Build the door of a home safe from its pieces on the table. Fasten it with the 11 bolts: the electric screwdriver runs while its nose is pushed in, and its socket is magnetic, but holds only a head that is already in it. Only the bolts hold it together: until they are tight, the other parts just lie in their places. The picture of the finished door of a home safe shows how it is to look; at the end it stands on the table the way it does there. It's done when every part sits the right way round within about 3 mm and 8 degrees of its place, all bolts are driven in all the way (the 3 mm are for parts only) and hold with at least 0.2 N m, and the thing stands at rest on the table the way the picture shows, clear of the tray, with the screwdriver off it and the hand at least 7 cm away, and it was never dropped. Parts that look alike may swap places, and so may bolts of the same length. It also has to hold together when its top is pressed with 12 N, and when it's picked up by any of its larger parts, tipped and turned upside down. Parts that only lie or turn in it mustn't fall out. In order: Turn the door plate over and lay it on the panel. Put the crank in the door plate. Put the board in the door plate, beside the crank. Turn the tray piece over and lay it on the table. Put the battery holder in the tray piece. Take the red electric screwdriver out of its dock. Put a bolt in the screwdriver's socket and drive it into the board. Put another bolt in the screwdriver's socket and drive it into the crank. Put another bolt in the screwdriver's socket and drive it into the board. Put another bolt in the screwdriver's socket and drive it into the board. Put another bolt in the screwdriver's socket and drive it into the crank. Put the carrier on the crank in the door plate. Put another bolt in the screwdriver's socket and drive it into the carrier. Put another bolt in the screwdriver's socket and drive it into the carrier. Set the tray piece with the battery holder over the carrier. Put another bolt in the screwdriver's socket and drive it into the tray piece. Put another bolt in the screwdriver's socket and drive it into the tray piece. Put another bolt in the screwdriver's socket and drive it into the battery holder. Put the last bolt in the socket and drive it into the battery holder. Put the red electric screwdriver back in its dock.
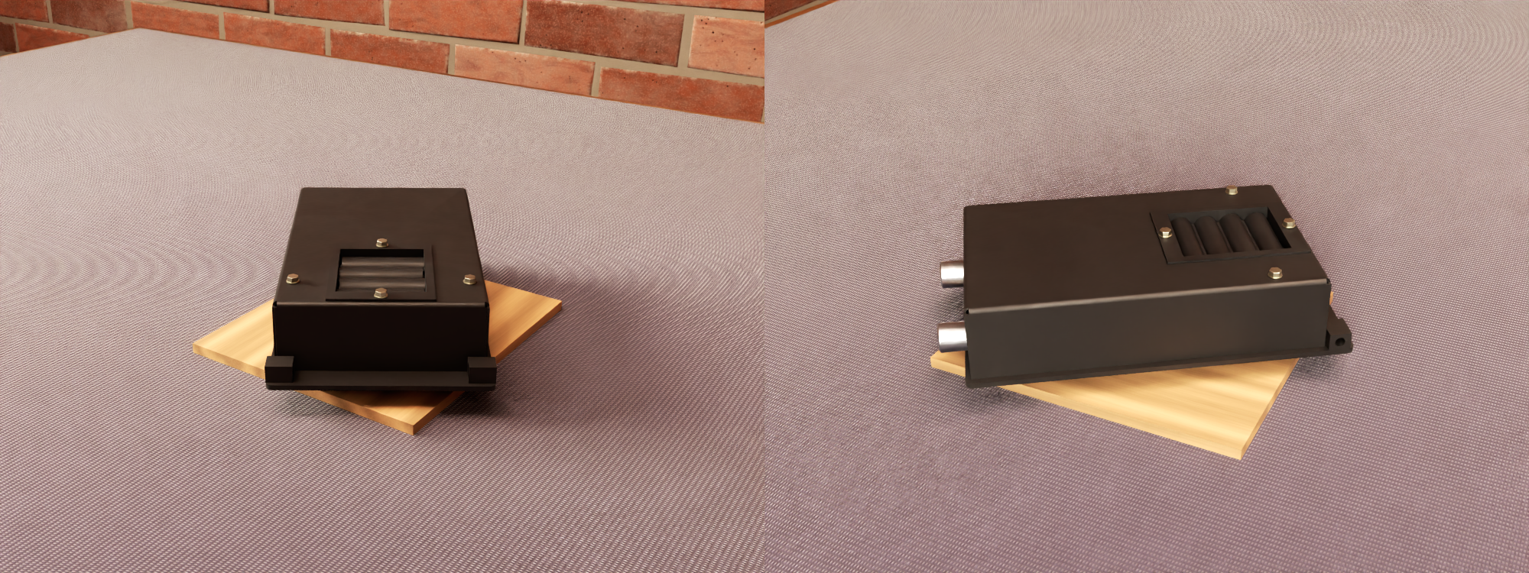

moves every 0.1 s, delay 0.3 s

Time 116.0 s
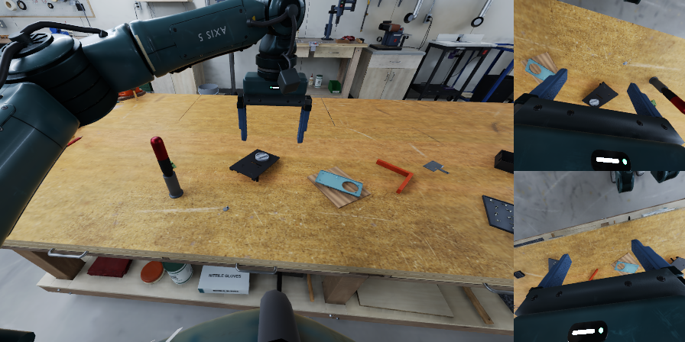C540 R596541291500600500400500507110e627510227 L508557343500600500400500509110e441519312 E505540

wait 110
R500499500 L500499500
R500493500 L500493500
R500485500e500485500 L500485500e500485500
R500480500e501478500 L500479500e499477501
R500480500e502478500 L500480500e499478502
R500488500 L500488500
hold
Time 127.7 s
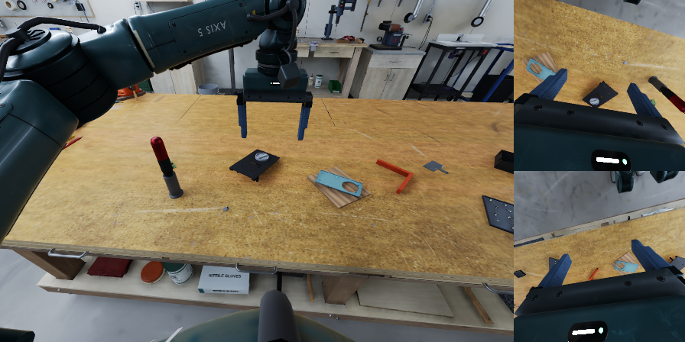C540 R596539291500600500400500507110e627509227 L508555343500600500400500509110e442518311 E505540

hold
hold
hold
R500499500
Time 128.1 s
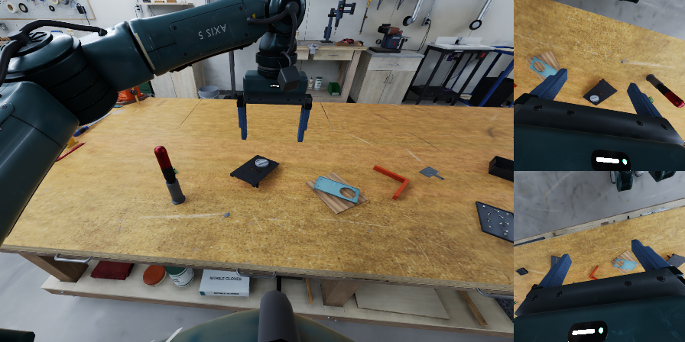C540 R596540291500600500400500507110e627510227 L508556343500600500400500509110e442518312 E505540

hold
hold
E488504
E461511
E427521
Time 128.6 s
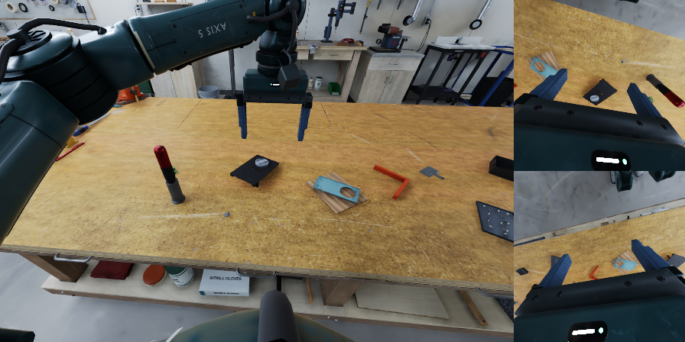C540 R596539291500600500400500507110e627509227 L508556343500600500400500509110e442518312 E505540

E400529
E389533
E400530
E429521
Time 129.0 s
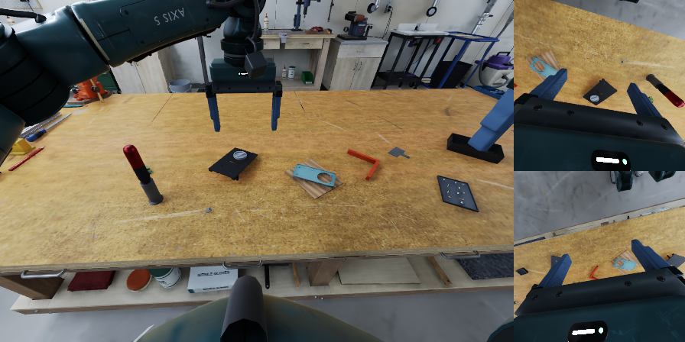C543 R583538308500600500401500490110e625508250 L488555344500600500400500491110e428517301 E494543

hold
hold
hold
hold
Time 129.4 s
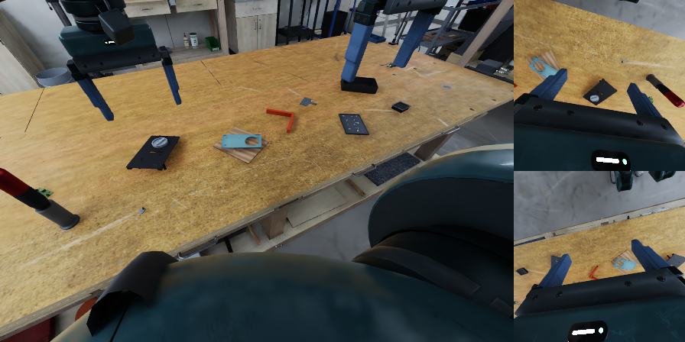C550 R546536335500600500412500452110e607506298 L444552331500600500411500453110e405515269 E472549

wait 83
B501502494
B502505483
B504508470
B507511458
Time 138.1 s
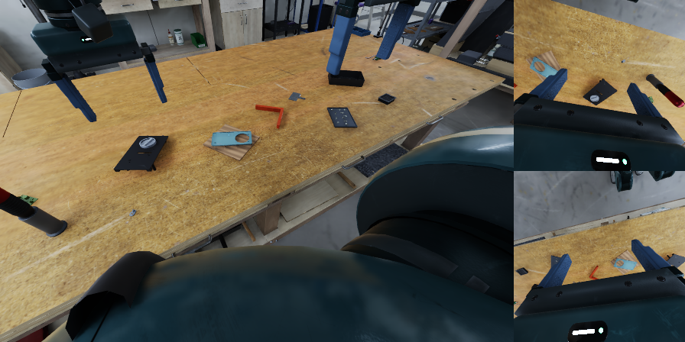C550 R542535337500600500414500449110e604505302 L441552330500600500413500450110e404514266 E470550

B509514447
B510516438
B511518431
B512519425
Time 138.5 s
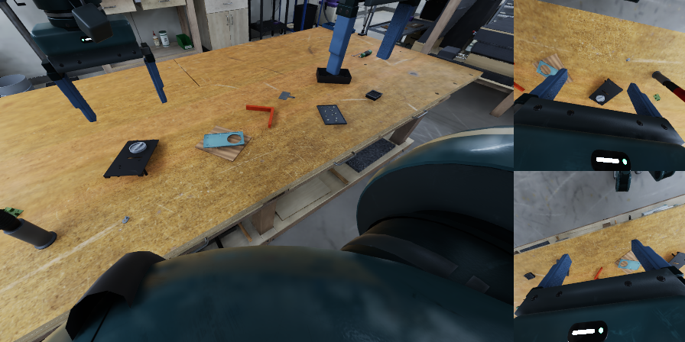C550 R542535337500600500414500449110e604505302 L441552330500600500413500450110e404514266 E470550

B512521421
B513521419
B513521420
B513520422
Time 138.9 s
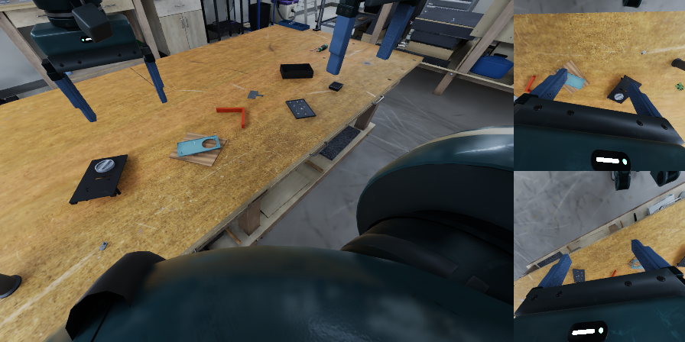C550 R542535337500600500414500449110e604506302 L441552330500600500413500450110e404514266 E470550

B511519427
B510517433
B509515442
B508512452
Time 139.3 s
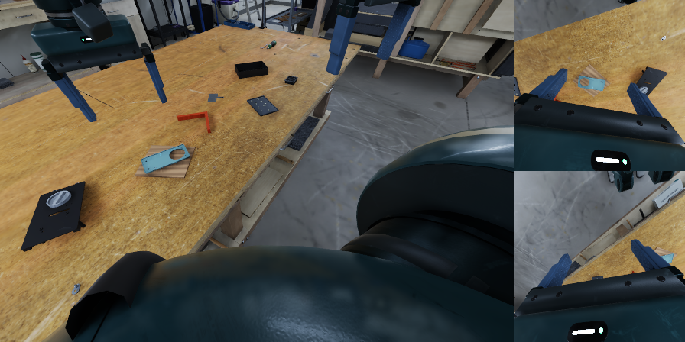C550 R542536337500600500414500449110e605506302 L441552330500600500413500450110e404514266 E470550

B506510463
B504507475
B502503487
hold
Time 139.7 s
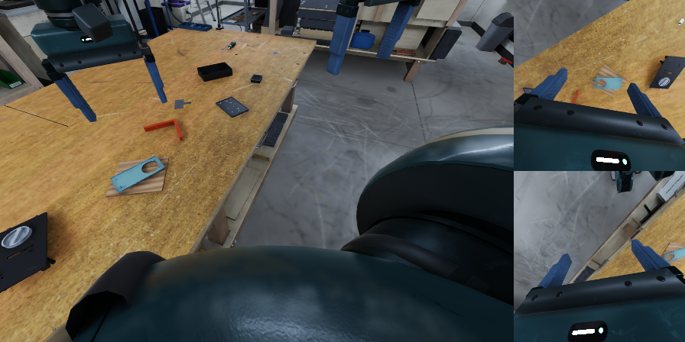C550 R542535337500600500414500449110e605506302 L441552330500600500413500450110e404514266 E470550

hold
hold
hold
hold
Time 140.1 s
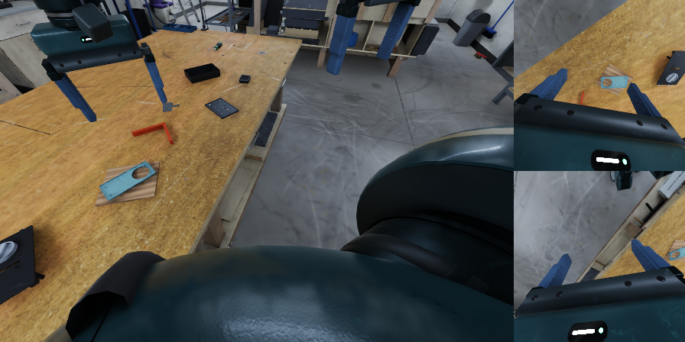C550 R542535337500600500414500449110e605505302 L441552330500600500413500450110e404514266 E470550

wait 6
E501500
E515500
E543500
E578500
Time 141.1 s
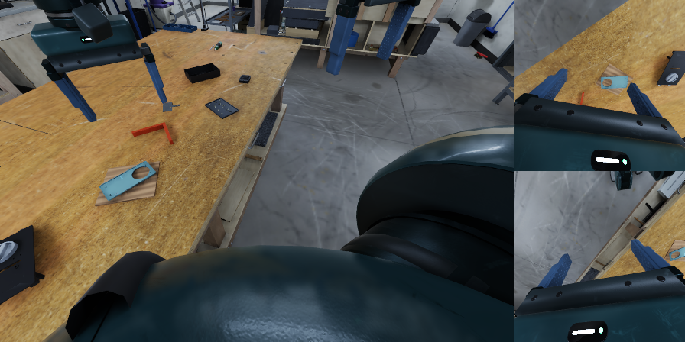C550 R542535337500600500414500449110e604505302 L441552330500600500413500450110e404514266 E470550

E610500
E630500
E636500
E626500
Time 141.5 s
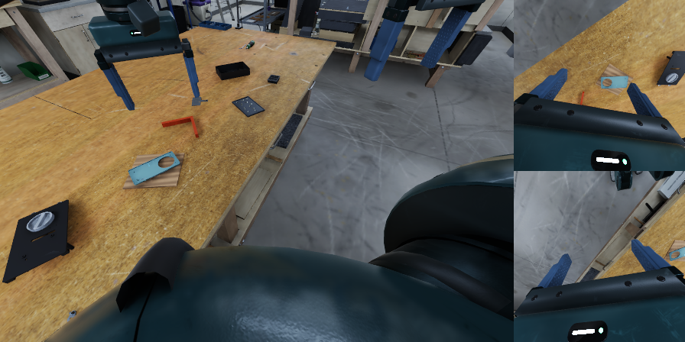C550 R562535327500600500406500467110e616505280 L461552339500600500405500468110e413514283 E481550

E600500
E564500
hold
hold
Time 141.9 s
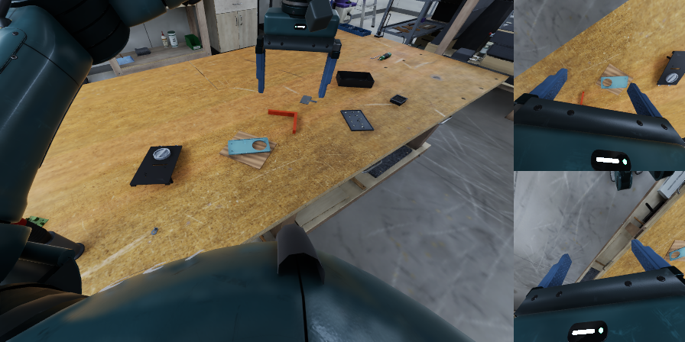C550 R604535279500600500402500521110e626505212 L524552343500600500403500522110e454514320 E513550

hold
hold
hold
hold
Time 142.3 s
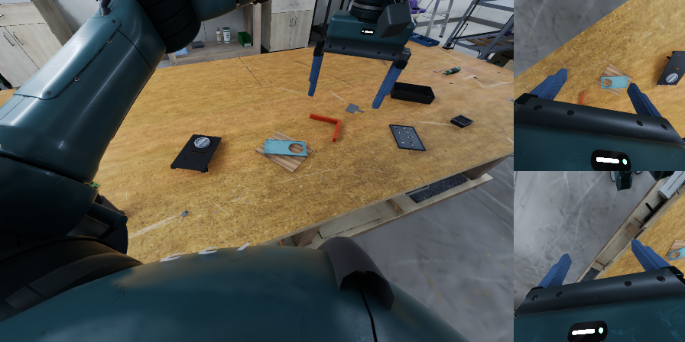C550 R610535262500600500407500536110e621505192 L542552337500600500407500538110e469514327 E522550

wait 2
R501501499500502500500
R504504498500506500500
R506507498500510500500
R508509497500514501500e501507494
R510512496501519501500
R511515495501523501500e502512491
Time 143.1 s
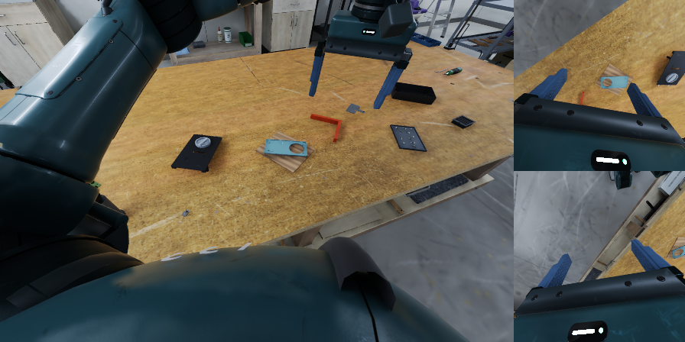C550 R611537261500600500409500542110e621506191 L542552337500600500407500538110e469514327 E522550

R512518495500525501500
R512521495500528502500e503516491
R512524495500530502500
R510527496499532502500e504521493
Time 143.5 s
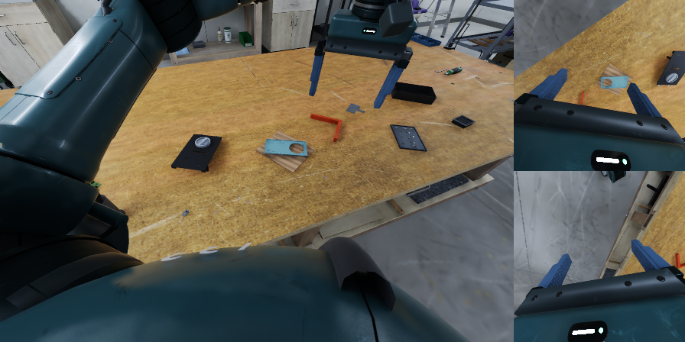C550 R615542259499600501425499566110e622510188 L542552337500600500407500538110e469514327 E522550

R508530498499533503500e504521495
R505531501499534503500
R502533503498535503500e505526500
R499534505497535503500e506527504
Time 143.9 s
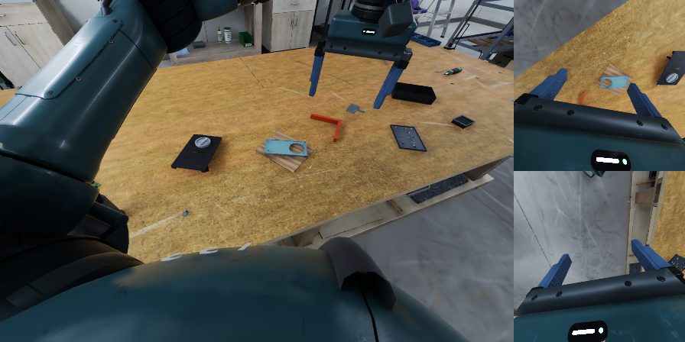C550 R620553258496600501460497592110e624519185 L542552337500600500407500538110e469514327 E522550

R497534507497534503500e506527506
R493533510497533502500
R489533512497531501500
R487530514497530501500e505522514
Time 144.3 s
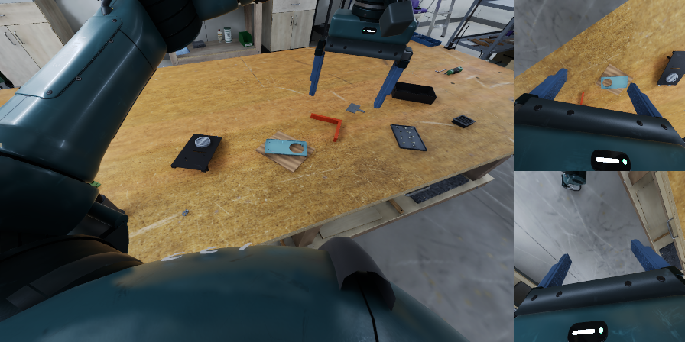C550 R621566259492600501509499600110e626529185 L542552337500600500407500538110e469515327 E522550

R485528515497529500500e505519516
R484526516497527499500e504515518
R483523517497524499500e504514520 Le501504499
R482520516498523499500
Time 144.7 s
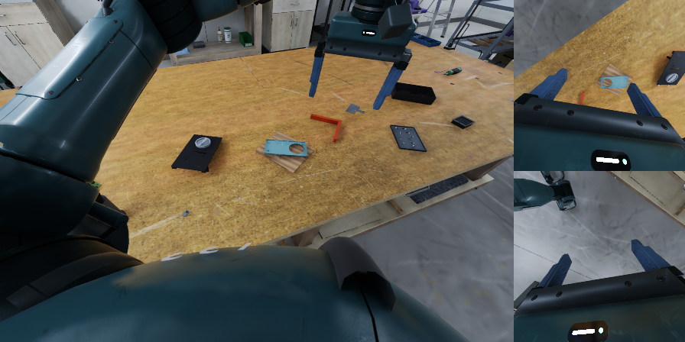C550 R616581264490600501552504585110e628541189 L542553337500600500407500538110e469515327 E522550

R482518514498521498500e503510519
R483516513498519497500e503505519
R485513512499517497500
R487511510500515497500e502504516
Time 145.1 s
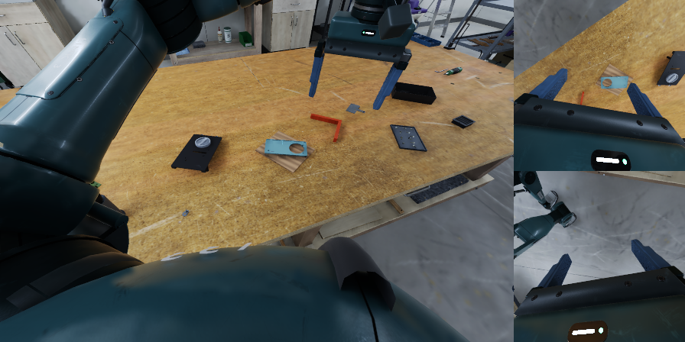C550 R609589270492600500578506562110e630546197 L542552337500600500407500538110e469515327 E522550

R489509508500512497500 Le500499500
R491506507500510497500
R492505506500508498500
R494505504500506499500
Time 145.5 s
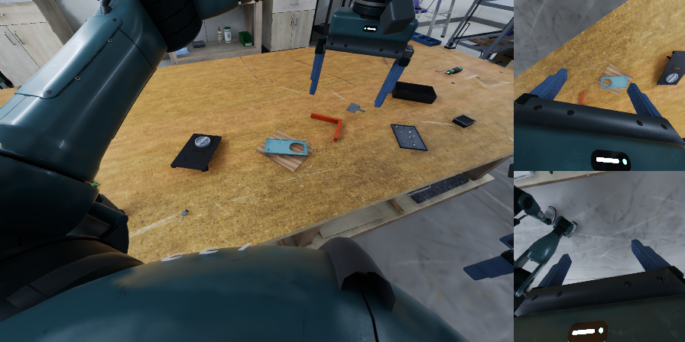C550 R603593275497600500591503542110e631546205 L542551337500600500407500538110e469513326 E522550

R497502503
R498501501500501500500
hold
hold
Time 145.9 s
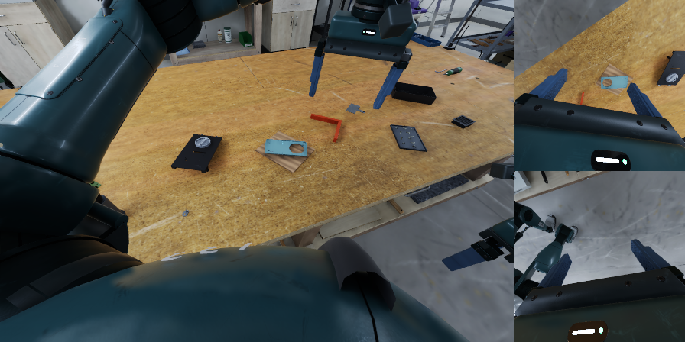C550 R600596277500600500595500532110e631548209 L542552337500600500407500538110e469514327 E522550

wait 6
L498501501500497500500
L495503502500493500462
L490506505500486500500
L484509509499477500500
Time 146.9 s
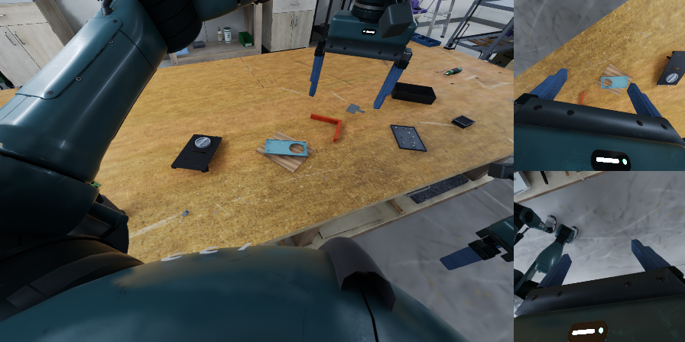C550 R600597277500600500595500532110e631549210 L542552337500600500407500538110e469514327 E522550

L479512513499469500500
L475515514499464500500
L473517514499461501500
L473518514499460501500
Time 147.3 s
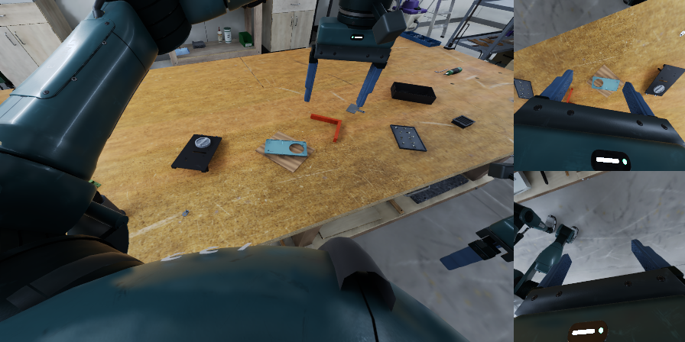C550 R600597278500600500595500532110e631549210 L537555340500600499401500513087e465515328 E522550

L473518515499459501500
L472517515499459501500
L471517515499460501500e474503501
L471516515500460501500
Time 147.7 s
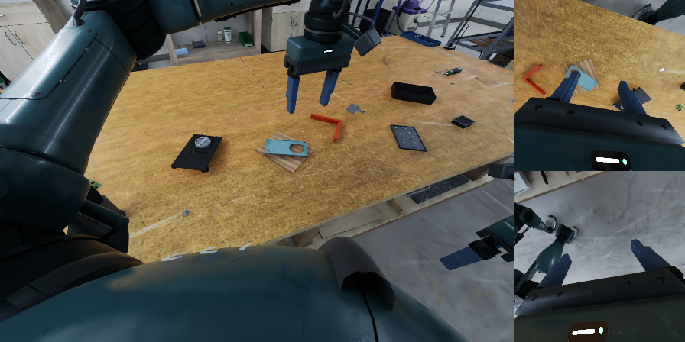C550 R600597277500600500595500532110e631549210 L526562346499600498409498458072e455518331 E522550

L473515514500460501500
L474516514499460502500
L474516515499460502500
L473515515499460502500
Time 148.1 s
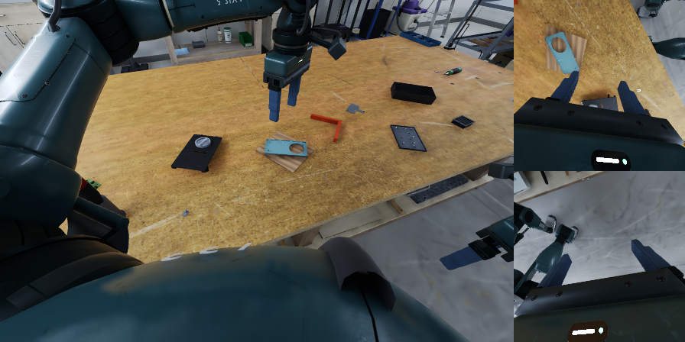C550 R600597278500600500595500532110e631549210 L513569352499600497448497415072e444520331 E522550

L472515514500460502500
L471515514500460502500
L470516514500460502500
L470516514499460502500e481503496
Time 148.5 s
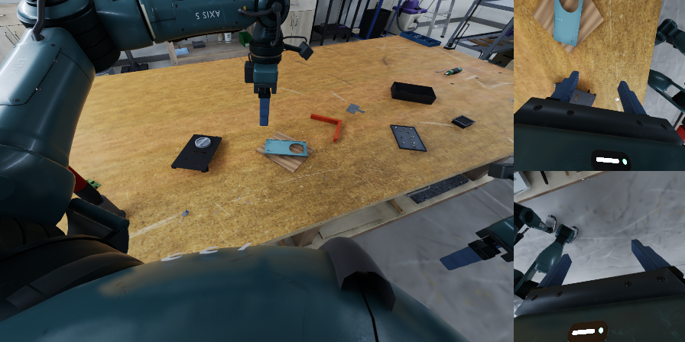C550 R600597277500600500595500532110e631549210 L502575358499600495503495400072e435523331 E522550

L471516513499460502500
L472515513500460503500
L472517514500460503500
L473517515500460503500
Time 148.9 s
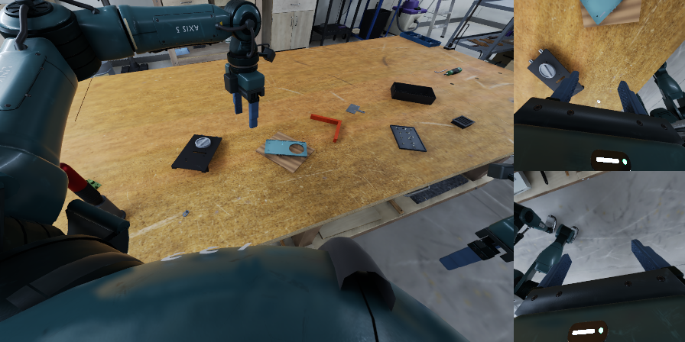C550 R600597278500600500595500532110e631549210 L490583364499600493558495418072e427526329 E522550

L473517514499460503500
L473516513499460503500
L472516514500460503500
L472516515500460503500
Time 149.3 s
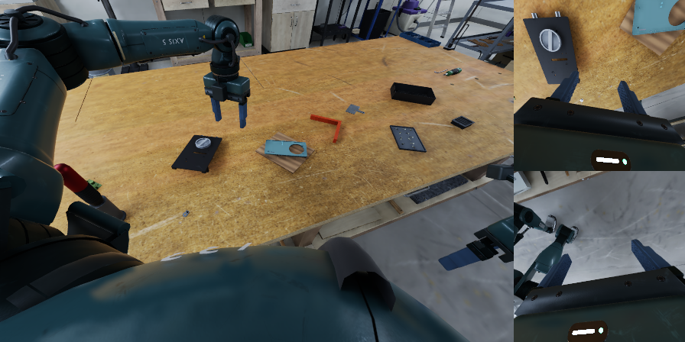C550 R600597277500600500595500532110e631549210 L479590369499600492593498463072e421529328 E522550

L473516516500460504500e496503498
L474515516500460504500
L474515516500460504500
R500499500 L472515515500460504500
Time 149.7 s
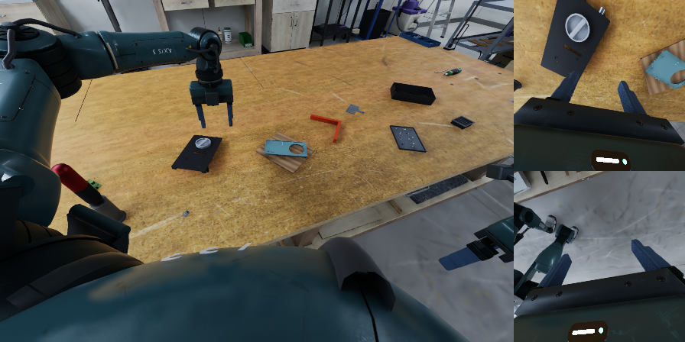C550 R600597278500600500595500532110e631549210 L468597375500600491598502521072e417532327 E522550

L472516515500460504500
L472515515500460504500
L475514513500463504500
L478513511500467503500
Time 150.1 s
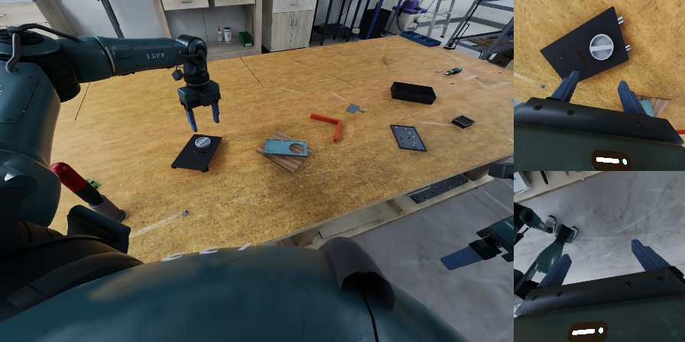C550 R600596277500600500595500532110e631549210 L457602382499600490570508571072e416533326 E522550

L483510509500475503500
L489507506500483502500
L495503503500491501500
L498501501
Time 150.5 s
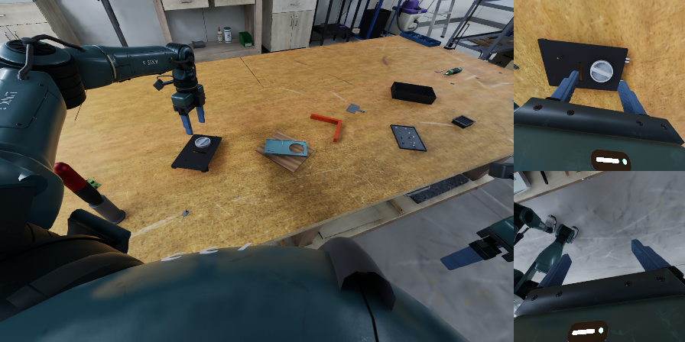C550 R600596277500600500595500532110e631549210 L447608387500599489525510596072e416536327 E522550

hold
hold
hold
hold
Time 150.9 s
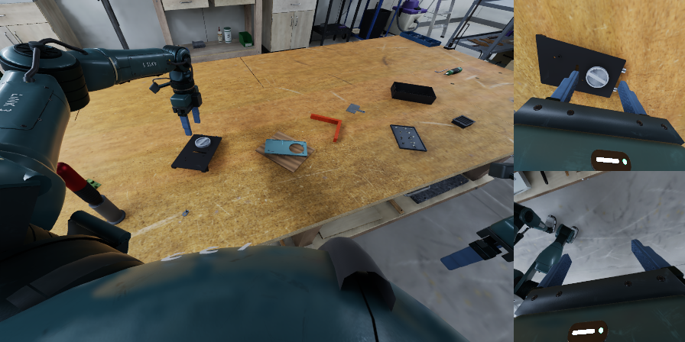C550 R600596277500600500595500532110e631549210 L444609389500599489514511598072e417538327 E522550

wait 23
L500501500
L502503500
L505507499
L510513497500502501500
L512518496
L510520496500502500500
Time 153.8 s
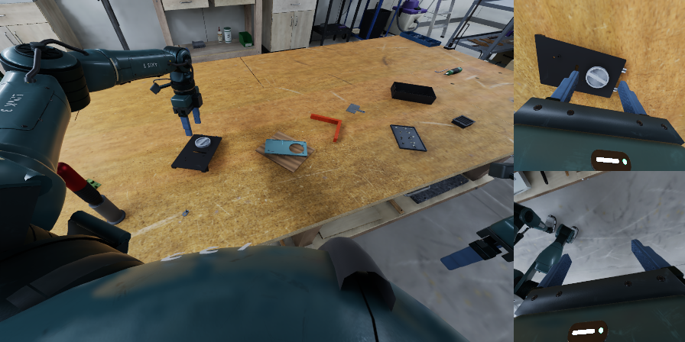C550 R600596277500600500595500532110e631549210 L445610389500599489514511598072e417538327 E522550

L507520497501502500500
L504518497
L502515498
L501511499
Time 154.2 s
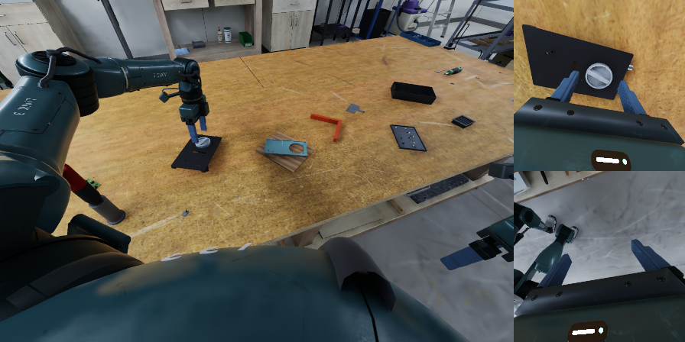C550 R600596277500600500595500532110e631549210 L449617387499599489516511598072e419541328 E522550

L500507500
L499504499e502499501
L499502500
hold
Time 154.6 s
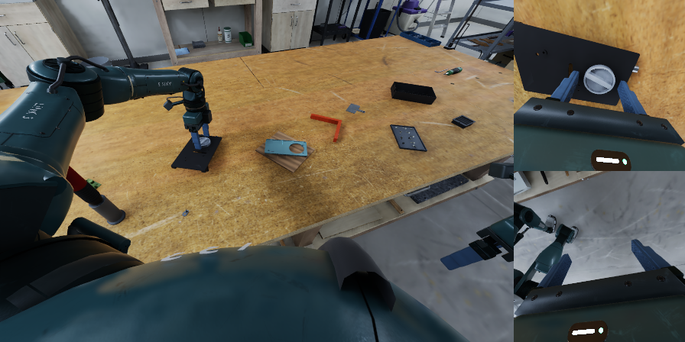C550 R600596277500600500595500532110e631549210 L450623386498599490517510598072e420543328 E522550

hold
L500500500500500500460
L500500500500500500460
L500500500500500500460
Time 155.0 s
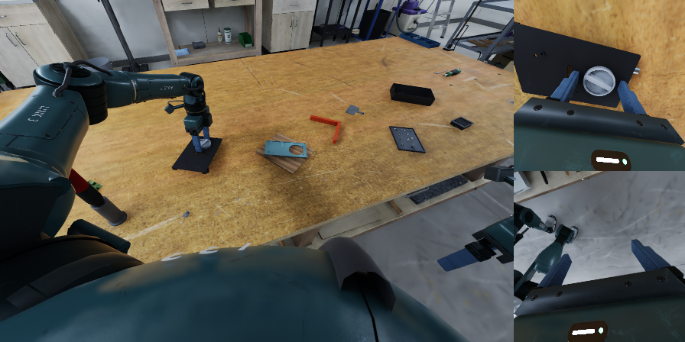C550 R600598277500600500595500532110e631549210 L450626386498599490517510598072e421545328 E522550

L500500500500500500460
L500500500500500500490
L500500500500500500490
L500500500500500500490
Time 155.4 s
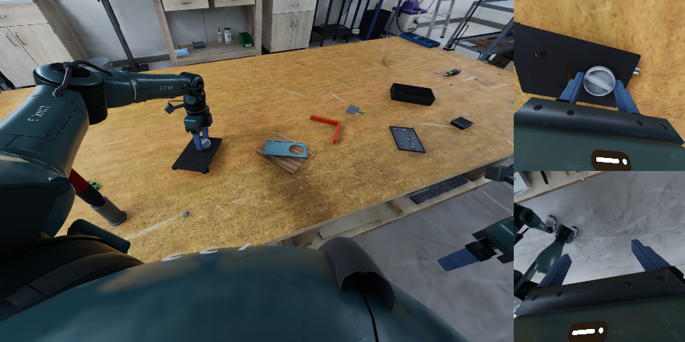C550 R600598277500600500595500532110e631549210 L450626386498599490517510598055e421545328 E522550

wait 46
L500499499501500500500
L499497498502500500500
L499494496506500499500
L498491495509500498500
L498489493512500498500
L498485492514500498500
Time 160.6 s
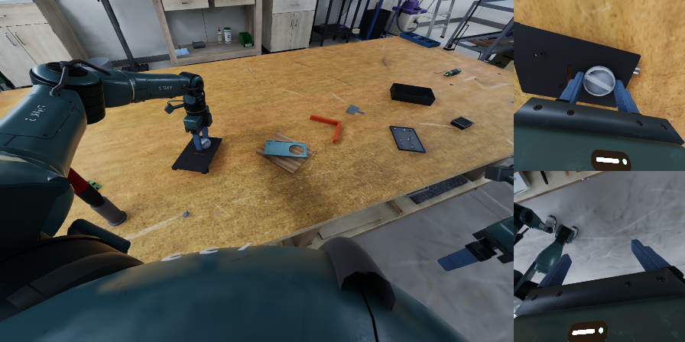C550 R600598277500600500595500532110e631549210 L450626386498600491517509598055e420544328 E522550

L498483491515500497500
L497482491515500497500
L497481491515500497500
L499480492515500497500
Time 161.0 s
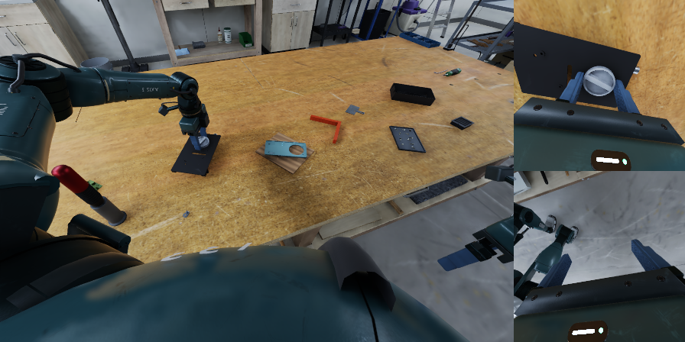C550 R600598277500600500595500532110e631549210 L449622384501600508517492598055e408540322 E522550

L500477492513500497500
L501474492511500498500
L501469493510500498500
L500466494508501499500
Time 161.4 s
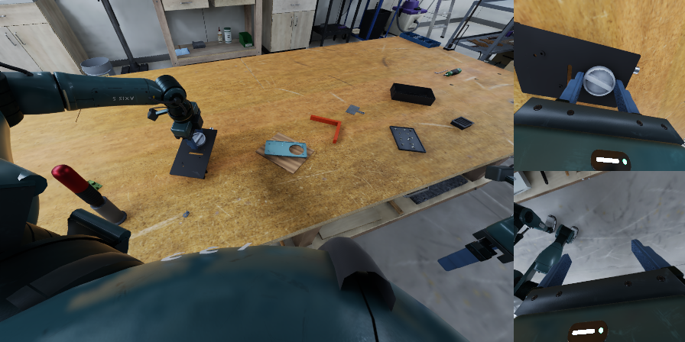C550 R600598277500600500595500532110e631549210 L448615380505595530516469594055e396538313 E522550

L501462496506501499500
L503460498505500499500
L507457500
L510454502502500500500e503489503
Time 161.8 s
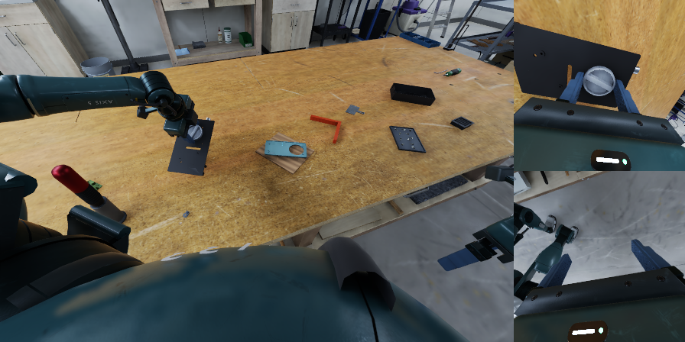C550 R600598277500600500595500532110e631549210 L448604377507589544516455588055e388537306 E522550

L514451505
L515448507
L515448507
L515448507e514481512
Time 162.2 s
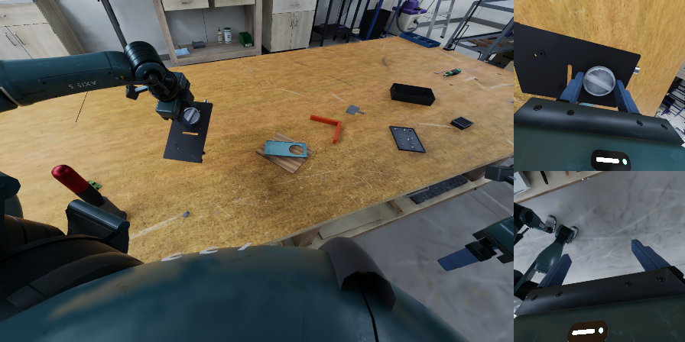C550 R600598277500600500595500532110e631549210 L450587377508587548515451586055e387535304 E522550

L515448507
L515446507
L515449506
L513455506
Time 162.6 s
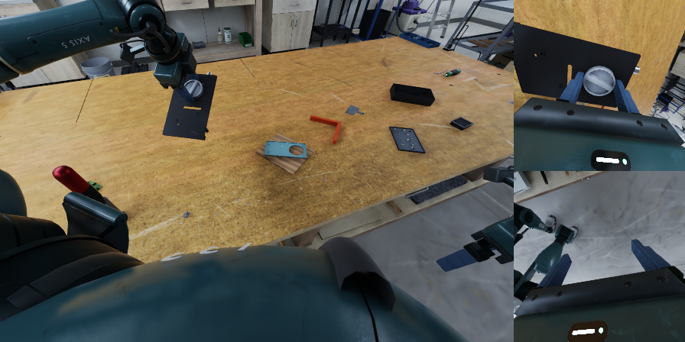C550 R600599277500600500595500532110e631549210 L456567380508587549516451586055e392528309 E522550

L510466504e514483506
L506476502
L503486500
L501492499
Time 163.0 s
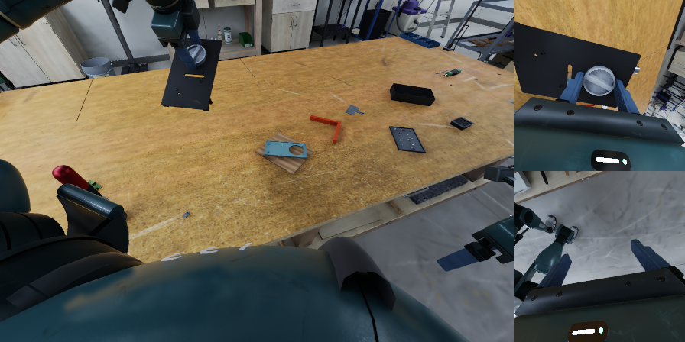C550 R600599277500600500595500532110e631549210 L462547383508587549516451586055e400520314 E522550

hold
hold
hold
hold
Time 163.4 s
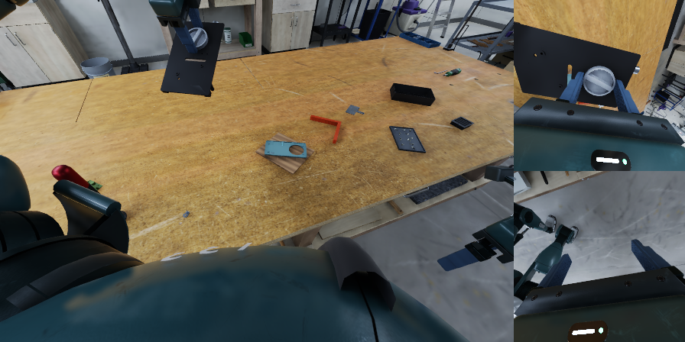C550 R600598277500600500595500532110e631549210 L464540384508587549516450585055e402517315 E522550

B500499503
B501496510
B502492520
B503489530
B504485540
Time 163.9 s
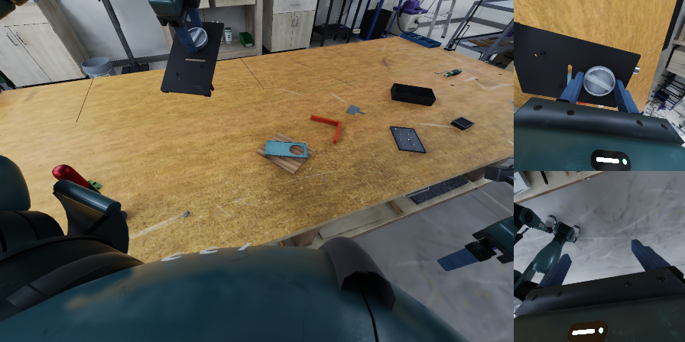C550 R600598277500600500595500532110e631549209 L464540384508587549516450585055e402517315 E522550

B505482549
B507478557
B508476565
B508473571
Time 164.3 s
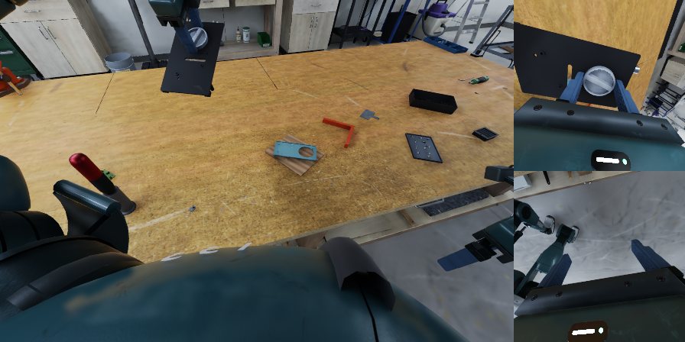C550 R600598277500600500595500532110e630549207 L464540384508587549516450585055e403517316 E522550

B508472576
B509470580
B510470582
B510469584
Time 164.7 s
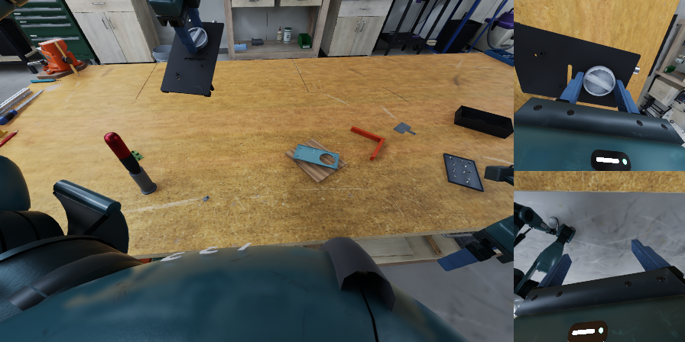C550 R600598277500600500595500532110e629549206 L464540384508587549516450585055e403517317 E522550

B510469584
B510469583
B510470580
B509472576
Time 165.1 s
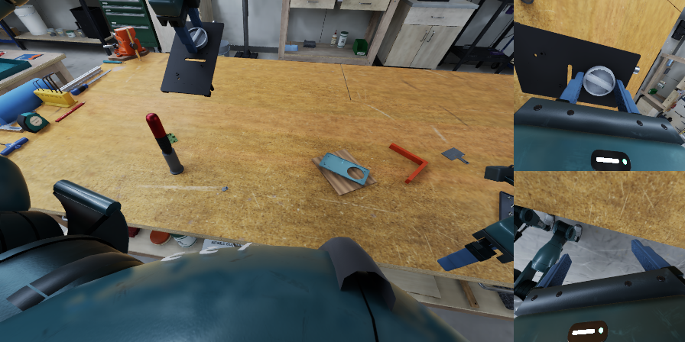C550 R600598277500600500595500532110e629549206 L464540384508587549516450585055e403517318 E522550

B508474571
B507476565
B507478558
B506481550
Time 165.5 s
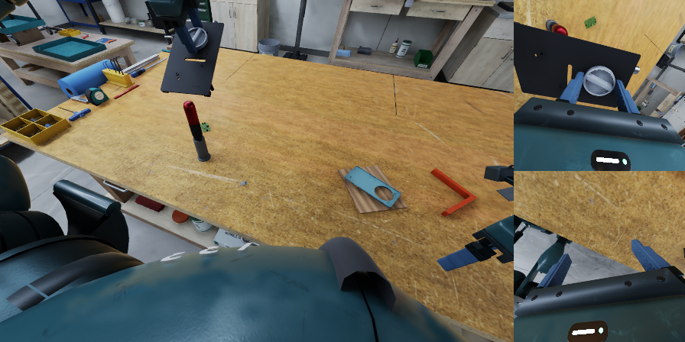C550 R600598277500600500595500532110e629549206 L464540384508587549516450585055e403517317 E522550

B504485541
B503489532
B502492522
B501495511
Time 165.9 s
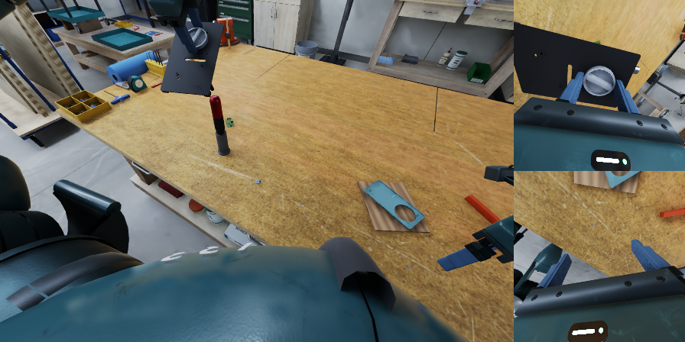C550 R600598277500600500595500532110e630549208 L464540384508587549516450585055e403517316 E522550

hold
hold
hold
hold
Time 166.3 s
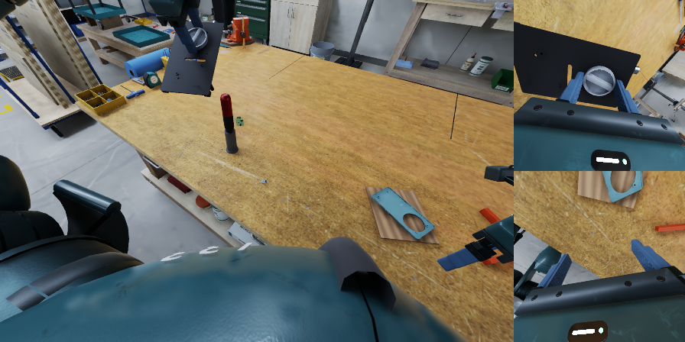C550 R600598277500600500595500532110e631549210 L464540384508587549516450585055e402517315 E522550

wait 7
E498500
E483500
E455500
E421500
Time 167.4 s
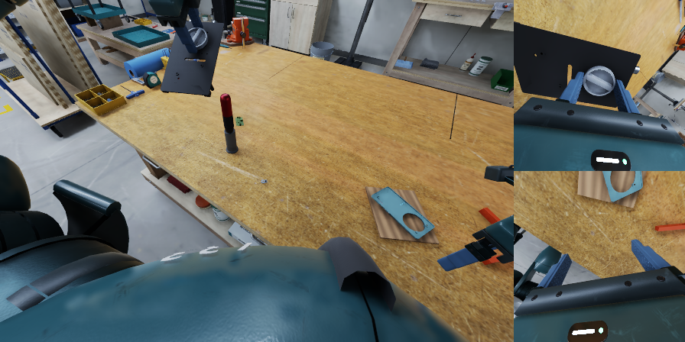C550 R600598277500600500595500532110e631549210 L464540384508587549516450585055e402517315 E522550

E393500
E381500
E388500
E414500
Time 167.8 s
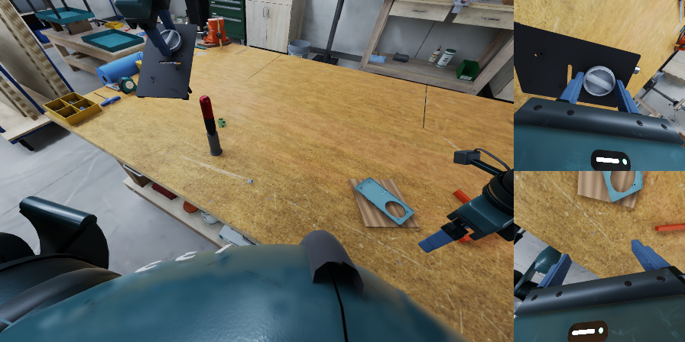C550 R592598291500600500589500545110e632549229 L442540377501587550503450587055e391517300 E514550

hold
hold
hold
hold
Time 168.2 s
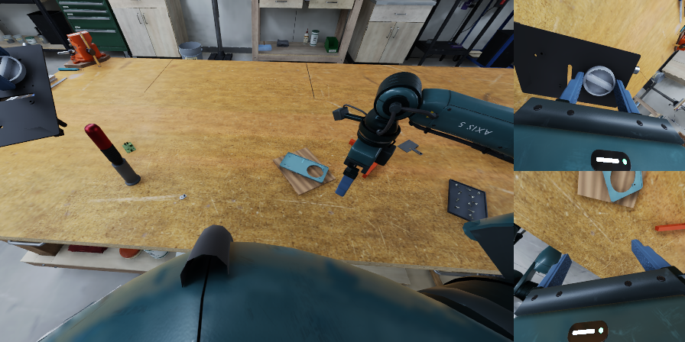C550 R554598327500600500559500581110e618549289 L382540336479587545464450579055e371517244 E487550

hold
hold
hold
hold
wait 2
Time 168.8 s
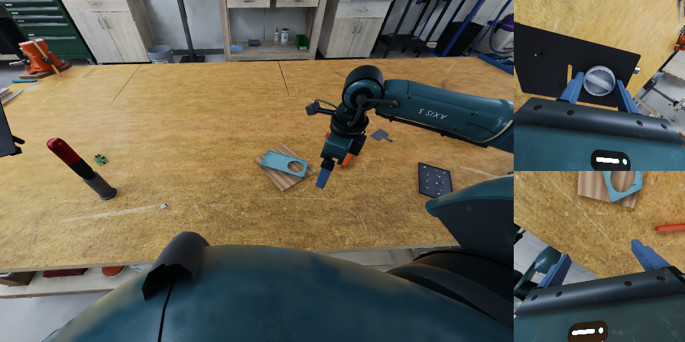C550 R546598331500600500552500585110e613549298 L374540326475587543458450576055e370517233 E482550

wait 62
R500500500500500500490
R497500500498501501500 L504499500501502500500
R493499500496502503500 L509502500502505501500
R485498500492505506500 L517506503505509502500
R477497501488507509500 L524509506508514503500
R470496502484508512500 L530513508510518504500
R466495504482510514500 L533518509511520503500
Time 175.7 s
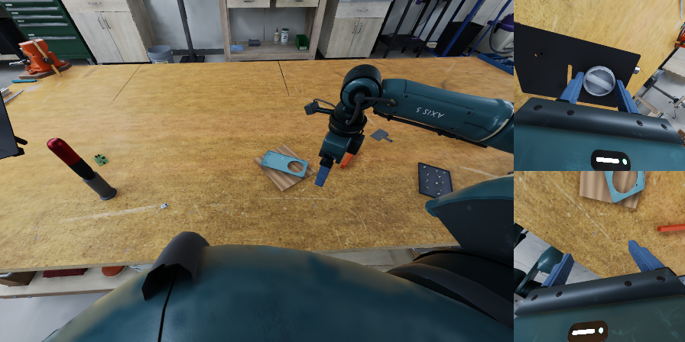C550 R545598331498600497553504584100e612550299 L375541326476586545460449576055e370517232 E482550

R464494504482511516500 L536519510512522502500
R464494504482511516500 L538519509512522502500
R464494504483510517500 L539518508513522501500
R464493504484510518500 L540517508513522500500e498511492
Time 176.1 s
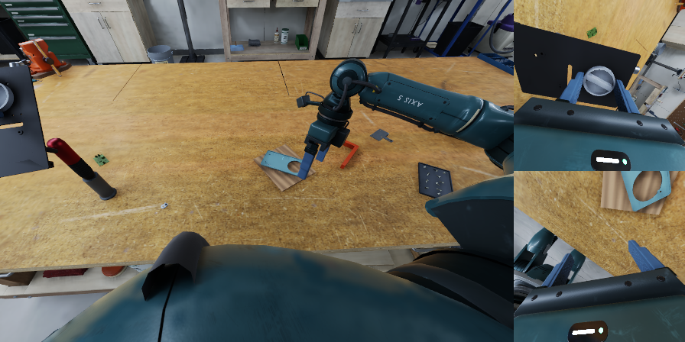C550 R533597332481595477560530574100e607553305 L386547330485577561481437575055e368523228 E482550

R463492505485511519500e489514504 L540516507513523498500
R464492506485511519500 L540515505513522497500
R464492507486511519500 L540516504512522496500
R464492507487511520500 L540519503512522496500
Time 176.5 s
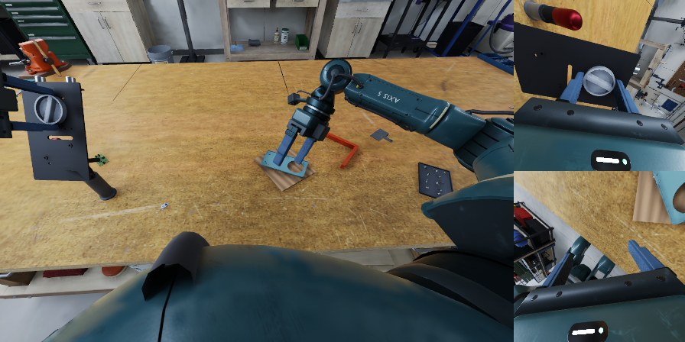C550 R518594334455579460559561553100e600559309 L402556333506564576505423564055e366529224 E482550

R467491507489510519500 L538518503511521495500
R472492506490509517500 L534516502510519495500
R474493506491508516500 L530513502509517495500
R474494506492508516500 L527512502508516494500
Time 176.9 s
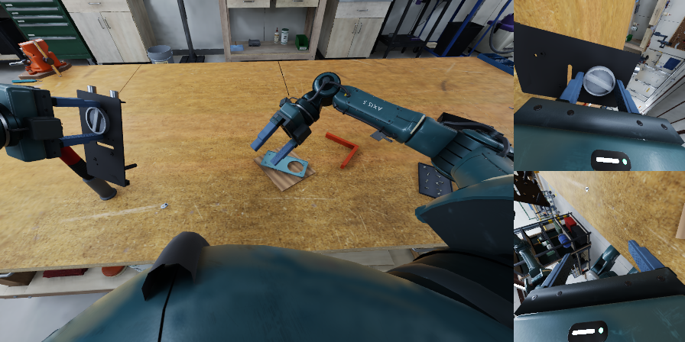C550 R502591336429554455545584530100e595566310 L419564335534549580519413545055e366533225 E482550

R474494506493508516500 L526512503508515494500
R474494506493508516500 L528512503508516493500
R474492507494508517500 L532514502508519492500
R477492507494508515500 L536515502509521490500
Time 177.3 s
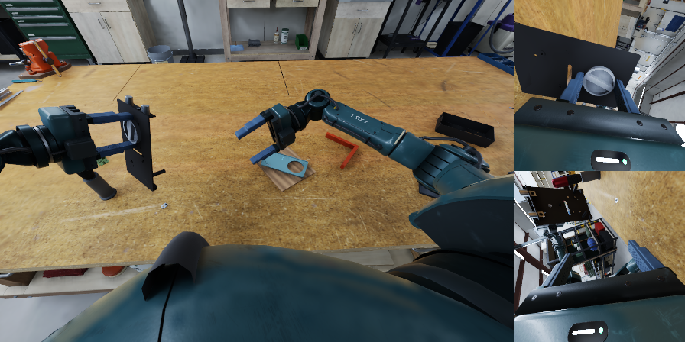C550 R491588339414529458526596513100e591574309 L432571336558536573521407529055e366541230 E482550

R484494506496506511500 L538516502509522488500
R491496503498503507500 L537515502508521488500
L533513501506518489500
L526510499505514491500
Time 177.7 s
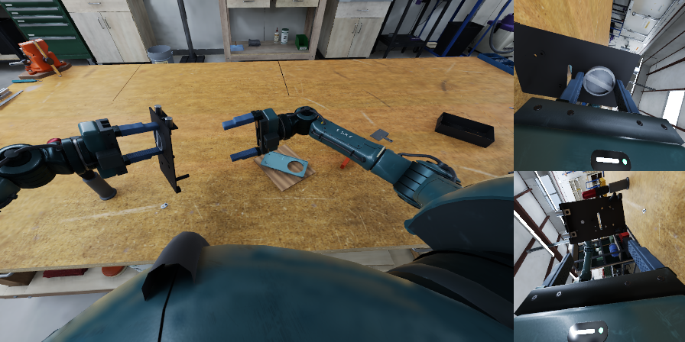C550 R480585342406505467504600502100e584583307 L445578337579520558516402513055e372561237 E482550

L518506498504510494500
L510503498502506496500
hold
hold
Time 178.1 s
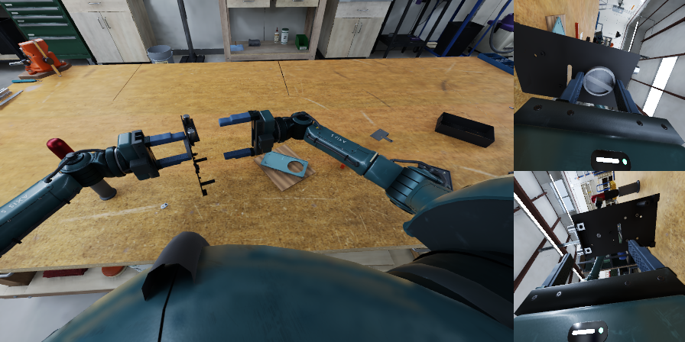C550 R478584343405498470498600500100e582585306 L458584337593503535502400502055e383577247 E482550

hold
hold
hold
hold
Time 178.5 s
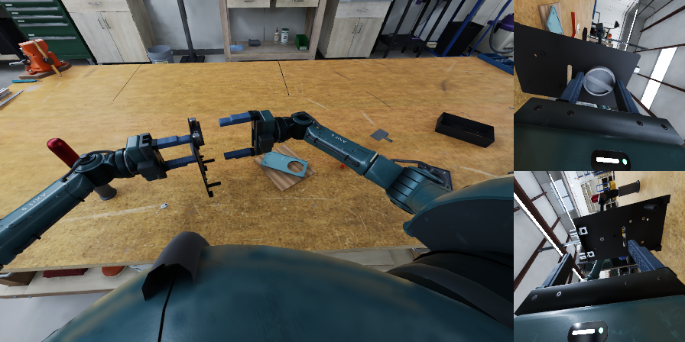C550 R478584343405498470498600500100e582585306 L461585337595499531499400500055e385579249 E482550

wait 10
R497500498
R493499496
R486499494499500501500
R481498493
R479499492
R479498492500499500500
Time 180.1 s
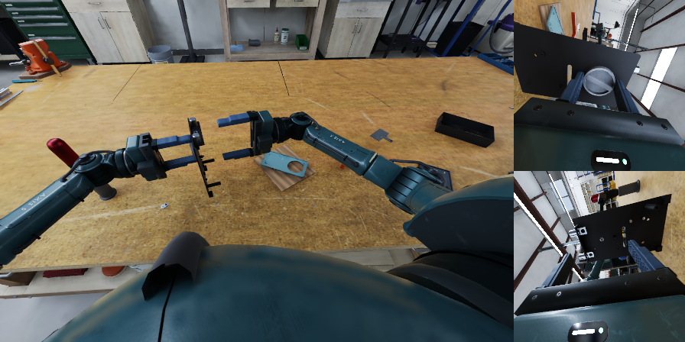C550 R476584342405498469498600500100e581586306 L461585337595500531499400500055e385579249 E482550

R482499493
R485499494
R490499496
R493499497
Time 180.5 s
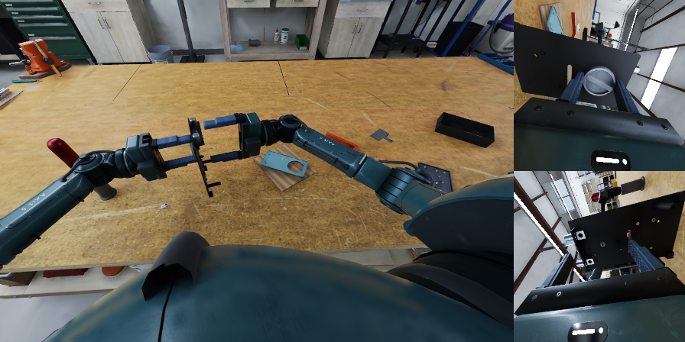C550 R468584339405497469497600499100e576587307 L461585337595500531499400500055e385579249 E482550

R496500499
hold
hold
R500500499500500500460
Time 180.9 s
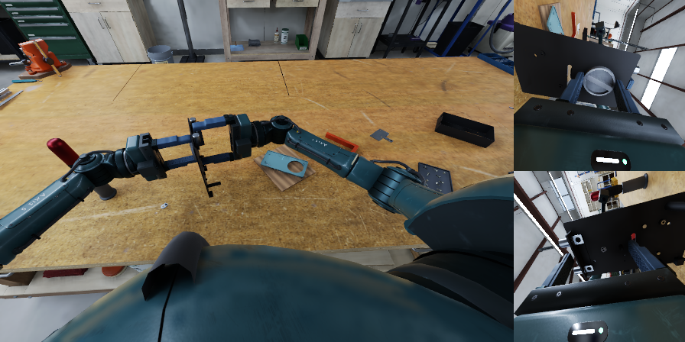C550 R463583338405497469497600499100e573588308 L461585337595500531499400500055e385579249 E482550

R500500499500500500460
R500500500500500500460
R500500500500500500460
R500500500500500500490
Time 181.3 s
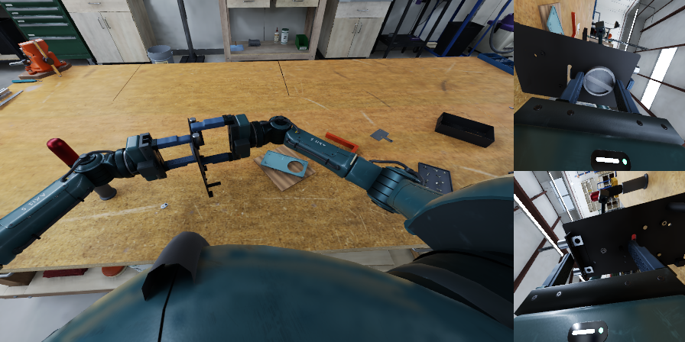C550 R463584337405497469497600499095e573588308 L461585337595500531499400500055e385579249 E482550

R500500500500500500490 L501498500501501499500
R500500500500500500490
hold
R500499499
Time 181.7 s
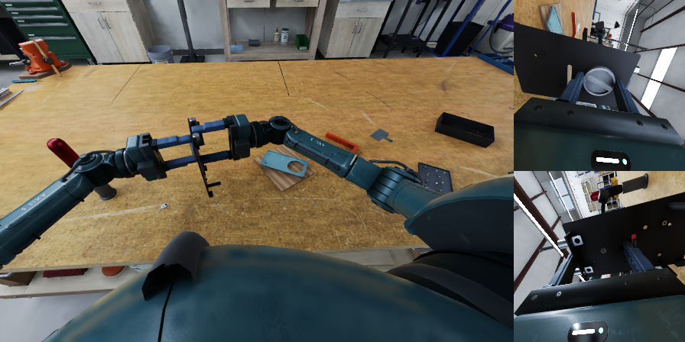C550 R463584337405497469497600499083e573588308 L461585337595500531499400500055e385579249 E482550

hold
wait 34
L500498500500500499518
L500499500
R500498500500500501500
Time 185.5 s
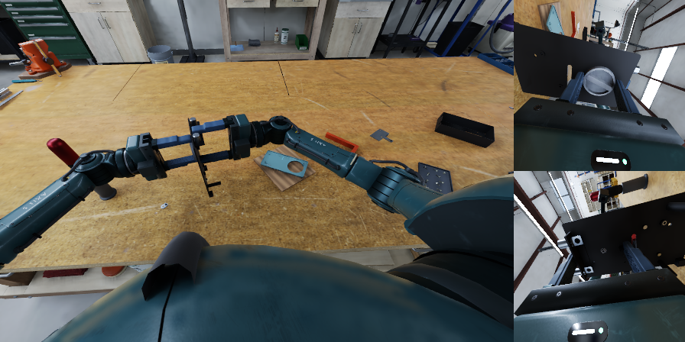C550 R463584337405497469497600500083e573588308 L461585337595499530499400500055e385579250 E482550

hold
hold
hold
hold
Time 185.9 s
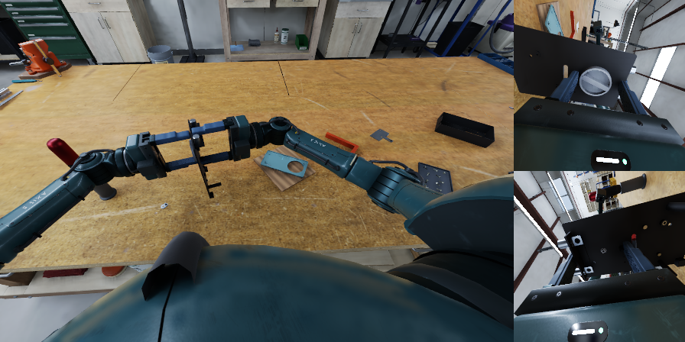C550 R463584337405498469498600500083e573588308 L461585337595499530499400500073e386579250 E482550

L498500499500500501500
L494500498
L487499496
L480499494
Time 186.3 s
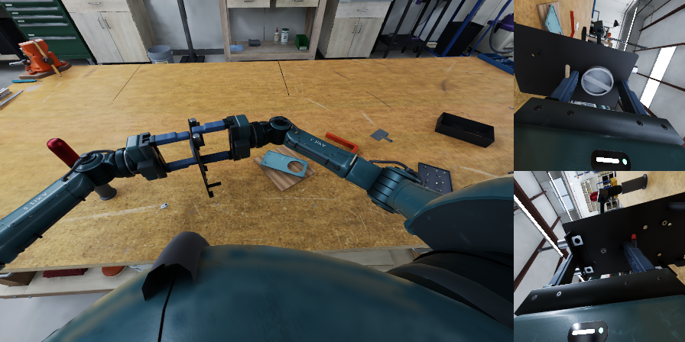C550 R463584338405497469497600500083e573588308 L461585337595499530499400500073e386579250 E482550

L475500490500500501500
L472501487500500504500
R501495500 L472503484501500509500
R503491501 L474505482502501515500
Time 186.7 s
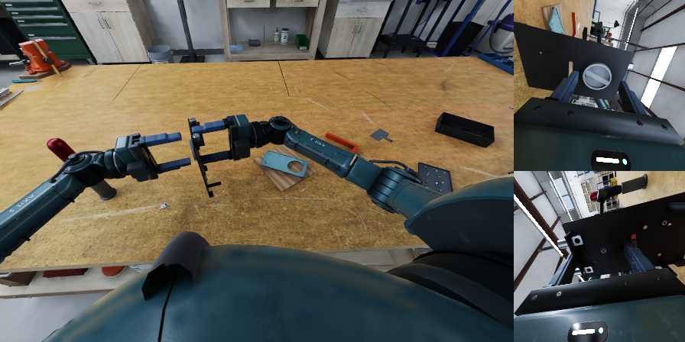C550 R463584338405497469497600500083e573588308 L455585336595499530499400500073e384578248 E482550

R507487503501500498500 L476507479502502520500
R513486505502500495500 L478508477502503524500
R518489506504500490500 L479509476503503526500
R522497505505500485500 L479509475502504526500
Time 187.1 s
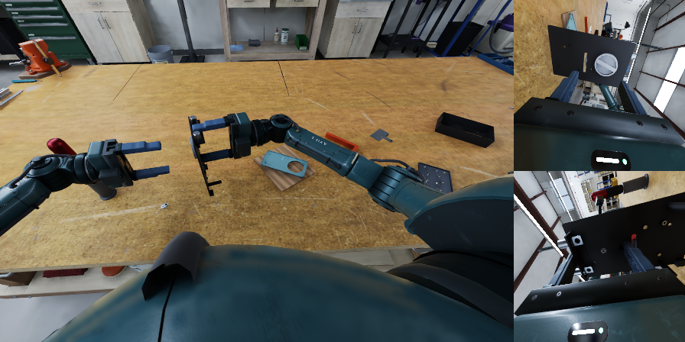C550 R464582338405498469498600500083e573587308 L443587329594514530515401498073e377572240 E482550

R524505506507500480500 L478508475502505526500
R525511506507500478500 L477508475501506526500
R526514507508500477500 L477508475501507525500
R527516507508500477500 L476508474500508525500
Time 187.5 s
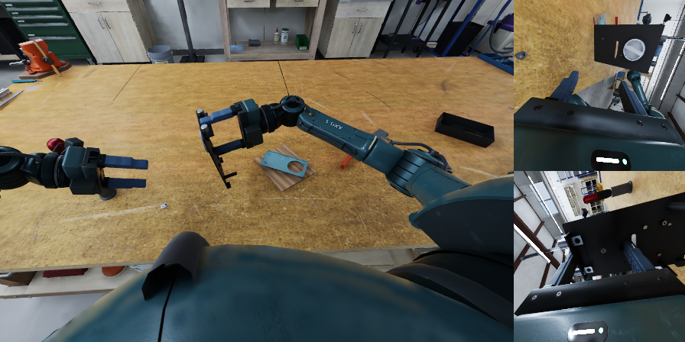C550 R471580340407517469516598506083e581578312 L434590319585546526550413493073e370561233 E482550

R528515507508500476500 L475507474499508525500
R529515508508500476500 L474507474498508525500
R530514508508500476500 L474507474498509525500
R531514508508500477500 L475506474497510525500
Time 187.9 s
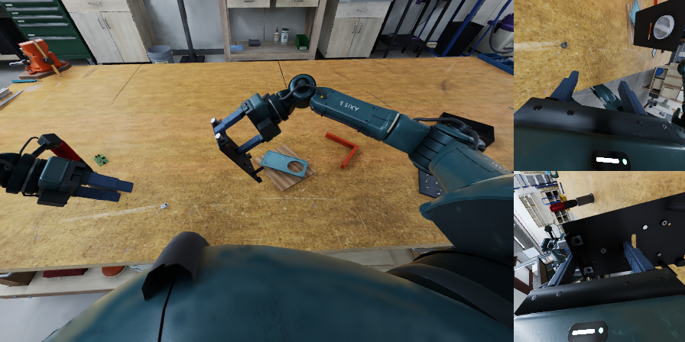C550 R482587343419552473549586517083e587566315 L424594308564574520576437486073e367552226 E482550

R530513507508499477500 L476505474496510524500
R529513508507499478500 L476504475496511524500
R525513508506499481500 L477504475495510522500
R522515507505498485500 L480503476495509519500
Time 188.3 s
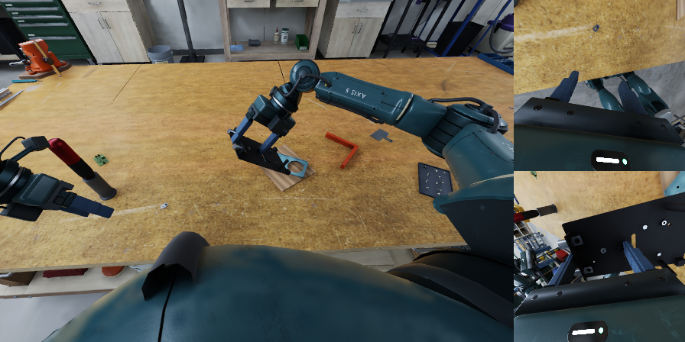C550 R495593346442579481575561525083e590557317 L413596297536593510591467476073e366548222 E482550

R518515506504493491500 L485503481496507515500
R515511507502488496500 L490502489497505510500
R513506507501483498500 L495501495498502505500
R513501507500478499500 L498500498499501502500
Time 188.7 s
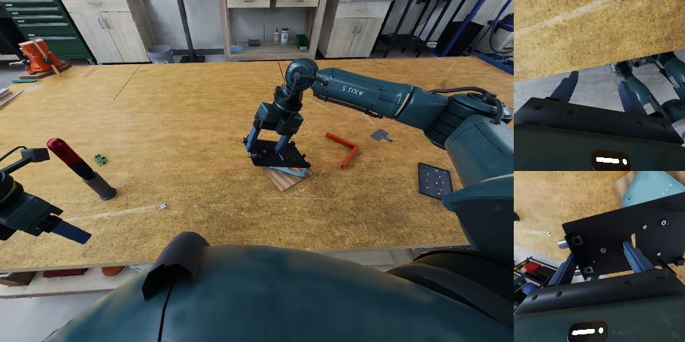C550 R505600349464592487587538531083e589553319 L404598288508600501593493464073e366546220 E482550

R514498507500475500500
R514496509500475500500
R514496509501475500500
R514496510501475499500
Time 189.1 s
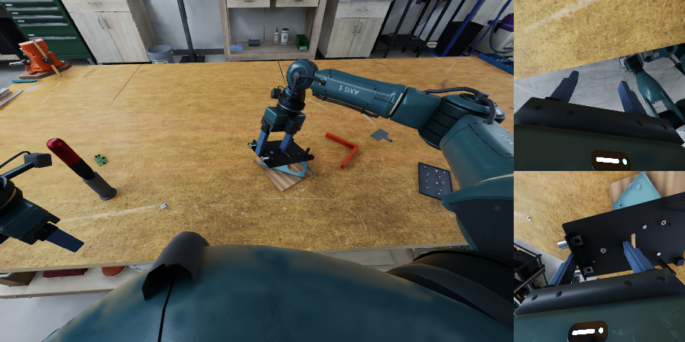C550 R511603352471593478575537554083e587553319 L402598285501600499592499461073e366545220 E482550

R514496510501474499500
R514496510501474499500
R514496510501475500500
R515496511500475500500
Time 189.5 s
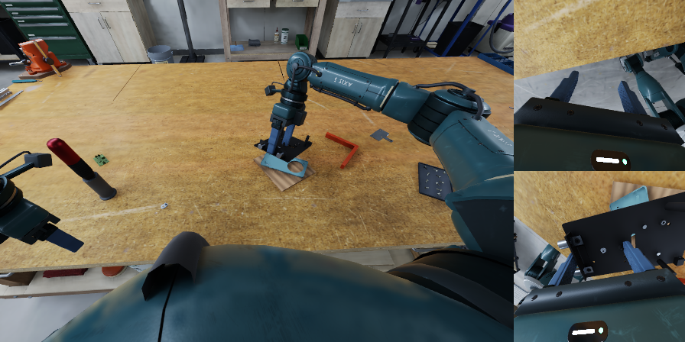C550 R517602356480593469551537578083e583553322 L402598285501600499592499461073e366545221 E482550

R514496512501474500500
R513497512501474499500
R513497512501474499500
R513496512501475500500
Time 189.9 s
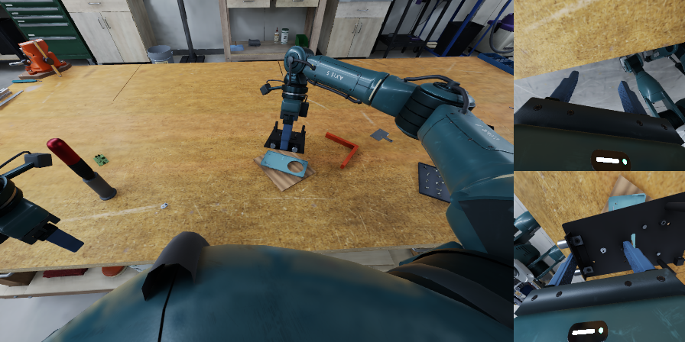C550 R523602361492593463518537591083e577551324 L402598286501600499592499461073e366546220 E482550

R513496512501475500500
R513496513501474500500
R513496513501474500500
R514496512501474500500
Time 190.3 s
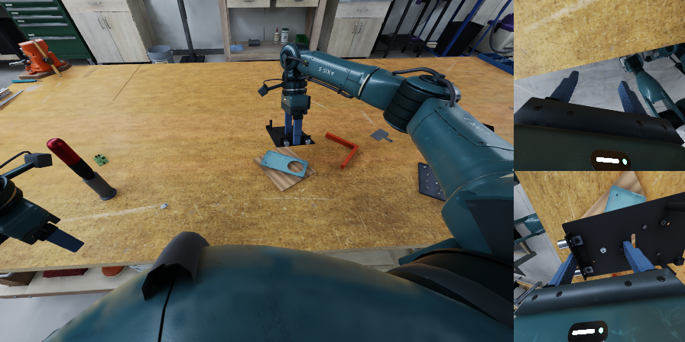C550 R528601366506593464484537592083e571549326 L402598285501600499592499461073e366546221 E482550

R514496512501475500500
R513495512501475500500
R512496512500474500500
R512496513500474500500
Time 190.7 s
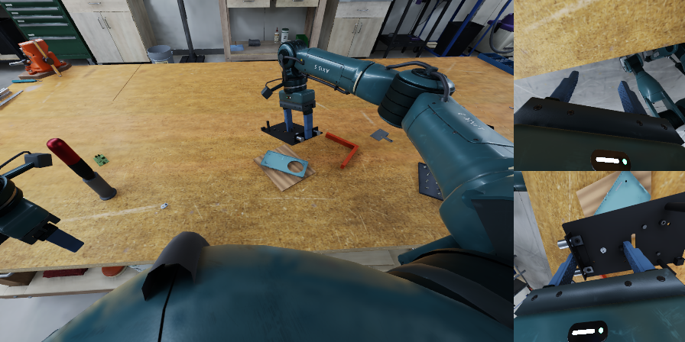C550 R534601371519593469451537579083e567547327 L402598285501600499592499461073e366546220 E482550

R512496513501476501500
R511497511501479501500
R508498508501483500500
R505498506500489500500
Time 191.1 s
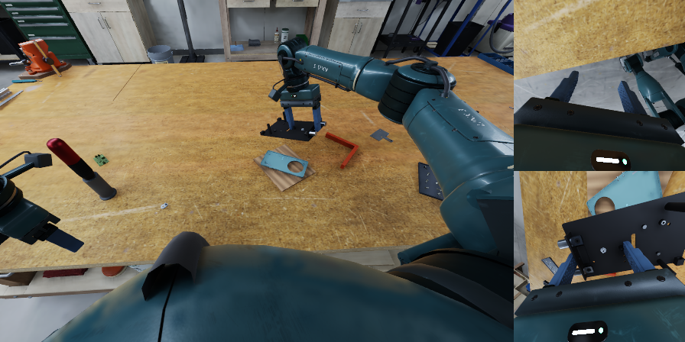C550 R539600377529593478425537555083e567545328 L402598285501600499592499461073e366546220 E482550

R502497503500494500500
hold
hold
R500497500501500501500
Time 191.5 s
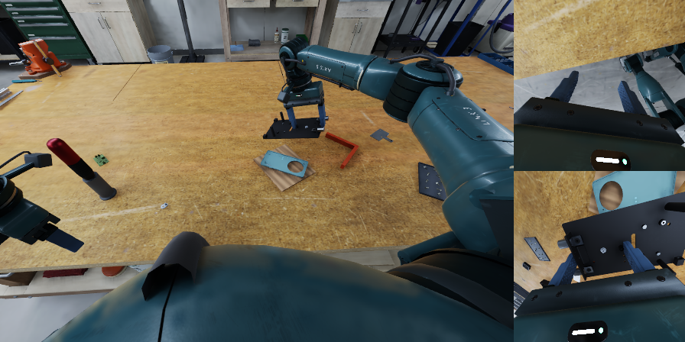C550 R542600380533593485415537538083e568544327 L402598285501600499592499461073e366546220 E482550

hold
hold
hold
R499498500
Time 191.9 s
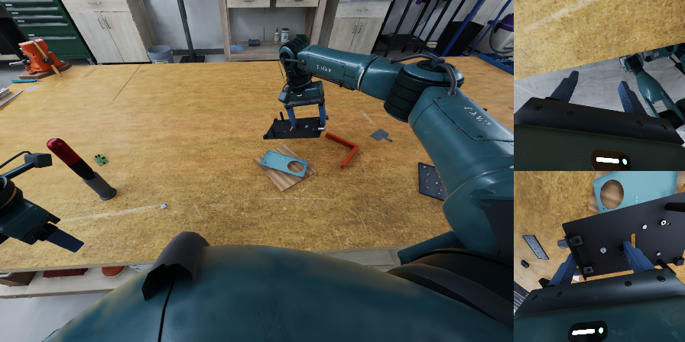C550 R542600380534593486415537537083e569544327 L402598285501600499592499461073e366546220 E482550

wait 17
R498499497
R495501493
R492505487500500501500
R490508482
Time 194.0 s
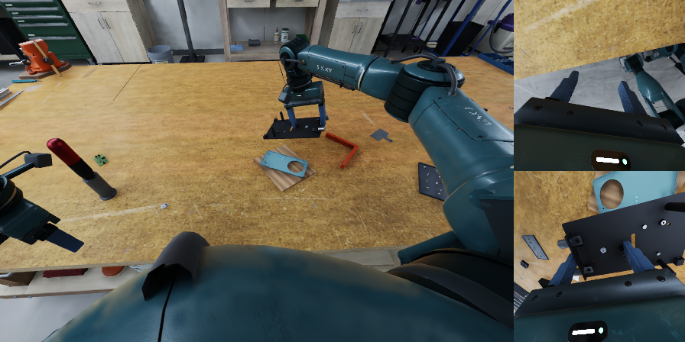C550 R542600380534593486415536537083e569544327 L402598285501600499592499461073e366546220 E482550

R489511477500499501500
R488512474
R487512475500499502500
R489512480
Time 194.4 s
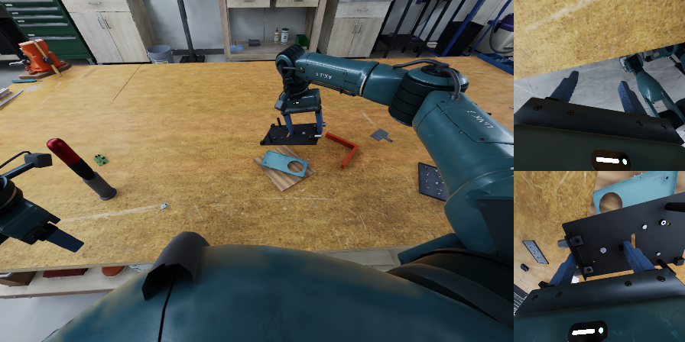C550 R539604374533593486414536537083e571545326 L402598285501600499592499461073e366546220 E482550

R491513486
R494516490
R496516494501500502500
R499516497502500504500
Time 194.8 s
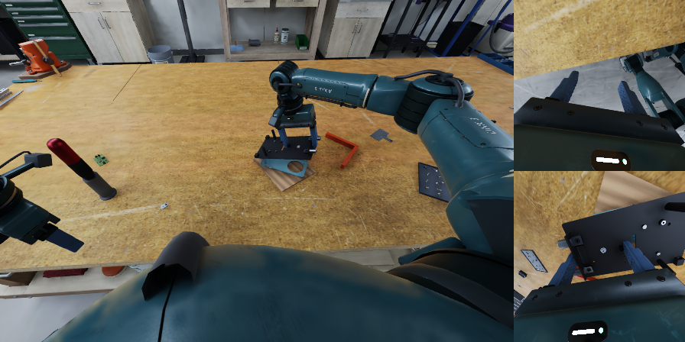C550 R534610365532594486413535536083e575548325 L402598286501600499592499461073e366546221 E482550

R501514500503500507500
R502512500503500509500
R502510499503500510500
R503508499503500510500
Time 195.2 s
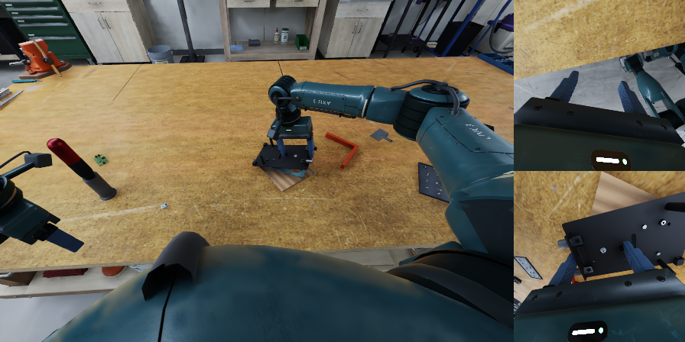C550 R533618363529595488412531537083e576552324 L402598285501600499592499461073e366546221 E482550

R502507498502500510500
R501505498500500509500
R500503499499500508500
R500502499499500507500
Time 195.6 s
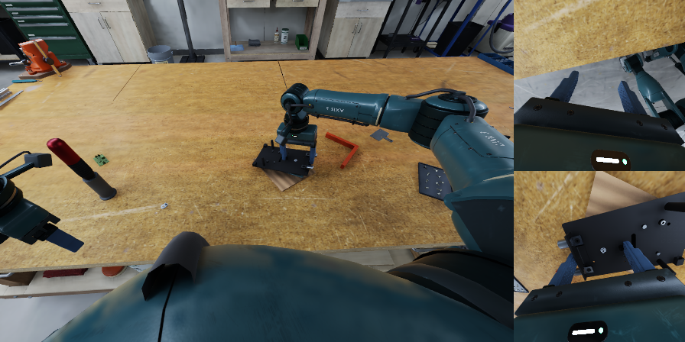C550 R535623362516598492409518537083e583554321 L402598286501600499592499461073e366546220 E482550

R500501499499500505500
hold
R500498499500500501500
R500498499500500501500
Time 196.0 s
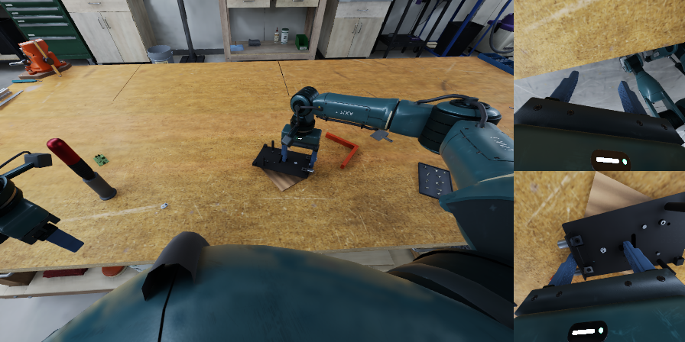C550 R535625362505599491408508537083e587556319 L402598285501600499592499461073e366546220 E482550

hold
R500498500
hold
hold
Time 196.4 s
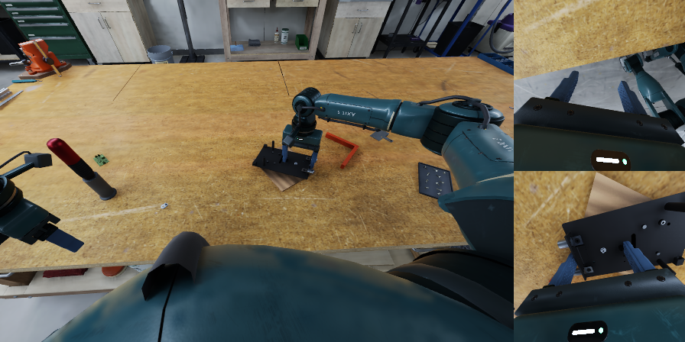C550 R535625362504599490408507537083e588556318 L402598285501600499592499461073e366546220 E482550

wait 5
R500499500500500501500
R500500500500500502500
R500500499501500503500
R500500499
R500500500501500502500
R500500501
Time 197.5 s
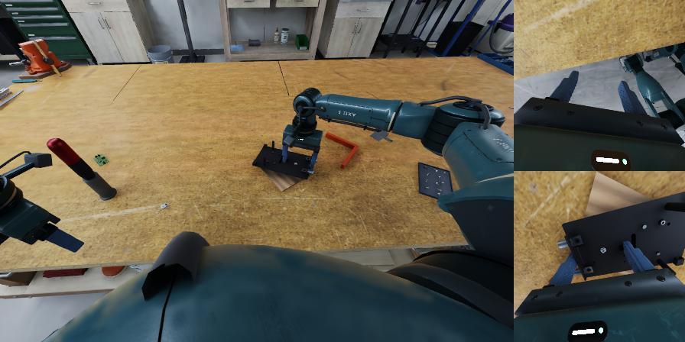C550 R535626362502600490407506537083e589556318 L402598286501600499592499461073e366546221 E482550

R501499502500500502500
R501499503
R501499502502501500500
R500499501504501499500
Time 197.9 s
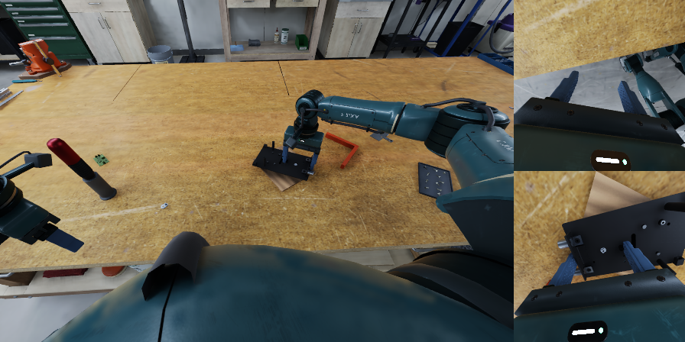C550 R535627362500600492407503537083e590556317 L402598286501600499592499461073e366546221 E482550

R500499500505500499500
R500500500504500500500
R499500500504500501500
R499500500503500501500
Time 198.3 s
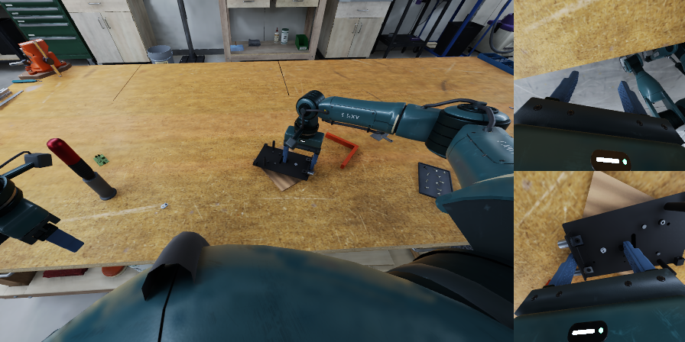C550 R535627362500600494407503538083e590556317 L402598286501600499592499461073e366546221 E482550

R499500500
R500500499
hold
hold
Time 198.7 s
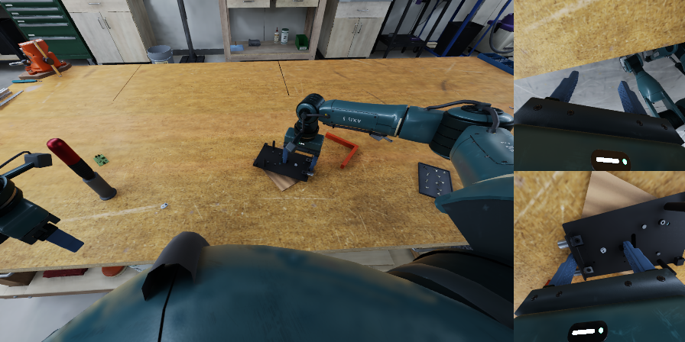C550 R535628362501600499407501538083e592557316 L402598286501600499592499461073e366545221 E482550

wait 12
R499499499500499500500
hold
hold
hold
hold
hold
hold
hold
hold
hold
hold
hold
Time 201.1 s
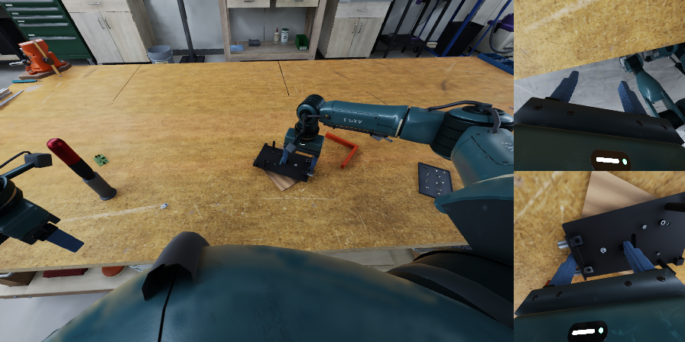C550 R535628362500600500407500538083e592557316 L402598286501600499592499461073e366546221 E482550

hold
hold
R499499499500498500500
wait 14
R500500499
hold
hold
R500502499500499500514
R499502499500499500511
hold
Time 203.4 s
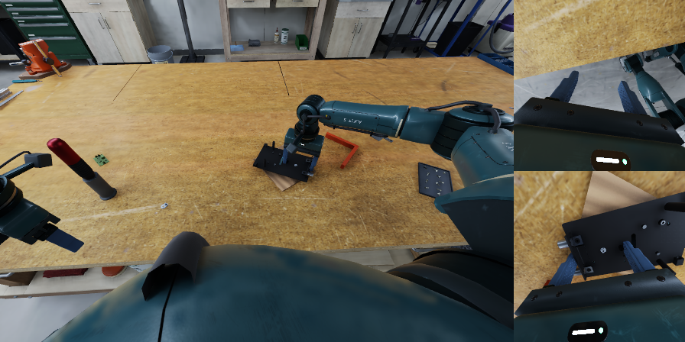C550 R535628362500600500407500537083e592557316 L402598286501600499592499461073e366546221 E482550

hold
hold
hold
hold
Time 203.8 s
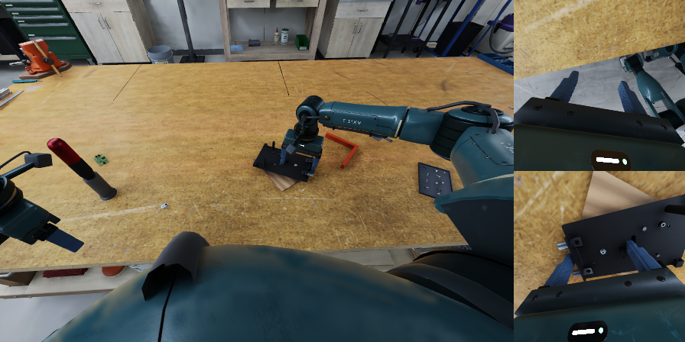C550 R535629362500600500407500536094e592557316 L402598286501600499592499461073e366546221 E482550

R501498501
R500494501
R500488501e501492502
R499481500
R499473500 L500500500
R499469499
R500469499
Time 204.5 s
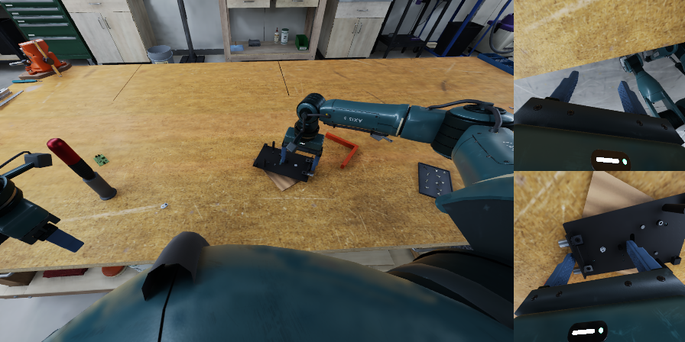C550 R535626362500600500407500536094e592555316 L402598286501600499592499461073e366546221 E482550

R500475500
R500482500
R500490500
R500495501
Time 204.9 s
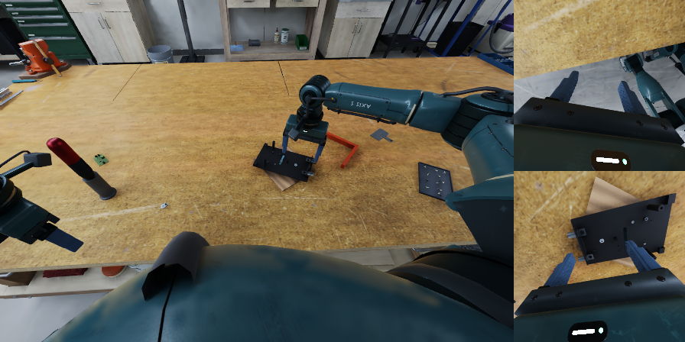C550 R535614362500600500407500536094e594550316 L402598286501600499592499461073e366545221 E482550

hold
hold
hold
hold
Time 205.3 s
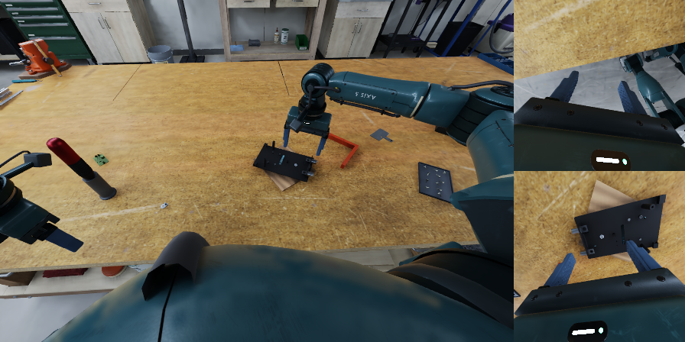C550 R535609362500600500407500536094e594549316 L402598286501600499592499461073e366545221 E482550

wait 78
B500501500
B500506499
B501514499
B502521498
B503527498
B503531497
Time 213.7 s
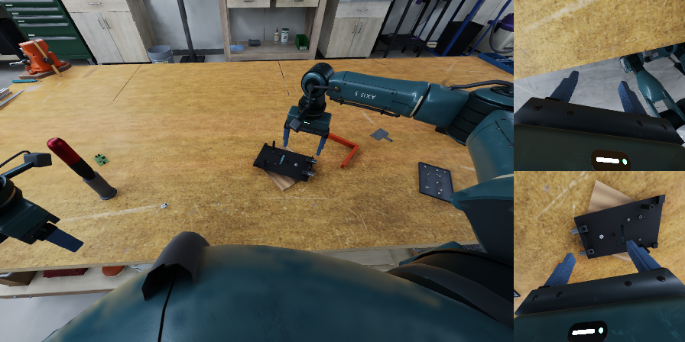C550 R535609362500600500407500536094e594549316 L402598286501600499592499461073e365545221 E482550

B503534497
B502534497
B502532498
B502529498
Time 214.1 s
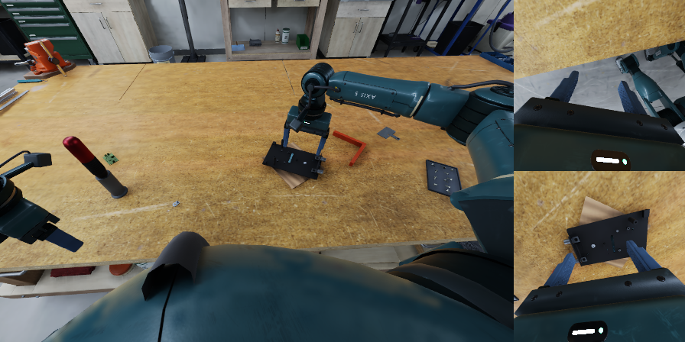C550 R535609362500600500407500536094e594549316 L402598286501600499592499461073e365545221 E482550

B502524498
B502518498
B501511499
hold
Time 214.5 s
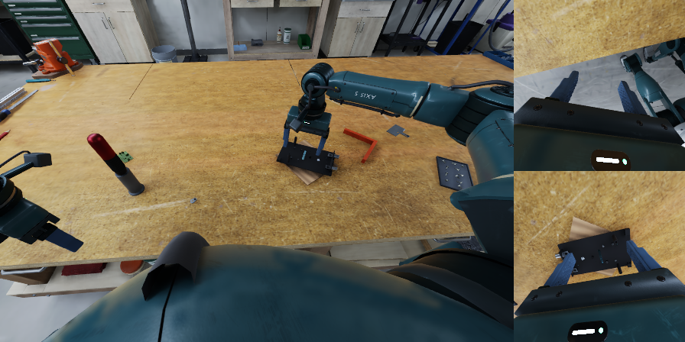C550 R535609362500600500407500536094e594549316 L402598286501600499592499461073e366545221 E482550

hold
hold
hold
hold
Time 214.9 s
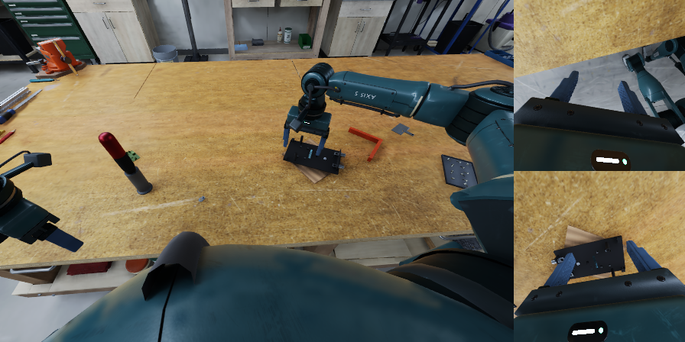C550 R535609362500600500407500536094e595549316 L402598286501600499592499461073e366545221 E482550

hold
hold
hold
hold
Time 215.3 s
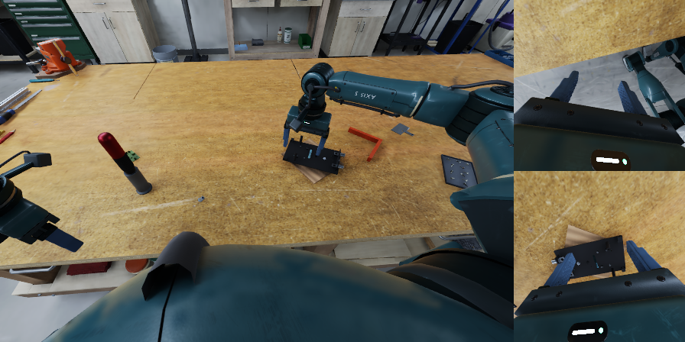C550 R535609362500600500407500536094e594549316 L402598286501600499592499461073e366545221 E482550

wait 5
R496500498
R491501496500501500460
R482503492500502500460
R473506489500502500460
R463507486500502500460
R456507485500503500460
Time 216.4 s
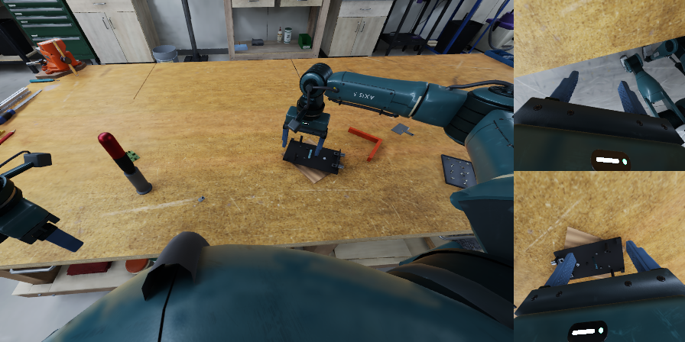C550 R533609361500600500407500536088e594549317 L402598286501600499592499461073e366545221 E482550

R453508483500504500460
R454509482500504500460
R455508482500504500467
R455506483500504500500
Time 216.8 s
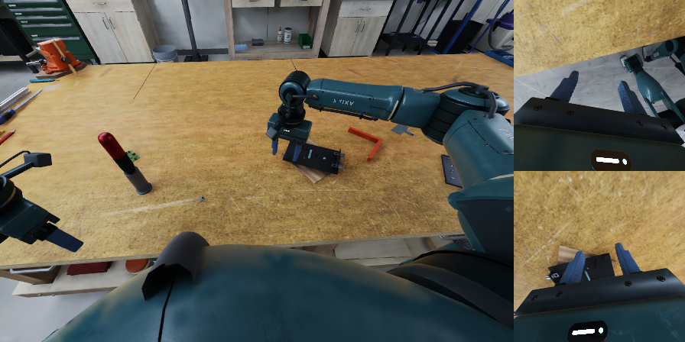C550 R519612356500600500408500540052e585551321 L402598286501600499592499461073e366545221 E482550

R455506483500504501500
R455508484500504501500
R454509485500503500500
R453509485500503500500
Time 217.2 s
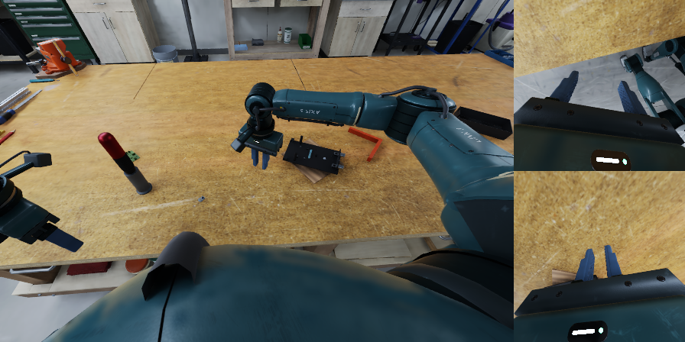C550 R500615349501600500411501545016e571555325 L402598286501600499592499461073e366545221 E482550

R453509484500504500500
R454510483500504501500
R459508485500503501500
R465506489500503500500
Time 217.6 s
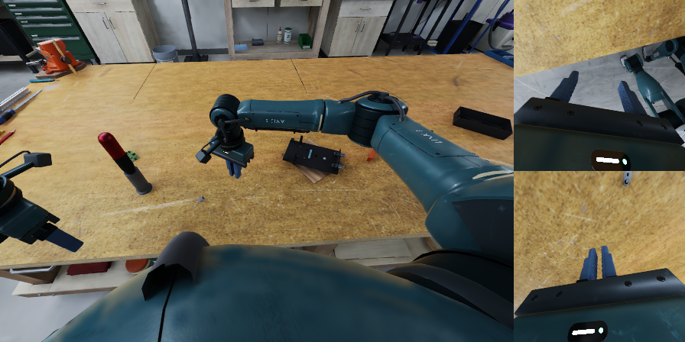C550 R481618343501600500413501550010e554558327 L402598286501600499592499461073e366545221 E482550

R474504493
R483503496
R491501498
hold
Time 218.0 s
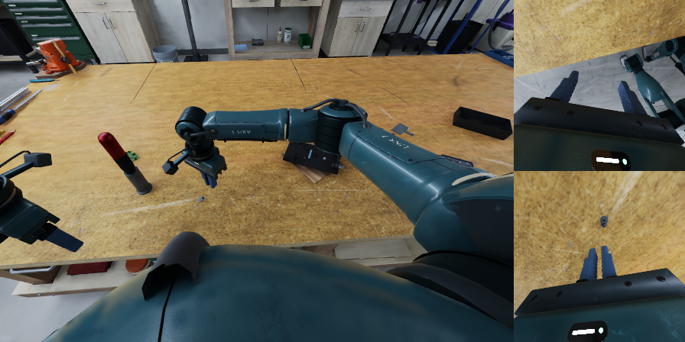C550 R464622337501600499416501554010e537560325 L402598286501600499592499461073e366545221 E482550

hold
hold
hold
hold
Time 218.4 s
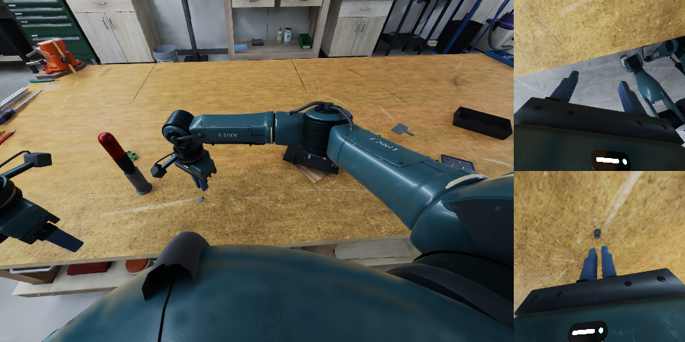C550 R459623335501600499416501555010e532561323 L402598286501600499592499461073e366545221 E482550

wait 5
R500501500500501500500
hold
R500500500
hold
hold
hold
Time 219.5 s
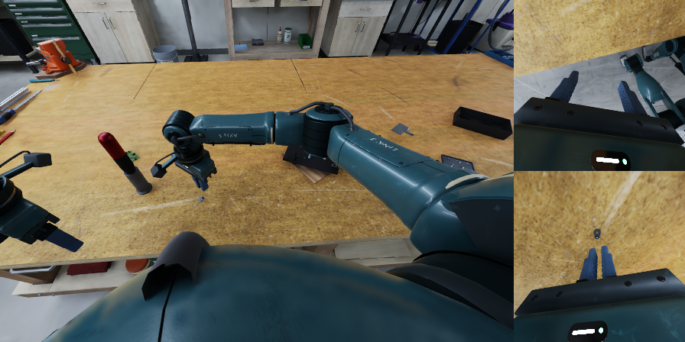C550 R459623335501600500417501555010e532561323 L402598286501600499592499461073e366545221 E482550

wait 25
R499502498500504500500
R497505495500510500500
R495510493500515501500
R495514492500516501500
R497516494500512500500
R499515498500506500500
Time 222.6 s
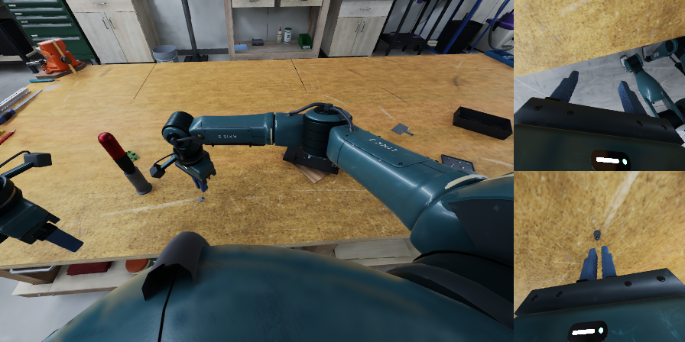C550 R458623334500600499420501561010e532561323 L402598286501600499592499461073e366545221 E482550

R500513500
R501509501
R500505501
hold
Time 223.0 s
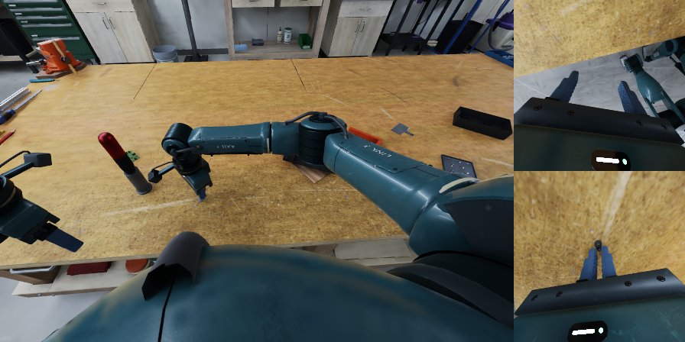C550 R457629332500600499432500573010e530565321 L402598286501600499592499461073e366545221 E482550

hold
R500500500500500500490
hold
hold
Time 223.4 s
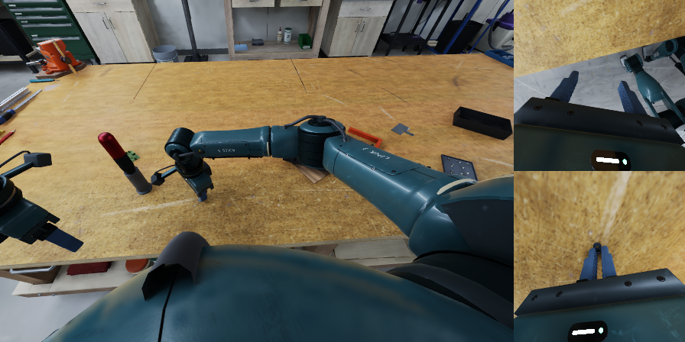C550 R457632333500600500432500573010e530566321 L402598286501600499592499461073e366545221 E482550

hold
hold
hold
hold
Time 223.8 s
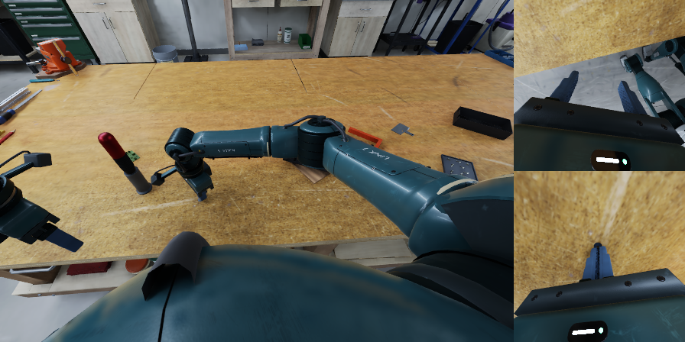C550 R457632333500600500432500573003e530566321 L402598286501600499592499461073e366545221 E482550

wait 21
R500499500
R500497500
R500492501
R500486501
R501478501
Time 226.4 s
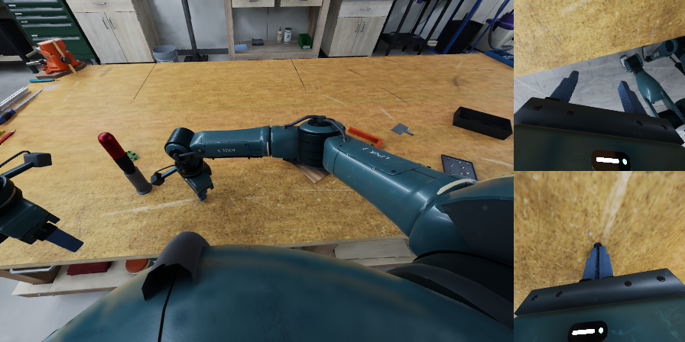C550 R457632332500600499432500573003e530566321 L402598286501600499592499461073e366545221 E482550

R503471502500501499500
R511469505
R521472508500502498500
R532482512499504498500
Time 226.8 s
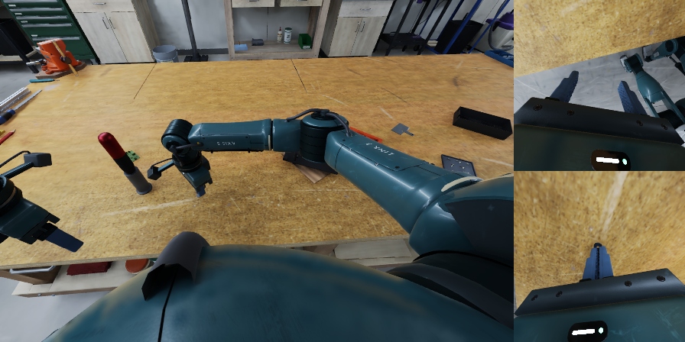C550 R457625333500600500432500573003e531563322 L402598286501600499592499461073e366545221 E482550

R539493514499505497500
R546500517499506496500
R550503518499506496500
R554503519499506496500
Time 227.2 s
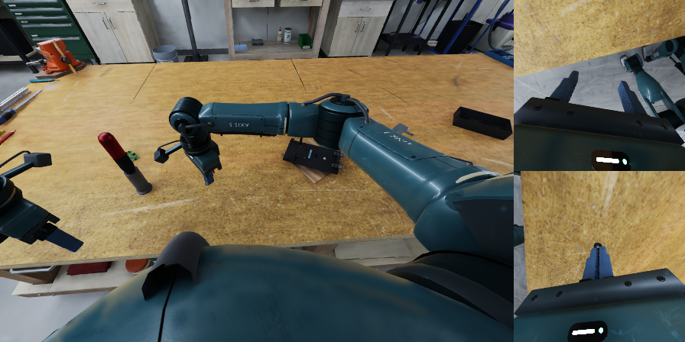C550 R467615337502600499435502576003e538558326 L402598286501600499592499461073e366545221 E482550

R556504519499506496500
R555504519499506496500
R552503521499506496500
R551501521499506496500
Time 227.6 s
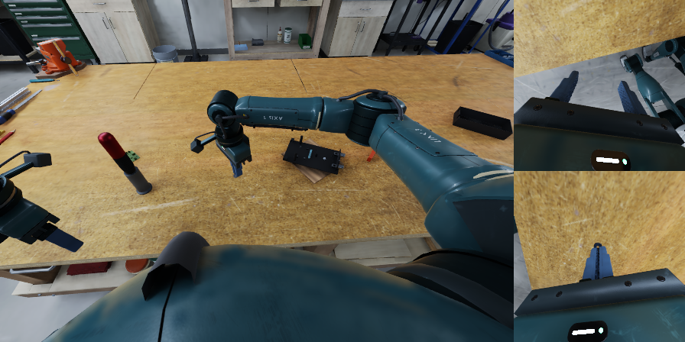C550 R489616344507600498442506581003e555557327 L402598286501600499592499461073e366545221 E482550

R552500521499506496500
R552501521499506496500
R552503521500506496500
R552503521500506496500
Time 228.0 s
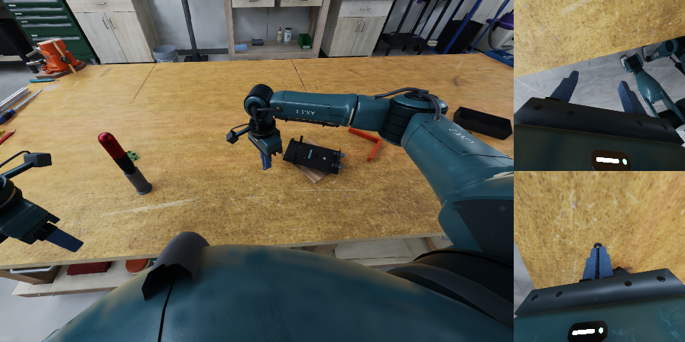C550 R511617352512599495450510586003e571556325 L402598286501600499592499461073e366545221 E482550

R552503521500506496500
R551502521500506496500
R551502521500506495500
R548502520500506496500
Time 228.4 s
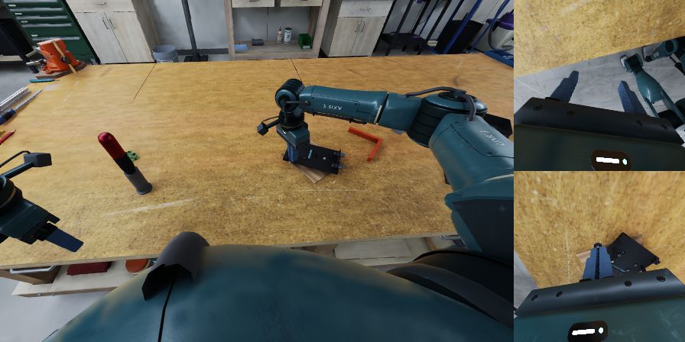C550 R532618361517598493458513590003e582554322 L402598286501600499592499461073e366545221 E482550

R543502517500505496500
R534503512501504497500
R523502508
R513501505500501499500
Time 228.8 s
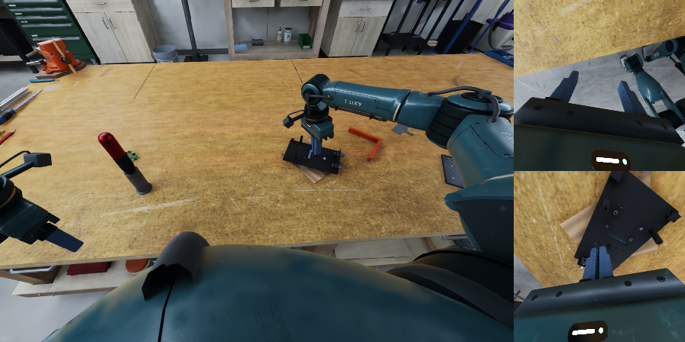C550 R553619369522597491467516593003e589552319 L402598286501600499592499461073e366545221 E482550

hold
hold
hold
hold
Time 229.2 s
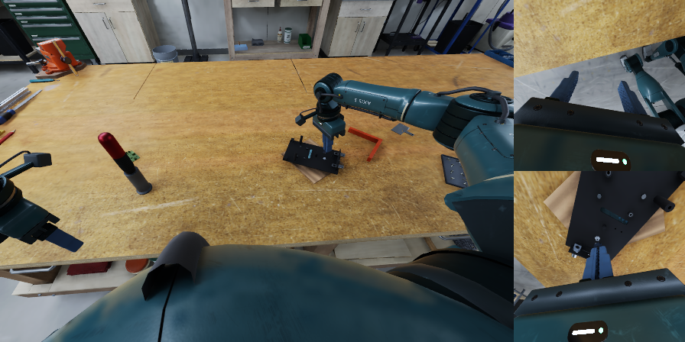C550 R562619373524597491470516594003e591552317 L402598286501600499592499461073e366545221 E482550

R500500500
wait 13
R500501500
R499504499
R499507499
R499510498
R499512498
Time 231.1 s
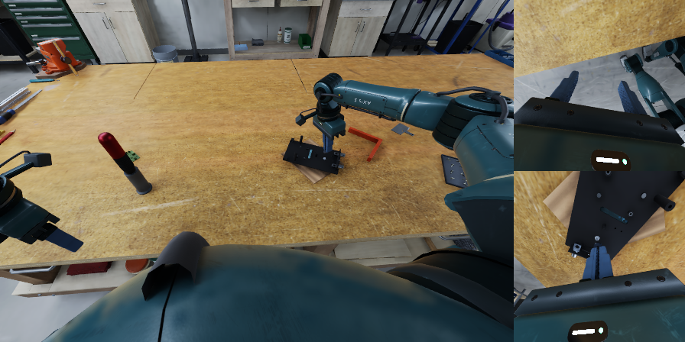C550 R562620372524597491470516594003e591552317 L402598286501600499592499461073e366545221 E482550

R499511499
R499508500501500500500
R500505500
R500504499
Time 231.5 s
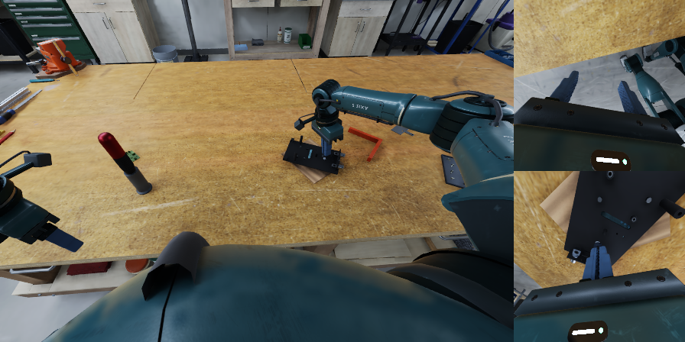C550 R561624372524597491470516594003e591554317 L402598286501600499592499461073e366545221 E482550

hold
R500502500
hold
R500502500
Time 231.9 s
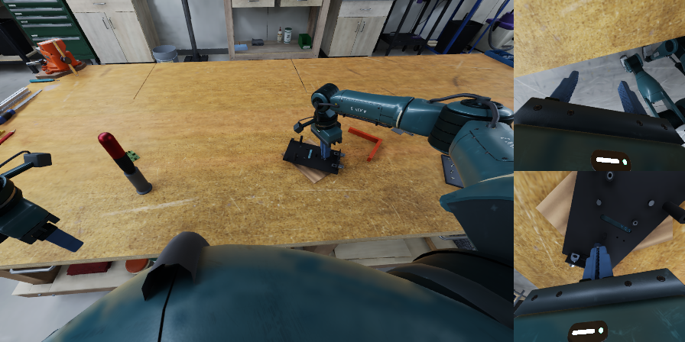C550 R561626372524597491471516594003e591555317 L402598286501600499592499461073e366545221 E482550

R501502499
hold
R502501498
hold
R502501498501500500500
R502501498502500501500
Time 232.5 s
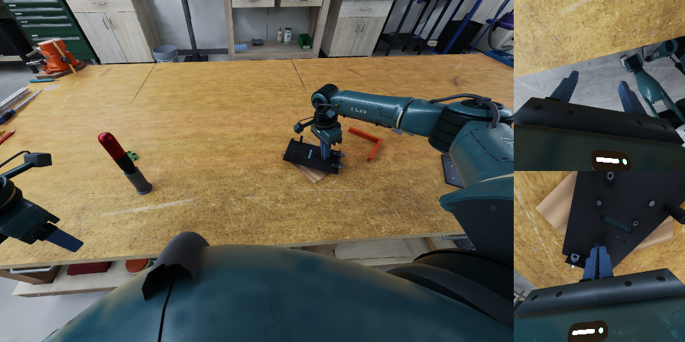C550 R561626372524597492470515594003e591555317 L402598286501600499592499461073e366545221 E482550

R502501498503500501500
R502501498503500501500
R502501499503500502500
R502501499503499503500
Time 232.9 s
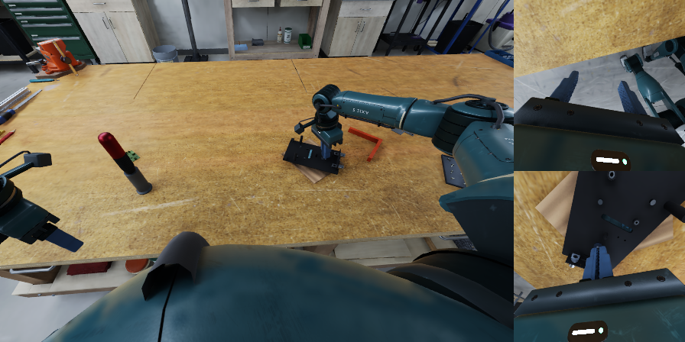C550 R562626371523597494470513595003e592554316 L402598286501600499592499461073e366545221 E482550

R502502499502498506500
R502502499501498508500
R502502499500497510500
R501503500499496510500
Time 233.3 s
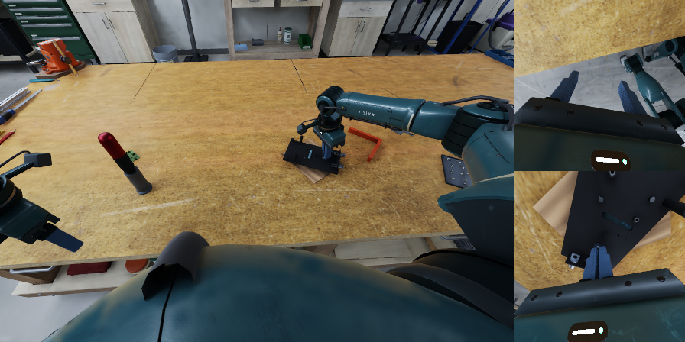C550 R562626371520598499469507595003e596554314 L402598286501600499592499461073e366545221 E482550

R501503500499495510500
R501503500499497509500
R501503499500503505500
R501503499500508501500
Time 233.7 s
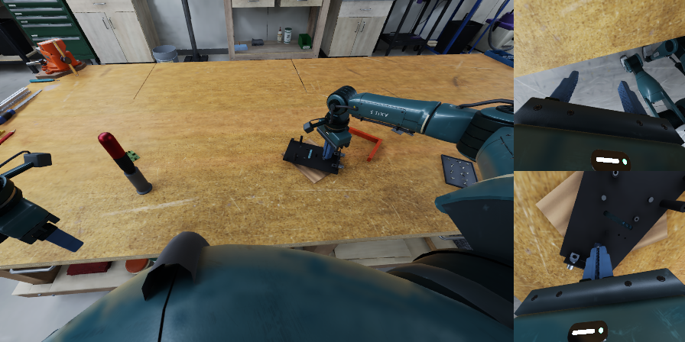C550 R562626371507600501465502593003e600554311 L402598286501600499592499461073e366545221 E482550

R501503499500511499500
R500503499499508500500
R500503499499500500500
R499503500499495500500
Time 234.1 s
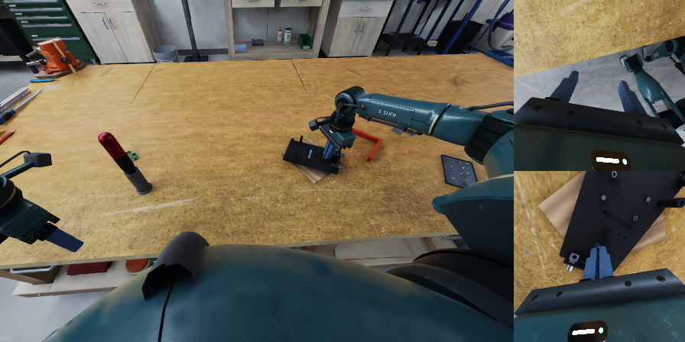C550 R563627371499600501467499594003e602554309 L402598286501600499592499461073e366545221 E482550

hold
hold
hold
hold
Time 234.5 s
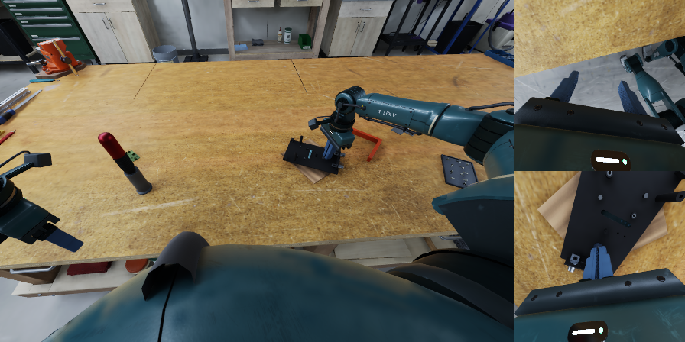C550 R563627371499600500470500595003e602554309 L402598286501600499592499461073e366545221 E482550

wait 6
R500503500
R500501500
R500500500500500499500
R500498500499500497500
R499496500498500495500
R499494501497500492500
R498495501497500489500
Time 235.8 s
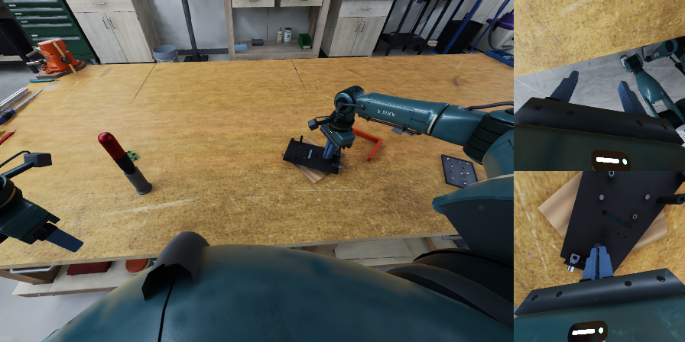C550 R563627371500600500469500595003e602554309 L402598286501600499592499461073e366545221 E482550

R498496502496500488500
R498497501496500489500
R499498501497500491500
R499498500498500494500
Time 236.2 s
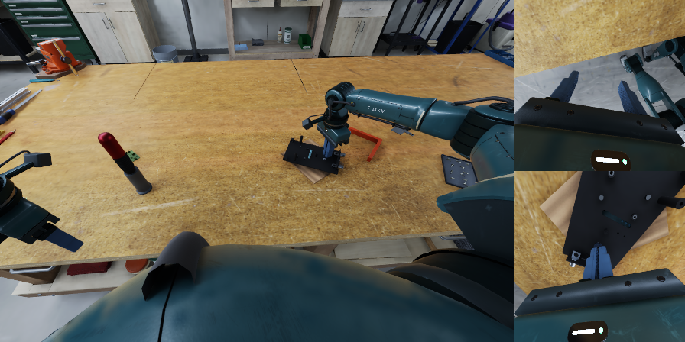C550 R562624371512599495469508595003e598554313 L402598286501600499592499461073e366545221 E482550

R499499500499500496500
hold
hold
hold
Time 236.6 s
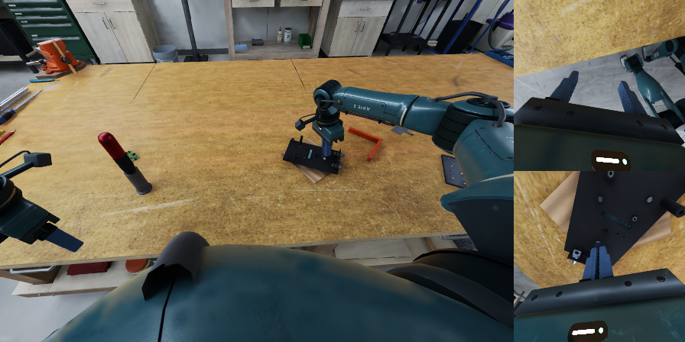C550 R561623371524597491471516594003e592554317 L402598286501600499592499461073e366545221 E482550

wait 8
R500501500
R500503500
R500504501
R500504501
R500504501500499501500
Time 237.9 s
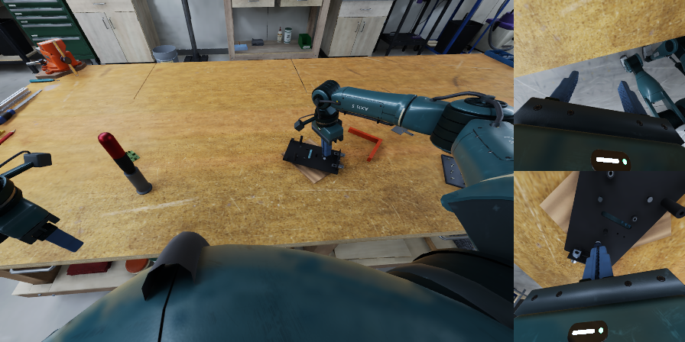C550 R562624371525597491471516594003e591554317 L402598286501600499592499461073e366545221 E482550

R500503500
R500502500500497500500
R500502500500496500500
R499502500500497500500
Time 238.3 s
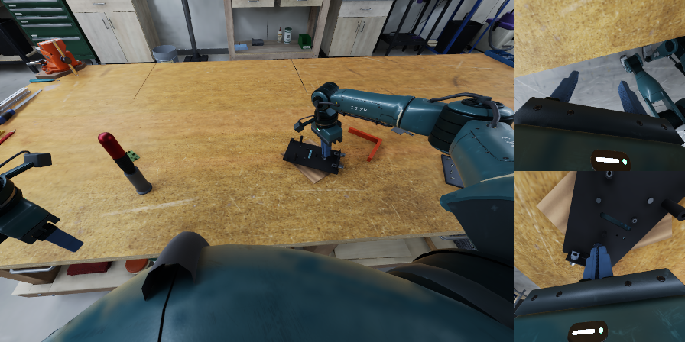C550 R562625372524597491470516594003e591554317 L402598286501600499592499461073e366545221 E482550

R499502499
hold
R500501499
R501501498
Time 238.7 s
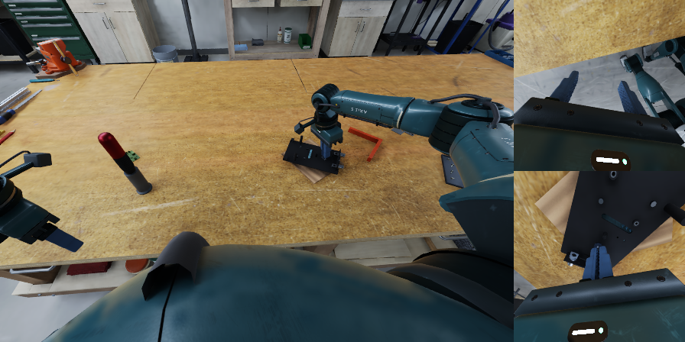C550 R562626372524597492467516593003e591555317 L402598286501600499592499461073e366545221 E482550

hold
R502501498501500500500
R502501498502500501500
R502501499503500502500
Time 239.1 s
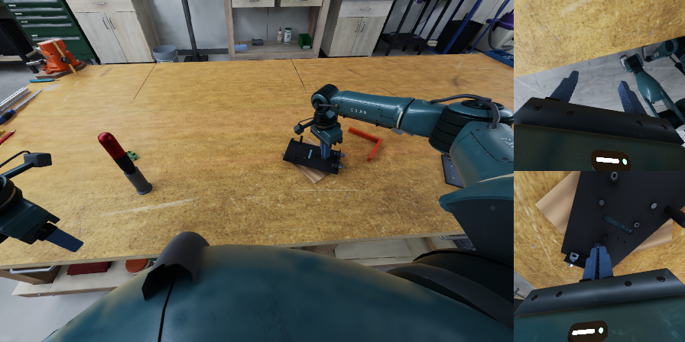C550 R561626372524597493466516593003e591555317 L402598286501600499592499461073e366545221 E482550

R502501499503500502500
R502501499503499502500
R503501500503499503500
R503502500502499505500
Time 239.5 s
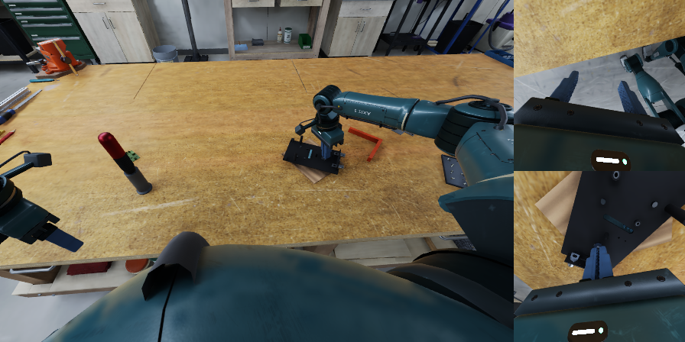C550 R562626371523597496466512593003e593554316 L402598286501600499592499461073e366545221 E482550

R503502501501498508500
R502502501500497510500
R502503501499496510500
R501503501499495510500
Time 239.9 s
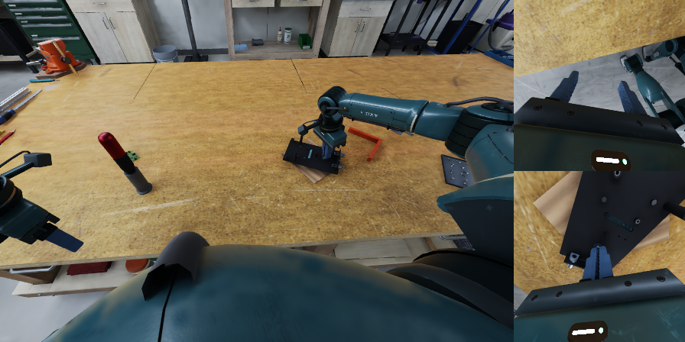C550 R562626371518598500464506593003e597554313 L402598286501600499592499461073e366545221 E482550

R501504501499497509500
R501504500500502505500
R502503500500507501500
R502503499500511500500
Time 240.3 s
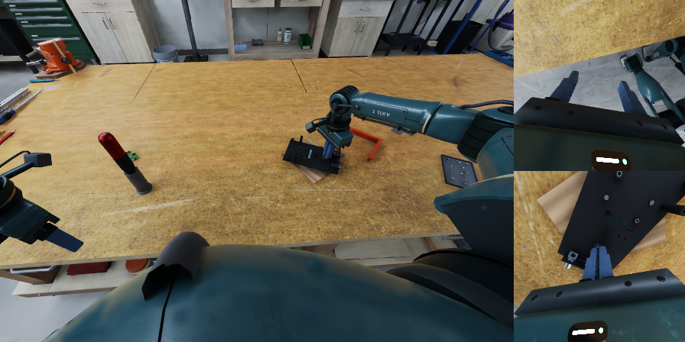C550 R563627372503600500459501591003e601554310 L402598286501600499592499461073e366545221 E482550

R501503499500509500500
R500504500500501500500
R500504500499495500500
hold
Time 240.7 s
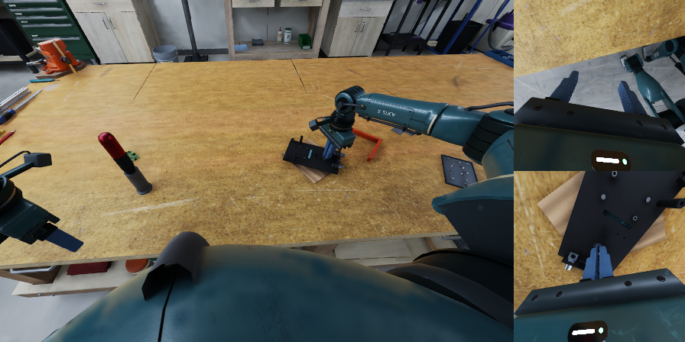C550 R563627372499600500466499594003e602554309 L402598286501600499592499461073e366545221 E482550

hold
hold
hold
hold
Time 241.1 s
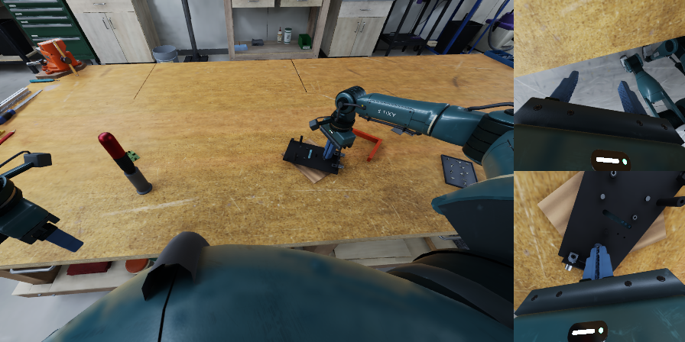C550 R563627372498600500465500594003e602554309 L402598286501600499592499461073e366545221 E482550

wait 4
R499503500
hold
R499502500500500499500
R499500500
R499498500499500498500
R498496500498500495500
R498494501498501492500
R498494501497502489500
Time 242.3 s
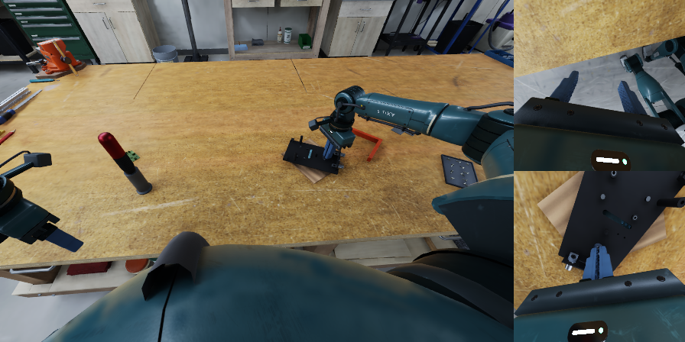C550 R563627371500600500465500594003e602554309 L402598286501600499592499461073e366545221 E482550

R499495501496502488500
R498496501496502489500
R498496501497502491500
R499497501499501493500
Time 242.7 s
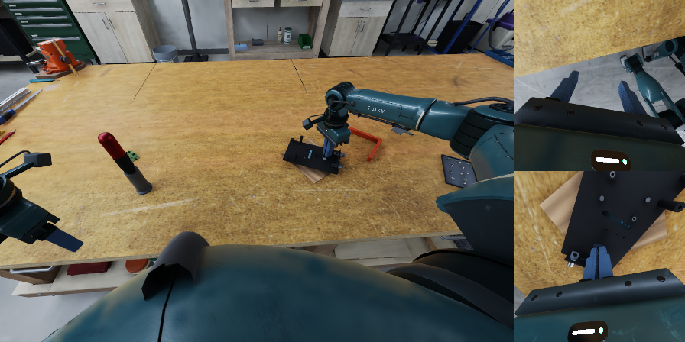C550 R562624372512599496467508594003e598554313 L402598286501600499592499461073e366545221 E482550

R500499500499500496500
hold
hold
hold
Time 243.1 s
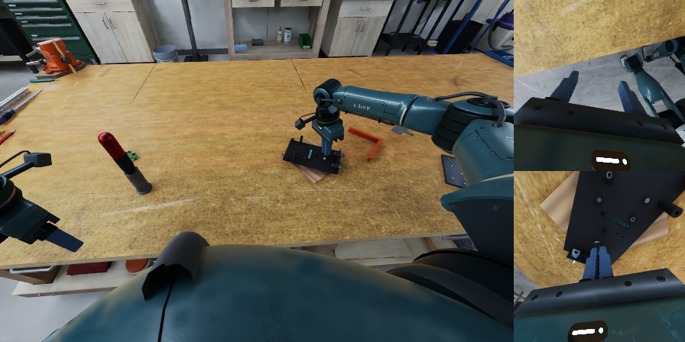C550 R561623372523597492470515594003e592554317 L402598286501600499592499461073e366545221 E482550

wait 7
R500501500
R501503500
R501505500
R501506500500500499500
R500505500
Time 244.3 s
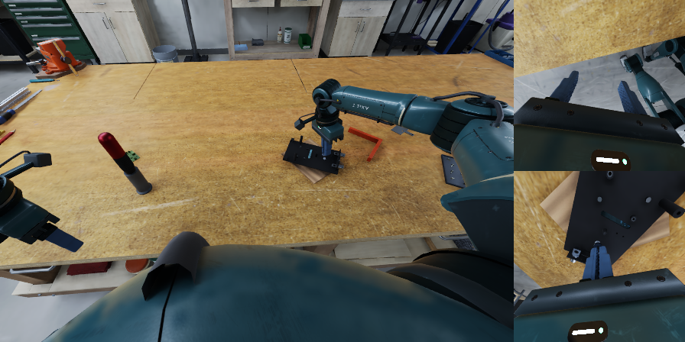C550 R562623372524597491470516594003e591554317 L402598286501600499592499461073e366545221 E482550

R499504500
hold
R500502500
R500502500
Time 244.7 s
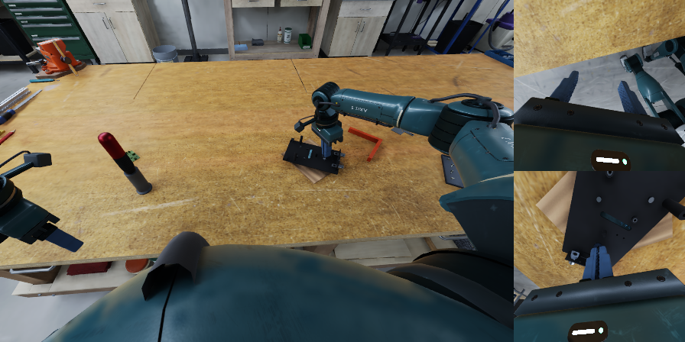C550 R562625372525597491470516594003e591555317 L402598286501600499592499461073e366545221 E482550

hold
R500501499
hold
R501501499
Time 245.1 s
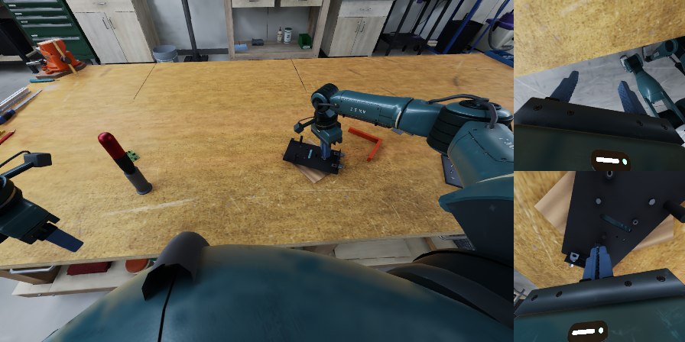C550 R562626372525596491470516594003e590555317 L402598286501600499592499461073e366545221 E482550

R501501498
R502501498
R502501498501500501500
R502501499502500502500
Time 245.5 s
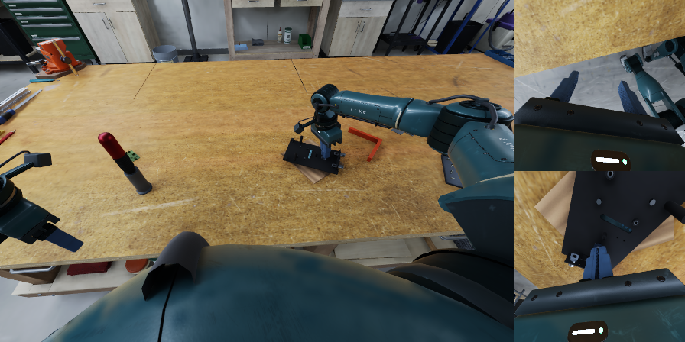C550 R562626372525597491470516594003e590555317 L402598286501600499592499461073e366545221 E482550

R502501499503500502500
R503501499504500502500
R503501499504499502500
R503502500503499503500
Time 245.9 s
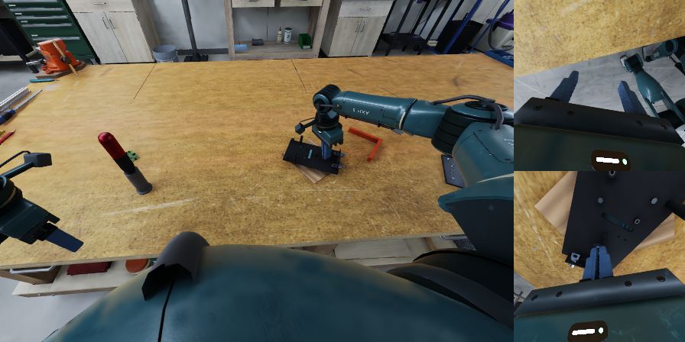C550 R562626371523597493470514594003e592555316 L402598286501600499592499461073e366545221 E482550

R500502500502498506500
R500502500501498508500
R500501500500497509500
R501501500500496510500
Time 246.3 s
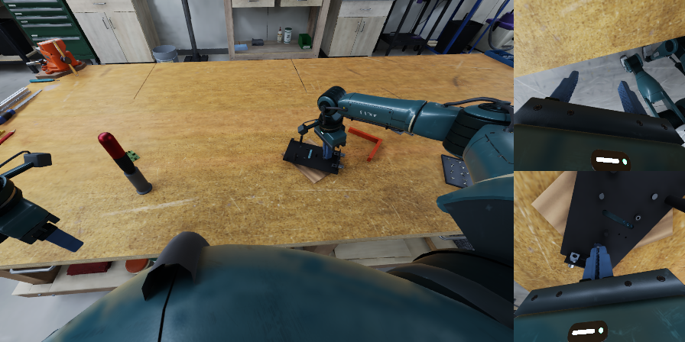C550 R563627371520598499469507595003e596554314 L402598286501600499592499461073e366545221 E482550

R501502500500495511500
R501502500499498509500
R501502500499503504500
R501502500500508500500
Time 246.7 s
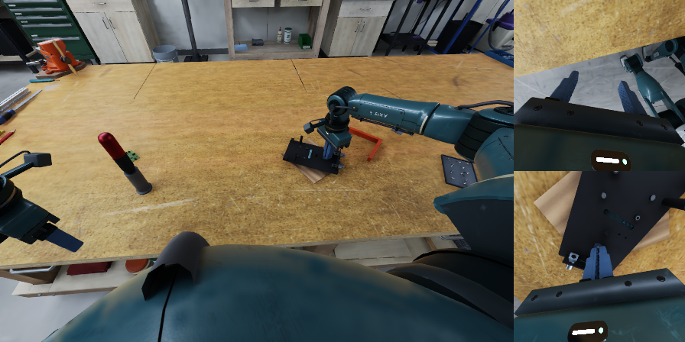C550 R563627371507600500464502593003e600554311 L402598286501600499592499461073e366545221 E482550

R500502499500511499500
hold
R500502500500500500500
R500502500500496500500e499497502
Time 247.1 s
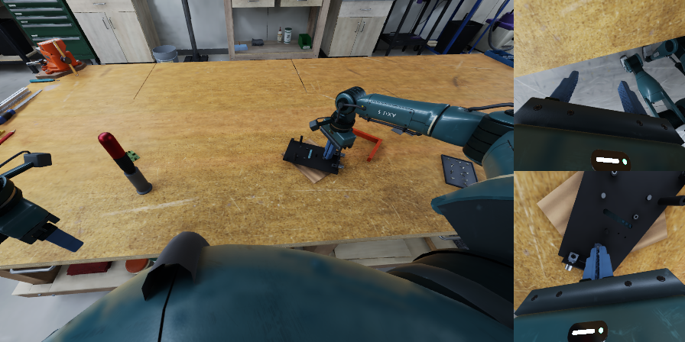C550 R563627371499600500467499594003e602554309 L402598286501600499592499461073e366545221 E482550

hold
hold
R500502500500499500500
hold
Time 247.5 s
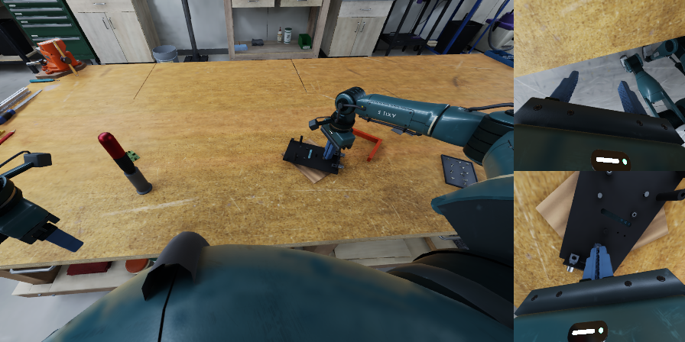C550 R563627371499600500470499595003e602554309 L402598286501600499592499461073e366545221 E482550

hold
hold
hold
hold
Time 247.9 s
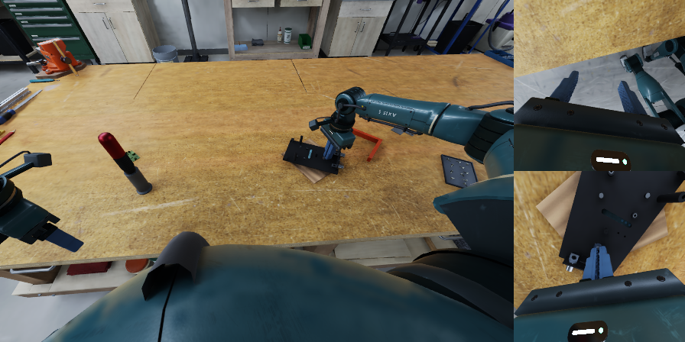C550 R563627371499600500468499595003e602554309 L402598286501600499592499461073e366545221 E482550

hold
hold
R500502500499500500515
R500502500499500500507
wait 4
R499499500
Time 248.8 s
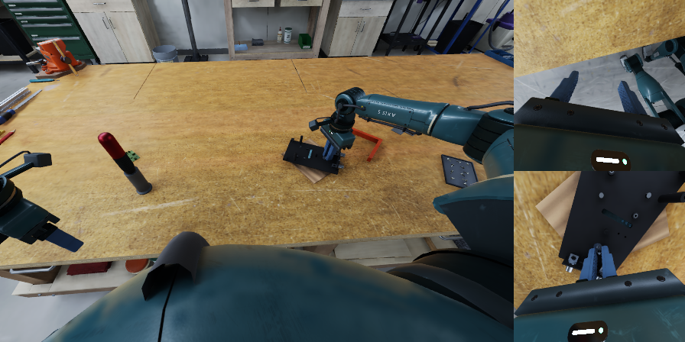C550 R563628371499600499468500595010e602554309 L402598286501600499592499461073e366545221 E482550

R499497501
R500493501
R501488500
R501481500
R501474501
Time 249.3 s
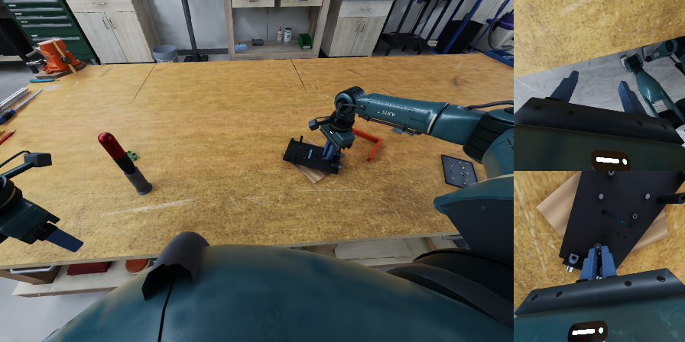C550 R563627371499600500468500595010e602554310 L402598286501600499592499461073e366545221 E482550

R500469502
R500469501
R500474500
R499481500
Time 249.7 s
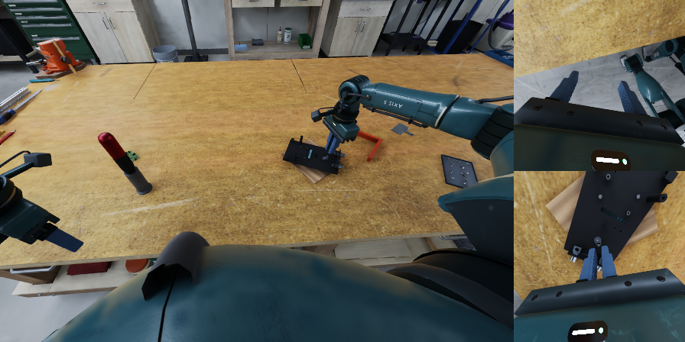C550 R563618371499600500468500595010e603551309 L402598286501600499592499461073e366545221 E482550

R499489500
hold
R500499500
hold
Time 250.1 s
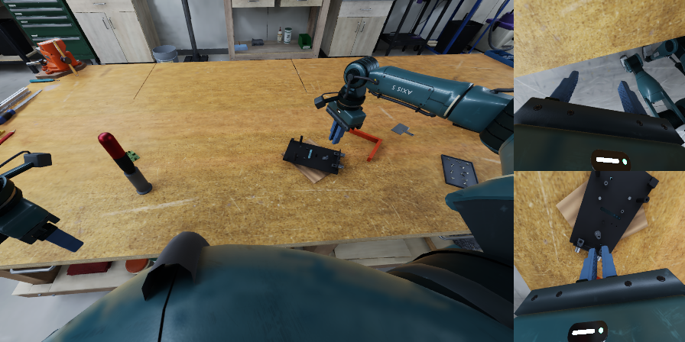C550 R563608372499600500468500595010e604548309 L402598286501600499592499461073e366545221 E482550

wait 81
L500498500
L500493499
L501484499
L501472500
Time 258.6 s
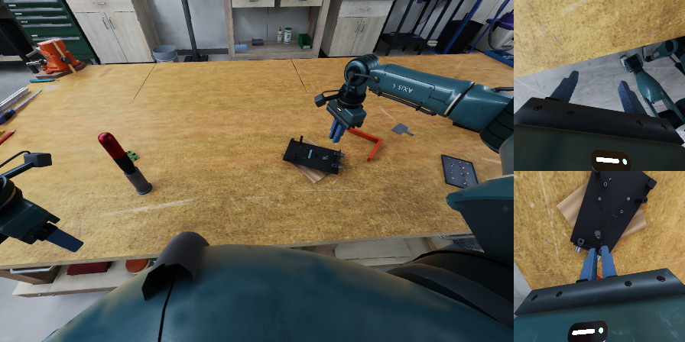C550 R563608372499600500468500595010e604547309 L402598286501600499592499461073e366545221 E482550

L500462501
L499455502
L500454501
L501458500
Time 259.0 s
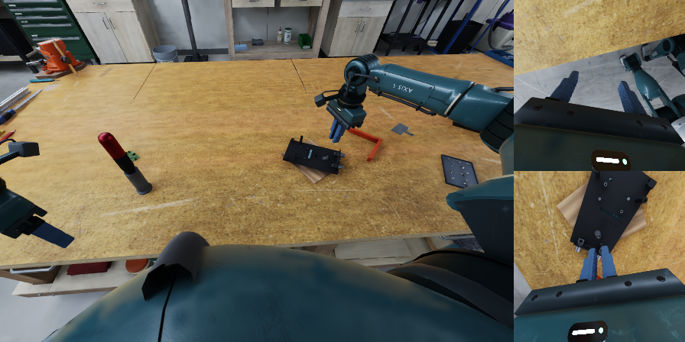C550 R563608372499600500468500595010e604547309 L403589285501600499592499461073e366544221 E482550

L500467499
L499477499
L499487500
hold
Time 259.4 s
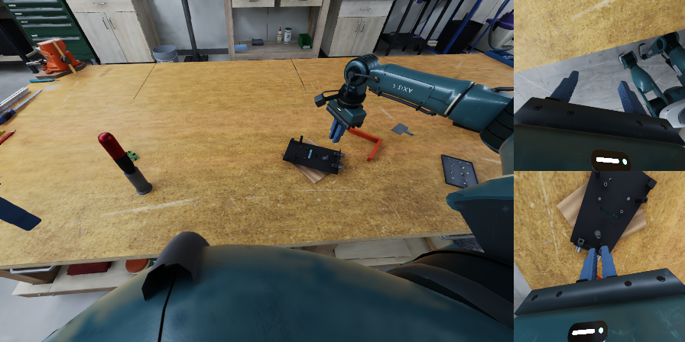C550 R563608372499600500468500595010e604547309 L403571286501600499592499461073e366540224 E482550

hold
hold
hold
hold
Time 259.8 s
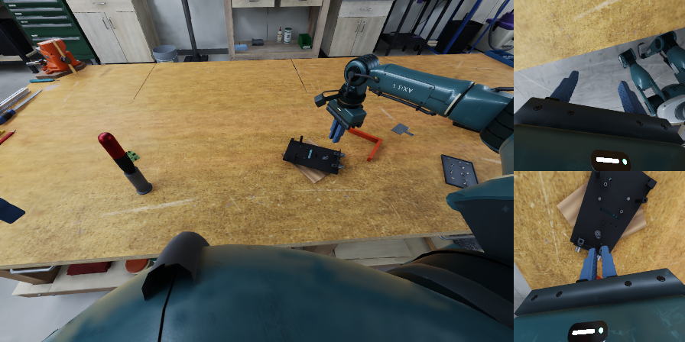C550 R563608372499600500468500595010e604547309 L402567286501600499592499461073e366539226 E482550

B500501498
B501504489
B503510474
B504516458
R500500500 B506521445
B507524435
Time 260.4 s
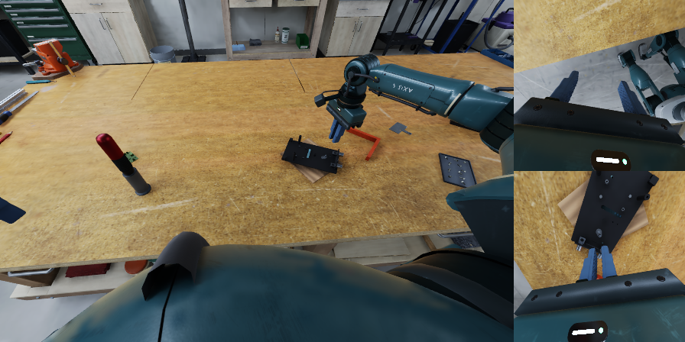C550 R563608372499600500468500595010e604547310 L402567286501600499592499461073e366539225 E482550

B508527428
B508528426
B508527427
B508525432
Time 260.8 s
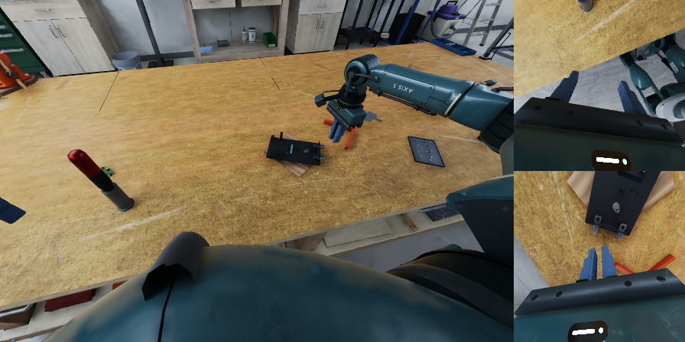C550 R563608372499600500468500595010e603547312 L402567286501600499592499461073e367539223 E482550

B507522440
B505518452
B503513465
B502507481
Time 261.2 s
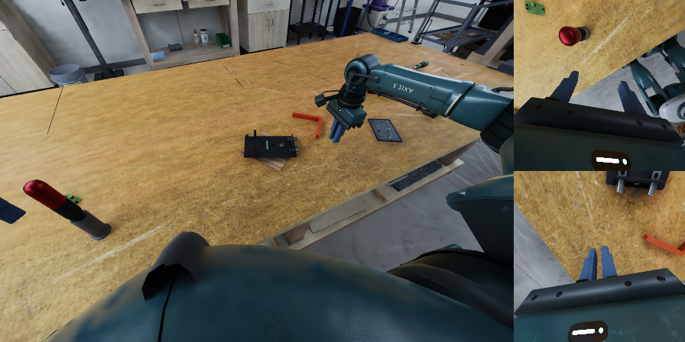C550 R563608372499600500468500595010e603547311 L402567286501600499592499461073e367539223 E482550

hold
hold
hold
hold
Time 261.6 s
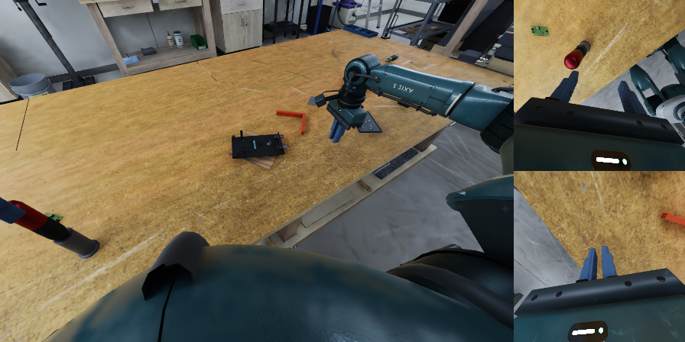C550 R563607372499600500468500595010e604547309 L402567286501600499592499461073e366539226 E482550

hold
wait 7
E511500
E538500
E573500
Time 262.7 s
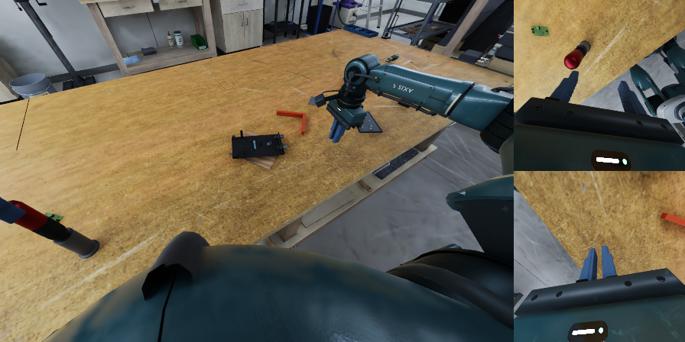C550 R563608372499600500468500595010e604547309 L402567286501600499592499461073e366539226 E482550

E603500
E620500
E618500
E596500
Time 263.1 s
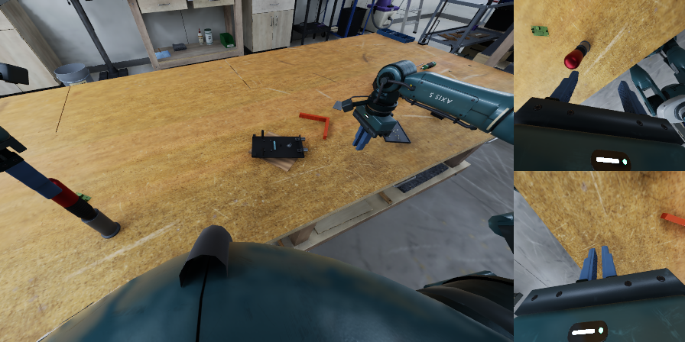C550 R587608358499600500485500599010e616547289 L413567301500600499584499446073e367539249 E492550

E561500
hold
hold
hold
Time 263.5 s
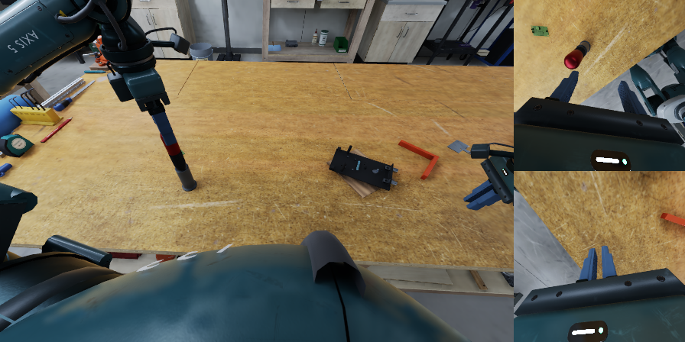C550 R635608305499600500531500595010e631547230 L455567332500600499551499414073e390539307 E519550

hold
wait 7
L498500504500504500500
L496500510500510500473
L492501520500519500500
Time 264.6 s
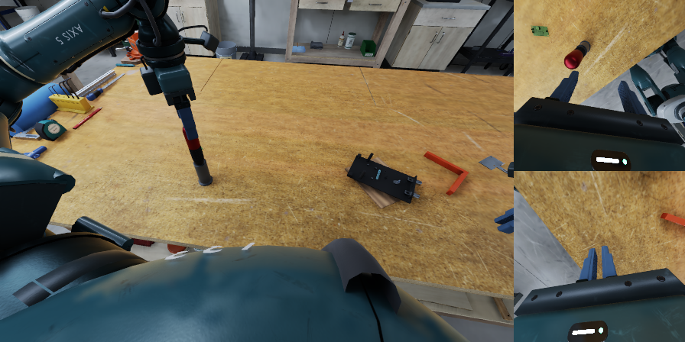C550 R640608296499600500538500593010e630547221 L462567335500600499545499411073e396539314 E523550

L488503528500527500500
L485503537500535500500
L483501543500540500500
L483500546500542500500
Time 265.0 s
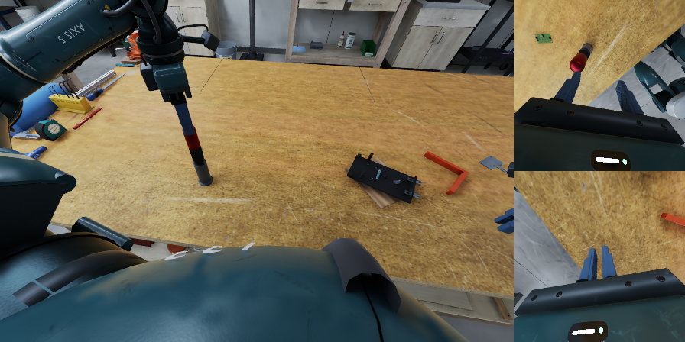C550 R640608296499600500538500593010e630547222 L460567339500600499532499405061e396539314 E523550

L482500547501542500500
L482501545501541500500e510496508
Re500500500 L483503542501540500500e510491508
L486509536501533500500
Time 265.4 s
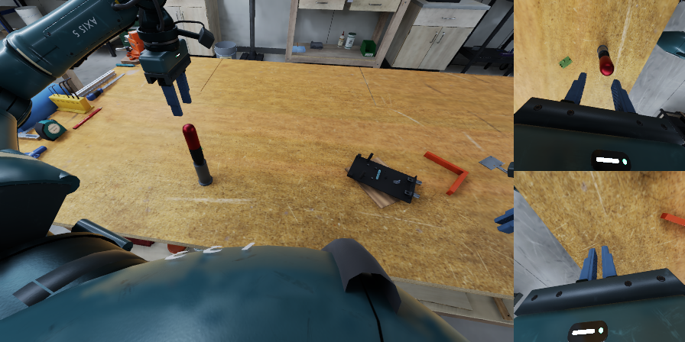C550 R640608296499600500538500593010e630547221 L454567357500600498478498402046e398540316 E523550

L489515530501525500500
L494523522501516500500
L496530514501508500500
L497535510
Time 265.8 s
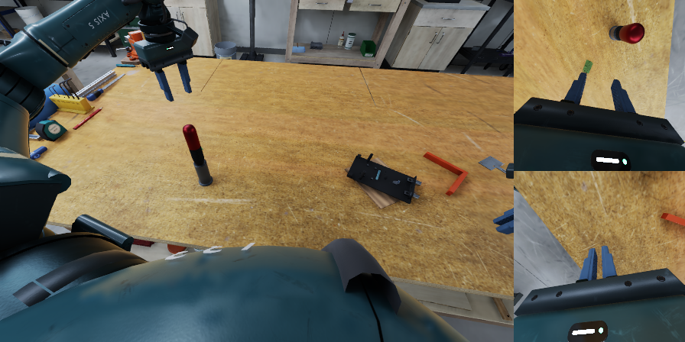C550 R640608296499600500538500593010e630548222 L447569374500600499431499428046e402538319 E523550

L497536508
L497537508
L497536509
L497536509
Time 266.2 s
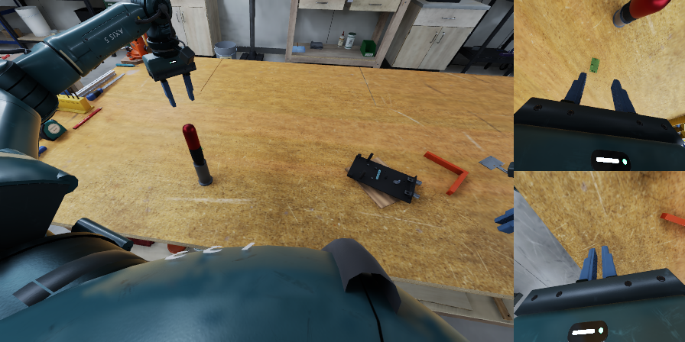C550 R640608296499600500538500593010e630547221 L445581381500600499421500439046e404541320 E523550

L497536508
L497537507
L498537507
L499534508
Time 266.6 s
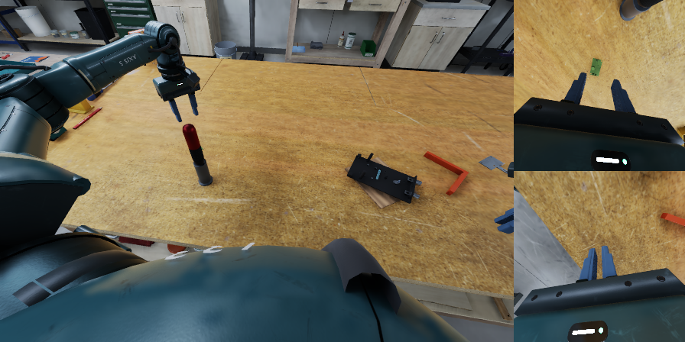C550 R640608296499600500538500593010e630547221 L444596385500600499421500439046e405546320 E523550

L499529508
L498521506
L498514504
L499507502
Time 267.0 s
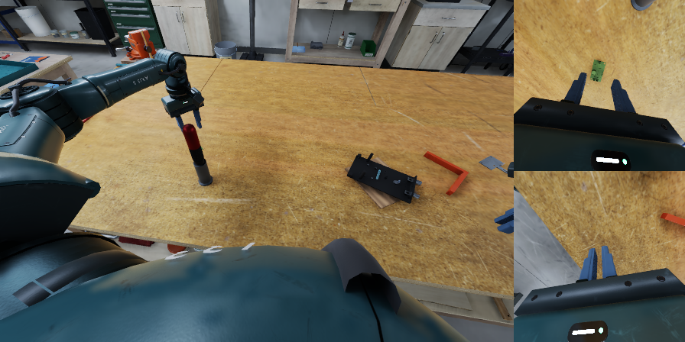C550 R640608296499600500538500593010e630547221 L443611388500600499421500439046e408551321 E523550

L500502501
hold
hold
hold
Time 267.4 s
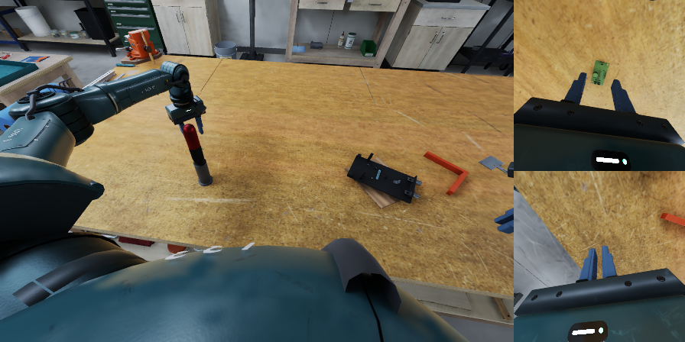C550 R640608296499600500538500593010e630547221 L442618390500600500421500439046e410554322 E523550

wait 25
L499503501
L498506501
L497512502500501500500
L496518504
L495523505
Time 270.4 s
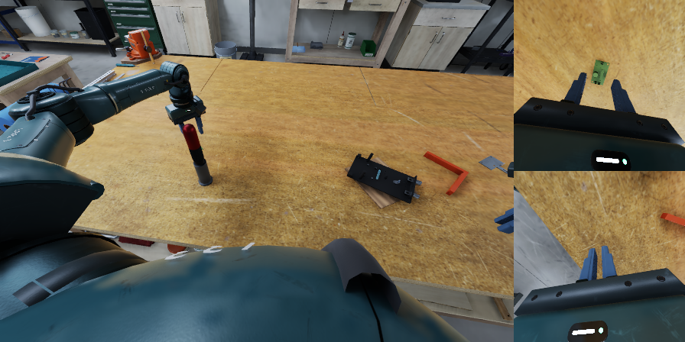C550 R640608296499600500538500593010e630547222 L442618390500600500421500439046e410554322 E523550

L496523504500501500500
L497520503
L499517501
L500513500
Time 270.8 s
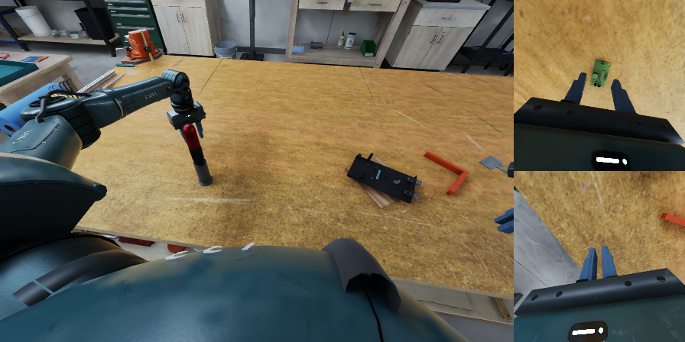C550 R640608296499600500538500593010e630547221 L440625391500600500420500439046e412557323 E523550

L499509499
L499505500
L500503500
hold
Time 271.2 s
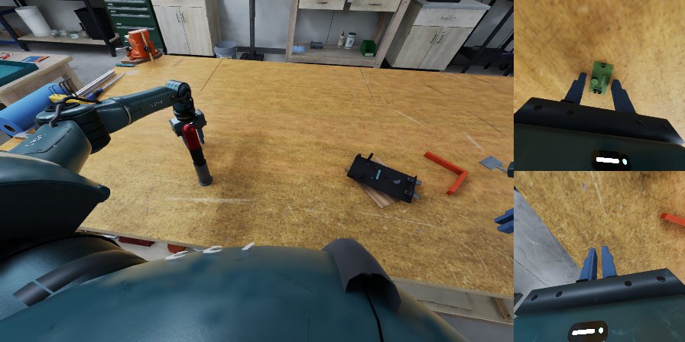C550 R640608296499600500538500593010e630547221 L440633392500600500420500440046e415560323 E523550

hold
L500502500500500500460
L500502500500500500460
L501502500500500500460
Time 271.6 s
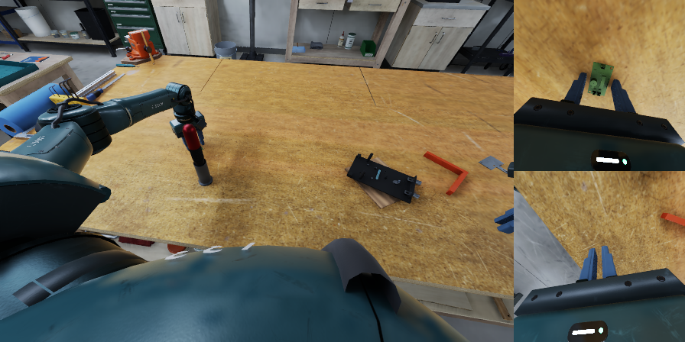C550 R640608296499600500538500593010e630547222 L439634392500600500420500440046e415560323 E523550

L501502500
hold
hold
hold
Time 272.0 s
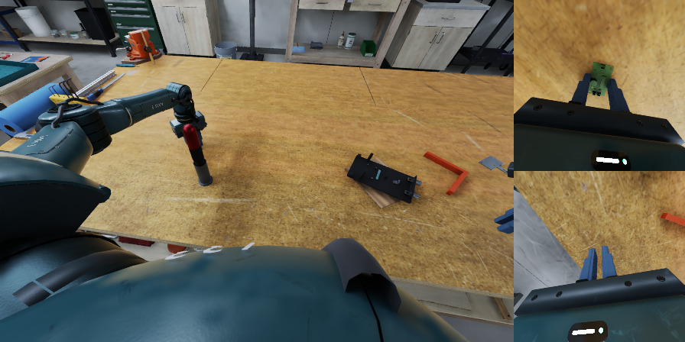C550 R640608296499600500538500593010e630547222 L439634392500600500420500440032e415560323 E523550

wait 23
R498500499
R494499497 L500500500
R487497493 L500496500
R476494487 L500491500
R467491482 L500484500
R460490479 L499477499
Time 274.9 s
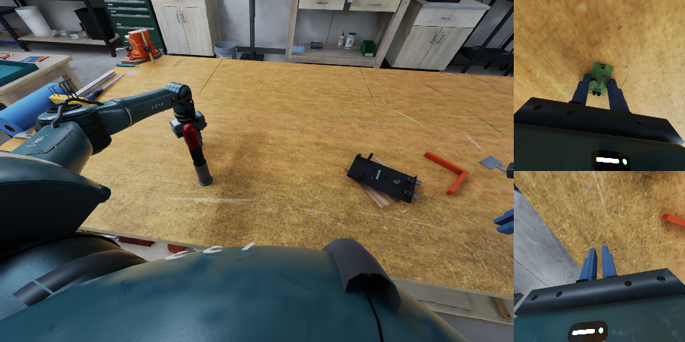C550 R638607295499600500538500593010e630547221 L439633392500600500420500440032e415560323 E523550

R456490477 L499472499
R454490475 L501471500
R454489475 L501474501
R458490477 L501482501
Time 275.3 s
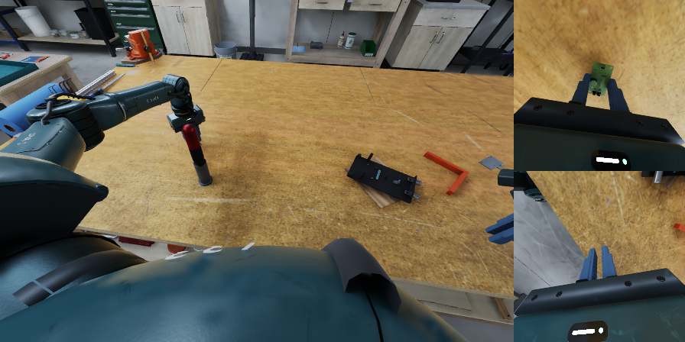C550 R624604288499600501538500593010e631546214 L439626392500600500420500440032e413557323 E523550

R465492482 L499490500
R476495488 L499496500
R486496493 L500499500
R494498497
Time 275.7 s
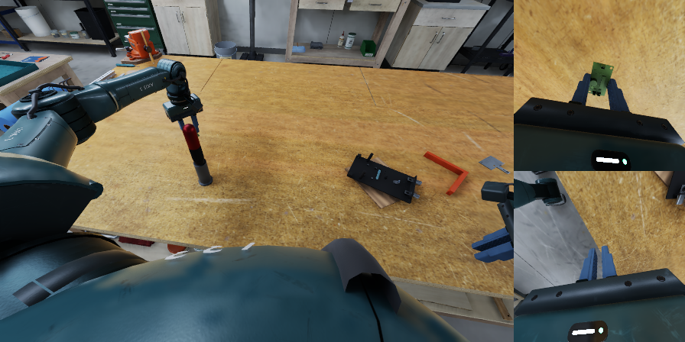C550 R606599278499600501538499593010e631544207 L439617392500600500420500440032e411553323 E523550

hold
hold
hold
hold
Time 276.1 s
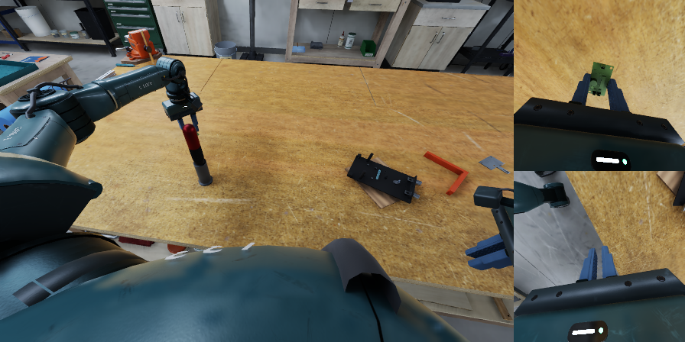C550 R601598275499600500538500593010e631544206 L439616392500600500420500440032e411553323 E523550

hold
B500498496
B501494485
B503489469
B504483453
B505478441
B505475432
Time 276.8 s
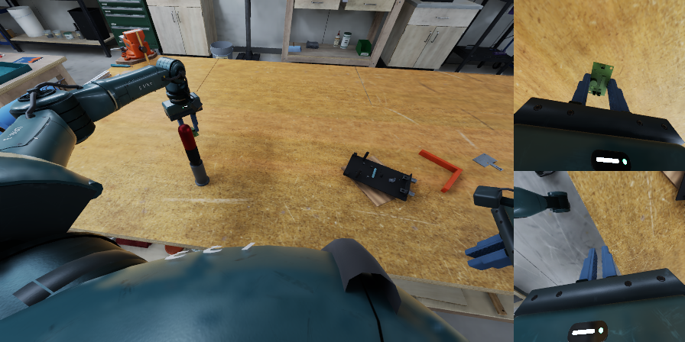C550 R601598275499600500538500593010e631544208 L440616392500600500420500440032e409553322 E523550

B505473427
B505473426
B505473428
B504476433
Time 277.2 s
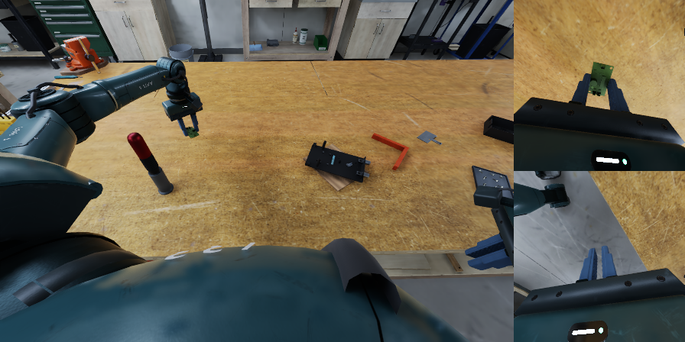C550 R601598275499600500538500593010e630544210 L439616392500600499420500440032e406553321 E523550

B504479442
B503484455
B502489470
B501495486
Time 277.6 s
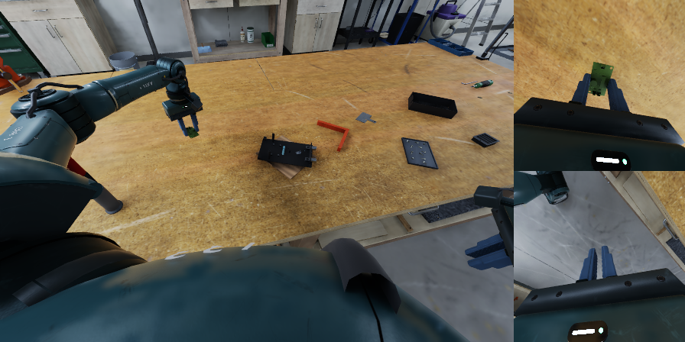C550 R601598275499600501538500593010e630544209 L439616392499600499420499440032e407553321 E523550

hold
hold
hold
hold
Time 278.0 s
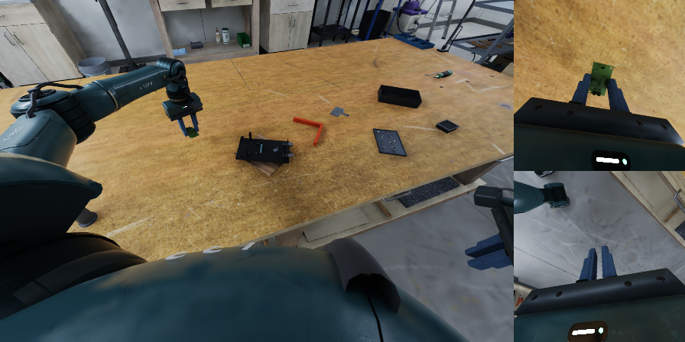C550 R601598275499600501538500593010e631544206 L439616392499600500420499440032e410553323 E523550

hold
hold
hold
hold
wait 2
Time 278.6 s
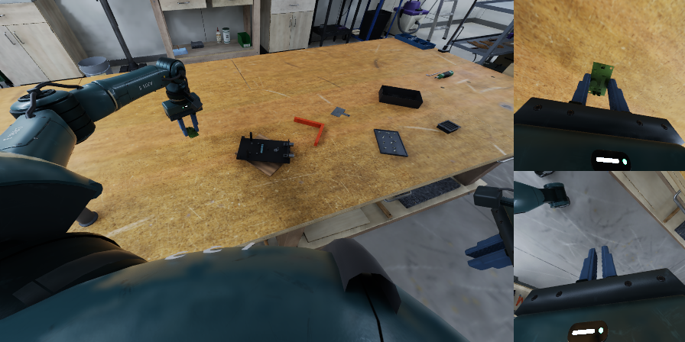C550 R601598275499600500538500593010e631544206 L439616392500600500420500440032e410553323 E523550

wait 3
L500500500500499500500
L503500499500496500500
L508500498500490500500
L516500498500481500500
L522499497500473500500
L528500495500466500500
L531500494500461500500
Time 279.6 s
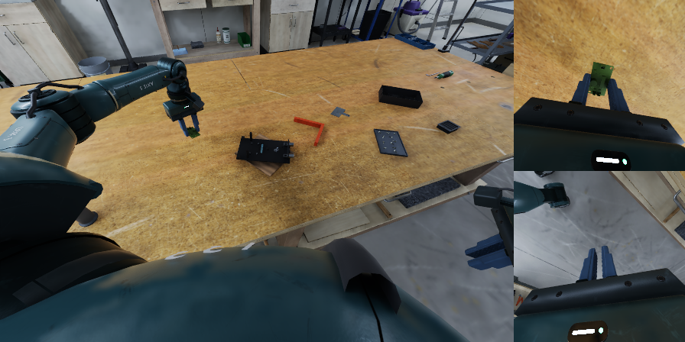C550 R601598275499600500538500593010e631544206 L441616392500600500424500435032e411553323 E523550

L533501494500459500500
L534500494500459500500
L534500494500459500500
L533500495501458499500
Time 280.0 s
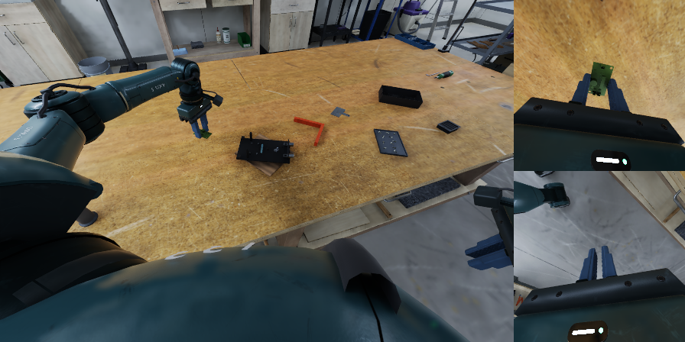C550 R601598275499600500538500593010e631544206 L451616389500600499461499408032e414554325 E523550

L533501495501458500500
L533501495500459500500
L533501496500459500500
L532500496500459500500
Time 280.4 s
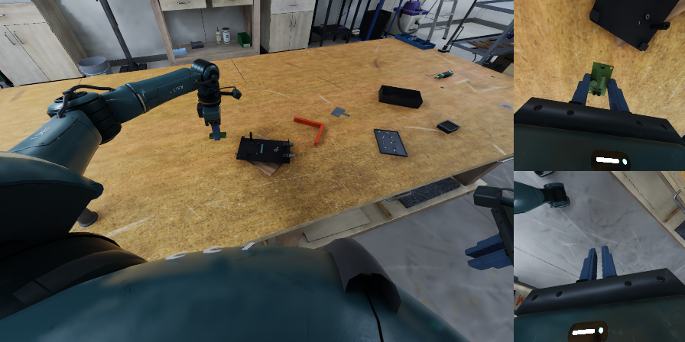C550 R601598275499600500538500593010e631544206 L465616387500600499520499402032e421556327 E523550

L531500495500458500500
L530499495500459500500
L528499496501463500500
L525500496501468500500
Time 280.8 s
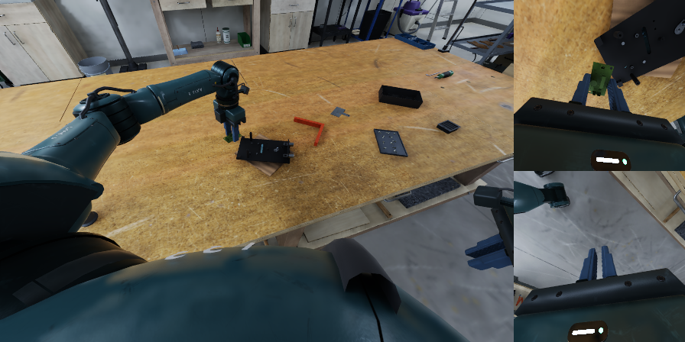C550 R601598275499600500538500593010e631544206 L479617384500600499571499430032e429558329 E523550

L518500498500476500500
L511500499500484500500
L505499500500492499500
L502500500
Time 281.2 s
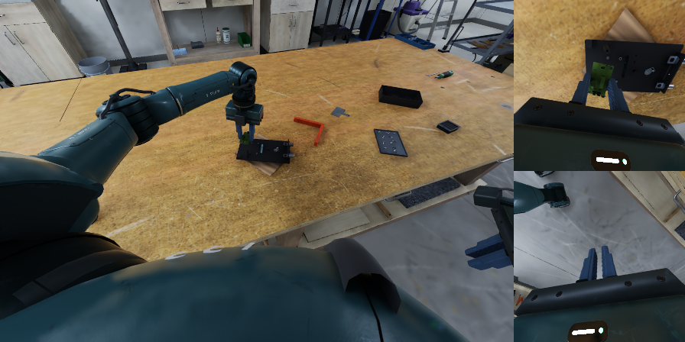C550 R601598275499600500538500593010e631544206 L491616382500600500597500476032e437560331 E523550

hold
hold
hold
hold
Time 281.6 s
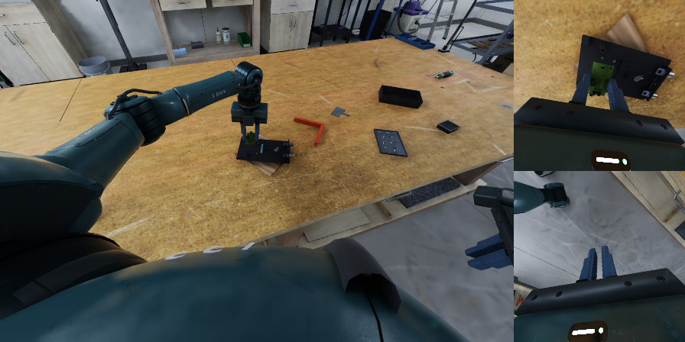C550 R601598275499600500538500593010e631544206 L494616382501600500600499490032e440560331 E523550

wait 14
L501503500
L503506500500500501500
L504511500500501501500
L504514500
L504517500501501500500
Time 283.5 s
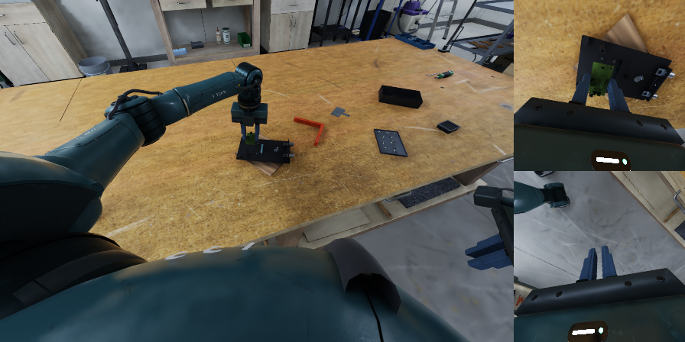C550 R601598275499600500538500593010e631544206 L494617382501600499600499490032e440560331 E523550

L504517500501501500500
L503515500
L503510500500501500500
L502505500
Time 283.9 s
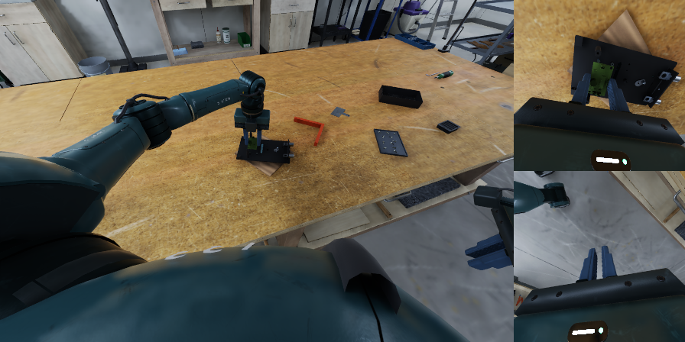C550 R601598275499600500538500593010e631544206 L496623382500600500599500489032e442562330 E523550

L501503501
hold
L500500500
hold
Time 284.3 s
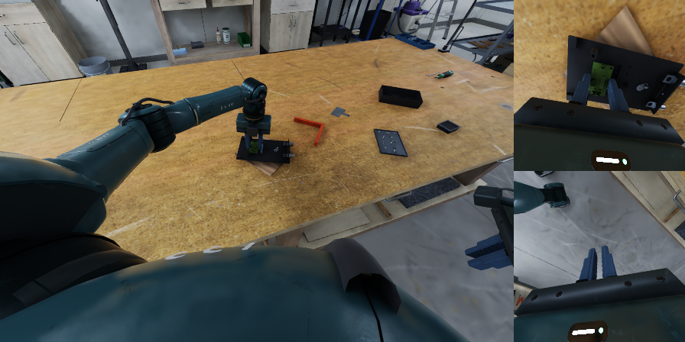C550 R601598275499600500538500593010e631544206 L497627382500600500599500488032e444564330 E523550

hold
L500500500
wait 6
L500501500500500501500
L500502500
L500502500
L500502500
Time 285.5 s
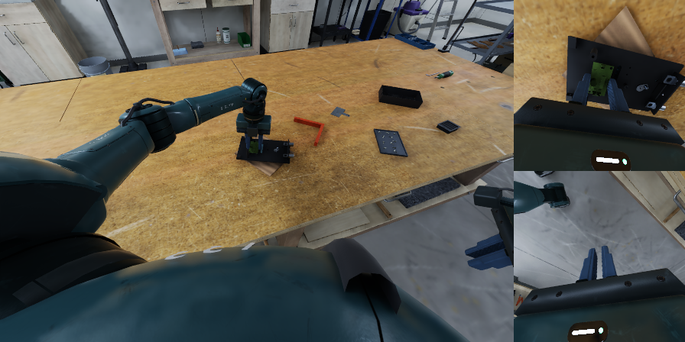C550 R601598275499600500538500593010e631544206 L497627382500600500599500488032e444564330 E523550

hold
hold
hold
hold
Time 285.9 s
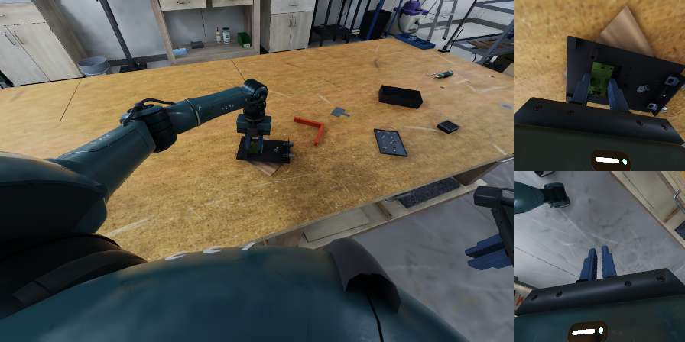C550 R601598275499600500538500593010e631544206 L497628382499600500599501488032e445564330 E523550

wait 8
L500499500
L500499499
hold
L499500500
L499501500
hold
hold
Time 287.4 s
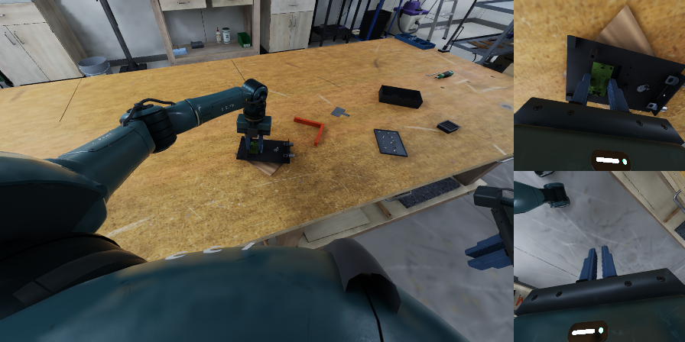C550 R601598275499600500538500593010e631544206 L497628382499600500599501488032e445564330 E523550

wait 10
L501499500
hold
hold
hold
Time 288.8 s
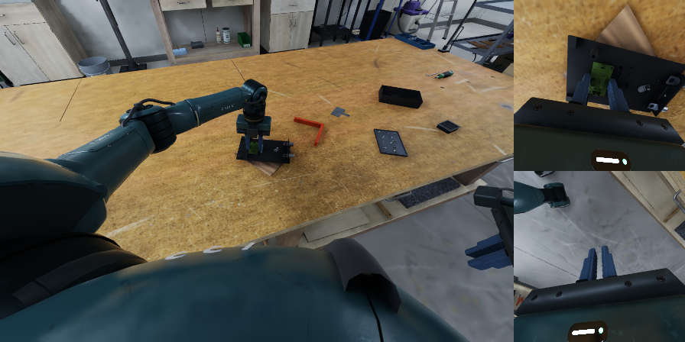C550 R601598275499600500538500593010e631544206 L497628382499600500599501488032e445564330 E523550

L501501500
hold
hold
hold
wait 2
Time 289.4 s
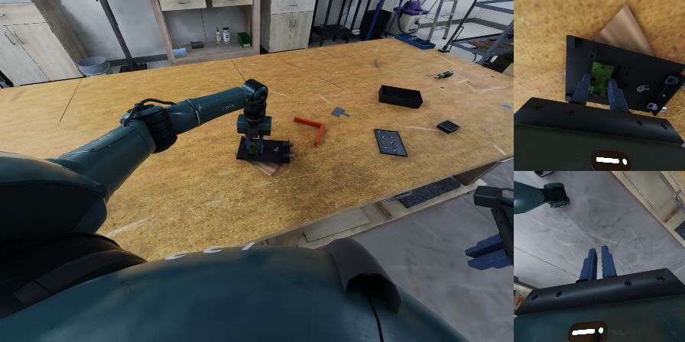C550 R601598275499600500538500593010e631544206 L497628382499600500599501488032e445564330 E523550

hold
hold
hold
hold
L500500500500500500514
L500500500500500500512
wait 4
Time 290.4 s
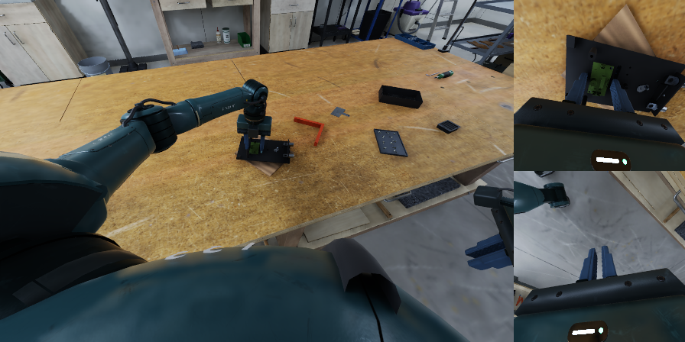C550 R601598275499600500538500593010e631544206 L497628382499600500599501488044e445564330 E523550

hold
L500498500
L500495501
L501489501
L501483500
L501475500
L501470501
L501467501
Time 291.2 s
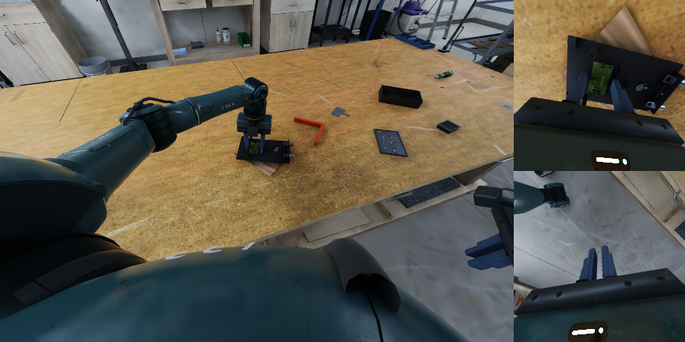C550 R601598275499600500538500593010e631544206 L497626382499600500599501488044e445563330 E523550

L500469500
L499477499
L499486499
L499493500
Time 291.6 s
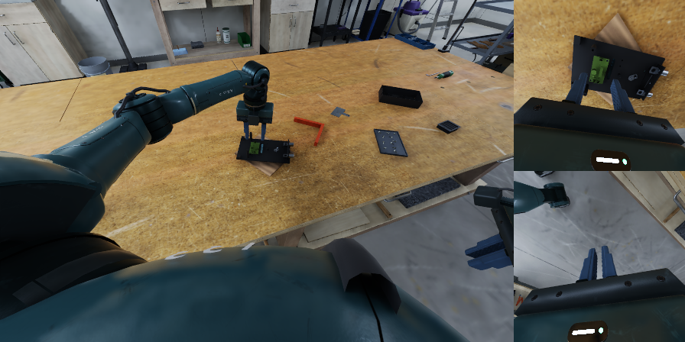C550 R601598275499600500538500593010e631544206 L498614383499600500599501488044e444559331 E523550

hold
hold
hold
hold
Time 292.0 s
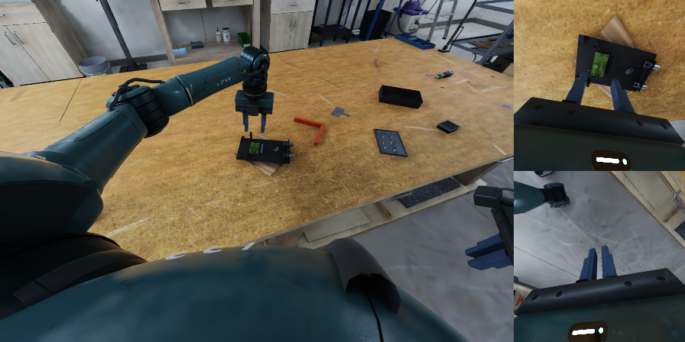C550 R601598275499600500538500593010e631544206 L498607382499600500599501488044e443556332 E523550

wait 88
B500498502
B500496504
B501493506
B501492507
B501490509
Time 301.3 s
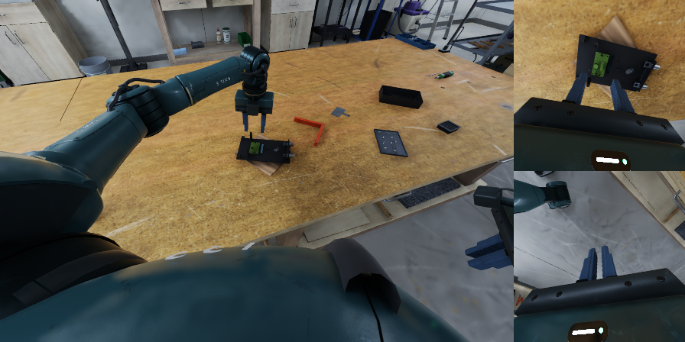C550 R601598275499600500538500593010e631544206 L498607382499600500599501488044e443556332 E523550

B501489510
B502486512
B502485514
B502483516
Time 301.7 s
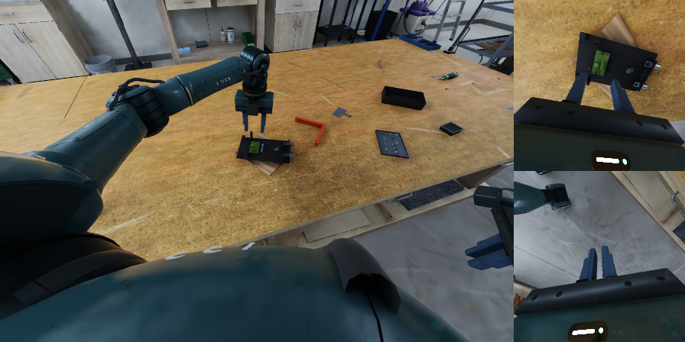C550 R601598275499600500538500593010e630544206 L498607382499600500599501488044e443556333 E523550

B502481517
B503479518
B503478520
B503477521
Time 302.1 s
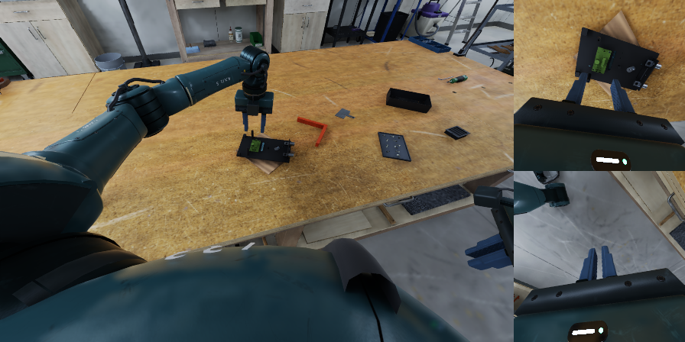C550 R601598275499600500538500593010e630544206 L498607382499600500599501488044e442556333 E523550

B503475523
B504473524
B504472526
B504470527
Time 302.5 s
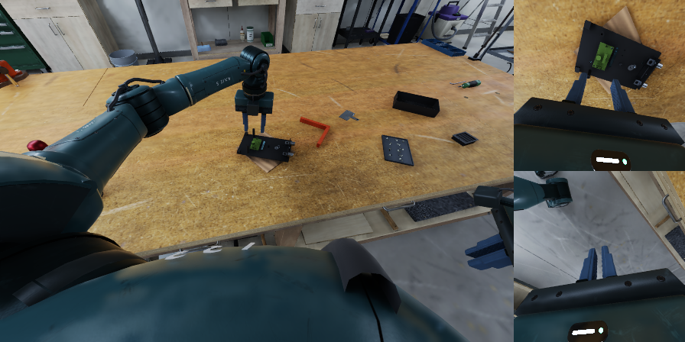C550 R601598275499600500538500593010e630544205 L498607382499600500599501488044e442556333 E523550

B504469528
B504468529
B504467530
B505465531
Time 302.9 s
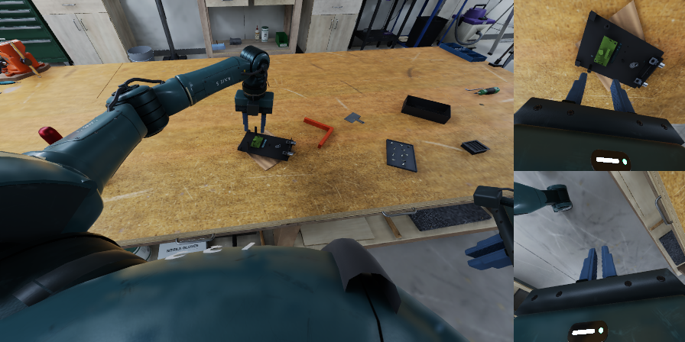C550 R601598275499600500538500593010e629544205 L498607382499600500599501488044e442556333 E523550

B505464532
B505463534
B505463534
B506462535
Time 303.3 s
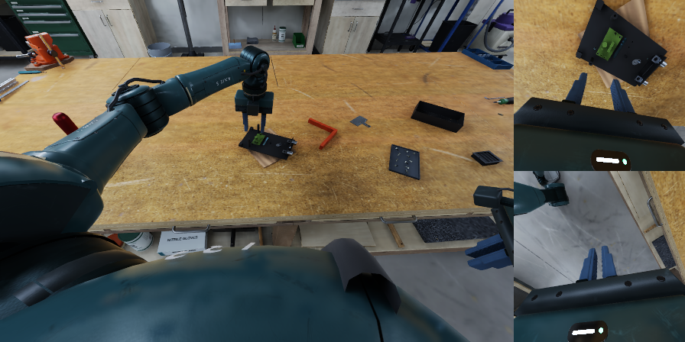C550 R601598275499600500538500593010e629544205 L498607382499600500599501488044e442556333 E523550

B506461535
B506460536
B506459537
B506459538
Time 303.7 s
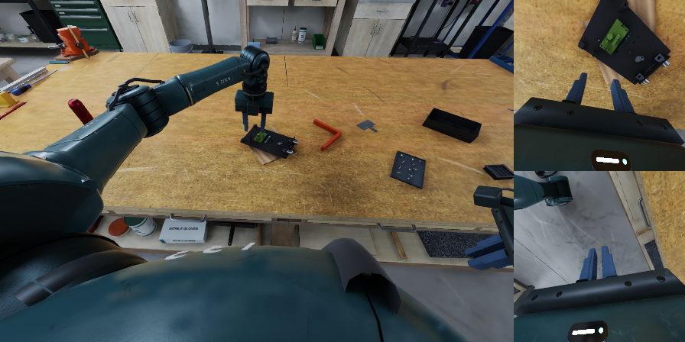C550 R601598275499600500538500593010e629544205 L498607382499600500599501488044e442556333 E523550

B506459538
B506458538
B506458538
B506458538
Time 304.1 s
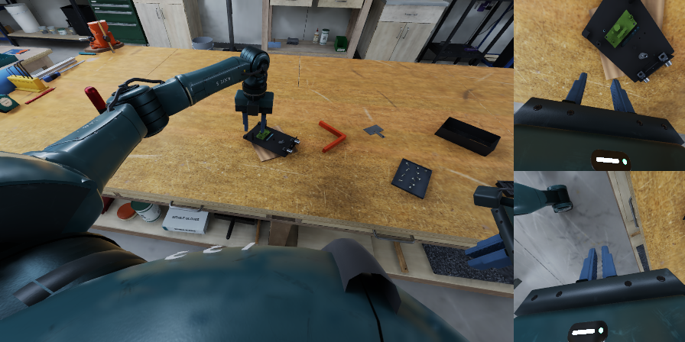C550 R601598275499600500538500593010e629544205 L497607382499600500599501488044e442556334 E523550

B506458538
B506457539
B506457539
B506457539
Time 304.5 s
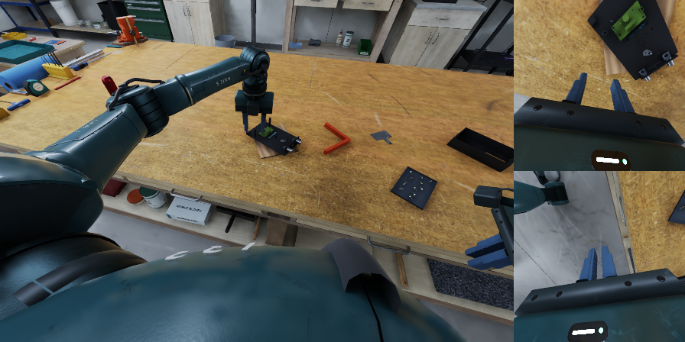C550 R601598275499600500538500593010e629544205 L498607382499600500599501488044e442556334 E523550

B506458538
B506458538
B506459537
B506459537
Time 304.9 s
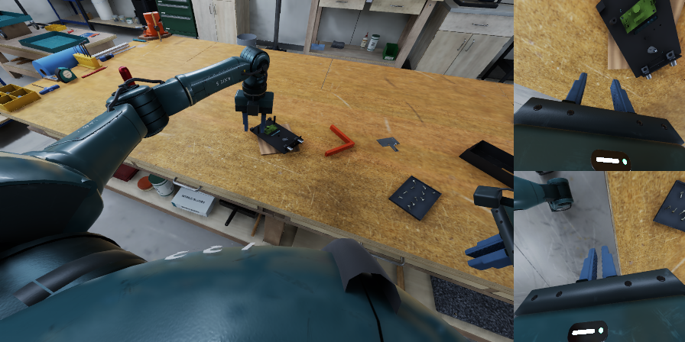C550 R601598275499600500538500593010e629544205 L498607382499600500599501488044e442556334 E523550

B506460537
B505460536
B505461535
B505462535
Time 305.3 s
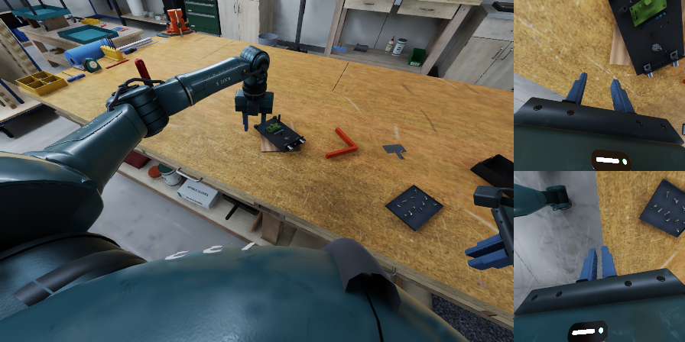C550 R601598275499600500538500593010e629544205 L498607382499600500599501488044e442556334 E523550

B505463534
L500501500 B505464533
B505464532
B505465531
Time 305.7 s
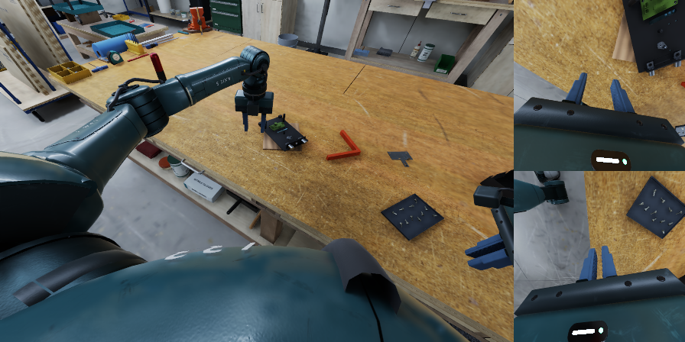C550 R601598275499600500538500593010e629544205 L497607382499600500599501488044e442556333 E523550

B505467530
B504468529
B504470528
B504471527
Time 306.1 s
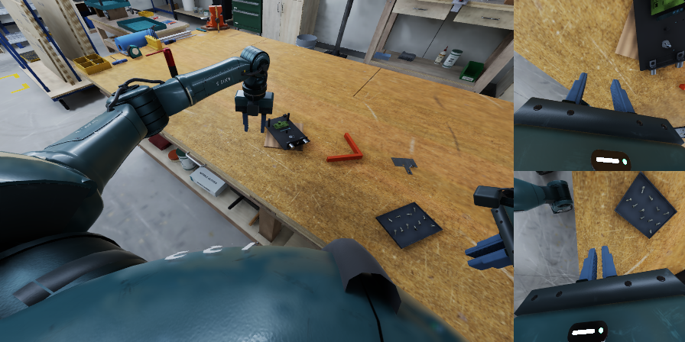C550 R601598275499600500538500593010e629544205 L498607382499600500599501488044e442556333 E523550

B504472525
B503473524
B503475522
B503477521
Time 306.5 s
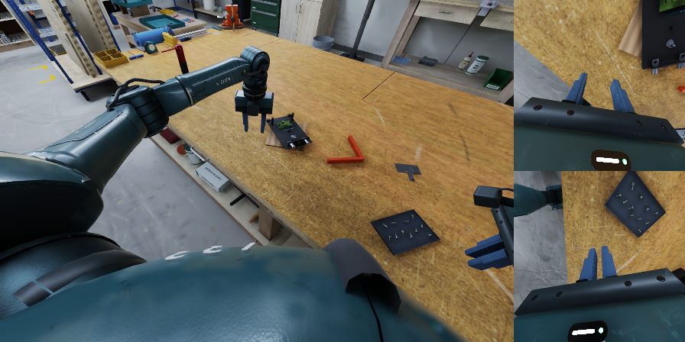C550 R601598275499600500538500593010e629544205 L498607382499600500599501488044e442556333 E523550

B503478520
B503480519
B502482517
B502483515
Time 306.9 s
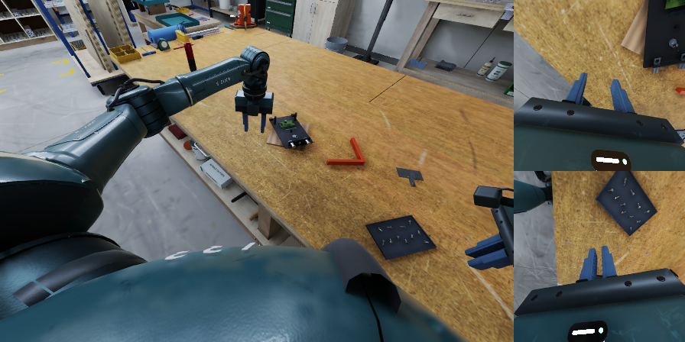C550 R601598275499600500538500593010e630544205 L498607382499600500599501488044e442556333 E523550

B502485513
B502487512
B501489510
B501490508
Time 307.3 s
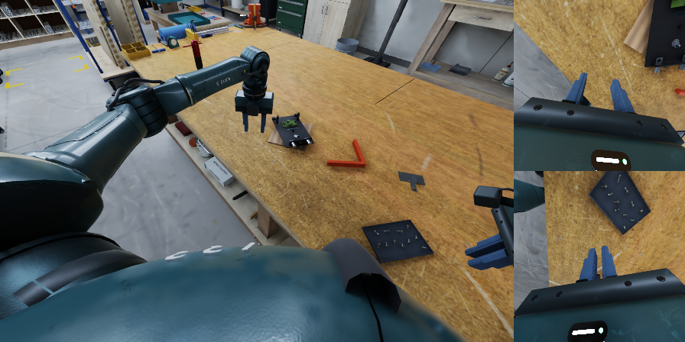C550 R601598275499600500538500593010e630544206 L498607382499600500599501488044e442556333 E523550

B501492507
B501494505
B500497503
hold
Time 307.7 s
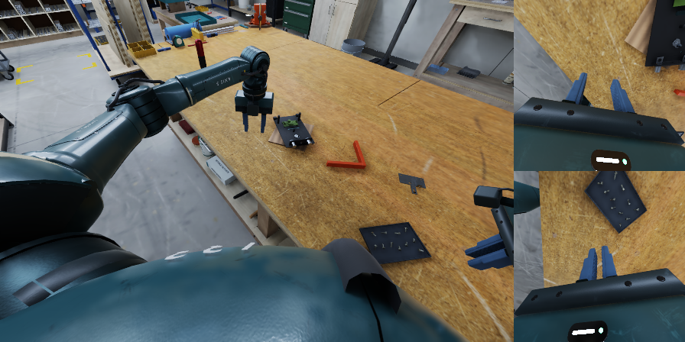C550 R601598275499600500538500593010e631544206 L498607382499600500599501488044e442556332 E523550

hold
hold
hold
hold
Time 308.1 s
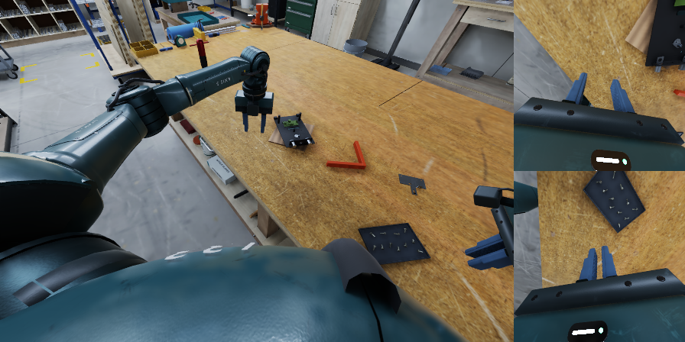C550 R601598275499600500538500593010e631544206 L498607382499600500599501488044e443556332 E523550

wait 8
E489500
E464500
E430500
E397500
E373500
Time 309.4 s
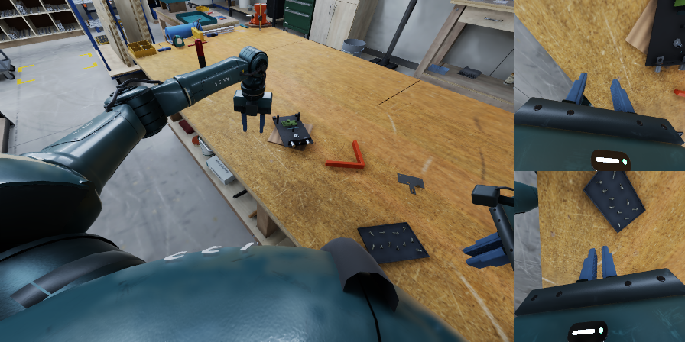C550 R600598277499600500536500593010e631544209 L495607382499600500599501490044e441556331 E522550

E364500
E370500
E392500
E426500
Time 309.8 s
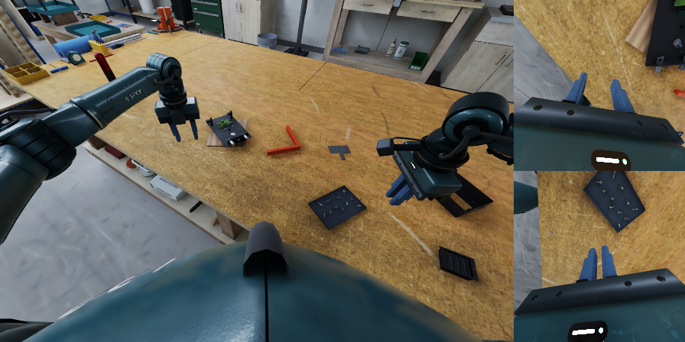C550 R572598314499600500495500600010e628544264 L433607367499600500595501531044e404556298 E498550

hold
hold
hold
hold
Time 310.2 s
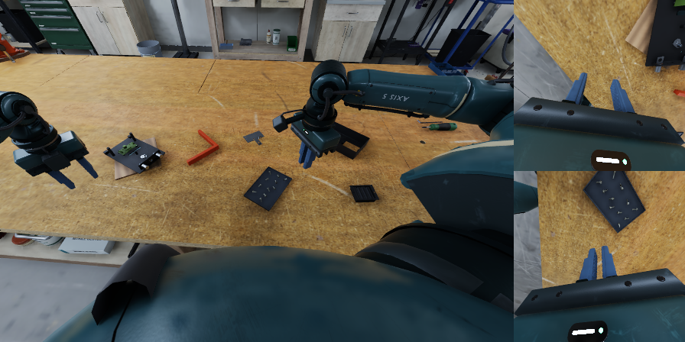C550 R529598337499600499453500588010e601544316 L381607326499600499573501569044e384556252 E472550

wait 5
R502501504500502500500
R505502509500505500514
R512504518500510500500
R518507526500515500500
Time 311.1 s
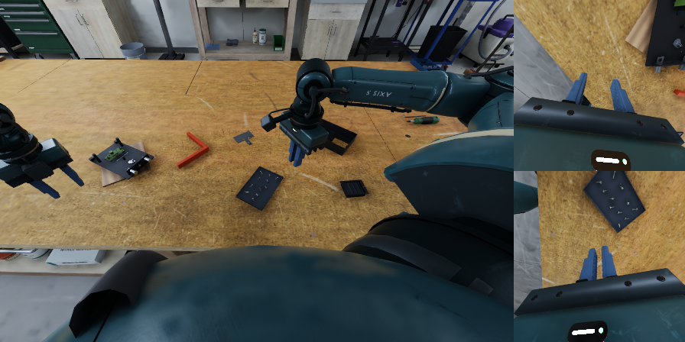C550 R525598338499600499450500586010e598544320 L377607322499600499570501571044e383556248 E470550

R525510533500519500500
R529511537500522500500
R531512539500524499500
R531513539500524499500
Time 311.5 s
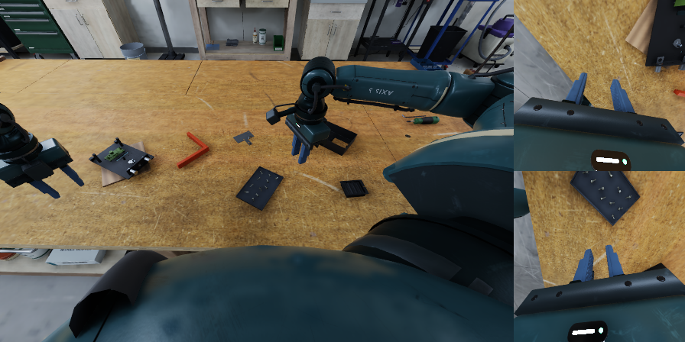C550 R530600345499600499462500592024e600544318 L377607322499600499570501571044e383556248 E470550

R532513540500524499500
R534512541501525500500
R534512542501525500500
R533511542501524499500
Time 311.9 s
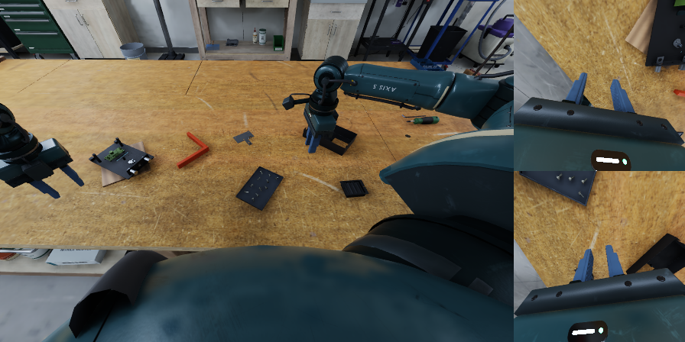C550 R542605360499600499494501600024e602544316 L377607322499600499570501571044e383556248 E470550

R532511542500524499500
R533510541500524500500
R532509537501523500500
R528508532501520499500e483503513
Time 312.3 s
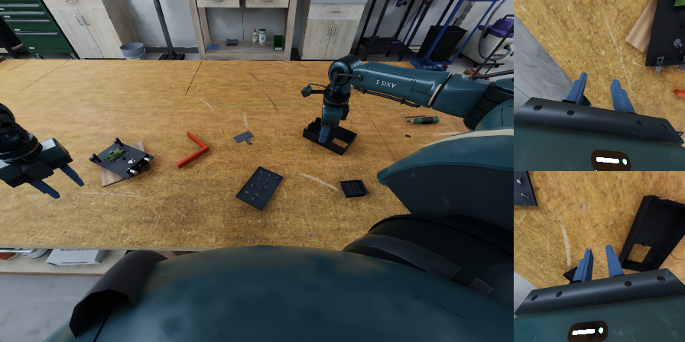C550 R556610378499600499530501596024e600546318 L377607322499600499570501571044e383556248 E470550

R520507526501515499500
R512504519501510500500
R505502511501505500500
hold
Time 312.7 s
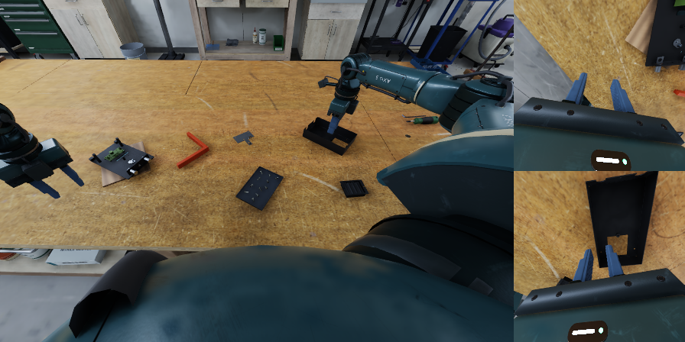C550 R570614393500600499559501581024e594548323 L377607322499600499570501571044e383556248 E470550

hold
R500500500
hold
hold
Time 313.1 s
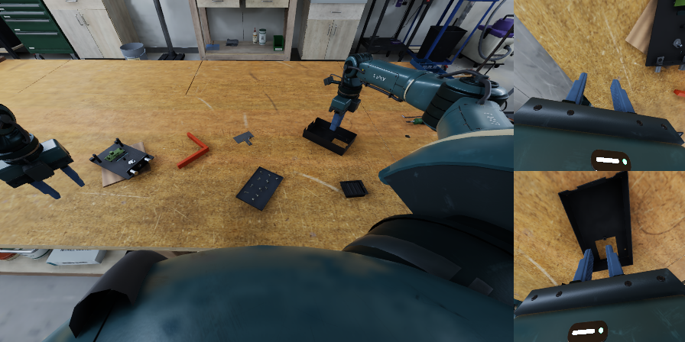C550 R573615398500600500566500575024e590549326 L377607322499600499570501571044e383556248 E470550

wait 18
R497500497
R492500494
R486500491
R481499489500499500500
R482499490
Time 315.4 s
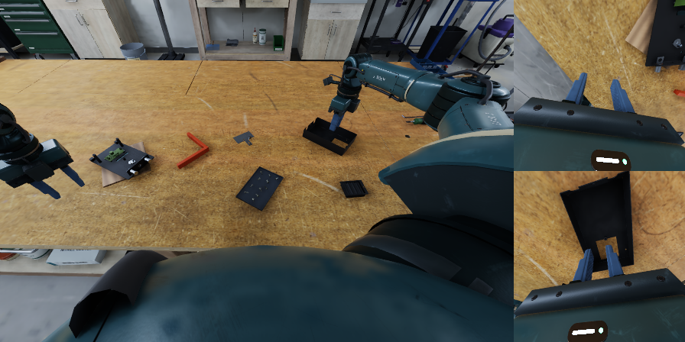C550 R572615397500600500566500575024e590549325 L377607322499600499570501571044e383556248 E470550

R486499492500499500500
R492499496
hold
hold
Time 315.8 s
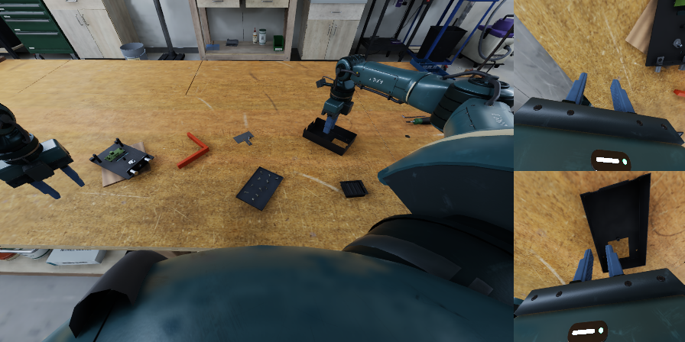C550 R565615393500600500566500576024e592549324 L377607322499600499570501571044e383556248 E470550

R499500500
hold
hold
hold
hold
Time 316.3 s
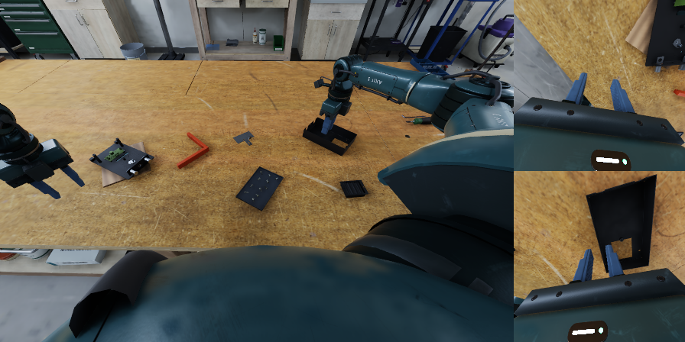C550 R564615392500600500565500576024e592549324 L377607322499600499570501571044e383556248 E470550

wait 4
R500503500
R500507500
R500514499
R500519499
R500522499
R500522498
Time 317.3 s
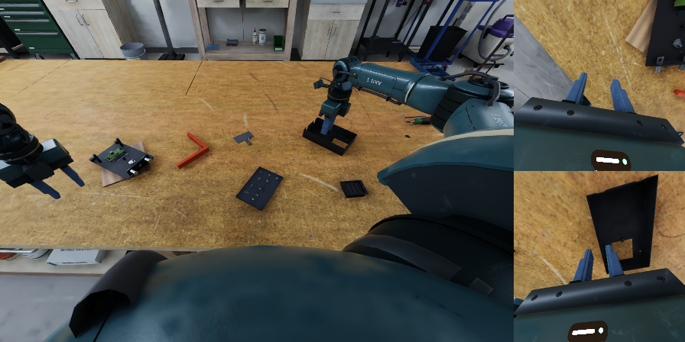C550 R564616392500600500565500576024e592549324 L377607322499600499570501571044e383556248 E470550

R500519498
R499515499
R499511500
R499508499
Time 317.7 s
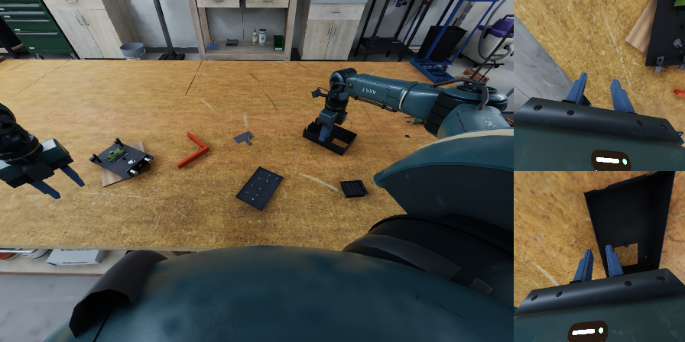C550 R564625392500600500565500576024e591552324 L377607322499600499570501571044e383556248 E470550

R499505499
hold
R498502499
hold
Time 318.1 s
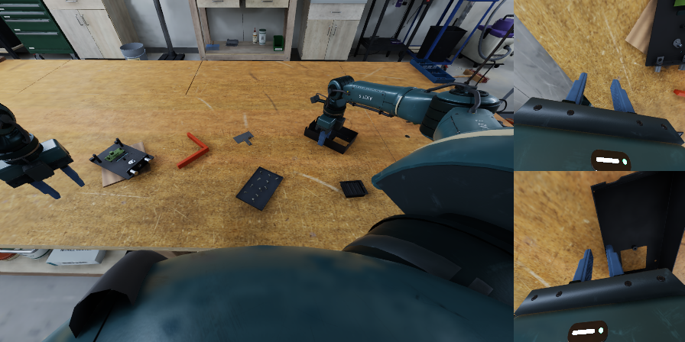C550 R564629392500600501565499576025e590554325 L377607322499600499570501571044e383556248 E470550

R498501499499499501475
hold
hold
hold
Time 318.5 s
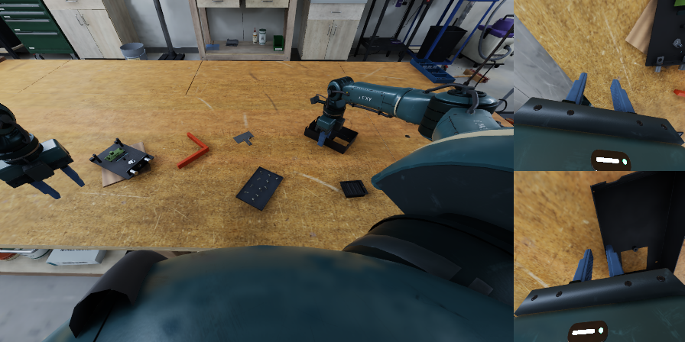C550 R564630392500600501565499576025e590554325 L377607322499600499570501571044e383556248 E470550

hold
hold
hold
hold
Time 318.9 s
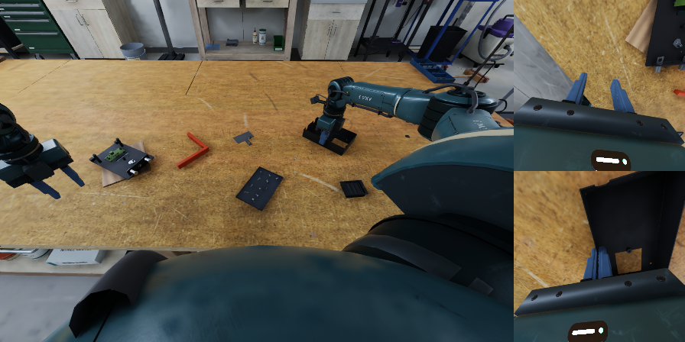C550 R564630392500600501565500576001e589554325 L377607322499600499570501571044e383556248 E470550

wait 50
R499499498 L502500501501501499500
R499497498 L506500502502503497505
R500491499 L514501503505506493500
R501484500 L522501505507509488497
R501474501 L529501506510512485500
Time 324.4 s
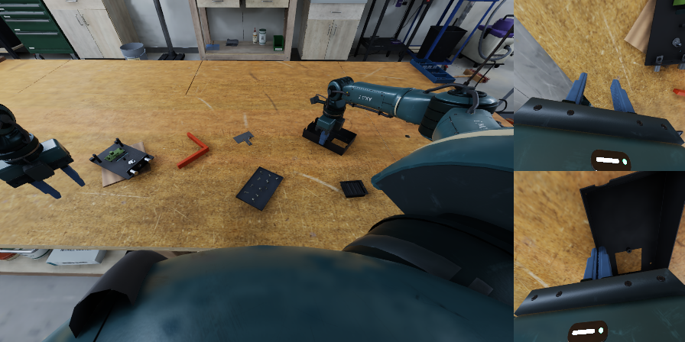C550 R564630392500600501565500576001e590554325 L378607322500600500571500570045e383556247 E470550

R500464500 L533500507513514483500
R493459496499500502500 L536500506516515482500
R486459490498499505500 L537500506517515482500
R474466483495497509500 L537501506517514482500
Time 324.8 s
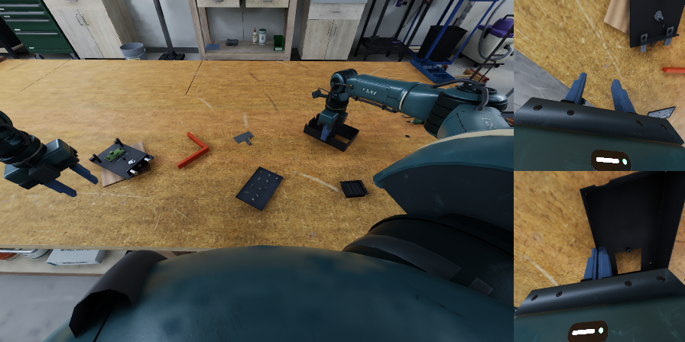C550 R564622392499600500565501576001e591552324 L388608324518598510578479558046e382559245 E470550

R464474478493495514500 L537500507518514483500
R455481474491494518500 L537500507519513484500
R452485471491494520500 L536499506521512484500
R449485471491494522500e501500499 L537498506521511485500
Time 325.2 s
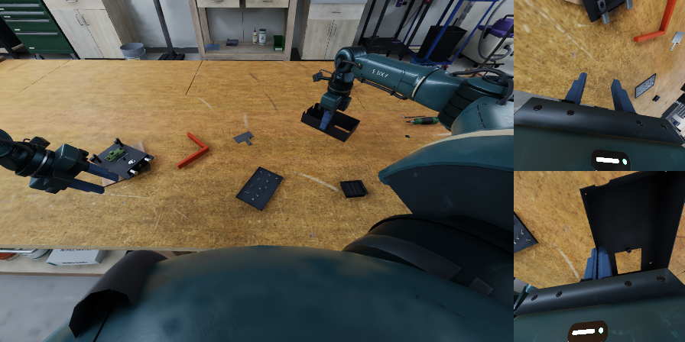C550 R556607387489599494562511578001e594548323 L403608327546585526579447533046e382566239 E470550

R448485470491494523500 L538498506522510485500
R449484470491494523500 L537497506523509486500
R452484468491494523500 L534497505523508486500
R452483468492494523500 L533495505524507486500
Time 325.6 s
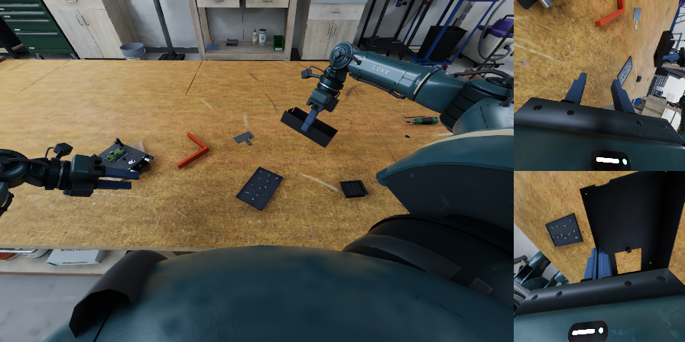C550 R536601375462590480548538579001e595548322 L418608329568563538568426501046e385577234 E470550

R452482469493495523500 L533497504525505487500
R451482470493496524500 L533498504524504488500e529532498
R452482470493496524500e496511501 L531498504523503488500
R452483470493497524500 L527502504519502490500
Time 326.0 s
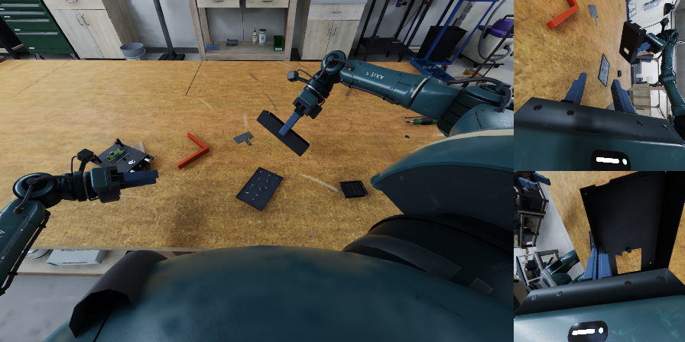C550 R516595362438570465525560576001e595551321 L433606332583533546550420467046e393588232 E470550

R451482471493497524500 L522507504514501493500
R451482471494498524500 L516511503509501496500
R451480471494498524500 L509510502
R456485472494499522500 L504507500501500499500
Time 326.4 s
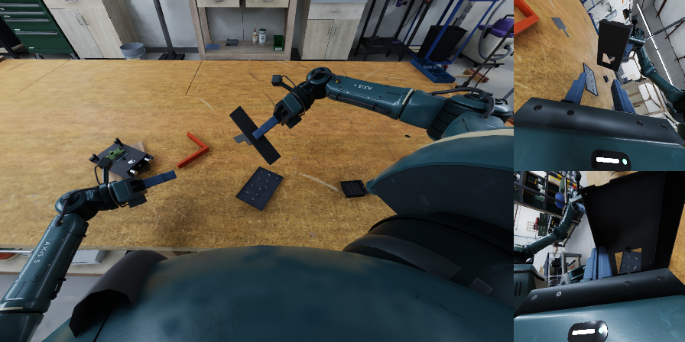C550 R496587350421542456498571570001e593555322 L445606333587505549536427442046e405598232 E470550

R464494475495500519500e484525500
R474505481497500513500 L501501500
R481513487499500508500
R487515493499500504500 L500500500
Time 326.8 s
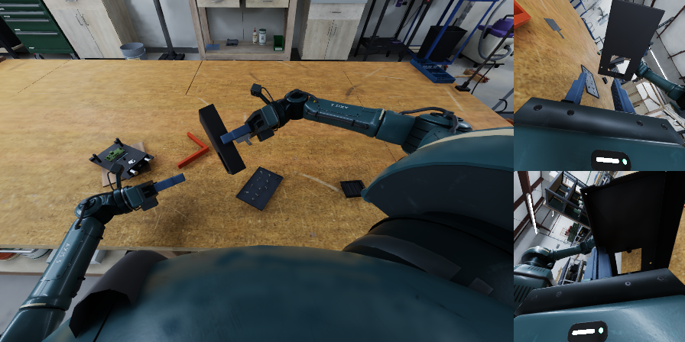C550 R477581338413511451473572564001e587565323 L448610334588499548534429438046e410601233 E470550

R493512495
R497507497
R499503499
hold
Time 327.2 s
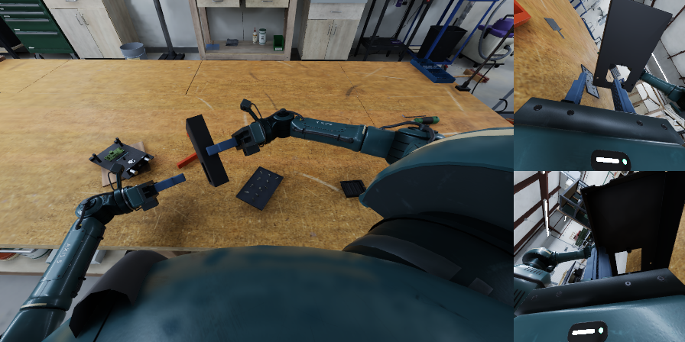C550 R470585333413500451465570562001e581572322 L449610334587499548534429438046e410601233 E470550

hold
R500499500501500501500
hold
hold
hold
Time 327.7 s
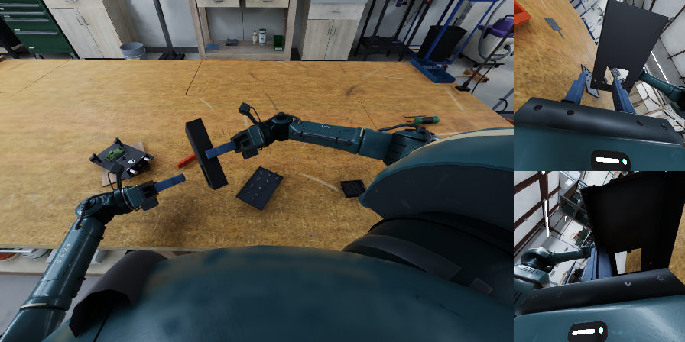C550 R469587333413500451466570562001e581574322 L449610334588499548534429438046e410601233 E470550

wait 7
L501500501
L504499502
L509499505
L514499509
L518500511500499500500
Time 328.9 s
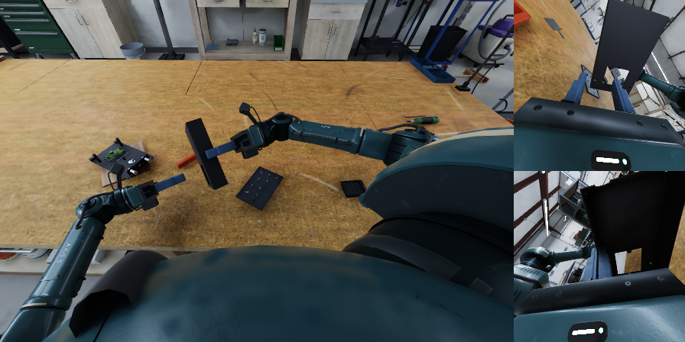C550 R469587333413500451465570563001e581574322 L449610334587499548534429438046e410601234 E470550

L520500511
L519500509
L516500508
L513500507
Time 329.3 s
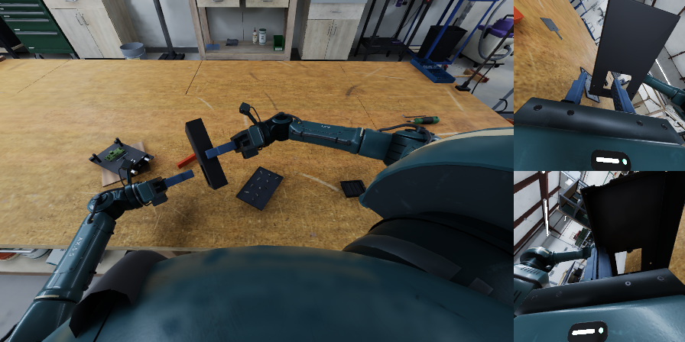C550 R469587333413500451465570563001e581574322 L455609338587499549534429438046e413601236 E470550

L509499506
L506499504
L503500502
L502500501
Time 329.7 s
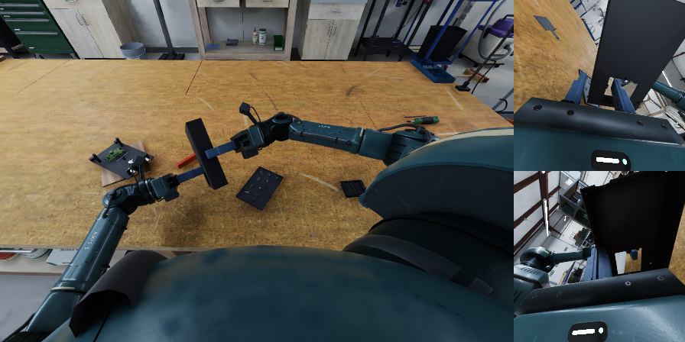C550 R469587333413500451465570563001e581574322 L461609341587499549534429438046e416602239 E470550

hold
L500500500500500500460
L500500500500500500460
L500500500500500500460
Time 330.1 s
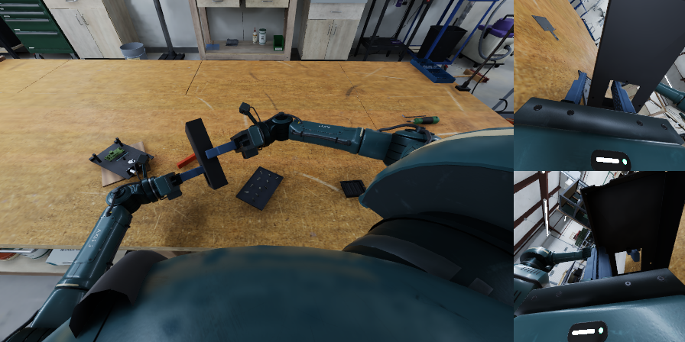C550 R469587333413500451465570563001e581574322 L463609342587499549534429438046e417601240 E470550

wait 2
L500500499500500500460
L500500499500500500467
L499500500
hold
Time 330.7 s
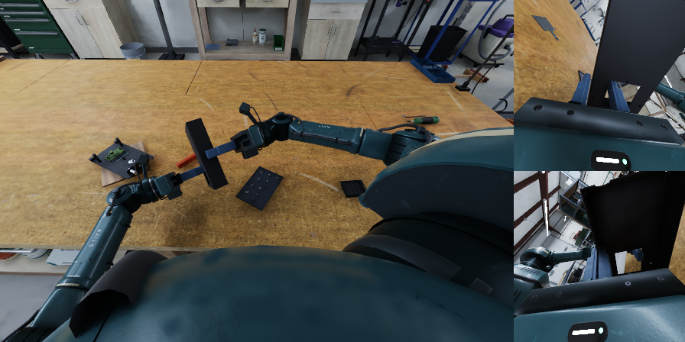C550 R469587333413501451466570563001e581574322 L463609342587499549534429438029e417601241 E470550

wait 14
R501499500500500500518
hold
hold
R500501500
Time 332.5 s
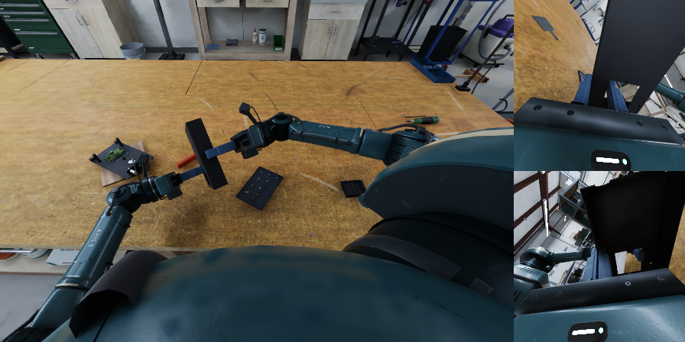C550 R469587333413500451465570563001e580574322 L463609342587500549534429438028e417601241 E470550

hold
hold
R502501501
R505501503
R512500506
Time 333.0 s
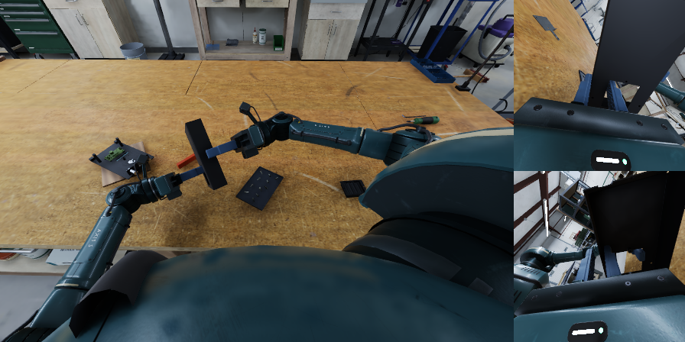C550 R469587333413500451465570563019e581574322 L462610342587500549534429439028e417601240 E470550

R519500510
R525500513500500498500
R528501514502500495500
R528503510505500491500 L499497500
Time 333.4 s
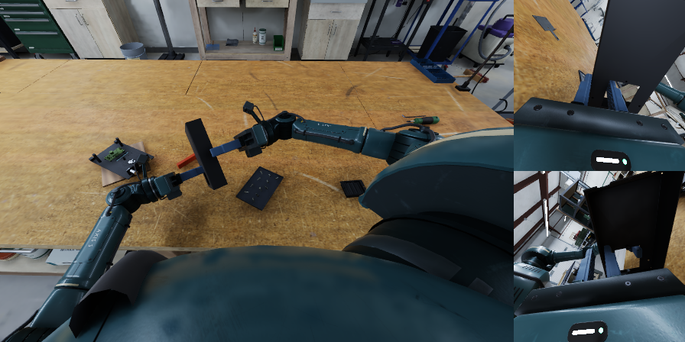C550 R473587335413501451466570563019e582573322 L462609342587500549534429439028e417601241 E470550

R526505504507500486500 L497494500
R524507499509500481500 L493491500499500503500
R523508498511500478500 L489491501498500506500
R523509498512500477500 L485494501496500511500
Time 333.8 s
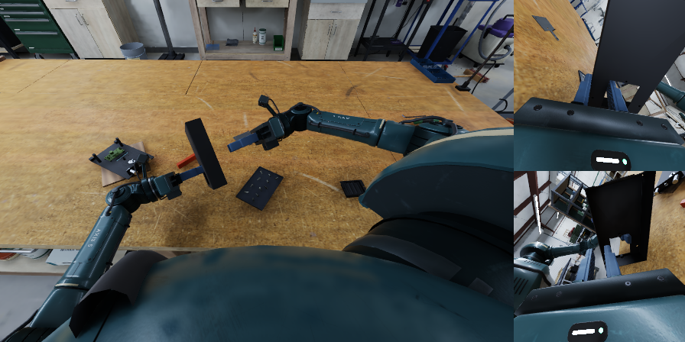C550 R484588340413511452472570566019e588568320 L462609342587500549534429439028e417601240 E470550

R524509499512500476500 L482498500494500515500
R524509499512500476500 L479502499492501519500
R523508499512501476500 L476505499491501520500
R523508499512501476500 L475507499490501521500
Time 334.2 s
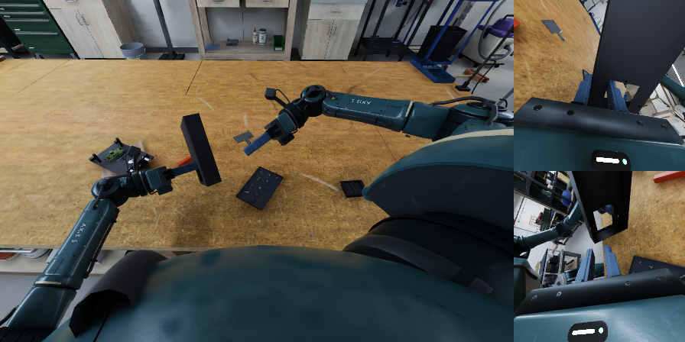C550 R494591339422544457494564577019e596557319 L457606343586512549543431442028e412598241 E470550

R524507499512501476500 L476507498490501522500
R526507499512501477500 L476506498491502522500
R527507499512501477500 L475506497491502522500
R528507499512501476500 L473506497490502522500
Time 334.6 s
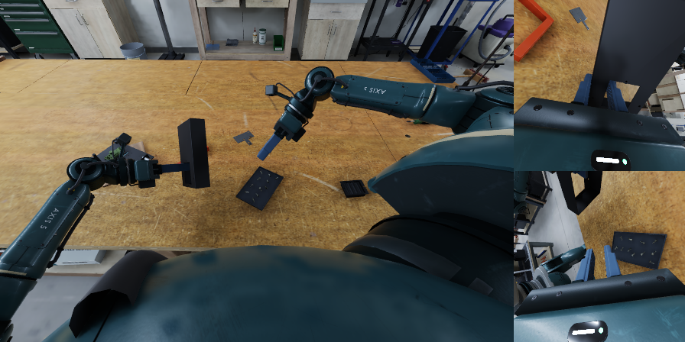C550 R504594339442575468515548586019e599550318 L448609342578544543562440450028e400589243 E470550

R526505499512501476500 L473506497490502521500
R525504500512501478500 L473506497490502521500
R523503501511501480500e494496506 L473505496489502521500
R519502500509501484500 L473504496489503521500
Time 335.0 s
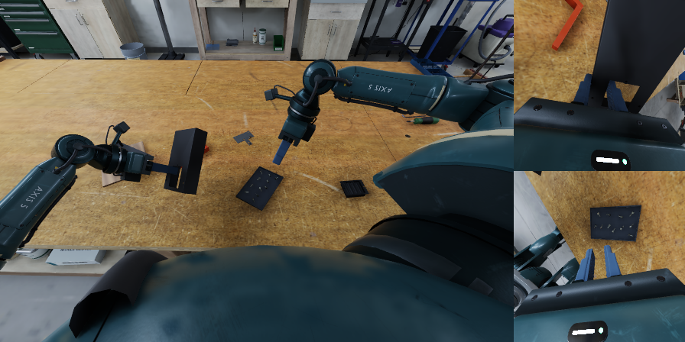C550 R515597338471594484529525592019e600547318 L437612341560573533578456455028e394578248 E470550

R513500500506501489500 L473504496489503521500
R507500499503500494500 L473503496489503521500
L473503497490503520500
L476504498491502518500
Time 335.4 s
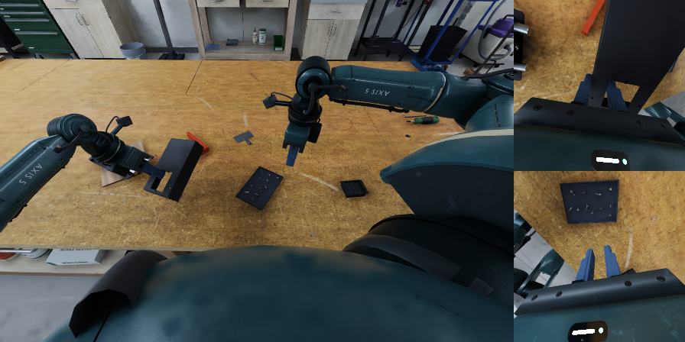C550 R524598338496600499534503594019e598545320 L425614339535592518587476457028e394568255 E470550

R500500500 L480504498492502514500
L486503498495501509500
L492504499497501505500
L496503500
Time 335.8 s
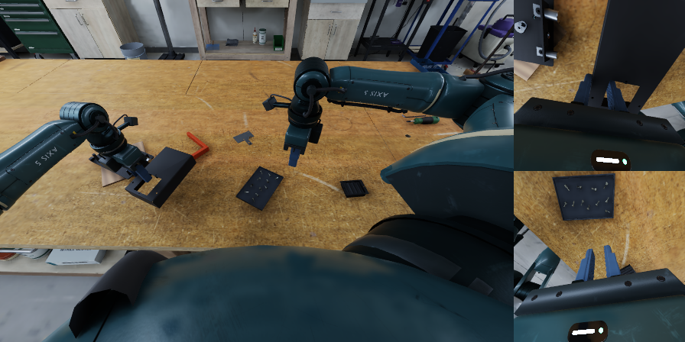C550 R525598338500600500534500594019e597545320 L415616338507600503590495456028e397560262 E470550

hold
L501500500
hold
hold
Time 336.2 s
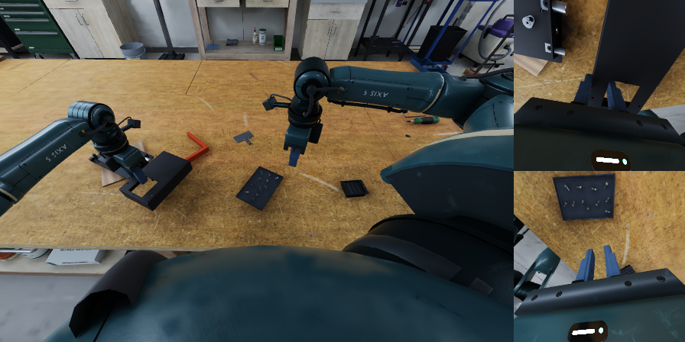C550 R525598338500600500534500594019e597545320 L411618338500600499589499455028e400559264 E470550

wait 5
L500500500
L500503500
L501508500
L501512500
L501514500
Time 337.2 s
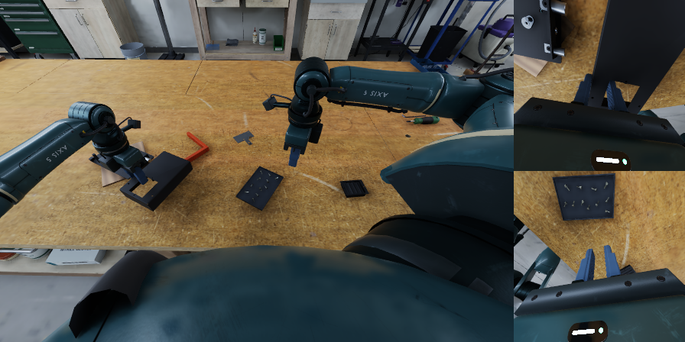C550 R525598338500600500534500594019e597545320 L412618338501600499589499455028e400559264 E470550

L500514499
L500512499
L500509499
L500506500
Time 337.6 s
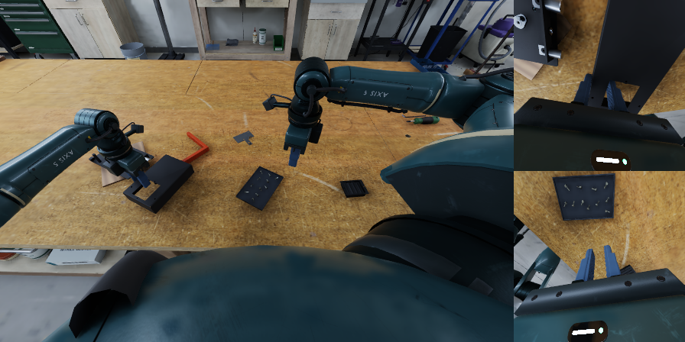C550 R525598338500600500534500594019e597545320 L412623338501600500589499455028e401561265 E470550

L500506499
L499506499
hold
L499507499499499501518
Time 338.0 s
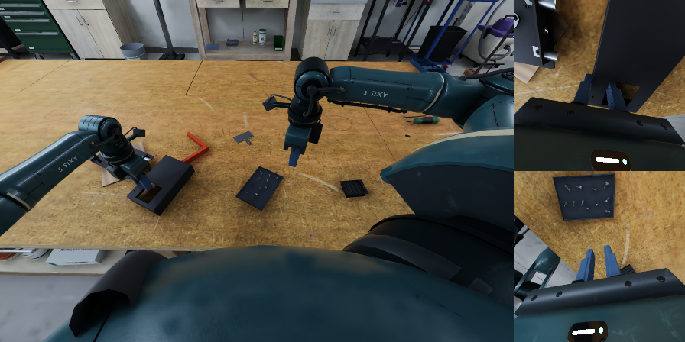C550 R525598338499600500534500594019e597545321 L412626338501600500589499455028e401563265 E470550

hold
L500506500
hold
hold
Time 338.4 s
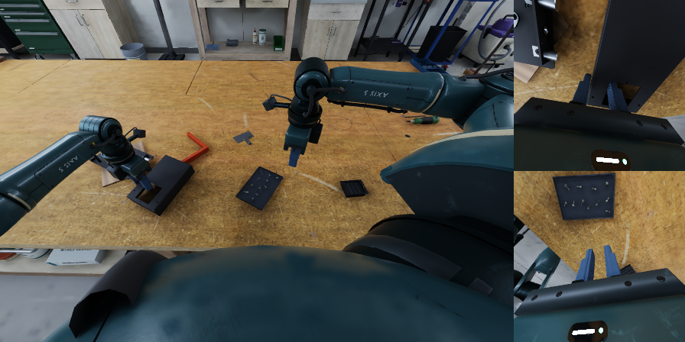C550 R525598338499600500534500594019e597545320 L412627338500600500589500455035e401563264 E470550

hold
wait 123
L500500500500500500460
L500500500500500500460
L500500500500500500460
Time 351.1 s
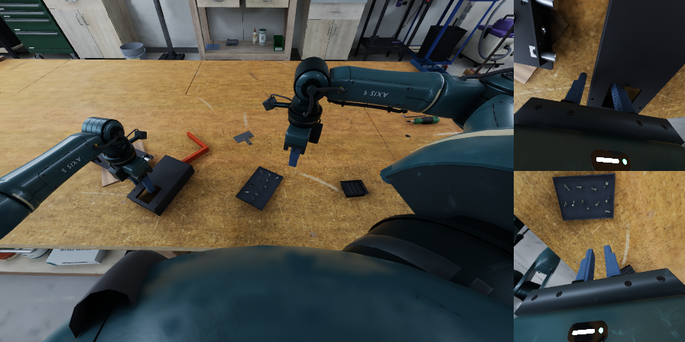C550 R525598338500600500534500594019e597545320 L412627338500600499590500456046e402563265 E470550

L500500500500500500465
hold
hold
hold
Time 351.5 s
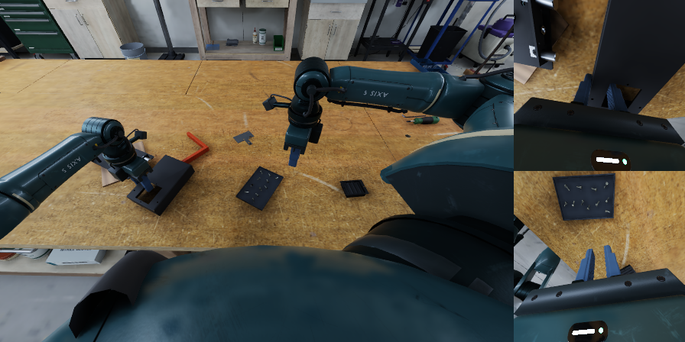C550 R525598338500600500534500594019e597545320 L412627338500600499590500456028e402563265 E470550

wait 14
L500499500
L500497500
L503494499500501500500
L506490500499503500500
L513490499498505501500
L521490499497508501500
L528493497496511502500
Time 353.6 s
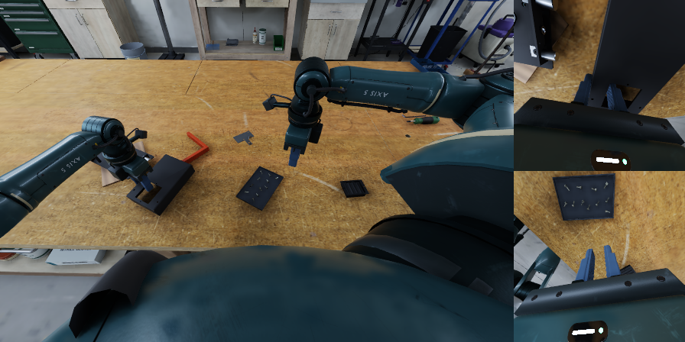C550 R525598338500600500534500594019e597545320 L413626338499600499589500455028e402563264 E470550

L531496495496512502500
L530502494496511502500
L524506495496509501500
L516508497497506500500
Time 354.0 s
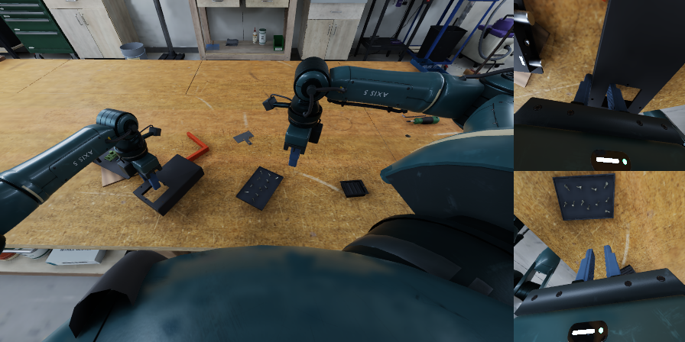C550 R525598338500600500534500594019e597545320 L421623337496600495583500444028e404561267 E470550

L508510498499503500500
L503510499
L501508500
L501504501
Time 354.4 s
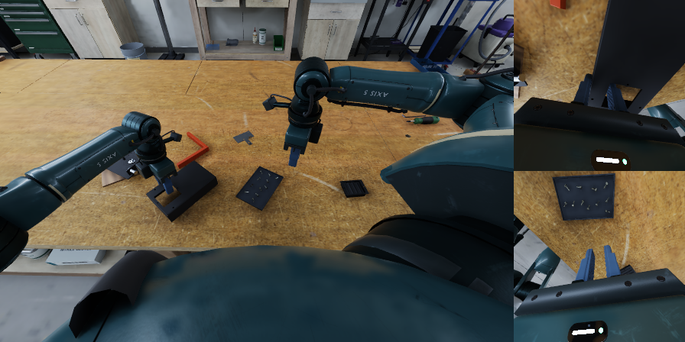C550 R525598338500600500534500594019e597545320 L430626335493599491576499435028e409562270 E470550

L501502501
L501501501499501499500
L501501500499501499518
L501502500500501500500
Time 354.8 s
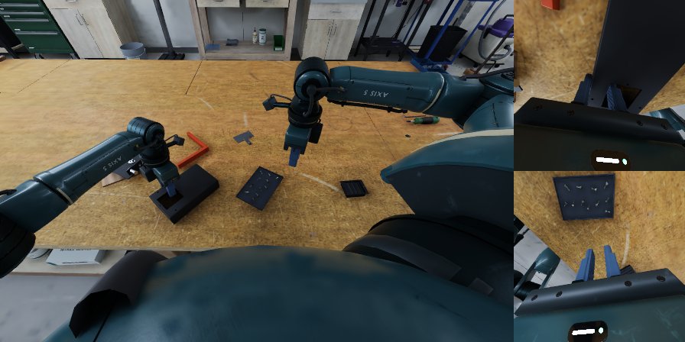C550 R525598338500600500534500594019e597545320 L430629335492599491575500434028e410564270 E470550

L500502500
hold
hold
hold
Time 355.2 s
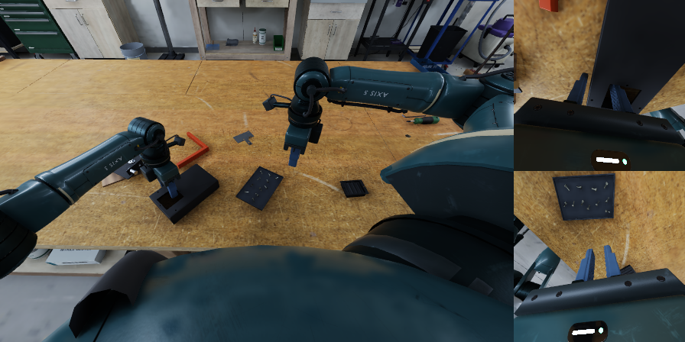C550 R525598338500600500534500594019e597545320 L431629335493599491575500434045e411564270 E470550

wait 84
L499498500
L499495500
L500491500
L501486500
L501478500e496494500
L500471500
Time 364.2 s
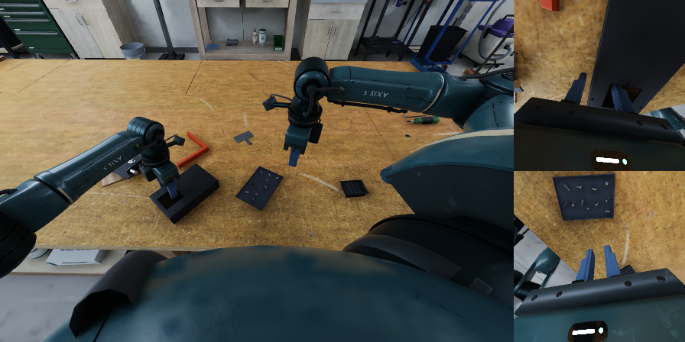C550 R525598338500600500534500594019e597545320 L430629335493599491575500434046e410563270 E470550

L500469500
L500471500
L500477500
L500485500
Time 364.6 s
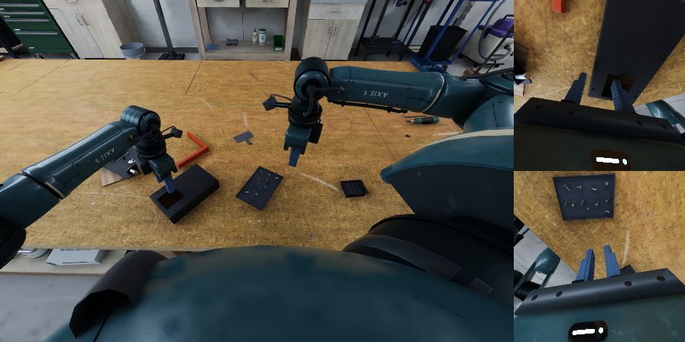C550 R525598338500600500534500594019e597545320 L431620335493599491575500434046e409560270 E470550

L500492500
hold
hold
hold
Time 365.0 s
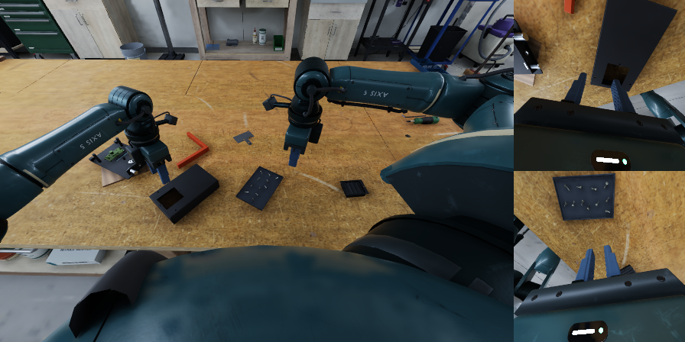C550 R525598338500600500534500594019e597545320 L431610335493599491575500434046e407556271 E470550

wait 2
B500502497
B501507491
B503512483
B504517475
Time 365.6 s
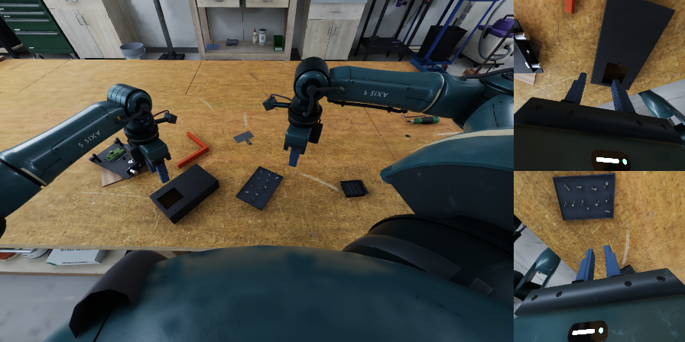C550 R525598338500600500534500594019e597545320 L431610335493599491575500434046e407556271 E470550

B505522468
B506526462
B507530457
B507533452
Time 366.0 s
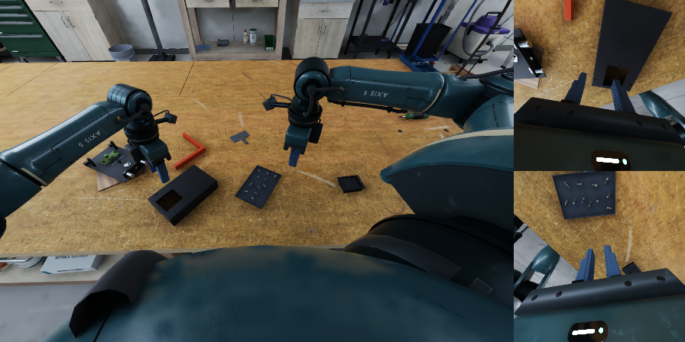C550 R525598338499600500534500594019e597545322 L431610335493599491575499434046e407556270 E470550

B508535448
B509537446
B509538445
B509538445
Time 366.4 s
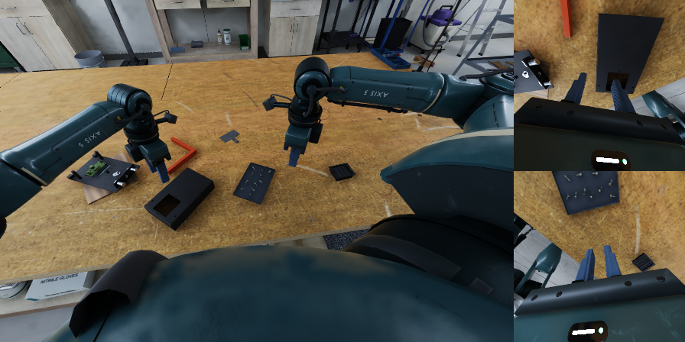C550 R525598338499600500534500594019e597545323 L431610335493599491575499434046e408556269 E470550

B509537445
B509536447
B508534450
B507532454
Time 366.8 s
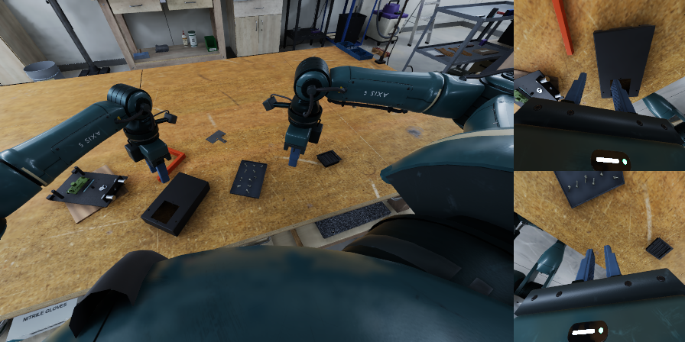C550 R525598338499600500534500594019e597545323 L431610335493599491575499434046e408556269 E470550

B506528459
B505524465
B504520471
B503515478
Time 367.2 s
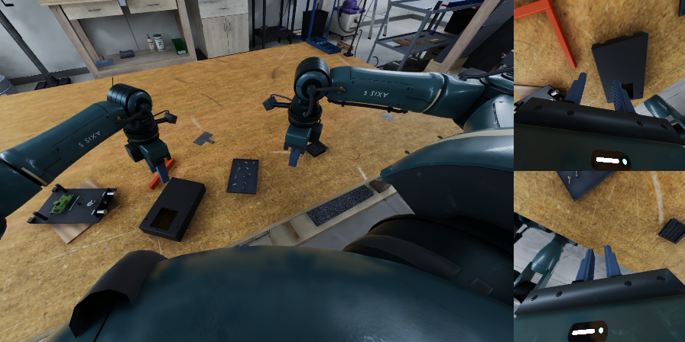C550 R525598338499600500534500594019e597545322 L431610335493599491575499434046e408556270 E470550

B502510486
B501504493
hold
hold
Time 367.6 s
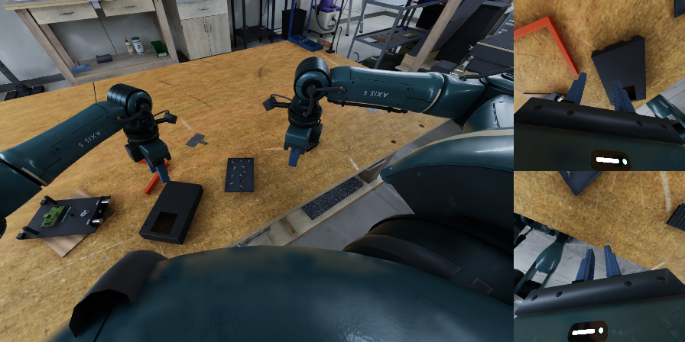C550 R525598338500600500534500594019e598545321 L431610335493599491575499434046e407556270 E470550

hold
hold
hold
hold
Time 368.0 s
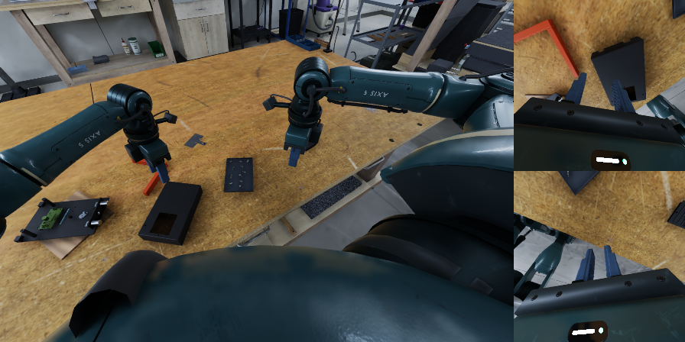C550 R525598338500600500534500594019e597545320 L431610335493599491575499434046e407556271 E470550

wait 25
R501500501500501500500
R502502505500505500500
R505504511500512500540
R509506519500521500540
R513508526500530500540
R515509532500536500534
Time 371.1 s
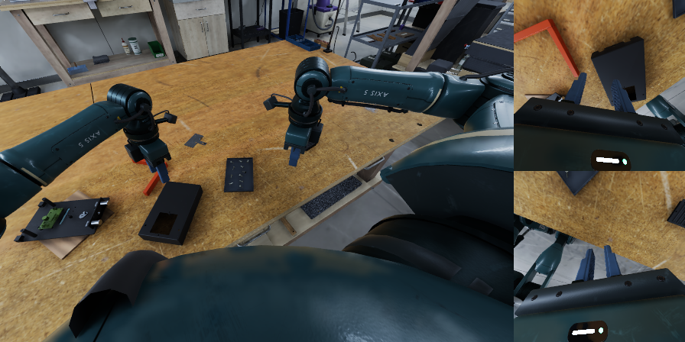C550 R525598339500600500537500593019e598545320 L431610335493599491575499434046e407556271 E470550

R517510536500540500500
R517510538500541500500
R517511538500541500500
R516511537500541500500
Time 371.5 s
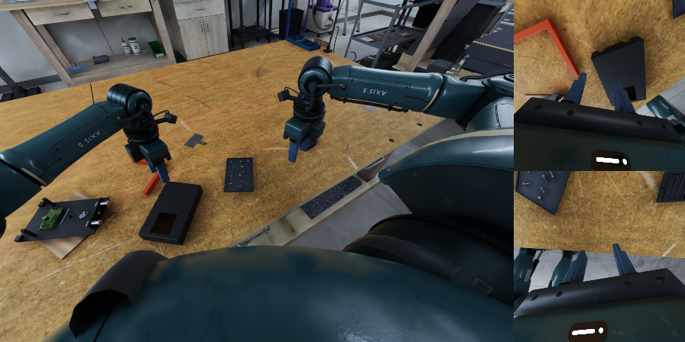C550 R530601349500600500570500572052e599546319 L431610335493599491575500434046e407556271 E470550

R516511536500542499500
R516511535500542499500
R515511535501541500500
R516511537501541500500e488503509
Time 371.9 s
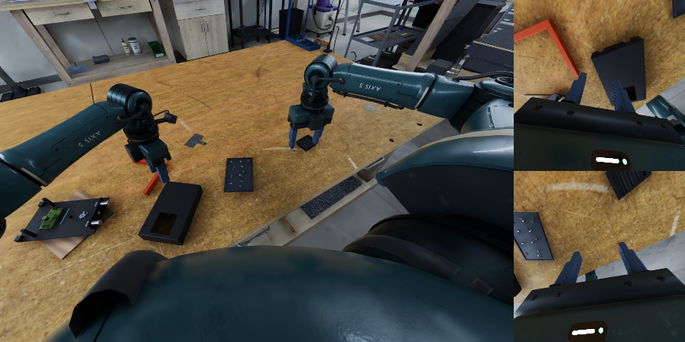C550 R537606364499600499598501519068e597547320 L431610335493599491575500434046e407556271 E470550

R516511536501540499500
R515510533500536499500
R512509527500531500500
R508507519501522500500
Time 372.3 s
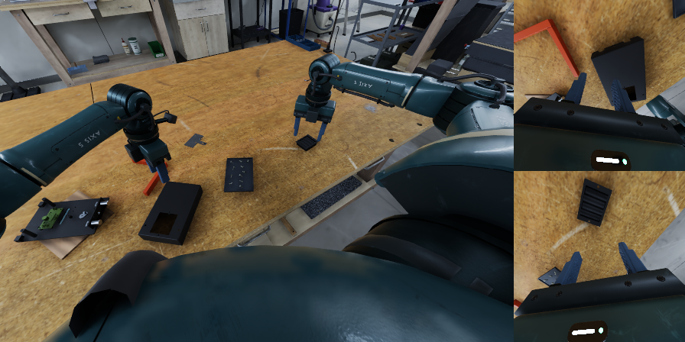C550 R543610379500600500592500460068e593549324 L431609335493599491575500434046e407556271 E470550

R505505511501513500500
R502502505
R501500502500502500500
R500500500
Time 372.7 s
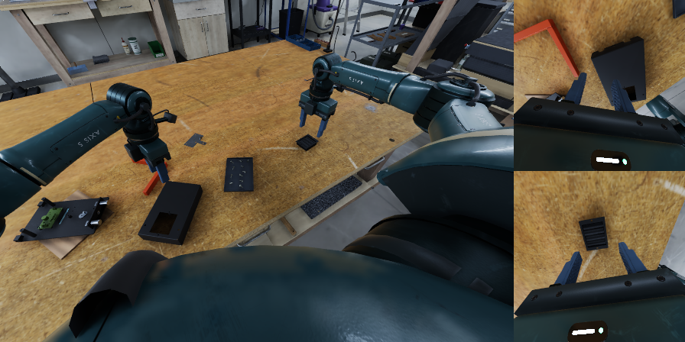C550 R548614391500600499565499424068e587551327 L431609335493599491575500434046e407555270 E470550

hold
hold
hold
hold
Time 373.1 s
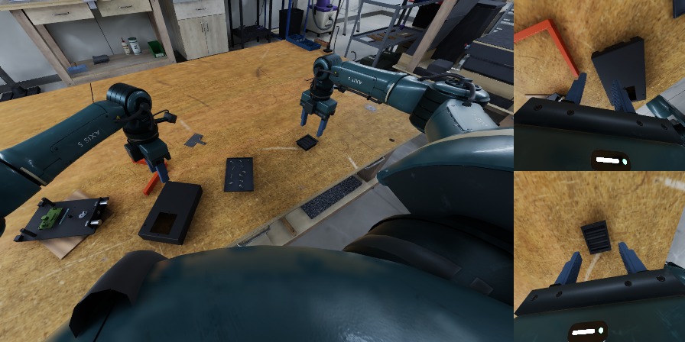C550 R549614392500600499561500421068e586552328 L431609335493599491575500434046e407555271 E470550

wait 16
R500502501
R500505501500499500500
R500512502501499499500
R500518503501499499500
R501521503
R501521502500499500500
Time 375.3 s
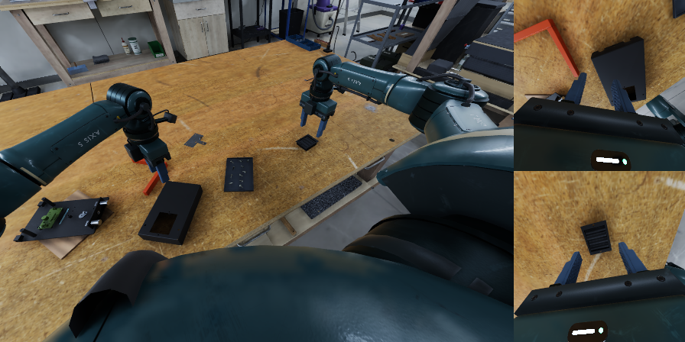C550 R549615392500600500561500421068e586552328 L431609335493599491575499434046e407555271 E470550

R500519501
R499516500
R499512500
R499508500
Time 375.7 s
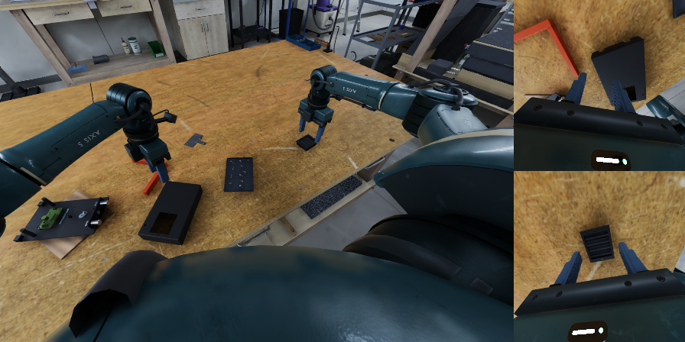C550 R549623393501600500562500422068e583555328 L431609335493599491575499434046e407555271 E470550

R500505500
hold
hold
R500500500500500500460
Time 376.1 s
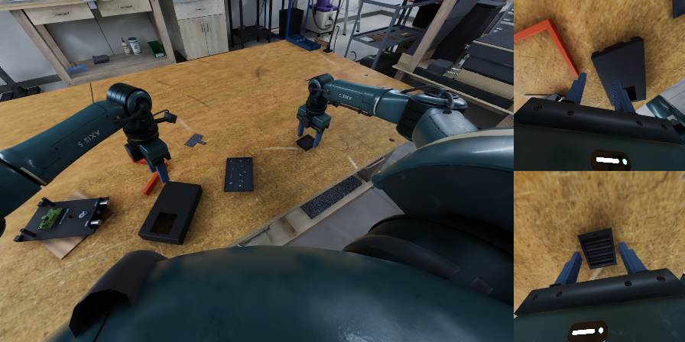C550 R549629393501600500563500422068e582557329 L431609335493599491575499434046e407555271 E470550

R500500500500500500460
R500500500500500500460
R500500500500500500460
R500500500500500500490
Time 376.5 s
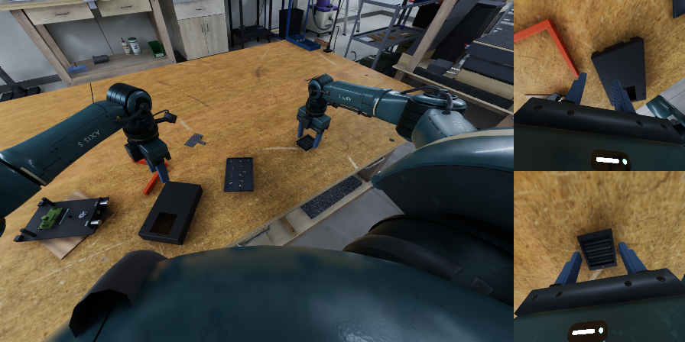C550 R549629393501600500563500422068e582557329 L431609335493599491575499434046e407555271 E470550

R500500500500500500490
R500500500500500500490
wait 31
R500499500 L498499497
R500496500 L496498492
R500490500 L492498484
R499484500 L488497476
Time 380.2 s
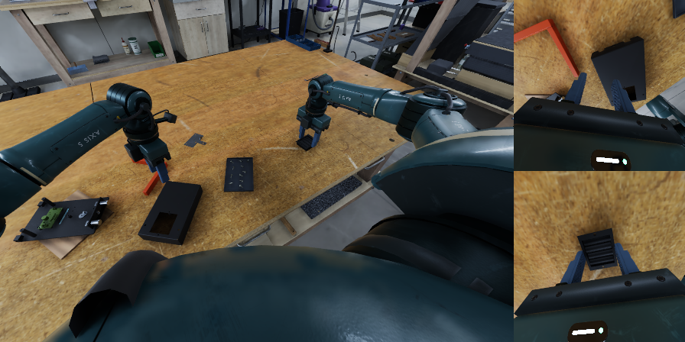C550 R549629393501600500563500422054e582557329 L431609335493599491575499434046e407555271 E470550

R497477500500499500500 L483495468
R496471498500497500500 L479493462
R490470493500491500500 L478493458
R483474486500483500500 L478493456
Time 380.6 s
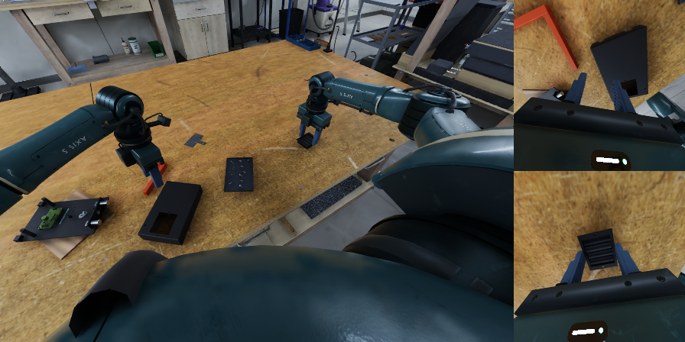C550 R549626393501600500563500422054e583556328 L428608329492599491575500433046e400556266 E470550

R473483479500473500500 L478494456
R465491473500465500500 L477495456
R460497470499460500500 L477495456
R459500467499458500500 L477494457
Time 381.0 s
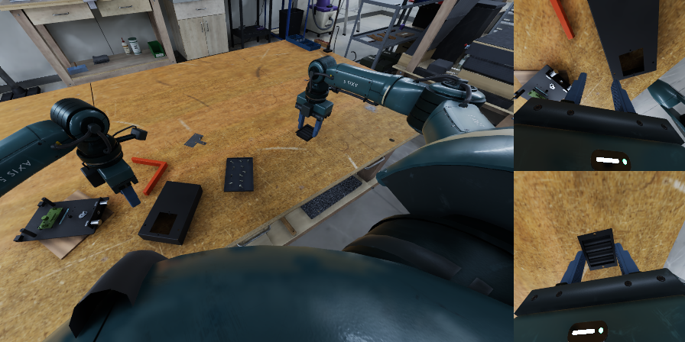C550 R545614391501600501572500431054e585552328 L419605312492599492575500433046e386556252 E470550

R459500467499458500500e492499504 L476494456
R459500467500458500500 L475494454
R457500468500458500500 L475493454
R457502467500458500500 L476492456
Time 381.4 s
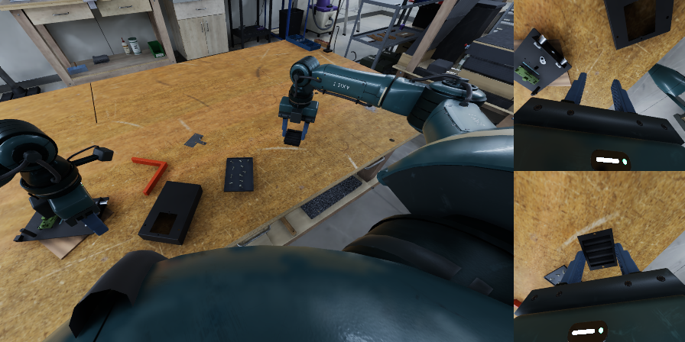C550 R529612378501600501598500479054e585552328 L409603294493599491575500433046e376555234 E470550

R457501466499458500500 L479492460
R457501465499458500500 L483494465
R457501466500458500500 L487496474
R458502467500458501500 L491497484
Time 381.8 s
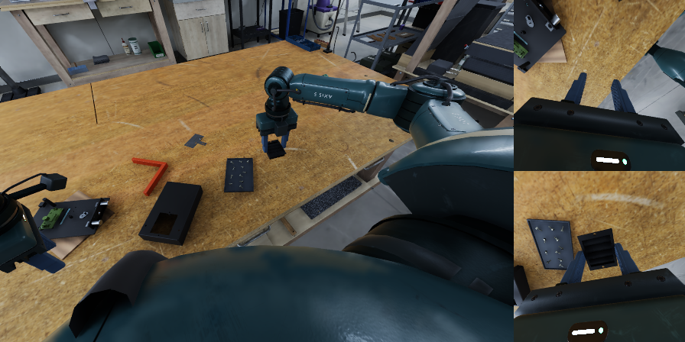C550 R512613365500600501592499539054e579554331 L399601275493599492575500433046e370552213 E470550

R458500468500458501500 L495498492
R457499468500458500500
R457498467500458500500
R457498467499458500500e459498505
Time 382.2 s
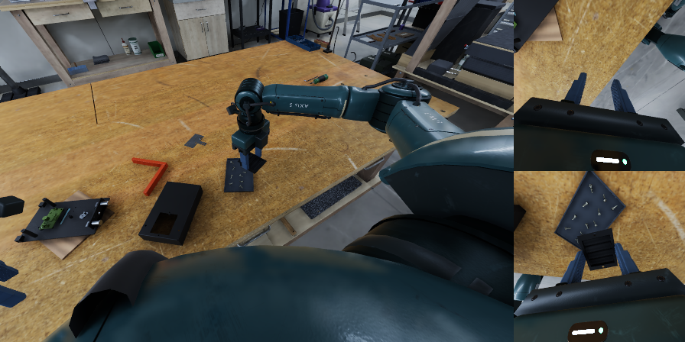C550 R494613351500600501552499585054e567556335 L393599264493599491575500433046e370548199 E470550

R458499467499458500500
R459498467500458501500
R459499467500458501500
R458500468500458500500
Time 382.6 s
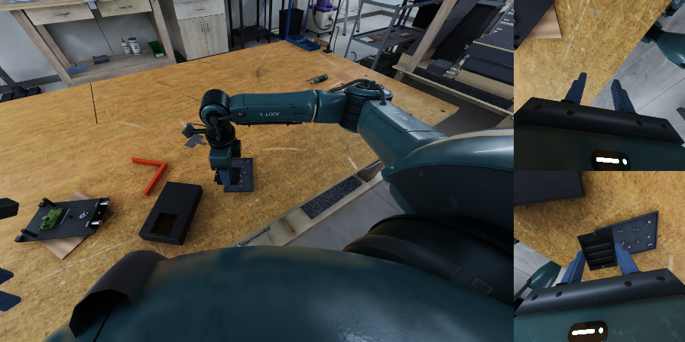C550 R476613338500600500494500600054e551557337 L393598263493599491575499433046e370548198 E470550

R457500468500458500500
R458500468500458501500
R460499470500460501500
R464499472501464501500
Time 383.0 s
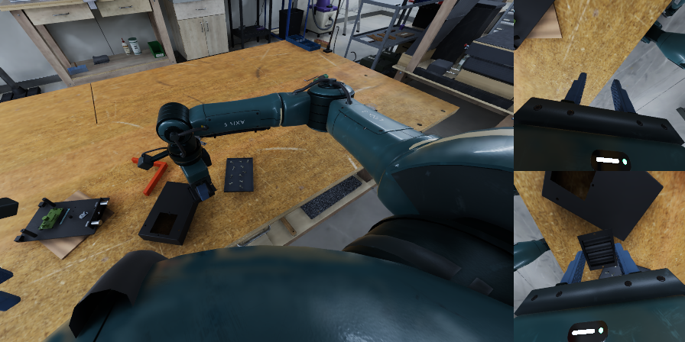C550 R459612324500600500438500578054e533556336 L393598263493599491575499434046e370548198 E470550

R472500477501472501500
R482501484500481500500
R491500491500489500500
R497500496
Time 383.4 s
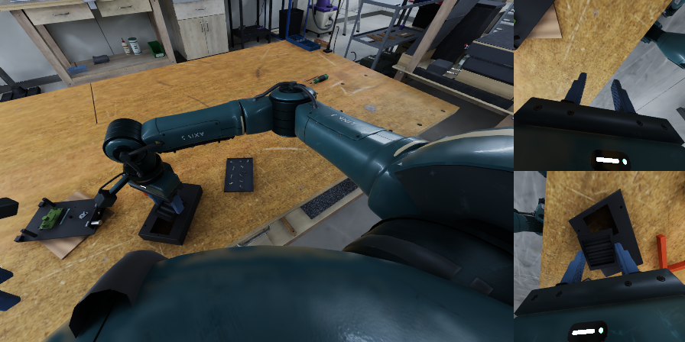C550 R442612312499600500405500532054e515555331 L393598263493599491575499434046e370548198 E470550

hold
hold
hold
hold
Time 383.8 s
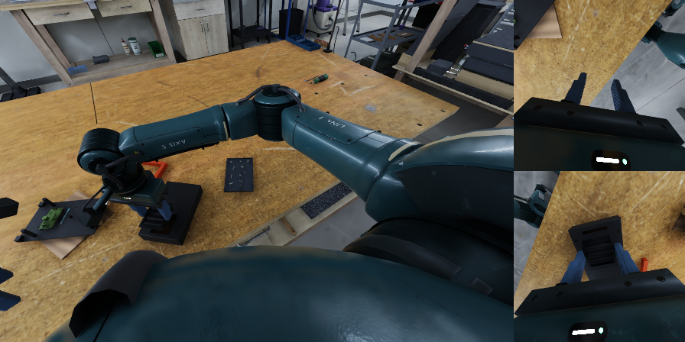C550 R437613307499600500401499513054e509554328 L393598263493599491575499434046e370548198 E470550

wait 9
R499501500499500501500
R499502500498500502500
R500505500497500503500
R501507499496500505500
R501508499496500506500
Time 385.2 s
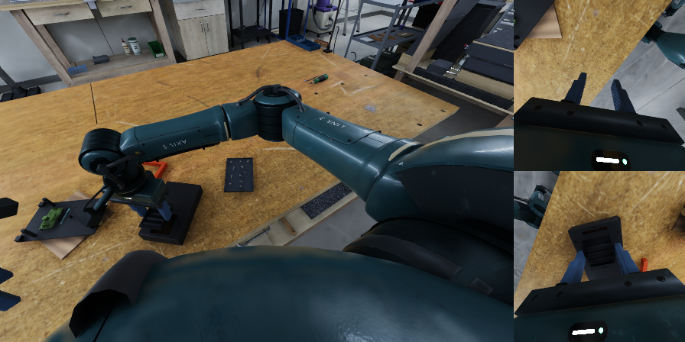C550 R436613307498600499401499513054e509555328 L393598263493599491575499434046e370548198 E470550

R501508499496500506500
R501507499496500504500
R501505499497499503500
R500503500
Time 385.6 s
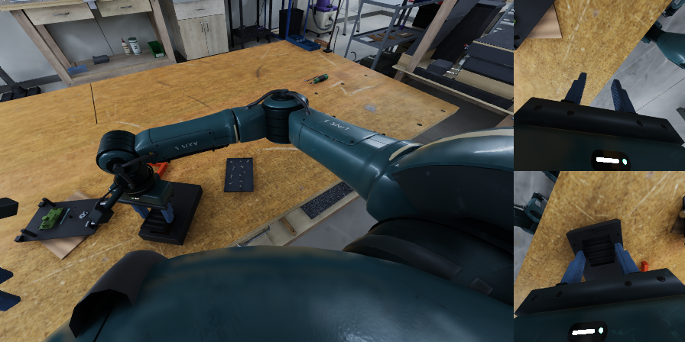C550 R437616307491599494401492514054e513557330 L393598263493599491575499434046e370548198 E470550

hold
hold
hold
hold
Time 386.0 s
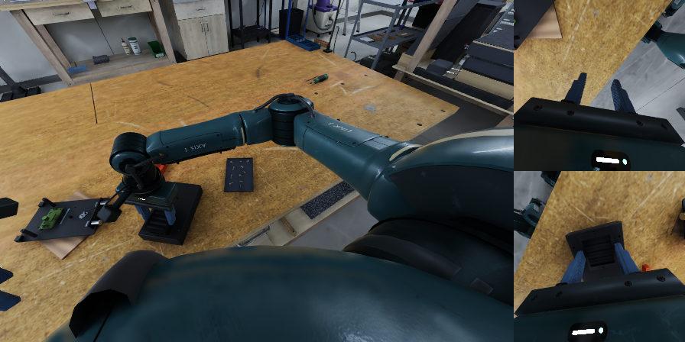C550 R437618307488599490401489513054e516560330 L393598263493599491575499434046e370548198 E470550

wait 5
R500501500
R501503500
R501504500
R501504500
R501504501
R502502502
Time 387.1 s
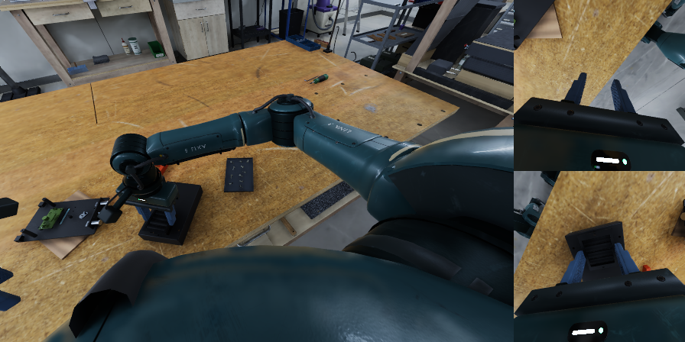C550 R437619307488599490401489513054e516560330 L393598263493599491575499434046e370548198 E470550

hold
R501499501
R501500501
R502500501
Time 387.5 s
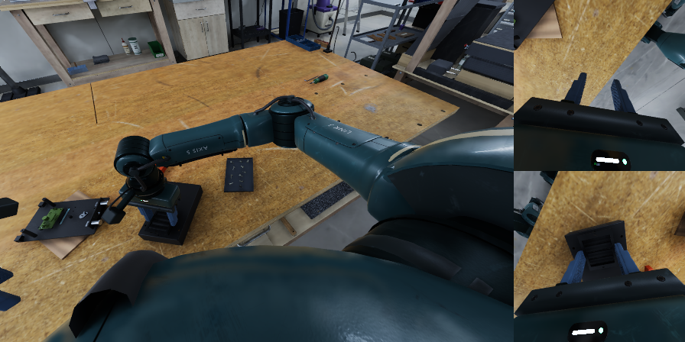C550 R438620307488599491401489513054e517561330 L393598263493599491575499434046e370548198 E470550

hold
R501501501500500498500
R501501500500500495500
R502501500500499494500
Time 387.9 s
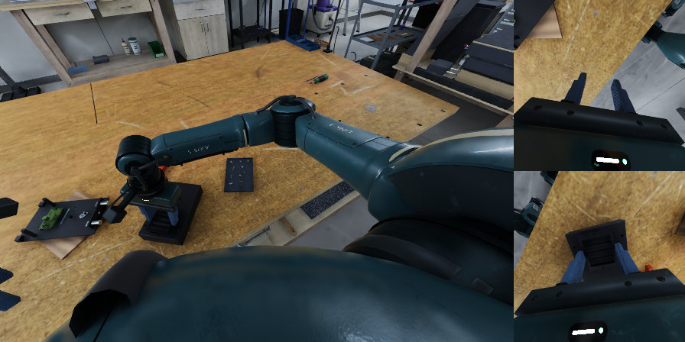C550 R438620307488599490401489513054e517561330 L393598263493599491575499434046e370548198 E470550

R501501500499499495500
R501501500499500496500
R501501500500500497500
R501501500501500497500
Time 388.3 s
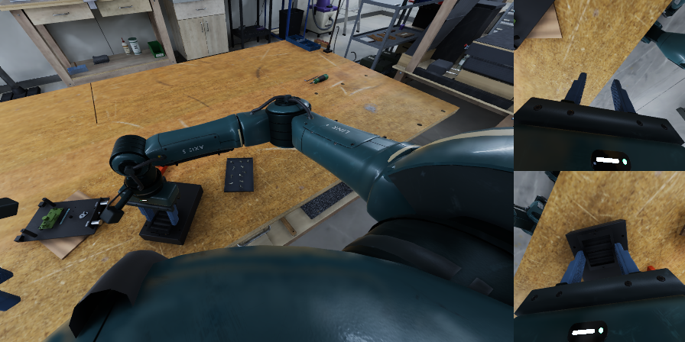C550 R438620307494599490401495512054e515560330 L393598263493599491575499434046e370548198 E470550

R501501500502500498500
R501502501503500498500
R500502501503500499500
R501502501503500499500
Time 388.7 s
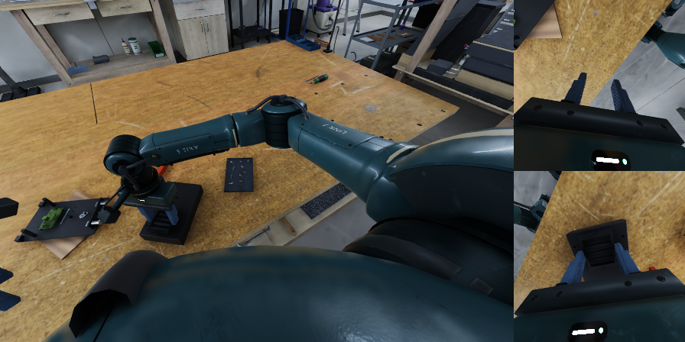C550 R438620307498599490401499512054e513560329 L393598263493599491575499434046e370548198 E470550

R501502502503500499500
R501502502504500499500
R501502502504500499500
R500502501503500500500
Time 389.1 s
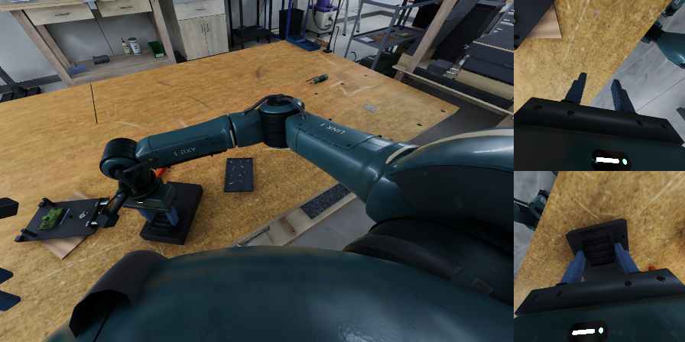C550 R438620307499600494401499512054e512559328 L393598263493599491575499434046e370548198 E470550

R500502501502500500500
hold
hold
hold
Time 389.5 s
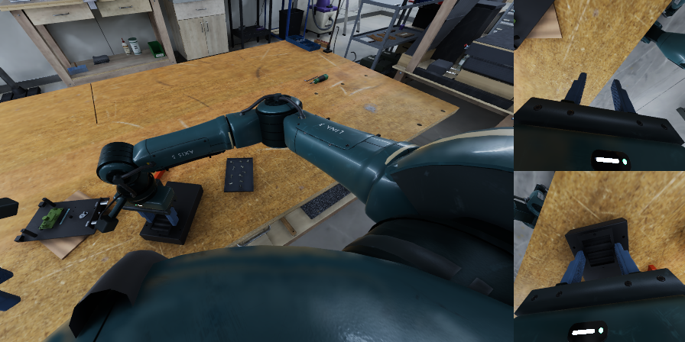C550 R438621307499600498401499512054e511559328 L393598263493599491575499434046e370548198 E470550

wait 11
R500501501
R500501500
R500501499
hold
R500502499
R500502500
R500502500
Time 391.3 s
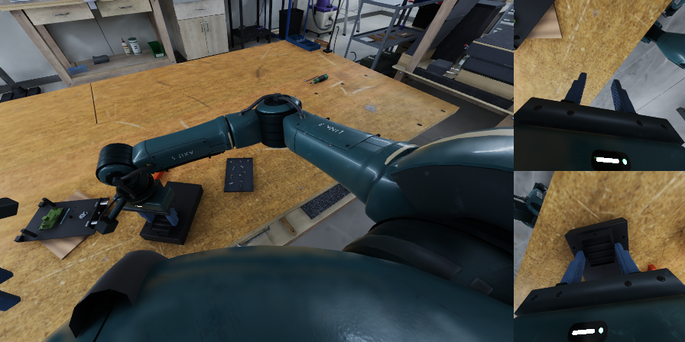C550 R438621307499600499401499512054e510558328 L393598263493599491575499434046e370548198 E470550

R500502499500500502500
R500502499501500503500
R500502499501500503500
R500502500500500502500
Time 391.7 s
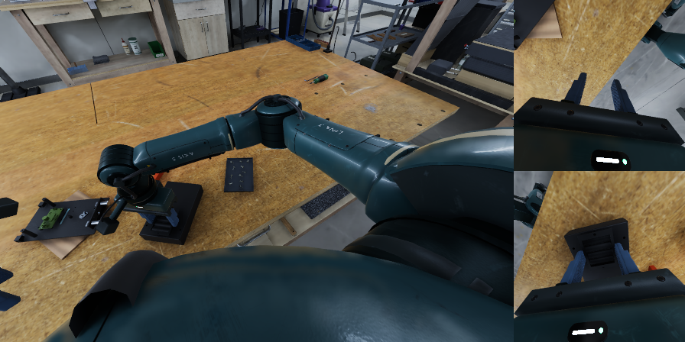C550 R438622307499600499401499512054e510559328 L393598263493599491575499434046e370548198 E470550

R500503500
hold
R500501500
hold
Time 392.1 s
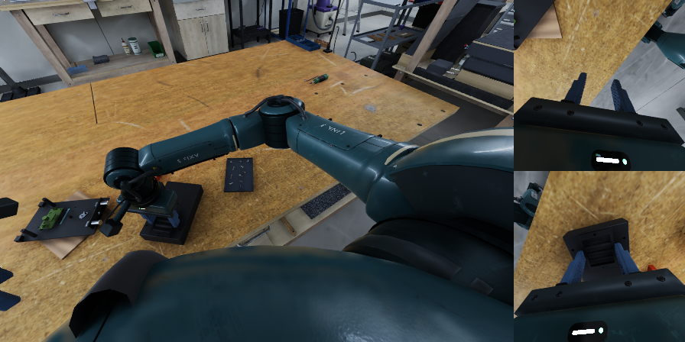C550 R438623307495600500401495512054e512559328 L393598263493599491575499434046e370548198 E470550

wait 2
R501500500500500499500
R501501500500500497500
hold
R500502501500500497500
hold
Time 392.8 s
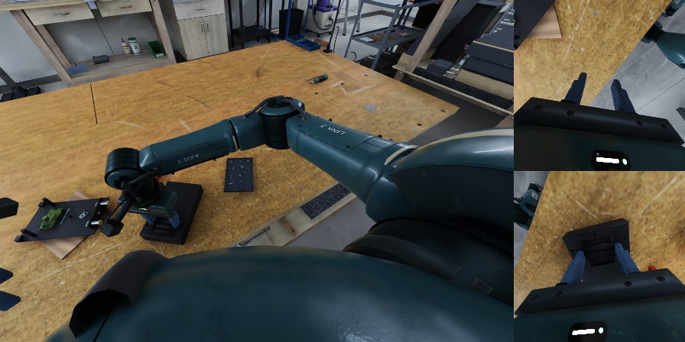C550 R438623307496600500401496512054e512560328 L393598263493599491575499434046e370548198 E470550

hold
R501500500500500500500
hold
hold
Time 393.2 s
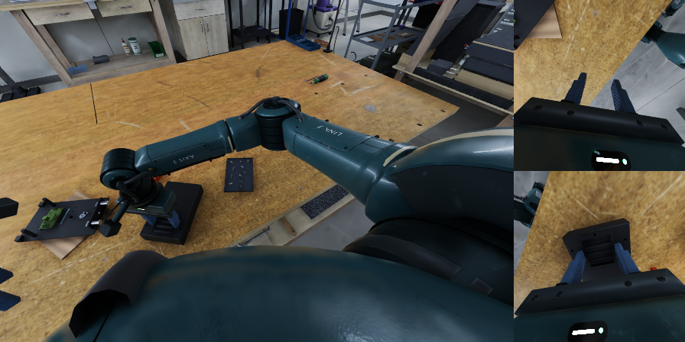C550 R438624307500600499401500512054e510560327 L393598263493599491575499434046e370548198 E470550

hold
R500500501
hold
R500500501500500500514
R500500501500500500510
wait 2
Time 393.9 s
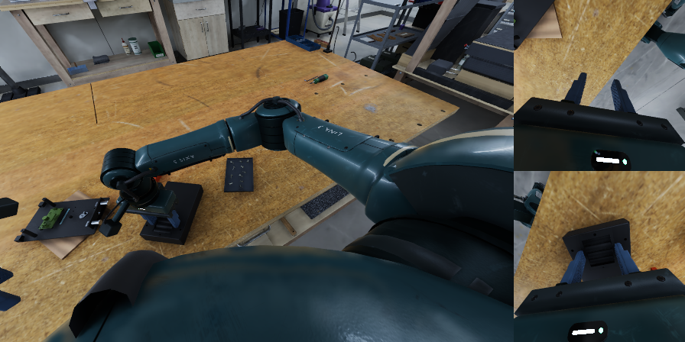C550 R438624307500600499401500512054e510560327 L393598263493599491575499434046e370548198 E470550

R500500499
hold
hold
R500499500
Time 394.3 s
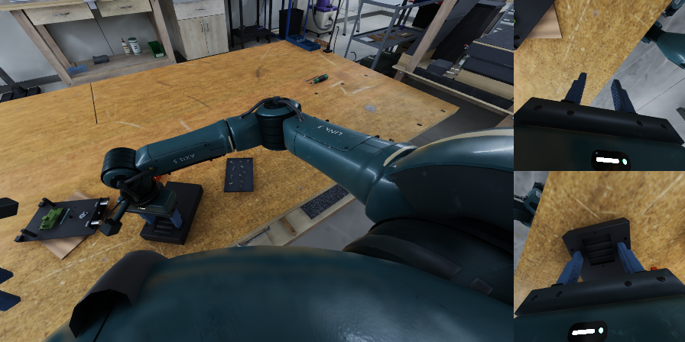C550 R438624307500600499401500512064e510560327 L393598263493599491575499434046e370548198 E470550

R500497500
R500494500
R500491500
R500484500
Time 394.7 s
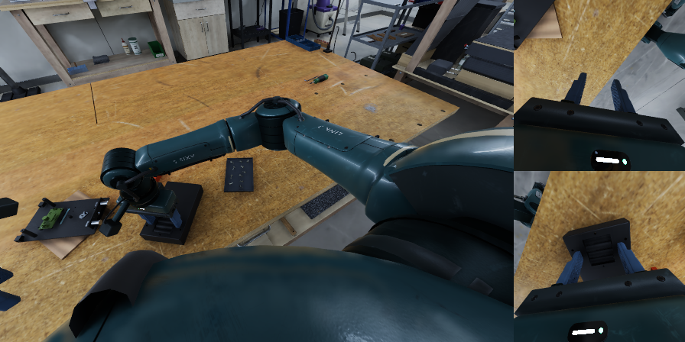C550 R438623307500600499401500512064e510560327 L393598263493599491575499434046e370548198 E470550

R500476500
R500473500
R500473500
R499478500
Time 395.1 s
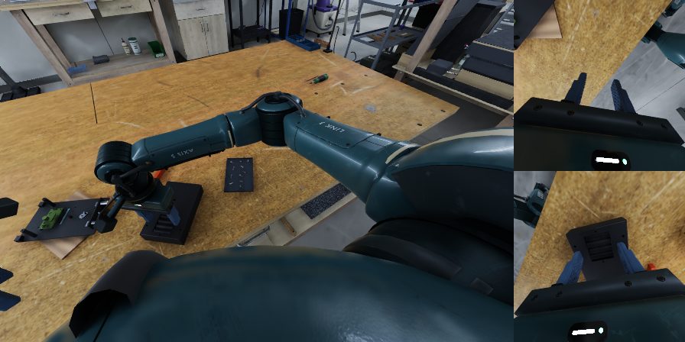C550 R438618307499600499401500512064e511558328 L393598263493599491575499434046e370548198 E470550

R499485500
R499492500
hold
hold
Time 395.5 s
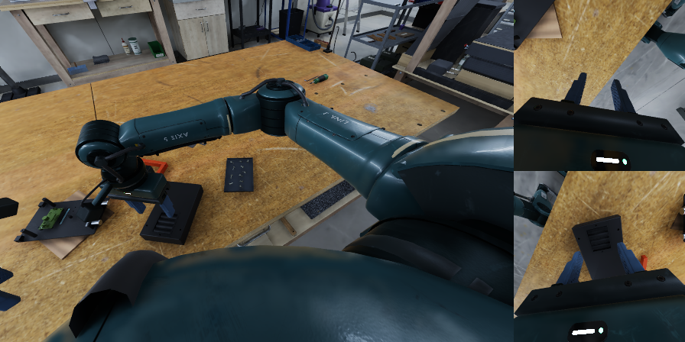C550 R438608307499600499401500512064e510552329 L393598263493599491575499434046e370548198 E470550

hold
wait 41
B500502500
B500506500
B500510500
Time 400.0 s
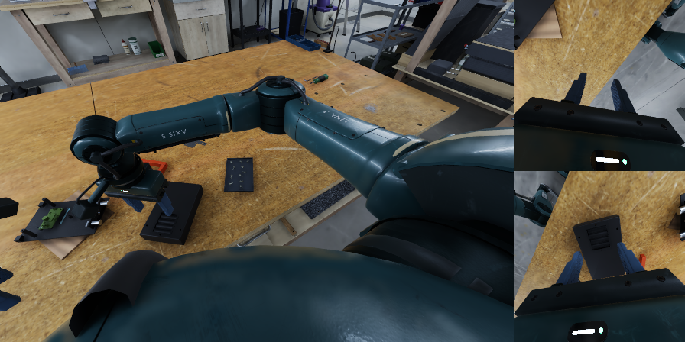C550 R438607307500600499401500512064e510551329 L393598263493599491575499434046e370548198 E470550

R499500499 B500514501
B500517501
B499520501
B499523501
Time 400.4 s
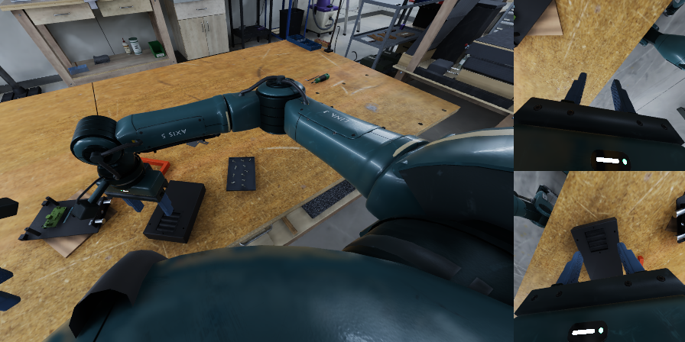C550 R438607307499600499401500512064e511551330 L393598263493599491575499434046e371548199 E470550

B499525501
B500528501
B500531501
B499534502
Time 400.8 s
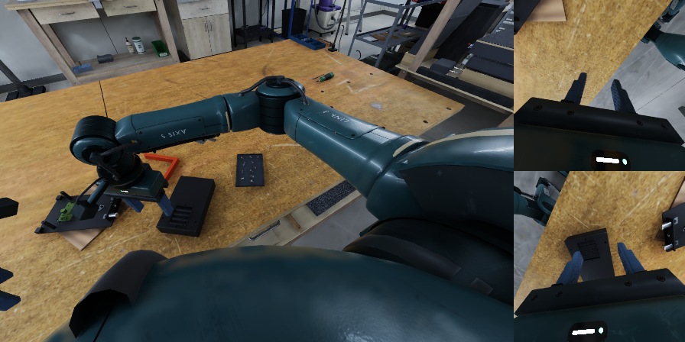C550 R438607307499600499401500512064e511551330 L393598263493599491575500434046e371548199 E470550

B499535502
B499537502
B500538501
B499539501
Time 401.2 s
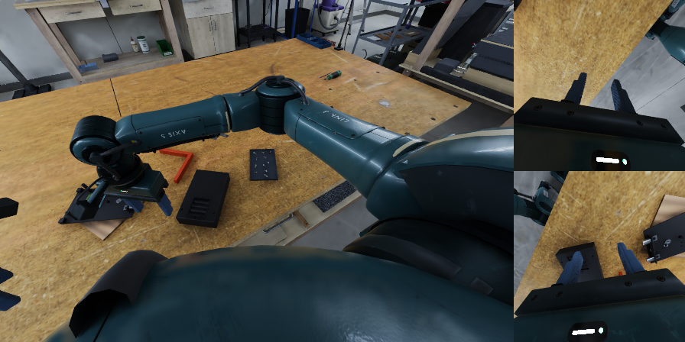C550 R438607307500600499401500512064e512551330 L393598263493599491575499434046e372548199 E470550

B499540502
B499541502
B500541502
B499540501
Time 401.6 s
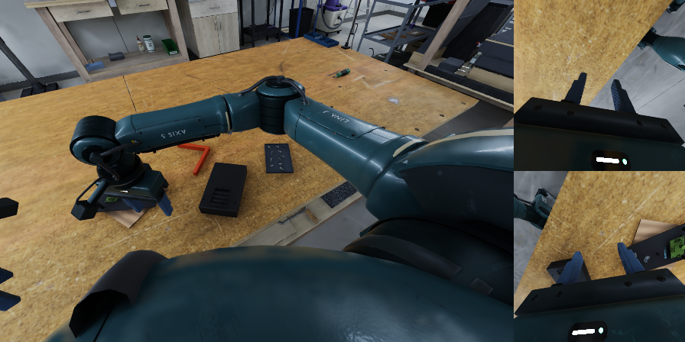C550 R438607307500600499401500512064e512551330 L393598263493599491575499434046e372548199 E470550

B499540502
B499539502
B500538502
B499536501
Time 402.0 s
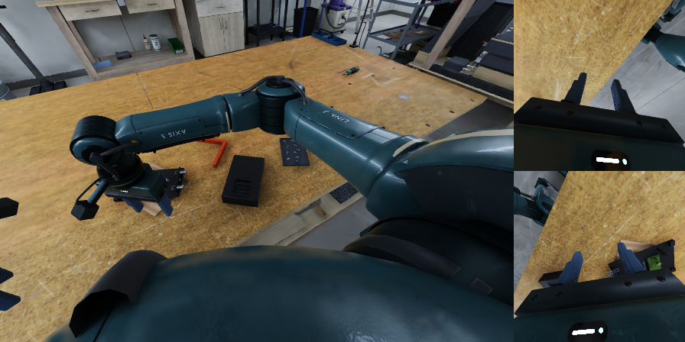C550 R438607307500600499401500512064e512551330 L393598263493599491575499434046e372548199 E470550

B499535501
B499533501
B500531502
B500528501
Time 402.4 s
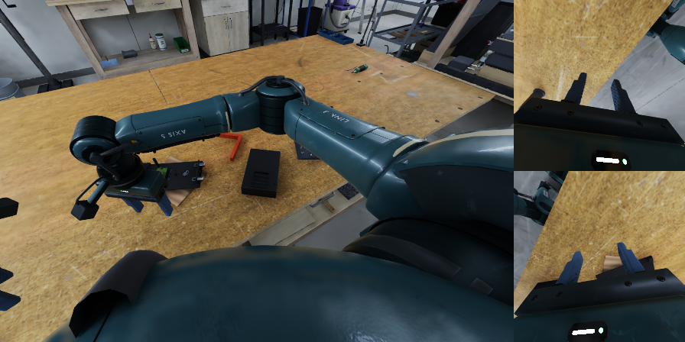C550 R438607307500600499401500512064e512551330 L393598263493599491575499434046e372548199 E470550

B500525501
B499522501
B499519501
B500516501
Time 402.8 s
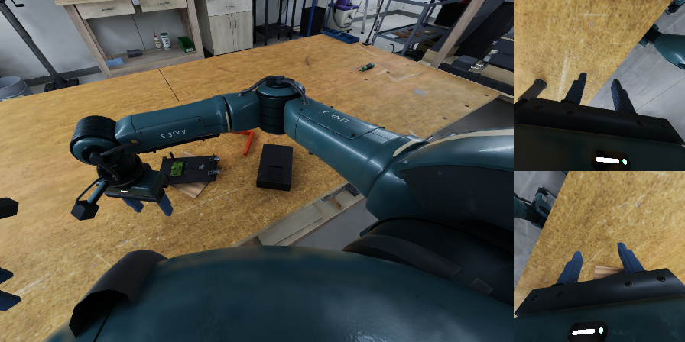C550 R438607307500600499401500512064e511551330 L393598263493599491575499434046e371548199 E470550

B500512500
B500509500
B500505500
hold
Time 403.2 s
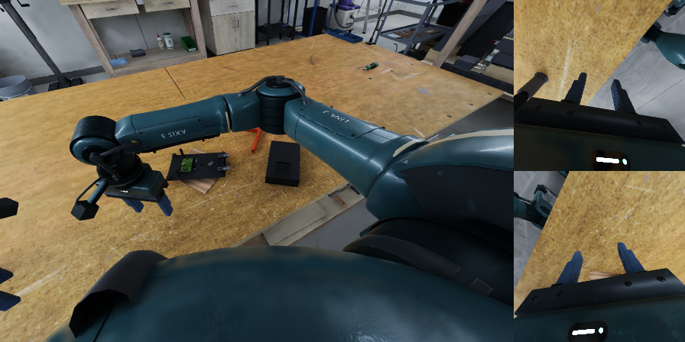C550 R438607307500600499401500512064e511551330 L393598263493599491575499434046e371548199 E470550

hold
hold
hold
hold
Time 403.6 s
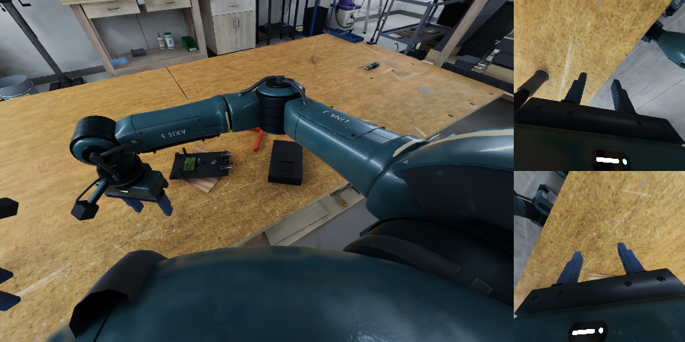C550 R438607307500600499401500512064e510551329 L393598263493599491575499434046e370548198 E470550

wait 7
E505500
E524500
E555500
E591500
E620500
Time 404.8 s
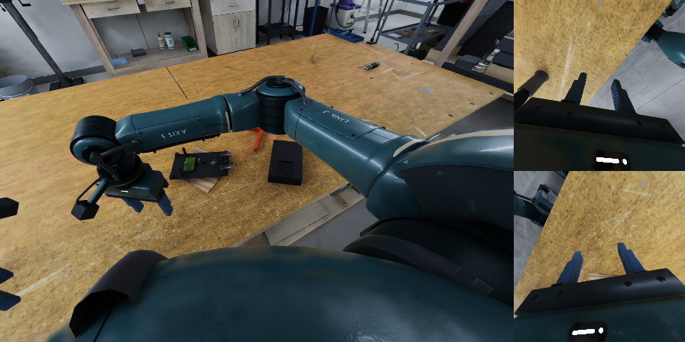C550 R438607307500600499401500512064e510551329 L393598264493599491575499433046e370548199 E471550

E636500
E637500
E624500
E596500
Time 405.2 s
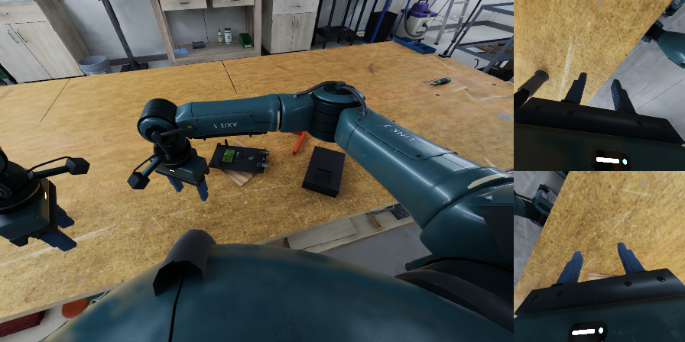C550 R464607322499600499409500541064e540551321 L408598294490599494551499414046e367548239 E488550

E559500
hold
hold
hold
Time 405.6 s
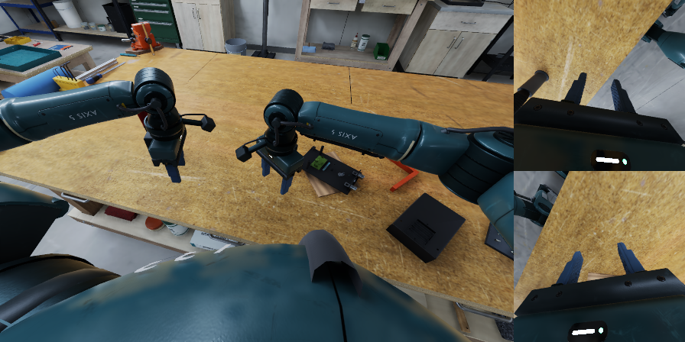C550 R516607327499600500443500582064e581551288 L454598332488599499500499400046e390548305 E519550

hold
hold
hold
hold
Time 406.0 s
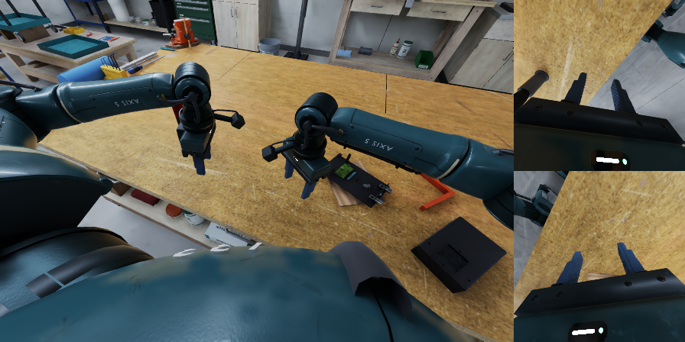C550 R526607324499600500451500587064e586551279 L464598336488599501490499401046e398548316 E525550

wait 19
L500498501
L499493503
L497484506
L495474510
L493465512
L492458514
L490456517500499500500
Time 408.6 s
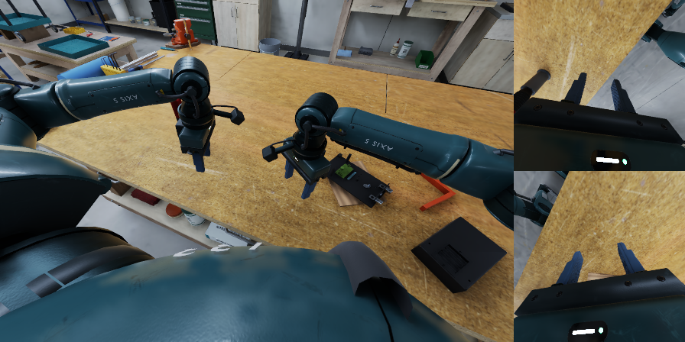C550 R526607324499600500451500587064e586551279 L464595337488599501490500401046e398547316 E525550

L489459520500497500500e502484503
L486467525500494499506
L483477530501490498500
L480488535501485498500
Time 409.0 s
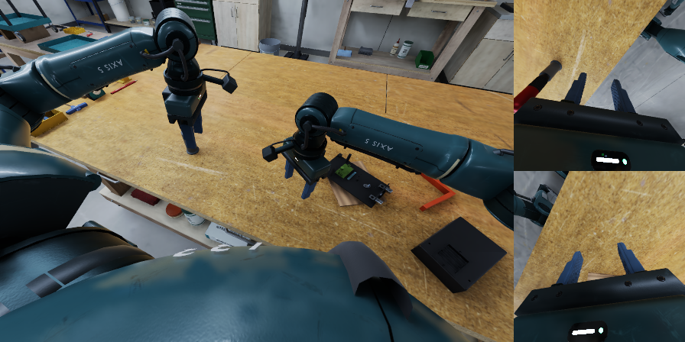C550 R526607324499600500451500587064e586551279 L460579343489599501490500400046e398543317 E525550

L478496540501481498500
L477500543502480497500
L477500544502480497500
L476500543501479497500
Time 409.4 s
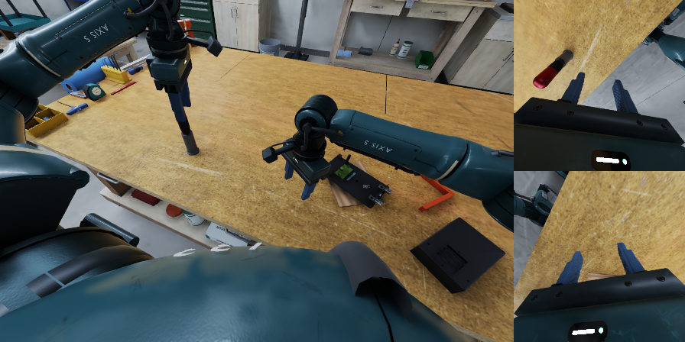C550 R526608324499600500451500587064e586552279 L454569355491600500504500400052e399540317 E525550

L475501543501479497500
L476502539501481497500
L480503534501484498500e510495508
L487503526501488499500
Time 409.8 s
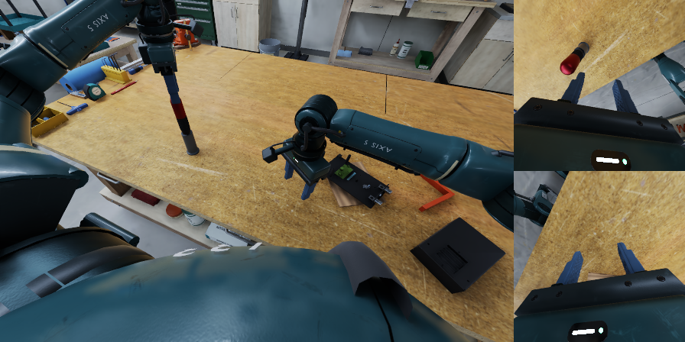C550 R526608324499600500451500587064e586552279 L444569372496600498533500406052e401540319 E525550

L493502517501492499500
L497502509
L498501504501499500500
hold
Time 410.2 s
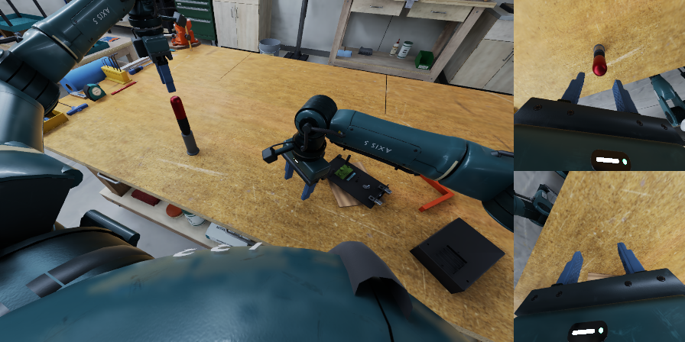C550 R526608324499600500451500587064e586552279 L436570386500600498554498416052e406538323 E525550

hold
hold
hold
hold
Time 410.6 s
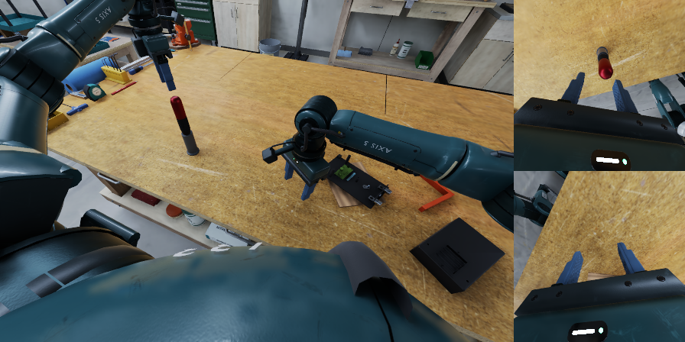C550 R526608324499600500451500587064e586552279 L435571389501600499557499418052e407538323 E525550

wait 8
L501502499
L503505497
L504510495
L505514494
L505521496
L504528497
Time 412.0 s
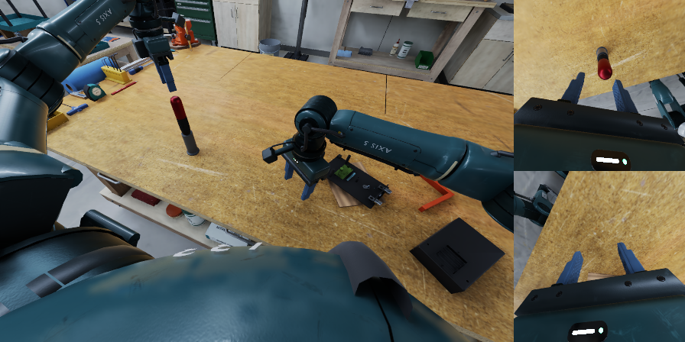C550 R526608324499600500451500587064e586552279 L435572388501600499557499418052e406539323 E525550

L503534499
L501537501
L500535501
L499531500
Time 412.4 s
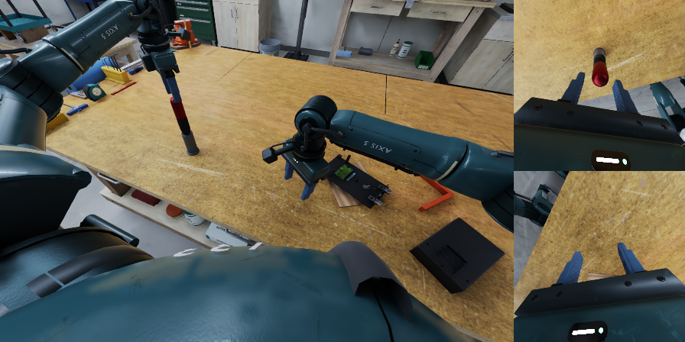C550 R526608324499600500451500587064e586552279 L437580386500600499557499418052e404542322 E525550

L499523500
L499515500
L499509500
L500506500
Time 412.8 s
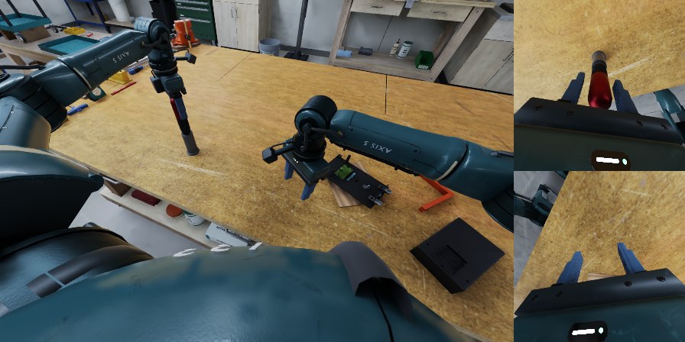C550 R526608324499600500451500587064e586552279 L438594386501600499557499418052e403546320 E525550

L500503500
L500501500
hold
L499502500500500500460
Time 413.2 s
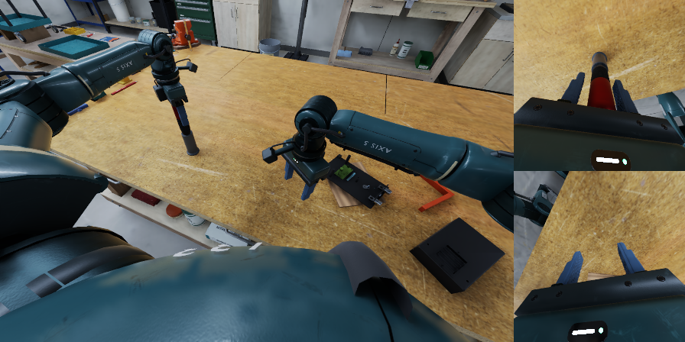C550 R526608324499600500451500587064e586552279 L437599386501600499557499418052e403548320 E525550

L500502500500500500460
L500502500500500501460
L500502500500500500461
hold
hold
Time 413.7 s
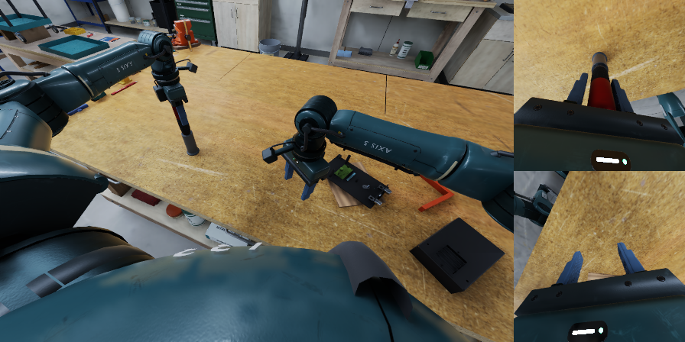C550 R526608324499600500451500587064e586552279 L437599387501600499557499418038e403548320 E525550

hold
hold
hold
hold
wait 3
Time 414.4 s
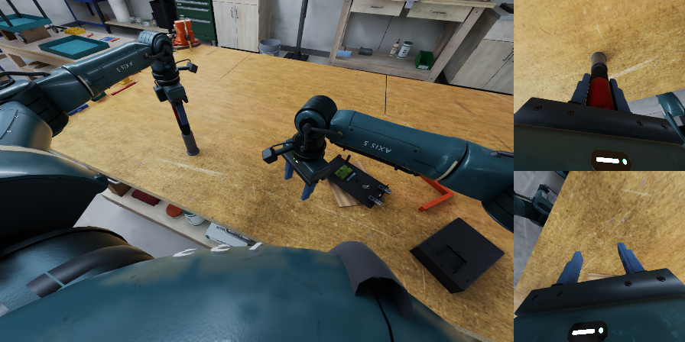C550 R526608324499600500451500587064e586552279 L437599386501600499557498418034e403548320 E525550

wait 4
L499500501
L498498501
L498493502
L498486502
L499476502
L500468501
L501463500
L500461500
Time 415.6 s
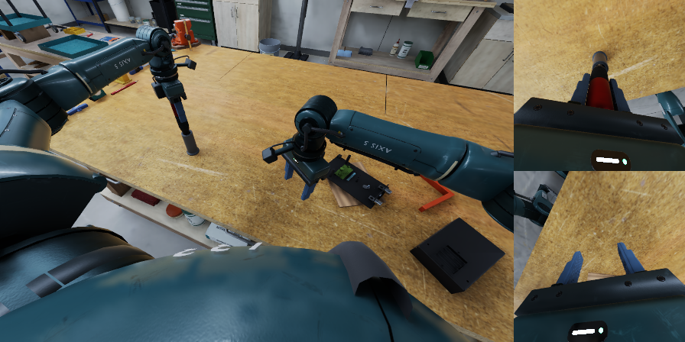C550 R526608324499600500451500587064e586552279 L437596387501600499557499418034e403547320 E525550

L500463500
L499466499
L500474499
L500482500
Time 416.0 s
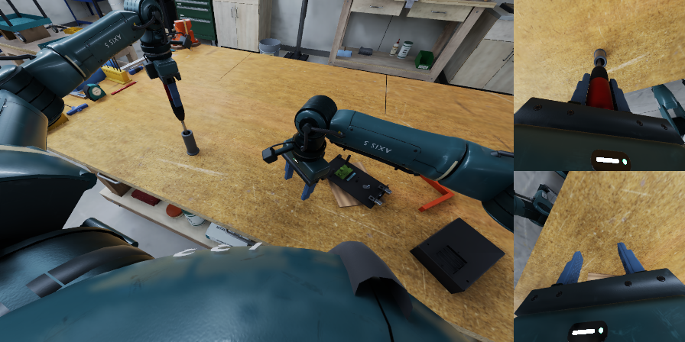C550 R526608324499600500451500587064e586552279 L437581387501600499557499418034e404543321 E525550

L500490500
hold
hold
hold
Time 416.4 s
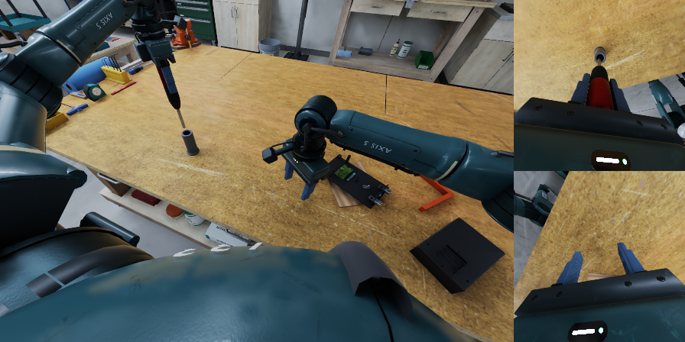C550 R526608324499600500451500587064e586552279 L437572387501600499557499418034e405540322 E525550

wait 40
B501496500
B502490500
B503483500
B504476500
B505471500
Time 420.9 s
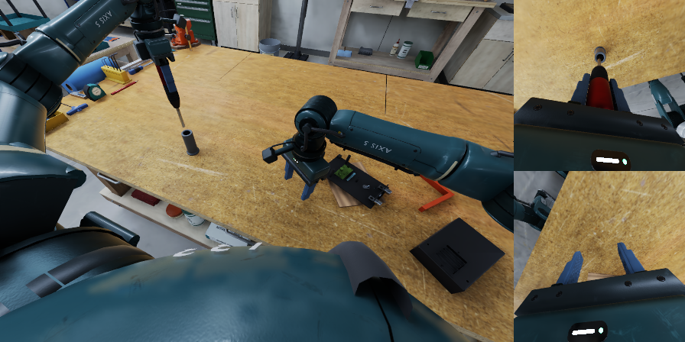C550 R526608324499600500451500587064e587552279 L437572387501600499557499418034e406539322 E525550

B506467500
B506466500
B506465501
B506467501
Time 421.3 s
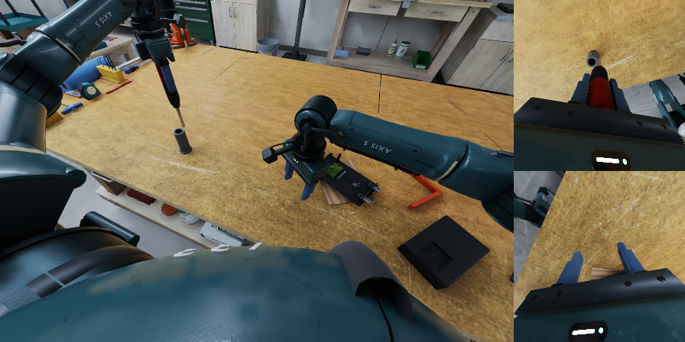C550 R526608324499600500451500587064e587552279 L437572387501600499557499418034e406539322 E525550

B506469500
L500499500 B505474500
B504479500
B502486500
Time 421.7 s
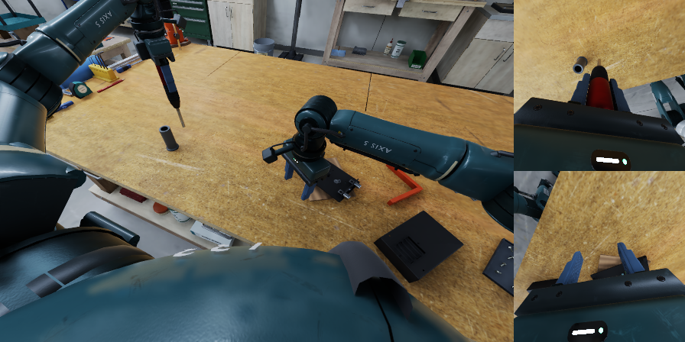C550 R526608324499600500451500587064e586552279 L437572387501600499557499418034e405539322 E525550

B501493500
hold
hold
hold
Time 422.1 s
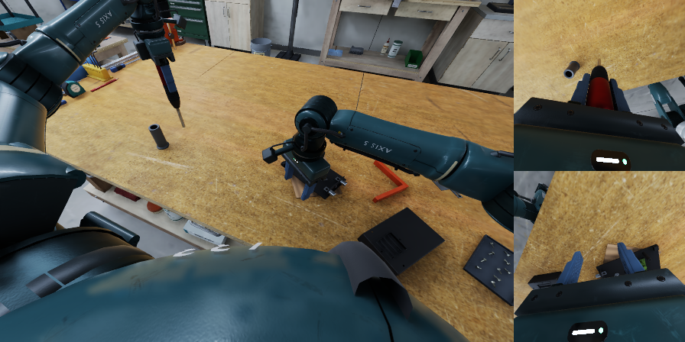C550 R526608324499600500451500587064e586552279 L436571387501600499557499418034e405539322 E525550

hold
hold
hold
hold
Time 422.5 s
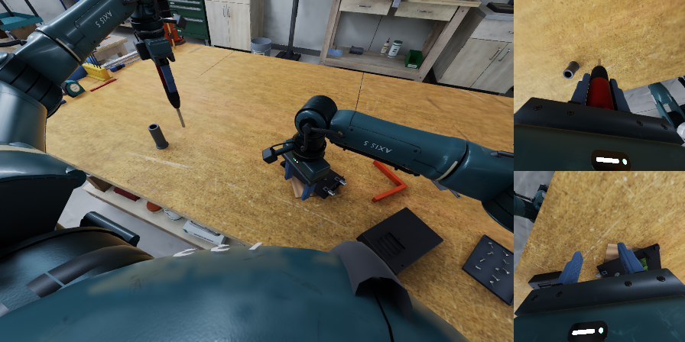C550 R526608324499600500451500587064e586552279 L437572387501600499557499418034e406539322 E525550

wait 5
E491500
E467500
E434500
E400500
E376500
E366500
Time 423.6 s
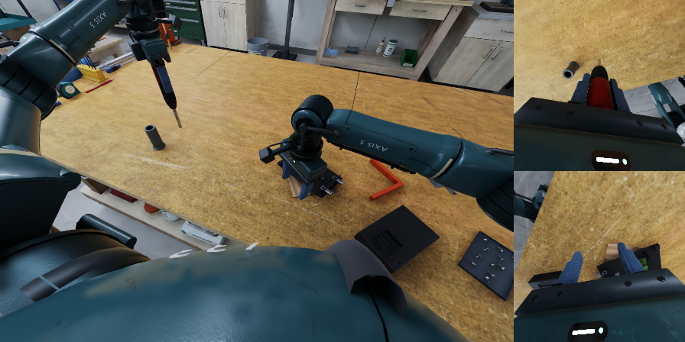C550 R523608325499600500448500586064e585552282 L431572384501600499560499420034e402539319 E523550

E372500
E395500
E430500
hold
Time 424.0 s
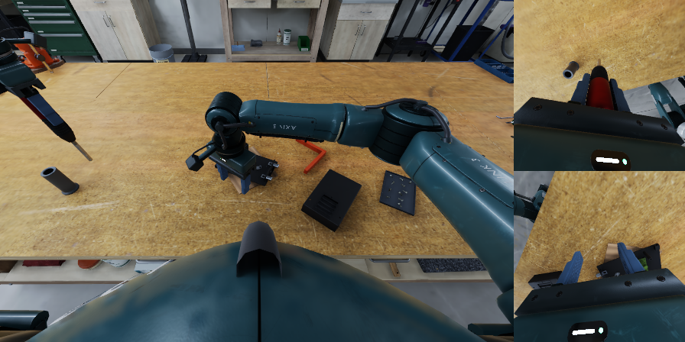C550 R478608326499600499416500554064e552552314 L369572338501600500589499455034e373539267 E496550

hold
hold
hold
hold
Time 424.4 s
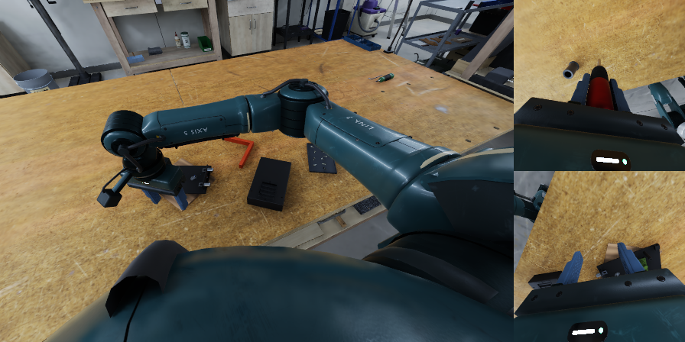C550 R445608312499600499402500520064e518552328 L339572284501600500599499490034e368539219 E475550

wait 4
R501500500
R505500503500502500500
R512500507500505500460
R523500513500509500460
R533501517500512500460
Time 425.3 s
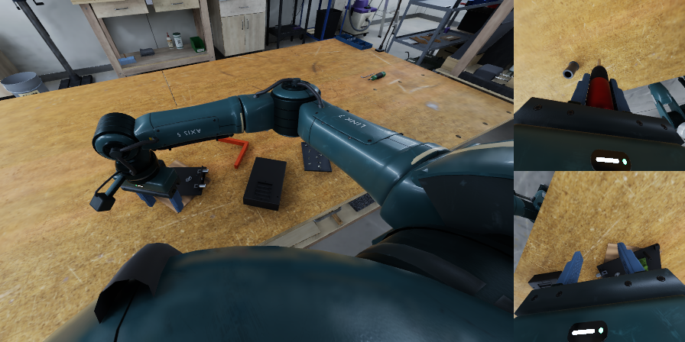C550 R443608311499600499402500518064e517552328 L338572282501600500600499492034e368539217 E474550

R540502521500515500460
R543503524500518500500
R545501526500519499500
R547500526499519499500
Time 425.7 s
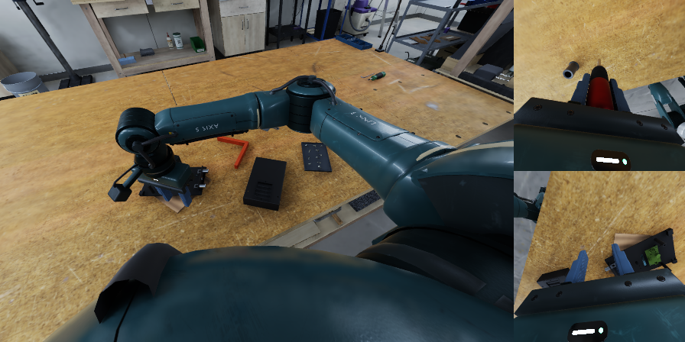C550 R452608316499600499405499530040e526552332 L338572282501600500600499492034e368539217 E474550

R548500526499518499500
R549501526500518500500
R549502526500518500500
R548503527500518499500
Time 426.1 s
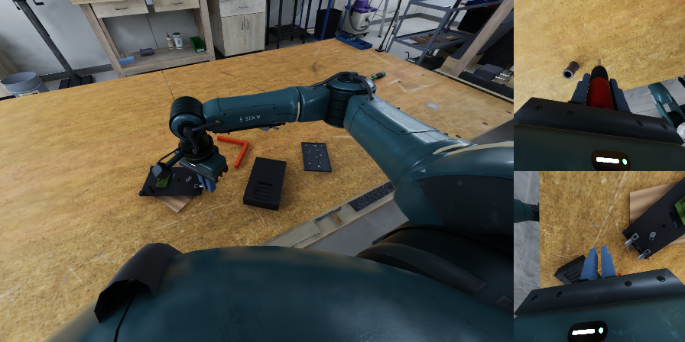C550 R471609326499600499416500554008e546552335 L338572282501600500600499492034e368539217 E474550

R547502528500519499500
R547501528500519499500
R547502529500518500500
R546503529500518500500
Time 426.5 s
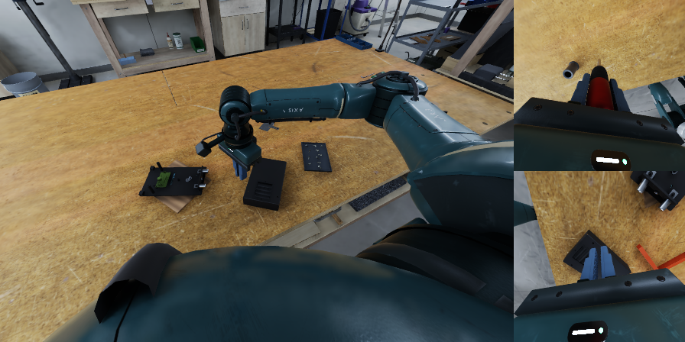C550 R491610337499600499433500574008e566552333 L338572282501600500600499492034e368539217 E474550

R547503527500519499500
R548502525500519499500
R548502524500518500500
R548502524500518500500
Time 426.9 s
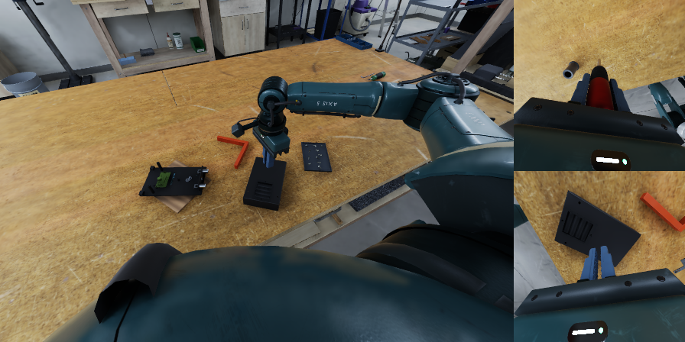C550 R511610349499600499455500589008e583550328 L338572282501600500600499492034e368539217 E474550

R548502524500518499500
R547502526501519499500
R546501526501519500500
R546501525500518500500
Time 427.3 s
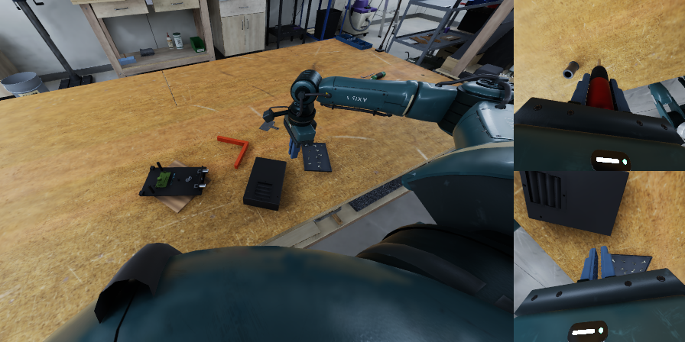C550 R531611359499600499480501598008e595548320 L338572282501600500600499492034e368539217 E474550

R544501524500516500500
R540500522500514500500
R529500516500511500500e503495498
R518500510501507499500
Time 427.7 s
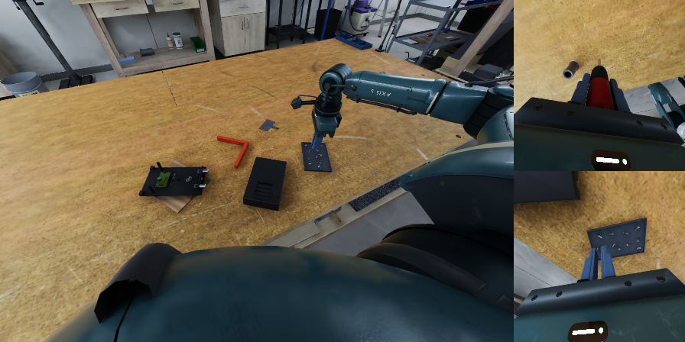C550 R550612369500600499507501600008e601547315 L338572282501600500600499492034e368539217 E474550

R507500505501503499500
hold
R500501500
hold
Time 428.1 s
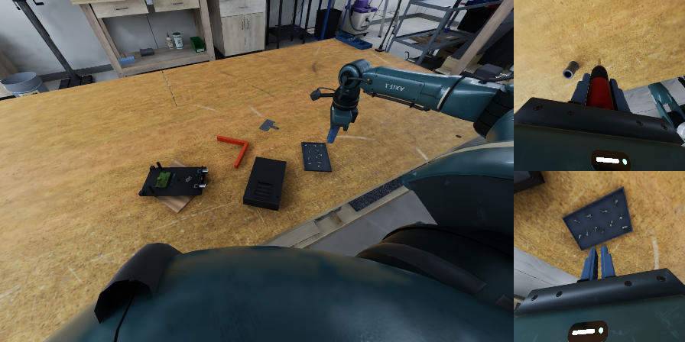C550 R563612376500600500523500597008e603545314 L338572282501600500600499492034e368539217 E474550

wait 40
R500500499500499500500
R497502498500495500500
R494505496500489500500
R489509494500481500500
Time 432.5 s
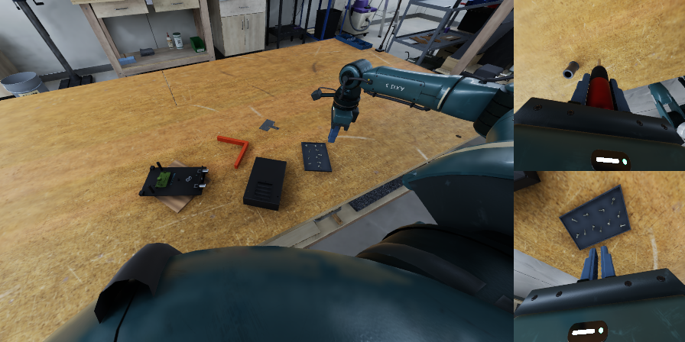C550 R564612376500600500524500597008e603545314 L338571282501600500600499492034e368539217 E474550

R486512492500474500500
R483514491500468500500
R483514490500466500500
R484514490500468500500
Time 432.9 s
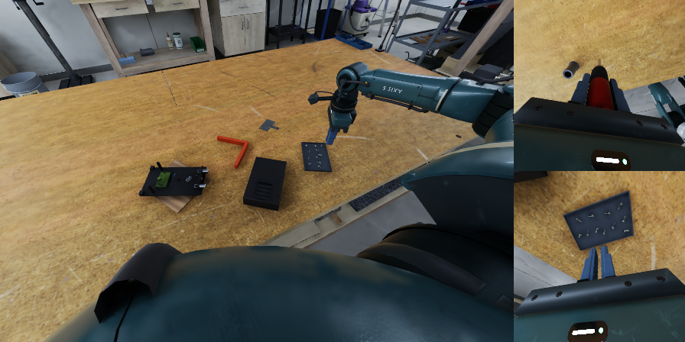C550 R561614375500600500509500600008e603546314 L338571282501600500600499492034e368539217 E474550

R487512492500474501500
R491508495500482500500
R495505497500490500500
R497502498
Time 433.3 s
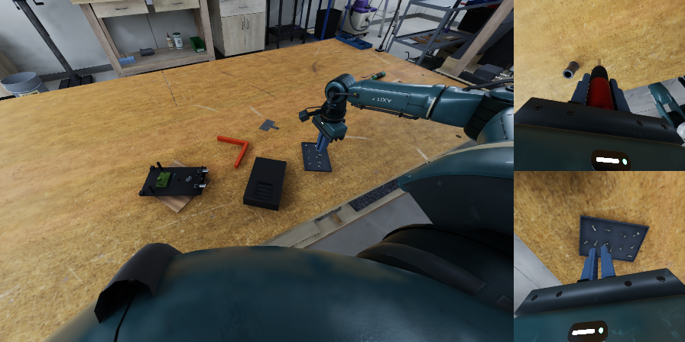C550 R554620371500600500463500593008e601548315 L338572282501600500600499492034e368539217 E474550

hold
R500499500500500500500
hold
hold
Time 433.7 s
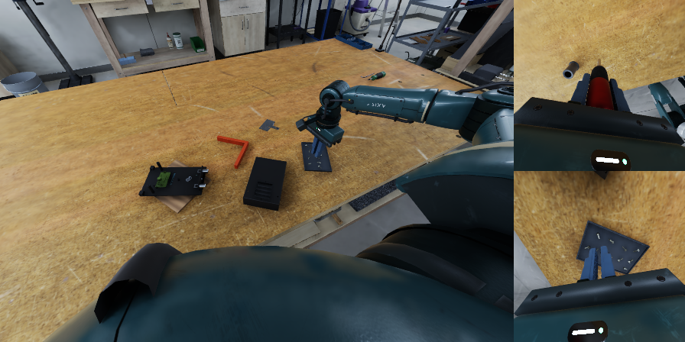C550 R551622370500600500447500585008e600549316 L338572282501600500600499492034e368539217 E474550

R500500500
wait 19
R500503500
R498508500500499500500
R497514500
R497519501499498500500
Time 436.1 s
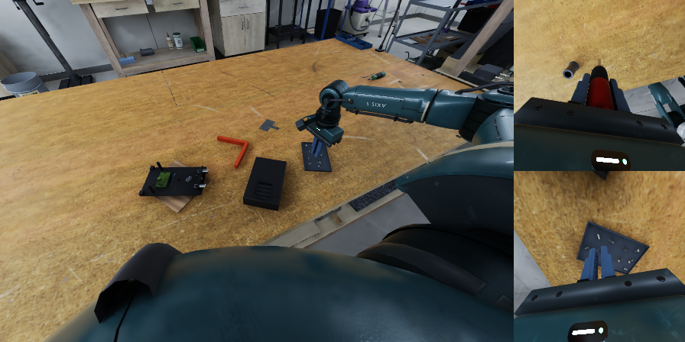C550 R551622370500600500447500585008e600549316 L338571282501600500600499492034e368539217 E474550

R498519501
R498516501500498500500
R499511500
R500507499
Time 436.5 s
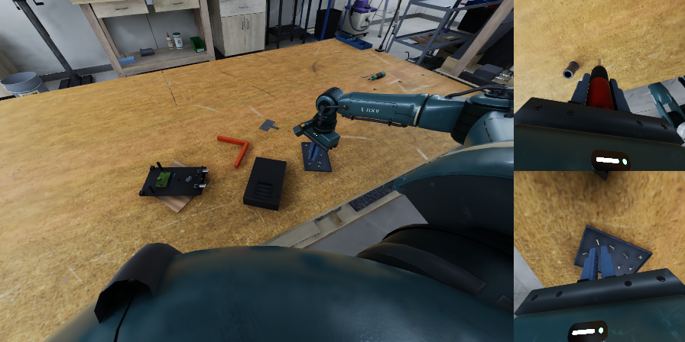C550 R550629370500600499445501584008e598551317 L338571282501600500600499492034e368539217 E474550

R500503499
hold
hold
R500500500500500501503
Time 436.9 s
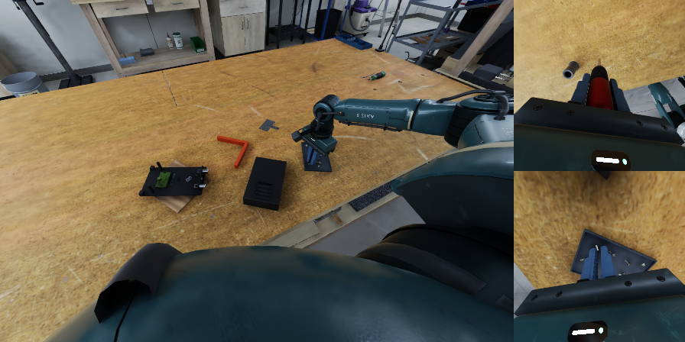C550 R550633370500600499444501583008e597553318 L338571282501600500600499492034e368539217 E474550

R500500500500500501503
R500500500500500500496
hold
R499501499
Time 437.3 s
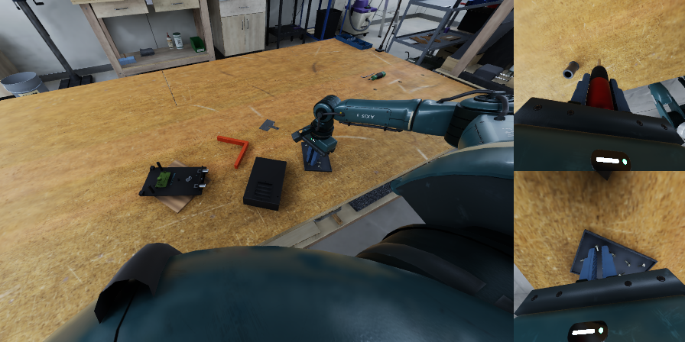C550 R550633370500600499444500583011e597553318 L338572282501600500600499492034e368539217 E474550

R499502499
R499503499
hold
R500501500
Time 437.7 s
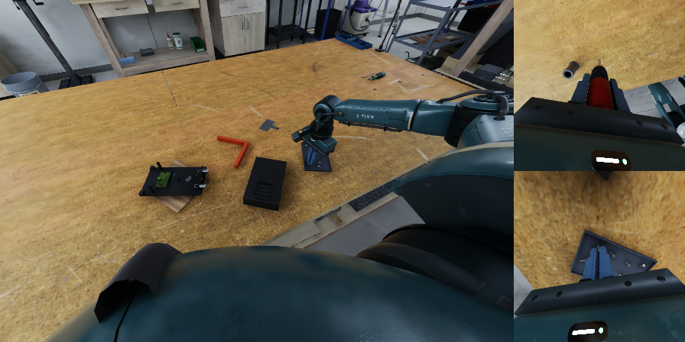C550 R549633370500600499444501583003e597553318 L338571282501600500600499492034e368539217 E474550

R500501500
R500501500500500500495
hold
hold
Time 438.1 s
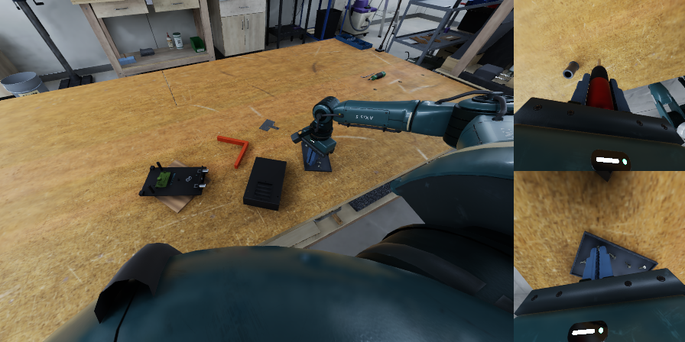C550 R549634370500600499444501583003e597553318 L338571282501600500600499492034e368539217 E474550

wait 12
R500498500 L504499502
R500496499 L509499505
R497489499500501501500 L519498509
R493481498500501502500 L530497513
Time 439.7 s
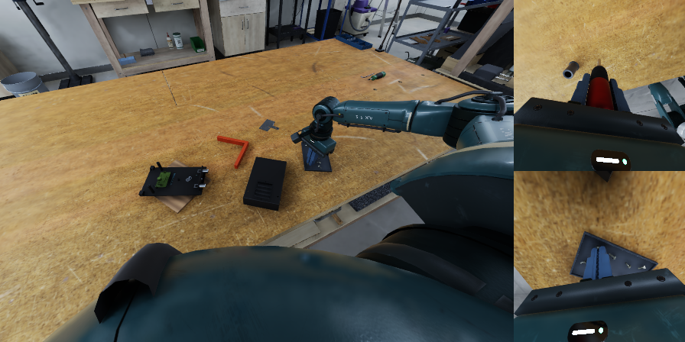C550 R549634370500600499444501583002e597553318 L338572282501600500600499492034e368539217 E474550

R485477496499501505500 L539498517
R477478492498502509500 L544498519
R468482489496505515500 L548499521e501497511
R462486487495506521500e504497497 L550499522
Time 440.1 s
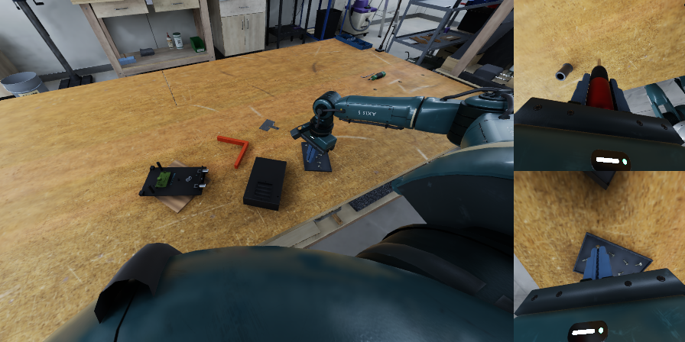C550 R547628369498600499445500584002e598552318 L348571286501600500600499492034e368540218 E474550

R458491486494507524500 L550498522e503491518
R456494486493507525500 L549497522
R455495484492507525500 L548497522e506493524
R455494483491506525500e501514497 L549498523e507490526
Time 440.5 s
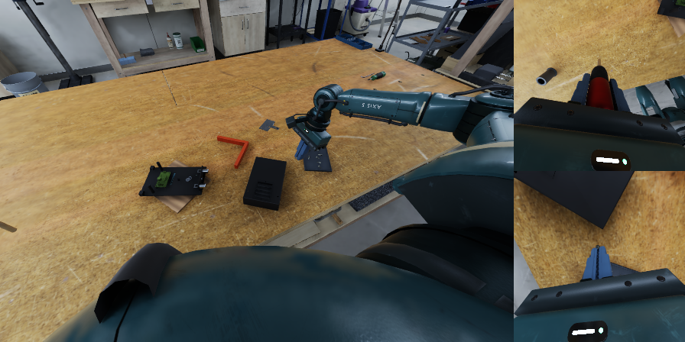C550 R533622364475597495452492587002e599551317 L368572295501600500600499492034e369540222 E474550

R455492484491506525500 L549497523
R457493483490505525500 L547497521e511494529
R457489486491505525500e496517500 L548495522
R457490485490505525500 L549498523
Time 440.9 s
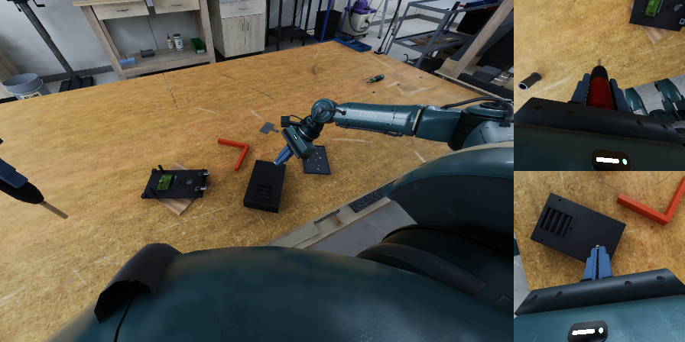C550 R515621358442581488464488593002e599553316 L388573304501600500600499492034e371538232 E474550

R457489485489505524500 L550499524
R459492484489504524500 L549501523e521489533
R461492486490503522500 L548499523
R464494488491502518500 L548496522
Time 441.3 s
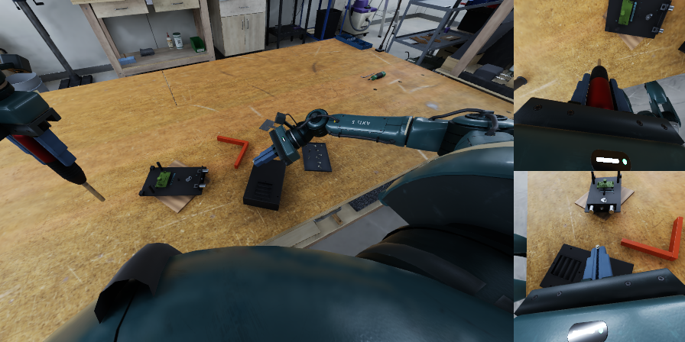C550 R496615351417553484475491596002e597560315 L408570313501600500600499492034e377534246 E474550

R469497491494501512500 L548496522
R475501493497501507500 L547495522
R482502496 L547496522
R489502498500500501500 L549497522
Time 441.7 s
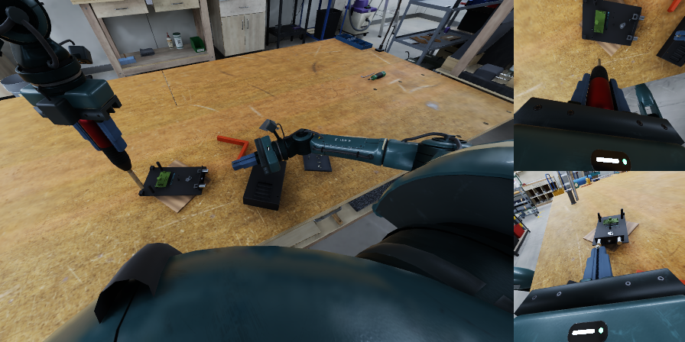C550 R480612346405525481480498598002e591572314 L429570323501600499600499492034e387530260 E474550

R495501499 L549497521
R499501499500500500500 L549496521
L548498520
R500500500 L546502518
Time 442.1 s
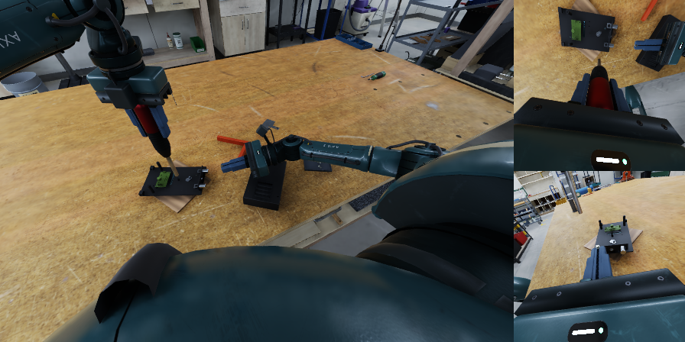C550 R473613344404520482481499598002e586578314 L449569332501600499600499492034e401528273 E474550

L537504515
L527504512
L515504507
L507505503
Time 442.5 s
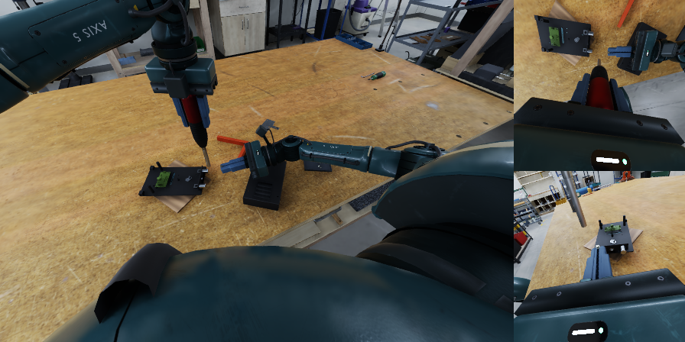C550 R473613344404520482481499598002e585578314 L468569340501600499600499492034e419527282 E474550

L501503501
hold
hold
hold
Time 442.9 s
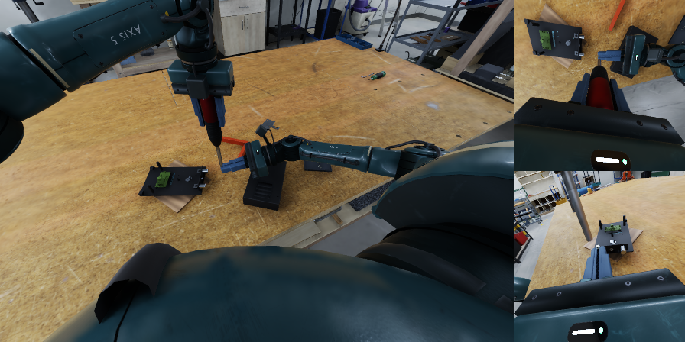C550 R473613344404521482481499598002e585578314 L474571342501600500600499492034e428527284 E474550

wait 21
L500500501
L498502503
L498504504
L498505504
L498505503
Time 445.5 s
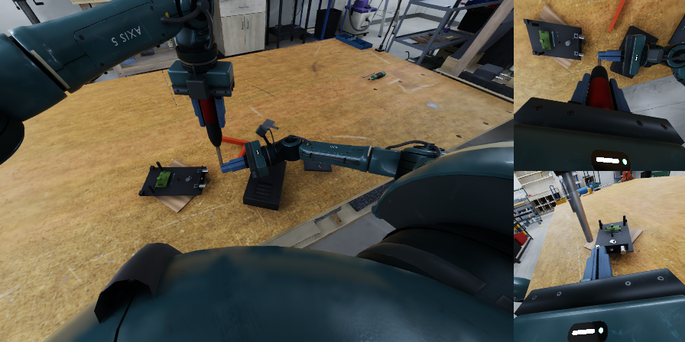C550 R473613344404521482481499598002e585578315 L474571343501600500600499492034e428528285 E474550

R500499500 L498505502
L499503500
hold
L500500499
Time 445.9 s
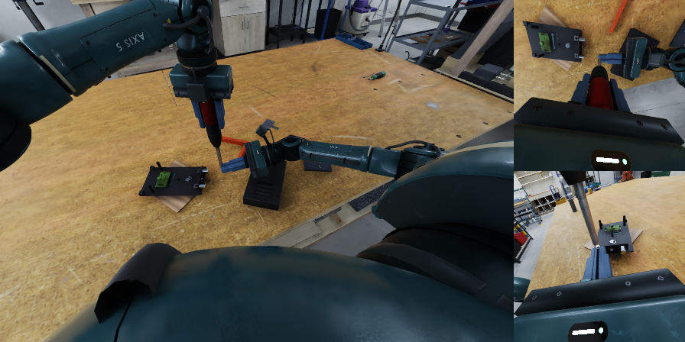C550 R473613344404521482481499598002e585578314 L473574344501600499600499492034e428529285 E474550

hold
hold
hold
hold
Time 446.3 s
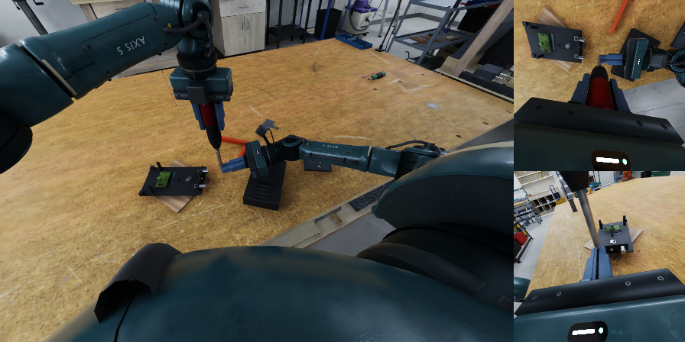C550 R473613344404521482481499598002e585578315 L473575344501600500600499492034e428529285 E474550

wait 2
L500499500500504500500
L499499500500519500500
L499499500500534500500
L499500499500542500500
L500500499500543501500
L500499499500543501500
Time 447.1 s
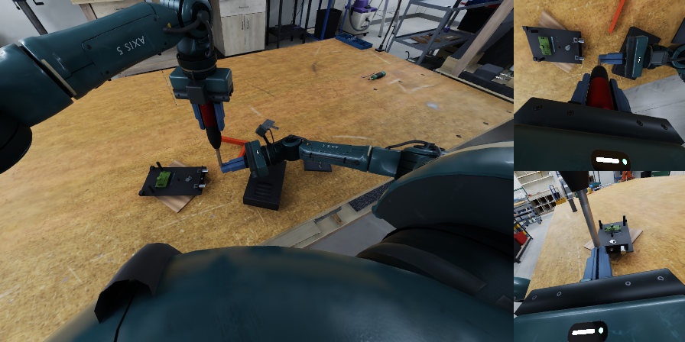C550 R473613344404521482481499598002e585578315 L473575344501600500598499481034e428529285 E474550

L501499499499544501500
L501499500499544500500
L501498501499535500500
L500498501500503500500
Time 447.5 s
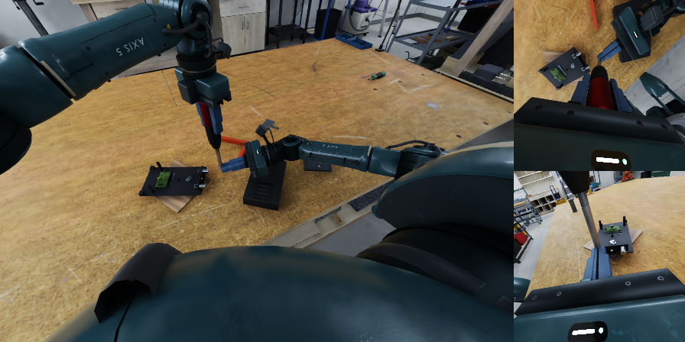C550 R473613344404520482481499598002e585578315 L473575344501600500570499428034e428530285 E474550

L499499500500471500500
L498500500500454500500
L499500500500451500500
L499500500500448501500
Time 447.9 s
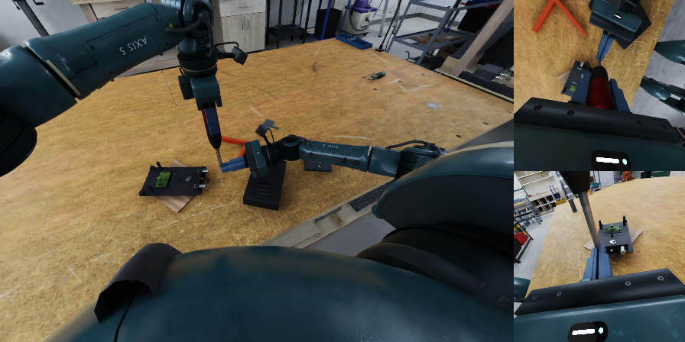C550 R473613345404520482481499598002e585578315 L473575345500600499536499407034e429530285 E474550

L499499500500452501500
L500499499500480501500
L500500499501508501500
L500500499500514501500
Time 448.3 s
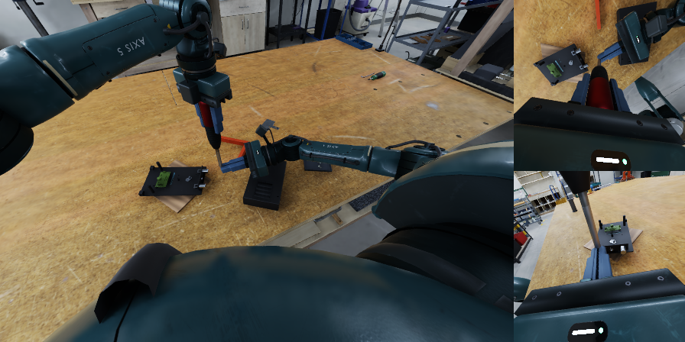C550 R473613344404521482481499598001e585578315 L472575344501600499587498451034e428530285 E474550

L500500500500506500500
hold
hold
L500499500
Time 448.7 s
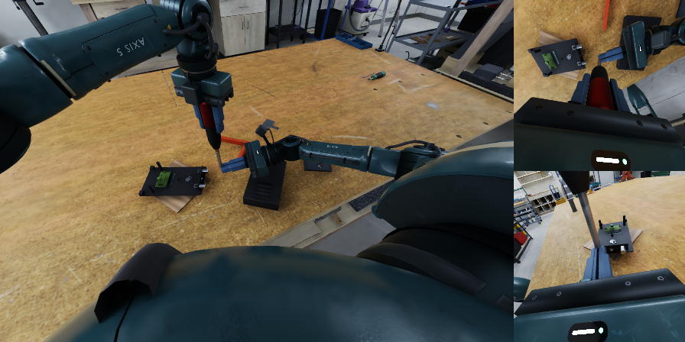C550 R473613344404521482481499598002e585578315 L473575344501600499591499459034e428529285 E474550

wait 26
R500500499500500500515
R500500499500500500507
hold
hold
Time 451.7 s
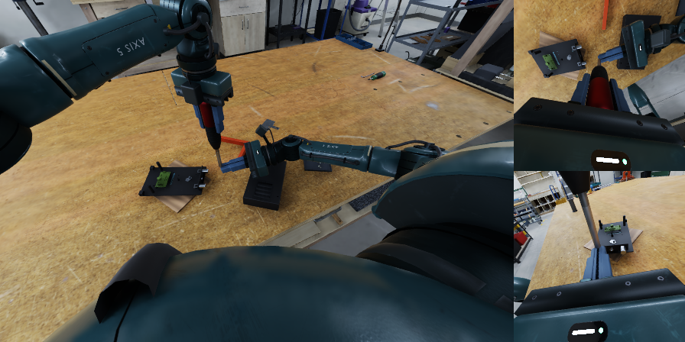C550 R473613344404521482481499598002e585578315 L473575344501600499591499458034e428529285 E474550

hold
hold
R501500500
R503499501
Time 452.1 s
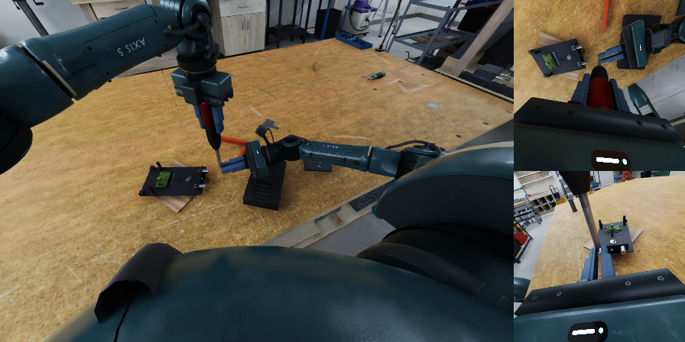C550 R473613344404521482481499598008e585578315 L472576344501600499591499458034e428530285 E474550

R507499502
R513498504499500499500 L500497500
R519498507497501498500 L498495500
R523498509494502494500 L493493499
R525501511489504490500 L485493499
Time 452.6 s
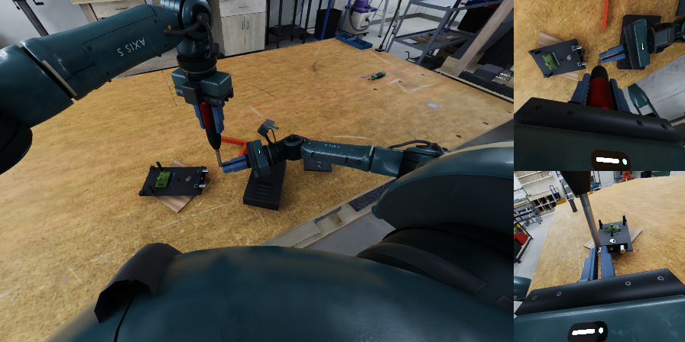C550 R475613345404521482481499598007e586577314 L473575344501600499591499458034e428530285 E474550

R527503513484506485500e513472506 L474496497
R528506515480509481500 L464500497
R529506516479511478500 L455503497
R530507515478512478500 L451505497
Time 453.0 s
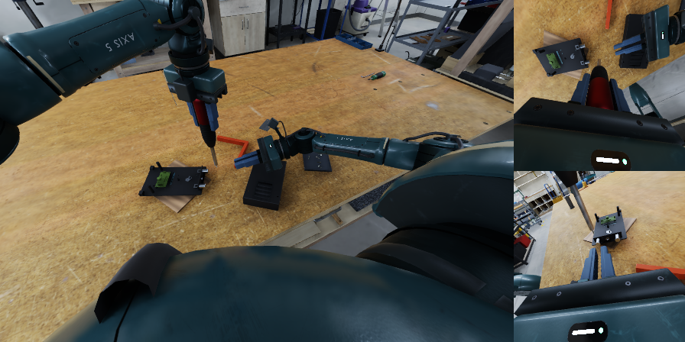C550 R485612349406529483486513598007e591572314 L468573344501600500591499458034e426529284 E474550

R531507515479514478500 L449506497
R530507516480516478500 L449507497
R530506516481518478500 L449508497
R530506516482519478500 L449509497
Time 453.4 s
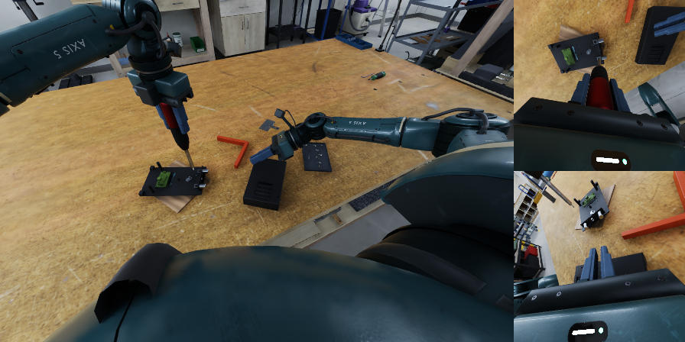C550 R497615355415551485510543590007e595560317 L450575343501600500591499458034e413530280 E474550

R530506516483520479500 L453511497
R529505517484522479500 L459513498
R531505517486523479500 L469516498
R532505517488524480500 L479517498
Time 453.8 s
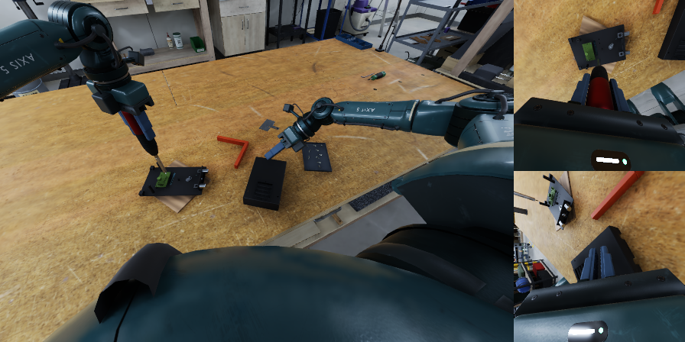C550 R510618362432572488547556569007e597552318 L428579342501600500591499458034e402532273 E474550

R532505516489525480500 L490517499
R531505516490526480500 L497514500
R530505516492526481500e493490506 L500509501
R531505516494527481500 L501506500
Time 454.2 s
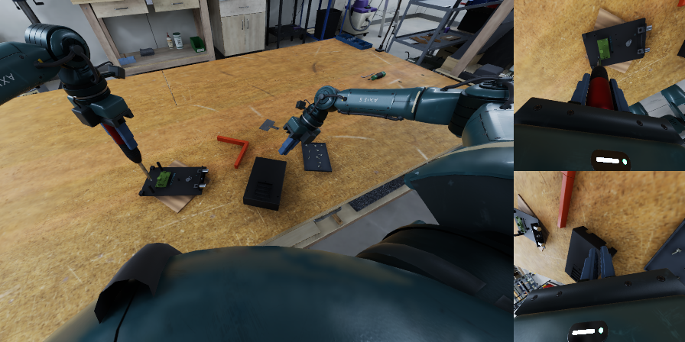C550 R523620368452587492580548537007e596548319 L417587341501600500591499458034e396536270 E474550

R531504516496527481500
R530504515498527482500
R528502515499525484500
R524502512500522486500
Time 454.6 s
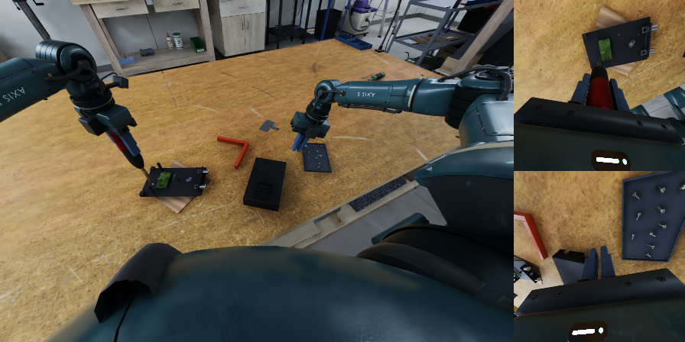C550 R536622375475597496597525498007e594545322 L416592341501600500591499458034e396538269 E474550

R517501508500516490500
R511500504501509494500
R505500501501504497500
hold
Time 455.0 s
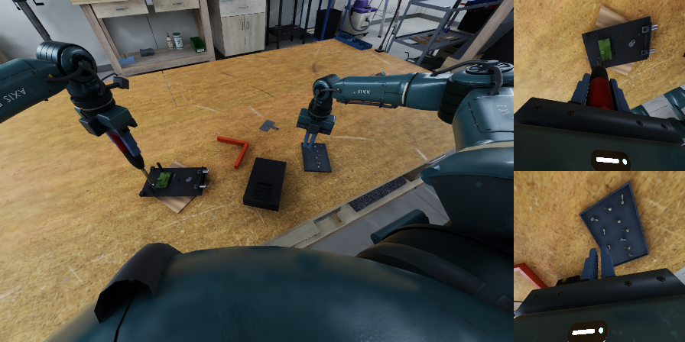C550 R547623381496600500594503465007e591543324 L416592341501600500591499458034e396539269 E474550

R500500500
hold
hold
hold
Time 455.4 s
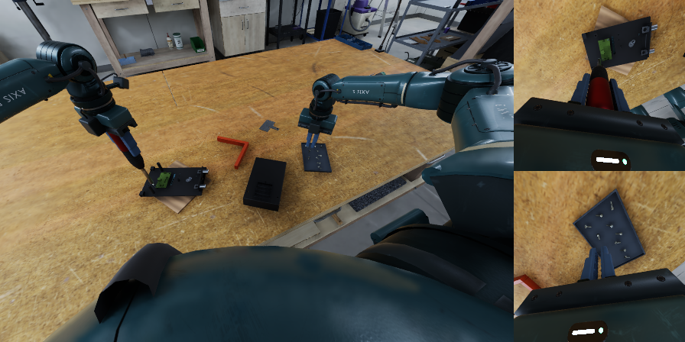C550 R549623381500600500591500459007e590543324 L416592341501600500591499458034e396539269 E474550

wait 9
L500499500
L499501500
L499503500
L498504500
L499504500
L500503500
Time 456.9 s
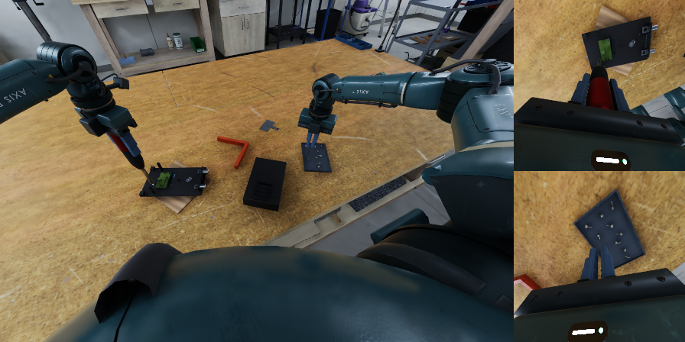C550 R549623381500600500591500460007e590543324 L416592341501600500591499458034e396539269 E474550

L501502500
hold
hold
hold
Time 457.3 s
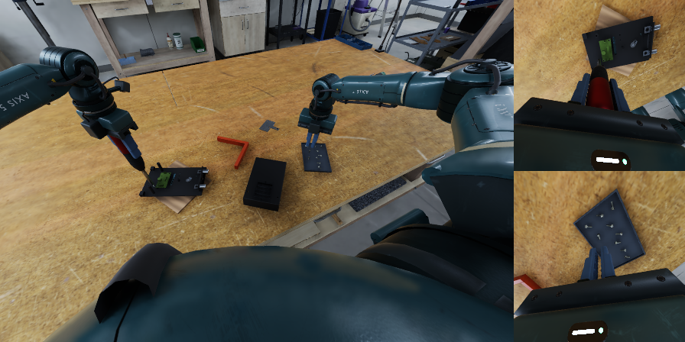C550 R549623381500600500591500460007e590543324 L416594341501600500591499458034e396540269 E474550

hold
hold
hold
L500500500
L501499500
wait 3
L500500499
L500500499
hold
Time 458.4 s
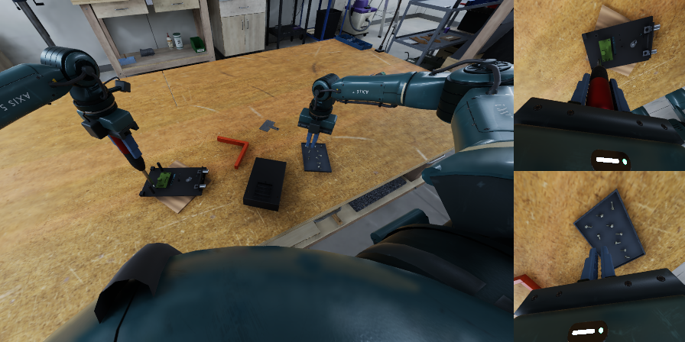C550 R549623381500600500591500460007e590543324 L416594341501600499591499458034e396540269 E474550

hold
hold
hold
hold
hold
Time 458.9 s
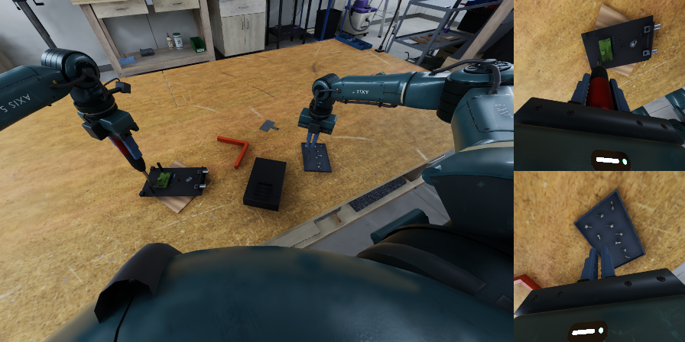C550 R549623381500600500591500460007e590543324 L416594341501600500591499458034e395540269 E474550

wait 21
R501505500 L500500500
R502510500 L499501500
R502516501 L500502500
R502519501500499500500 L500503500
R502519501 L500503500
R501516500 L500505500
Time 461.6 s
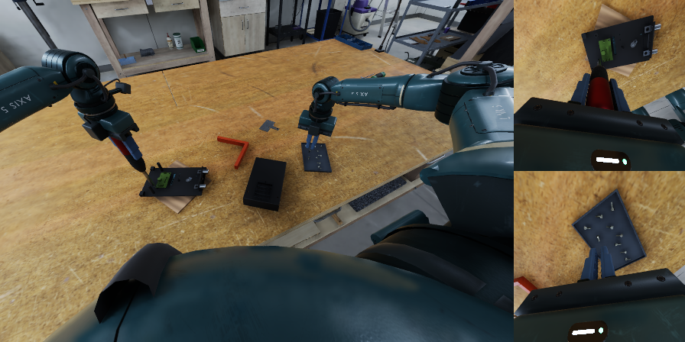C550 R549626381500600500591500460007e590544324 L416595341501600500591499458034e395540269 E474550

R500510500
R500506501 L500504500
hold
L500504501
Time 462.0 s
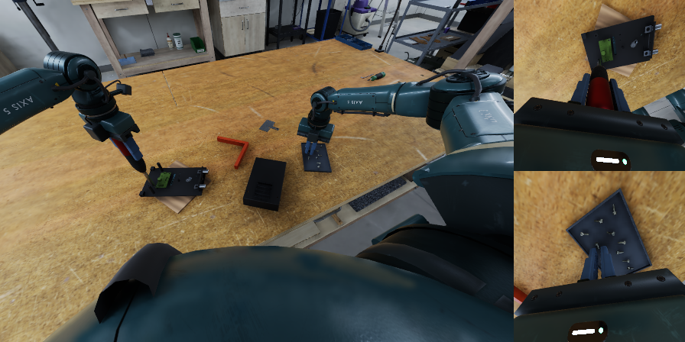C550 R549633382500600500592500461007e588547325 L416596341501600500591499458034e395541269 E474550

hold
R500500500500500500503
R500500500500500500503
R500500500500500500497
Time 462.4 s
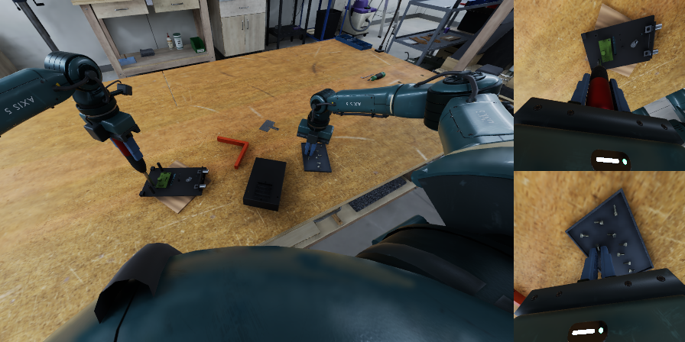C550 R549634382500600500592500460007e587548326 L416596341501600499591499458034e396541270 E474550

L500504500
hold
hold
hold
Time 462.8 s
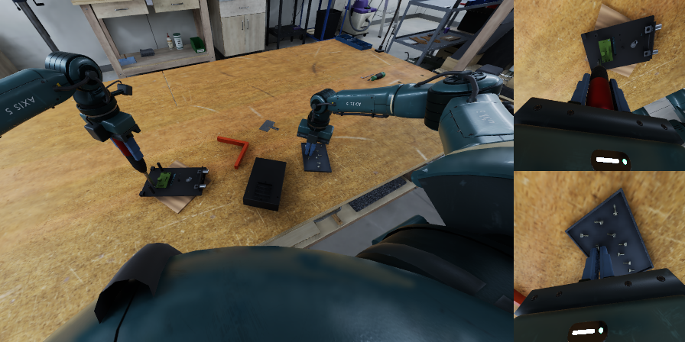C550 R549634382500600500592500460005e587548326 L416596341501600499591499458034e396541270 E474550

L500504500
R500500501
R500500502
R500501503 L500504500
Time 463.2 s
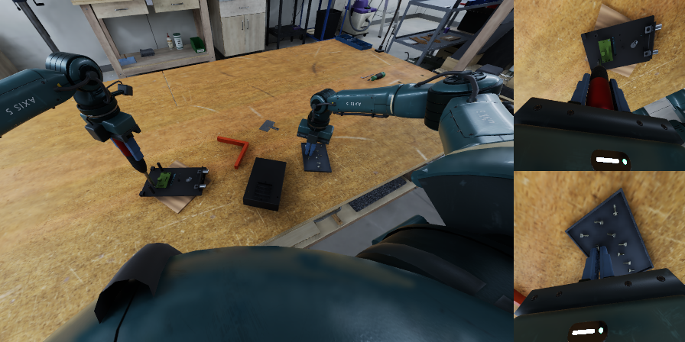C550 R549634382500600500592500460005e587548326 L416596341501600499591499458034e396541270 E474550

R501502502 L499505500
R501502502
R500502501
hold
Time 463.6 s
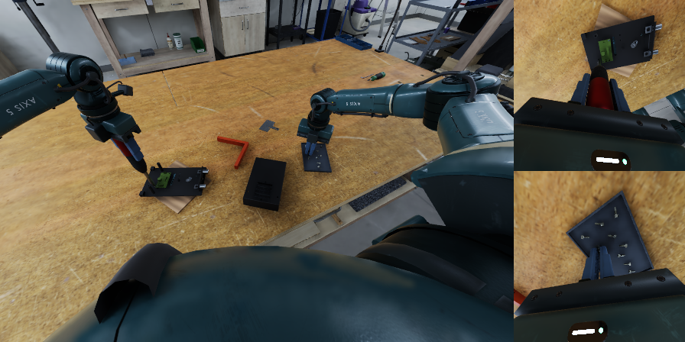C550 R550634383500600500592500460005e587548326 L416596341501600499591499458034e396541270 E474550

L499505500
R500502500500500500495
hold
hold
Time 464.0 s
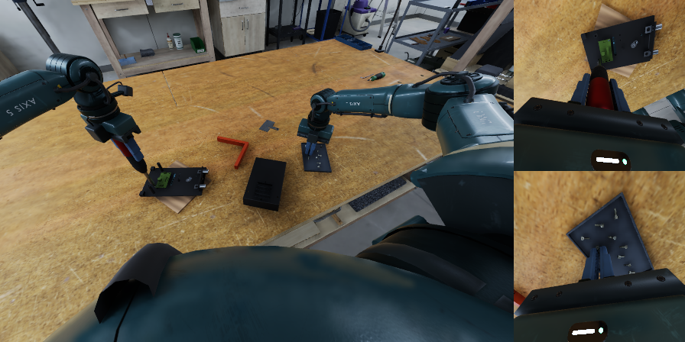C550 R550635383500600500592500460005e586548326 L416596342501600500591499458034e396541270 E474550

hold
L499505500
hold
L499505500
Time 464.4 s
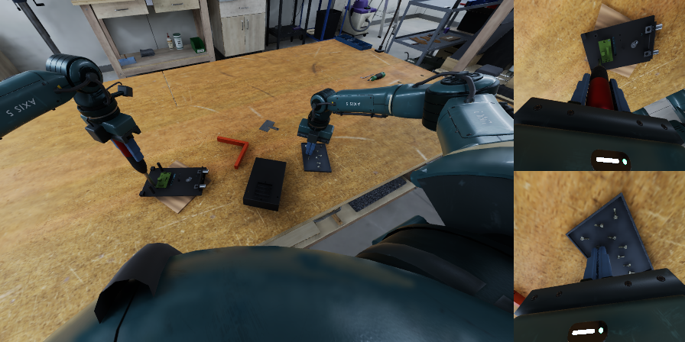C550 R550635383500600500592500460001e586548326 L416597341501600500591499458034e396541270 E474550

L500505500
L500506500
L499506500
L499505499
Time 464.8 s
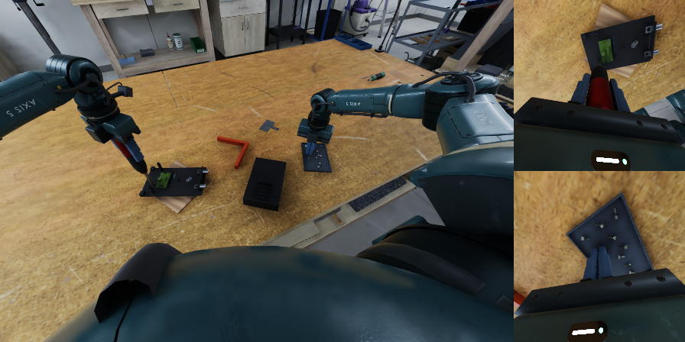C550 R550635383500600501592500460002e586548326 L416597341501600500591499458034e395541270 E474550

hold
hold
L499504500499500500500
hold
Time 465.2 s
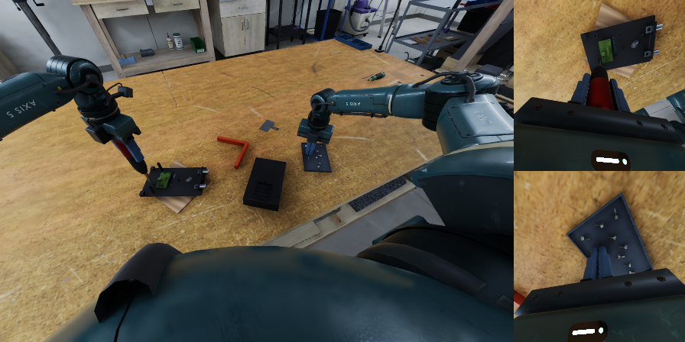C550 R550635383500600501592500460002e586548326 L416597341501600500591499458034e395541269 E474550

hold
hold
hold
hold
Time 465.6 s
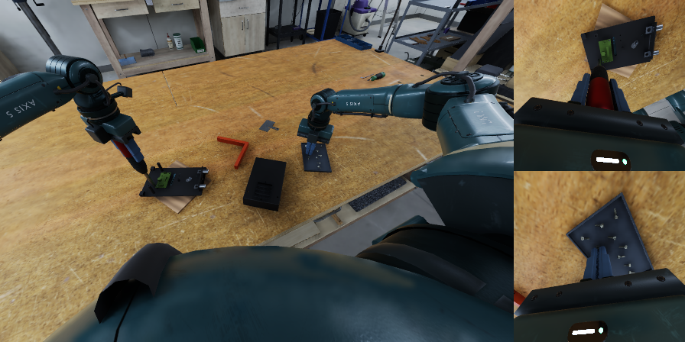C550 R550635383500600501592500460002e586548326 L416597341501600500591499459034e395541269 E474550

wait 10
R499501500
R499498500 L499503500
R497492500 L499501500
R495482499499499501500 L499499499
R490477496499496503500 L500495499
R485476491499491506500e509488496 L500491499
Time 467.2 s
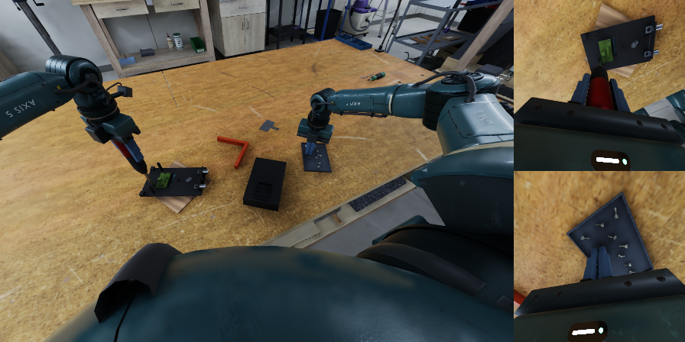C550 R550634383500600500592500460002e587548326 L416597341501600500591498458034e395541269 E474550

R478481487500485509500 L501483499
R473486484500478514500 L504473499
R469492483501474517500 L508468500
R469495483503472519500 L512468501
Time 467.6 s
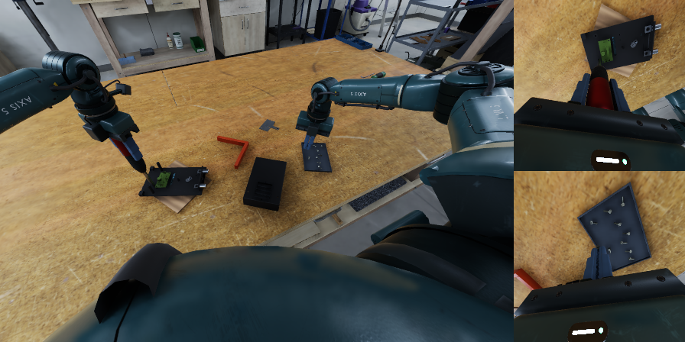C550 R545624380494600499595505469002e589544325 L416594341502600499591498458034e395540269 E474550

R468496484504472519500 L514469502
R468495484506472520500 L514470501500498500500
R468495483508473520500 L516474501500495500500
R468494482510474521500 L519480502500490500500
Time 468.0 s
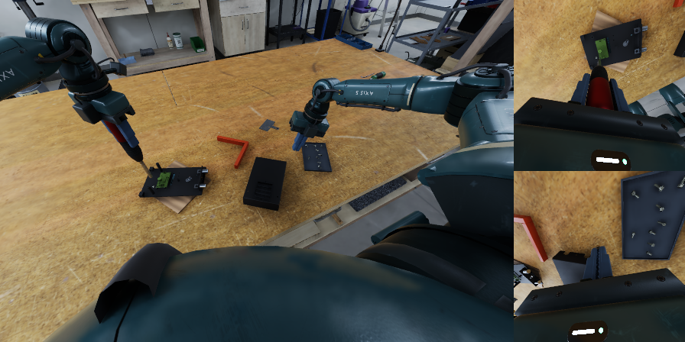C550 R532621373471596496596529506002e593544322 L420582341501600499591499458034e397535270 E474550

R468494483512475521500 L523486503500484500500
R468494484513476521500 L527492502500479500500
R469495483514477521500 L529495501500476500500
R469495482516478522500 L530496501500474500500
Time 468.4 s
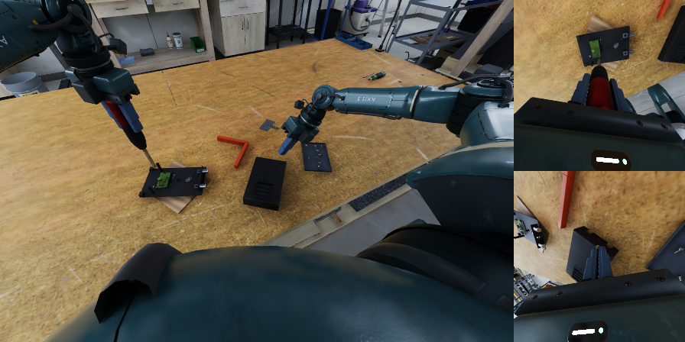C550 R519619367448585491574551545002e595547320 L427572342501600499595499468034e400529272 E474550

R470495482518480522500 L531497501500473500500
R470495483519481522500 L531498501500473500500
R470495484520483523500 L531498501500473500500
R469494484521484523500 L532498502500473500500
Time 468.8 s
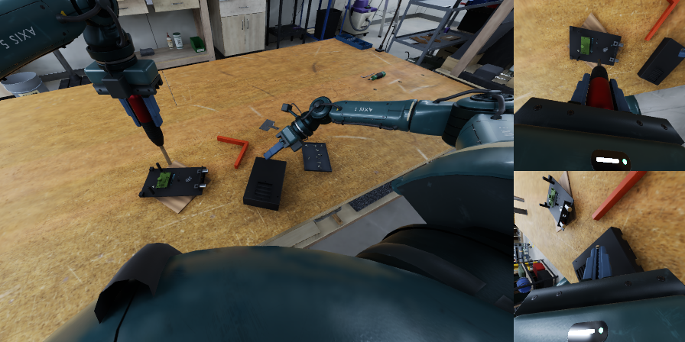C550 R506617360428568487538555575002e596553318 L439570342501600500600499503034e406528276 E474550

R470493483522486523500e493522496 L533497502500473500500
R470493484523488523500 L533498502500473500500
R471494485522490521500 L532498502500473499500
R472496485519492518500 L531497502500473499500
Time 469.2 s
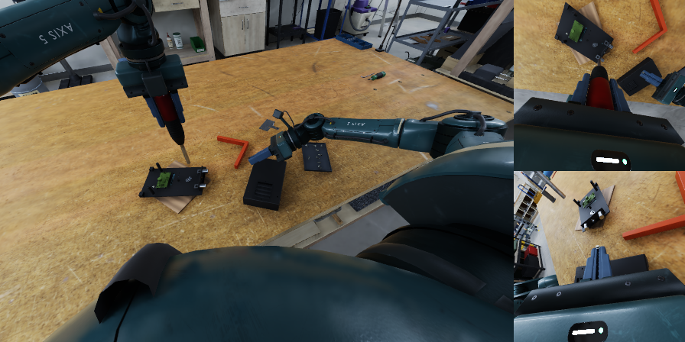C550 R493615353413546484502536593002e595561317 L453570343501600500591499541034e413527279 E474550

R473498487514495513500 L529496502500475500500
R476501490509498508500 L527498502500477500500
R480502494505499504500 L523501501500482500500
R487502497 L515504500501488500500
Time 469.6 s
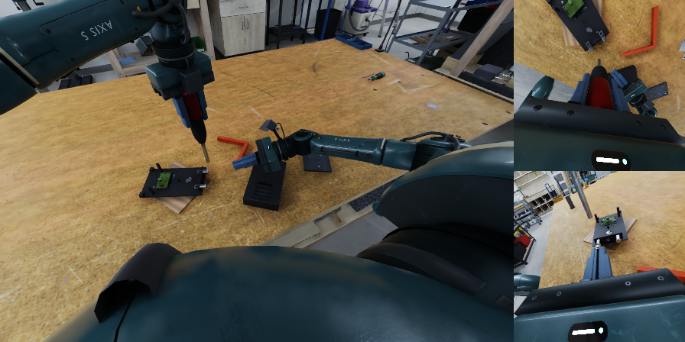C550 R481613347405525482483506598002e590572315 L466570344502600500569499572034e422526283 E474550

R492501498 L508504500501493500500
L503503500
L501502500
hold
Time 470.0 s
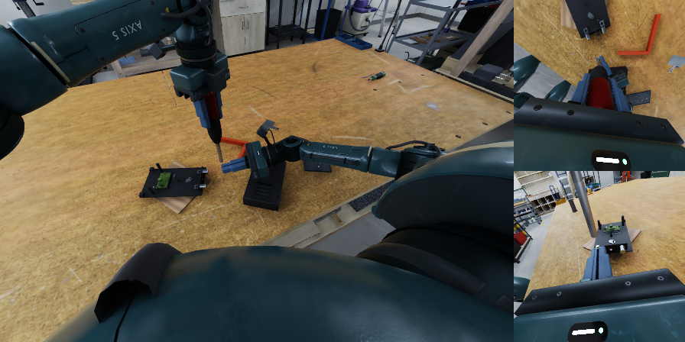C550 R474614345404520482481499598002e585578314 L474571344501600501551499586034e429526284 E474550

hold
hold
hold
hold
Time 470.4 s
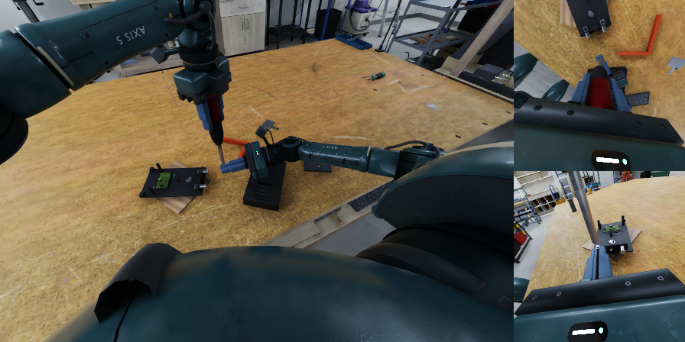C550 R473614344404521482481499598002e585578315 L475572345501600501549499587034e429527285 E474550

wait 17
L498501499
L497503499
L495506499
L495507499
R500499500 L496506499
L498503500
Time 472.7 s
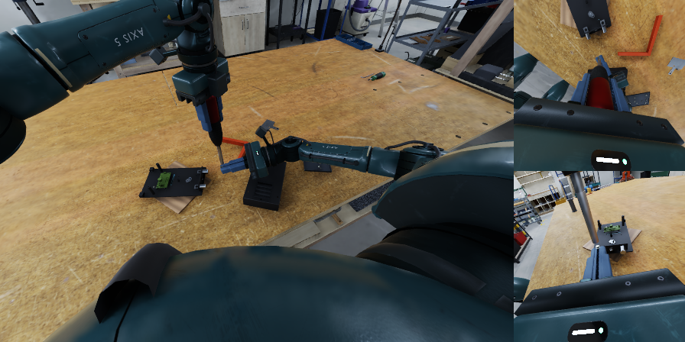C550 R473614345404521482481499598002e585578315 L474573344501600501549499587034e428527285 E474550

L500501500
L500501500499505500500
L500501500499521500500
L499500500500536500500
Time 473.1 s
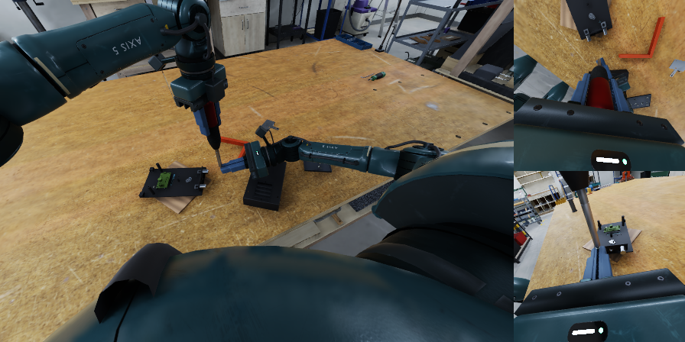C550 R473614345404521482481499598002e585578315 L473575344501600501549499587034e427528284 E474550

L499500500500542500500
L499500499500543500500
L500500499500543500500
L501499500500544500500
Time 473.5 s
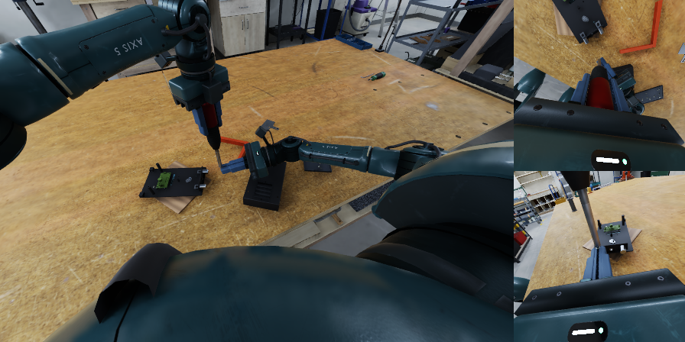C550 R473614344404521482481499598002e585578315 L472576344501600500571499570034e427529284 E474550

L502500501500544500500
L502500502500533500500
L501501501500499500500
L499502499500468500500
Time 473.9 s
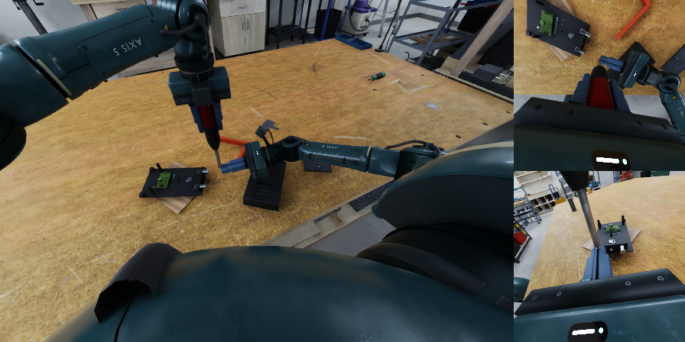C550 R473614345404521482481499598002e585578315 L472576344501600499599499516034e427529285 E474550

L499502498500454500500
L499502499500450500500
L500501499500447501500
L500501499500454501500
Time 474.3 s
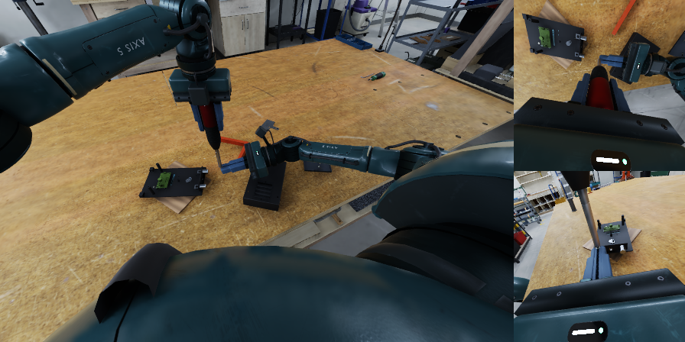C550 R473614345404521482481499598002e585578315 L472576344501600499600499510034e428529285 E474550

L500502499500484500500
L499502500500509500500
L500502500500513500500
L500501500
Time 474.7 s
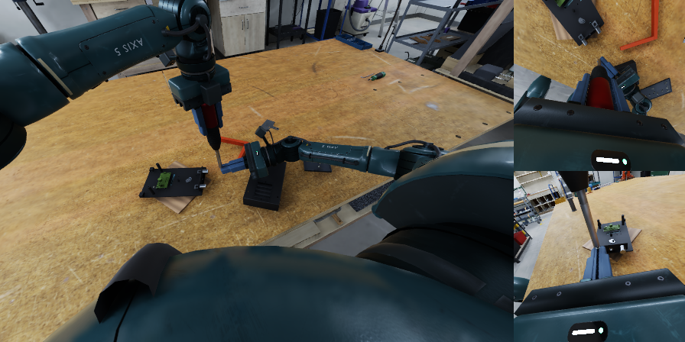C550 R473614345404521482481499598002e585578315 L473576344501600500570499572034e427529284 E474550

hold
hold
hold
hold
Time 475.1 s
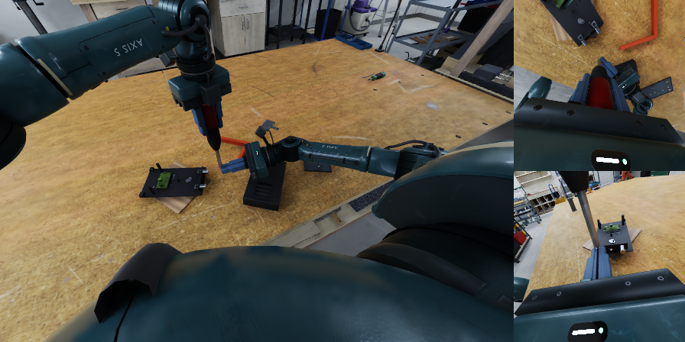C550 R473614344404521482481499598001e585578315 L473576344502600500576499566034e427529284 E474550

L500501500500499500500
L499500501500485500500
L498499501500469501500
L498500500500459501500
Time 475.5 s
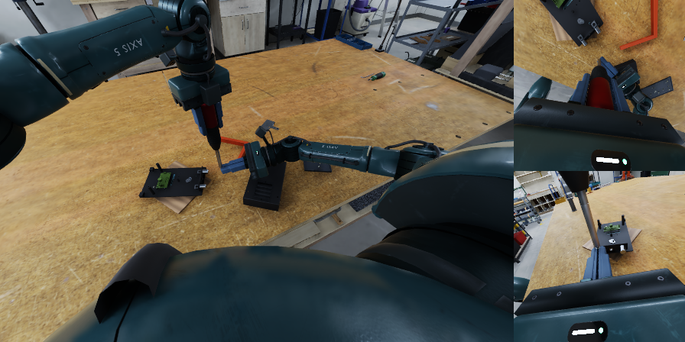C550 R473614345404521482481499598001e585578315 L473576344502600500576499565034e427529284 E474550

L498500498500457501500
L500500497500456501500
L502500497500456501500
L502500499500457501500e503502501
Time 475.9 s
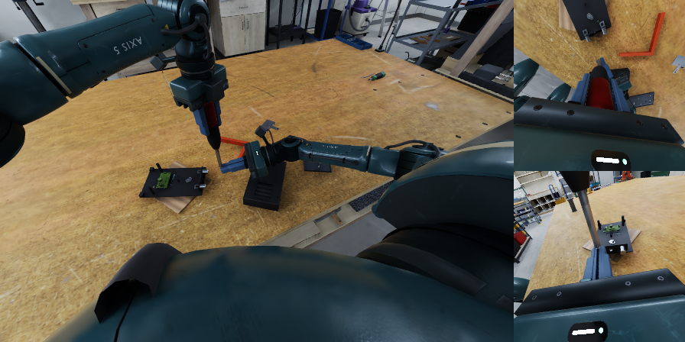C550 R473614345404521482481499598002e585578315 L472576344502600500547499588034e427528284 E474550

L501500501499461500500
L500501501499489500500
L499500500500524500500
L499500500500544500500
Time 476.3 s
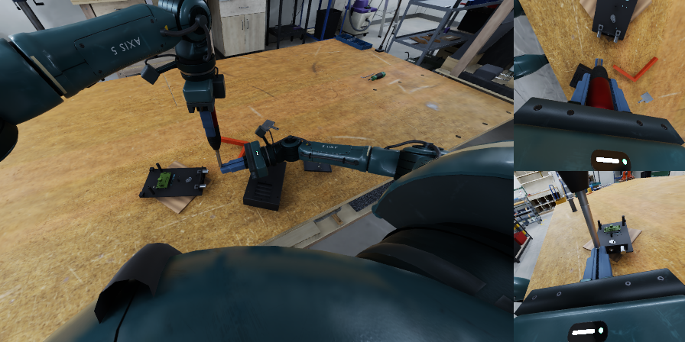C550 R473613345404521482481499598002e585578315 L473575344501600501486499599034e426528284 E474550

L499500500500549500500
L500500500500552501500
L500500500500552501500
L499499500500526501500
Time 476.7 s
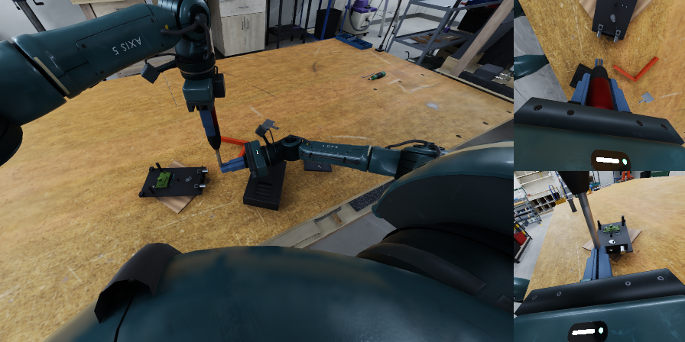C550 R473613345404521482481499598001e585578315 L473575344502600501503499600034e427528284 E474550

L499499500500495500500
L499499500500486500500
hold
L500500500500498501500
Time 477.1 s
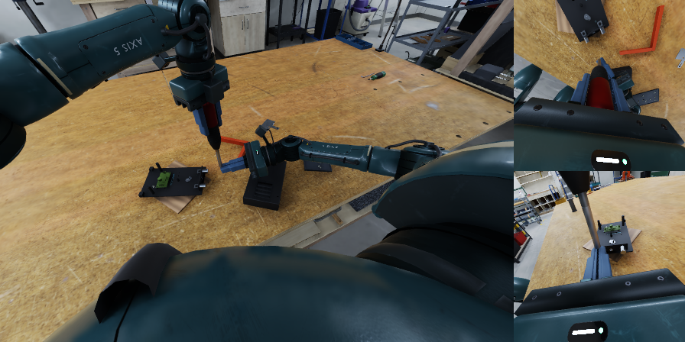C550 R473613344404521482481499598001e585578315 L473576344502600500560499580034e427529284 E474550

hold
hold
hold
hold
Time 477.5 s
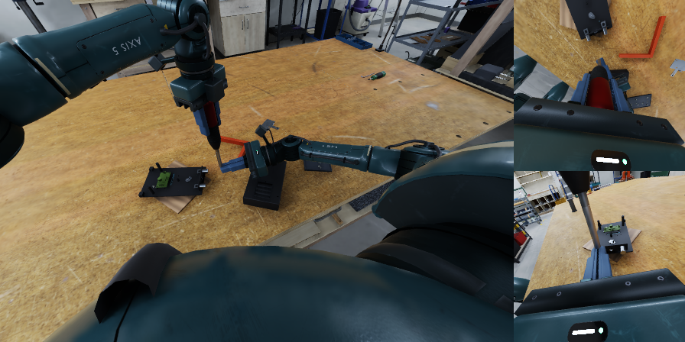C550 R473613345404521482481499598001e585578315 L473575344502600500549499587034e427529284 E474550

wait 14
R500500500500500500514
R500500500500500500508
hold
hold
hold
hold
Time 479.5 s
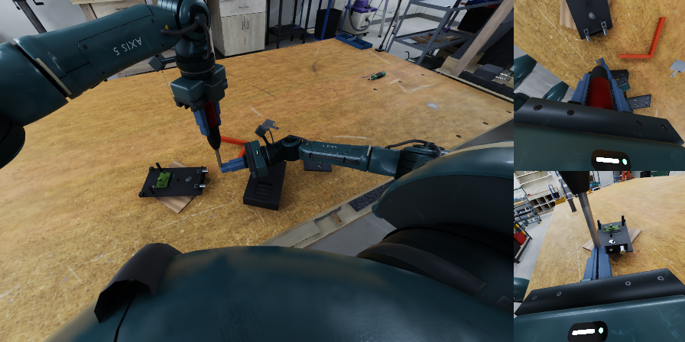C550 R473613345404521482482499598001e585578315 L473576344502600500549499587034e427529284 E474550

hold
hold
hold
hold
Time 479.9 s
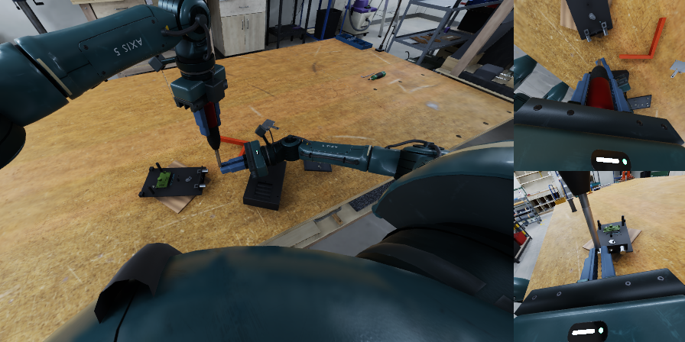C550 R473613345404521482481499598008e585578315 L472576344501600500549499587034e427529284 E474550

R501500500
R504499500
R508498501 L500498500
R513498502 L500496500
R519498504499500498500 L499494500
R525499507497501494500 L495494502
R530500512495502489500 L487498504
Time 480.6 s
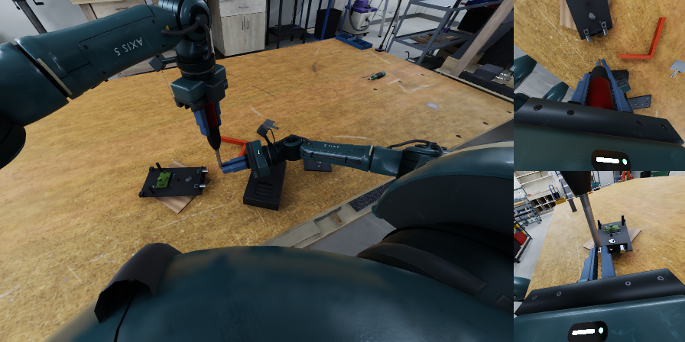C550 R475613345404521482481499598008e586577314 L473576344501600500549499587034e427529284 E474550

R533503518493503484500 L475504508
R535506523492504480500e510468508 L466511511
R537509526492506477500 L461515512
R539510527492508476500 L462518511
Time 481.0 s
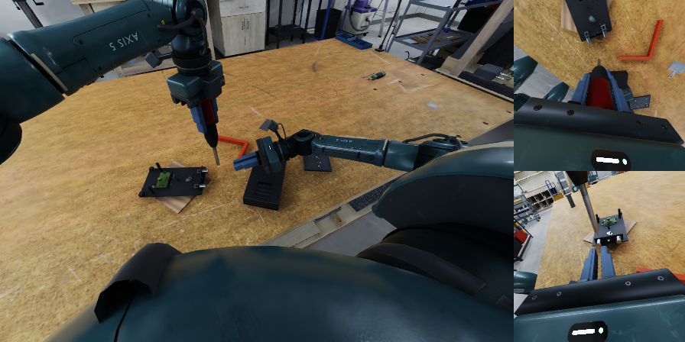C550 R484612348406528483483504598008e592571314 L470574345501600500549499587034e426528284 E474550

R540510526492509475500 L469521510
R540509526492510475500 L478522508
R540508525493510476500 L488520504
R541508525494511476500 L495516501
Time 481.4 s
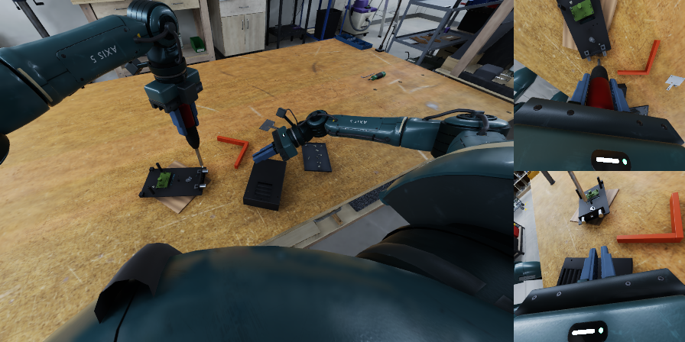C550 R500616358417554485495519598008e596560317 L455581350501600500549499587034e421532283 E474550

R540506525495512476500 L499510500
R539505525496513477500 L500506500
R539505525497513477500
R541506524498513477500
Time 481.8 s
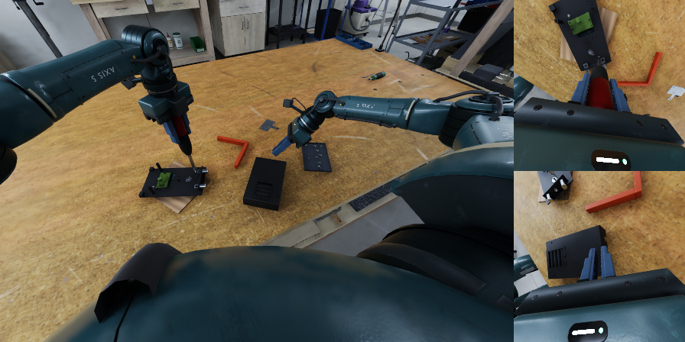C550 R517619368439578489518527595008e595553319 L449590352501600500549499587034e419536283 E474550

R541505524500514477500
R539505522501514478500e489491509
R535504520501513480500
R530503517502511483500
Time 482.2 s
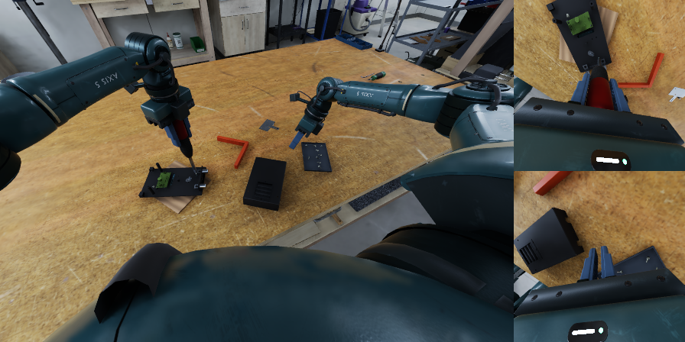C550 R534621379466594494543522587008e592549322 L449591352501600500549499587034e419537283 E474550

R521502512501508488500
R513500508501505493500
R506499504501502496500
hold
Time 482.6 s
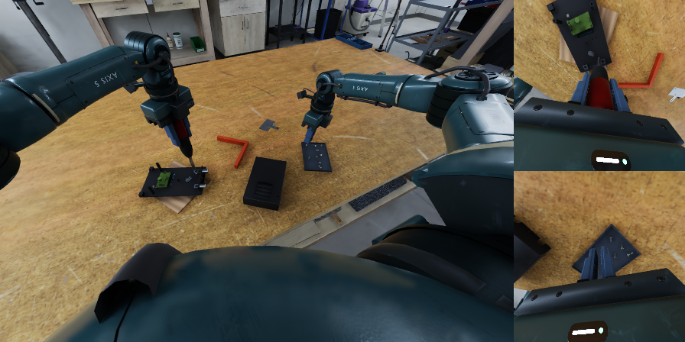C550 R549623387493600499563505577008e588546325 L449591352501600500549499587034e419537283 E474550

hold
hold
hold
hold
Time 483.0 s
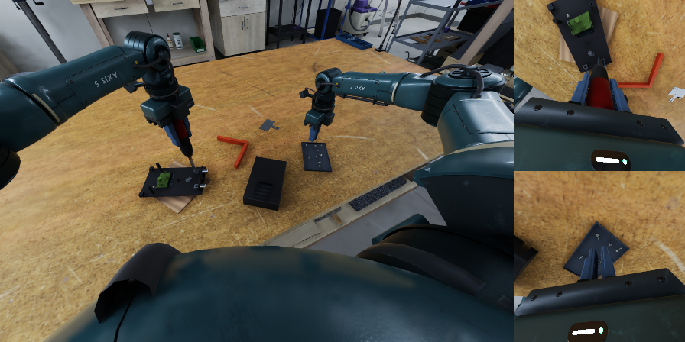C550 R552622389500600500567500574008e586546326 L449591352501600500549499587034e419537283 E474550

hold
hold
R500500500
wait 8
L499501500
L499503499
R500500500 L498504499
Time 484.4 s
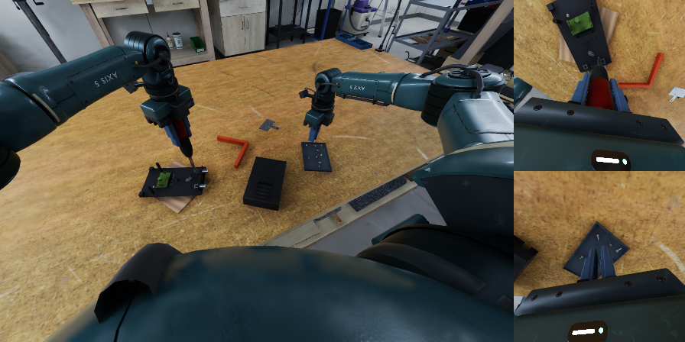C550 R552623389500600500567500575008e586546326 L449591352501600500549499587034e419537283 E474550

L499503499
L499502500
L500501500
hold
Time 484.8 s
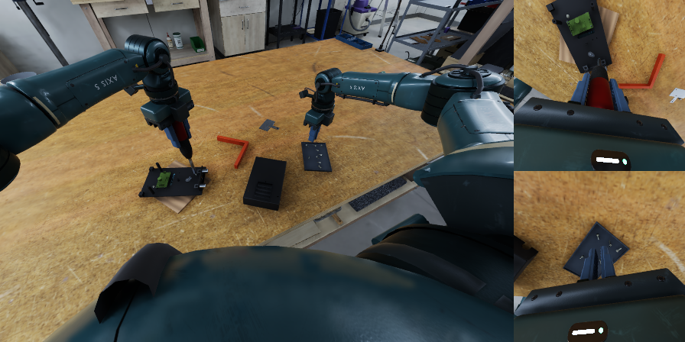C550 R552623389500600500567500575008e586546326 L448593352501600500549499587034e419538283 E474550

hold
L501499499
hold
L500499500
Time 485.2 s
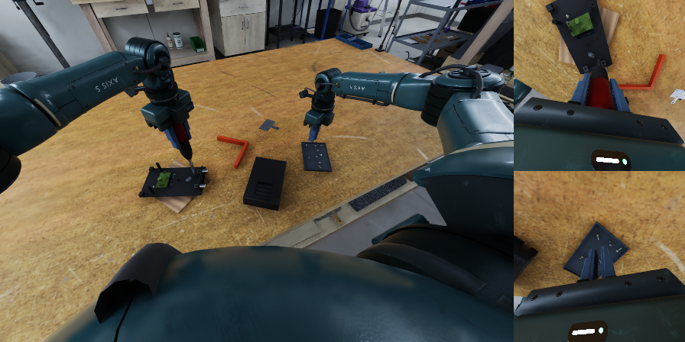C550 R552623389500600500567500575008e586546326 L448593352501600500549499587034e419538283 E474550

hold
hold
hold
hold
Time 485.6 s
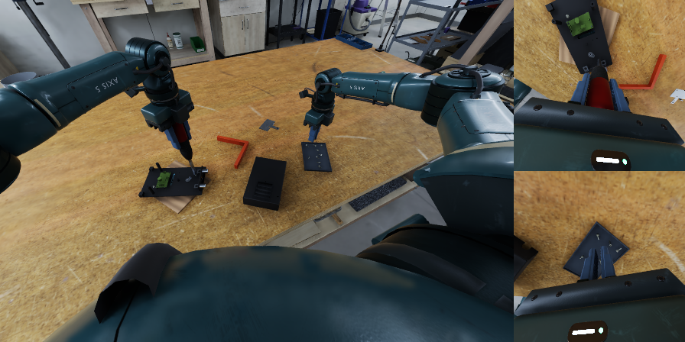C550 R552623389500600500567500575008e586546326 L448593352501600500549499587034e419538282 E474550

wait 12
R500502500
R499506501500501500500 L500500500
R498512501500502500500 L500502500
R497516501500502500500 L501503500
R498518501500502500500 L501503499
R500517501500502500500 L501503499
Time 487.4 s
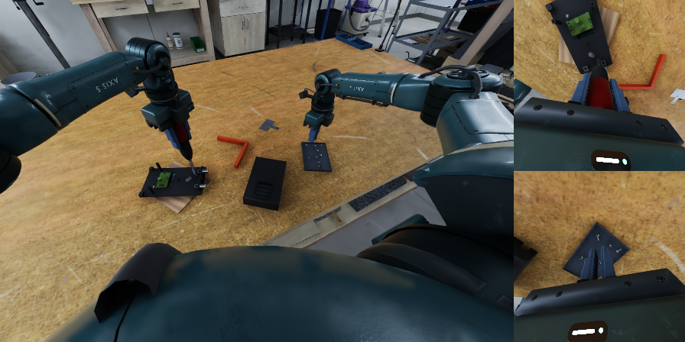C550 R552624389500600500567500574008e586547326 L448594352501600500549499587034e419538283 E474550

R500514501 L500504499
R500509501
R500504501 L500503499
L500503499499500500500
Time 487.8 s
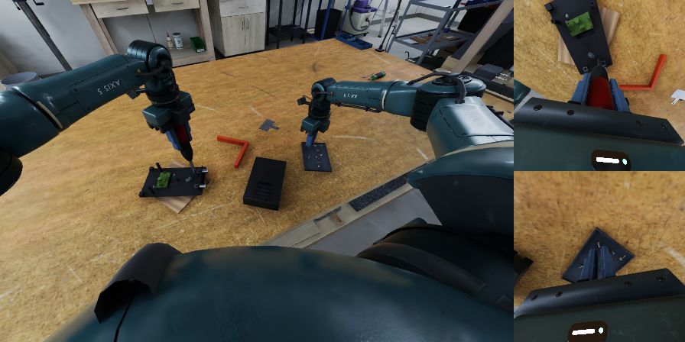C550 R551631390500600500569500572008e583550328 L448595352501600501549499587034e419539283 E474550

R500501500
hold
R500500500500500500503
R500500500500500500503
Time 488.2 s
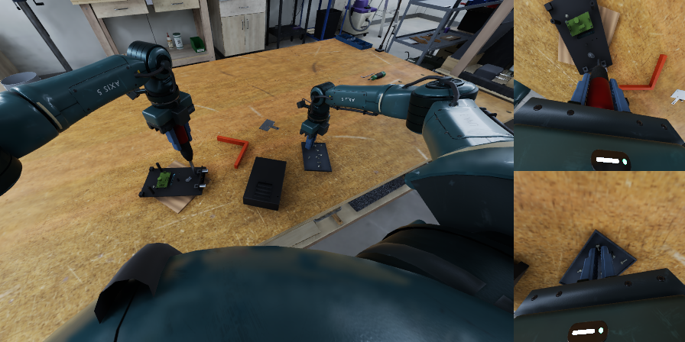C550 R551633390500600500569500572008e582551328 L448595352501600501549499587034e418539283 E474550

R500500501500500500496 L500504499
hold
R500500500
hold
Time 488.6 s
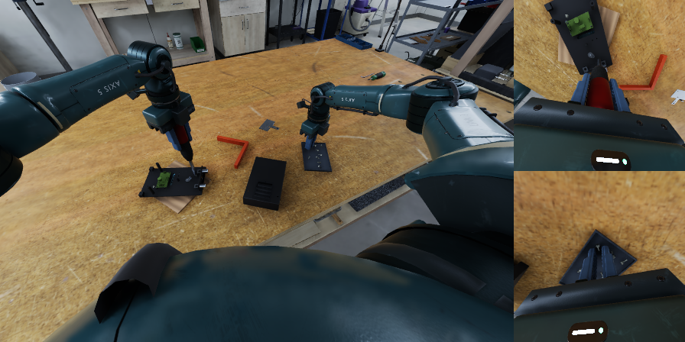C550 R551633390500600500569500572011e582551328 L448595352501600501549499587034e419539283 E474550

hold
hold
hold
hold
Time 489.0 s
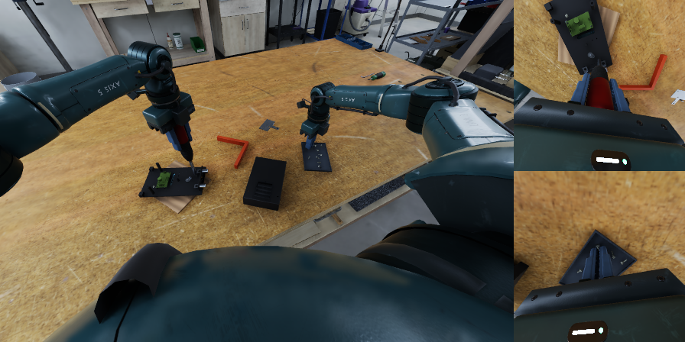C550 R551633390500600500569500572004e582551328 L448595352501600501549499587034e419539283 E474550

L500503500
L500504500
L500504499
L500504499
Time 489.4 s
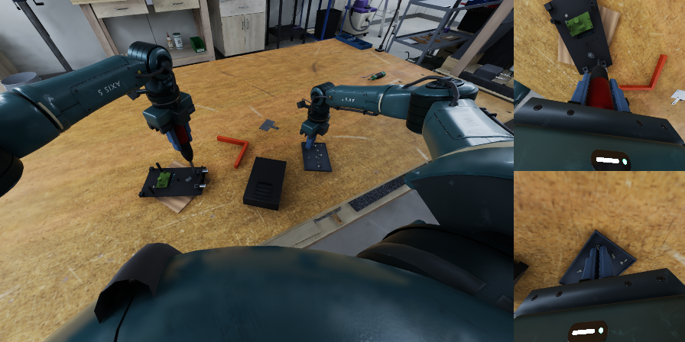C550 R551633390500600500569500572004e582551328 L448595352501600501549499587034e419539283 E474550

R499501501
R498502502 L500504499
R498503502 L500505499
hold
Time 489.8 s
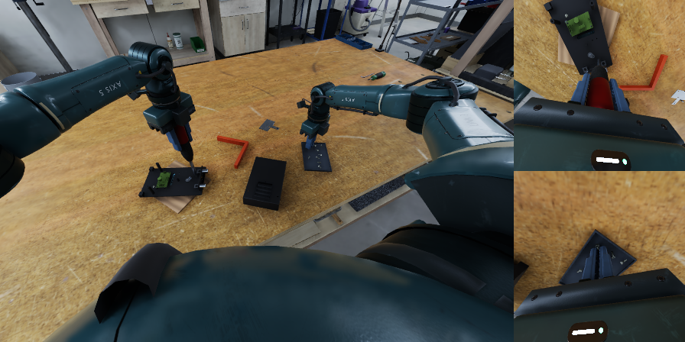C550 R551633390500600500569500572004e582551328 L448595352501600501549499587034e419539283 E474550

R499503501
hold
L500505499
R500503500500500500495
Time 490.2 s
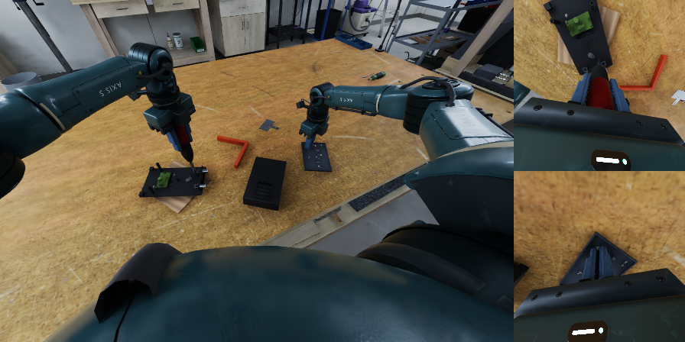C550 R551634391500600500569500572004e581552328 L448596352501600501549499587034e419539283 E474550

hold
hold
hold
hold
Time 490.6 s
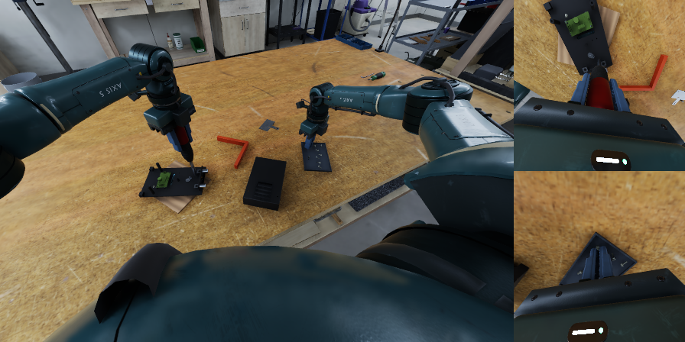C550 R551634391500600500569500572003e581552328 L448596352501600501549499587034e419539283 E474550

hold
hold
L500505500
hold
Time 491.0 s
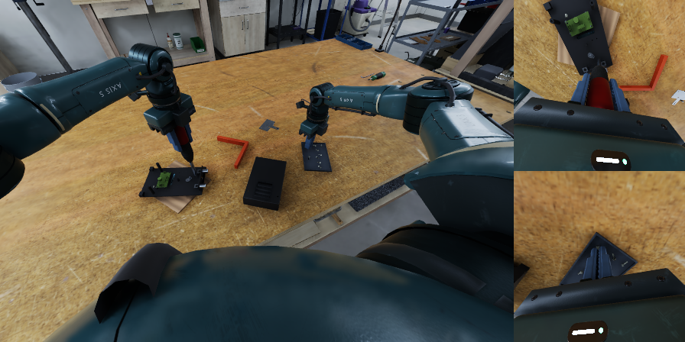C550 R551634391500600500569500572002e581552328 L448596352501600501549499587034e419539283 E474550

hold
L500505499
hold
hold
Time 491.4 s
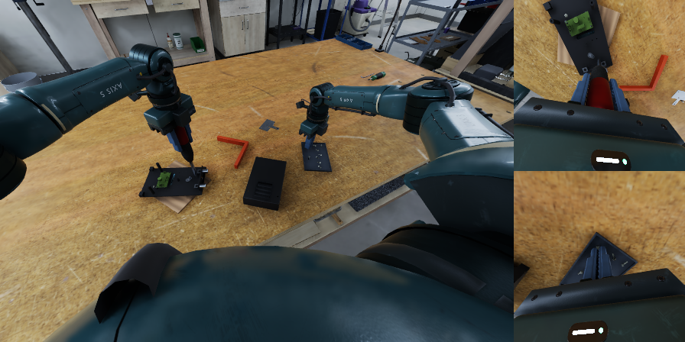C550 R551634391500600500569500572002e581552328 L448596352501600501549499587034e419539283 E474550

hold
hold
hold
hold
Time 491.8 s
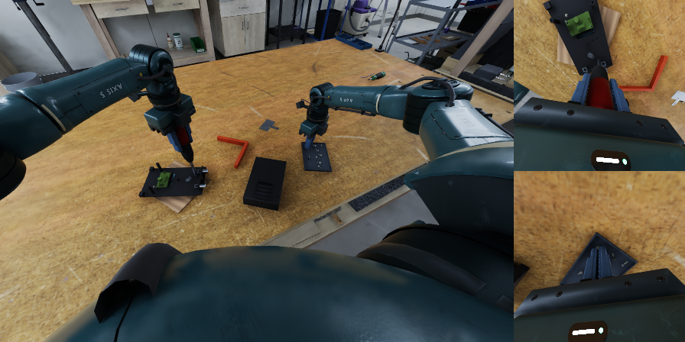C550 R551634391500600500569500572002e581552328 L448596352501600501548499588034e419540283 E474550

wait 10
R501501501 L500503500
R501499501 L500502500
R499493500 L500499500
R496484497500500501500 L500495499
R490478493499498503500 L502488498
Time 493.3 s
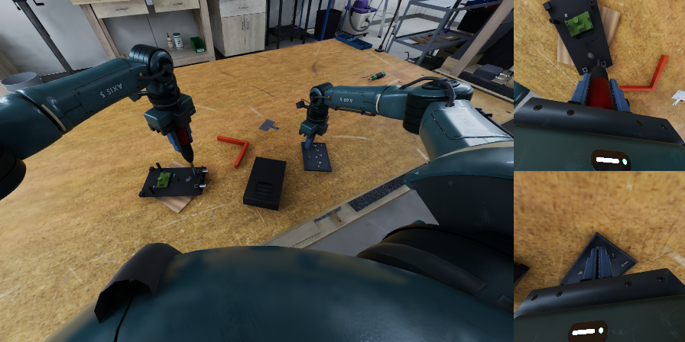C550 R551634391500600500569500572002e581552328 L448596352501600501549499587034e419539283 E474550

R482476487499495507500 L504477497
R474480481499492512500 L507465497
R466486478499489517500 L509459497500501500500
R461491476499486520500 L510459497500504500500
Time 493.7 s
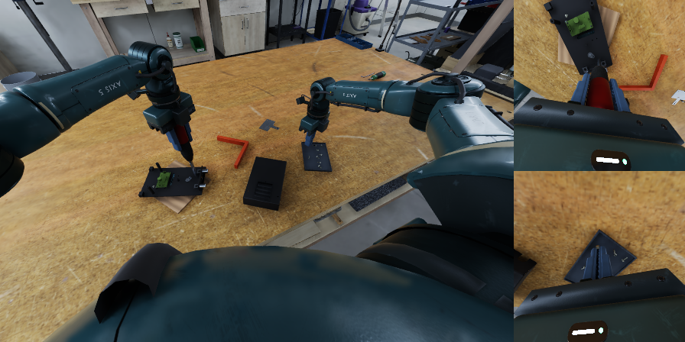C550 R549628389498600500569501573002e584549327 L449594352501600500549499587034e419538282 E474550

R460494475499484523500 L511463496500508500500
R460495475500484524500 L511472495500515500500
R459494475502485524500 L511482495500524500500
R459493474503486525500e508507493 L511491496500531500500
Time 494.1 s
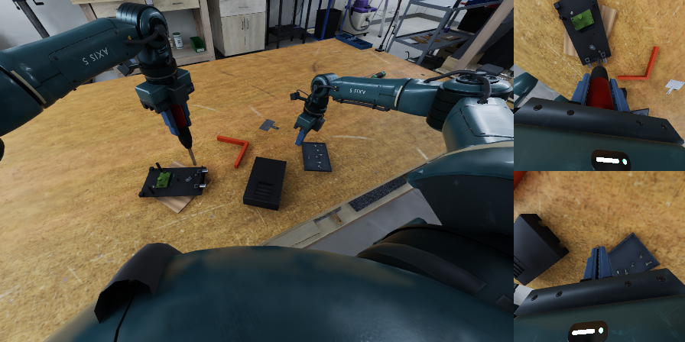C550 R536622381477597497555515582002e590548324 L452579350501600500551499586034e420531283 E474550

R460493474504486525500 L513495496500535500500
R461494474506487525500 L514496496500537500500
R461494475507488525500 L513497496500537500500
R460493476508489526500 L511497496500537500500
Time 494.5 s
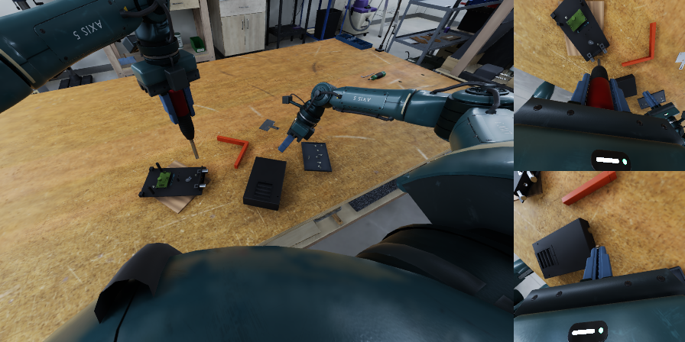C550 R519619371447584491528528592002e594551321 L456571348501600500575499566034e422526283 E474550

R459491477508490526500 L511497495500537500500
R460491477509491526500 L511496496500537500500
R460491475510492525500 L511496497500537500500
R462492476510495523500 L511497497500537500500
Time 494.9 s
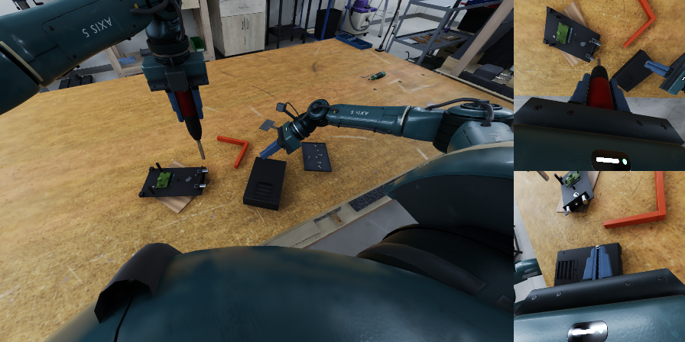C550 R502617360422561486501524597002e595558318 L462570347501600499598499518034e424526283 E474550

R465494479508496519500 L512498496500538500500
R471497484506497514500 L513499495500536500500
R476500489504498508500 L512500495500534500500
R483501494502500504500 L509502496500528500500
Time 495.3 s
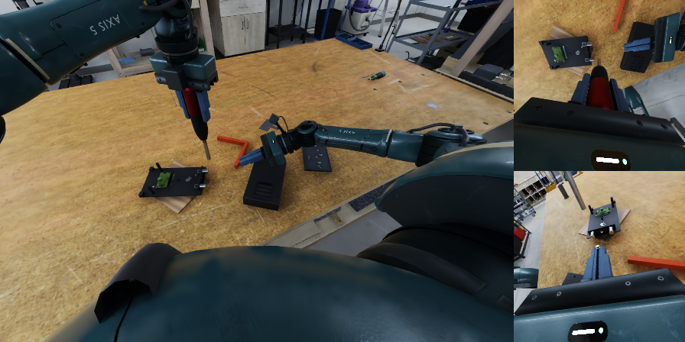C550 R485613351407533483484507598002e591570316 L466569345500600499594499465034e425526284 E474550

R489501497 L507503497500520500500
R495502498 L504504498500512500500
R498501499 L502504499
L500503499
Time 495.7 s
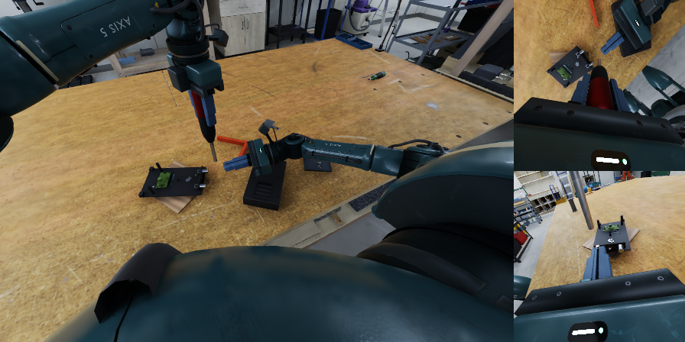C550 R475612346404521482481499598002e586578314 L470569344500600499567499425034e427526284 E474550

L500501499500500499500
L500499500
hold
hold
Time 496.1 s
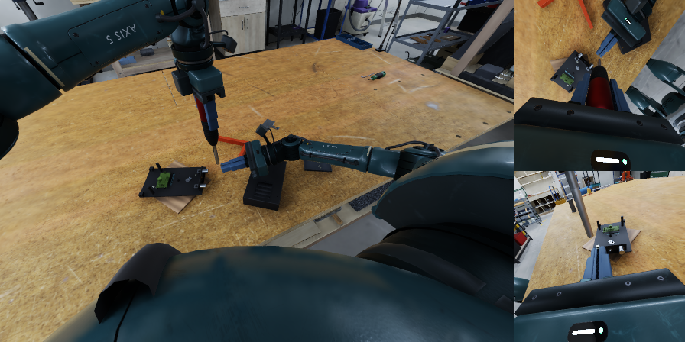C550 R473613345404520482482499598002e585578314 L472571343500600499558499419034e427527284 E474550

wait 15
L500500501
L501501502
L502504504
L503506505
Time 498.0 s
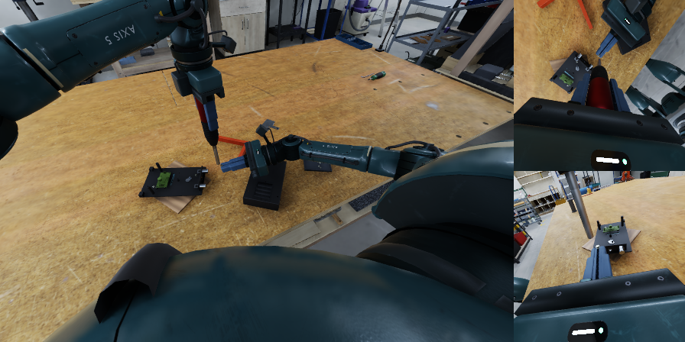C550 R473613345404520482481499598002e585578314 L472571343501600499558499419034e427527284 E474550

L503506504
L502505502
L500503501500500501500
L499501500500501501500
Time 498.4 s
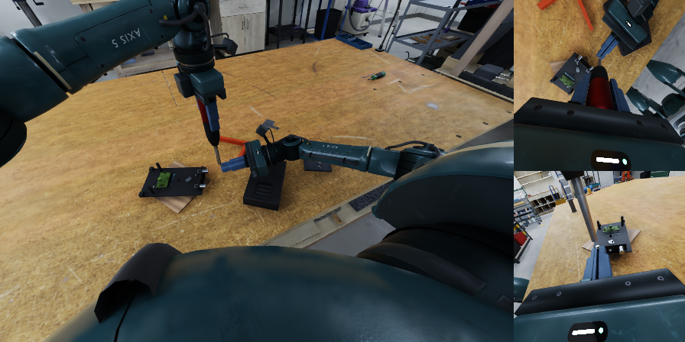C550 R473613345404520482481499598002e585578314 L472573345501600499558499419034e428528285 E474550

L500500500500514500500
L500500500500531500500
R500499500 L500500499500541500500
L499499498500543500500
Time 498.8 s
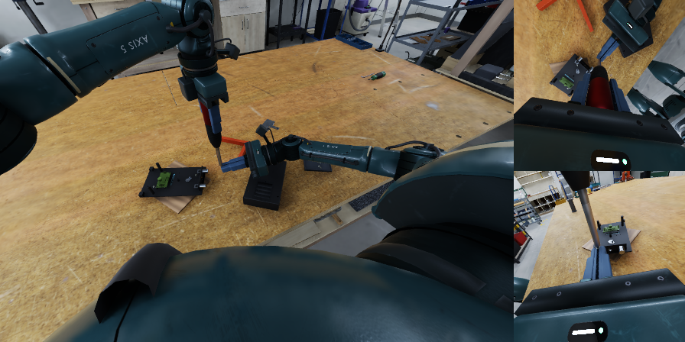C550 R473613345404521482481499598002e585578314 L473575345500600499558499418034e429529285 E474550

L499499498500544500500
L500500498500544500500
L502500499500543500500
L502500501499541500500
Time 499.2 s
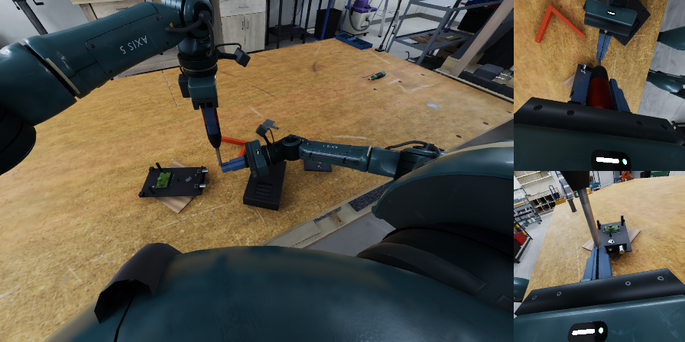C550 R473613345404521482481499598002e585578315 L472575345500600499510499400034e429529285 E474550

L501500501499514500500
L499501501500479500500
L499501500501457500500
L499501500500451500500
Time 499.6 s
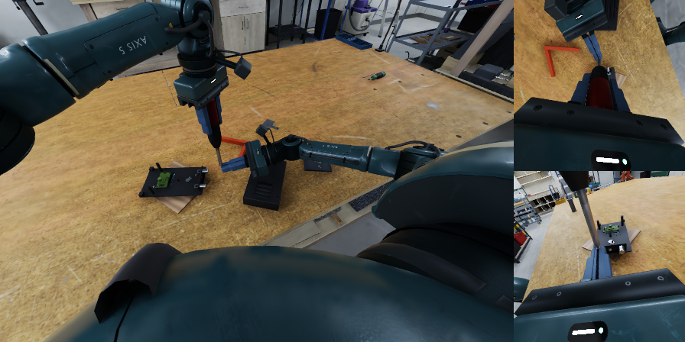C550 R473613345404521482481499598002e585578315 L473575345500600499450499413034e429529285 E474550

L500501500500448501500
L500501500500447501500
L500501500500471501500
L499500500500503500500
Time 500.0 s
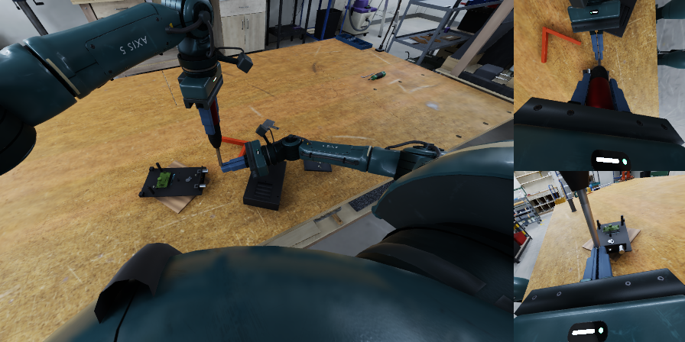C550 R473613345404521482481499598002e585578315 L473575345500600499494499400034e429529285 E474550

L500500500500514500500
L500500500500509500500
hold
hold
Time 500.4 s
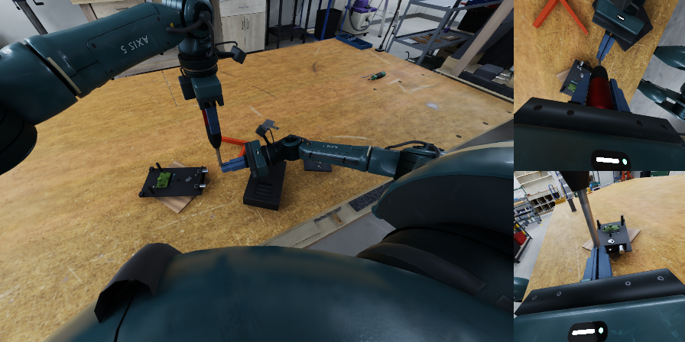C550 R473613345404521482481499598002e585578315 L473575345500600499534499406034e429529285 E474550

L500501499
hold
hold
L500500500500491500500
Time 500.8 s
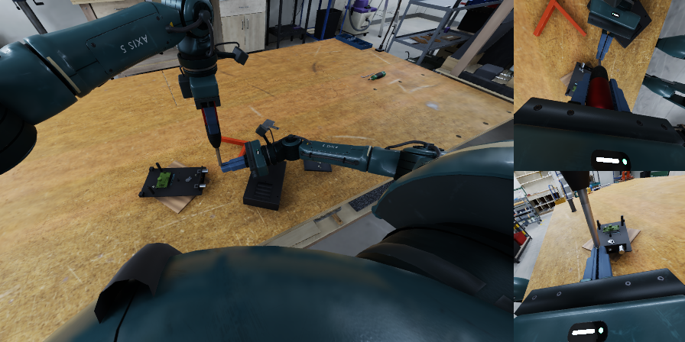C550 R473613345404521482482499598002e585578315 L472575345500600499526499404034e429529285 E474550

L501500502500474500500
L500499501500461500500
L500499499500457500500
L499500498500457500500
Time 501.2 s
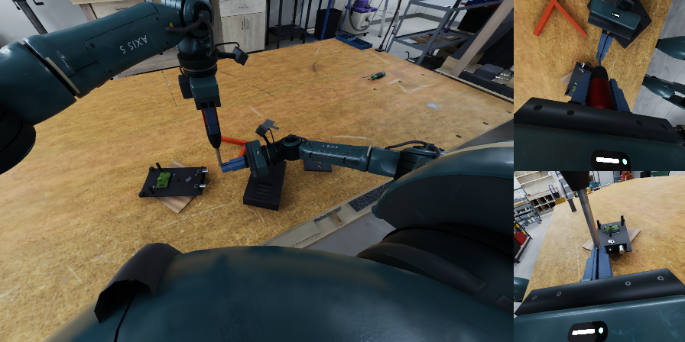C550 R473613345404521482481499598002e585578315 L473575345500600499530499405034e429529285 E474550

L500500498500456500500
L501500500500456501500
L501500501499456501500
L500500502499476500500
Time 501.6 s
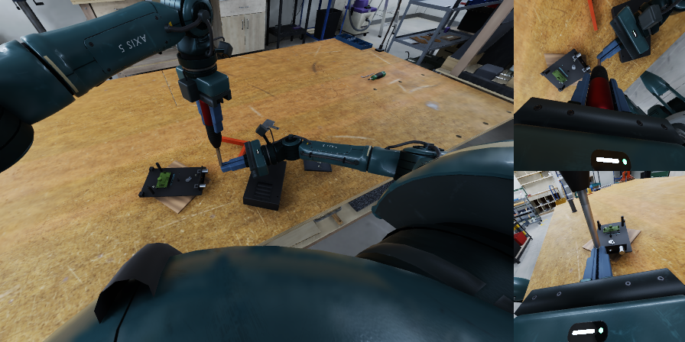C550 R473613345404521482481499598002e585578315 L473575345501600499578499437034e429529285 E474550

L499501501500512500500
L499501500500539500500
L500501499500548500500
L500501499500550500500
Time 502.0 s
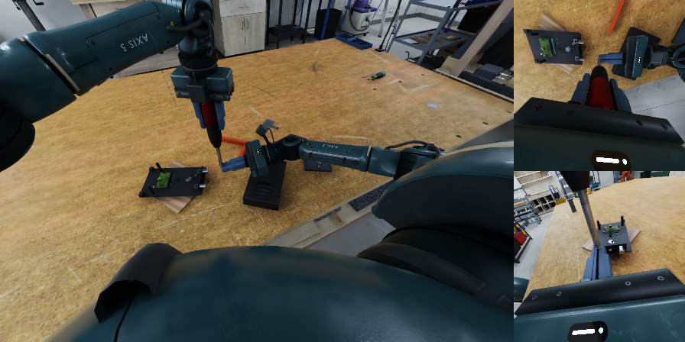C550 R473613345404521482481499598002e585578315 L473575345501600499599499486034e430528285 E474550

L500501499501554500500
L500500500500538500500
L499499500500506501500
L499499500500487501500
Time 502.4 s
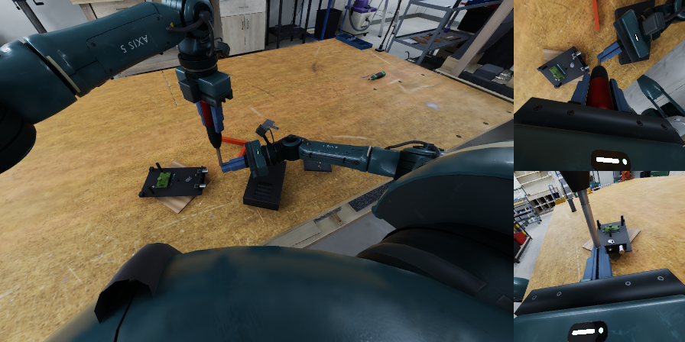C550 R473613345404521482481499598002e585578315 L473575345501600499573499431034e430529285 E474550

hold
hold
L500499500500499501500
hold
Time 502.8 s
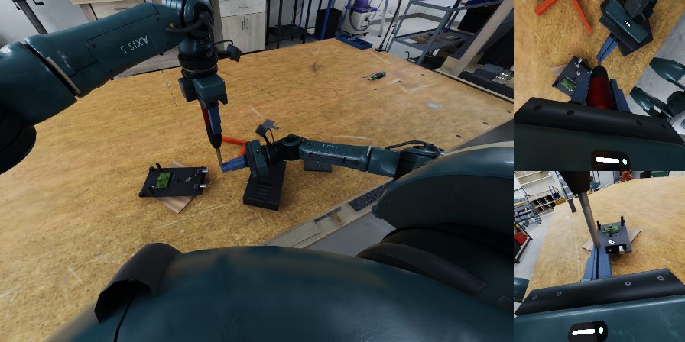C550 R473613345404521482481499598001e585578315 L473575345501600499555499417034e429529285 E474550

hold
hold
hold
hold
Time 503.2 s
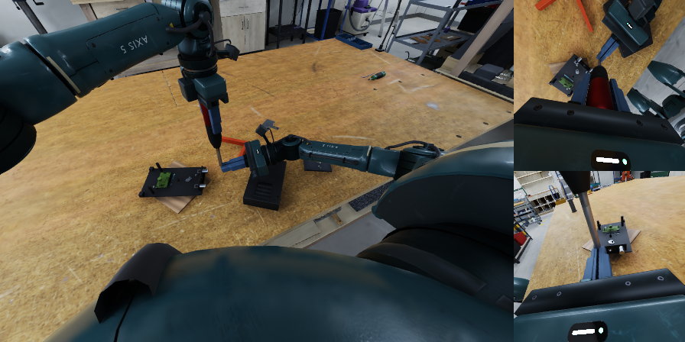C550 R473613345404520482481499598002e585578315 L473575345501600499558498419034e429529285 E474550

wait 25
R500500500500500500514
R500500500500500500507
L500499499
hold
hold
L500499500
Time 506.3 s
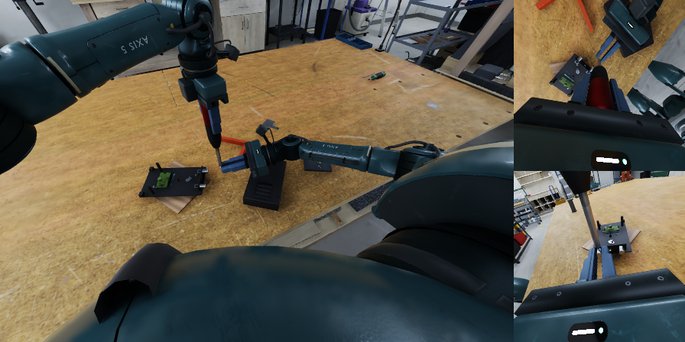C550 R473613345404521482482499598007e585578315 L472575345500600499558499419034e430529285 E474550

R501500500
R505499500
R509498502e506493500
R515495503 L500496500
R519493505498500498500 L498495500
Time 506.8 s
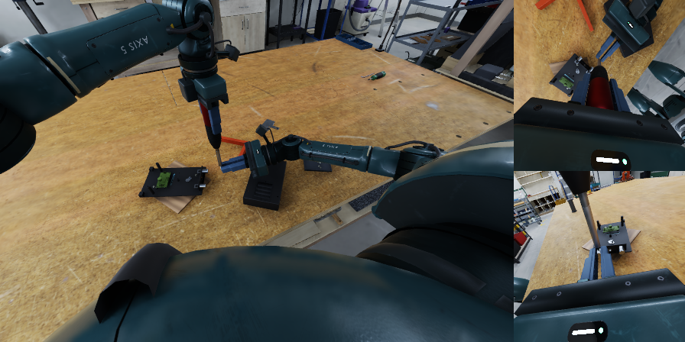C550 R473613345404520482481499598007e585578315 L472575345500600499558499419034e429529285 E474550

R522492505495501495500 L493494501
R524492507491503491500 L484495503
R526494508486505486500 L472497506
R527497510482508481500 L462502507
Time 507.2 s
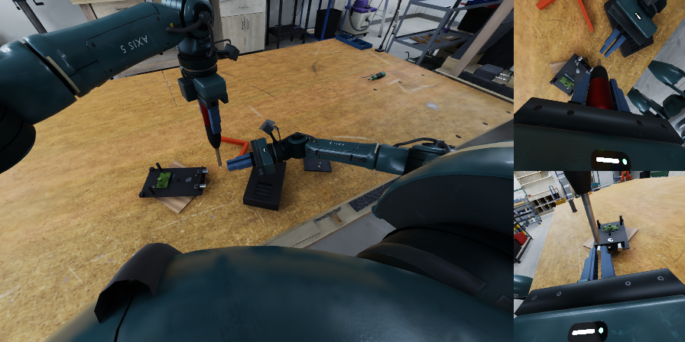C550 R479612346404521482482500598007e589575314 L472575345500600499558499419034e429529285 E474550

R527501511480510479500 L454508508
R527504511479512478500 L451511508
R528505510479514477500 L451511508
R529504510480515477500 L452510507
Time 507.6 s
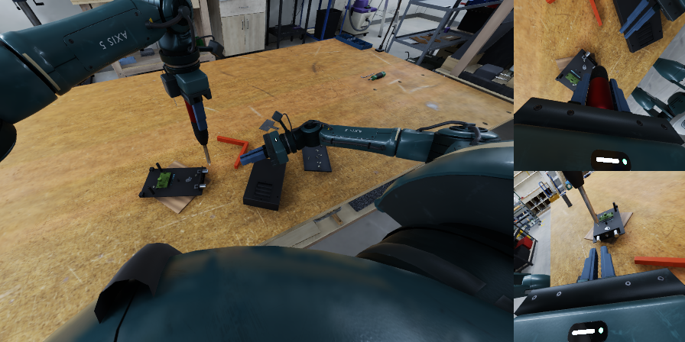C550 R490609350408536484491521597007e596564315 L462574347500600499558499419034e424528284 E474550

R529503511481517477500 L454510507
R529504512482519478500 L459510506
R529504511484520478500 L468513504
R531503511485522478500 L477515502
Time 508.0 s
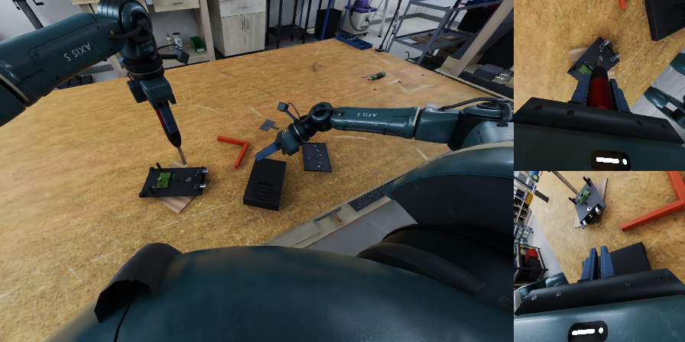C550 R501611354421559486520547586007e599554316 L442579351500600499558499419034e416531281 E474550

R531502511486523478500 L487516501
R531502512488524479500 L495514501
R529502512490525479500 L500510501
R529502512492526479500 L500504500
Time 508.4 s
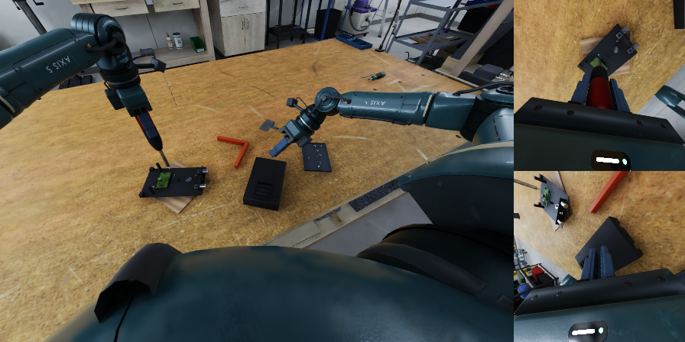C550 R514612359440579490558552562007e600548316 L428585353500600499558499419034e413534280 E474550

R529502511493526480500 L500500500
R530502512495527481500e495492505
R530502512497527481500 Le499503499
R529503511498526482500
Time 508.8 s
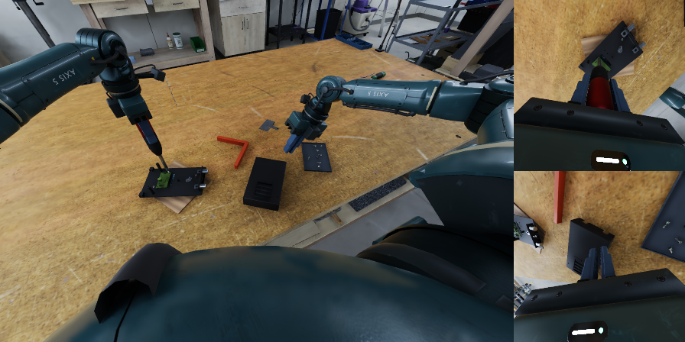C550 R526613363463593494588537529007e600544317 L426590353500600499558499418034e412537280 E474550

R526508510499522484500
R522513509500517488500
R517518507501511493500
R513519505501505496500
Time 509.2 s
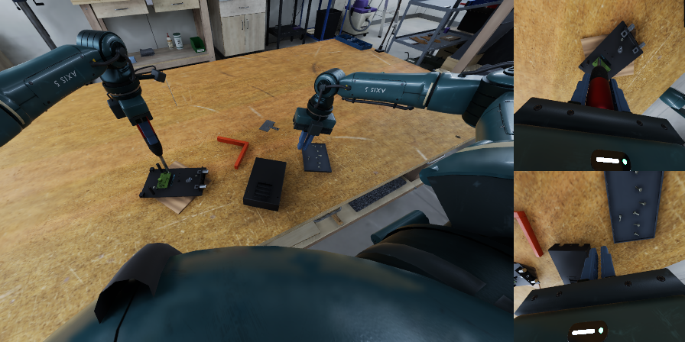C550 R539614368488599498599512491007e598542319 L426591353500600499558499419034e412538280 E474550

R508516504
R504511502500500500500
hold
hold
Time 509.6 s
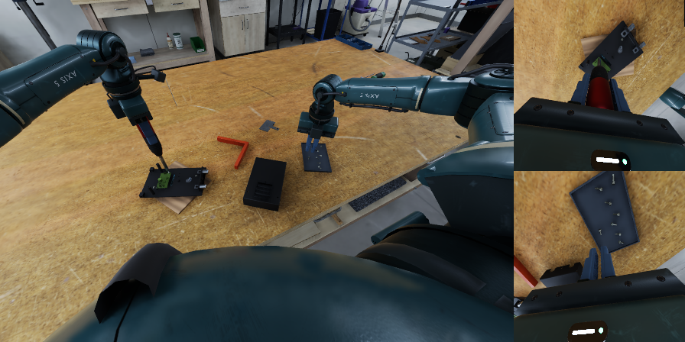C550 R546621371500600500596500473007e596544320 L426591353500600499558499419034e412538280 E474550

hold
hold
hold
hold
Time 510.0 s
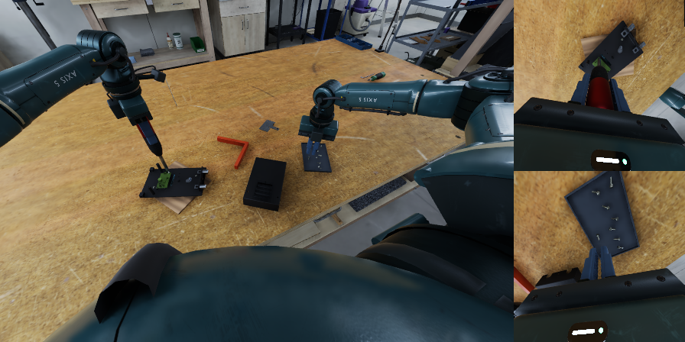C550 R547623372500600500596500473007e596545320 L426591353500600499558499419034e412538280 E474550

hold
hold
hold
hold
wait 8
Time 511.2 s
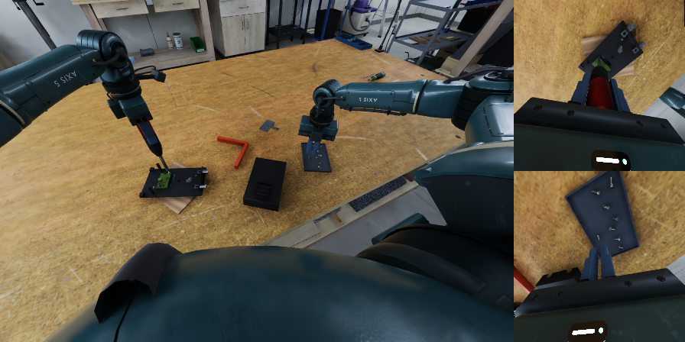C550 R547623372500600500596500473007e596545320 L426591353500600499558499419034e412538280 E474550

hold
hold
hold
hold
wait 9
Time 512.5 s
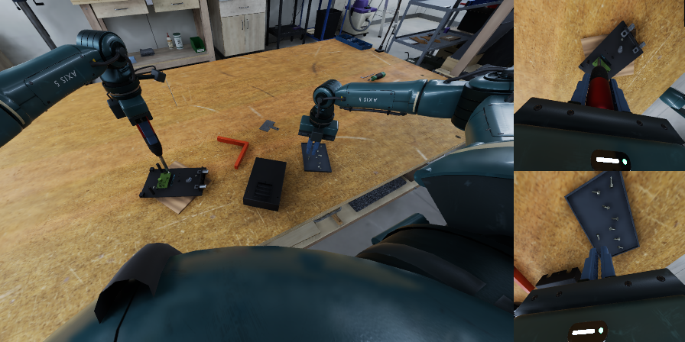C550 R547623372500600500596500473007e596545320 L426591353500600499558499419034e412538280 E474550

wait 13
R500497500 L500493499
R500493499 L500486499
R500490499 L500478499
R500489499 L500474499
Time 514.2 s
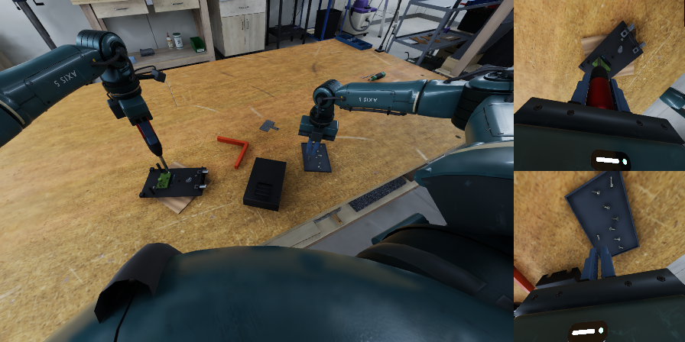C550 R547623372500600500596500473007e596545320 L426591353500600499558499419034e412538280 E474550

R500489500 L500475500
R501490500 L500480501
R501494500 L500489500
L500495500
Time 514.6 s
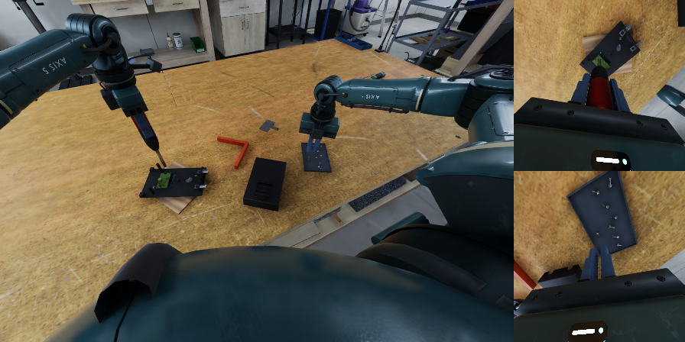C550 R547620372500600500596500473007e597544320 L426583353500600499558499419034e412534280 E474550

hold
hold
hold
hold
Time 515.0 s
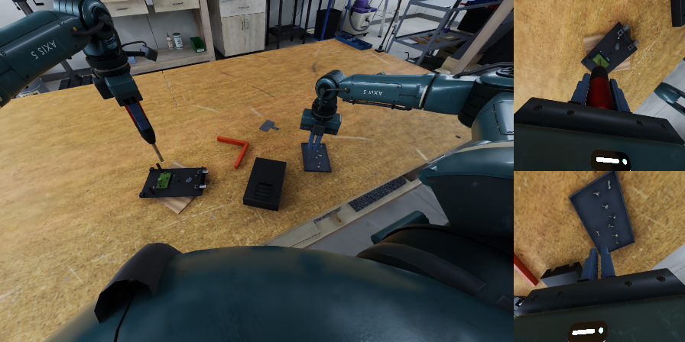C550 R547617372500600500596500473007e597543319 L426578353500600499558499419034e413531280 E474550

B500501502
B499506510
B498514522
B496522534
L498499499501500499500 B495528544
B495531549
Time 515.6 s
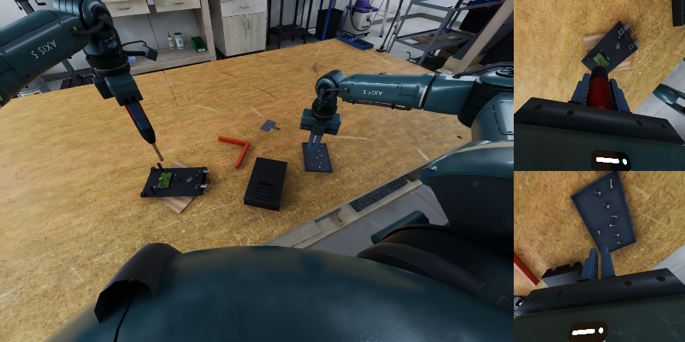C550 R547617372500600500596500473007e597543319 L426578353500600499558499418034e413531280 E474550

R500499499 B495532550
B495530547
B495525540
B497518529
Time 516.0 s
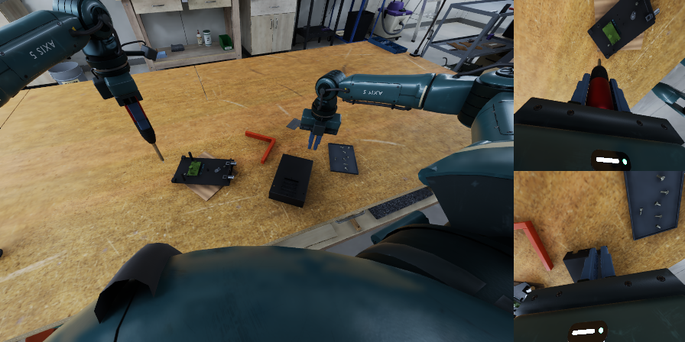C550 R547617372500600500596500473007e597543319 L426578353501600500558499418034e413531280 E474550

B498510516
hold
hold
hold
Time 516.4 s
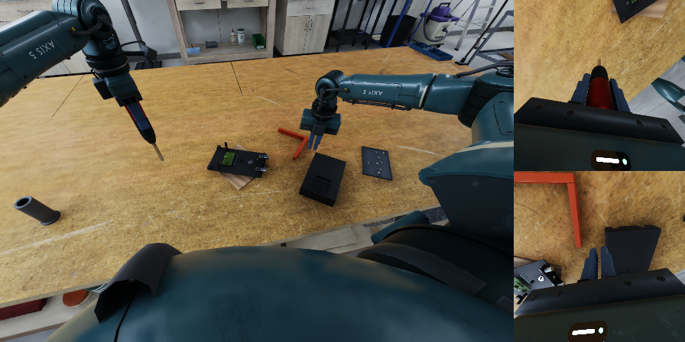C550 R548617372500600500596500473007e598543320 L426578353501600500558499418034e413531280 E474550

hold
hold
hold
hold
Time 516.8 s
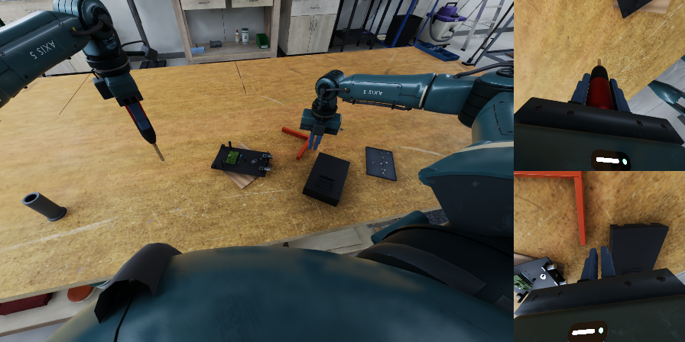C550 R547617372500600500596500473007e597543319 L426578353501600499558499418034e412531280 E474550

hold
hold
hold
hold
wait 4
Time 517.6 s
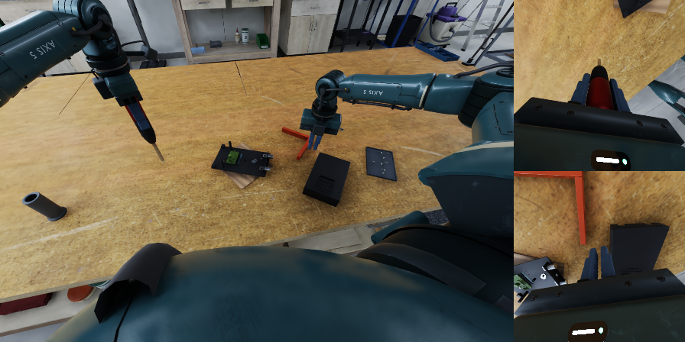C550 R547617372500600500596500473007e597543319 L426578353501600500558499418034e413531280 E474550

L498498497500499500500
L495497492500498500500
L490496484500495500500
L485494476500492500500
L478492468500489500500
L474490461500487500500
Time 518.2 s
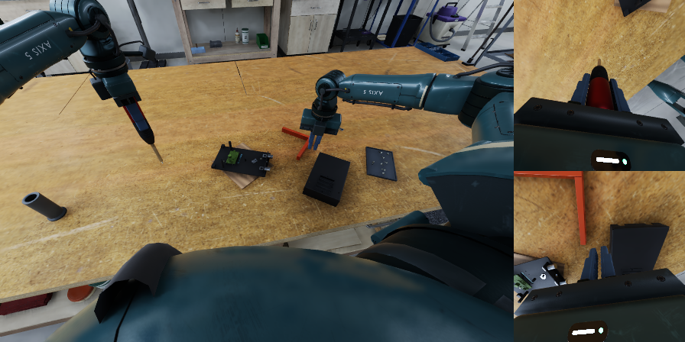C550 R547617372500600500596500473007e597543319 L425578352501600499559499419034e410531278 E474550

L472490458499486499500
L472490458499486499500
L472490458499486500500
L472491458499486500500
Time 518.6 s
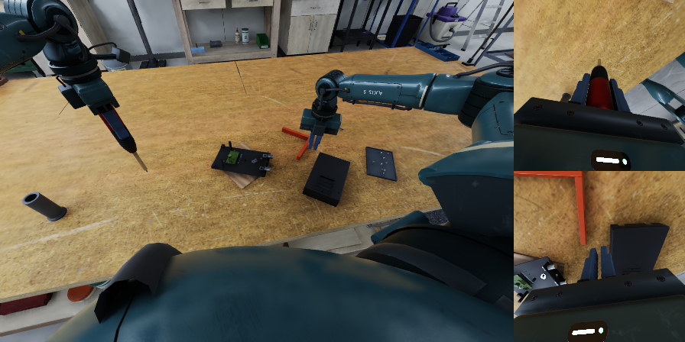C550 R547617372500600500596500473007e597543319 L417575339500600500570500429034e395531268 E474550

R497500500 L471491458499486500500
R492500500500500500539 L471491459500486500500
R481499500500499500500 L471490460500487500500
R471498500 L471489460499487500500
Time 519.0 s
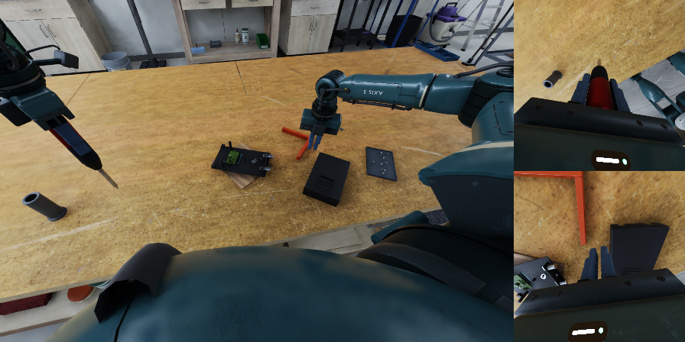C550 R547617372500600500596500473007e597543319 L405572322500600500583499444034e381530252 E474550

R461498499500499500500 L473491464499487499500
R454499499500498500500 L477494468500488499500
R451500499 L484495476500492500500
R452499499501498500500 L490496484500495501500
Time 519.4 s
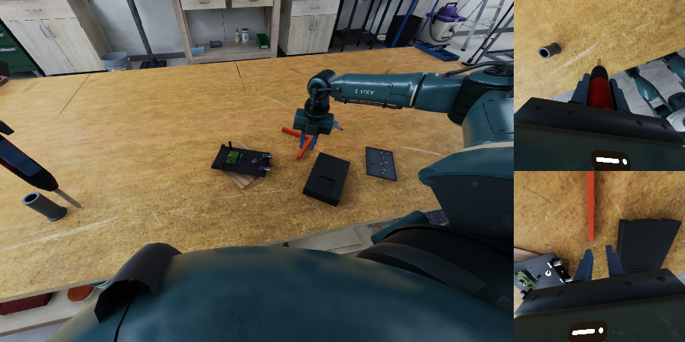C550 R540617372500600500597500474029e593543322 L393568305500600500592500461034e372530235 E474550

R452499500 L495497492499497500500
R451498501500498500500
R451498501e458499513 L499498500500500500500
R452498502500498500500
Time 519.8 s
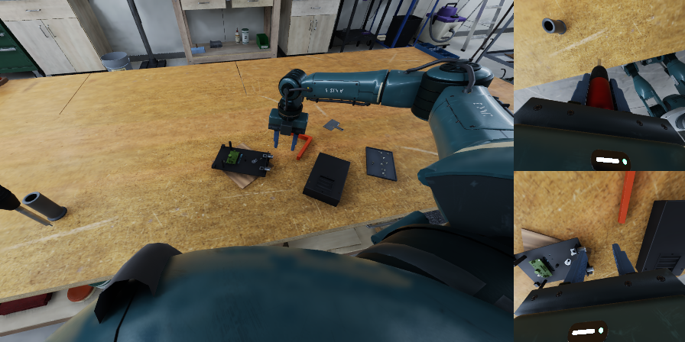C550 R521616371500600500597500476046e580545329 L386567295501600500596499473034e369531224 E474550

R452499502
R450500499501498500500
R454500498
R461499498500498500500
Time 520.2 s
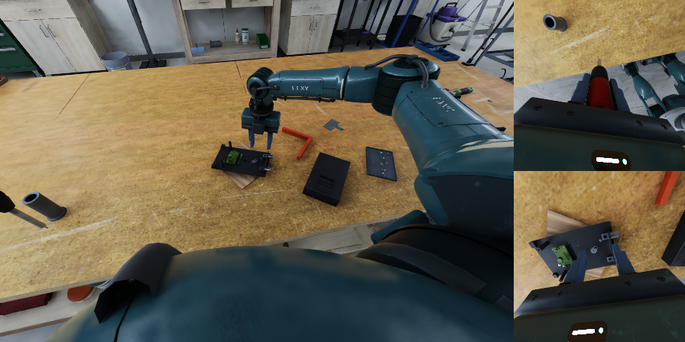C550 R500616372501600500598499479046e563545335 L385566294501600499597499475034e369531223 E474550

R472498499
R482498500 L501499500
R491498501501500501500
hold
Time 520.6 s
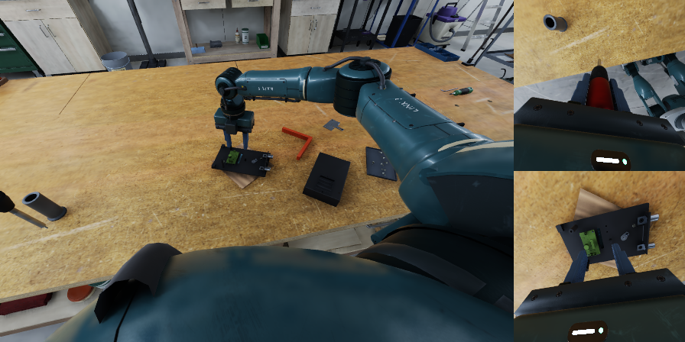C550 R482616372501600500598499481046e545546336 L385566294501600499597499475034e369531223 E474550

hold
hold
hold
hold
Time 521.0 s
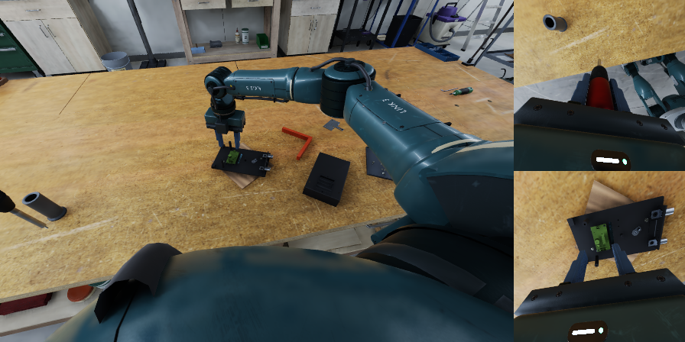C550 R476615372500600500598500482046e541547336 L385566294501600499597499475034e369531223 E474550

hold
hold
hold
hold
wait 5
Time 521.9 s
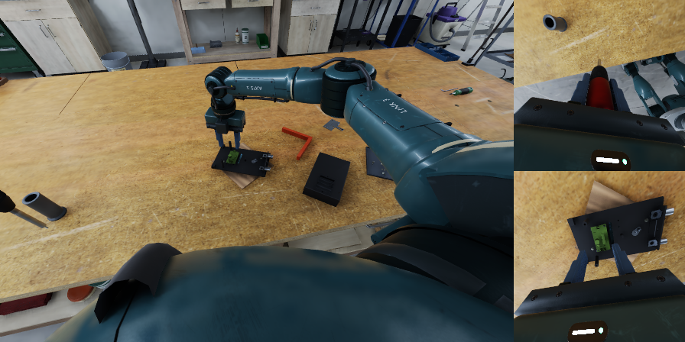C550 R477615372500600501598500482046e541547336 L385566294501600499597499475034e369531223 E474550

hold
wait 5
R500502500
R501507500
R503514500
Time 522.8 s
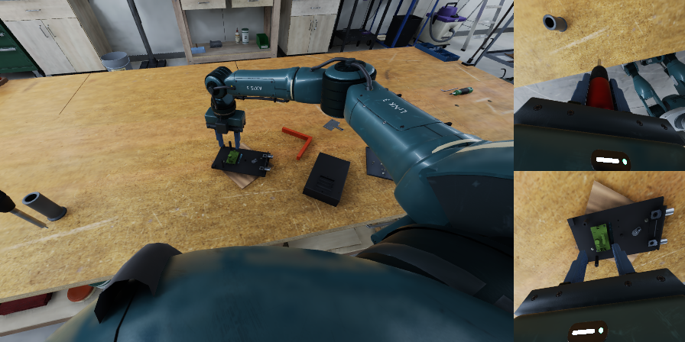C550 R477615372500600501598500482046e541547336 L385566294501600499597499475034e369531223 E474550

R504521500
R504524500
R501522501
R500518501
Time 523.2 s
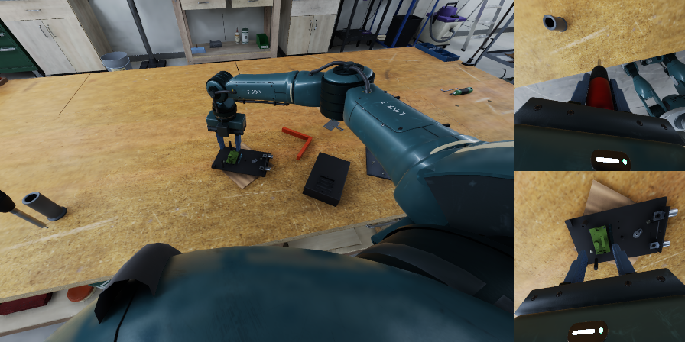C550 R477619372500600501598500482046e541548335 L385566294501600499597499475034e369531223 E474550

R500513500
R501508500
R501504500
R500502500
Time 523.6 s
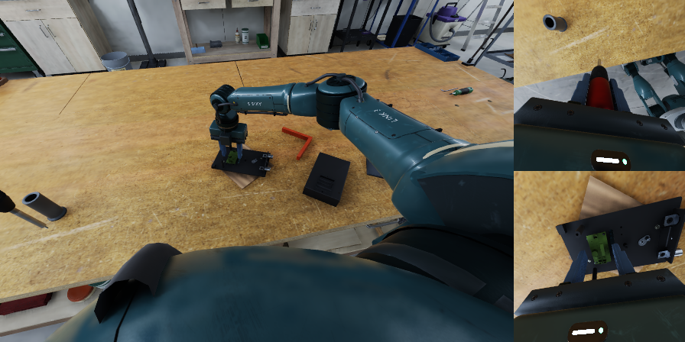C550 R478628372500600500598500482046e540553335 L385566294501600499597499475034e369531223 E474550

hold
hold
R500499500500500500460
R500499500500500500460
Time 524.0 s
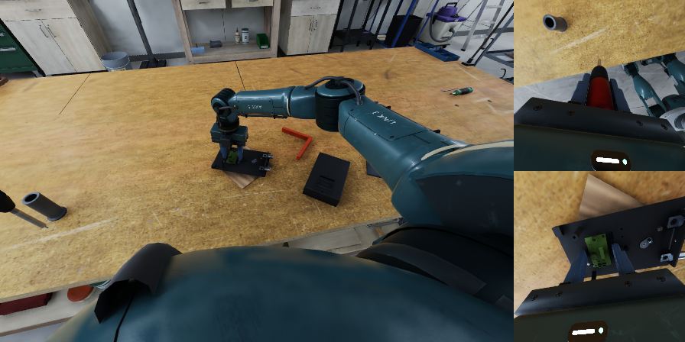C550 R478629372500600501598500482046e539554334 L385566294501600499597499475034e369531223 E474550

R500499500500500500460
R500500500500500500467
hold
hold
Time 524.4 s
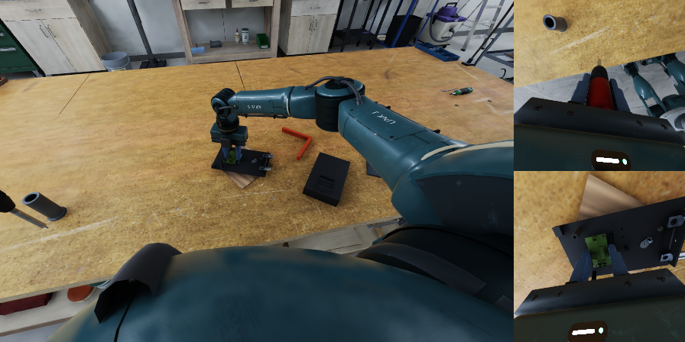C550 R478629372500600501598500482033e539554334 L385566294501600499597499475034e369531223 E474550

hold
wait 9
R500499500
R500498499
hold
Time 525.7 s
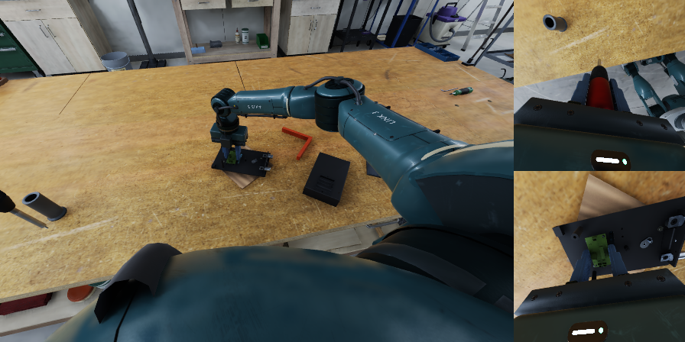C550 R478629372500600501598500482032e539554334 L385566294501600499597499475034e369531223 E474550

R501499500
hold
R500499500
hold
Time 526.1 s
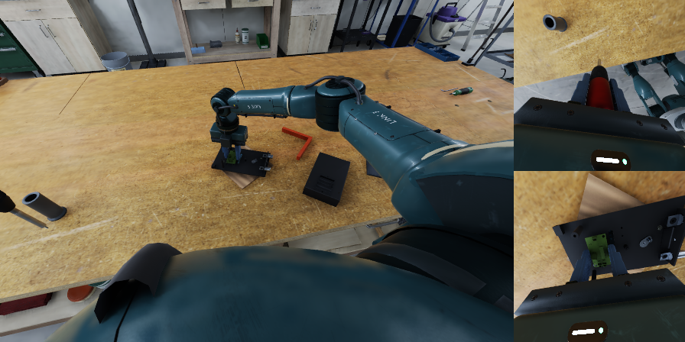C550 R478629372500600501598500482032e539554334 L385566294501600499597499475034e369531223 E474550

hold
R500500500
hold
hold
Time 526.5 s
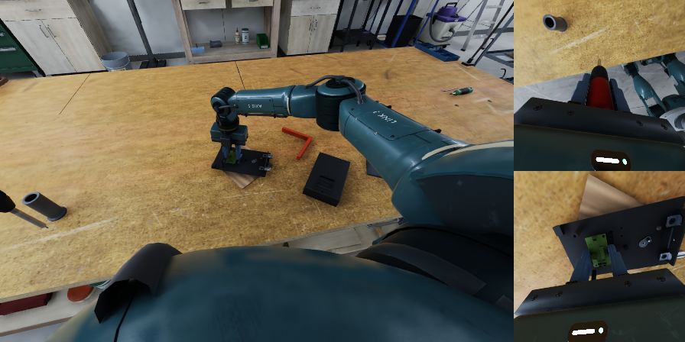C550 R478629372500600501598500482032e540553334 L385566294501600499597499475034e369531223 E474550

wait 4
R499500499500501500500
hold
R499501499500501500500
R499502499
R498502500
hold
hold
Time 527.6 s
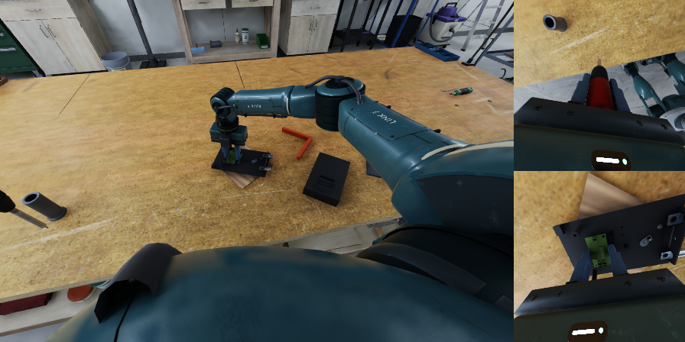C550 R478629372500600501598500480032e539554334 L385566294501600499597499475034e369531223 E474550

hold
hold
hold
hold
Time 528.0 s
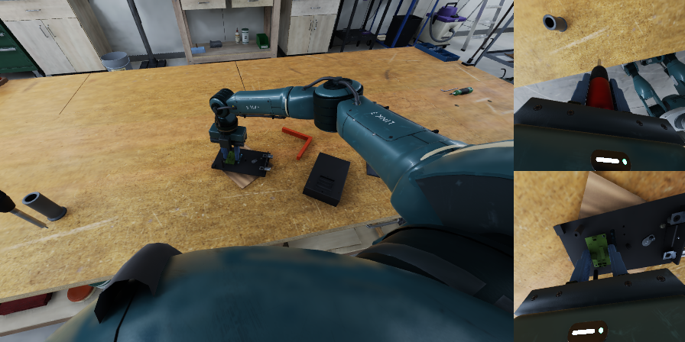C550 R477629372500600501598500480032e538554334 L385566294501600499597499475034e369531223 E474550

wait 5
R501500500
R501499499
R501499499
hold
R501501500
hold
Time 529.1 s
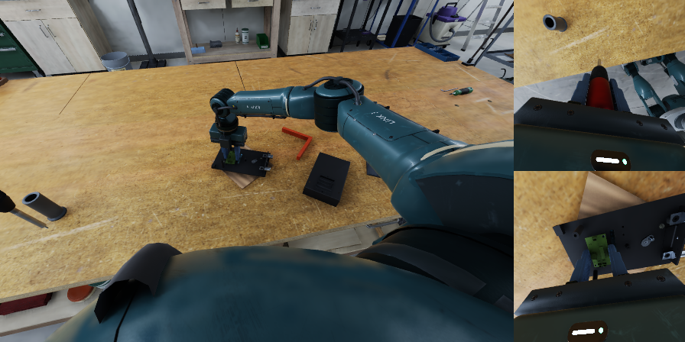C550 R477629372500600501598500480032e539554334 L385566294501600499597499475034e369531223 E474550

R500501500
hold
hold
hold
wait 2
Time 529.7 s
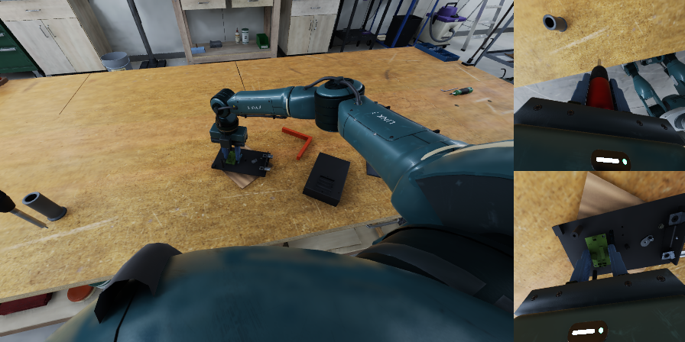C550 R477629372500600501598500480032e539554334 L385566294501600499597499475034e369531223 E474550

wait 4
R500500500
R500499500
hold
hold
R500500501
hold
hold
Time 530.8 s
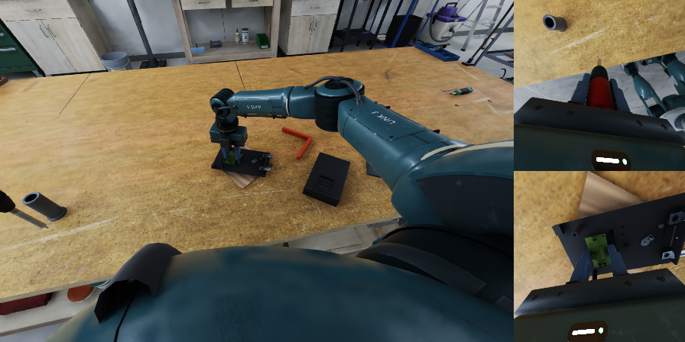C550 R477629372500600500598500480032e539554334 L385566294501600499597499475034e369531223 E474550

hold
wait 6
R500500500500500500514
R500500500500500500512
hold
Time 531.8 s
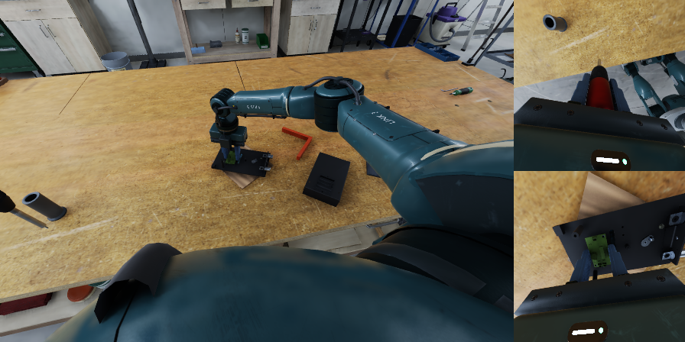C550 R477629372500600500598500480032e539554334 L385566294501600499597499475034e369531223 E474550

hold
hold
hold
hold
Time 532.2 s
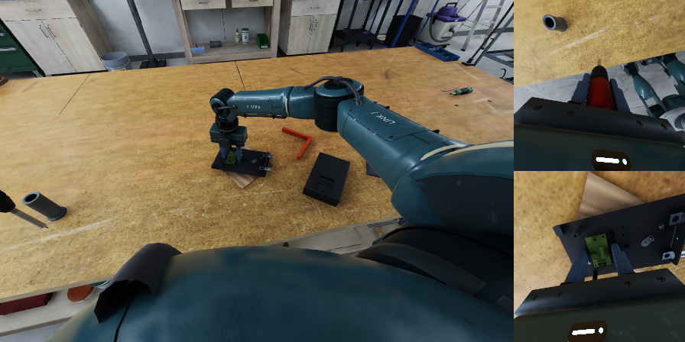C550 R477629372500600500598500480044e539554334 L385566294501600499597499475034e369531223 E474550

R500498500
R500496500
R500492501
R500488501
R500481500
R502473499
R501468500
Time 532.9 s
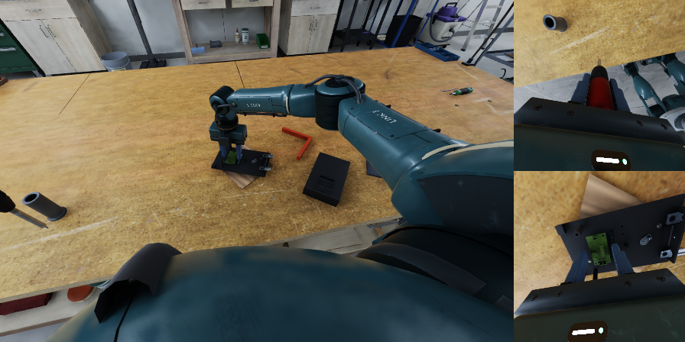C550 R477627372500600501598500480044e539553334 L385566294501600499597499475034e369531223 E474550

R499468500
R498474499500500500500
R500481500
R501490500
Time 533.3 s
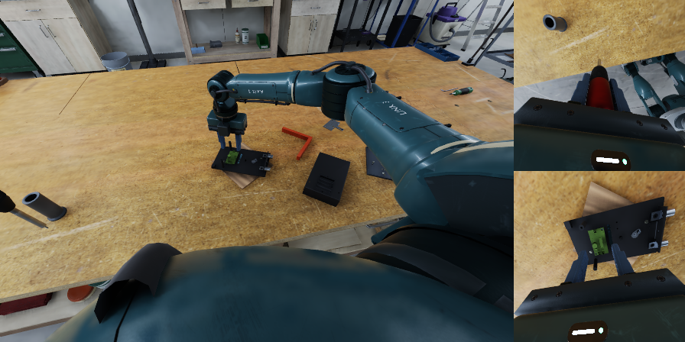C550 R477616372500600501598500480044e541548336 L385566294501600499597499475034e369531223 E474550

hold
hold
hold
hold
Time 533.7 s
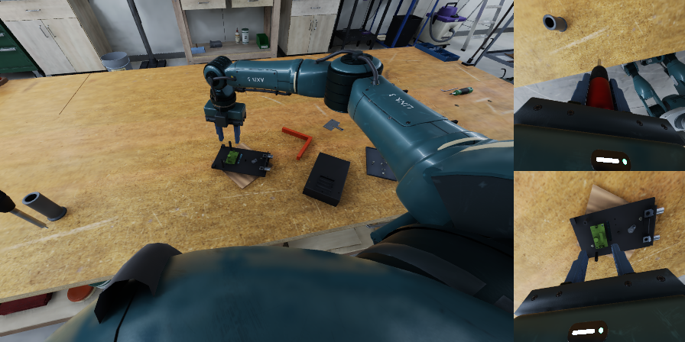C550 R477609372500600501598500480044e542544336 L385566294501600499597499475034e369531223 E474550

hold
hold
hold
hold
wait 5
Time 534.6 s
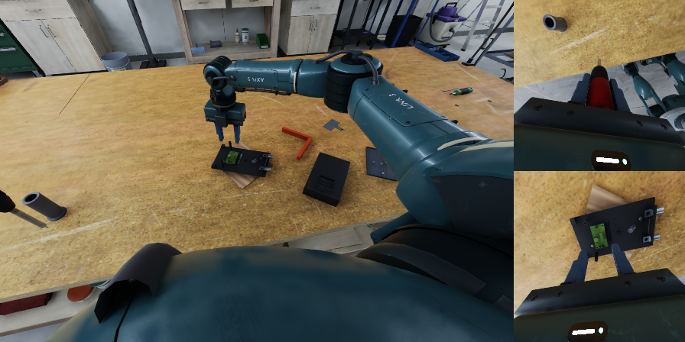C550 R477609372500600501598500480044e542544336 L385566294501600499597499475034e369531223 E474550

hold
hold
hold
hold
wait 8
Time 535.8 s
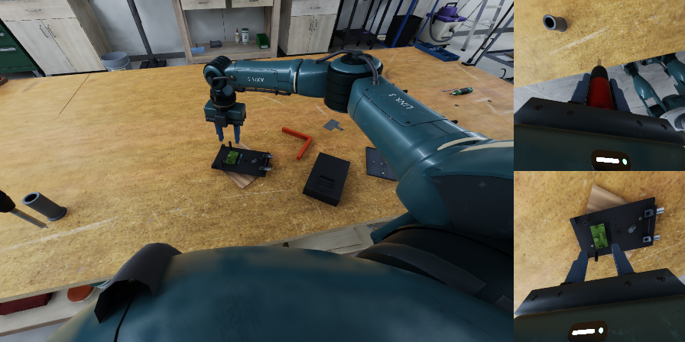C550 R477609372500600501598500480044e542544336 L385566294501600499597499475034e369531223 E474550

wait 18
B500496497
B500491491
B501484483
B501477477
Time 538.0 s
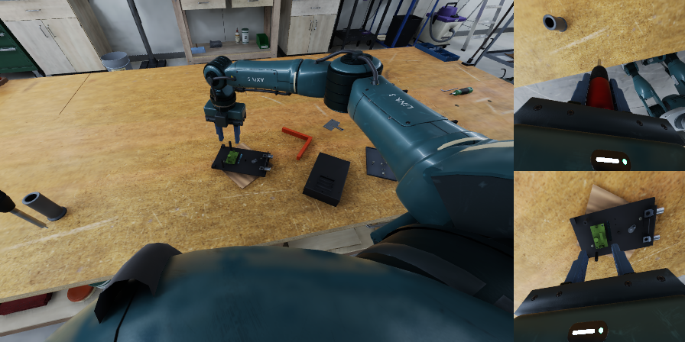C550 R477609372500600501598500480044e542544336 L385566294501600499597499475034e369531223 E474550

B501471472
B500468469
B500466466
B500464465
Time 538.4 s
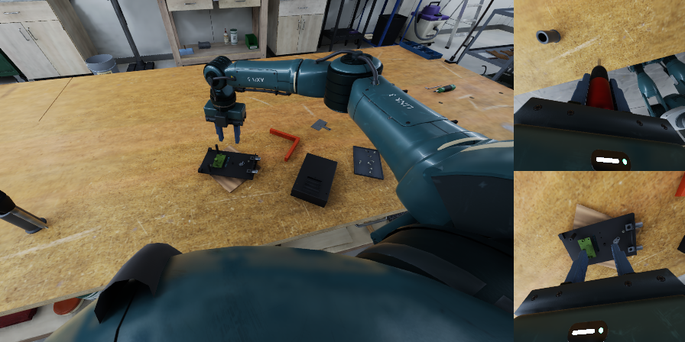C550 R477609372500600501598500480044e540544336 L385566294501600500597499475034e368531221 E474550

B501464465
B501466466
B500470469
B500474474
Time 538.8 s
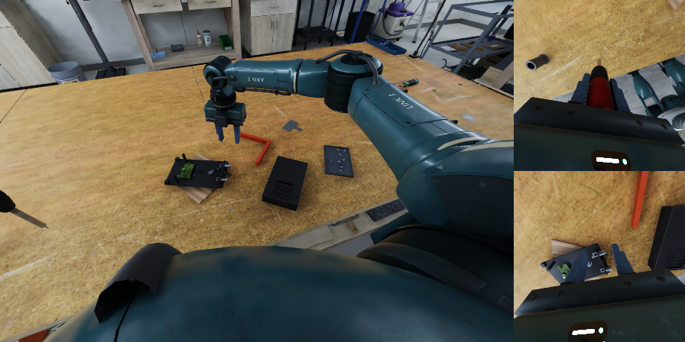C550 R477609372500600501598500480044e539544336 L385566294501600499597499475034e368531221 E474550

B500480480
B501486486
B500493492
hold
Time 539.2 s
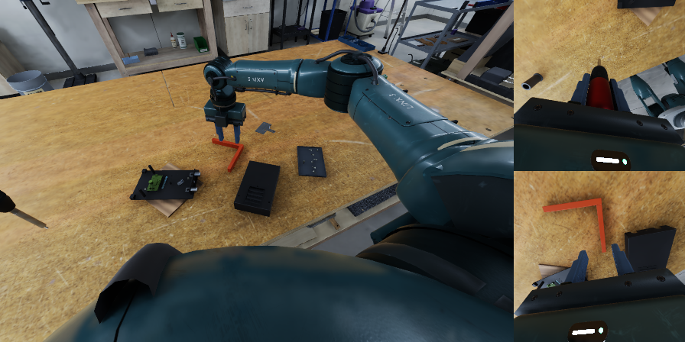C550 R477609372500600501598500480044e540544336 L385566294501600499597499475034e368531222 E474550

hold
hold
hold
hold
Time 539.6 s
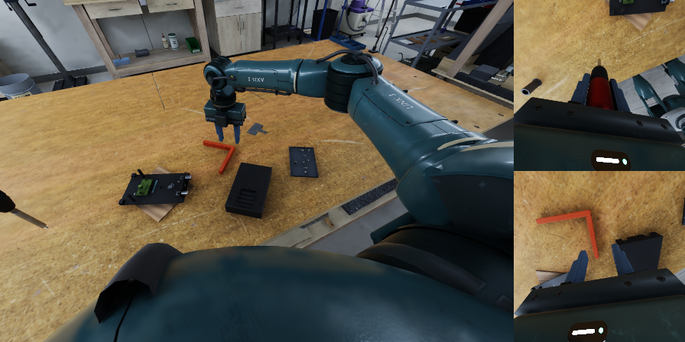C550 R477609372500600501598500480044e542544336 L385566294501600499597499475034e369531224 E474550

hold
hold
L500499500
hold
hold
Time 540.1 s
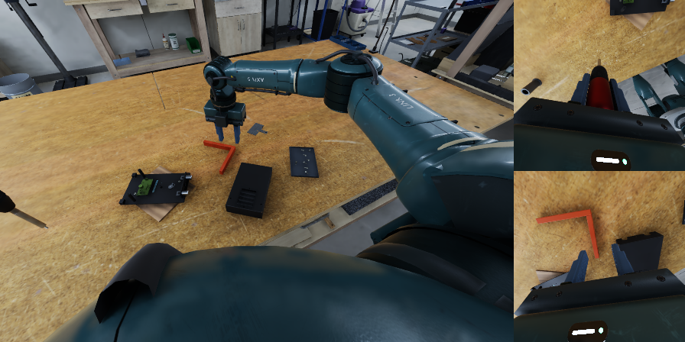C550 R477609372500600501598500480044e542544336 L385566294501600499597499475034e369531223 E474550

hold
hold
hold
hold
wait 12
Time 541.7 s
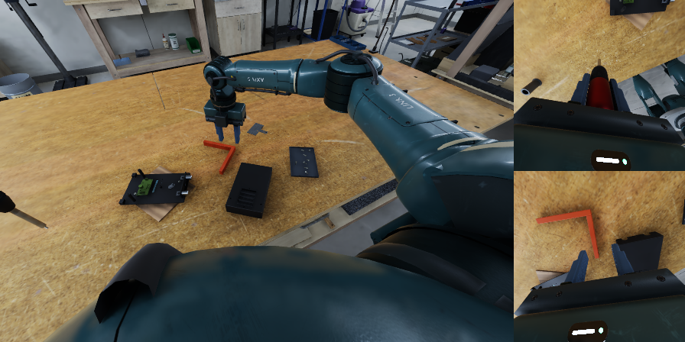C550 R477609372500600501598500480044e542544336 L385566294501600499597499475034e369531223 E474550

R502500500 L502499502
R507501499 L504500507
R515504498500501500465 L508503516
R524507497 L514506527
R533509497500501500500 L521509536
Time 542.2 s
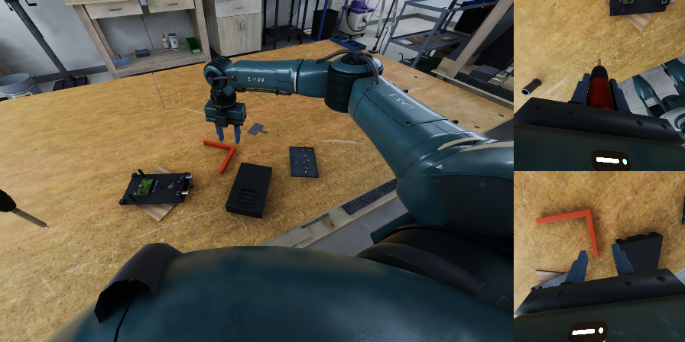C550 R478609372500600501598500480044e542544336 L385566294501600500597499475034e369531224 E474550

R540510497500501500500 L526511541
R544511496499502500500 L527513544
R547511495499502500500 L526515546
R549511496 L526516547
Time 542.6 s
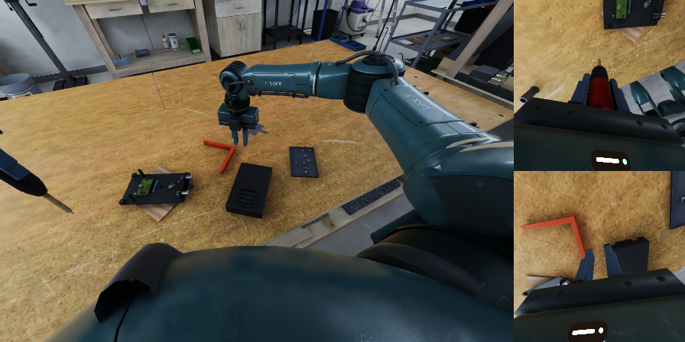C550 R489612371500600501598500479016e552545336 L392570306501600499597499475034e372531234 E474550

R549510495500502500500 L525514546
R548510494 L524512544
R549511494499502500500 L522514543
R546511495 L519516539
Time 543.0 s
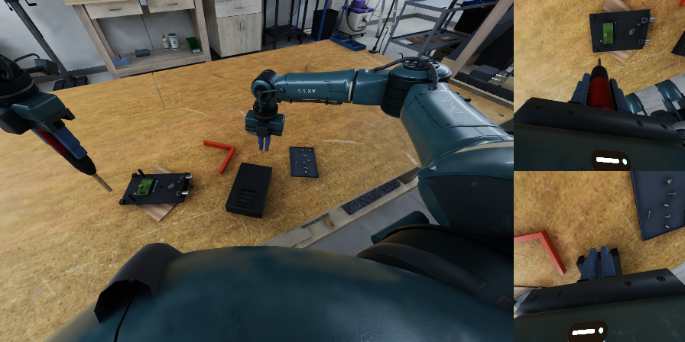C550 R508617369500600501597500477008e570546333 L403576325501600499597499475034e381533252 E474550

R540510495500501499500 L515516531
R530508495500501499500 L510516521
R520505497 L505516510
R512502499 L502514504
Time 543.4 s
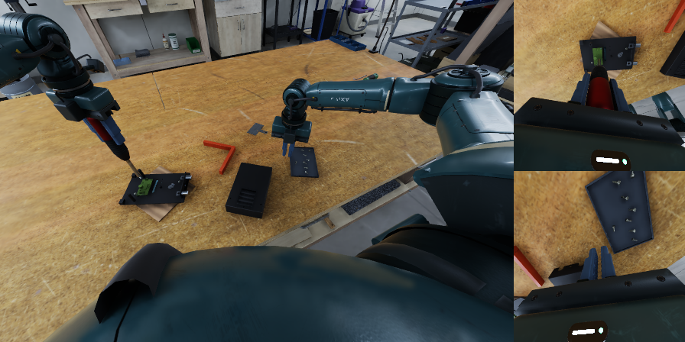C550 R528621366500600500597500474008e586546326 L412583342501600499597499475034e395535268 E474550

L500509500
R501500499 L500504500
L500501500
hold
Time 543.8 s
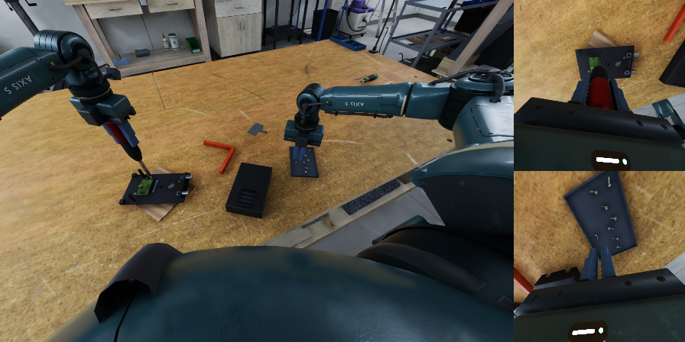C550 R535623365501600500596500473008e592546322 L414590347501600499597499475034e401538273 E474550

hold
hold
hold
hold
hold
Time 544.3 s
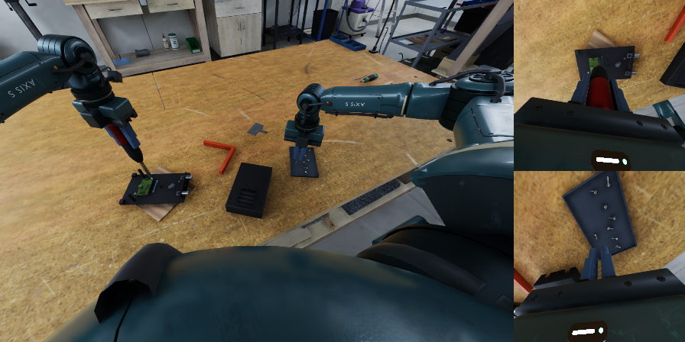C550 R535623365501600500596499473008e592546322 L414591347501600499597499475034e400539273 E474550

hold
hold
hold
hold
hold
R500500500
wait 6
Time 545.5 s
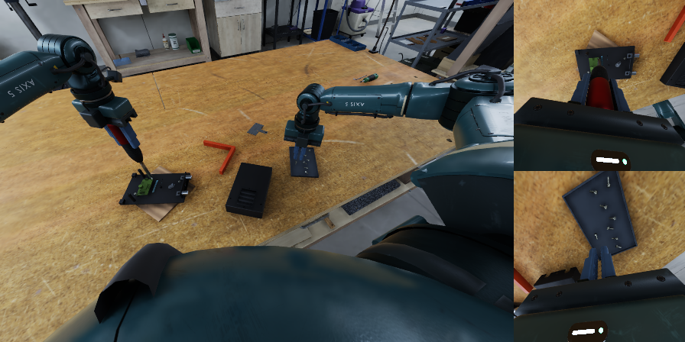C550 R535623365501600500596499473008e592546322 L414590347501600499597499475034e400539273 E474550

hold
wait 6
L499499499
L498500499
L497502500
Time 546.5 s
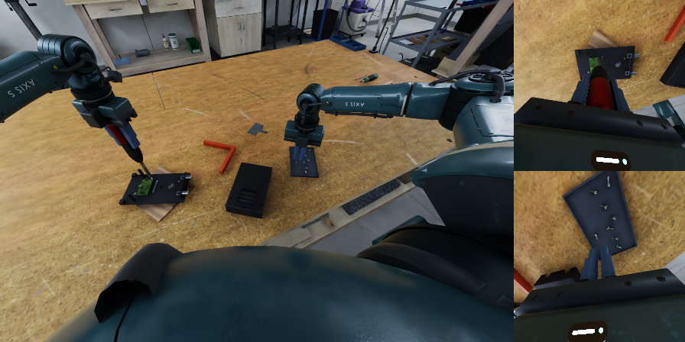C550 R535623365501600500596499473008e592546322 L414591347501600499597499475034e400539273 E474550

L496504501
L497504500
hold
L499500499
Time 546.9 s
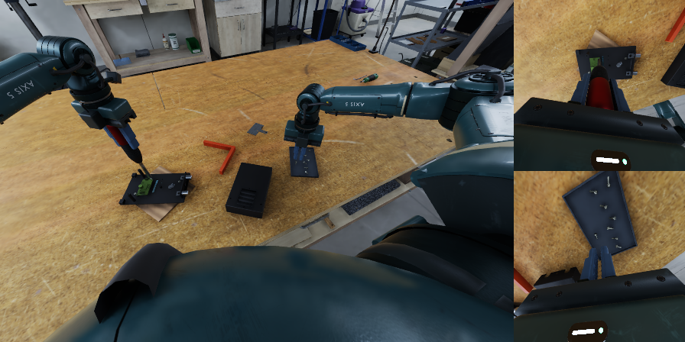C550 R535623365501600500596499473008e592546322 L413591346501600500597499475034e400539273 E474550

hold
hold
hold
L501499500
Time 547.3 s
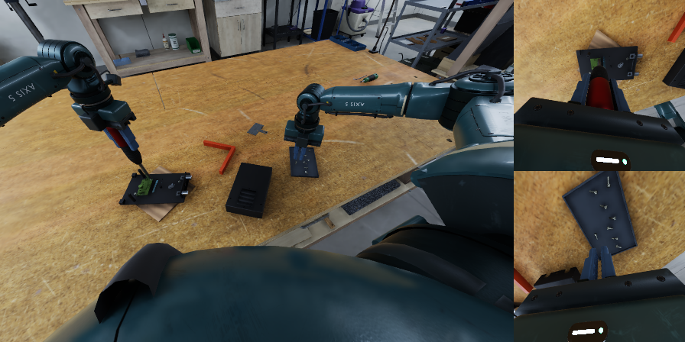C550 R535623365501600500596499473008e592546322 L412593346501600500597499475034e400539273 E474550

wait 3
L501500500
hold
L500500499
hold
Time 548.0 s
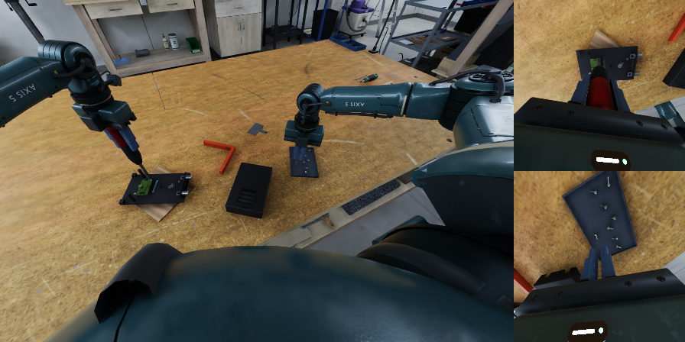C550 R535623365501600500596499473008e592546322 L413593346501600499597499475034e400540273 E474550

hold
L500499500
hold
hold
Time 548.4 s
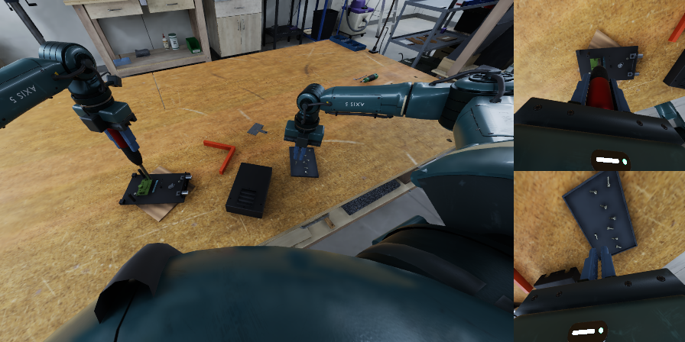C550 R535623365501600500596499473008e592546322 L412593346501600499597499475034e400540273 E474550

hold
hold
hold
hold
hold
hold
hold
L500499500
hold
hold
hold
L500499500
hold
hold
hold
hold
hold
hold
L501499500
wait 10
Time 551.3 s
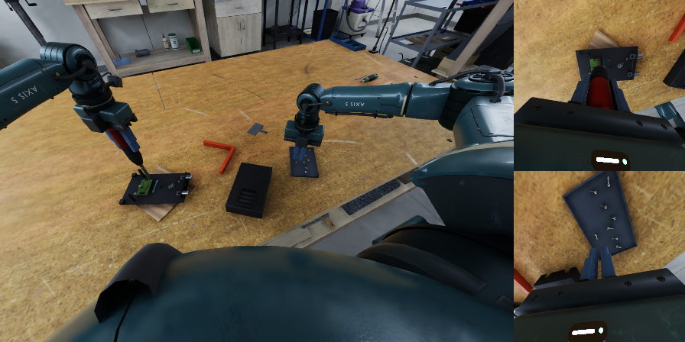C550 R535623365501600500596499473008e592546322 L413593346501600499597499475034e400540273 E474550

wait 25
R500502500
R499507501500498500500 L500500500
R499513502500495500500 L499501500
R499518503500492500500 L499503500
R500519503500492500500e494503503 L499504500
R500517502500494500500 L499505499
R500512502
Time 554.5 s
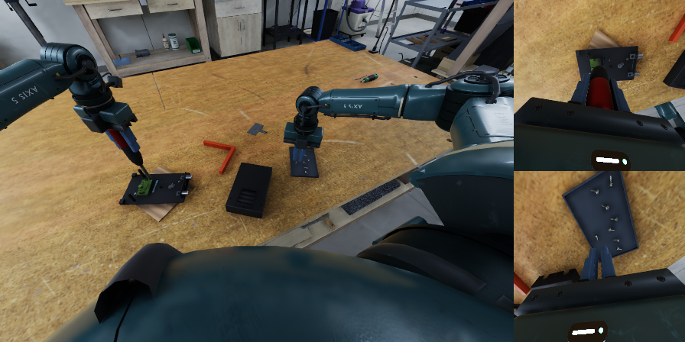C550 R535626366501600500597499476008e591547323 L413594346501600499597499475034e400540273 E474550

R501508501 L500504500
R501504501
hold
hold
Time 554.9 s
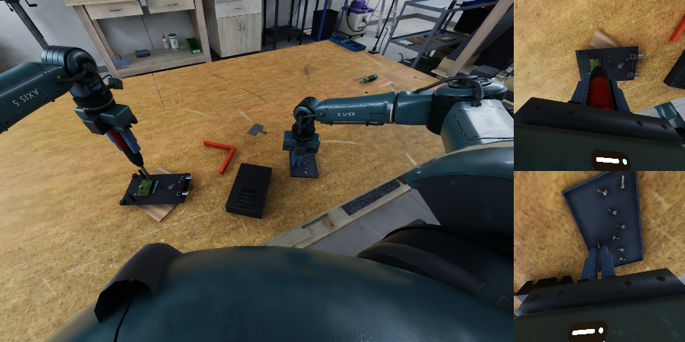C550 R535633367501600500599499485008e589549324 L412595346501600500597499475034e400541273 E474550

R499500500500500500503 L500504501
R499500500500500500503
R500500500500500500496
R500500500 L499503500
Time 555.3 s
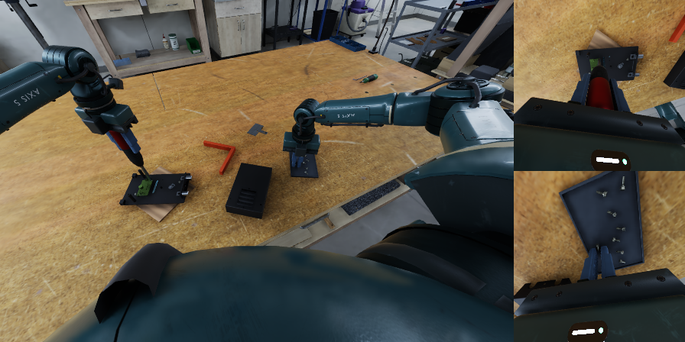C550 R535634367501600500599499485008e589550324 L413595346501600499597499475034e400541273 E474550

hold
hold
hold
hold
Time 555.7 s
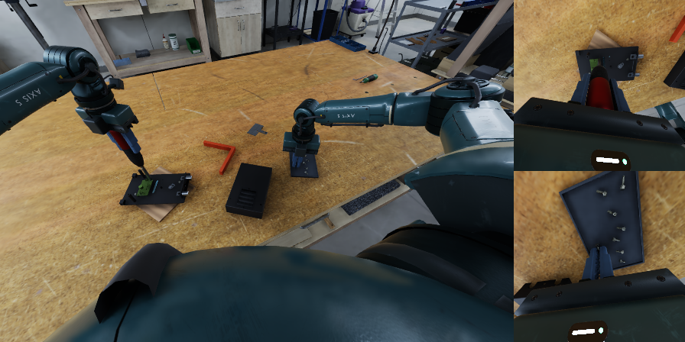C550 R535634367501600500599499485004e589550324 L413595347501600499597499475034e400541273 E474550

hold
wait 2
L499504500
hold
R500500501
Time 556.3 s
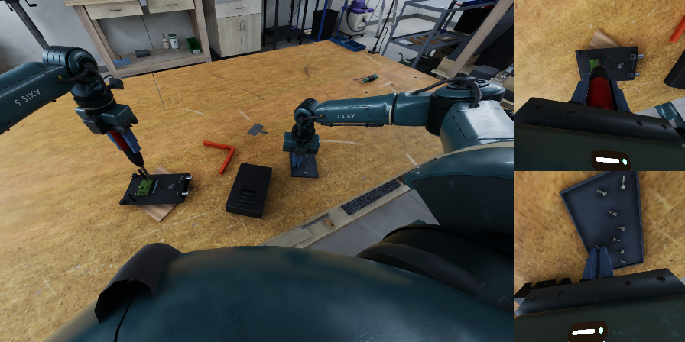C550 R535634367501600500599499485004e589550324 L412595347501600499597499475034e400541273 E474550

R500501502
R500502502
R500503502 L499504500
hold
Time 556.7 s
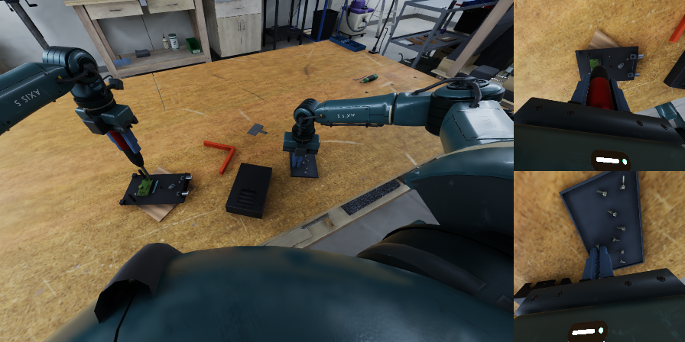C550 R535634367501600500599499485004e589550324 L412595347501600499597499475034e400541273 E474550

R499502501 L499505500
hold
hold
R499501500500500501495
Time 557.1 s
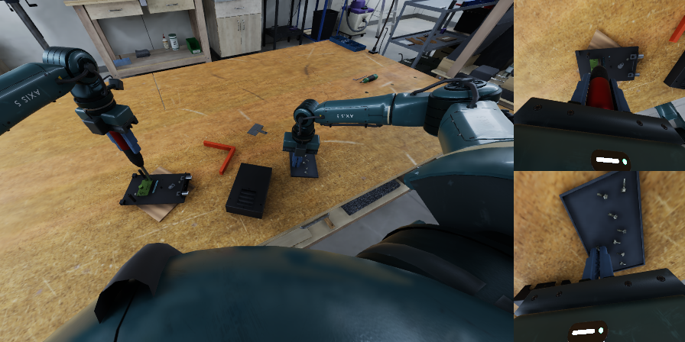C550 R535635368501600500599499485004e588550325 L412595347501600499597499475034e400541273 E474550

hold
R500501500500500500500 L499505500
hold
hold
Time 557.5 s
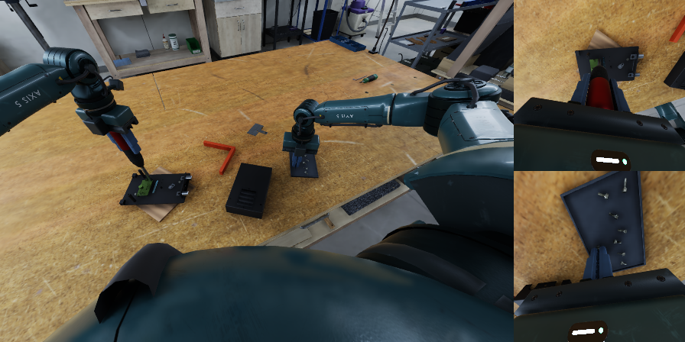C550 R535635368500600500599500485002e588550325 L412595347501600499597499475034e400541273 E474550

hold
L500504500
hold
L500505500
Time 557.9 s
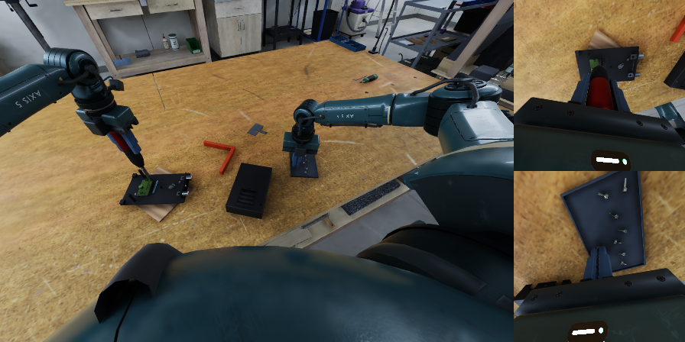C550 R535635368500600500599500485002e588550325 L412596347501600500597499475034e400541273 E474550

hold
hold
hold
hold
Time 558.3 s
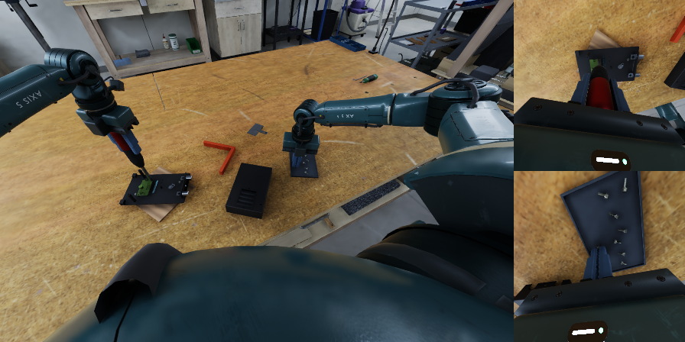C550 R535635368500600500599500485002e588550325 L413596347501600500597499475034e400541273 E474550

hold
hold
hold
hold
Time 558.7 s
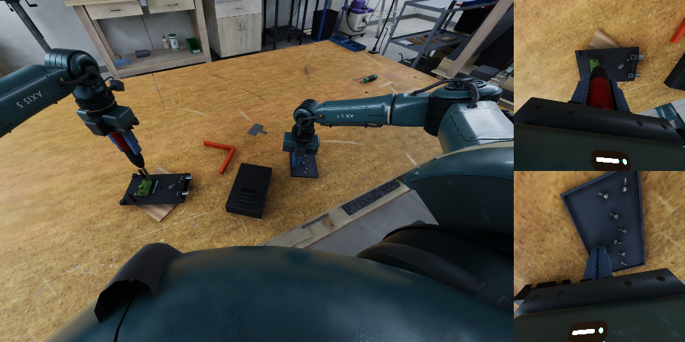C550 R535635368500600500599500485002e588550325 L413596347501600500597499475034e400541273 E474550

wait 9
R500499501 L499503500
R500495500 L499502500
R497487500500499500500 L499500500
R493481498500498501500 L499498500
R488478495499494504500 L499495499
R483479491499489508500 L500491498
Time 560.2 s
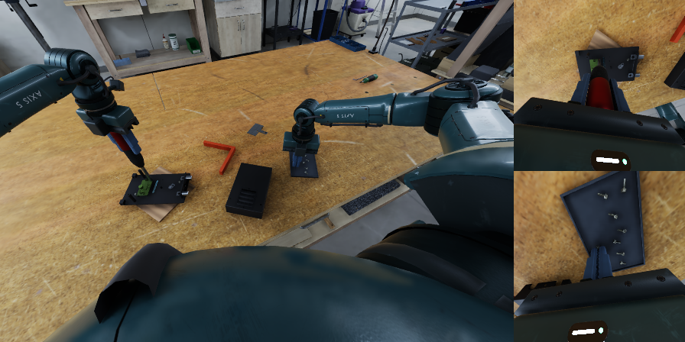C550 R535634368500600500599500485002e589550324 L412596346501600499597499475034e400541273 E474550

R476484488500483513500 L502483498
R472490487500479516500 L505476498
R470494488501476518500 L508474498
R469496489503475519500 L510474498
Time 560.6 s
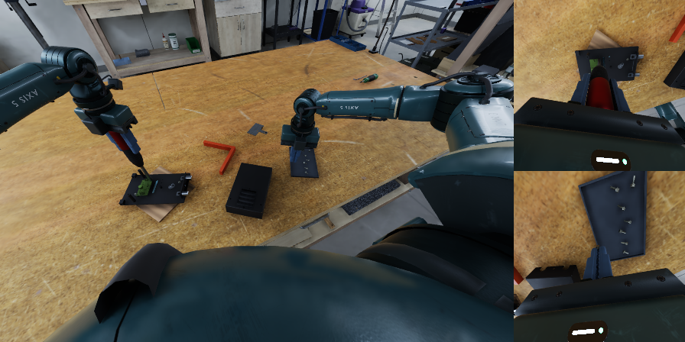C550 R531626365495600499600505493002e591547323 L413595346501600500597499475034e399541272 E474550

R468496488505475520500 L511472498
R469496487506476520500 L512472499
R469495487508476521500 L513475499
R469494488509477521500 L515479499
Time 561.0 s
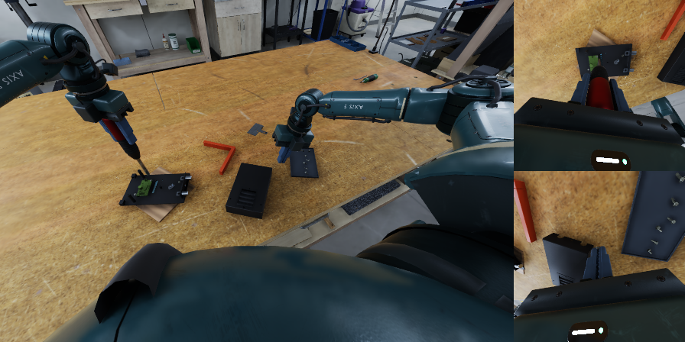C550 R518623361471596495592529526002e593549322 L415585345501600499597499475034e400536272 E474550

R470494488511478521500 L520484497
R470493488512479521500 L524489497
R470493488514480522500 L527494496
R470493489515481522500 L528496496
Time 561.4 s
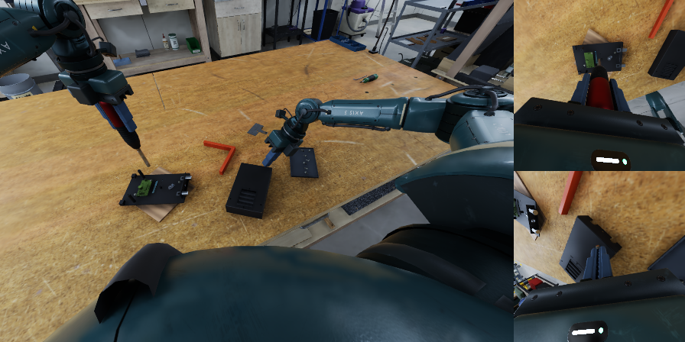C550 R505621356447584491566548558002e594553320 L420575345501600499597499475034e401531273 E474550

R471493489516483522500e496518497 L530497496
R471492488518484522500 L530497495
R471492487519486523500 L530497495
R471493486519487523500 L530497496500500499500
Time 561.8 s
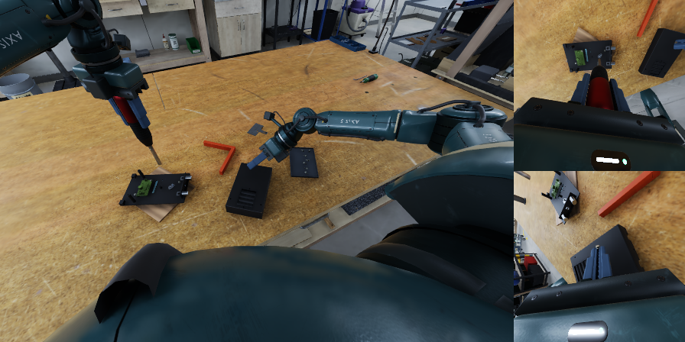C550 R493618351427567487530549582002e593559319 L431572343501600499597499475034e404529275 E474550

R471493488520489522500 L531497496
R472494490520491521500 L530496496
R473495490517493518500 L529496496
R475497490513495514500 L529498495
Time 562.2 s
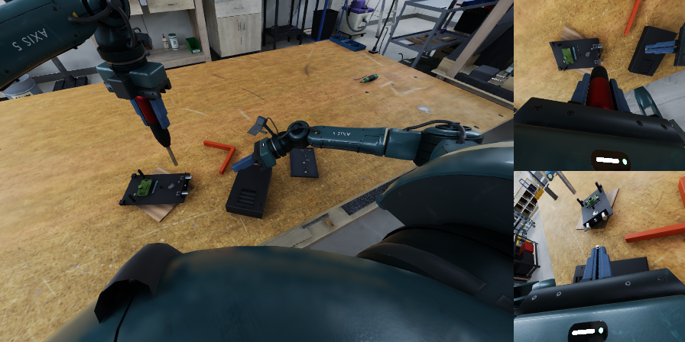C550 R481615346412544484498530595002e590569317 L444571341501600499597499475034e408529277 E474550

R477499492508497509500 L525500495
R482501494504498504500 L519502495
R487501496 L512503497
R492502498501500500500 L507504498
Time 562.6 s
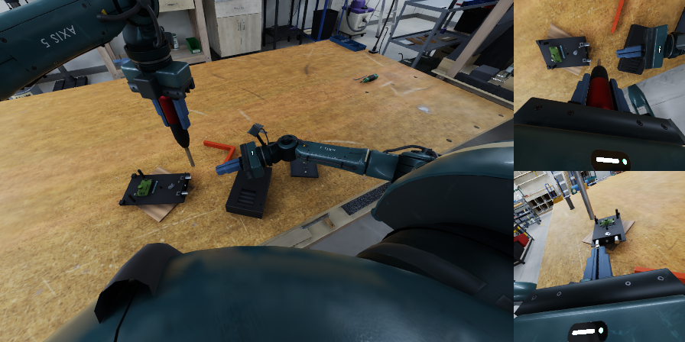C550 R469613342404524482483504598002e583582313 L456570340501600499597499475034e413528280 E474550

L503503499
L502502499
hold
L500500500
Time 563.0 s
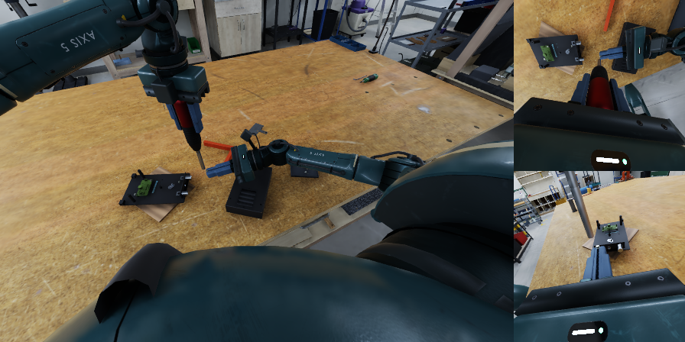C550 R463613340404521482481499598002e579585313 L462571338501600499597499475034e415529281 E474550

hold
hold
hold
hold
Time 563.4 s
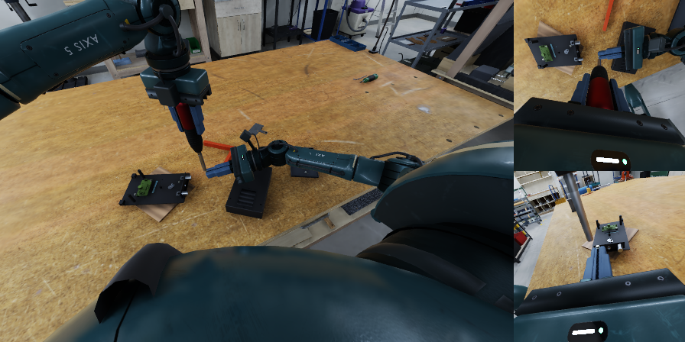C550 R463613340404521482481499598002e579585313 L463572338501600499597498475034e416529281 E474550

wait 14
L500499500
L500501501
L500503503
L500505505
L499505505
L500504503
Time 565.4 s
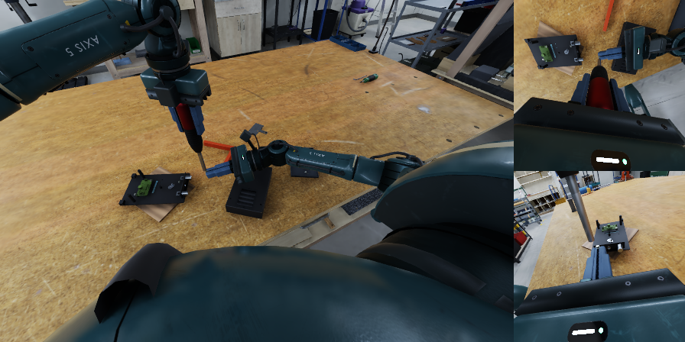C550 R463613340404521482481499598002e579585313 L462573338501600499597498475034e416529281 E474550

L500503501
L500501500
hold
hold
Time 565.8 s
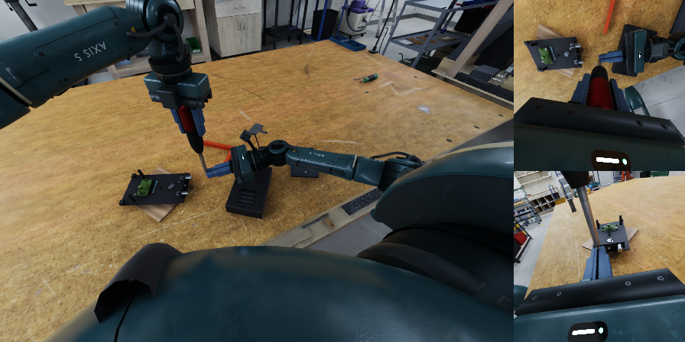C550 R463613340404521482481499598002e579585313 L462575340501600499597498475034e417531281 E474550

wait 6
L500500500
L499500500
L499501499
hold
hold
R500498500500500501500
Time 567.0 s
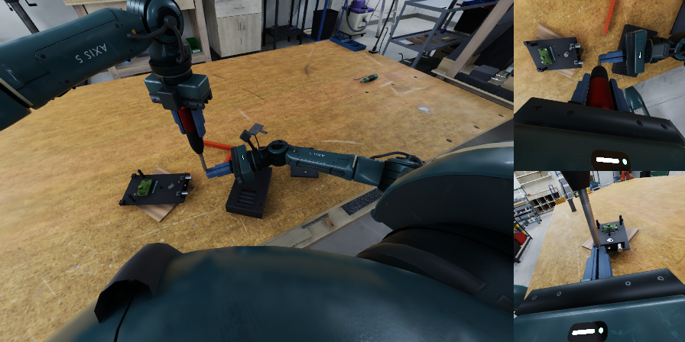C550 R463614340404521482481499598002e579585313 L462576340501600499597498475034e416531281 E474550

hold
hold
hold
hold
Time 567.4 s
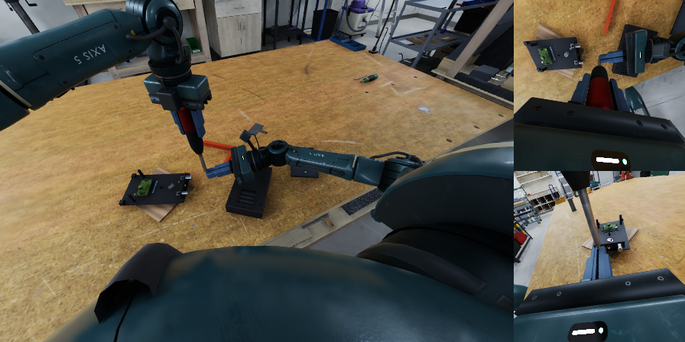C550 R463614340404521482481499598002e579585313 L462576340502600500597498475034e416531281 E474550

L500499500500508501500
L500498500500524501500
L500498500500538500500
L500499499500543500500
L500499499500543500500
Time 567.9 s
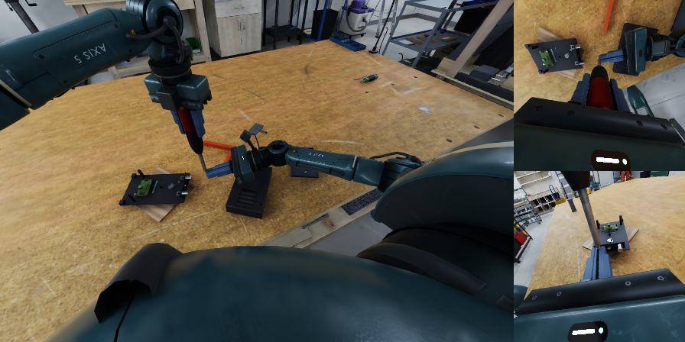C550 R463613340404521482481499598002e579585313 L462575340501600499594499467034e416531281 E474550

L501500499500543500500
L502500500499544500500
L503500501500544500500
L502500501500527500500
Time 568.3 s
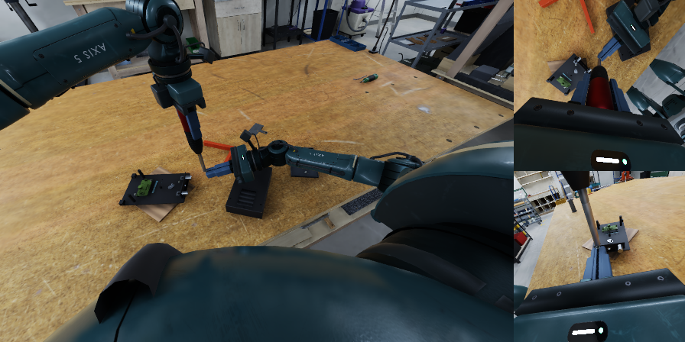C550 R463613340404521482481499598002e579585313 L461575340501600499558499419034e416531281 E474550

L500500500500492500500
L499500500500464500500
L499501500500453500500
L499501500500450500500
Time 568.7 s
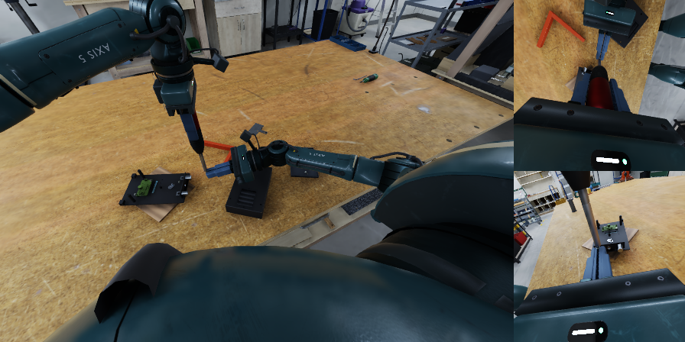C550 R463614340404521482481499598002e579585313 L462575340500600499516499401034e417531282 E474550

L499501499500446500500
L499500499500459500500
L500500500500490501500
L500500500500512501500
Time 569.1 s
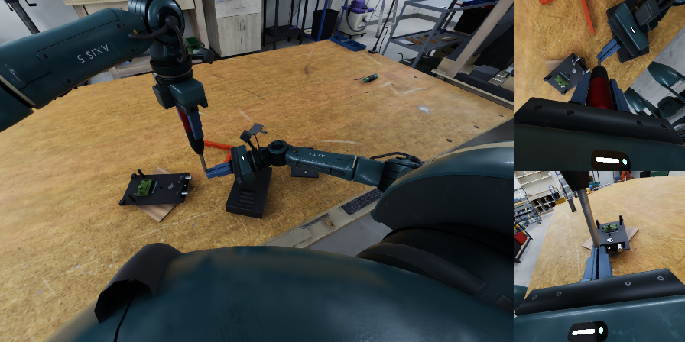C550 R463614340404521482481499598002e579585313 L462576340501600498575498434034e417531281 E474550

hold
L500501500500504500500
L500501500
hold
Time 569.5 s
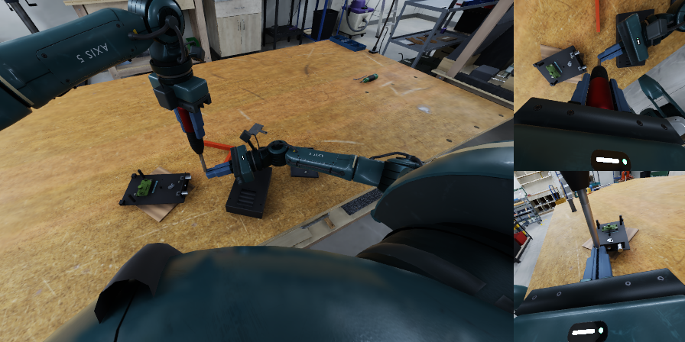C550 R463614340404521482481499598002e579585313 L462576340501600499583499444034e417531281 E474550

hold
hold
L500500500500496500500
L499499501500481500500
L499499501500466500500
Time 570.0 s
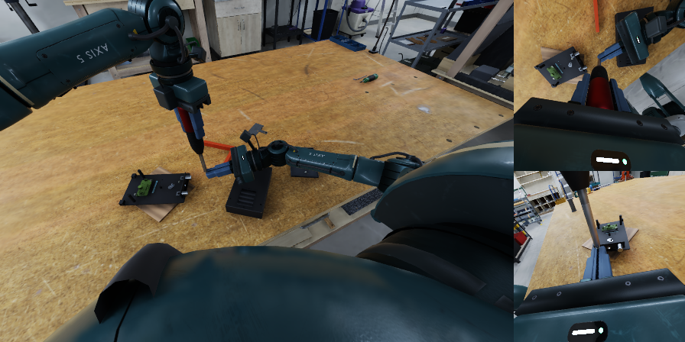C550 R463614340404521482481499598002e579585313 L462576340501600499582498443034e417531281 E474550

L499500500501458500500
L499500499501457501500
L500500498500456501500
L501500498500456500500
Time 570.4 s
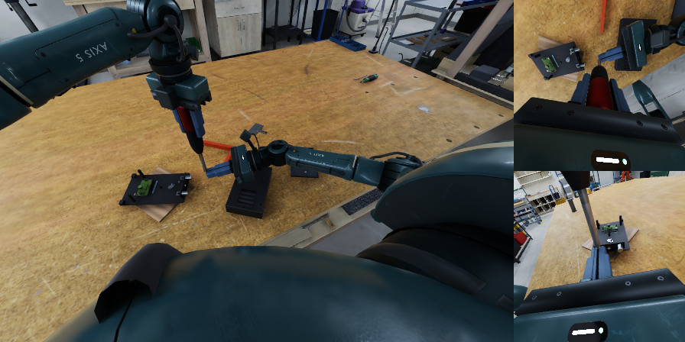C550 R463613340404521482481499598002e579585313 L462575340502600499594498466034e417531281 E474550

L502500500500457500500
L501501501500465500500
L500501502500497500500
L499500502500529500500
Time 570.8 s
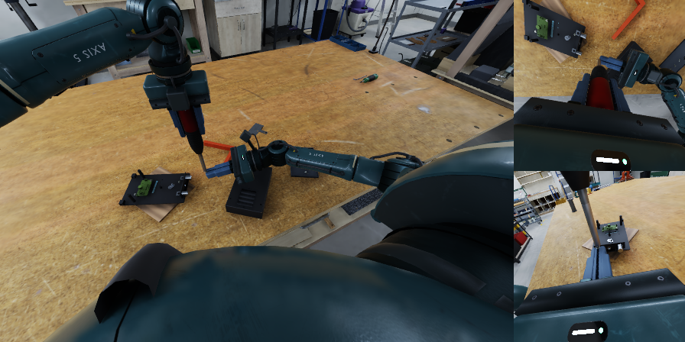C550 R463613340404521482481499598002e579585313 L462575340501600500596499528034e416530281 E474550

L499500501500545500500
L500501499500549500500
L500501499500553500500
L500500499500548500500
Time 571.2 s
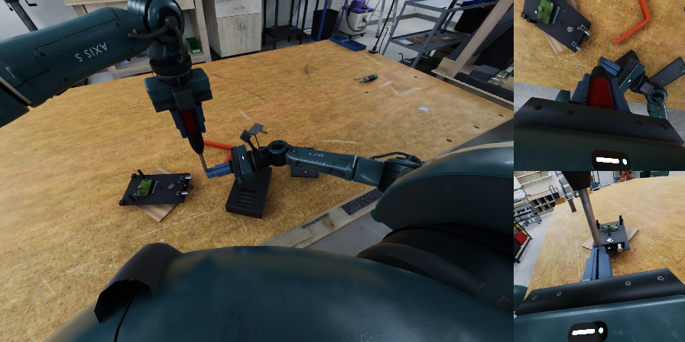C550 R463614340404521482481499598002e579585313 L462575340501600500593499536034e417530281 E474550

L500500499500520500500
L500501499500492500500
L500501500500486500500
L500501500
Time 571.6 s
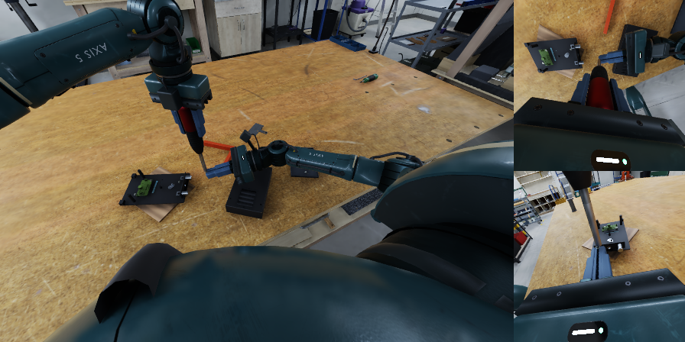C550 R463614340404521482481499598002e579585313 L462576340501600499594499466034e417530281 E474550

hold
hold
hold
hold
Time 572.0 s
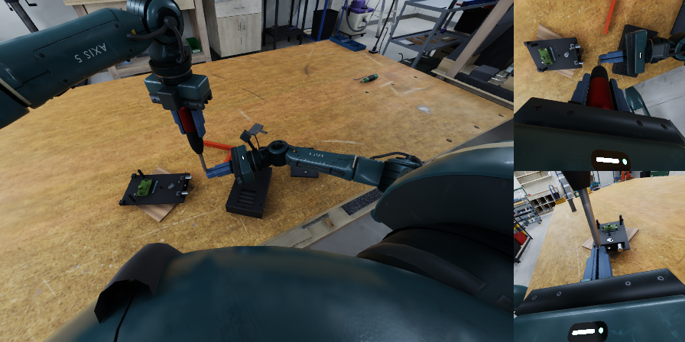C550 R463614340404521482481499598002e579585313 L462576340501600499597499475034e416530281 E474550

hold
L500499499
L500498499
L500496499500498500500
L501494499499496500500
L502492498500490500500
L502491498500483500500
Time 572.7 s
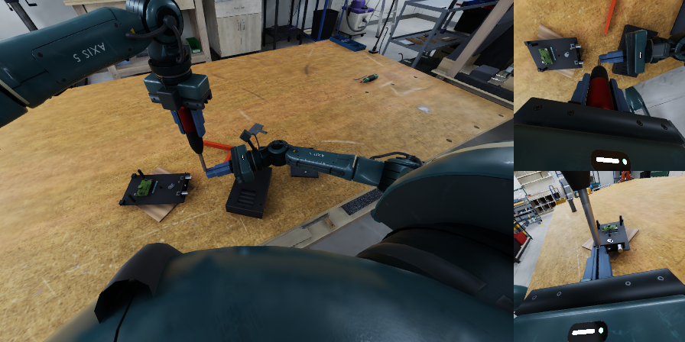C550 R463613340404521482481499598002e579585313 L462575340501600500597499475034e416530281 E474550

L501493497500478500500
L501495497500477500500
L501497497500481500500
R500501500 L500498498500487500500
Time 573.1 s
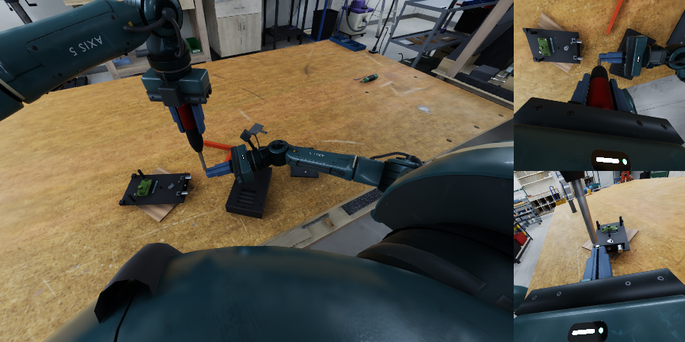C550 R463613340404520482481499598002e579585313 L462573339501600499600499493034e416529281 E474550

L500499499500493500500
hold
hold
hold
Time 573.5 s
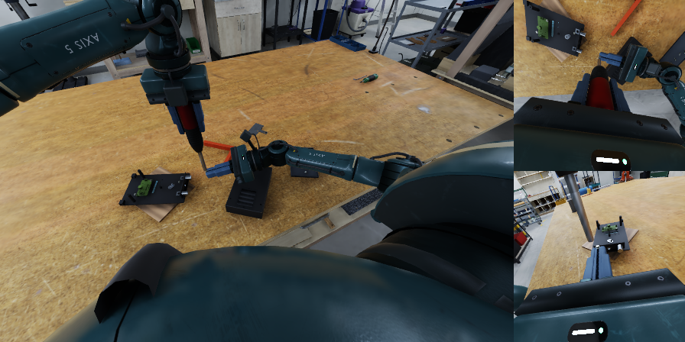C550 R463613340404520482481499598002e579585313 L463572338501600499599499517034e416528281 E474550

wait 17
L499500501
L498503503
L498506504
L499506504
L500505502
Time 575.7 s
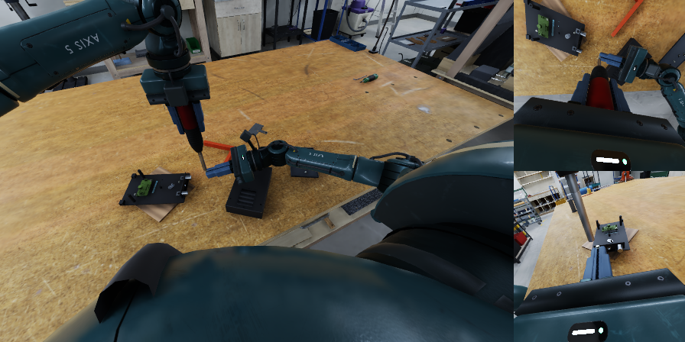C550 R463613340404520482481499598002e579585313 L463572339501600500598499518034e416528281 E474550

L500503501
hold
L500500500
L501500500
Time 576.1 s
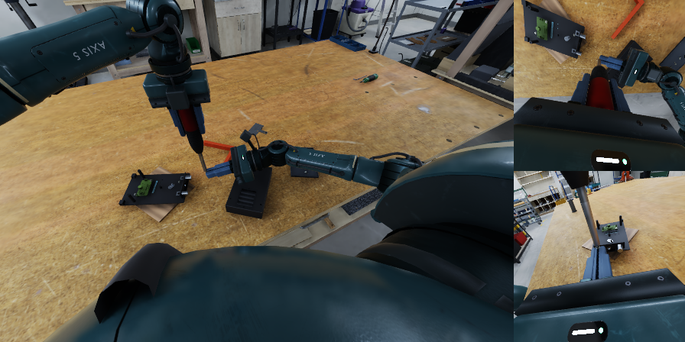C550 R463613340404520482481499598002e579585313 L462575340501600500598499518034e416530281 E474550

hold
hold
hold
hold
hold
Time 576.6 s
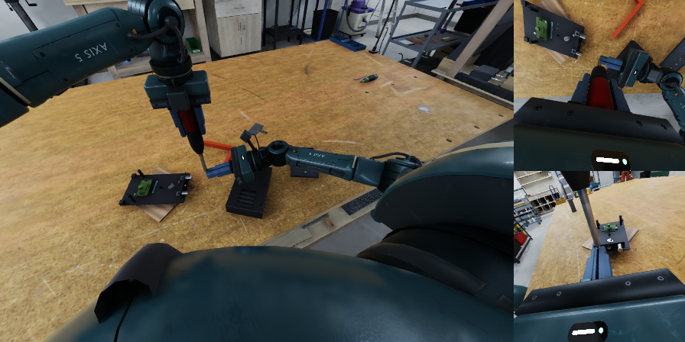C550 R463614340404521482481499598002e579585313 L462576340501600500598499518034e417530281 E474550

L500499500500503500500
L500499499500517500500
L500499499500533500500
R500499499 L500499499500542500500
L501499500500544500500
L502499501500544500500
L501499501500543500500
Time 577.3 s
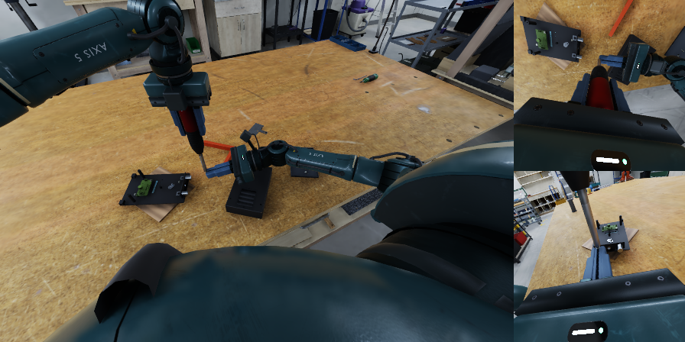C550 R463614340404521482481499598002e579585313 L462575340501600500600499494034e416530281 E474550

L499500500500543500500
L499500499500537500500
L499500499500507500500
L500500500500473500500
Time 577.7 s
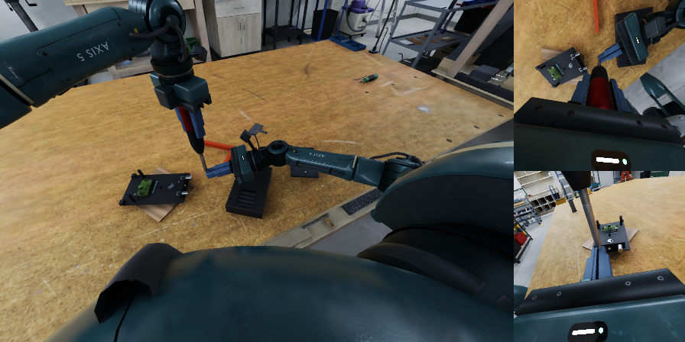C550 R463613340404521482481499598002e579585313 L462575340501600499577499437034e417530282 E474550

L500501500500455500500
L500501500500451500500
L499501500500448500500
R500498500 L499500500500450500500
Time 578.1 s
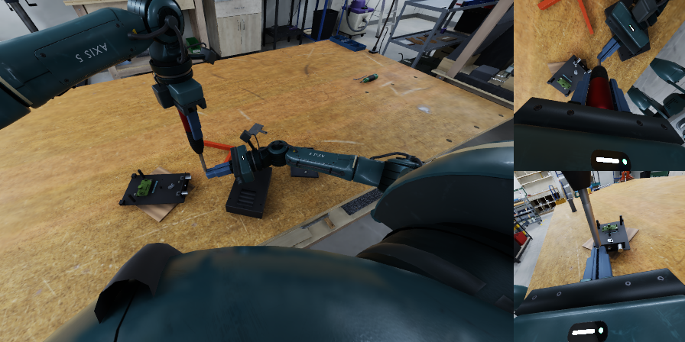C550 R463614340404521482481499598002e579585313 L462575340501600499569499428034e417530281 E474550

L499500500500477500500
L500500500501507501500
L500501500501514501500
L500501500500507500500
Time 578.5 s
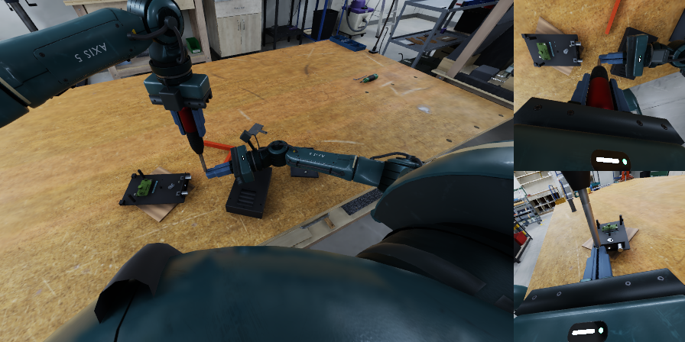C550 R463614340404521482481499598002e579585313 L462576340501600499600498491034e416530281 E474550

hold
hold
hold
hold
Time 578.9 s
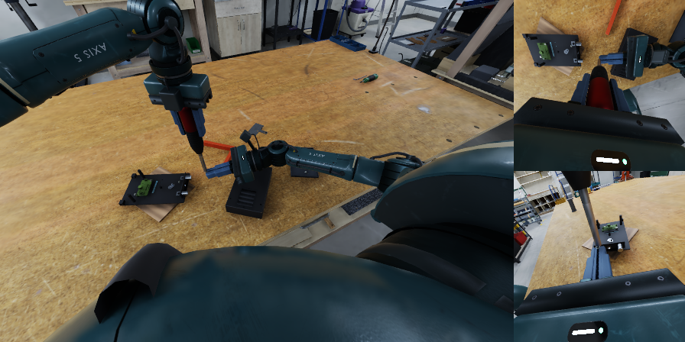C550 R463614340404521482481499598002e579585313 L462576340501600500599499483034e416530281 E474550

L500500499500499500500
L500500499500486500500
L500499498500469500500
L501499499500459500500
L502499500500457500500
L502500501500457500500
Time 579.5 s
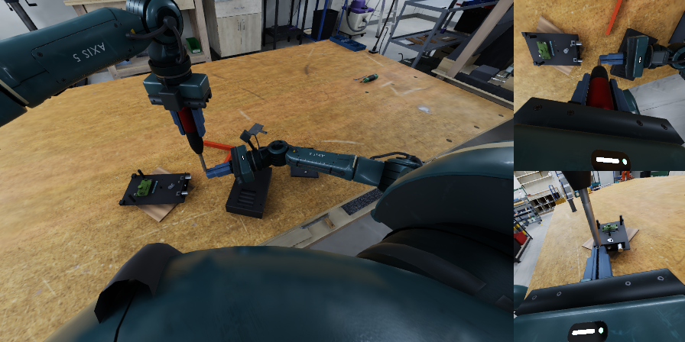C550 R463614340404521482481499598002e579585313 L462575340501600500600499490034e416530281 E474550

L501500502500456500500
L499500501500456500500
L497500501501459500500
L497500500501486500500
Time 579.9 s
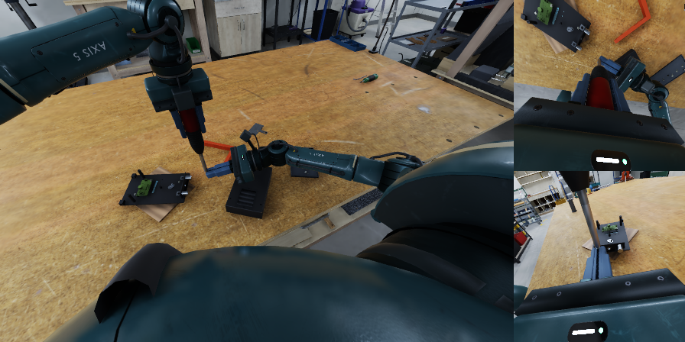C550 R463613340404521482481499598002e579585313 L463575340501600500587499548034e416529281 E474550

L498500499501521501500
L500501500501543501500
L500501501501548501500
L500501502500552501500
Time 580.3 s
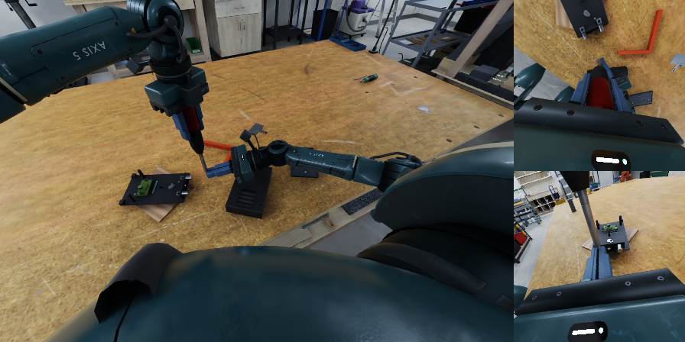C550 R463613340404521482481499598002e579585313 L462575340502600500555499583034e416529281 E474550

L500501501501553501500
L500501500501529501500
L500501500501497501500
L500500500501486501500
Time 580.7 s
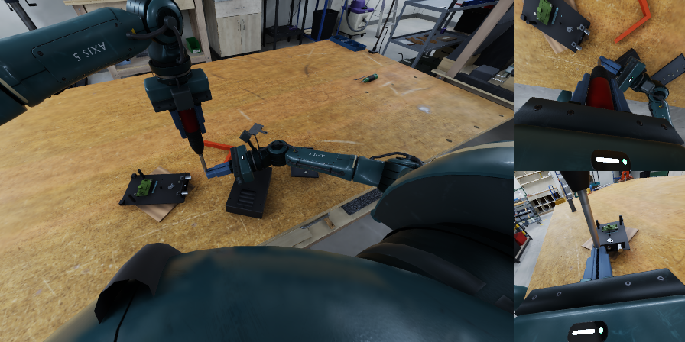C550 R463614340404521482481499598002e579585313 L462576340502600499595499531034e417530281 E474550

hold
hold
hold
hold
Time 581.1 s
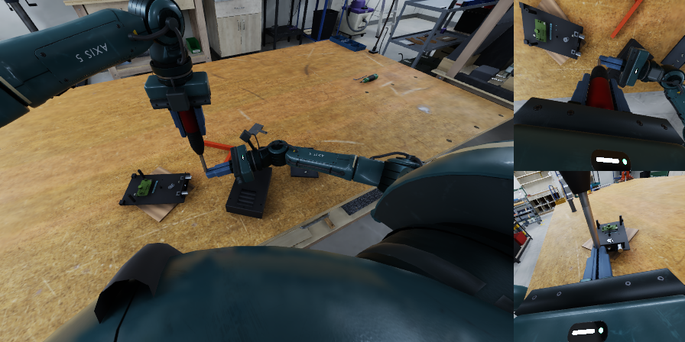C550 R463614340404521482481499598002e579585313 L462576340501600499599499516034e417530281 E474550

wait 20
R500500500500500500514
R500500500500500500507
hold
hold
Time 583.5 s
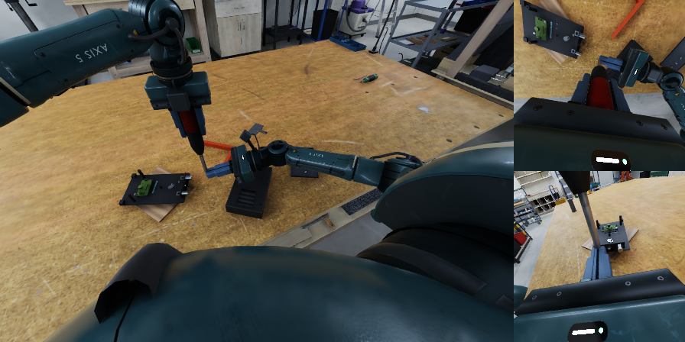C550 R463614340404521482481499598002e579585313 L462576340501600499598499517034e417530281 E474550

hold
L500499500
R502499500
R504499500
R509498502 L500498500500499500500
R516497504499500499500 L499496500
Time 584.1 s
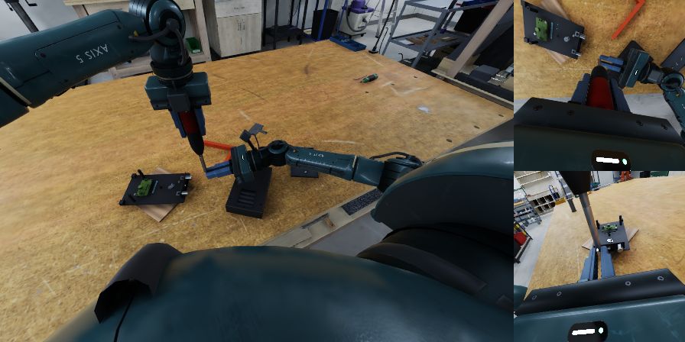C550 R463614340404521482481499598008e579585313 L462576340501600500598499517034e417530281 E474550

R525498506498501495500 L498494500500500500500
R533501507496502490500 L494492498
R538504510495503485500e526467507 L484493497
R542508514493504479500 L472497496
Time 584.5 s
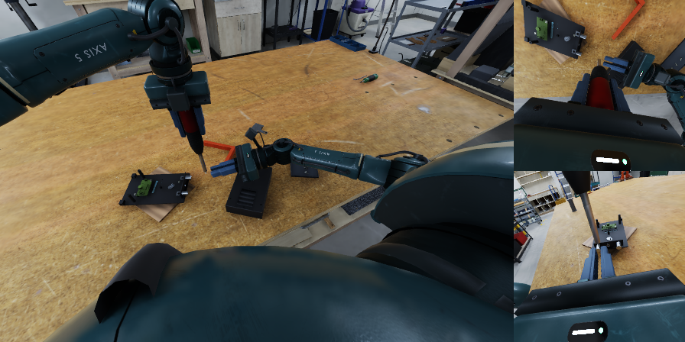C550 R468613341404522482482500598007e581584312 L462576340501600500598499518034e417530281 E474550

R545510517491506475500 L462502496
R546510517491507474500 L455506494
R546510516492509474500 L452507493
R545511516493510474500 L450507494
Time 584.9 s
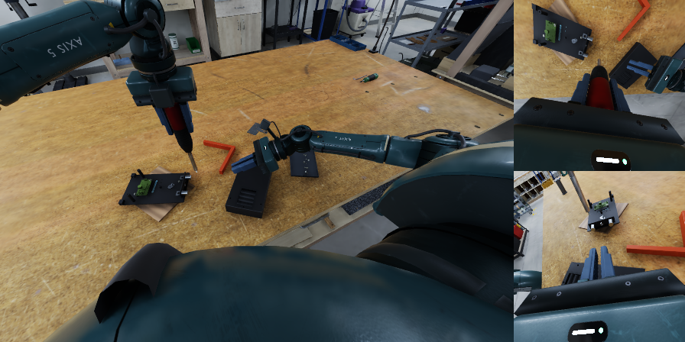C550 R484614346411543484488512599007e592571315 L454574339501600500598499518034e412529279 E474550

R545511516494511474500 L451507494
R546509517494512474500 L452508492
R547507517495513474500 L453509492
R548506517497513474500 L454511493
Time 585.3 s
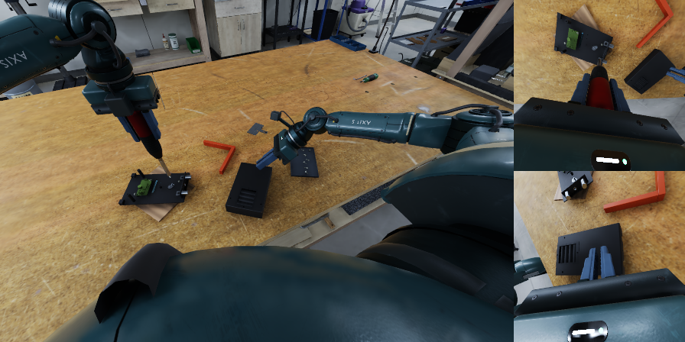C550 R503619353431572488509524597007e598558316 L434577337501600500598499518034e400531272 E474550

R549506516498514474500 L460513495
R550506516499514475500 L471514496
R549504516500514476500 L482514498
R544503514501513478500 L492514499
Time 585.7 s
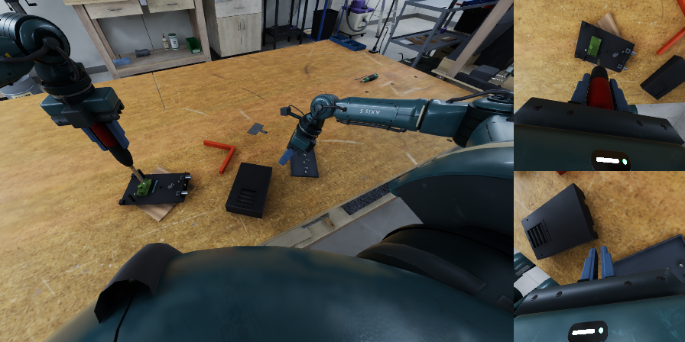C550 R523621360460591493535522591007e600552316 L414582334501600500598499518034e390533264 E474550

R534502511502511482500 L497511498
R523502507502507488500 L499507498
R514501504501504493500 L500503499
R506501502500502497500
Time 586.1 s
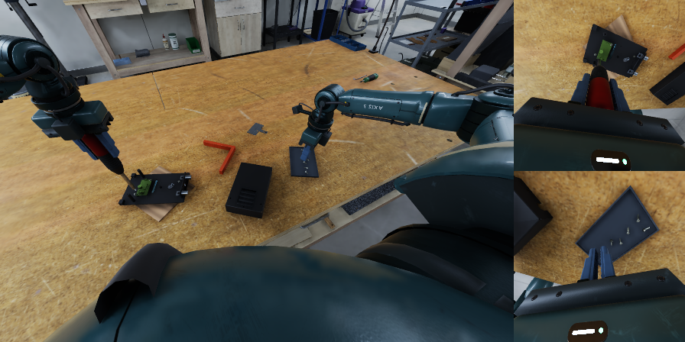C550 R543623366491600499557506582007e600549316 L408588333501600500598499518034e387537261 E474550

R501500500
L500499500
hold
hold
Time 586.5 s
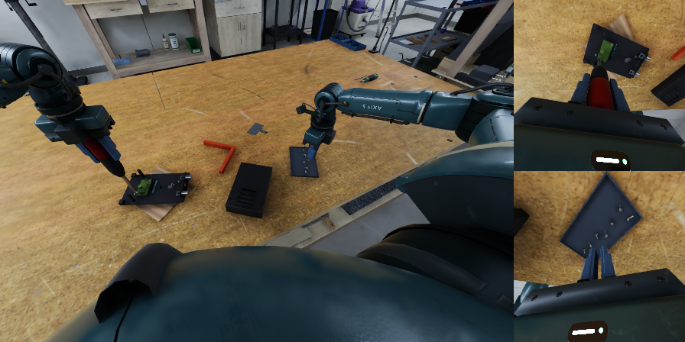C550 R548623367500600500562500578007e599549317 L407590333501600500598499518034e387538261 E474550

hold
hold
hold
hold
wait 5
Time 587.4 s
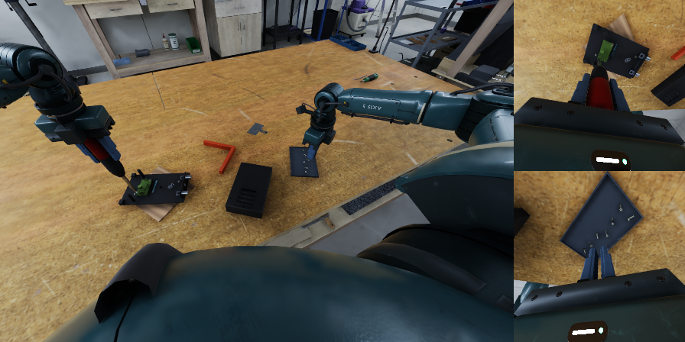C550 R547623367500600500562500579007e599549317 L407590333501600500598499518034e387538261 E474550

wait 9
L500501499
L499503499
L498504499
L497504500
L498504500
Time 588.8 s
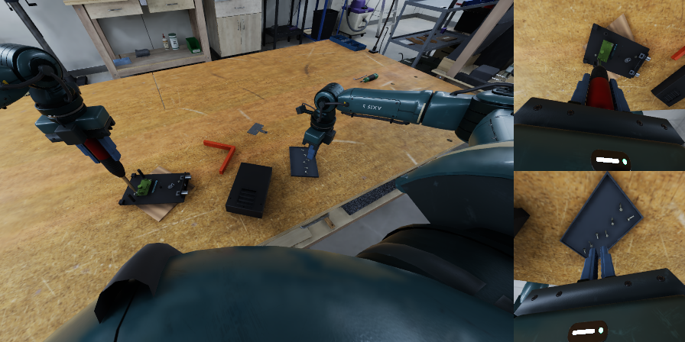C550 R547623367500600500562500579007e599549317 L407590332501600500598499518034e387538260 E474550

L499503500
hold
hold
L500499500
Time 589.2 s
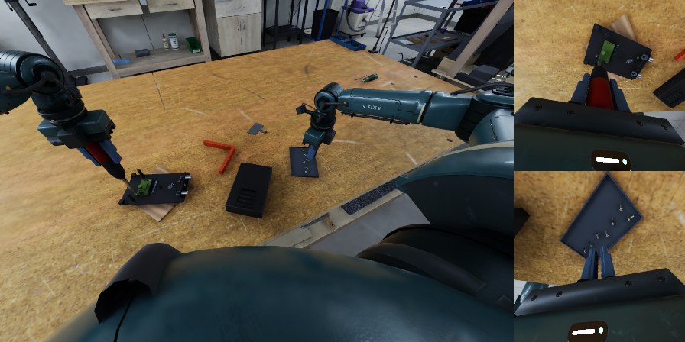C550 R547623367500600500562500579007e599549317 L406592332501600500598499518034e386539260 E474550

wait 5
L500499500
hold
L500500500
hold
L500500500
hold
hold
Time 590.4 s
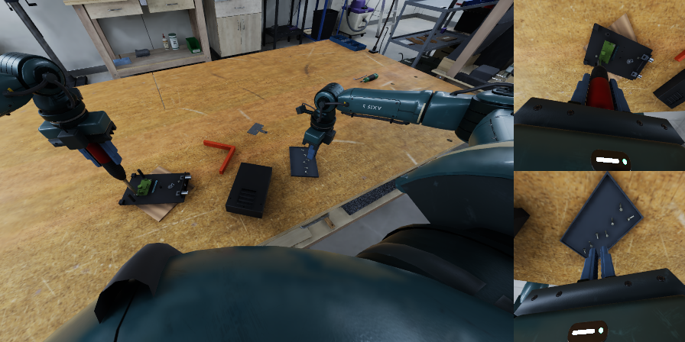C550 R547623367500600500562500579007e599549317 L406593332501600500598499518034e386539260 E474550

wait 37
R500502500498500497500
R499505501494500493500e484501513 L499500500
R498509502490501488500 L500502500
R498511502487501483500 L500504500
R497512501485501482500 L500504500
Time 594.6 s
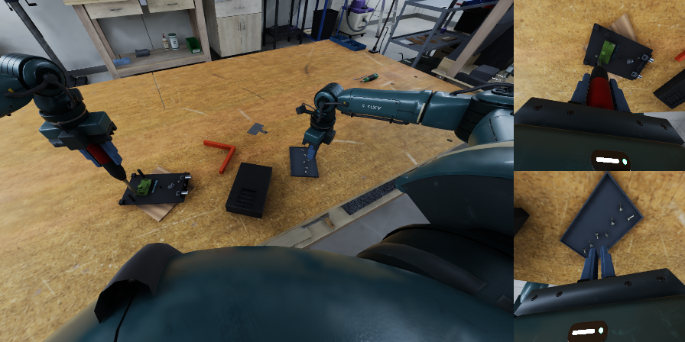C550 R548623367501600499562500578007e599550317 L406593332501600500598499518034e386539260 E474550

R497512502486501483500 L500504500
R498511501491501488500 L500504500
R499511500496500494500
R500509500499500498500
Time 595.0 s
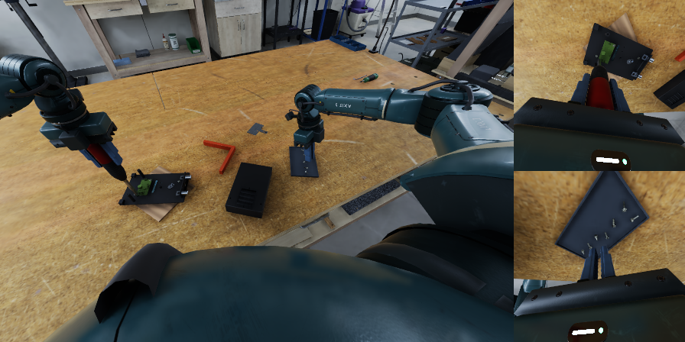C550 R547627368522596481563501578007e584553327 L406594332501600500598499518034e386540260 E474550

R500507500 L500504500
R500504500
R500502500500500500503 L500505500
R499501500500500500503
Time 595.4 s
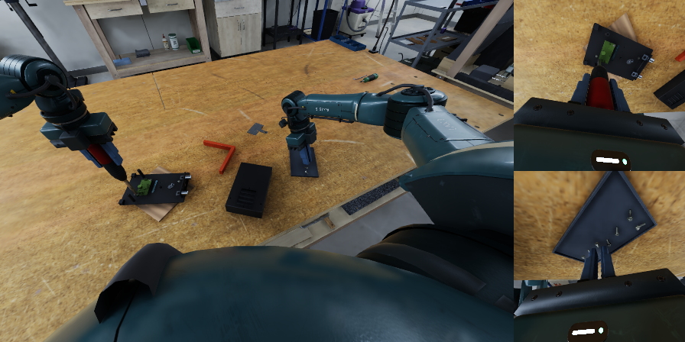C550 R546632368532591473564501577007e574556330 L406594333501600500598499518034e386540261 E474550

R499500501500500500503
R500500501500500500497
L499505500
R500500500
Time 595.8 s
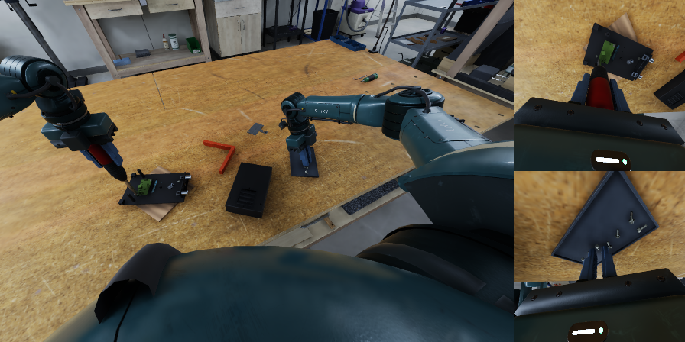C550 R546633368532591473564500577010e574557330 L406594333501600500598499518034e386540261 E474550

L500505500
L500505500
hold
R499500501 L499505500
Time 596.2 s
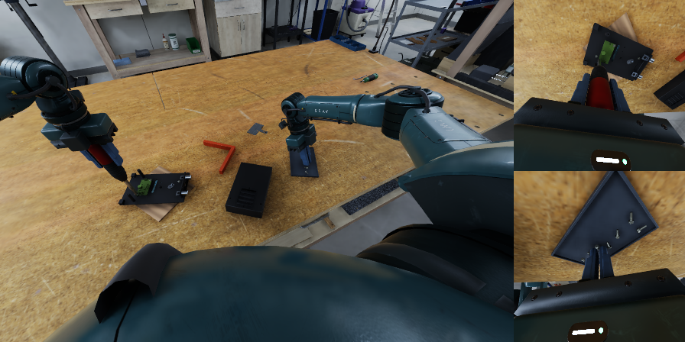C550 R546633368532591473564500577005e573557330 L406594333502600500598499518034e386540261 E474550

R498499501
R496499502501500501500 L499505500
R496500502503500503500
R497502502506500508500 L500505500
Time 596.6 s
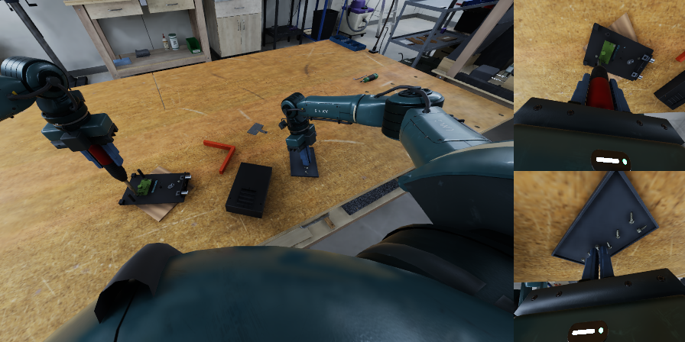C550 R546633368532591473564500577005e573557330 L406594333501600500598499518034e386540261 E474550

R498503502510500512500 L500505500
R499503502513500515500 L500506500
R499503502514500517500
R499502501512500515500
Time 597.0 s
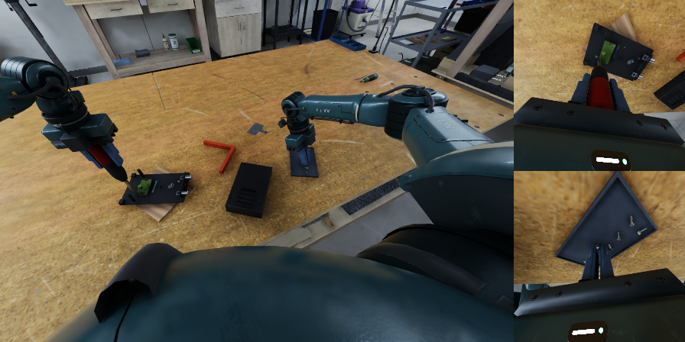C550 R545633369527593477564500577005e576556329 L406595333502600500598498518034e386540261 E474550

R498502501509500512500
R497502502505500507500 L499505500
R499503502502500503500
R499504501
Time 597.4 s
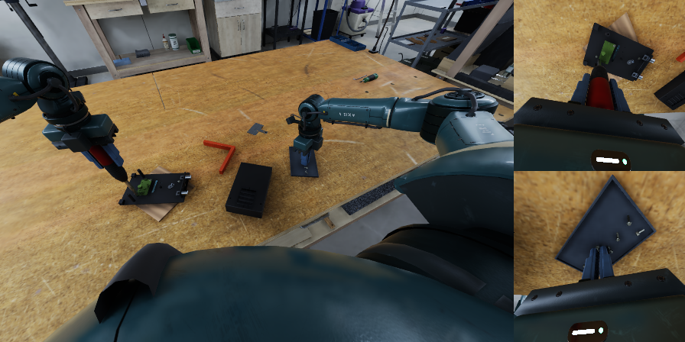C550 R544634370506600495564500577005e590554323 L406595333501600500598499518034e386540261 E474550

R500504500500500500495
hold
hold
R500504500
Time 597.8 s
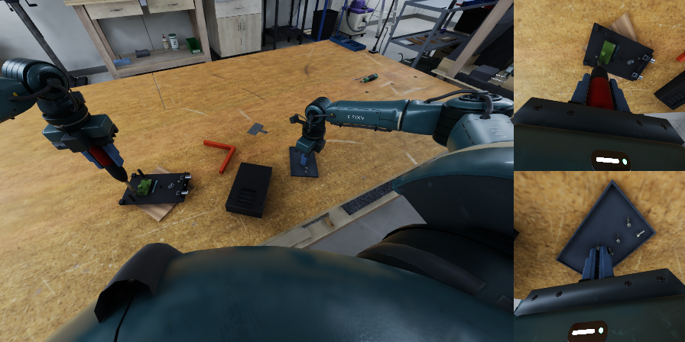C550 R544634370500600500563500577005e593554321 L406595333502600500598498518034e386540261 E474550

hold
L500505500
hold
hold
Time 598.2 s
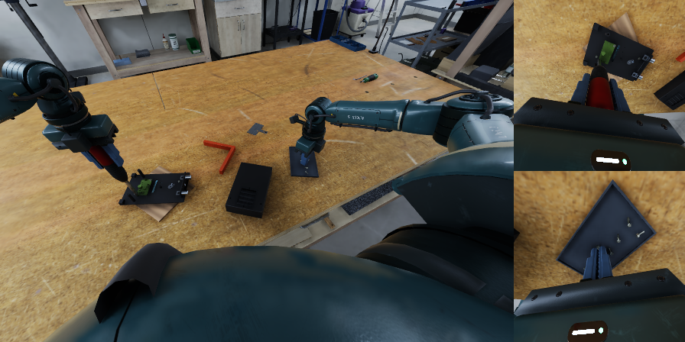C550 R544634370499600500563500577002e593554321 L406595333502600500598498518034e386540261 E474550

L499505501
hold
hold
hold
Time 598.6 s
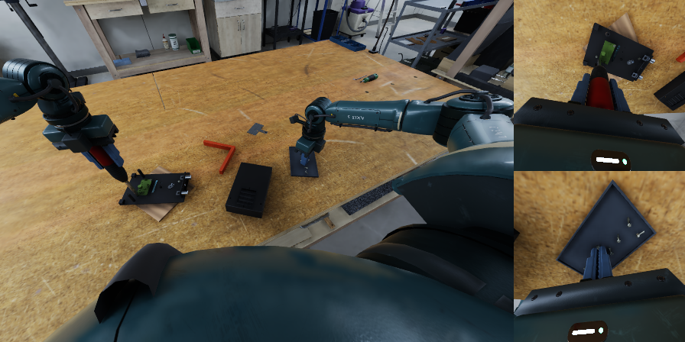C550 R544634370499600501563500577002e593554321 L406595333501600500598499518034e386540261 E474550

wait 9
R500502500
R500500500 L499503500
R499494500 L499501500
R496485499 L500499500
R490478497499498503500 L500495500
R483477494499495507500 L500489499
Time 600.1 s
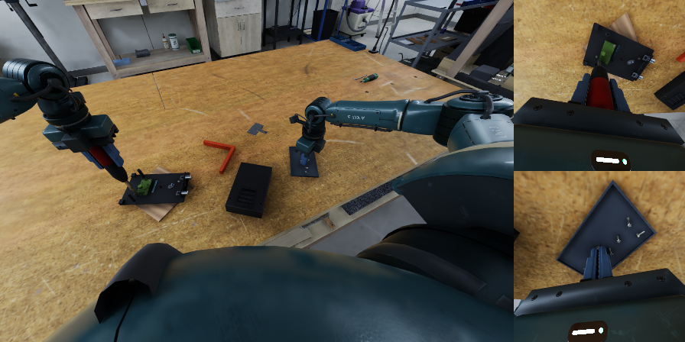C550 R543634370500600500563500577002e593554320 L406595333502600499598498518034e386540261 E474550

R475480490499492511500 L502479499
R466485484498489516500 L506470499
R460491481498487520500 L510468500
R457495482499487523500 L513466501
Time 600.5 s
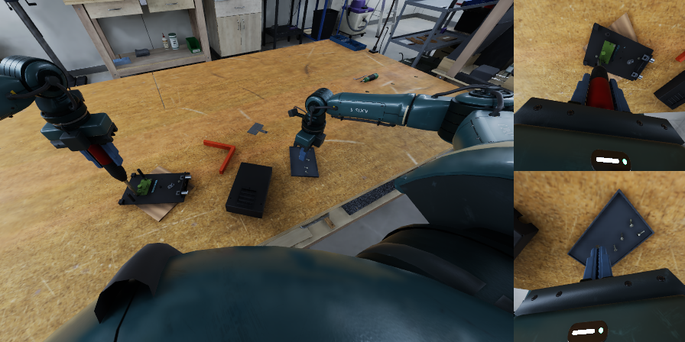C550 R540626368495600500561503579002e595551319 L407593332502600500598498518034e386539260 E474550

R457495484501487524500 L516466502500498500500
R457494485502486525500e500505498 L520471503500495500500
R458493485503487525500 L525478503500492500500
R459493484504488525500 L531485503500488500500
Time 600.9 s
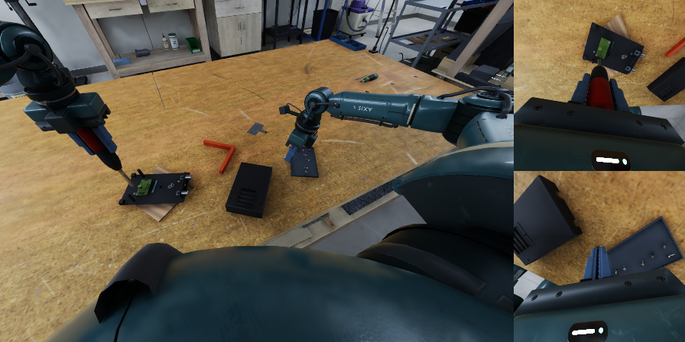C550 R524622362470595495543519588002e597552318 L410581332501600500598499518034e387534261 E474550

R459493483505488525500 L535492504500485500500
R458492483506489525500 L536496506500482500500
R457492482506490525500 L536499507500481500500
R458491482507491525500 L537499507500481500500
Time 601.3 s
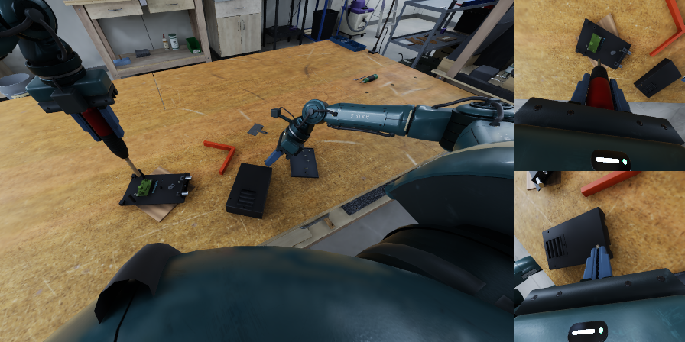C550 R506620355440579490518526595002e597556317 L420572333501600500596499529034e392529265 E474550

R459491483508492525500 L539498506500481500500
R460491484509493525500 L539497505500481500500
R462492485509495523500 L538497504500481500500
R465493486508496519500 L537496504500481500500
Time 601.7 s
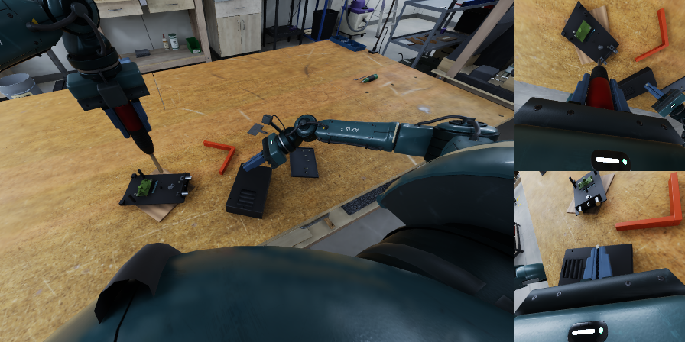C550 R489617348418555485495519598002e593566316 L435571336501600500585499553034e399528271 E474550

R470496489506497514500 L535496504501482500500
R475501492503499508500 L532498504501484500500
R480503495501500504500 L527501503500487499500
R487502497 L520504501500491499500
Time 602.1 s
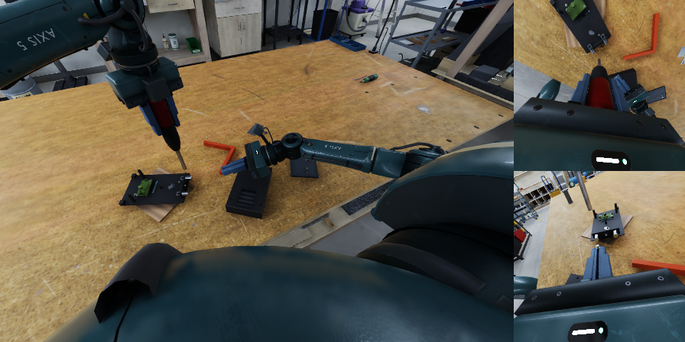C550 R472614342405528483483504598002e586580313 L452570338500600500567500574034e409527277 E474550

R493501498 L512505500500495500500
R497501499 L505504500
L501502500500499500500
L500501500
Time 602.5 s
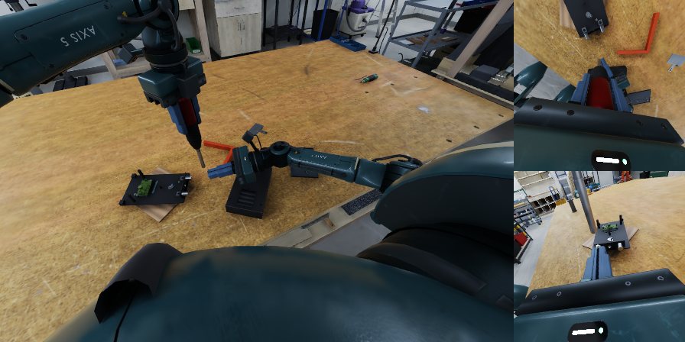C550 R464614340404520482482499598002e579586312 L463571339501600500551499586034e417527281 E474550

hold
hold
hold
hold
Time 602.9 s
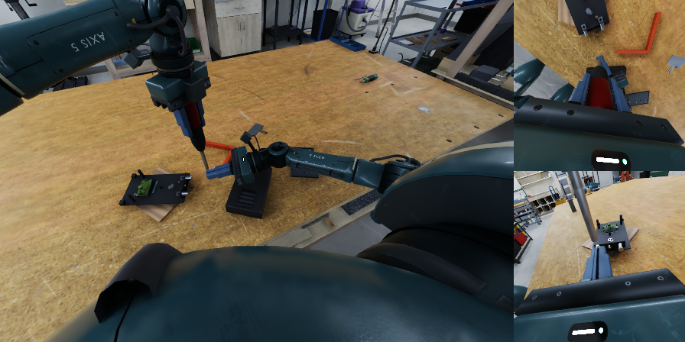C550 R463614340404520482482499598002e579586312 L464572339501600500549499587034e417527281 E474550

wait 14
L499500500
L498503500
L497506500
L497507499
L497506499
L498505500
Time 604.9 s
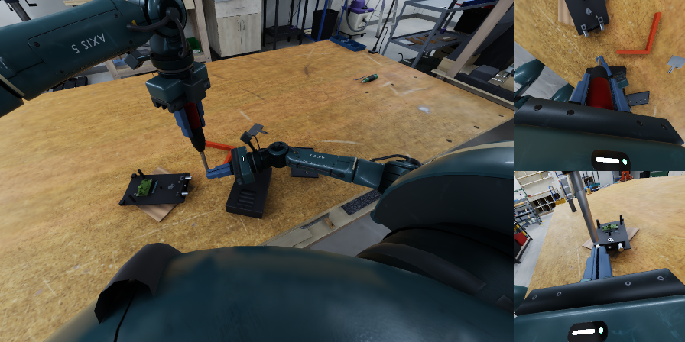C550 R463614340404520482482499598002e579586312 L464573339501600500550499587034e417528281 E474550

hold
L500501501500501500500
R500498500 L500500501500514500500
L500500501500531500500
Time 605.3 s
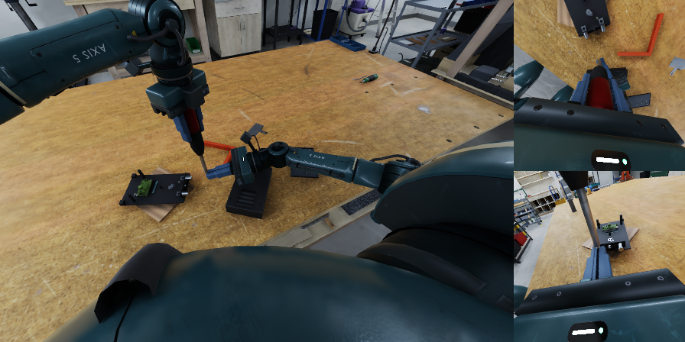C550 R463614340404521482482499598002e579586312 L463576339501600500550499587034e416529281 E474550

L500500499500541500500
L500500498500543500500
L500500497500543500500
L501500498500543500500
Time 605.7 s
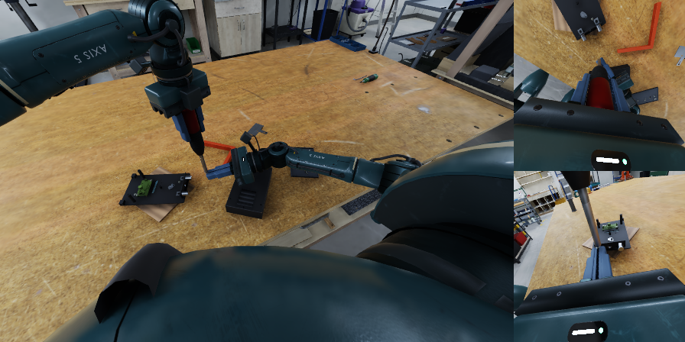C550 R463614339404521482482499598002e579586312 L463576340501600500567499575034e416530281 E474550

L501500499500544501500
L501500501500541501500
L500500501499514500500
L498500501499479500500
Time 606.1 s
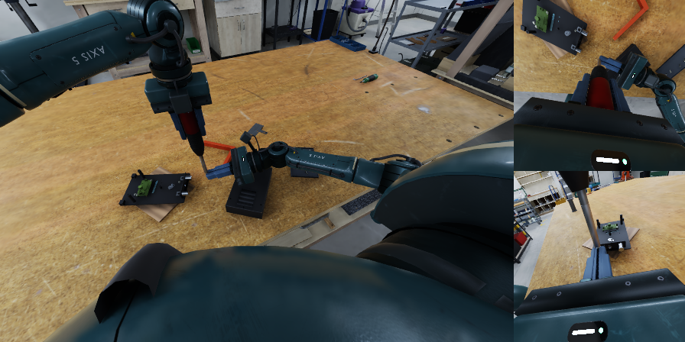C550 R463614339404521482481499598001e579586312 L463576339501600500598499522034e415530281 E474550

L498500500500457500500
L499500499500451501500
L500499499500448501500
L500499500500447501500
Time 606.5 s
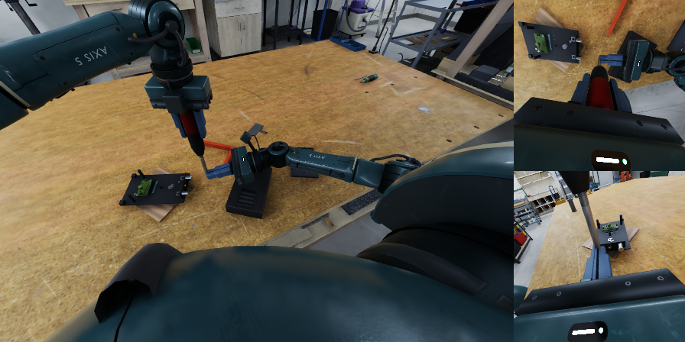C550 R463614340404521482482499598002e579586312 L463577339501600499600499503034e416530281 E474550

L500499500500471500500
L500500500500503500500
L500500500500514500500
L501500500500508500500
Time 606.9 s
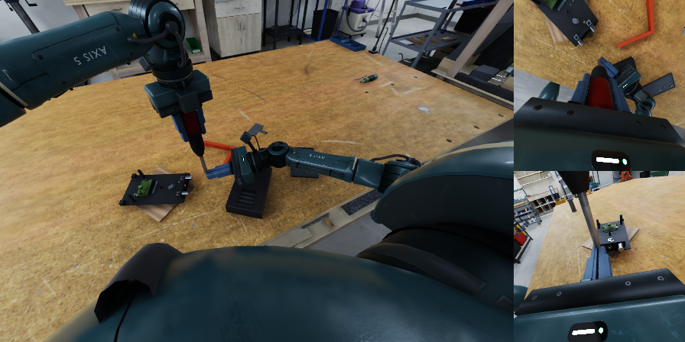C550 R463614340404521482482499598001e579586312 L463577339501600500572499569034e416530281 E474550

hold
hold
hold
hold
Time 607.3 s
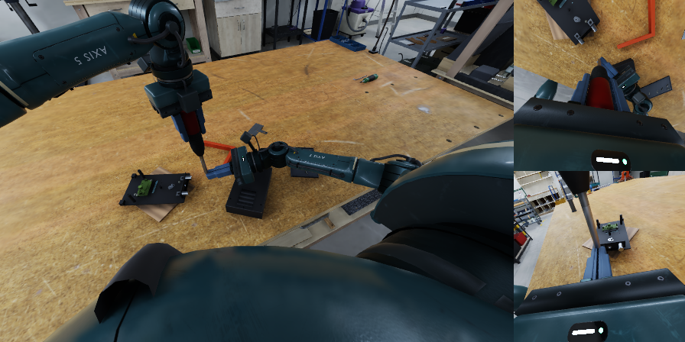C550 R463614340404521482482499598001e579586312 L463577339501600500576499565034e416530281 E474550

hold
hold
R500500500500500500515
R500500500500500500508
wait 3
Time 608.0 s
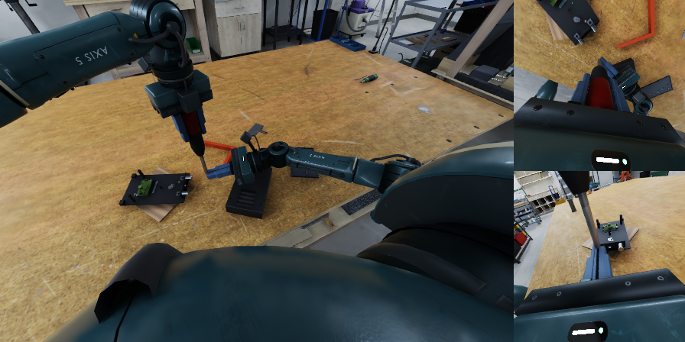C550 R463614340404521482482499598006e579586312 L463577339501600500576499565034e416530281 E474550

hold
R501500500
R503499501
R506498502 L500498499
R510497502e508495501 L499496499
R514497503 L497495499
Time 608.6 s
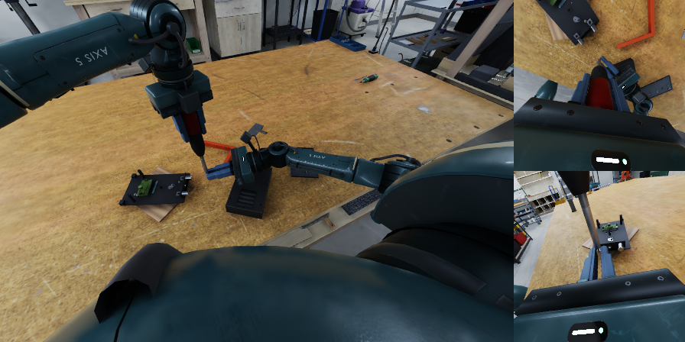C550 R463614340404521482482499598008e579586312 L463577339501600500576499565034e416530281 E474550

R515497502 L492494500
R513497502 L484496500
R509498501 L473500499
R505499502 L464506500
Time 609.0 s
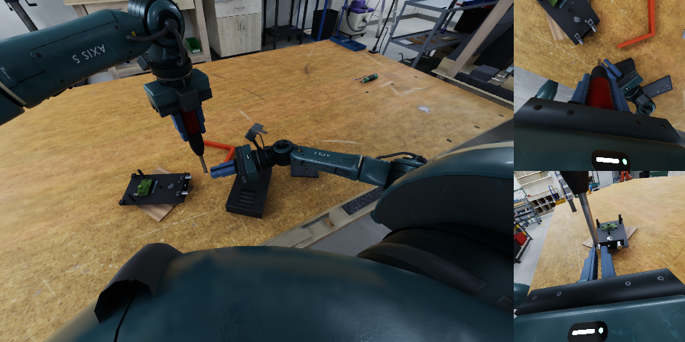C550 R467613341404521482482499598008e582584312 L462576339501600500576499565034e416529281 E474550

L456511501
R500500500 L454515502
L456516501
L464516500
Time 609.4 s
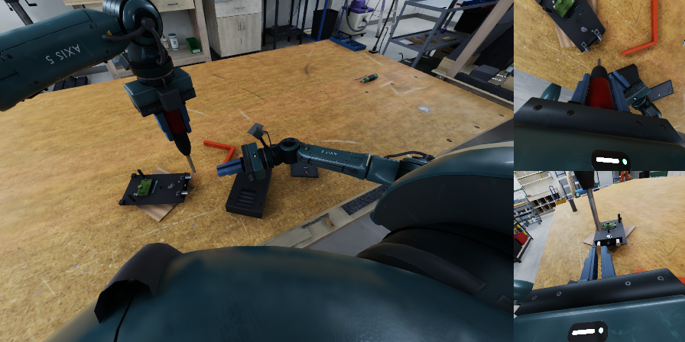C550 R471612341404521482482499598008e585583311 L452576339501600500576499565034e409530278 E474550

L473517500
L483517500
L492515500
L498512500
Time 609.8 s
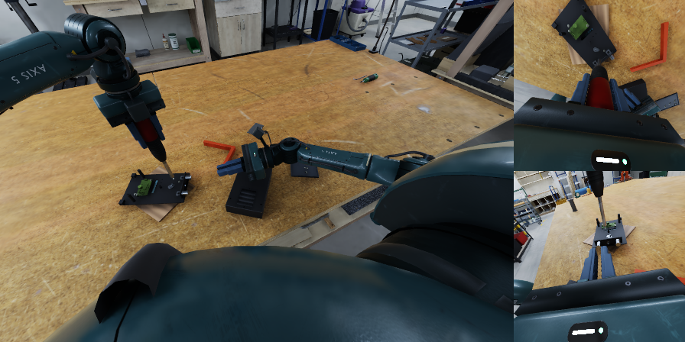C550 R471612341404521482482499598008e585583311 L434583340501600500576499565034e400534273 E474550

L500507500
L501503500
hold
hold
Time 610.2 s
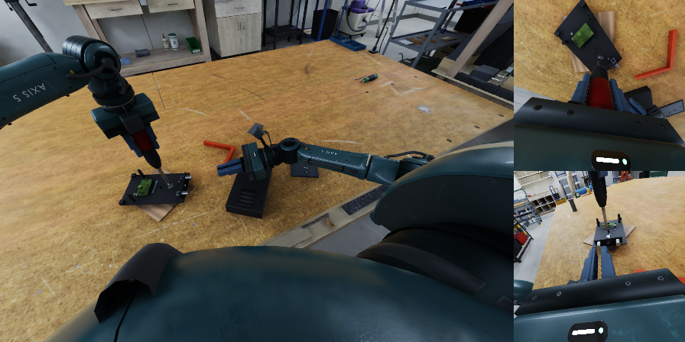C550 R471612341404521482482499598008e585583311 L430590340501600500576499565034e398537271 E474550

L500499500
hold
hold
hold
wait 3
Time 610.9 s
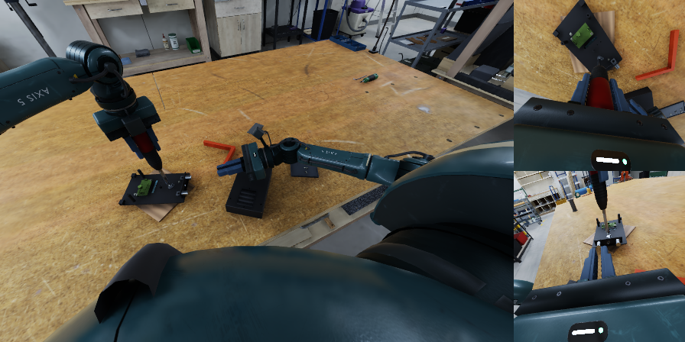C550 R471612341404521482482499598008e585583311 L430591340501600500576499565034e398538272 E474550

hold
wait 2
L500501500
L500503500
L499504500
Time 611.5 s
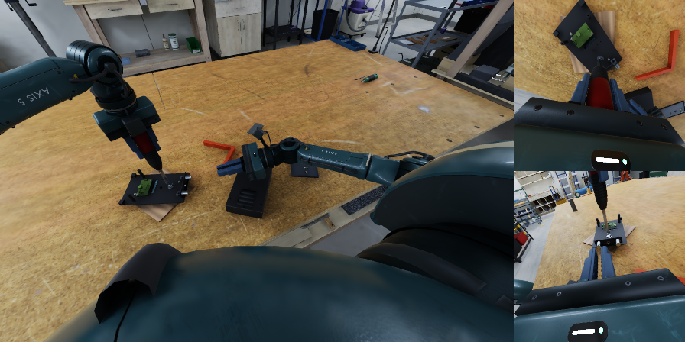C550 R471612341404521482482499598008e585583311 L430591340501600500576499565034e398538272 E474550

L499503501
L500502501
L501501500
L500500500
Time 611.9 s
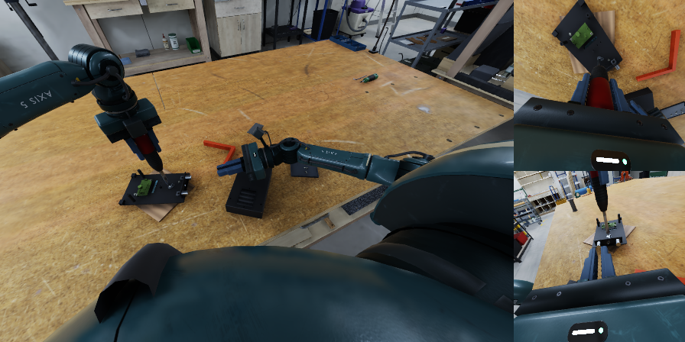C550 R471612341404521482482499598008e585583311 L430593340501600500576499565034e398538272 E474550

hold
hold
hold
hold
hold
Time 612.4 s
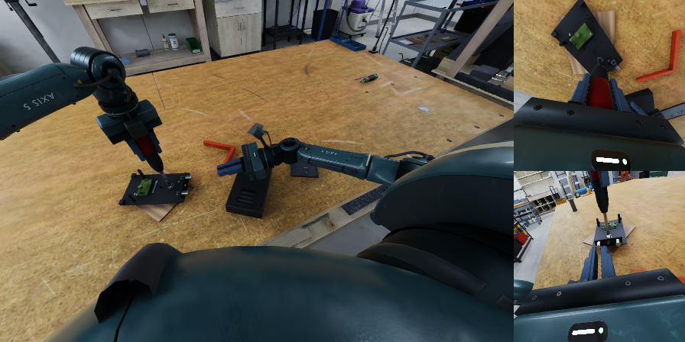C550 R471612341404521482482499598008e585583311 L430594340501600500576499565034e399539272 E474550

L500499500
L500500500
L500502500
L501504499
L501503500
L500504500
L500504500
L500504500
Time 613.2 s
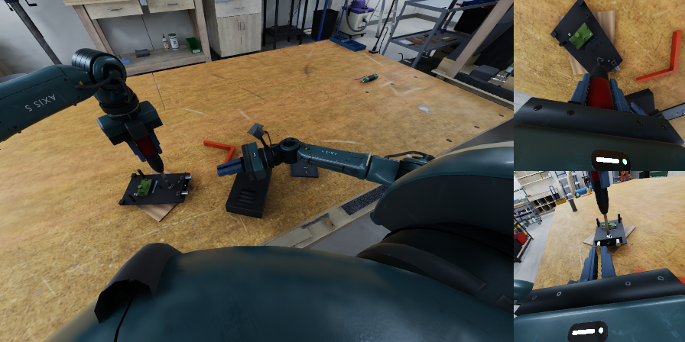C550 R471612341404521482482499598008e585583311 L430594340501600500576499565034e399539272 E474550

L500504500
hold
hold
hold
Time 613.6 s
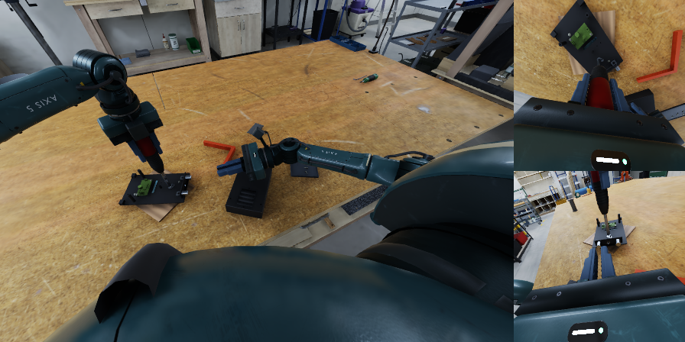C550 R471612341404521482482499598008e585583311 L430595340501600500576499565034e399539272 E474550

L499504500
hold
L500505499
hold
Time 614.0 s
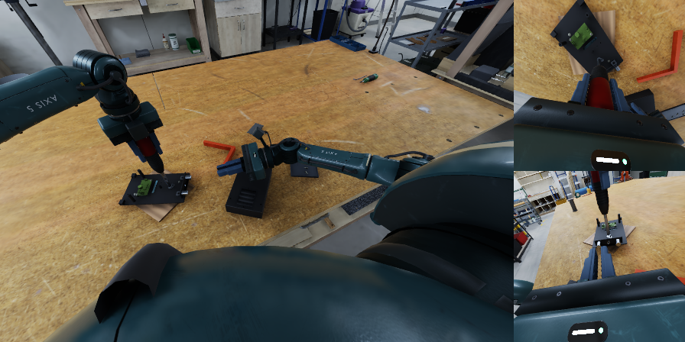C550 R471612341404521482482499598008e585583311 L430595340501600500576499565034e399539272 E474550

hold
hold
L500505500
hold
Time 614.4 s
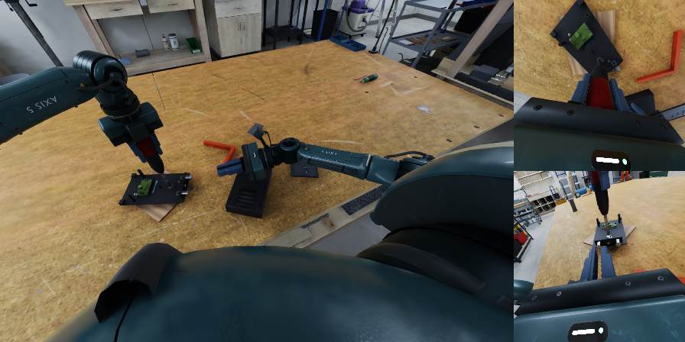C550 R471612341404521482482499598008e585583311 L430595340501600500576499565034e399540272 E474550

L500505500
L500506500
L499506500
hold
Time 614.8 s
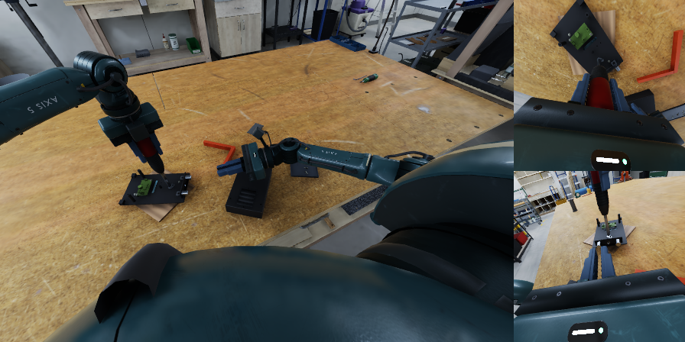C550 R471612341404521482482499598008e585583311 L430595340501600500576499565034e399540272 E474550

hold
hold
hold
L500506499
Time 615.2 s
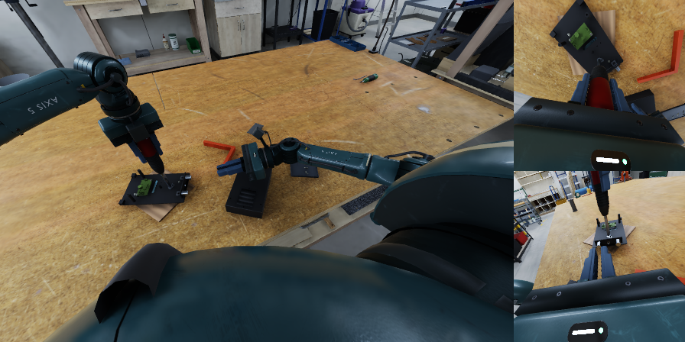C550 R471612341404521482482499598008e585583311 L430596340501600500576499565034e399540272 E474550

hold
L499505499
hold
L500505500
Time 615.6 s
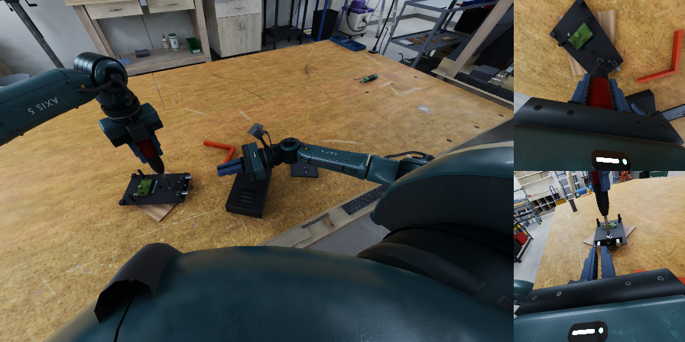C550 R471612341404521482482499598008e585583311 L430596340501600500576499565034e399540272 E474550

hold
hold
hold
hold
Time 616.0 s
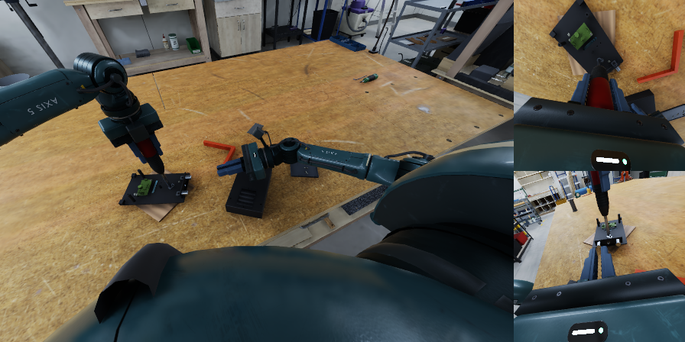C550 R471612341404521482482499598008e585583311 L430596340501600500576499565034e398540272 E474550

hold
hold
hold
hold
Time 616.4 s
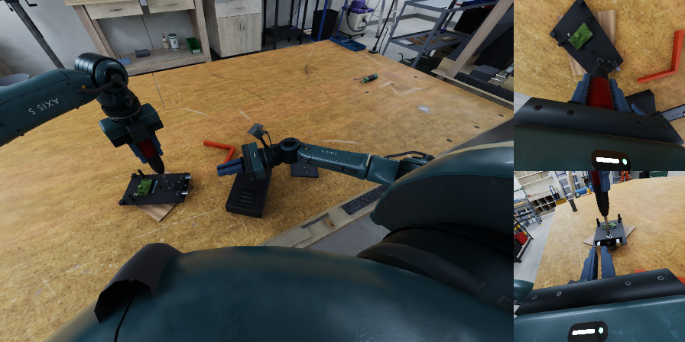C550 R471612341404521482482499598008e585583311 L430596340501600500576499565034e399540272 E474550

hold
hold
hold
hold
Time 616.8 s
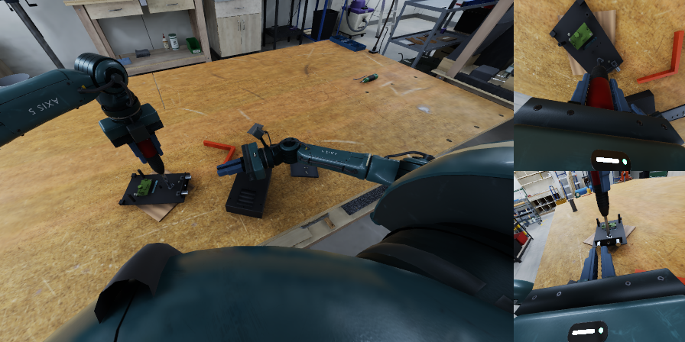C550 R471612341404521482482499598008e585583311 L430596340501600500575499566034e399540272 E474550

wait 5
L500503499
L499501499
L499496500
L499489500
L500478500
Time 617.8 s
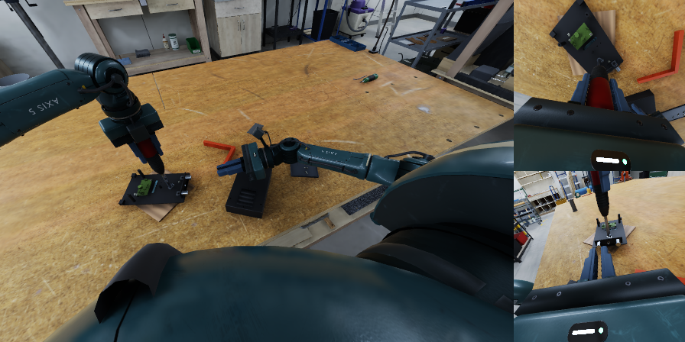C550 R471612341404521482482499598008e585583311 L430596340501600500576499565034e399540272 E474550

L501468500
L502463501
L501461501
L501461500
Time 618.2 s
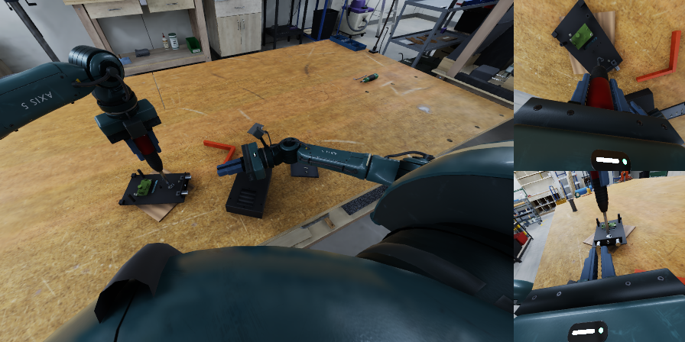C550 R471612341404521482482499598008e585583311 L429592340501600500576499565034e399538271 E474550

L501467500
L500477500
L499487500
hold
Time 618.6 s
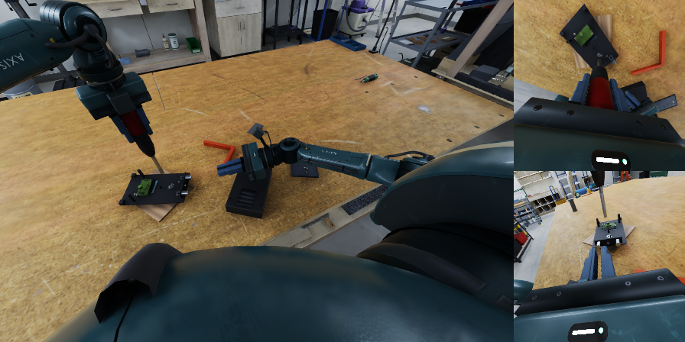C550 R471612341404521482482499598008e585583311 L430576340501600500576499565034e400530272 E474550

L500498500
hold
hold
hold
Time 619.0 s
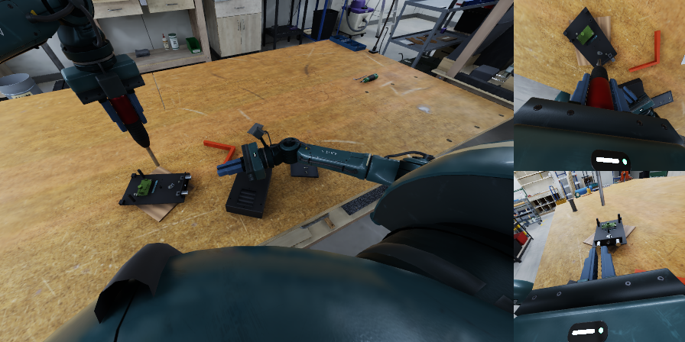C550 R471612341404521482482499598008e585583311 L430570340501600500576499565034e401527272 E474550

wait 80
R500497500 L498498495500502500500
R500493499 L495498489500504500500
R500490499 L490497480500508500500
R500488500 L486497472500512500500
R500488501 L482496464500515500500
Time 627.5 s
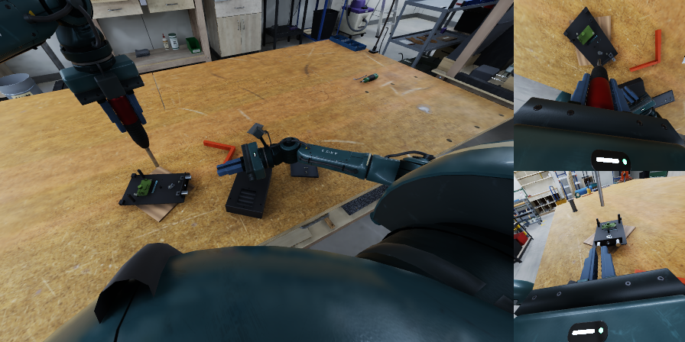C550 R471611341404521482482499598008e585583311 L429570339501600500577499564034e400527272 E474550

R500490501 L479495458499517500500
R500494500 L478496454499518500500
R500497500 L478496451499519500500
L477497451499519500500
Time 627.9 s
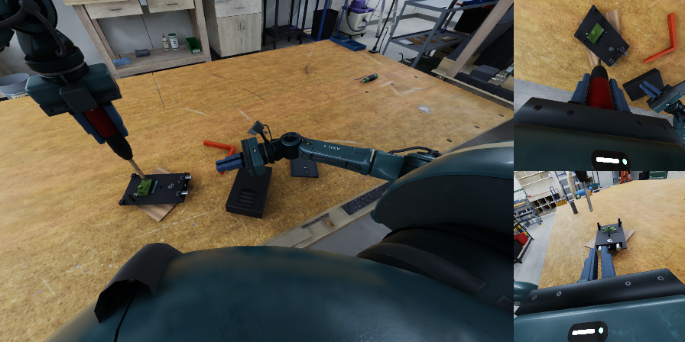C550 R471607341404521482482499598008e586580312 L423569327501600500587499549034e390528263 E474550

L476498451499519500500
L477498452500519500500
L477496453500519500500
L477495453499519500500
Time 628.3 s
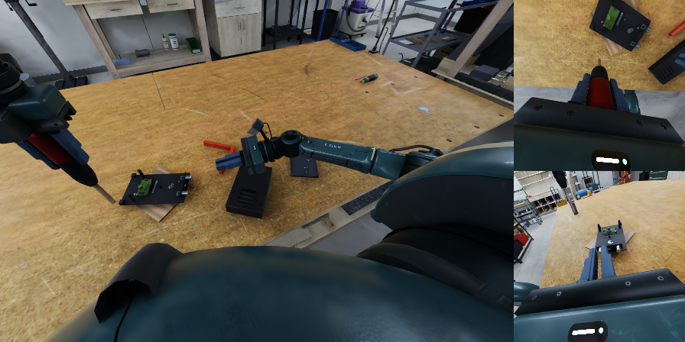C550 R471606342404521482482499598008e587580313 L413568307501600500597499524034e377529246 E474550

L478496453499519500500
L480497456499518500500
L481497462499515500500
L486497472499511500500
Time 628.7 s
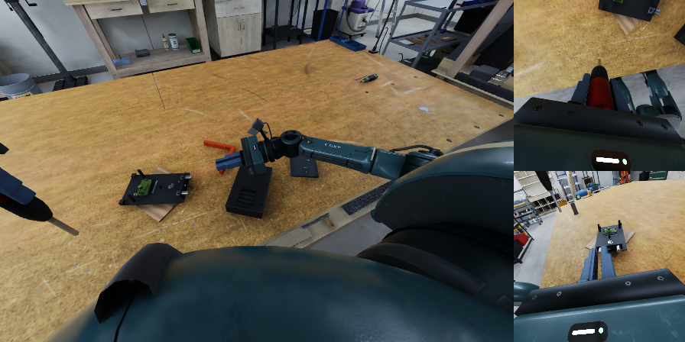C550 R471606342404521482482499598008e587580312 L403567287501600500600499496034e370531226 E474550

L491498482500507500500
L496499491500504500500
hold
hold
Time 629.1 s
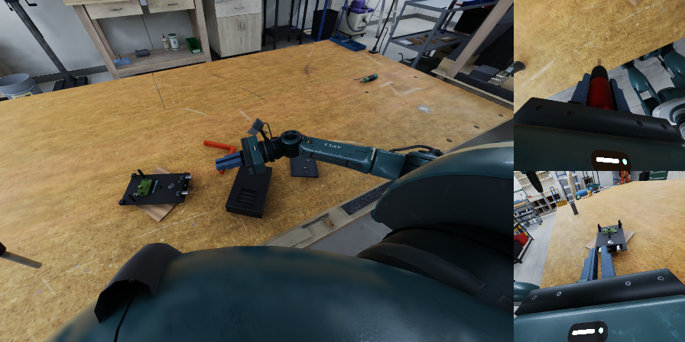C550 R471606342404521482482499598008e587580313 L396566273500600499597499477034e368533209 E474550

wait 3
B500500502
B499499509
B498498520
B497497533
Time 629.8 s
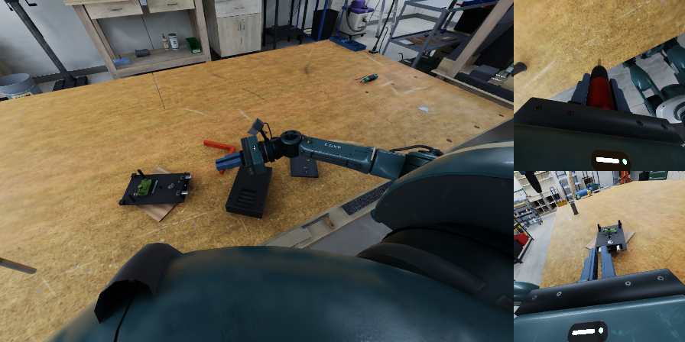C550 R471606341404521482482499598008e587580312 L396566272501600499597499475034e368534206 E474550

B496495544
B495494554
B494493563
B493493571
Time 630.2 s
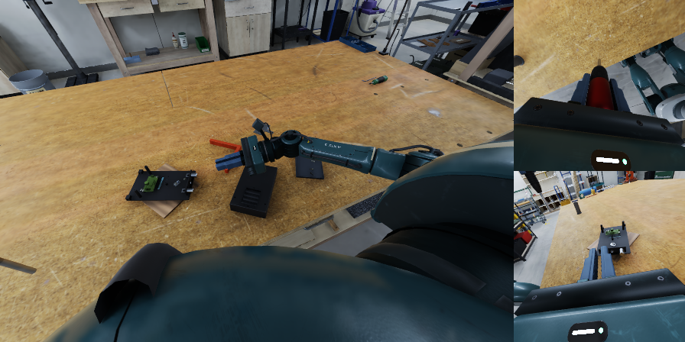C550 R471606342404521482482499598008e587580312 L396566272500600499597499475034e368534206 E474550

B493492576
B493491579
B493491581
B492491580
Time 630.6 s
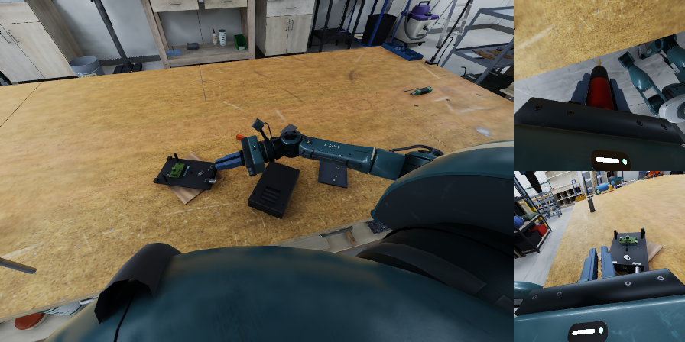C550 R471606341404521482482499598008e587580312 L396566272501600500597499475034e368534206 E474550

B493492578
B493492573
B494493567
B494494559
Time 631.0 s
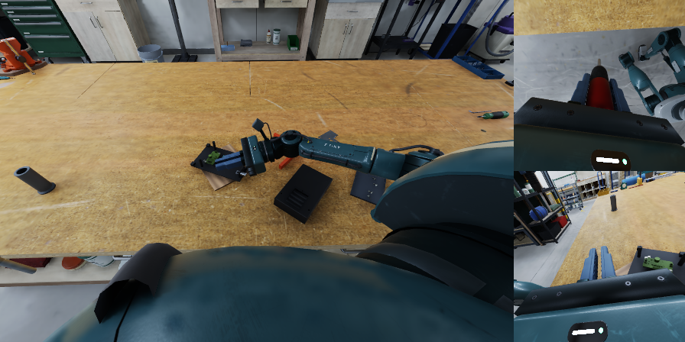C550 R471606341404521482482499598008e587580312 L396566272501600500597499475034e368534206 E474550

B495495550
B496496539
B498497527
B499498514
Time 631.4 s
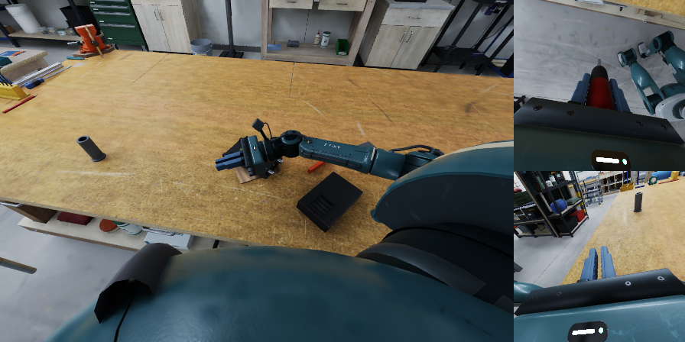C550 R471606342404521482482499598008e587580313 L396566272501600500597499475034e368534206 E474550

hold
hold
hold
hold
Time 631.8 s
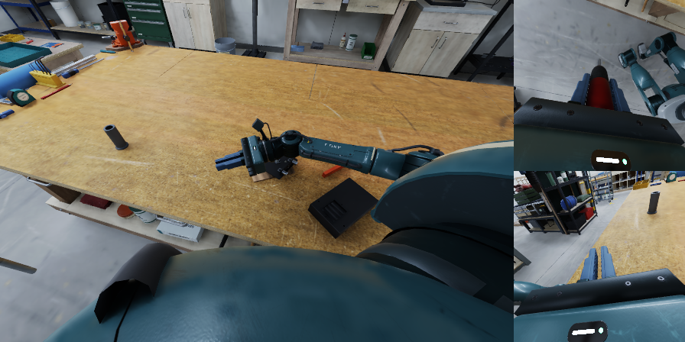C550 R471606342404521482482499598008e587580313 L396566272501600500597499475034e368534206 E474550

hold
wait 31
R502497500
R504492501500500500540
R510486503496501498540
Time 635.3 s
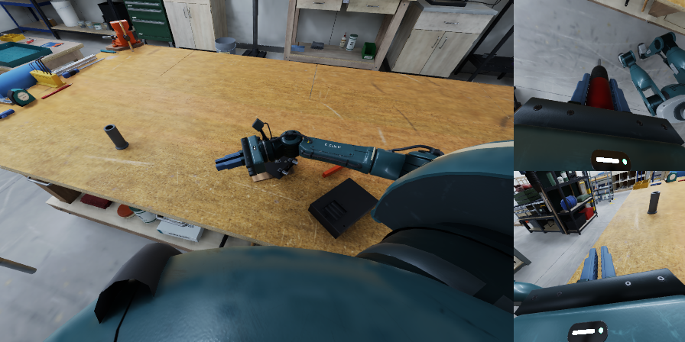C550 R471606342404521482482499598008e587580312 L396566272501600499597499475034e368534206 E474550

R517483505491502495540
R525486507484505492540
R532492508477507488540
R536498509471509485540
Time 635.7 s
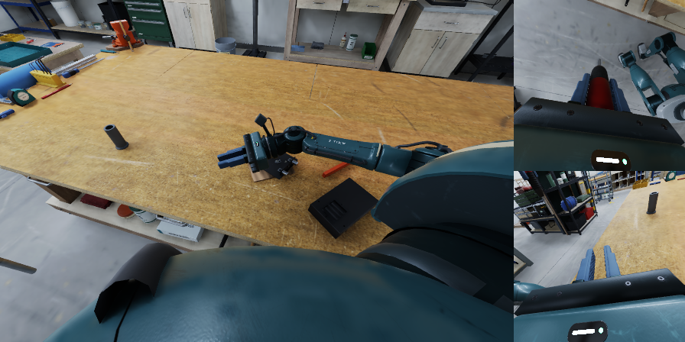C550 R474602342404522482483504598022e589577313 L396566272501600499597499475034e368534206 E474550

R538500509468511484540
R539502510468514483536
R538502511468515483500
R538503511469516483500
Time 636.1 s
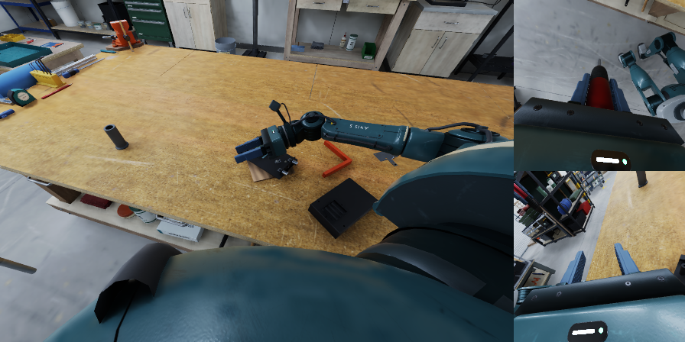C550 R487599346407533483497539592058e597566313 L396566272501600500597499475034e368534206 E474550

R538503511469517483500
R540503510470519483500
R541503509471521483500
R542503510472522484500
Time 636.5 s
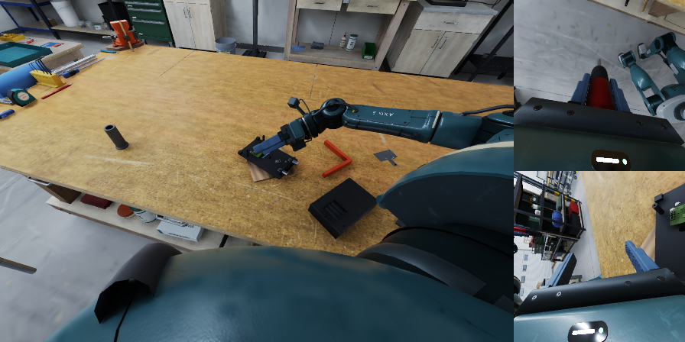C550 R504600350414548485529572563090e604555310 L396566272501600499597499475034e368534206 E474550

R542502511472523484500
R542502511473524484500
R540502510474525484500
R540502509475526484500
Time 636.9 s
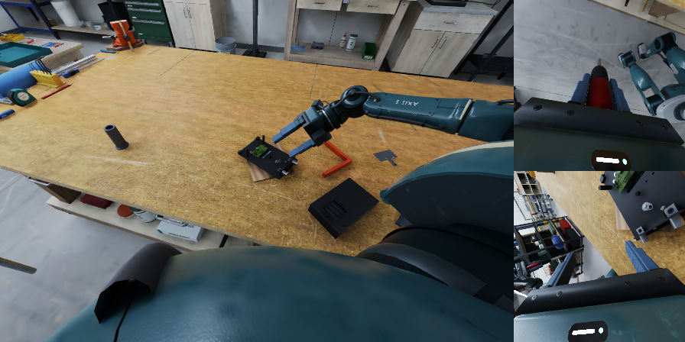C550 R521601354422561487559579516090e609548306 L396566272501600500597499475034e368534206 E474550

R540502511476527485500
R541501512478528485500
R542500511479529485500
R541500510480530485500
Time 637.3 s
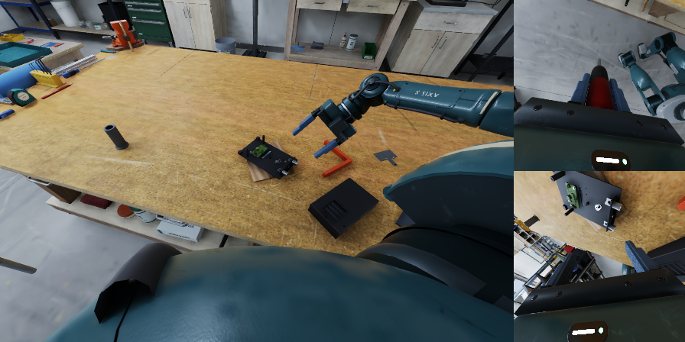C550 R538601358433574488572560465090e612544303 L396566272501600500597499475034e368534206 E474550

R541501509481531485500
R540501510482532485500
R540501510484533486500
R540502510485533486500
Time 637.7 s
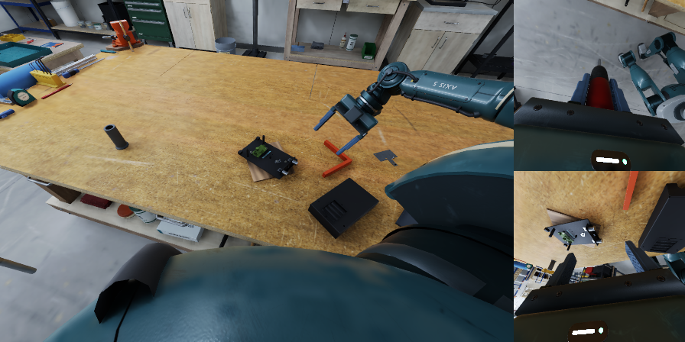C550 R555601362446583490557528423090e614542300 L396566272501600500597499475034e368534206 E474550

R541502510486534486500
R541502510488535486500
R541502509489535487500
R540503509491536487500
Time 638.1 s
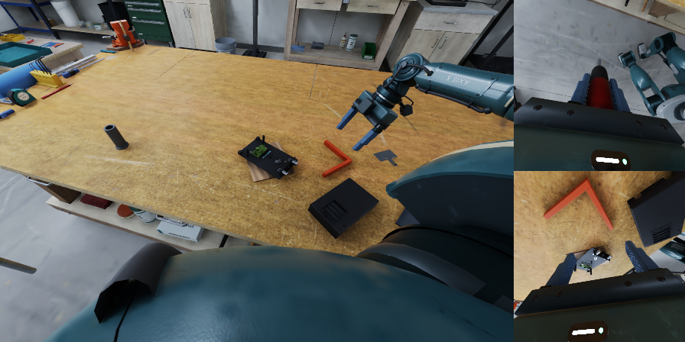C550 R571602367460591493517499401090e615541299 L396566272501600500597499475034e368534206 E474550

R539504510492536487500
R539502511494536487500
R540499511495537488500
R540499511497537489500
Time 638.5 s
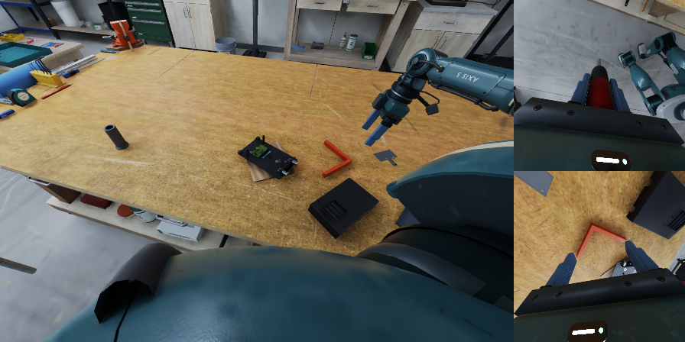C550 R588603371475597496464487408090e615541299 L396566272501600500597499475034e368534206 E474550

R540501510498536489500
R538506509499531490500
R534511509500525492500
R526519507500517495500
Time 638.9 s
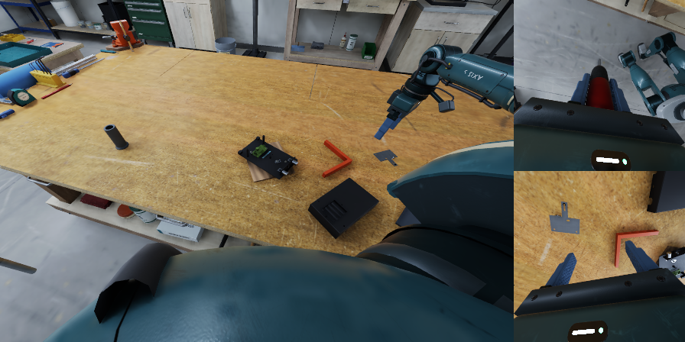C550 R605603375490599499421491440090e614541301 L396566272501600500597499475034e368534206 E474550

R519526505500509497500e493505510
R515529503
R513528502
R509523501
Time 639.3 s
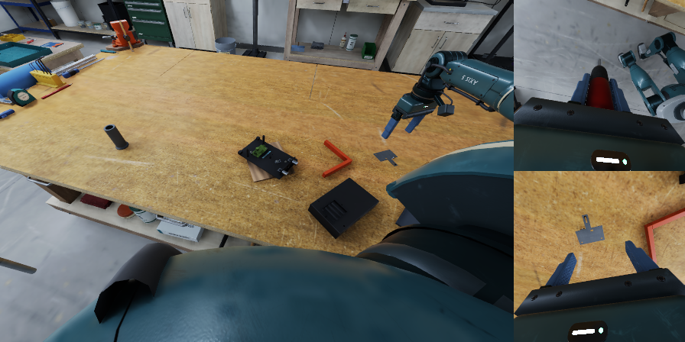C550 R618609379499600499405499468090e612544304 L396566272501600500597499475034e368534206 E474550

R506515502
R503507502
hold
hold
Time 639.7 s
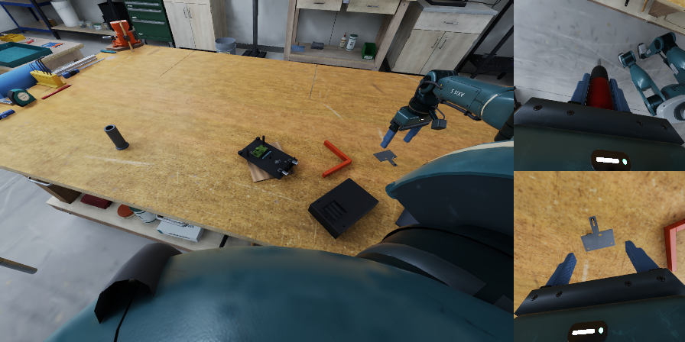C550 R622620379500600499405500469090e608547307 L396567272501600499597499475034e368534206 E474550

hold
R500500500
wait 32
R500502500
R500505500
R500510500
R501516500
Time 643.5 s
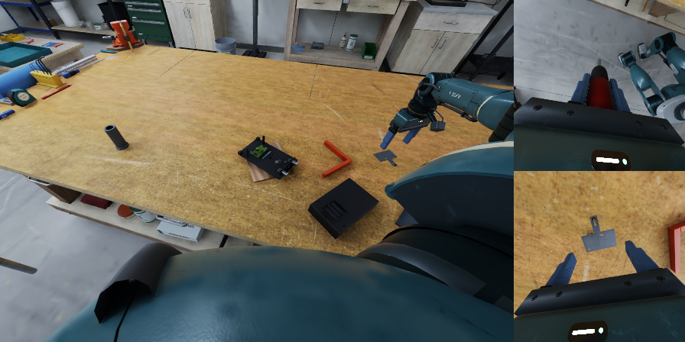C550 R623621380500600500405500469090e608548308 L396567272501600499597499475034e368534206 E474550

R501521499
R500522499
R500520499
R501516500
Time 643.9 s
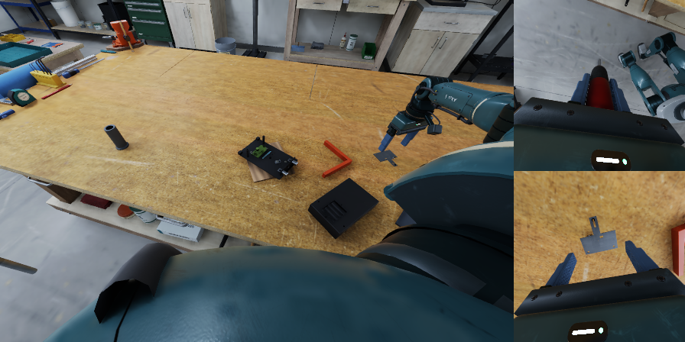C550 R623625380500600499405500469090e606550309 L396567272501600500597499475034e368534206 E474550

R501512501
R501508501
R501505500
R501503500
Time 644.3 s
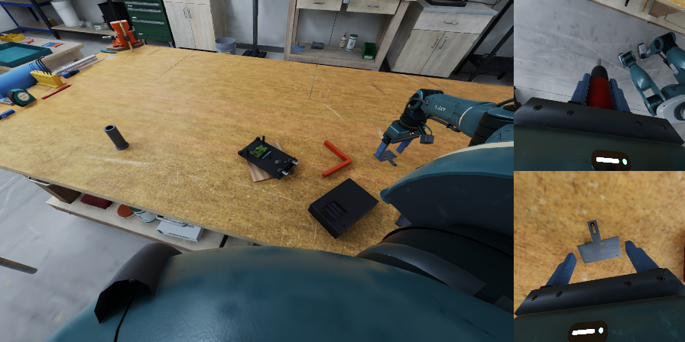C550 R623633380500600500405500469090e604554311 L396567272501600500597499475034e368534206 E474550

R501502500
hold
hold
R500501500500499500460
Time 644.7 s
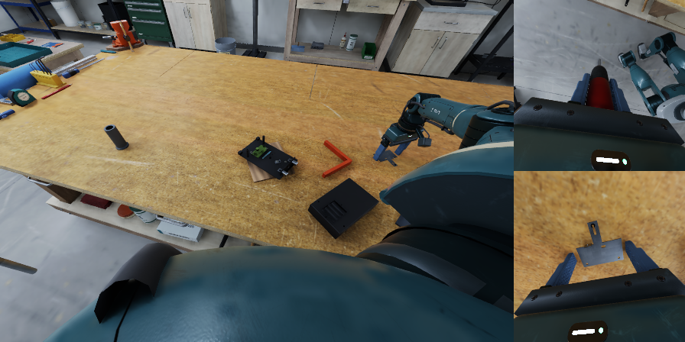C550 R624636380500600500405500469090e602555312 L396567272501600500597499475034e368534206 E474550

R500501500500499500460
R500501500500500500460
R500501500500500500460
R500501500500500500490
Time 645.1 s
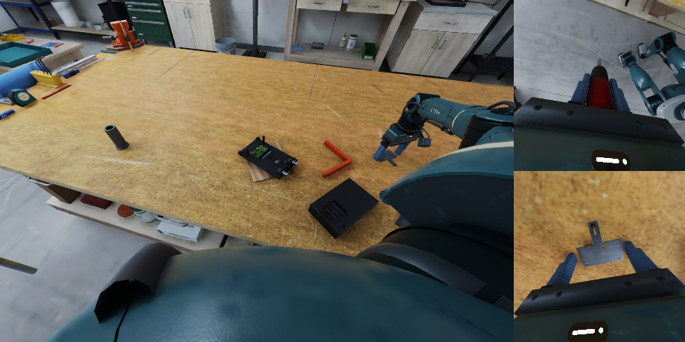C550 R624636380500600500405500469083e602555312 L396567272501600500597499475034e368534206 E474550

R500501500500500500490
R500501500500500500490
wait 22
R500500500
R500497501
R500493501
R500486500
R500479499
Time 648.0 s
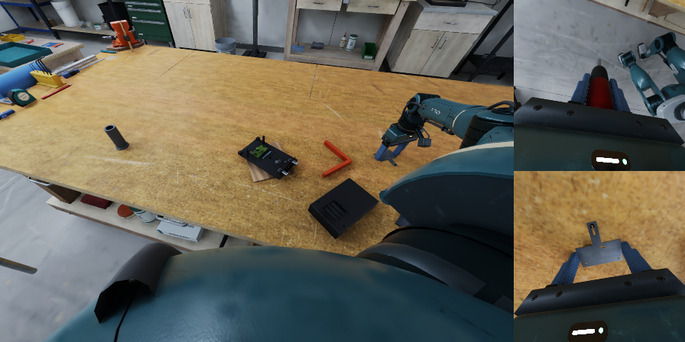C550 R624636380500600500405500469077e603555312 L396567272501600500597499475034e368534206 E474550

R498472500500498500500
R494469500500494500500
R488470498500487500500
R479477496500478500500
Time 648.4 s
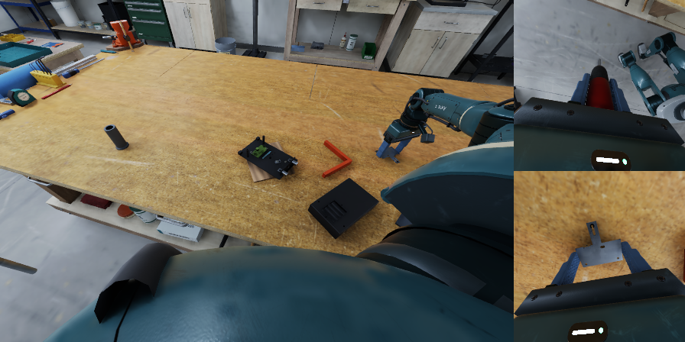C550 R623630380500600500405500469077e605552311 L396567272501600499597499475034e368534206 E474550

R469486496500470500500
R463495495500464500500
R462499495500461501500
R462501495500459501500
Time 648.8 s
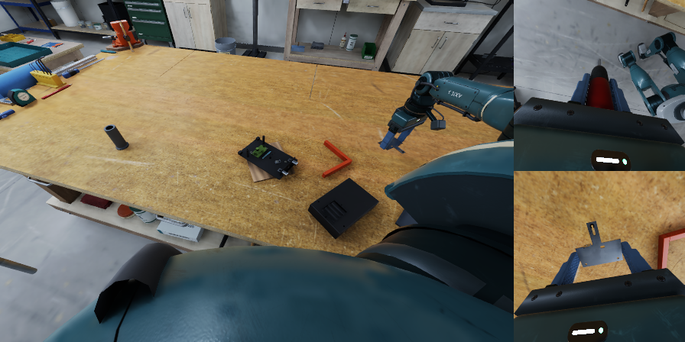C550 R618619379501600500412501452077e610546306 L396567272500600499597499475034e368534206 E474550

R461501494500459500500
R460502494500460500500
R460501494500460500500
R460501494500459500500
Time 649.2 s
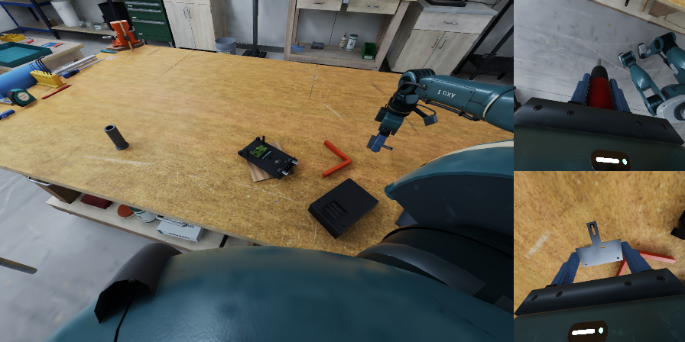C550 R603617377500600501451501413077e611545304 L396567272501600499597499475034e368534206 E474550

R459501494500459500500
R459501495500460500500
R460500495500460500500e492502510
R461499495500460500500
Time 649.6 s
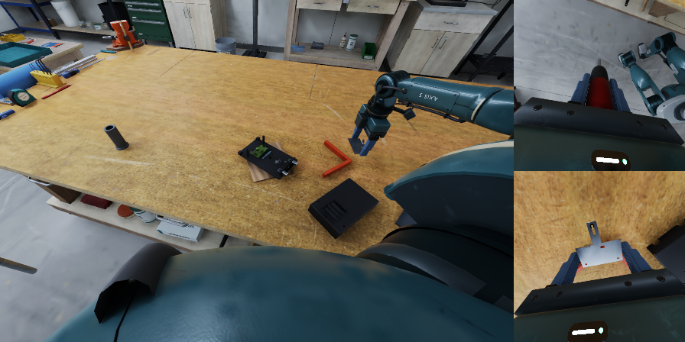C550 R586618374500600501508501400077e611546305 L396567272500600499597499475034e368534206 E474550

R461499494501460500500
R461499493501460500500
R462499493501459500500
R462499494500459500500
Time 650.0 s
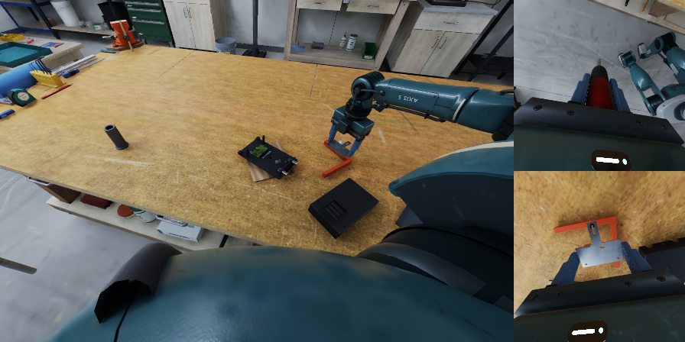C550 R569618372500600501562501421077e607547309 L396566272501600499597499475034e368534206 E474550

R462499495500460500500
R461499495500460500500
R461500495501460500500e481503515
R461500495501459500500
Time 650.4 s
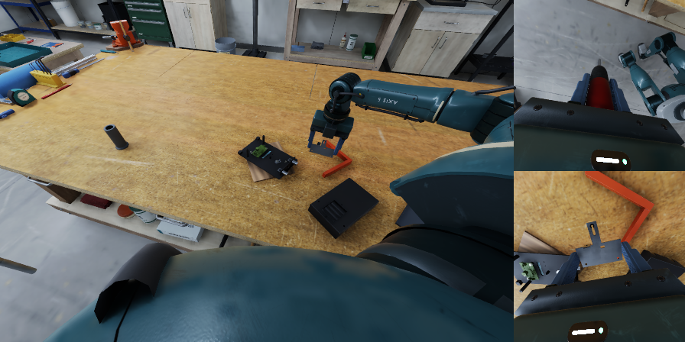C550 R553617369499600502595501469077e603549313 L396566272500600499597499475034e368534206 E474550

R461499494501459500500
R462501493501461499500
R466500495501466500500
R473500497500472500500
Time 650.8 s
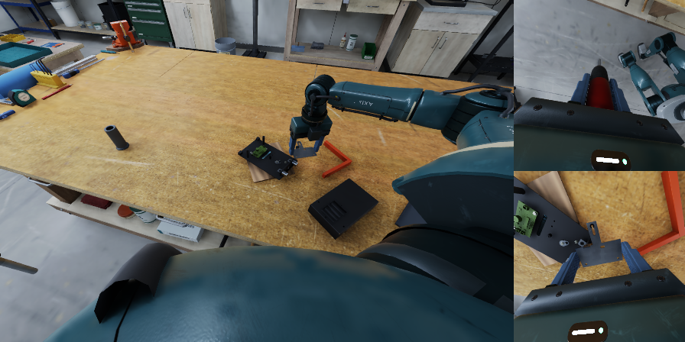C550 R537618368499600502596501527077e595552320 L396567272501600500597499475034e368534206 E474550

R482500499500481500500
R490500499500489500500
R496500499500495500500
hold
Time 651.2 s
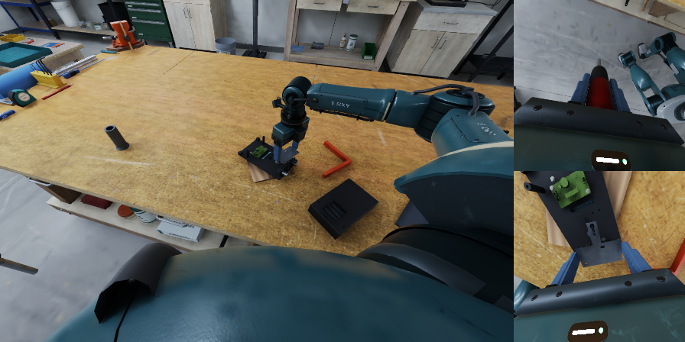C550 R523618366498600502571500570077e587554325 L396567272501600499597499475034e368534206 E474550

R500500500
hold
hold
hold
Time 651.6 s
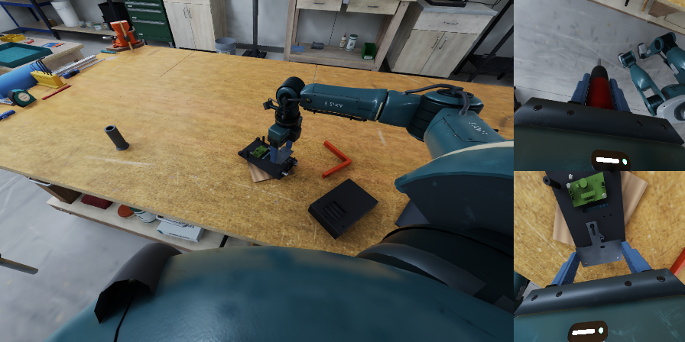C550 R521618365498600502564500577077e585555326 L396567272501600499597499475034e368534206 E474550

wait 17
R501502500
R501506500
R501514501
R500519501
R500519501500500501500
R501515501
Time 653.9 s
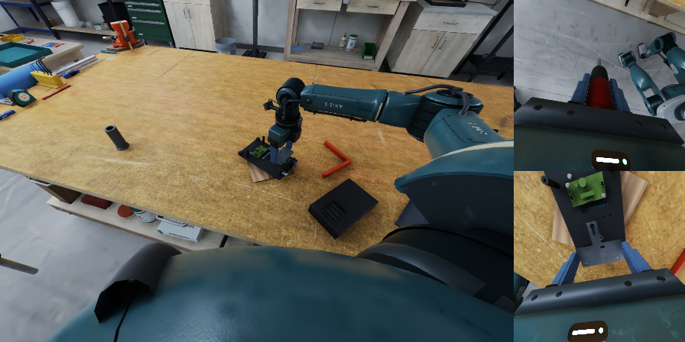C550 R521619365498600502564500577077e585555326 L396567272501600500597499475034e368534206 E474550

R501510500
R500506500
R500503500
R501502500
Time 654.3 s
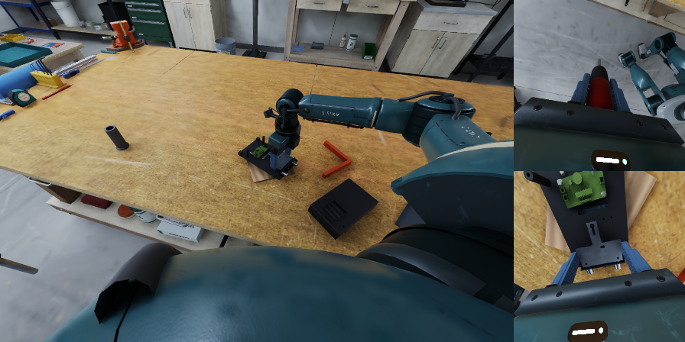C550 R521627366498600501564500577077e584558325 L396567272501600499597499475034e368534206 E474550

hold
hold
hold
hold
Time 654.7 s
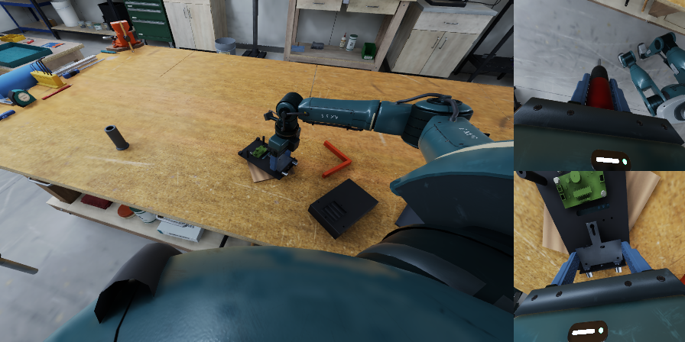C550 R521629366498600502564500577077e584558325 L396567272501600500597499475034e368534206 E474550

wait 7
R500501499499500499500
R501501498497500497500
R501501498
hold
hold
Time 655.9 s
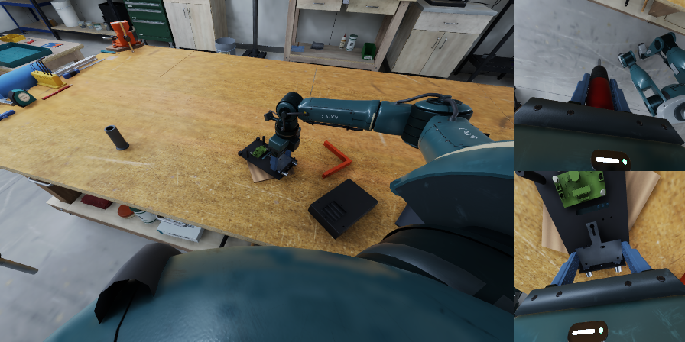C550 R521629366499600501564500577077e583558325 L396567272501600500597499475034e368534206 E474550

hold
R501501499
hold
R501501500
hold
R501501501
R501500501
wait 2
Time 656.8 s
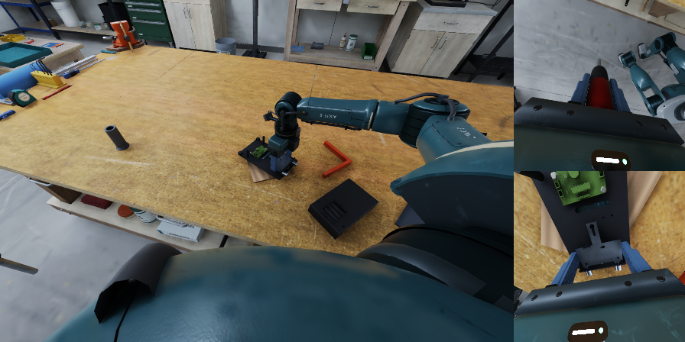C550 R522629365500600499564501577077e583558326 L396567272501600500597499475034e368534206 E474550

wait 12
R499500500499500498500
R499500501498500497500
hold
R500501499
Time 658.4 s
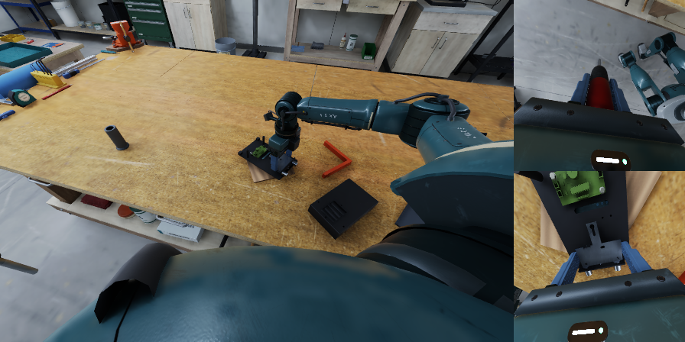C550 R522629366500600499564501577077e583558326 L396567272501600500597499475034e368534206 E474550

hold
R501502498
R502501499
R502501499
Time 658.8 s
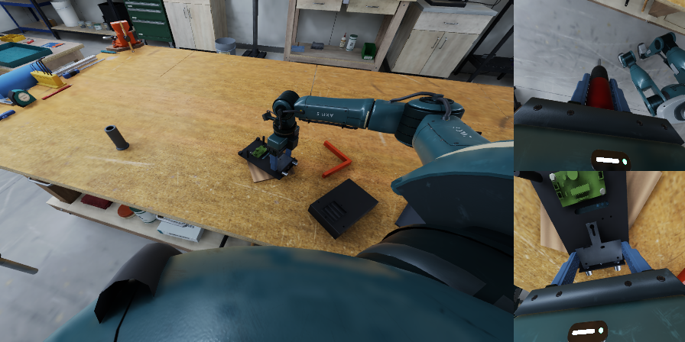C550 R521628366503600497564500577077e581558327 L396567272501600500597499475034e368534206 E474550

hold
R501500501
hold
hold
R500500500
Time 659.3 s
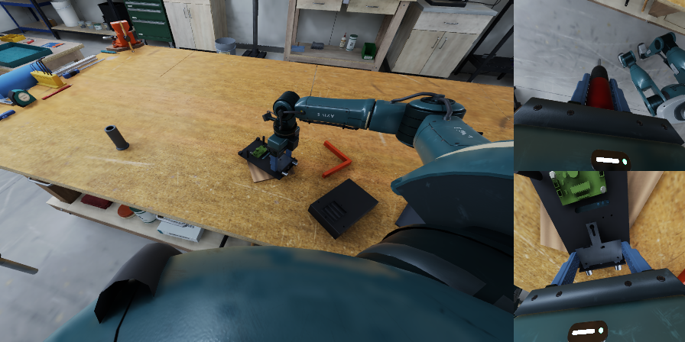C550 R522629365502600497564500577077e581559326 L396567272501600499597499475034e368534206 E474550

R500500499
hold
hold
hold
hold
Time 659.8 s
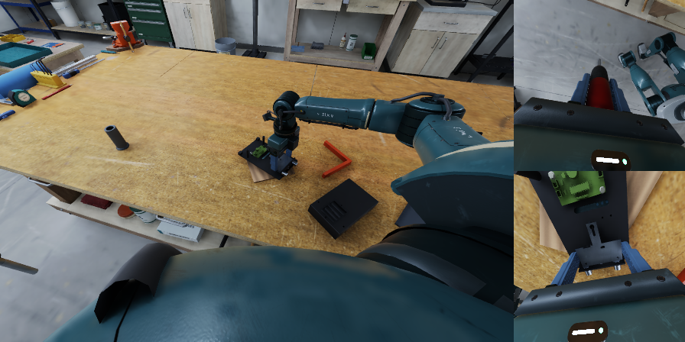C550 R522629365503600497564500577077e581558326 L396567272501600499597499475034e368534206 E474550

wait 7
R500500500500500499500
R499500500499500498500
R499500500498500498500
hold
R500501499500500499500
R501501498
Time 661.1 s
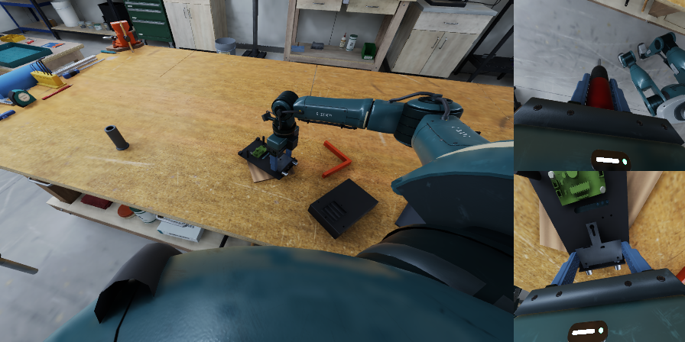C550 R521628365504600497564500577077e580559327 L396567272501600500597499475034e368534206 E474550

R502501498
R503501500
R504501501
hold
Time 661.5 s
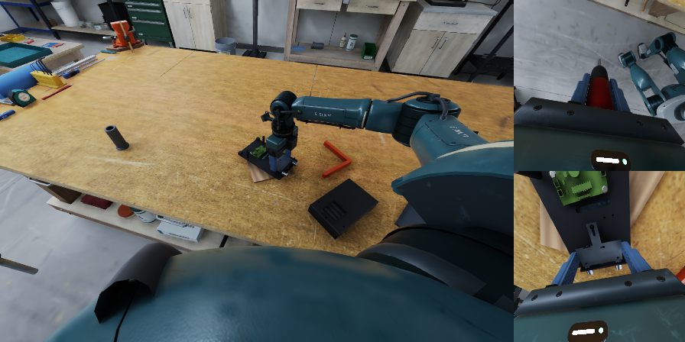C550 R521628365505600497564500577077e580559327 L396567272501600499597499475034e368534206 E474550

R503501502
R502501502
R500501501
hold
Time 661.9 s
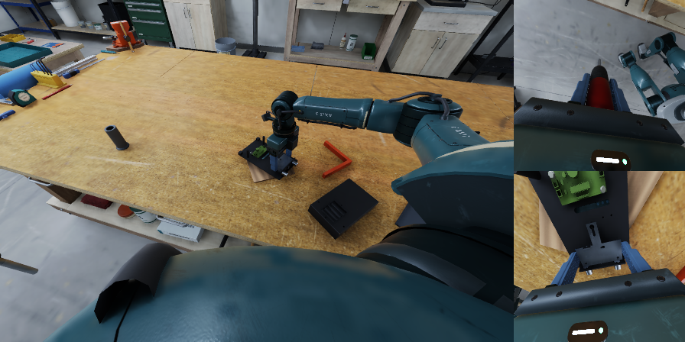C550 R522628365504600497564500577077e580559327 L396567272501600500597499475034e368534206 E474550

R499501499
hold
hold
hold
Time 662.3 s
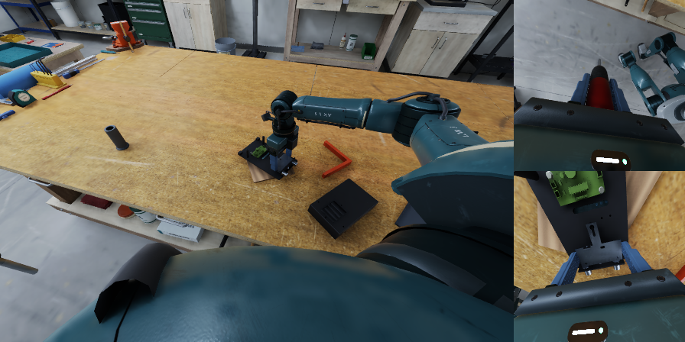C550 R522629366505600496564500577077e580559327 L396567272501600500597499475034e368534206 E474550

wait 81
R499500500499500500500
R498501500
R498501499
hold
hold
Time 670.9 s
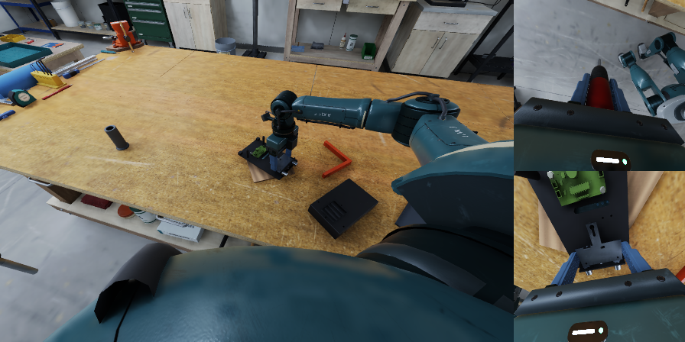C550 R521629366505600496564500577077e580559327 L396567272501600500597499475034e368534206 E474550

R500501499
hold
hold
R501500500
hold
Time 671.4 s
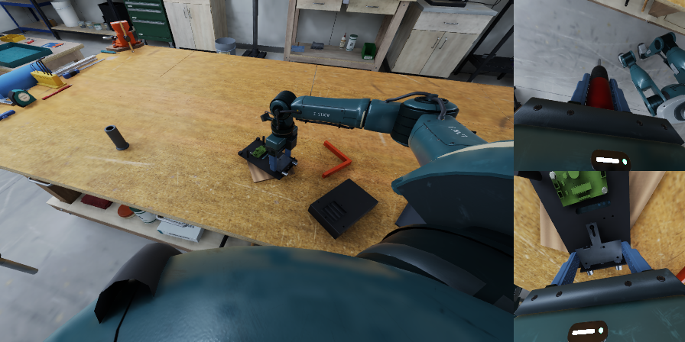C550 R521629365505600496564500577077e579559327 L396567272501600500597499475034e368534206 E474550

R500500501500500500500
R499501501
hold
hold
R499501500
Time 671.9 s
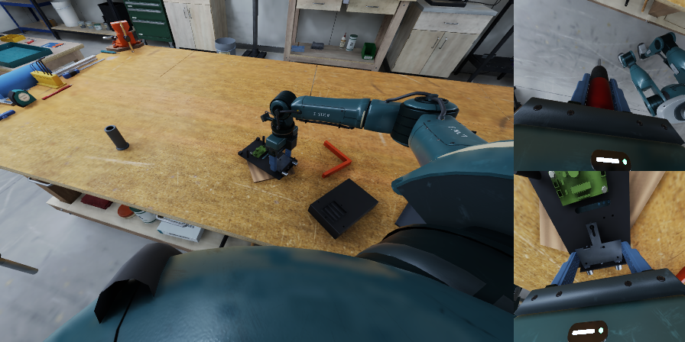C550 R521629365506600495564500577077e579559327 L396567272501600500597499475034e368534206 E474550

hold
hold
R499501500
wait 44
R499501500500500500514
R499501500500500500511
hold
hold
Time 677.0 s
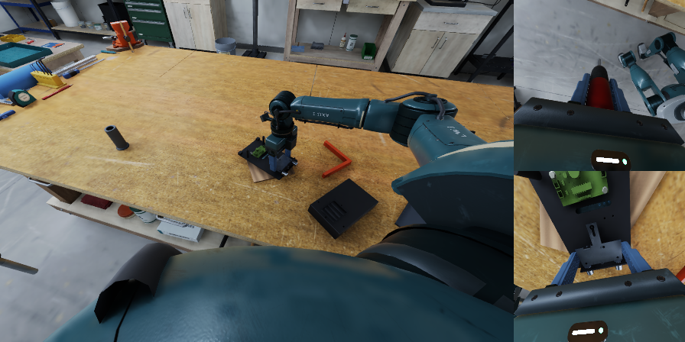C550 R521629365506600495564500577077e579559327 L396567272501600500597499475034e368534206 E474550

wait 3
R500498500
R501496500
R501492500
R500488500
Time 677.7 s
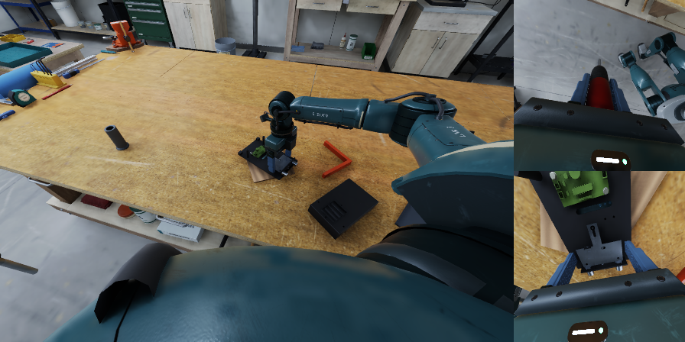C550 R521629365506600495564500577088e579559327 L396567272501600499597499475034e368534206 E474550

R500480500
R500473499
R500469499e505485502
R500470498
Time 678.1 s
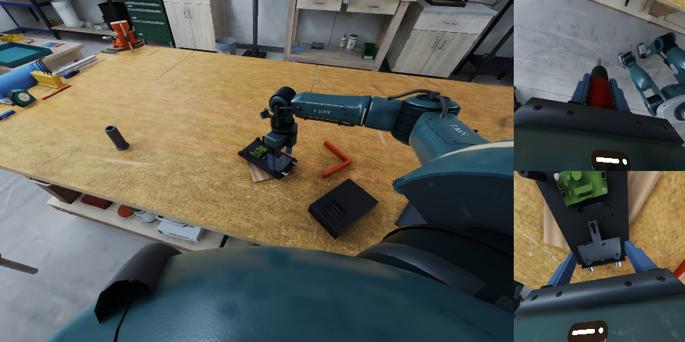C550 R521625365506600495564500577088e579558327 L396567272501600499597499475034e368534206 E474550

R501476499
R501484501
R500493501
hold
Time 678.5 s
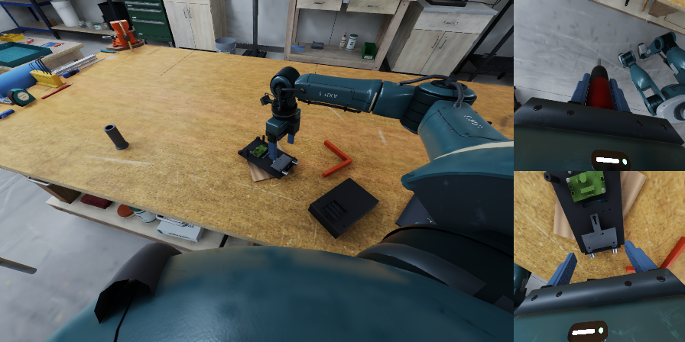C550 R521612365506600496564500577088e581552328 L396566272501600499597499475034e368534206 E474550

R500499500
hold
hold
hold
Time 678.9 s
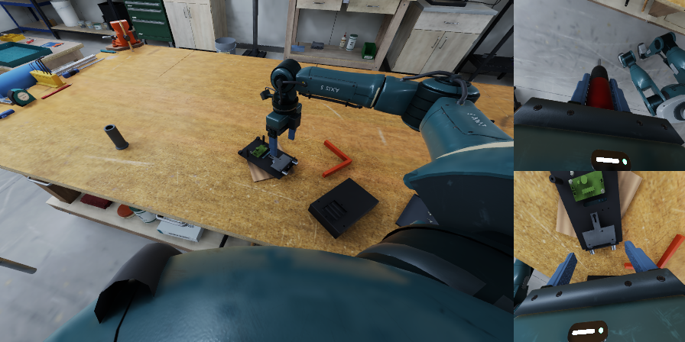C550 R521609365506600495564500577088e581550328 L396566272501600500597499475034e368534206 E474550

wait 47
B500500495
B500500485
B500501472
B500501460
B501501450
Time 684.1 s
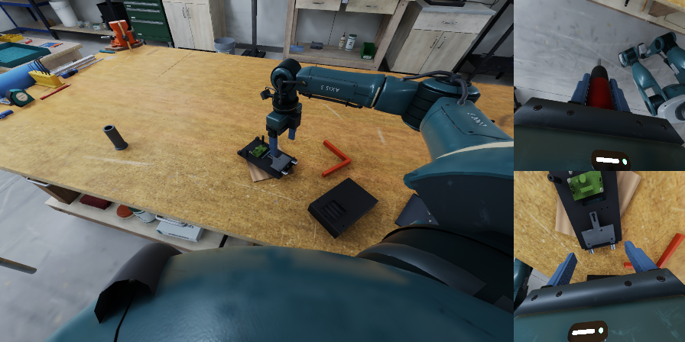C550 R521609365506600495564500577088e581550329 L396566272501600500597499475034e368534205 E474550

B501501441
B501502433
B500502427
B500502422
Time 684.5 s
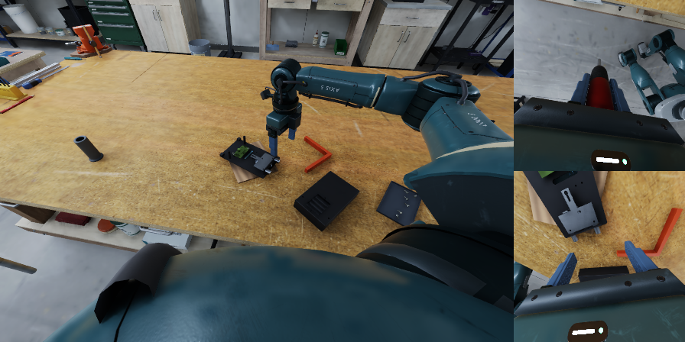C550 R521609365506600495564500577088e579550330 L396566272501600500597499475034e368534203 E474550

B501501419
B501501418
B501501420
B501502423
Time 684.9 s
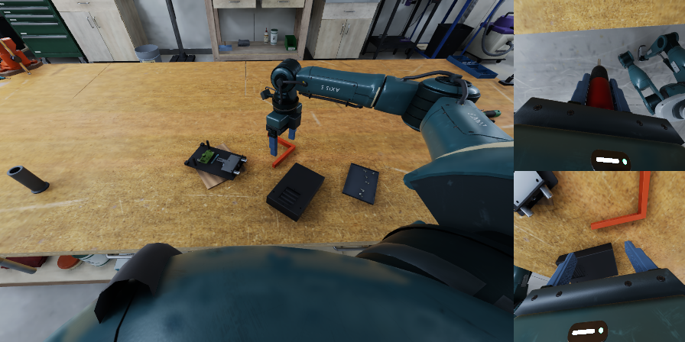C550 R521609365506600495564500577088e578550331 L396566272501600499597499475034e368534202 E474550

B501502428
B500502434
B500501442
B500501452
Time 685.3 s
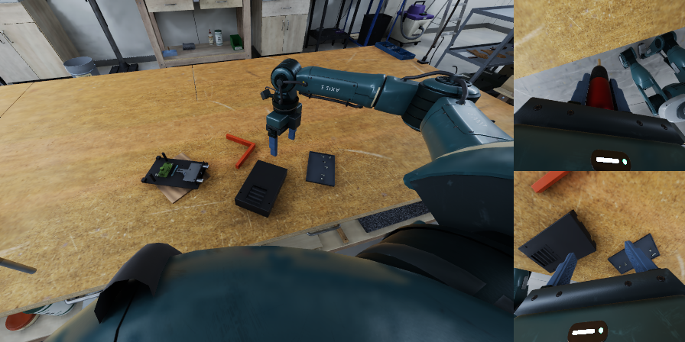C550 R521609365506600495564500577088e579550330 L396566272500600499597499475034e368534203 E474550

B501501463
B500501475
B500500487
hold
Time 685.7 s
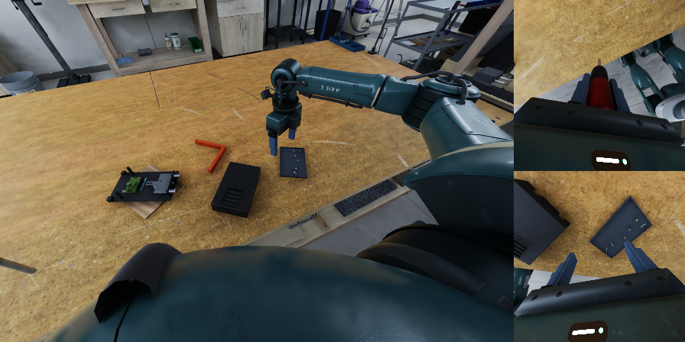C550 R521609365506600495564500577088e580550329 L396566272500600499597499475034e368534204 E474550

hold
hold
hold
hold
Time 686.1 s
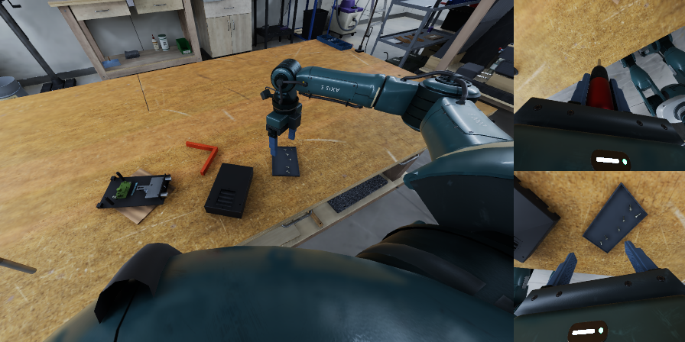C550 R521609365506600495564500577088e581550328 L396566272500600499597499475034e368534206 E474550

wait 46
R500500501500503500500
R500501501501507500460
R501503502501515500460
R502504503501523499460
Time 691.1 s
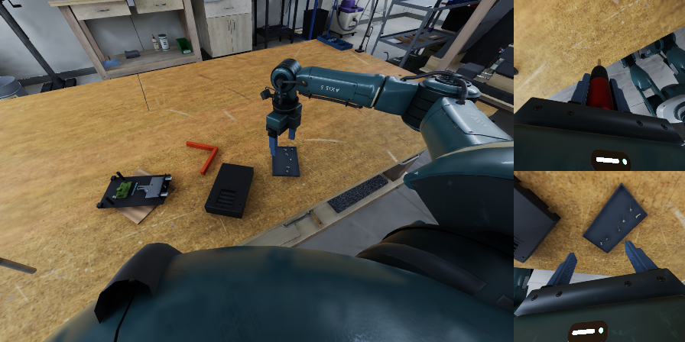C550 R521609365506600495564500577088e581550328 L396566272501600499597499475034e368534206 E474550

R503505504502531499460
R503506504503536499460
R504507505503540499460
R503507506502541500460
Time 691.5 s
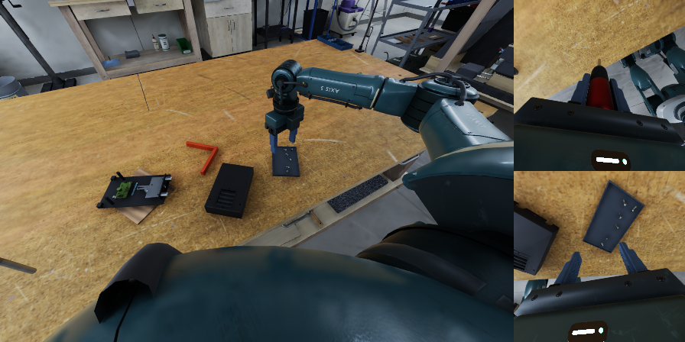C550 R521610366506600495581498558065e581551328 L396566272501600500597499475034e368534206 E474550

R503506506502541500467
R503506505502540499500
R504507505502540499500
R504507505502540499500
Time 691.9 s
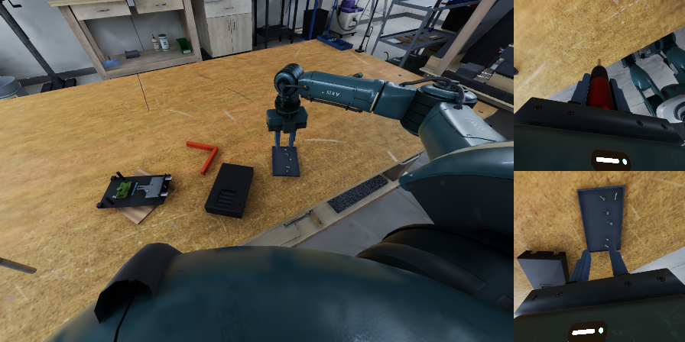C550 R522613368504600496600496505029e582553328 L396566272501600500597499475034e368534206 E474550

R505508505502541500500
R504507506502541500500
R504507506502541500500
R503508505502540500500e500501500
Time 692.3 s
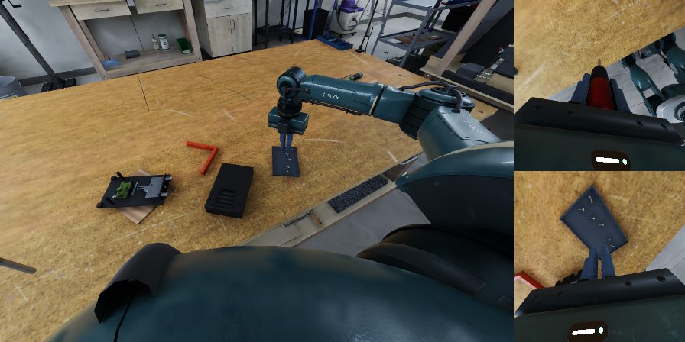C550 R524616370504600497586495449008e582554327 L396566272501600499597499475034e368534206 E474550

R503508505502540500500
R503507505501541500500
R502507505501541500500
R503506506501540500500
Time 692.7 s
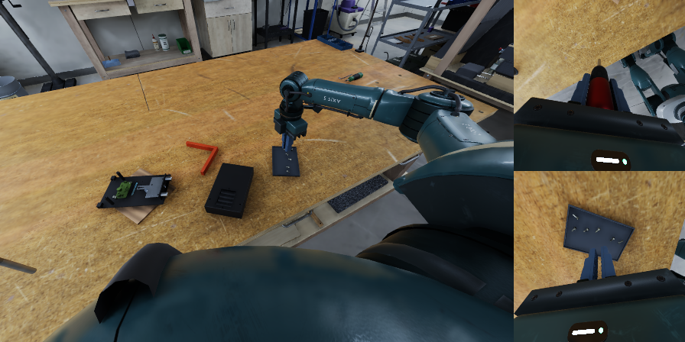C550 R525619373502600498543498410008e582556327 L396566272501600499597499475034e368534206 E474550

R503506506501538501500
R503505505501534501500
R503504503501526500500
R502503502500518500500
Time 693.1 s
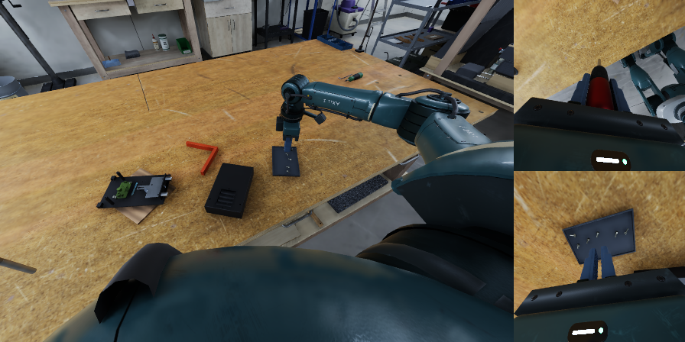C550 R526622375501600499486499401008e582557326 L396566272501600499597499475034e368534206 E474550

R501502501500510500500
hold
hold
hold
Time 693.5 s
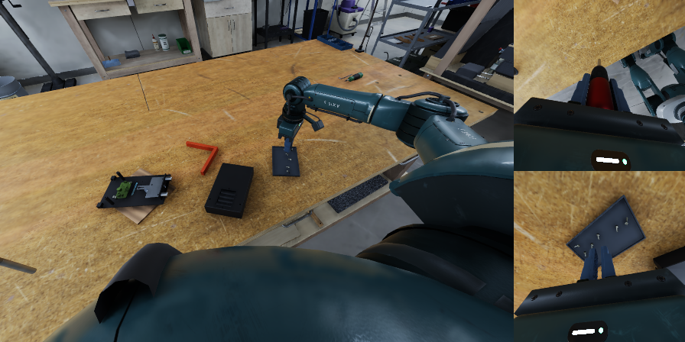C550 R527623377500600499454500411008e582559326 L396566272501600500597499475034e368534206 E474550

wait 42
R500502498
R499504494500499500500
R499508489500498500500
R498512485500496500500
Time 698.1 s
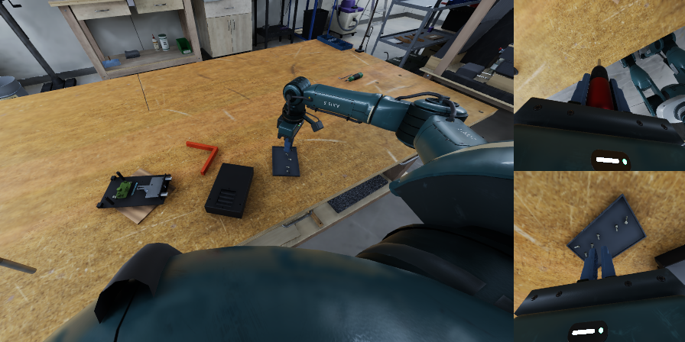C550 R527623377501600500453500412008e582559326 L396566272501600499597499475034e368534206 E474550

R498515483500496500500
R497515482500496500500
R497514485500496500500
R498513489
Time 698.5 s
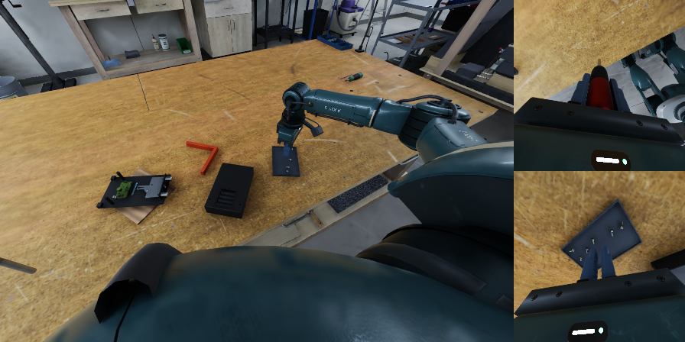C550 R527626373501600500455500411008e583560325 L396566272501600499597499475034e368534206 E474550

R499510494500498501500
R500507498
R500503500500500500500
hold
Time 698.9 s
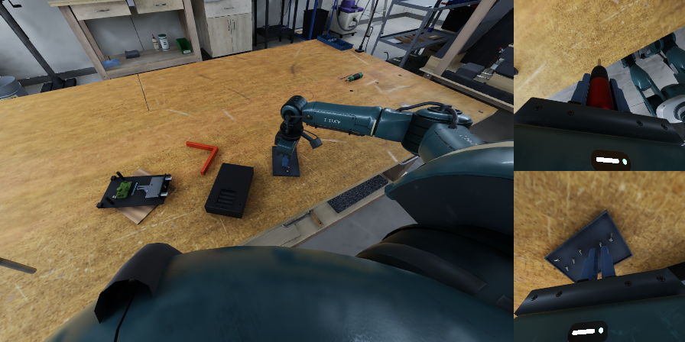C550 R525632367501600500460500408008e585562323 L396566272501600499597499475034e368534206 E474550

hold
hold
R500500500500500500503
R500500500500500500503
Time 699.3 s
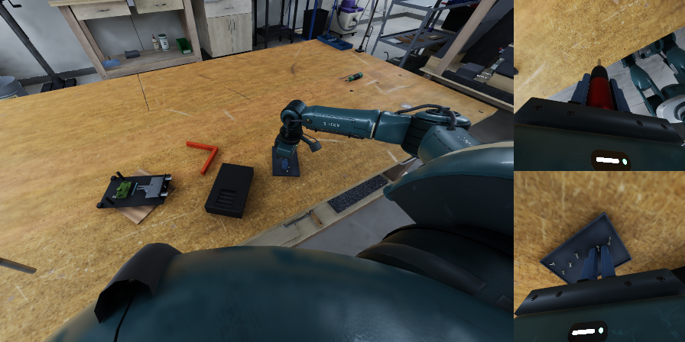C550 R525634366500600500461500408008e585563323 L396566272501600499597499475034e368534206 E474550

R501500500500500500497
hold
R502500499
R502501499
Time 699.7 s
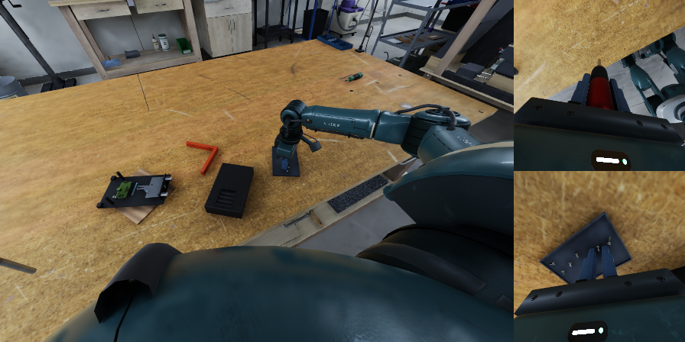C550 R525634366500600500461500408007e585563323 L396566272501600499597499475034e368534206 E474550

hold
R501501500
R500501500
R500501500
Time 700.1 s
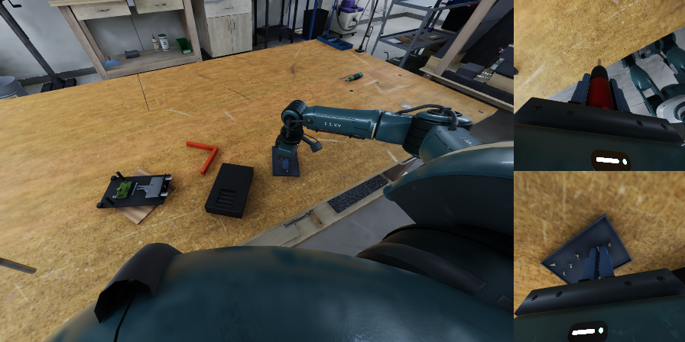C550 R526635366500600500461500408005e585563323 L396566272501600500597499475034e368534206 E474550

R500501500500500500495
hold
hold
hold
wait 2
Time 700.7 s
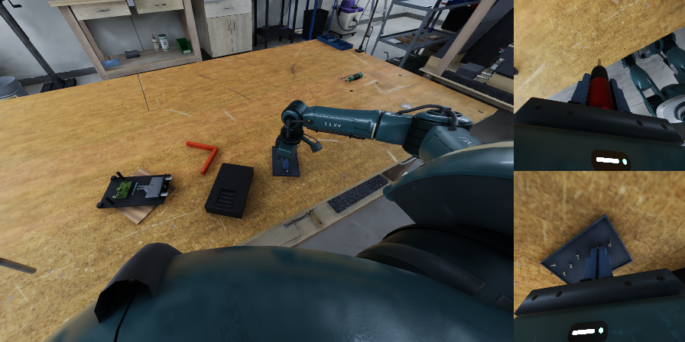C550 R526635366500600500461500408002e585563323 L396566272501600500597499475034e368534206 E474550

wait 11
R500499499 L502499501
R500496499 L503499503500499500500
R498489498500499500500 L507500507500498500500
R495482496500498501500 L510500511500497500500
R490478494500492503500 L513500515500496500500
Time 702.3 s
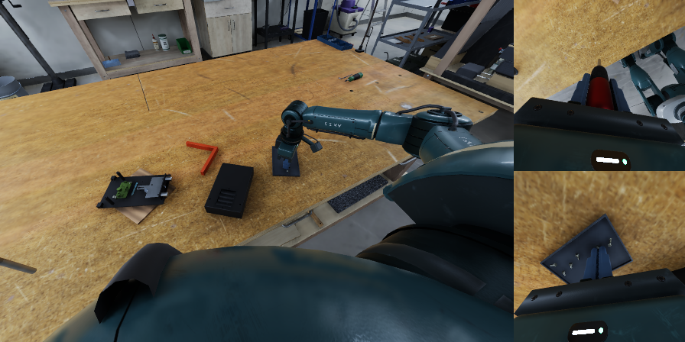C550 R526635366500600500461500408002e586563323 L396566272501600500597499475034e368534206 E474550

R486478493500486505500 L515500517500495500500
R481484492500477508500 L516501518500495500500
R478490491500471511500e502495500 L515501517500495500500
R476494490502466513500 L515500518501495500500
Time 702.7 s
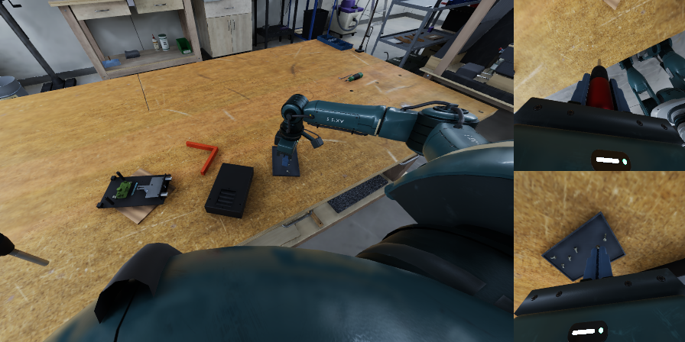C550 R524628364499600500465500406002e587561323 L400567276501600499598499479034e368533212 E474550

R475495491504465514500 L516499518501495500500
R475497490505465514500 L517500517500495500500
R475496490506465515500 L516500516500495500500
R476496489508465515500 L515500517500495500500
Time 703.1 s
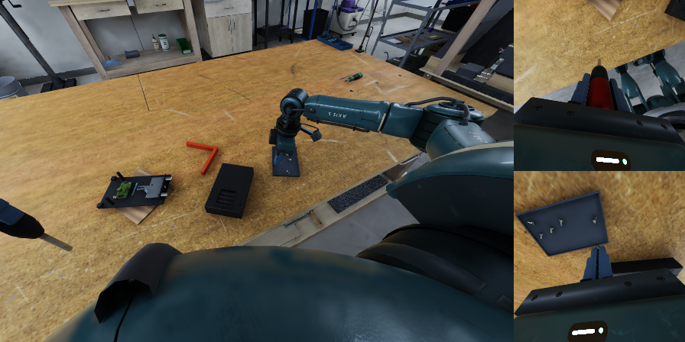C550 R515623360485599498504498400002e587559323 L406568283500600499599500486034e369533222 E474550

R476496489510466515500 L516499517500495500500
R476496489512467516500 L516499518500495500500
R477497489514468516500 L515499518501495500500
R478496490515468516500 L515499517501495500500
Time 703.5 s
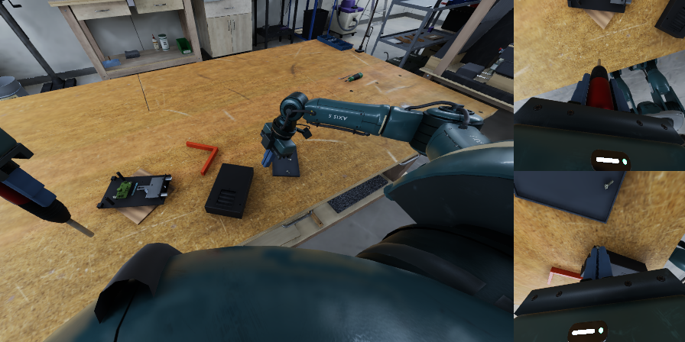C550 R505622356467594494551513415002e588561322 L413568290500600499600500493034e371532232 E474550

R478497491516469516500 L515499516500495500500
R478497491518470517500 L516499516500495499500
R477497490519471517500 L515499517500495499500
R477496489521472517500 L515499518500495500500
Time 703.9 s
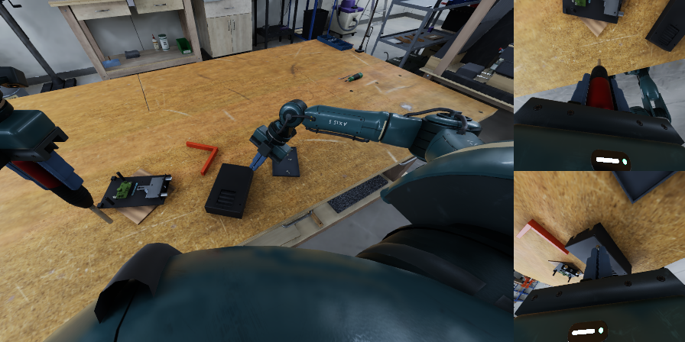C550 R495620351450586491578540452002e588564321 L419568298500600500600500501034e374531241 E474550

R477494490522473518500 L515499518500495500500e512494519
R478494490523475518500 L516500518501495500500
R478494490524476518500 L516500517501495500500
R478496490525477518500 L516500517500495500500
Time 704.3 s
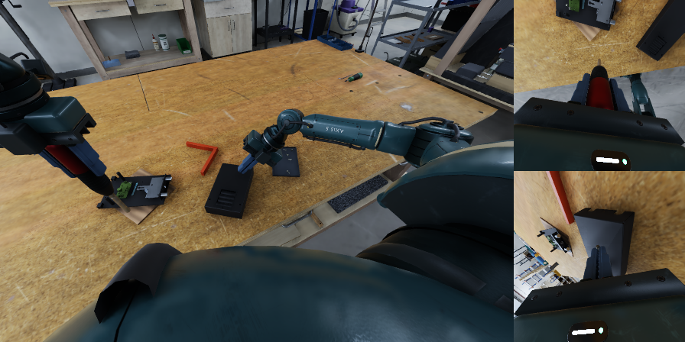C550 R486619347434575488575566500002e587568319 L426568305501600499600499508034e379531249 E474550

R479497491527478518500 L516499517500495500500
R479497490528480518500 L516499517500495500500
R479496489529481518500 L515499517501495500500
R478495489529483519500 L514500518501495500500
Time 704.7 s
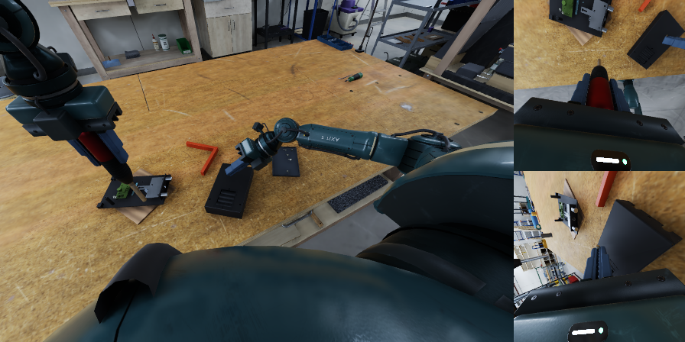C550 R477617343421560486548574547002e586574317 L432569312501600499599499516034e384529257 E474550

R478494490530484519500 L514500519500495500500
R478495490531486519500 L515499519500495500500
R478495490531488519500 L517499518500495500500
R478496490527490517500 L517500516501495500500
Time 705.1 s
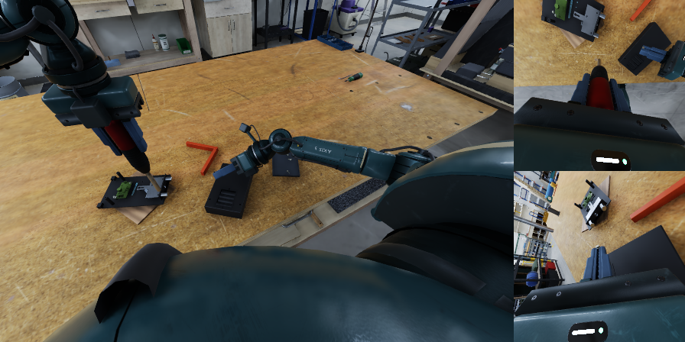C550 R468615339412544484513555582002e582583313 L439569320501600500597499523034e390529264 E474550

R478498491522493513500 L516501515501495500500
R478500493515495509500 L512503512500496500500
R480502495509498505500 L509504509500497500500
R485501497504499502500 L506505506
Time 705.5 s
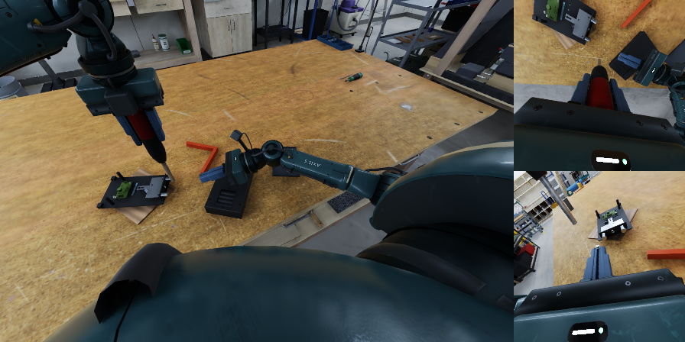C550 R458614335405527483487516598002e575593307 L445569327501600500595499530034e398528270 E474550

R490501498502500501500 L503504503
R495500500 L500502501
L500501500
L500500499
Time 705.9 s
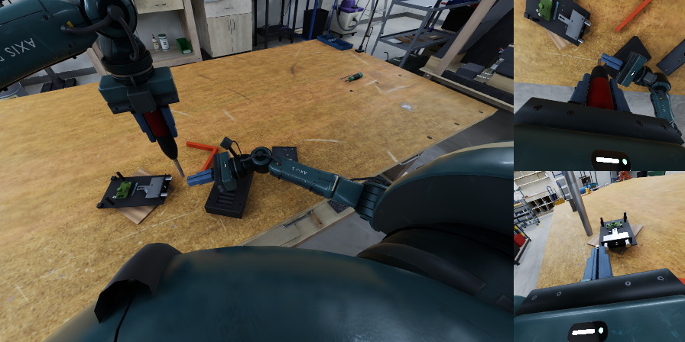C550 R450614333404521482481500598002e568598305 L450571331501600500594499534034e403529274 E474550

hold
hold
hold
hold
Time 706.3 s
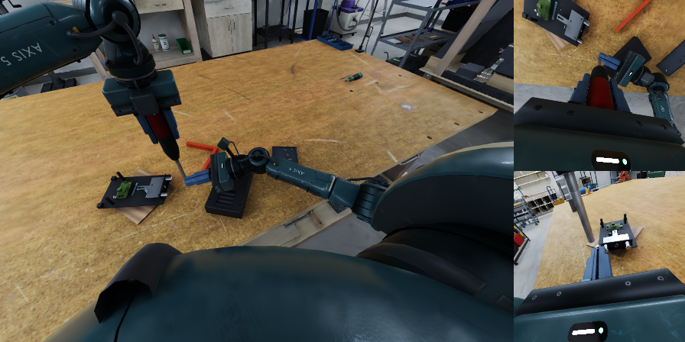C550 R449614333404521482482499598002e566598305 L450572332501600500594499534034e403529274 E474550

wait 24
L500499500
L499500501
L499502502
L498505503
L498506503
L498505501
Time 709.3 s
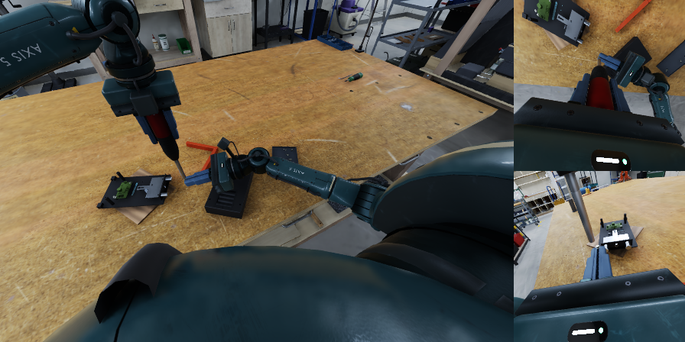C550 R449614333404521482482499598002e566598305 L449573332501600500594499534034e403529274 E474550

L499504500
hold
L500501500
hold
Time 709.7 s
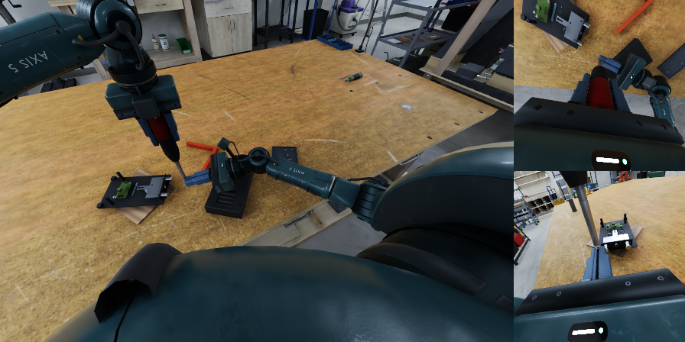C550 R449614333404521482482499598002e566598305 L449575333501600500594499534034e403530274 E474550

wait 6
L500500500
hold
L500500499
L500500499
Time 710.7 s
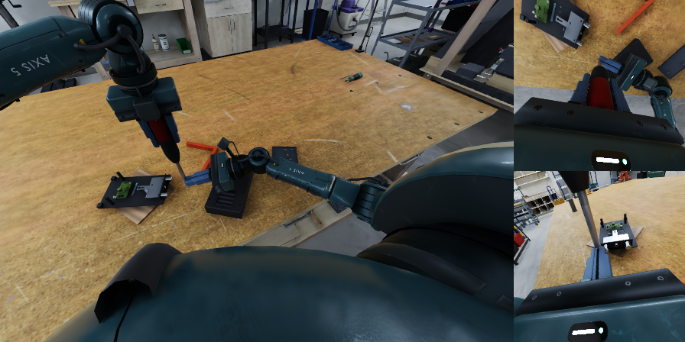C550 R449614333404521482482499598002e566598305 L449576333501600500594499534034e403531274 E474550

hold
hold
hold
L500499500
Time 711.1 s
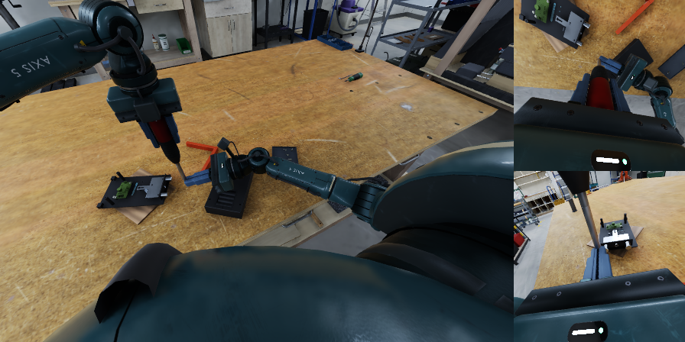C550 R449614333404521482482499598002e566598305 L449577333501600501594499534034e402531274 E474550

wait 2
L500499500499503500500
L499499500499519500500
L499499500500535500500
L499499499500542500500
L500499499500543501500
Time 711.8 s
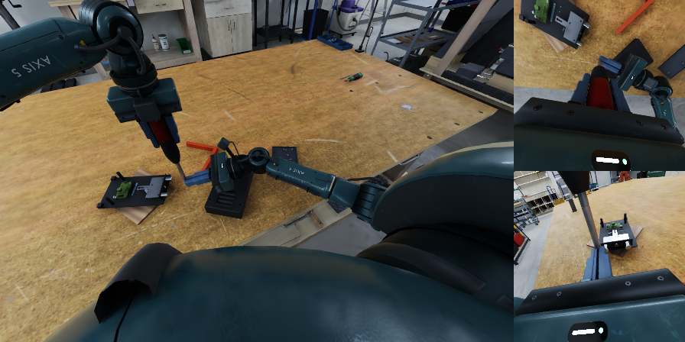C550 R449614333404521482482499598002e566598305 L449577333501600500594499533034e403531274 E474550

L500500499500543501500
L501500499500544501500
L501500500499544500500
L501499501499535500500
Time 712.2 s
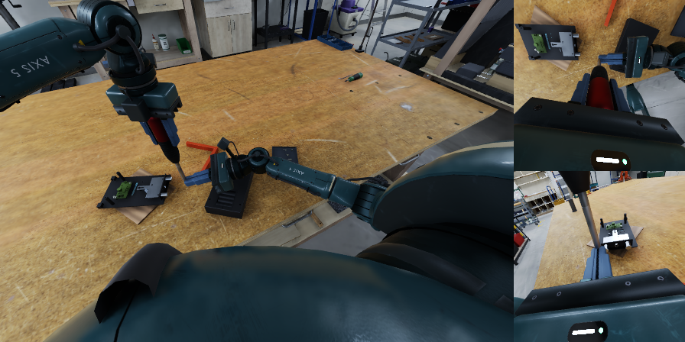C550 R449614333404521482482499598001e566598305 L448576333502600500598498479034e402532274 E474550

L500500501499503500500
L499500500500471500500
L499500499500454500500
L499500499500450501500
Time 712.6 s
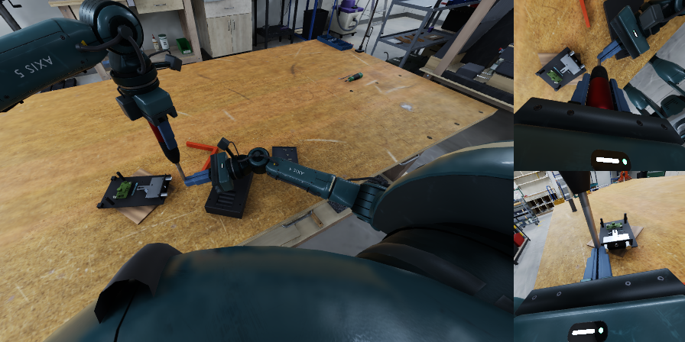C550 R449614333404521482482499598001e566598305 L448577333501600499570499428034e403532274 E474550

L500500499500447501500
L500500499500452501500
L500500499500481500500
L500500499500508500500
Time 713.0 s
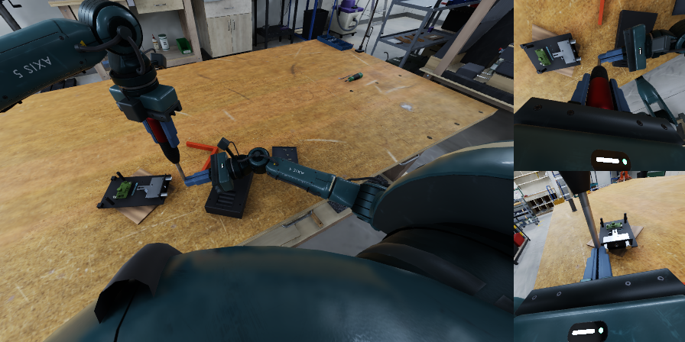C550 R449614333404521482482499598002e566598305 L448577333501600499597499474034e403532274 E474550

L500500500499513500500
L500500500499506500500
hold
hold
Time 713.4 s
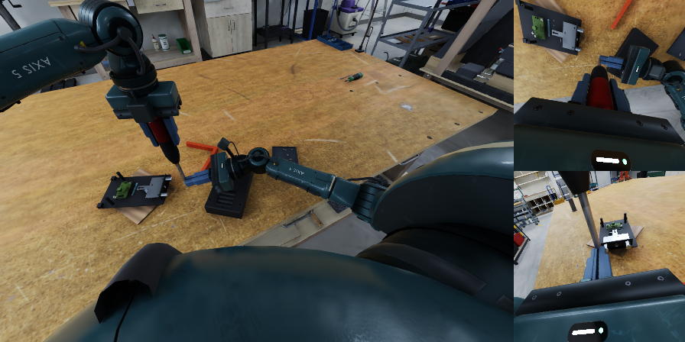C550 R449614333404521482482499598002e566598305 L448577333501600500600499506034e402532274 E474550

hold
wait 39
R500499500500500501515
R500499500500500500507
hold
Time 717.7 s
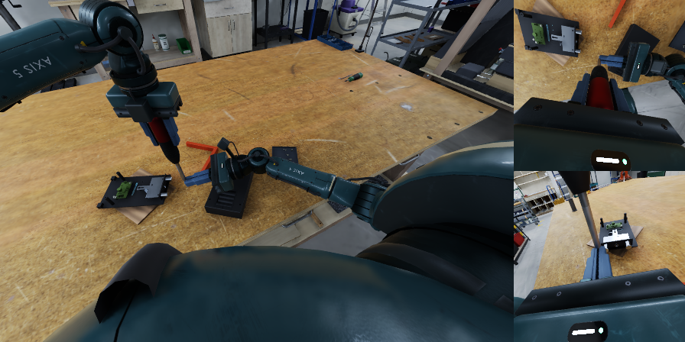C550 R449614333404521482482499598002e566598305 L448577333501600500600499501034e402532274 E474550

hold
R500500500
hold
hold
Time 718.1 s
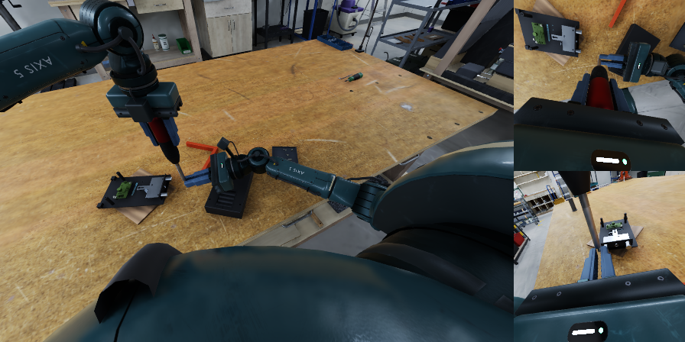C550 R449614333404521482481499598008e566598305 L448577333501600500600499501034e403532274 E474550

R502499500
R505499500
R511498502499500500500 L500498500
R518497504498500499500 L500497500
R523497507493502496500 L497496500
R524498508487504493500 L492495499
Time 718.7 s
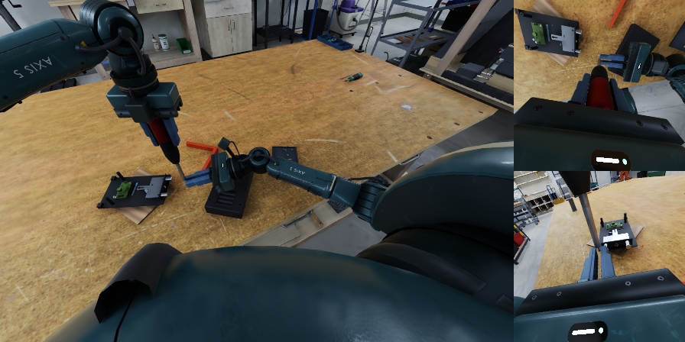C550 R450614333404521482482499598008e567598305 L448577333501600500600499501034e403532274 E474550

R523501511480506489500 L481498499
R522504513475508485500 L471502499
R522505513471511482500 L464509499
R522505513470513481500 L459515499
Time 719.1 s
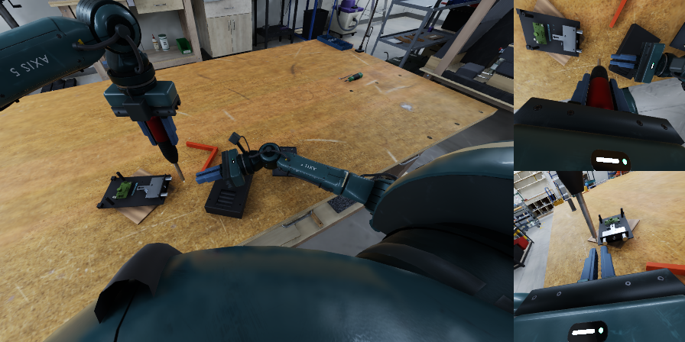C550 R458613336405524483485510598007e574594306 L447576333501600499600499501034e402531274 E474550

R521505513470515482500 L462519498
R521506512470517482500 L471519498
R522506512471518482500 L482517498
R523505513472519482500 L491514498
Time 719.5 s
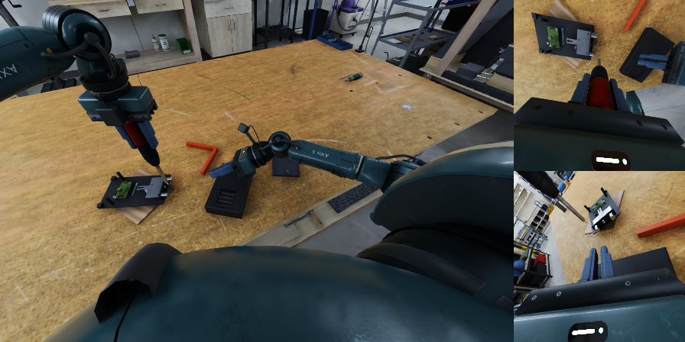C550 R467615341410540484506548587007e581584312 L433580332501600499600499501034e395534268 E474550

R523505513472521482500 L497510499
R523505514473522482500 L499507499
R523504515475523482500 L500503500
R523504515476525482500
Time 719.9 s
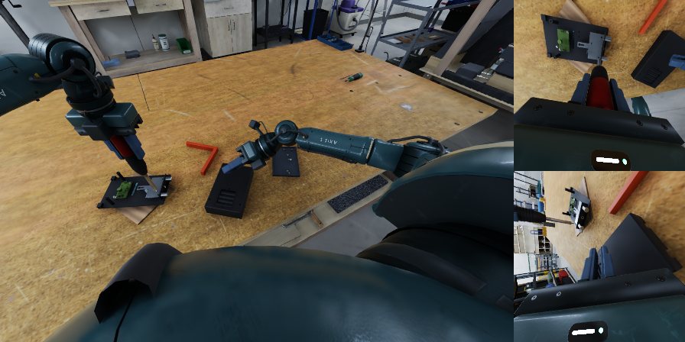C550 R477617346418556486540573555007e585575316 L424587332501600499600499501034e391538265 E474550

R522504514477526483500
R522504514478527483500
R522503514480528483500
R522503514481529484500
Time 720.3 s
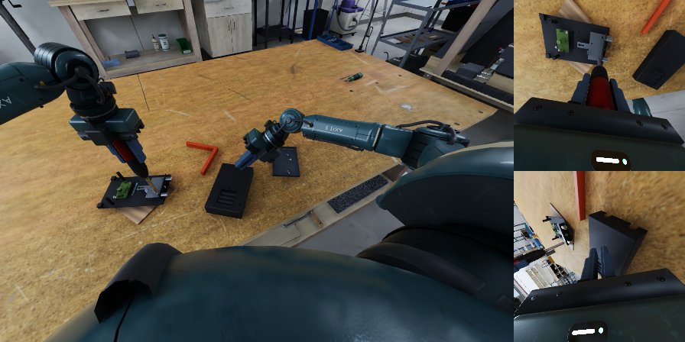C550 R486618352430571488570571509007e587568319 L424590332501600499600499501034e390539265 E474550

R522503513483530484500
R522503513484531484500
R522503513485532484500
R523504513487533485500
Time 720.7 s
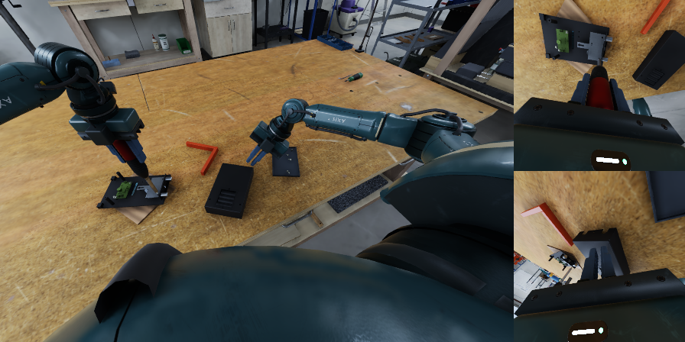C550 R495620358444582490578548460007e587564321 L424590332501600499600499501034e391539265 E474550

R524503512488534485500e498490505
R524502513490534485500
R524501514491534486500
R524503514493535486500
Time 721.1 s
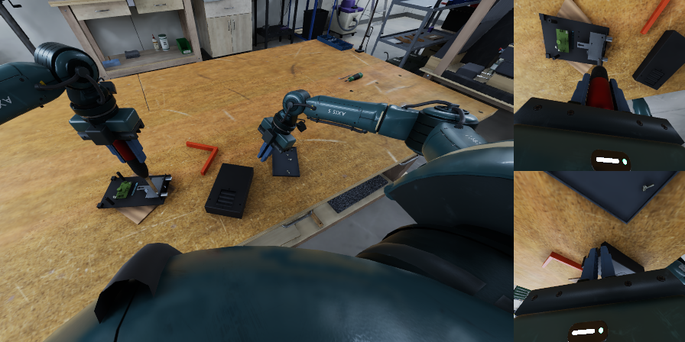C550 R504621363460592493558519421007e586561323 L424590332501600499600499501034e391539265 E474550

R524503514495536486500
R523502514496536486500
R522501513497534488500
R521500512499530489500
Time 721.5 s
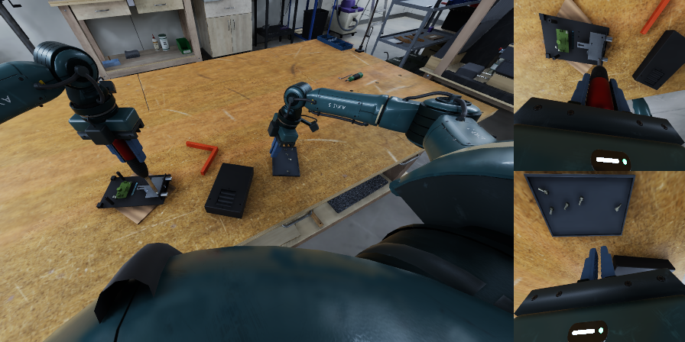C550 R514622369477597496514500401007e585557325 L424589332501600499600499501034e390538265 E474550

R517501509500524491500
R511501506500516494500
R505501503500509497500
hold
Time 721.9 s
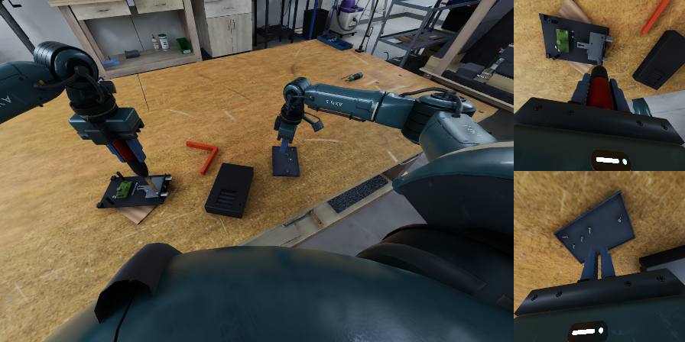C550 R524623375494600499466497406007e583556326 L424589332501600499600499501034e391538265 E474550

hold
R500500500
hold
hold
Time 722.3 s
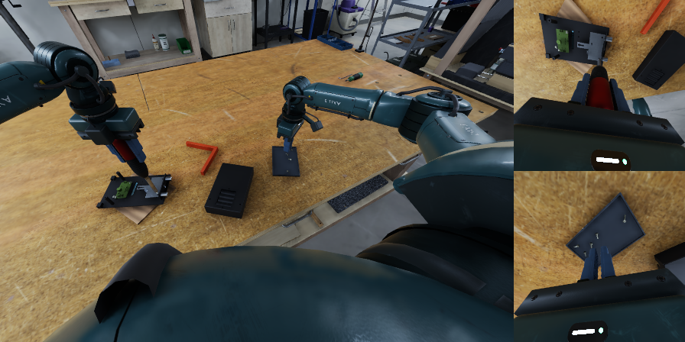C550 R527623376500600500451500413007e582556327 L424589332501600499600499501034e390538265 E474550

hold
hold
hold
hold
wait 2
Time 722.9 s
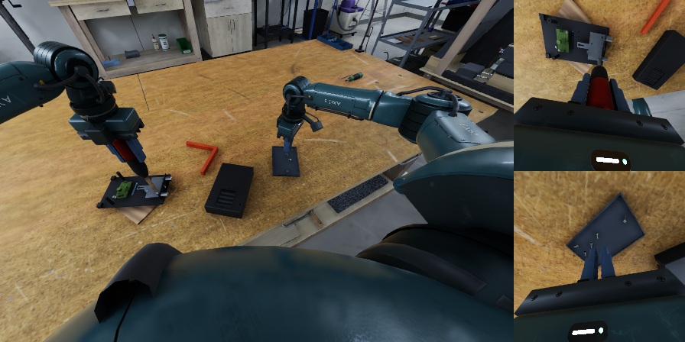C550 R527623376500600500451500413007e582556327 L424589332501600499600499501034e390538265 E474550

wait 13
L500499500
L500501500
L499503500
L499504500
L500503500
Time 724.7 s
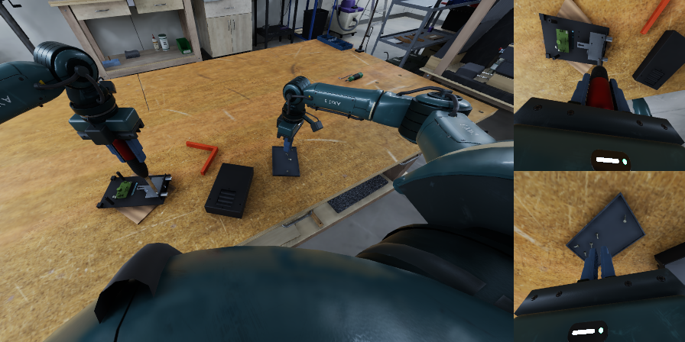C550 R527623376500600500451500413007e582556327 L424589332501600499600499501034e390538265 E474550

L501502500
L501501499
hold
hold
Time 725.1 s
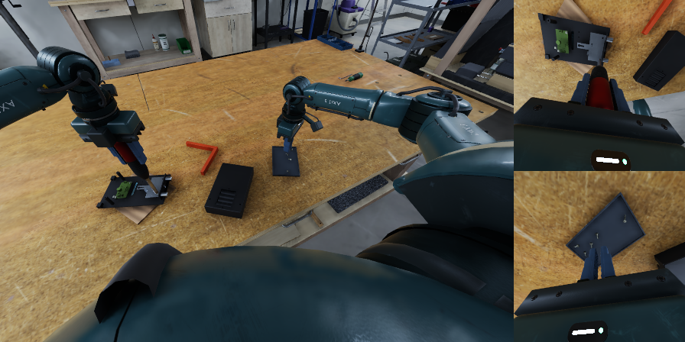C550 R527623376500600500451500413007e582556326 L423591332501600499600499501034e390539265 E474550

L500499500
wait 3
L500500500
hold
L499501500
hold
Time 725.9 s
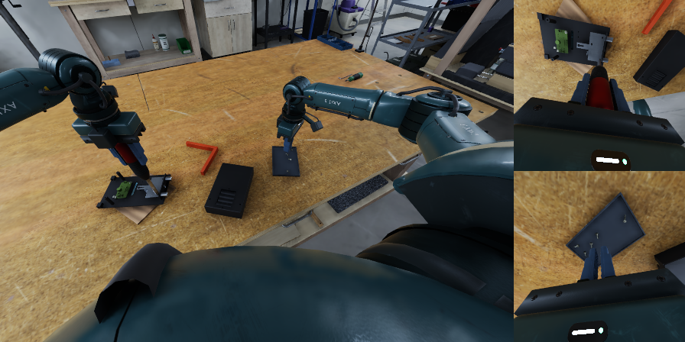C550 R527623376500600500451500413007e582556327 L424592332501600499600499501034e390540265 E474550

hold
hold
hold
hold
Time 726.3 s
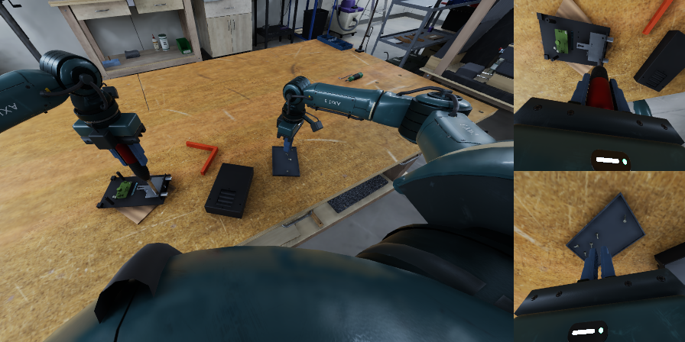C550 R527623376500600500451500413007e582556326 L423592332501600499600499501034e390540264 E474550

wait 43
R501502500502500503500
R501504500505500508500
R502507499508500513500
R502508499511501518500
R502508500512501522500
R502508500513500523500 L501500500
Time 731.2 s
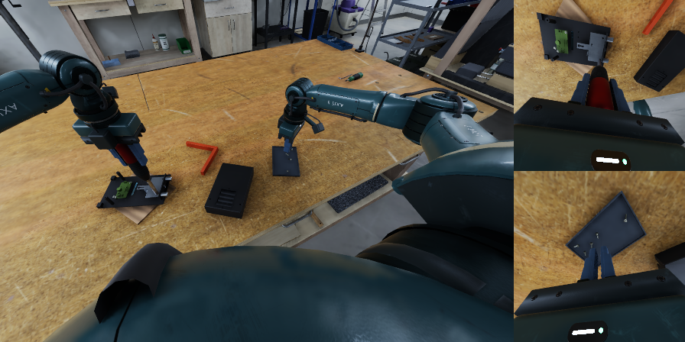C550 R527624377495600503451500413007e585557325 L423592332501600499600499501034e390540264 E474550

R501507500512500521500 L501501500
R501507499511500518500 L501502500
R500508499507500513500 L500503500
R500510499 L500504499
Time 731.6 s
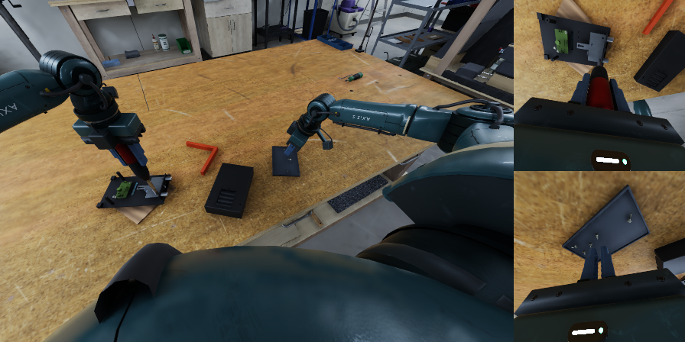C550 R528627376467593519450501413007e598557316 L423593332501600499600499501034e390540265 E474550

R500509500501501502500
R500507500
R501504500500500500500
R500502500500500500503
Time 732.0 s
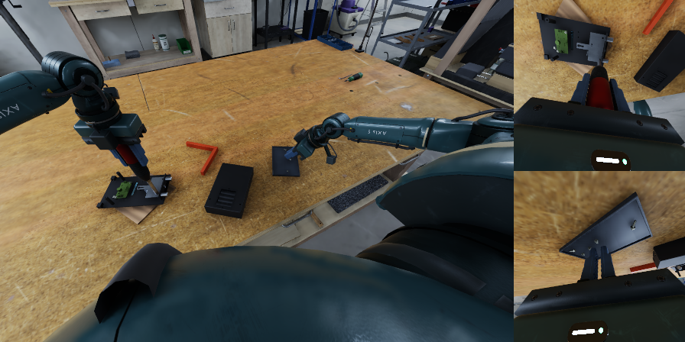C550 R528631376451582529450501413007e603557311 L423593332501600499600499501034e390540265 E474550

R500501500500500500503
L500503500
R500500500500500500497
hold
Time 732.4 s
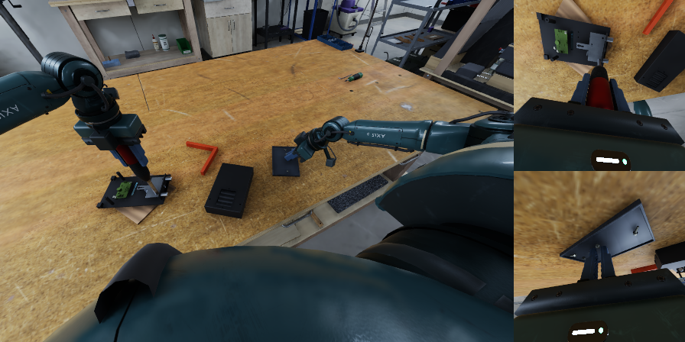C550 R528632376451582529450501414009e603558310 L423593332501600500600499501034e390540265 E474550

hold
hold
hold
L500504499
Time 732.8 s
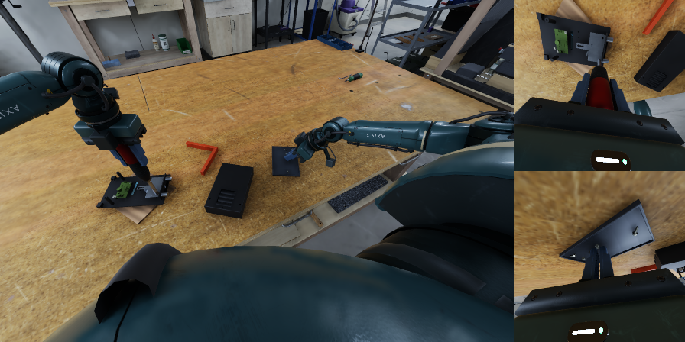C550 R528633376451582529450501414005e603558310 L423593332501600500600499501034e390540265 E474550

hold
hold
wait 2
R500500500500496500500 L500504500
R500500499500490500500 L500505499
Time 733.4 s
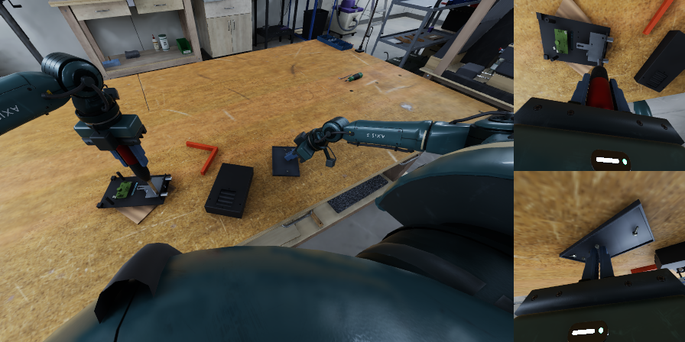C550 R528633376451582529450501414005e603558310 L423593332501600500600499501034e390540265 E474550

R500501498499485498500
R500501498498482496500
R500501498497485491500 L499504500
R501503499495492485500 L499505500
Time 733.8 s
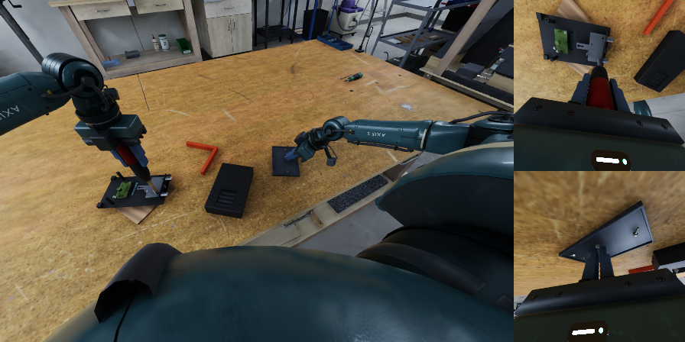C550 R528632376449582526455501411005e603558311 L423593332501600500600499501034e390540265 E474550

R501503499494497481500e481497517
R501502500494500479500
R501502501494500478500 L500504500
R501502501494500478500
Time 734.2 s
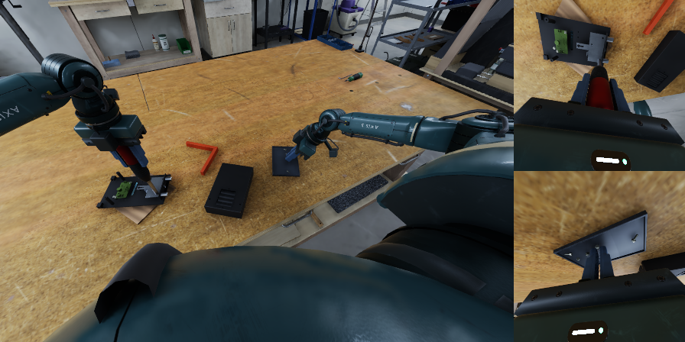C550 R528633375456589512474501403005e599559314 L423593332501600500600499501034e390541265 E474550

R501501501495500480500
R502501500496500484500 L500504500
R502502500498500490500
R501503500499500496500 L499505499
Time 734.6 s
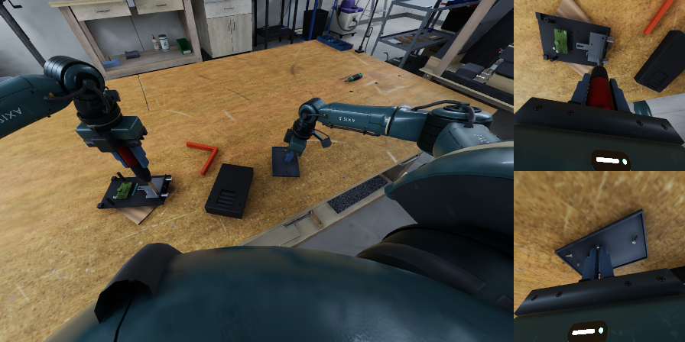C550 R529635375484599504475500403005e588560322 L423594332501600500600499501034e390541265 E474550

hold
R500502500500500500495 L499505499
hold
L500505500
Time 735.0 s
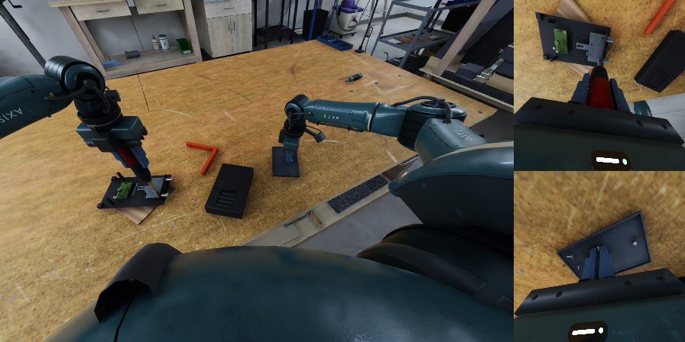C550 R529635375500600500475500403005e582560326 L423594332501600500600499501034e390541265 E474550

hold
hold
hold
hold
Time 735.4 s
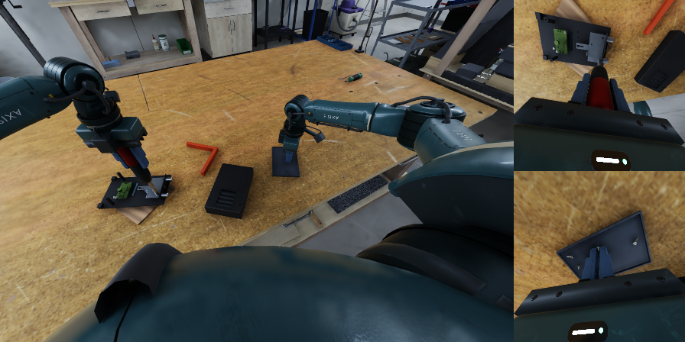C550 R529635375500600500474500403005e582560326 L423595332501600500600499501034e390541264 E474550

hold
hold
hold
hold
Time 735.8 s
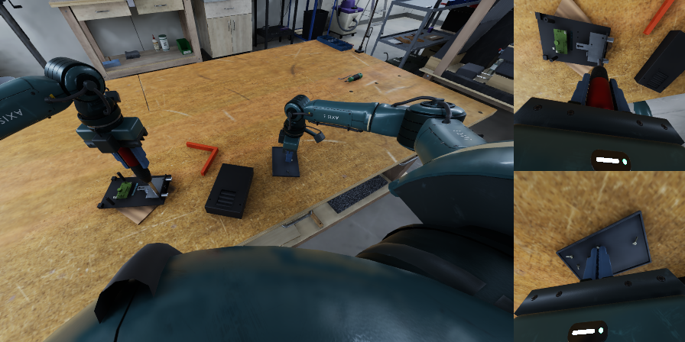C550 R529635375500600500475500403002e582560326 L423595332501600500600499501034e390541265 E474550

hold
hold
hold
hold
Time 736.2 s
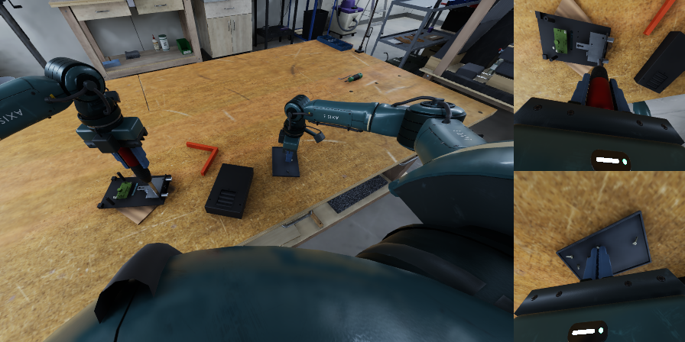C550 R529635375500600500475500403002e582560326 L423595332501600500600499502034e390541265 E474550

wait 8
R500501500
R500498500
R499493499 L500502500
R496484498 L500500499
R492478496500496502500 L500499499
R487478493499490504500 L500497499
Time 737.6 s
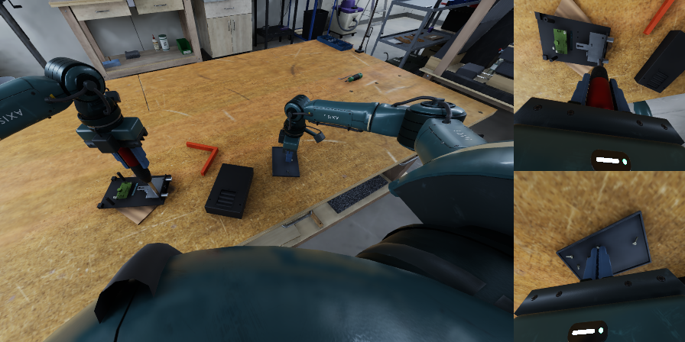C550 R529635375500600500475500403002e582560325 L423595332501600500600499501034e390541264 E474550

R484483490499483506500 L500495499
R480488489500475509500 L500490499
R477492488501470512500 L501484499
R476495487503467514500 L503481500
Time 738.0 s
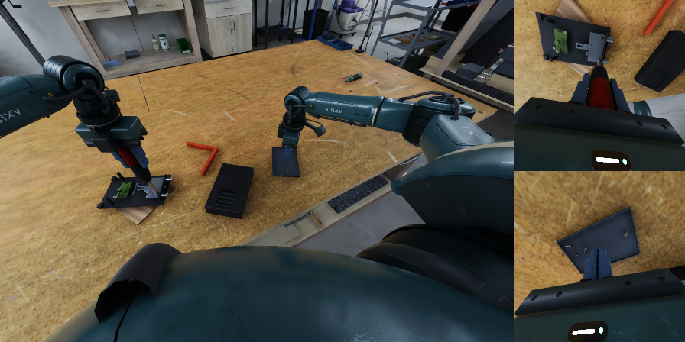C550 R526627373498600500481499402002e584557325 L423594331501600500600499501034e390541264 E474550

R476498487504466514500 L505481501
R475498486506466515500 L506479501
R474497486507466515500 L506478500
R475497486509467515500 L507477500
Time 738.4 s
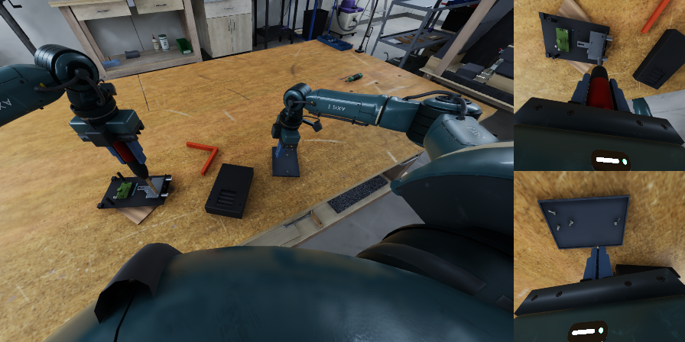C550 R517623368483598497521501402002e586557324 L424589331501600499600499501034e390539264 E474550

R475497486511467515500 L507477501
R477497486512468516500 L508478501500498500500
R477496486513469516500e503504497 L508480501500495500500
R476496485515470516500 L509485500500492500500
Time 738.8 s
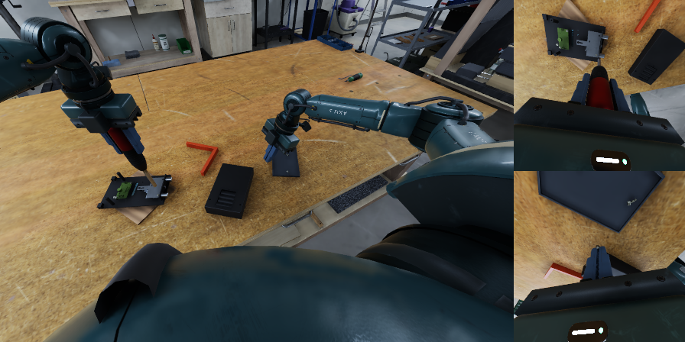C550 R507622362464593494563519424002e587559323 L426580331501600499600499501034e392534266 E474550

R475496485517470516500 L509491500500488500500
R475496486518471517500 L511496500500484500500
R476496488519472517500 L512498500500482500500
R476495488520474517500 L513498500500482500500
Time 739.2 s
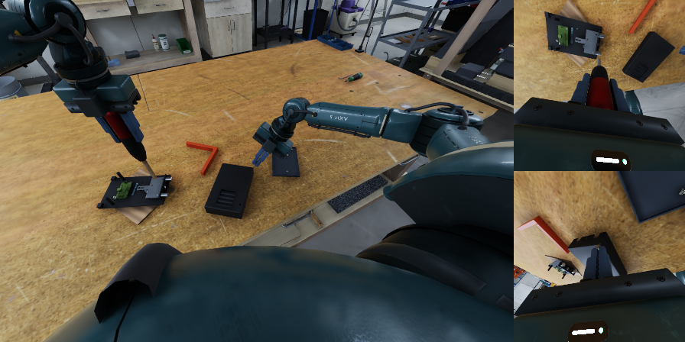C550 R497621356447585491581547464002e588561322 L430573332501600499600499507034e394530267 E474550

R476495487521475518500 L513497500500482500500
R475496486523476518500 L513497500500482500500
R476496487524477518500 L512497500500482500500
R477495487525478518500 L511498499500482500500
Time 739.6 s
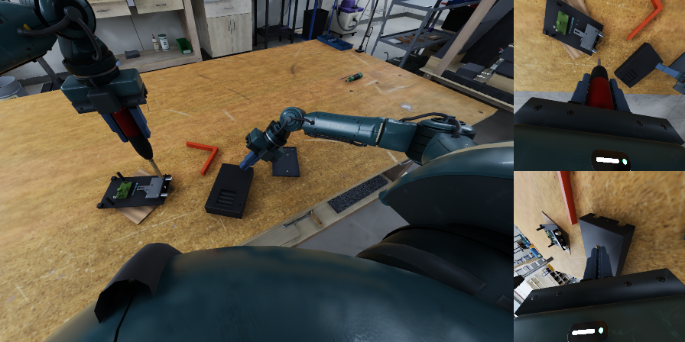C550 R487619351432573488572569512002e587566320 L435572332501600499595499531034e396530269 E474550

R478495487526480518500 L511497499500481500500
R477496487527481518500 L512497500500481500500
R477496488528483519500 L513497500500482500500
R476496488529484519500 L513497500500482500500
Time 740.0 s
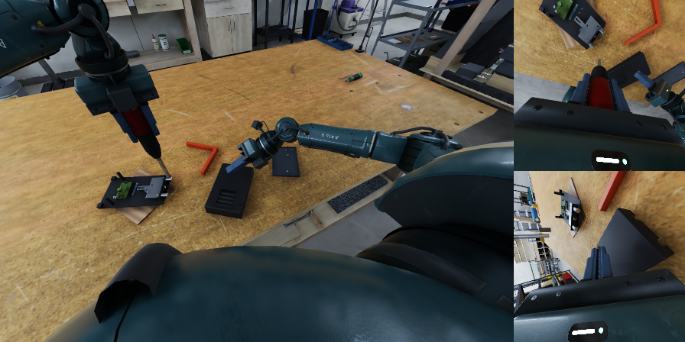C550 R477617346420558485542572556002e585573318 L440571332501600500583499555034e398529271 E474550

R476495488529486519500 L513497500500482500500
R475494487530488519500 L512498501500482500500
R476495486528490517500 L511500501500484500500
R477497487524492514500 L508501501500487500500
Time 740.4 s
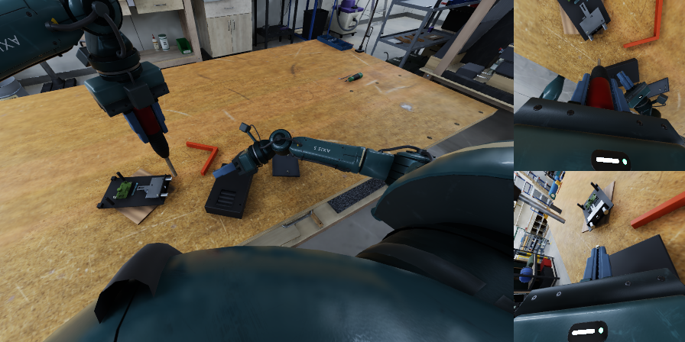C550 R467616341410541484507549587002e581583313 L445570332501600500566500575034e401528272 E474550

R478498490518494511500 L506502501500490500500
R479500493511497507500 L503504501
R482502495506499504500 L501504500500498500500
R488502497 L500503500
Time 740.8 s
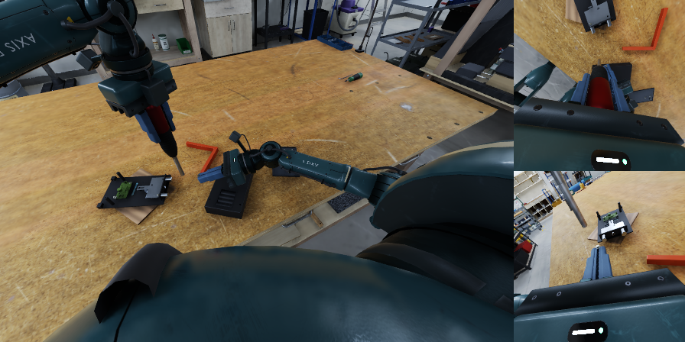C550 R457614335405525483485511598002e574593308 L450570332501600500547500589034e403527274 E474550

R493502498 L500501500
hold
hold
hold
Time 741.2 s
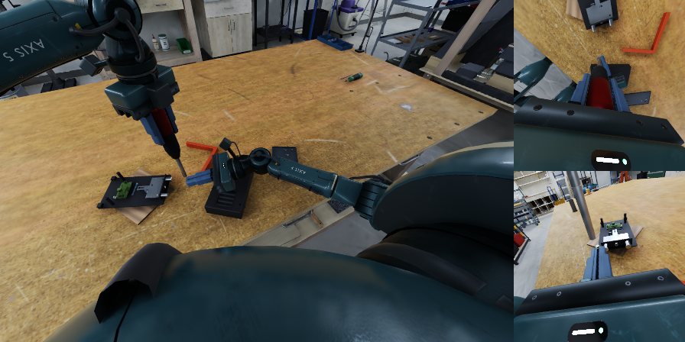C550 R450614333404520482481499598002e567597306 L450572332501600500542500591034e404528274 E474550

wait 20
L499500500
L498502500
L497505501
L496507501
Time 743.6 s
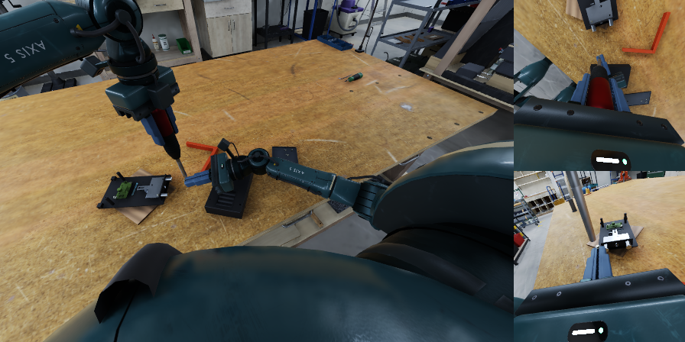C550 R449615333404520482482499598002e567597306 L450572333501600500542500591034e404528275 E474550

L496507501
R500499500 L498506500
L499504500
L500502500
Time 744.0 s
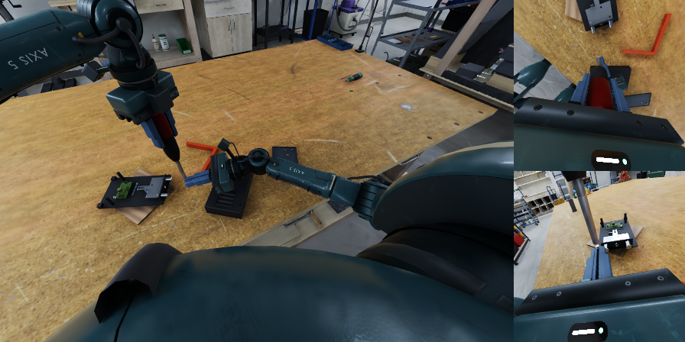C550 R449615333404520482482499598002e567597306 L449575333501600500542500591034e403530274 E474550

L500501501500508500500
R500499500500499500500 L499500501501524500500
L499500500501537500500
L499499499501542500500
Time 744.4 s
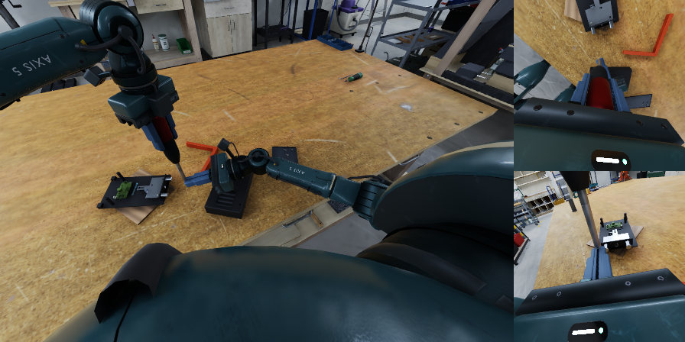C550 R449615333404521482482499598002e567597306 L449577333501600500543500590034e403531274 E474550

L500499499500544501500
L501499499500544501500
L502499500500544500500
L501499500500543500500
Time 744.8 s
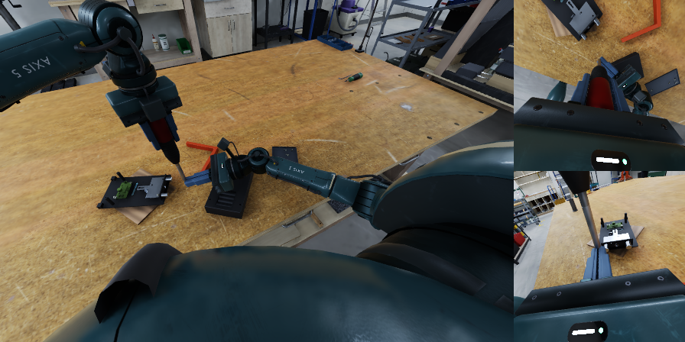C550 R449614333404521482481499598002e567597306 L448577333501600500582499557034e402531274 E474550

L501499501500527500500
L500500500500492500500
L499500500500464500500
L499500499500453500500
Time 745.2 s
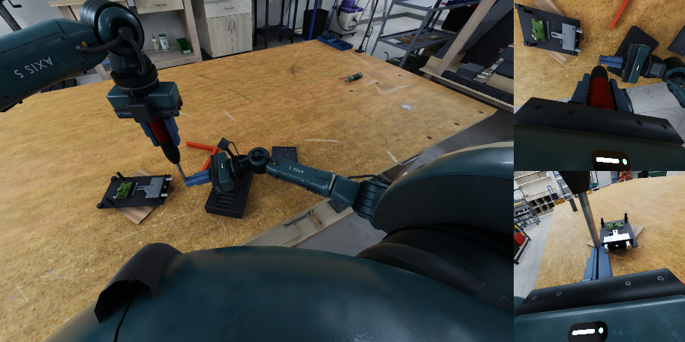C550 R449614333404521482481499598001e567597306 L448577333501600500600499500034e403532274 E474550

L499500499500450500500
L500500499500446500500
L500500500500459500500
L501500500500491500500
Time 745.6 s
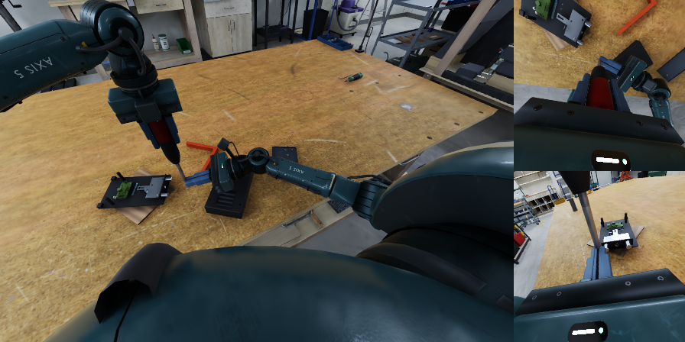C550 R449615333404521481481499598001e567597306 L448577333501600500589499546034e403532274 E474550

L501499500500512500500
L501499500500511500500
hold
L500500500
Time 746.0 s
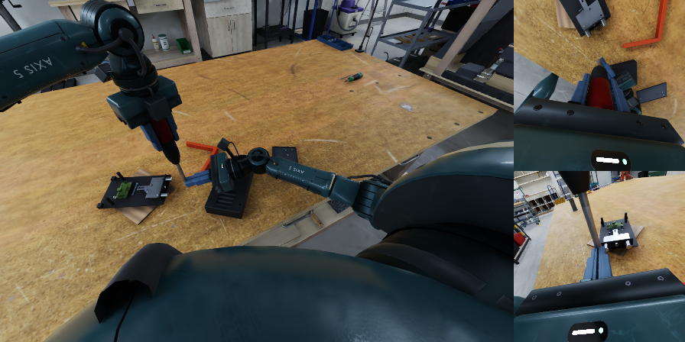C550 R449615333404521481481499598001e567597306 L449577333501600500565500576034e403531274 E474550

hold
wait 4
R500500500500500500514
R500499500500500500507
hold
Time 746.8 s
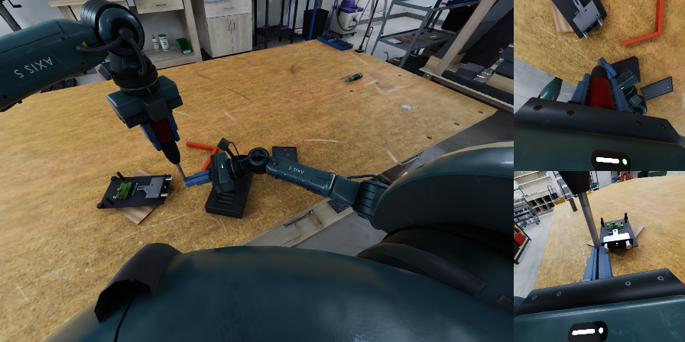C550 R449615333404521482481499598002e567597306 L449577333501600500570500572034e403531274 E474550

R500500499
hold
hold
R501500500
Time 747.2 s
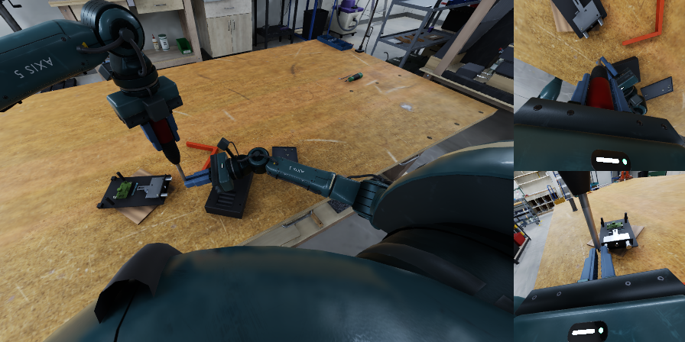C550 R449615333404521482481499598008e567597307 L449577333501600500570500572034e403531274 E474550

R503499501
R506499502
R510498502 L500497499
R514497502 L498495500
R515497502 L494493503
R513497502 L486495507
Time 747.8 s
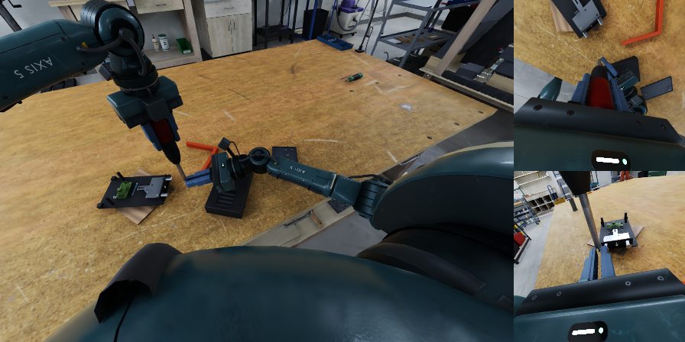C550 R450614333404521481481499598008e568597306 L449577333501600500570499572034e403531274 E474550

R510498502 L475502513
R506498502 L465509518
R503499501 L460514521
L460515521
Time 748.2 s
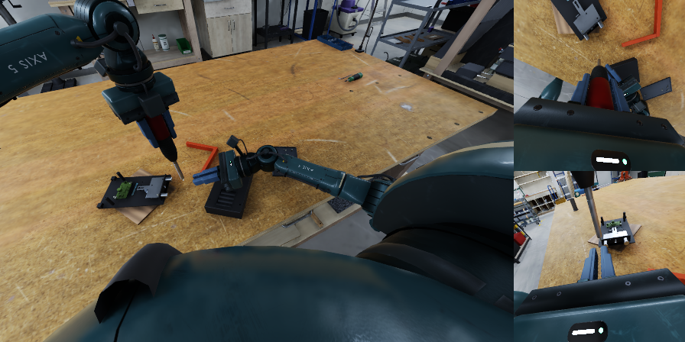C550 R455613334404521482481499598007e572595306 L446576334501600500570499571034e402531274 E474550

L466517518
L474517514
L484515509
L493512504
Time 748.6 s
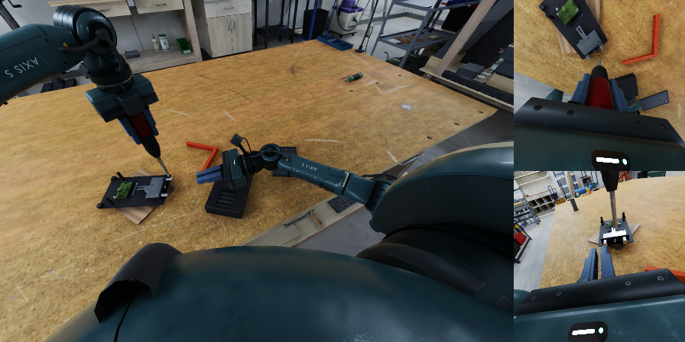C550 R457613335404521482481499598007e574595306 L431581342501600500570499572034e402533274 E474550

L498508501
L500505501
hold
hold
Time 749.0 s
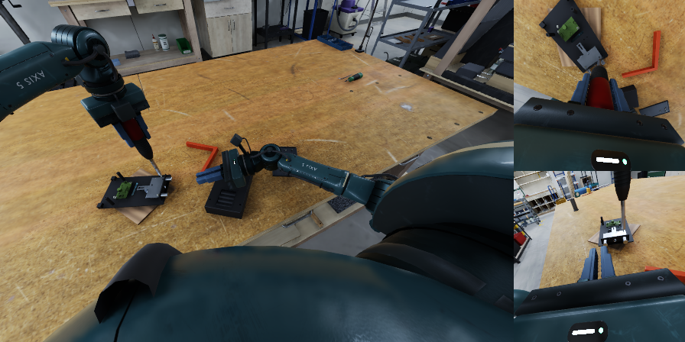C550 R457613335404521482481499598007e574595305 L423588347501600500570499572034e403536274 E474550

hold
hold
hold
hold
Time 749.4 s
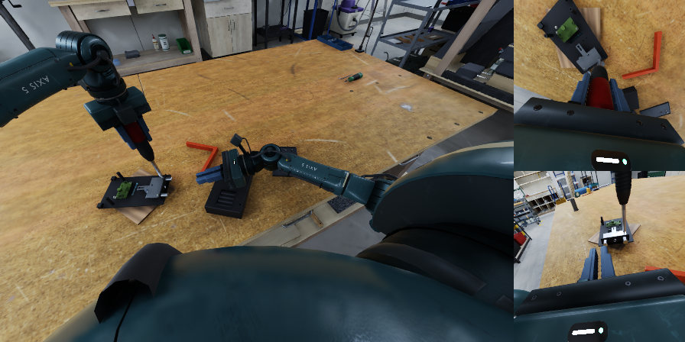C550 R457613335404521482481499598007e574595305 L423589347501600500570499572034e403537275 E474550

hold
hold
hold
hold
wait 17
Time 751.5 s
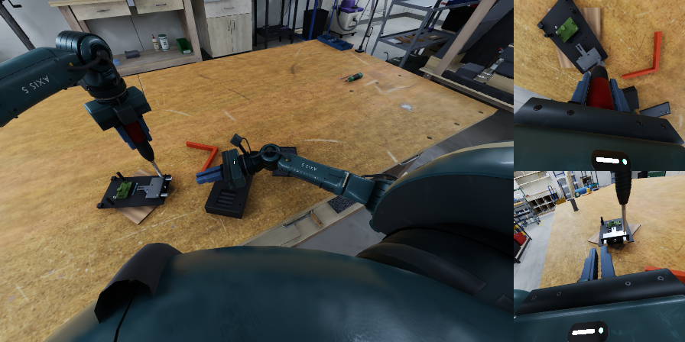C550 R457613335404521482481499598007e574595305 L423589347501600500570499572034e403537275 E474550

L500500500
L500502500
L500504500
L500505500
L500505500
L500503500
hold
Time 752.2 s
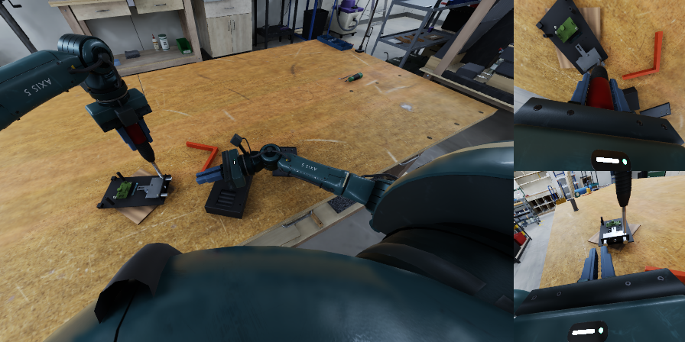C550 R457613335404521482481499598007e574595305 L423591347501600500570499572034e403538275 E474550

hold
hold
hold
hold
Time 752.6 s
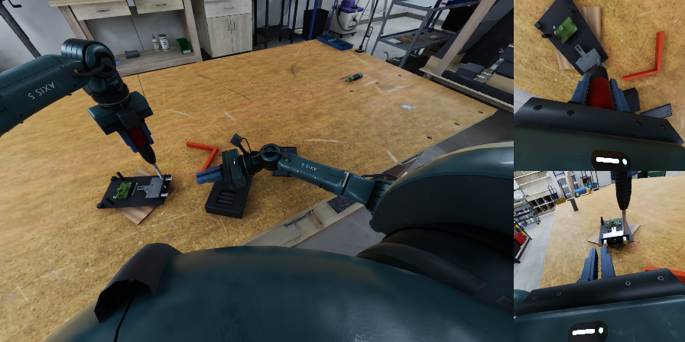C550 R457613335404521482481499598007e574595305 L423592347501600500570499572034e403539275 E474550

hold
hold
L500499499
L500500500
hold
L501500500
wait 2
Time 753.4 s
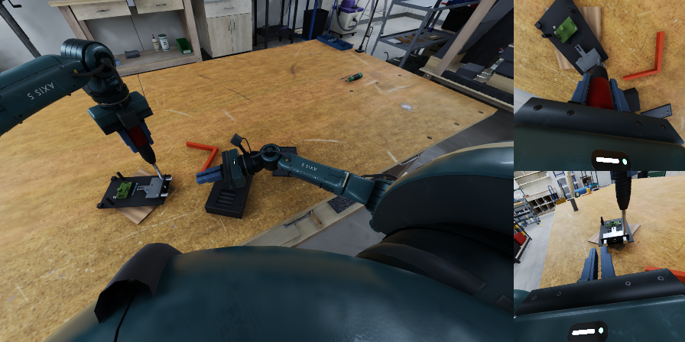C550 R457613335404521482481499598007e574595306 L423592347501600500570499572034e403539275 E474550

L500499500
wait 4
L501500500
L501502499
L501503499
L500504499500501499500
L500505500
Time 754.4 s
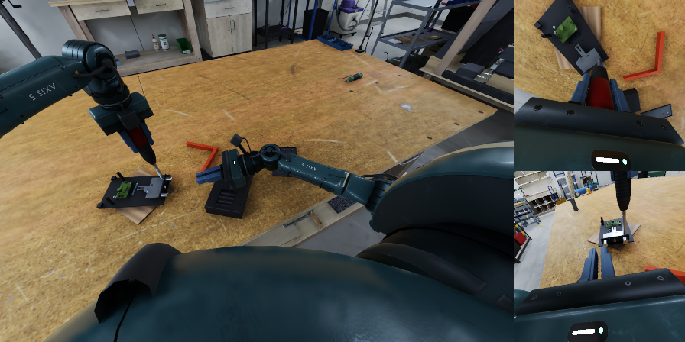C550 R457613335404521482481499598007e574595306 L423593347501600500570499572034e403539275 E474550

hold
L501504500
L501504500
L500504500
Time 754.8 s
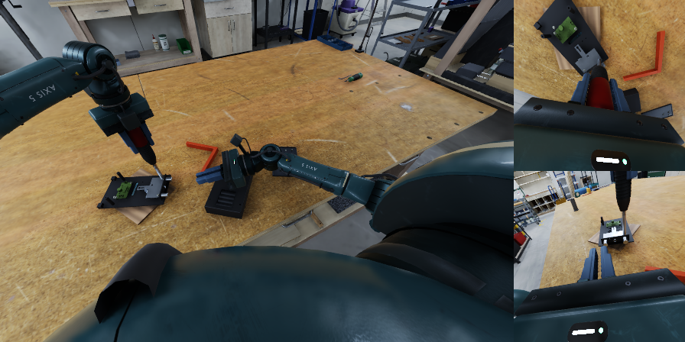C550 R457613335404521482481499598007e574595306 L423593347501600500570499571034e402539275 E474550

hold
hold
L501504500
L501505500
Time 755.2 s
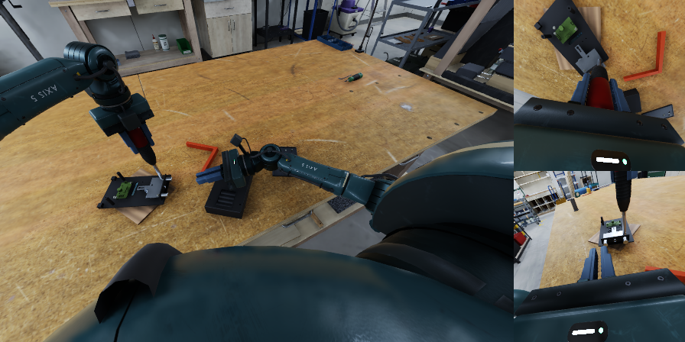C550 R457613335404521482481499598007e573595306 L423593347500600500570500571034e403539275 E474550

hold
hold
hold
hold
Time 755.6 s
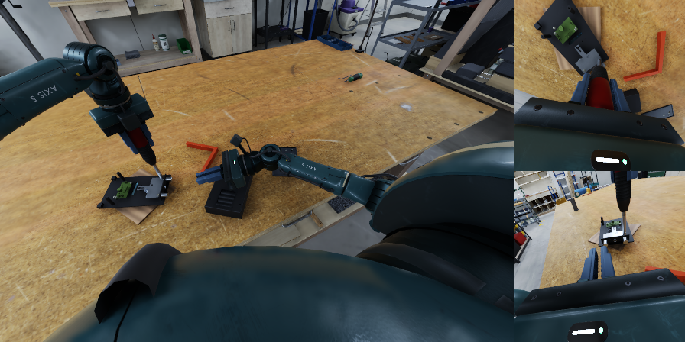C550 R457613335404521482481499598007e573595306 L423594347501600500570500571034e403539275 E474550

hold
L501504501
L501505500
hold
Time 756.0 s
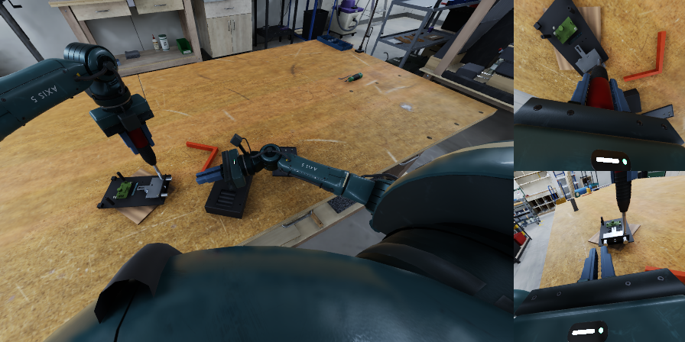C550 R457613335404521482481499598007e574595306 L423594347501600500570500571034e403539275 E474550

L500505500
hold
hold
L500505500
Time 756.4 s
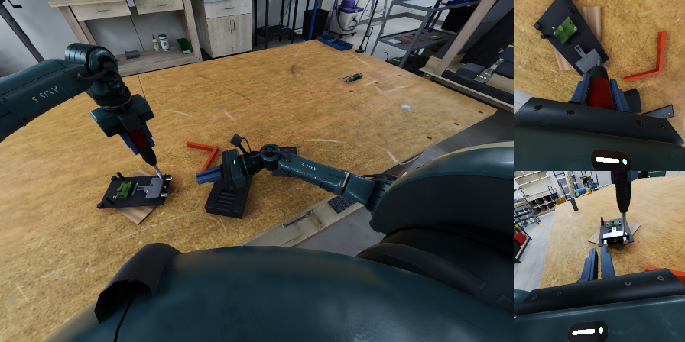C550 R457613335404521482481499598007e573595306 L423594347500600500570500571034e403540275 E474550

hold
L500505501
hold
L501505501
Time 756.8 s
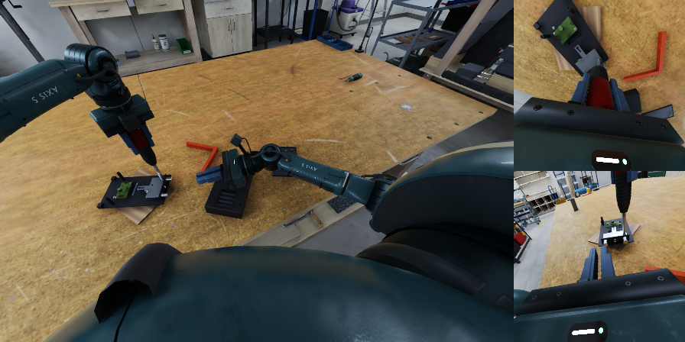C550 R457613335404521482481499598007e573595306 L422594347501600500570500571034e403540275 E474550

L501505500
hold
hold
hold
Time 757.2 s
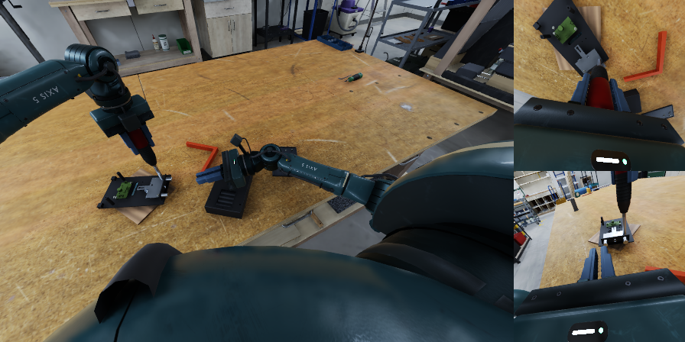C550 R457613335404521482481499598007e573595306 L422594347501600500570500571034e403540275 E474550

hold
hold
hold
hold
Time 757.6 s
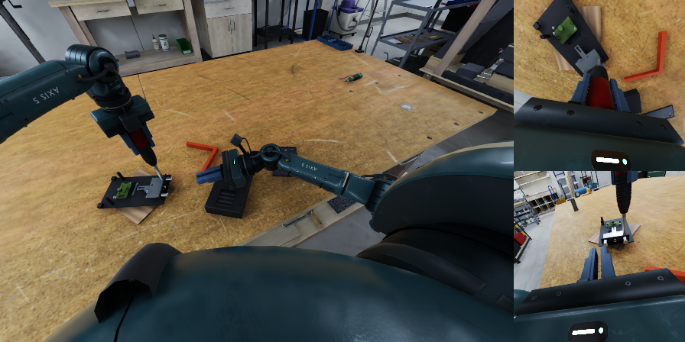C550 R457613335404521482481499598007e573595306 L423595347501600500570500571034e403540275 E474550

hold
hold
hold
hold
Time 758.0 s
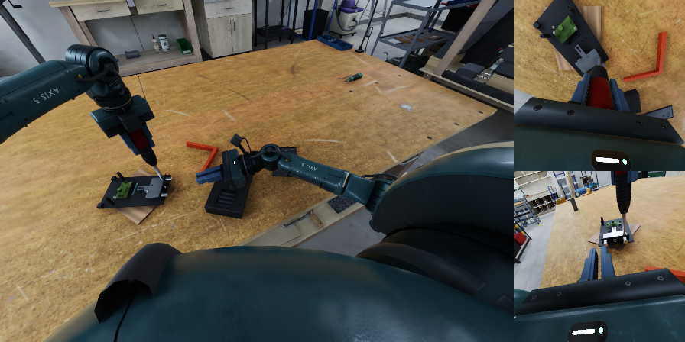C550 R457613335404521482481499598007e573595306 L423595347501600500570500571034e403540275 E474550

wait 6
L500504500
L500503500
L500500500
L500495501
L500490501
L500479501
L501467500
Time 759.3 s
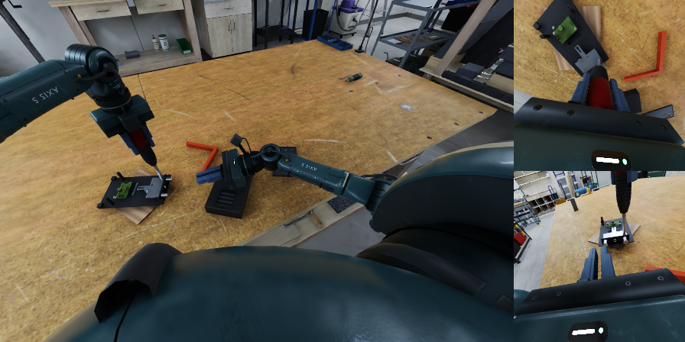C550 R457613335404521482481499598007e574595306 L423594347501600500570500571034e403540275 E474550

L500462499
L499460500
L499461500
L500468499
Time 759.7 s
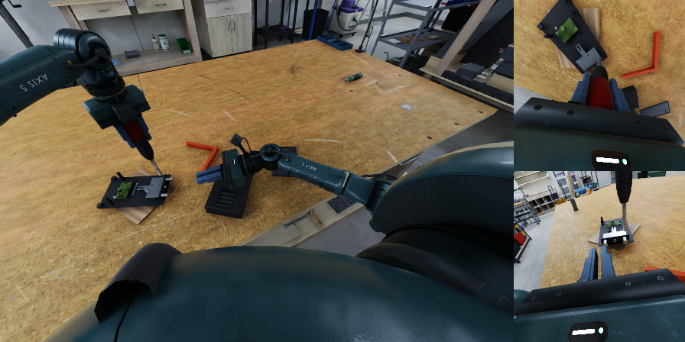C550 R457612335404521482481499598007e574595306 L423587347501600500570499571034e403536275 E474550

L500477499
L501486500
L501493500
hold
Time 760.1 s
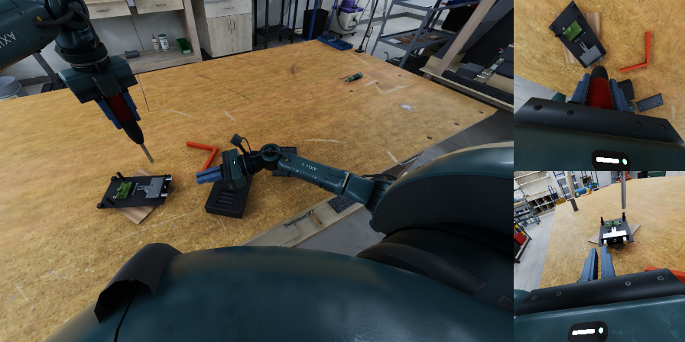C550 R457613335404521482481499598007e574595306 L422572347501600500570499571034e404529275 E474550

hold
hold
hold
hold
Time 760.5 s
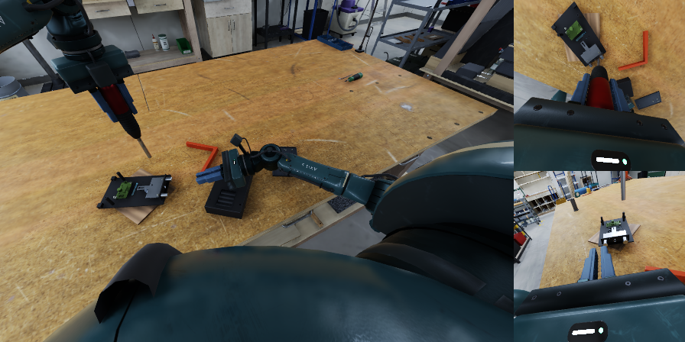C550 R457613335404521482481499598007e574595305 L423568347501600500570499571034e405527275 E474550

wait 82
R500500500500500500540 L500499499
R501500500502500498540 L498499495500502500500
R503501500505499496540 L496499488500504500500
R505502500511497492540 L492498477500509500500
R508503500516496488540 L488498467500513500500
R509503501519494484540 L484497457500517500500
R511503501520492482540 L481497450500519500500
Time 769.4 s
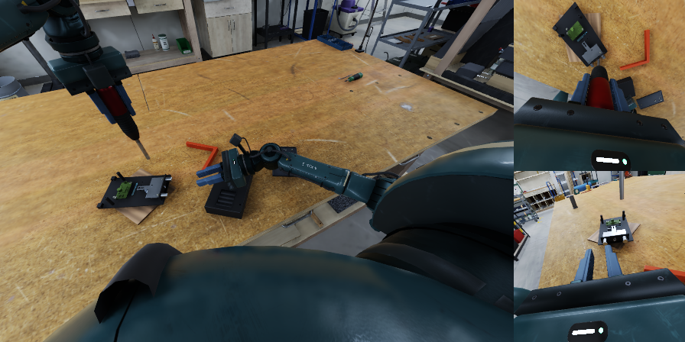C550 R458613335405524482480496598026e574594306 L422568345501600500572499569034e402527273 E474550

R511503502521490480540 L481497448499520500500
R512504502521488480540 L482499448499521500500
R512504503520487480539 L481499449499521500500e472502455
R513504503518486480500 L480498449499521500500
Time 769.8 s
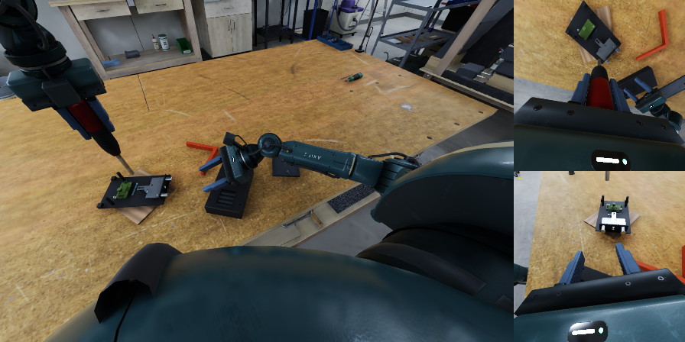C550 R461614335414548483469477592062e577584314 L416568328501600501586499551034e387528260 E474550

R513502502517485480500 L481496449499521500500
R514502502516484480500 L483496448499521500500
R514501502514483479500 L485497447499520499500
R515501502513482479500 L486498448499520499500
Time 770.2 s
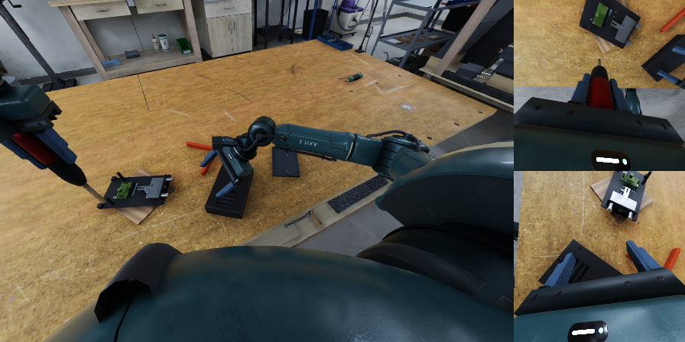C550 R466616336434574487445465576098e574576322 L407568307501600500597499524034e375530241 E474550

R514500502512481479500 L487498452499519500500
R515500503510481478500 L487497458499517500500
R513499503508482480500 L490498469499513500500
R512499503506484482500 L493499480500508500500
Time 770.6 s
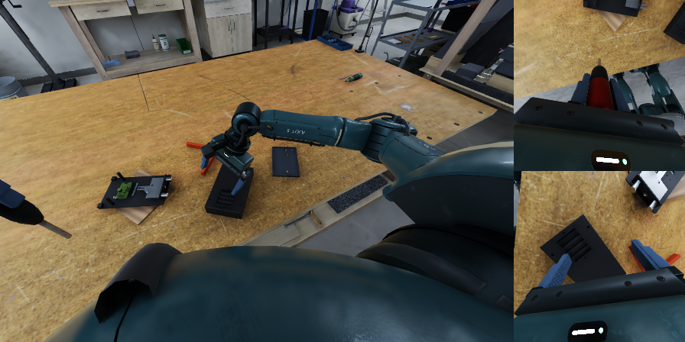C550 R472616337462592492420471552110e567569328 L401567286501600500600499495034e369532221 E474550

R509499502504488486500 L497499491500504500500
R506499501502492491500
hold
R501500500500499499500
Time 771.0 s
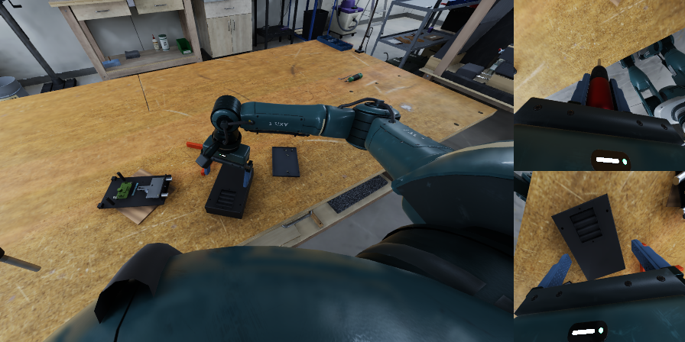C550 R478616339491600498404492526110e557563332 L396567272501600500597499476034e368534206 E474550

hold
hold
R500500499
hold
hold
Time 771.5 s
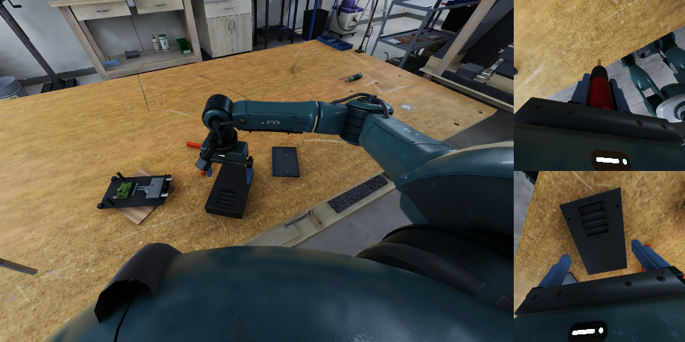C550 R479616339500600500402500519110e554562333 L396567271501600499597499475034e368534206 E474550

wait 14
R500503500500500499500
R499509500500500497500
R497515500499500494500
R496520500499500493500
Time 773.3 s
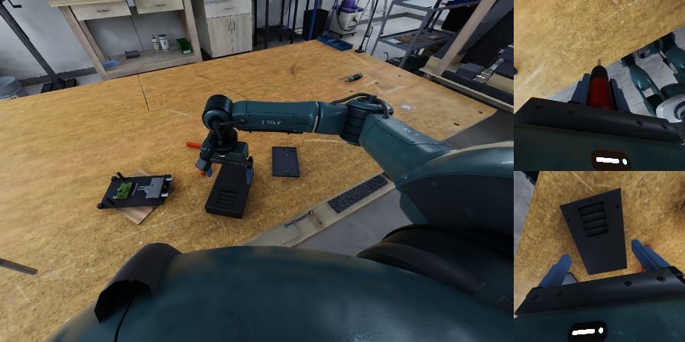C550 R479616339499600500402500519110e555562333 L396567271501600499597499475034e368534206 E474550

R497519500499499495500
R500516500499500497500
R502511501500500499500
R502507499
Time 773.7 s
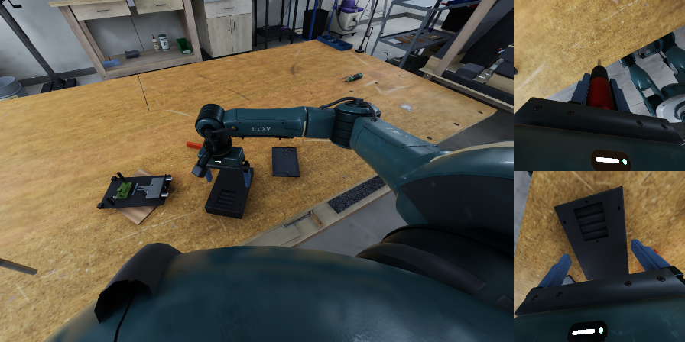C550 R478622339508600498402508519110e550564332 L396567271501600499597499475034e368534206 E474550

R502504499501500501500
R502502499500500502500
R502502499500500504500
R502503499501500505500
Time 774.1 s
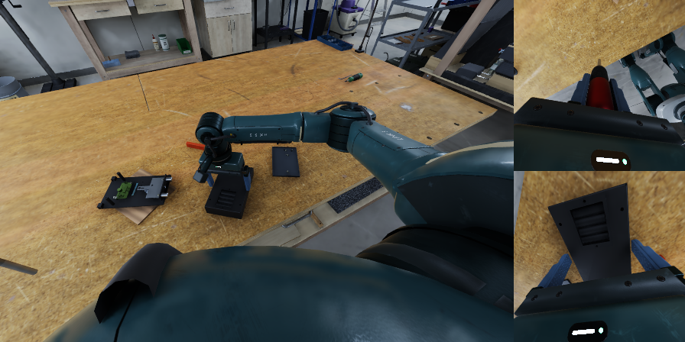C550 R478627339509600498402509519110e548566332 L396567271501600499597499475034e368534206 E474550

R501503500501500505500
R501503500501500503500
R501502500500500502500
hold
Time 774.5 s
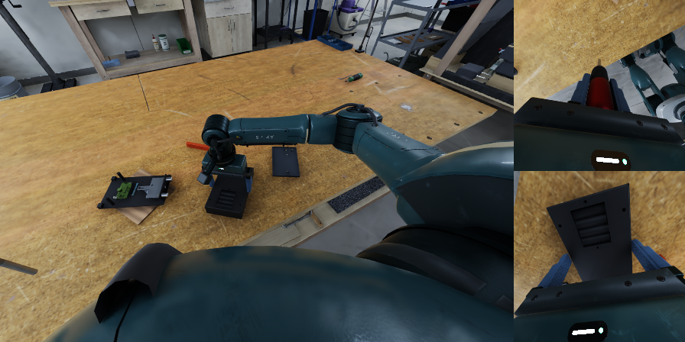C550 R479628338503600499402503519110e551566331 L396567271501600499597499475034e368534206 E474550

R501500500500500500500
hold
hold
hold
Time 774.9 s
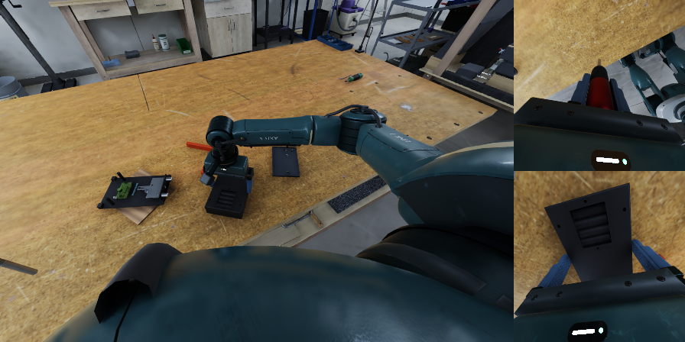C550 R479628338500600500402500519110e554567331 L396567271501600499597499475034e368534206 E474550

R501501500
R501502500
R500504500
R500507500
R500507500
R500505500
R500503500
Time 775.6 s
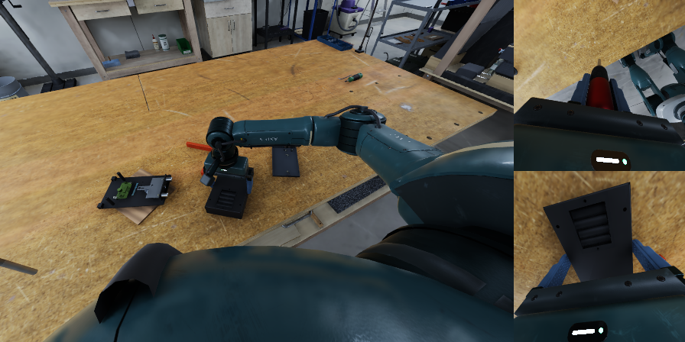C550 R479629339500600500402500519110e553567331 L396567271501600499597499475034e368534206 E474550

hold
hold
R500500500500500500460
R500500500500500500460
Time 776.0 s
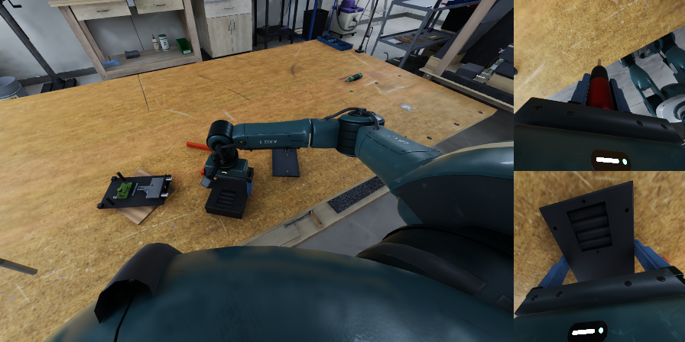C550 R479631339500600500402500519110e553568330 L396567271501600499597499475034e368534206 E474550

R500500500500500500490
R500500500500500500490
R500500500500500500490
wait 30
R500498500
R500496500
R501490500
R501483500
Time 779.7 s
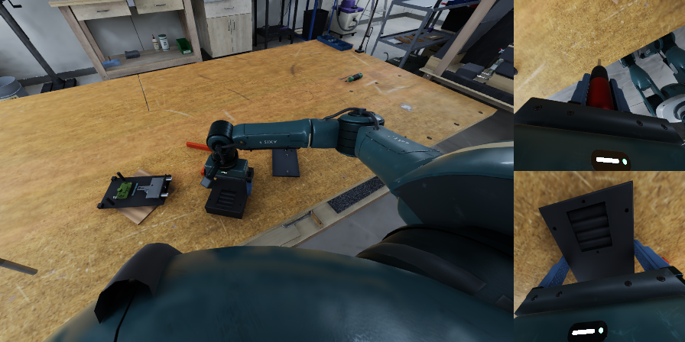C550 R479631339500600500402500519109e553568330 L396567271501600499597499475034e368534206 E474550

R500472500
R498465500
R498461500
R499462498
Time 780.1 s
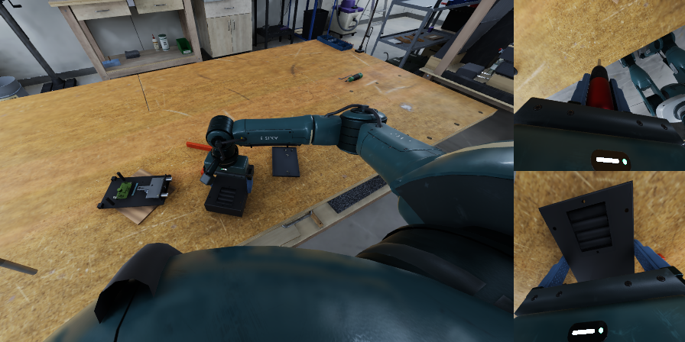C550 R479627338500600500402500519109e554567331 L396567271501600499597499475034e368534206 E474550

R500468499
R501478500
R501489500
hold
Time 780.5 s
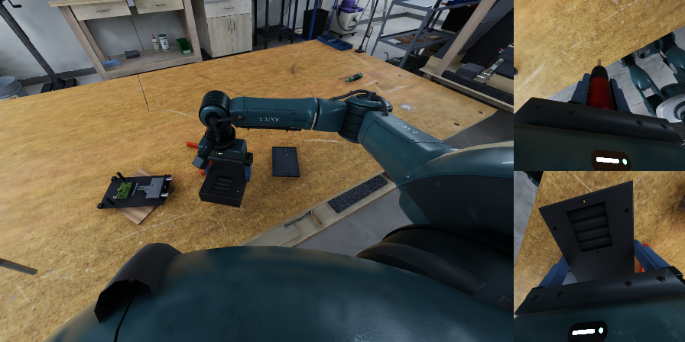C550 R479611338500600500402500519109e554561333 L396567271501600499597499475034e368534206 E474550

hold
R500499500
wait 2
B500503503
B501508509
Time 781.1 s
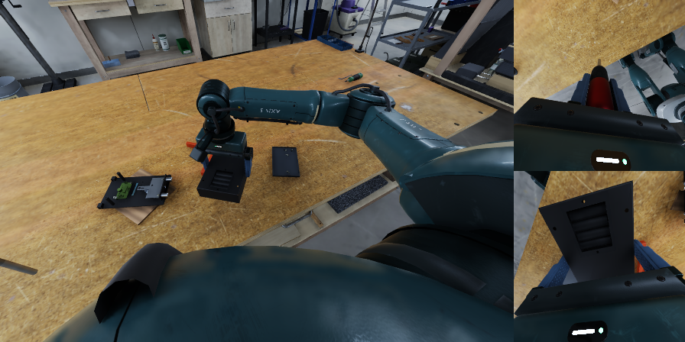C550 R479607338500600500402500519109e554558334 L396567271501600499597499475034e368534206 E474550

B501515517
B502522524
B502528529
B503532534
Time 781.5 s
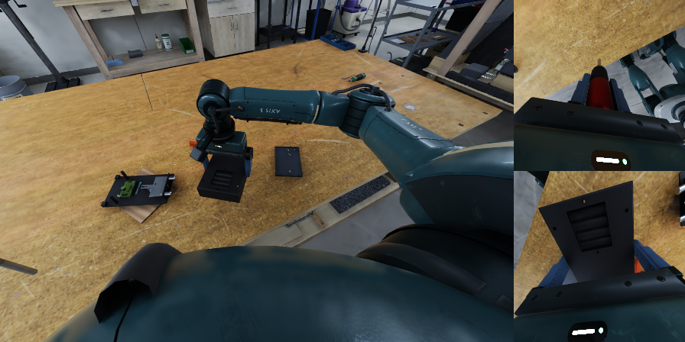C550 R479608338500600500402500519109e555558333 L396567271501600499597499475034e368534207 E474550

L500499499 B502534537
B502535539
B502535539
B503534537
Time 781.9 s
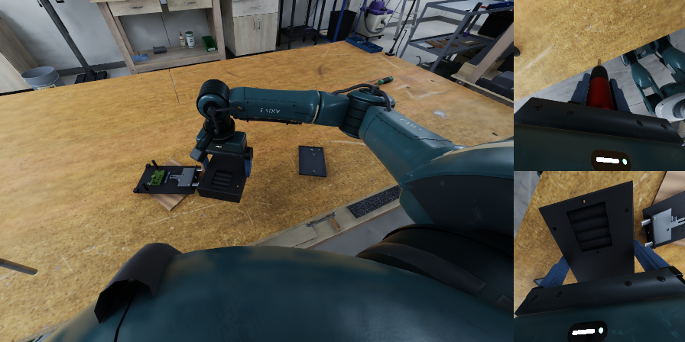C550 R479608338500600500402500519109e557558333 L396567271501600499597499475034e369534208 E474550

B502531533
B502526528
B501520522
B501514515
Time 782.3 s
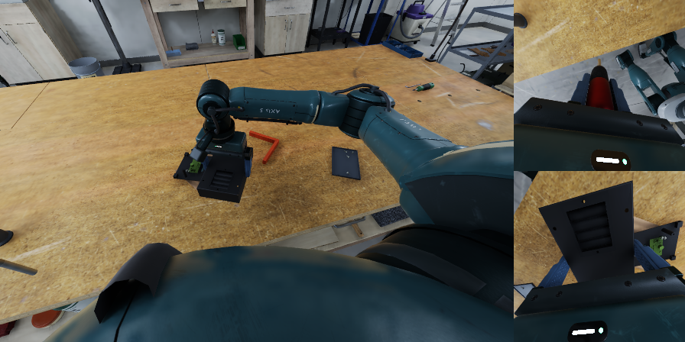C550 R479608338501600500402501519109e557558334 L396567271501600499597499475034e369534208 E474550

B501507508
hold
hold
hold
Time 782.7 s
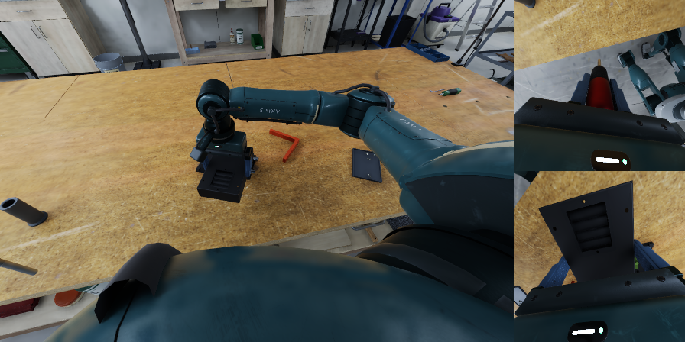C550 R479607338501600500402501519109e554558334 L396567271501600499597499475034e368534206 E474550

hold
hold
hold
hold
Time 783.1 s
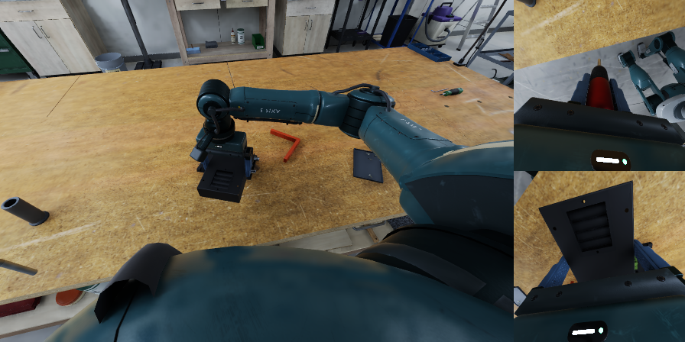C550 R479608338500600500402500519109e553558334 L396567271501600499597499475034e368534206 E474550

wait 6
R500499500500501500500
R499499499500504500500
R498500497500509500500
R496501495500516500500
R494502494500523500500
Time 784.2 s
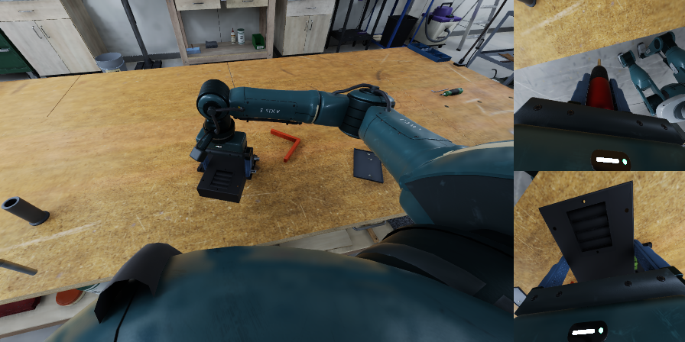C550 R479608338500600500402500520109e553558334 L396567271501600499597499475034e368534205 E474550

R491502493500530500500
R489502492500534500500
R488503491500536501500
R489503491500536501500
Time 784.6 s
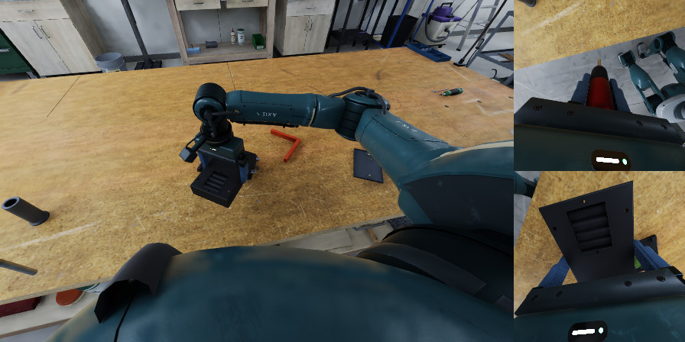C550 R477609336501600500411501545109e552559333 L396567271501600499597499475034e368534205 E474550

R490502492500536500500
R490502491500536500500
R490502491500537500500
R489501491500536500500
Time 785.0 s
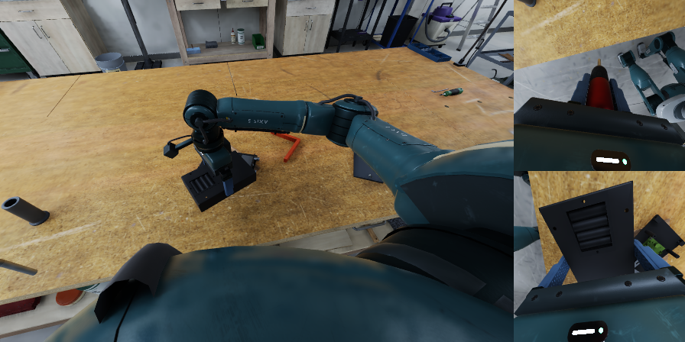C550 R472610333500600500445500584109e547563332 L396567271501600499597499475034e368534205 E474550

R490501492500531500500
R492502493500525500500
R495502496500518501500
R496500498500512501500
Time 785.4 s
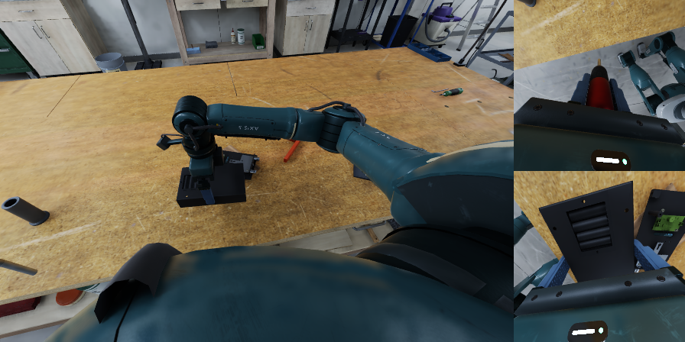C550 R468611329500600500494500600109e543566331 L396567271501600499597499475034e368534205 E474550

hold
R500499500500502500500
hold
hold
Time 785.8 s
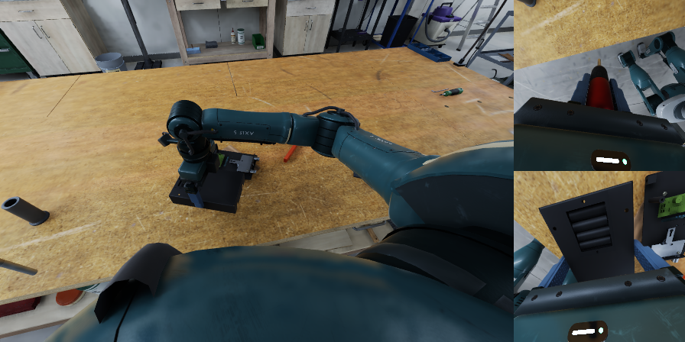C550 R466612327499600500518500598109e540568330 L396567271501600499597499475034e368534205 E474550

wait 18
R501498504
R502498510
R504499519
R506500527
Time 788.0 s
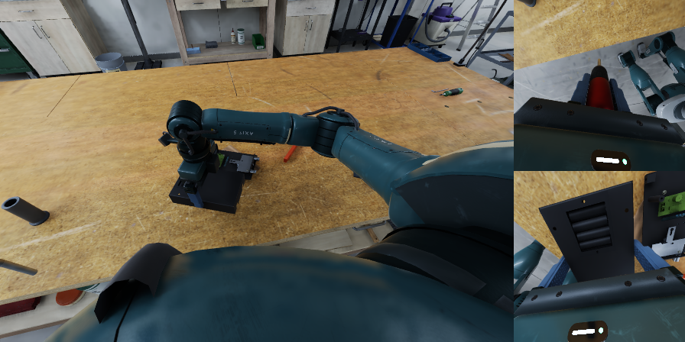C550 R466612327500600500519500598109e540568330 L396567271501600499597499475034e368534205 E474550

R508500536
R510500542501500500500
R511499545
R509498546
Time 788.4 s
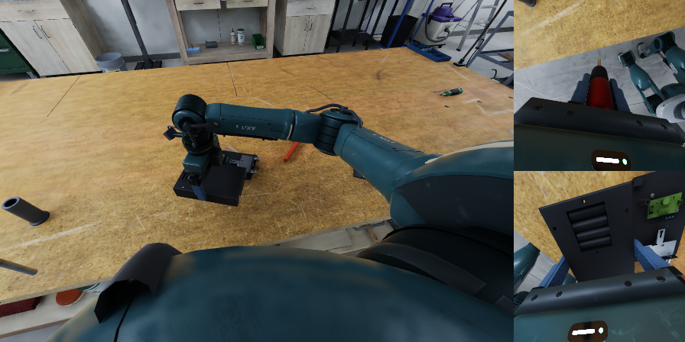C550 R467613335500600500519500598109e542567331 L396567271501600499597499475034e368534205 E474550

R507498543
R506501539
R505503530
R505504521
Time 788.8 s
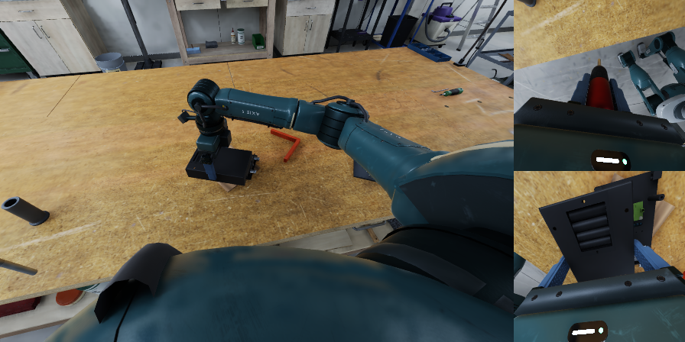C550 R471613353500600500518500598109e543563332 L396567271501600499597499475034e368534205 E474550

R504504511
R503503504
R501502500
hold
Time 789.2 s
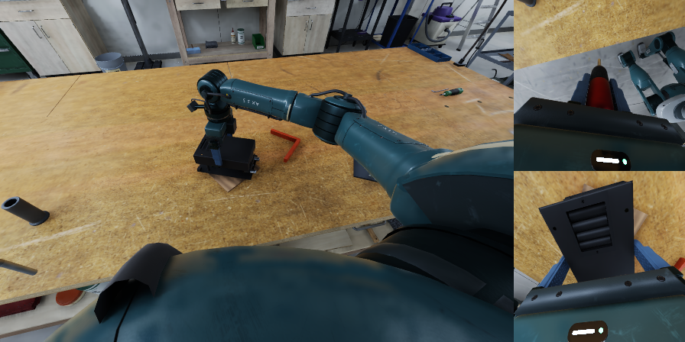C550 R474614366500600500518500598109e541561332 L396567271501600499597499475034e368534205 E474550

hold
hold
hold
hold
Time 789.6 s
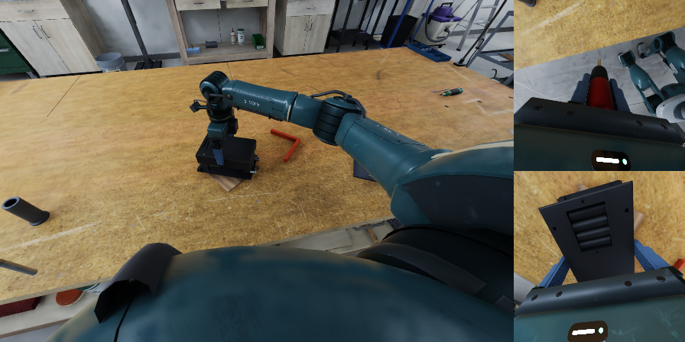C550 R475616367500600501519500598109e541562332 L396567271501600499597499475034e368534205 E474550

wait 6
R501499500
R501500500
R502503501
R502506502
R501509502
R500510500
R500509499
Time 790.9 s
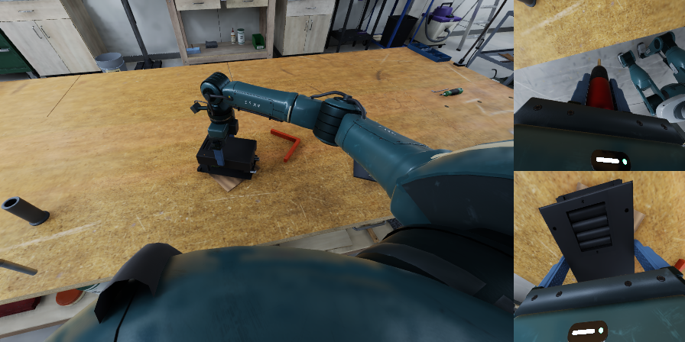C550 R475617367500600500519500598109e541562332 L396567271501600499597499475034e368534205 E474550

R501507499
R501505499
R500504499
R500502500
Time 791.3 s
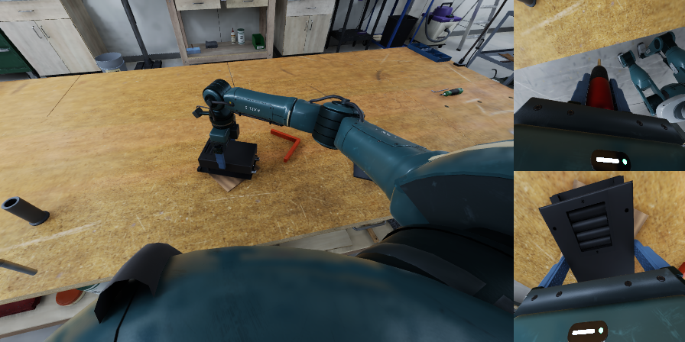C550 R475621368500600501519499598109e541564332 L396567271501600499597499475034e368534205 E474550

hold
hold
hold
hold
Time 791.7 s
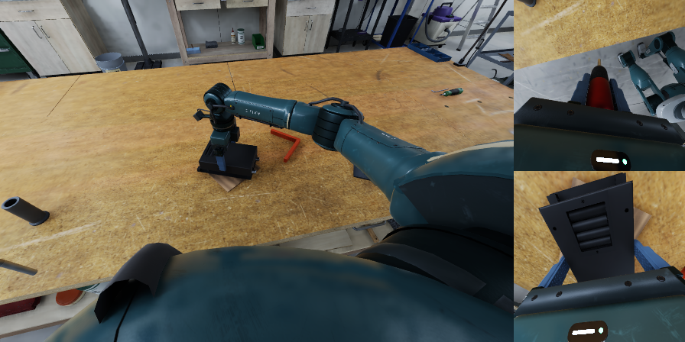C550 R475623367500600500519500598109e541565331 L396567271501600499597499475034e368534205 E474550

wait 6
R500499500
R501500501
R500502501
R500504501
R499505501
R500504501
R499502501
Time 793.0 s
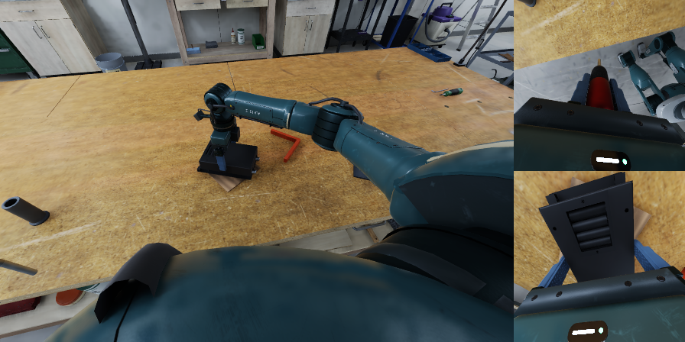C550 R475624368500600500519500598109e541565331 L396567271501600499597499475034e368534206 E474550

R500501501
hold
hold
hold
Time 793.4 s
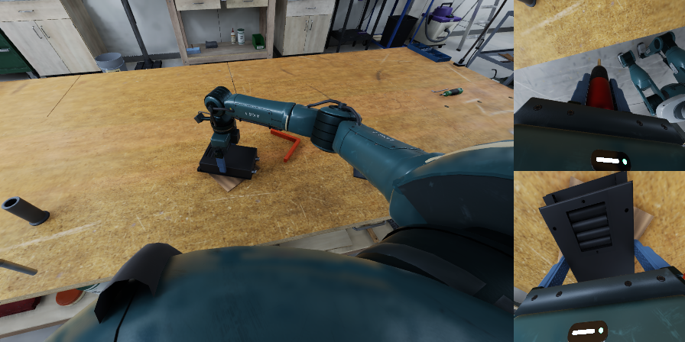C550 R475626368500600500519500598109e540566331 L396567271501600499597499475034e368534206 E474550

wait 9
R500500501500500499514
hold
hold
hold
R501499500
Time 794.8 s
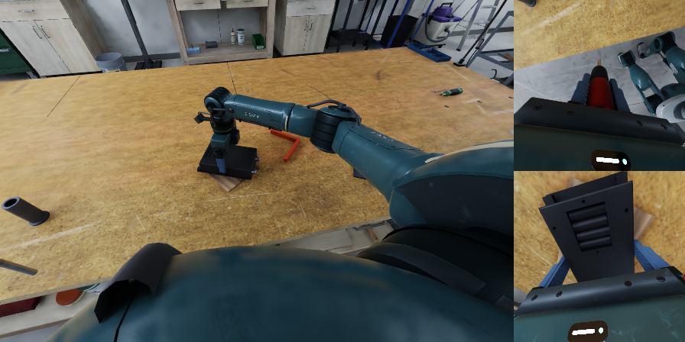C550 R475626368500600500520500598110e540566331 L396567271501600499597499475034e368534206 E474550

R501498500
R501495500
R500488500
R500481501
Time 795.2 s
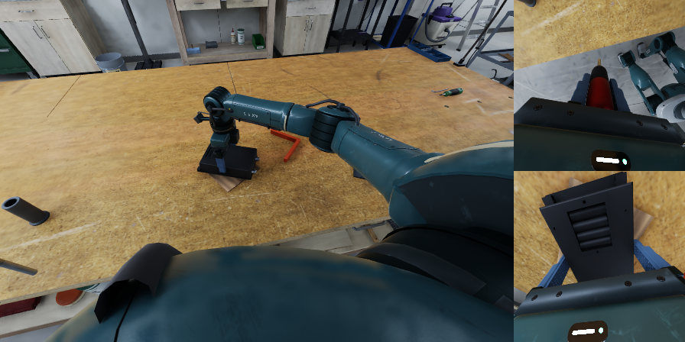C550 R475626368501600500519500598110e539565331 L396567271501600499597499475034e368534206 E474550

R500472501
R500466501e502489504
R499463500
R500466500500500500500
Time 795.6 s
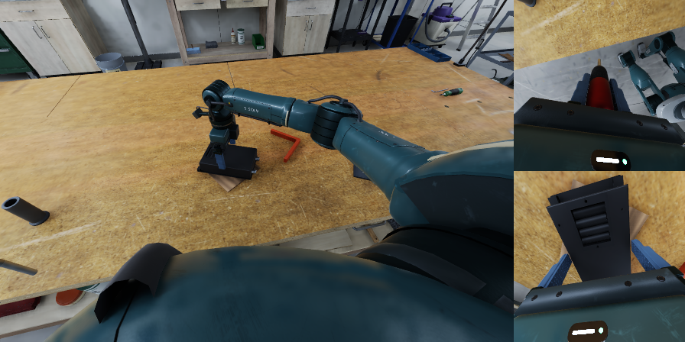C550 R475620368501600500519499598110e540564332 L396567271501600499597499475034e368534206 E474550

R500474500
R501485499
R500493499
hold
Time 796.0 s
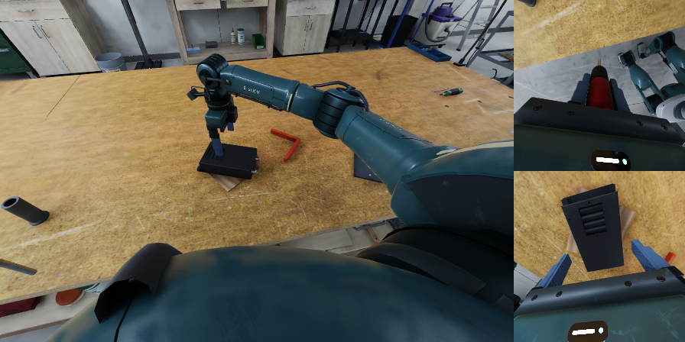C550 R475605368500600501519499598110e541558334 L396567271501600499597499475034e368534206 E474550

hold
hold
hold
hold
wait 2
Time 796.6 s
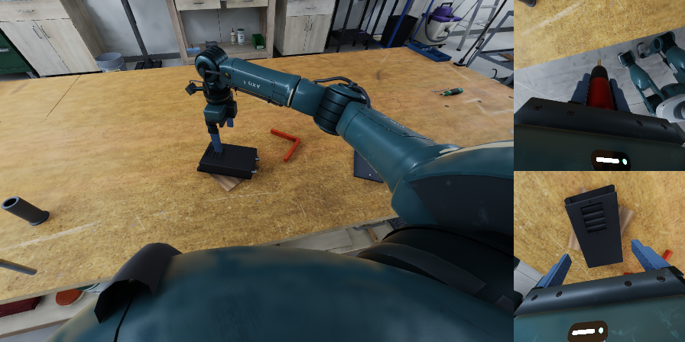C550 R475603368501600500519500598110e541556334 L396567271501600499597499475034e368534206 E474550

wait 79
R499502500
R496505500499500500500
R491510502497500501500
R486515503496500501500
R483518504496500501500
R481518505496499501500
R480518505495499501500
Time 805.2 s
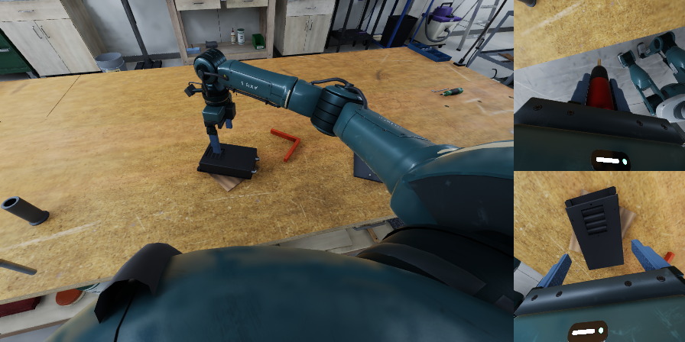C550 R473605369500600498519501598110e538557334 L396566271501600499597499475034e368534206 E474550

R480517504496500502500
R484516503497500501500
R490514503498500501500
R495512501
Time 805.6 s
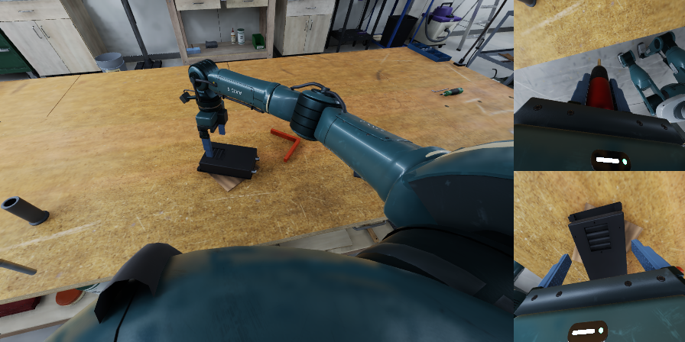C550 R466612371499600491519509598110e526557331 L396566271501600499597499475034e368534206 E474550

R499511500
R501509500
R501506500
hold
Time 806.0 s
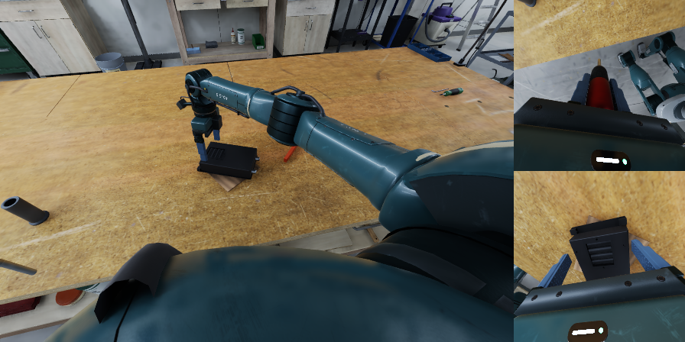C550 R461618371497599488519513597110e516557327 L396567271501600499597499475034e368534206 E474550

hold
hold
hold
hold
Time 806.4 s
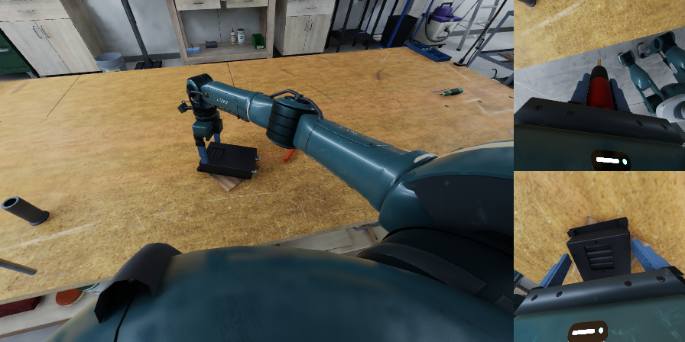C550 R461621371497599488519512597110e516558327 L396567271501600499597499475034e368534206 E474550

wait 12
R500500499
R499500498
hold
R500500498
hold
hold
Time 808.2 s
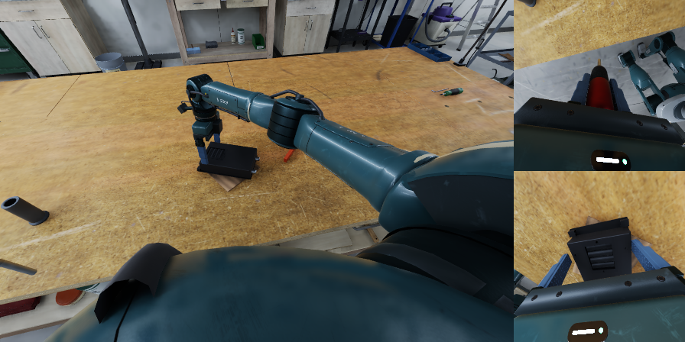C550 R461621371497599488519512597110e516558327 L396566271501600499597499475034e368534206 E474550

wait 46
R501500501
R501498502
R501495502
R500490502
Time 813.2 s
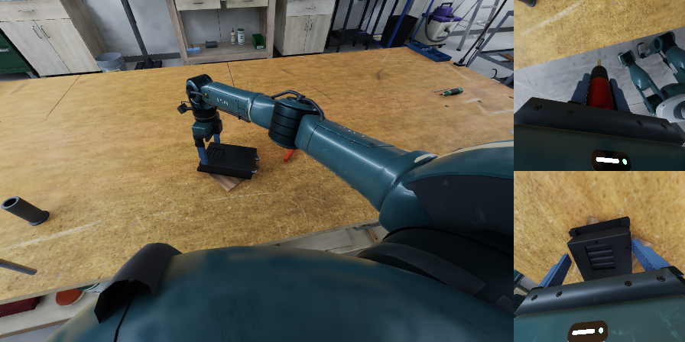C550 R461621371497599488519512597110e517559327 L396567271501600499597499475034e368534206 E474550

R500486502
R500481501502500499500
R501475500505500499500
R501473500506500499500
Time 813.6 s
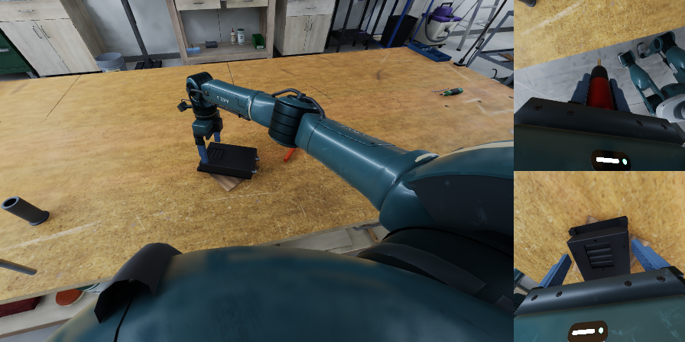C550 R461619371497599488519512597110e517558327 L396567271501600499597499475034e368534206 E474550

R501475500506500499500
R500481500505500499500
R500487500504500499500
R500493499
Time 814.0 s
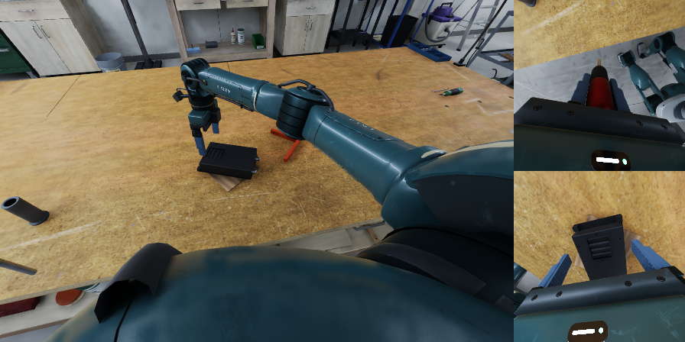C550 R461610372498600494519507598110e522555330 L396566271501600499597499475034e368534206 E474550

hold
hold
hold
hold
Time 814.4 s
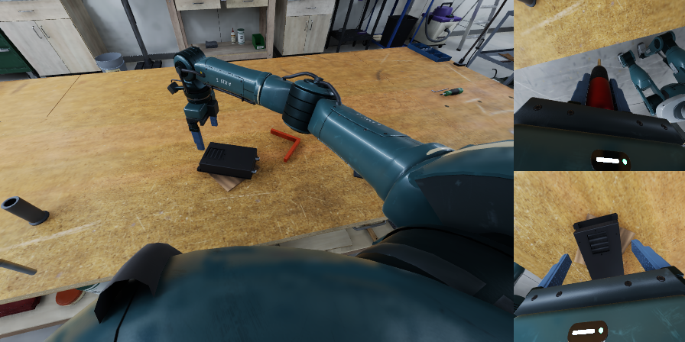C550 R461604371500600500519501598110e524552331 L396567271501600499597499475034e368534206 E474550

hold
B500498497
B501492488
B502484477
B503476466
B503470459
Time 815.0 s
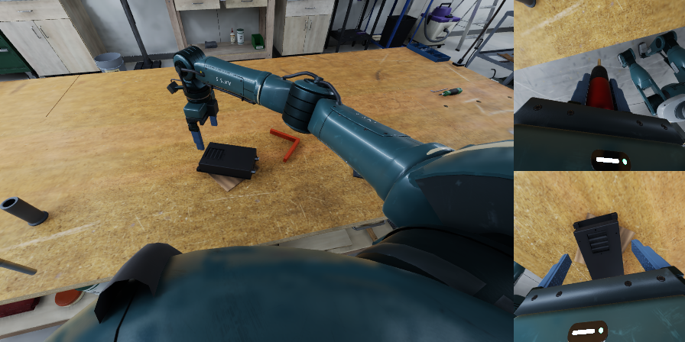C550 R461603371500600499519501598110e524552331 L396567271501600499597499475034e368534205 E474550

B503467454
B503467454
R500500500 B503470456
B503474462
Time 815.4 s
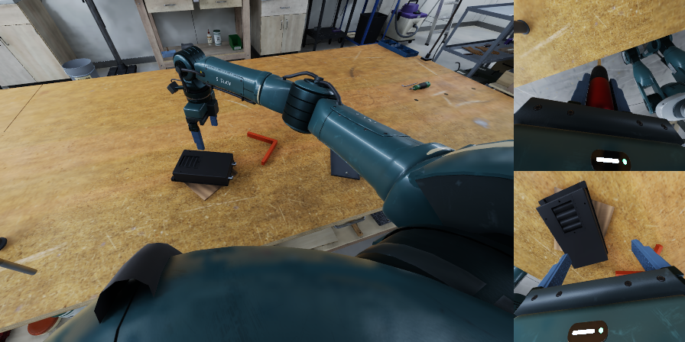C550 R461604371500600499519501598110e521552330 L396567271501600499597499475034e367534202 E474550

B502480471
B501488482
hold
hold
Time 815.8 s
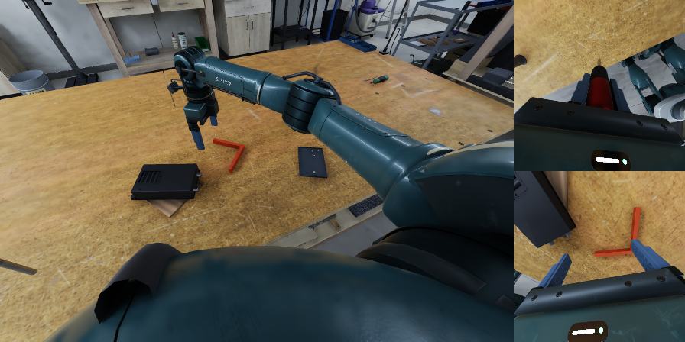C550 R461604371500600499519501598110e522552330 L396566271501600499597499475034e367534203 E474550

hold
hold
hold
hold
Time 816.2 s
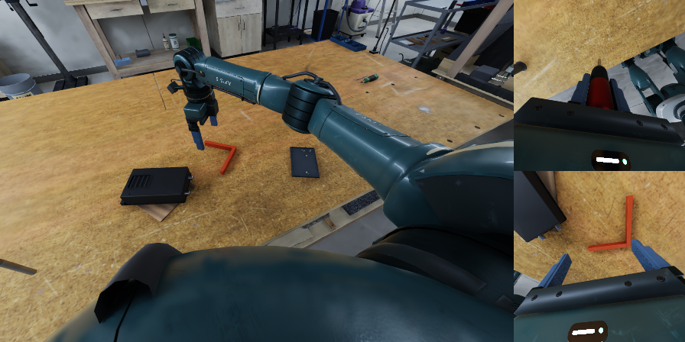C550 R461604371500600499519501598110e524552331 L396567271501600499597499475034e368534206 E474550

hold
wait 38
R502500500500502500500
R505500500500506500500
R510502501500512500460
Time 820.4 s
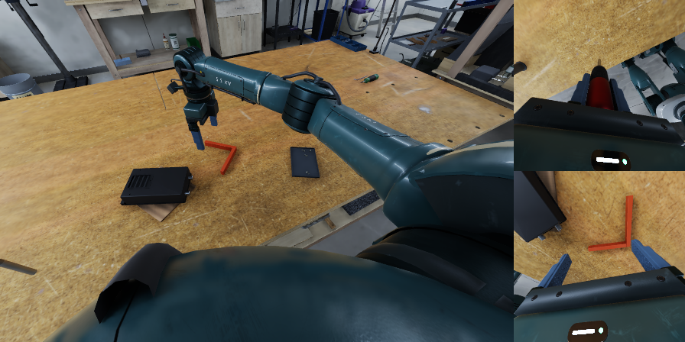C550 R461604371500600499519501598110e524552331 L396567271501600499597499475034e368534206 E474550

R516504501500520500460
R523506502500529500460
R528506503500535500460
R531506505500538500460
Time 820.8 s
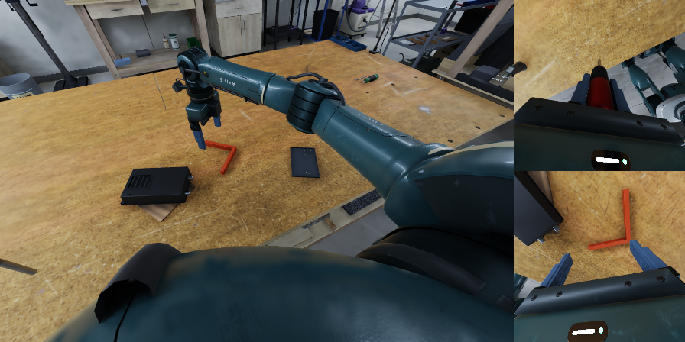C550 R464604372500600500531501595100e526553332 L396567271501600499597499475034e368534206 E474550

R530506505499539500460
R530506506499540499460
R530506505499540499460
R530506504500540500460
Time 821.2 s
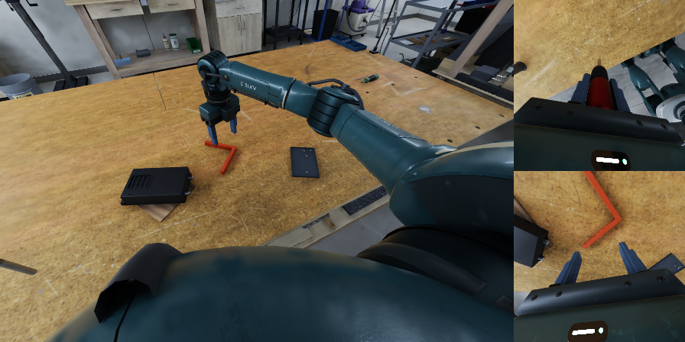C550 R475607373499600500573500568064e537557333 L396567271501600499597499475034e368534206 E474550

R531507502500540500467
R531508503500539500500
R531509504500539499500
R530510505500540499500
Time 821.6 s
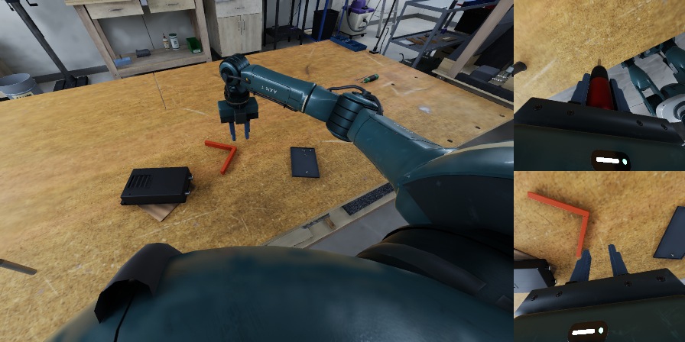C550 R488609375500600500599500517028e548560333 L396567271501600499597499475034e368534206 E474550

R530509504500540500500
R531509504500540500500
R531508504500540500500e520509492
R530507504499539500500
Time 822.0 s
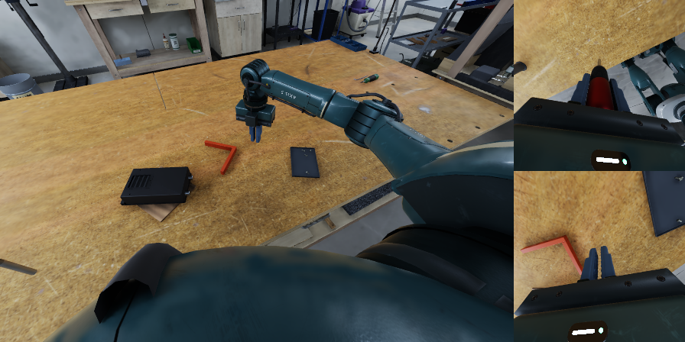C550 R500613376500600500592500461008e559563332 L396567271501600499597499475034e368534206 E474550

R530508504499539500500
R531509504500540500500
R531509503500540499500
R532508503500539499500
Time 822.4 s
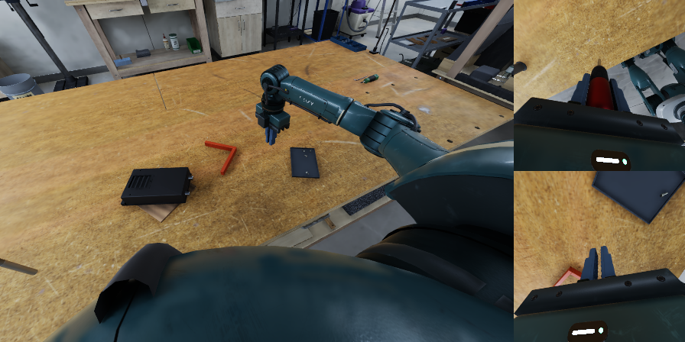C550 R513617378500600500556500417008e568567328 L396567271501600499597499475034e368534206 E474550

R532507502500539500500
R532508501500540500500
R531508503500540500500
R530508504500537500500
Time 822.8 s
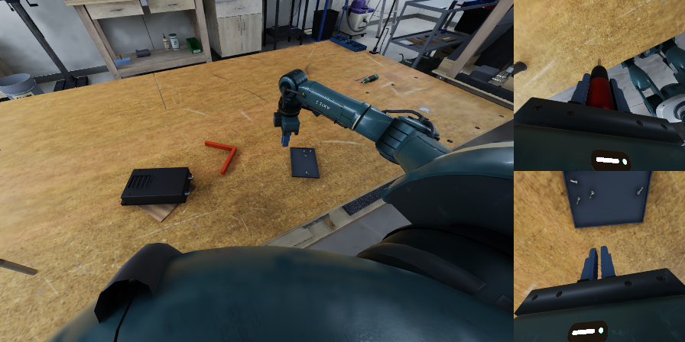C550 R526620380500600500502500400008e576568325 L396567271501600499597499475034e368534206 E474550

R527506504500533500500
R520504503500527500500
R513502502500519500500
R508501501500511500500
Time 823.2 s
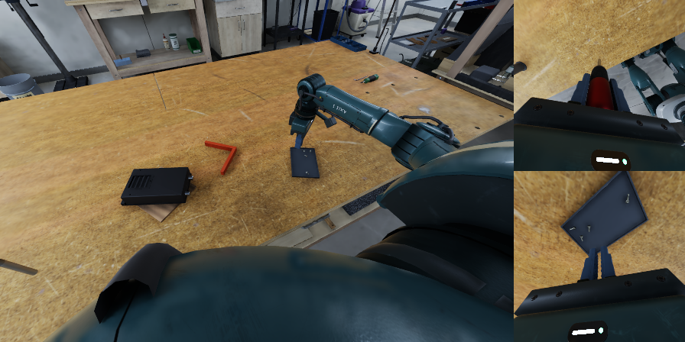C550 R539623381500600500449500414008e583569321 L396567271501600499597499475034e368534206 E474550

hold
hold
R500500500
hold
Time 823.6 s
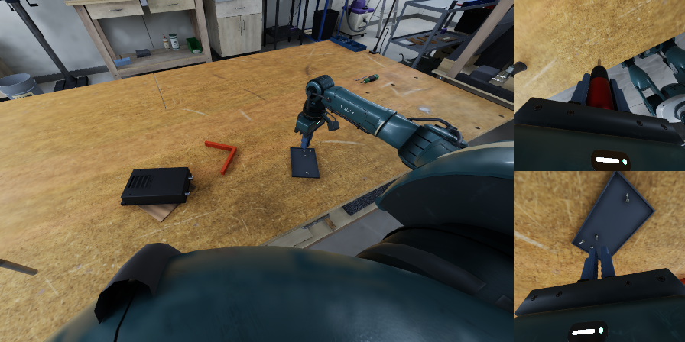C550 R544624382500600500430500429008e586569319 L396567271501600499597499475034e368534206 E474550

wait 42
R500503501503500503500e506506494
R500506501508500507500e514510486
R501509500512500512500e524511477
R501510500516500516500
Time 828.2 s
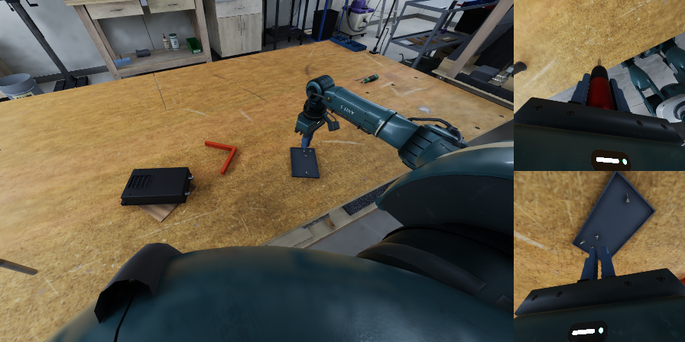C550 R544624382500600500430500428008e586569319 L396567271501600499597499475034e368534206 E474550

R502512501516500516500
R501511501514501515500
R500511500510501510500
R500511500505500505500
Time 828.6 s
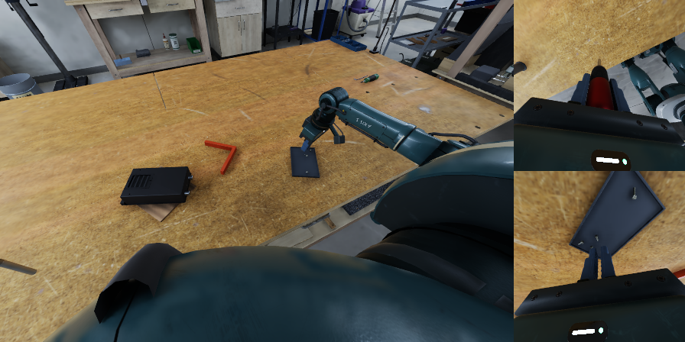C550 R544628382482597519430501429008e595572311 L396566271501600499597499475034e368534206 E474550

R500508500
R500505500
hold
R501501500500500500503
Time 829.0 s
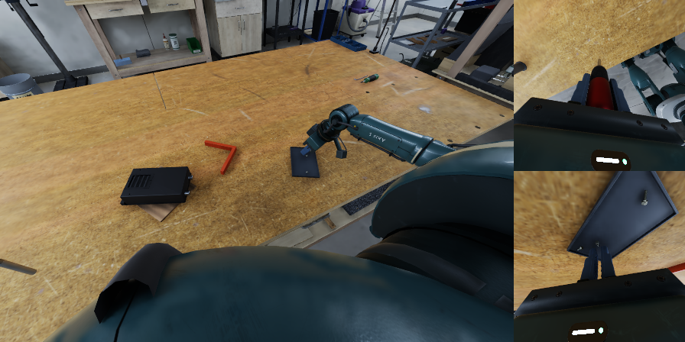C550 R544632382471591530430501429008e602572304 L396566271501600499597499475034e368534206 E474550

R501501500500500500503
R500501500500500500497
R500500500
hold
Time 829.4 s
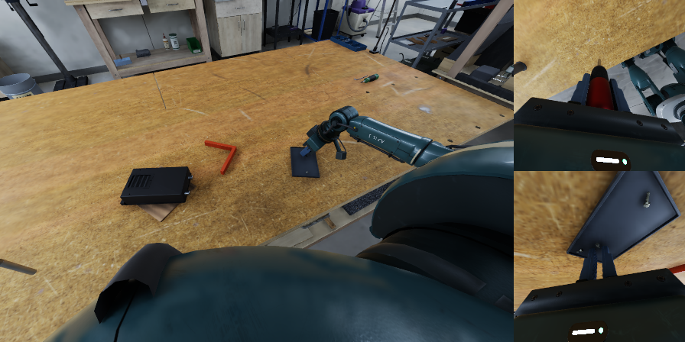C550 R544633382470591530430500429011e602573304 L396566271501600499597499475034e368534206 E474550

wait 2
R501500499
R502499498
R502500497499500498500
R502501497496500496500
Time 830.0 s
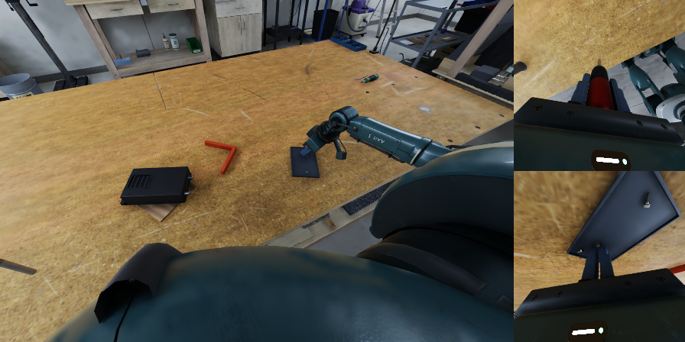C550 R544633382470591530430500429005e602573303 L396566271501600499597499475034e368534206 E474550

R502502497492500492500
R502502498488500488500
R501502498485500486500
R501501499485500485500
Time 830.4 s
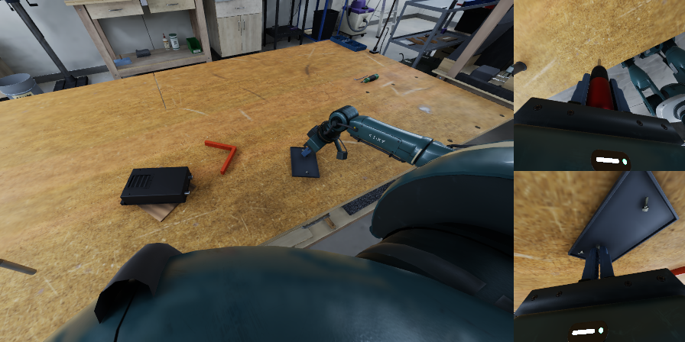C550 R545633381473592528430501429005e602572304 L396566271501600499597499475034e368534206 E474550

R501501499487500487500
R501501499490500490500
R501502499495500494500
R501503499
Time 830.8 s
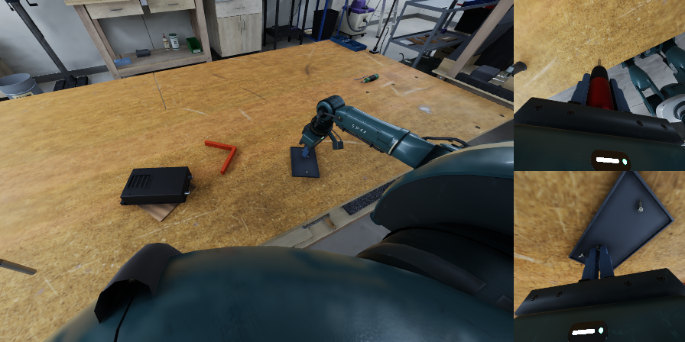C550 R546634380491599509430500429005e592575312 L396566271501600499597499475034e368534206 E474550

hold
R501501500500500500495
hold
hold
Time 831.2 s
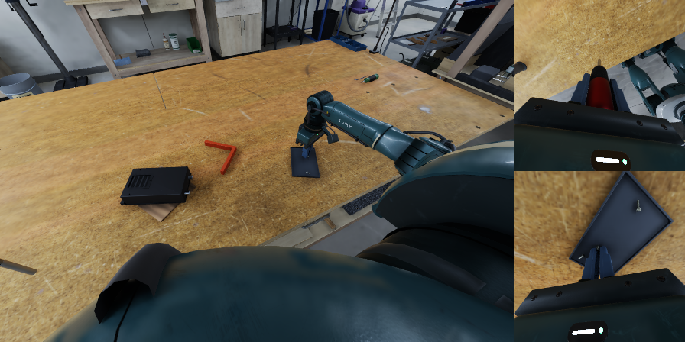C550 R546635380500600500430500429005e586575316 L396566271501600499597499475034e368534206 E474550

hold
hold
hold
hold
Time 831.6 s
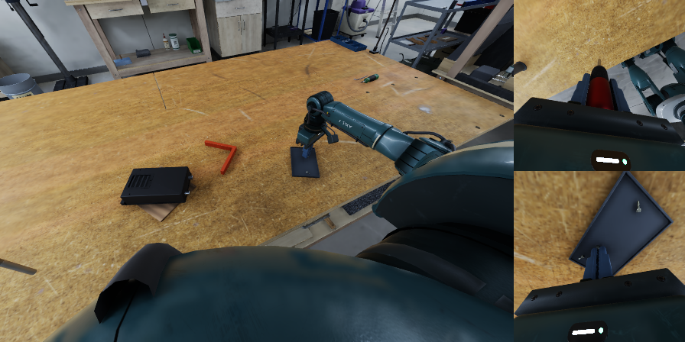C550 R546635380500600500430500429002e586575316 L396566271501600499597499475034e368534206 E474550

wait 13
R500499500 L502499502
R500496500 L504500504500501500500
R497488500500499500500 L508500507500502500500
R493480498500498501500 L512500511500502500500
R488477496500492503500 L515501514500503500500
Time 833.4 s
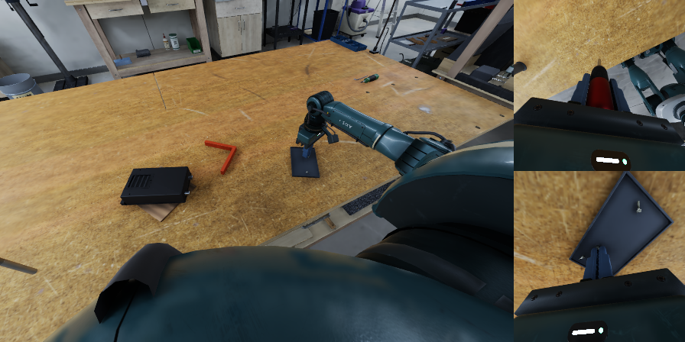C550 R546635380501600500430500429002e586575316 L396566272501600499597499475034e368534206 E474550

R484479493499485505500 L517502517500503500500
R480485490500476508500 L518502518500503500500
R478492488501470510500 L518502519500503500500
R477498488502466512500 L519502518500504500500
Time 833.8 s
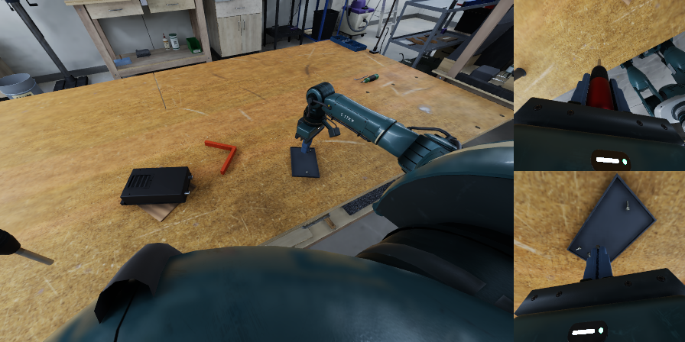C550 R543627379498600500436499423002e587573317 L402567277501600499596499471034e368533212 E474550

R475499489503464513500 L519502518501504500500
R476499489505463514500 L519501518501503500500
R476500488506464514500 L518501518500503500500
R477500488508465514500 L517501518500503500500
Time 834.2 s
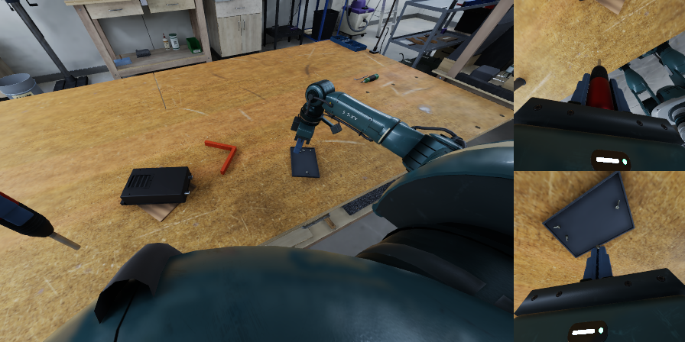C550 R534624374484599498475494403002e589572316 L409569284501600499594499466034e369533223 E474550

R476500487510465514500 L517501518500503500500e507496522
R477500487512465514500 L517501518500504500500
R477499488513466515500e500509493 L518501519500504500500
R476499488514467515500 L519502518501503500500
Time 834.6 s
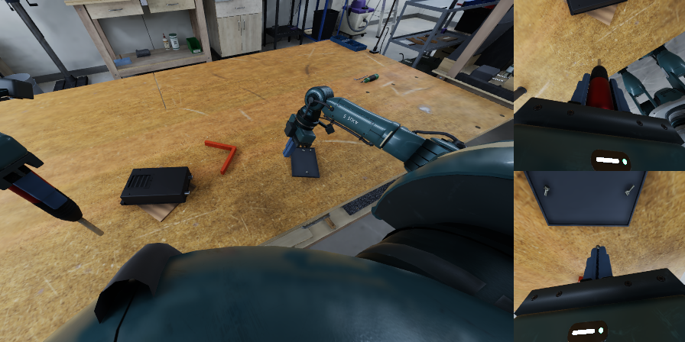C550 R523624369466594494527504404002e590574314 L417570292501600499593499462034e372533233 E474550

R476499487516468515500 L519501518501503500500
R477498487518468516500 L518502518500503500500
R478498488519469516500 L518502519500504499500
R478498488520470516500 L518503518500504499500
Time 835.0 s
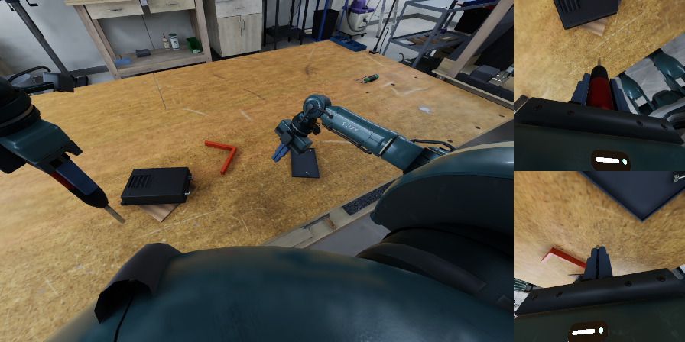C550 R514624364451587491565530430002e590577312 L424571299500600499591499458034e376532243 E474550

R477497488521472516500 L518502517500503500500
R476497488522473517500 L518502517500503500500
R476498489523473517500 L519502518501504500500
R476499489525475517500 L518502519501504500500
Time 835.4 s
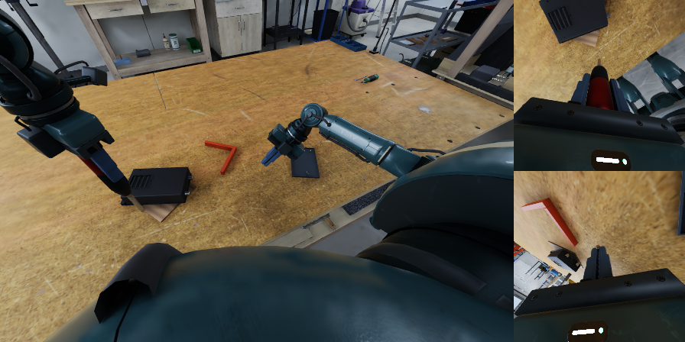C550 R505623358436576489576560476002e590581309 L432572307501600499588498453034e381532253 E474550

R477499489526476517500 L518501519500503500500
R478498488527477517500 L518501519500503500500
R479498487528479518500 L518501518500503500500
R478497488529480518500 L518501518501503500500
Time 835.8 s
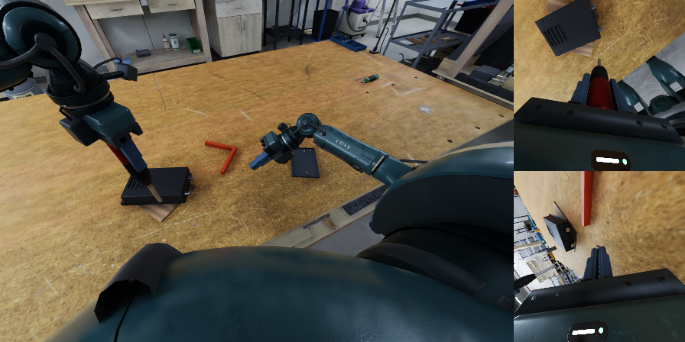C550 R495622354424563487559577526002e587586306 L439574315501600499586499448034e387533261 E474550

R479496488530481518500 L518501518501504500500
R479495489531483518500e485519487 L517501518500504500500
R479496489531485518500 L517501518500503500500
R478497489531486518500 L518500518500503500500
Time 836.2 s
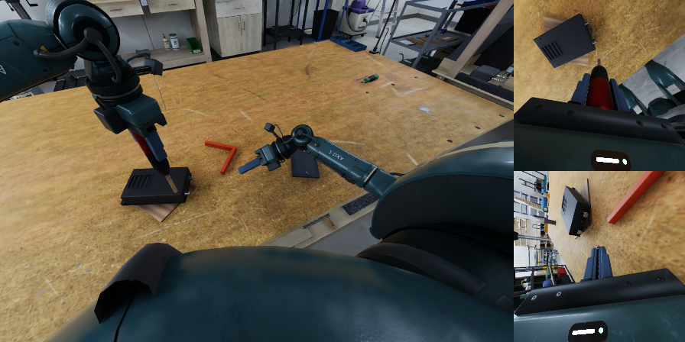C550 R485622349414548484525568569002e583593302 L447575323501600499583499445034e395532268 E474550

R478497489532488518500 L519500518501504500500
R477499489528490516500 L519501518501504500500
R476499491524493513500 L519502518501503500500
R478500493516495509500 L515503515500502500500
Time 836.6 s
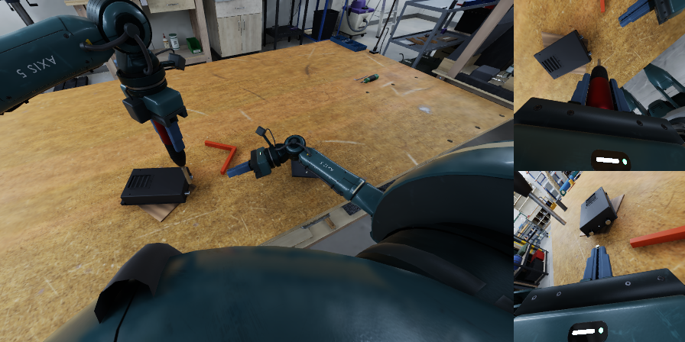C550 R476620345407532483494533594002e577600297 L454575330501600499580498440034e403532275 E474550

R481501494509497505500 L511504511500502500500
R485502496504499502500 L506505506
R490502497 L503505503
R495501499 L500504501
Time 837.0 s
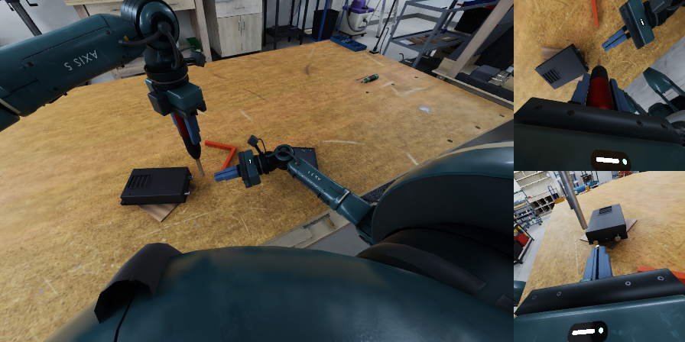C550 R467620341404521482482502598002e568605293 L461577337501600499578499437034e413532280 E474550

L499502500
R500500500 L499501500
hold
hold
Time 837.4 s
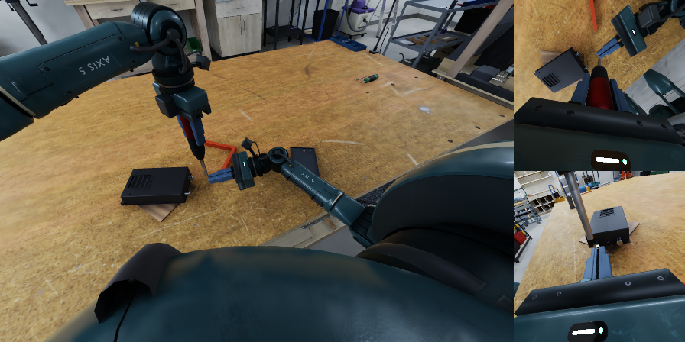C550 R463620340404520482481499598002e565606293 L462579338501600499577499436034e415533281 E474550

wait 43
L501499501
L501501502
L501503503
L502505504
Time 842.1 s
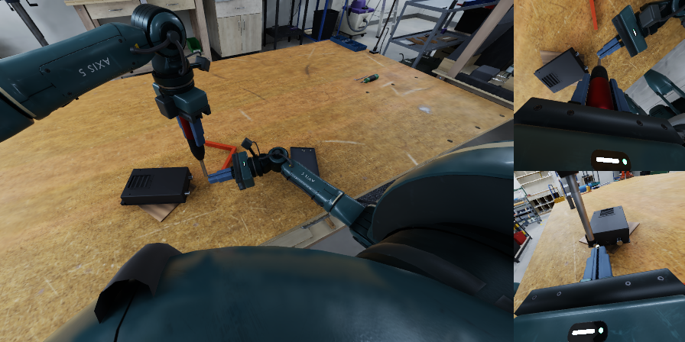C550 R463621340404521482481499598002e565606293 L462579338501600499577499436034e415533281 E474550

L502506504
L501505502
L500503500
L500501500
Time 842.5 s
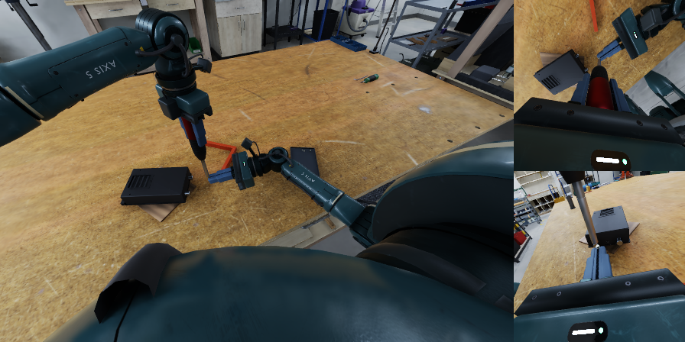C550 R463621340404521482481499598002e565606293 L463581340501600499577499437034e416534281 E474550

L500501500
hold
hold
hold
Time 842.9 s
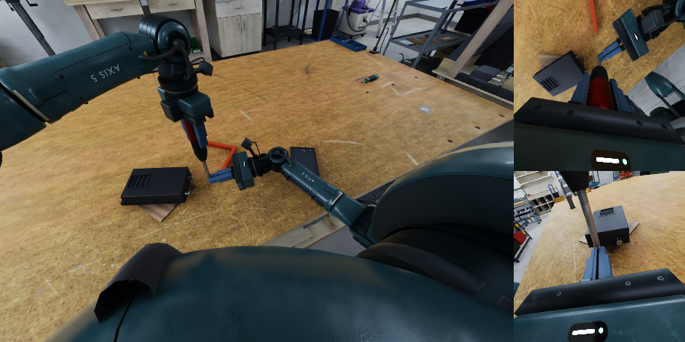C550 R463621340404521482481499598002e565606293 L463583340501600499577499437034e417535282 E474550

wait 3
L500500500500506500500
L500500500500521500500
L500500500500535500500
L500500499500542500500
L500500498500544500500
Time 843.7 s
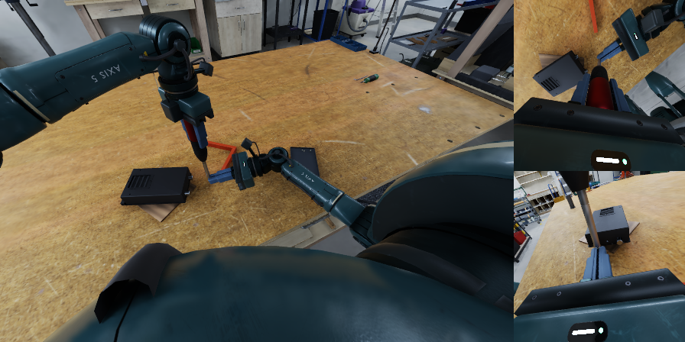C550 R463621340404521482481499598002e565606293 L463583340501600499575499434034e417535282 E474550

L500500498500544500500
L501500499500544500500
L501500500500543500500
L501500500500532501500
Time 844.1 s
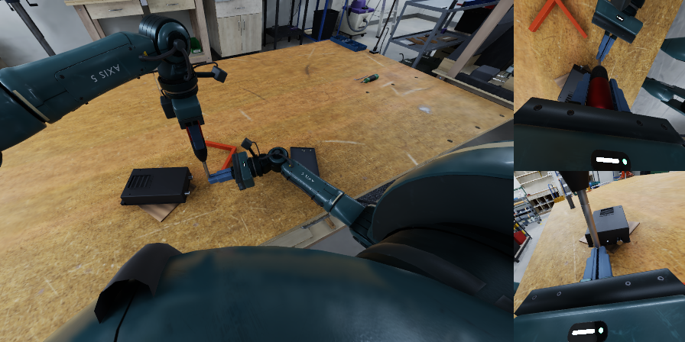C550 R463621340404521482481499598002e565606293 L463583340501600499529499404034e416535282 E474550

L500499501500500500500
L499499501500469500500
L499500501500454500500
L500500500500450500500
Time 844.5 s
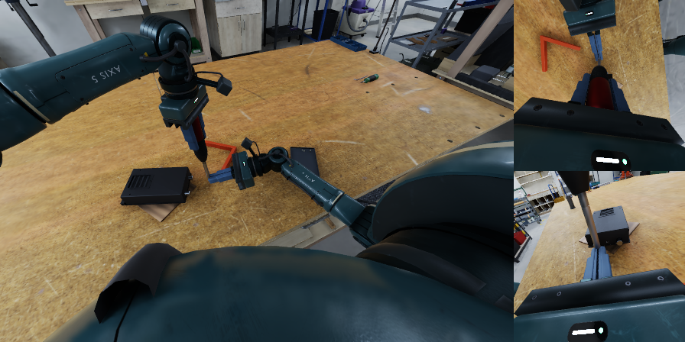C550 R463620340404521482481499598001e565606293 L463583340500600499473499404034e417535282 E474550

L500500500500447500500
L500500500500454500500
L500500500500483500500
L501499500500509500500
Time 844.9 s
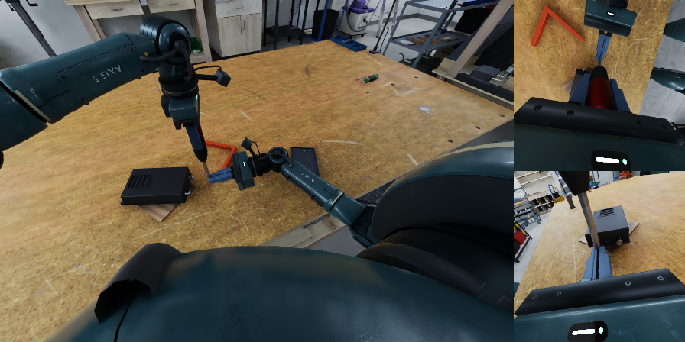C550 R463621340404521482481499598001e565606293 L463583340501600499527499404034e417535282 E474550

L501499499500513500500
hold
L500500500
hold
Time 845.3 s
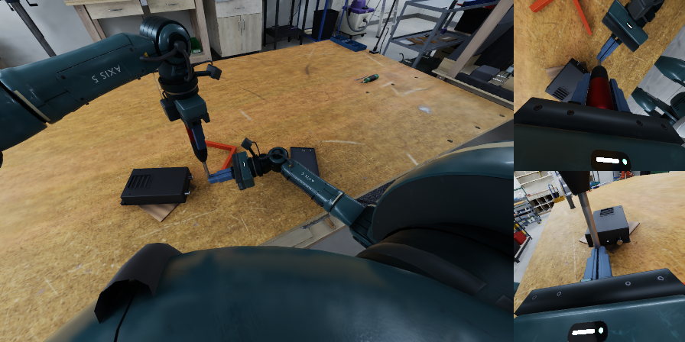C550 R463621340404521482481499598001e565606293 L463583340501600499555498416034e417535282 E474550

R500499500
hold
hold
hold
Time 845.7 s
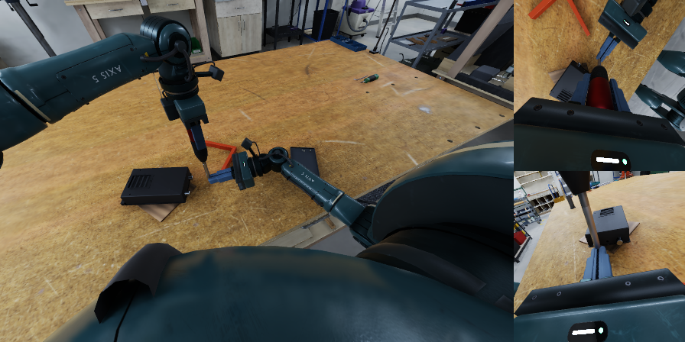C550 R463621340404521482481499598002e565606293 L463583340501600499551498414034e417535282 E474550

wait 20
R500500500500500501514
R500500500500500501507
R500500500500500500500
hold
hold
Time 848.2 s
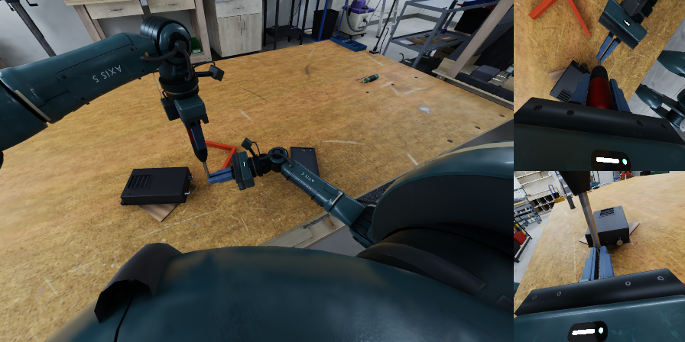C550 R463621340404520482481499598010e565606293 L463583340500600499551499414034e417535282 E474550

hold
R501500500
R503500500
R508500501
R514499503500500499500 L499497499
R521497504499500497500 L497495499
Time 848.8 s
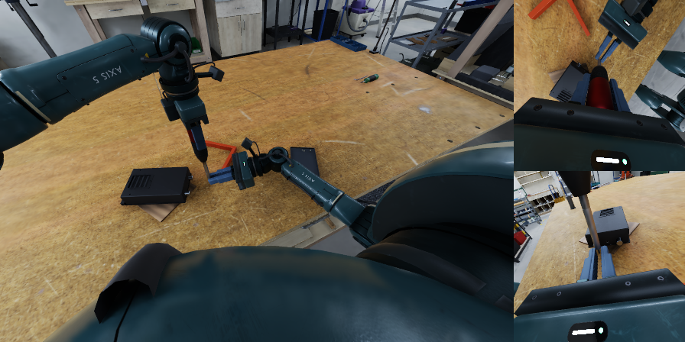C550 R463620340404520482481499598009e565606293 L463583340501600499551499414034e417535282 E474550

R527497505497501494500 L494491500
R531499506495502489500 L487490502
R535501506493504483500e530484507 L476491505
R537503507491505479500 L466493507
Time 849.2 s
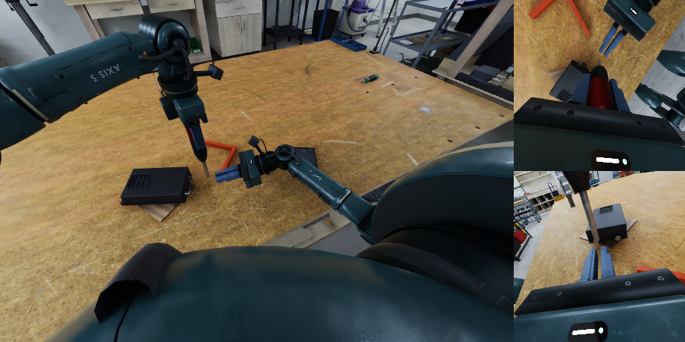C550 R470620342404523482482501598007e569605293 L462582340501600499551498414034e417535282 E474550

R539505508490507477500 L456493509
R539505509491508476500 L451493510
R541505508491509476500 L450495510
R542505507492509476500 L451496509
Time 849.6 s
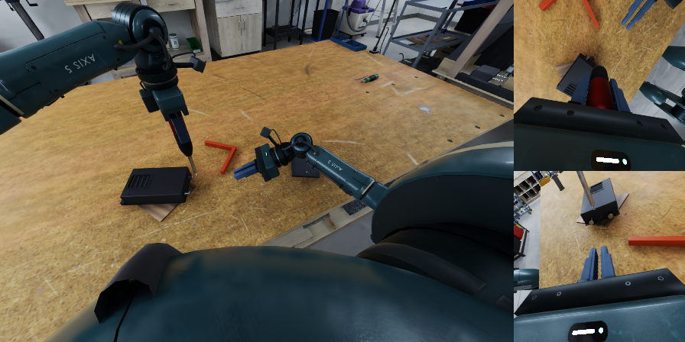C550 R485620344412545484490515598007e581598296 L451579342501600499551498414034e413533280 E474550

R544504508493511476500 L451496509
R544504508493512476500 L452495508
R545502508494513477500 L453495508
R544502507496513477500 L457497507
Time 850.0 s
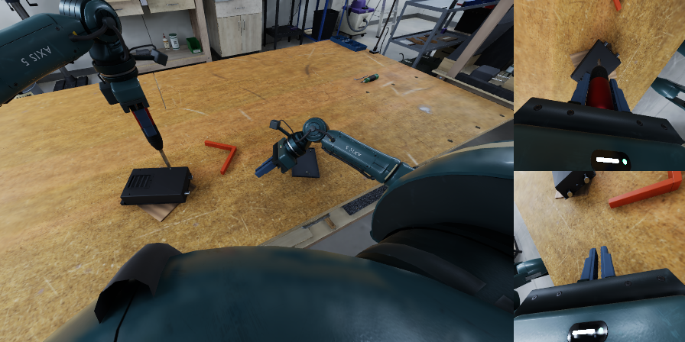C550 R502622348430571488511527596007e593587301 L431577347501600499551498414034e407532277 E474550

R544503508497514477500 L465502506
R543503508498514477500 L475507504
R543503508499515477500 L486510502
R543502507500515478500 L493510501
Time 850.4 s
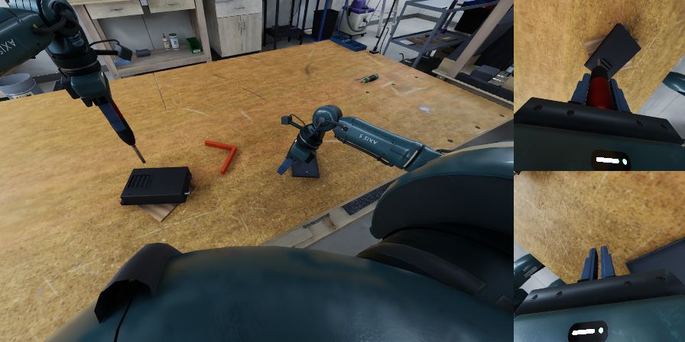C550 R521623351456589493538526589007e600576303 L412577350501600499551498414034e406531276 E474550

R539501506500514480500 L497508501
R533500505501511484500 L499505501
R522500504501507489500
R514500502501504493500
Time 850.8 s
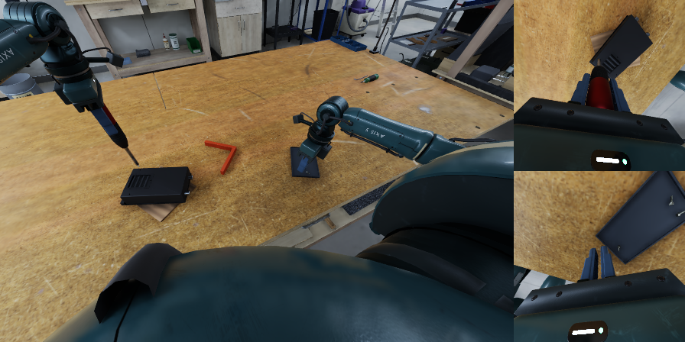C550 R539624354485599498562511578007e603570305 L406581351501600499551499414034e406533277 E474550

R506500501
R502499500500501499500
hold
hold
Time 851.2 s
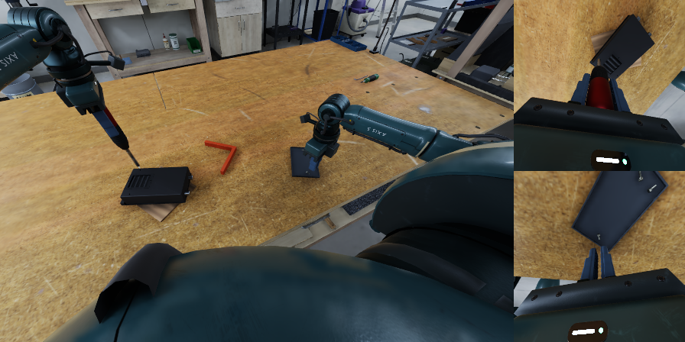C550 R547624355500600500570500571007e603568305 L406582351501600499551499414034e407534277 E474550

hold
hold
hold
hold
hold
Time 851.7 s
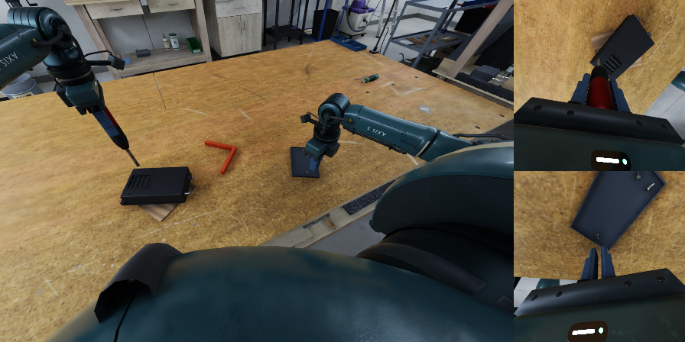C550 R548624355500600500571500571007e603567305 L406582351501600499551499414034e407534277 E474550

hold
hold
hold
hold
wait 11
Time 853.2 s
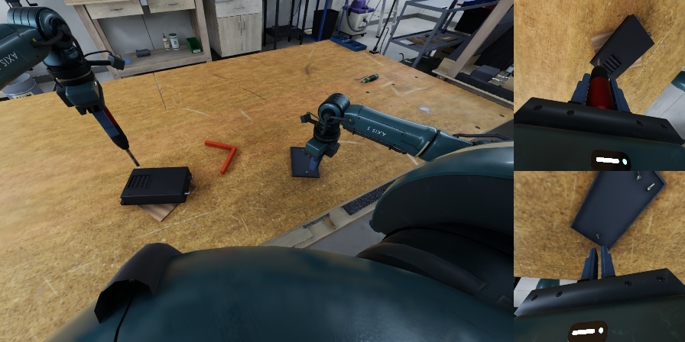C550 R547624355500600500571500571007e603567305 L406582351501600499551499414034e407534277 E474550

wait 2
L500500500
L499501500
L499503500
L498504499
L499504499
L499503500
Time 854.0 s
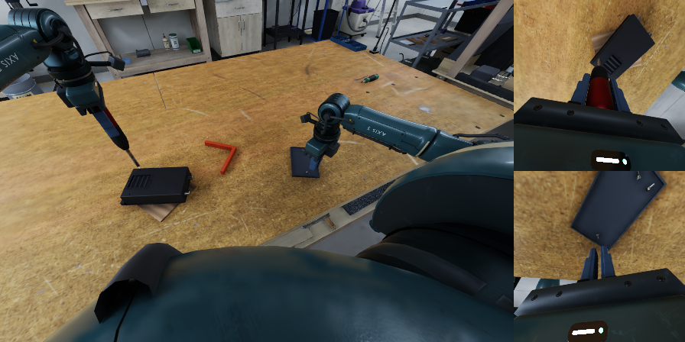C550 R547624355500600500571500571007e603567305 L406583351501600499551499414034e407534277 E474550

L500502500
L500502500
hold
hold
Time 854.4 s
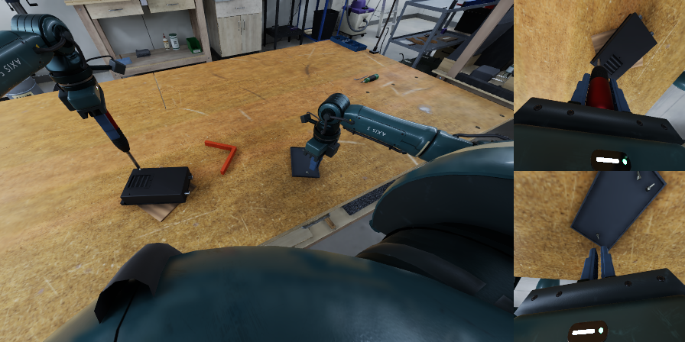C550 R547624355500600500571500571007e603567306 L405584351501600499551499414034e406535277 E474550

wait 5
L500500499
hold
L500501500
hold
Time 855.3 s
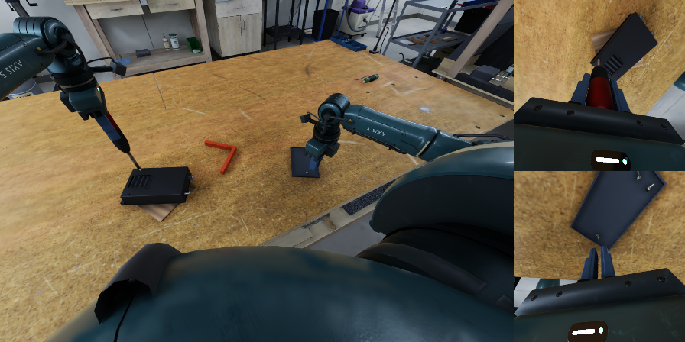C550 R547624355500600500571500571007e603567305 L405585351501600499551499414034e406535277 E474550

hold
hold
hold
hold
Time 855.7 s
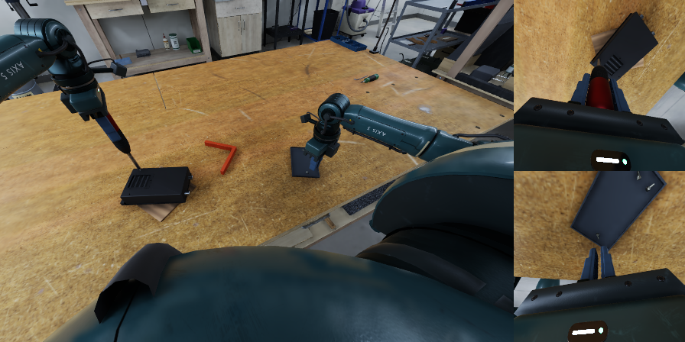C550 R547624355500600500571500571007e603567306 L405586351501600499551499414034e406536277 E474550

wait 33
R500502500497501498500
R499504501492503494500
R499506502487504490500
R499508501483505486500
R499508500481506484500e460509526
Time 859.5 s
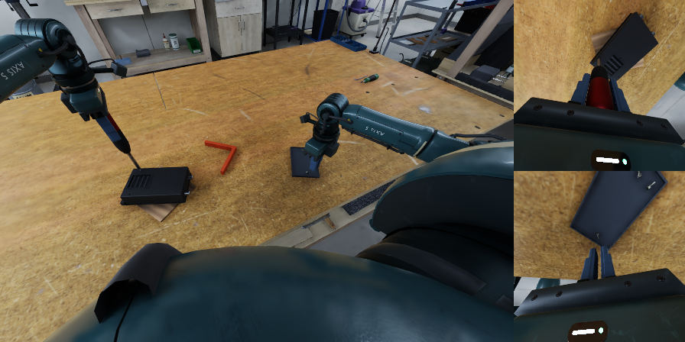C550 R548624355502600497571501570007e603568306 L405586351501600499551499414034e406536277 E474550

R498506500480506483500e459500528
R499505501482506484500e461495525 L500500500
R498506501485505486500e465492522 L500501500
R499508501491503491500e476492515 L500503500
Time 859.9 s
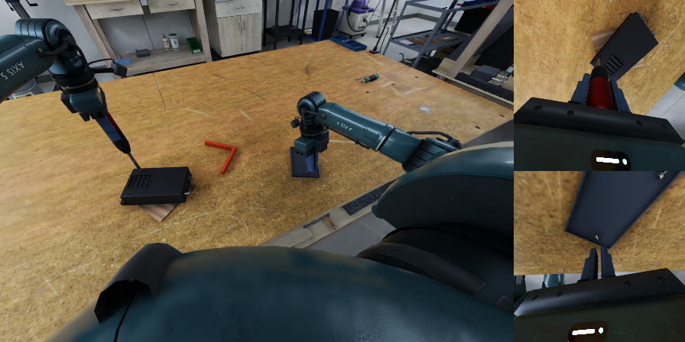C550 R547628356520594472577503564007e589574315 L405586351501600499551499414034e406536277 E474550

R499509501496501496500 L499505500
R500509501499500499500e495497503 L499505500
R500507501 L499505500
R501504501
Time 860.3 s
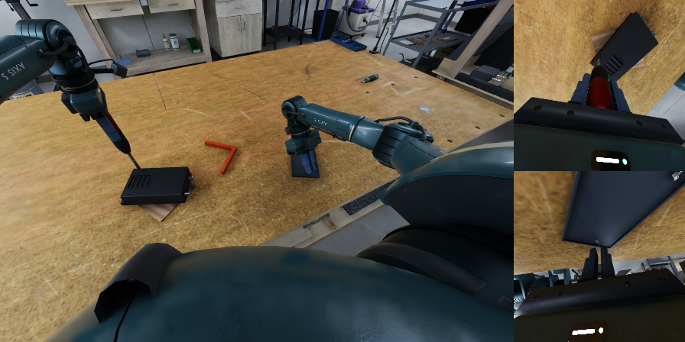C550 R546630356533582453581501558007e575571324 L405586351501600499551499414034e406536277 E474550

R500502500500500500503
R500501500500500500503
R500500500500500500503 L500505501
R500500500500500500497
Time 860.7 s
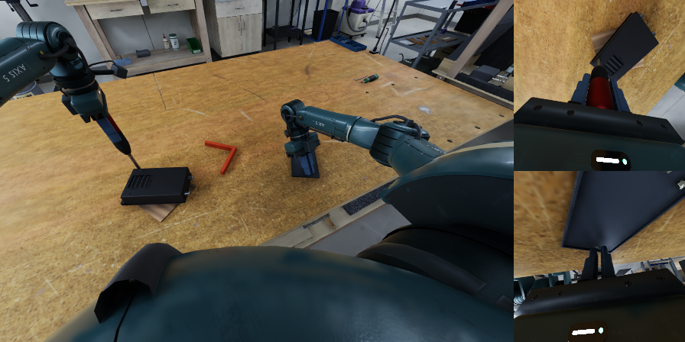C550 R546633356533582453581501559007e573571325 L405587351501600499551499414034e406536277 E474550

L500505500
hold
hold
hold
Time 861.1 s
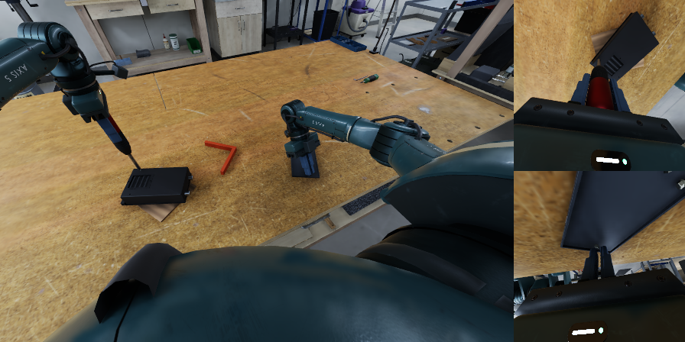C550 R546633356533582453581501559005e573571325 L405587351501600499551498414034e406536277 E474550

L500505500
R499500501
R497500502e498495503 L500506500
R496501503
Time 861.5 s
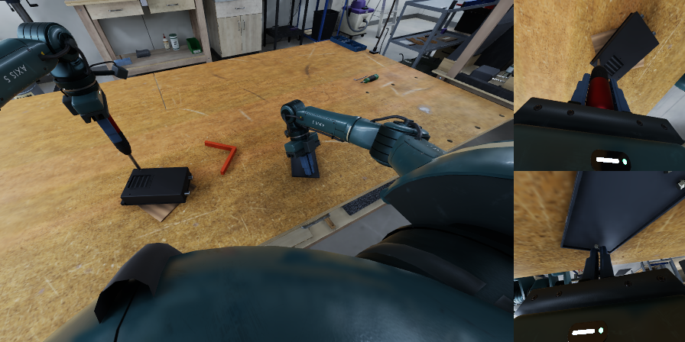C550 R546633356533582453581501559005e573571325 L405587351501600499551499414034e406536277 E474550

R495501505
R495501505501500500500e495495504 L499505501
R496500504502500501500
R497501503506500504500e511491500
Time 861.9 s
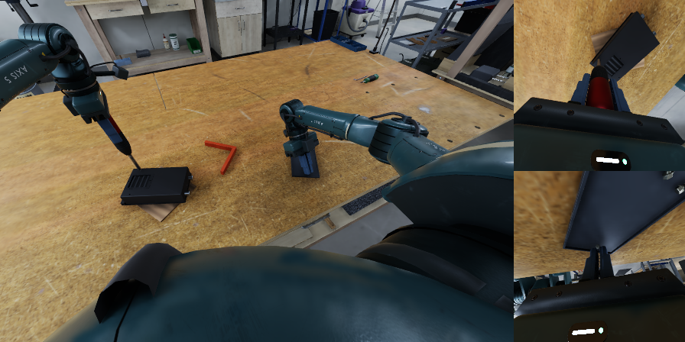C550 R545633357533582453581501559005e572570326 L405587351501600499551499414034e406536277 E474550

R497503502511500508500
R499503502516500511500
R500503501518500513500 L500506501
R500502501519500514500
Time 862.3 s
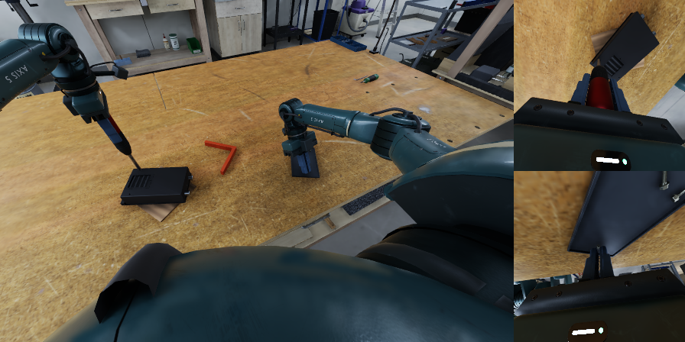C550 R544633359530586458581500559005e572568327 L405587351501600499551498414034e406536277 E474550

R499502501519500514500 L499506500
R499502502517500513500
R498501502514500511500 L499506500
R498501502509500507500
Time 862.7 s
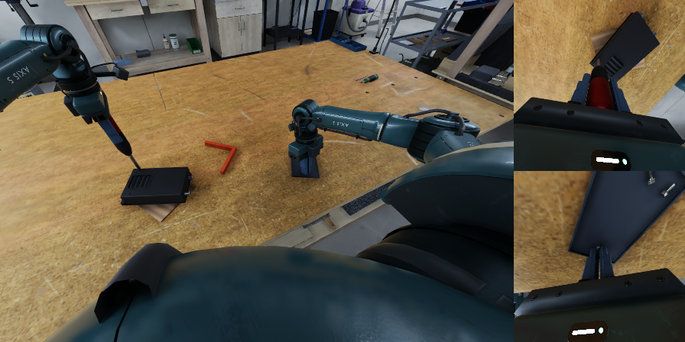C550 R543634359513598483581500559005e588564321 L405588351501600499551498414034e407537277 E474550

R499502501
R499503501 L500506500
R500502501500500500495
hold
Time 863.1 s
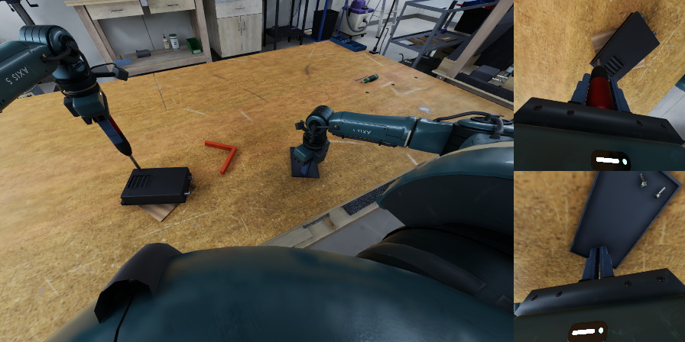C550 R543635360500600500581500559005e598561314 L405588351501600499551499414034e406537277 E474550

hold
hold
L500505500500501500500
hold
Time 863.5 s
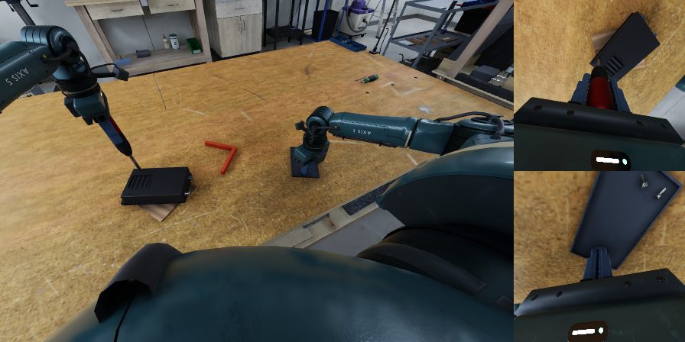C550 R543635360500600501581500559002e599561314 L405588351501600499552499414034e406537277 E474550

hold
hold
hold
hold
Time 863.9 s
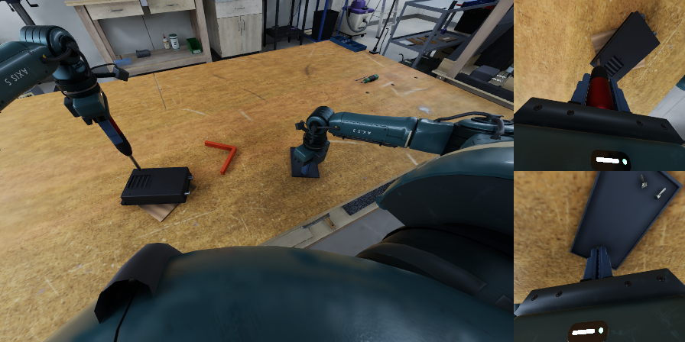C550 R543635360500600501581500559002e599561314 L405588351501600499551499414034e405537277 E474550

hold
hold
hold
R500502500
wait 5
R500501500
R500498500
R498491499499500500500 L500503501
R495483499 L500500501
R488480498499497503500 L500497501
R480480496499493508500 L500493501
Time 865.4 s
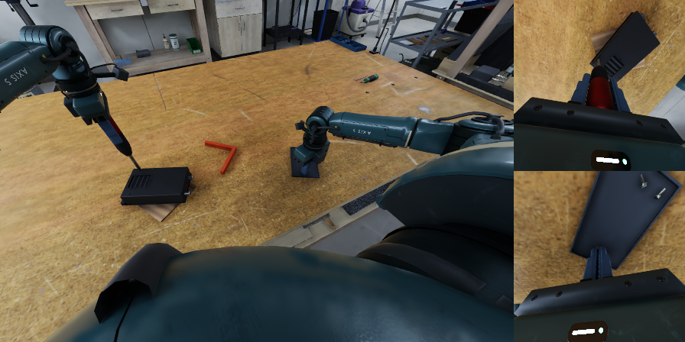C550 R543635359500600501581500559002e599561314 L405588351501600499551499414034e405537276 E474550

R471484494499489513500 L503488501
R464490491499486518500 L507481499
R460496490499483521500 L514482496
R459499490501482523500 L519488494500499500500
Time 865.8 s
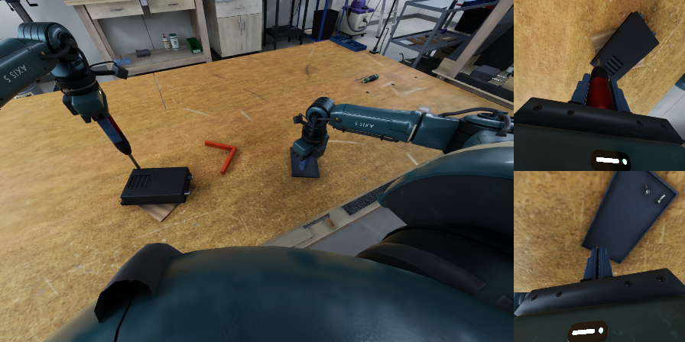C550 R538627358495600499578505563002e599559314 L405587351501600499551498414034e406536277 E474550

R459499490502482524500 L525492493
R459497489504483524500 L531494492500498500500
R459497488505484524500 L534496492
R460499488506485525500 L534497492500498499500
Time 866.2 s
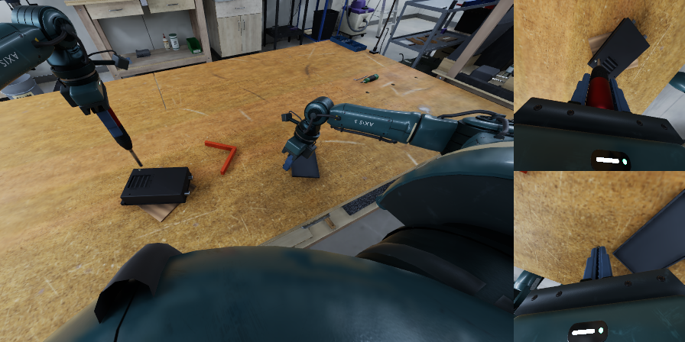C550 R522625355468595494557524578002e599561314 L410581350501600499551499414034e405533276 E474550

R461499489508485525500 L534497493
R461498488509486525500 L534497493500499500500
R461496488510488525500 L534497493500499500500
R462496490511489525500 L534496493500498500500
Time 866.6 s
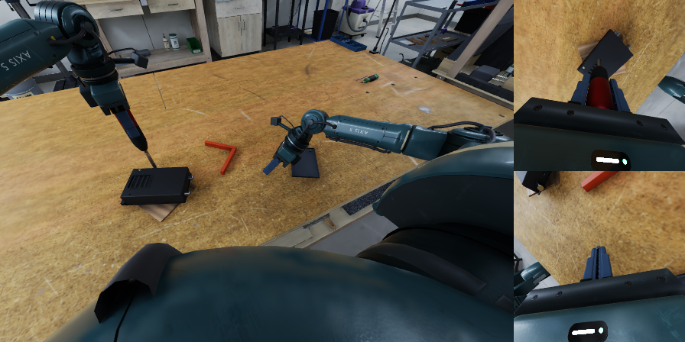C550 R505624350439579489527533590002e597566312 L423579347501600499553499415034e404533275 E474550

R462496491512490525500 L534496493
R462495491513491525500 L534496493500499500500
R463495490512493523500 L533496493500499500500
R466497491510495520500 L533497493500498499500
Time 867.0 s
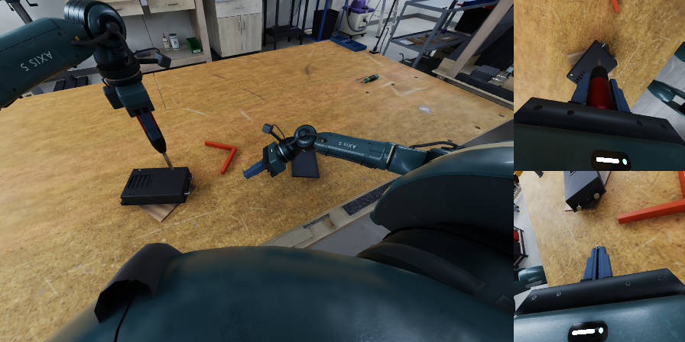C550 R489623346417554485498524597002e593577310 L438578344501600499555499416034e406533276 E474550

R470499493508497514500 L531499494
R474500495505498508500 L528501493500499500500
R480500496503499504500 L522502494
R487500497 L515504496
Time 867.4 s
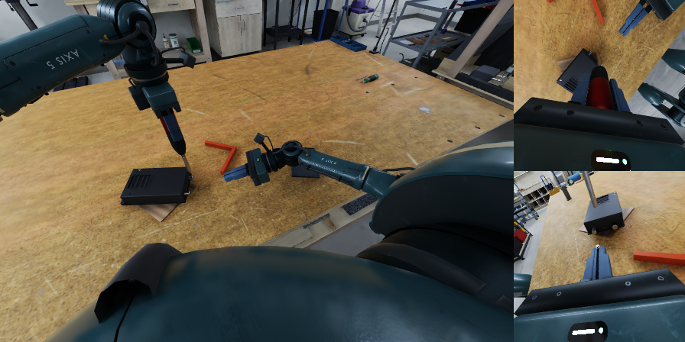C550 R473621342405527482483505598002e582591305 L451577341501600500557499418034e410532279 E474550

R493501499 L508505499
L504505500
hold
R500500499
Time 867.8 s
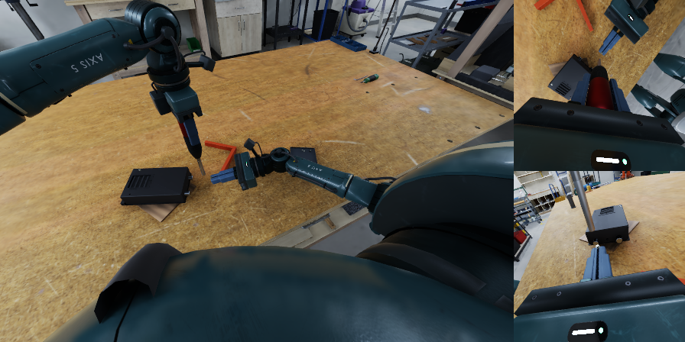C550 R465621340404520482481498598002e575596304 L461578338501600500557499418034e414532280 E474550

hold
hold
hold
hold
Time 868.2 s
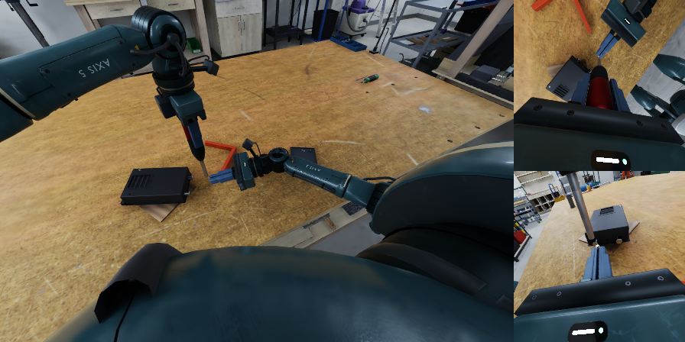C550 R464621340404521482481498598002e574596304 L462580338501600499557499418034e415533281 E474550

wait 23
L500500500
L501501500
L502503502
L503505503
L503506504
L502505502
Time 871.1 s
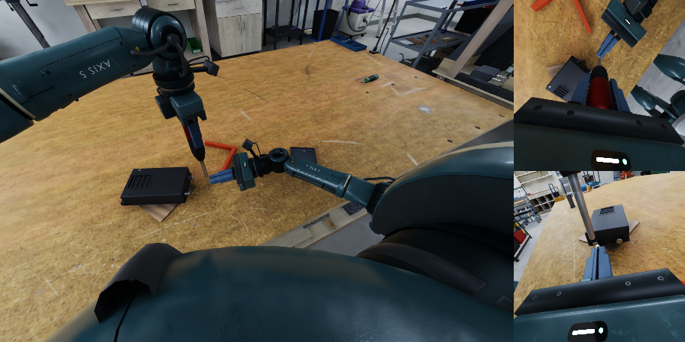C550 R464622340404521482481499598002e574596304 L462581339501600499557499418034e415533281 E474550

L501503501
L500501500
L500500500500505500500
R500499500 L500500501500520500500
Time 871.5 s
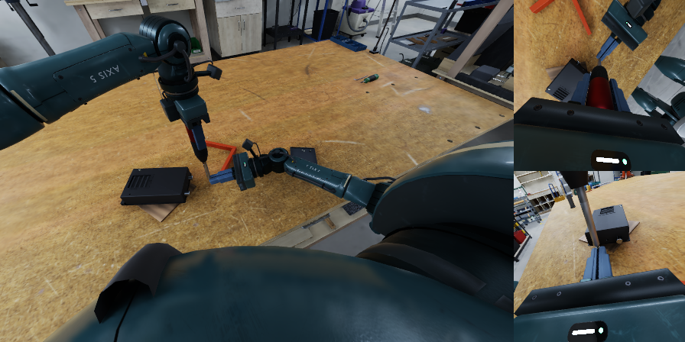C550 R464622340404521482481499598002e574596304 L463583340501600499557499418034e416535281 E474550

L500500501500535500500
L500499500500542500500
L500499498500544500500
L500500498500544500500
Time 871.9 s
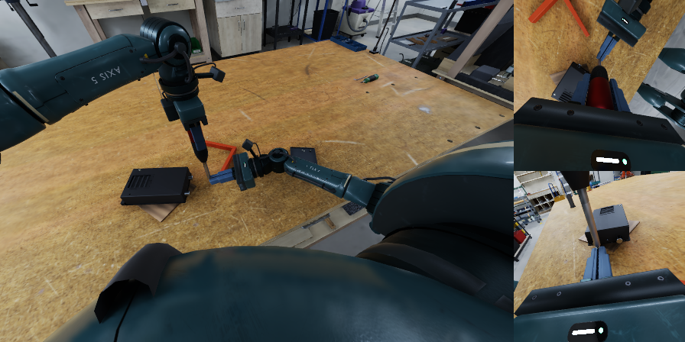C550 R464622340404521482481499598001e574596304 L463583340501600499541499409034e416535282 E474550

L501500499500543500500
L501501500499543500500
L501501500499533500500
L500501500500500500500
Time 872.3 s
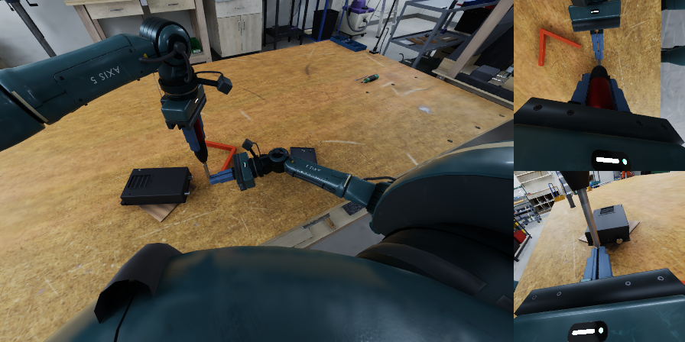C550 R464622340404521482481499598002e574596304 L463583340501600499480500402034e416535282 E474550

L499500500500468500500
L499500500500453500500
L500501500500450500500
L500500500500447500500
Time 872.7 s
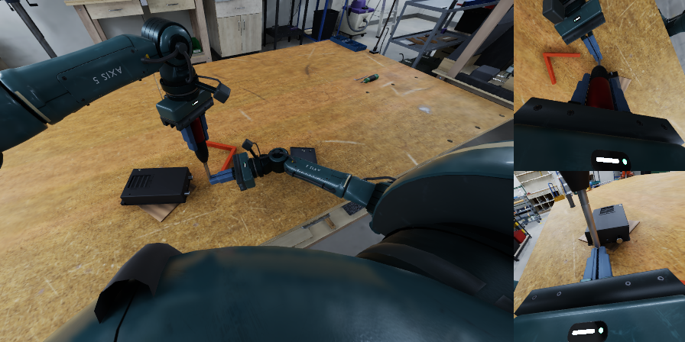C550 R464622340404521482481499598002e574596304 L463584340501600499458499409034e417535282 E474550

L500500499500454500500
L500499499500484500500
L500499499500510500500
L500499500499513500500
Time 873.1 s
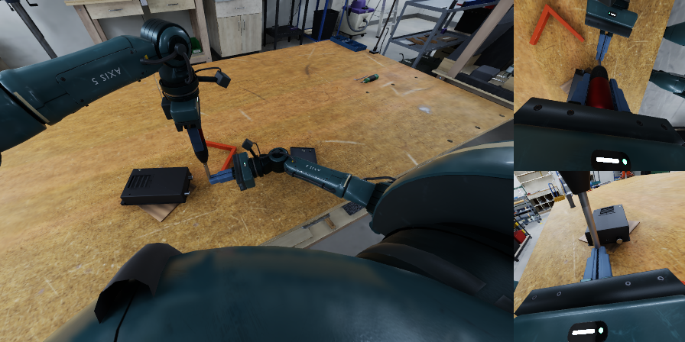C550 R464622340404521482481499598002e574596304 L463584340501600499530499405034e416535282 E474550

hold
hold
hold
hold
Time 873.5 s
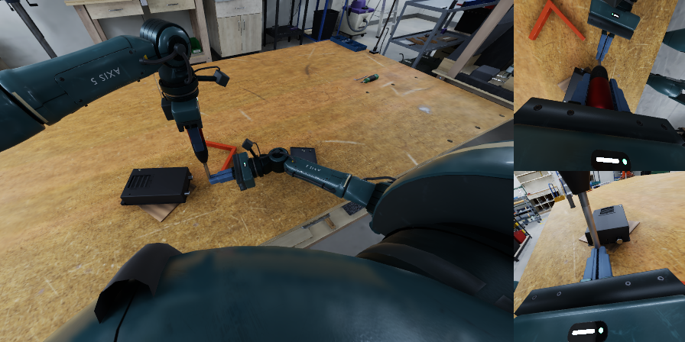C550 R464621340404521482481499598002e574596304 L463584340501600499527499404034e416535281 E474550

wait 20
R500500500500500500515
R500500500500500500507
hold
hold
hold
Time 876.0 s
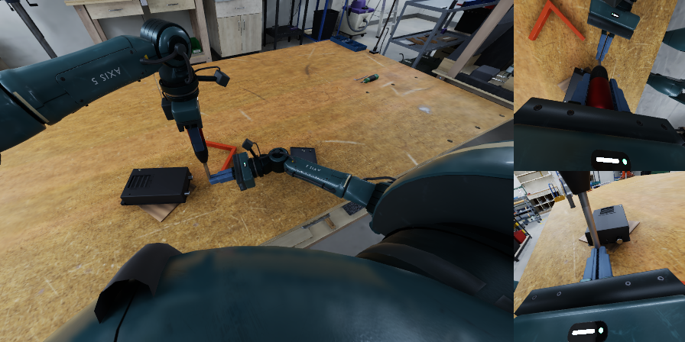C550 R464621340404521482481499598006e574596304 L463584340501600499527499404034e416535282 E474550

hold
R501500500
R503499500
R506499501
R512498502 L500497500
R519497504502500498500 L499495500
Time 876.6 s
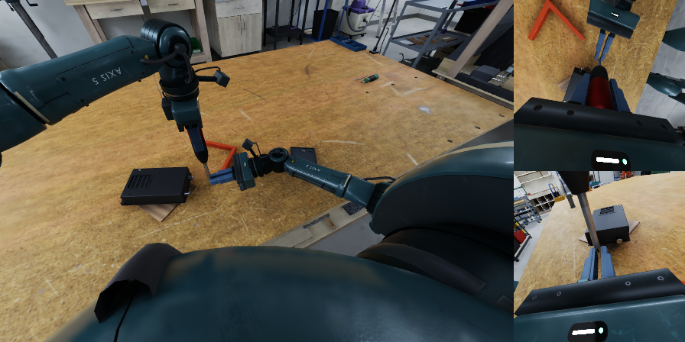C550 R464621340404521482481499598007e574596304 L463584340501600499527498404034e416535282 E474550

R526496509505499495500 L495492499
R531496514508498492500 L488491498
R537499520513496488500 L477491495
R541502524516495484500 L467492493
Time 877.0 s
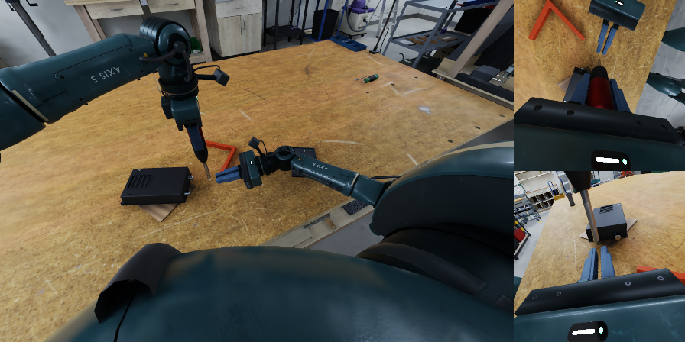C550 R470621342404523482481497598007e578594304 L463583340501600499527498404034e416535282 E474550

R544503527517493482500 L459494490
R546504526517492481500 L453497488
R547505526517491481500 L451497488
R546504526517490481500 L451496489
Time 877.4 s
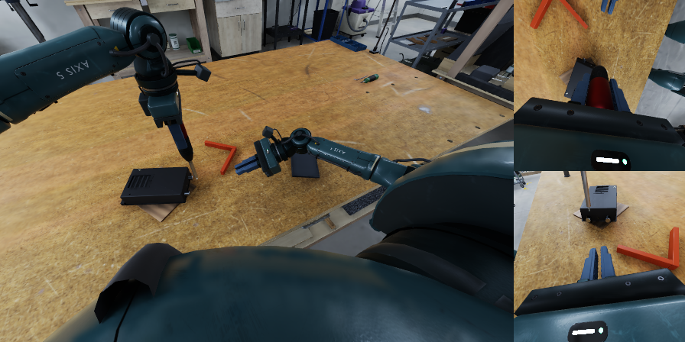C550 R486620350412544483473483595007e587585308 L452580338501600499527499404034e410533278 E474550

R546504527516489480500 L452494489
R547503528515488480500 L453495489
R548503527514487480500 L453496489500500501500
R548503526513486479500 L456497490
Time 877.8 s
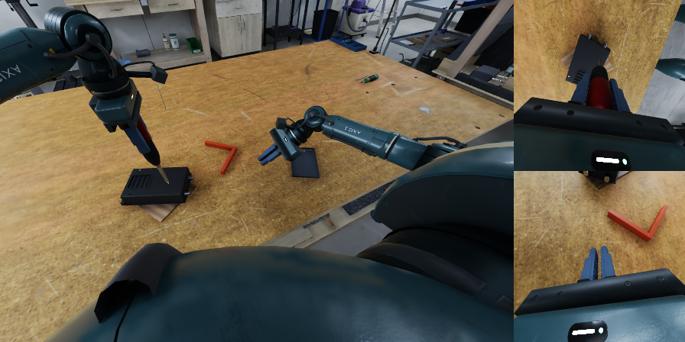C550 R505622361430570486454471584007e592574312 L432579333501600499527499404034e396534270 E474550

R548504527512486479500 L463499492
R548503528510485479500 L472503494
R547502528509485479500 L483507497
R545500527508485479500 L492509499
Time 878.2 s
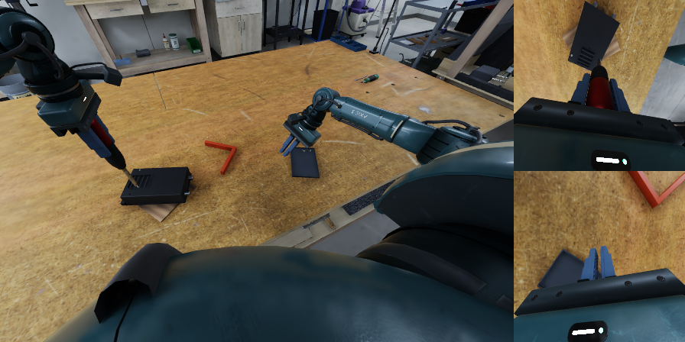C550 R525623373456589491431472567007e593567316 L413578329501600499527499404034e387533261 E474550

R540500524507486481500 L497508500
R533500520505488484500 L500506500
R523501514503491489500
R515501510502495493500
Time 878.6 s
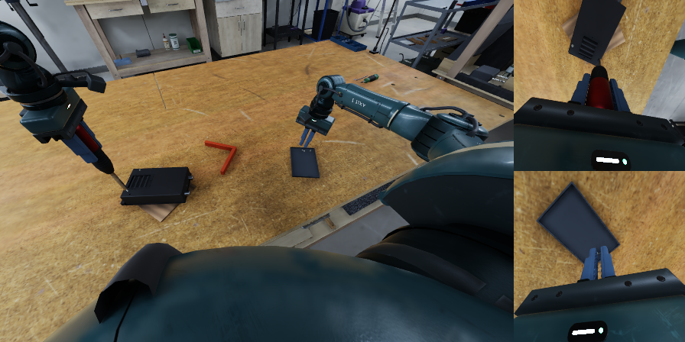C550 R545623384485599496413489548007e590563320 L407581328501600499527499404034e384535257 E474550

R507501505
R502500501501499499500
R500500500
hold
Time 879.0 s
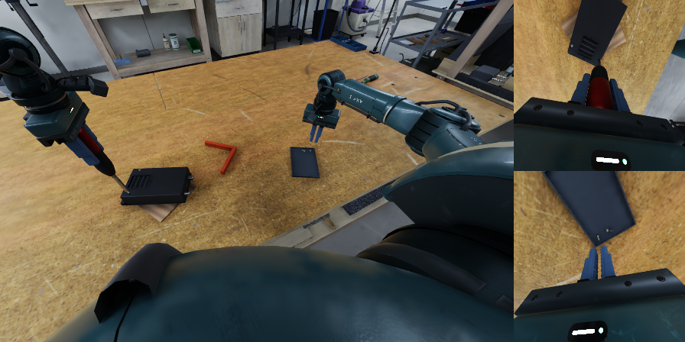C550 R554624390500600499407500537007e587561322 L407583328501600499527499404034e384536257 E474550

hold
hold
hold
hold
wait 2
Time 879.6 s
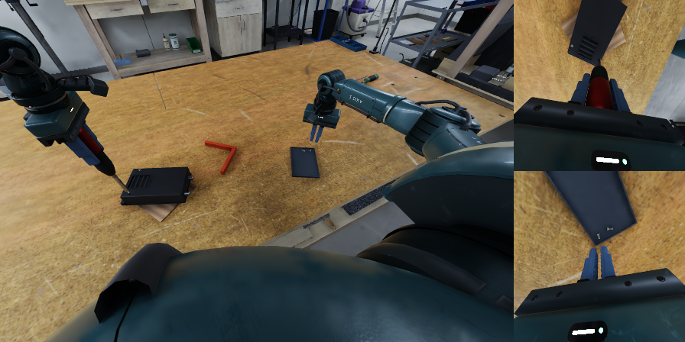C550 R554624390500600500407500537007e587561322 L407582328501600499527499404034e384536257 E474550

hold
hold
hold
hold
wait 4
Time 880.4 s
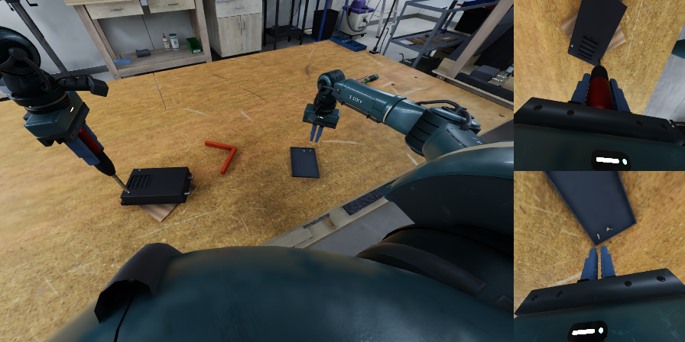C550 R554624390500600500407500537007e587561322 L407582328501600499527499404034e384536257 E474550

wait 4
L499500500
L499501500
L498503500
L498504500
L499504500
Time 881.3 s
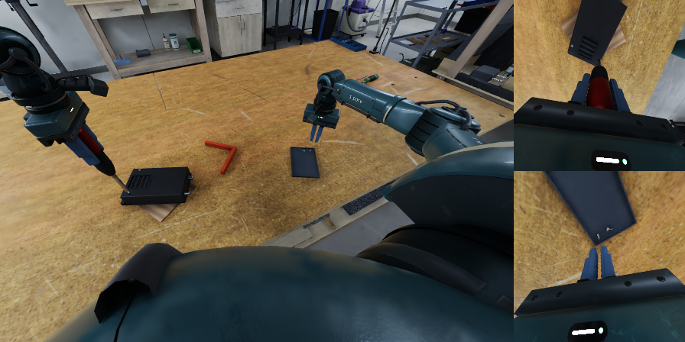C550 R554624390500600500407500537007e587561322 L407583328501600499527499404034e384536257 E474550

L500503499
L500502499
L500502499
hold
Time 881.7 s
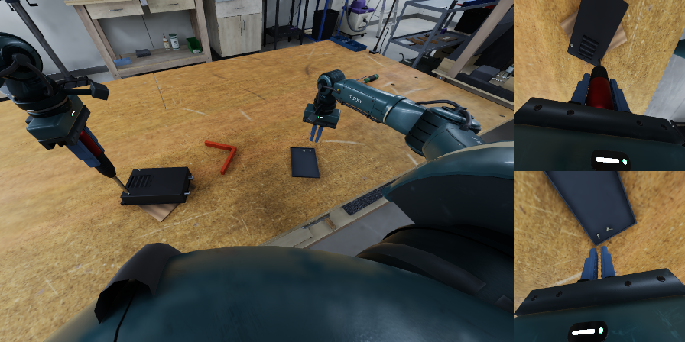C550 R554624390500600500407500537007e587561322 L406585328501600499527499404034e384537257 E474550

hold
hold
hold
hold
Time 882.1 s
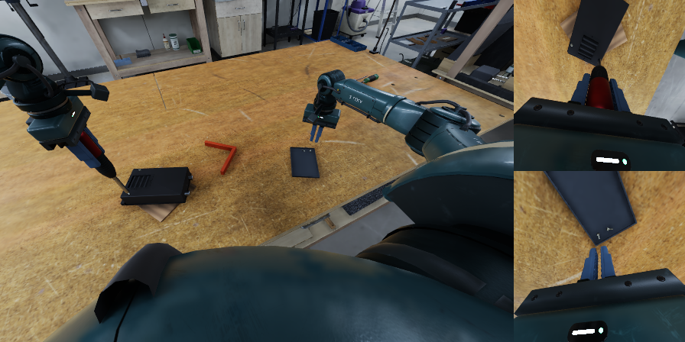C550 R554624390500600500407500537007e587561322 L406585328501600499527499404034e383537257 E474550

hold
L500501500
L500500500
L500499499
hold
L500499500
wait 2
L500500500
hold
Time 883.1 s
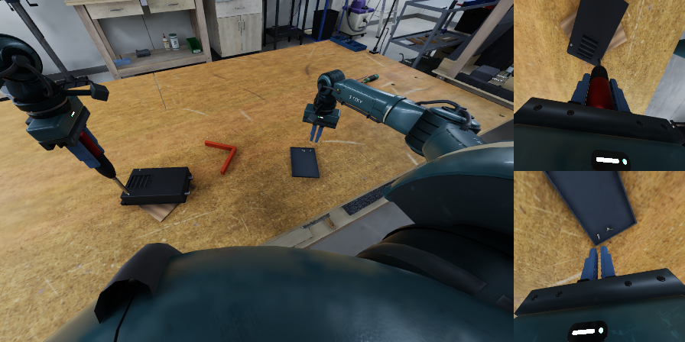C550 R554624390500600500407500537007e587561322 L406585328501600499527499404034e384537257 E474550

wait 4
L500499500
L499499500
hold
hold
L500500500
hold
hold
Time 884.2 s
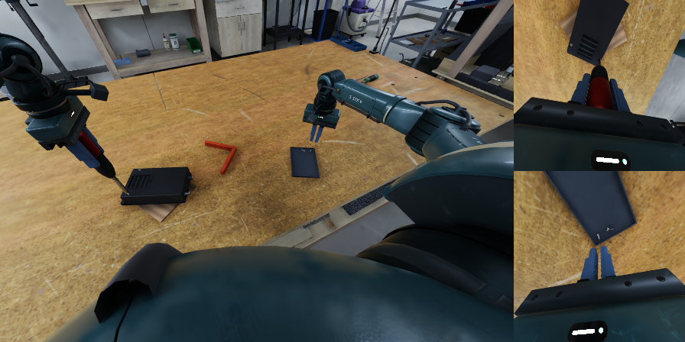C550 R554624390500600500407500537007e587561322 L406585328501600499527499404034e384537257 E474550

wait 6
L500499499
hold
hold
L501500500
hold
hold
hold
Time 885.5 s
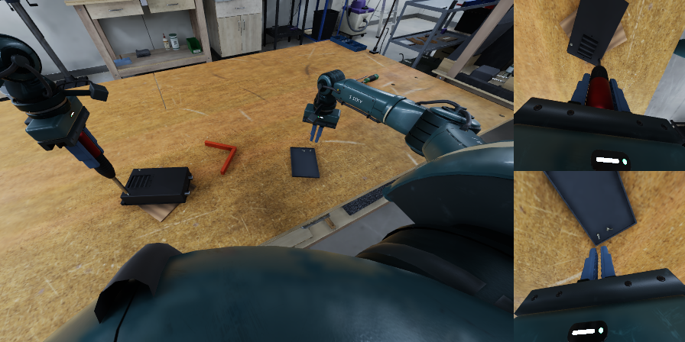C550 R554624390500600500407500537007e587561322 L406585328501600499527499404034e383537256 E474550

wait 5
L501499500
hold
L501500500
hold
L501501500
hold
hold
hold
hold
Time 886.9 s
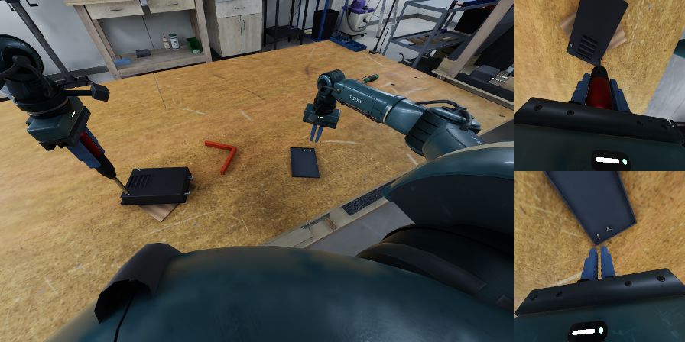C550 R554624390500600500407500537007e587561322 L406585328500600499527499404034e383537257 E474550

hold
hold
L500500500
hold
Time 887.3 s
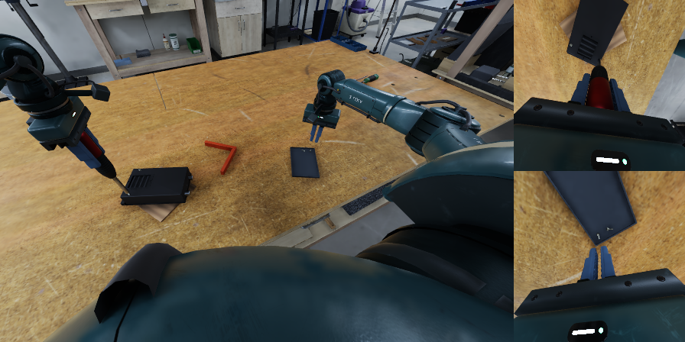C550 R554624390500600500407500537007e587561322 L406585328500600499527499404034e384537257 E474550

hold
L501500500
hold
L500501501
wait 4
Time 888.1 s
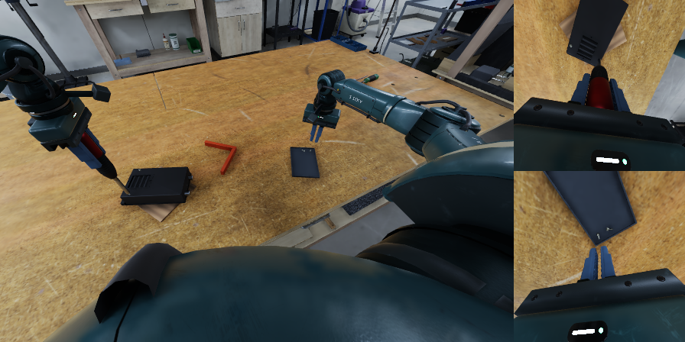C550 R554624390500600500407500537007e587561322 L406585328501600499527499404034e384537257 E474550

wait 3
L500499500
L499500500
L499501501
L499501500
L499500500
L499500500
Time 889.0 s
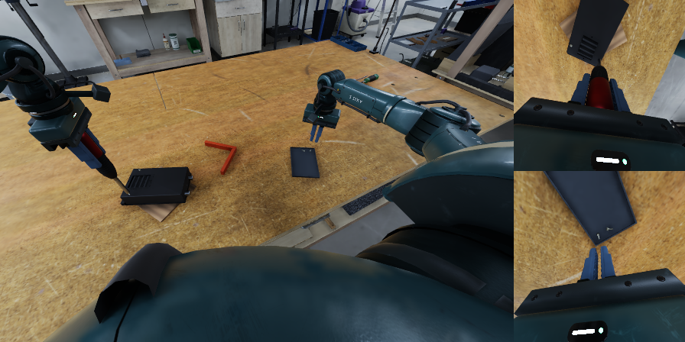C550 R554624390500600500407500537007e587561322 L406585328501600499527499404034e384537257 E474550

hold
hold
hold
hold
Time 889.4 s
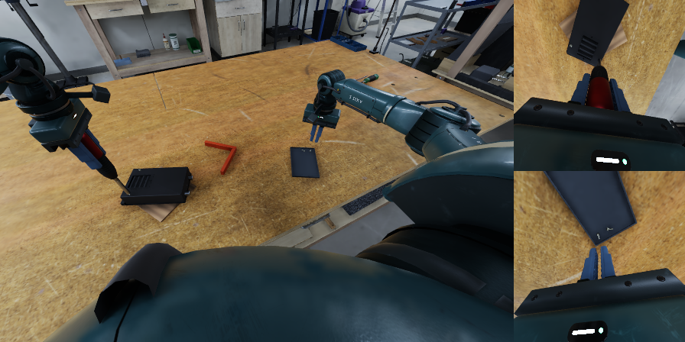C550 R554624390500600500407500537007e587561322 L406586328501600499527499404034e384537257 E474550

hold
L499499500
hold
L498499500
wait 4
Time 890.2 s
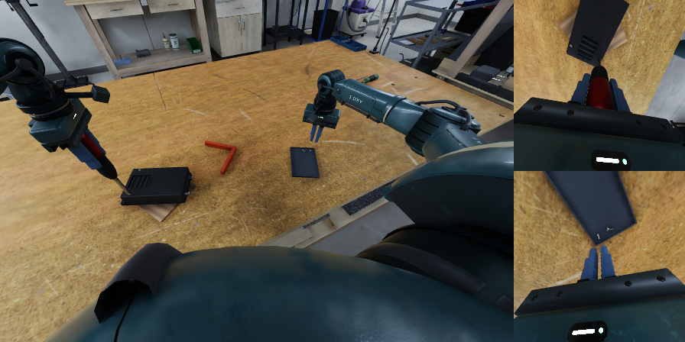C550 R554624390500600500407500537007e587561322 L406586328502600499527498404034e384538257 E474550

hold
hold
hold
hold
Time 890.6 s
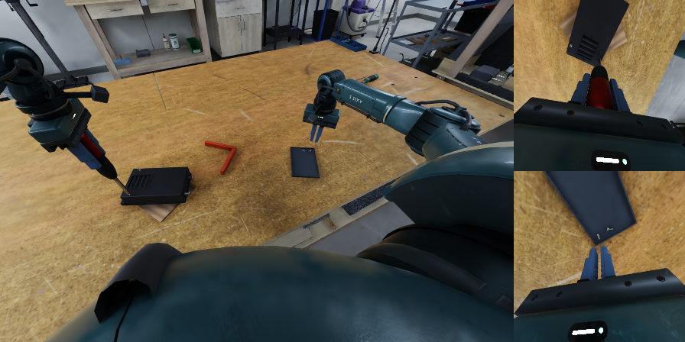C550 R554624390500600500407500537007e587561322 L406586328502600499527498404034e383538257 E474550

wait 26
R500501500501501499500
R500503500506502496500
R500505499512503493500
R499507499517505490500
R498509499521506489500
R498509500523506489500
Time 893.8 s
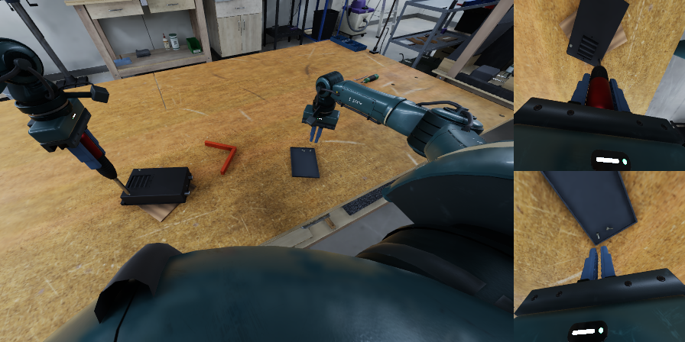C550 R554625390504600505408501539007e588561322 L406586328502600499527498404034e383538257 E474550

R498508499522506489500
R499508498520505491500 L499500500
R499508498516504494500 L499502500
R501510498509502497500 L499504500
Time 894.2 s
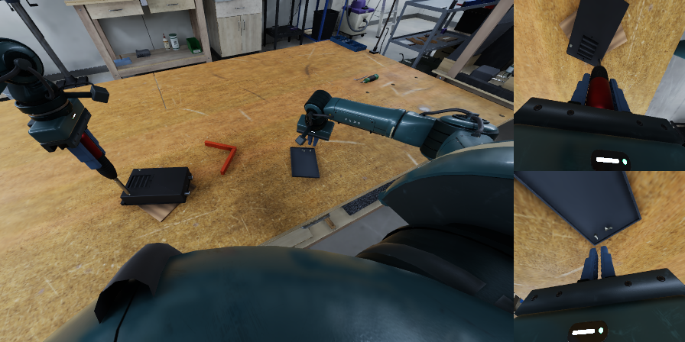C550 R553628390521592533412503547007e593562318 L406586328502600499527498404034e383538257 E474550

R500511499 L499505500
R500509501500500499500 L499505500
R499505502 L499505500
R499502501
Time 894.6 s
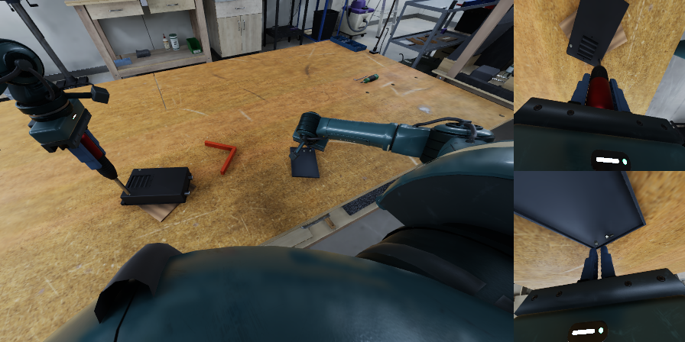C550 R553632389529582549414500551007e593566317 L405586328502600499527499404034e383538257 E474550

R500501500500500500503
R500501500500500500503
R499501500500500500503 L499505500
hold
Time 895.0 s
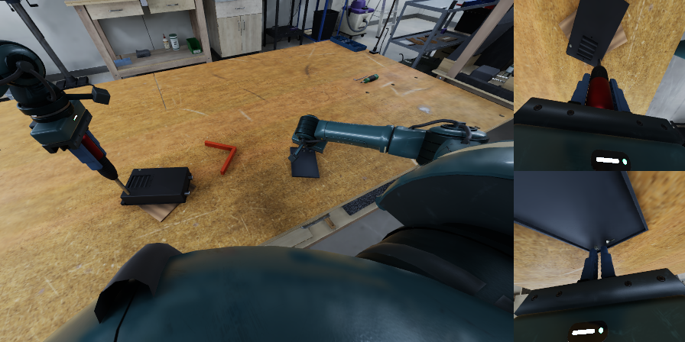C550 R553634389530582549414501551007e592567317 L406587328502600499527499404034e383538257 E474550

R500501500500500500497 L498505500
hold
R500501500
L498505500
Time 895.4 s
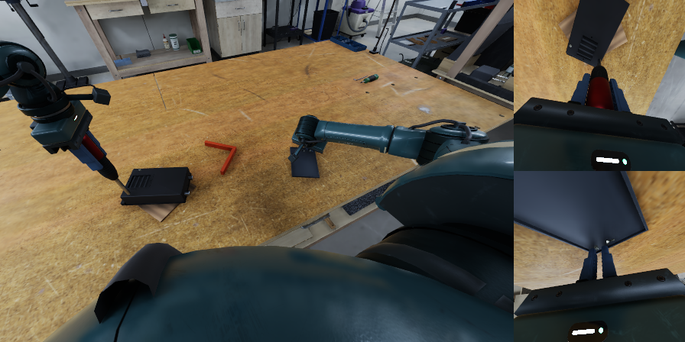C550 R553633389530582549414501551010e592567317 L406587328502600499527499404034e383538257 E474550

R500501500499499500500
R499500499499496500500
R498500498500491500500
R496500497500486500500
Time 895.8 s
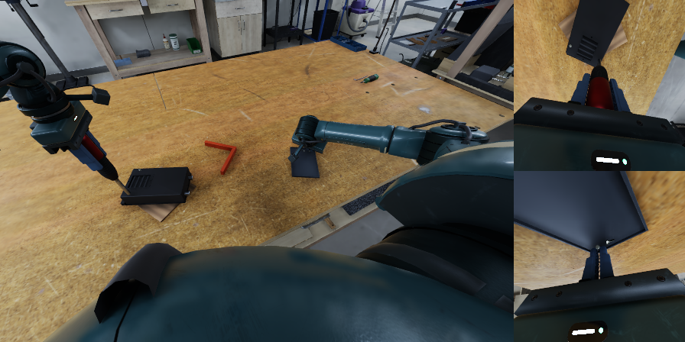C550 R553633389530582549414501551004e592567317 L405587328502600499527499404034e383538257 E474550

R496500496498485501500
R496500496495487502500 L499505500
R498501498491491503500
R499502499485495505500
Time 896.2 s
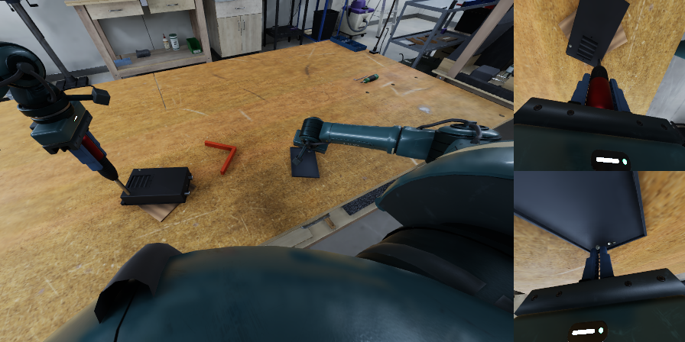C550 R552633388522582552407501538004e595565315 L405587328502600499527499404034e383538257 E474550

R500503500481498506500 L499505501
R500503499479500506500
R500503498479500506500
R500502498480500506500 L499505500
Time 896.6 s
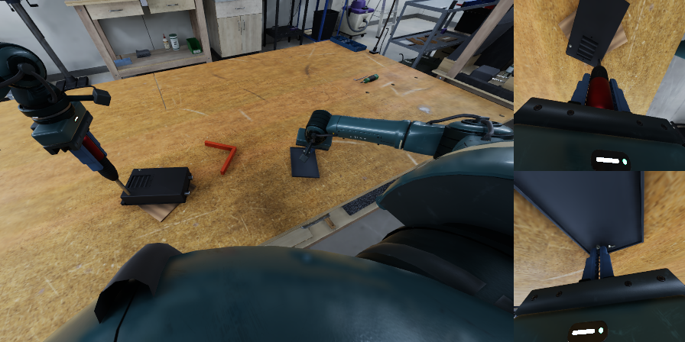C550 R551634387512591540404501527004e597563315 L406587328502600499527499404034e383538257 E474550

R500502498481500505500
R499501498485500504500
R499501499490500503500 L499505499
R500502500
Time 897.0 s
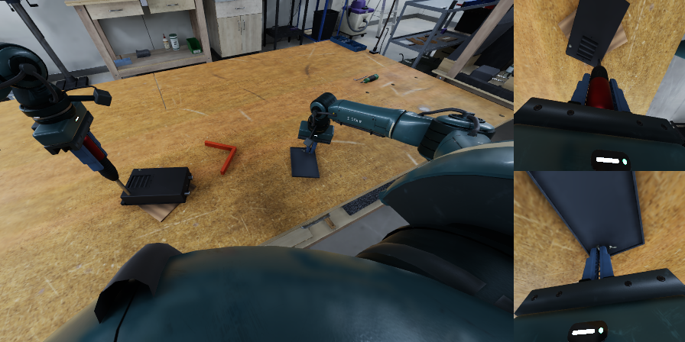C550 R551635386503599512404500527004e592563319 L406588328502600499527498404034e383538257 E474550

L499505500
L498505500
R500502500500500499495
L498505500
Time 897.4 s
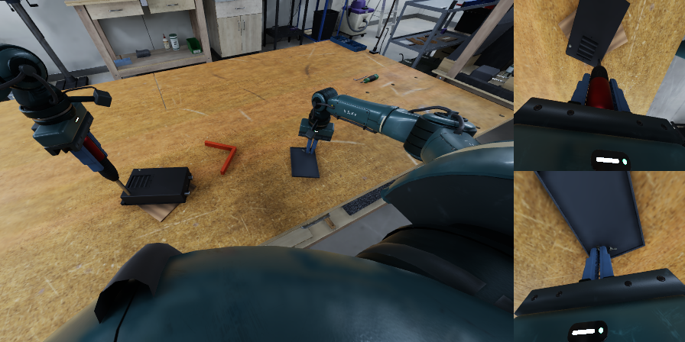C550 R551635386500600499404500527004e586564322 L406588328502600499527499404034e383539257 E474550

hold
R500502500500500500500
hold
hold
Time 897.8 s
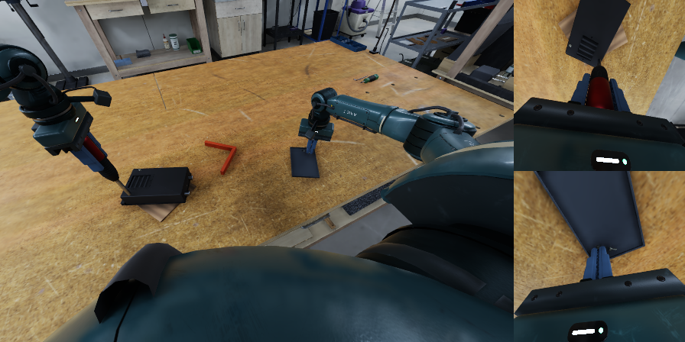C550 R551635386500600500404500527002e586564322 L406588328502600499527499404034e383539257 E474550

hold
hold
hold
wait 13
R500500500
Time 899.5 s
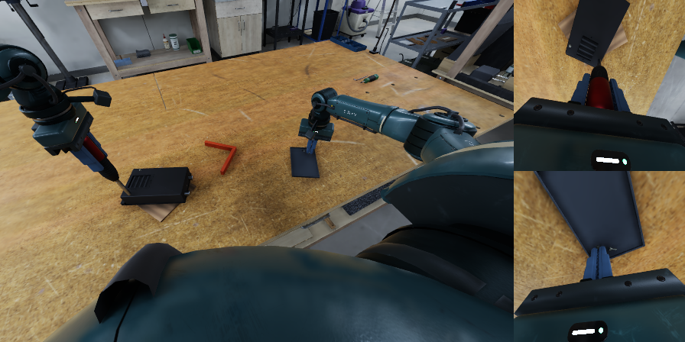C550 R551635386500600500404500527002e587564322 L406588328502600499527499404034e383539257 E474550

R500497500 L499503500
R497489498 L499502500
R494481497500501501500 L499500500
R486478493499504504500 L499496500
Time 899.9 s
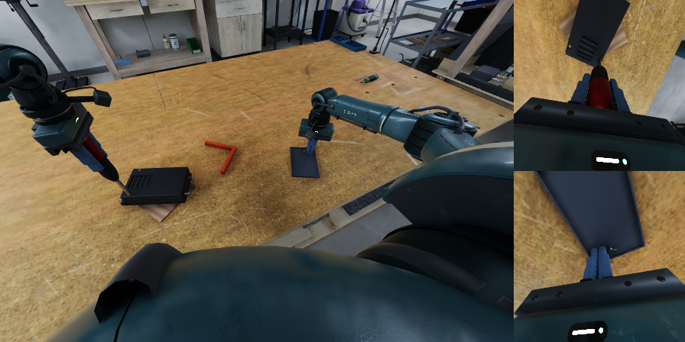C550 R551635386500600499404500527002e587564322 L406588328502600499527499404034e383539257 E474550

R478479489498507508500 L499492500
R467486483496510513500 L501486501
R460493478494514517500 L506479502
R454499475492517520500 L516481503500498501500
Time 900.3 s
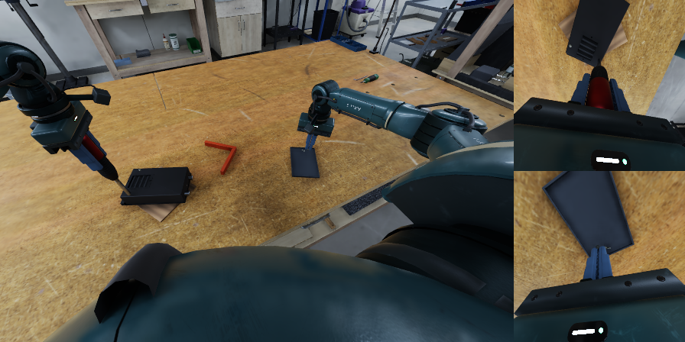C550 R547628383496600499405497530002e589561321 L406587328502600499527499404034e383538256 E474550

R451500475490518522500 L522485504500497500500
R451500475489517522500 L528491505500496499500
R451498475488517522500 L532495506500495499500
R453496475487516521500 L534498507500494500500
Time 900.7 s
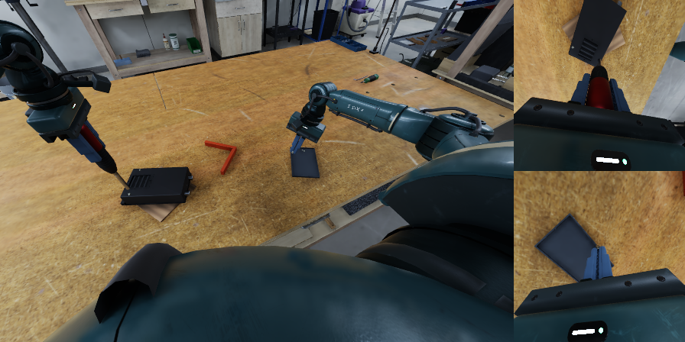C550 R530625374471596494416478551002e591563319 L409580329500600499529499404034e385535258 E474550

R456494475485515521500 L534498507500493500500
R456495474484514521500 L534497507501493500500
R454497474483513521500 L534496507501494500500
R454496475482512520500 L534497507500494500500
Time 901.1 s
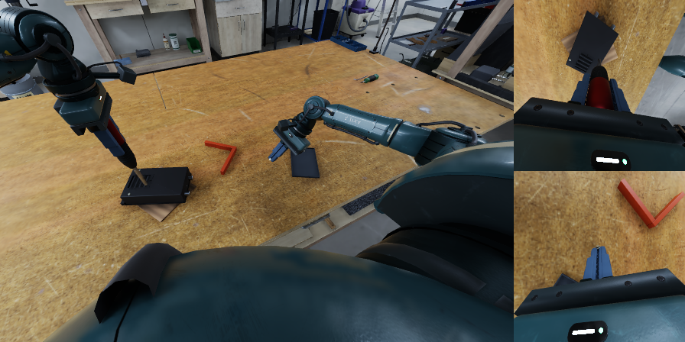C550 R510624364442580488440467573002e592568316 L423579331501600499536499407034e390534264 E474550

R455495476481511520500 L533498507500494500500
R456494475480510520500 L532497507500494500500
R457495474480508519500 L532496506500494500500
R460497477482506516500 L532496506500494500500
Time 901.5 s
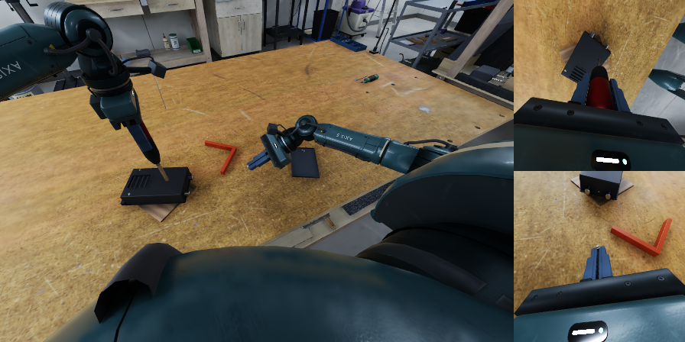C550 R491622354419556484464474590002e590576312 L437578334501600499544499410034e397533270 E474550

R463499482485505514500 L532496506500494500500
R468501486490503509500 L530498506500494500500
R474502490495501505500 L527501505501495500500
R482502494498500502500 L520504503501497500500
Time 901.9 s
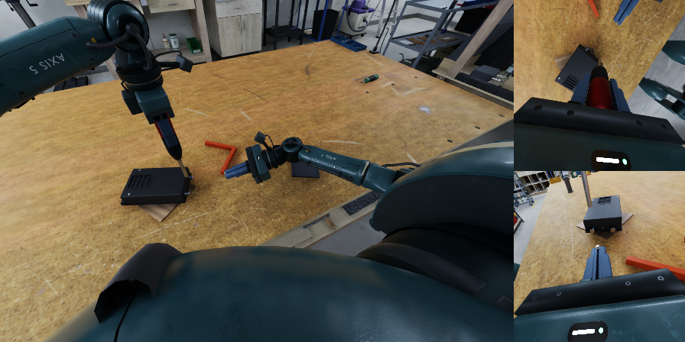C550 R474621344406529482479493598002e583588307 L450577337500600499552499415034e406532276 E474550

R489502497 L513505501500498500500
R495501499 L506505500
L503504500
R500500500 L501502500
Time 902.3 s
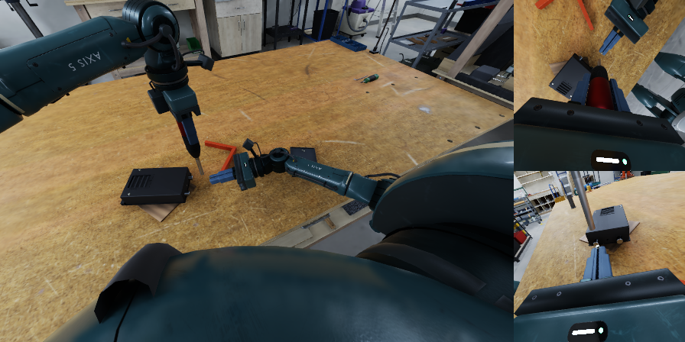C550 R464621340404520482481499598002e575594305 L460578339500600499557499418034e414532280 E474550

hold
hold
hold
hold
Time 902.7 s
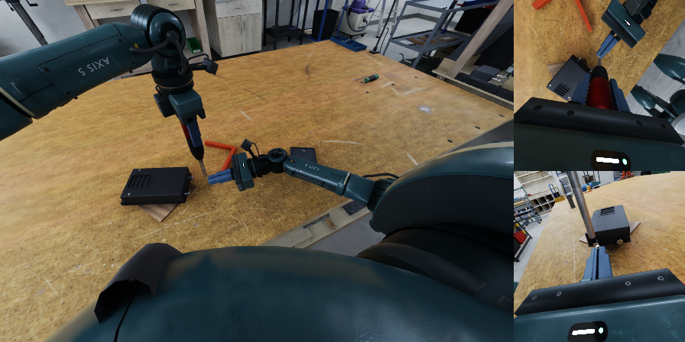C550 R463622340404521482481499598002e574595306 L461580339500600499558499418034e415533281 E474550

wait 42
L501501501
L502503502
L503506503
L503507503
L502506502
L501504501
L500502500
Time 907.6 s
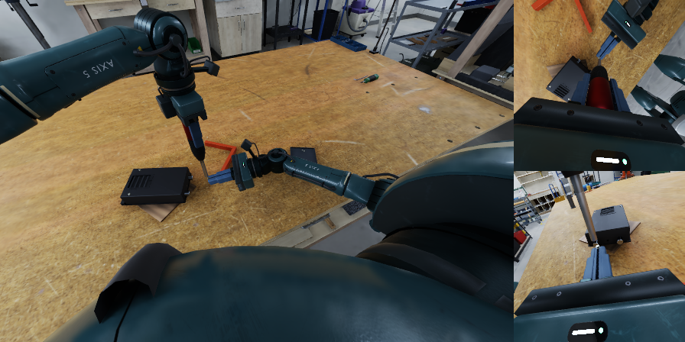C550 R463622340404521482481499598002e574595306 L462581339500600499558499418034e416534281 E474550

L500501500500503500500
L499500500500517500500
L499499500500533500500
L499499499500542500500
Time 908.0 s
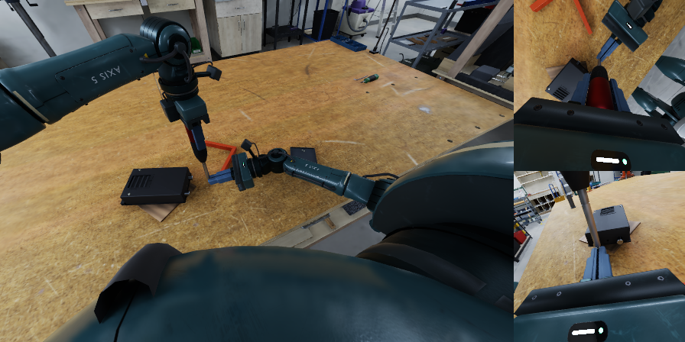C550 R463622340404521482481499598002e574595306 L463583340500600499558499418034e416535282 E474550

L500500498500543500500
L500500498500543500500
L501500498500544501500
L501500499500544501500
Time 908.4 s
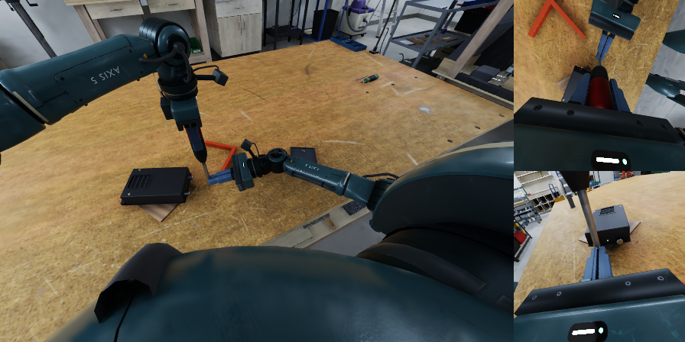C550 R463622340404521482481499598002e574595306 L462584340501600499522499402034e416535282 E474550

L500500501500537500500
L499500501499506500500
L499500501500473500500
L500500500500455500500
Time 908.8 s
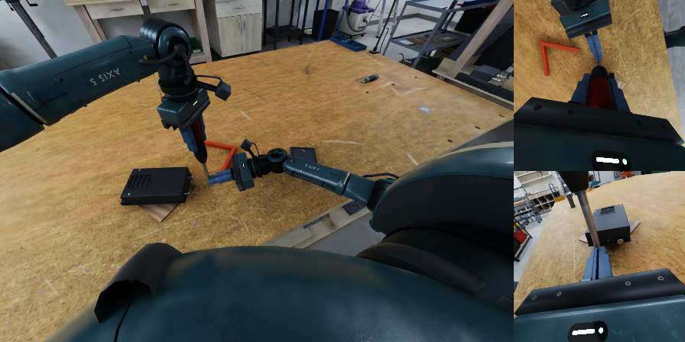C550 R463622340404521481481499598002e574595306 L463584340500600500460500408034e416535281 E474550

L500500499500451500500
L500500500500448501500
L500499500500450500500
L500499500500477500500
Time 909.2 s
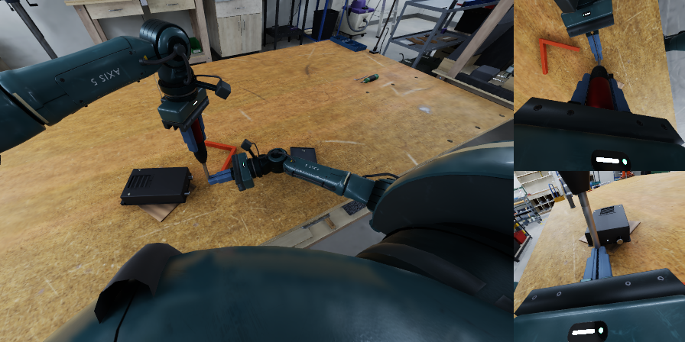C550 R463622340404521482481499598001e574595306 L462584340501600499480499402034e416535281 E474550

L500500500500507500500
L500500500500514500500
L500500500500507500500
hold
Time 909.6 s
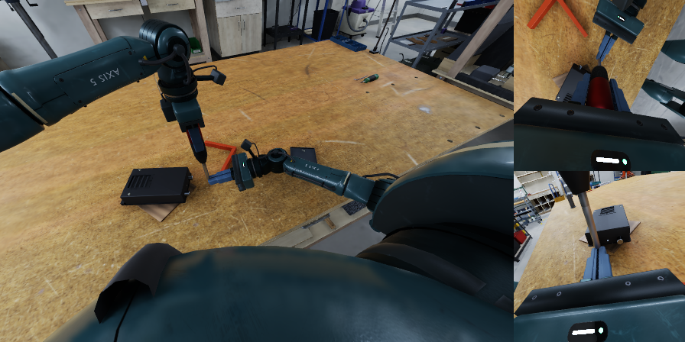C550 R463622340404521481481499598002e574595306 L462584340501600499539499408034e416535281 E474550

hold
hold
hold
hold
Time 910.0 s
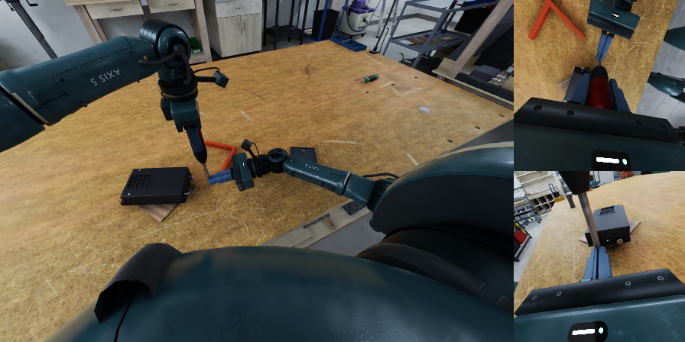C550 R463622340404521482481499598001e574595306 L462584340501600499526499404034e416535281 E474550

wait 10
R500499500500500500514
R500499500500500500508
hold
hold
hold
hold
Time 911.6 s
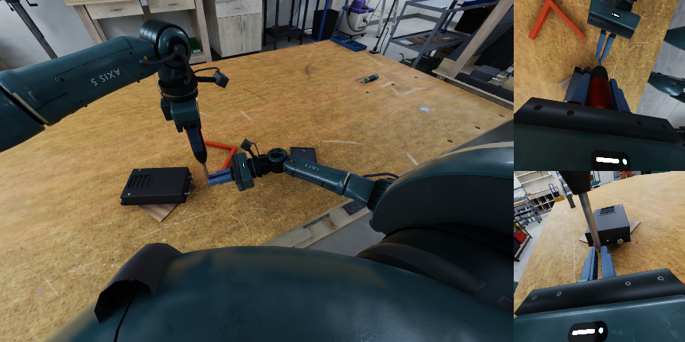C550 R463622340404521481481499598013e574595306 L462584340500600499526499404034e416535281 E474550

hold
R503499500
R507498501
R513496503499501500500 L500498500
R517496504497501499500 L498496500
R521498506492502495500 L495492500
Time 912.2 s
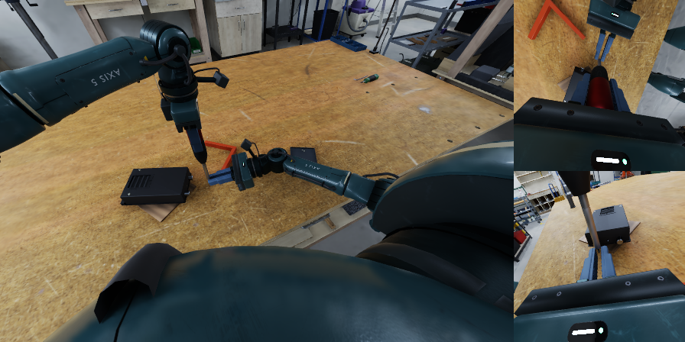C550 R463621340404521482481499598009e575594306 L462584340501600499526499404034e416535281 E474550

R523499508486504492500 L490490499
R523499511479507488500 L479490499
R521501513473509485500 L469491499
R520502515471511483500e513472517 L460492499
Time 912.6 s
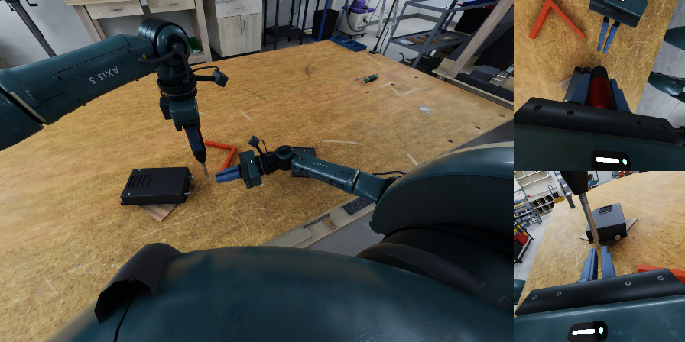C550 R470620342404523482483505598008e580592306 L462583340500600499526499404034e416535281 E474550

R521503515470513482500 L455493498
R522503515470515482500 L453494499
R521503514471516482500 L453494500
R521502514471517483500 L454495499
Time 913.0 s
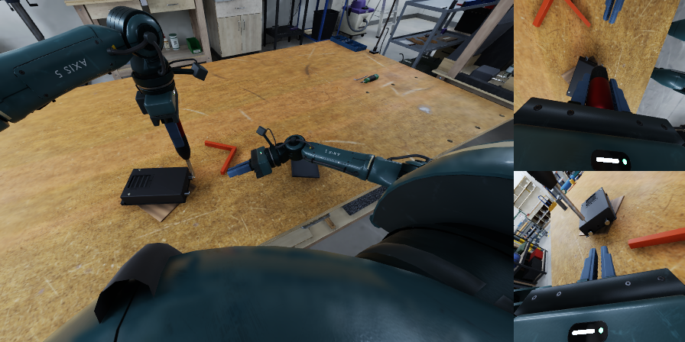C550 R479620347408536483499541591008e586582311 L450580340501600499526499404034e408533278 E474550

R520502515472519483500 L455496498
R521502515473520483500 L463500499
R521501515474521483500 L472504501
R522501515475522483500 L484508501
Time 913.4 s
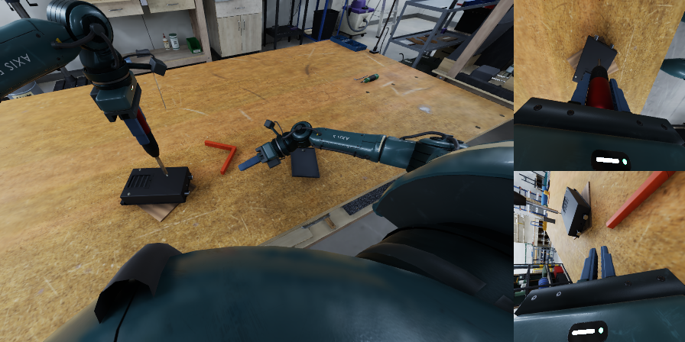C550 R488621353416551485532571563008e590572315 L430578339501600499526499403034e399532272 E474550

R522502515476524483500 L492508500
R522502515477525483500 L498507500
R521502515478526484500 L501504500
R521502515479527484500 L501502500
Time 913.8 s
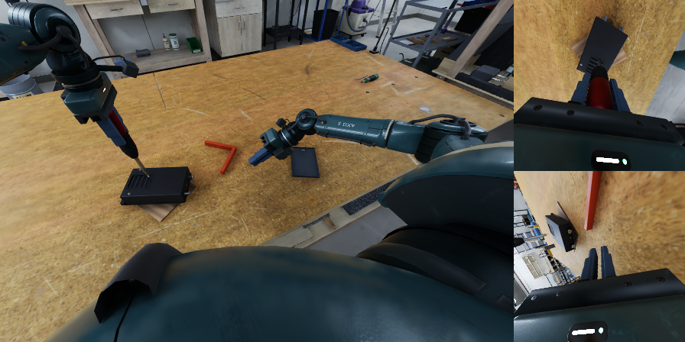C550 R497622359426566487563575520008e591564318 L418579340501600499526499404034e395533269 E474550

R522502514480528484500 L501500500
R523501515482529484500
R523500515483530485500
R522500516484531485500
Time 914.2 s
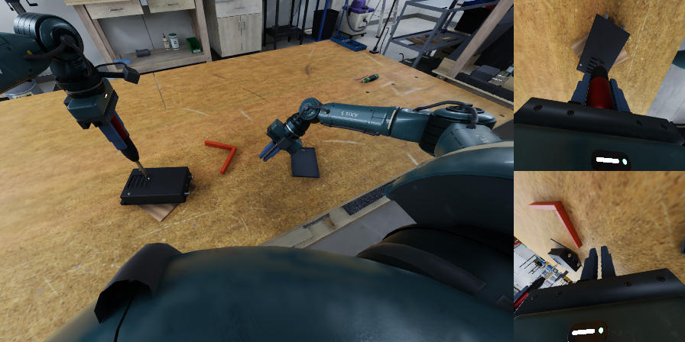C550 R506622365438578489577557472008e591559321 L418582340501600499526499404034e395535268 E474550

R522500515485532485500
R522501515487532485500
R523501515489533486500
R522501515490533486500
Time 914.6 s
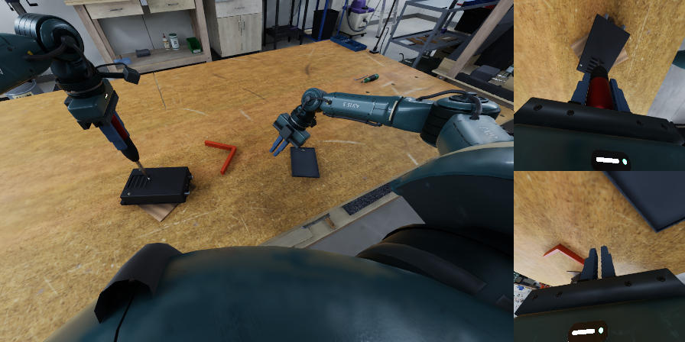C550 R515623371453588492565528429008e590555323 L418582340501600499526499404034e395535269 E474550

R521502516491534486500
R521501516493534487500e491492507
R523500515494535487500
R524499514496535487500
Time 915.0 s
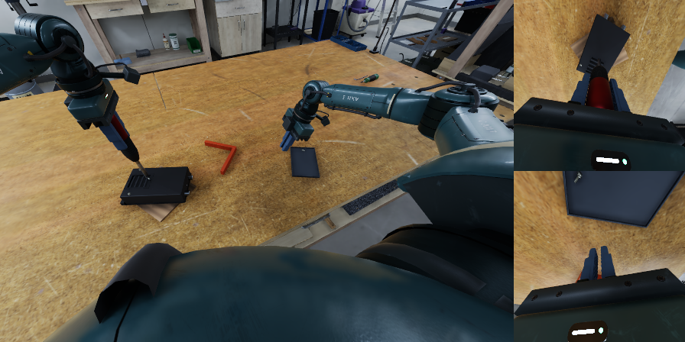C550 R524623378468595495528504404008e588552324 L418582340501600499526499404034e395535269 E474550

R523499513497535487500
R521500512498532489500
R517500510499527491500
R513501507500520493500
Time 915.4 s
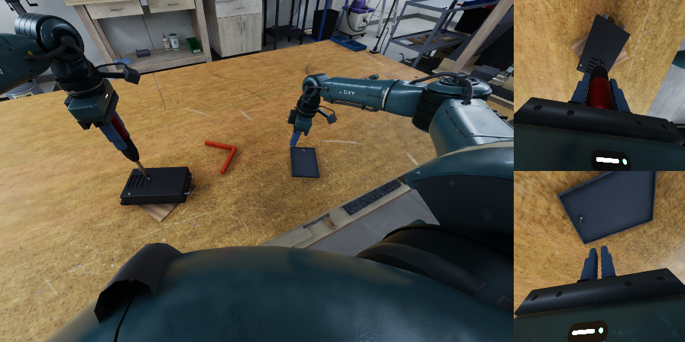C550 R533623385485599498478494403008e584550327 L418582340501600499526499404034e395535269 E474550

R508500504501513495500
hold
hold
R500500500500500500500
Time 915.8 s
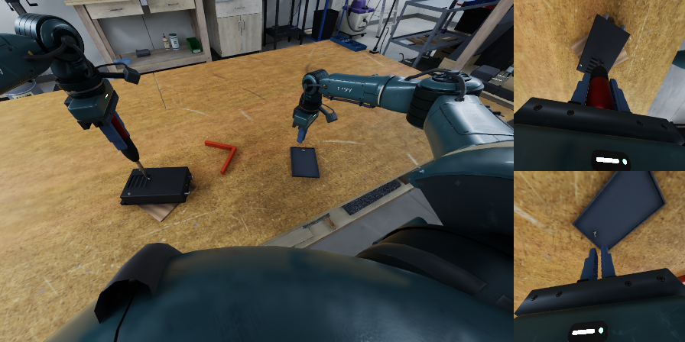C550 R541623389498600499442498419008e582549328 L418582340501600499526499404034e395535269 E474550

hold
hold
hold
hold
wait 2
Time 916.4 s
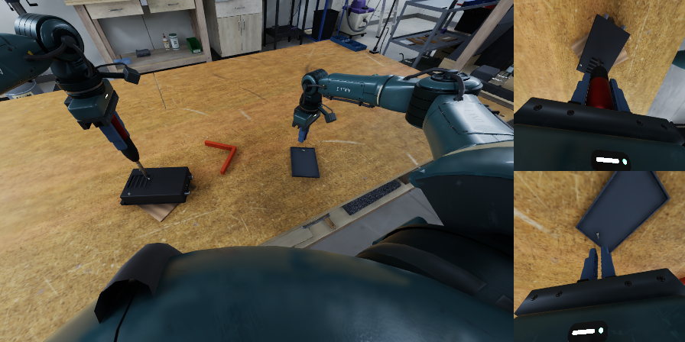C550 R542623389500600500437500422008e581549328 L418582340501600499526499404034e395535269 E474550

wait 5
L500500500
L499502500
L498504500
L498504500
L499504500
L500502500
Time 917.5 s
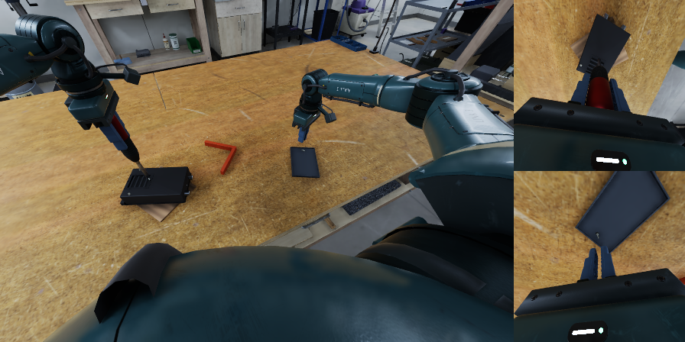C550 R542623389500600500437500422008e581549328 L417583340501600499526499404034e395535269 E474550

L500501501
hold
hold
hold
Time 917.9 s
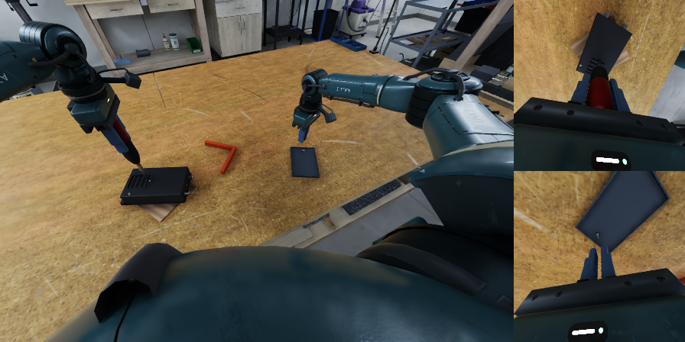C550 R542623389500600500437500422008e581549328 L417585340501600499526499404034e395536268 E474550

hold
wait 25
R500502499503501503500
R501504499507502507500
R502507499512503513500
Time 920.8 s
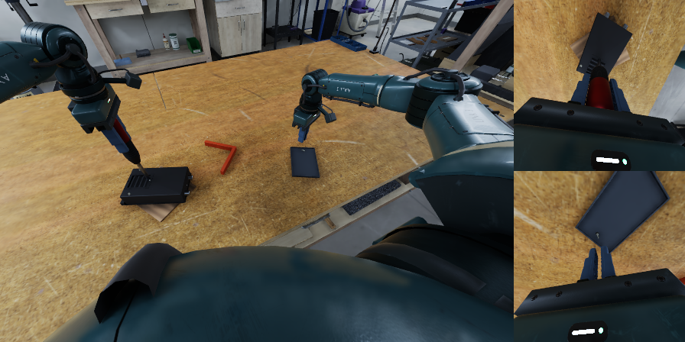C550 R542623389500600500437500422008e581549328 L417585340501600499526499404034e395536269 E474550

R502508500515503517500
R503508499517504519500
R502508499517504519500
R501508499516503518500 L500499500
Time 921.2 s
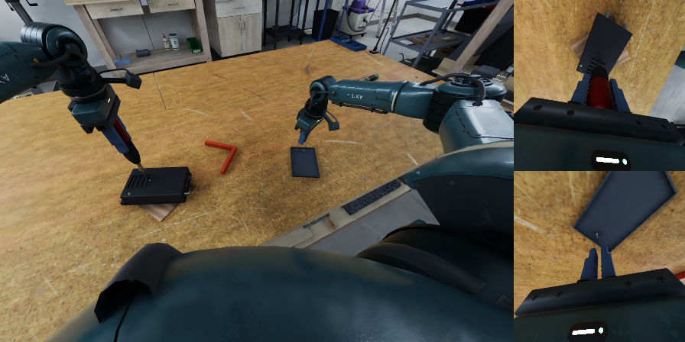C550 R542626389488598512435501424008e588549325 L417585340501600499526499404034e395536269 E474550

R500508499513502516500 L500501500
R501509500508502510500 L500502500
R502509500504501505500 L500503501
R501508500 L500504501
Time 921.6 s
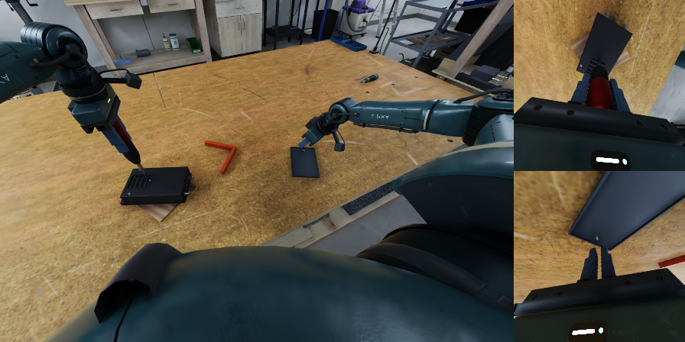C550 R543629389465587535431501428008e601550315 L417585340501600499526499404034e395536269 E474550

R500506500500500500500 L500505500
R499504500 L500505500
R500502500500500500503
R500501500500500500503 L500504500
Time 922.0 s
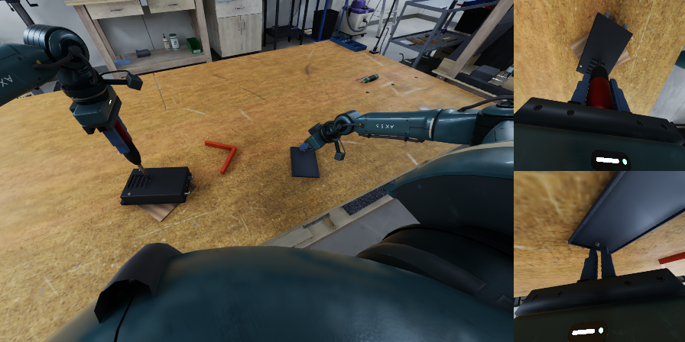C550 R543632389459582540430500429008e603552312 L417586340501600499526499404034e395536269 E474550

R501501501500500499496
L500505500
hold
hold
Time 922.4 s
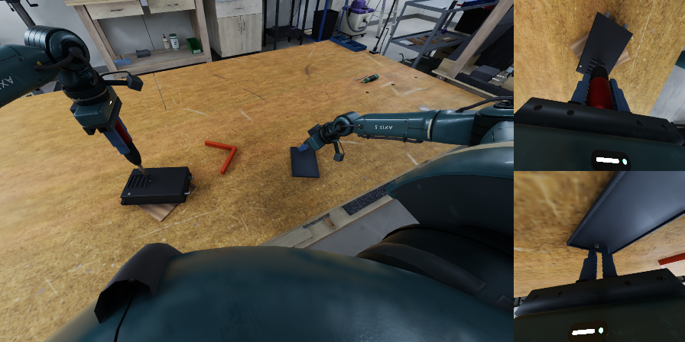C550 R543633389459582540430501429006e603552313 L417586340500600499526499404034e395537269 E474550

R500500500
hold
hold
hold
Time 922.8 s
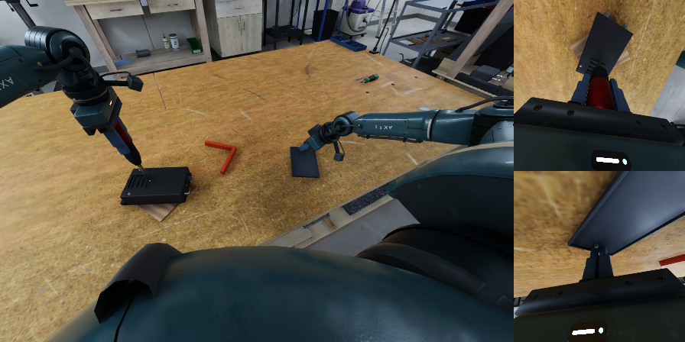C550 R543633389460582540430501428004e603552313 L417586340500600499526499404034e395537269 E474550

hold
hold
Re501505497
Re502510495
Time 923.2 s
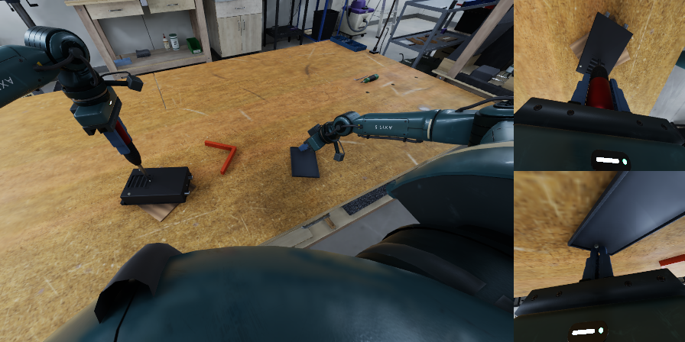C550 R543633389460582540430501428004e603552313 L417586340500600499526499404034e395537269 E474550

Re502512494
Re502512495
Re501511495
Re501512494
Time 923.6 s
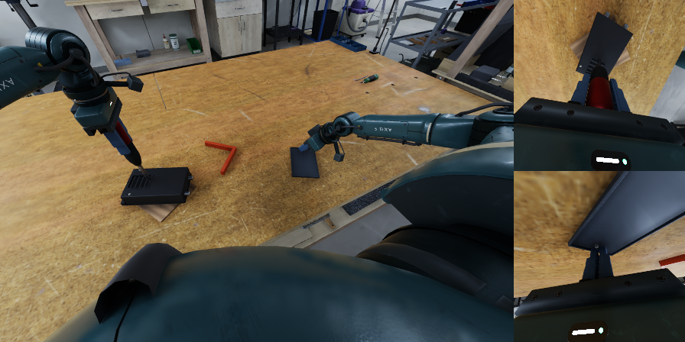C550 R543633389460582540430501428004e603554312 L417586340500600499526499404034e395537269 E474550

Re500513494
Re500514494
Re500514494
Re499515493
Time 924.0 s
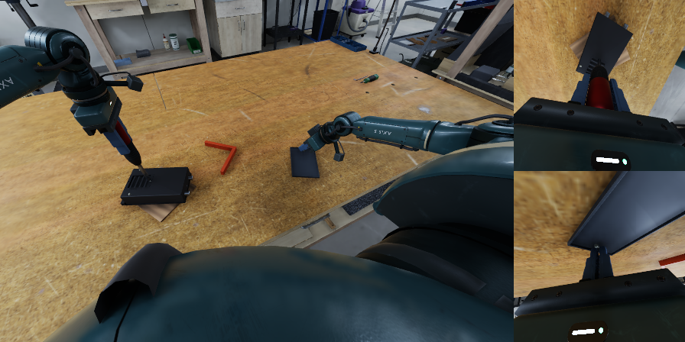C550 R543633389460582540430501428004e604559309 L417586340500600499526499404034e395537269 E474550

Re498516493
Re497517493
Re496519492
R500500500500501500500e496518492
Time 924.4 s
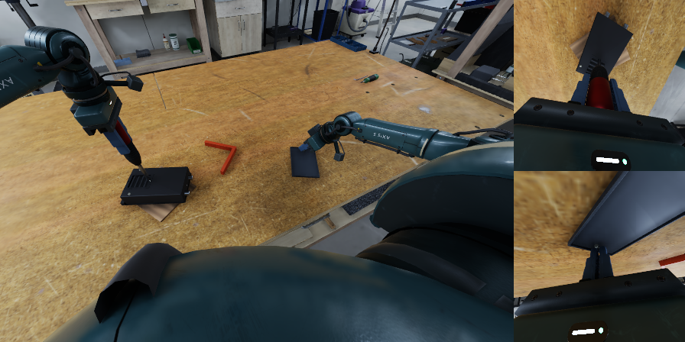C550 R543633389460582540430501428004e604565307 L417586340500600499526499404034e395537269 E474550

R501500499500504500500 L500505500
R501500498500507500500e499513492
R501499498500509500500e490533482 L500505501
R503500496499512500500e476554473
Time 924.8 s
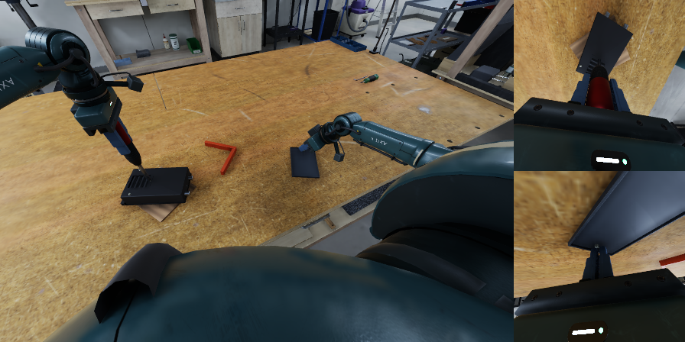C550 R543633389460582541429501429004e602572303 L417586340500600499526499404034e395537269 E474550

R507501496499514500500e467556472 L500506500
R509502497497513498500e465544481 L500506500
R506503498491508494500e467524501
R501503499486504490500e471508519
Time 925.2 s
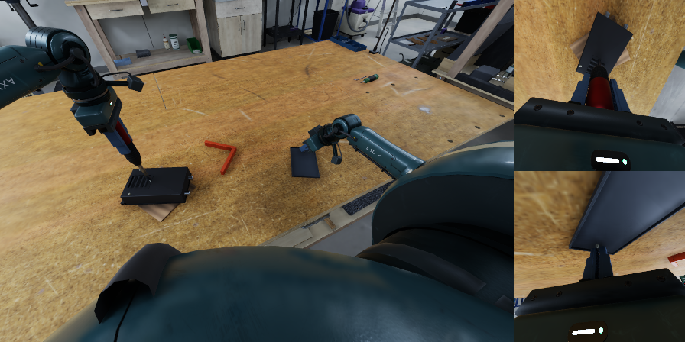C550 R544632387466582546420500440004e598585297 L417586340500600499526499404034e395537269 E474550

R499504500482501488500
R499504500480501488500 L500507500
R501503500479500488500
R501502499480500488500
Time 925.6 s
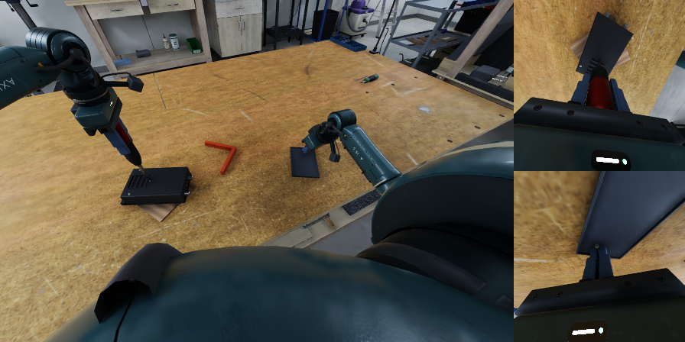C550 R546634386479591536414501449004e585596295 L417586340500600499526499404034e395537269 E474550

R501502499483500490500 L499507501
R500501499487500493500
R500502499493500496500
R499502500 L500508500
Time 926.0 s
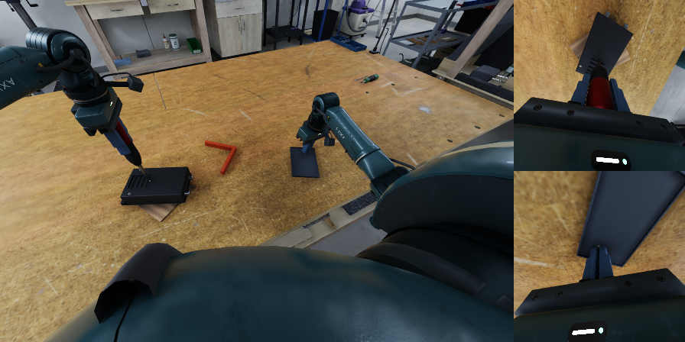C550 R547635386495600508414500449004e576590310 L417586340500600499526499404034e395537269 E474550

hold
R499502501500500500495 L500508500
hold
hold
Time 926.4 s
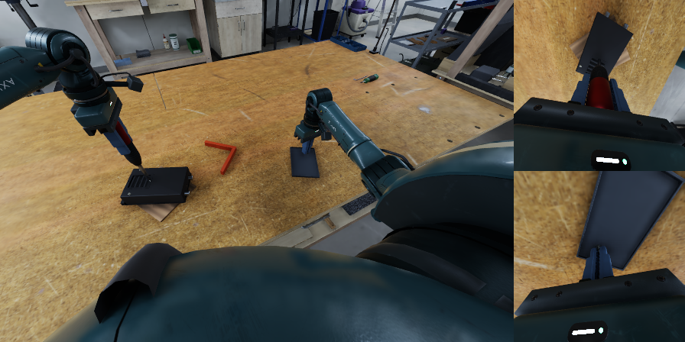C550 R547635386500600499414500449004e571587315 L417586340500600499526499404034e395537269 E474550

hold
hold
hold
hold
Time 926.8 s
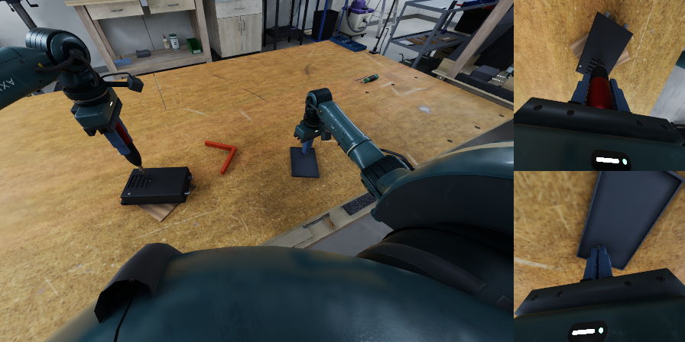C550 R547635386500600499414500449002e571587315 L417586340501600499526499404034e395537269 E474550

hold
hold
hold
hold
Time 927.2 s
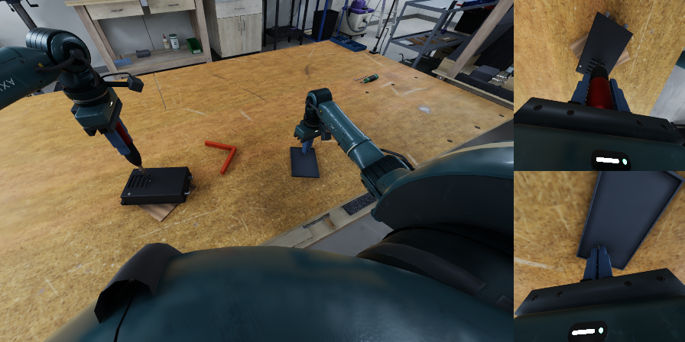C550 R547635386500600499414500449002e571587315 L417586340500600499526499404034e395537269 E474550

hold
hold
hold
hold
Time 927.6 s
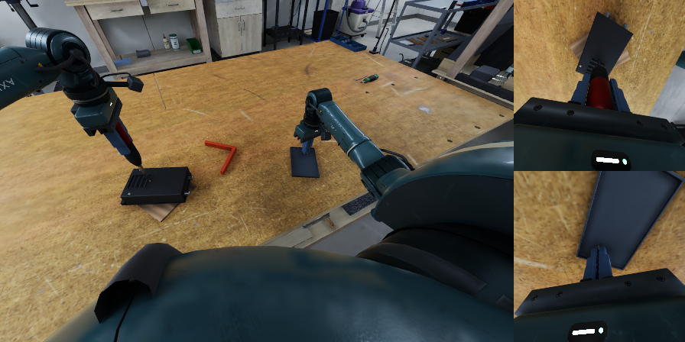C550 R547635386500600499414500449002e571587315 L417586340500600499526499404034e395537269 E474550

L500507500
L500505501
L500501501
L501498501
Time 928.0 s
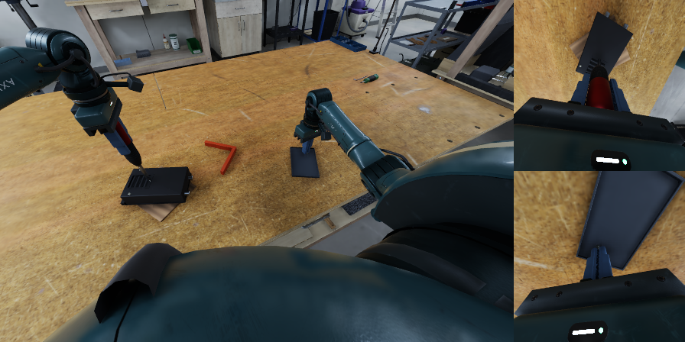C550 R547635386500600499414500449002e571587315 L417586340500600499526499404034e395537269 E474550

L501498500
R500502500 L501499500
L500498500
hold
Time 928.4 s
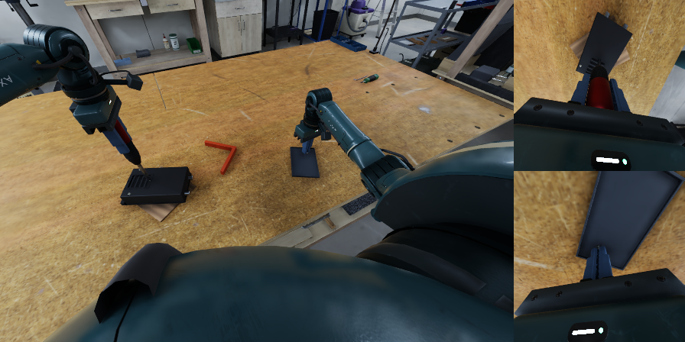C550 R547635386500600499414500449002e571587315 L417585340500600499526499404034e395536269 E474550

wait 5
L500501500
L500502500
L500503500
L500504500
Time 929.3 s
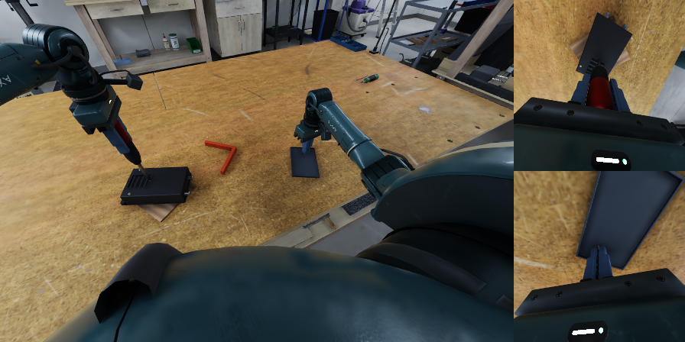C550 R547635386500600499414500449002e571587315 L417585340501600499526499404034e395536269 E474550

hold
L500504500
L500504500
hold
L500504500
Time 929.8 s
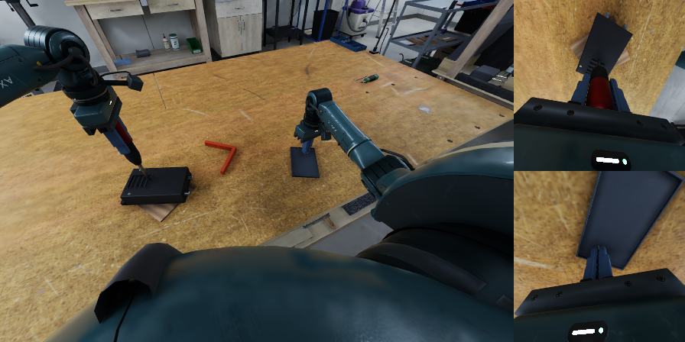C550 R547635386500600500414500449002e571587315 L417586340501600499526499404034e395537269 E474550

hold
hold
L500505500
hold
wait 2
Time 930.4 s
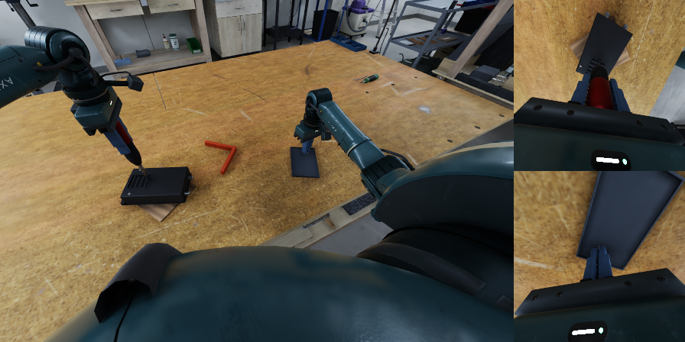C550 R547635386500600500414500449002e571587315 L417586340500600499526499404034e395537269 E474550

L499505500
hold
L499506500
hold
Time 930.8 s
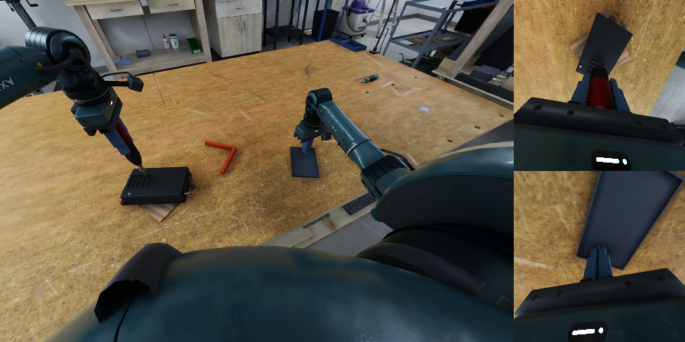C550 R547635386500600500414500449002e571587315 L417586340500600499526499404034e395537269 E474550

hold
hold
L500506500
hold
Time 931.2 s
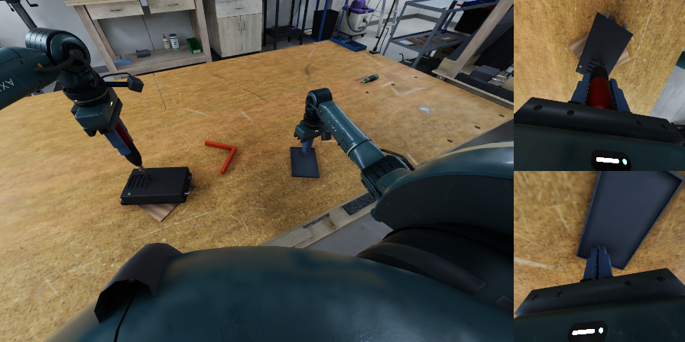C550 R547635386500600500414500449002e571587315 L417587340501600499526499404034e395537269 E474550

hold
hold
hold
hold
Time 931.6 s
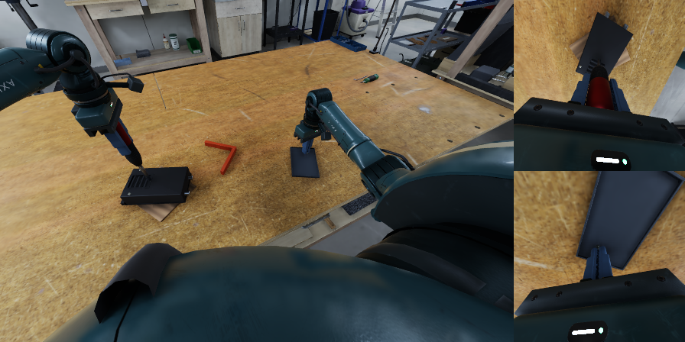C550 R547635386500600500414500449002e571587315 L417587340501600499526499404034e395537269 E474550

hold
hold
hold
hold
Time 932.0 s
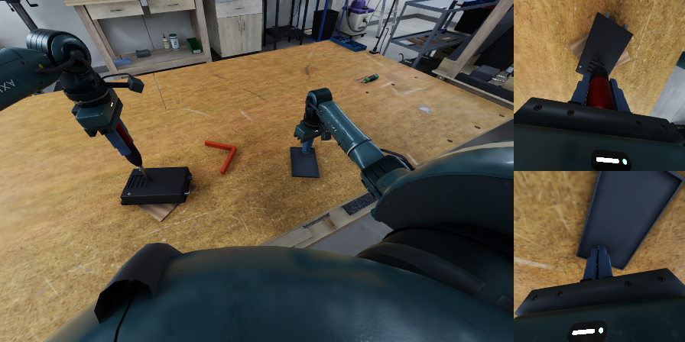C550 R547635386500600500414500449002e571587315 L417587340501600499526499404034e395537269 E474550

hold
L499506500
hold
hold
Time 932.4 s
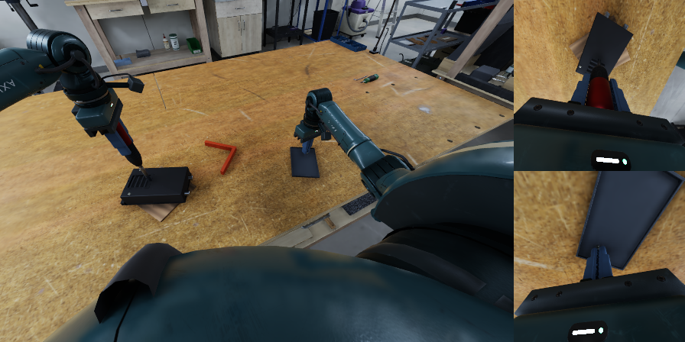C550 R547635386500600500414500449002e571587315 L417587340501600499526499404034e395537269 E474550

hold
hold
hold
hold
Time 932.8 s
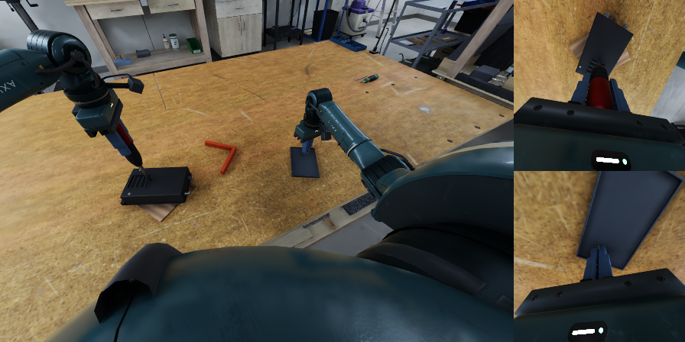C550 R547635386500600500414500449002e571587315 L417587340501600499526499404034e395537269 E474550

hold
hold
hold
hold
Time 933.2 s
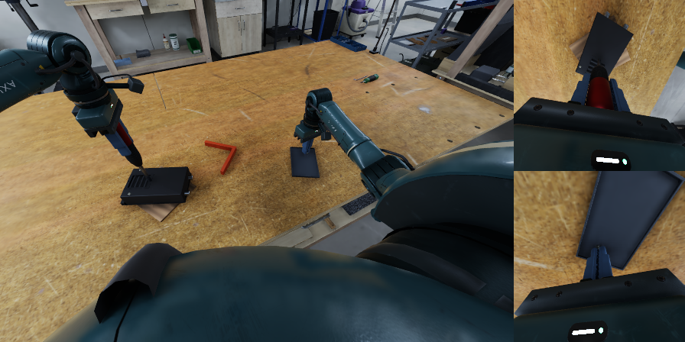C550 R547635386500600500414500449002e571587315 L417587340501600499526499404034e395537269 E474550

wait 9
R500501500 L500504500
R500499500
R498493500 L500503500
R496485499500499500500 L500502500
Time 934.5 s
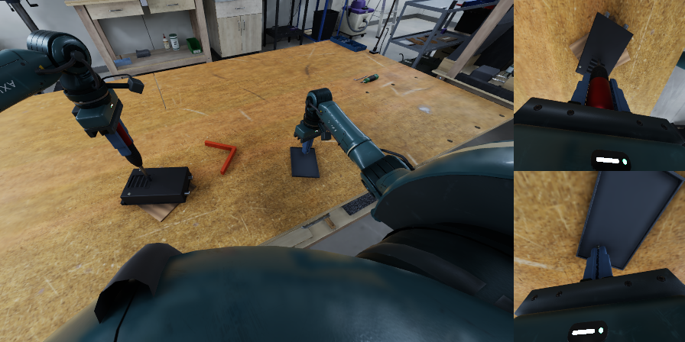C550 R547635386500600500414500449002e571587315 L417587340501600499526499404034e395537269 E474550

R492479496500495501500 L499501500
R488479492500489504500e501501499 L499500500
R485482490500482506500 L500498500
R482489488500474508500 L500496499
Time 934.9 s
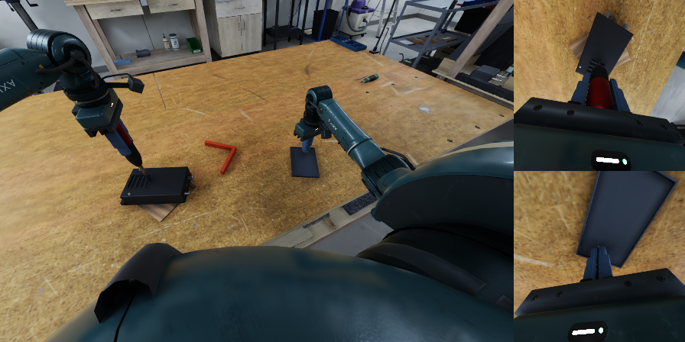C550 R546632385500600499414500449002e571587315 L417587340501600499526499404034e395537269 E474550

R480494488501468510500 L500493499
R478498488502465512500 L500489500
R477499488504464513500 L501485500
R477499488505463513500 L504486500
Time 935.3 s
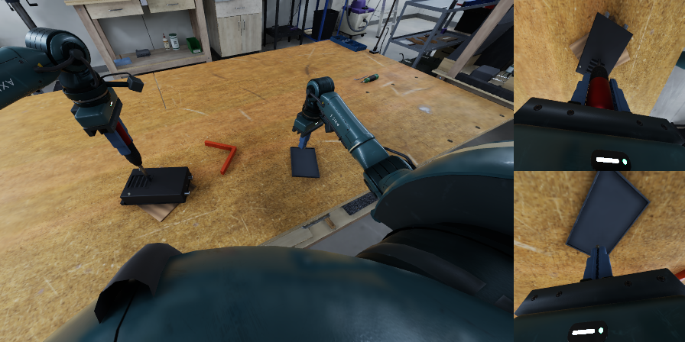C550 R540625381493600499430494429002e573587314 L417587340501600499526499404034e395537268 E474550

R477498487507463513500 L508487500500499500500
R478499487509464513500 L513490500500498500500
R478500487510465514500e503507492 L516493500500497500500
R479500486511466514500 L517495500500496500500
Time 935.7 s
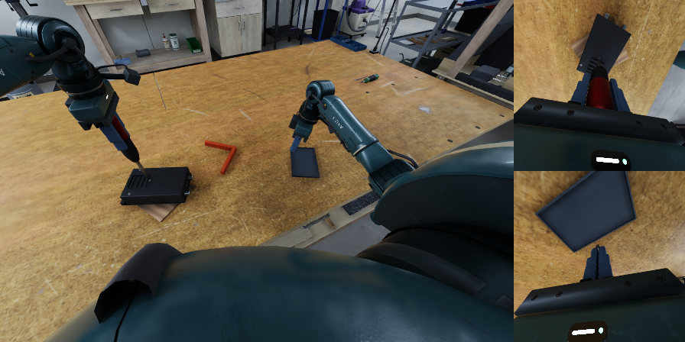C550 R531624376477597496476490403002e575588312 L418582340501600499526499404034e395535269 E474550

R479499486513466514500 L517497500500495500500
R479499487514466514500 L518498499500495500500
R478500487515467515500 L519498499500496500500
R476500487517468515500 L520498500500496500500
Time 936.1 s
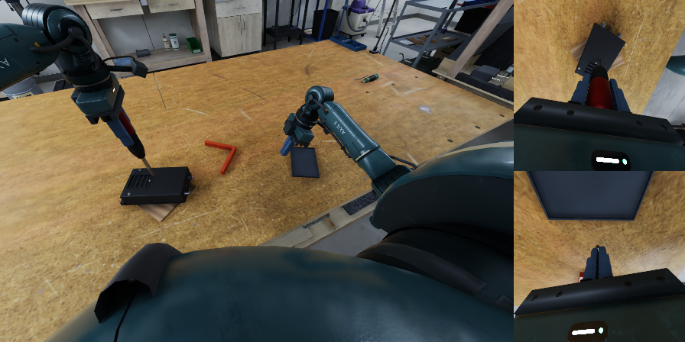C550 R521623370461592493527504404002e577590309 L424579340501600499530499405034e397533270 E474550

R476499487519469515500e497509491 L520498500500496500500
R477499488520470515500 L520498500500496500500
R477499489521471516500 L519498499500495500500
R478498488522472516500 L520498499500495500500
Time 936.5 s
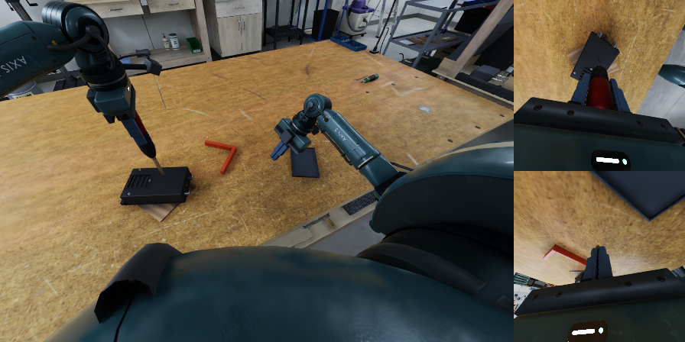C550 R512623365446584490564533431002e578592306 L431578340501600499536499407034e400533272 E474550

R478498488523473516500 L519497499500496500500
R479498487524474516500 L519498500500496500500
R479498487525475516500 L518498500500496500500
R478498487526476517500e492511488 L518498499500496500500
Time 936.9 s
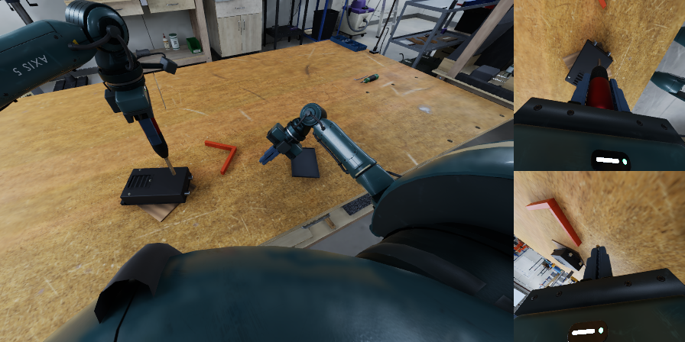C550 R503623360433573489574563476002e577596303 L440578339500600499543499410034e403533275 E474550

R477497487528477517500 L519497498500495500500
R478498487528479517500 L519498498500495500500
R478498488529480517500 L519498499500496500500
R479498489530482517500 L518499500500496500500
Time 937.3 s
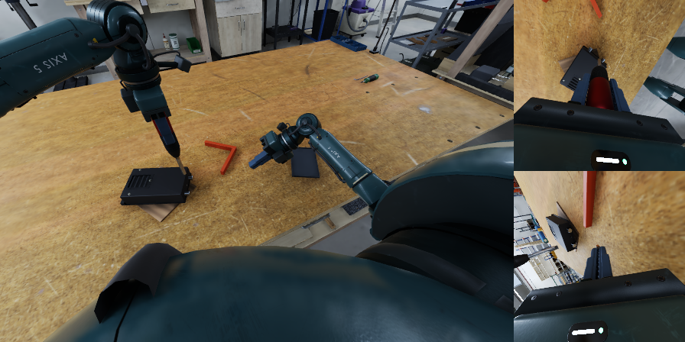C550 R494622355422561486556578526002e575599299 L447578339500600499548499412034e407532277 E474550

R480498489531483517500e488512488 L517499500500496499500
R480497488532484518500 L516498499500496499500
R479497487532485518500 L513499499500497500500
R478497487532488518500 L509501500
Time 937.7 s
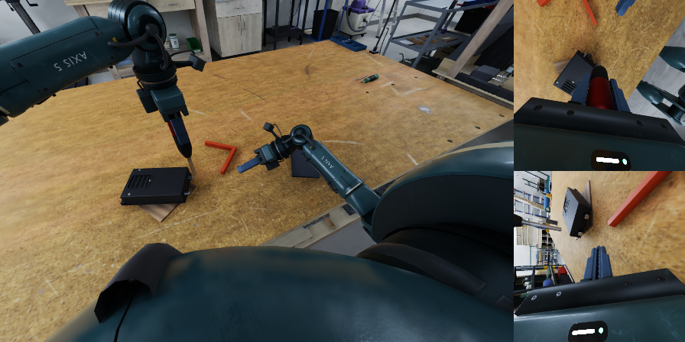C550 R485622350413547484524568570002e571603295 L455578339500600499554499416034e411532279 E474550

R478498488530490516500 L506504500500499500500
R478499489526492514500 L503505500
R479500491519494510500 L501504500
R480503492511496506500e482504495 L501503500
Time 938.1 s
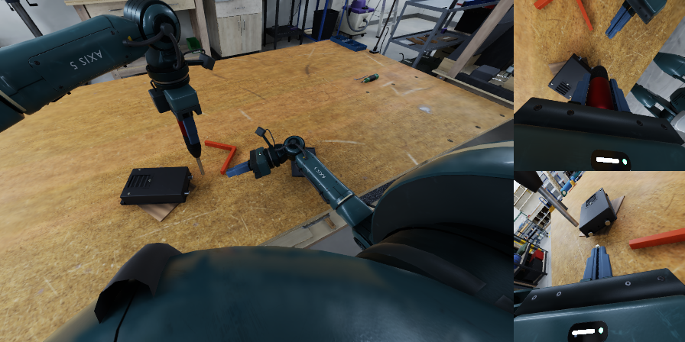C550 R476620345406531483493531595002e565607290 L461577339501600499557499418034e414532281 E474550

R483504495506498503500
R488503497
R494502498
hold
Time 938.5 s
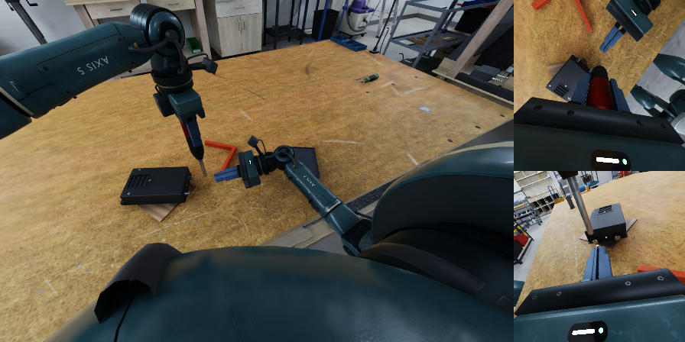C550 R467621341404521482482501598002e559610287 L461580339501600499558498418034e415533281 E474550

hold
hold
hold
hold
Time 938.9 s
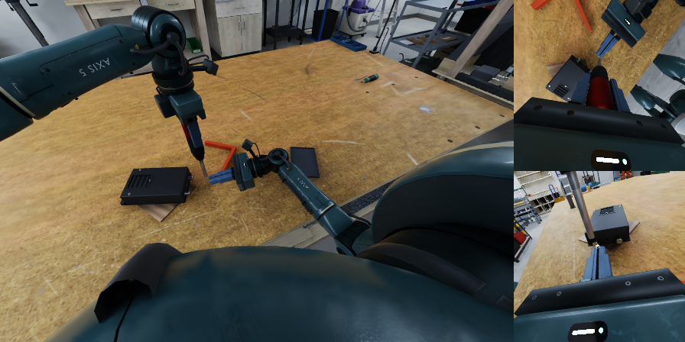C550 R463622340404520482481499598002e556610287 L462580339501600499558498418034e415533281 E474550

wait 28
L500499501
L501501502
L502503503
L503506504
L503506504
R500499500 L503505502
L502502500
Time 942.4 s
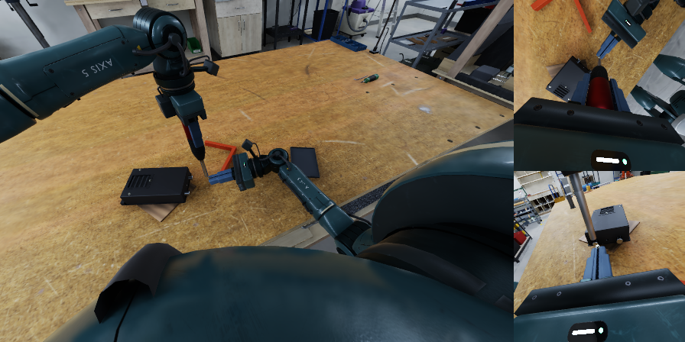C550 R464622340404520482481499598002e556610286 L462581339501600499558498418034e416533281 E474550

L500501499
L500500500500506500500
L500500500500522500500
L500499500500537500500
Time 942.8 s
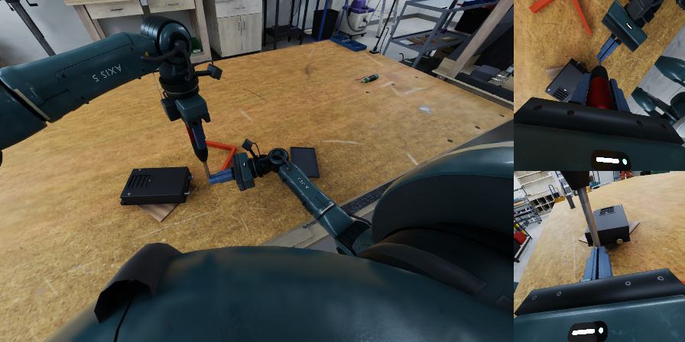C550 R463621340404520482481499598002e556610287 L463583340501600499558498418034e417535282 E474550

L500499499500543500500
L499499499500543500500
L500500499500543500500
L501500499500543500500
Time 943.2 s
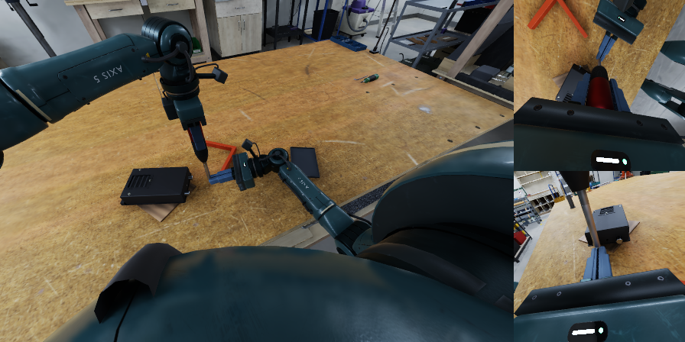C550 R464622340404520482481499598001e556610287 L463583340500600499532499405034e417535282 E474550

L502499501500544500500
L501499501500530500500
L500499501500496500500
L499499500501466500500
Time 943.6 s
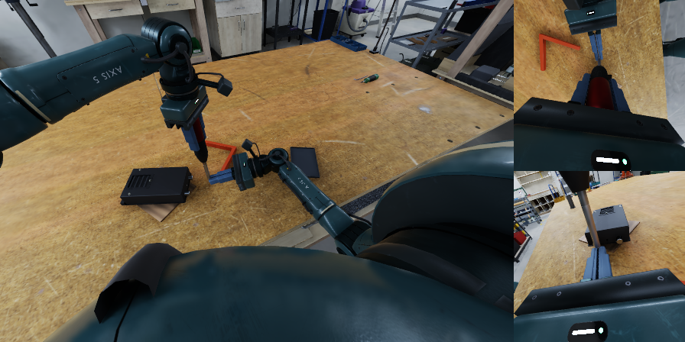C550 R463622340404520482481499598002e556610287 L463584340500600499471499404034e417535282 E474550

L499499500501453500500
L500499500501450500500
L500500500501447500500
L500500500501457500500
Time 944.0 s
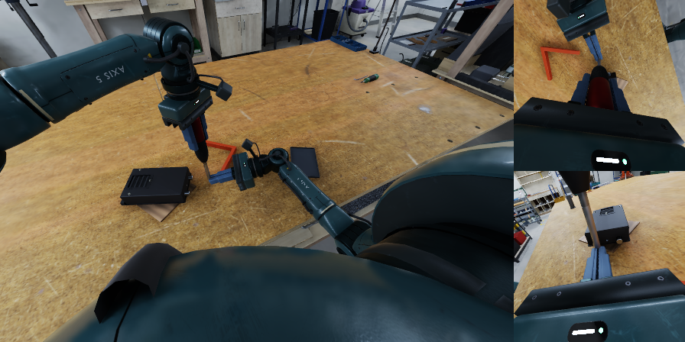C550 R464621340404520482481499598001e556610287 L463584341500600498468498405034e418535282 E474550

L499500500500487500500
L500500500500511500500
L500499500500512500500
hold
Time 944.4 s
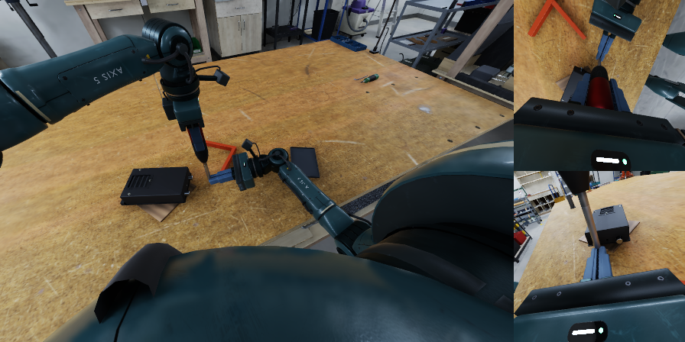C550 R463622340404520482481499598001e556610287 L463584340500600499536499407034e417535282 E474550

hold
hold
hold
hold
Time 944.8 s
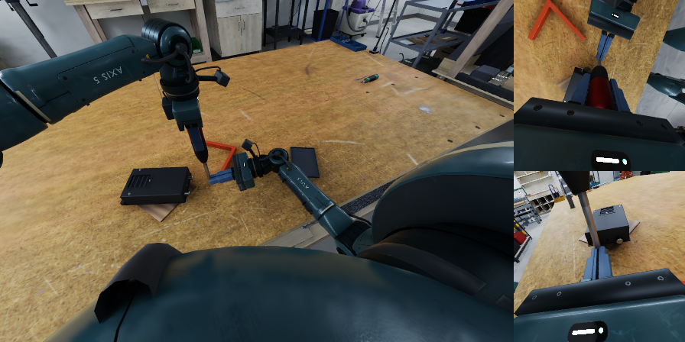C550 R463622340404520482481499598002e556610287 L463584340501600499527498404034e417535282 E474550

hold
hold
hold
hold
R500500500500500500515
R500500500500500500507
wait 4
R502500500
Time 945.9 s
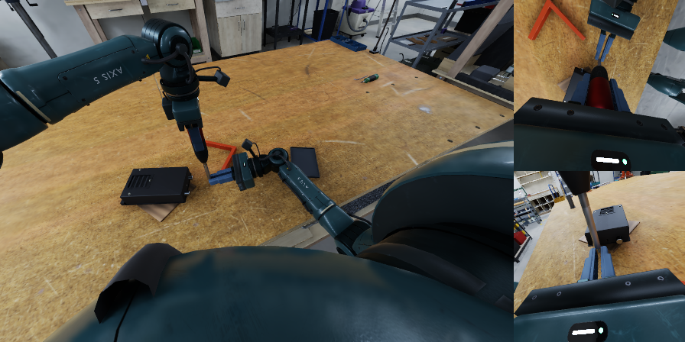C550 R463621340404520482481499598007e556610287 L463584340501600499527499404034e417535282 E474550

R504499500
R510498501 L500498499
R516496502500500499500 L500496499
R522495503499501495540 L496493500
R525493502498501490540 L491491500
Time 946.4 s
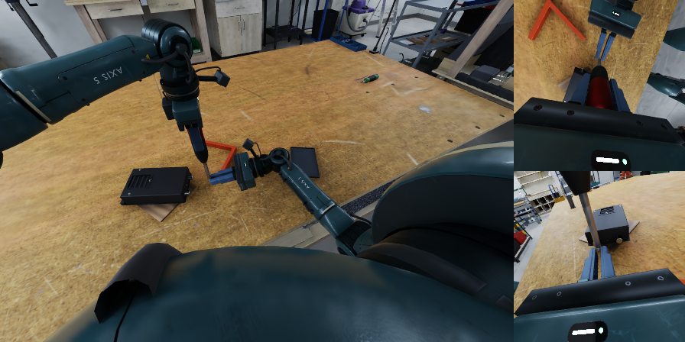C550 R465621340404520482481499598008e557610286 L463584340501600499527499404034e417535282 E474550

R529492500497502485540 L481490499
R533490498496503480540 L471491498
R537490497495504476533e534484510 L460492498
R538490496495505474500 L452495498
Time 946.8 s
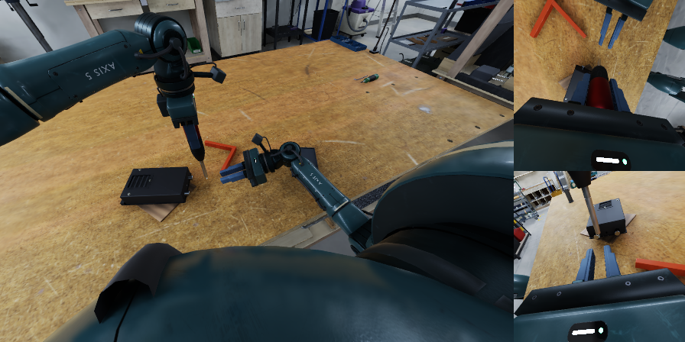C550 R474619341406530483483503598023e564609287 L460582340501600499527499404034e416534281 E474550

R538491496496507474500 L447496499
R537489496496507474500 L446495500
R537488497496507475500 L447494500
R538487497497508475500 L448495499
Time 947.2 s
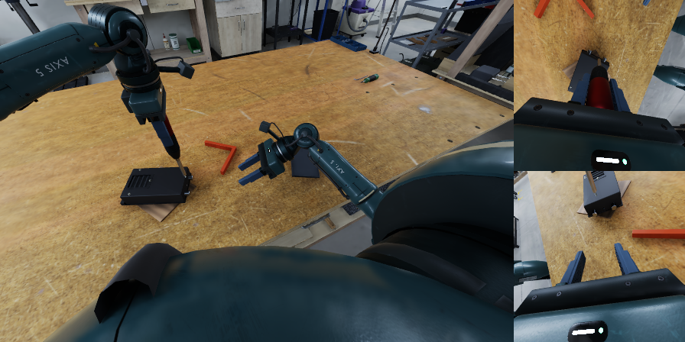C550 R490615340421559486493514599059e578603291 L443579340501600499527499404034e406533277 E474550

R538487497498509475500e513478517 L448497498
R537488497499510474500 L450497497
R537488497500510475500e514469520 L456499498
R538486497501510475500e519460521 L464501500
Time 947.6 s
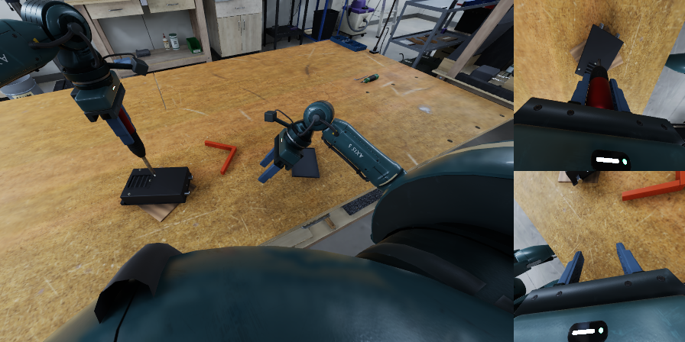C550 R505610338445583491510518598060e588592298 L421578340501600499527499404034e397532270 E474550

R538486496501510477500e517459519 L475505500
R534487497501509479500e513463516 L486507500
R527490497501507483500e508472512 L494508500
R518493499501505488500e504482508 L499506501
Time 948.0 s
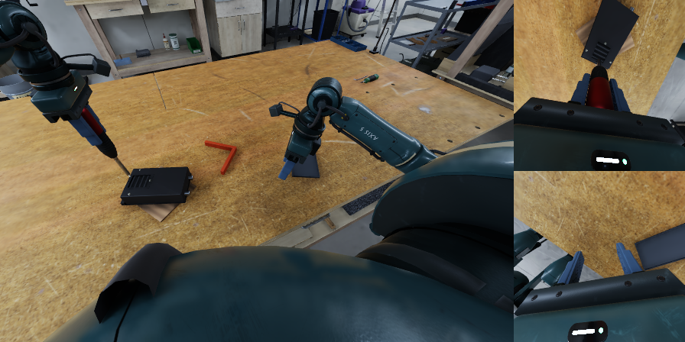C550 R521604337478597497530510595060e594580306 L404578339501600499527499404034e392533266 E474550

R510496499501503494500 L501504500
hold
hold
hold
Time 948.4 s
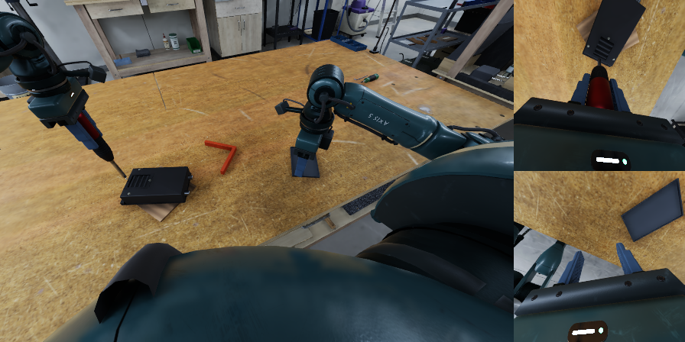C550 R531600336499600500540500592060e598568311 L401581339501600499527499404034e392534266 E474550

hold
hold
hold
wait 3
R500500500
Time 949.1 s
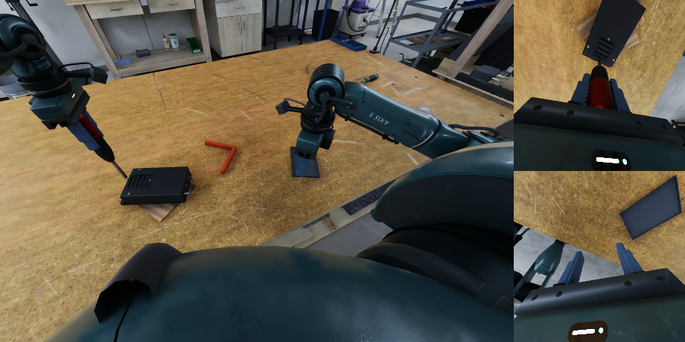C550 R531600336500600500541500591060e599567311 L401582339501600499527499404034e392534266 E474550

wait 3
L500499500
L499500500
L499501500
L499503499
L499504499
L499504499
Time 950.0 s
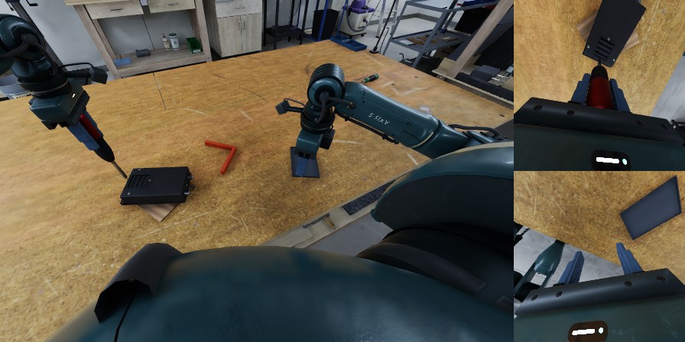C550 R531600336500600500541500591060e599567311 L401582339501600499527499404034e392534266 E474550

L499503500
L500502500
hold
L501499500
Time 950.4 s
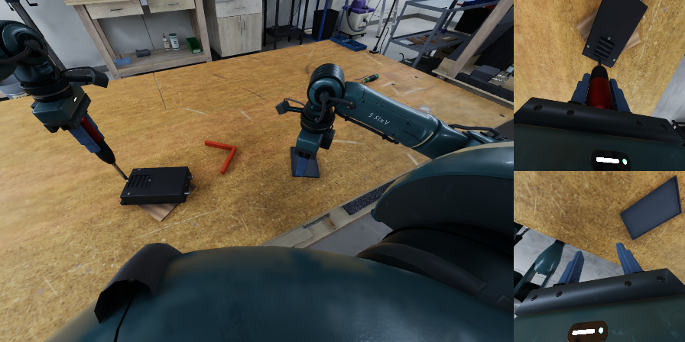C550 R531600336500600500541500591060e599567311 L401584339501600499527499404034e391535265 E474550

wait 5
L500500500
hold
L500501500
hold
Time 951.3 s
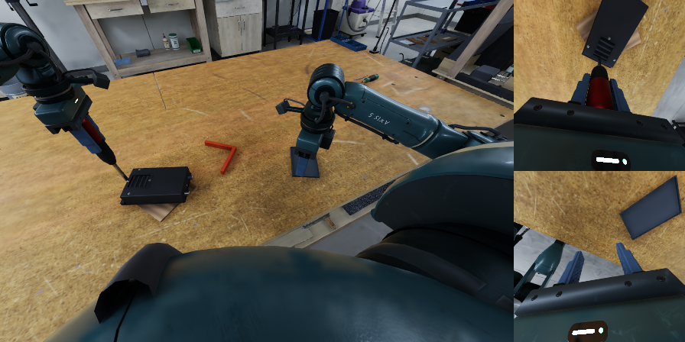C550 R531600336500600500541500591060e599567311 L401585339501600499527499404034e391536265 E474550

hold
hold
hold
hold
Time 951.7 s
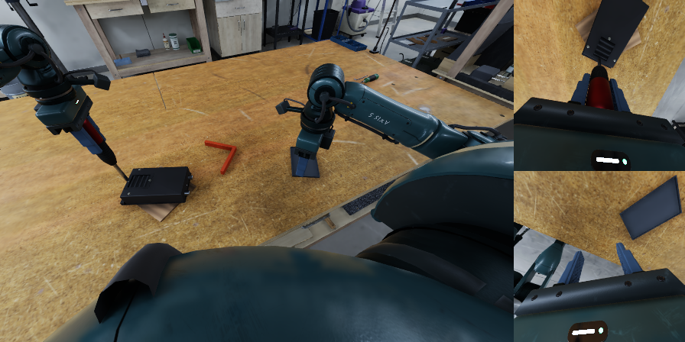C550 R531600336500600500541500591060e599567311 L401585339501600499527499404034e391536265 E474550

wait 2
L500500500
L500501500
L500502500
L500504500
hold
L500505499
hold
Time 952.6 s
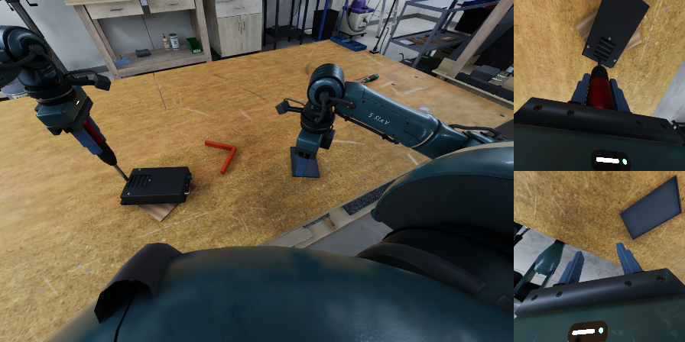C550 R531600336500600500541500591060e598567311 L401585339501600499527499404034e391536266 E474550

L500505500
hold
hold
hold
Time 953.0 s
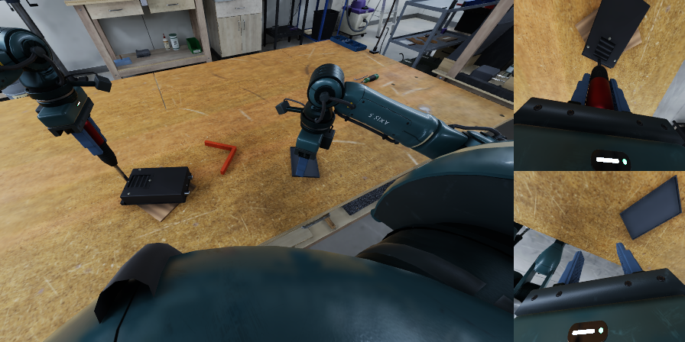C550 R531600336499600500541500591060e598567311 L401586339500600499527499404034e391536265 E474550

hold
L500505501
hold
hold
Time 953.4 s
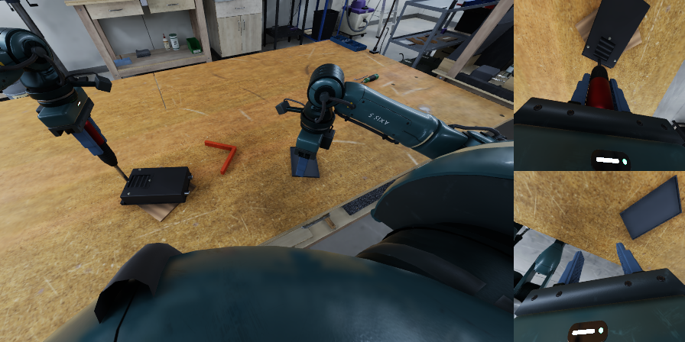C550 R531600336499600500541500591060e598567311 L401586340500600499527499404034e391536266 E474550

hold
hold
L500505501
hold
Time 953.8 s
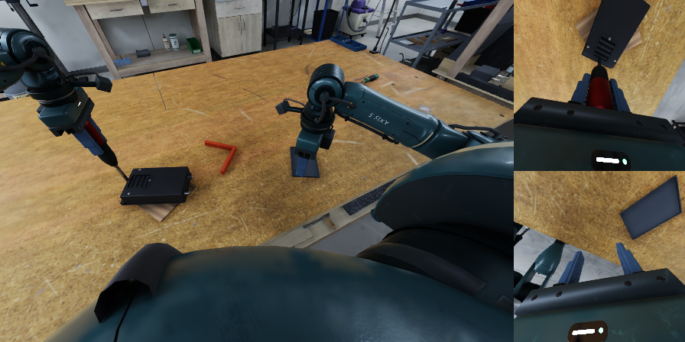C550 R531600336499600500541500591060e598567311 L401586340501600499527498404034e391536266 E474550

hold
hold
L500504500
L500505500
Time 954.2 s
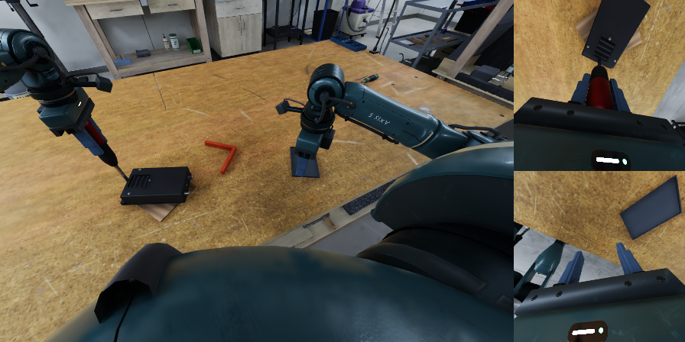C550 R531600336499600501541500591060e598567311 L401586340501600498527498404034e392537266 E474550

hold
hold
L500505500
hold
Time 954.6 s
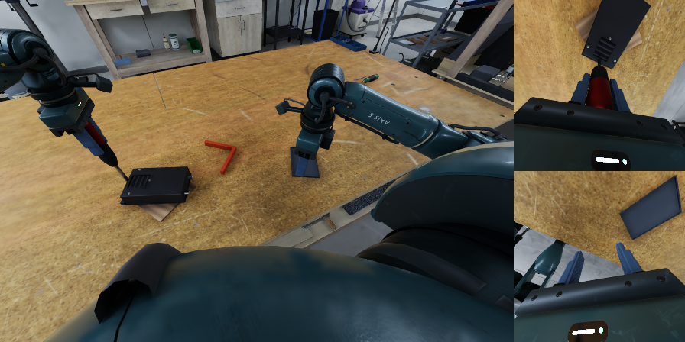C550 R531600336499600501541500591060e598567311 L401587340501600499527498404034e391537266 E474550

L499505500
hold
hold
hold
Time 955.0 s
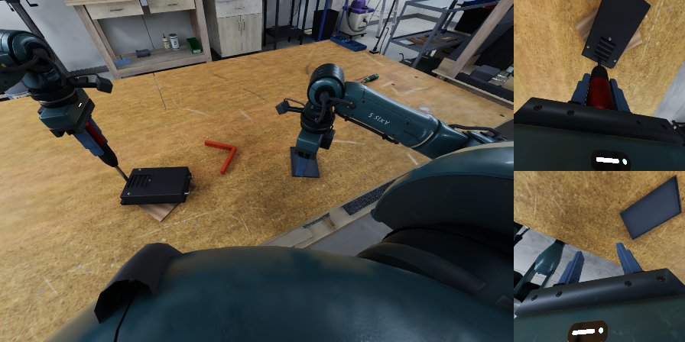C550 R531600336499600501541500591060e598567311 L401587340501600499527499404034e391537266 E474550

L500505500
hold
hold
hold
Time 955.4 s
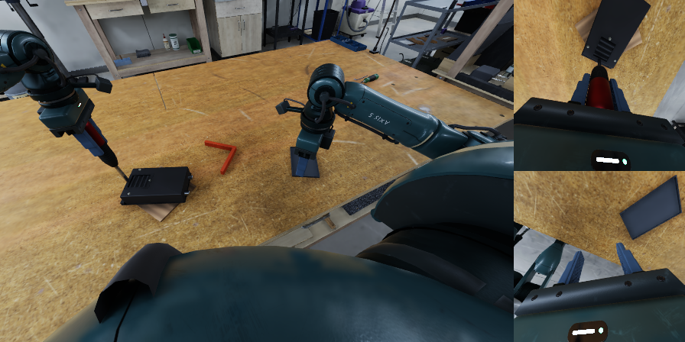C550 R531600336499600501541500591060e598567311 L401587340501600499527499404034e391537266 E474550

hold
hold
hold
hold
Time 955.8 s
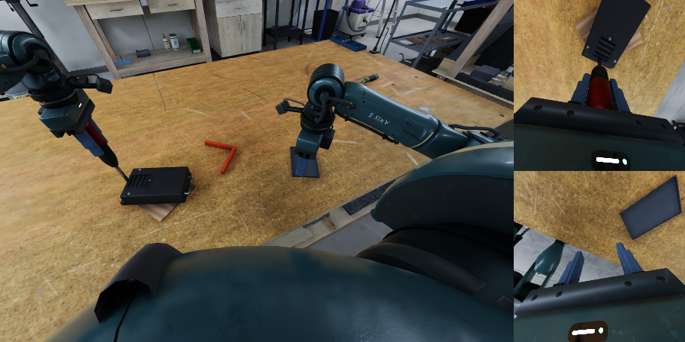C550 R531600336499600501541500591060e598567311 L401587340501600499527499404034e391537266 E474550

hold
hold
hold
hold
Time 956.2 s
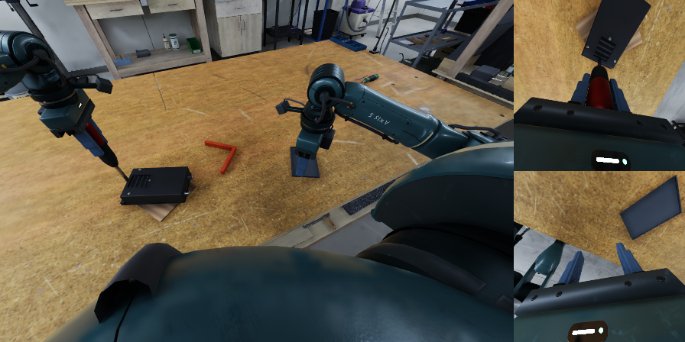C550 R531600336499600501541500591060e598567311 L401587340501600499527499404034e391537266 E474550

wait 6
L500503500
L500500501
L500495501
L501488501
L501477501
L501465500
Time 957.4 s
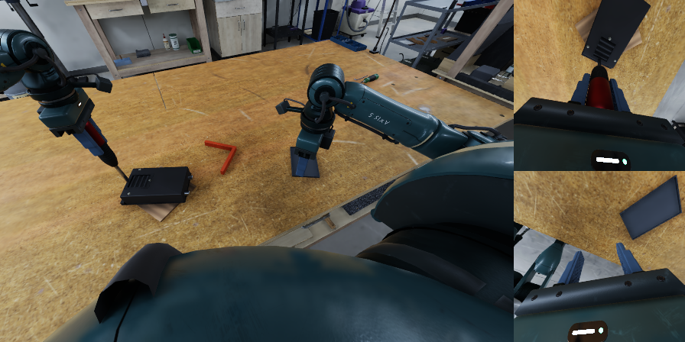C550 R531600336500600500541500591060e598567311 L401586340501600499527498404034e391537266 E474550

L502461498
L502459498
L501462499
L500469499
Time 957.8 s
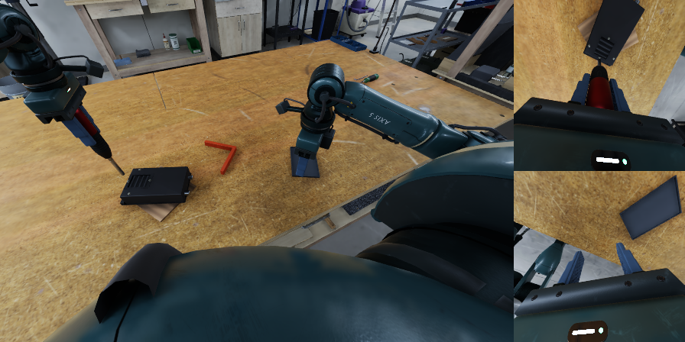C550 R531600336500600500541500591060e598567311 L401577340501600499527499404034e392533266 E474550

L499479499
L499488499
hold
L500498500
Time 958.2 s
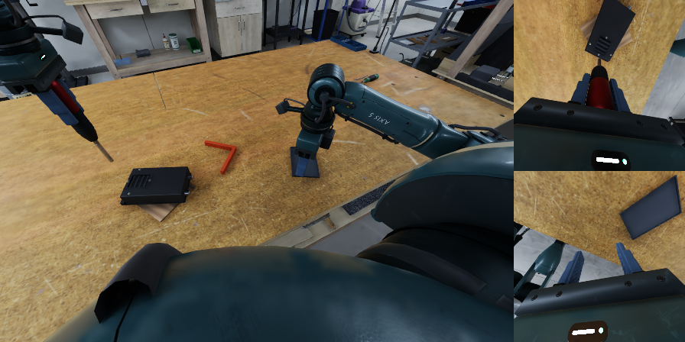C550 R531600336500600500541500591060e598567311 L401563339501600499527499404034e394525267 E474550

hold
hold
hold
hold
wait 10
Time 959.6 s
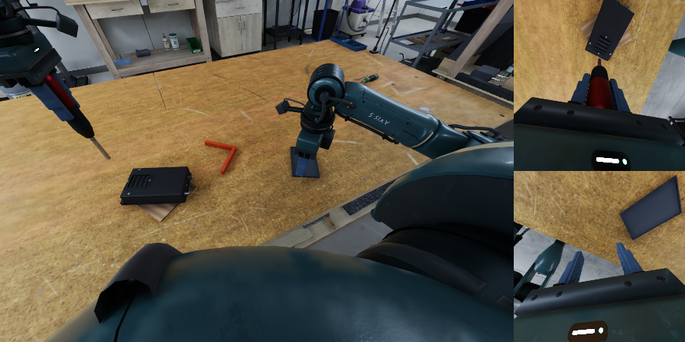C550 R531600336500600500541500591060e599567311 L401561339501600499527499404034e395524267 E474550

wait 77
B500502500
B500507500
L500498499 B500514500
R499500500500500499500 B500520500
B500526500
B500531501
R500499499 B500534501
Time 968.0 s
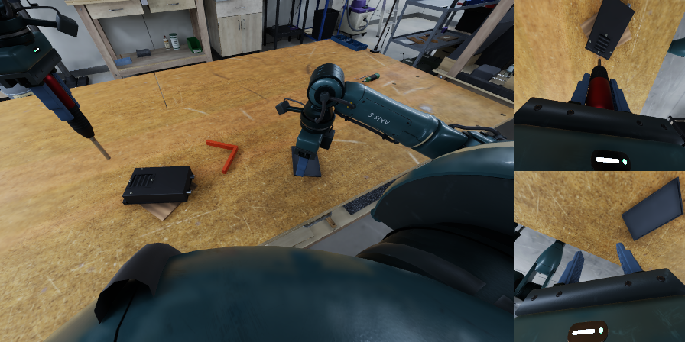C550 R531600336499600500541500591060e598567311 L401561339501600499527499404034e394524266 E474550

R500499499 B500535501
L500499500 B500535500
B500534500
B500531500
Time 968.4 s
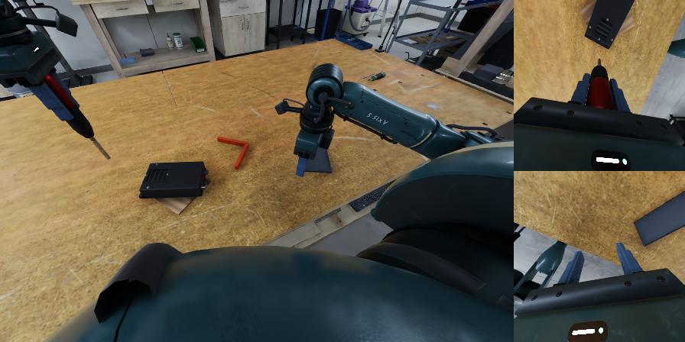C550 R531600336500600500541500591060e598567311 L401561339501600499527499404034e394524267 E474550

B500527500
B500522500
B500516500
B500509500
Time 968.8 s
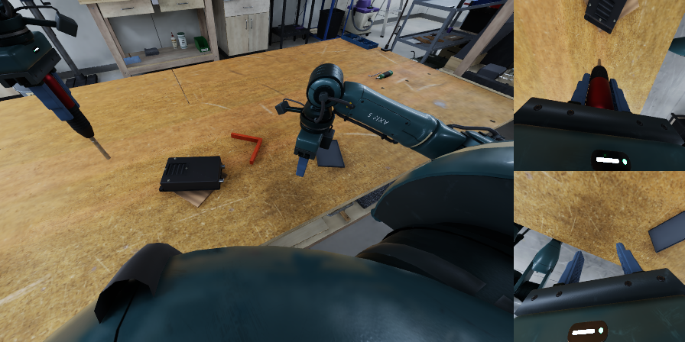C550 R531600336500600500541500591060e598567311 L401561339501600499527499404034e395524267 E474550

hold
hold
hold
hold
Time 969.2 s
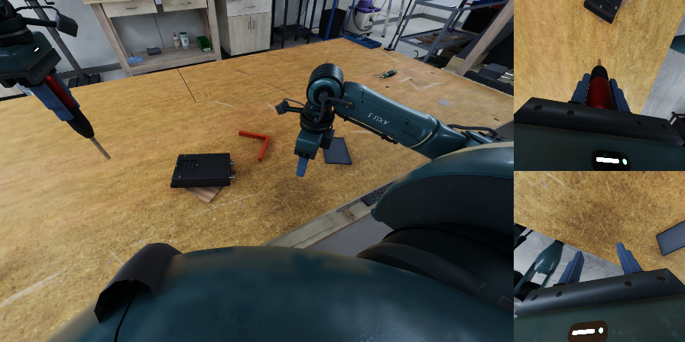C550 R532600336500600500541499591060e598567311 L401561339501600499527499404034e395524267 E474550

hold
hold
hold
hold
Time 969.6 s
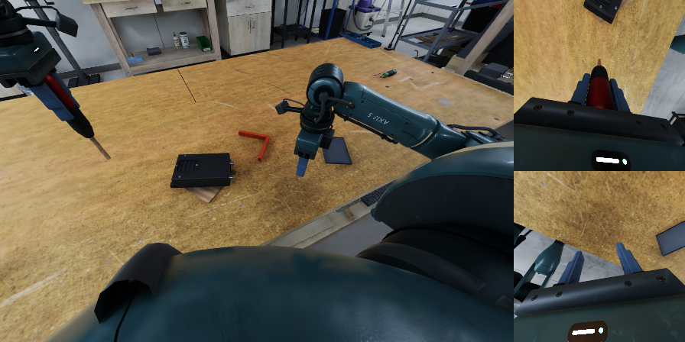C550 R531600336500600500541500591060e598567311 L401561339501600499527499404034e395524267 E474550

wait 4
E507500
E529500
E562500
E596500
E623500
E635500
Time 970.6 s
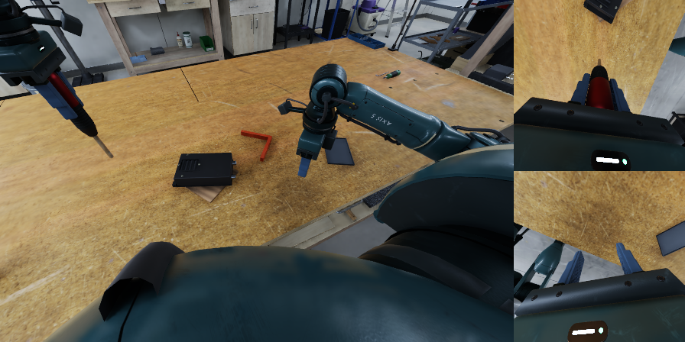C550 R535600335500600500543500590060e601567308 L404561342501600499524499403034e396524270 E476550

E632500
E613500
E581500
hold
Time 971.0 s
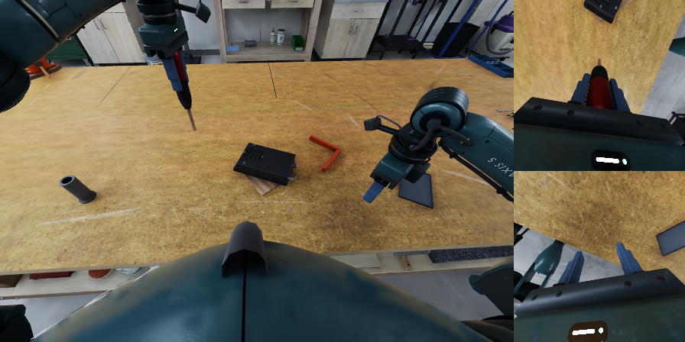C550 R577600309500600500578500562060e625567256 L463561372500600499479499402034e423524311 E502550

hold
hold
hold
hold
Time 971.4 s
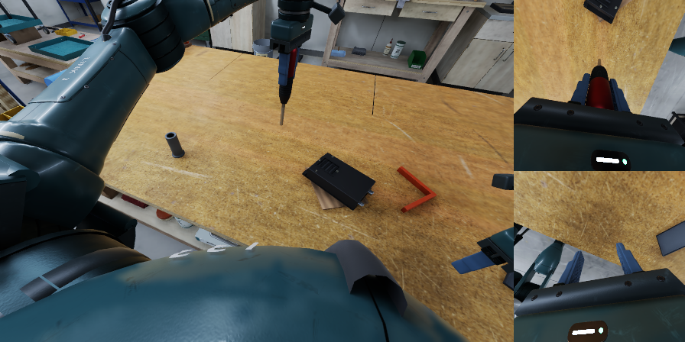C550 R602600272500600500596500527060e625567205 L521561375500600499443499418034e461524334 E525550

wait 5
L497499500500499500500
L492500501500497500500
L483502502500493500500
L473504504500490500500
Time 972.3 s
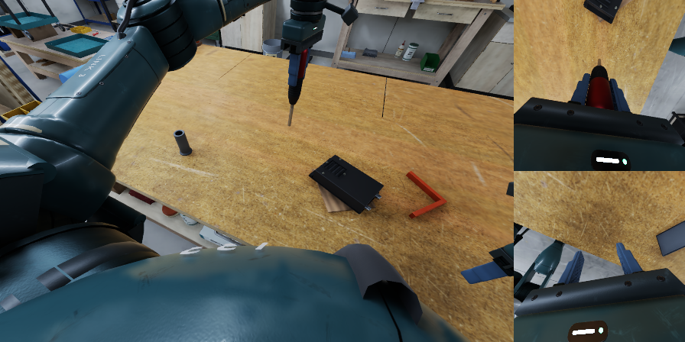C550 R603600270500600500597500525060e624567202 L525561374500600499441499419034e464524335 E526550

L462505505500486500500
L454505505500483500500
L450506506500482500500
L448507508500481500500
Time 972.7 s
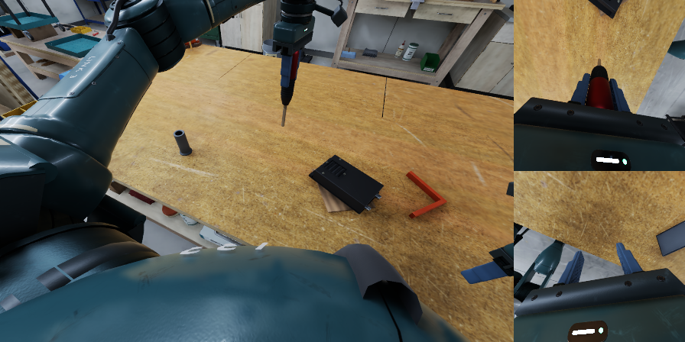C550 R603600270500600500597500525060e624567202 L518562375500600499448499414034e457525336 E526550

L450506509499481500500
L452504509499481500500
L452503508500482500500
L449504507500482501500
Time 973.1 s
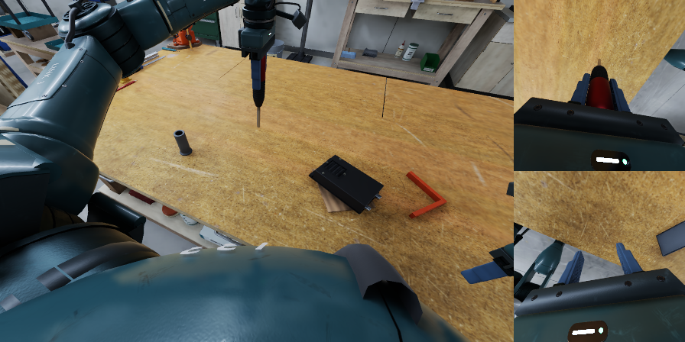C550 R603600270500600500597500525060e624567202 L498565378500600499472499404034e438528336 E526550

L449505506500481500500
L450506506500481500500
L451505506500481500500
L451504508500482500500
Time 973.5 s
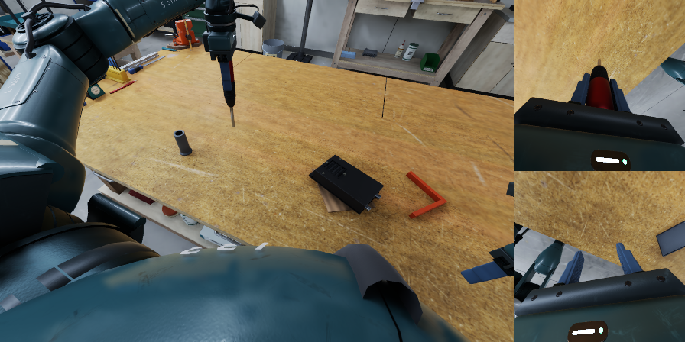C550 R603600270500600500597500525060e624567202 L477567381500600499498499400034e424530332 E526550

L450504508500482500500
L449505507500481501500
L453505505500482501500
L460504505500485500500
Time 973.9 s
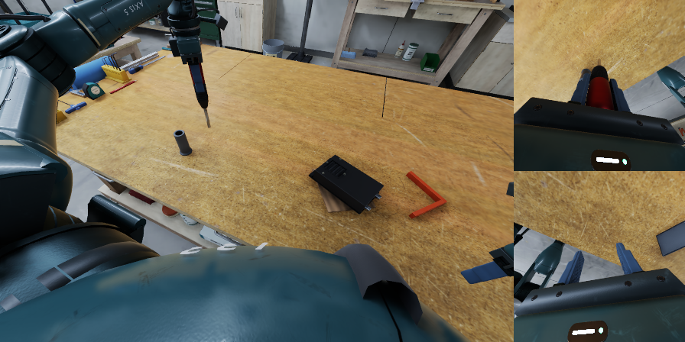C550 R603600270500600500597500525060e624567202 L457570384501600499525499403034e412533327 E526550

L471503504500489500500
L481503503500492500500
L490501501
hold
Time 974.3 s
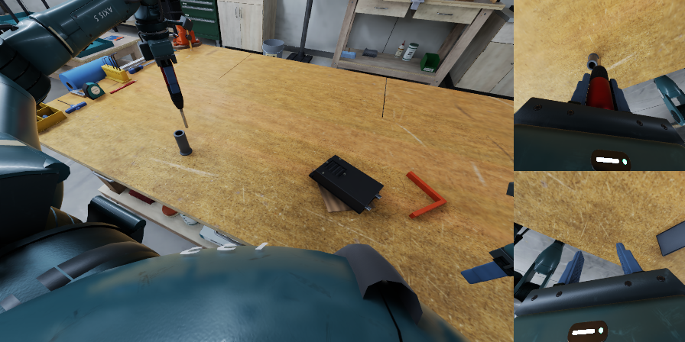C550 R603600270500600500597500525060e625567202 L437572387501600499549499413034e404534322 E526550

hold
hold
hold
hold
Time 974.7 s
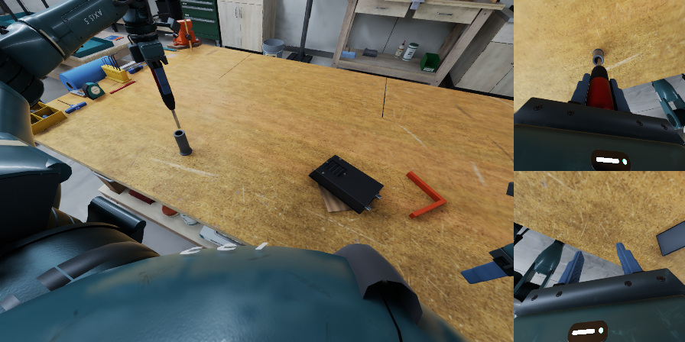C550 R603600270500600500597500525060e625567202 L432574388501600499555498416034e402535321 E526550

hold
L500499500
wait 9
L499500499
L497503499
L496506498
L497509498
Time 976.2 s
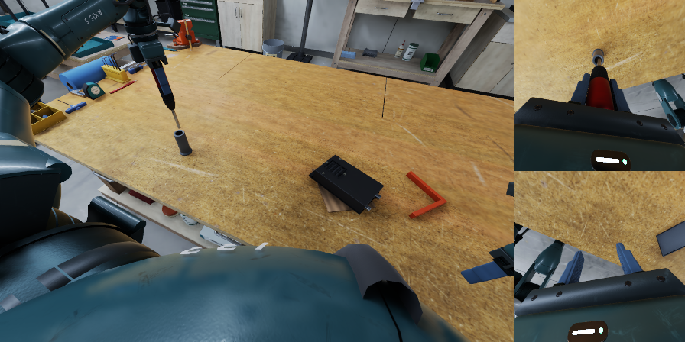C550 R603600270500600500597500525060e624567202 L432574388501600499555498416034e402535321 E526550

L498513499
L498518500
L498523500
L499525499e497503497
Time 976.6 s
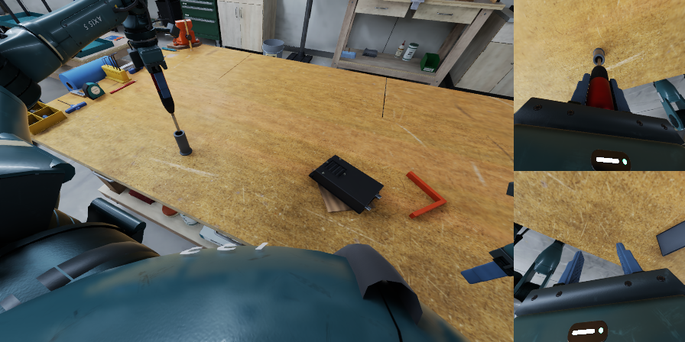C550 R603600270500600500597500525060e624567202 L430577387501600499555499416034e401535320 E526550

L501526499
L501524499
L500521499
L500515500
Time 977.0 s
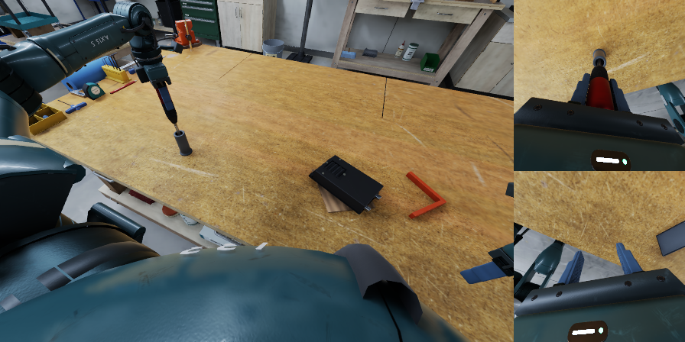C550 R603600270500600500597500525060e624568202 L430588387501600499555498416034e400538319 E526550

L500511500
L499508499
L499506499
L499504500
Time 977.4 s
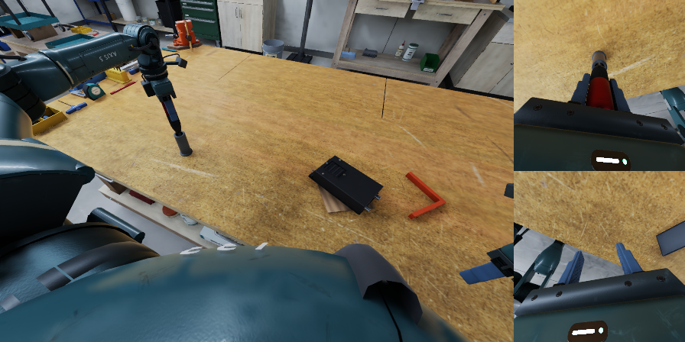C550 R603601270500600500597500525060e624567202 L430597387501600499555498416034e400540318 E526550

hold
L500500500
hold
hold
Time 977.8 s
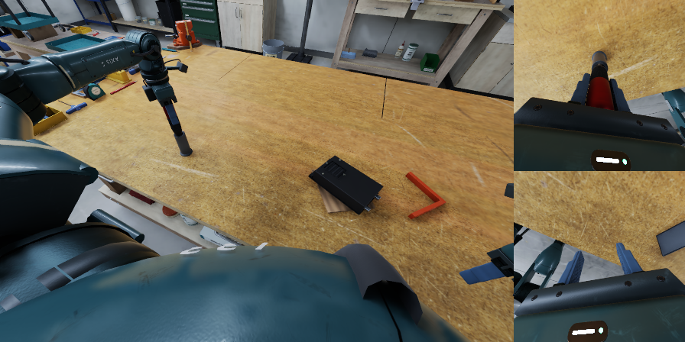C550 R603600270500600500597500525060e624567202 L430599387501600499555498416034e399541318 E526550

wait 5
L500500499
hold
L500501500
L499502500
L499502500
L499501500
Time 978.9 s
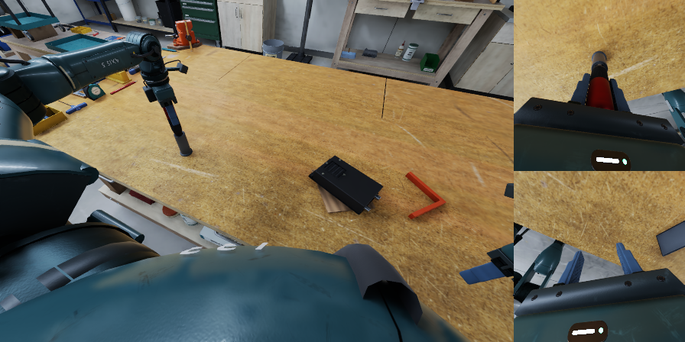C550 R603600270500600500597500525060e624567202 L430600387501600499555498416034e399541318 E526550

hold
L499501500500499501518
hold
hold
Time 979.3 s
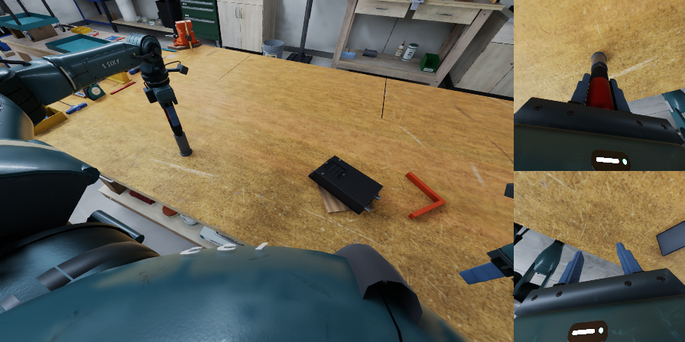C550 R603601270500600500597500525060e624567202 L430601387502600499555498416034e399542318 E526550

hold
L500500500
hold
hold
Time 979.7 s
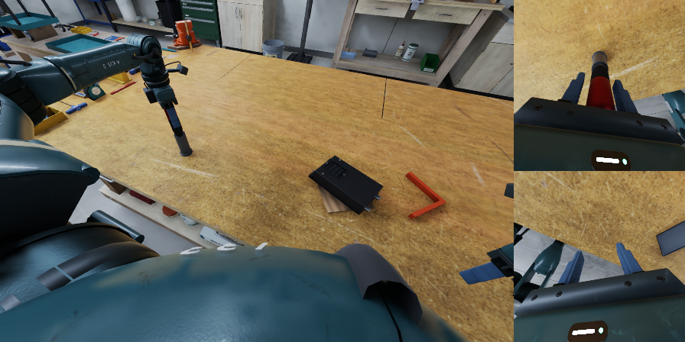C550 R603601270500600500597500525060e624567202 L429601387501600499556498417052e399542318 E526550

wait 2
L500498500
L501493500
L501486500
L501479500
L501471500
L500465500
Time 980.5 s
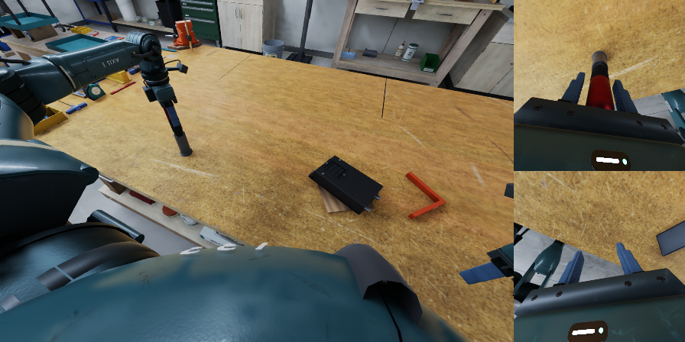C550 R603601270500600500597500525060e624567202 L430599387501600499555499417052e399541318 E526550

L499461500
L498460500
L499462501
L500468500
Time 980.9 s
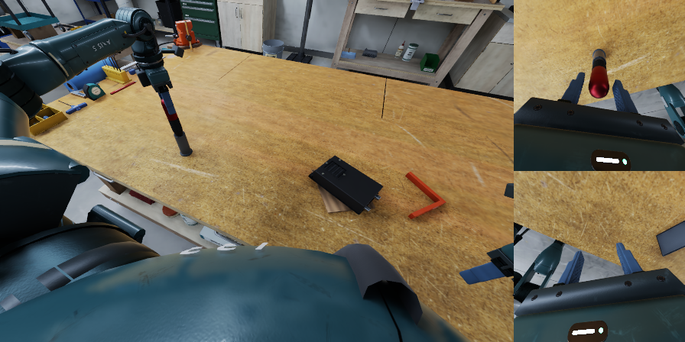C550 R603601270500600500597500525060e624567202 L430586387501600499555499417052e399539319 E526550

L501477499
L500486499
hold
hold
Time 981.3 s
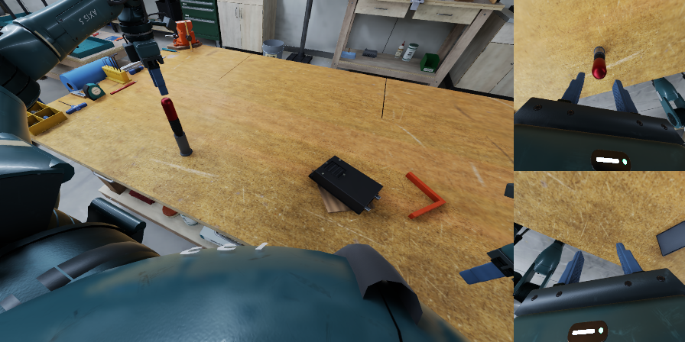C550 R603601270500600500597500525060e624567202 L429572387501600499555499417052e401535320 E526550

hold
hold
hold
hold
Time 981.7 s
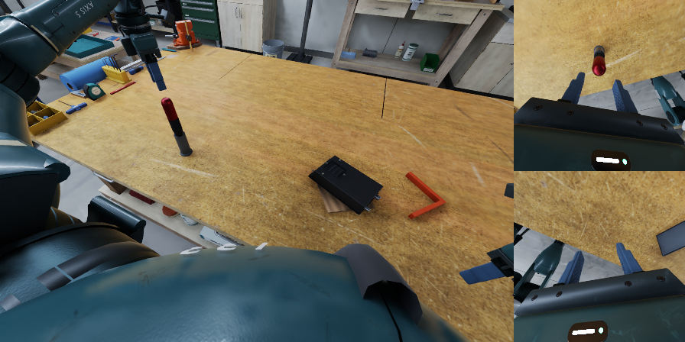C550 R603601270500600500597500525060e624567202 L429569387501600499555499417052e401534320 E526550

hold
hold
hold
hold
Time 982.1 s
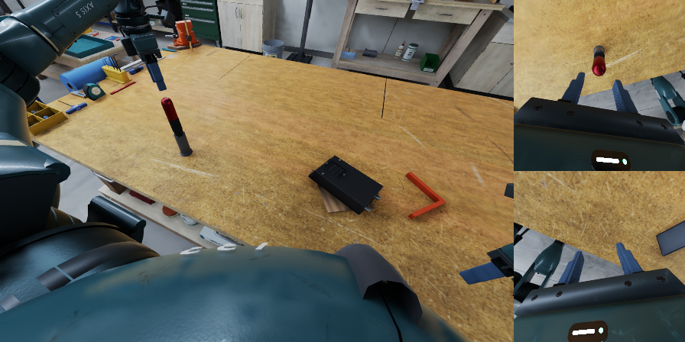C550 R603601270500600500597500525060e624567202 L429569387501600499555499417052e401534320 E526550

hold
hold
hold
hold
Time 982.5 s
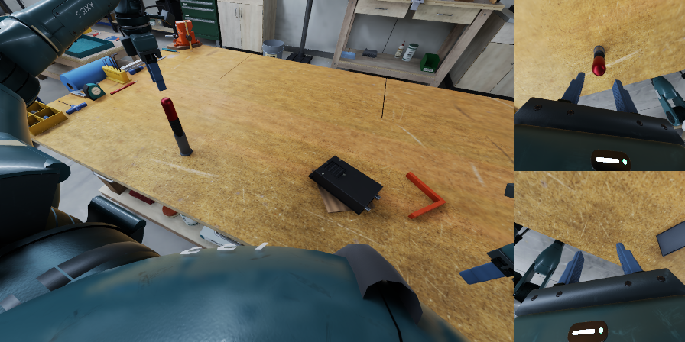C550 R603601270500600500597500525060e624567202 L429569387501600499555499417052e401534320 E526550

done
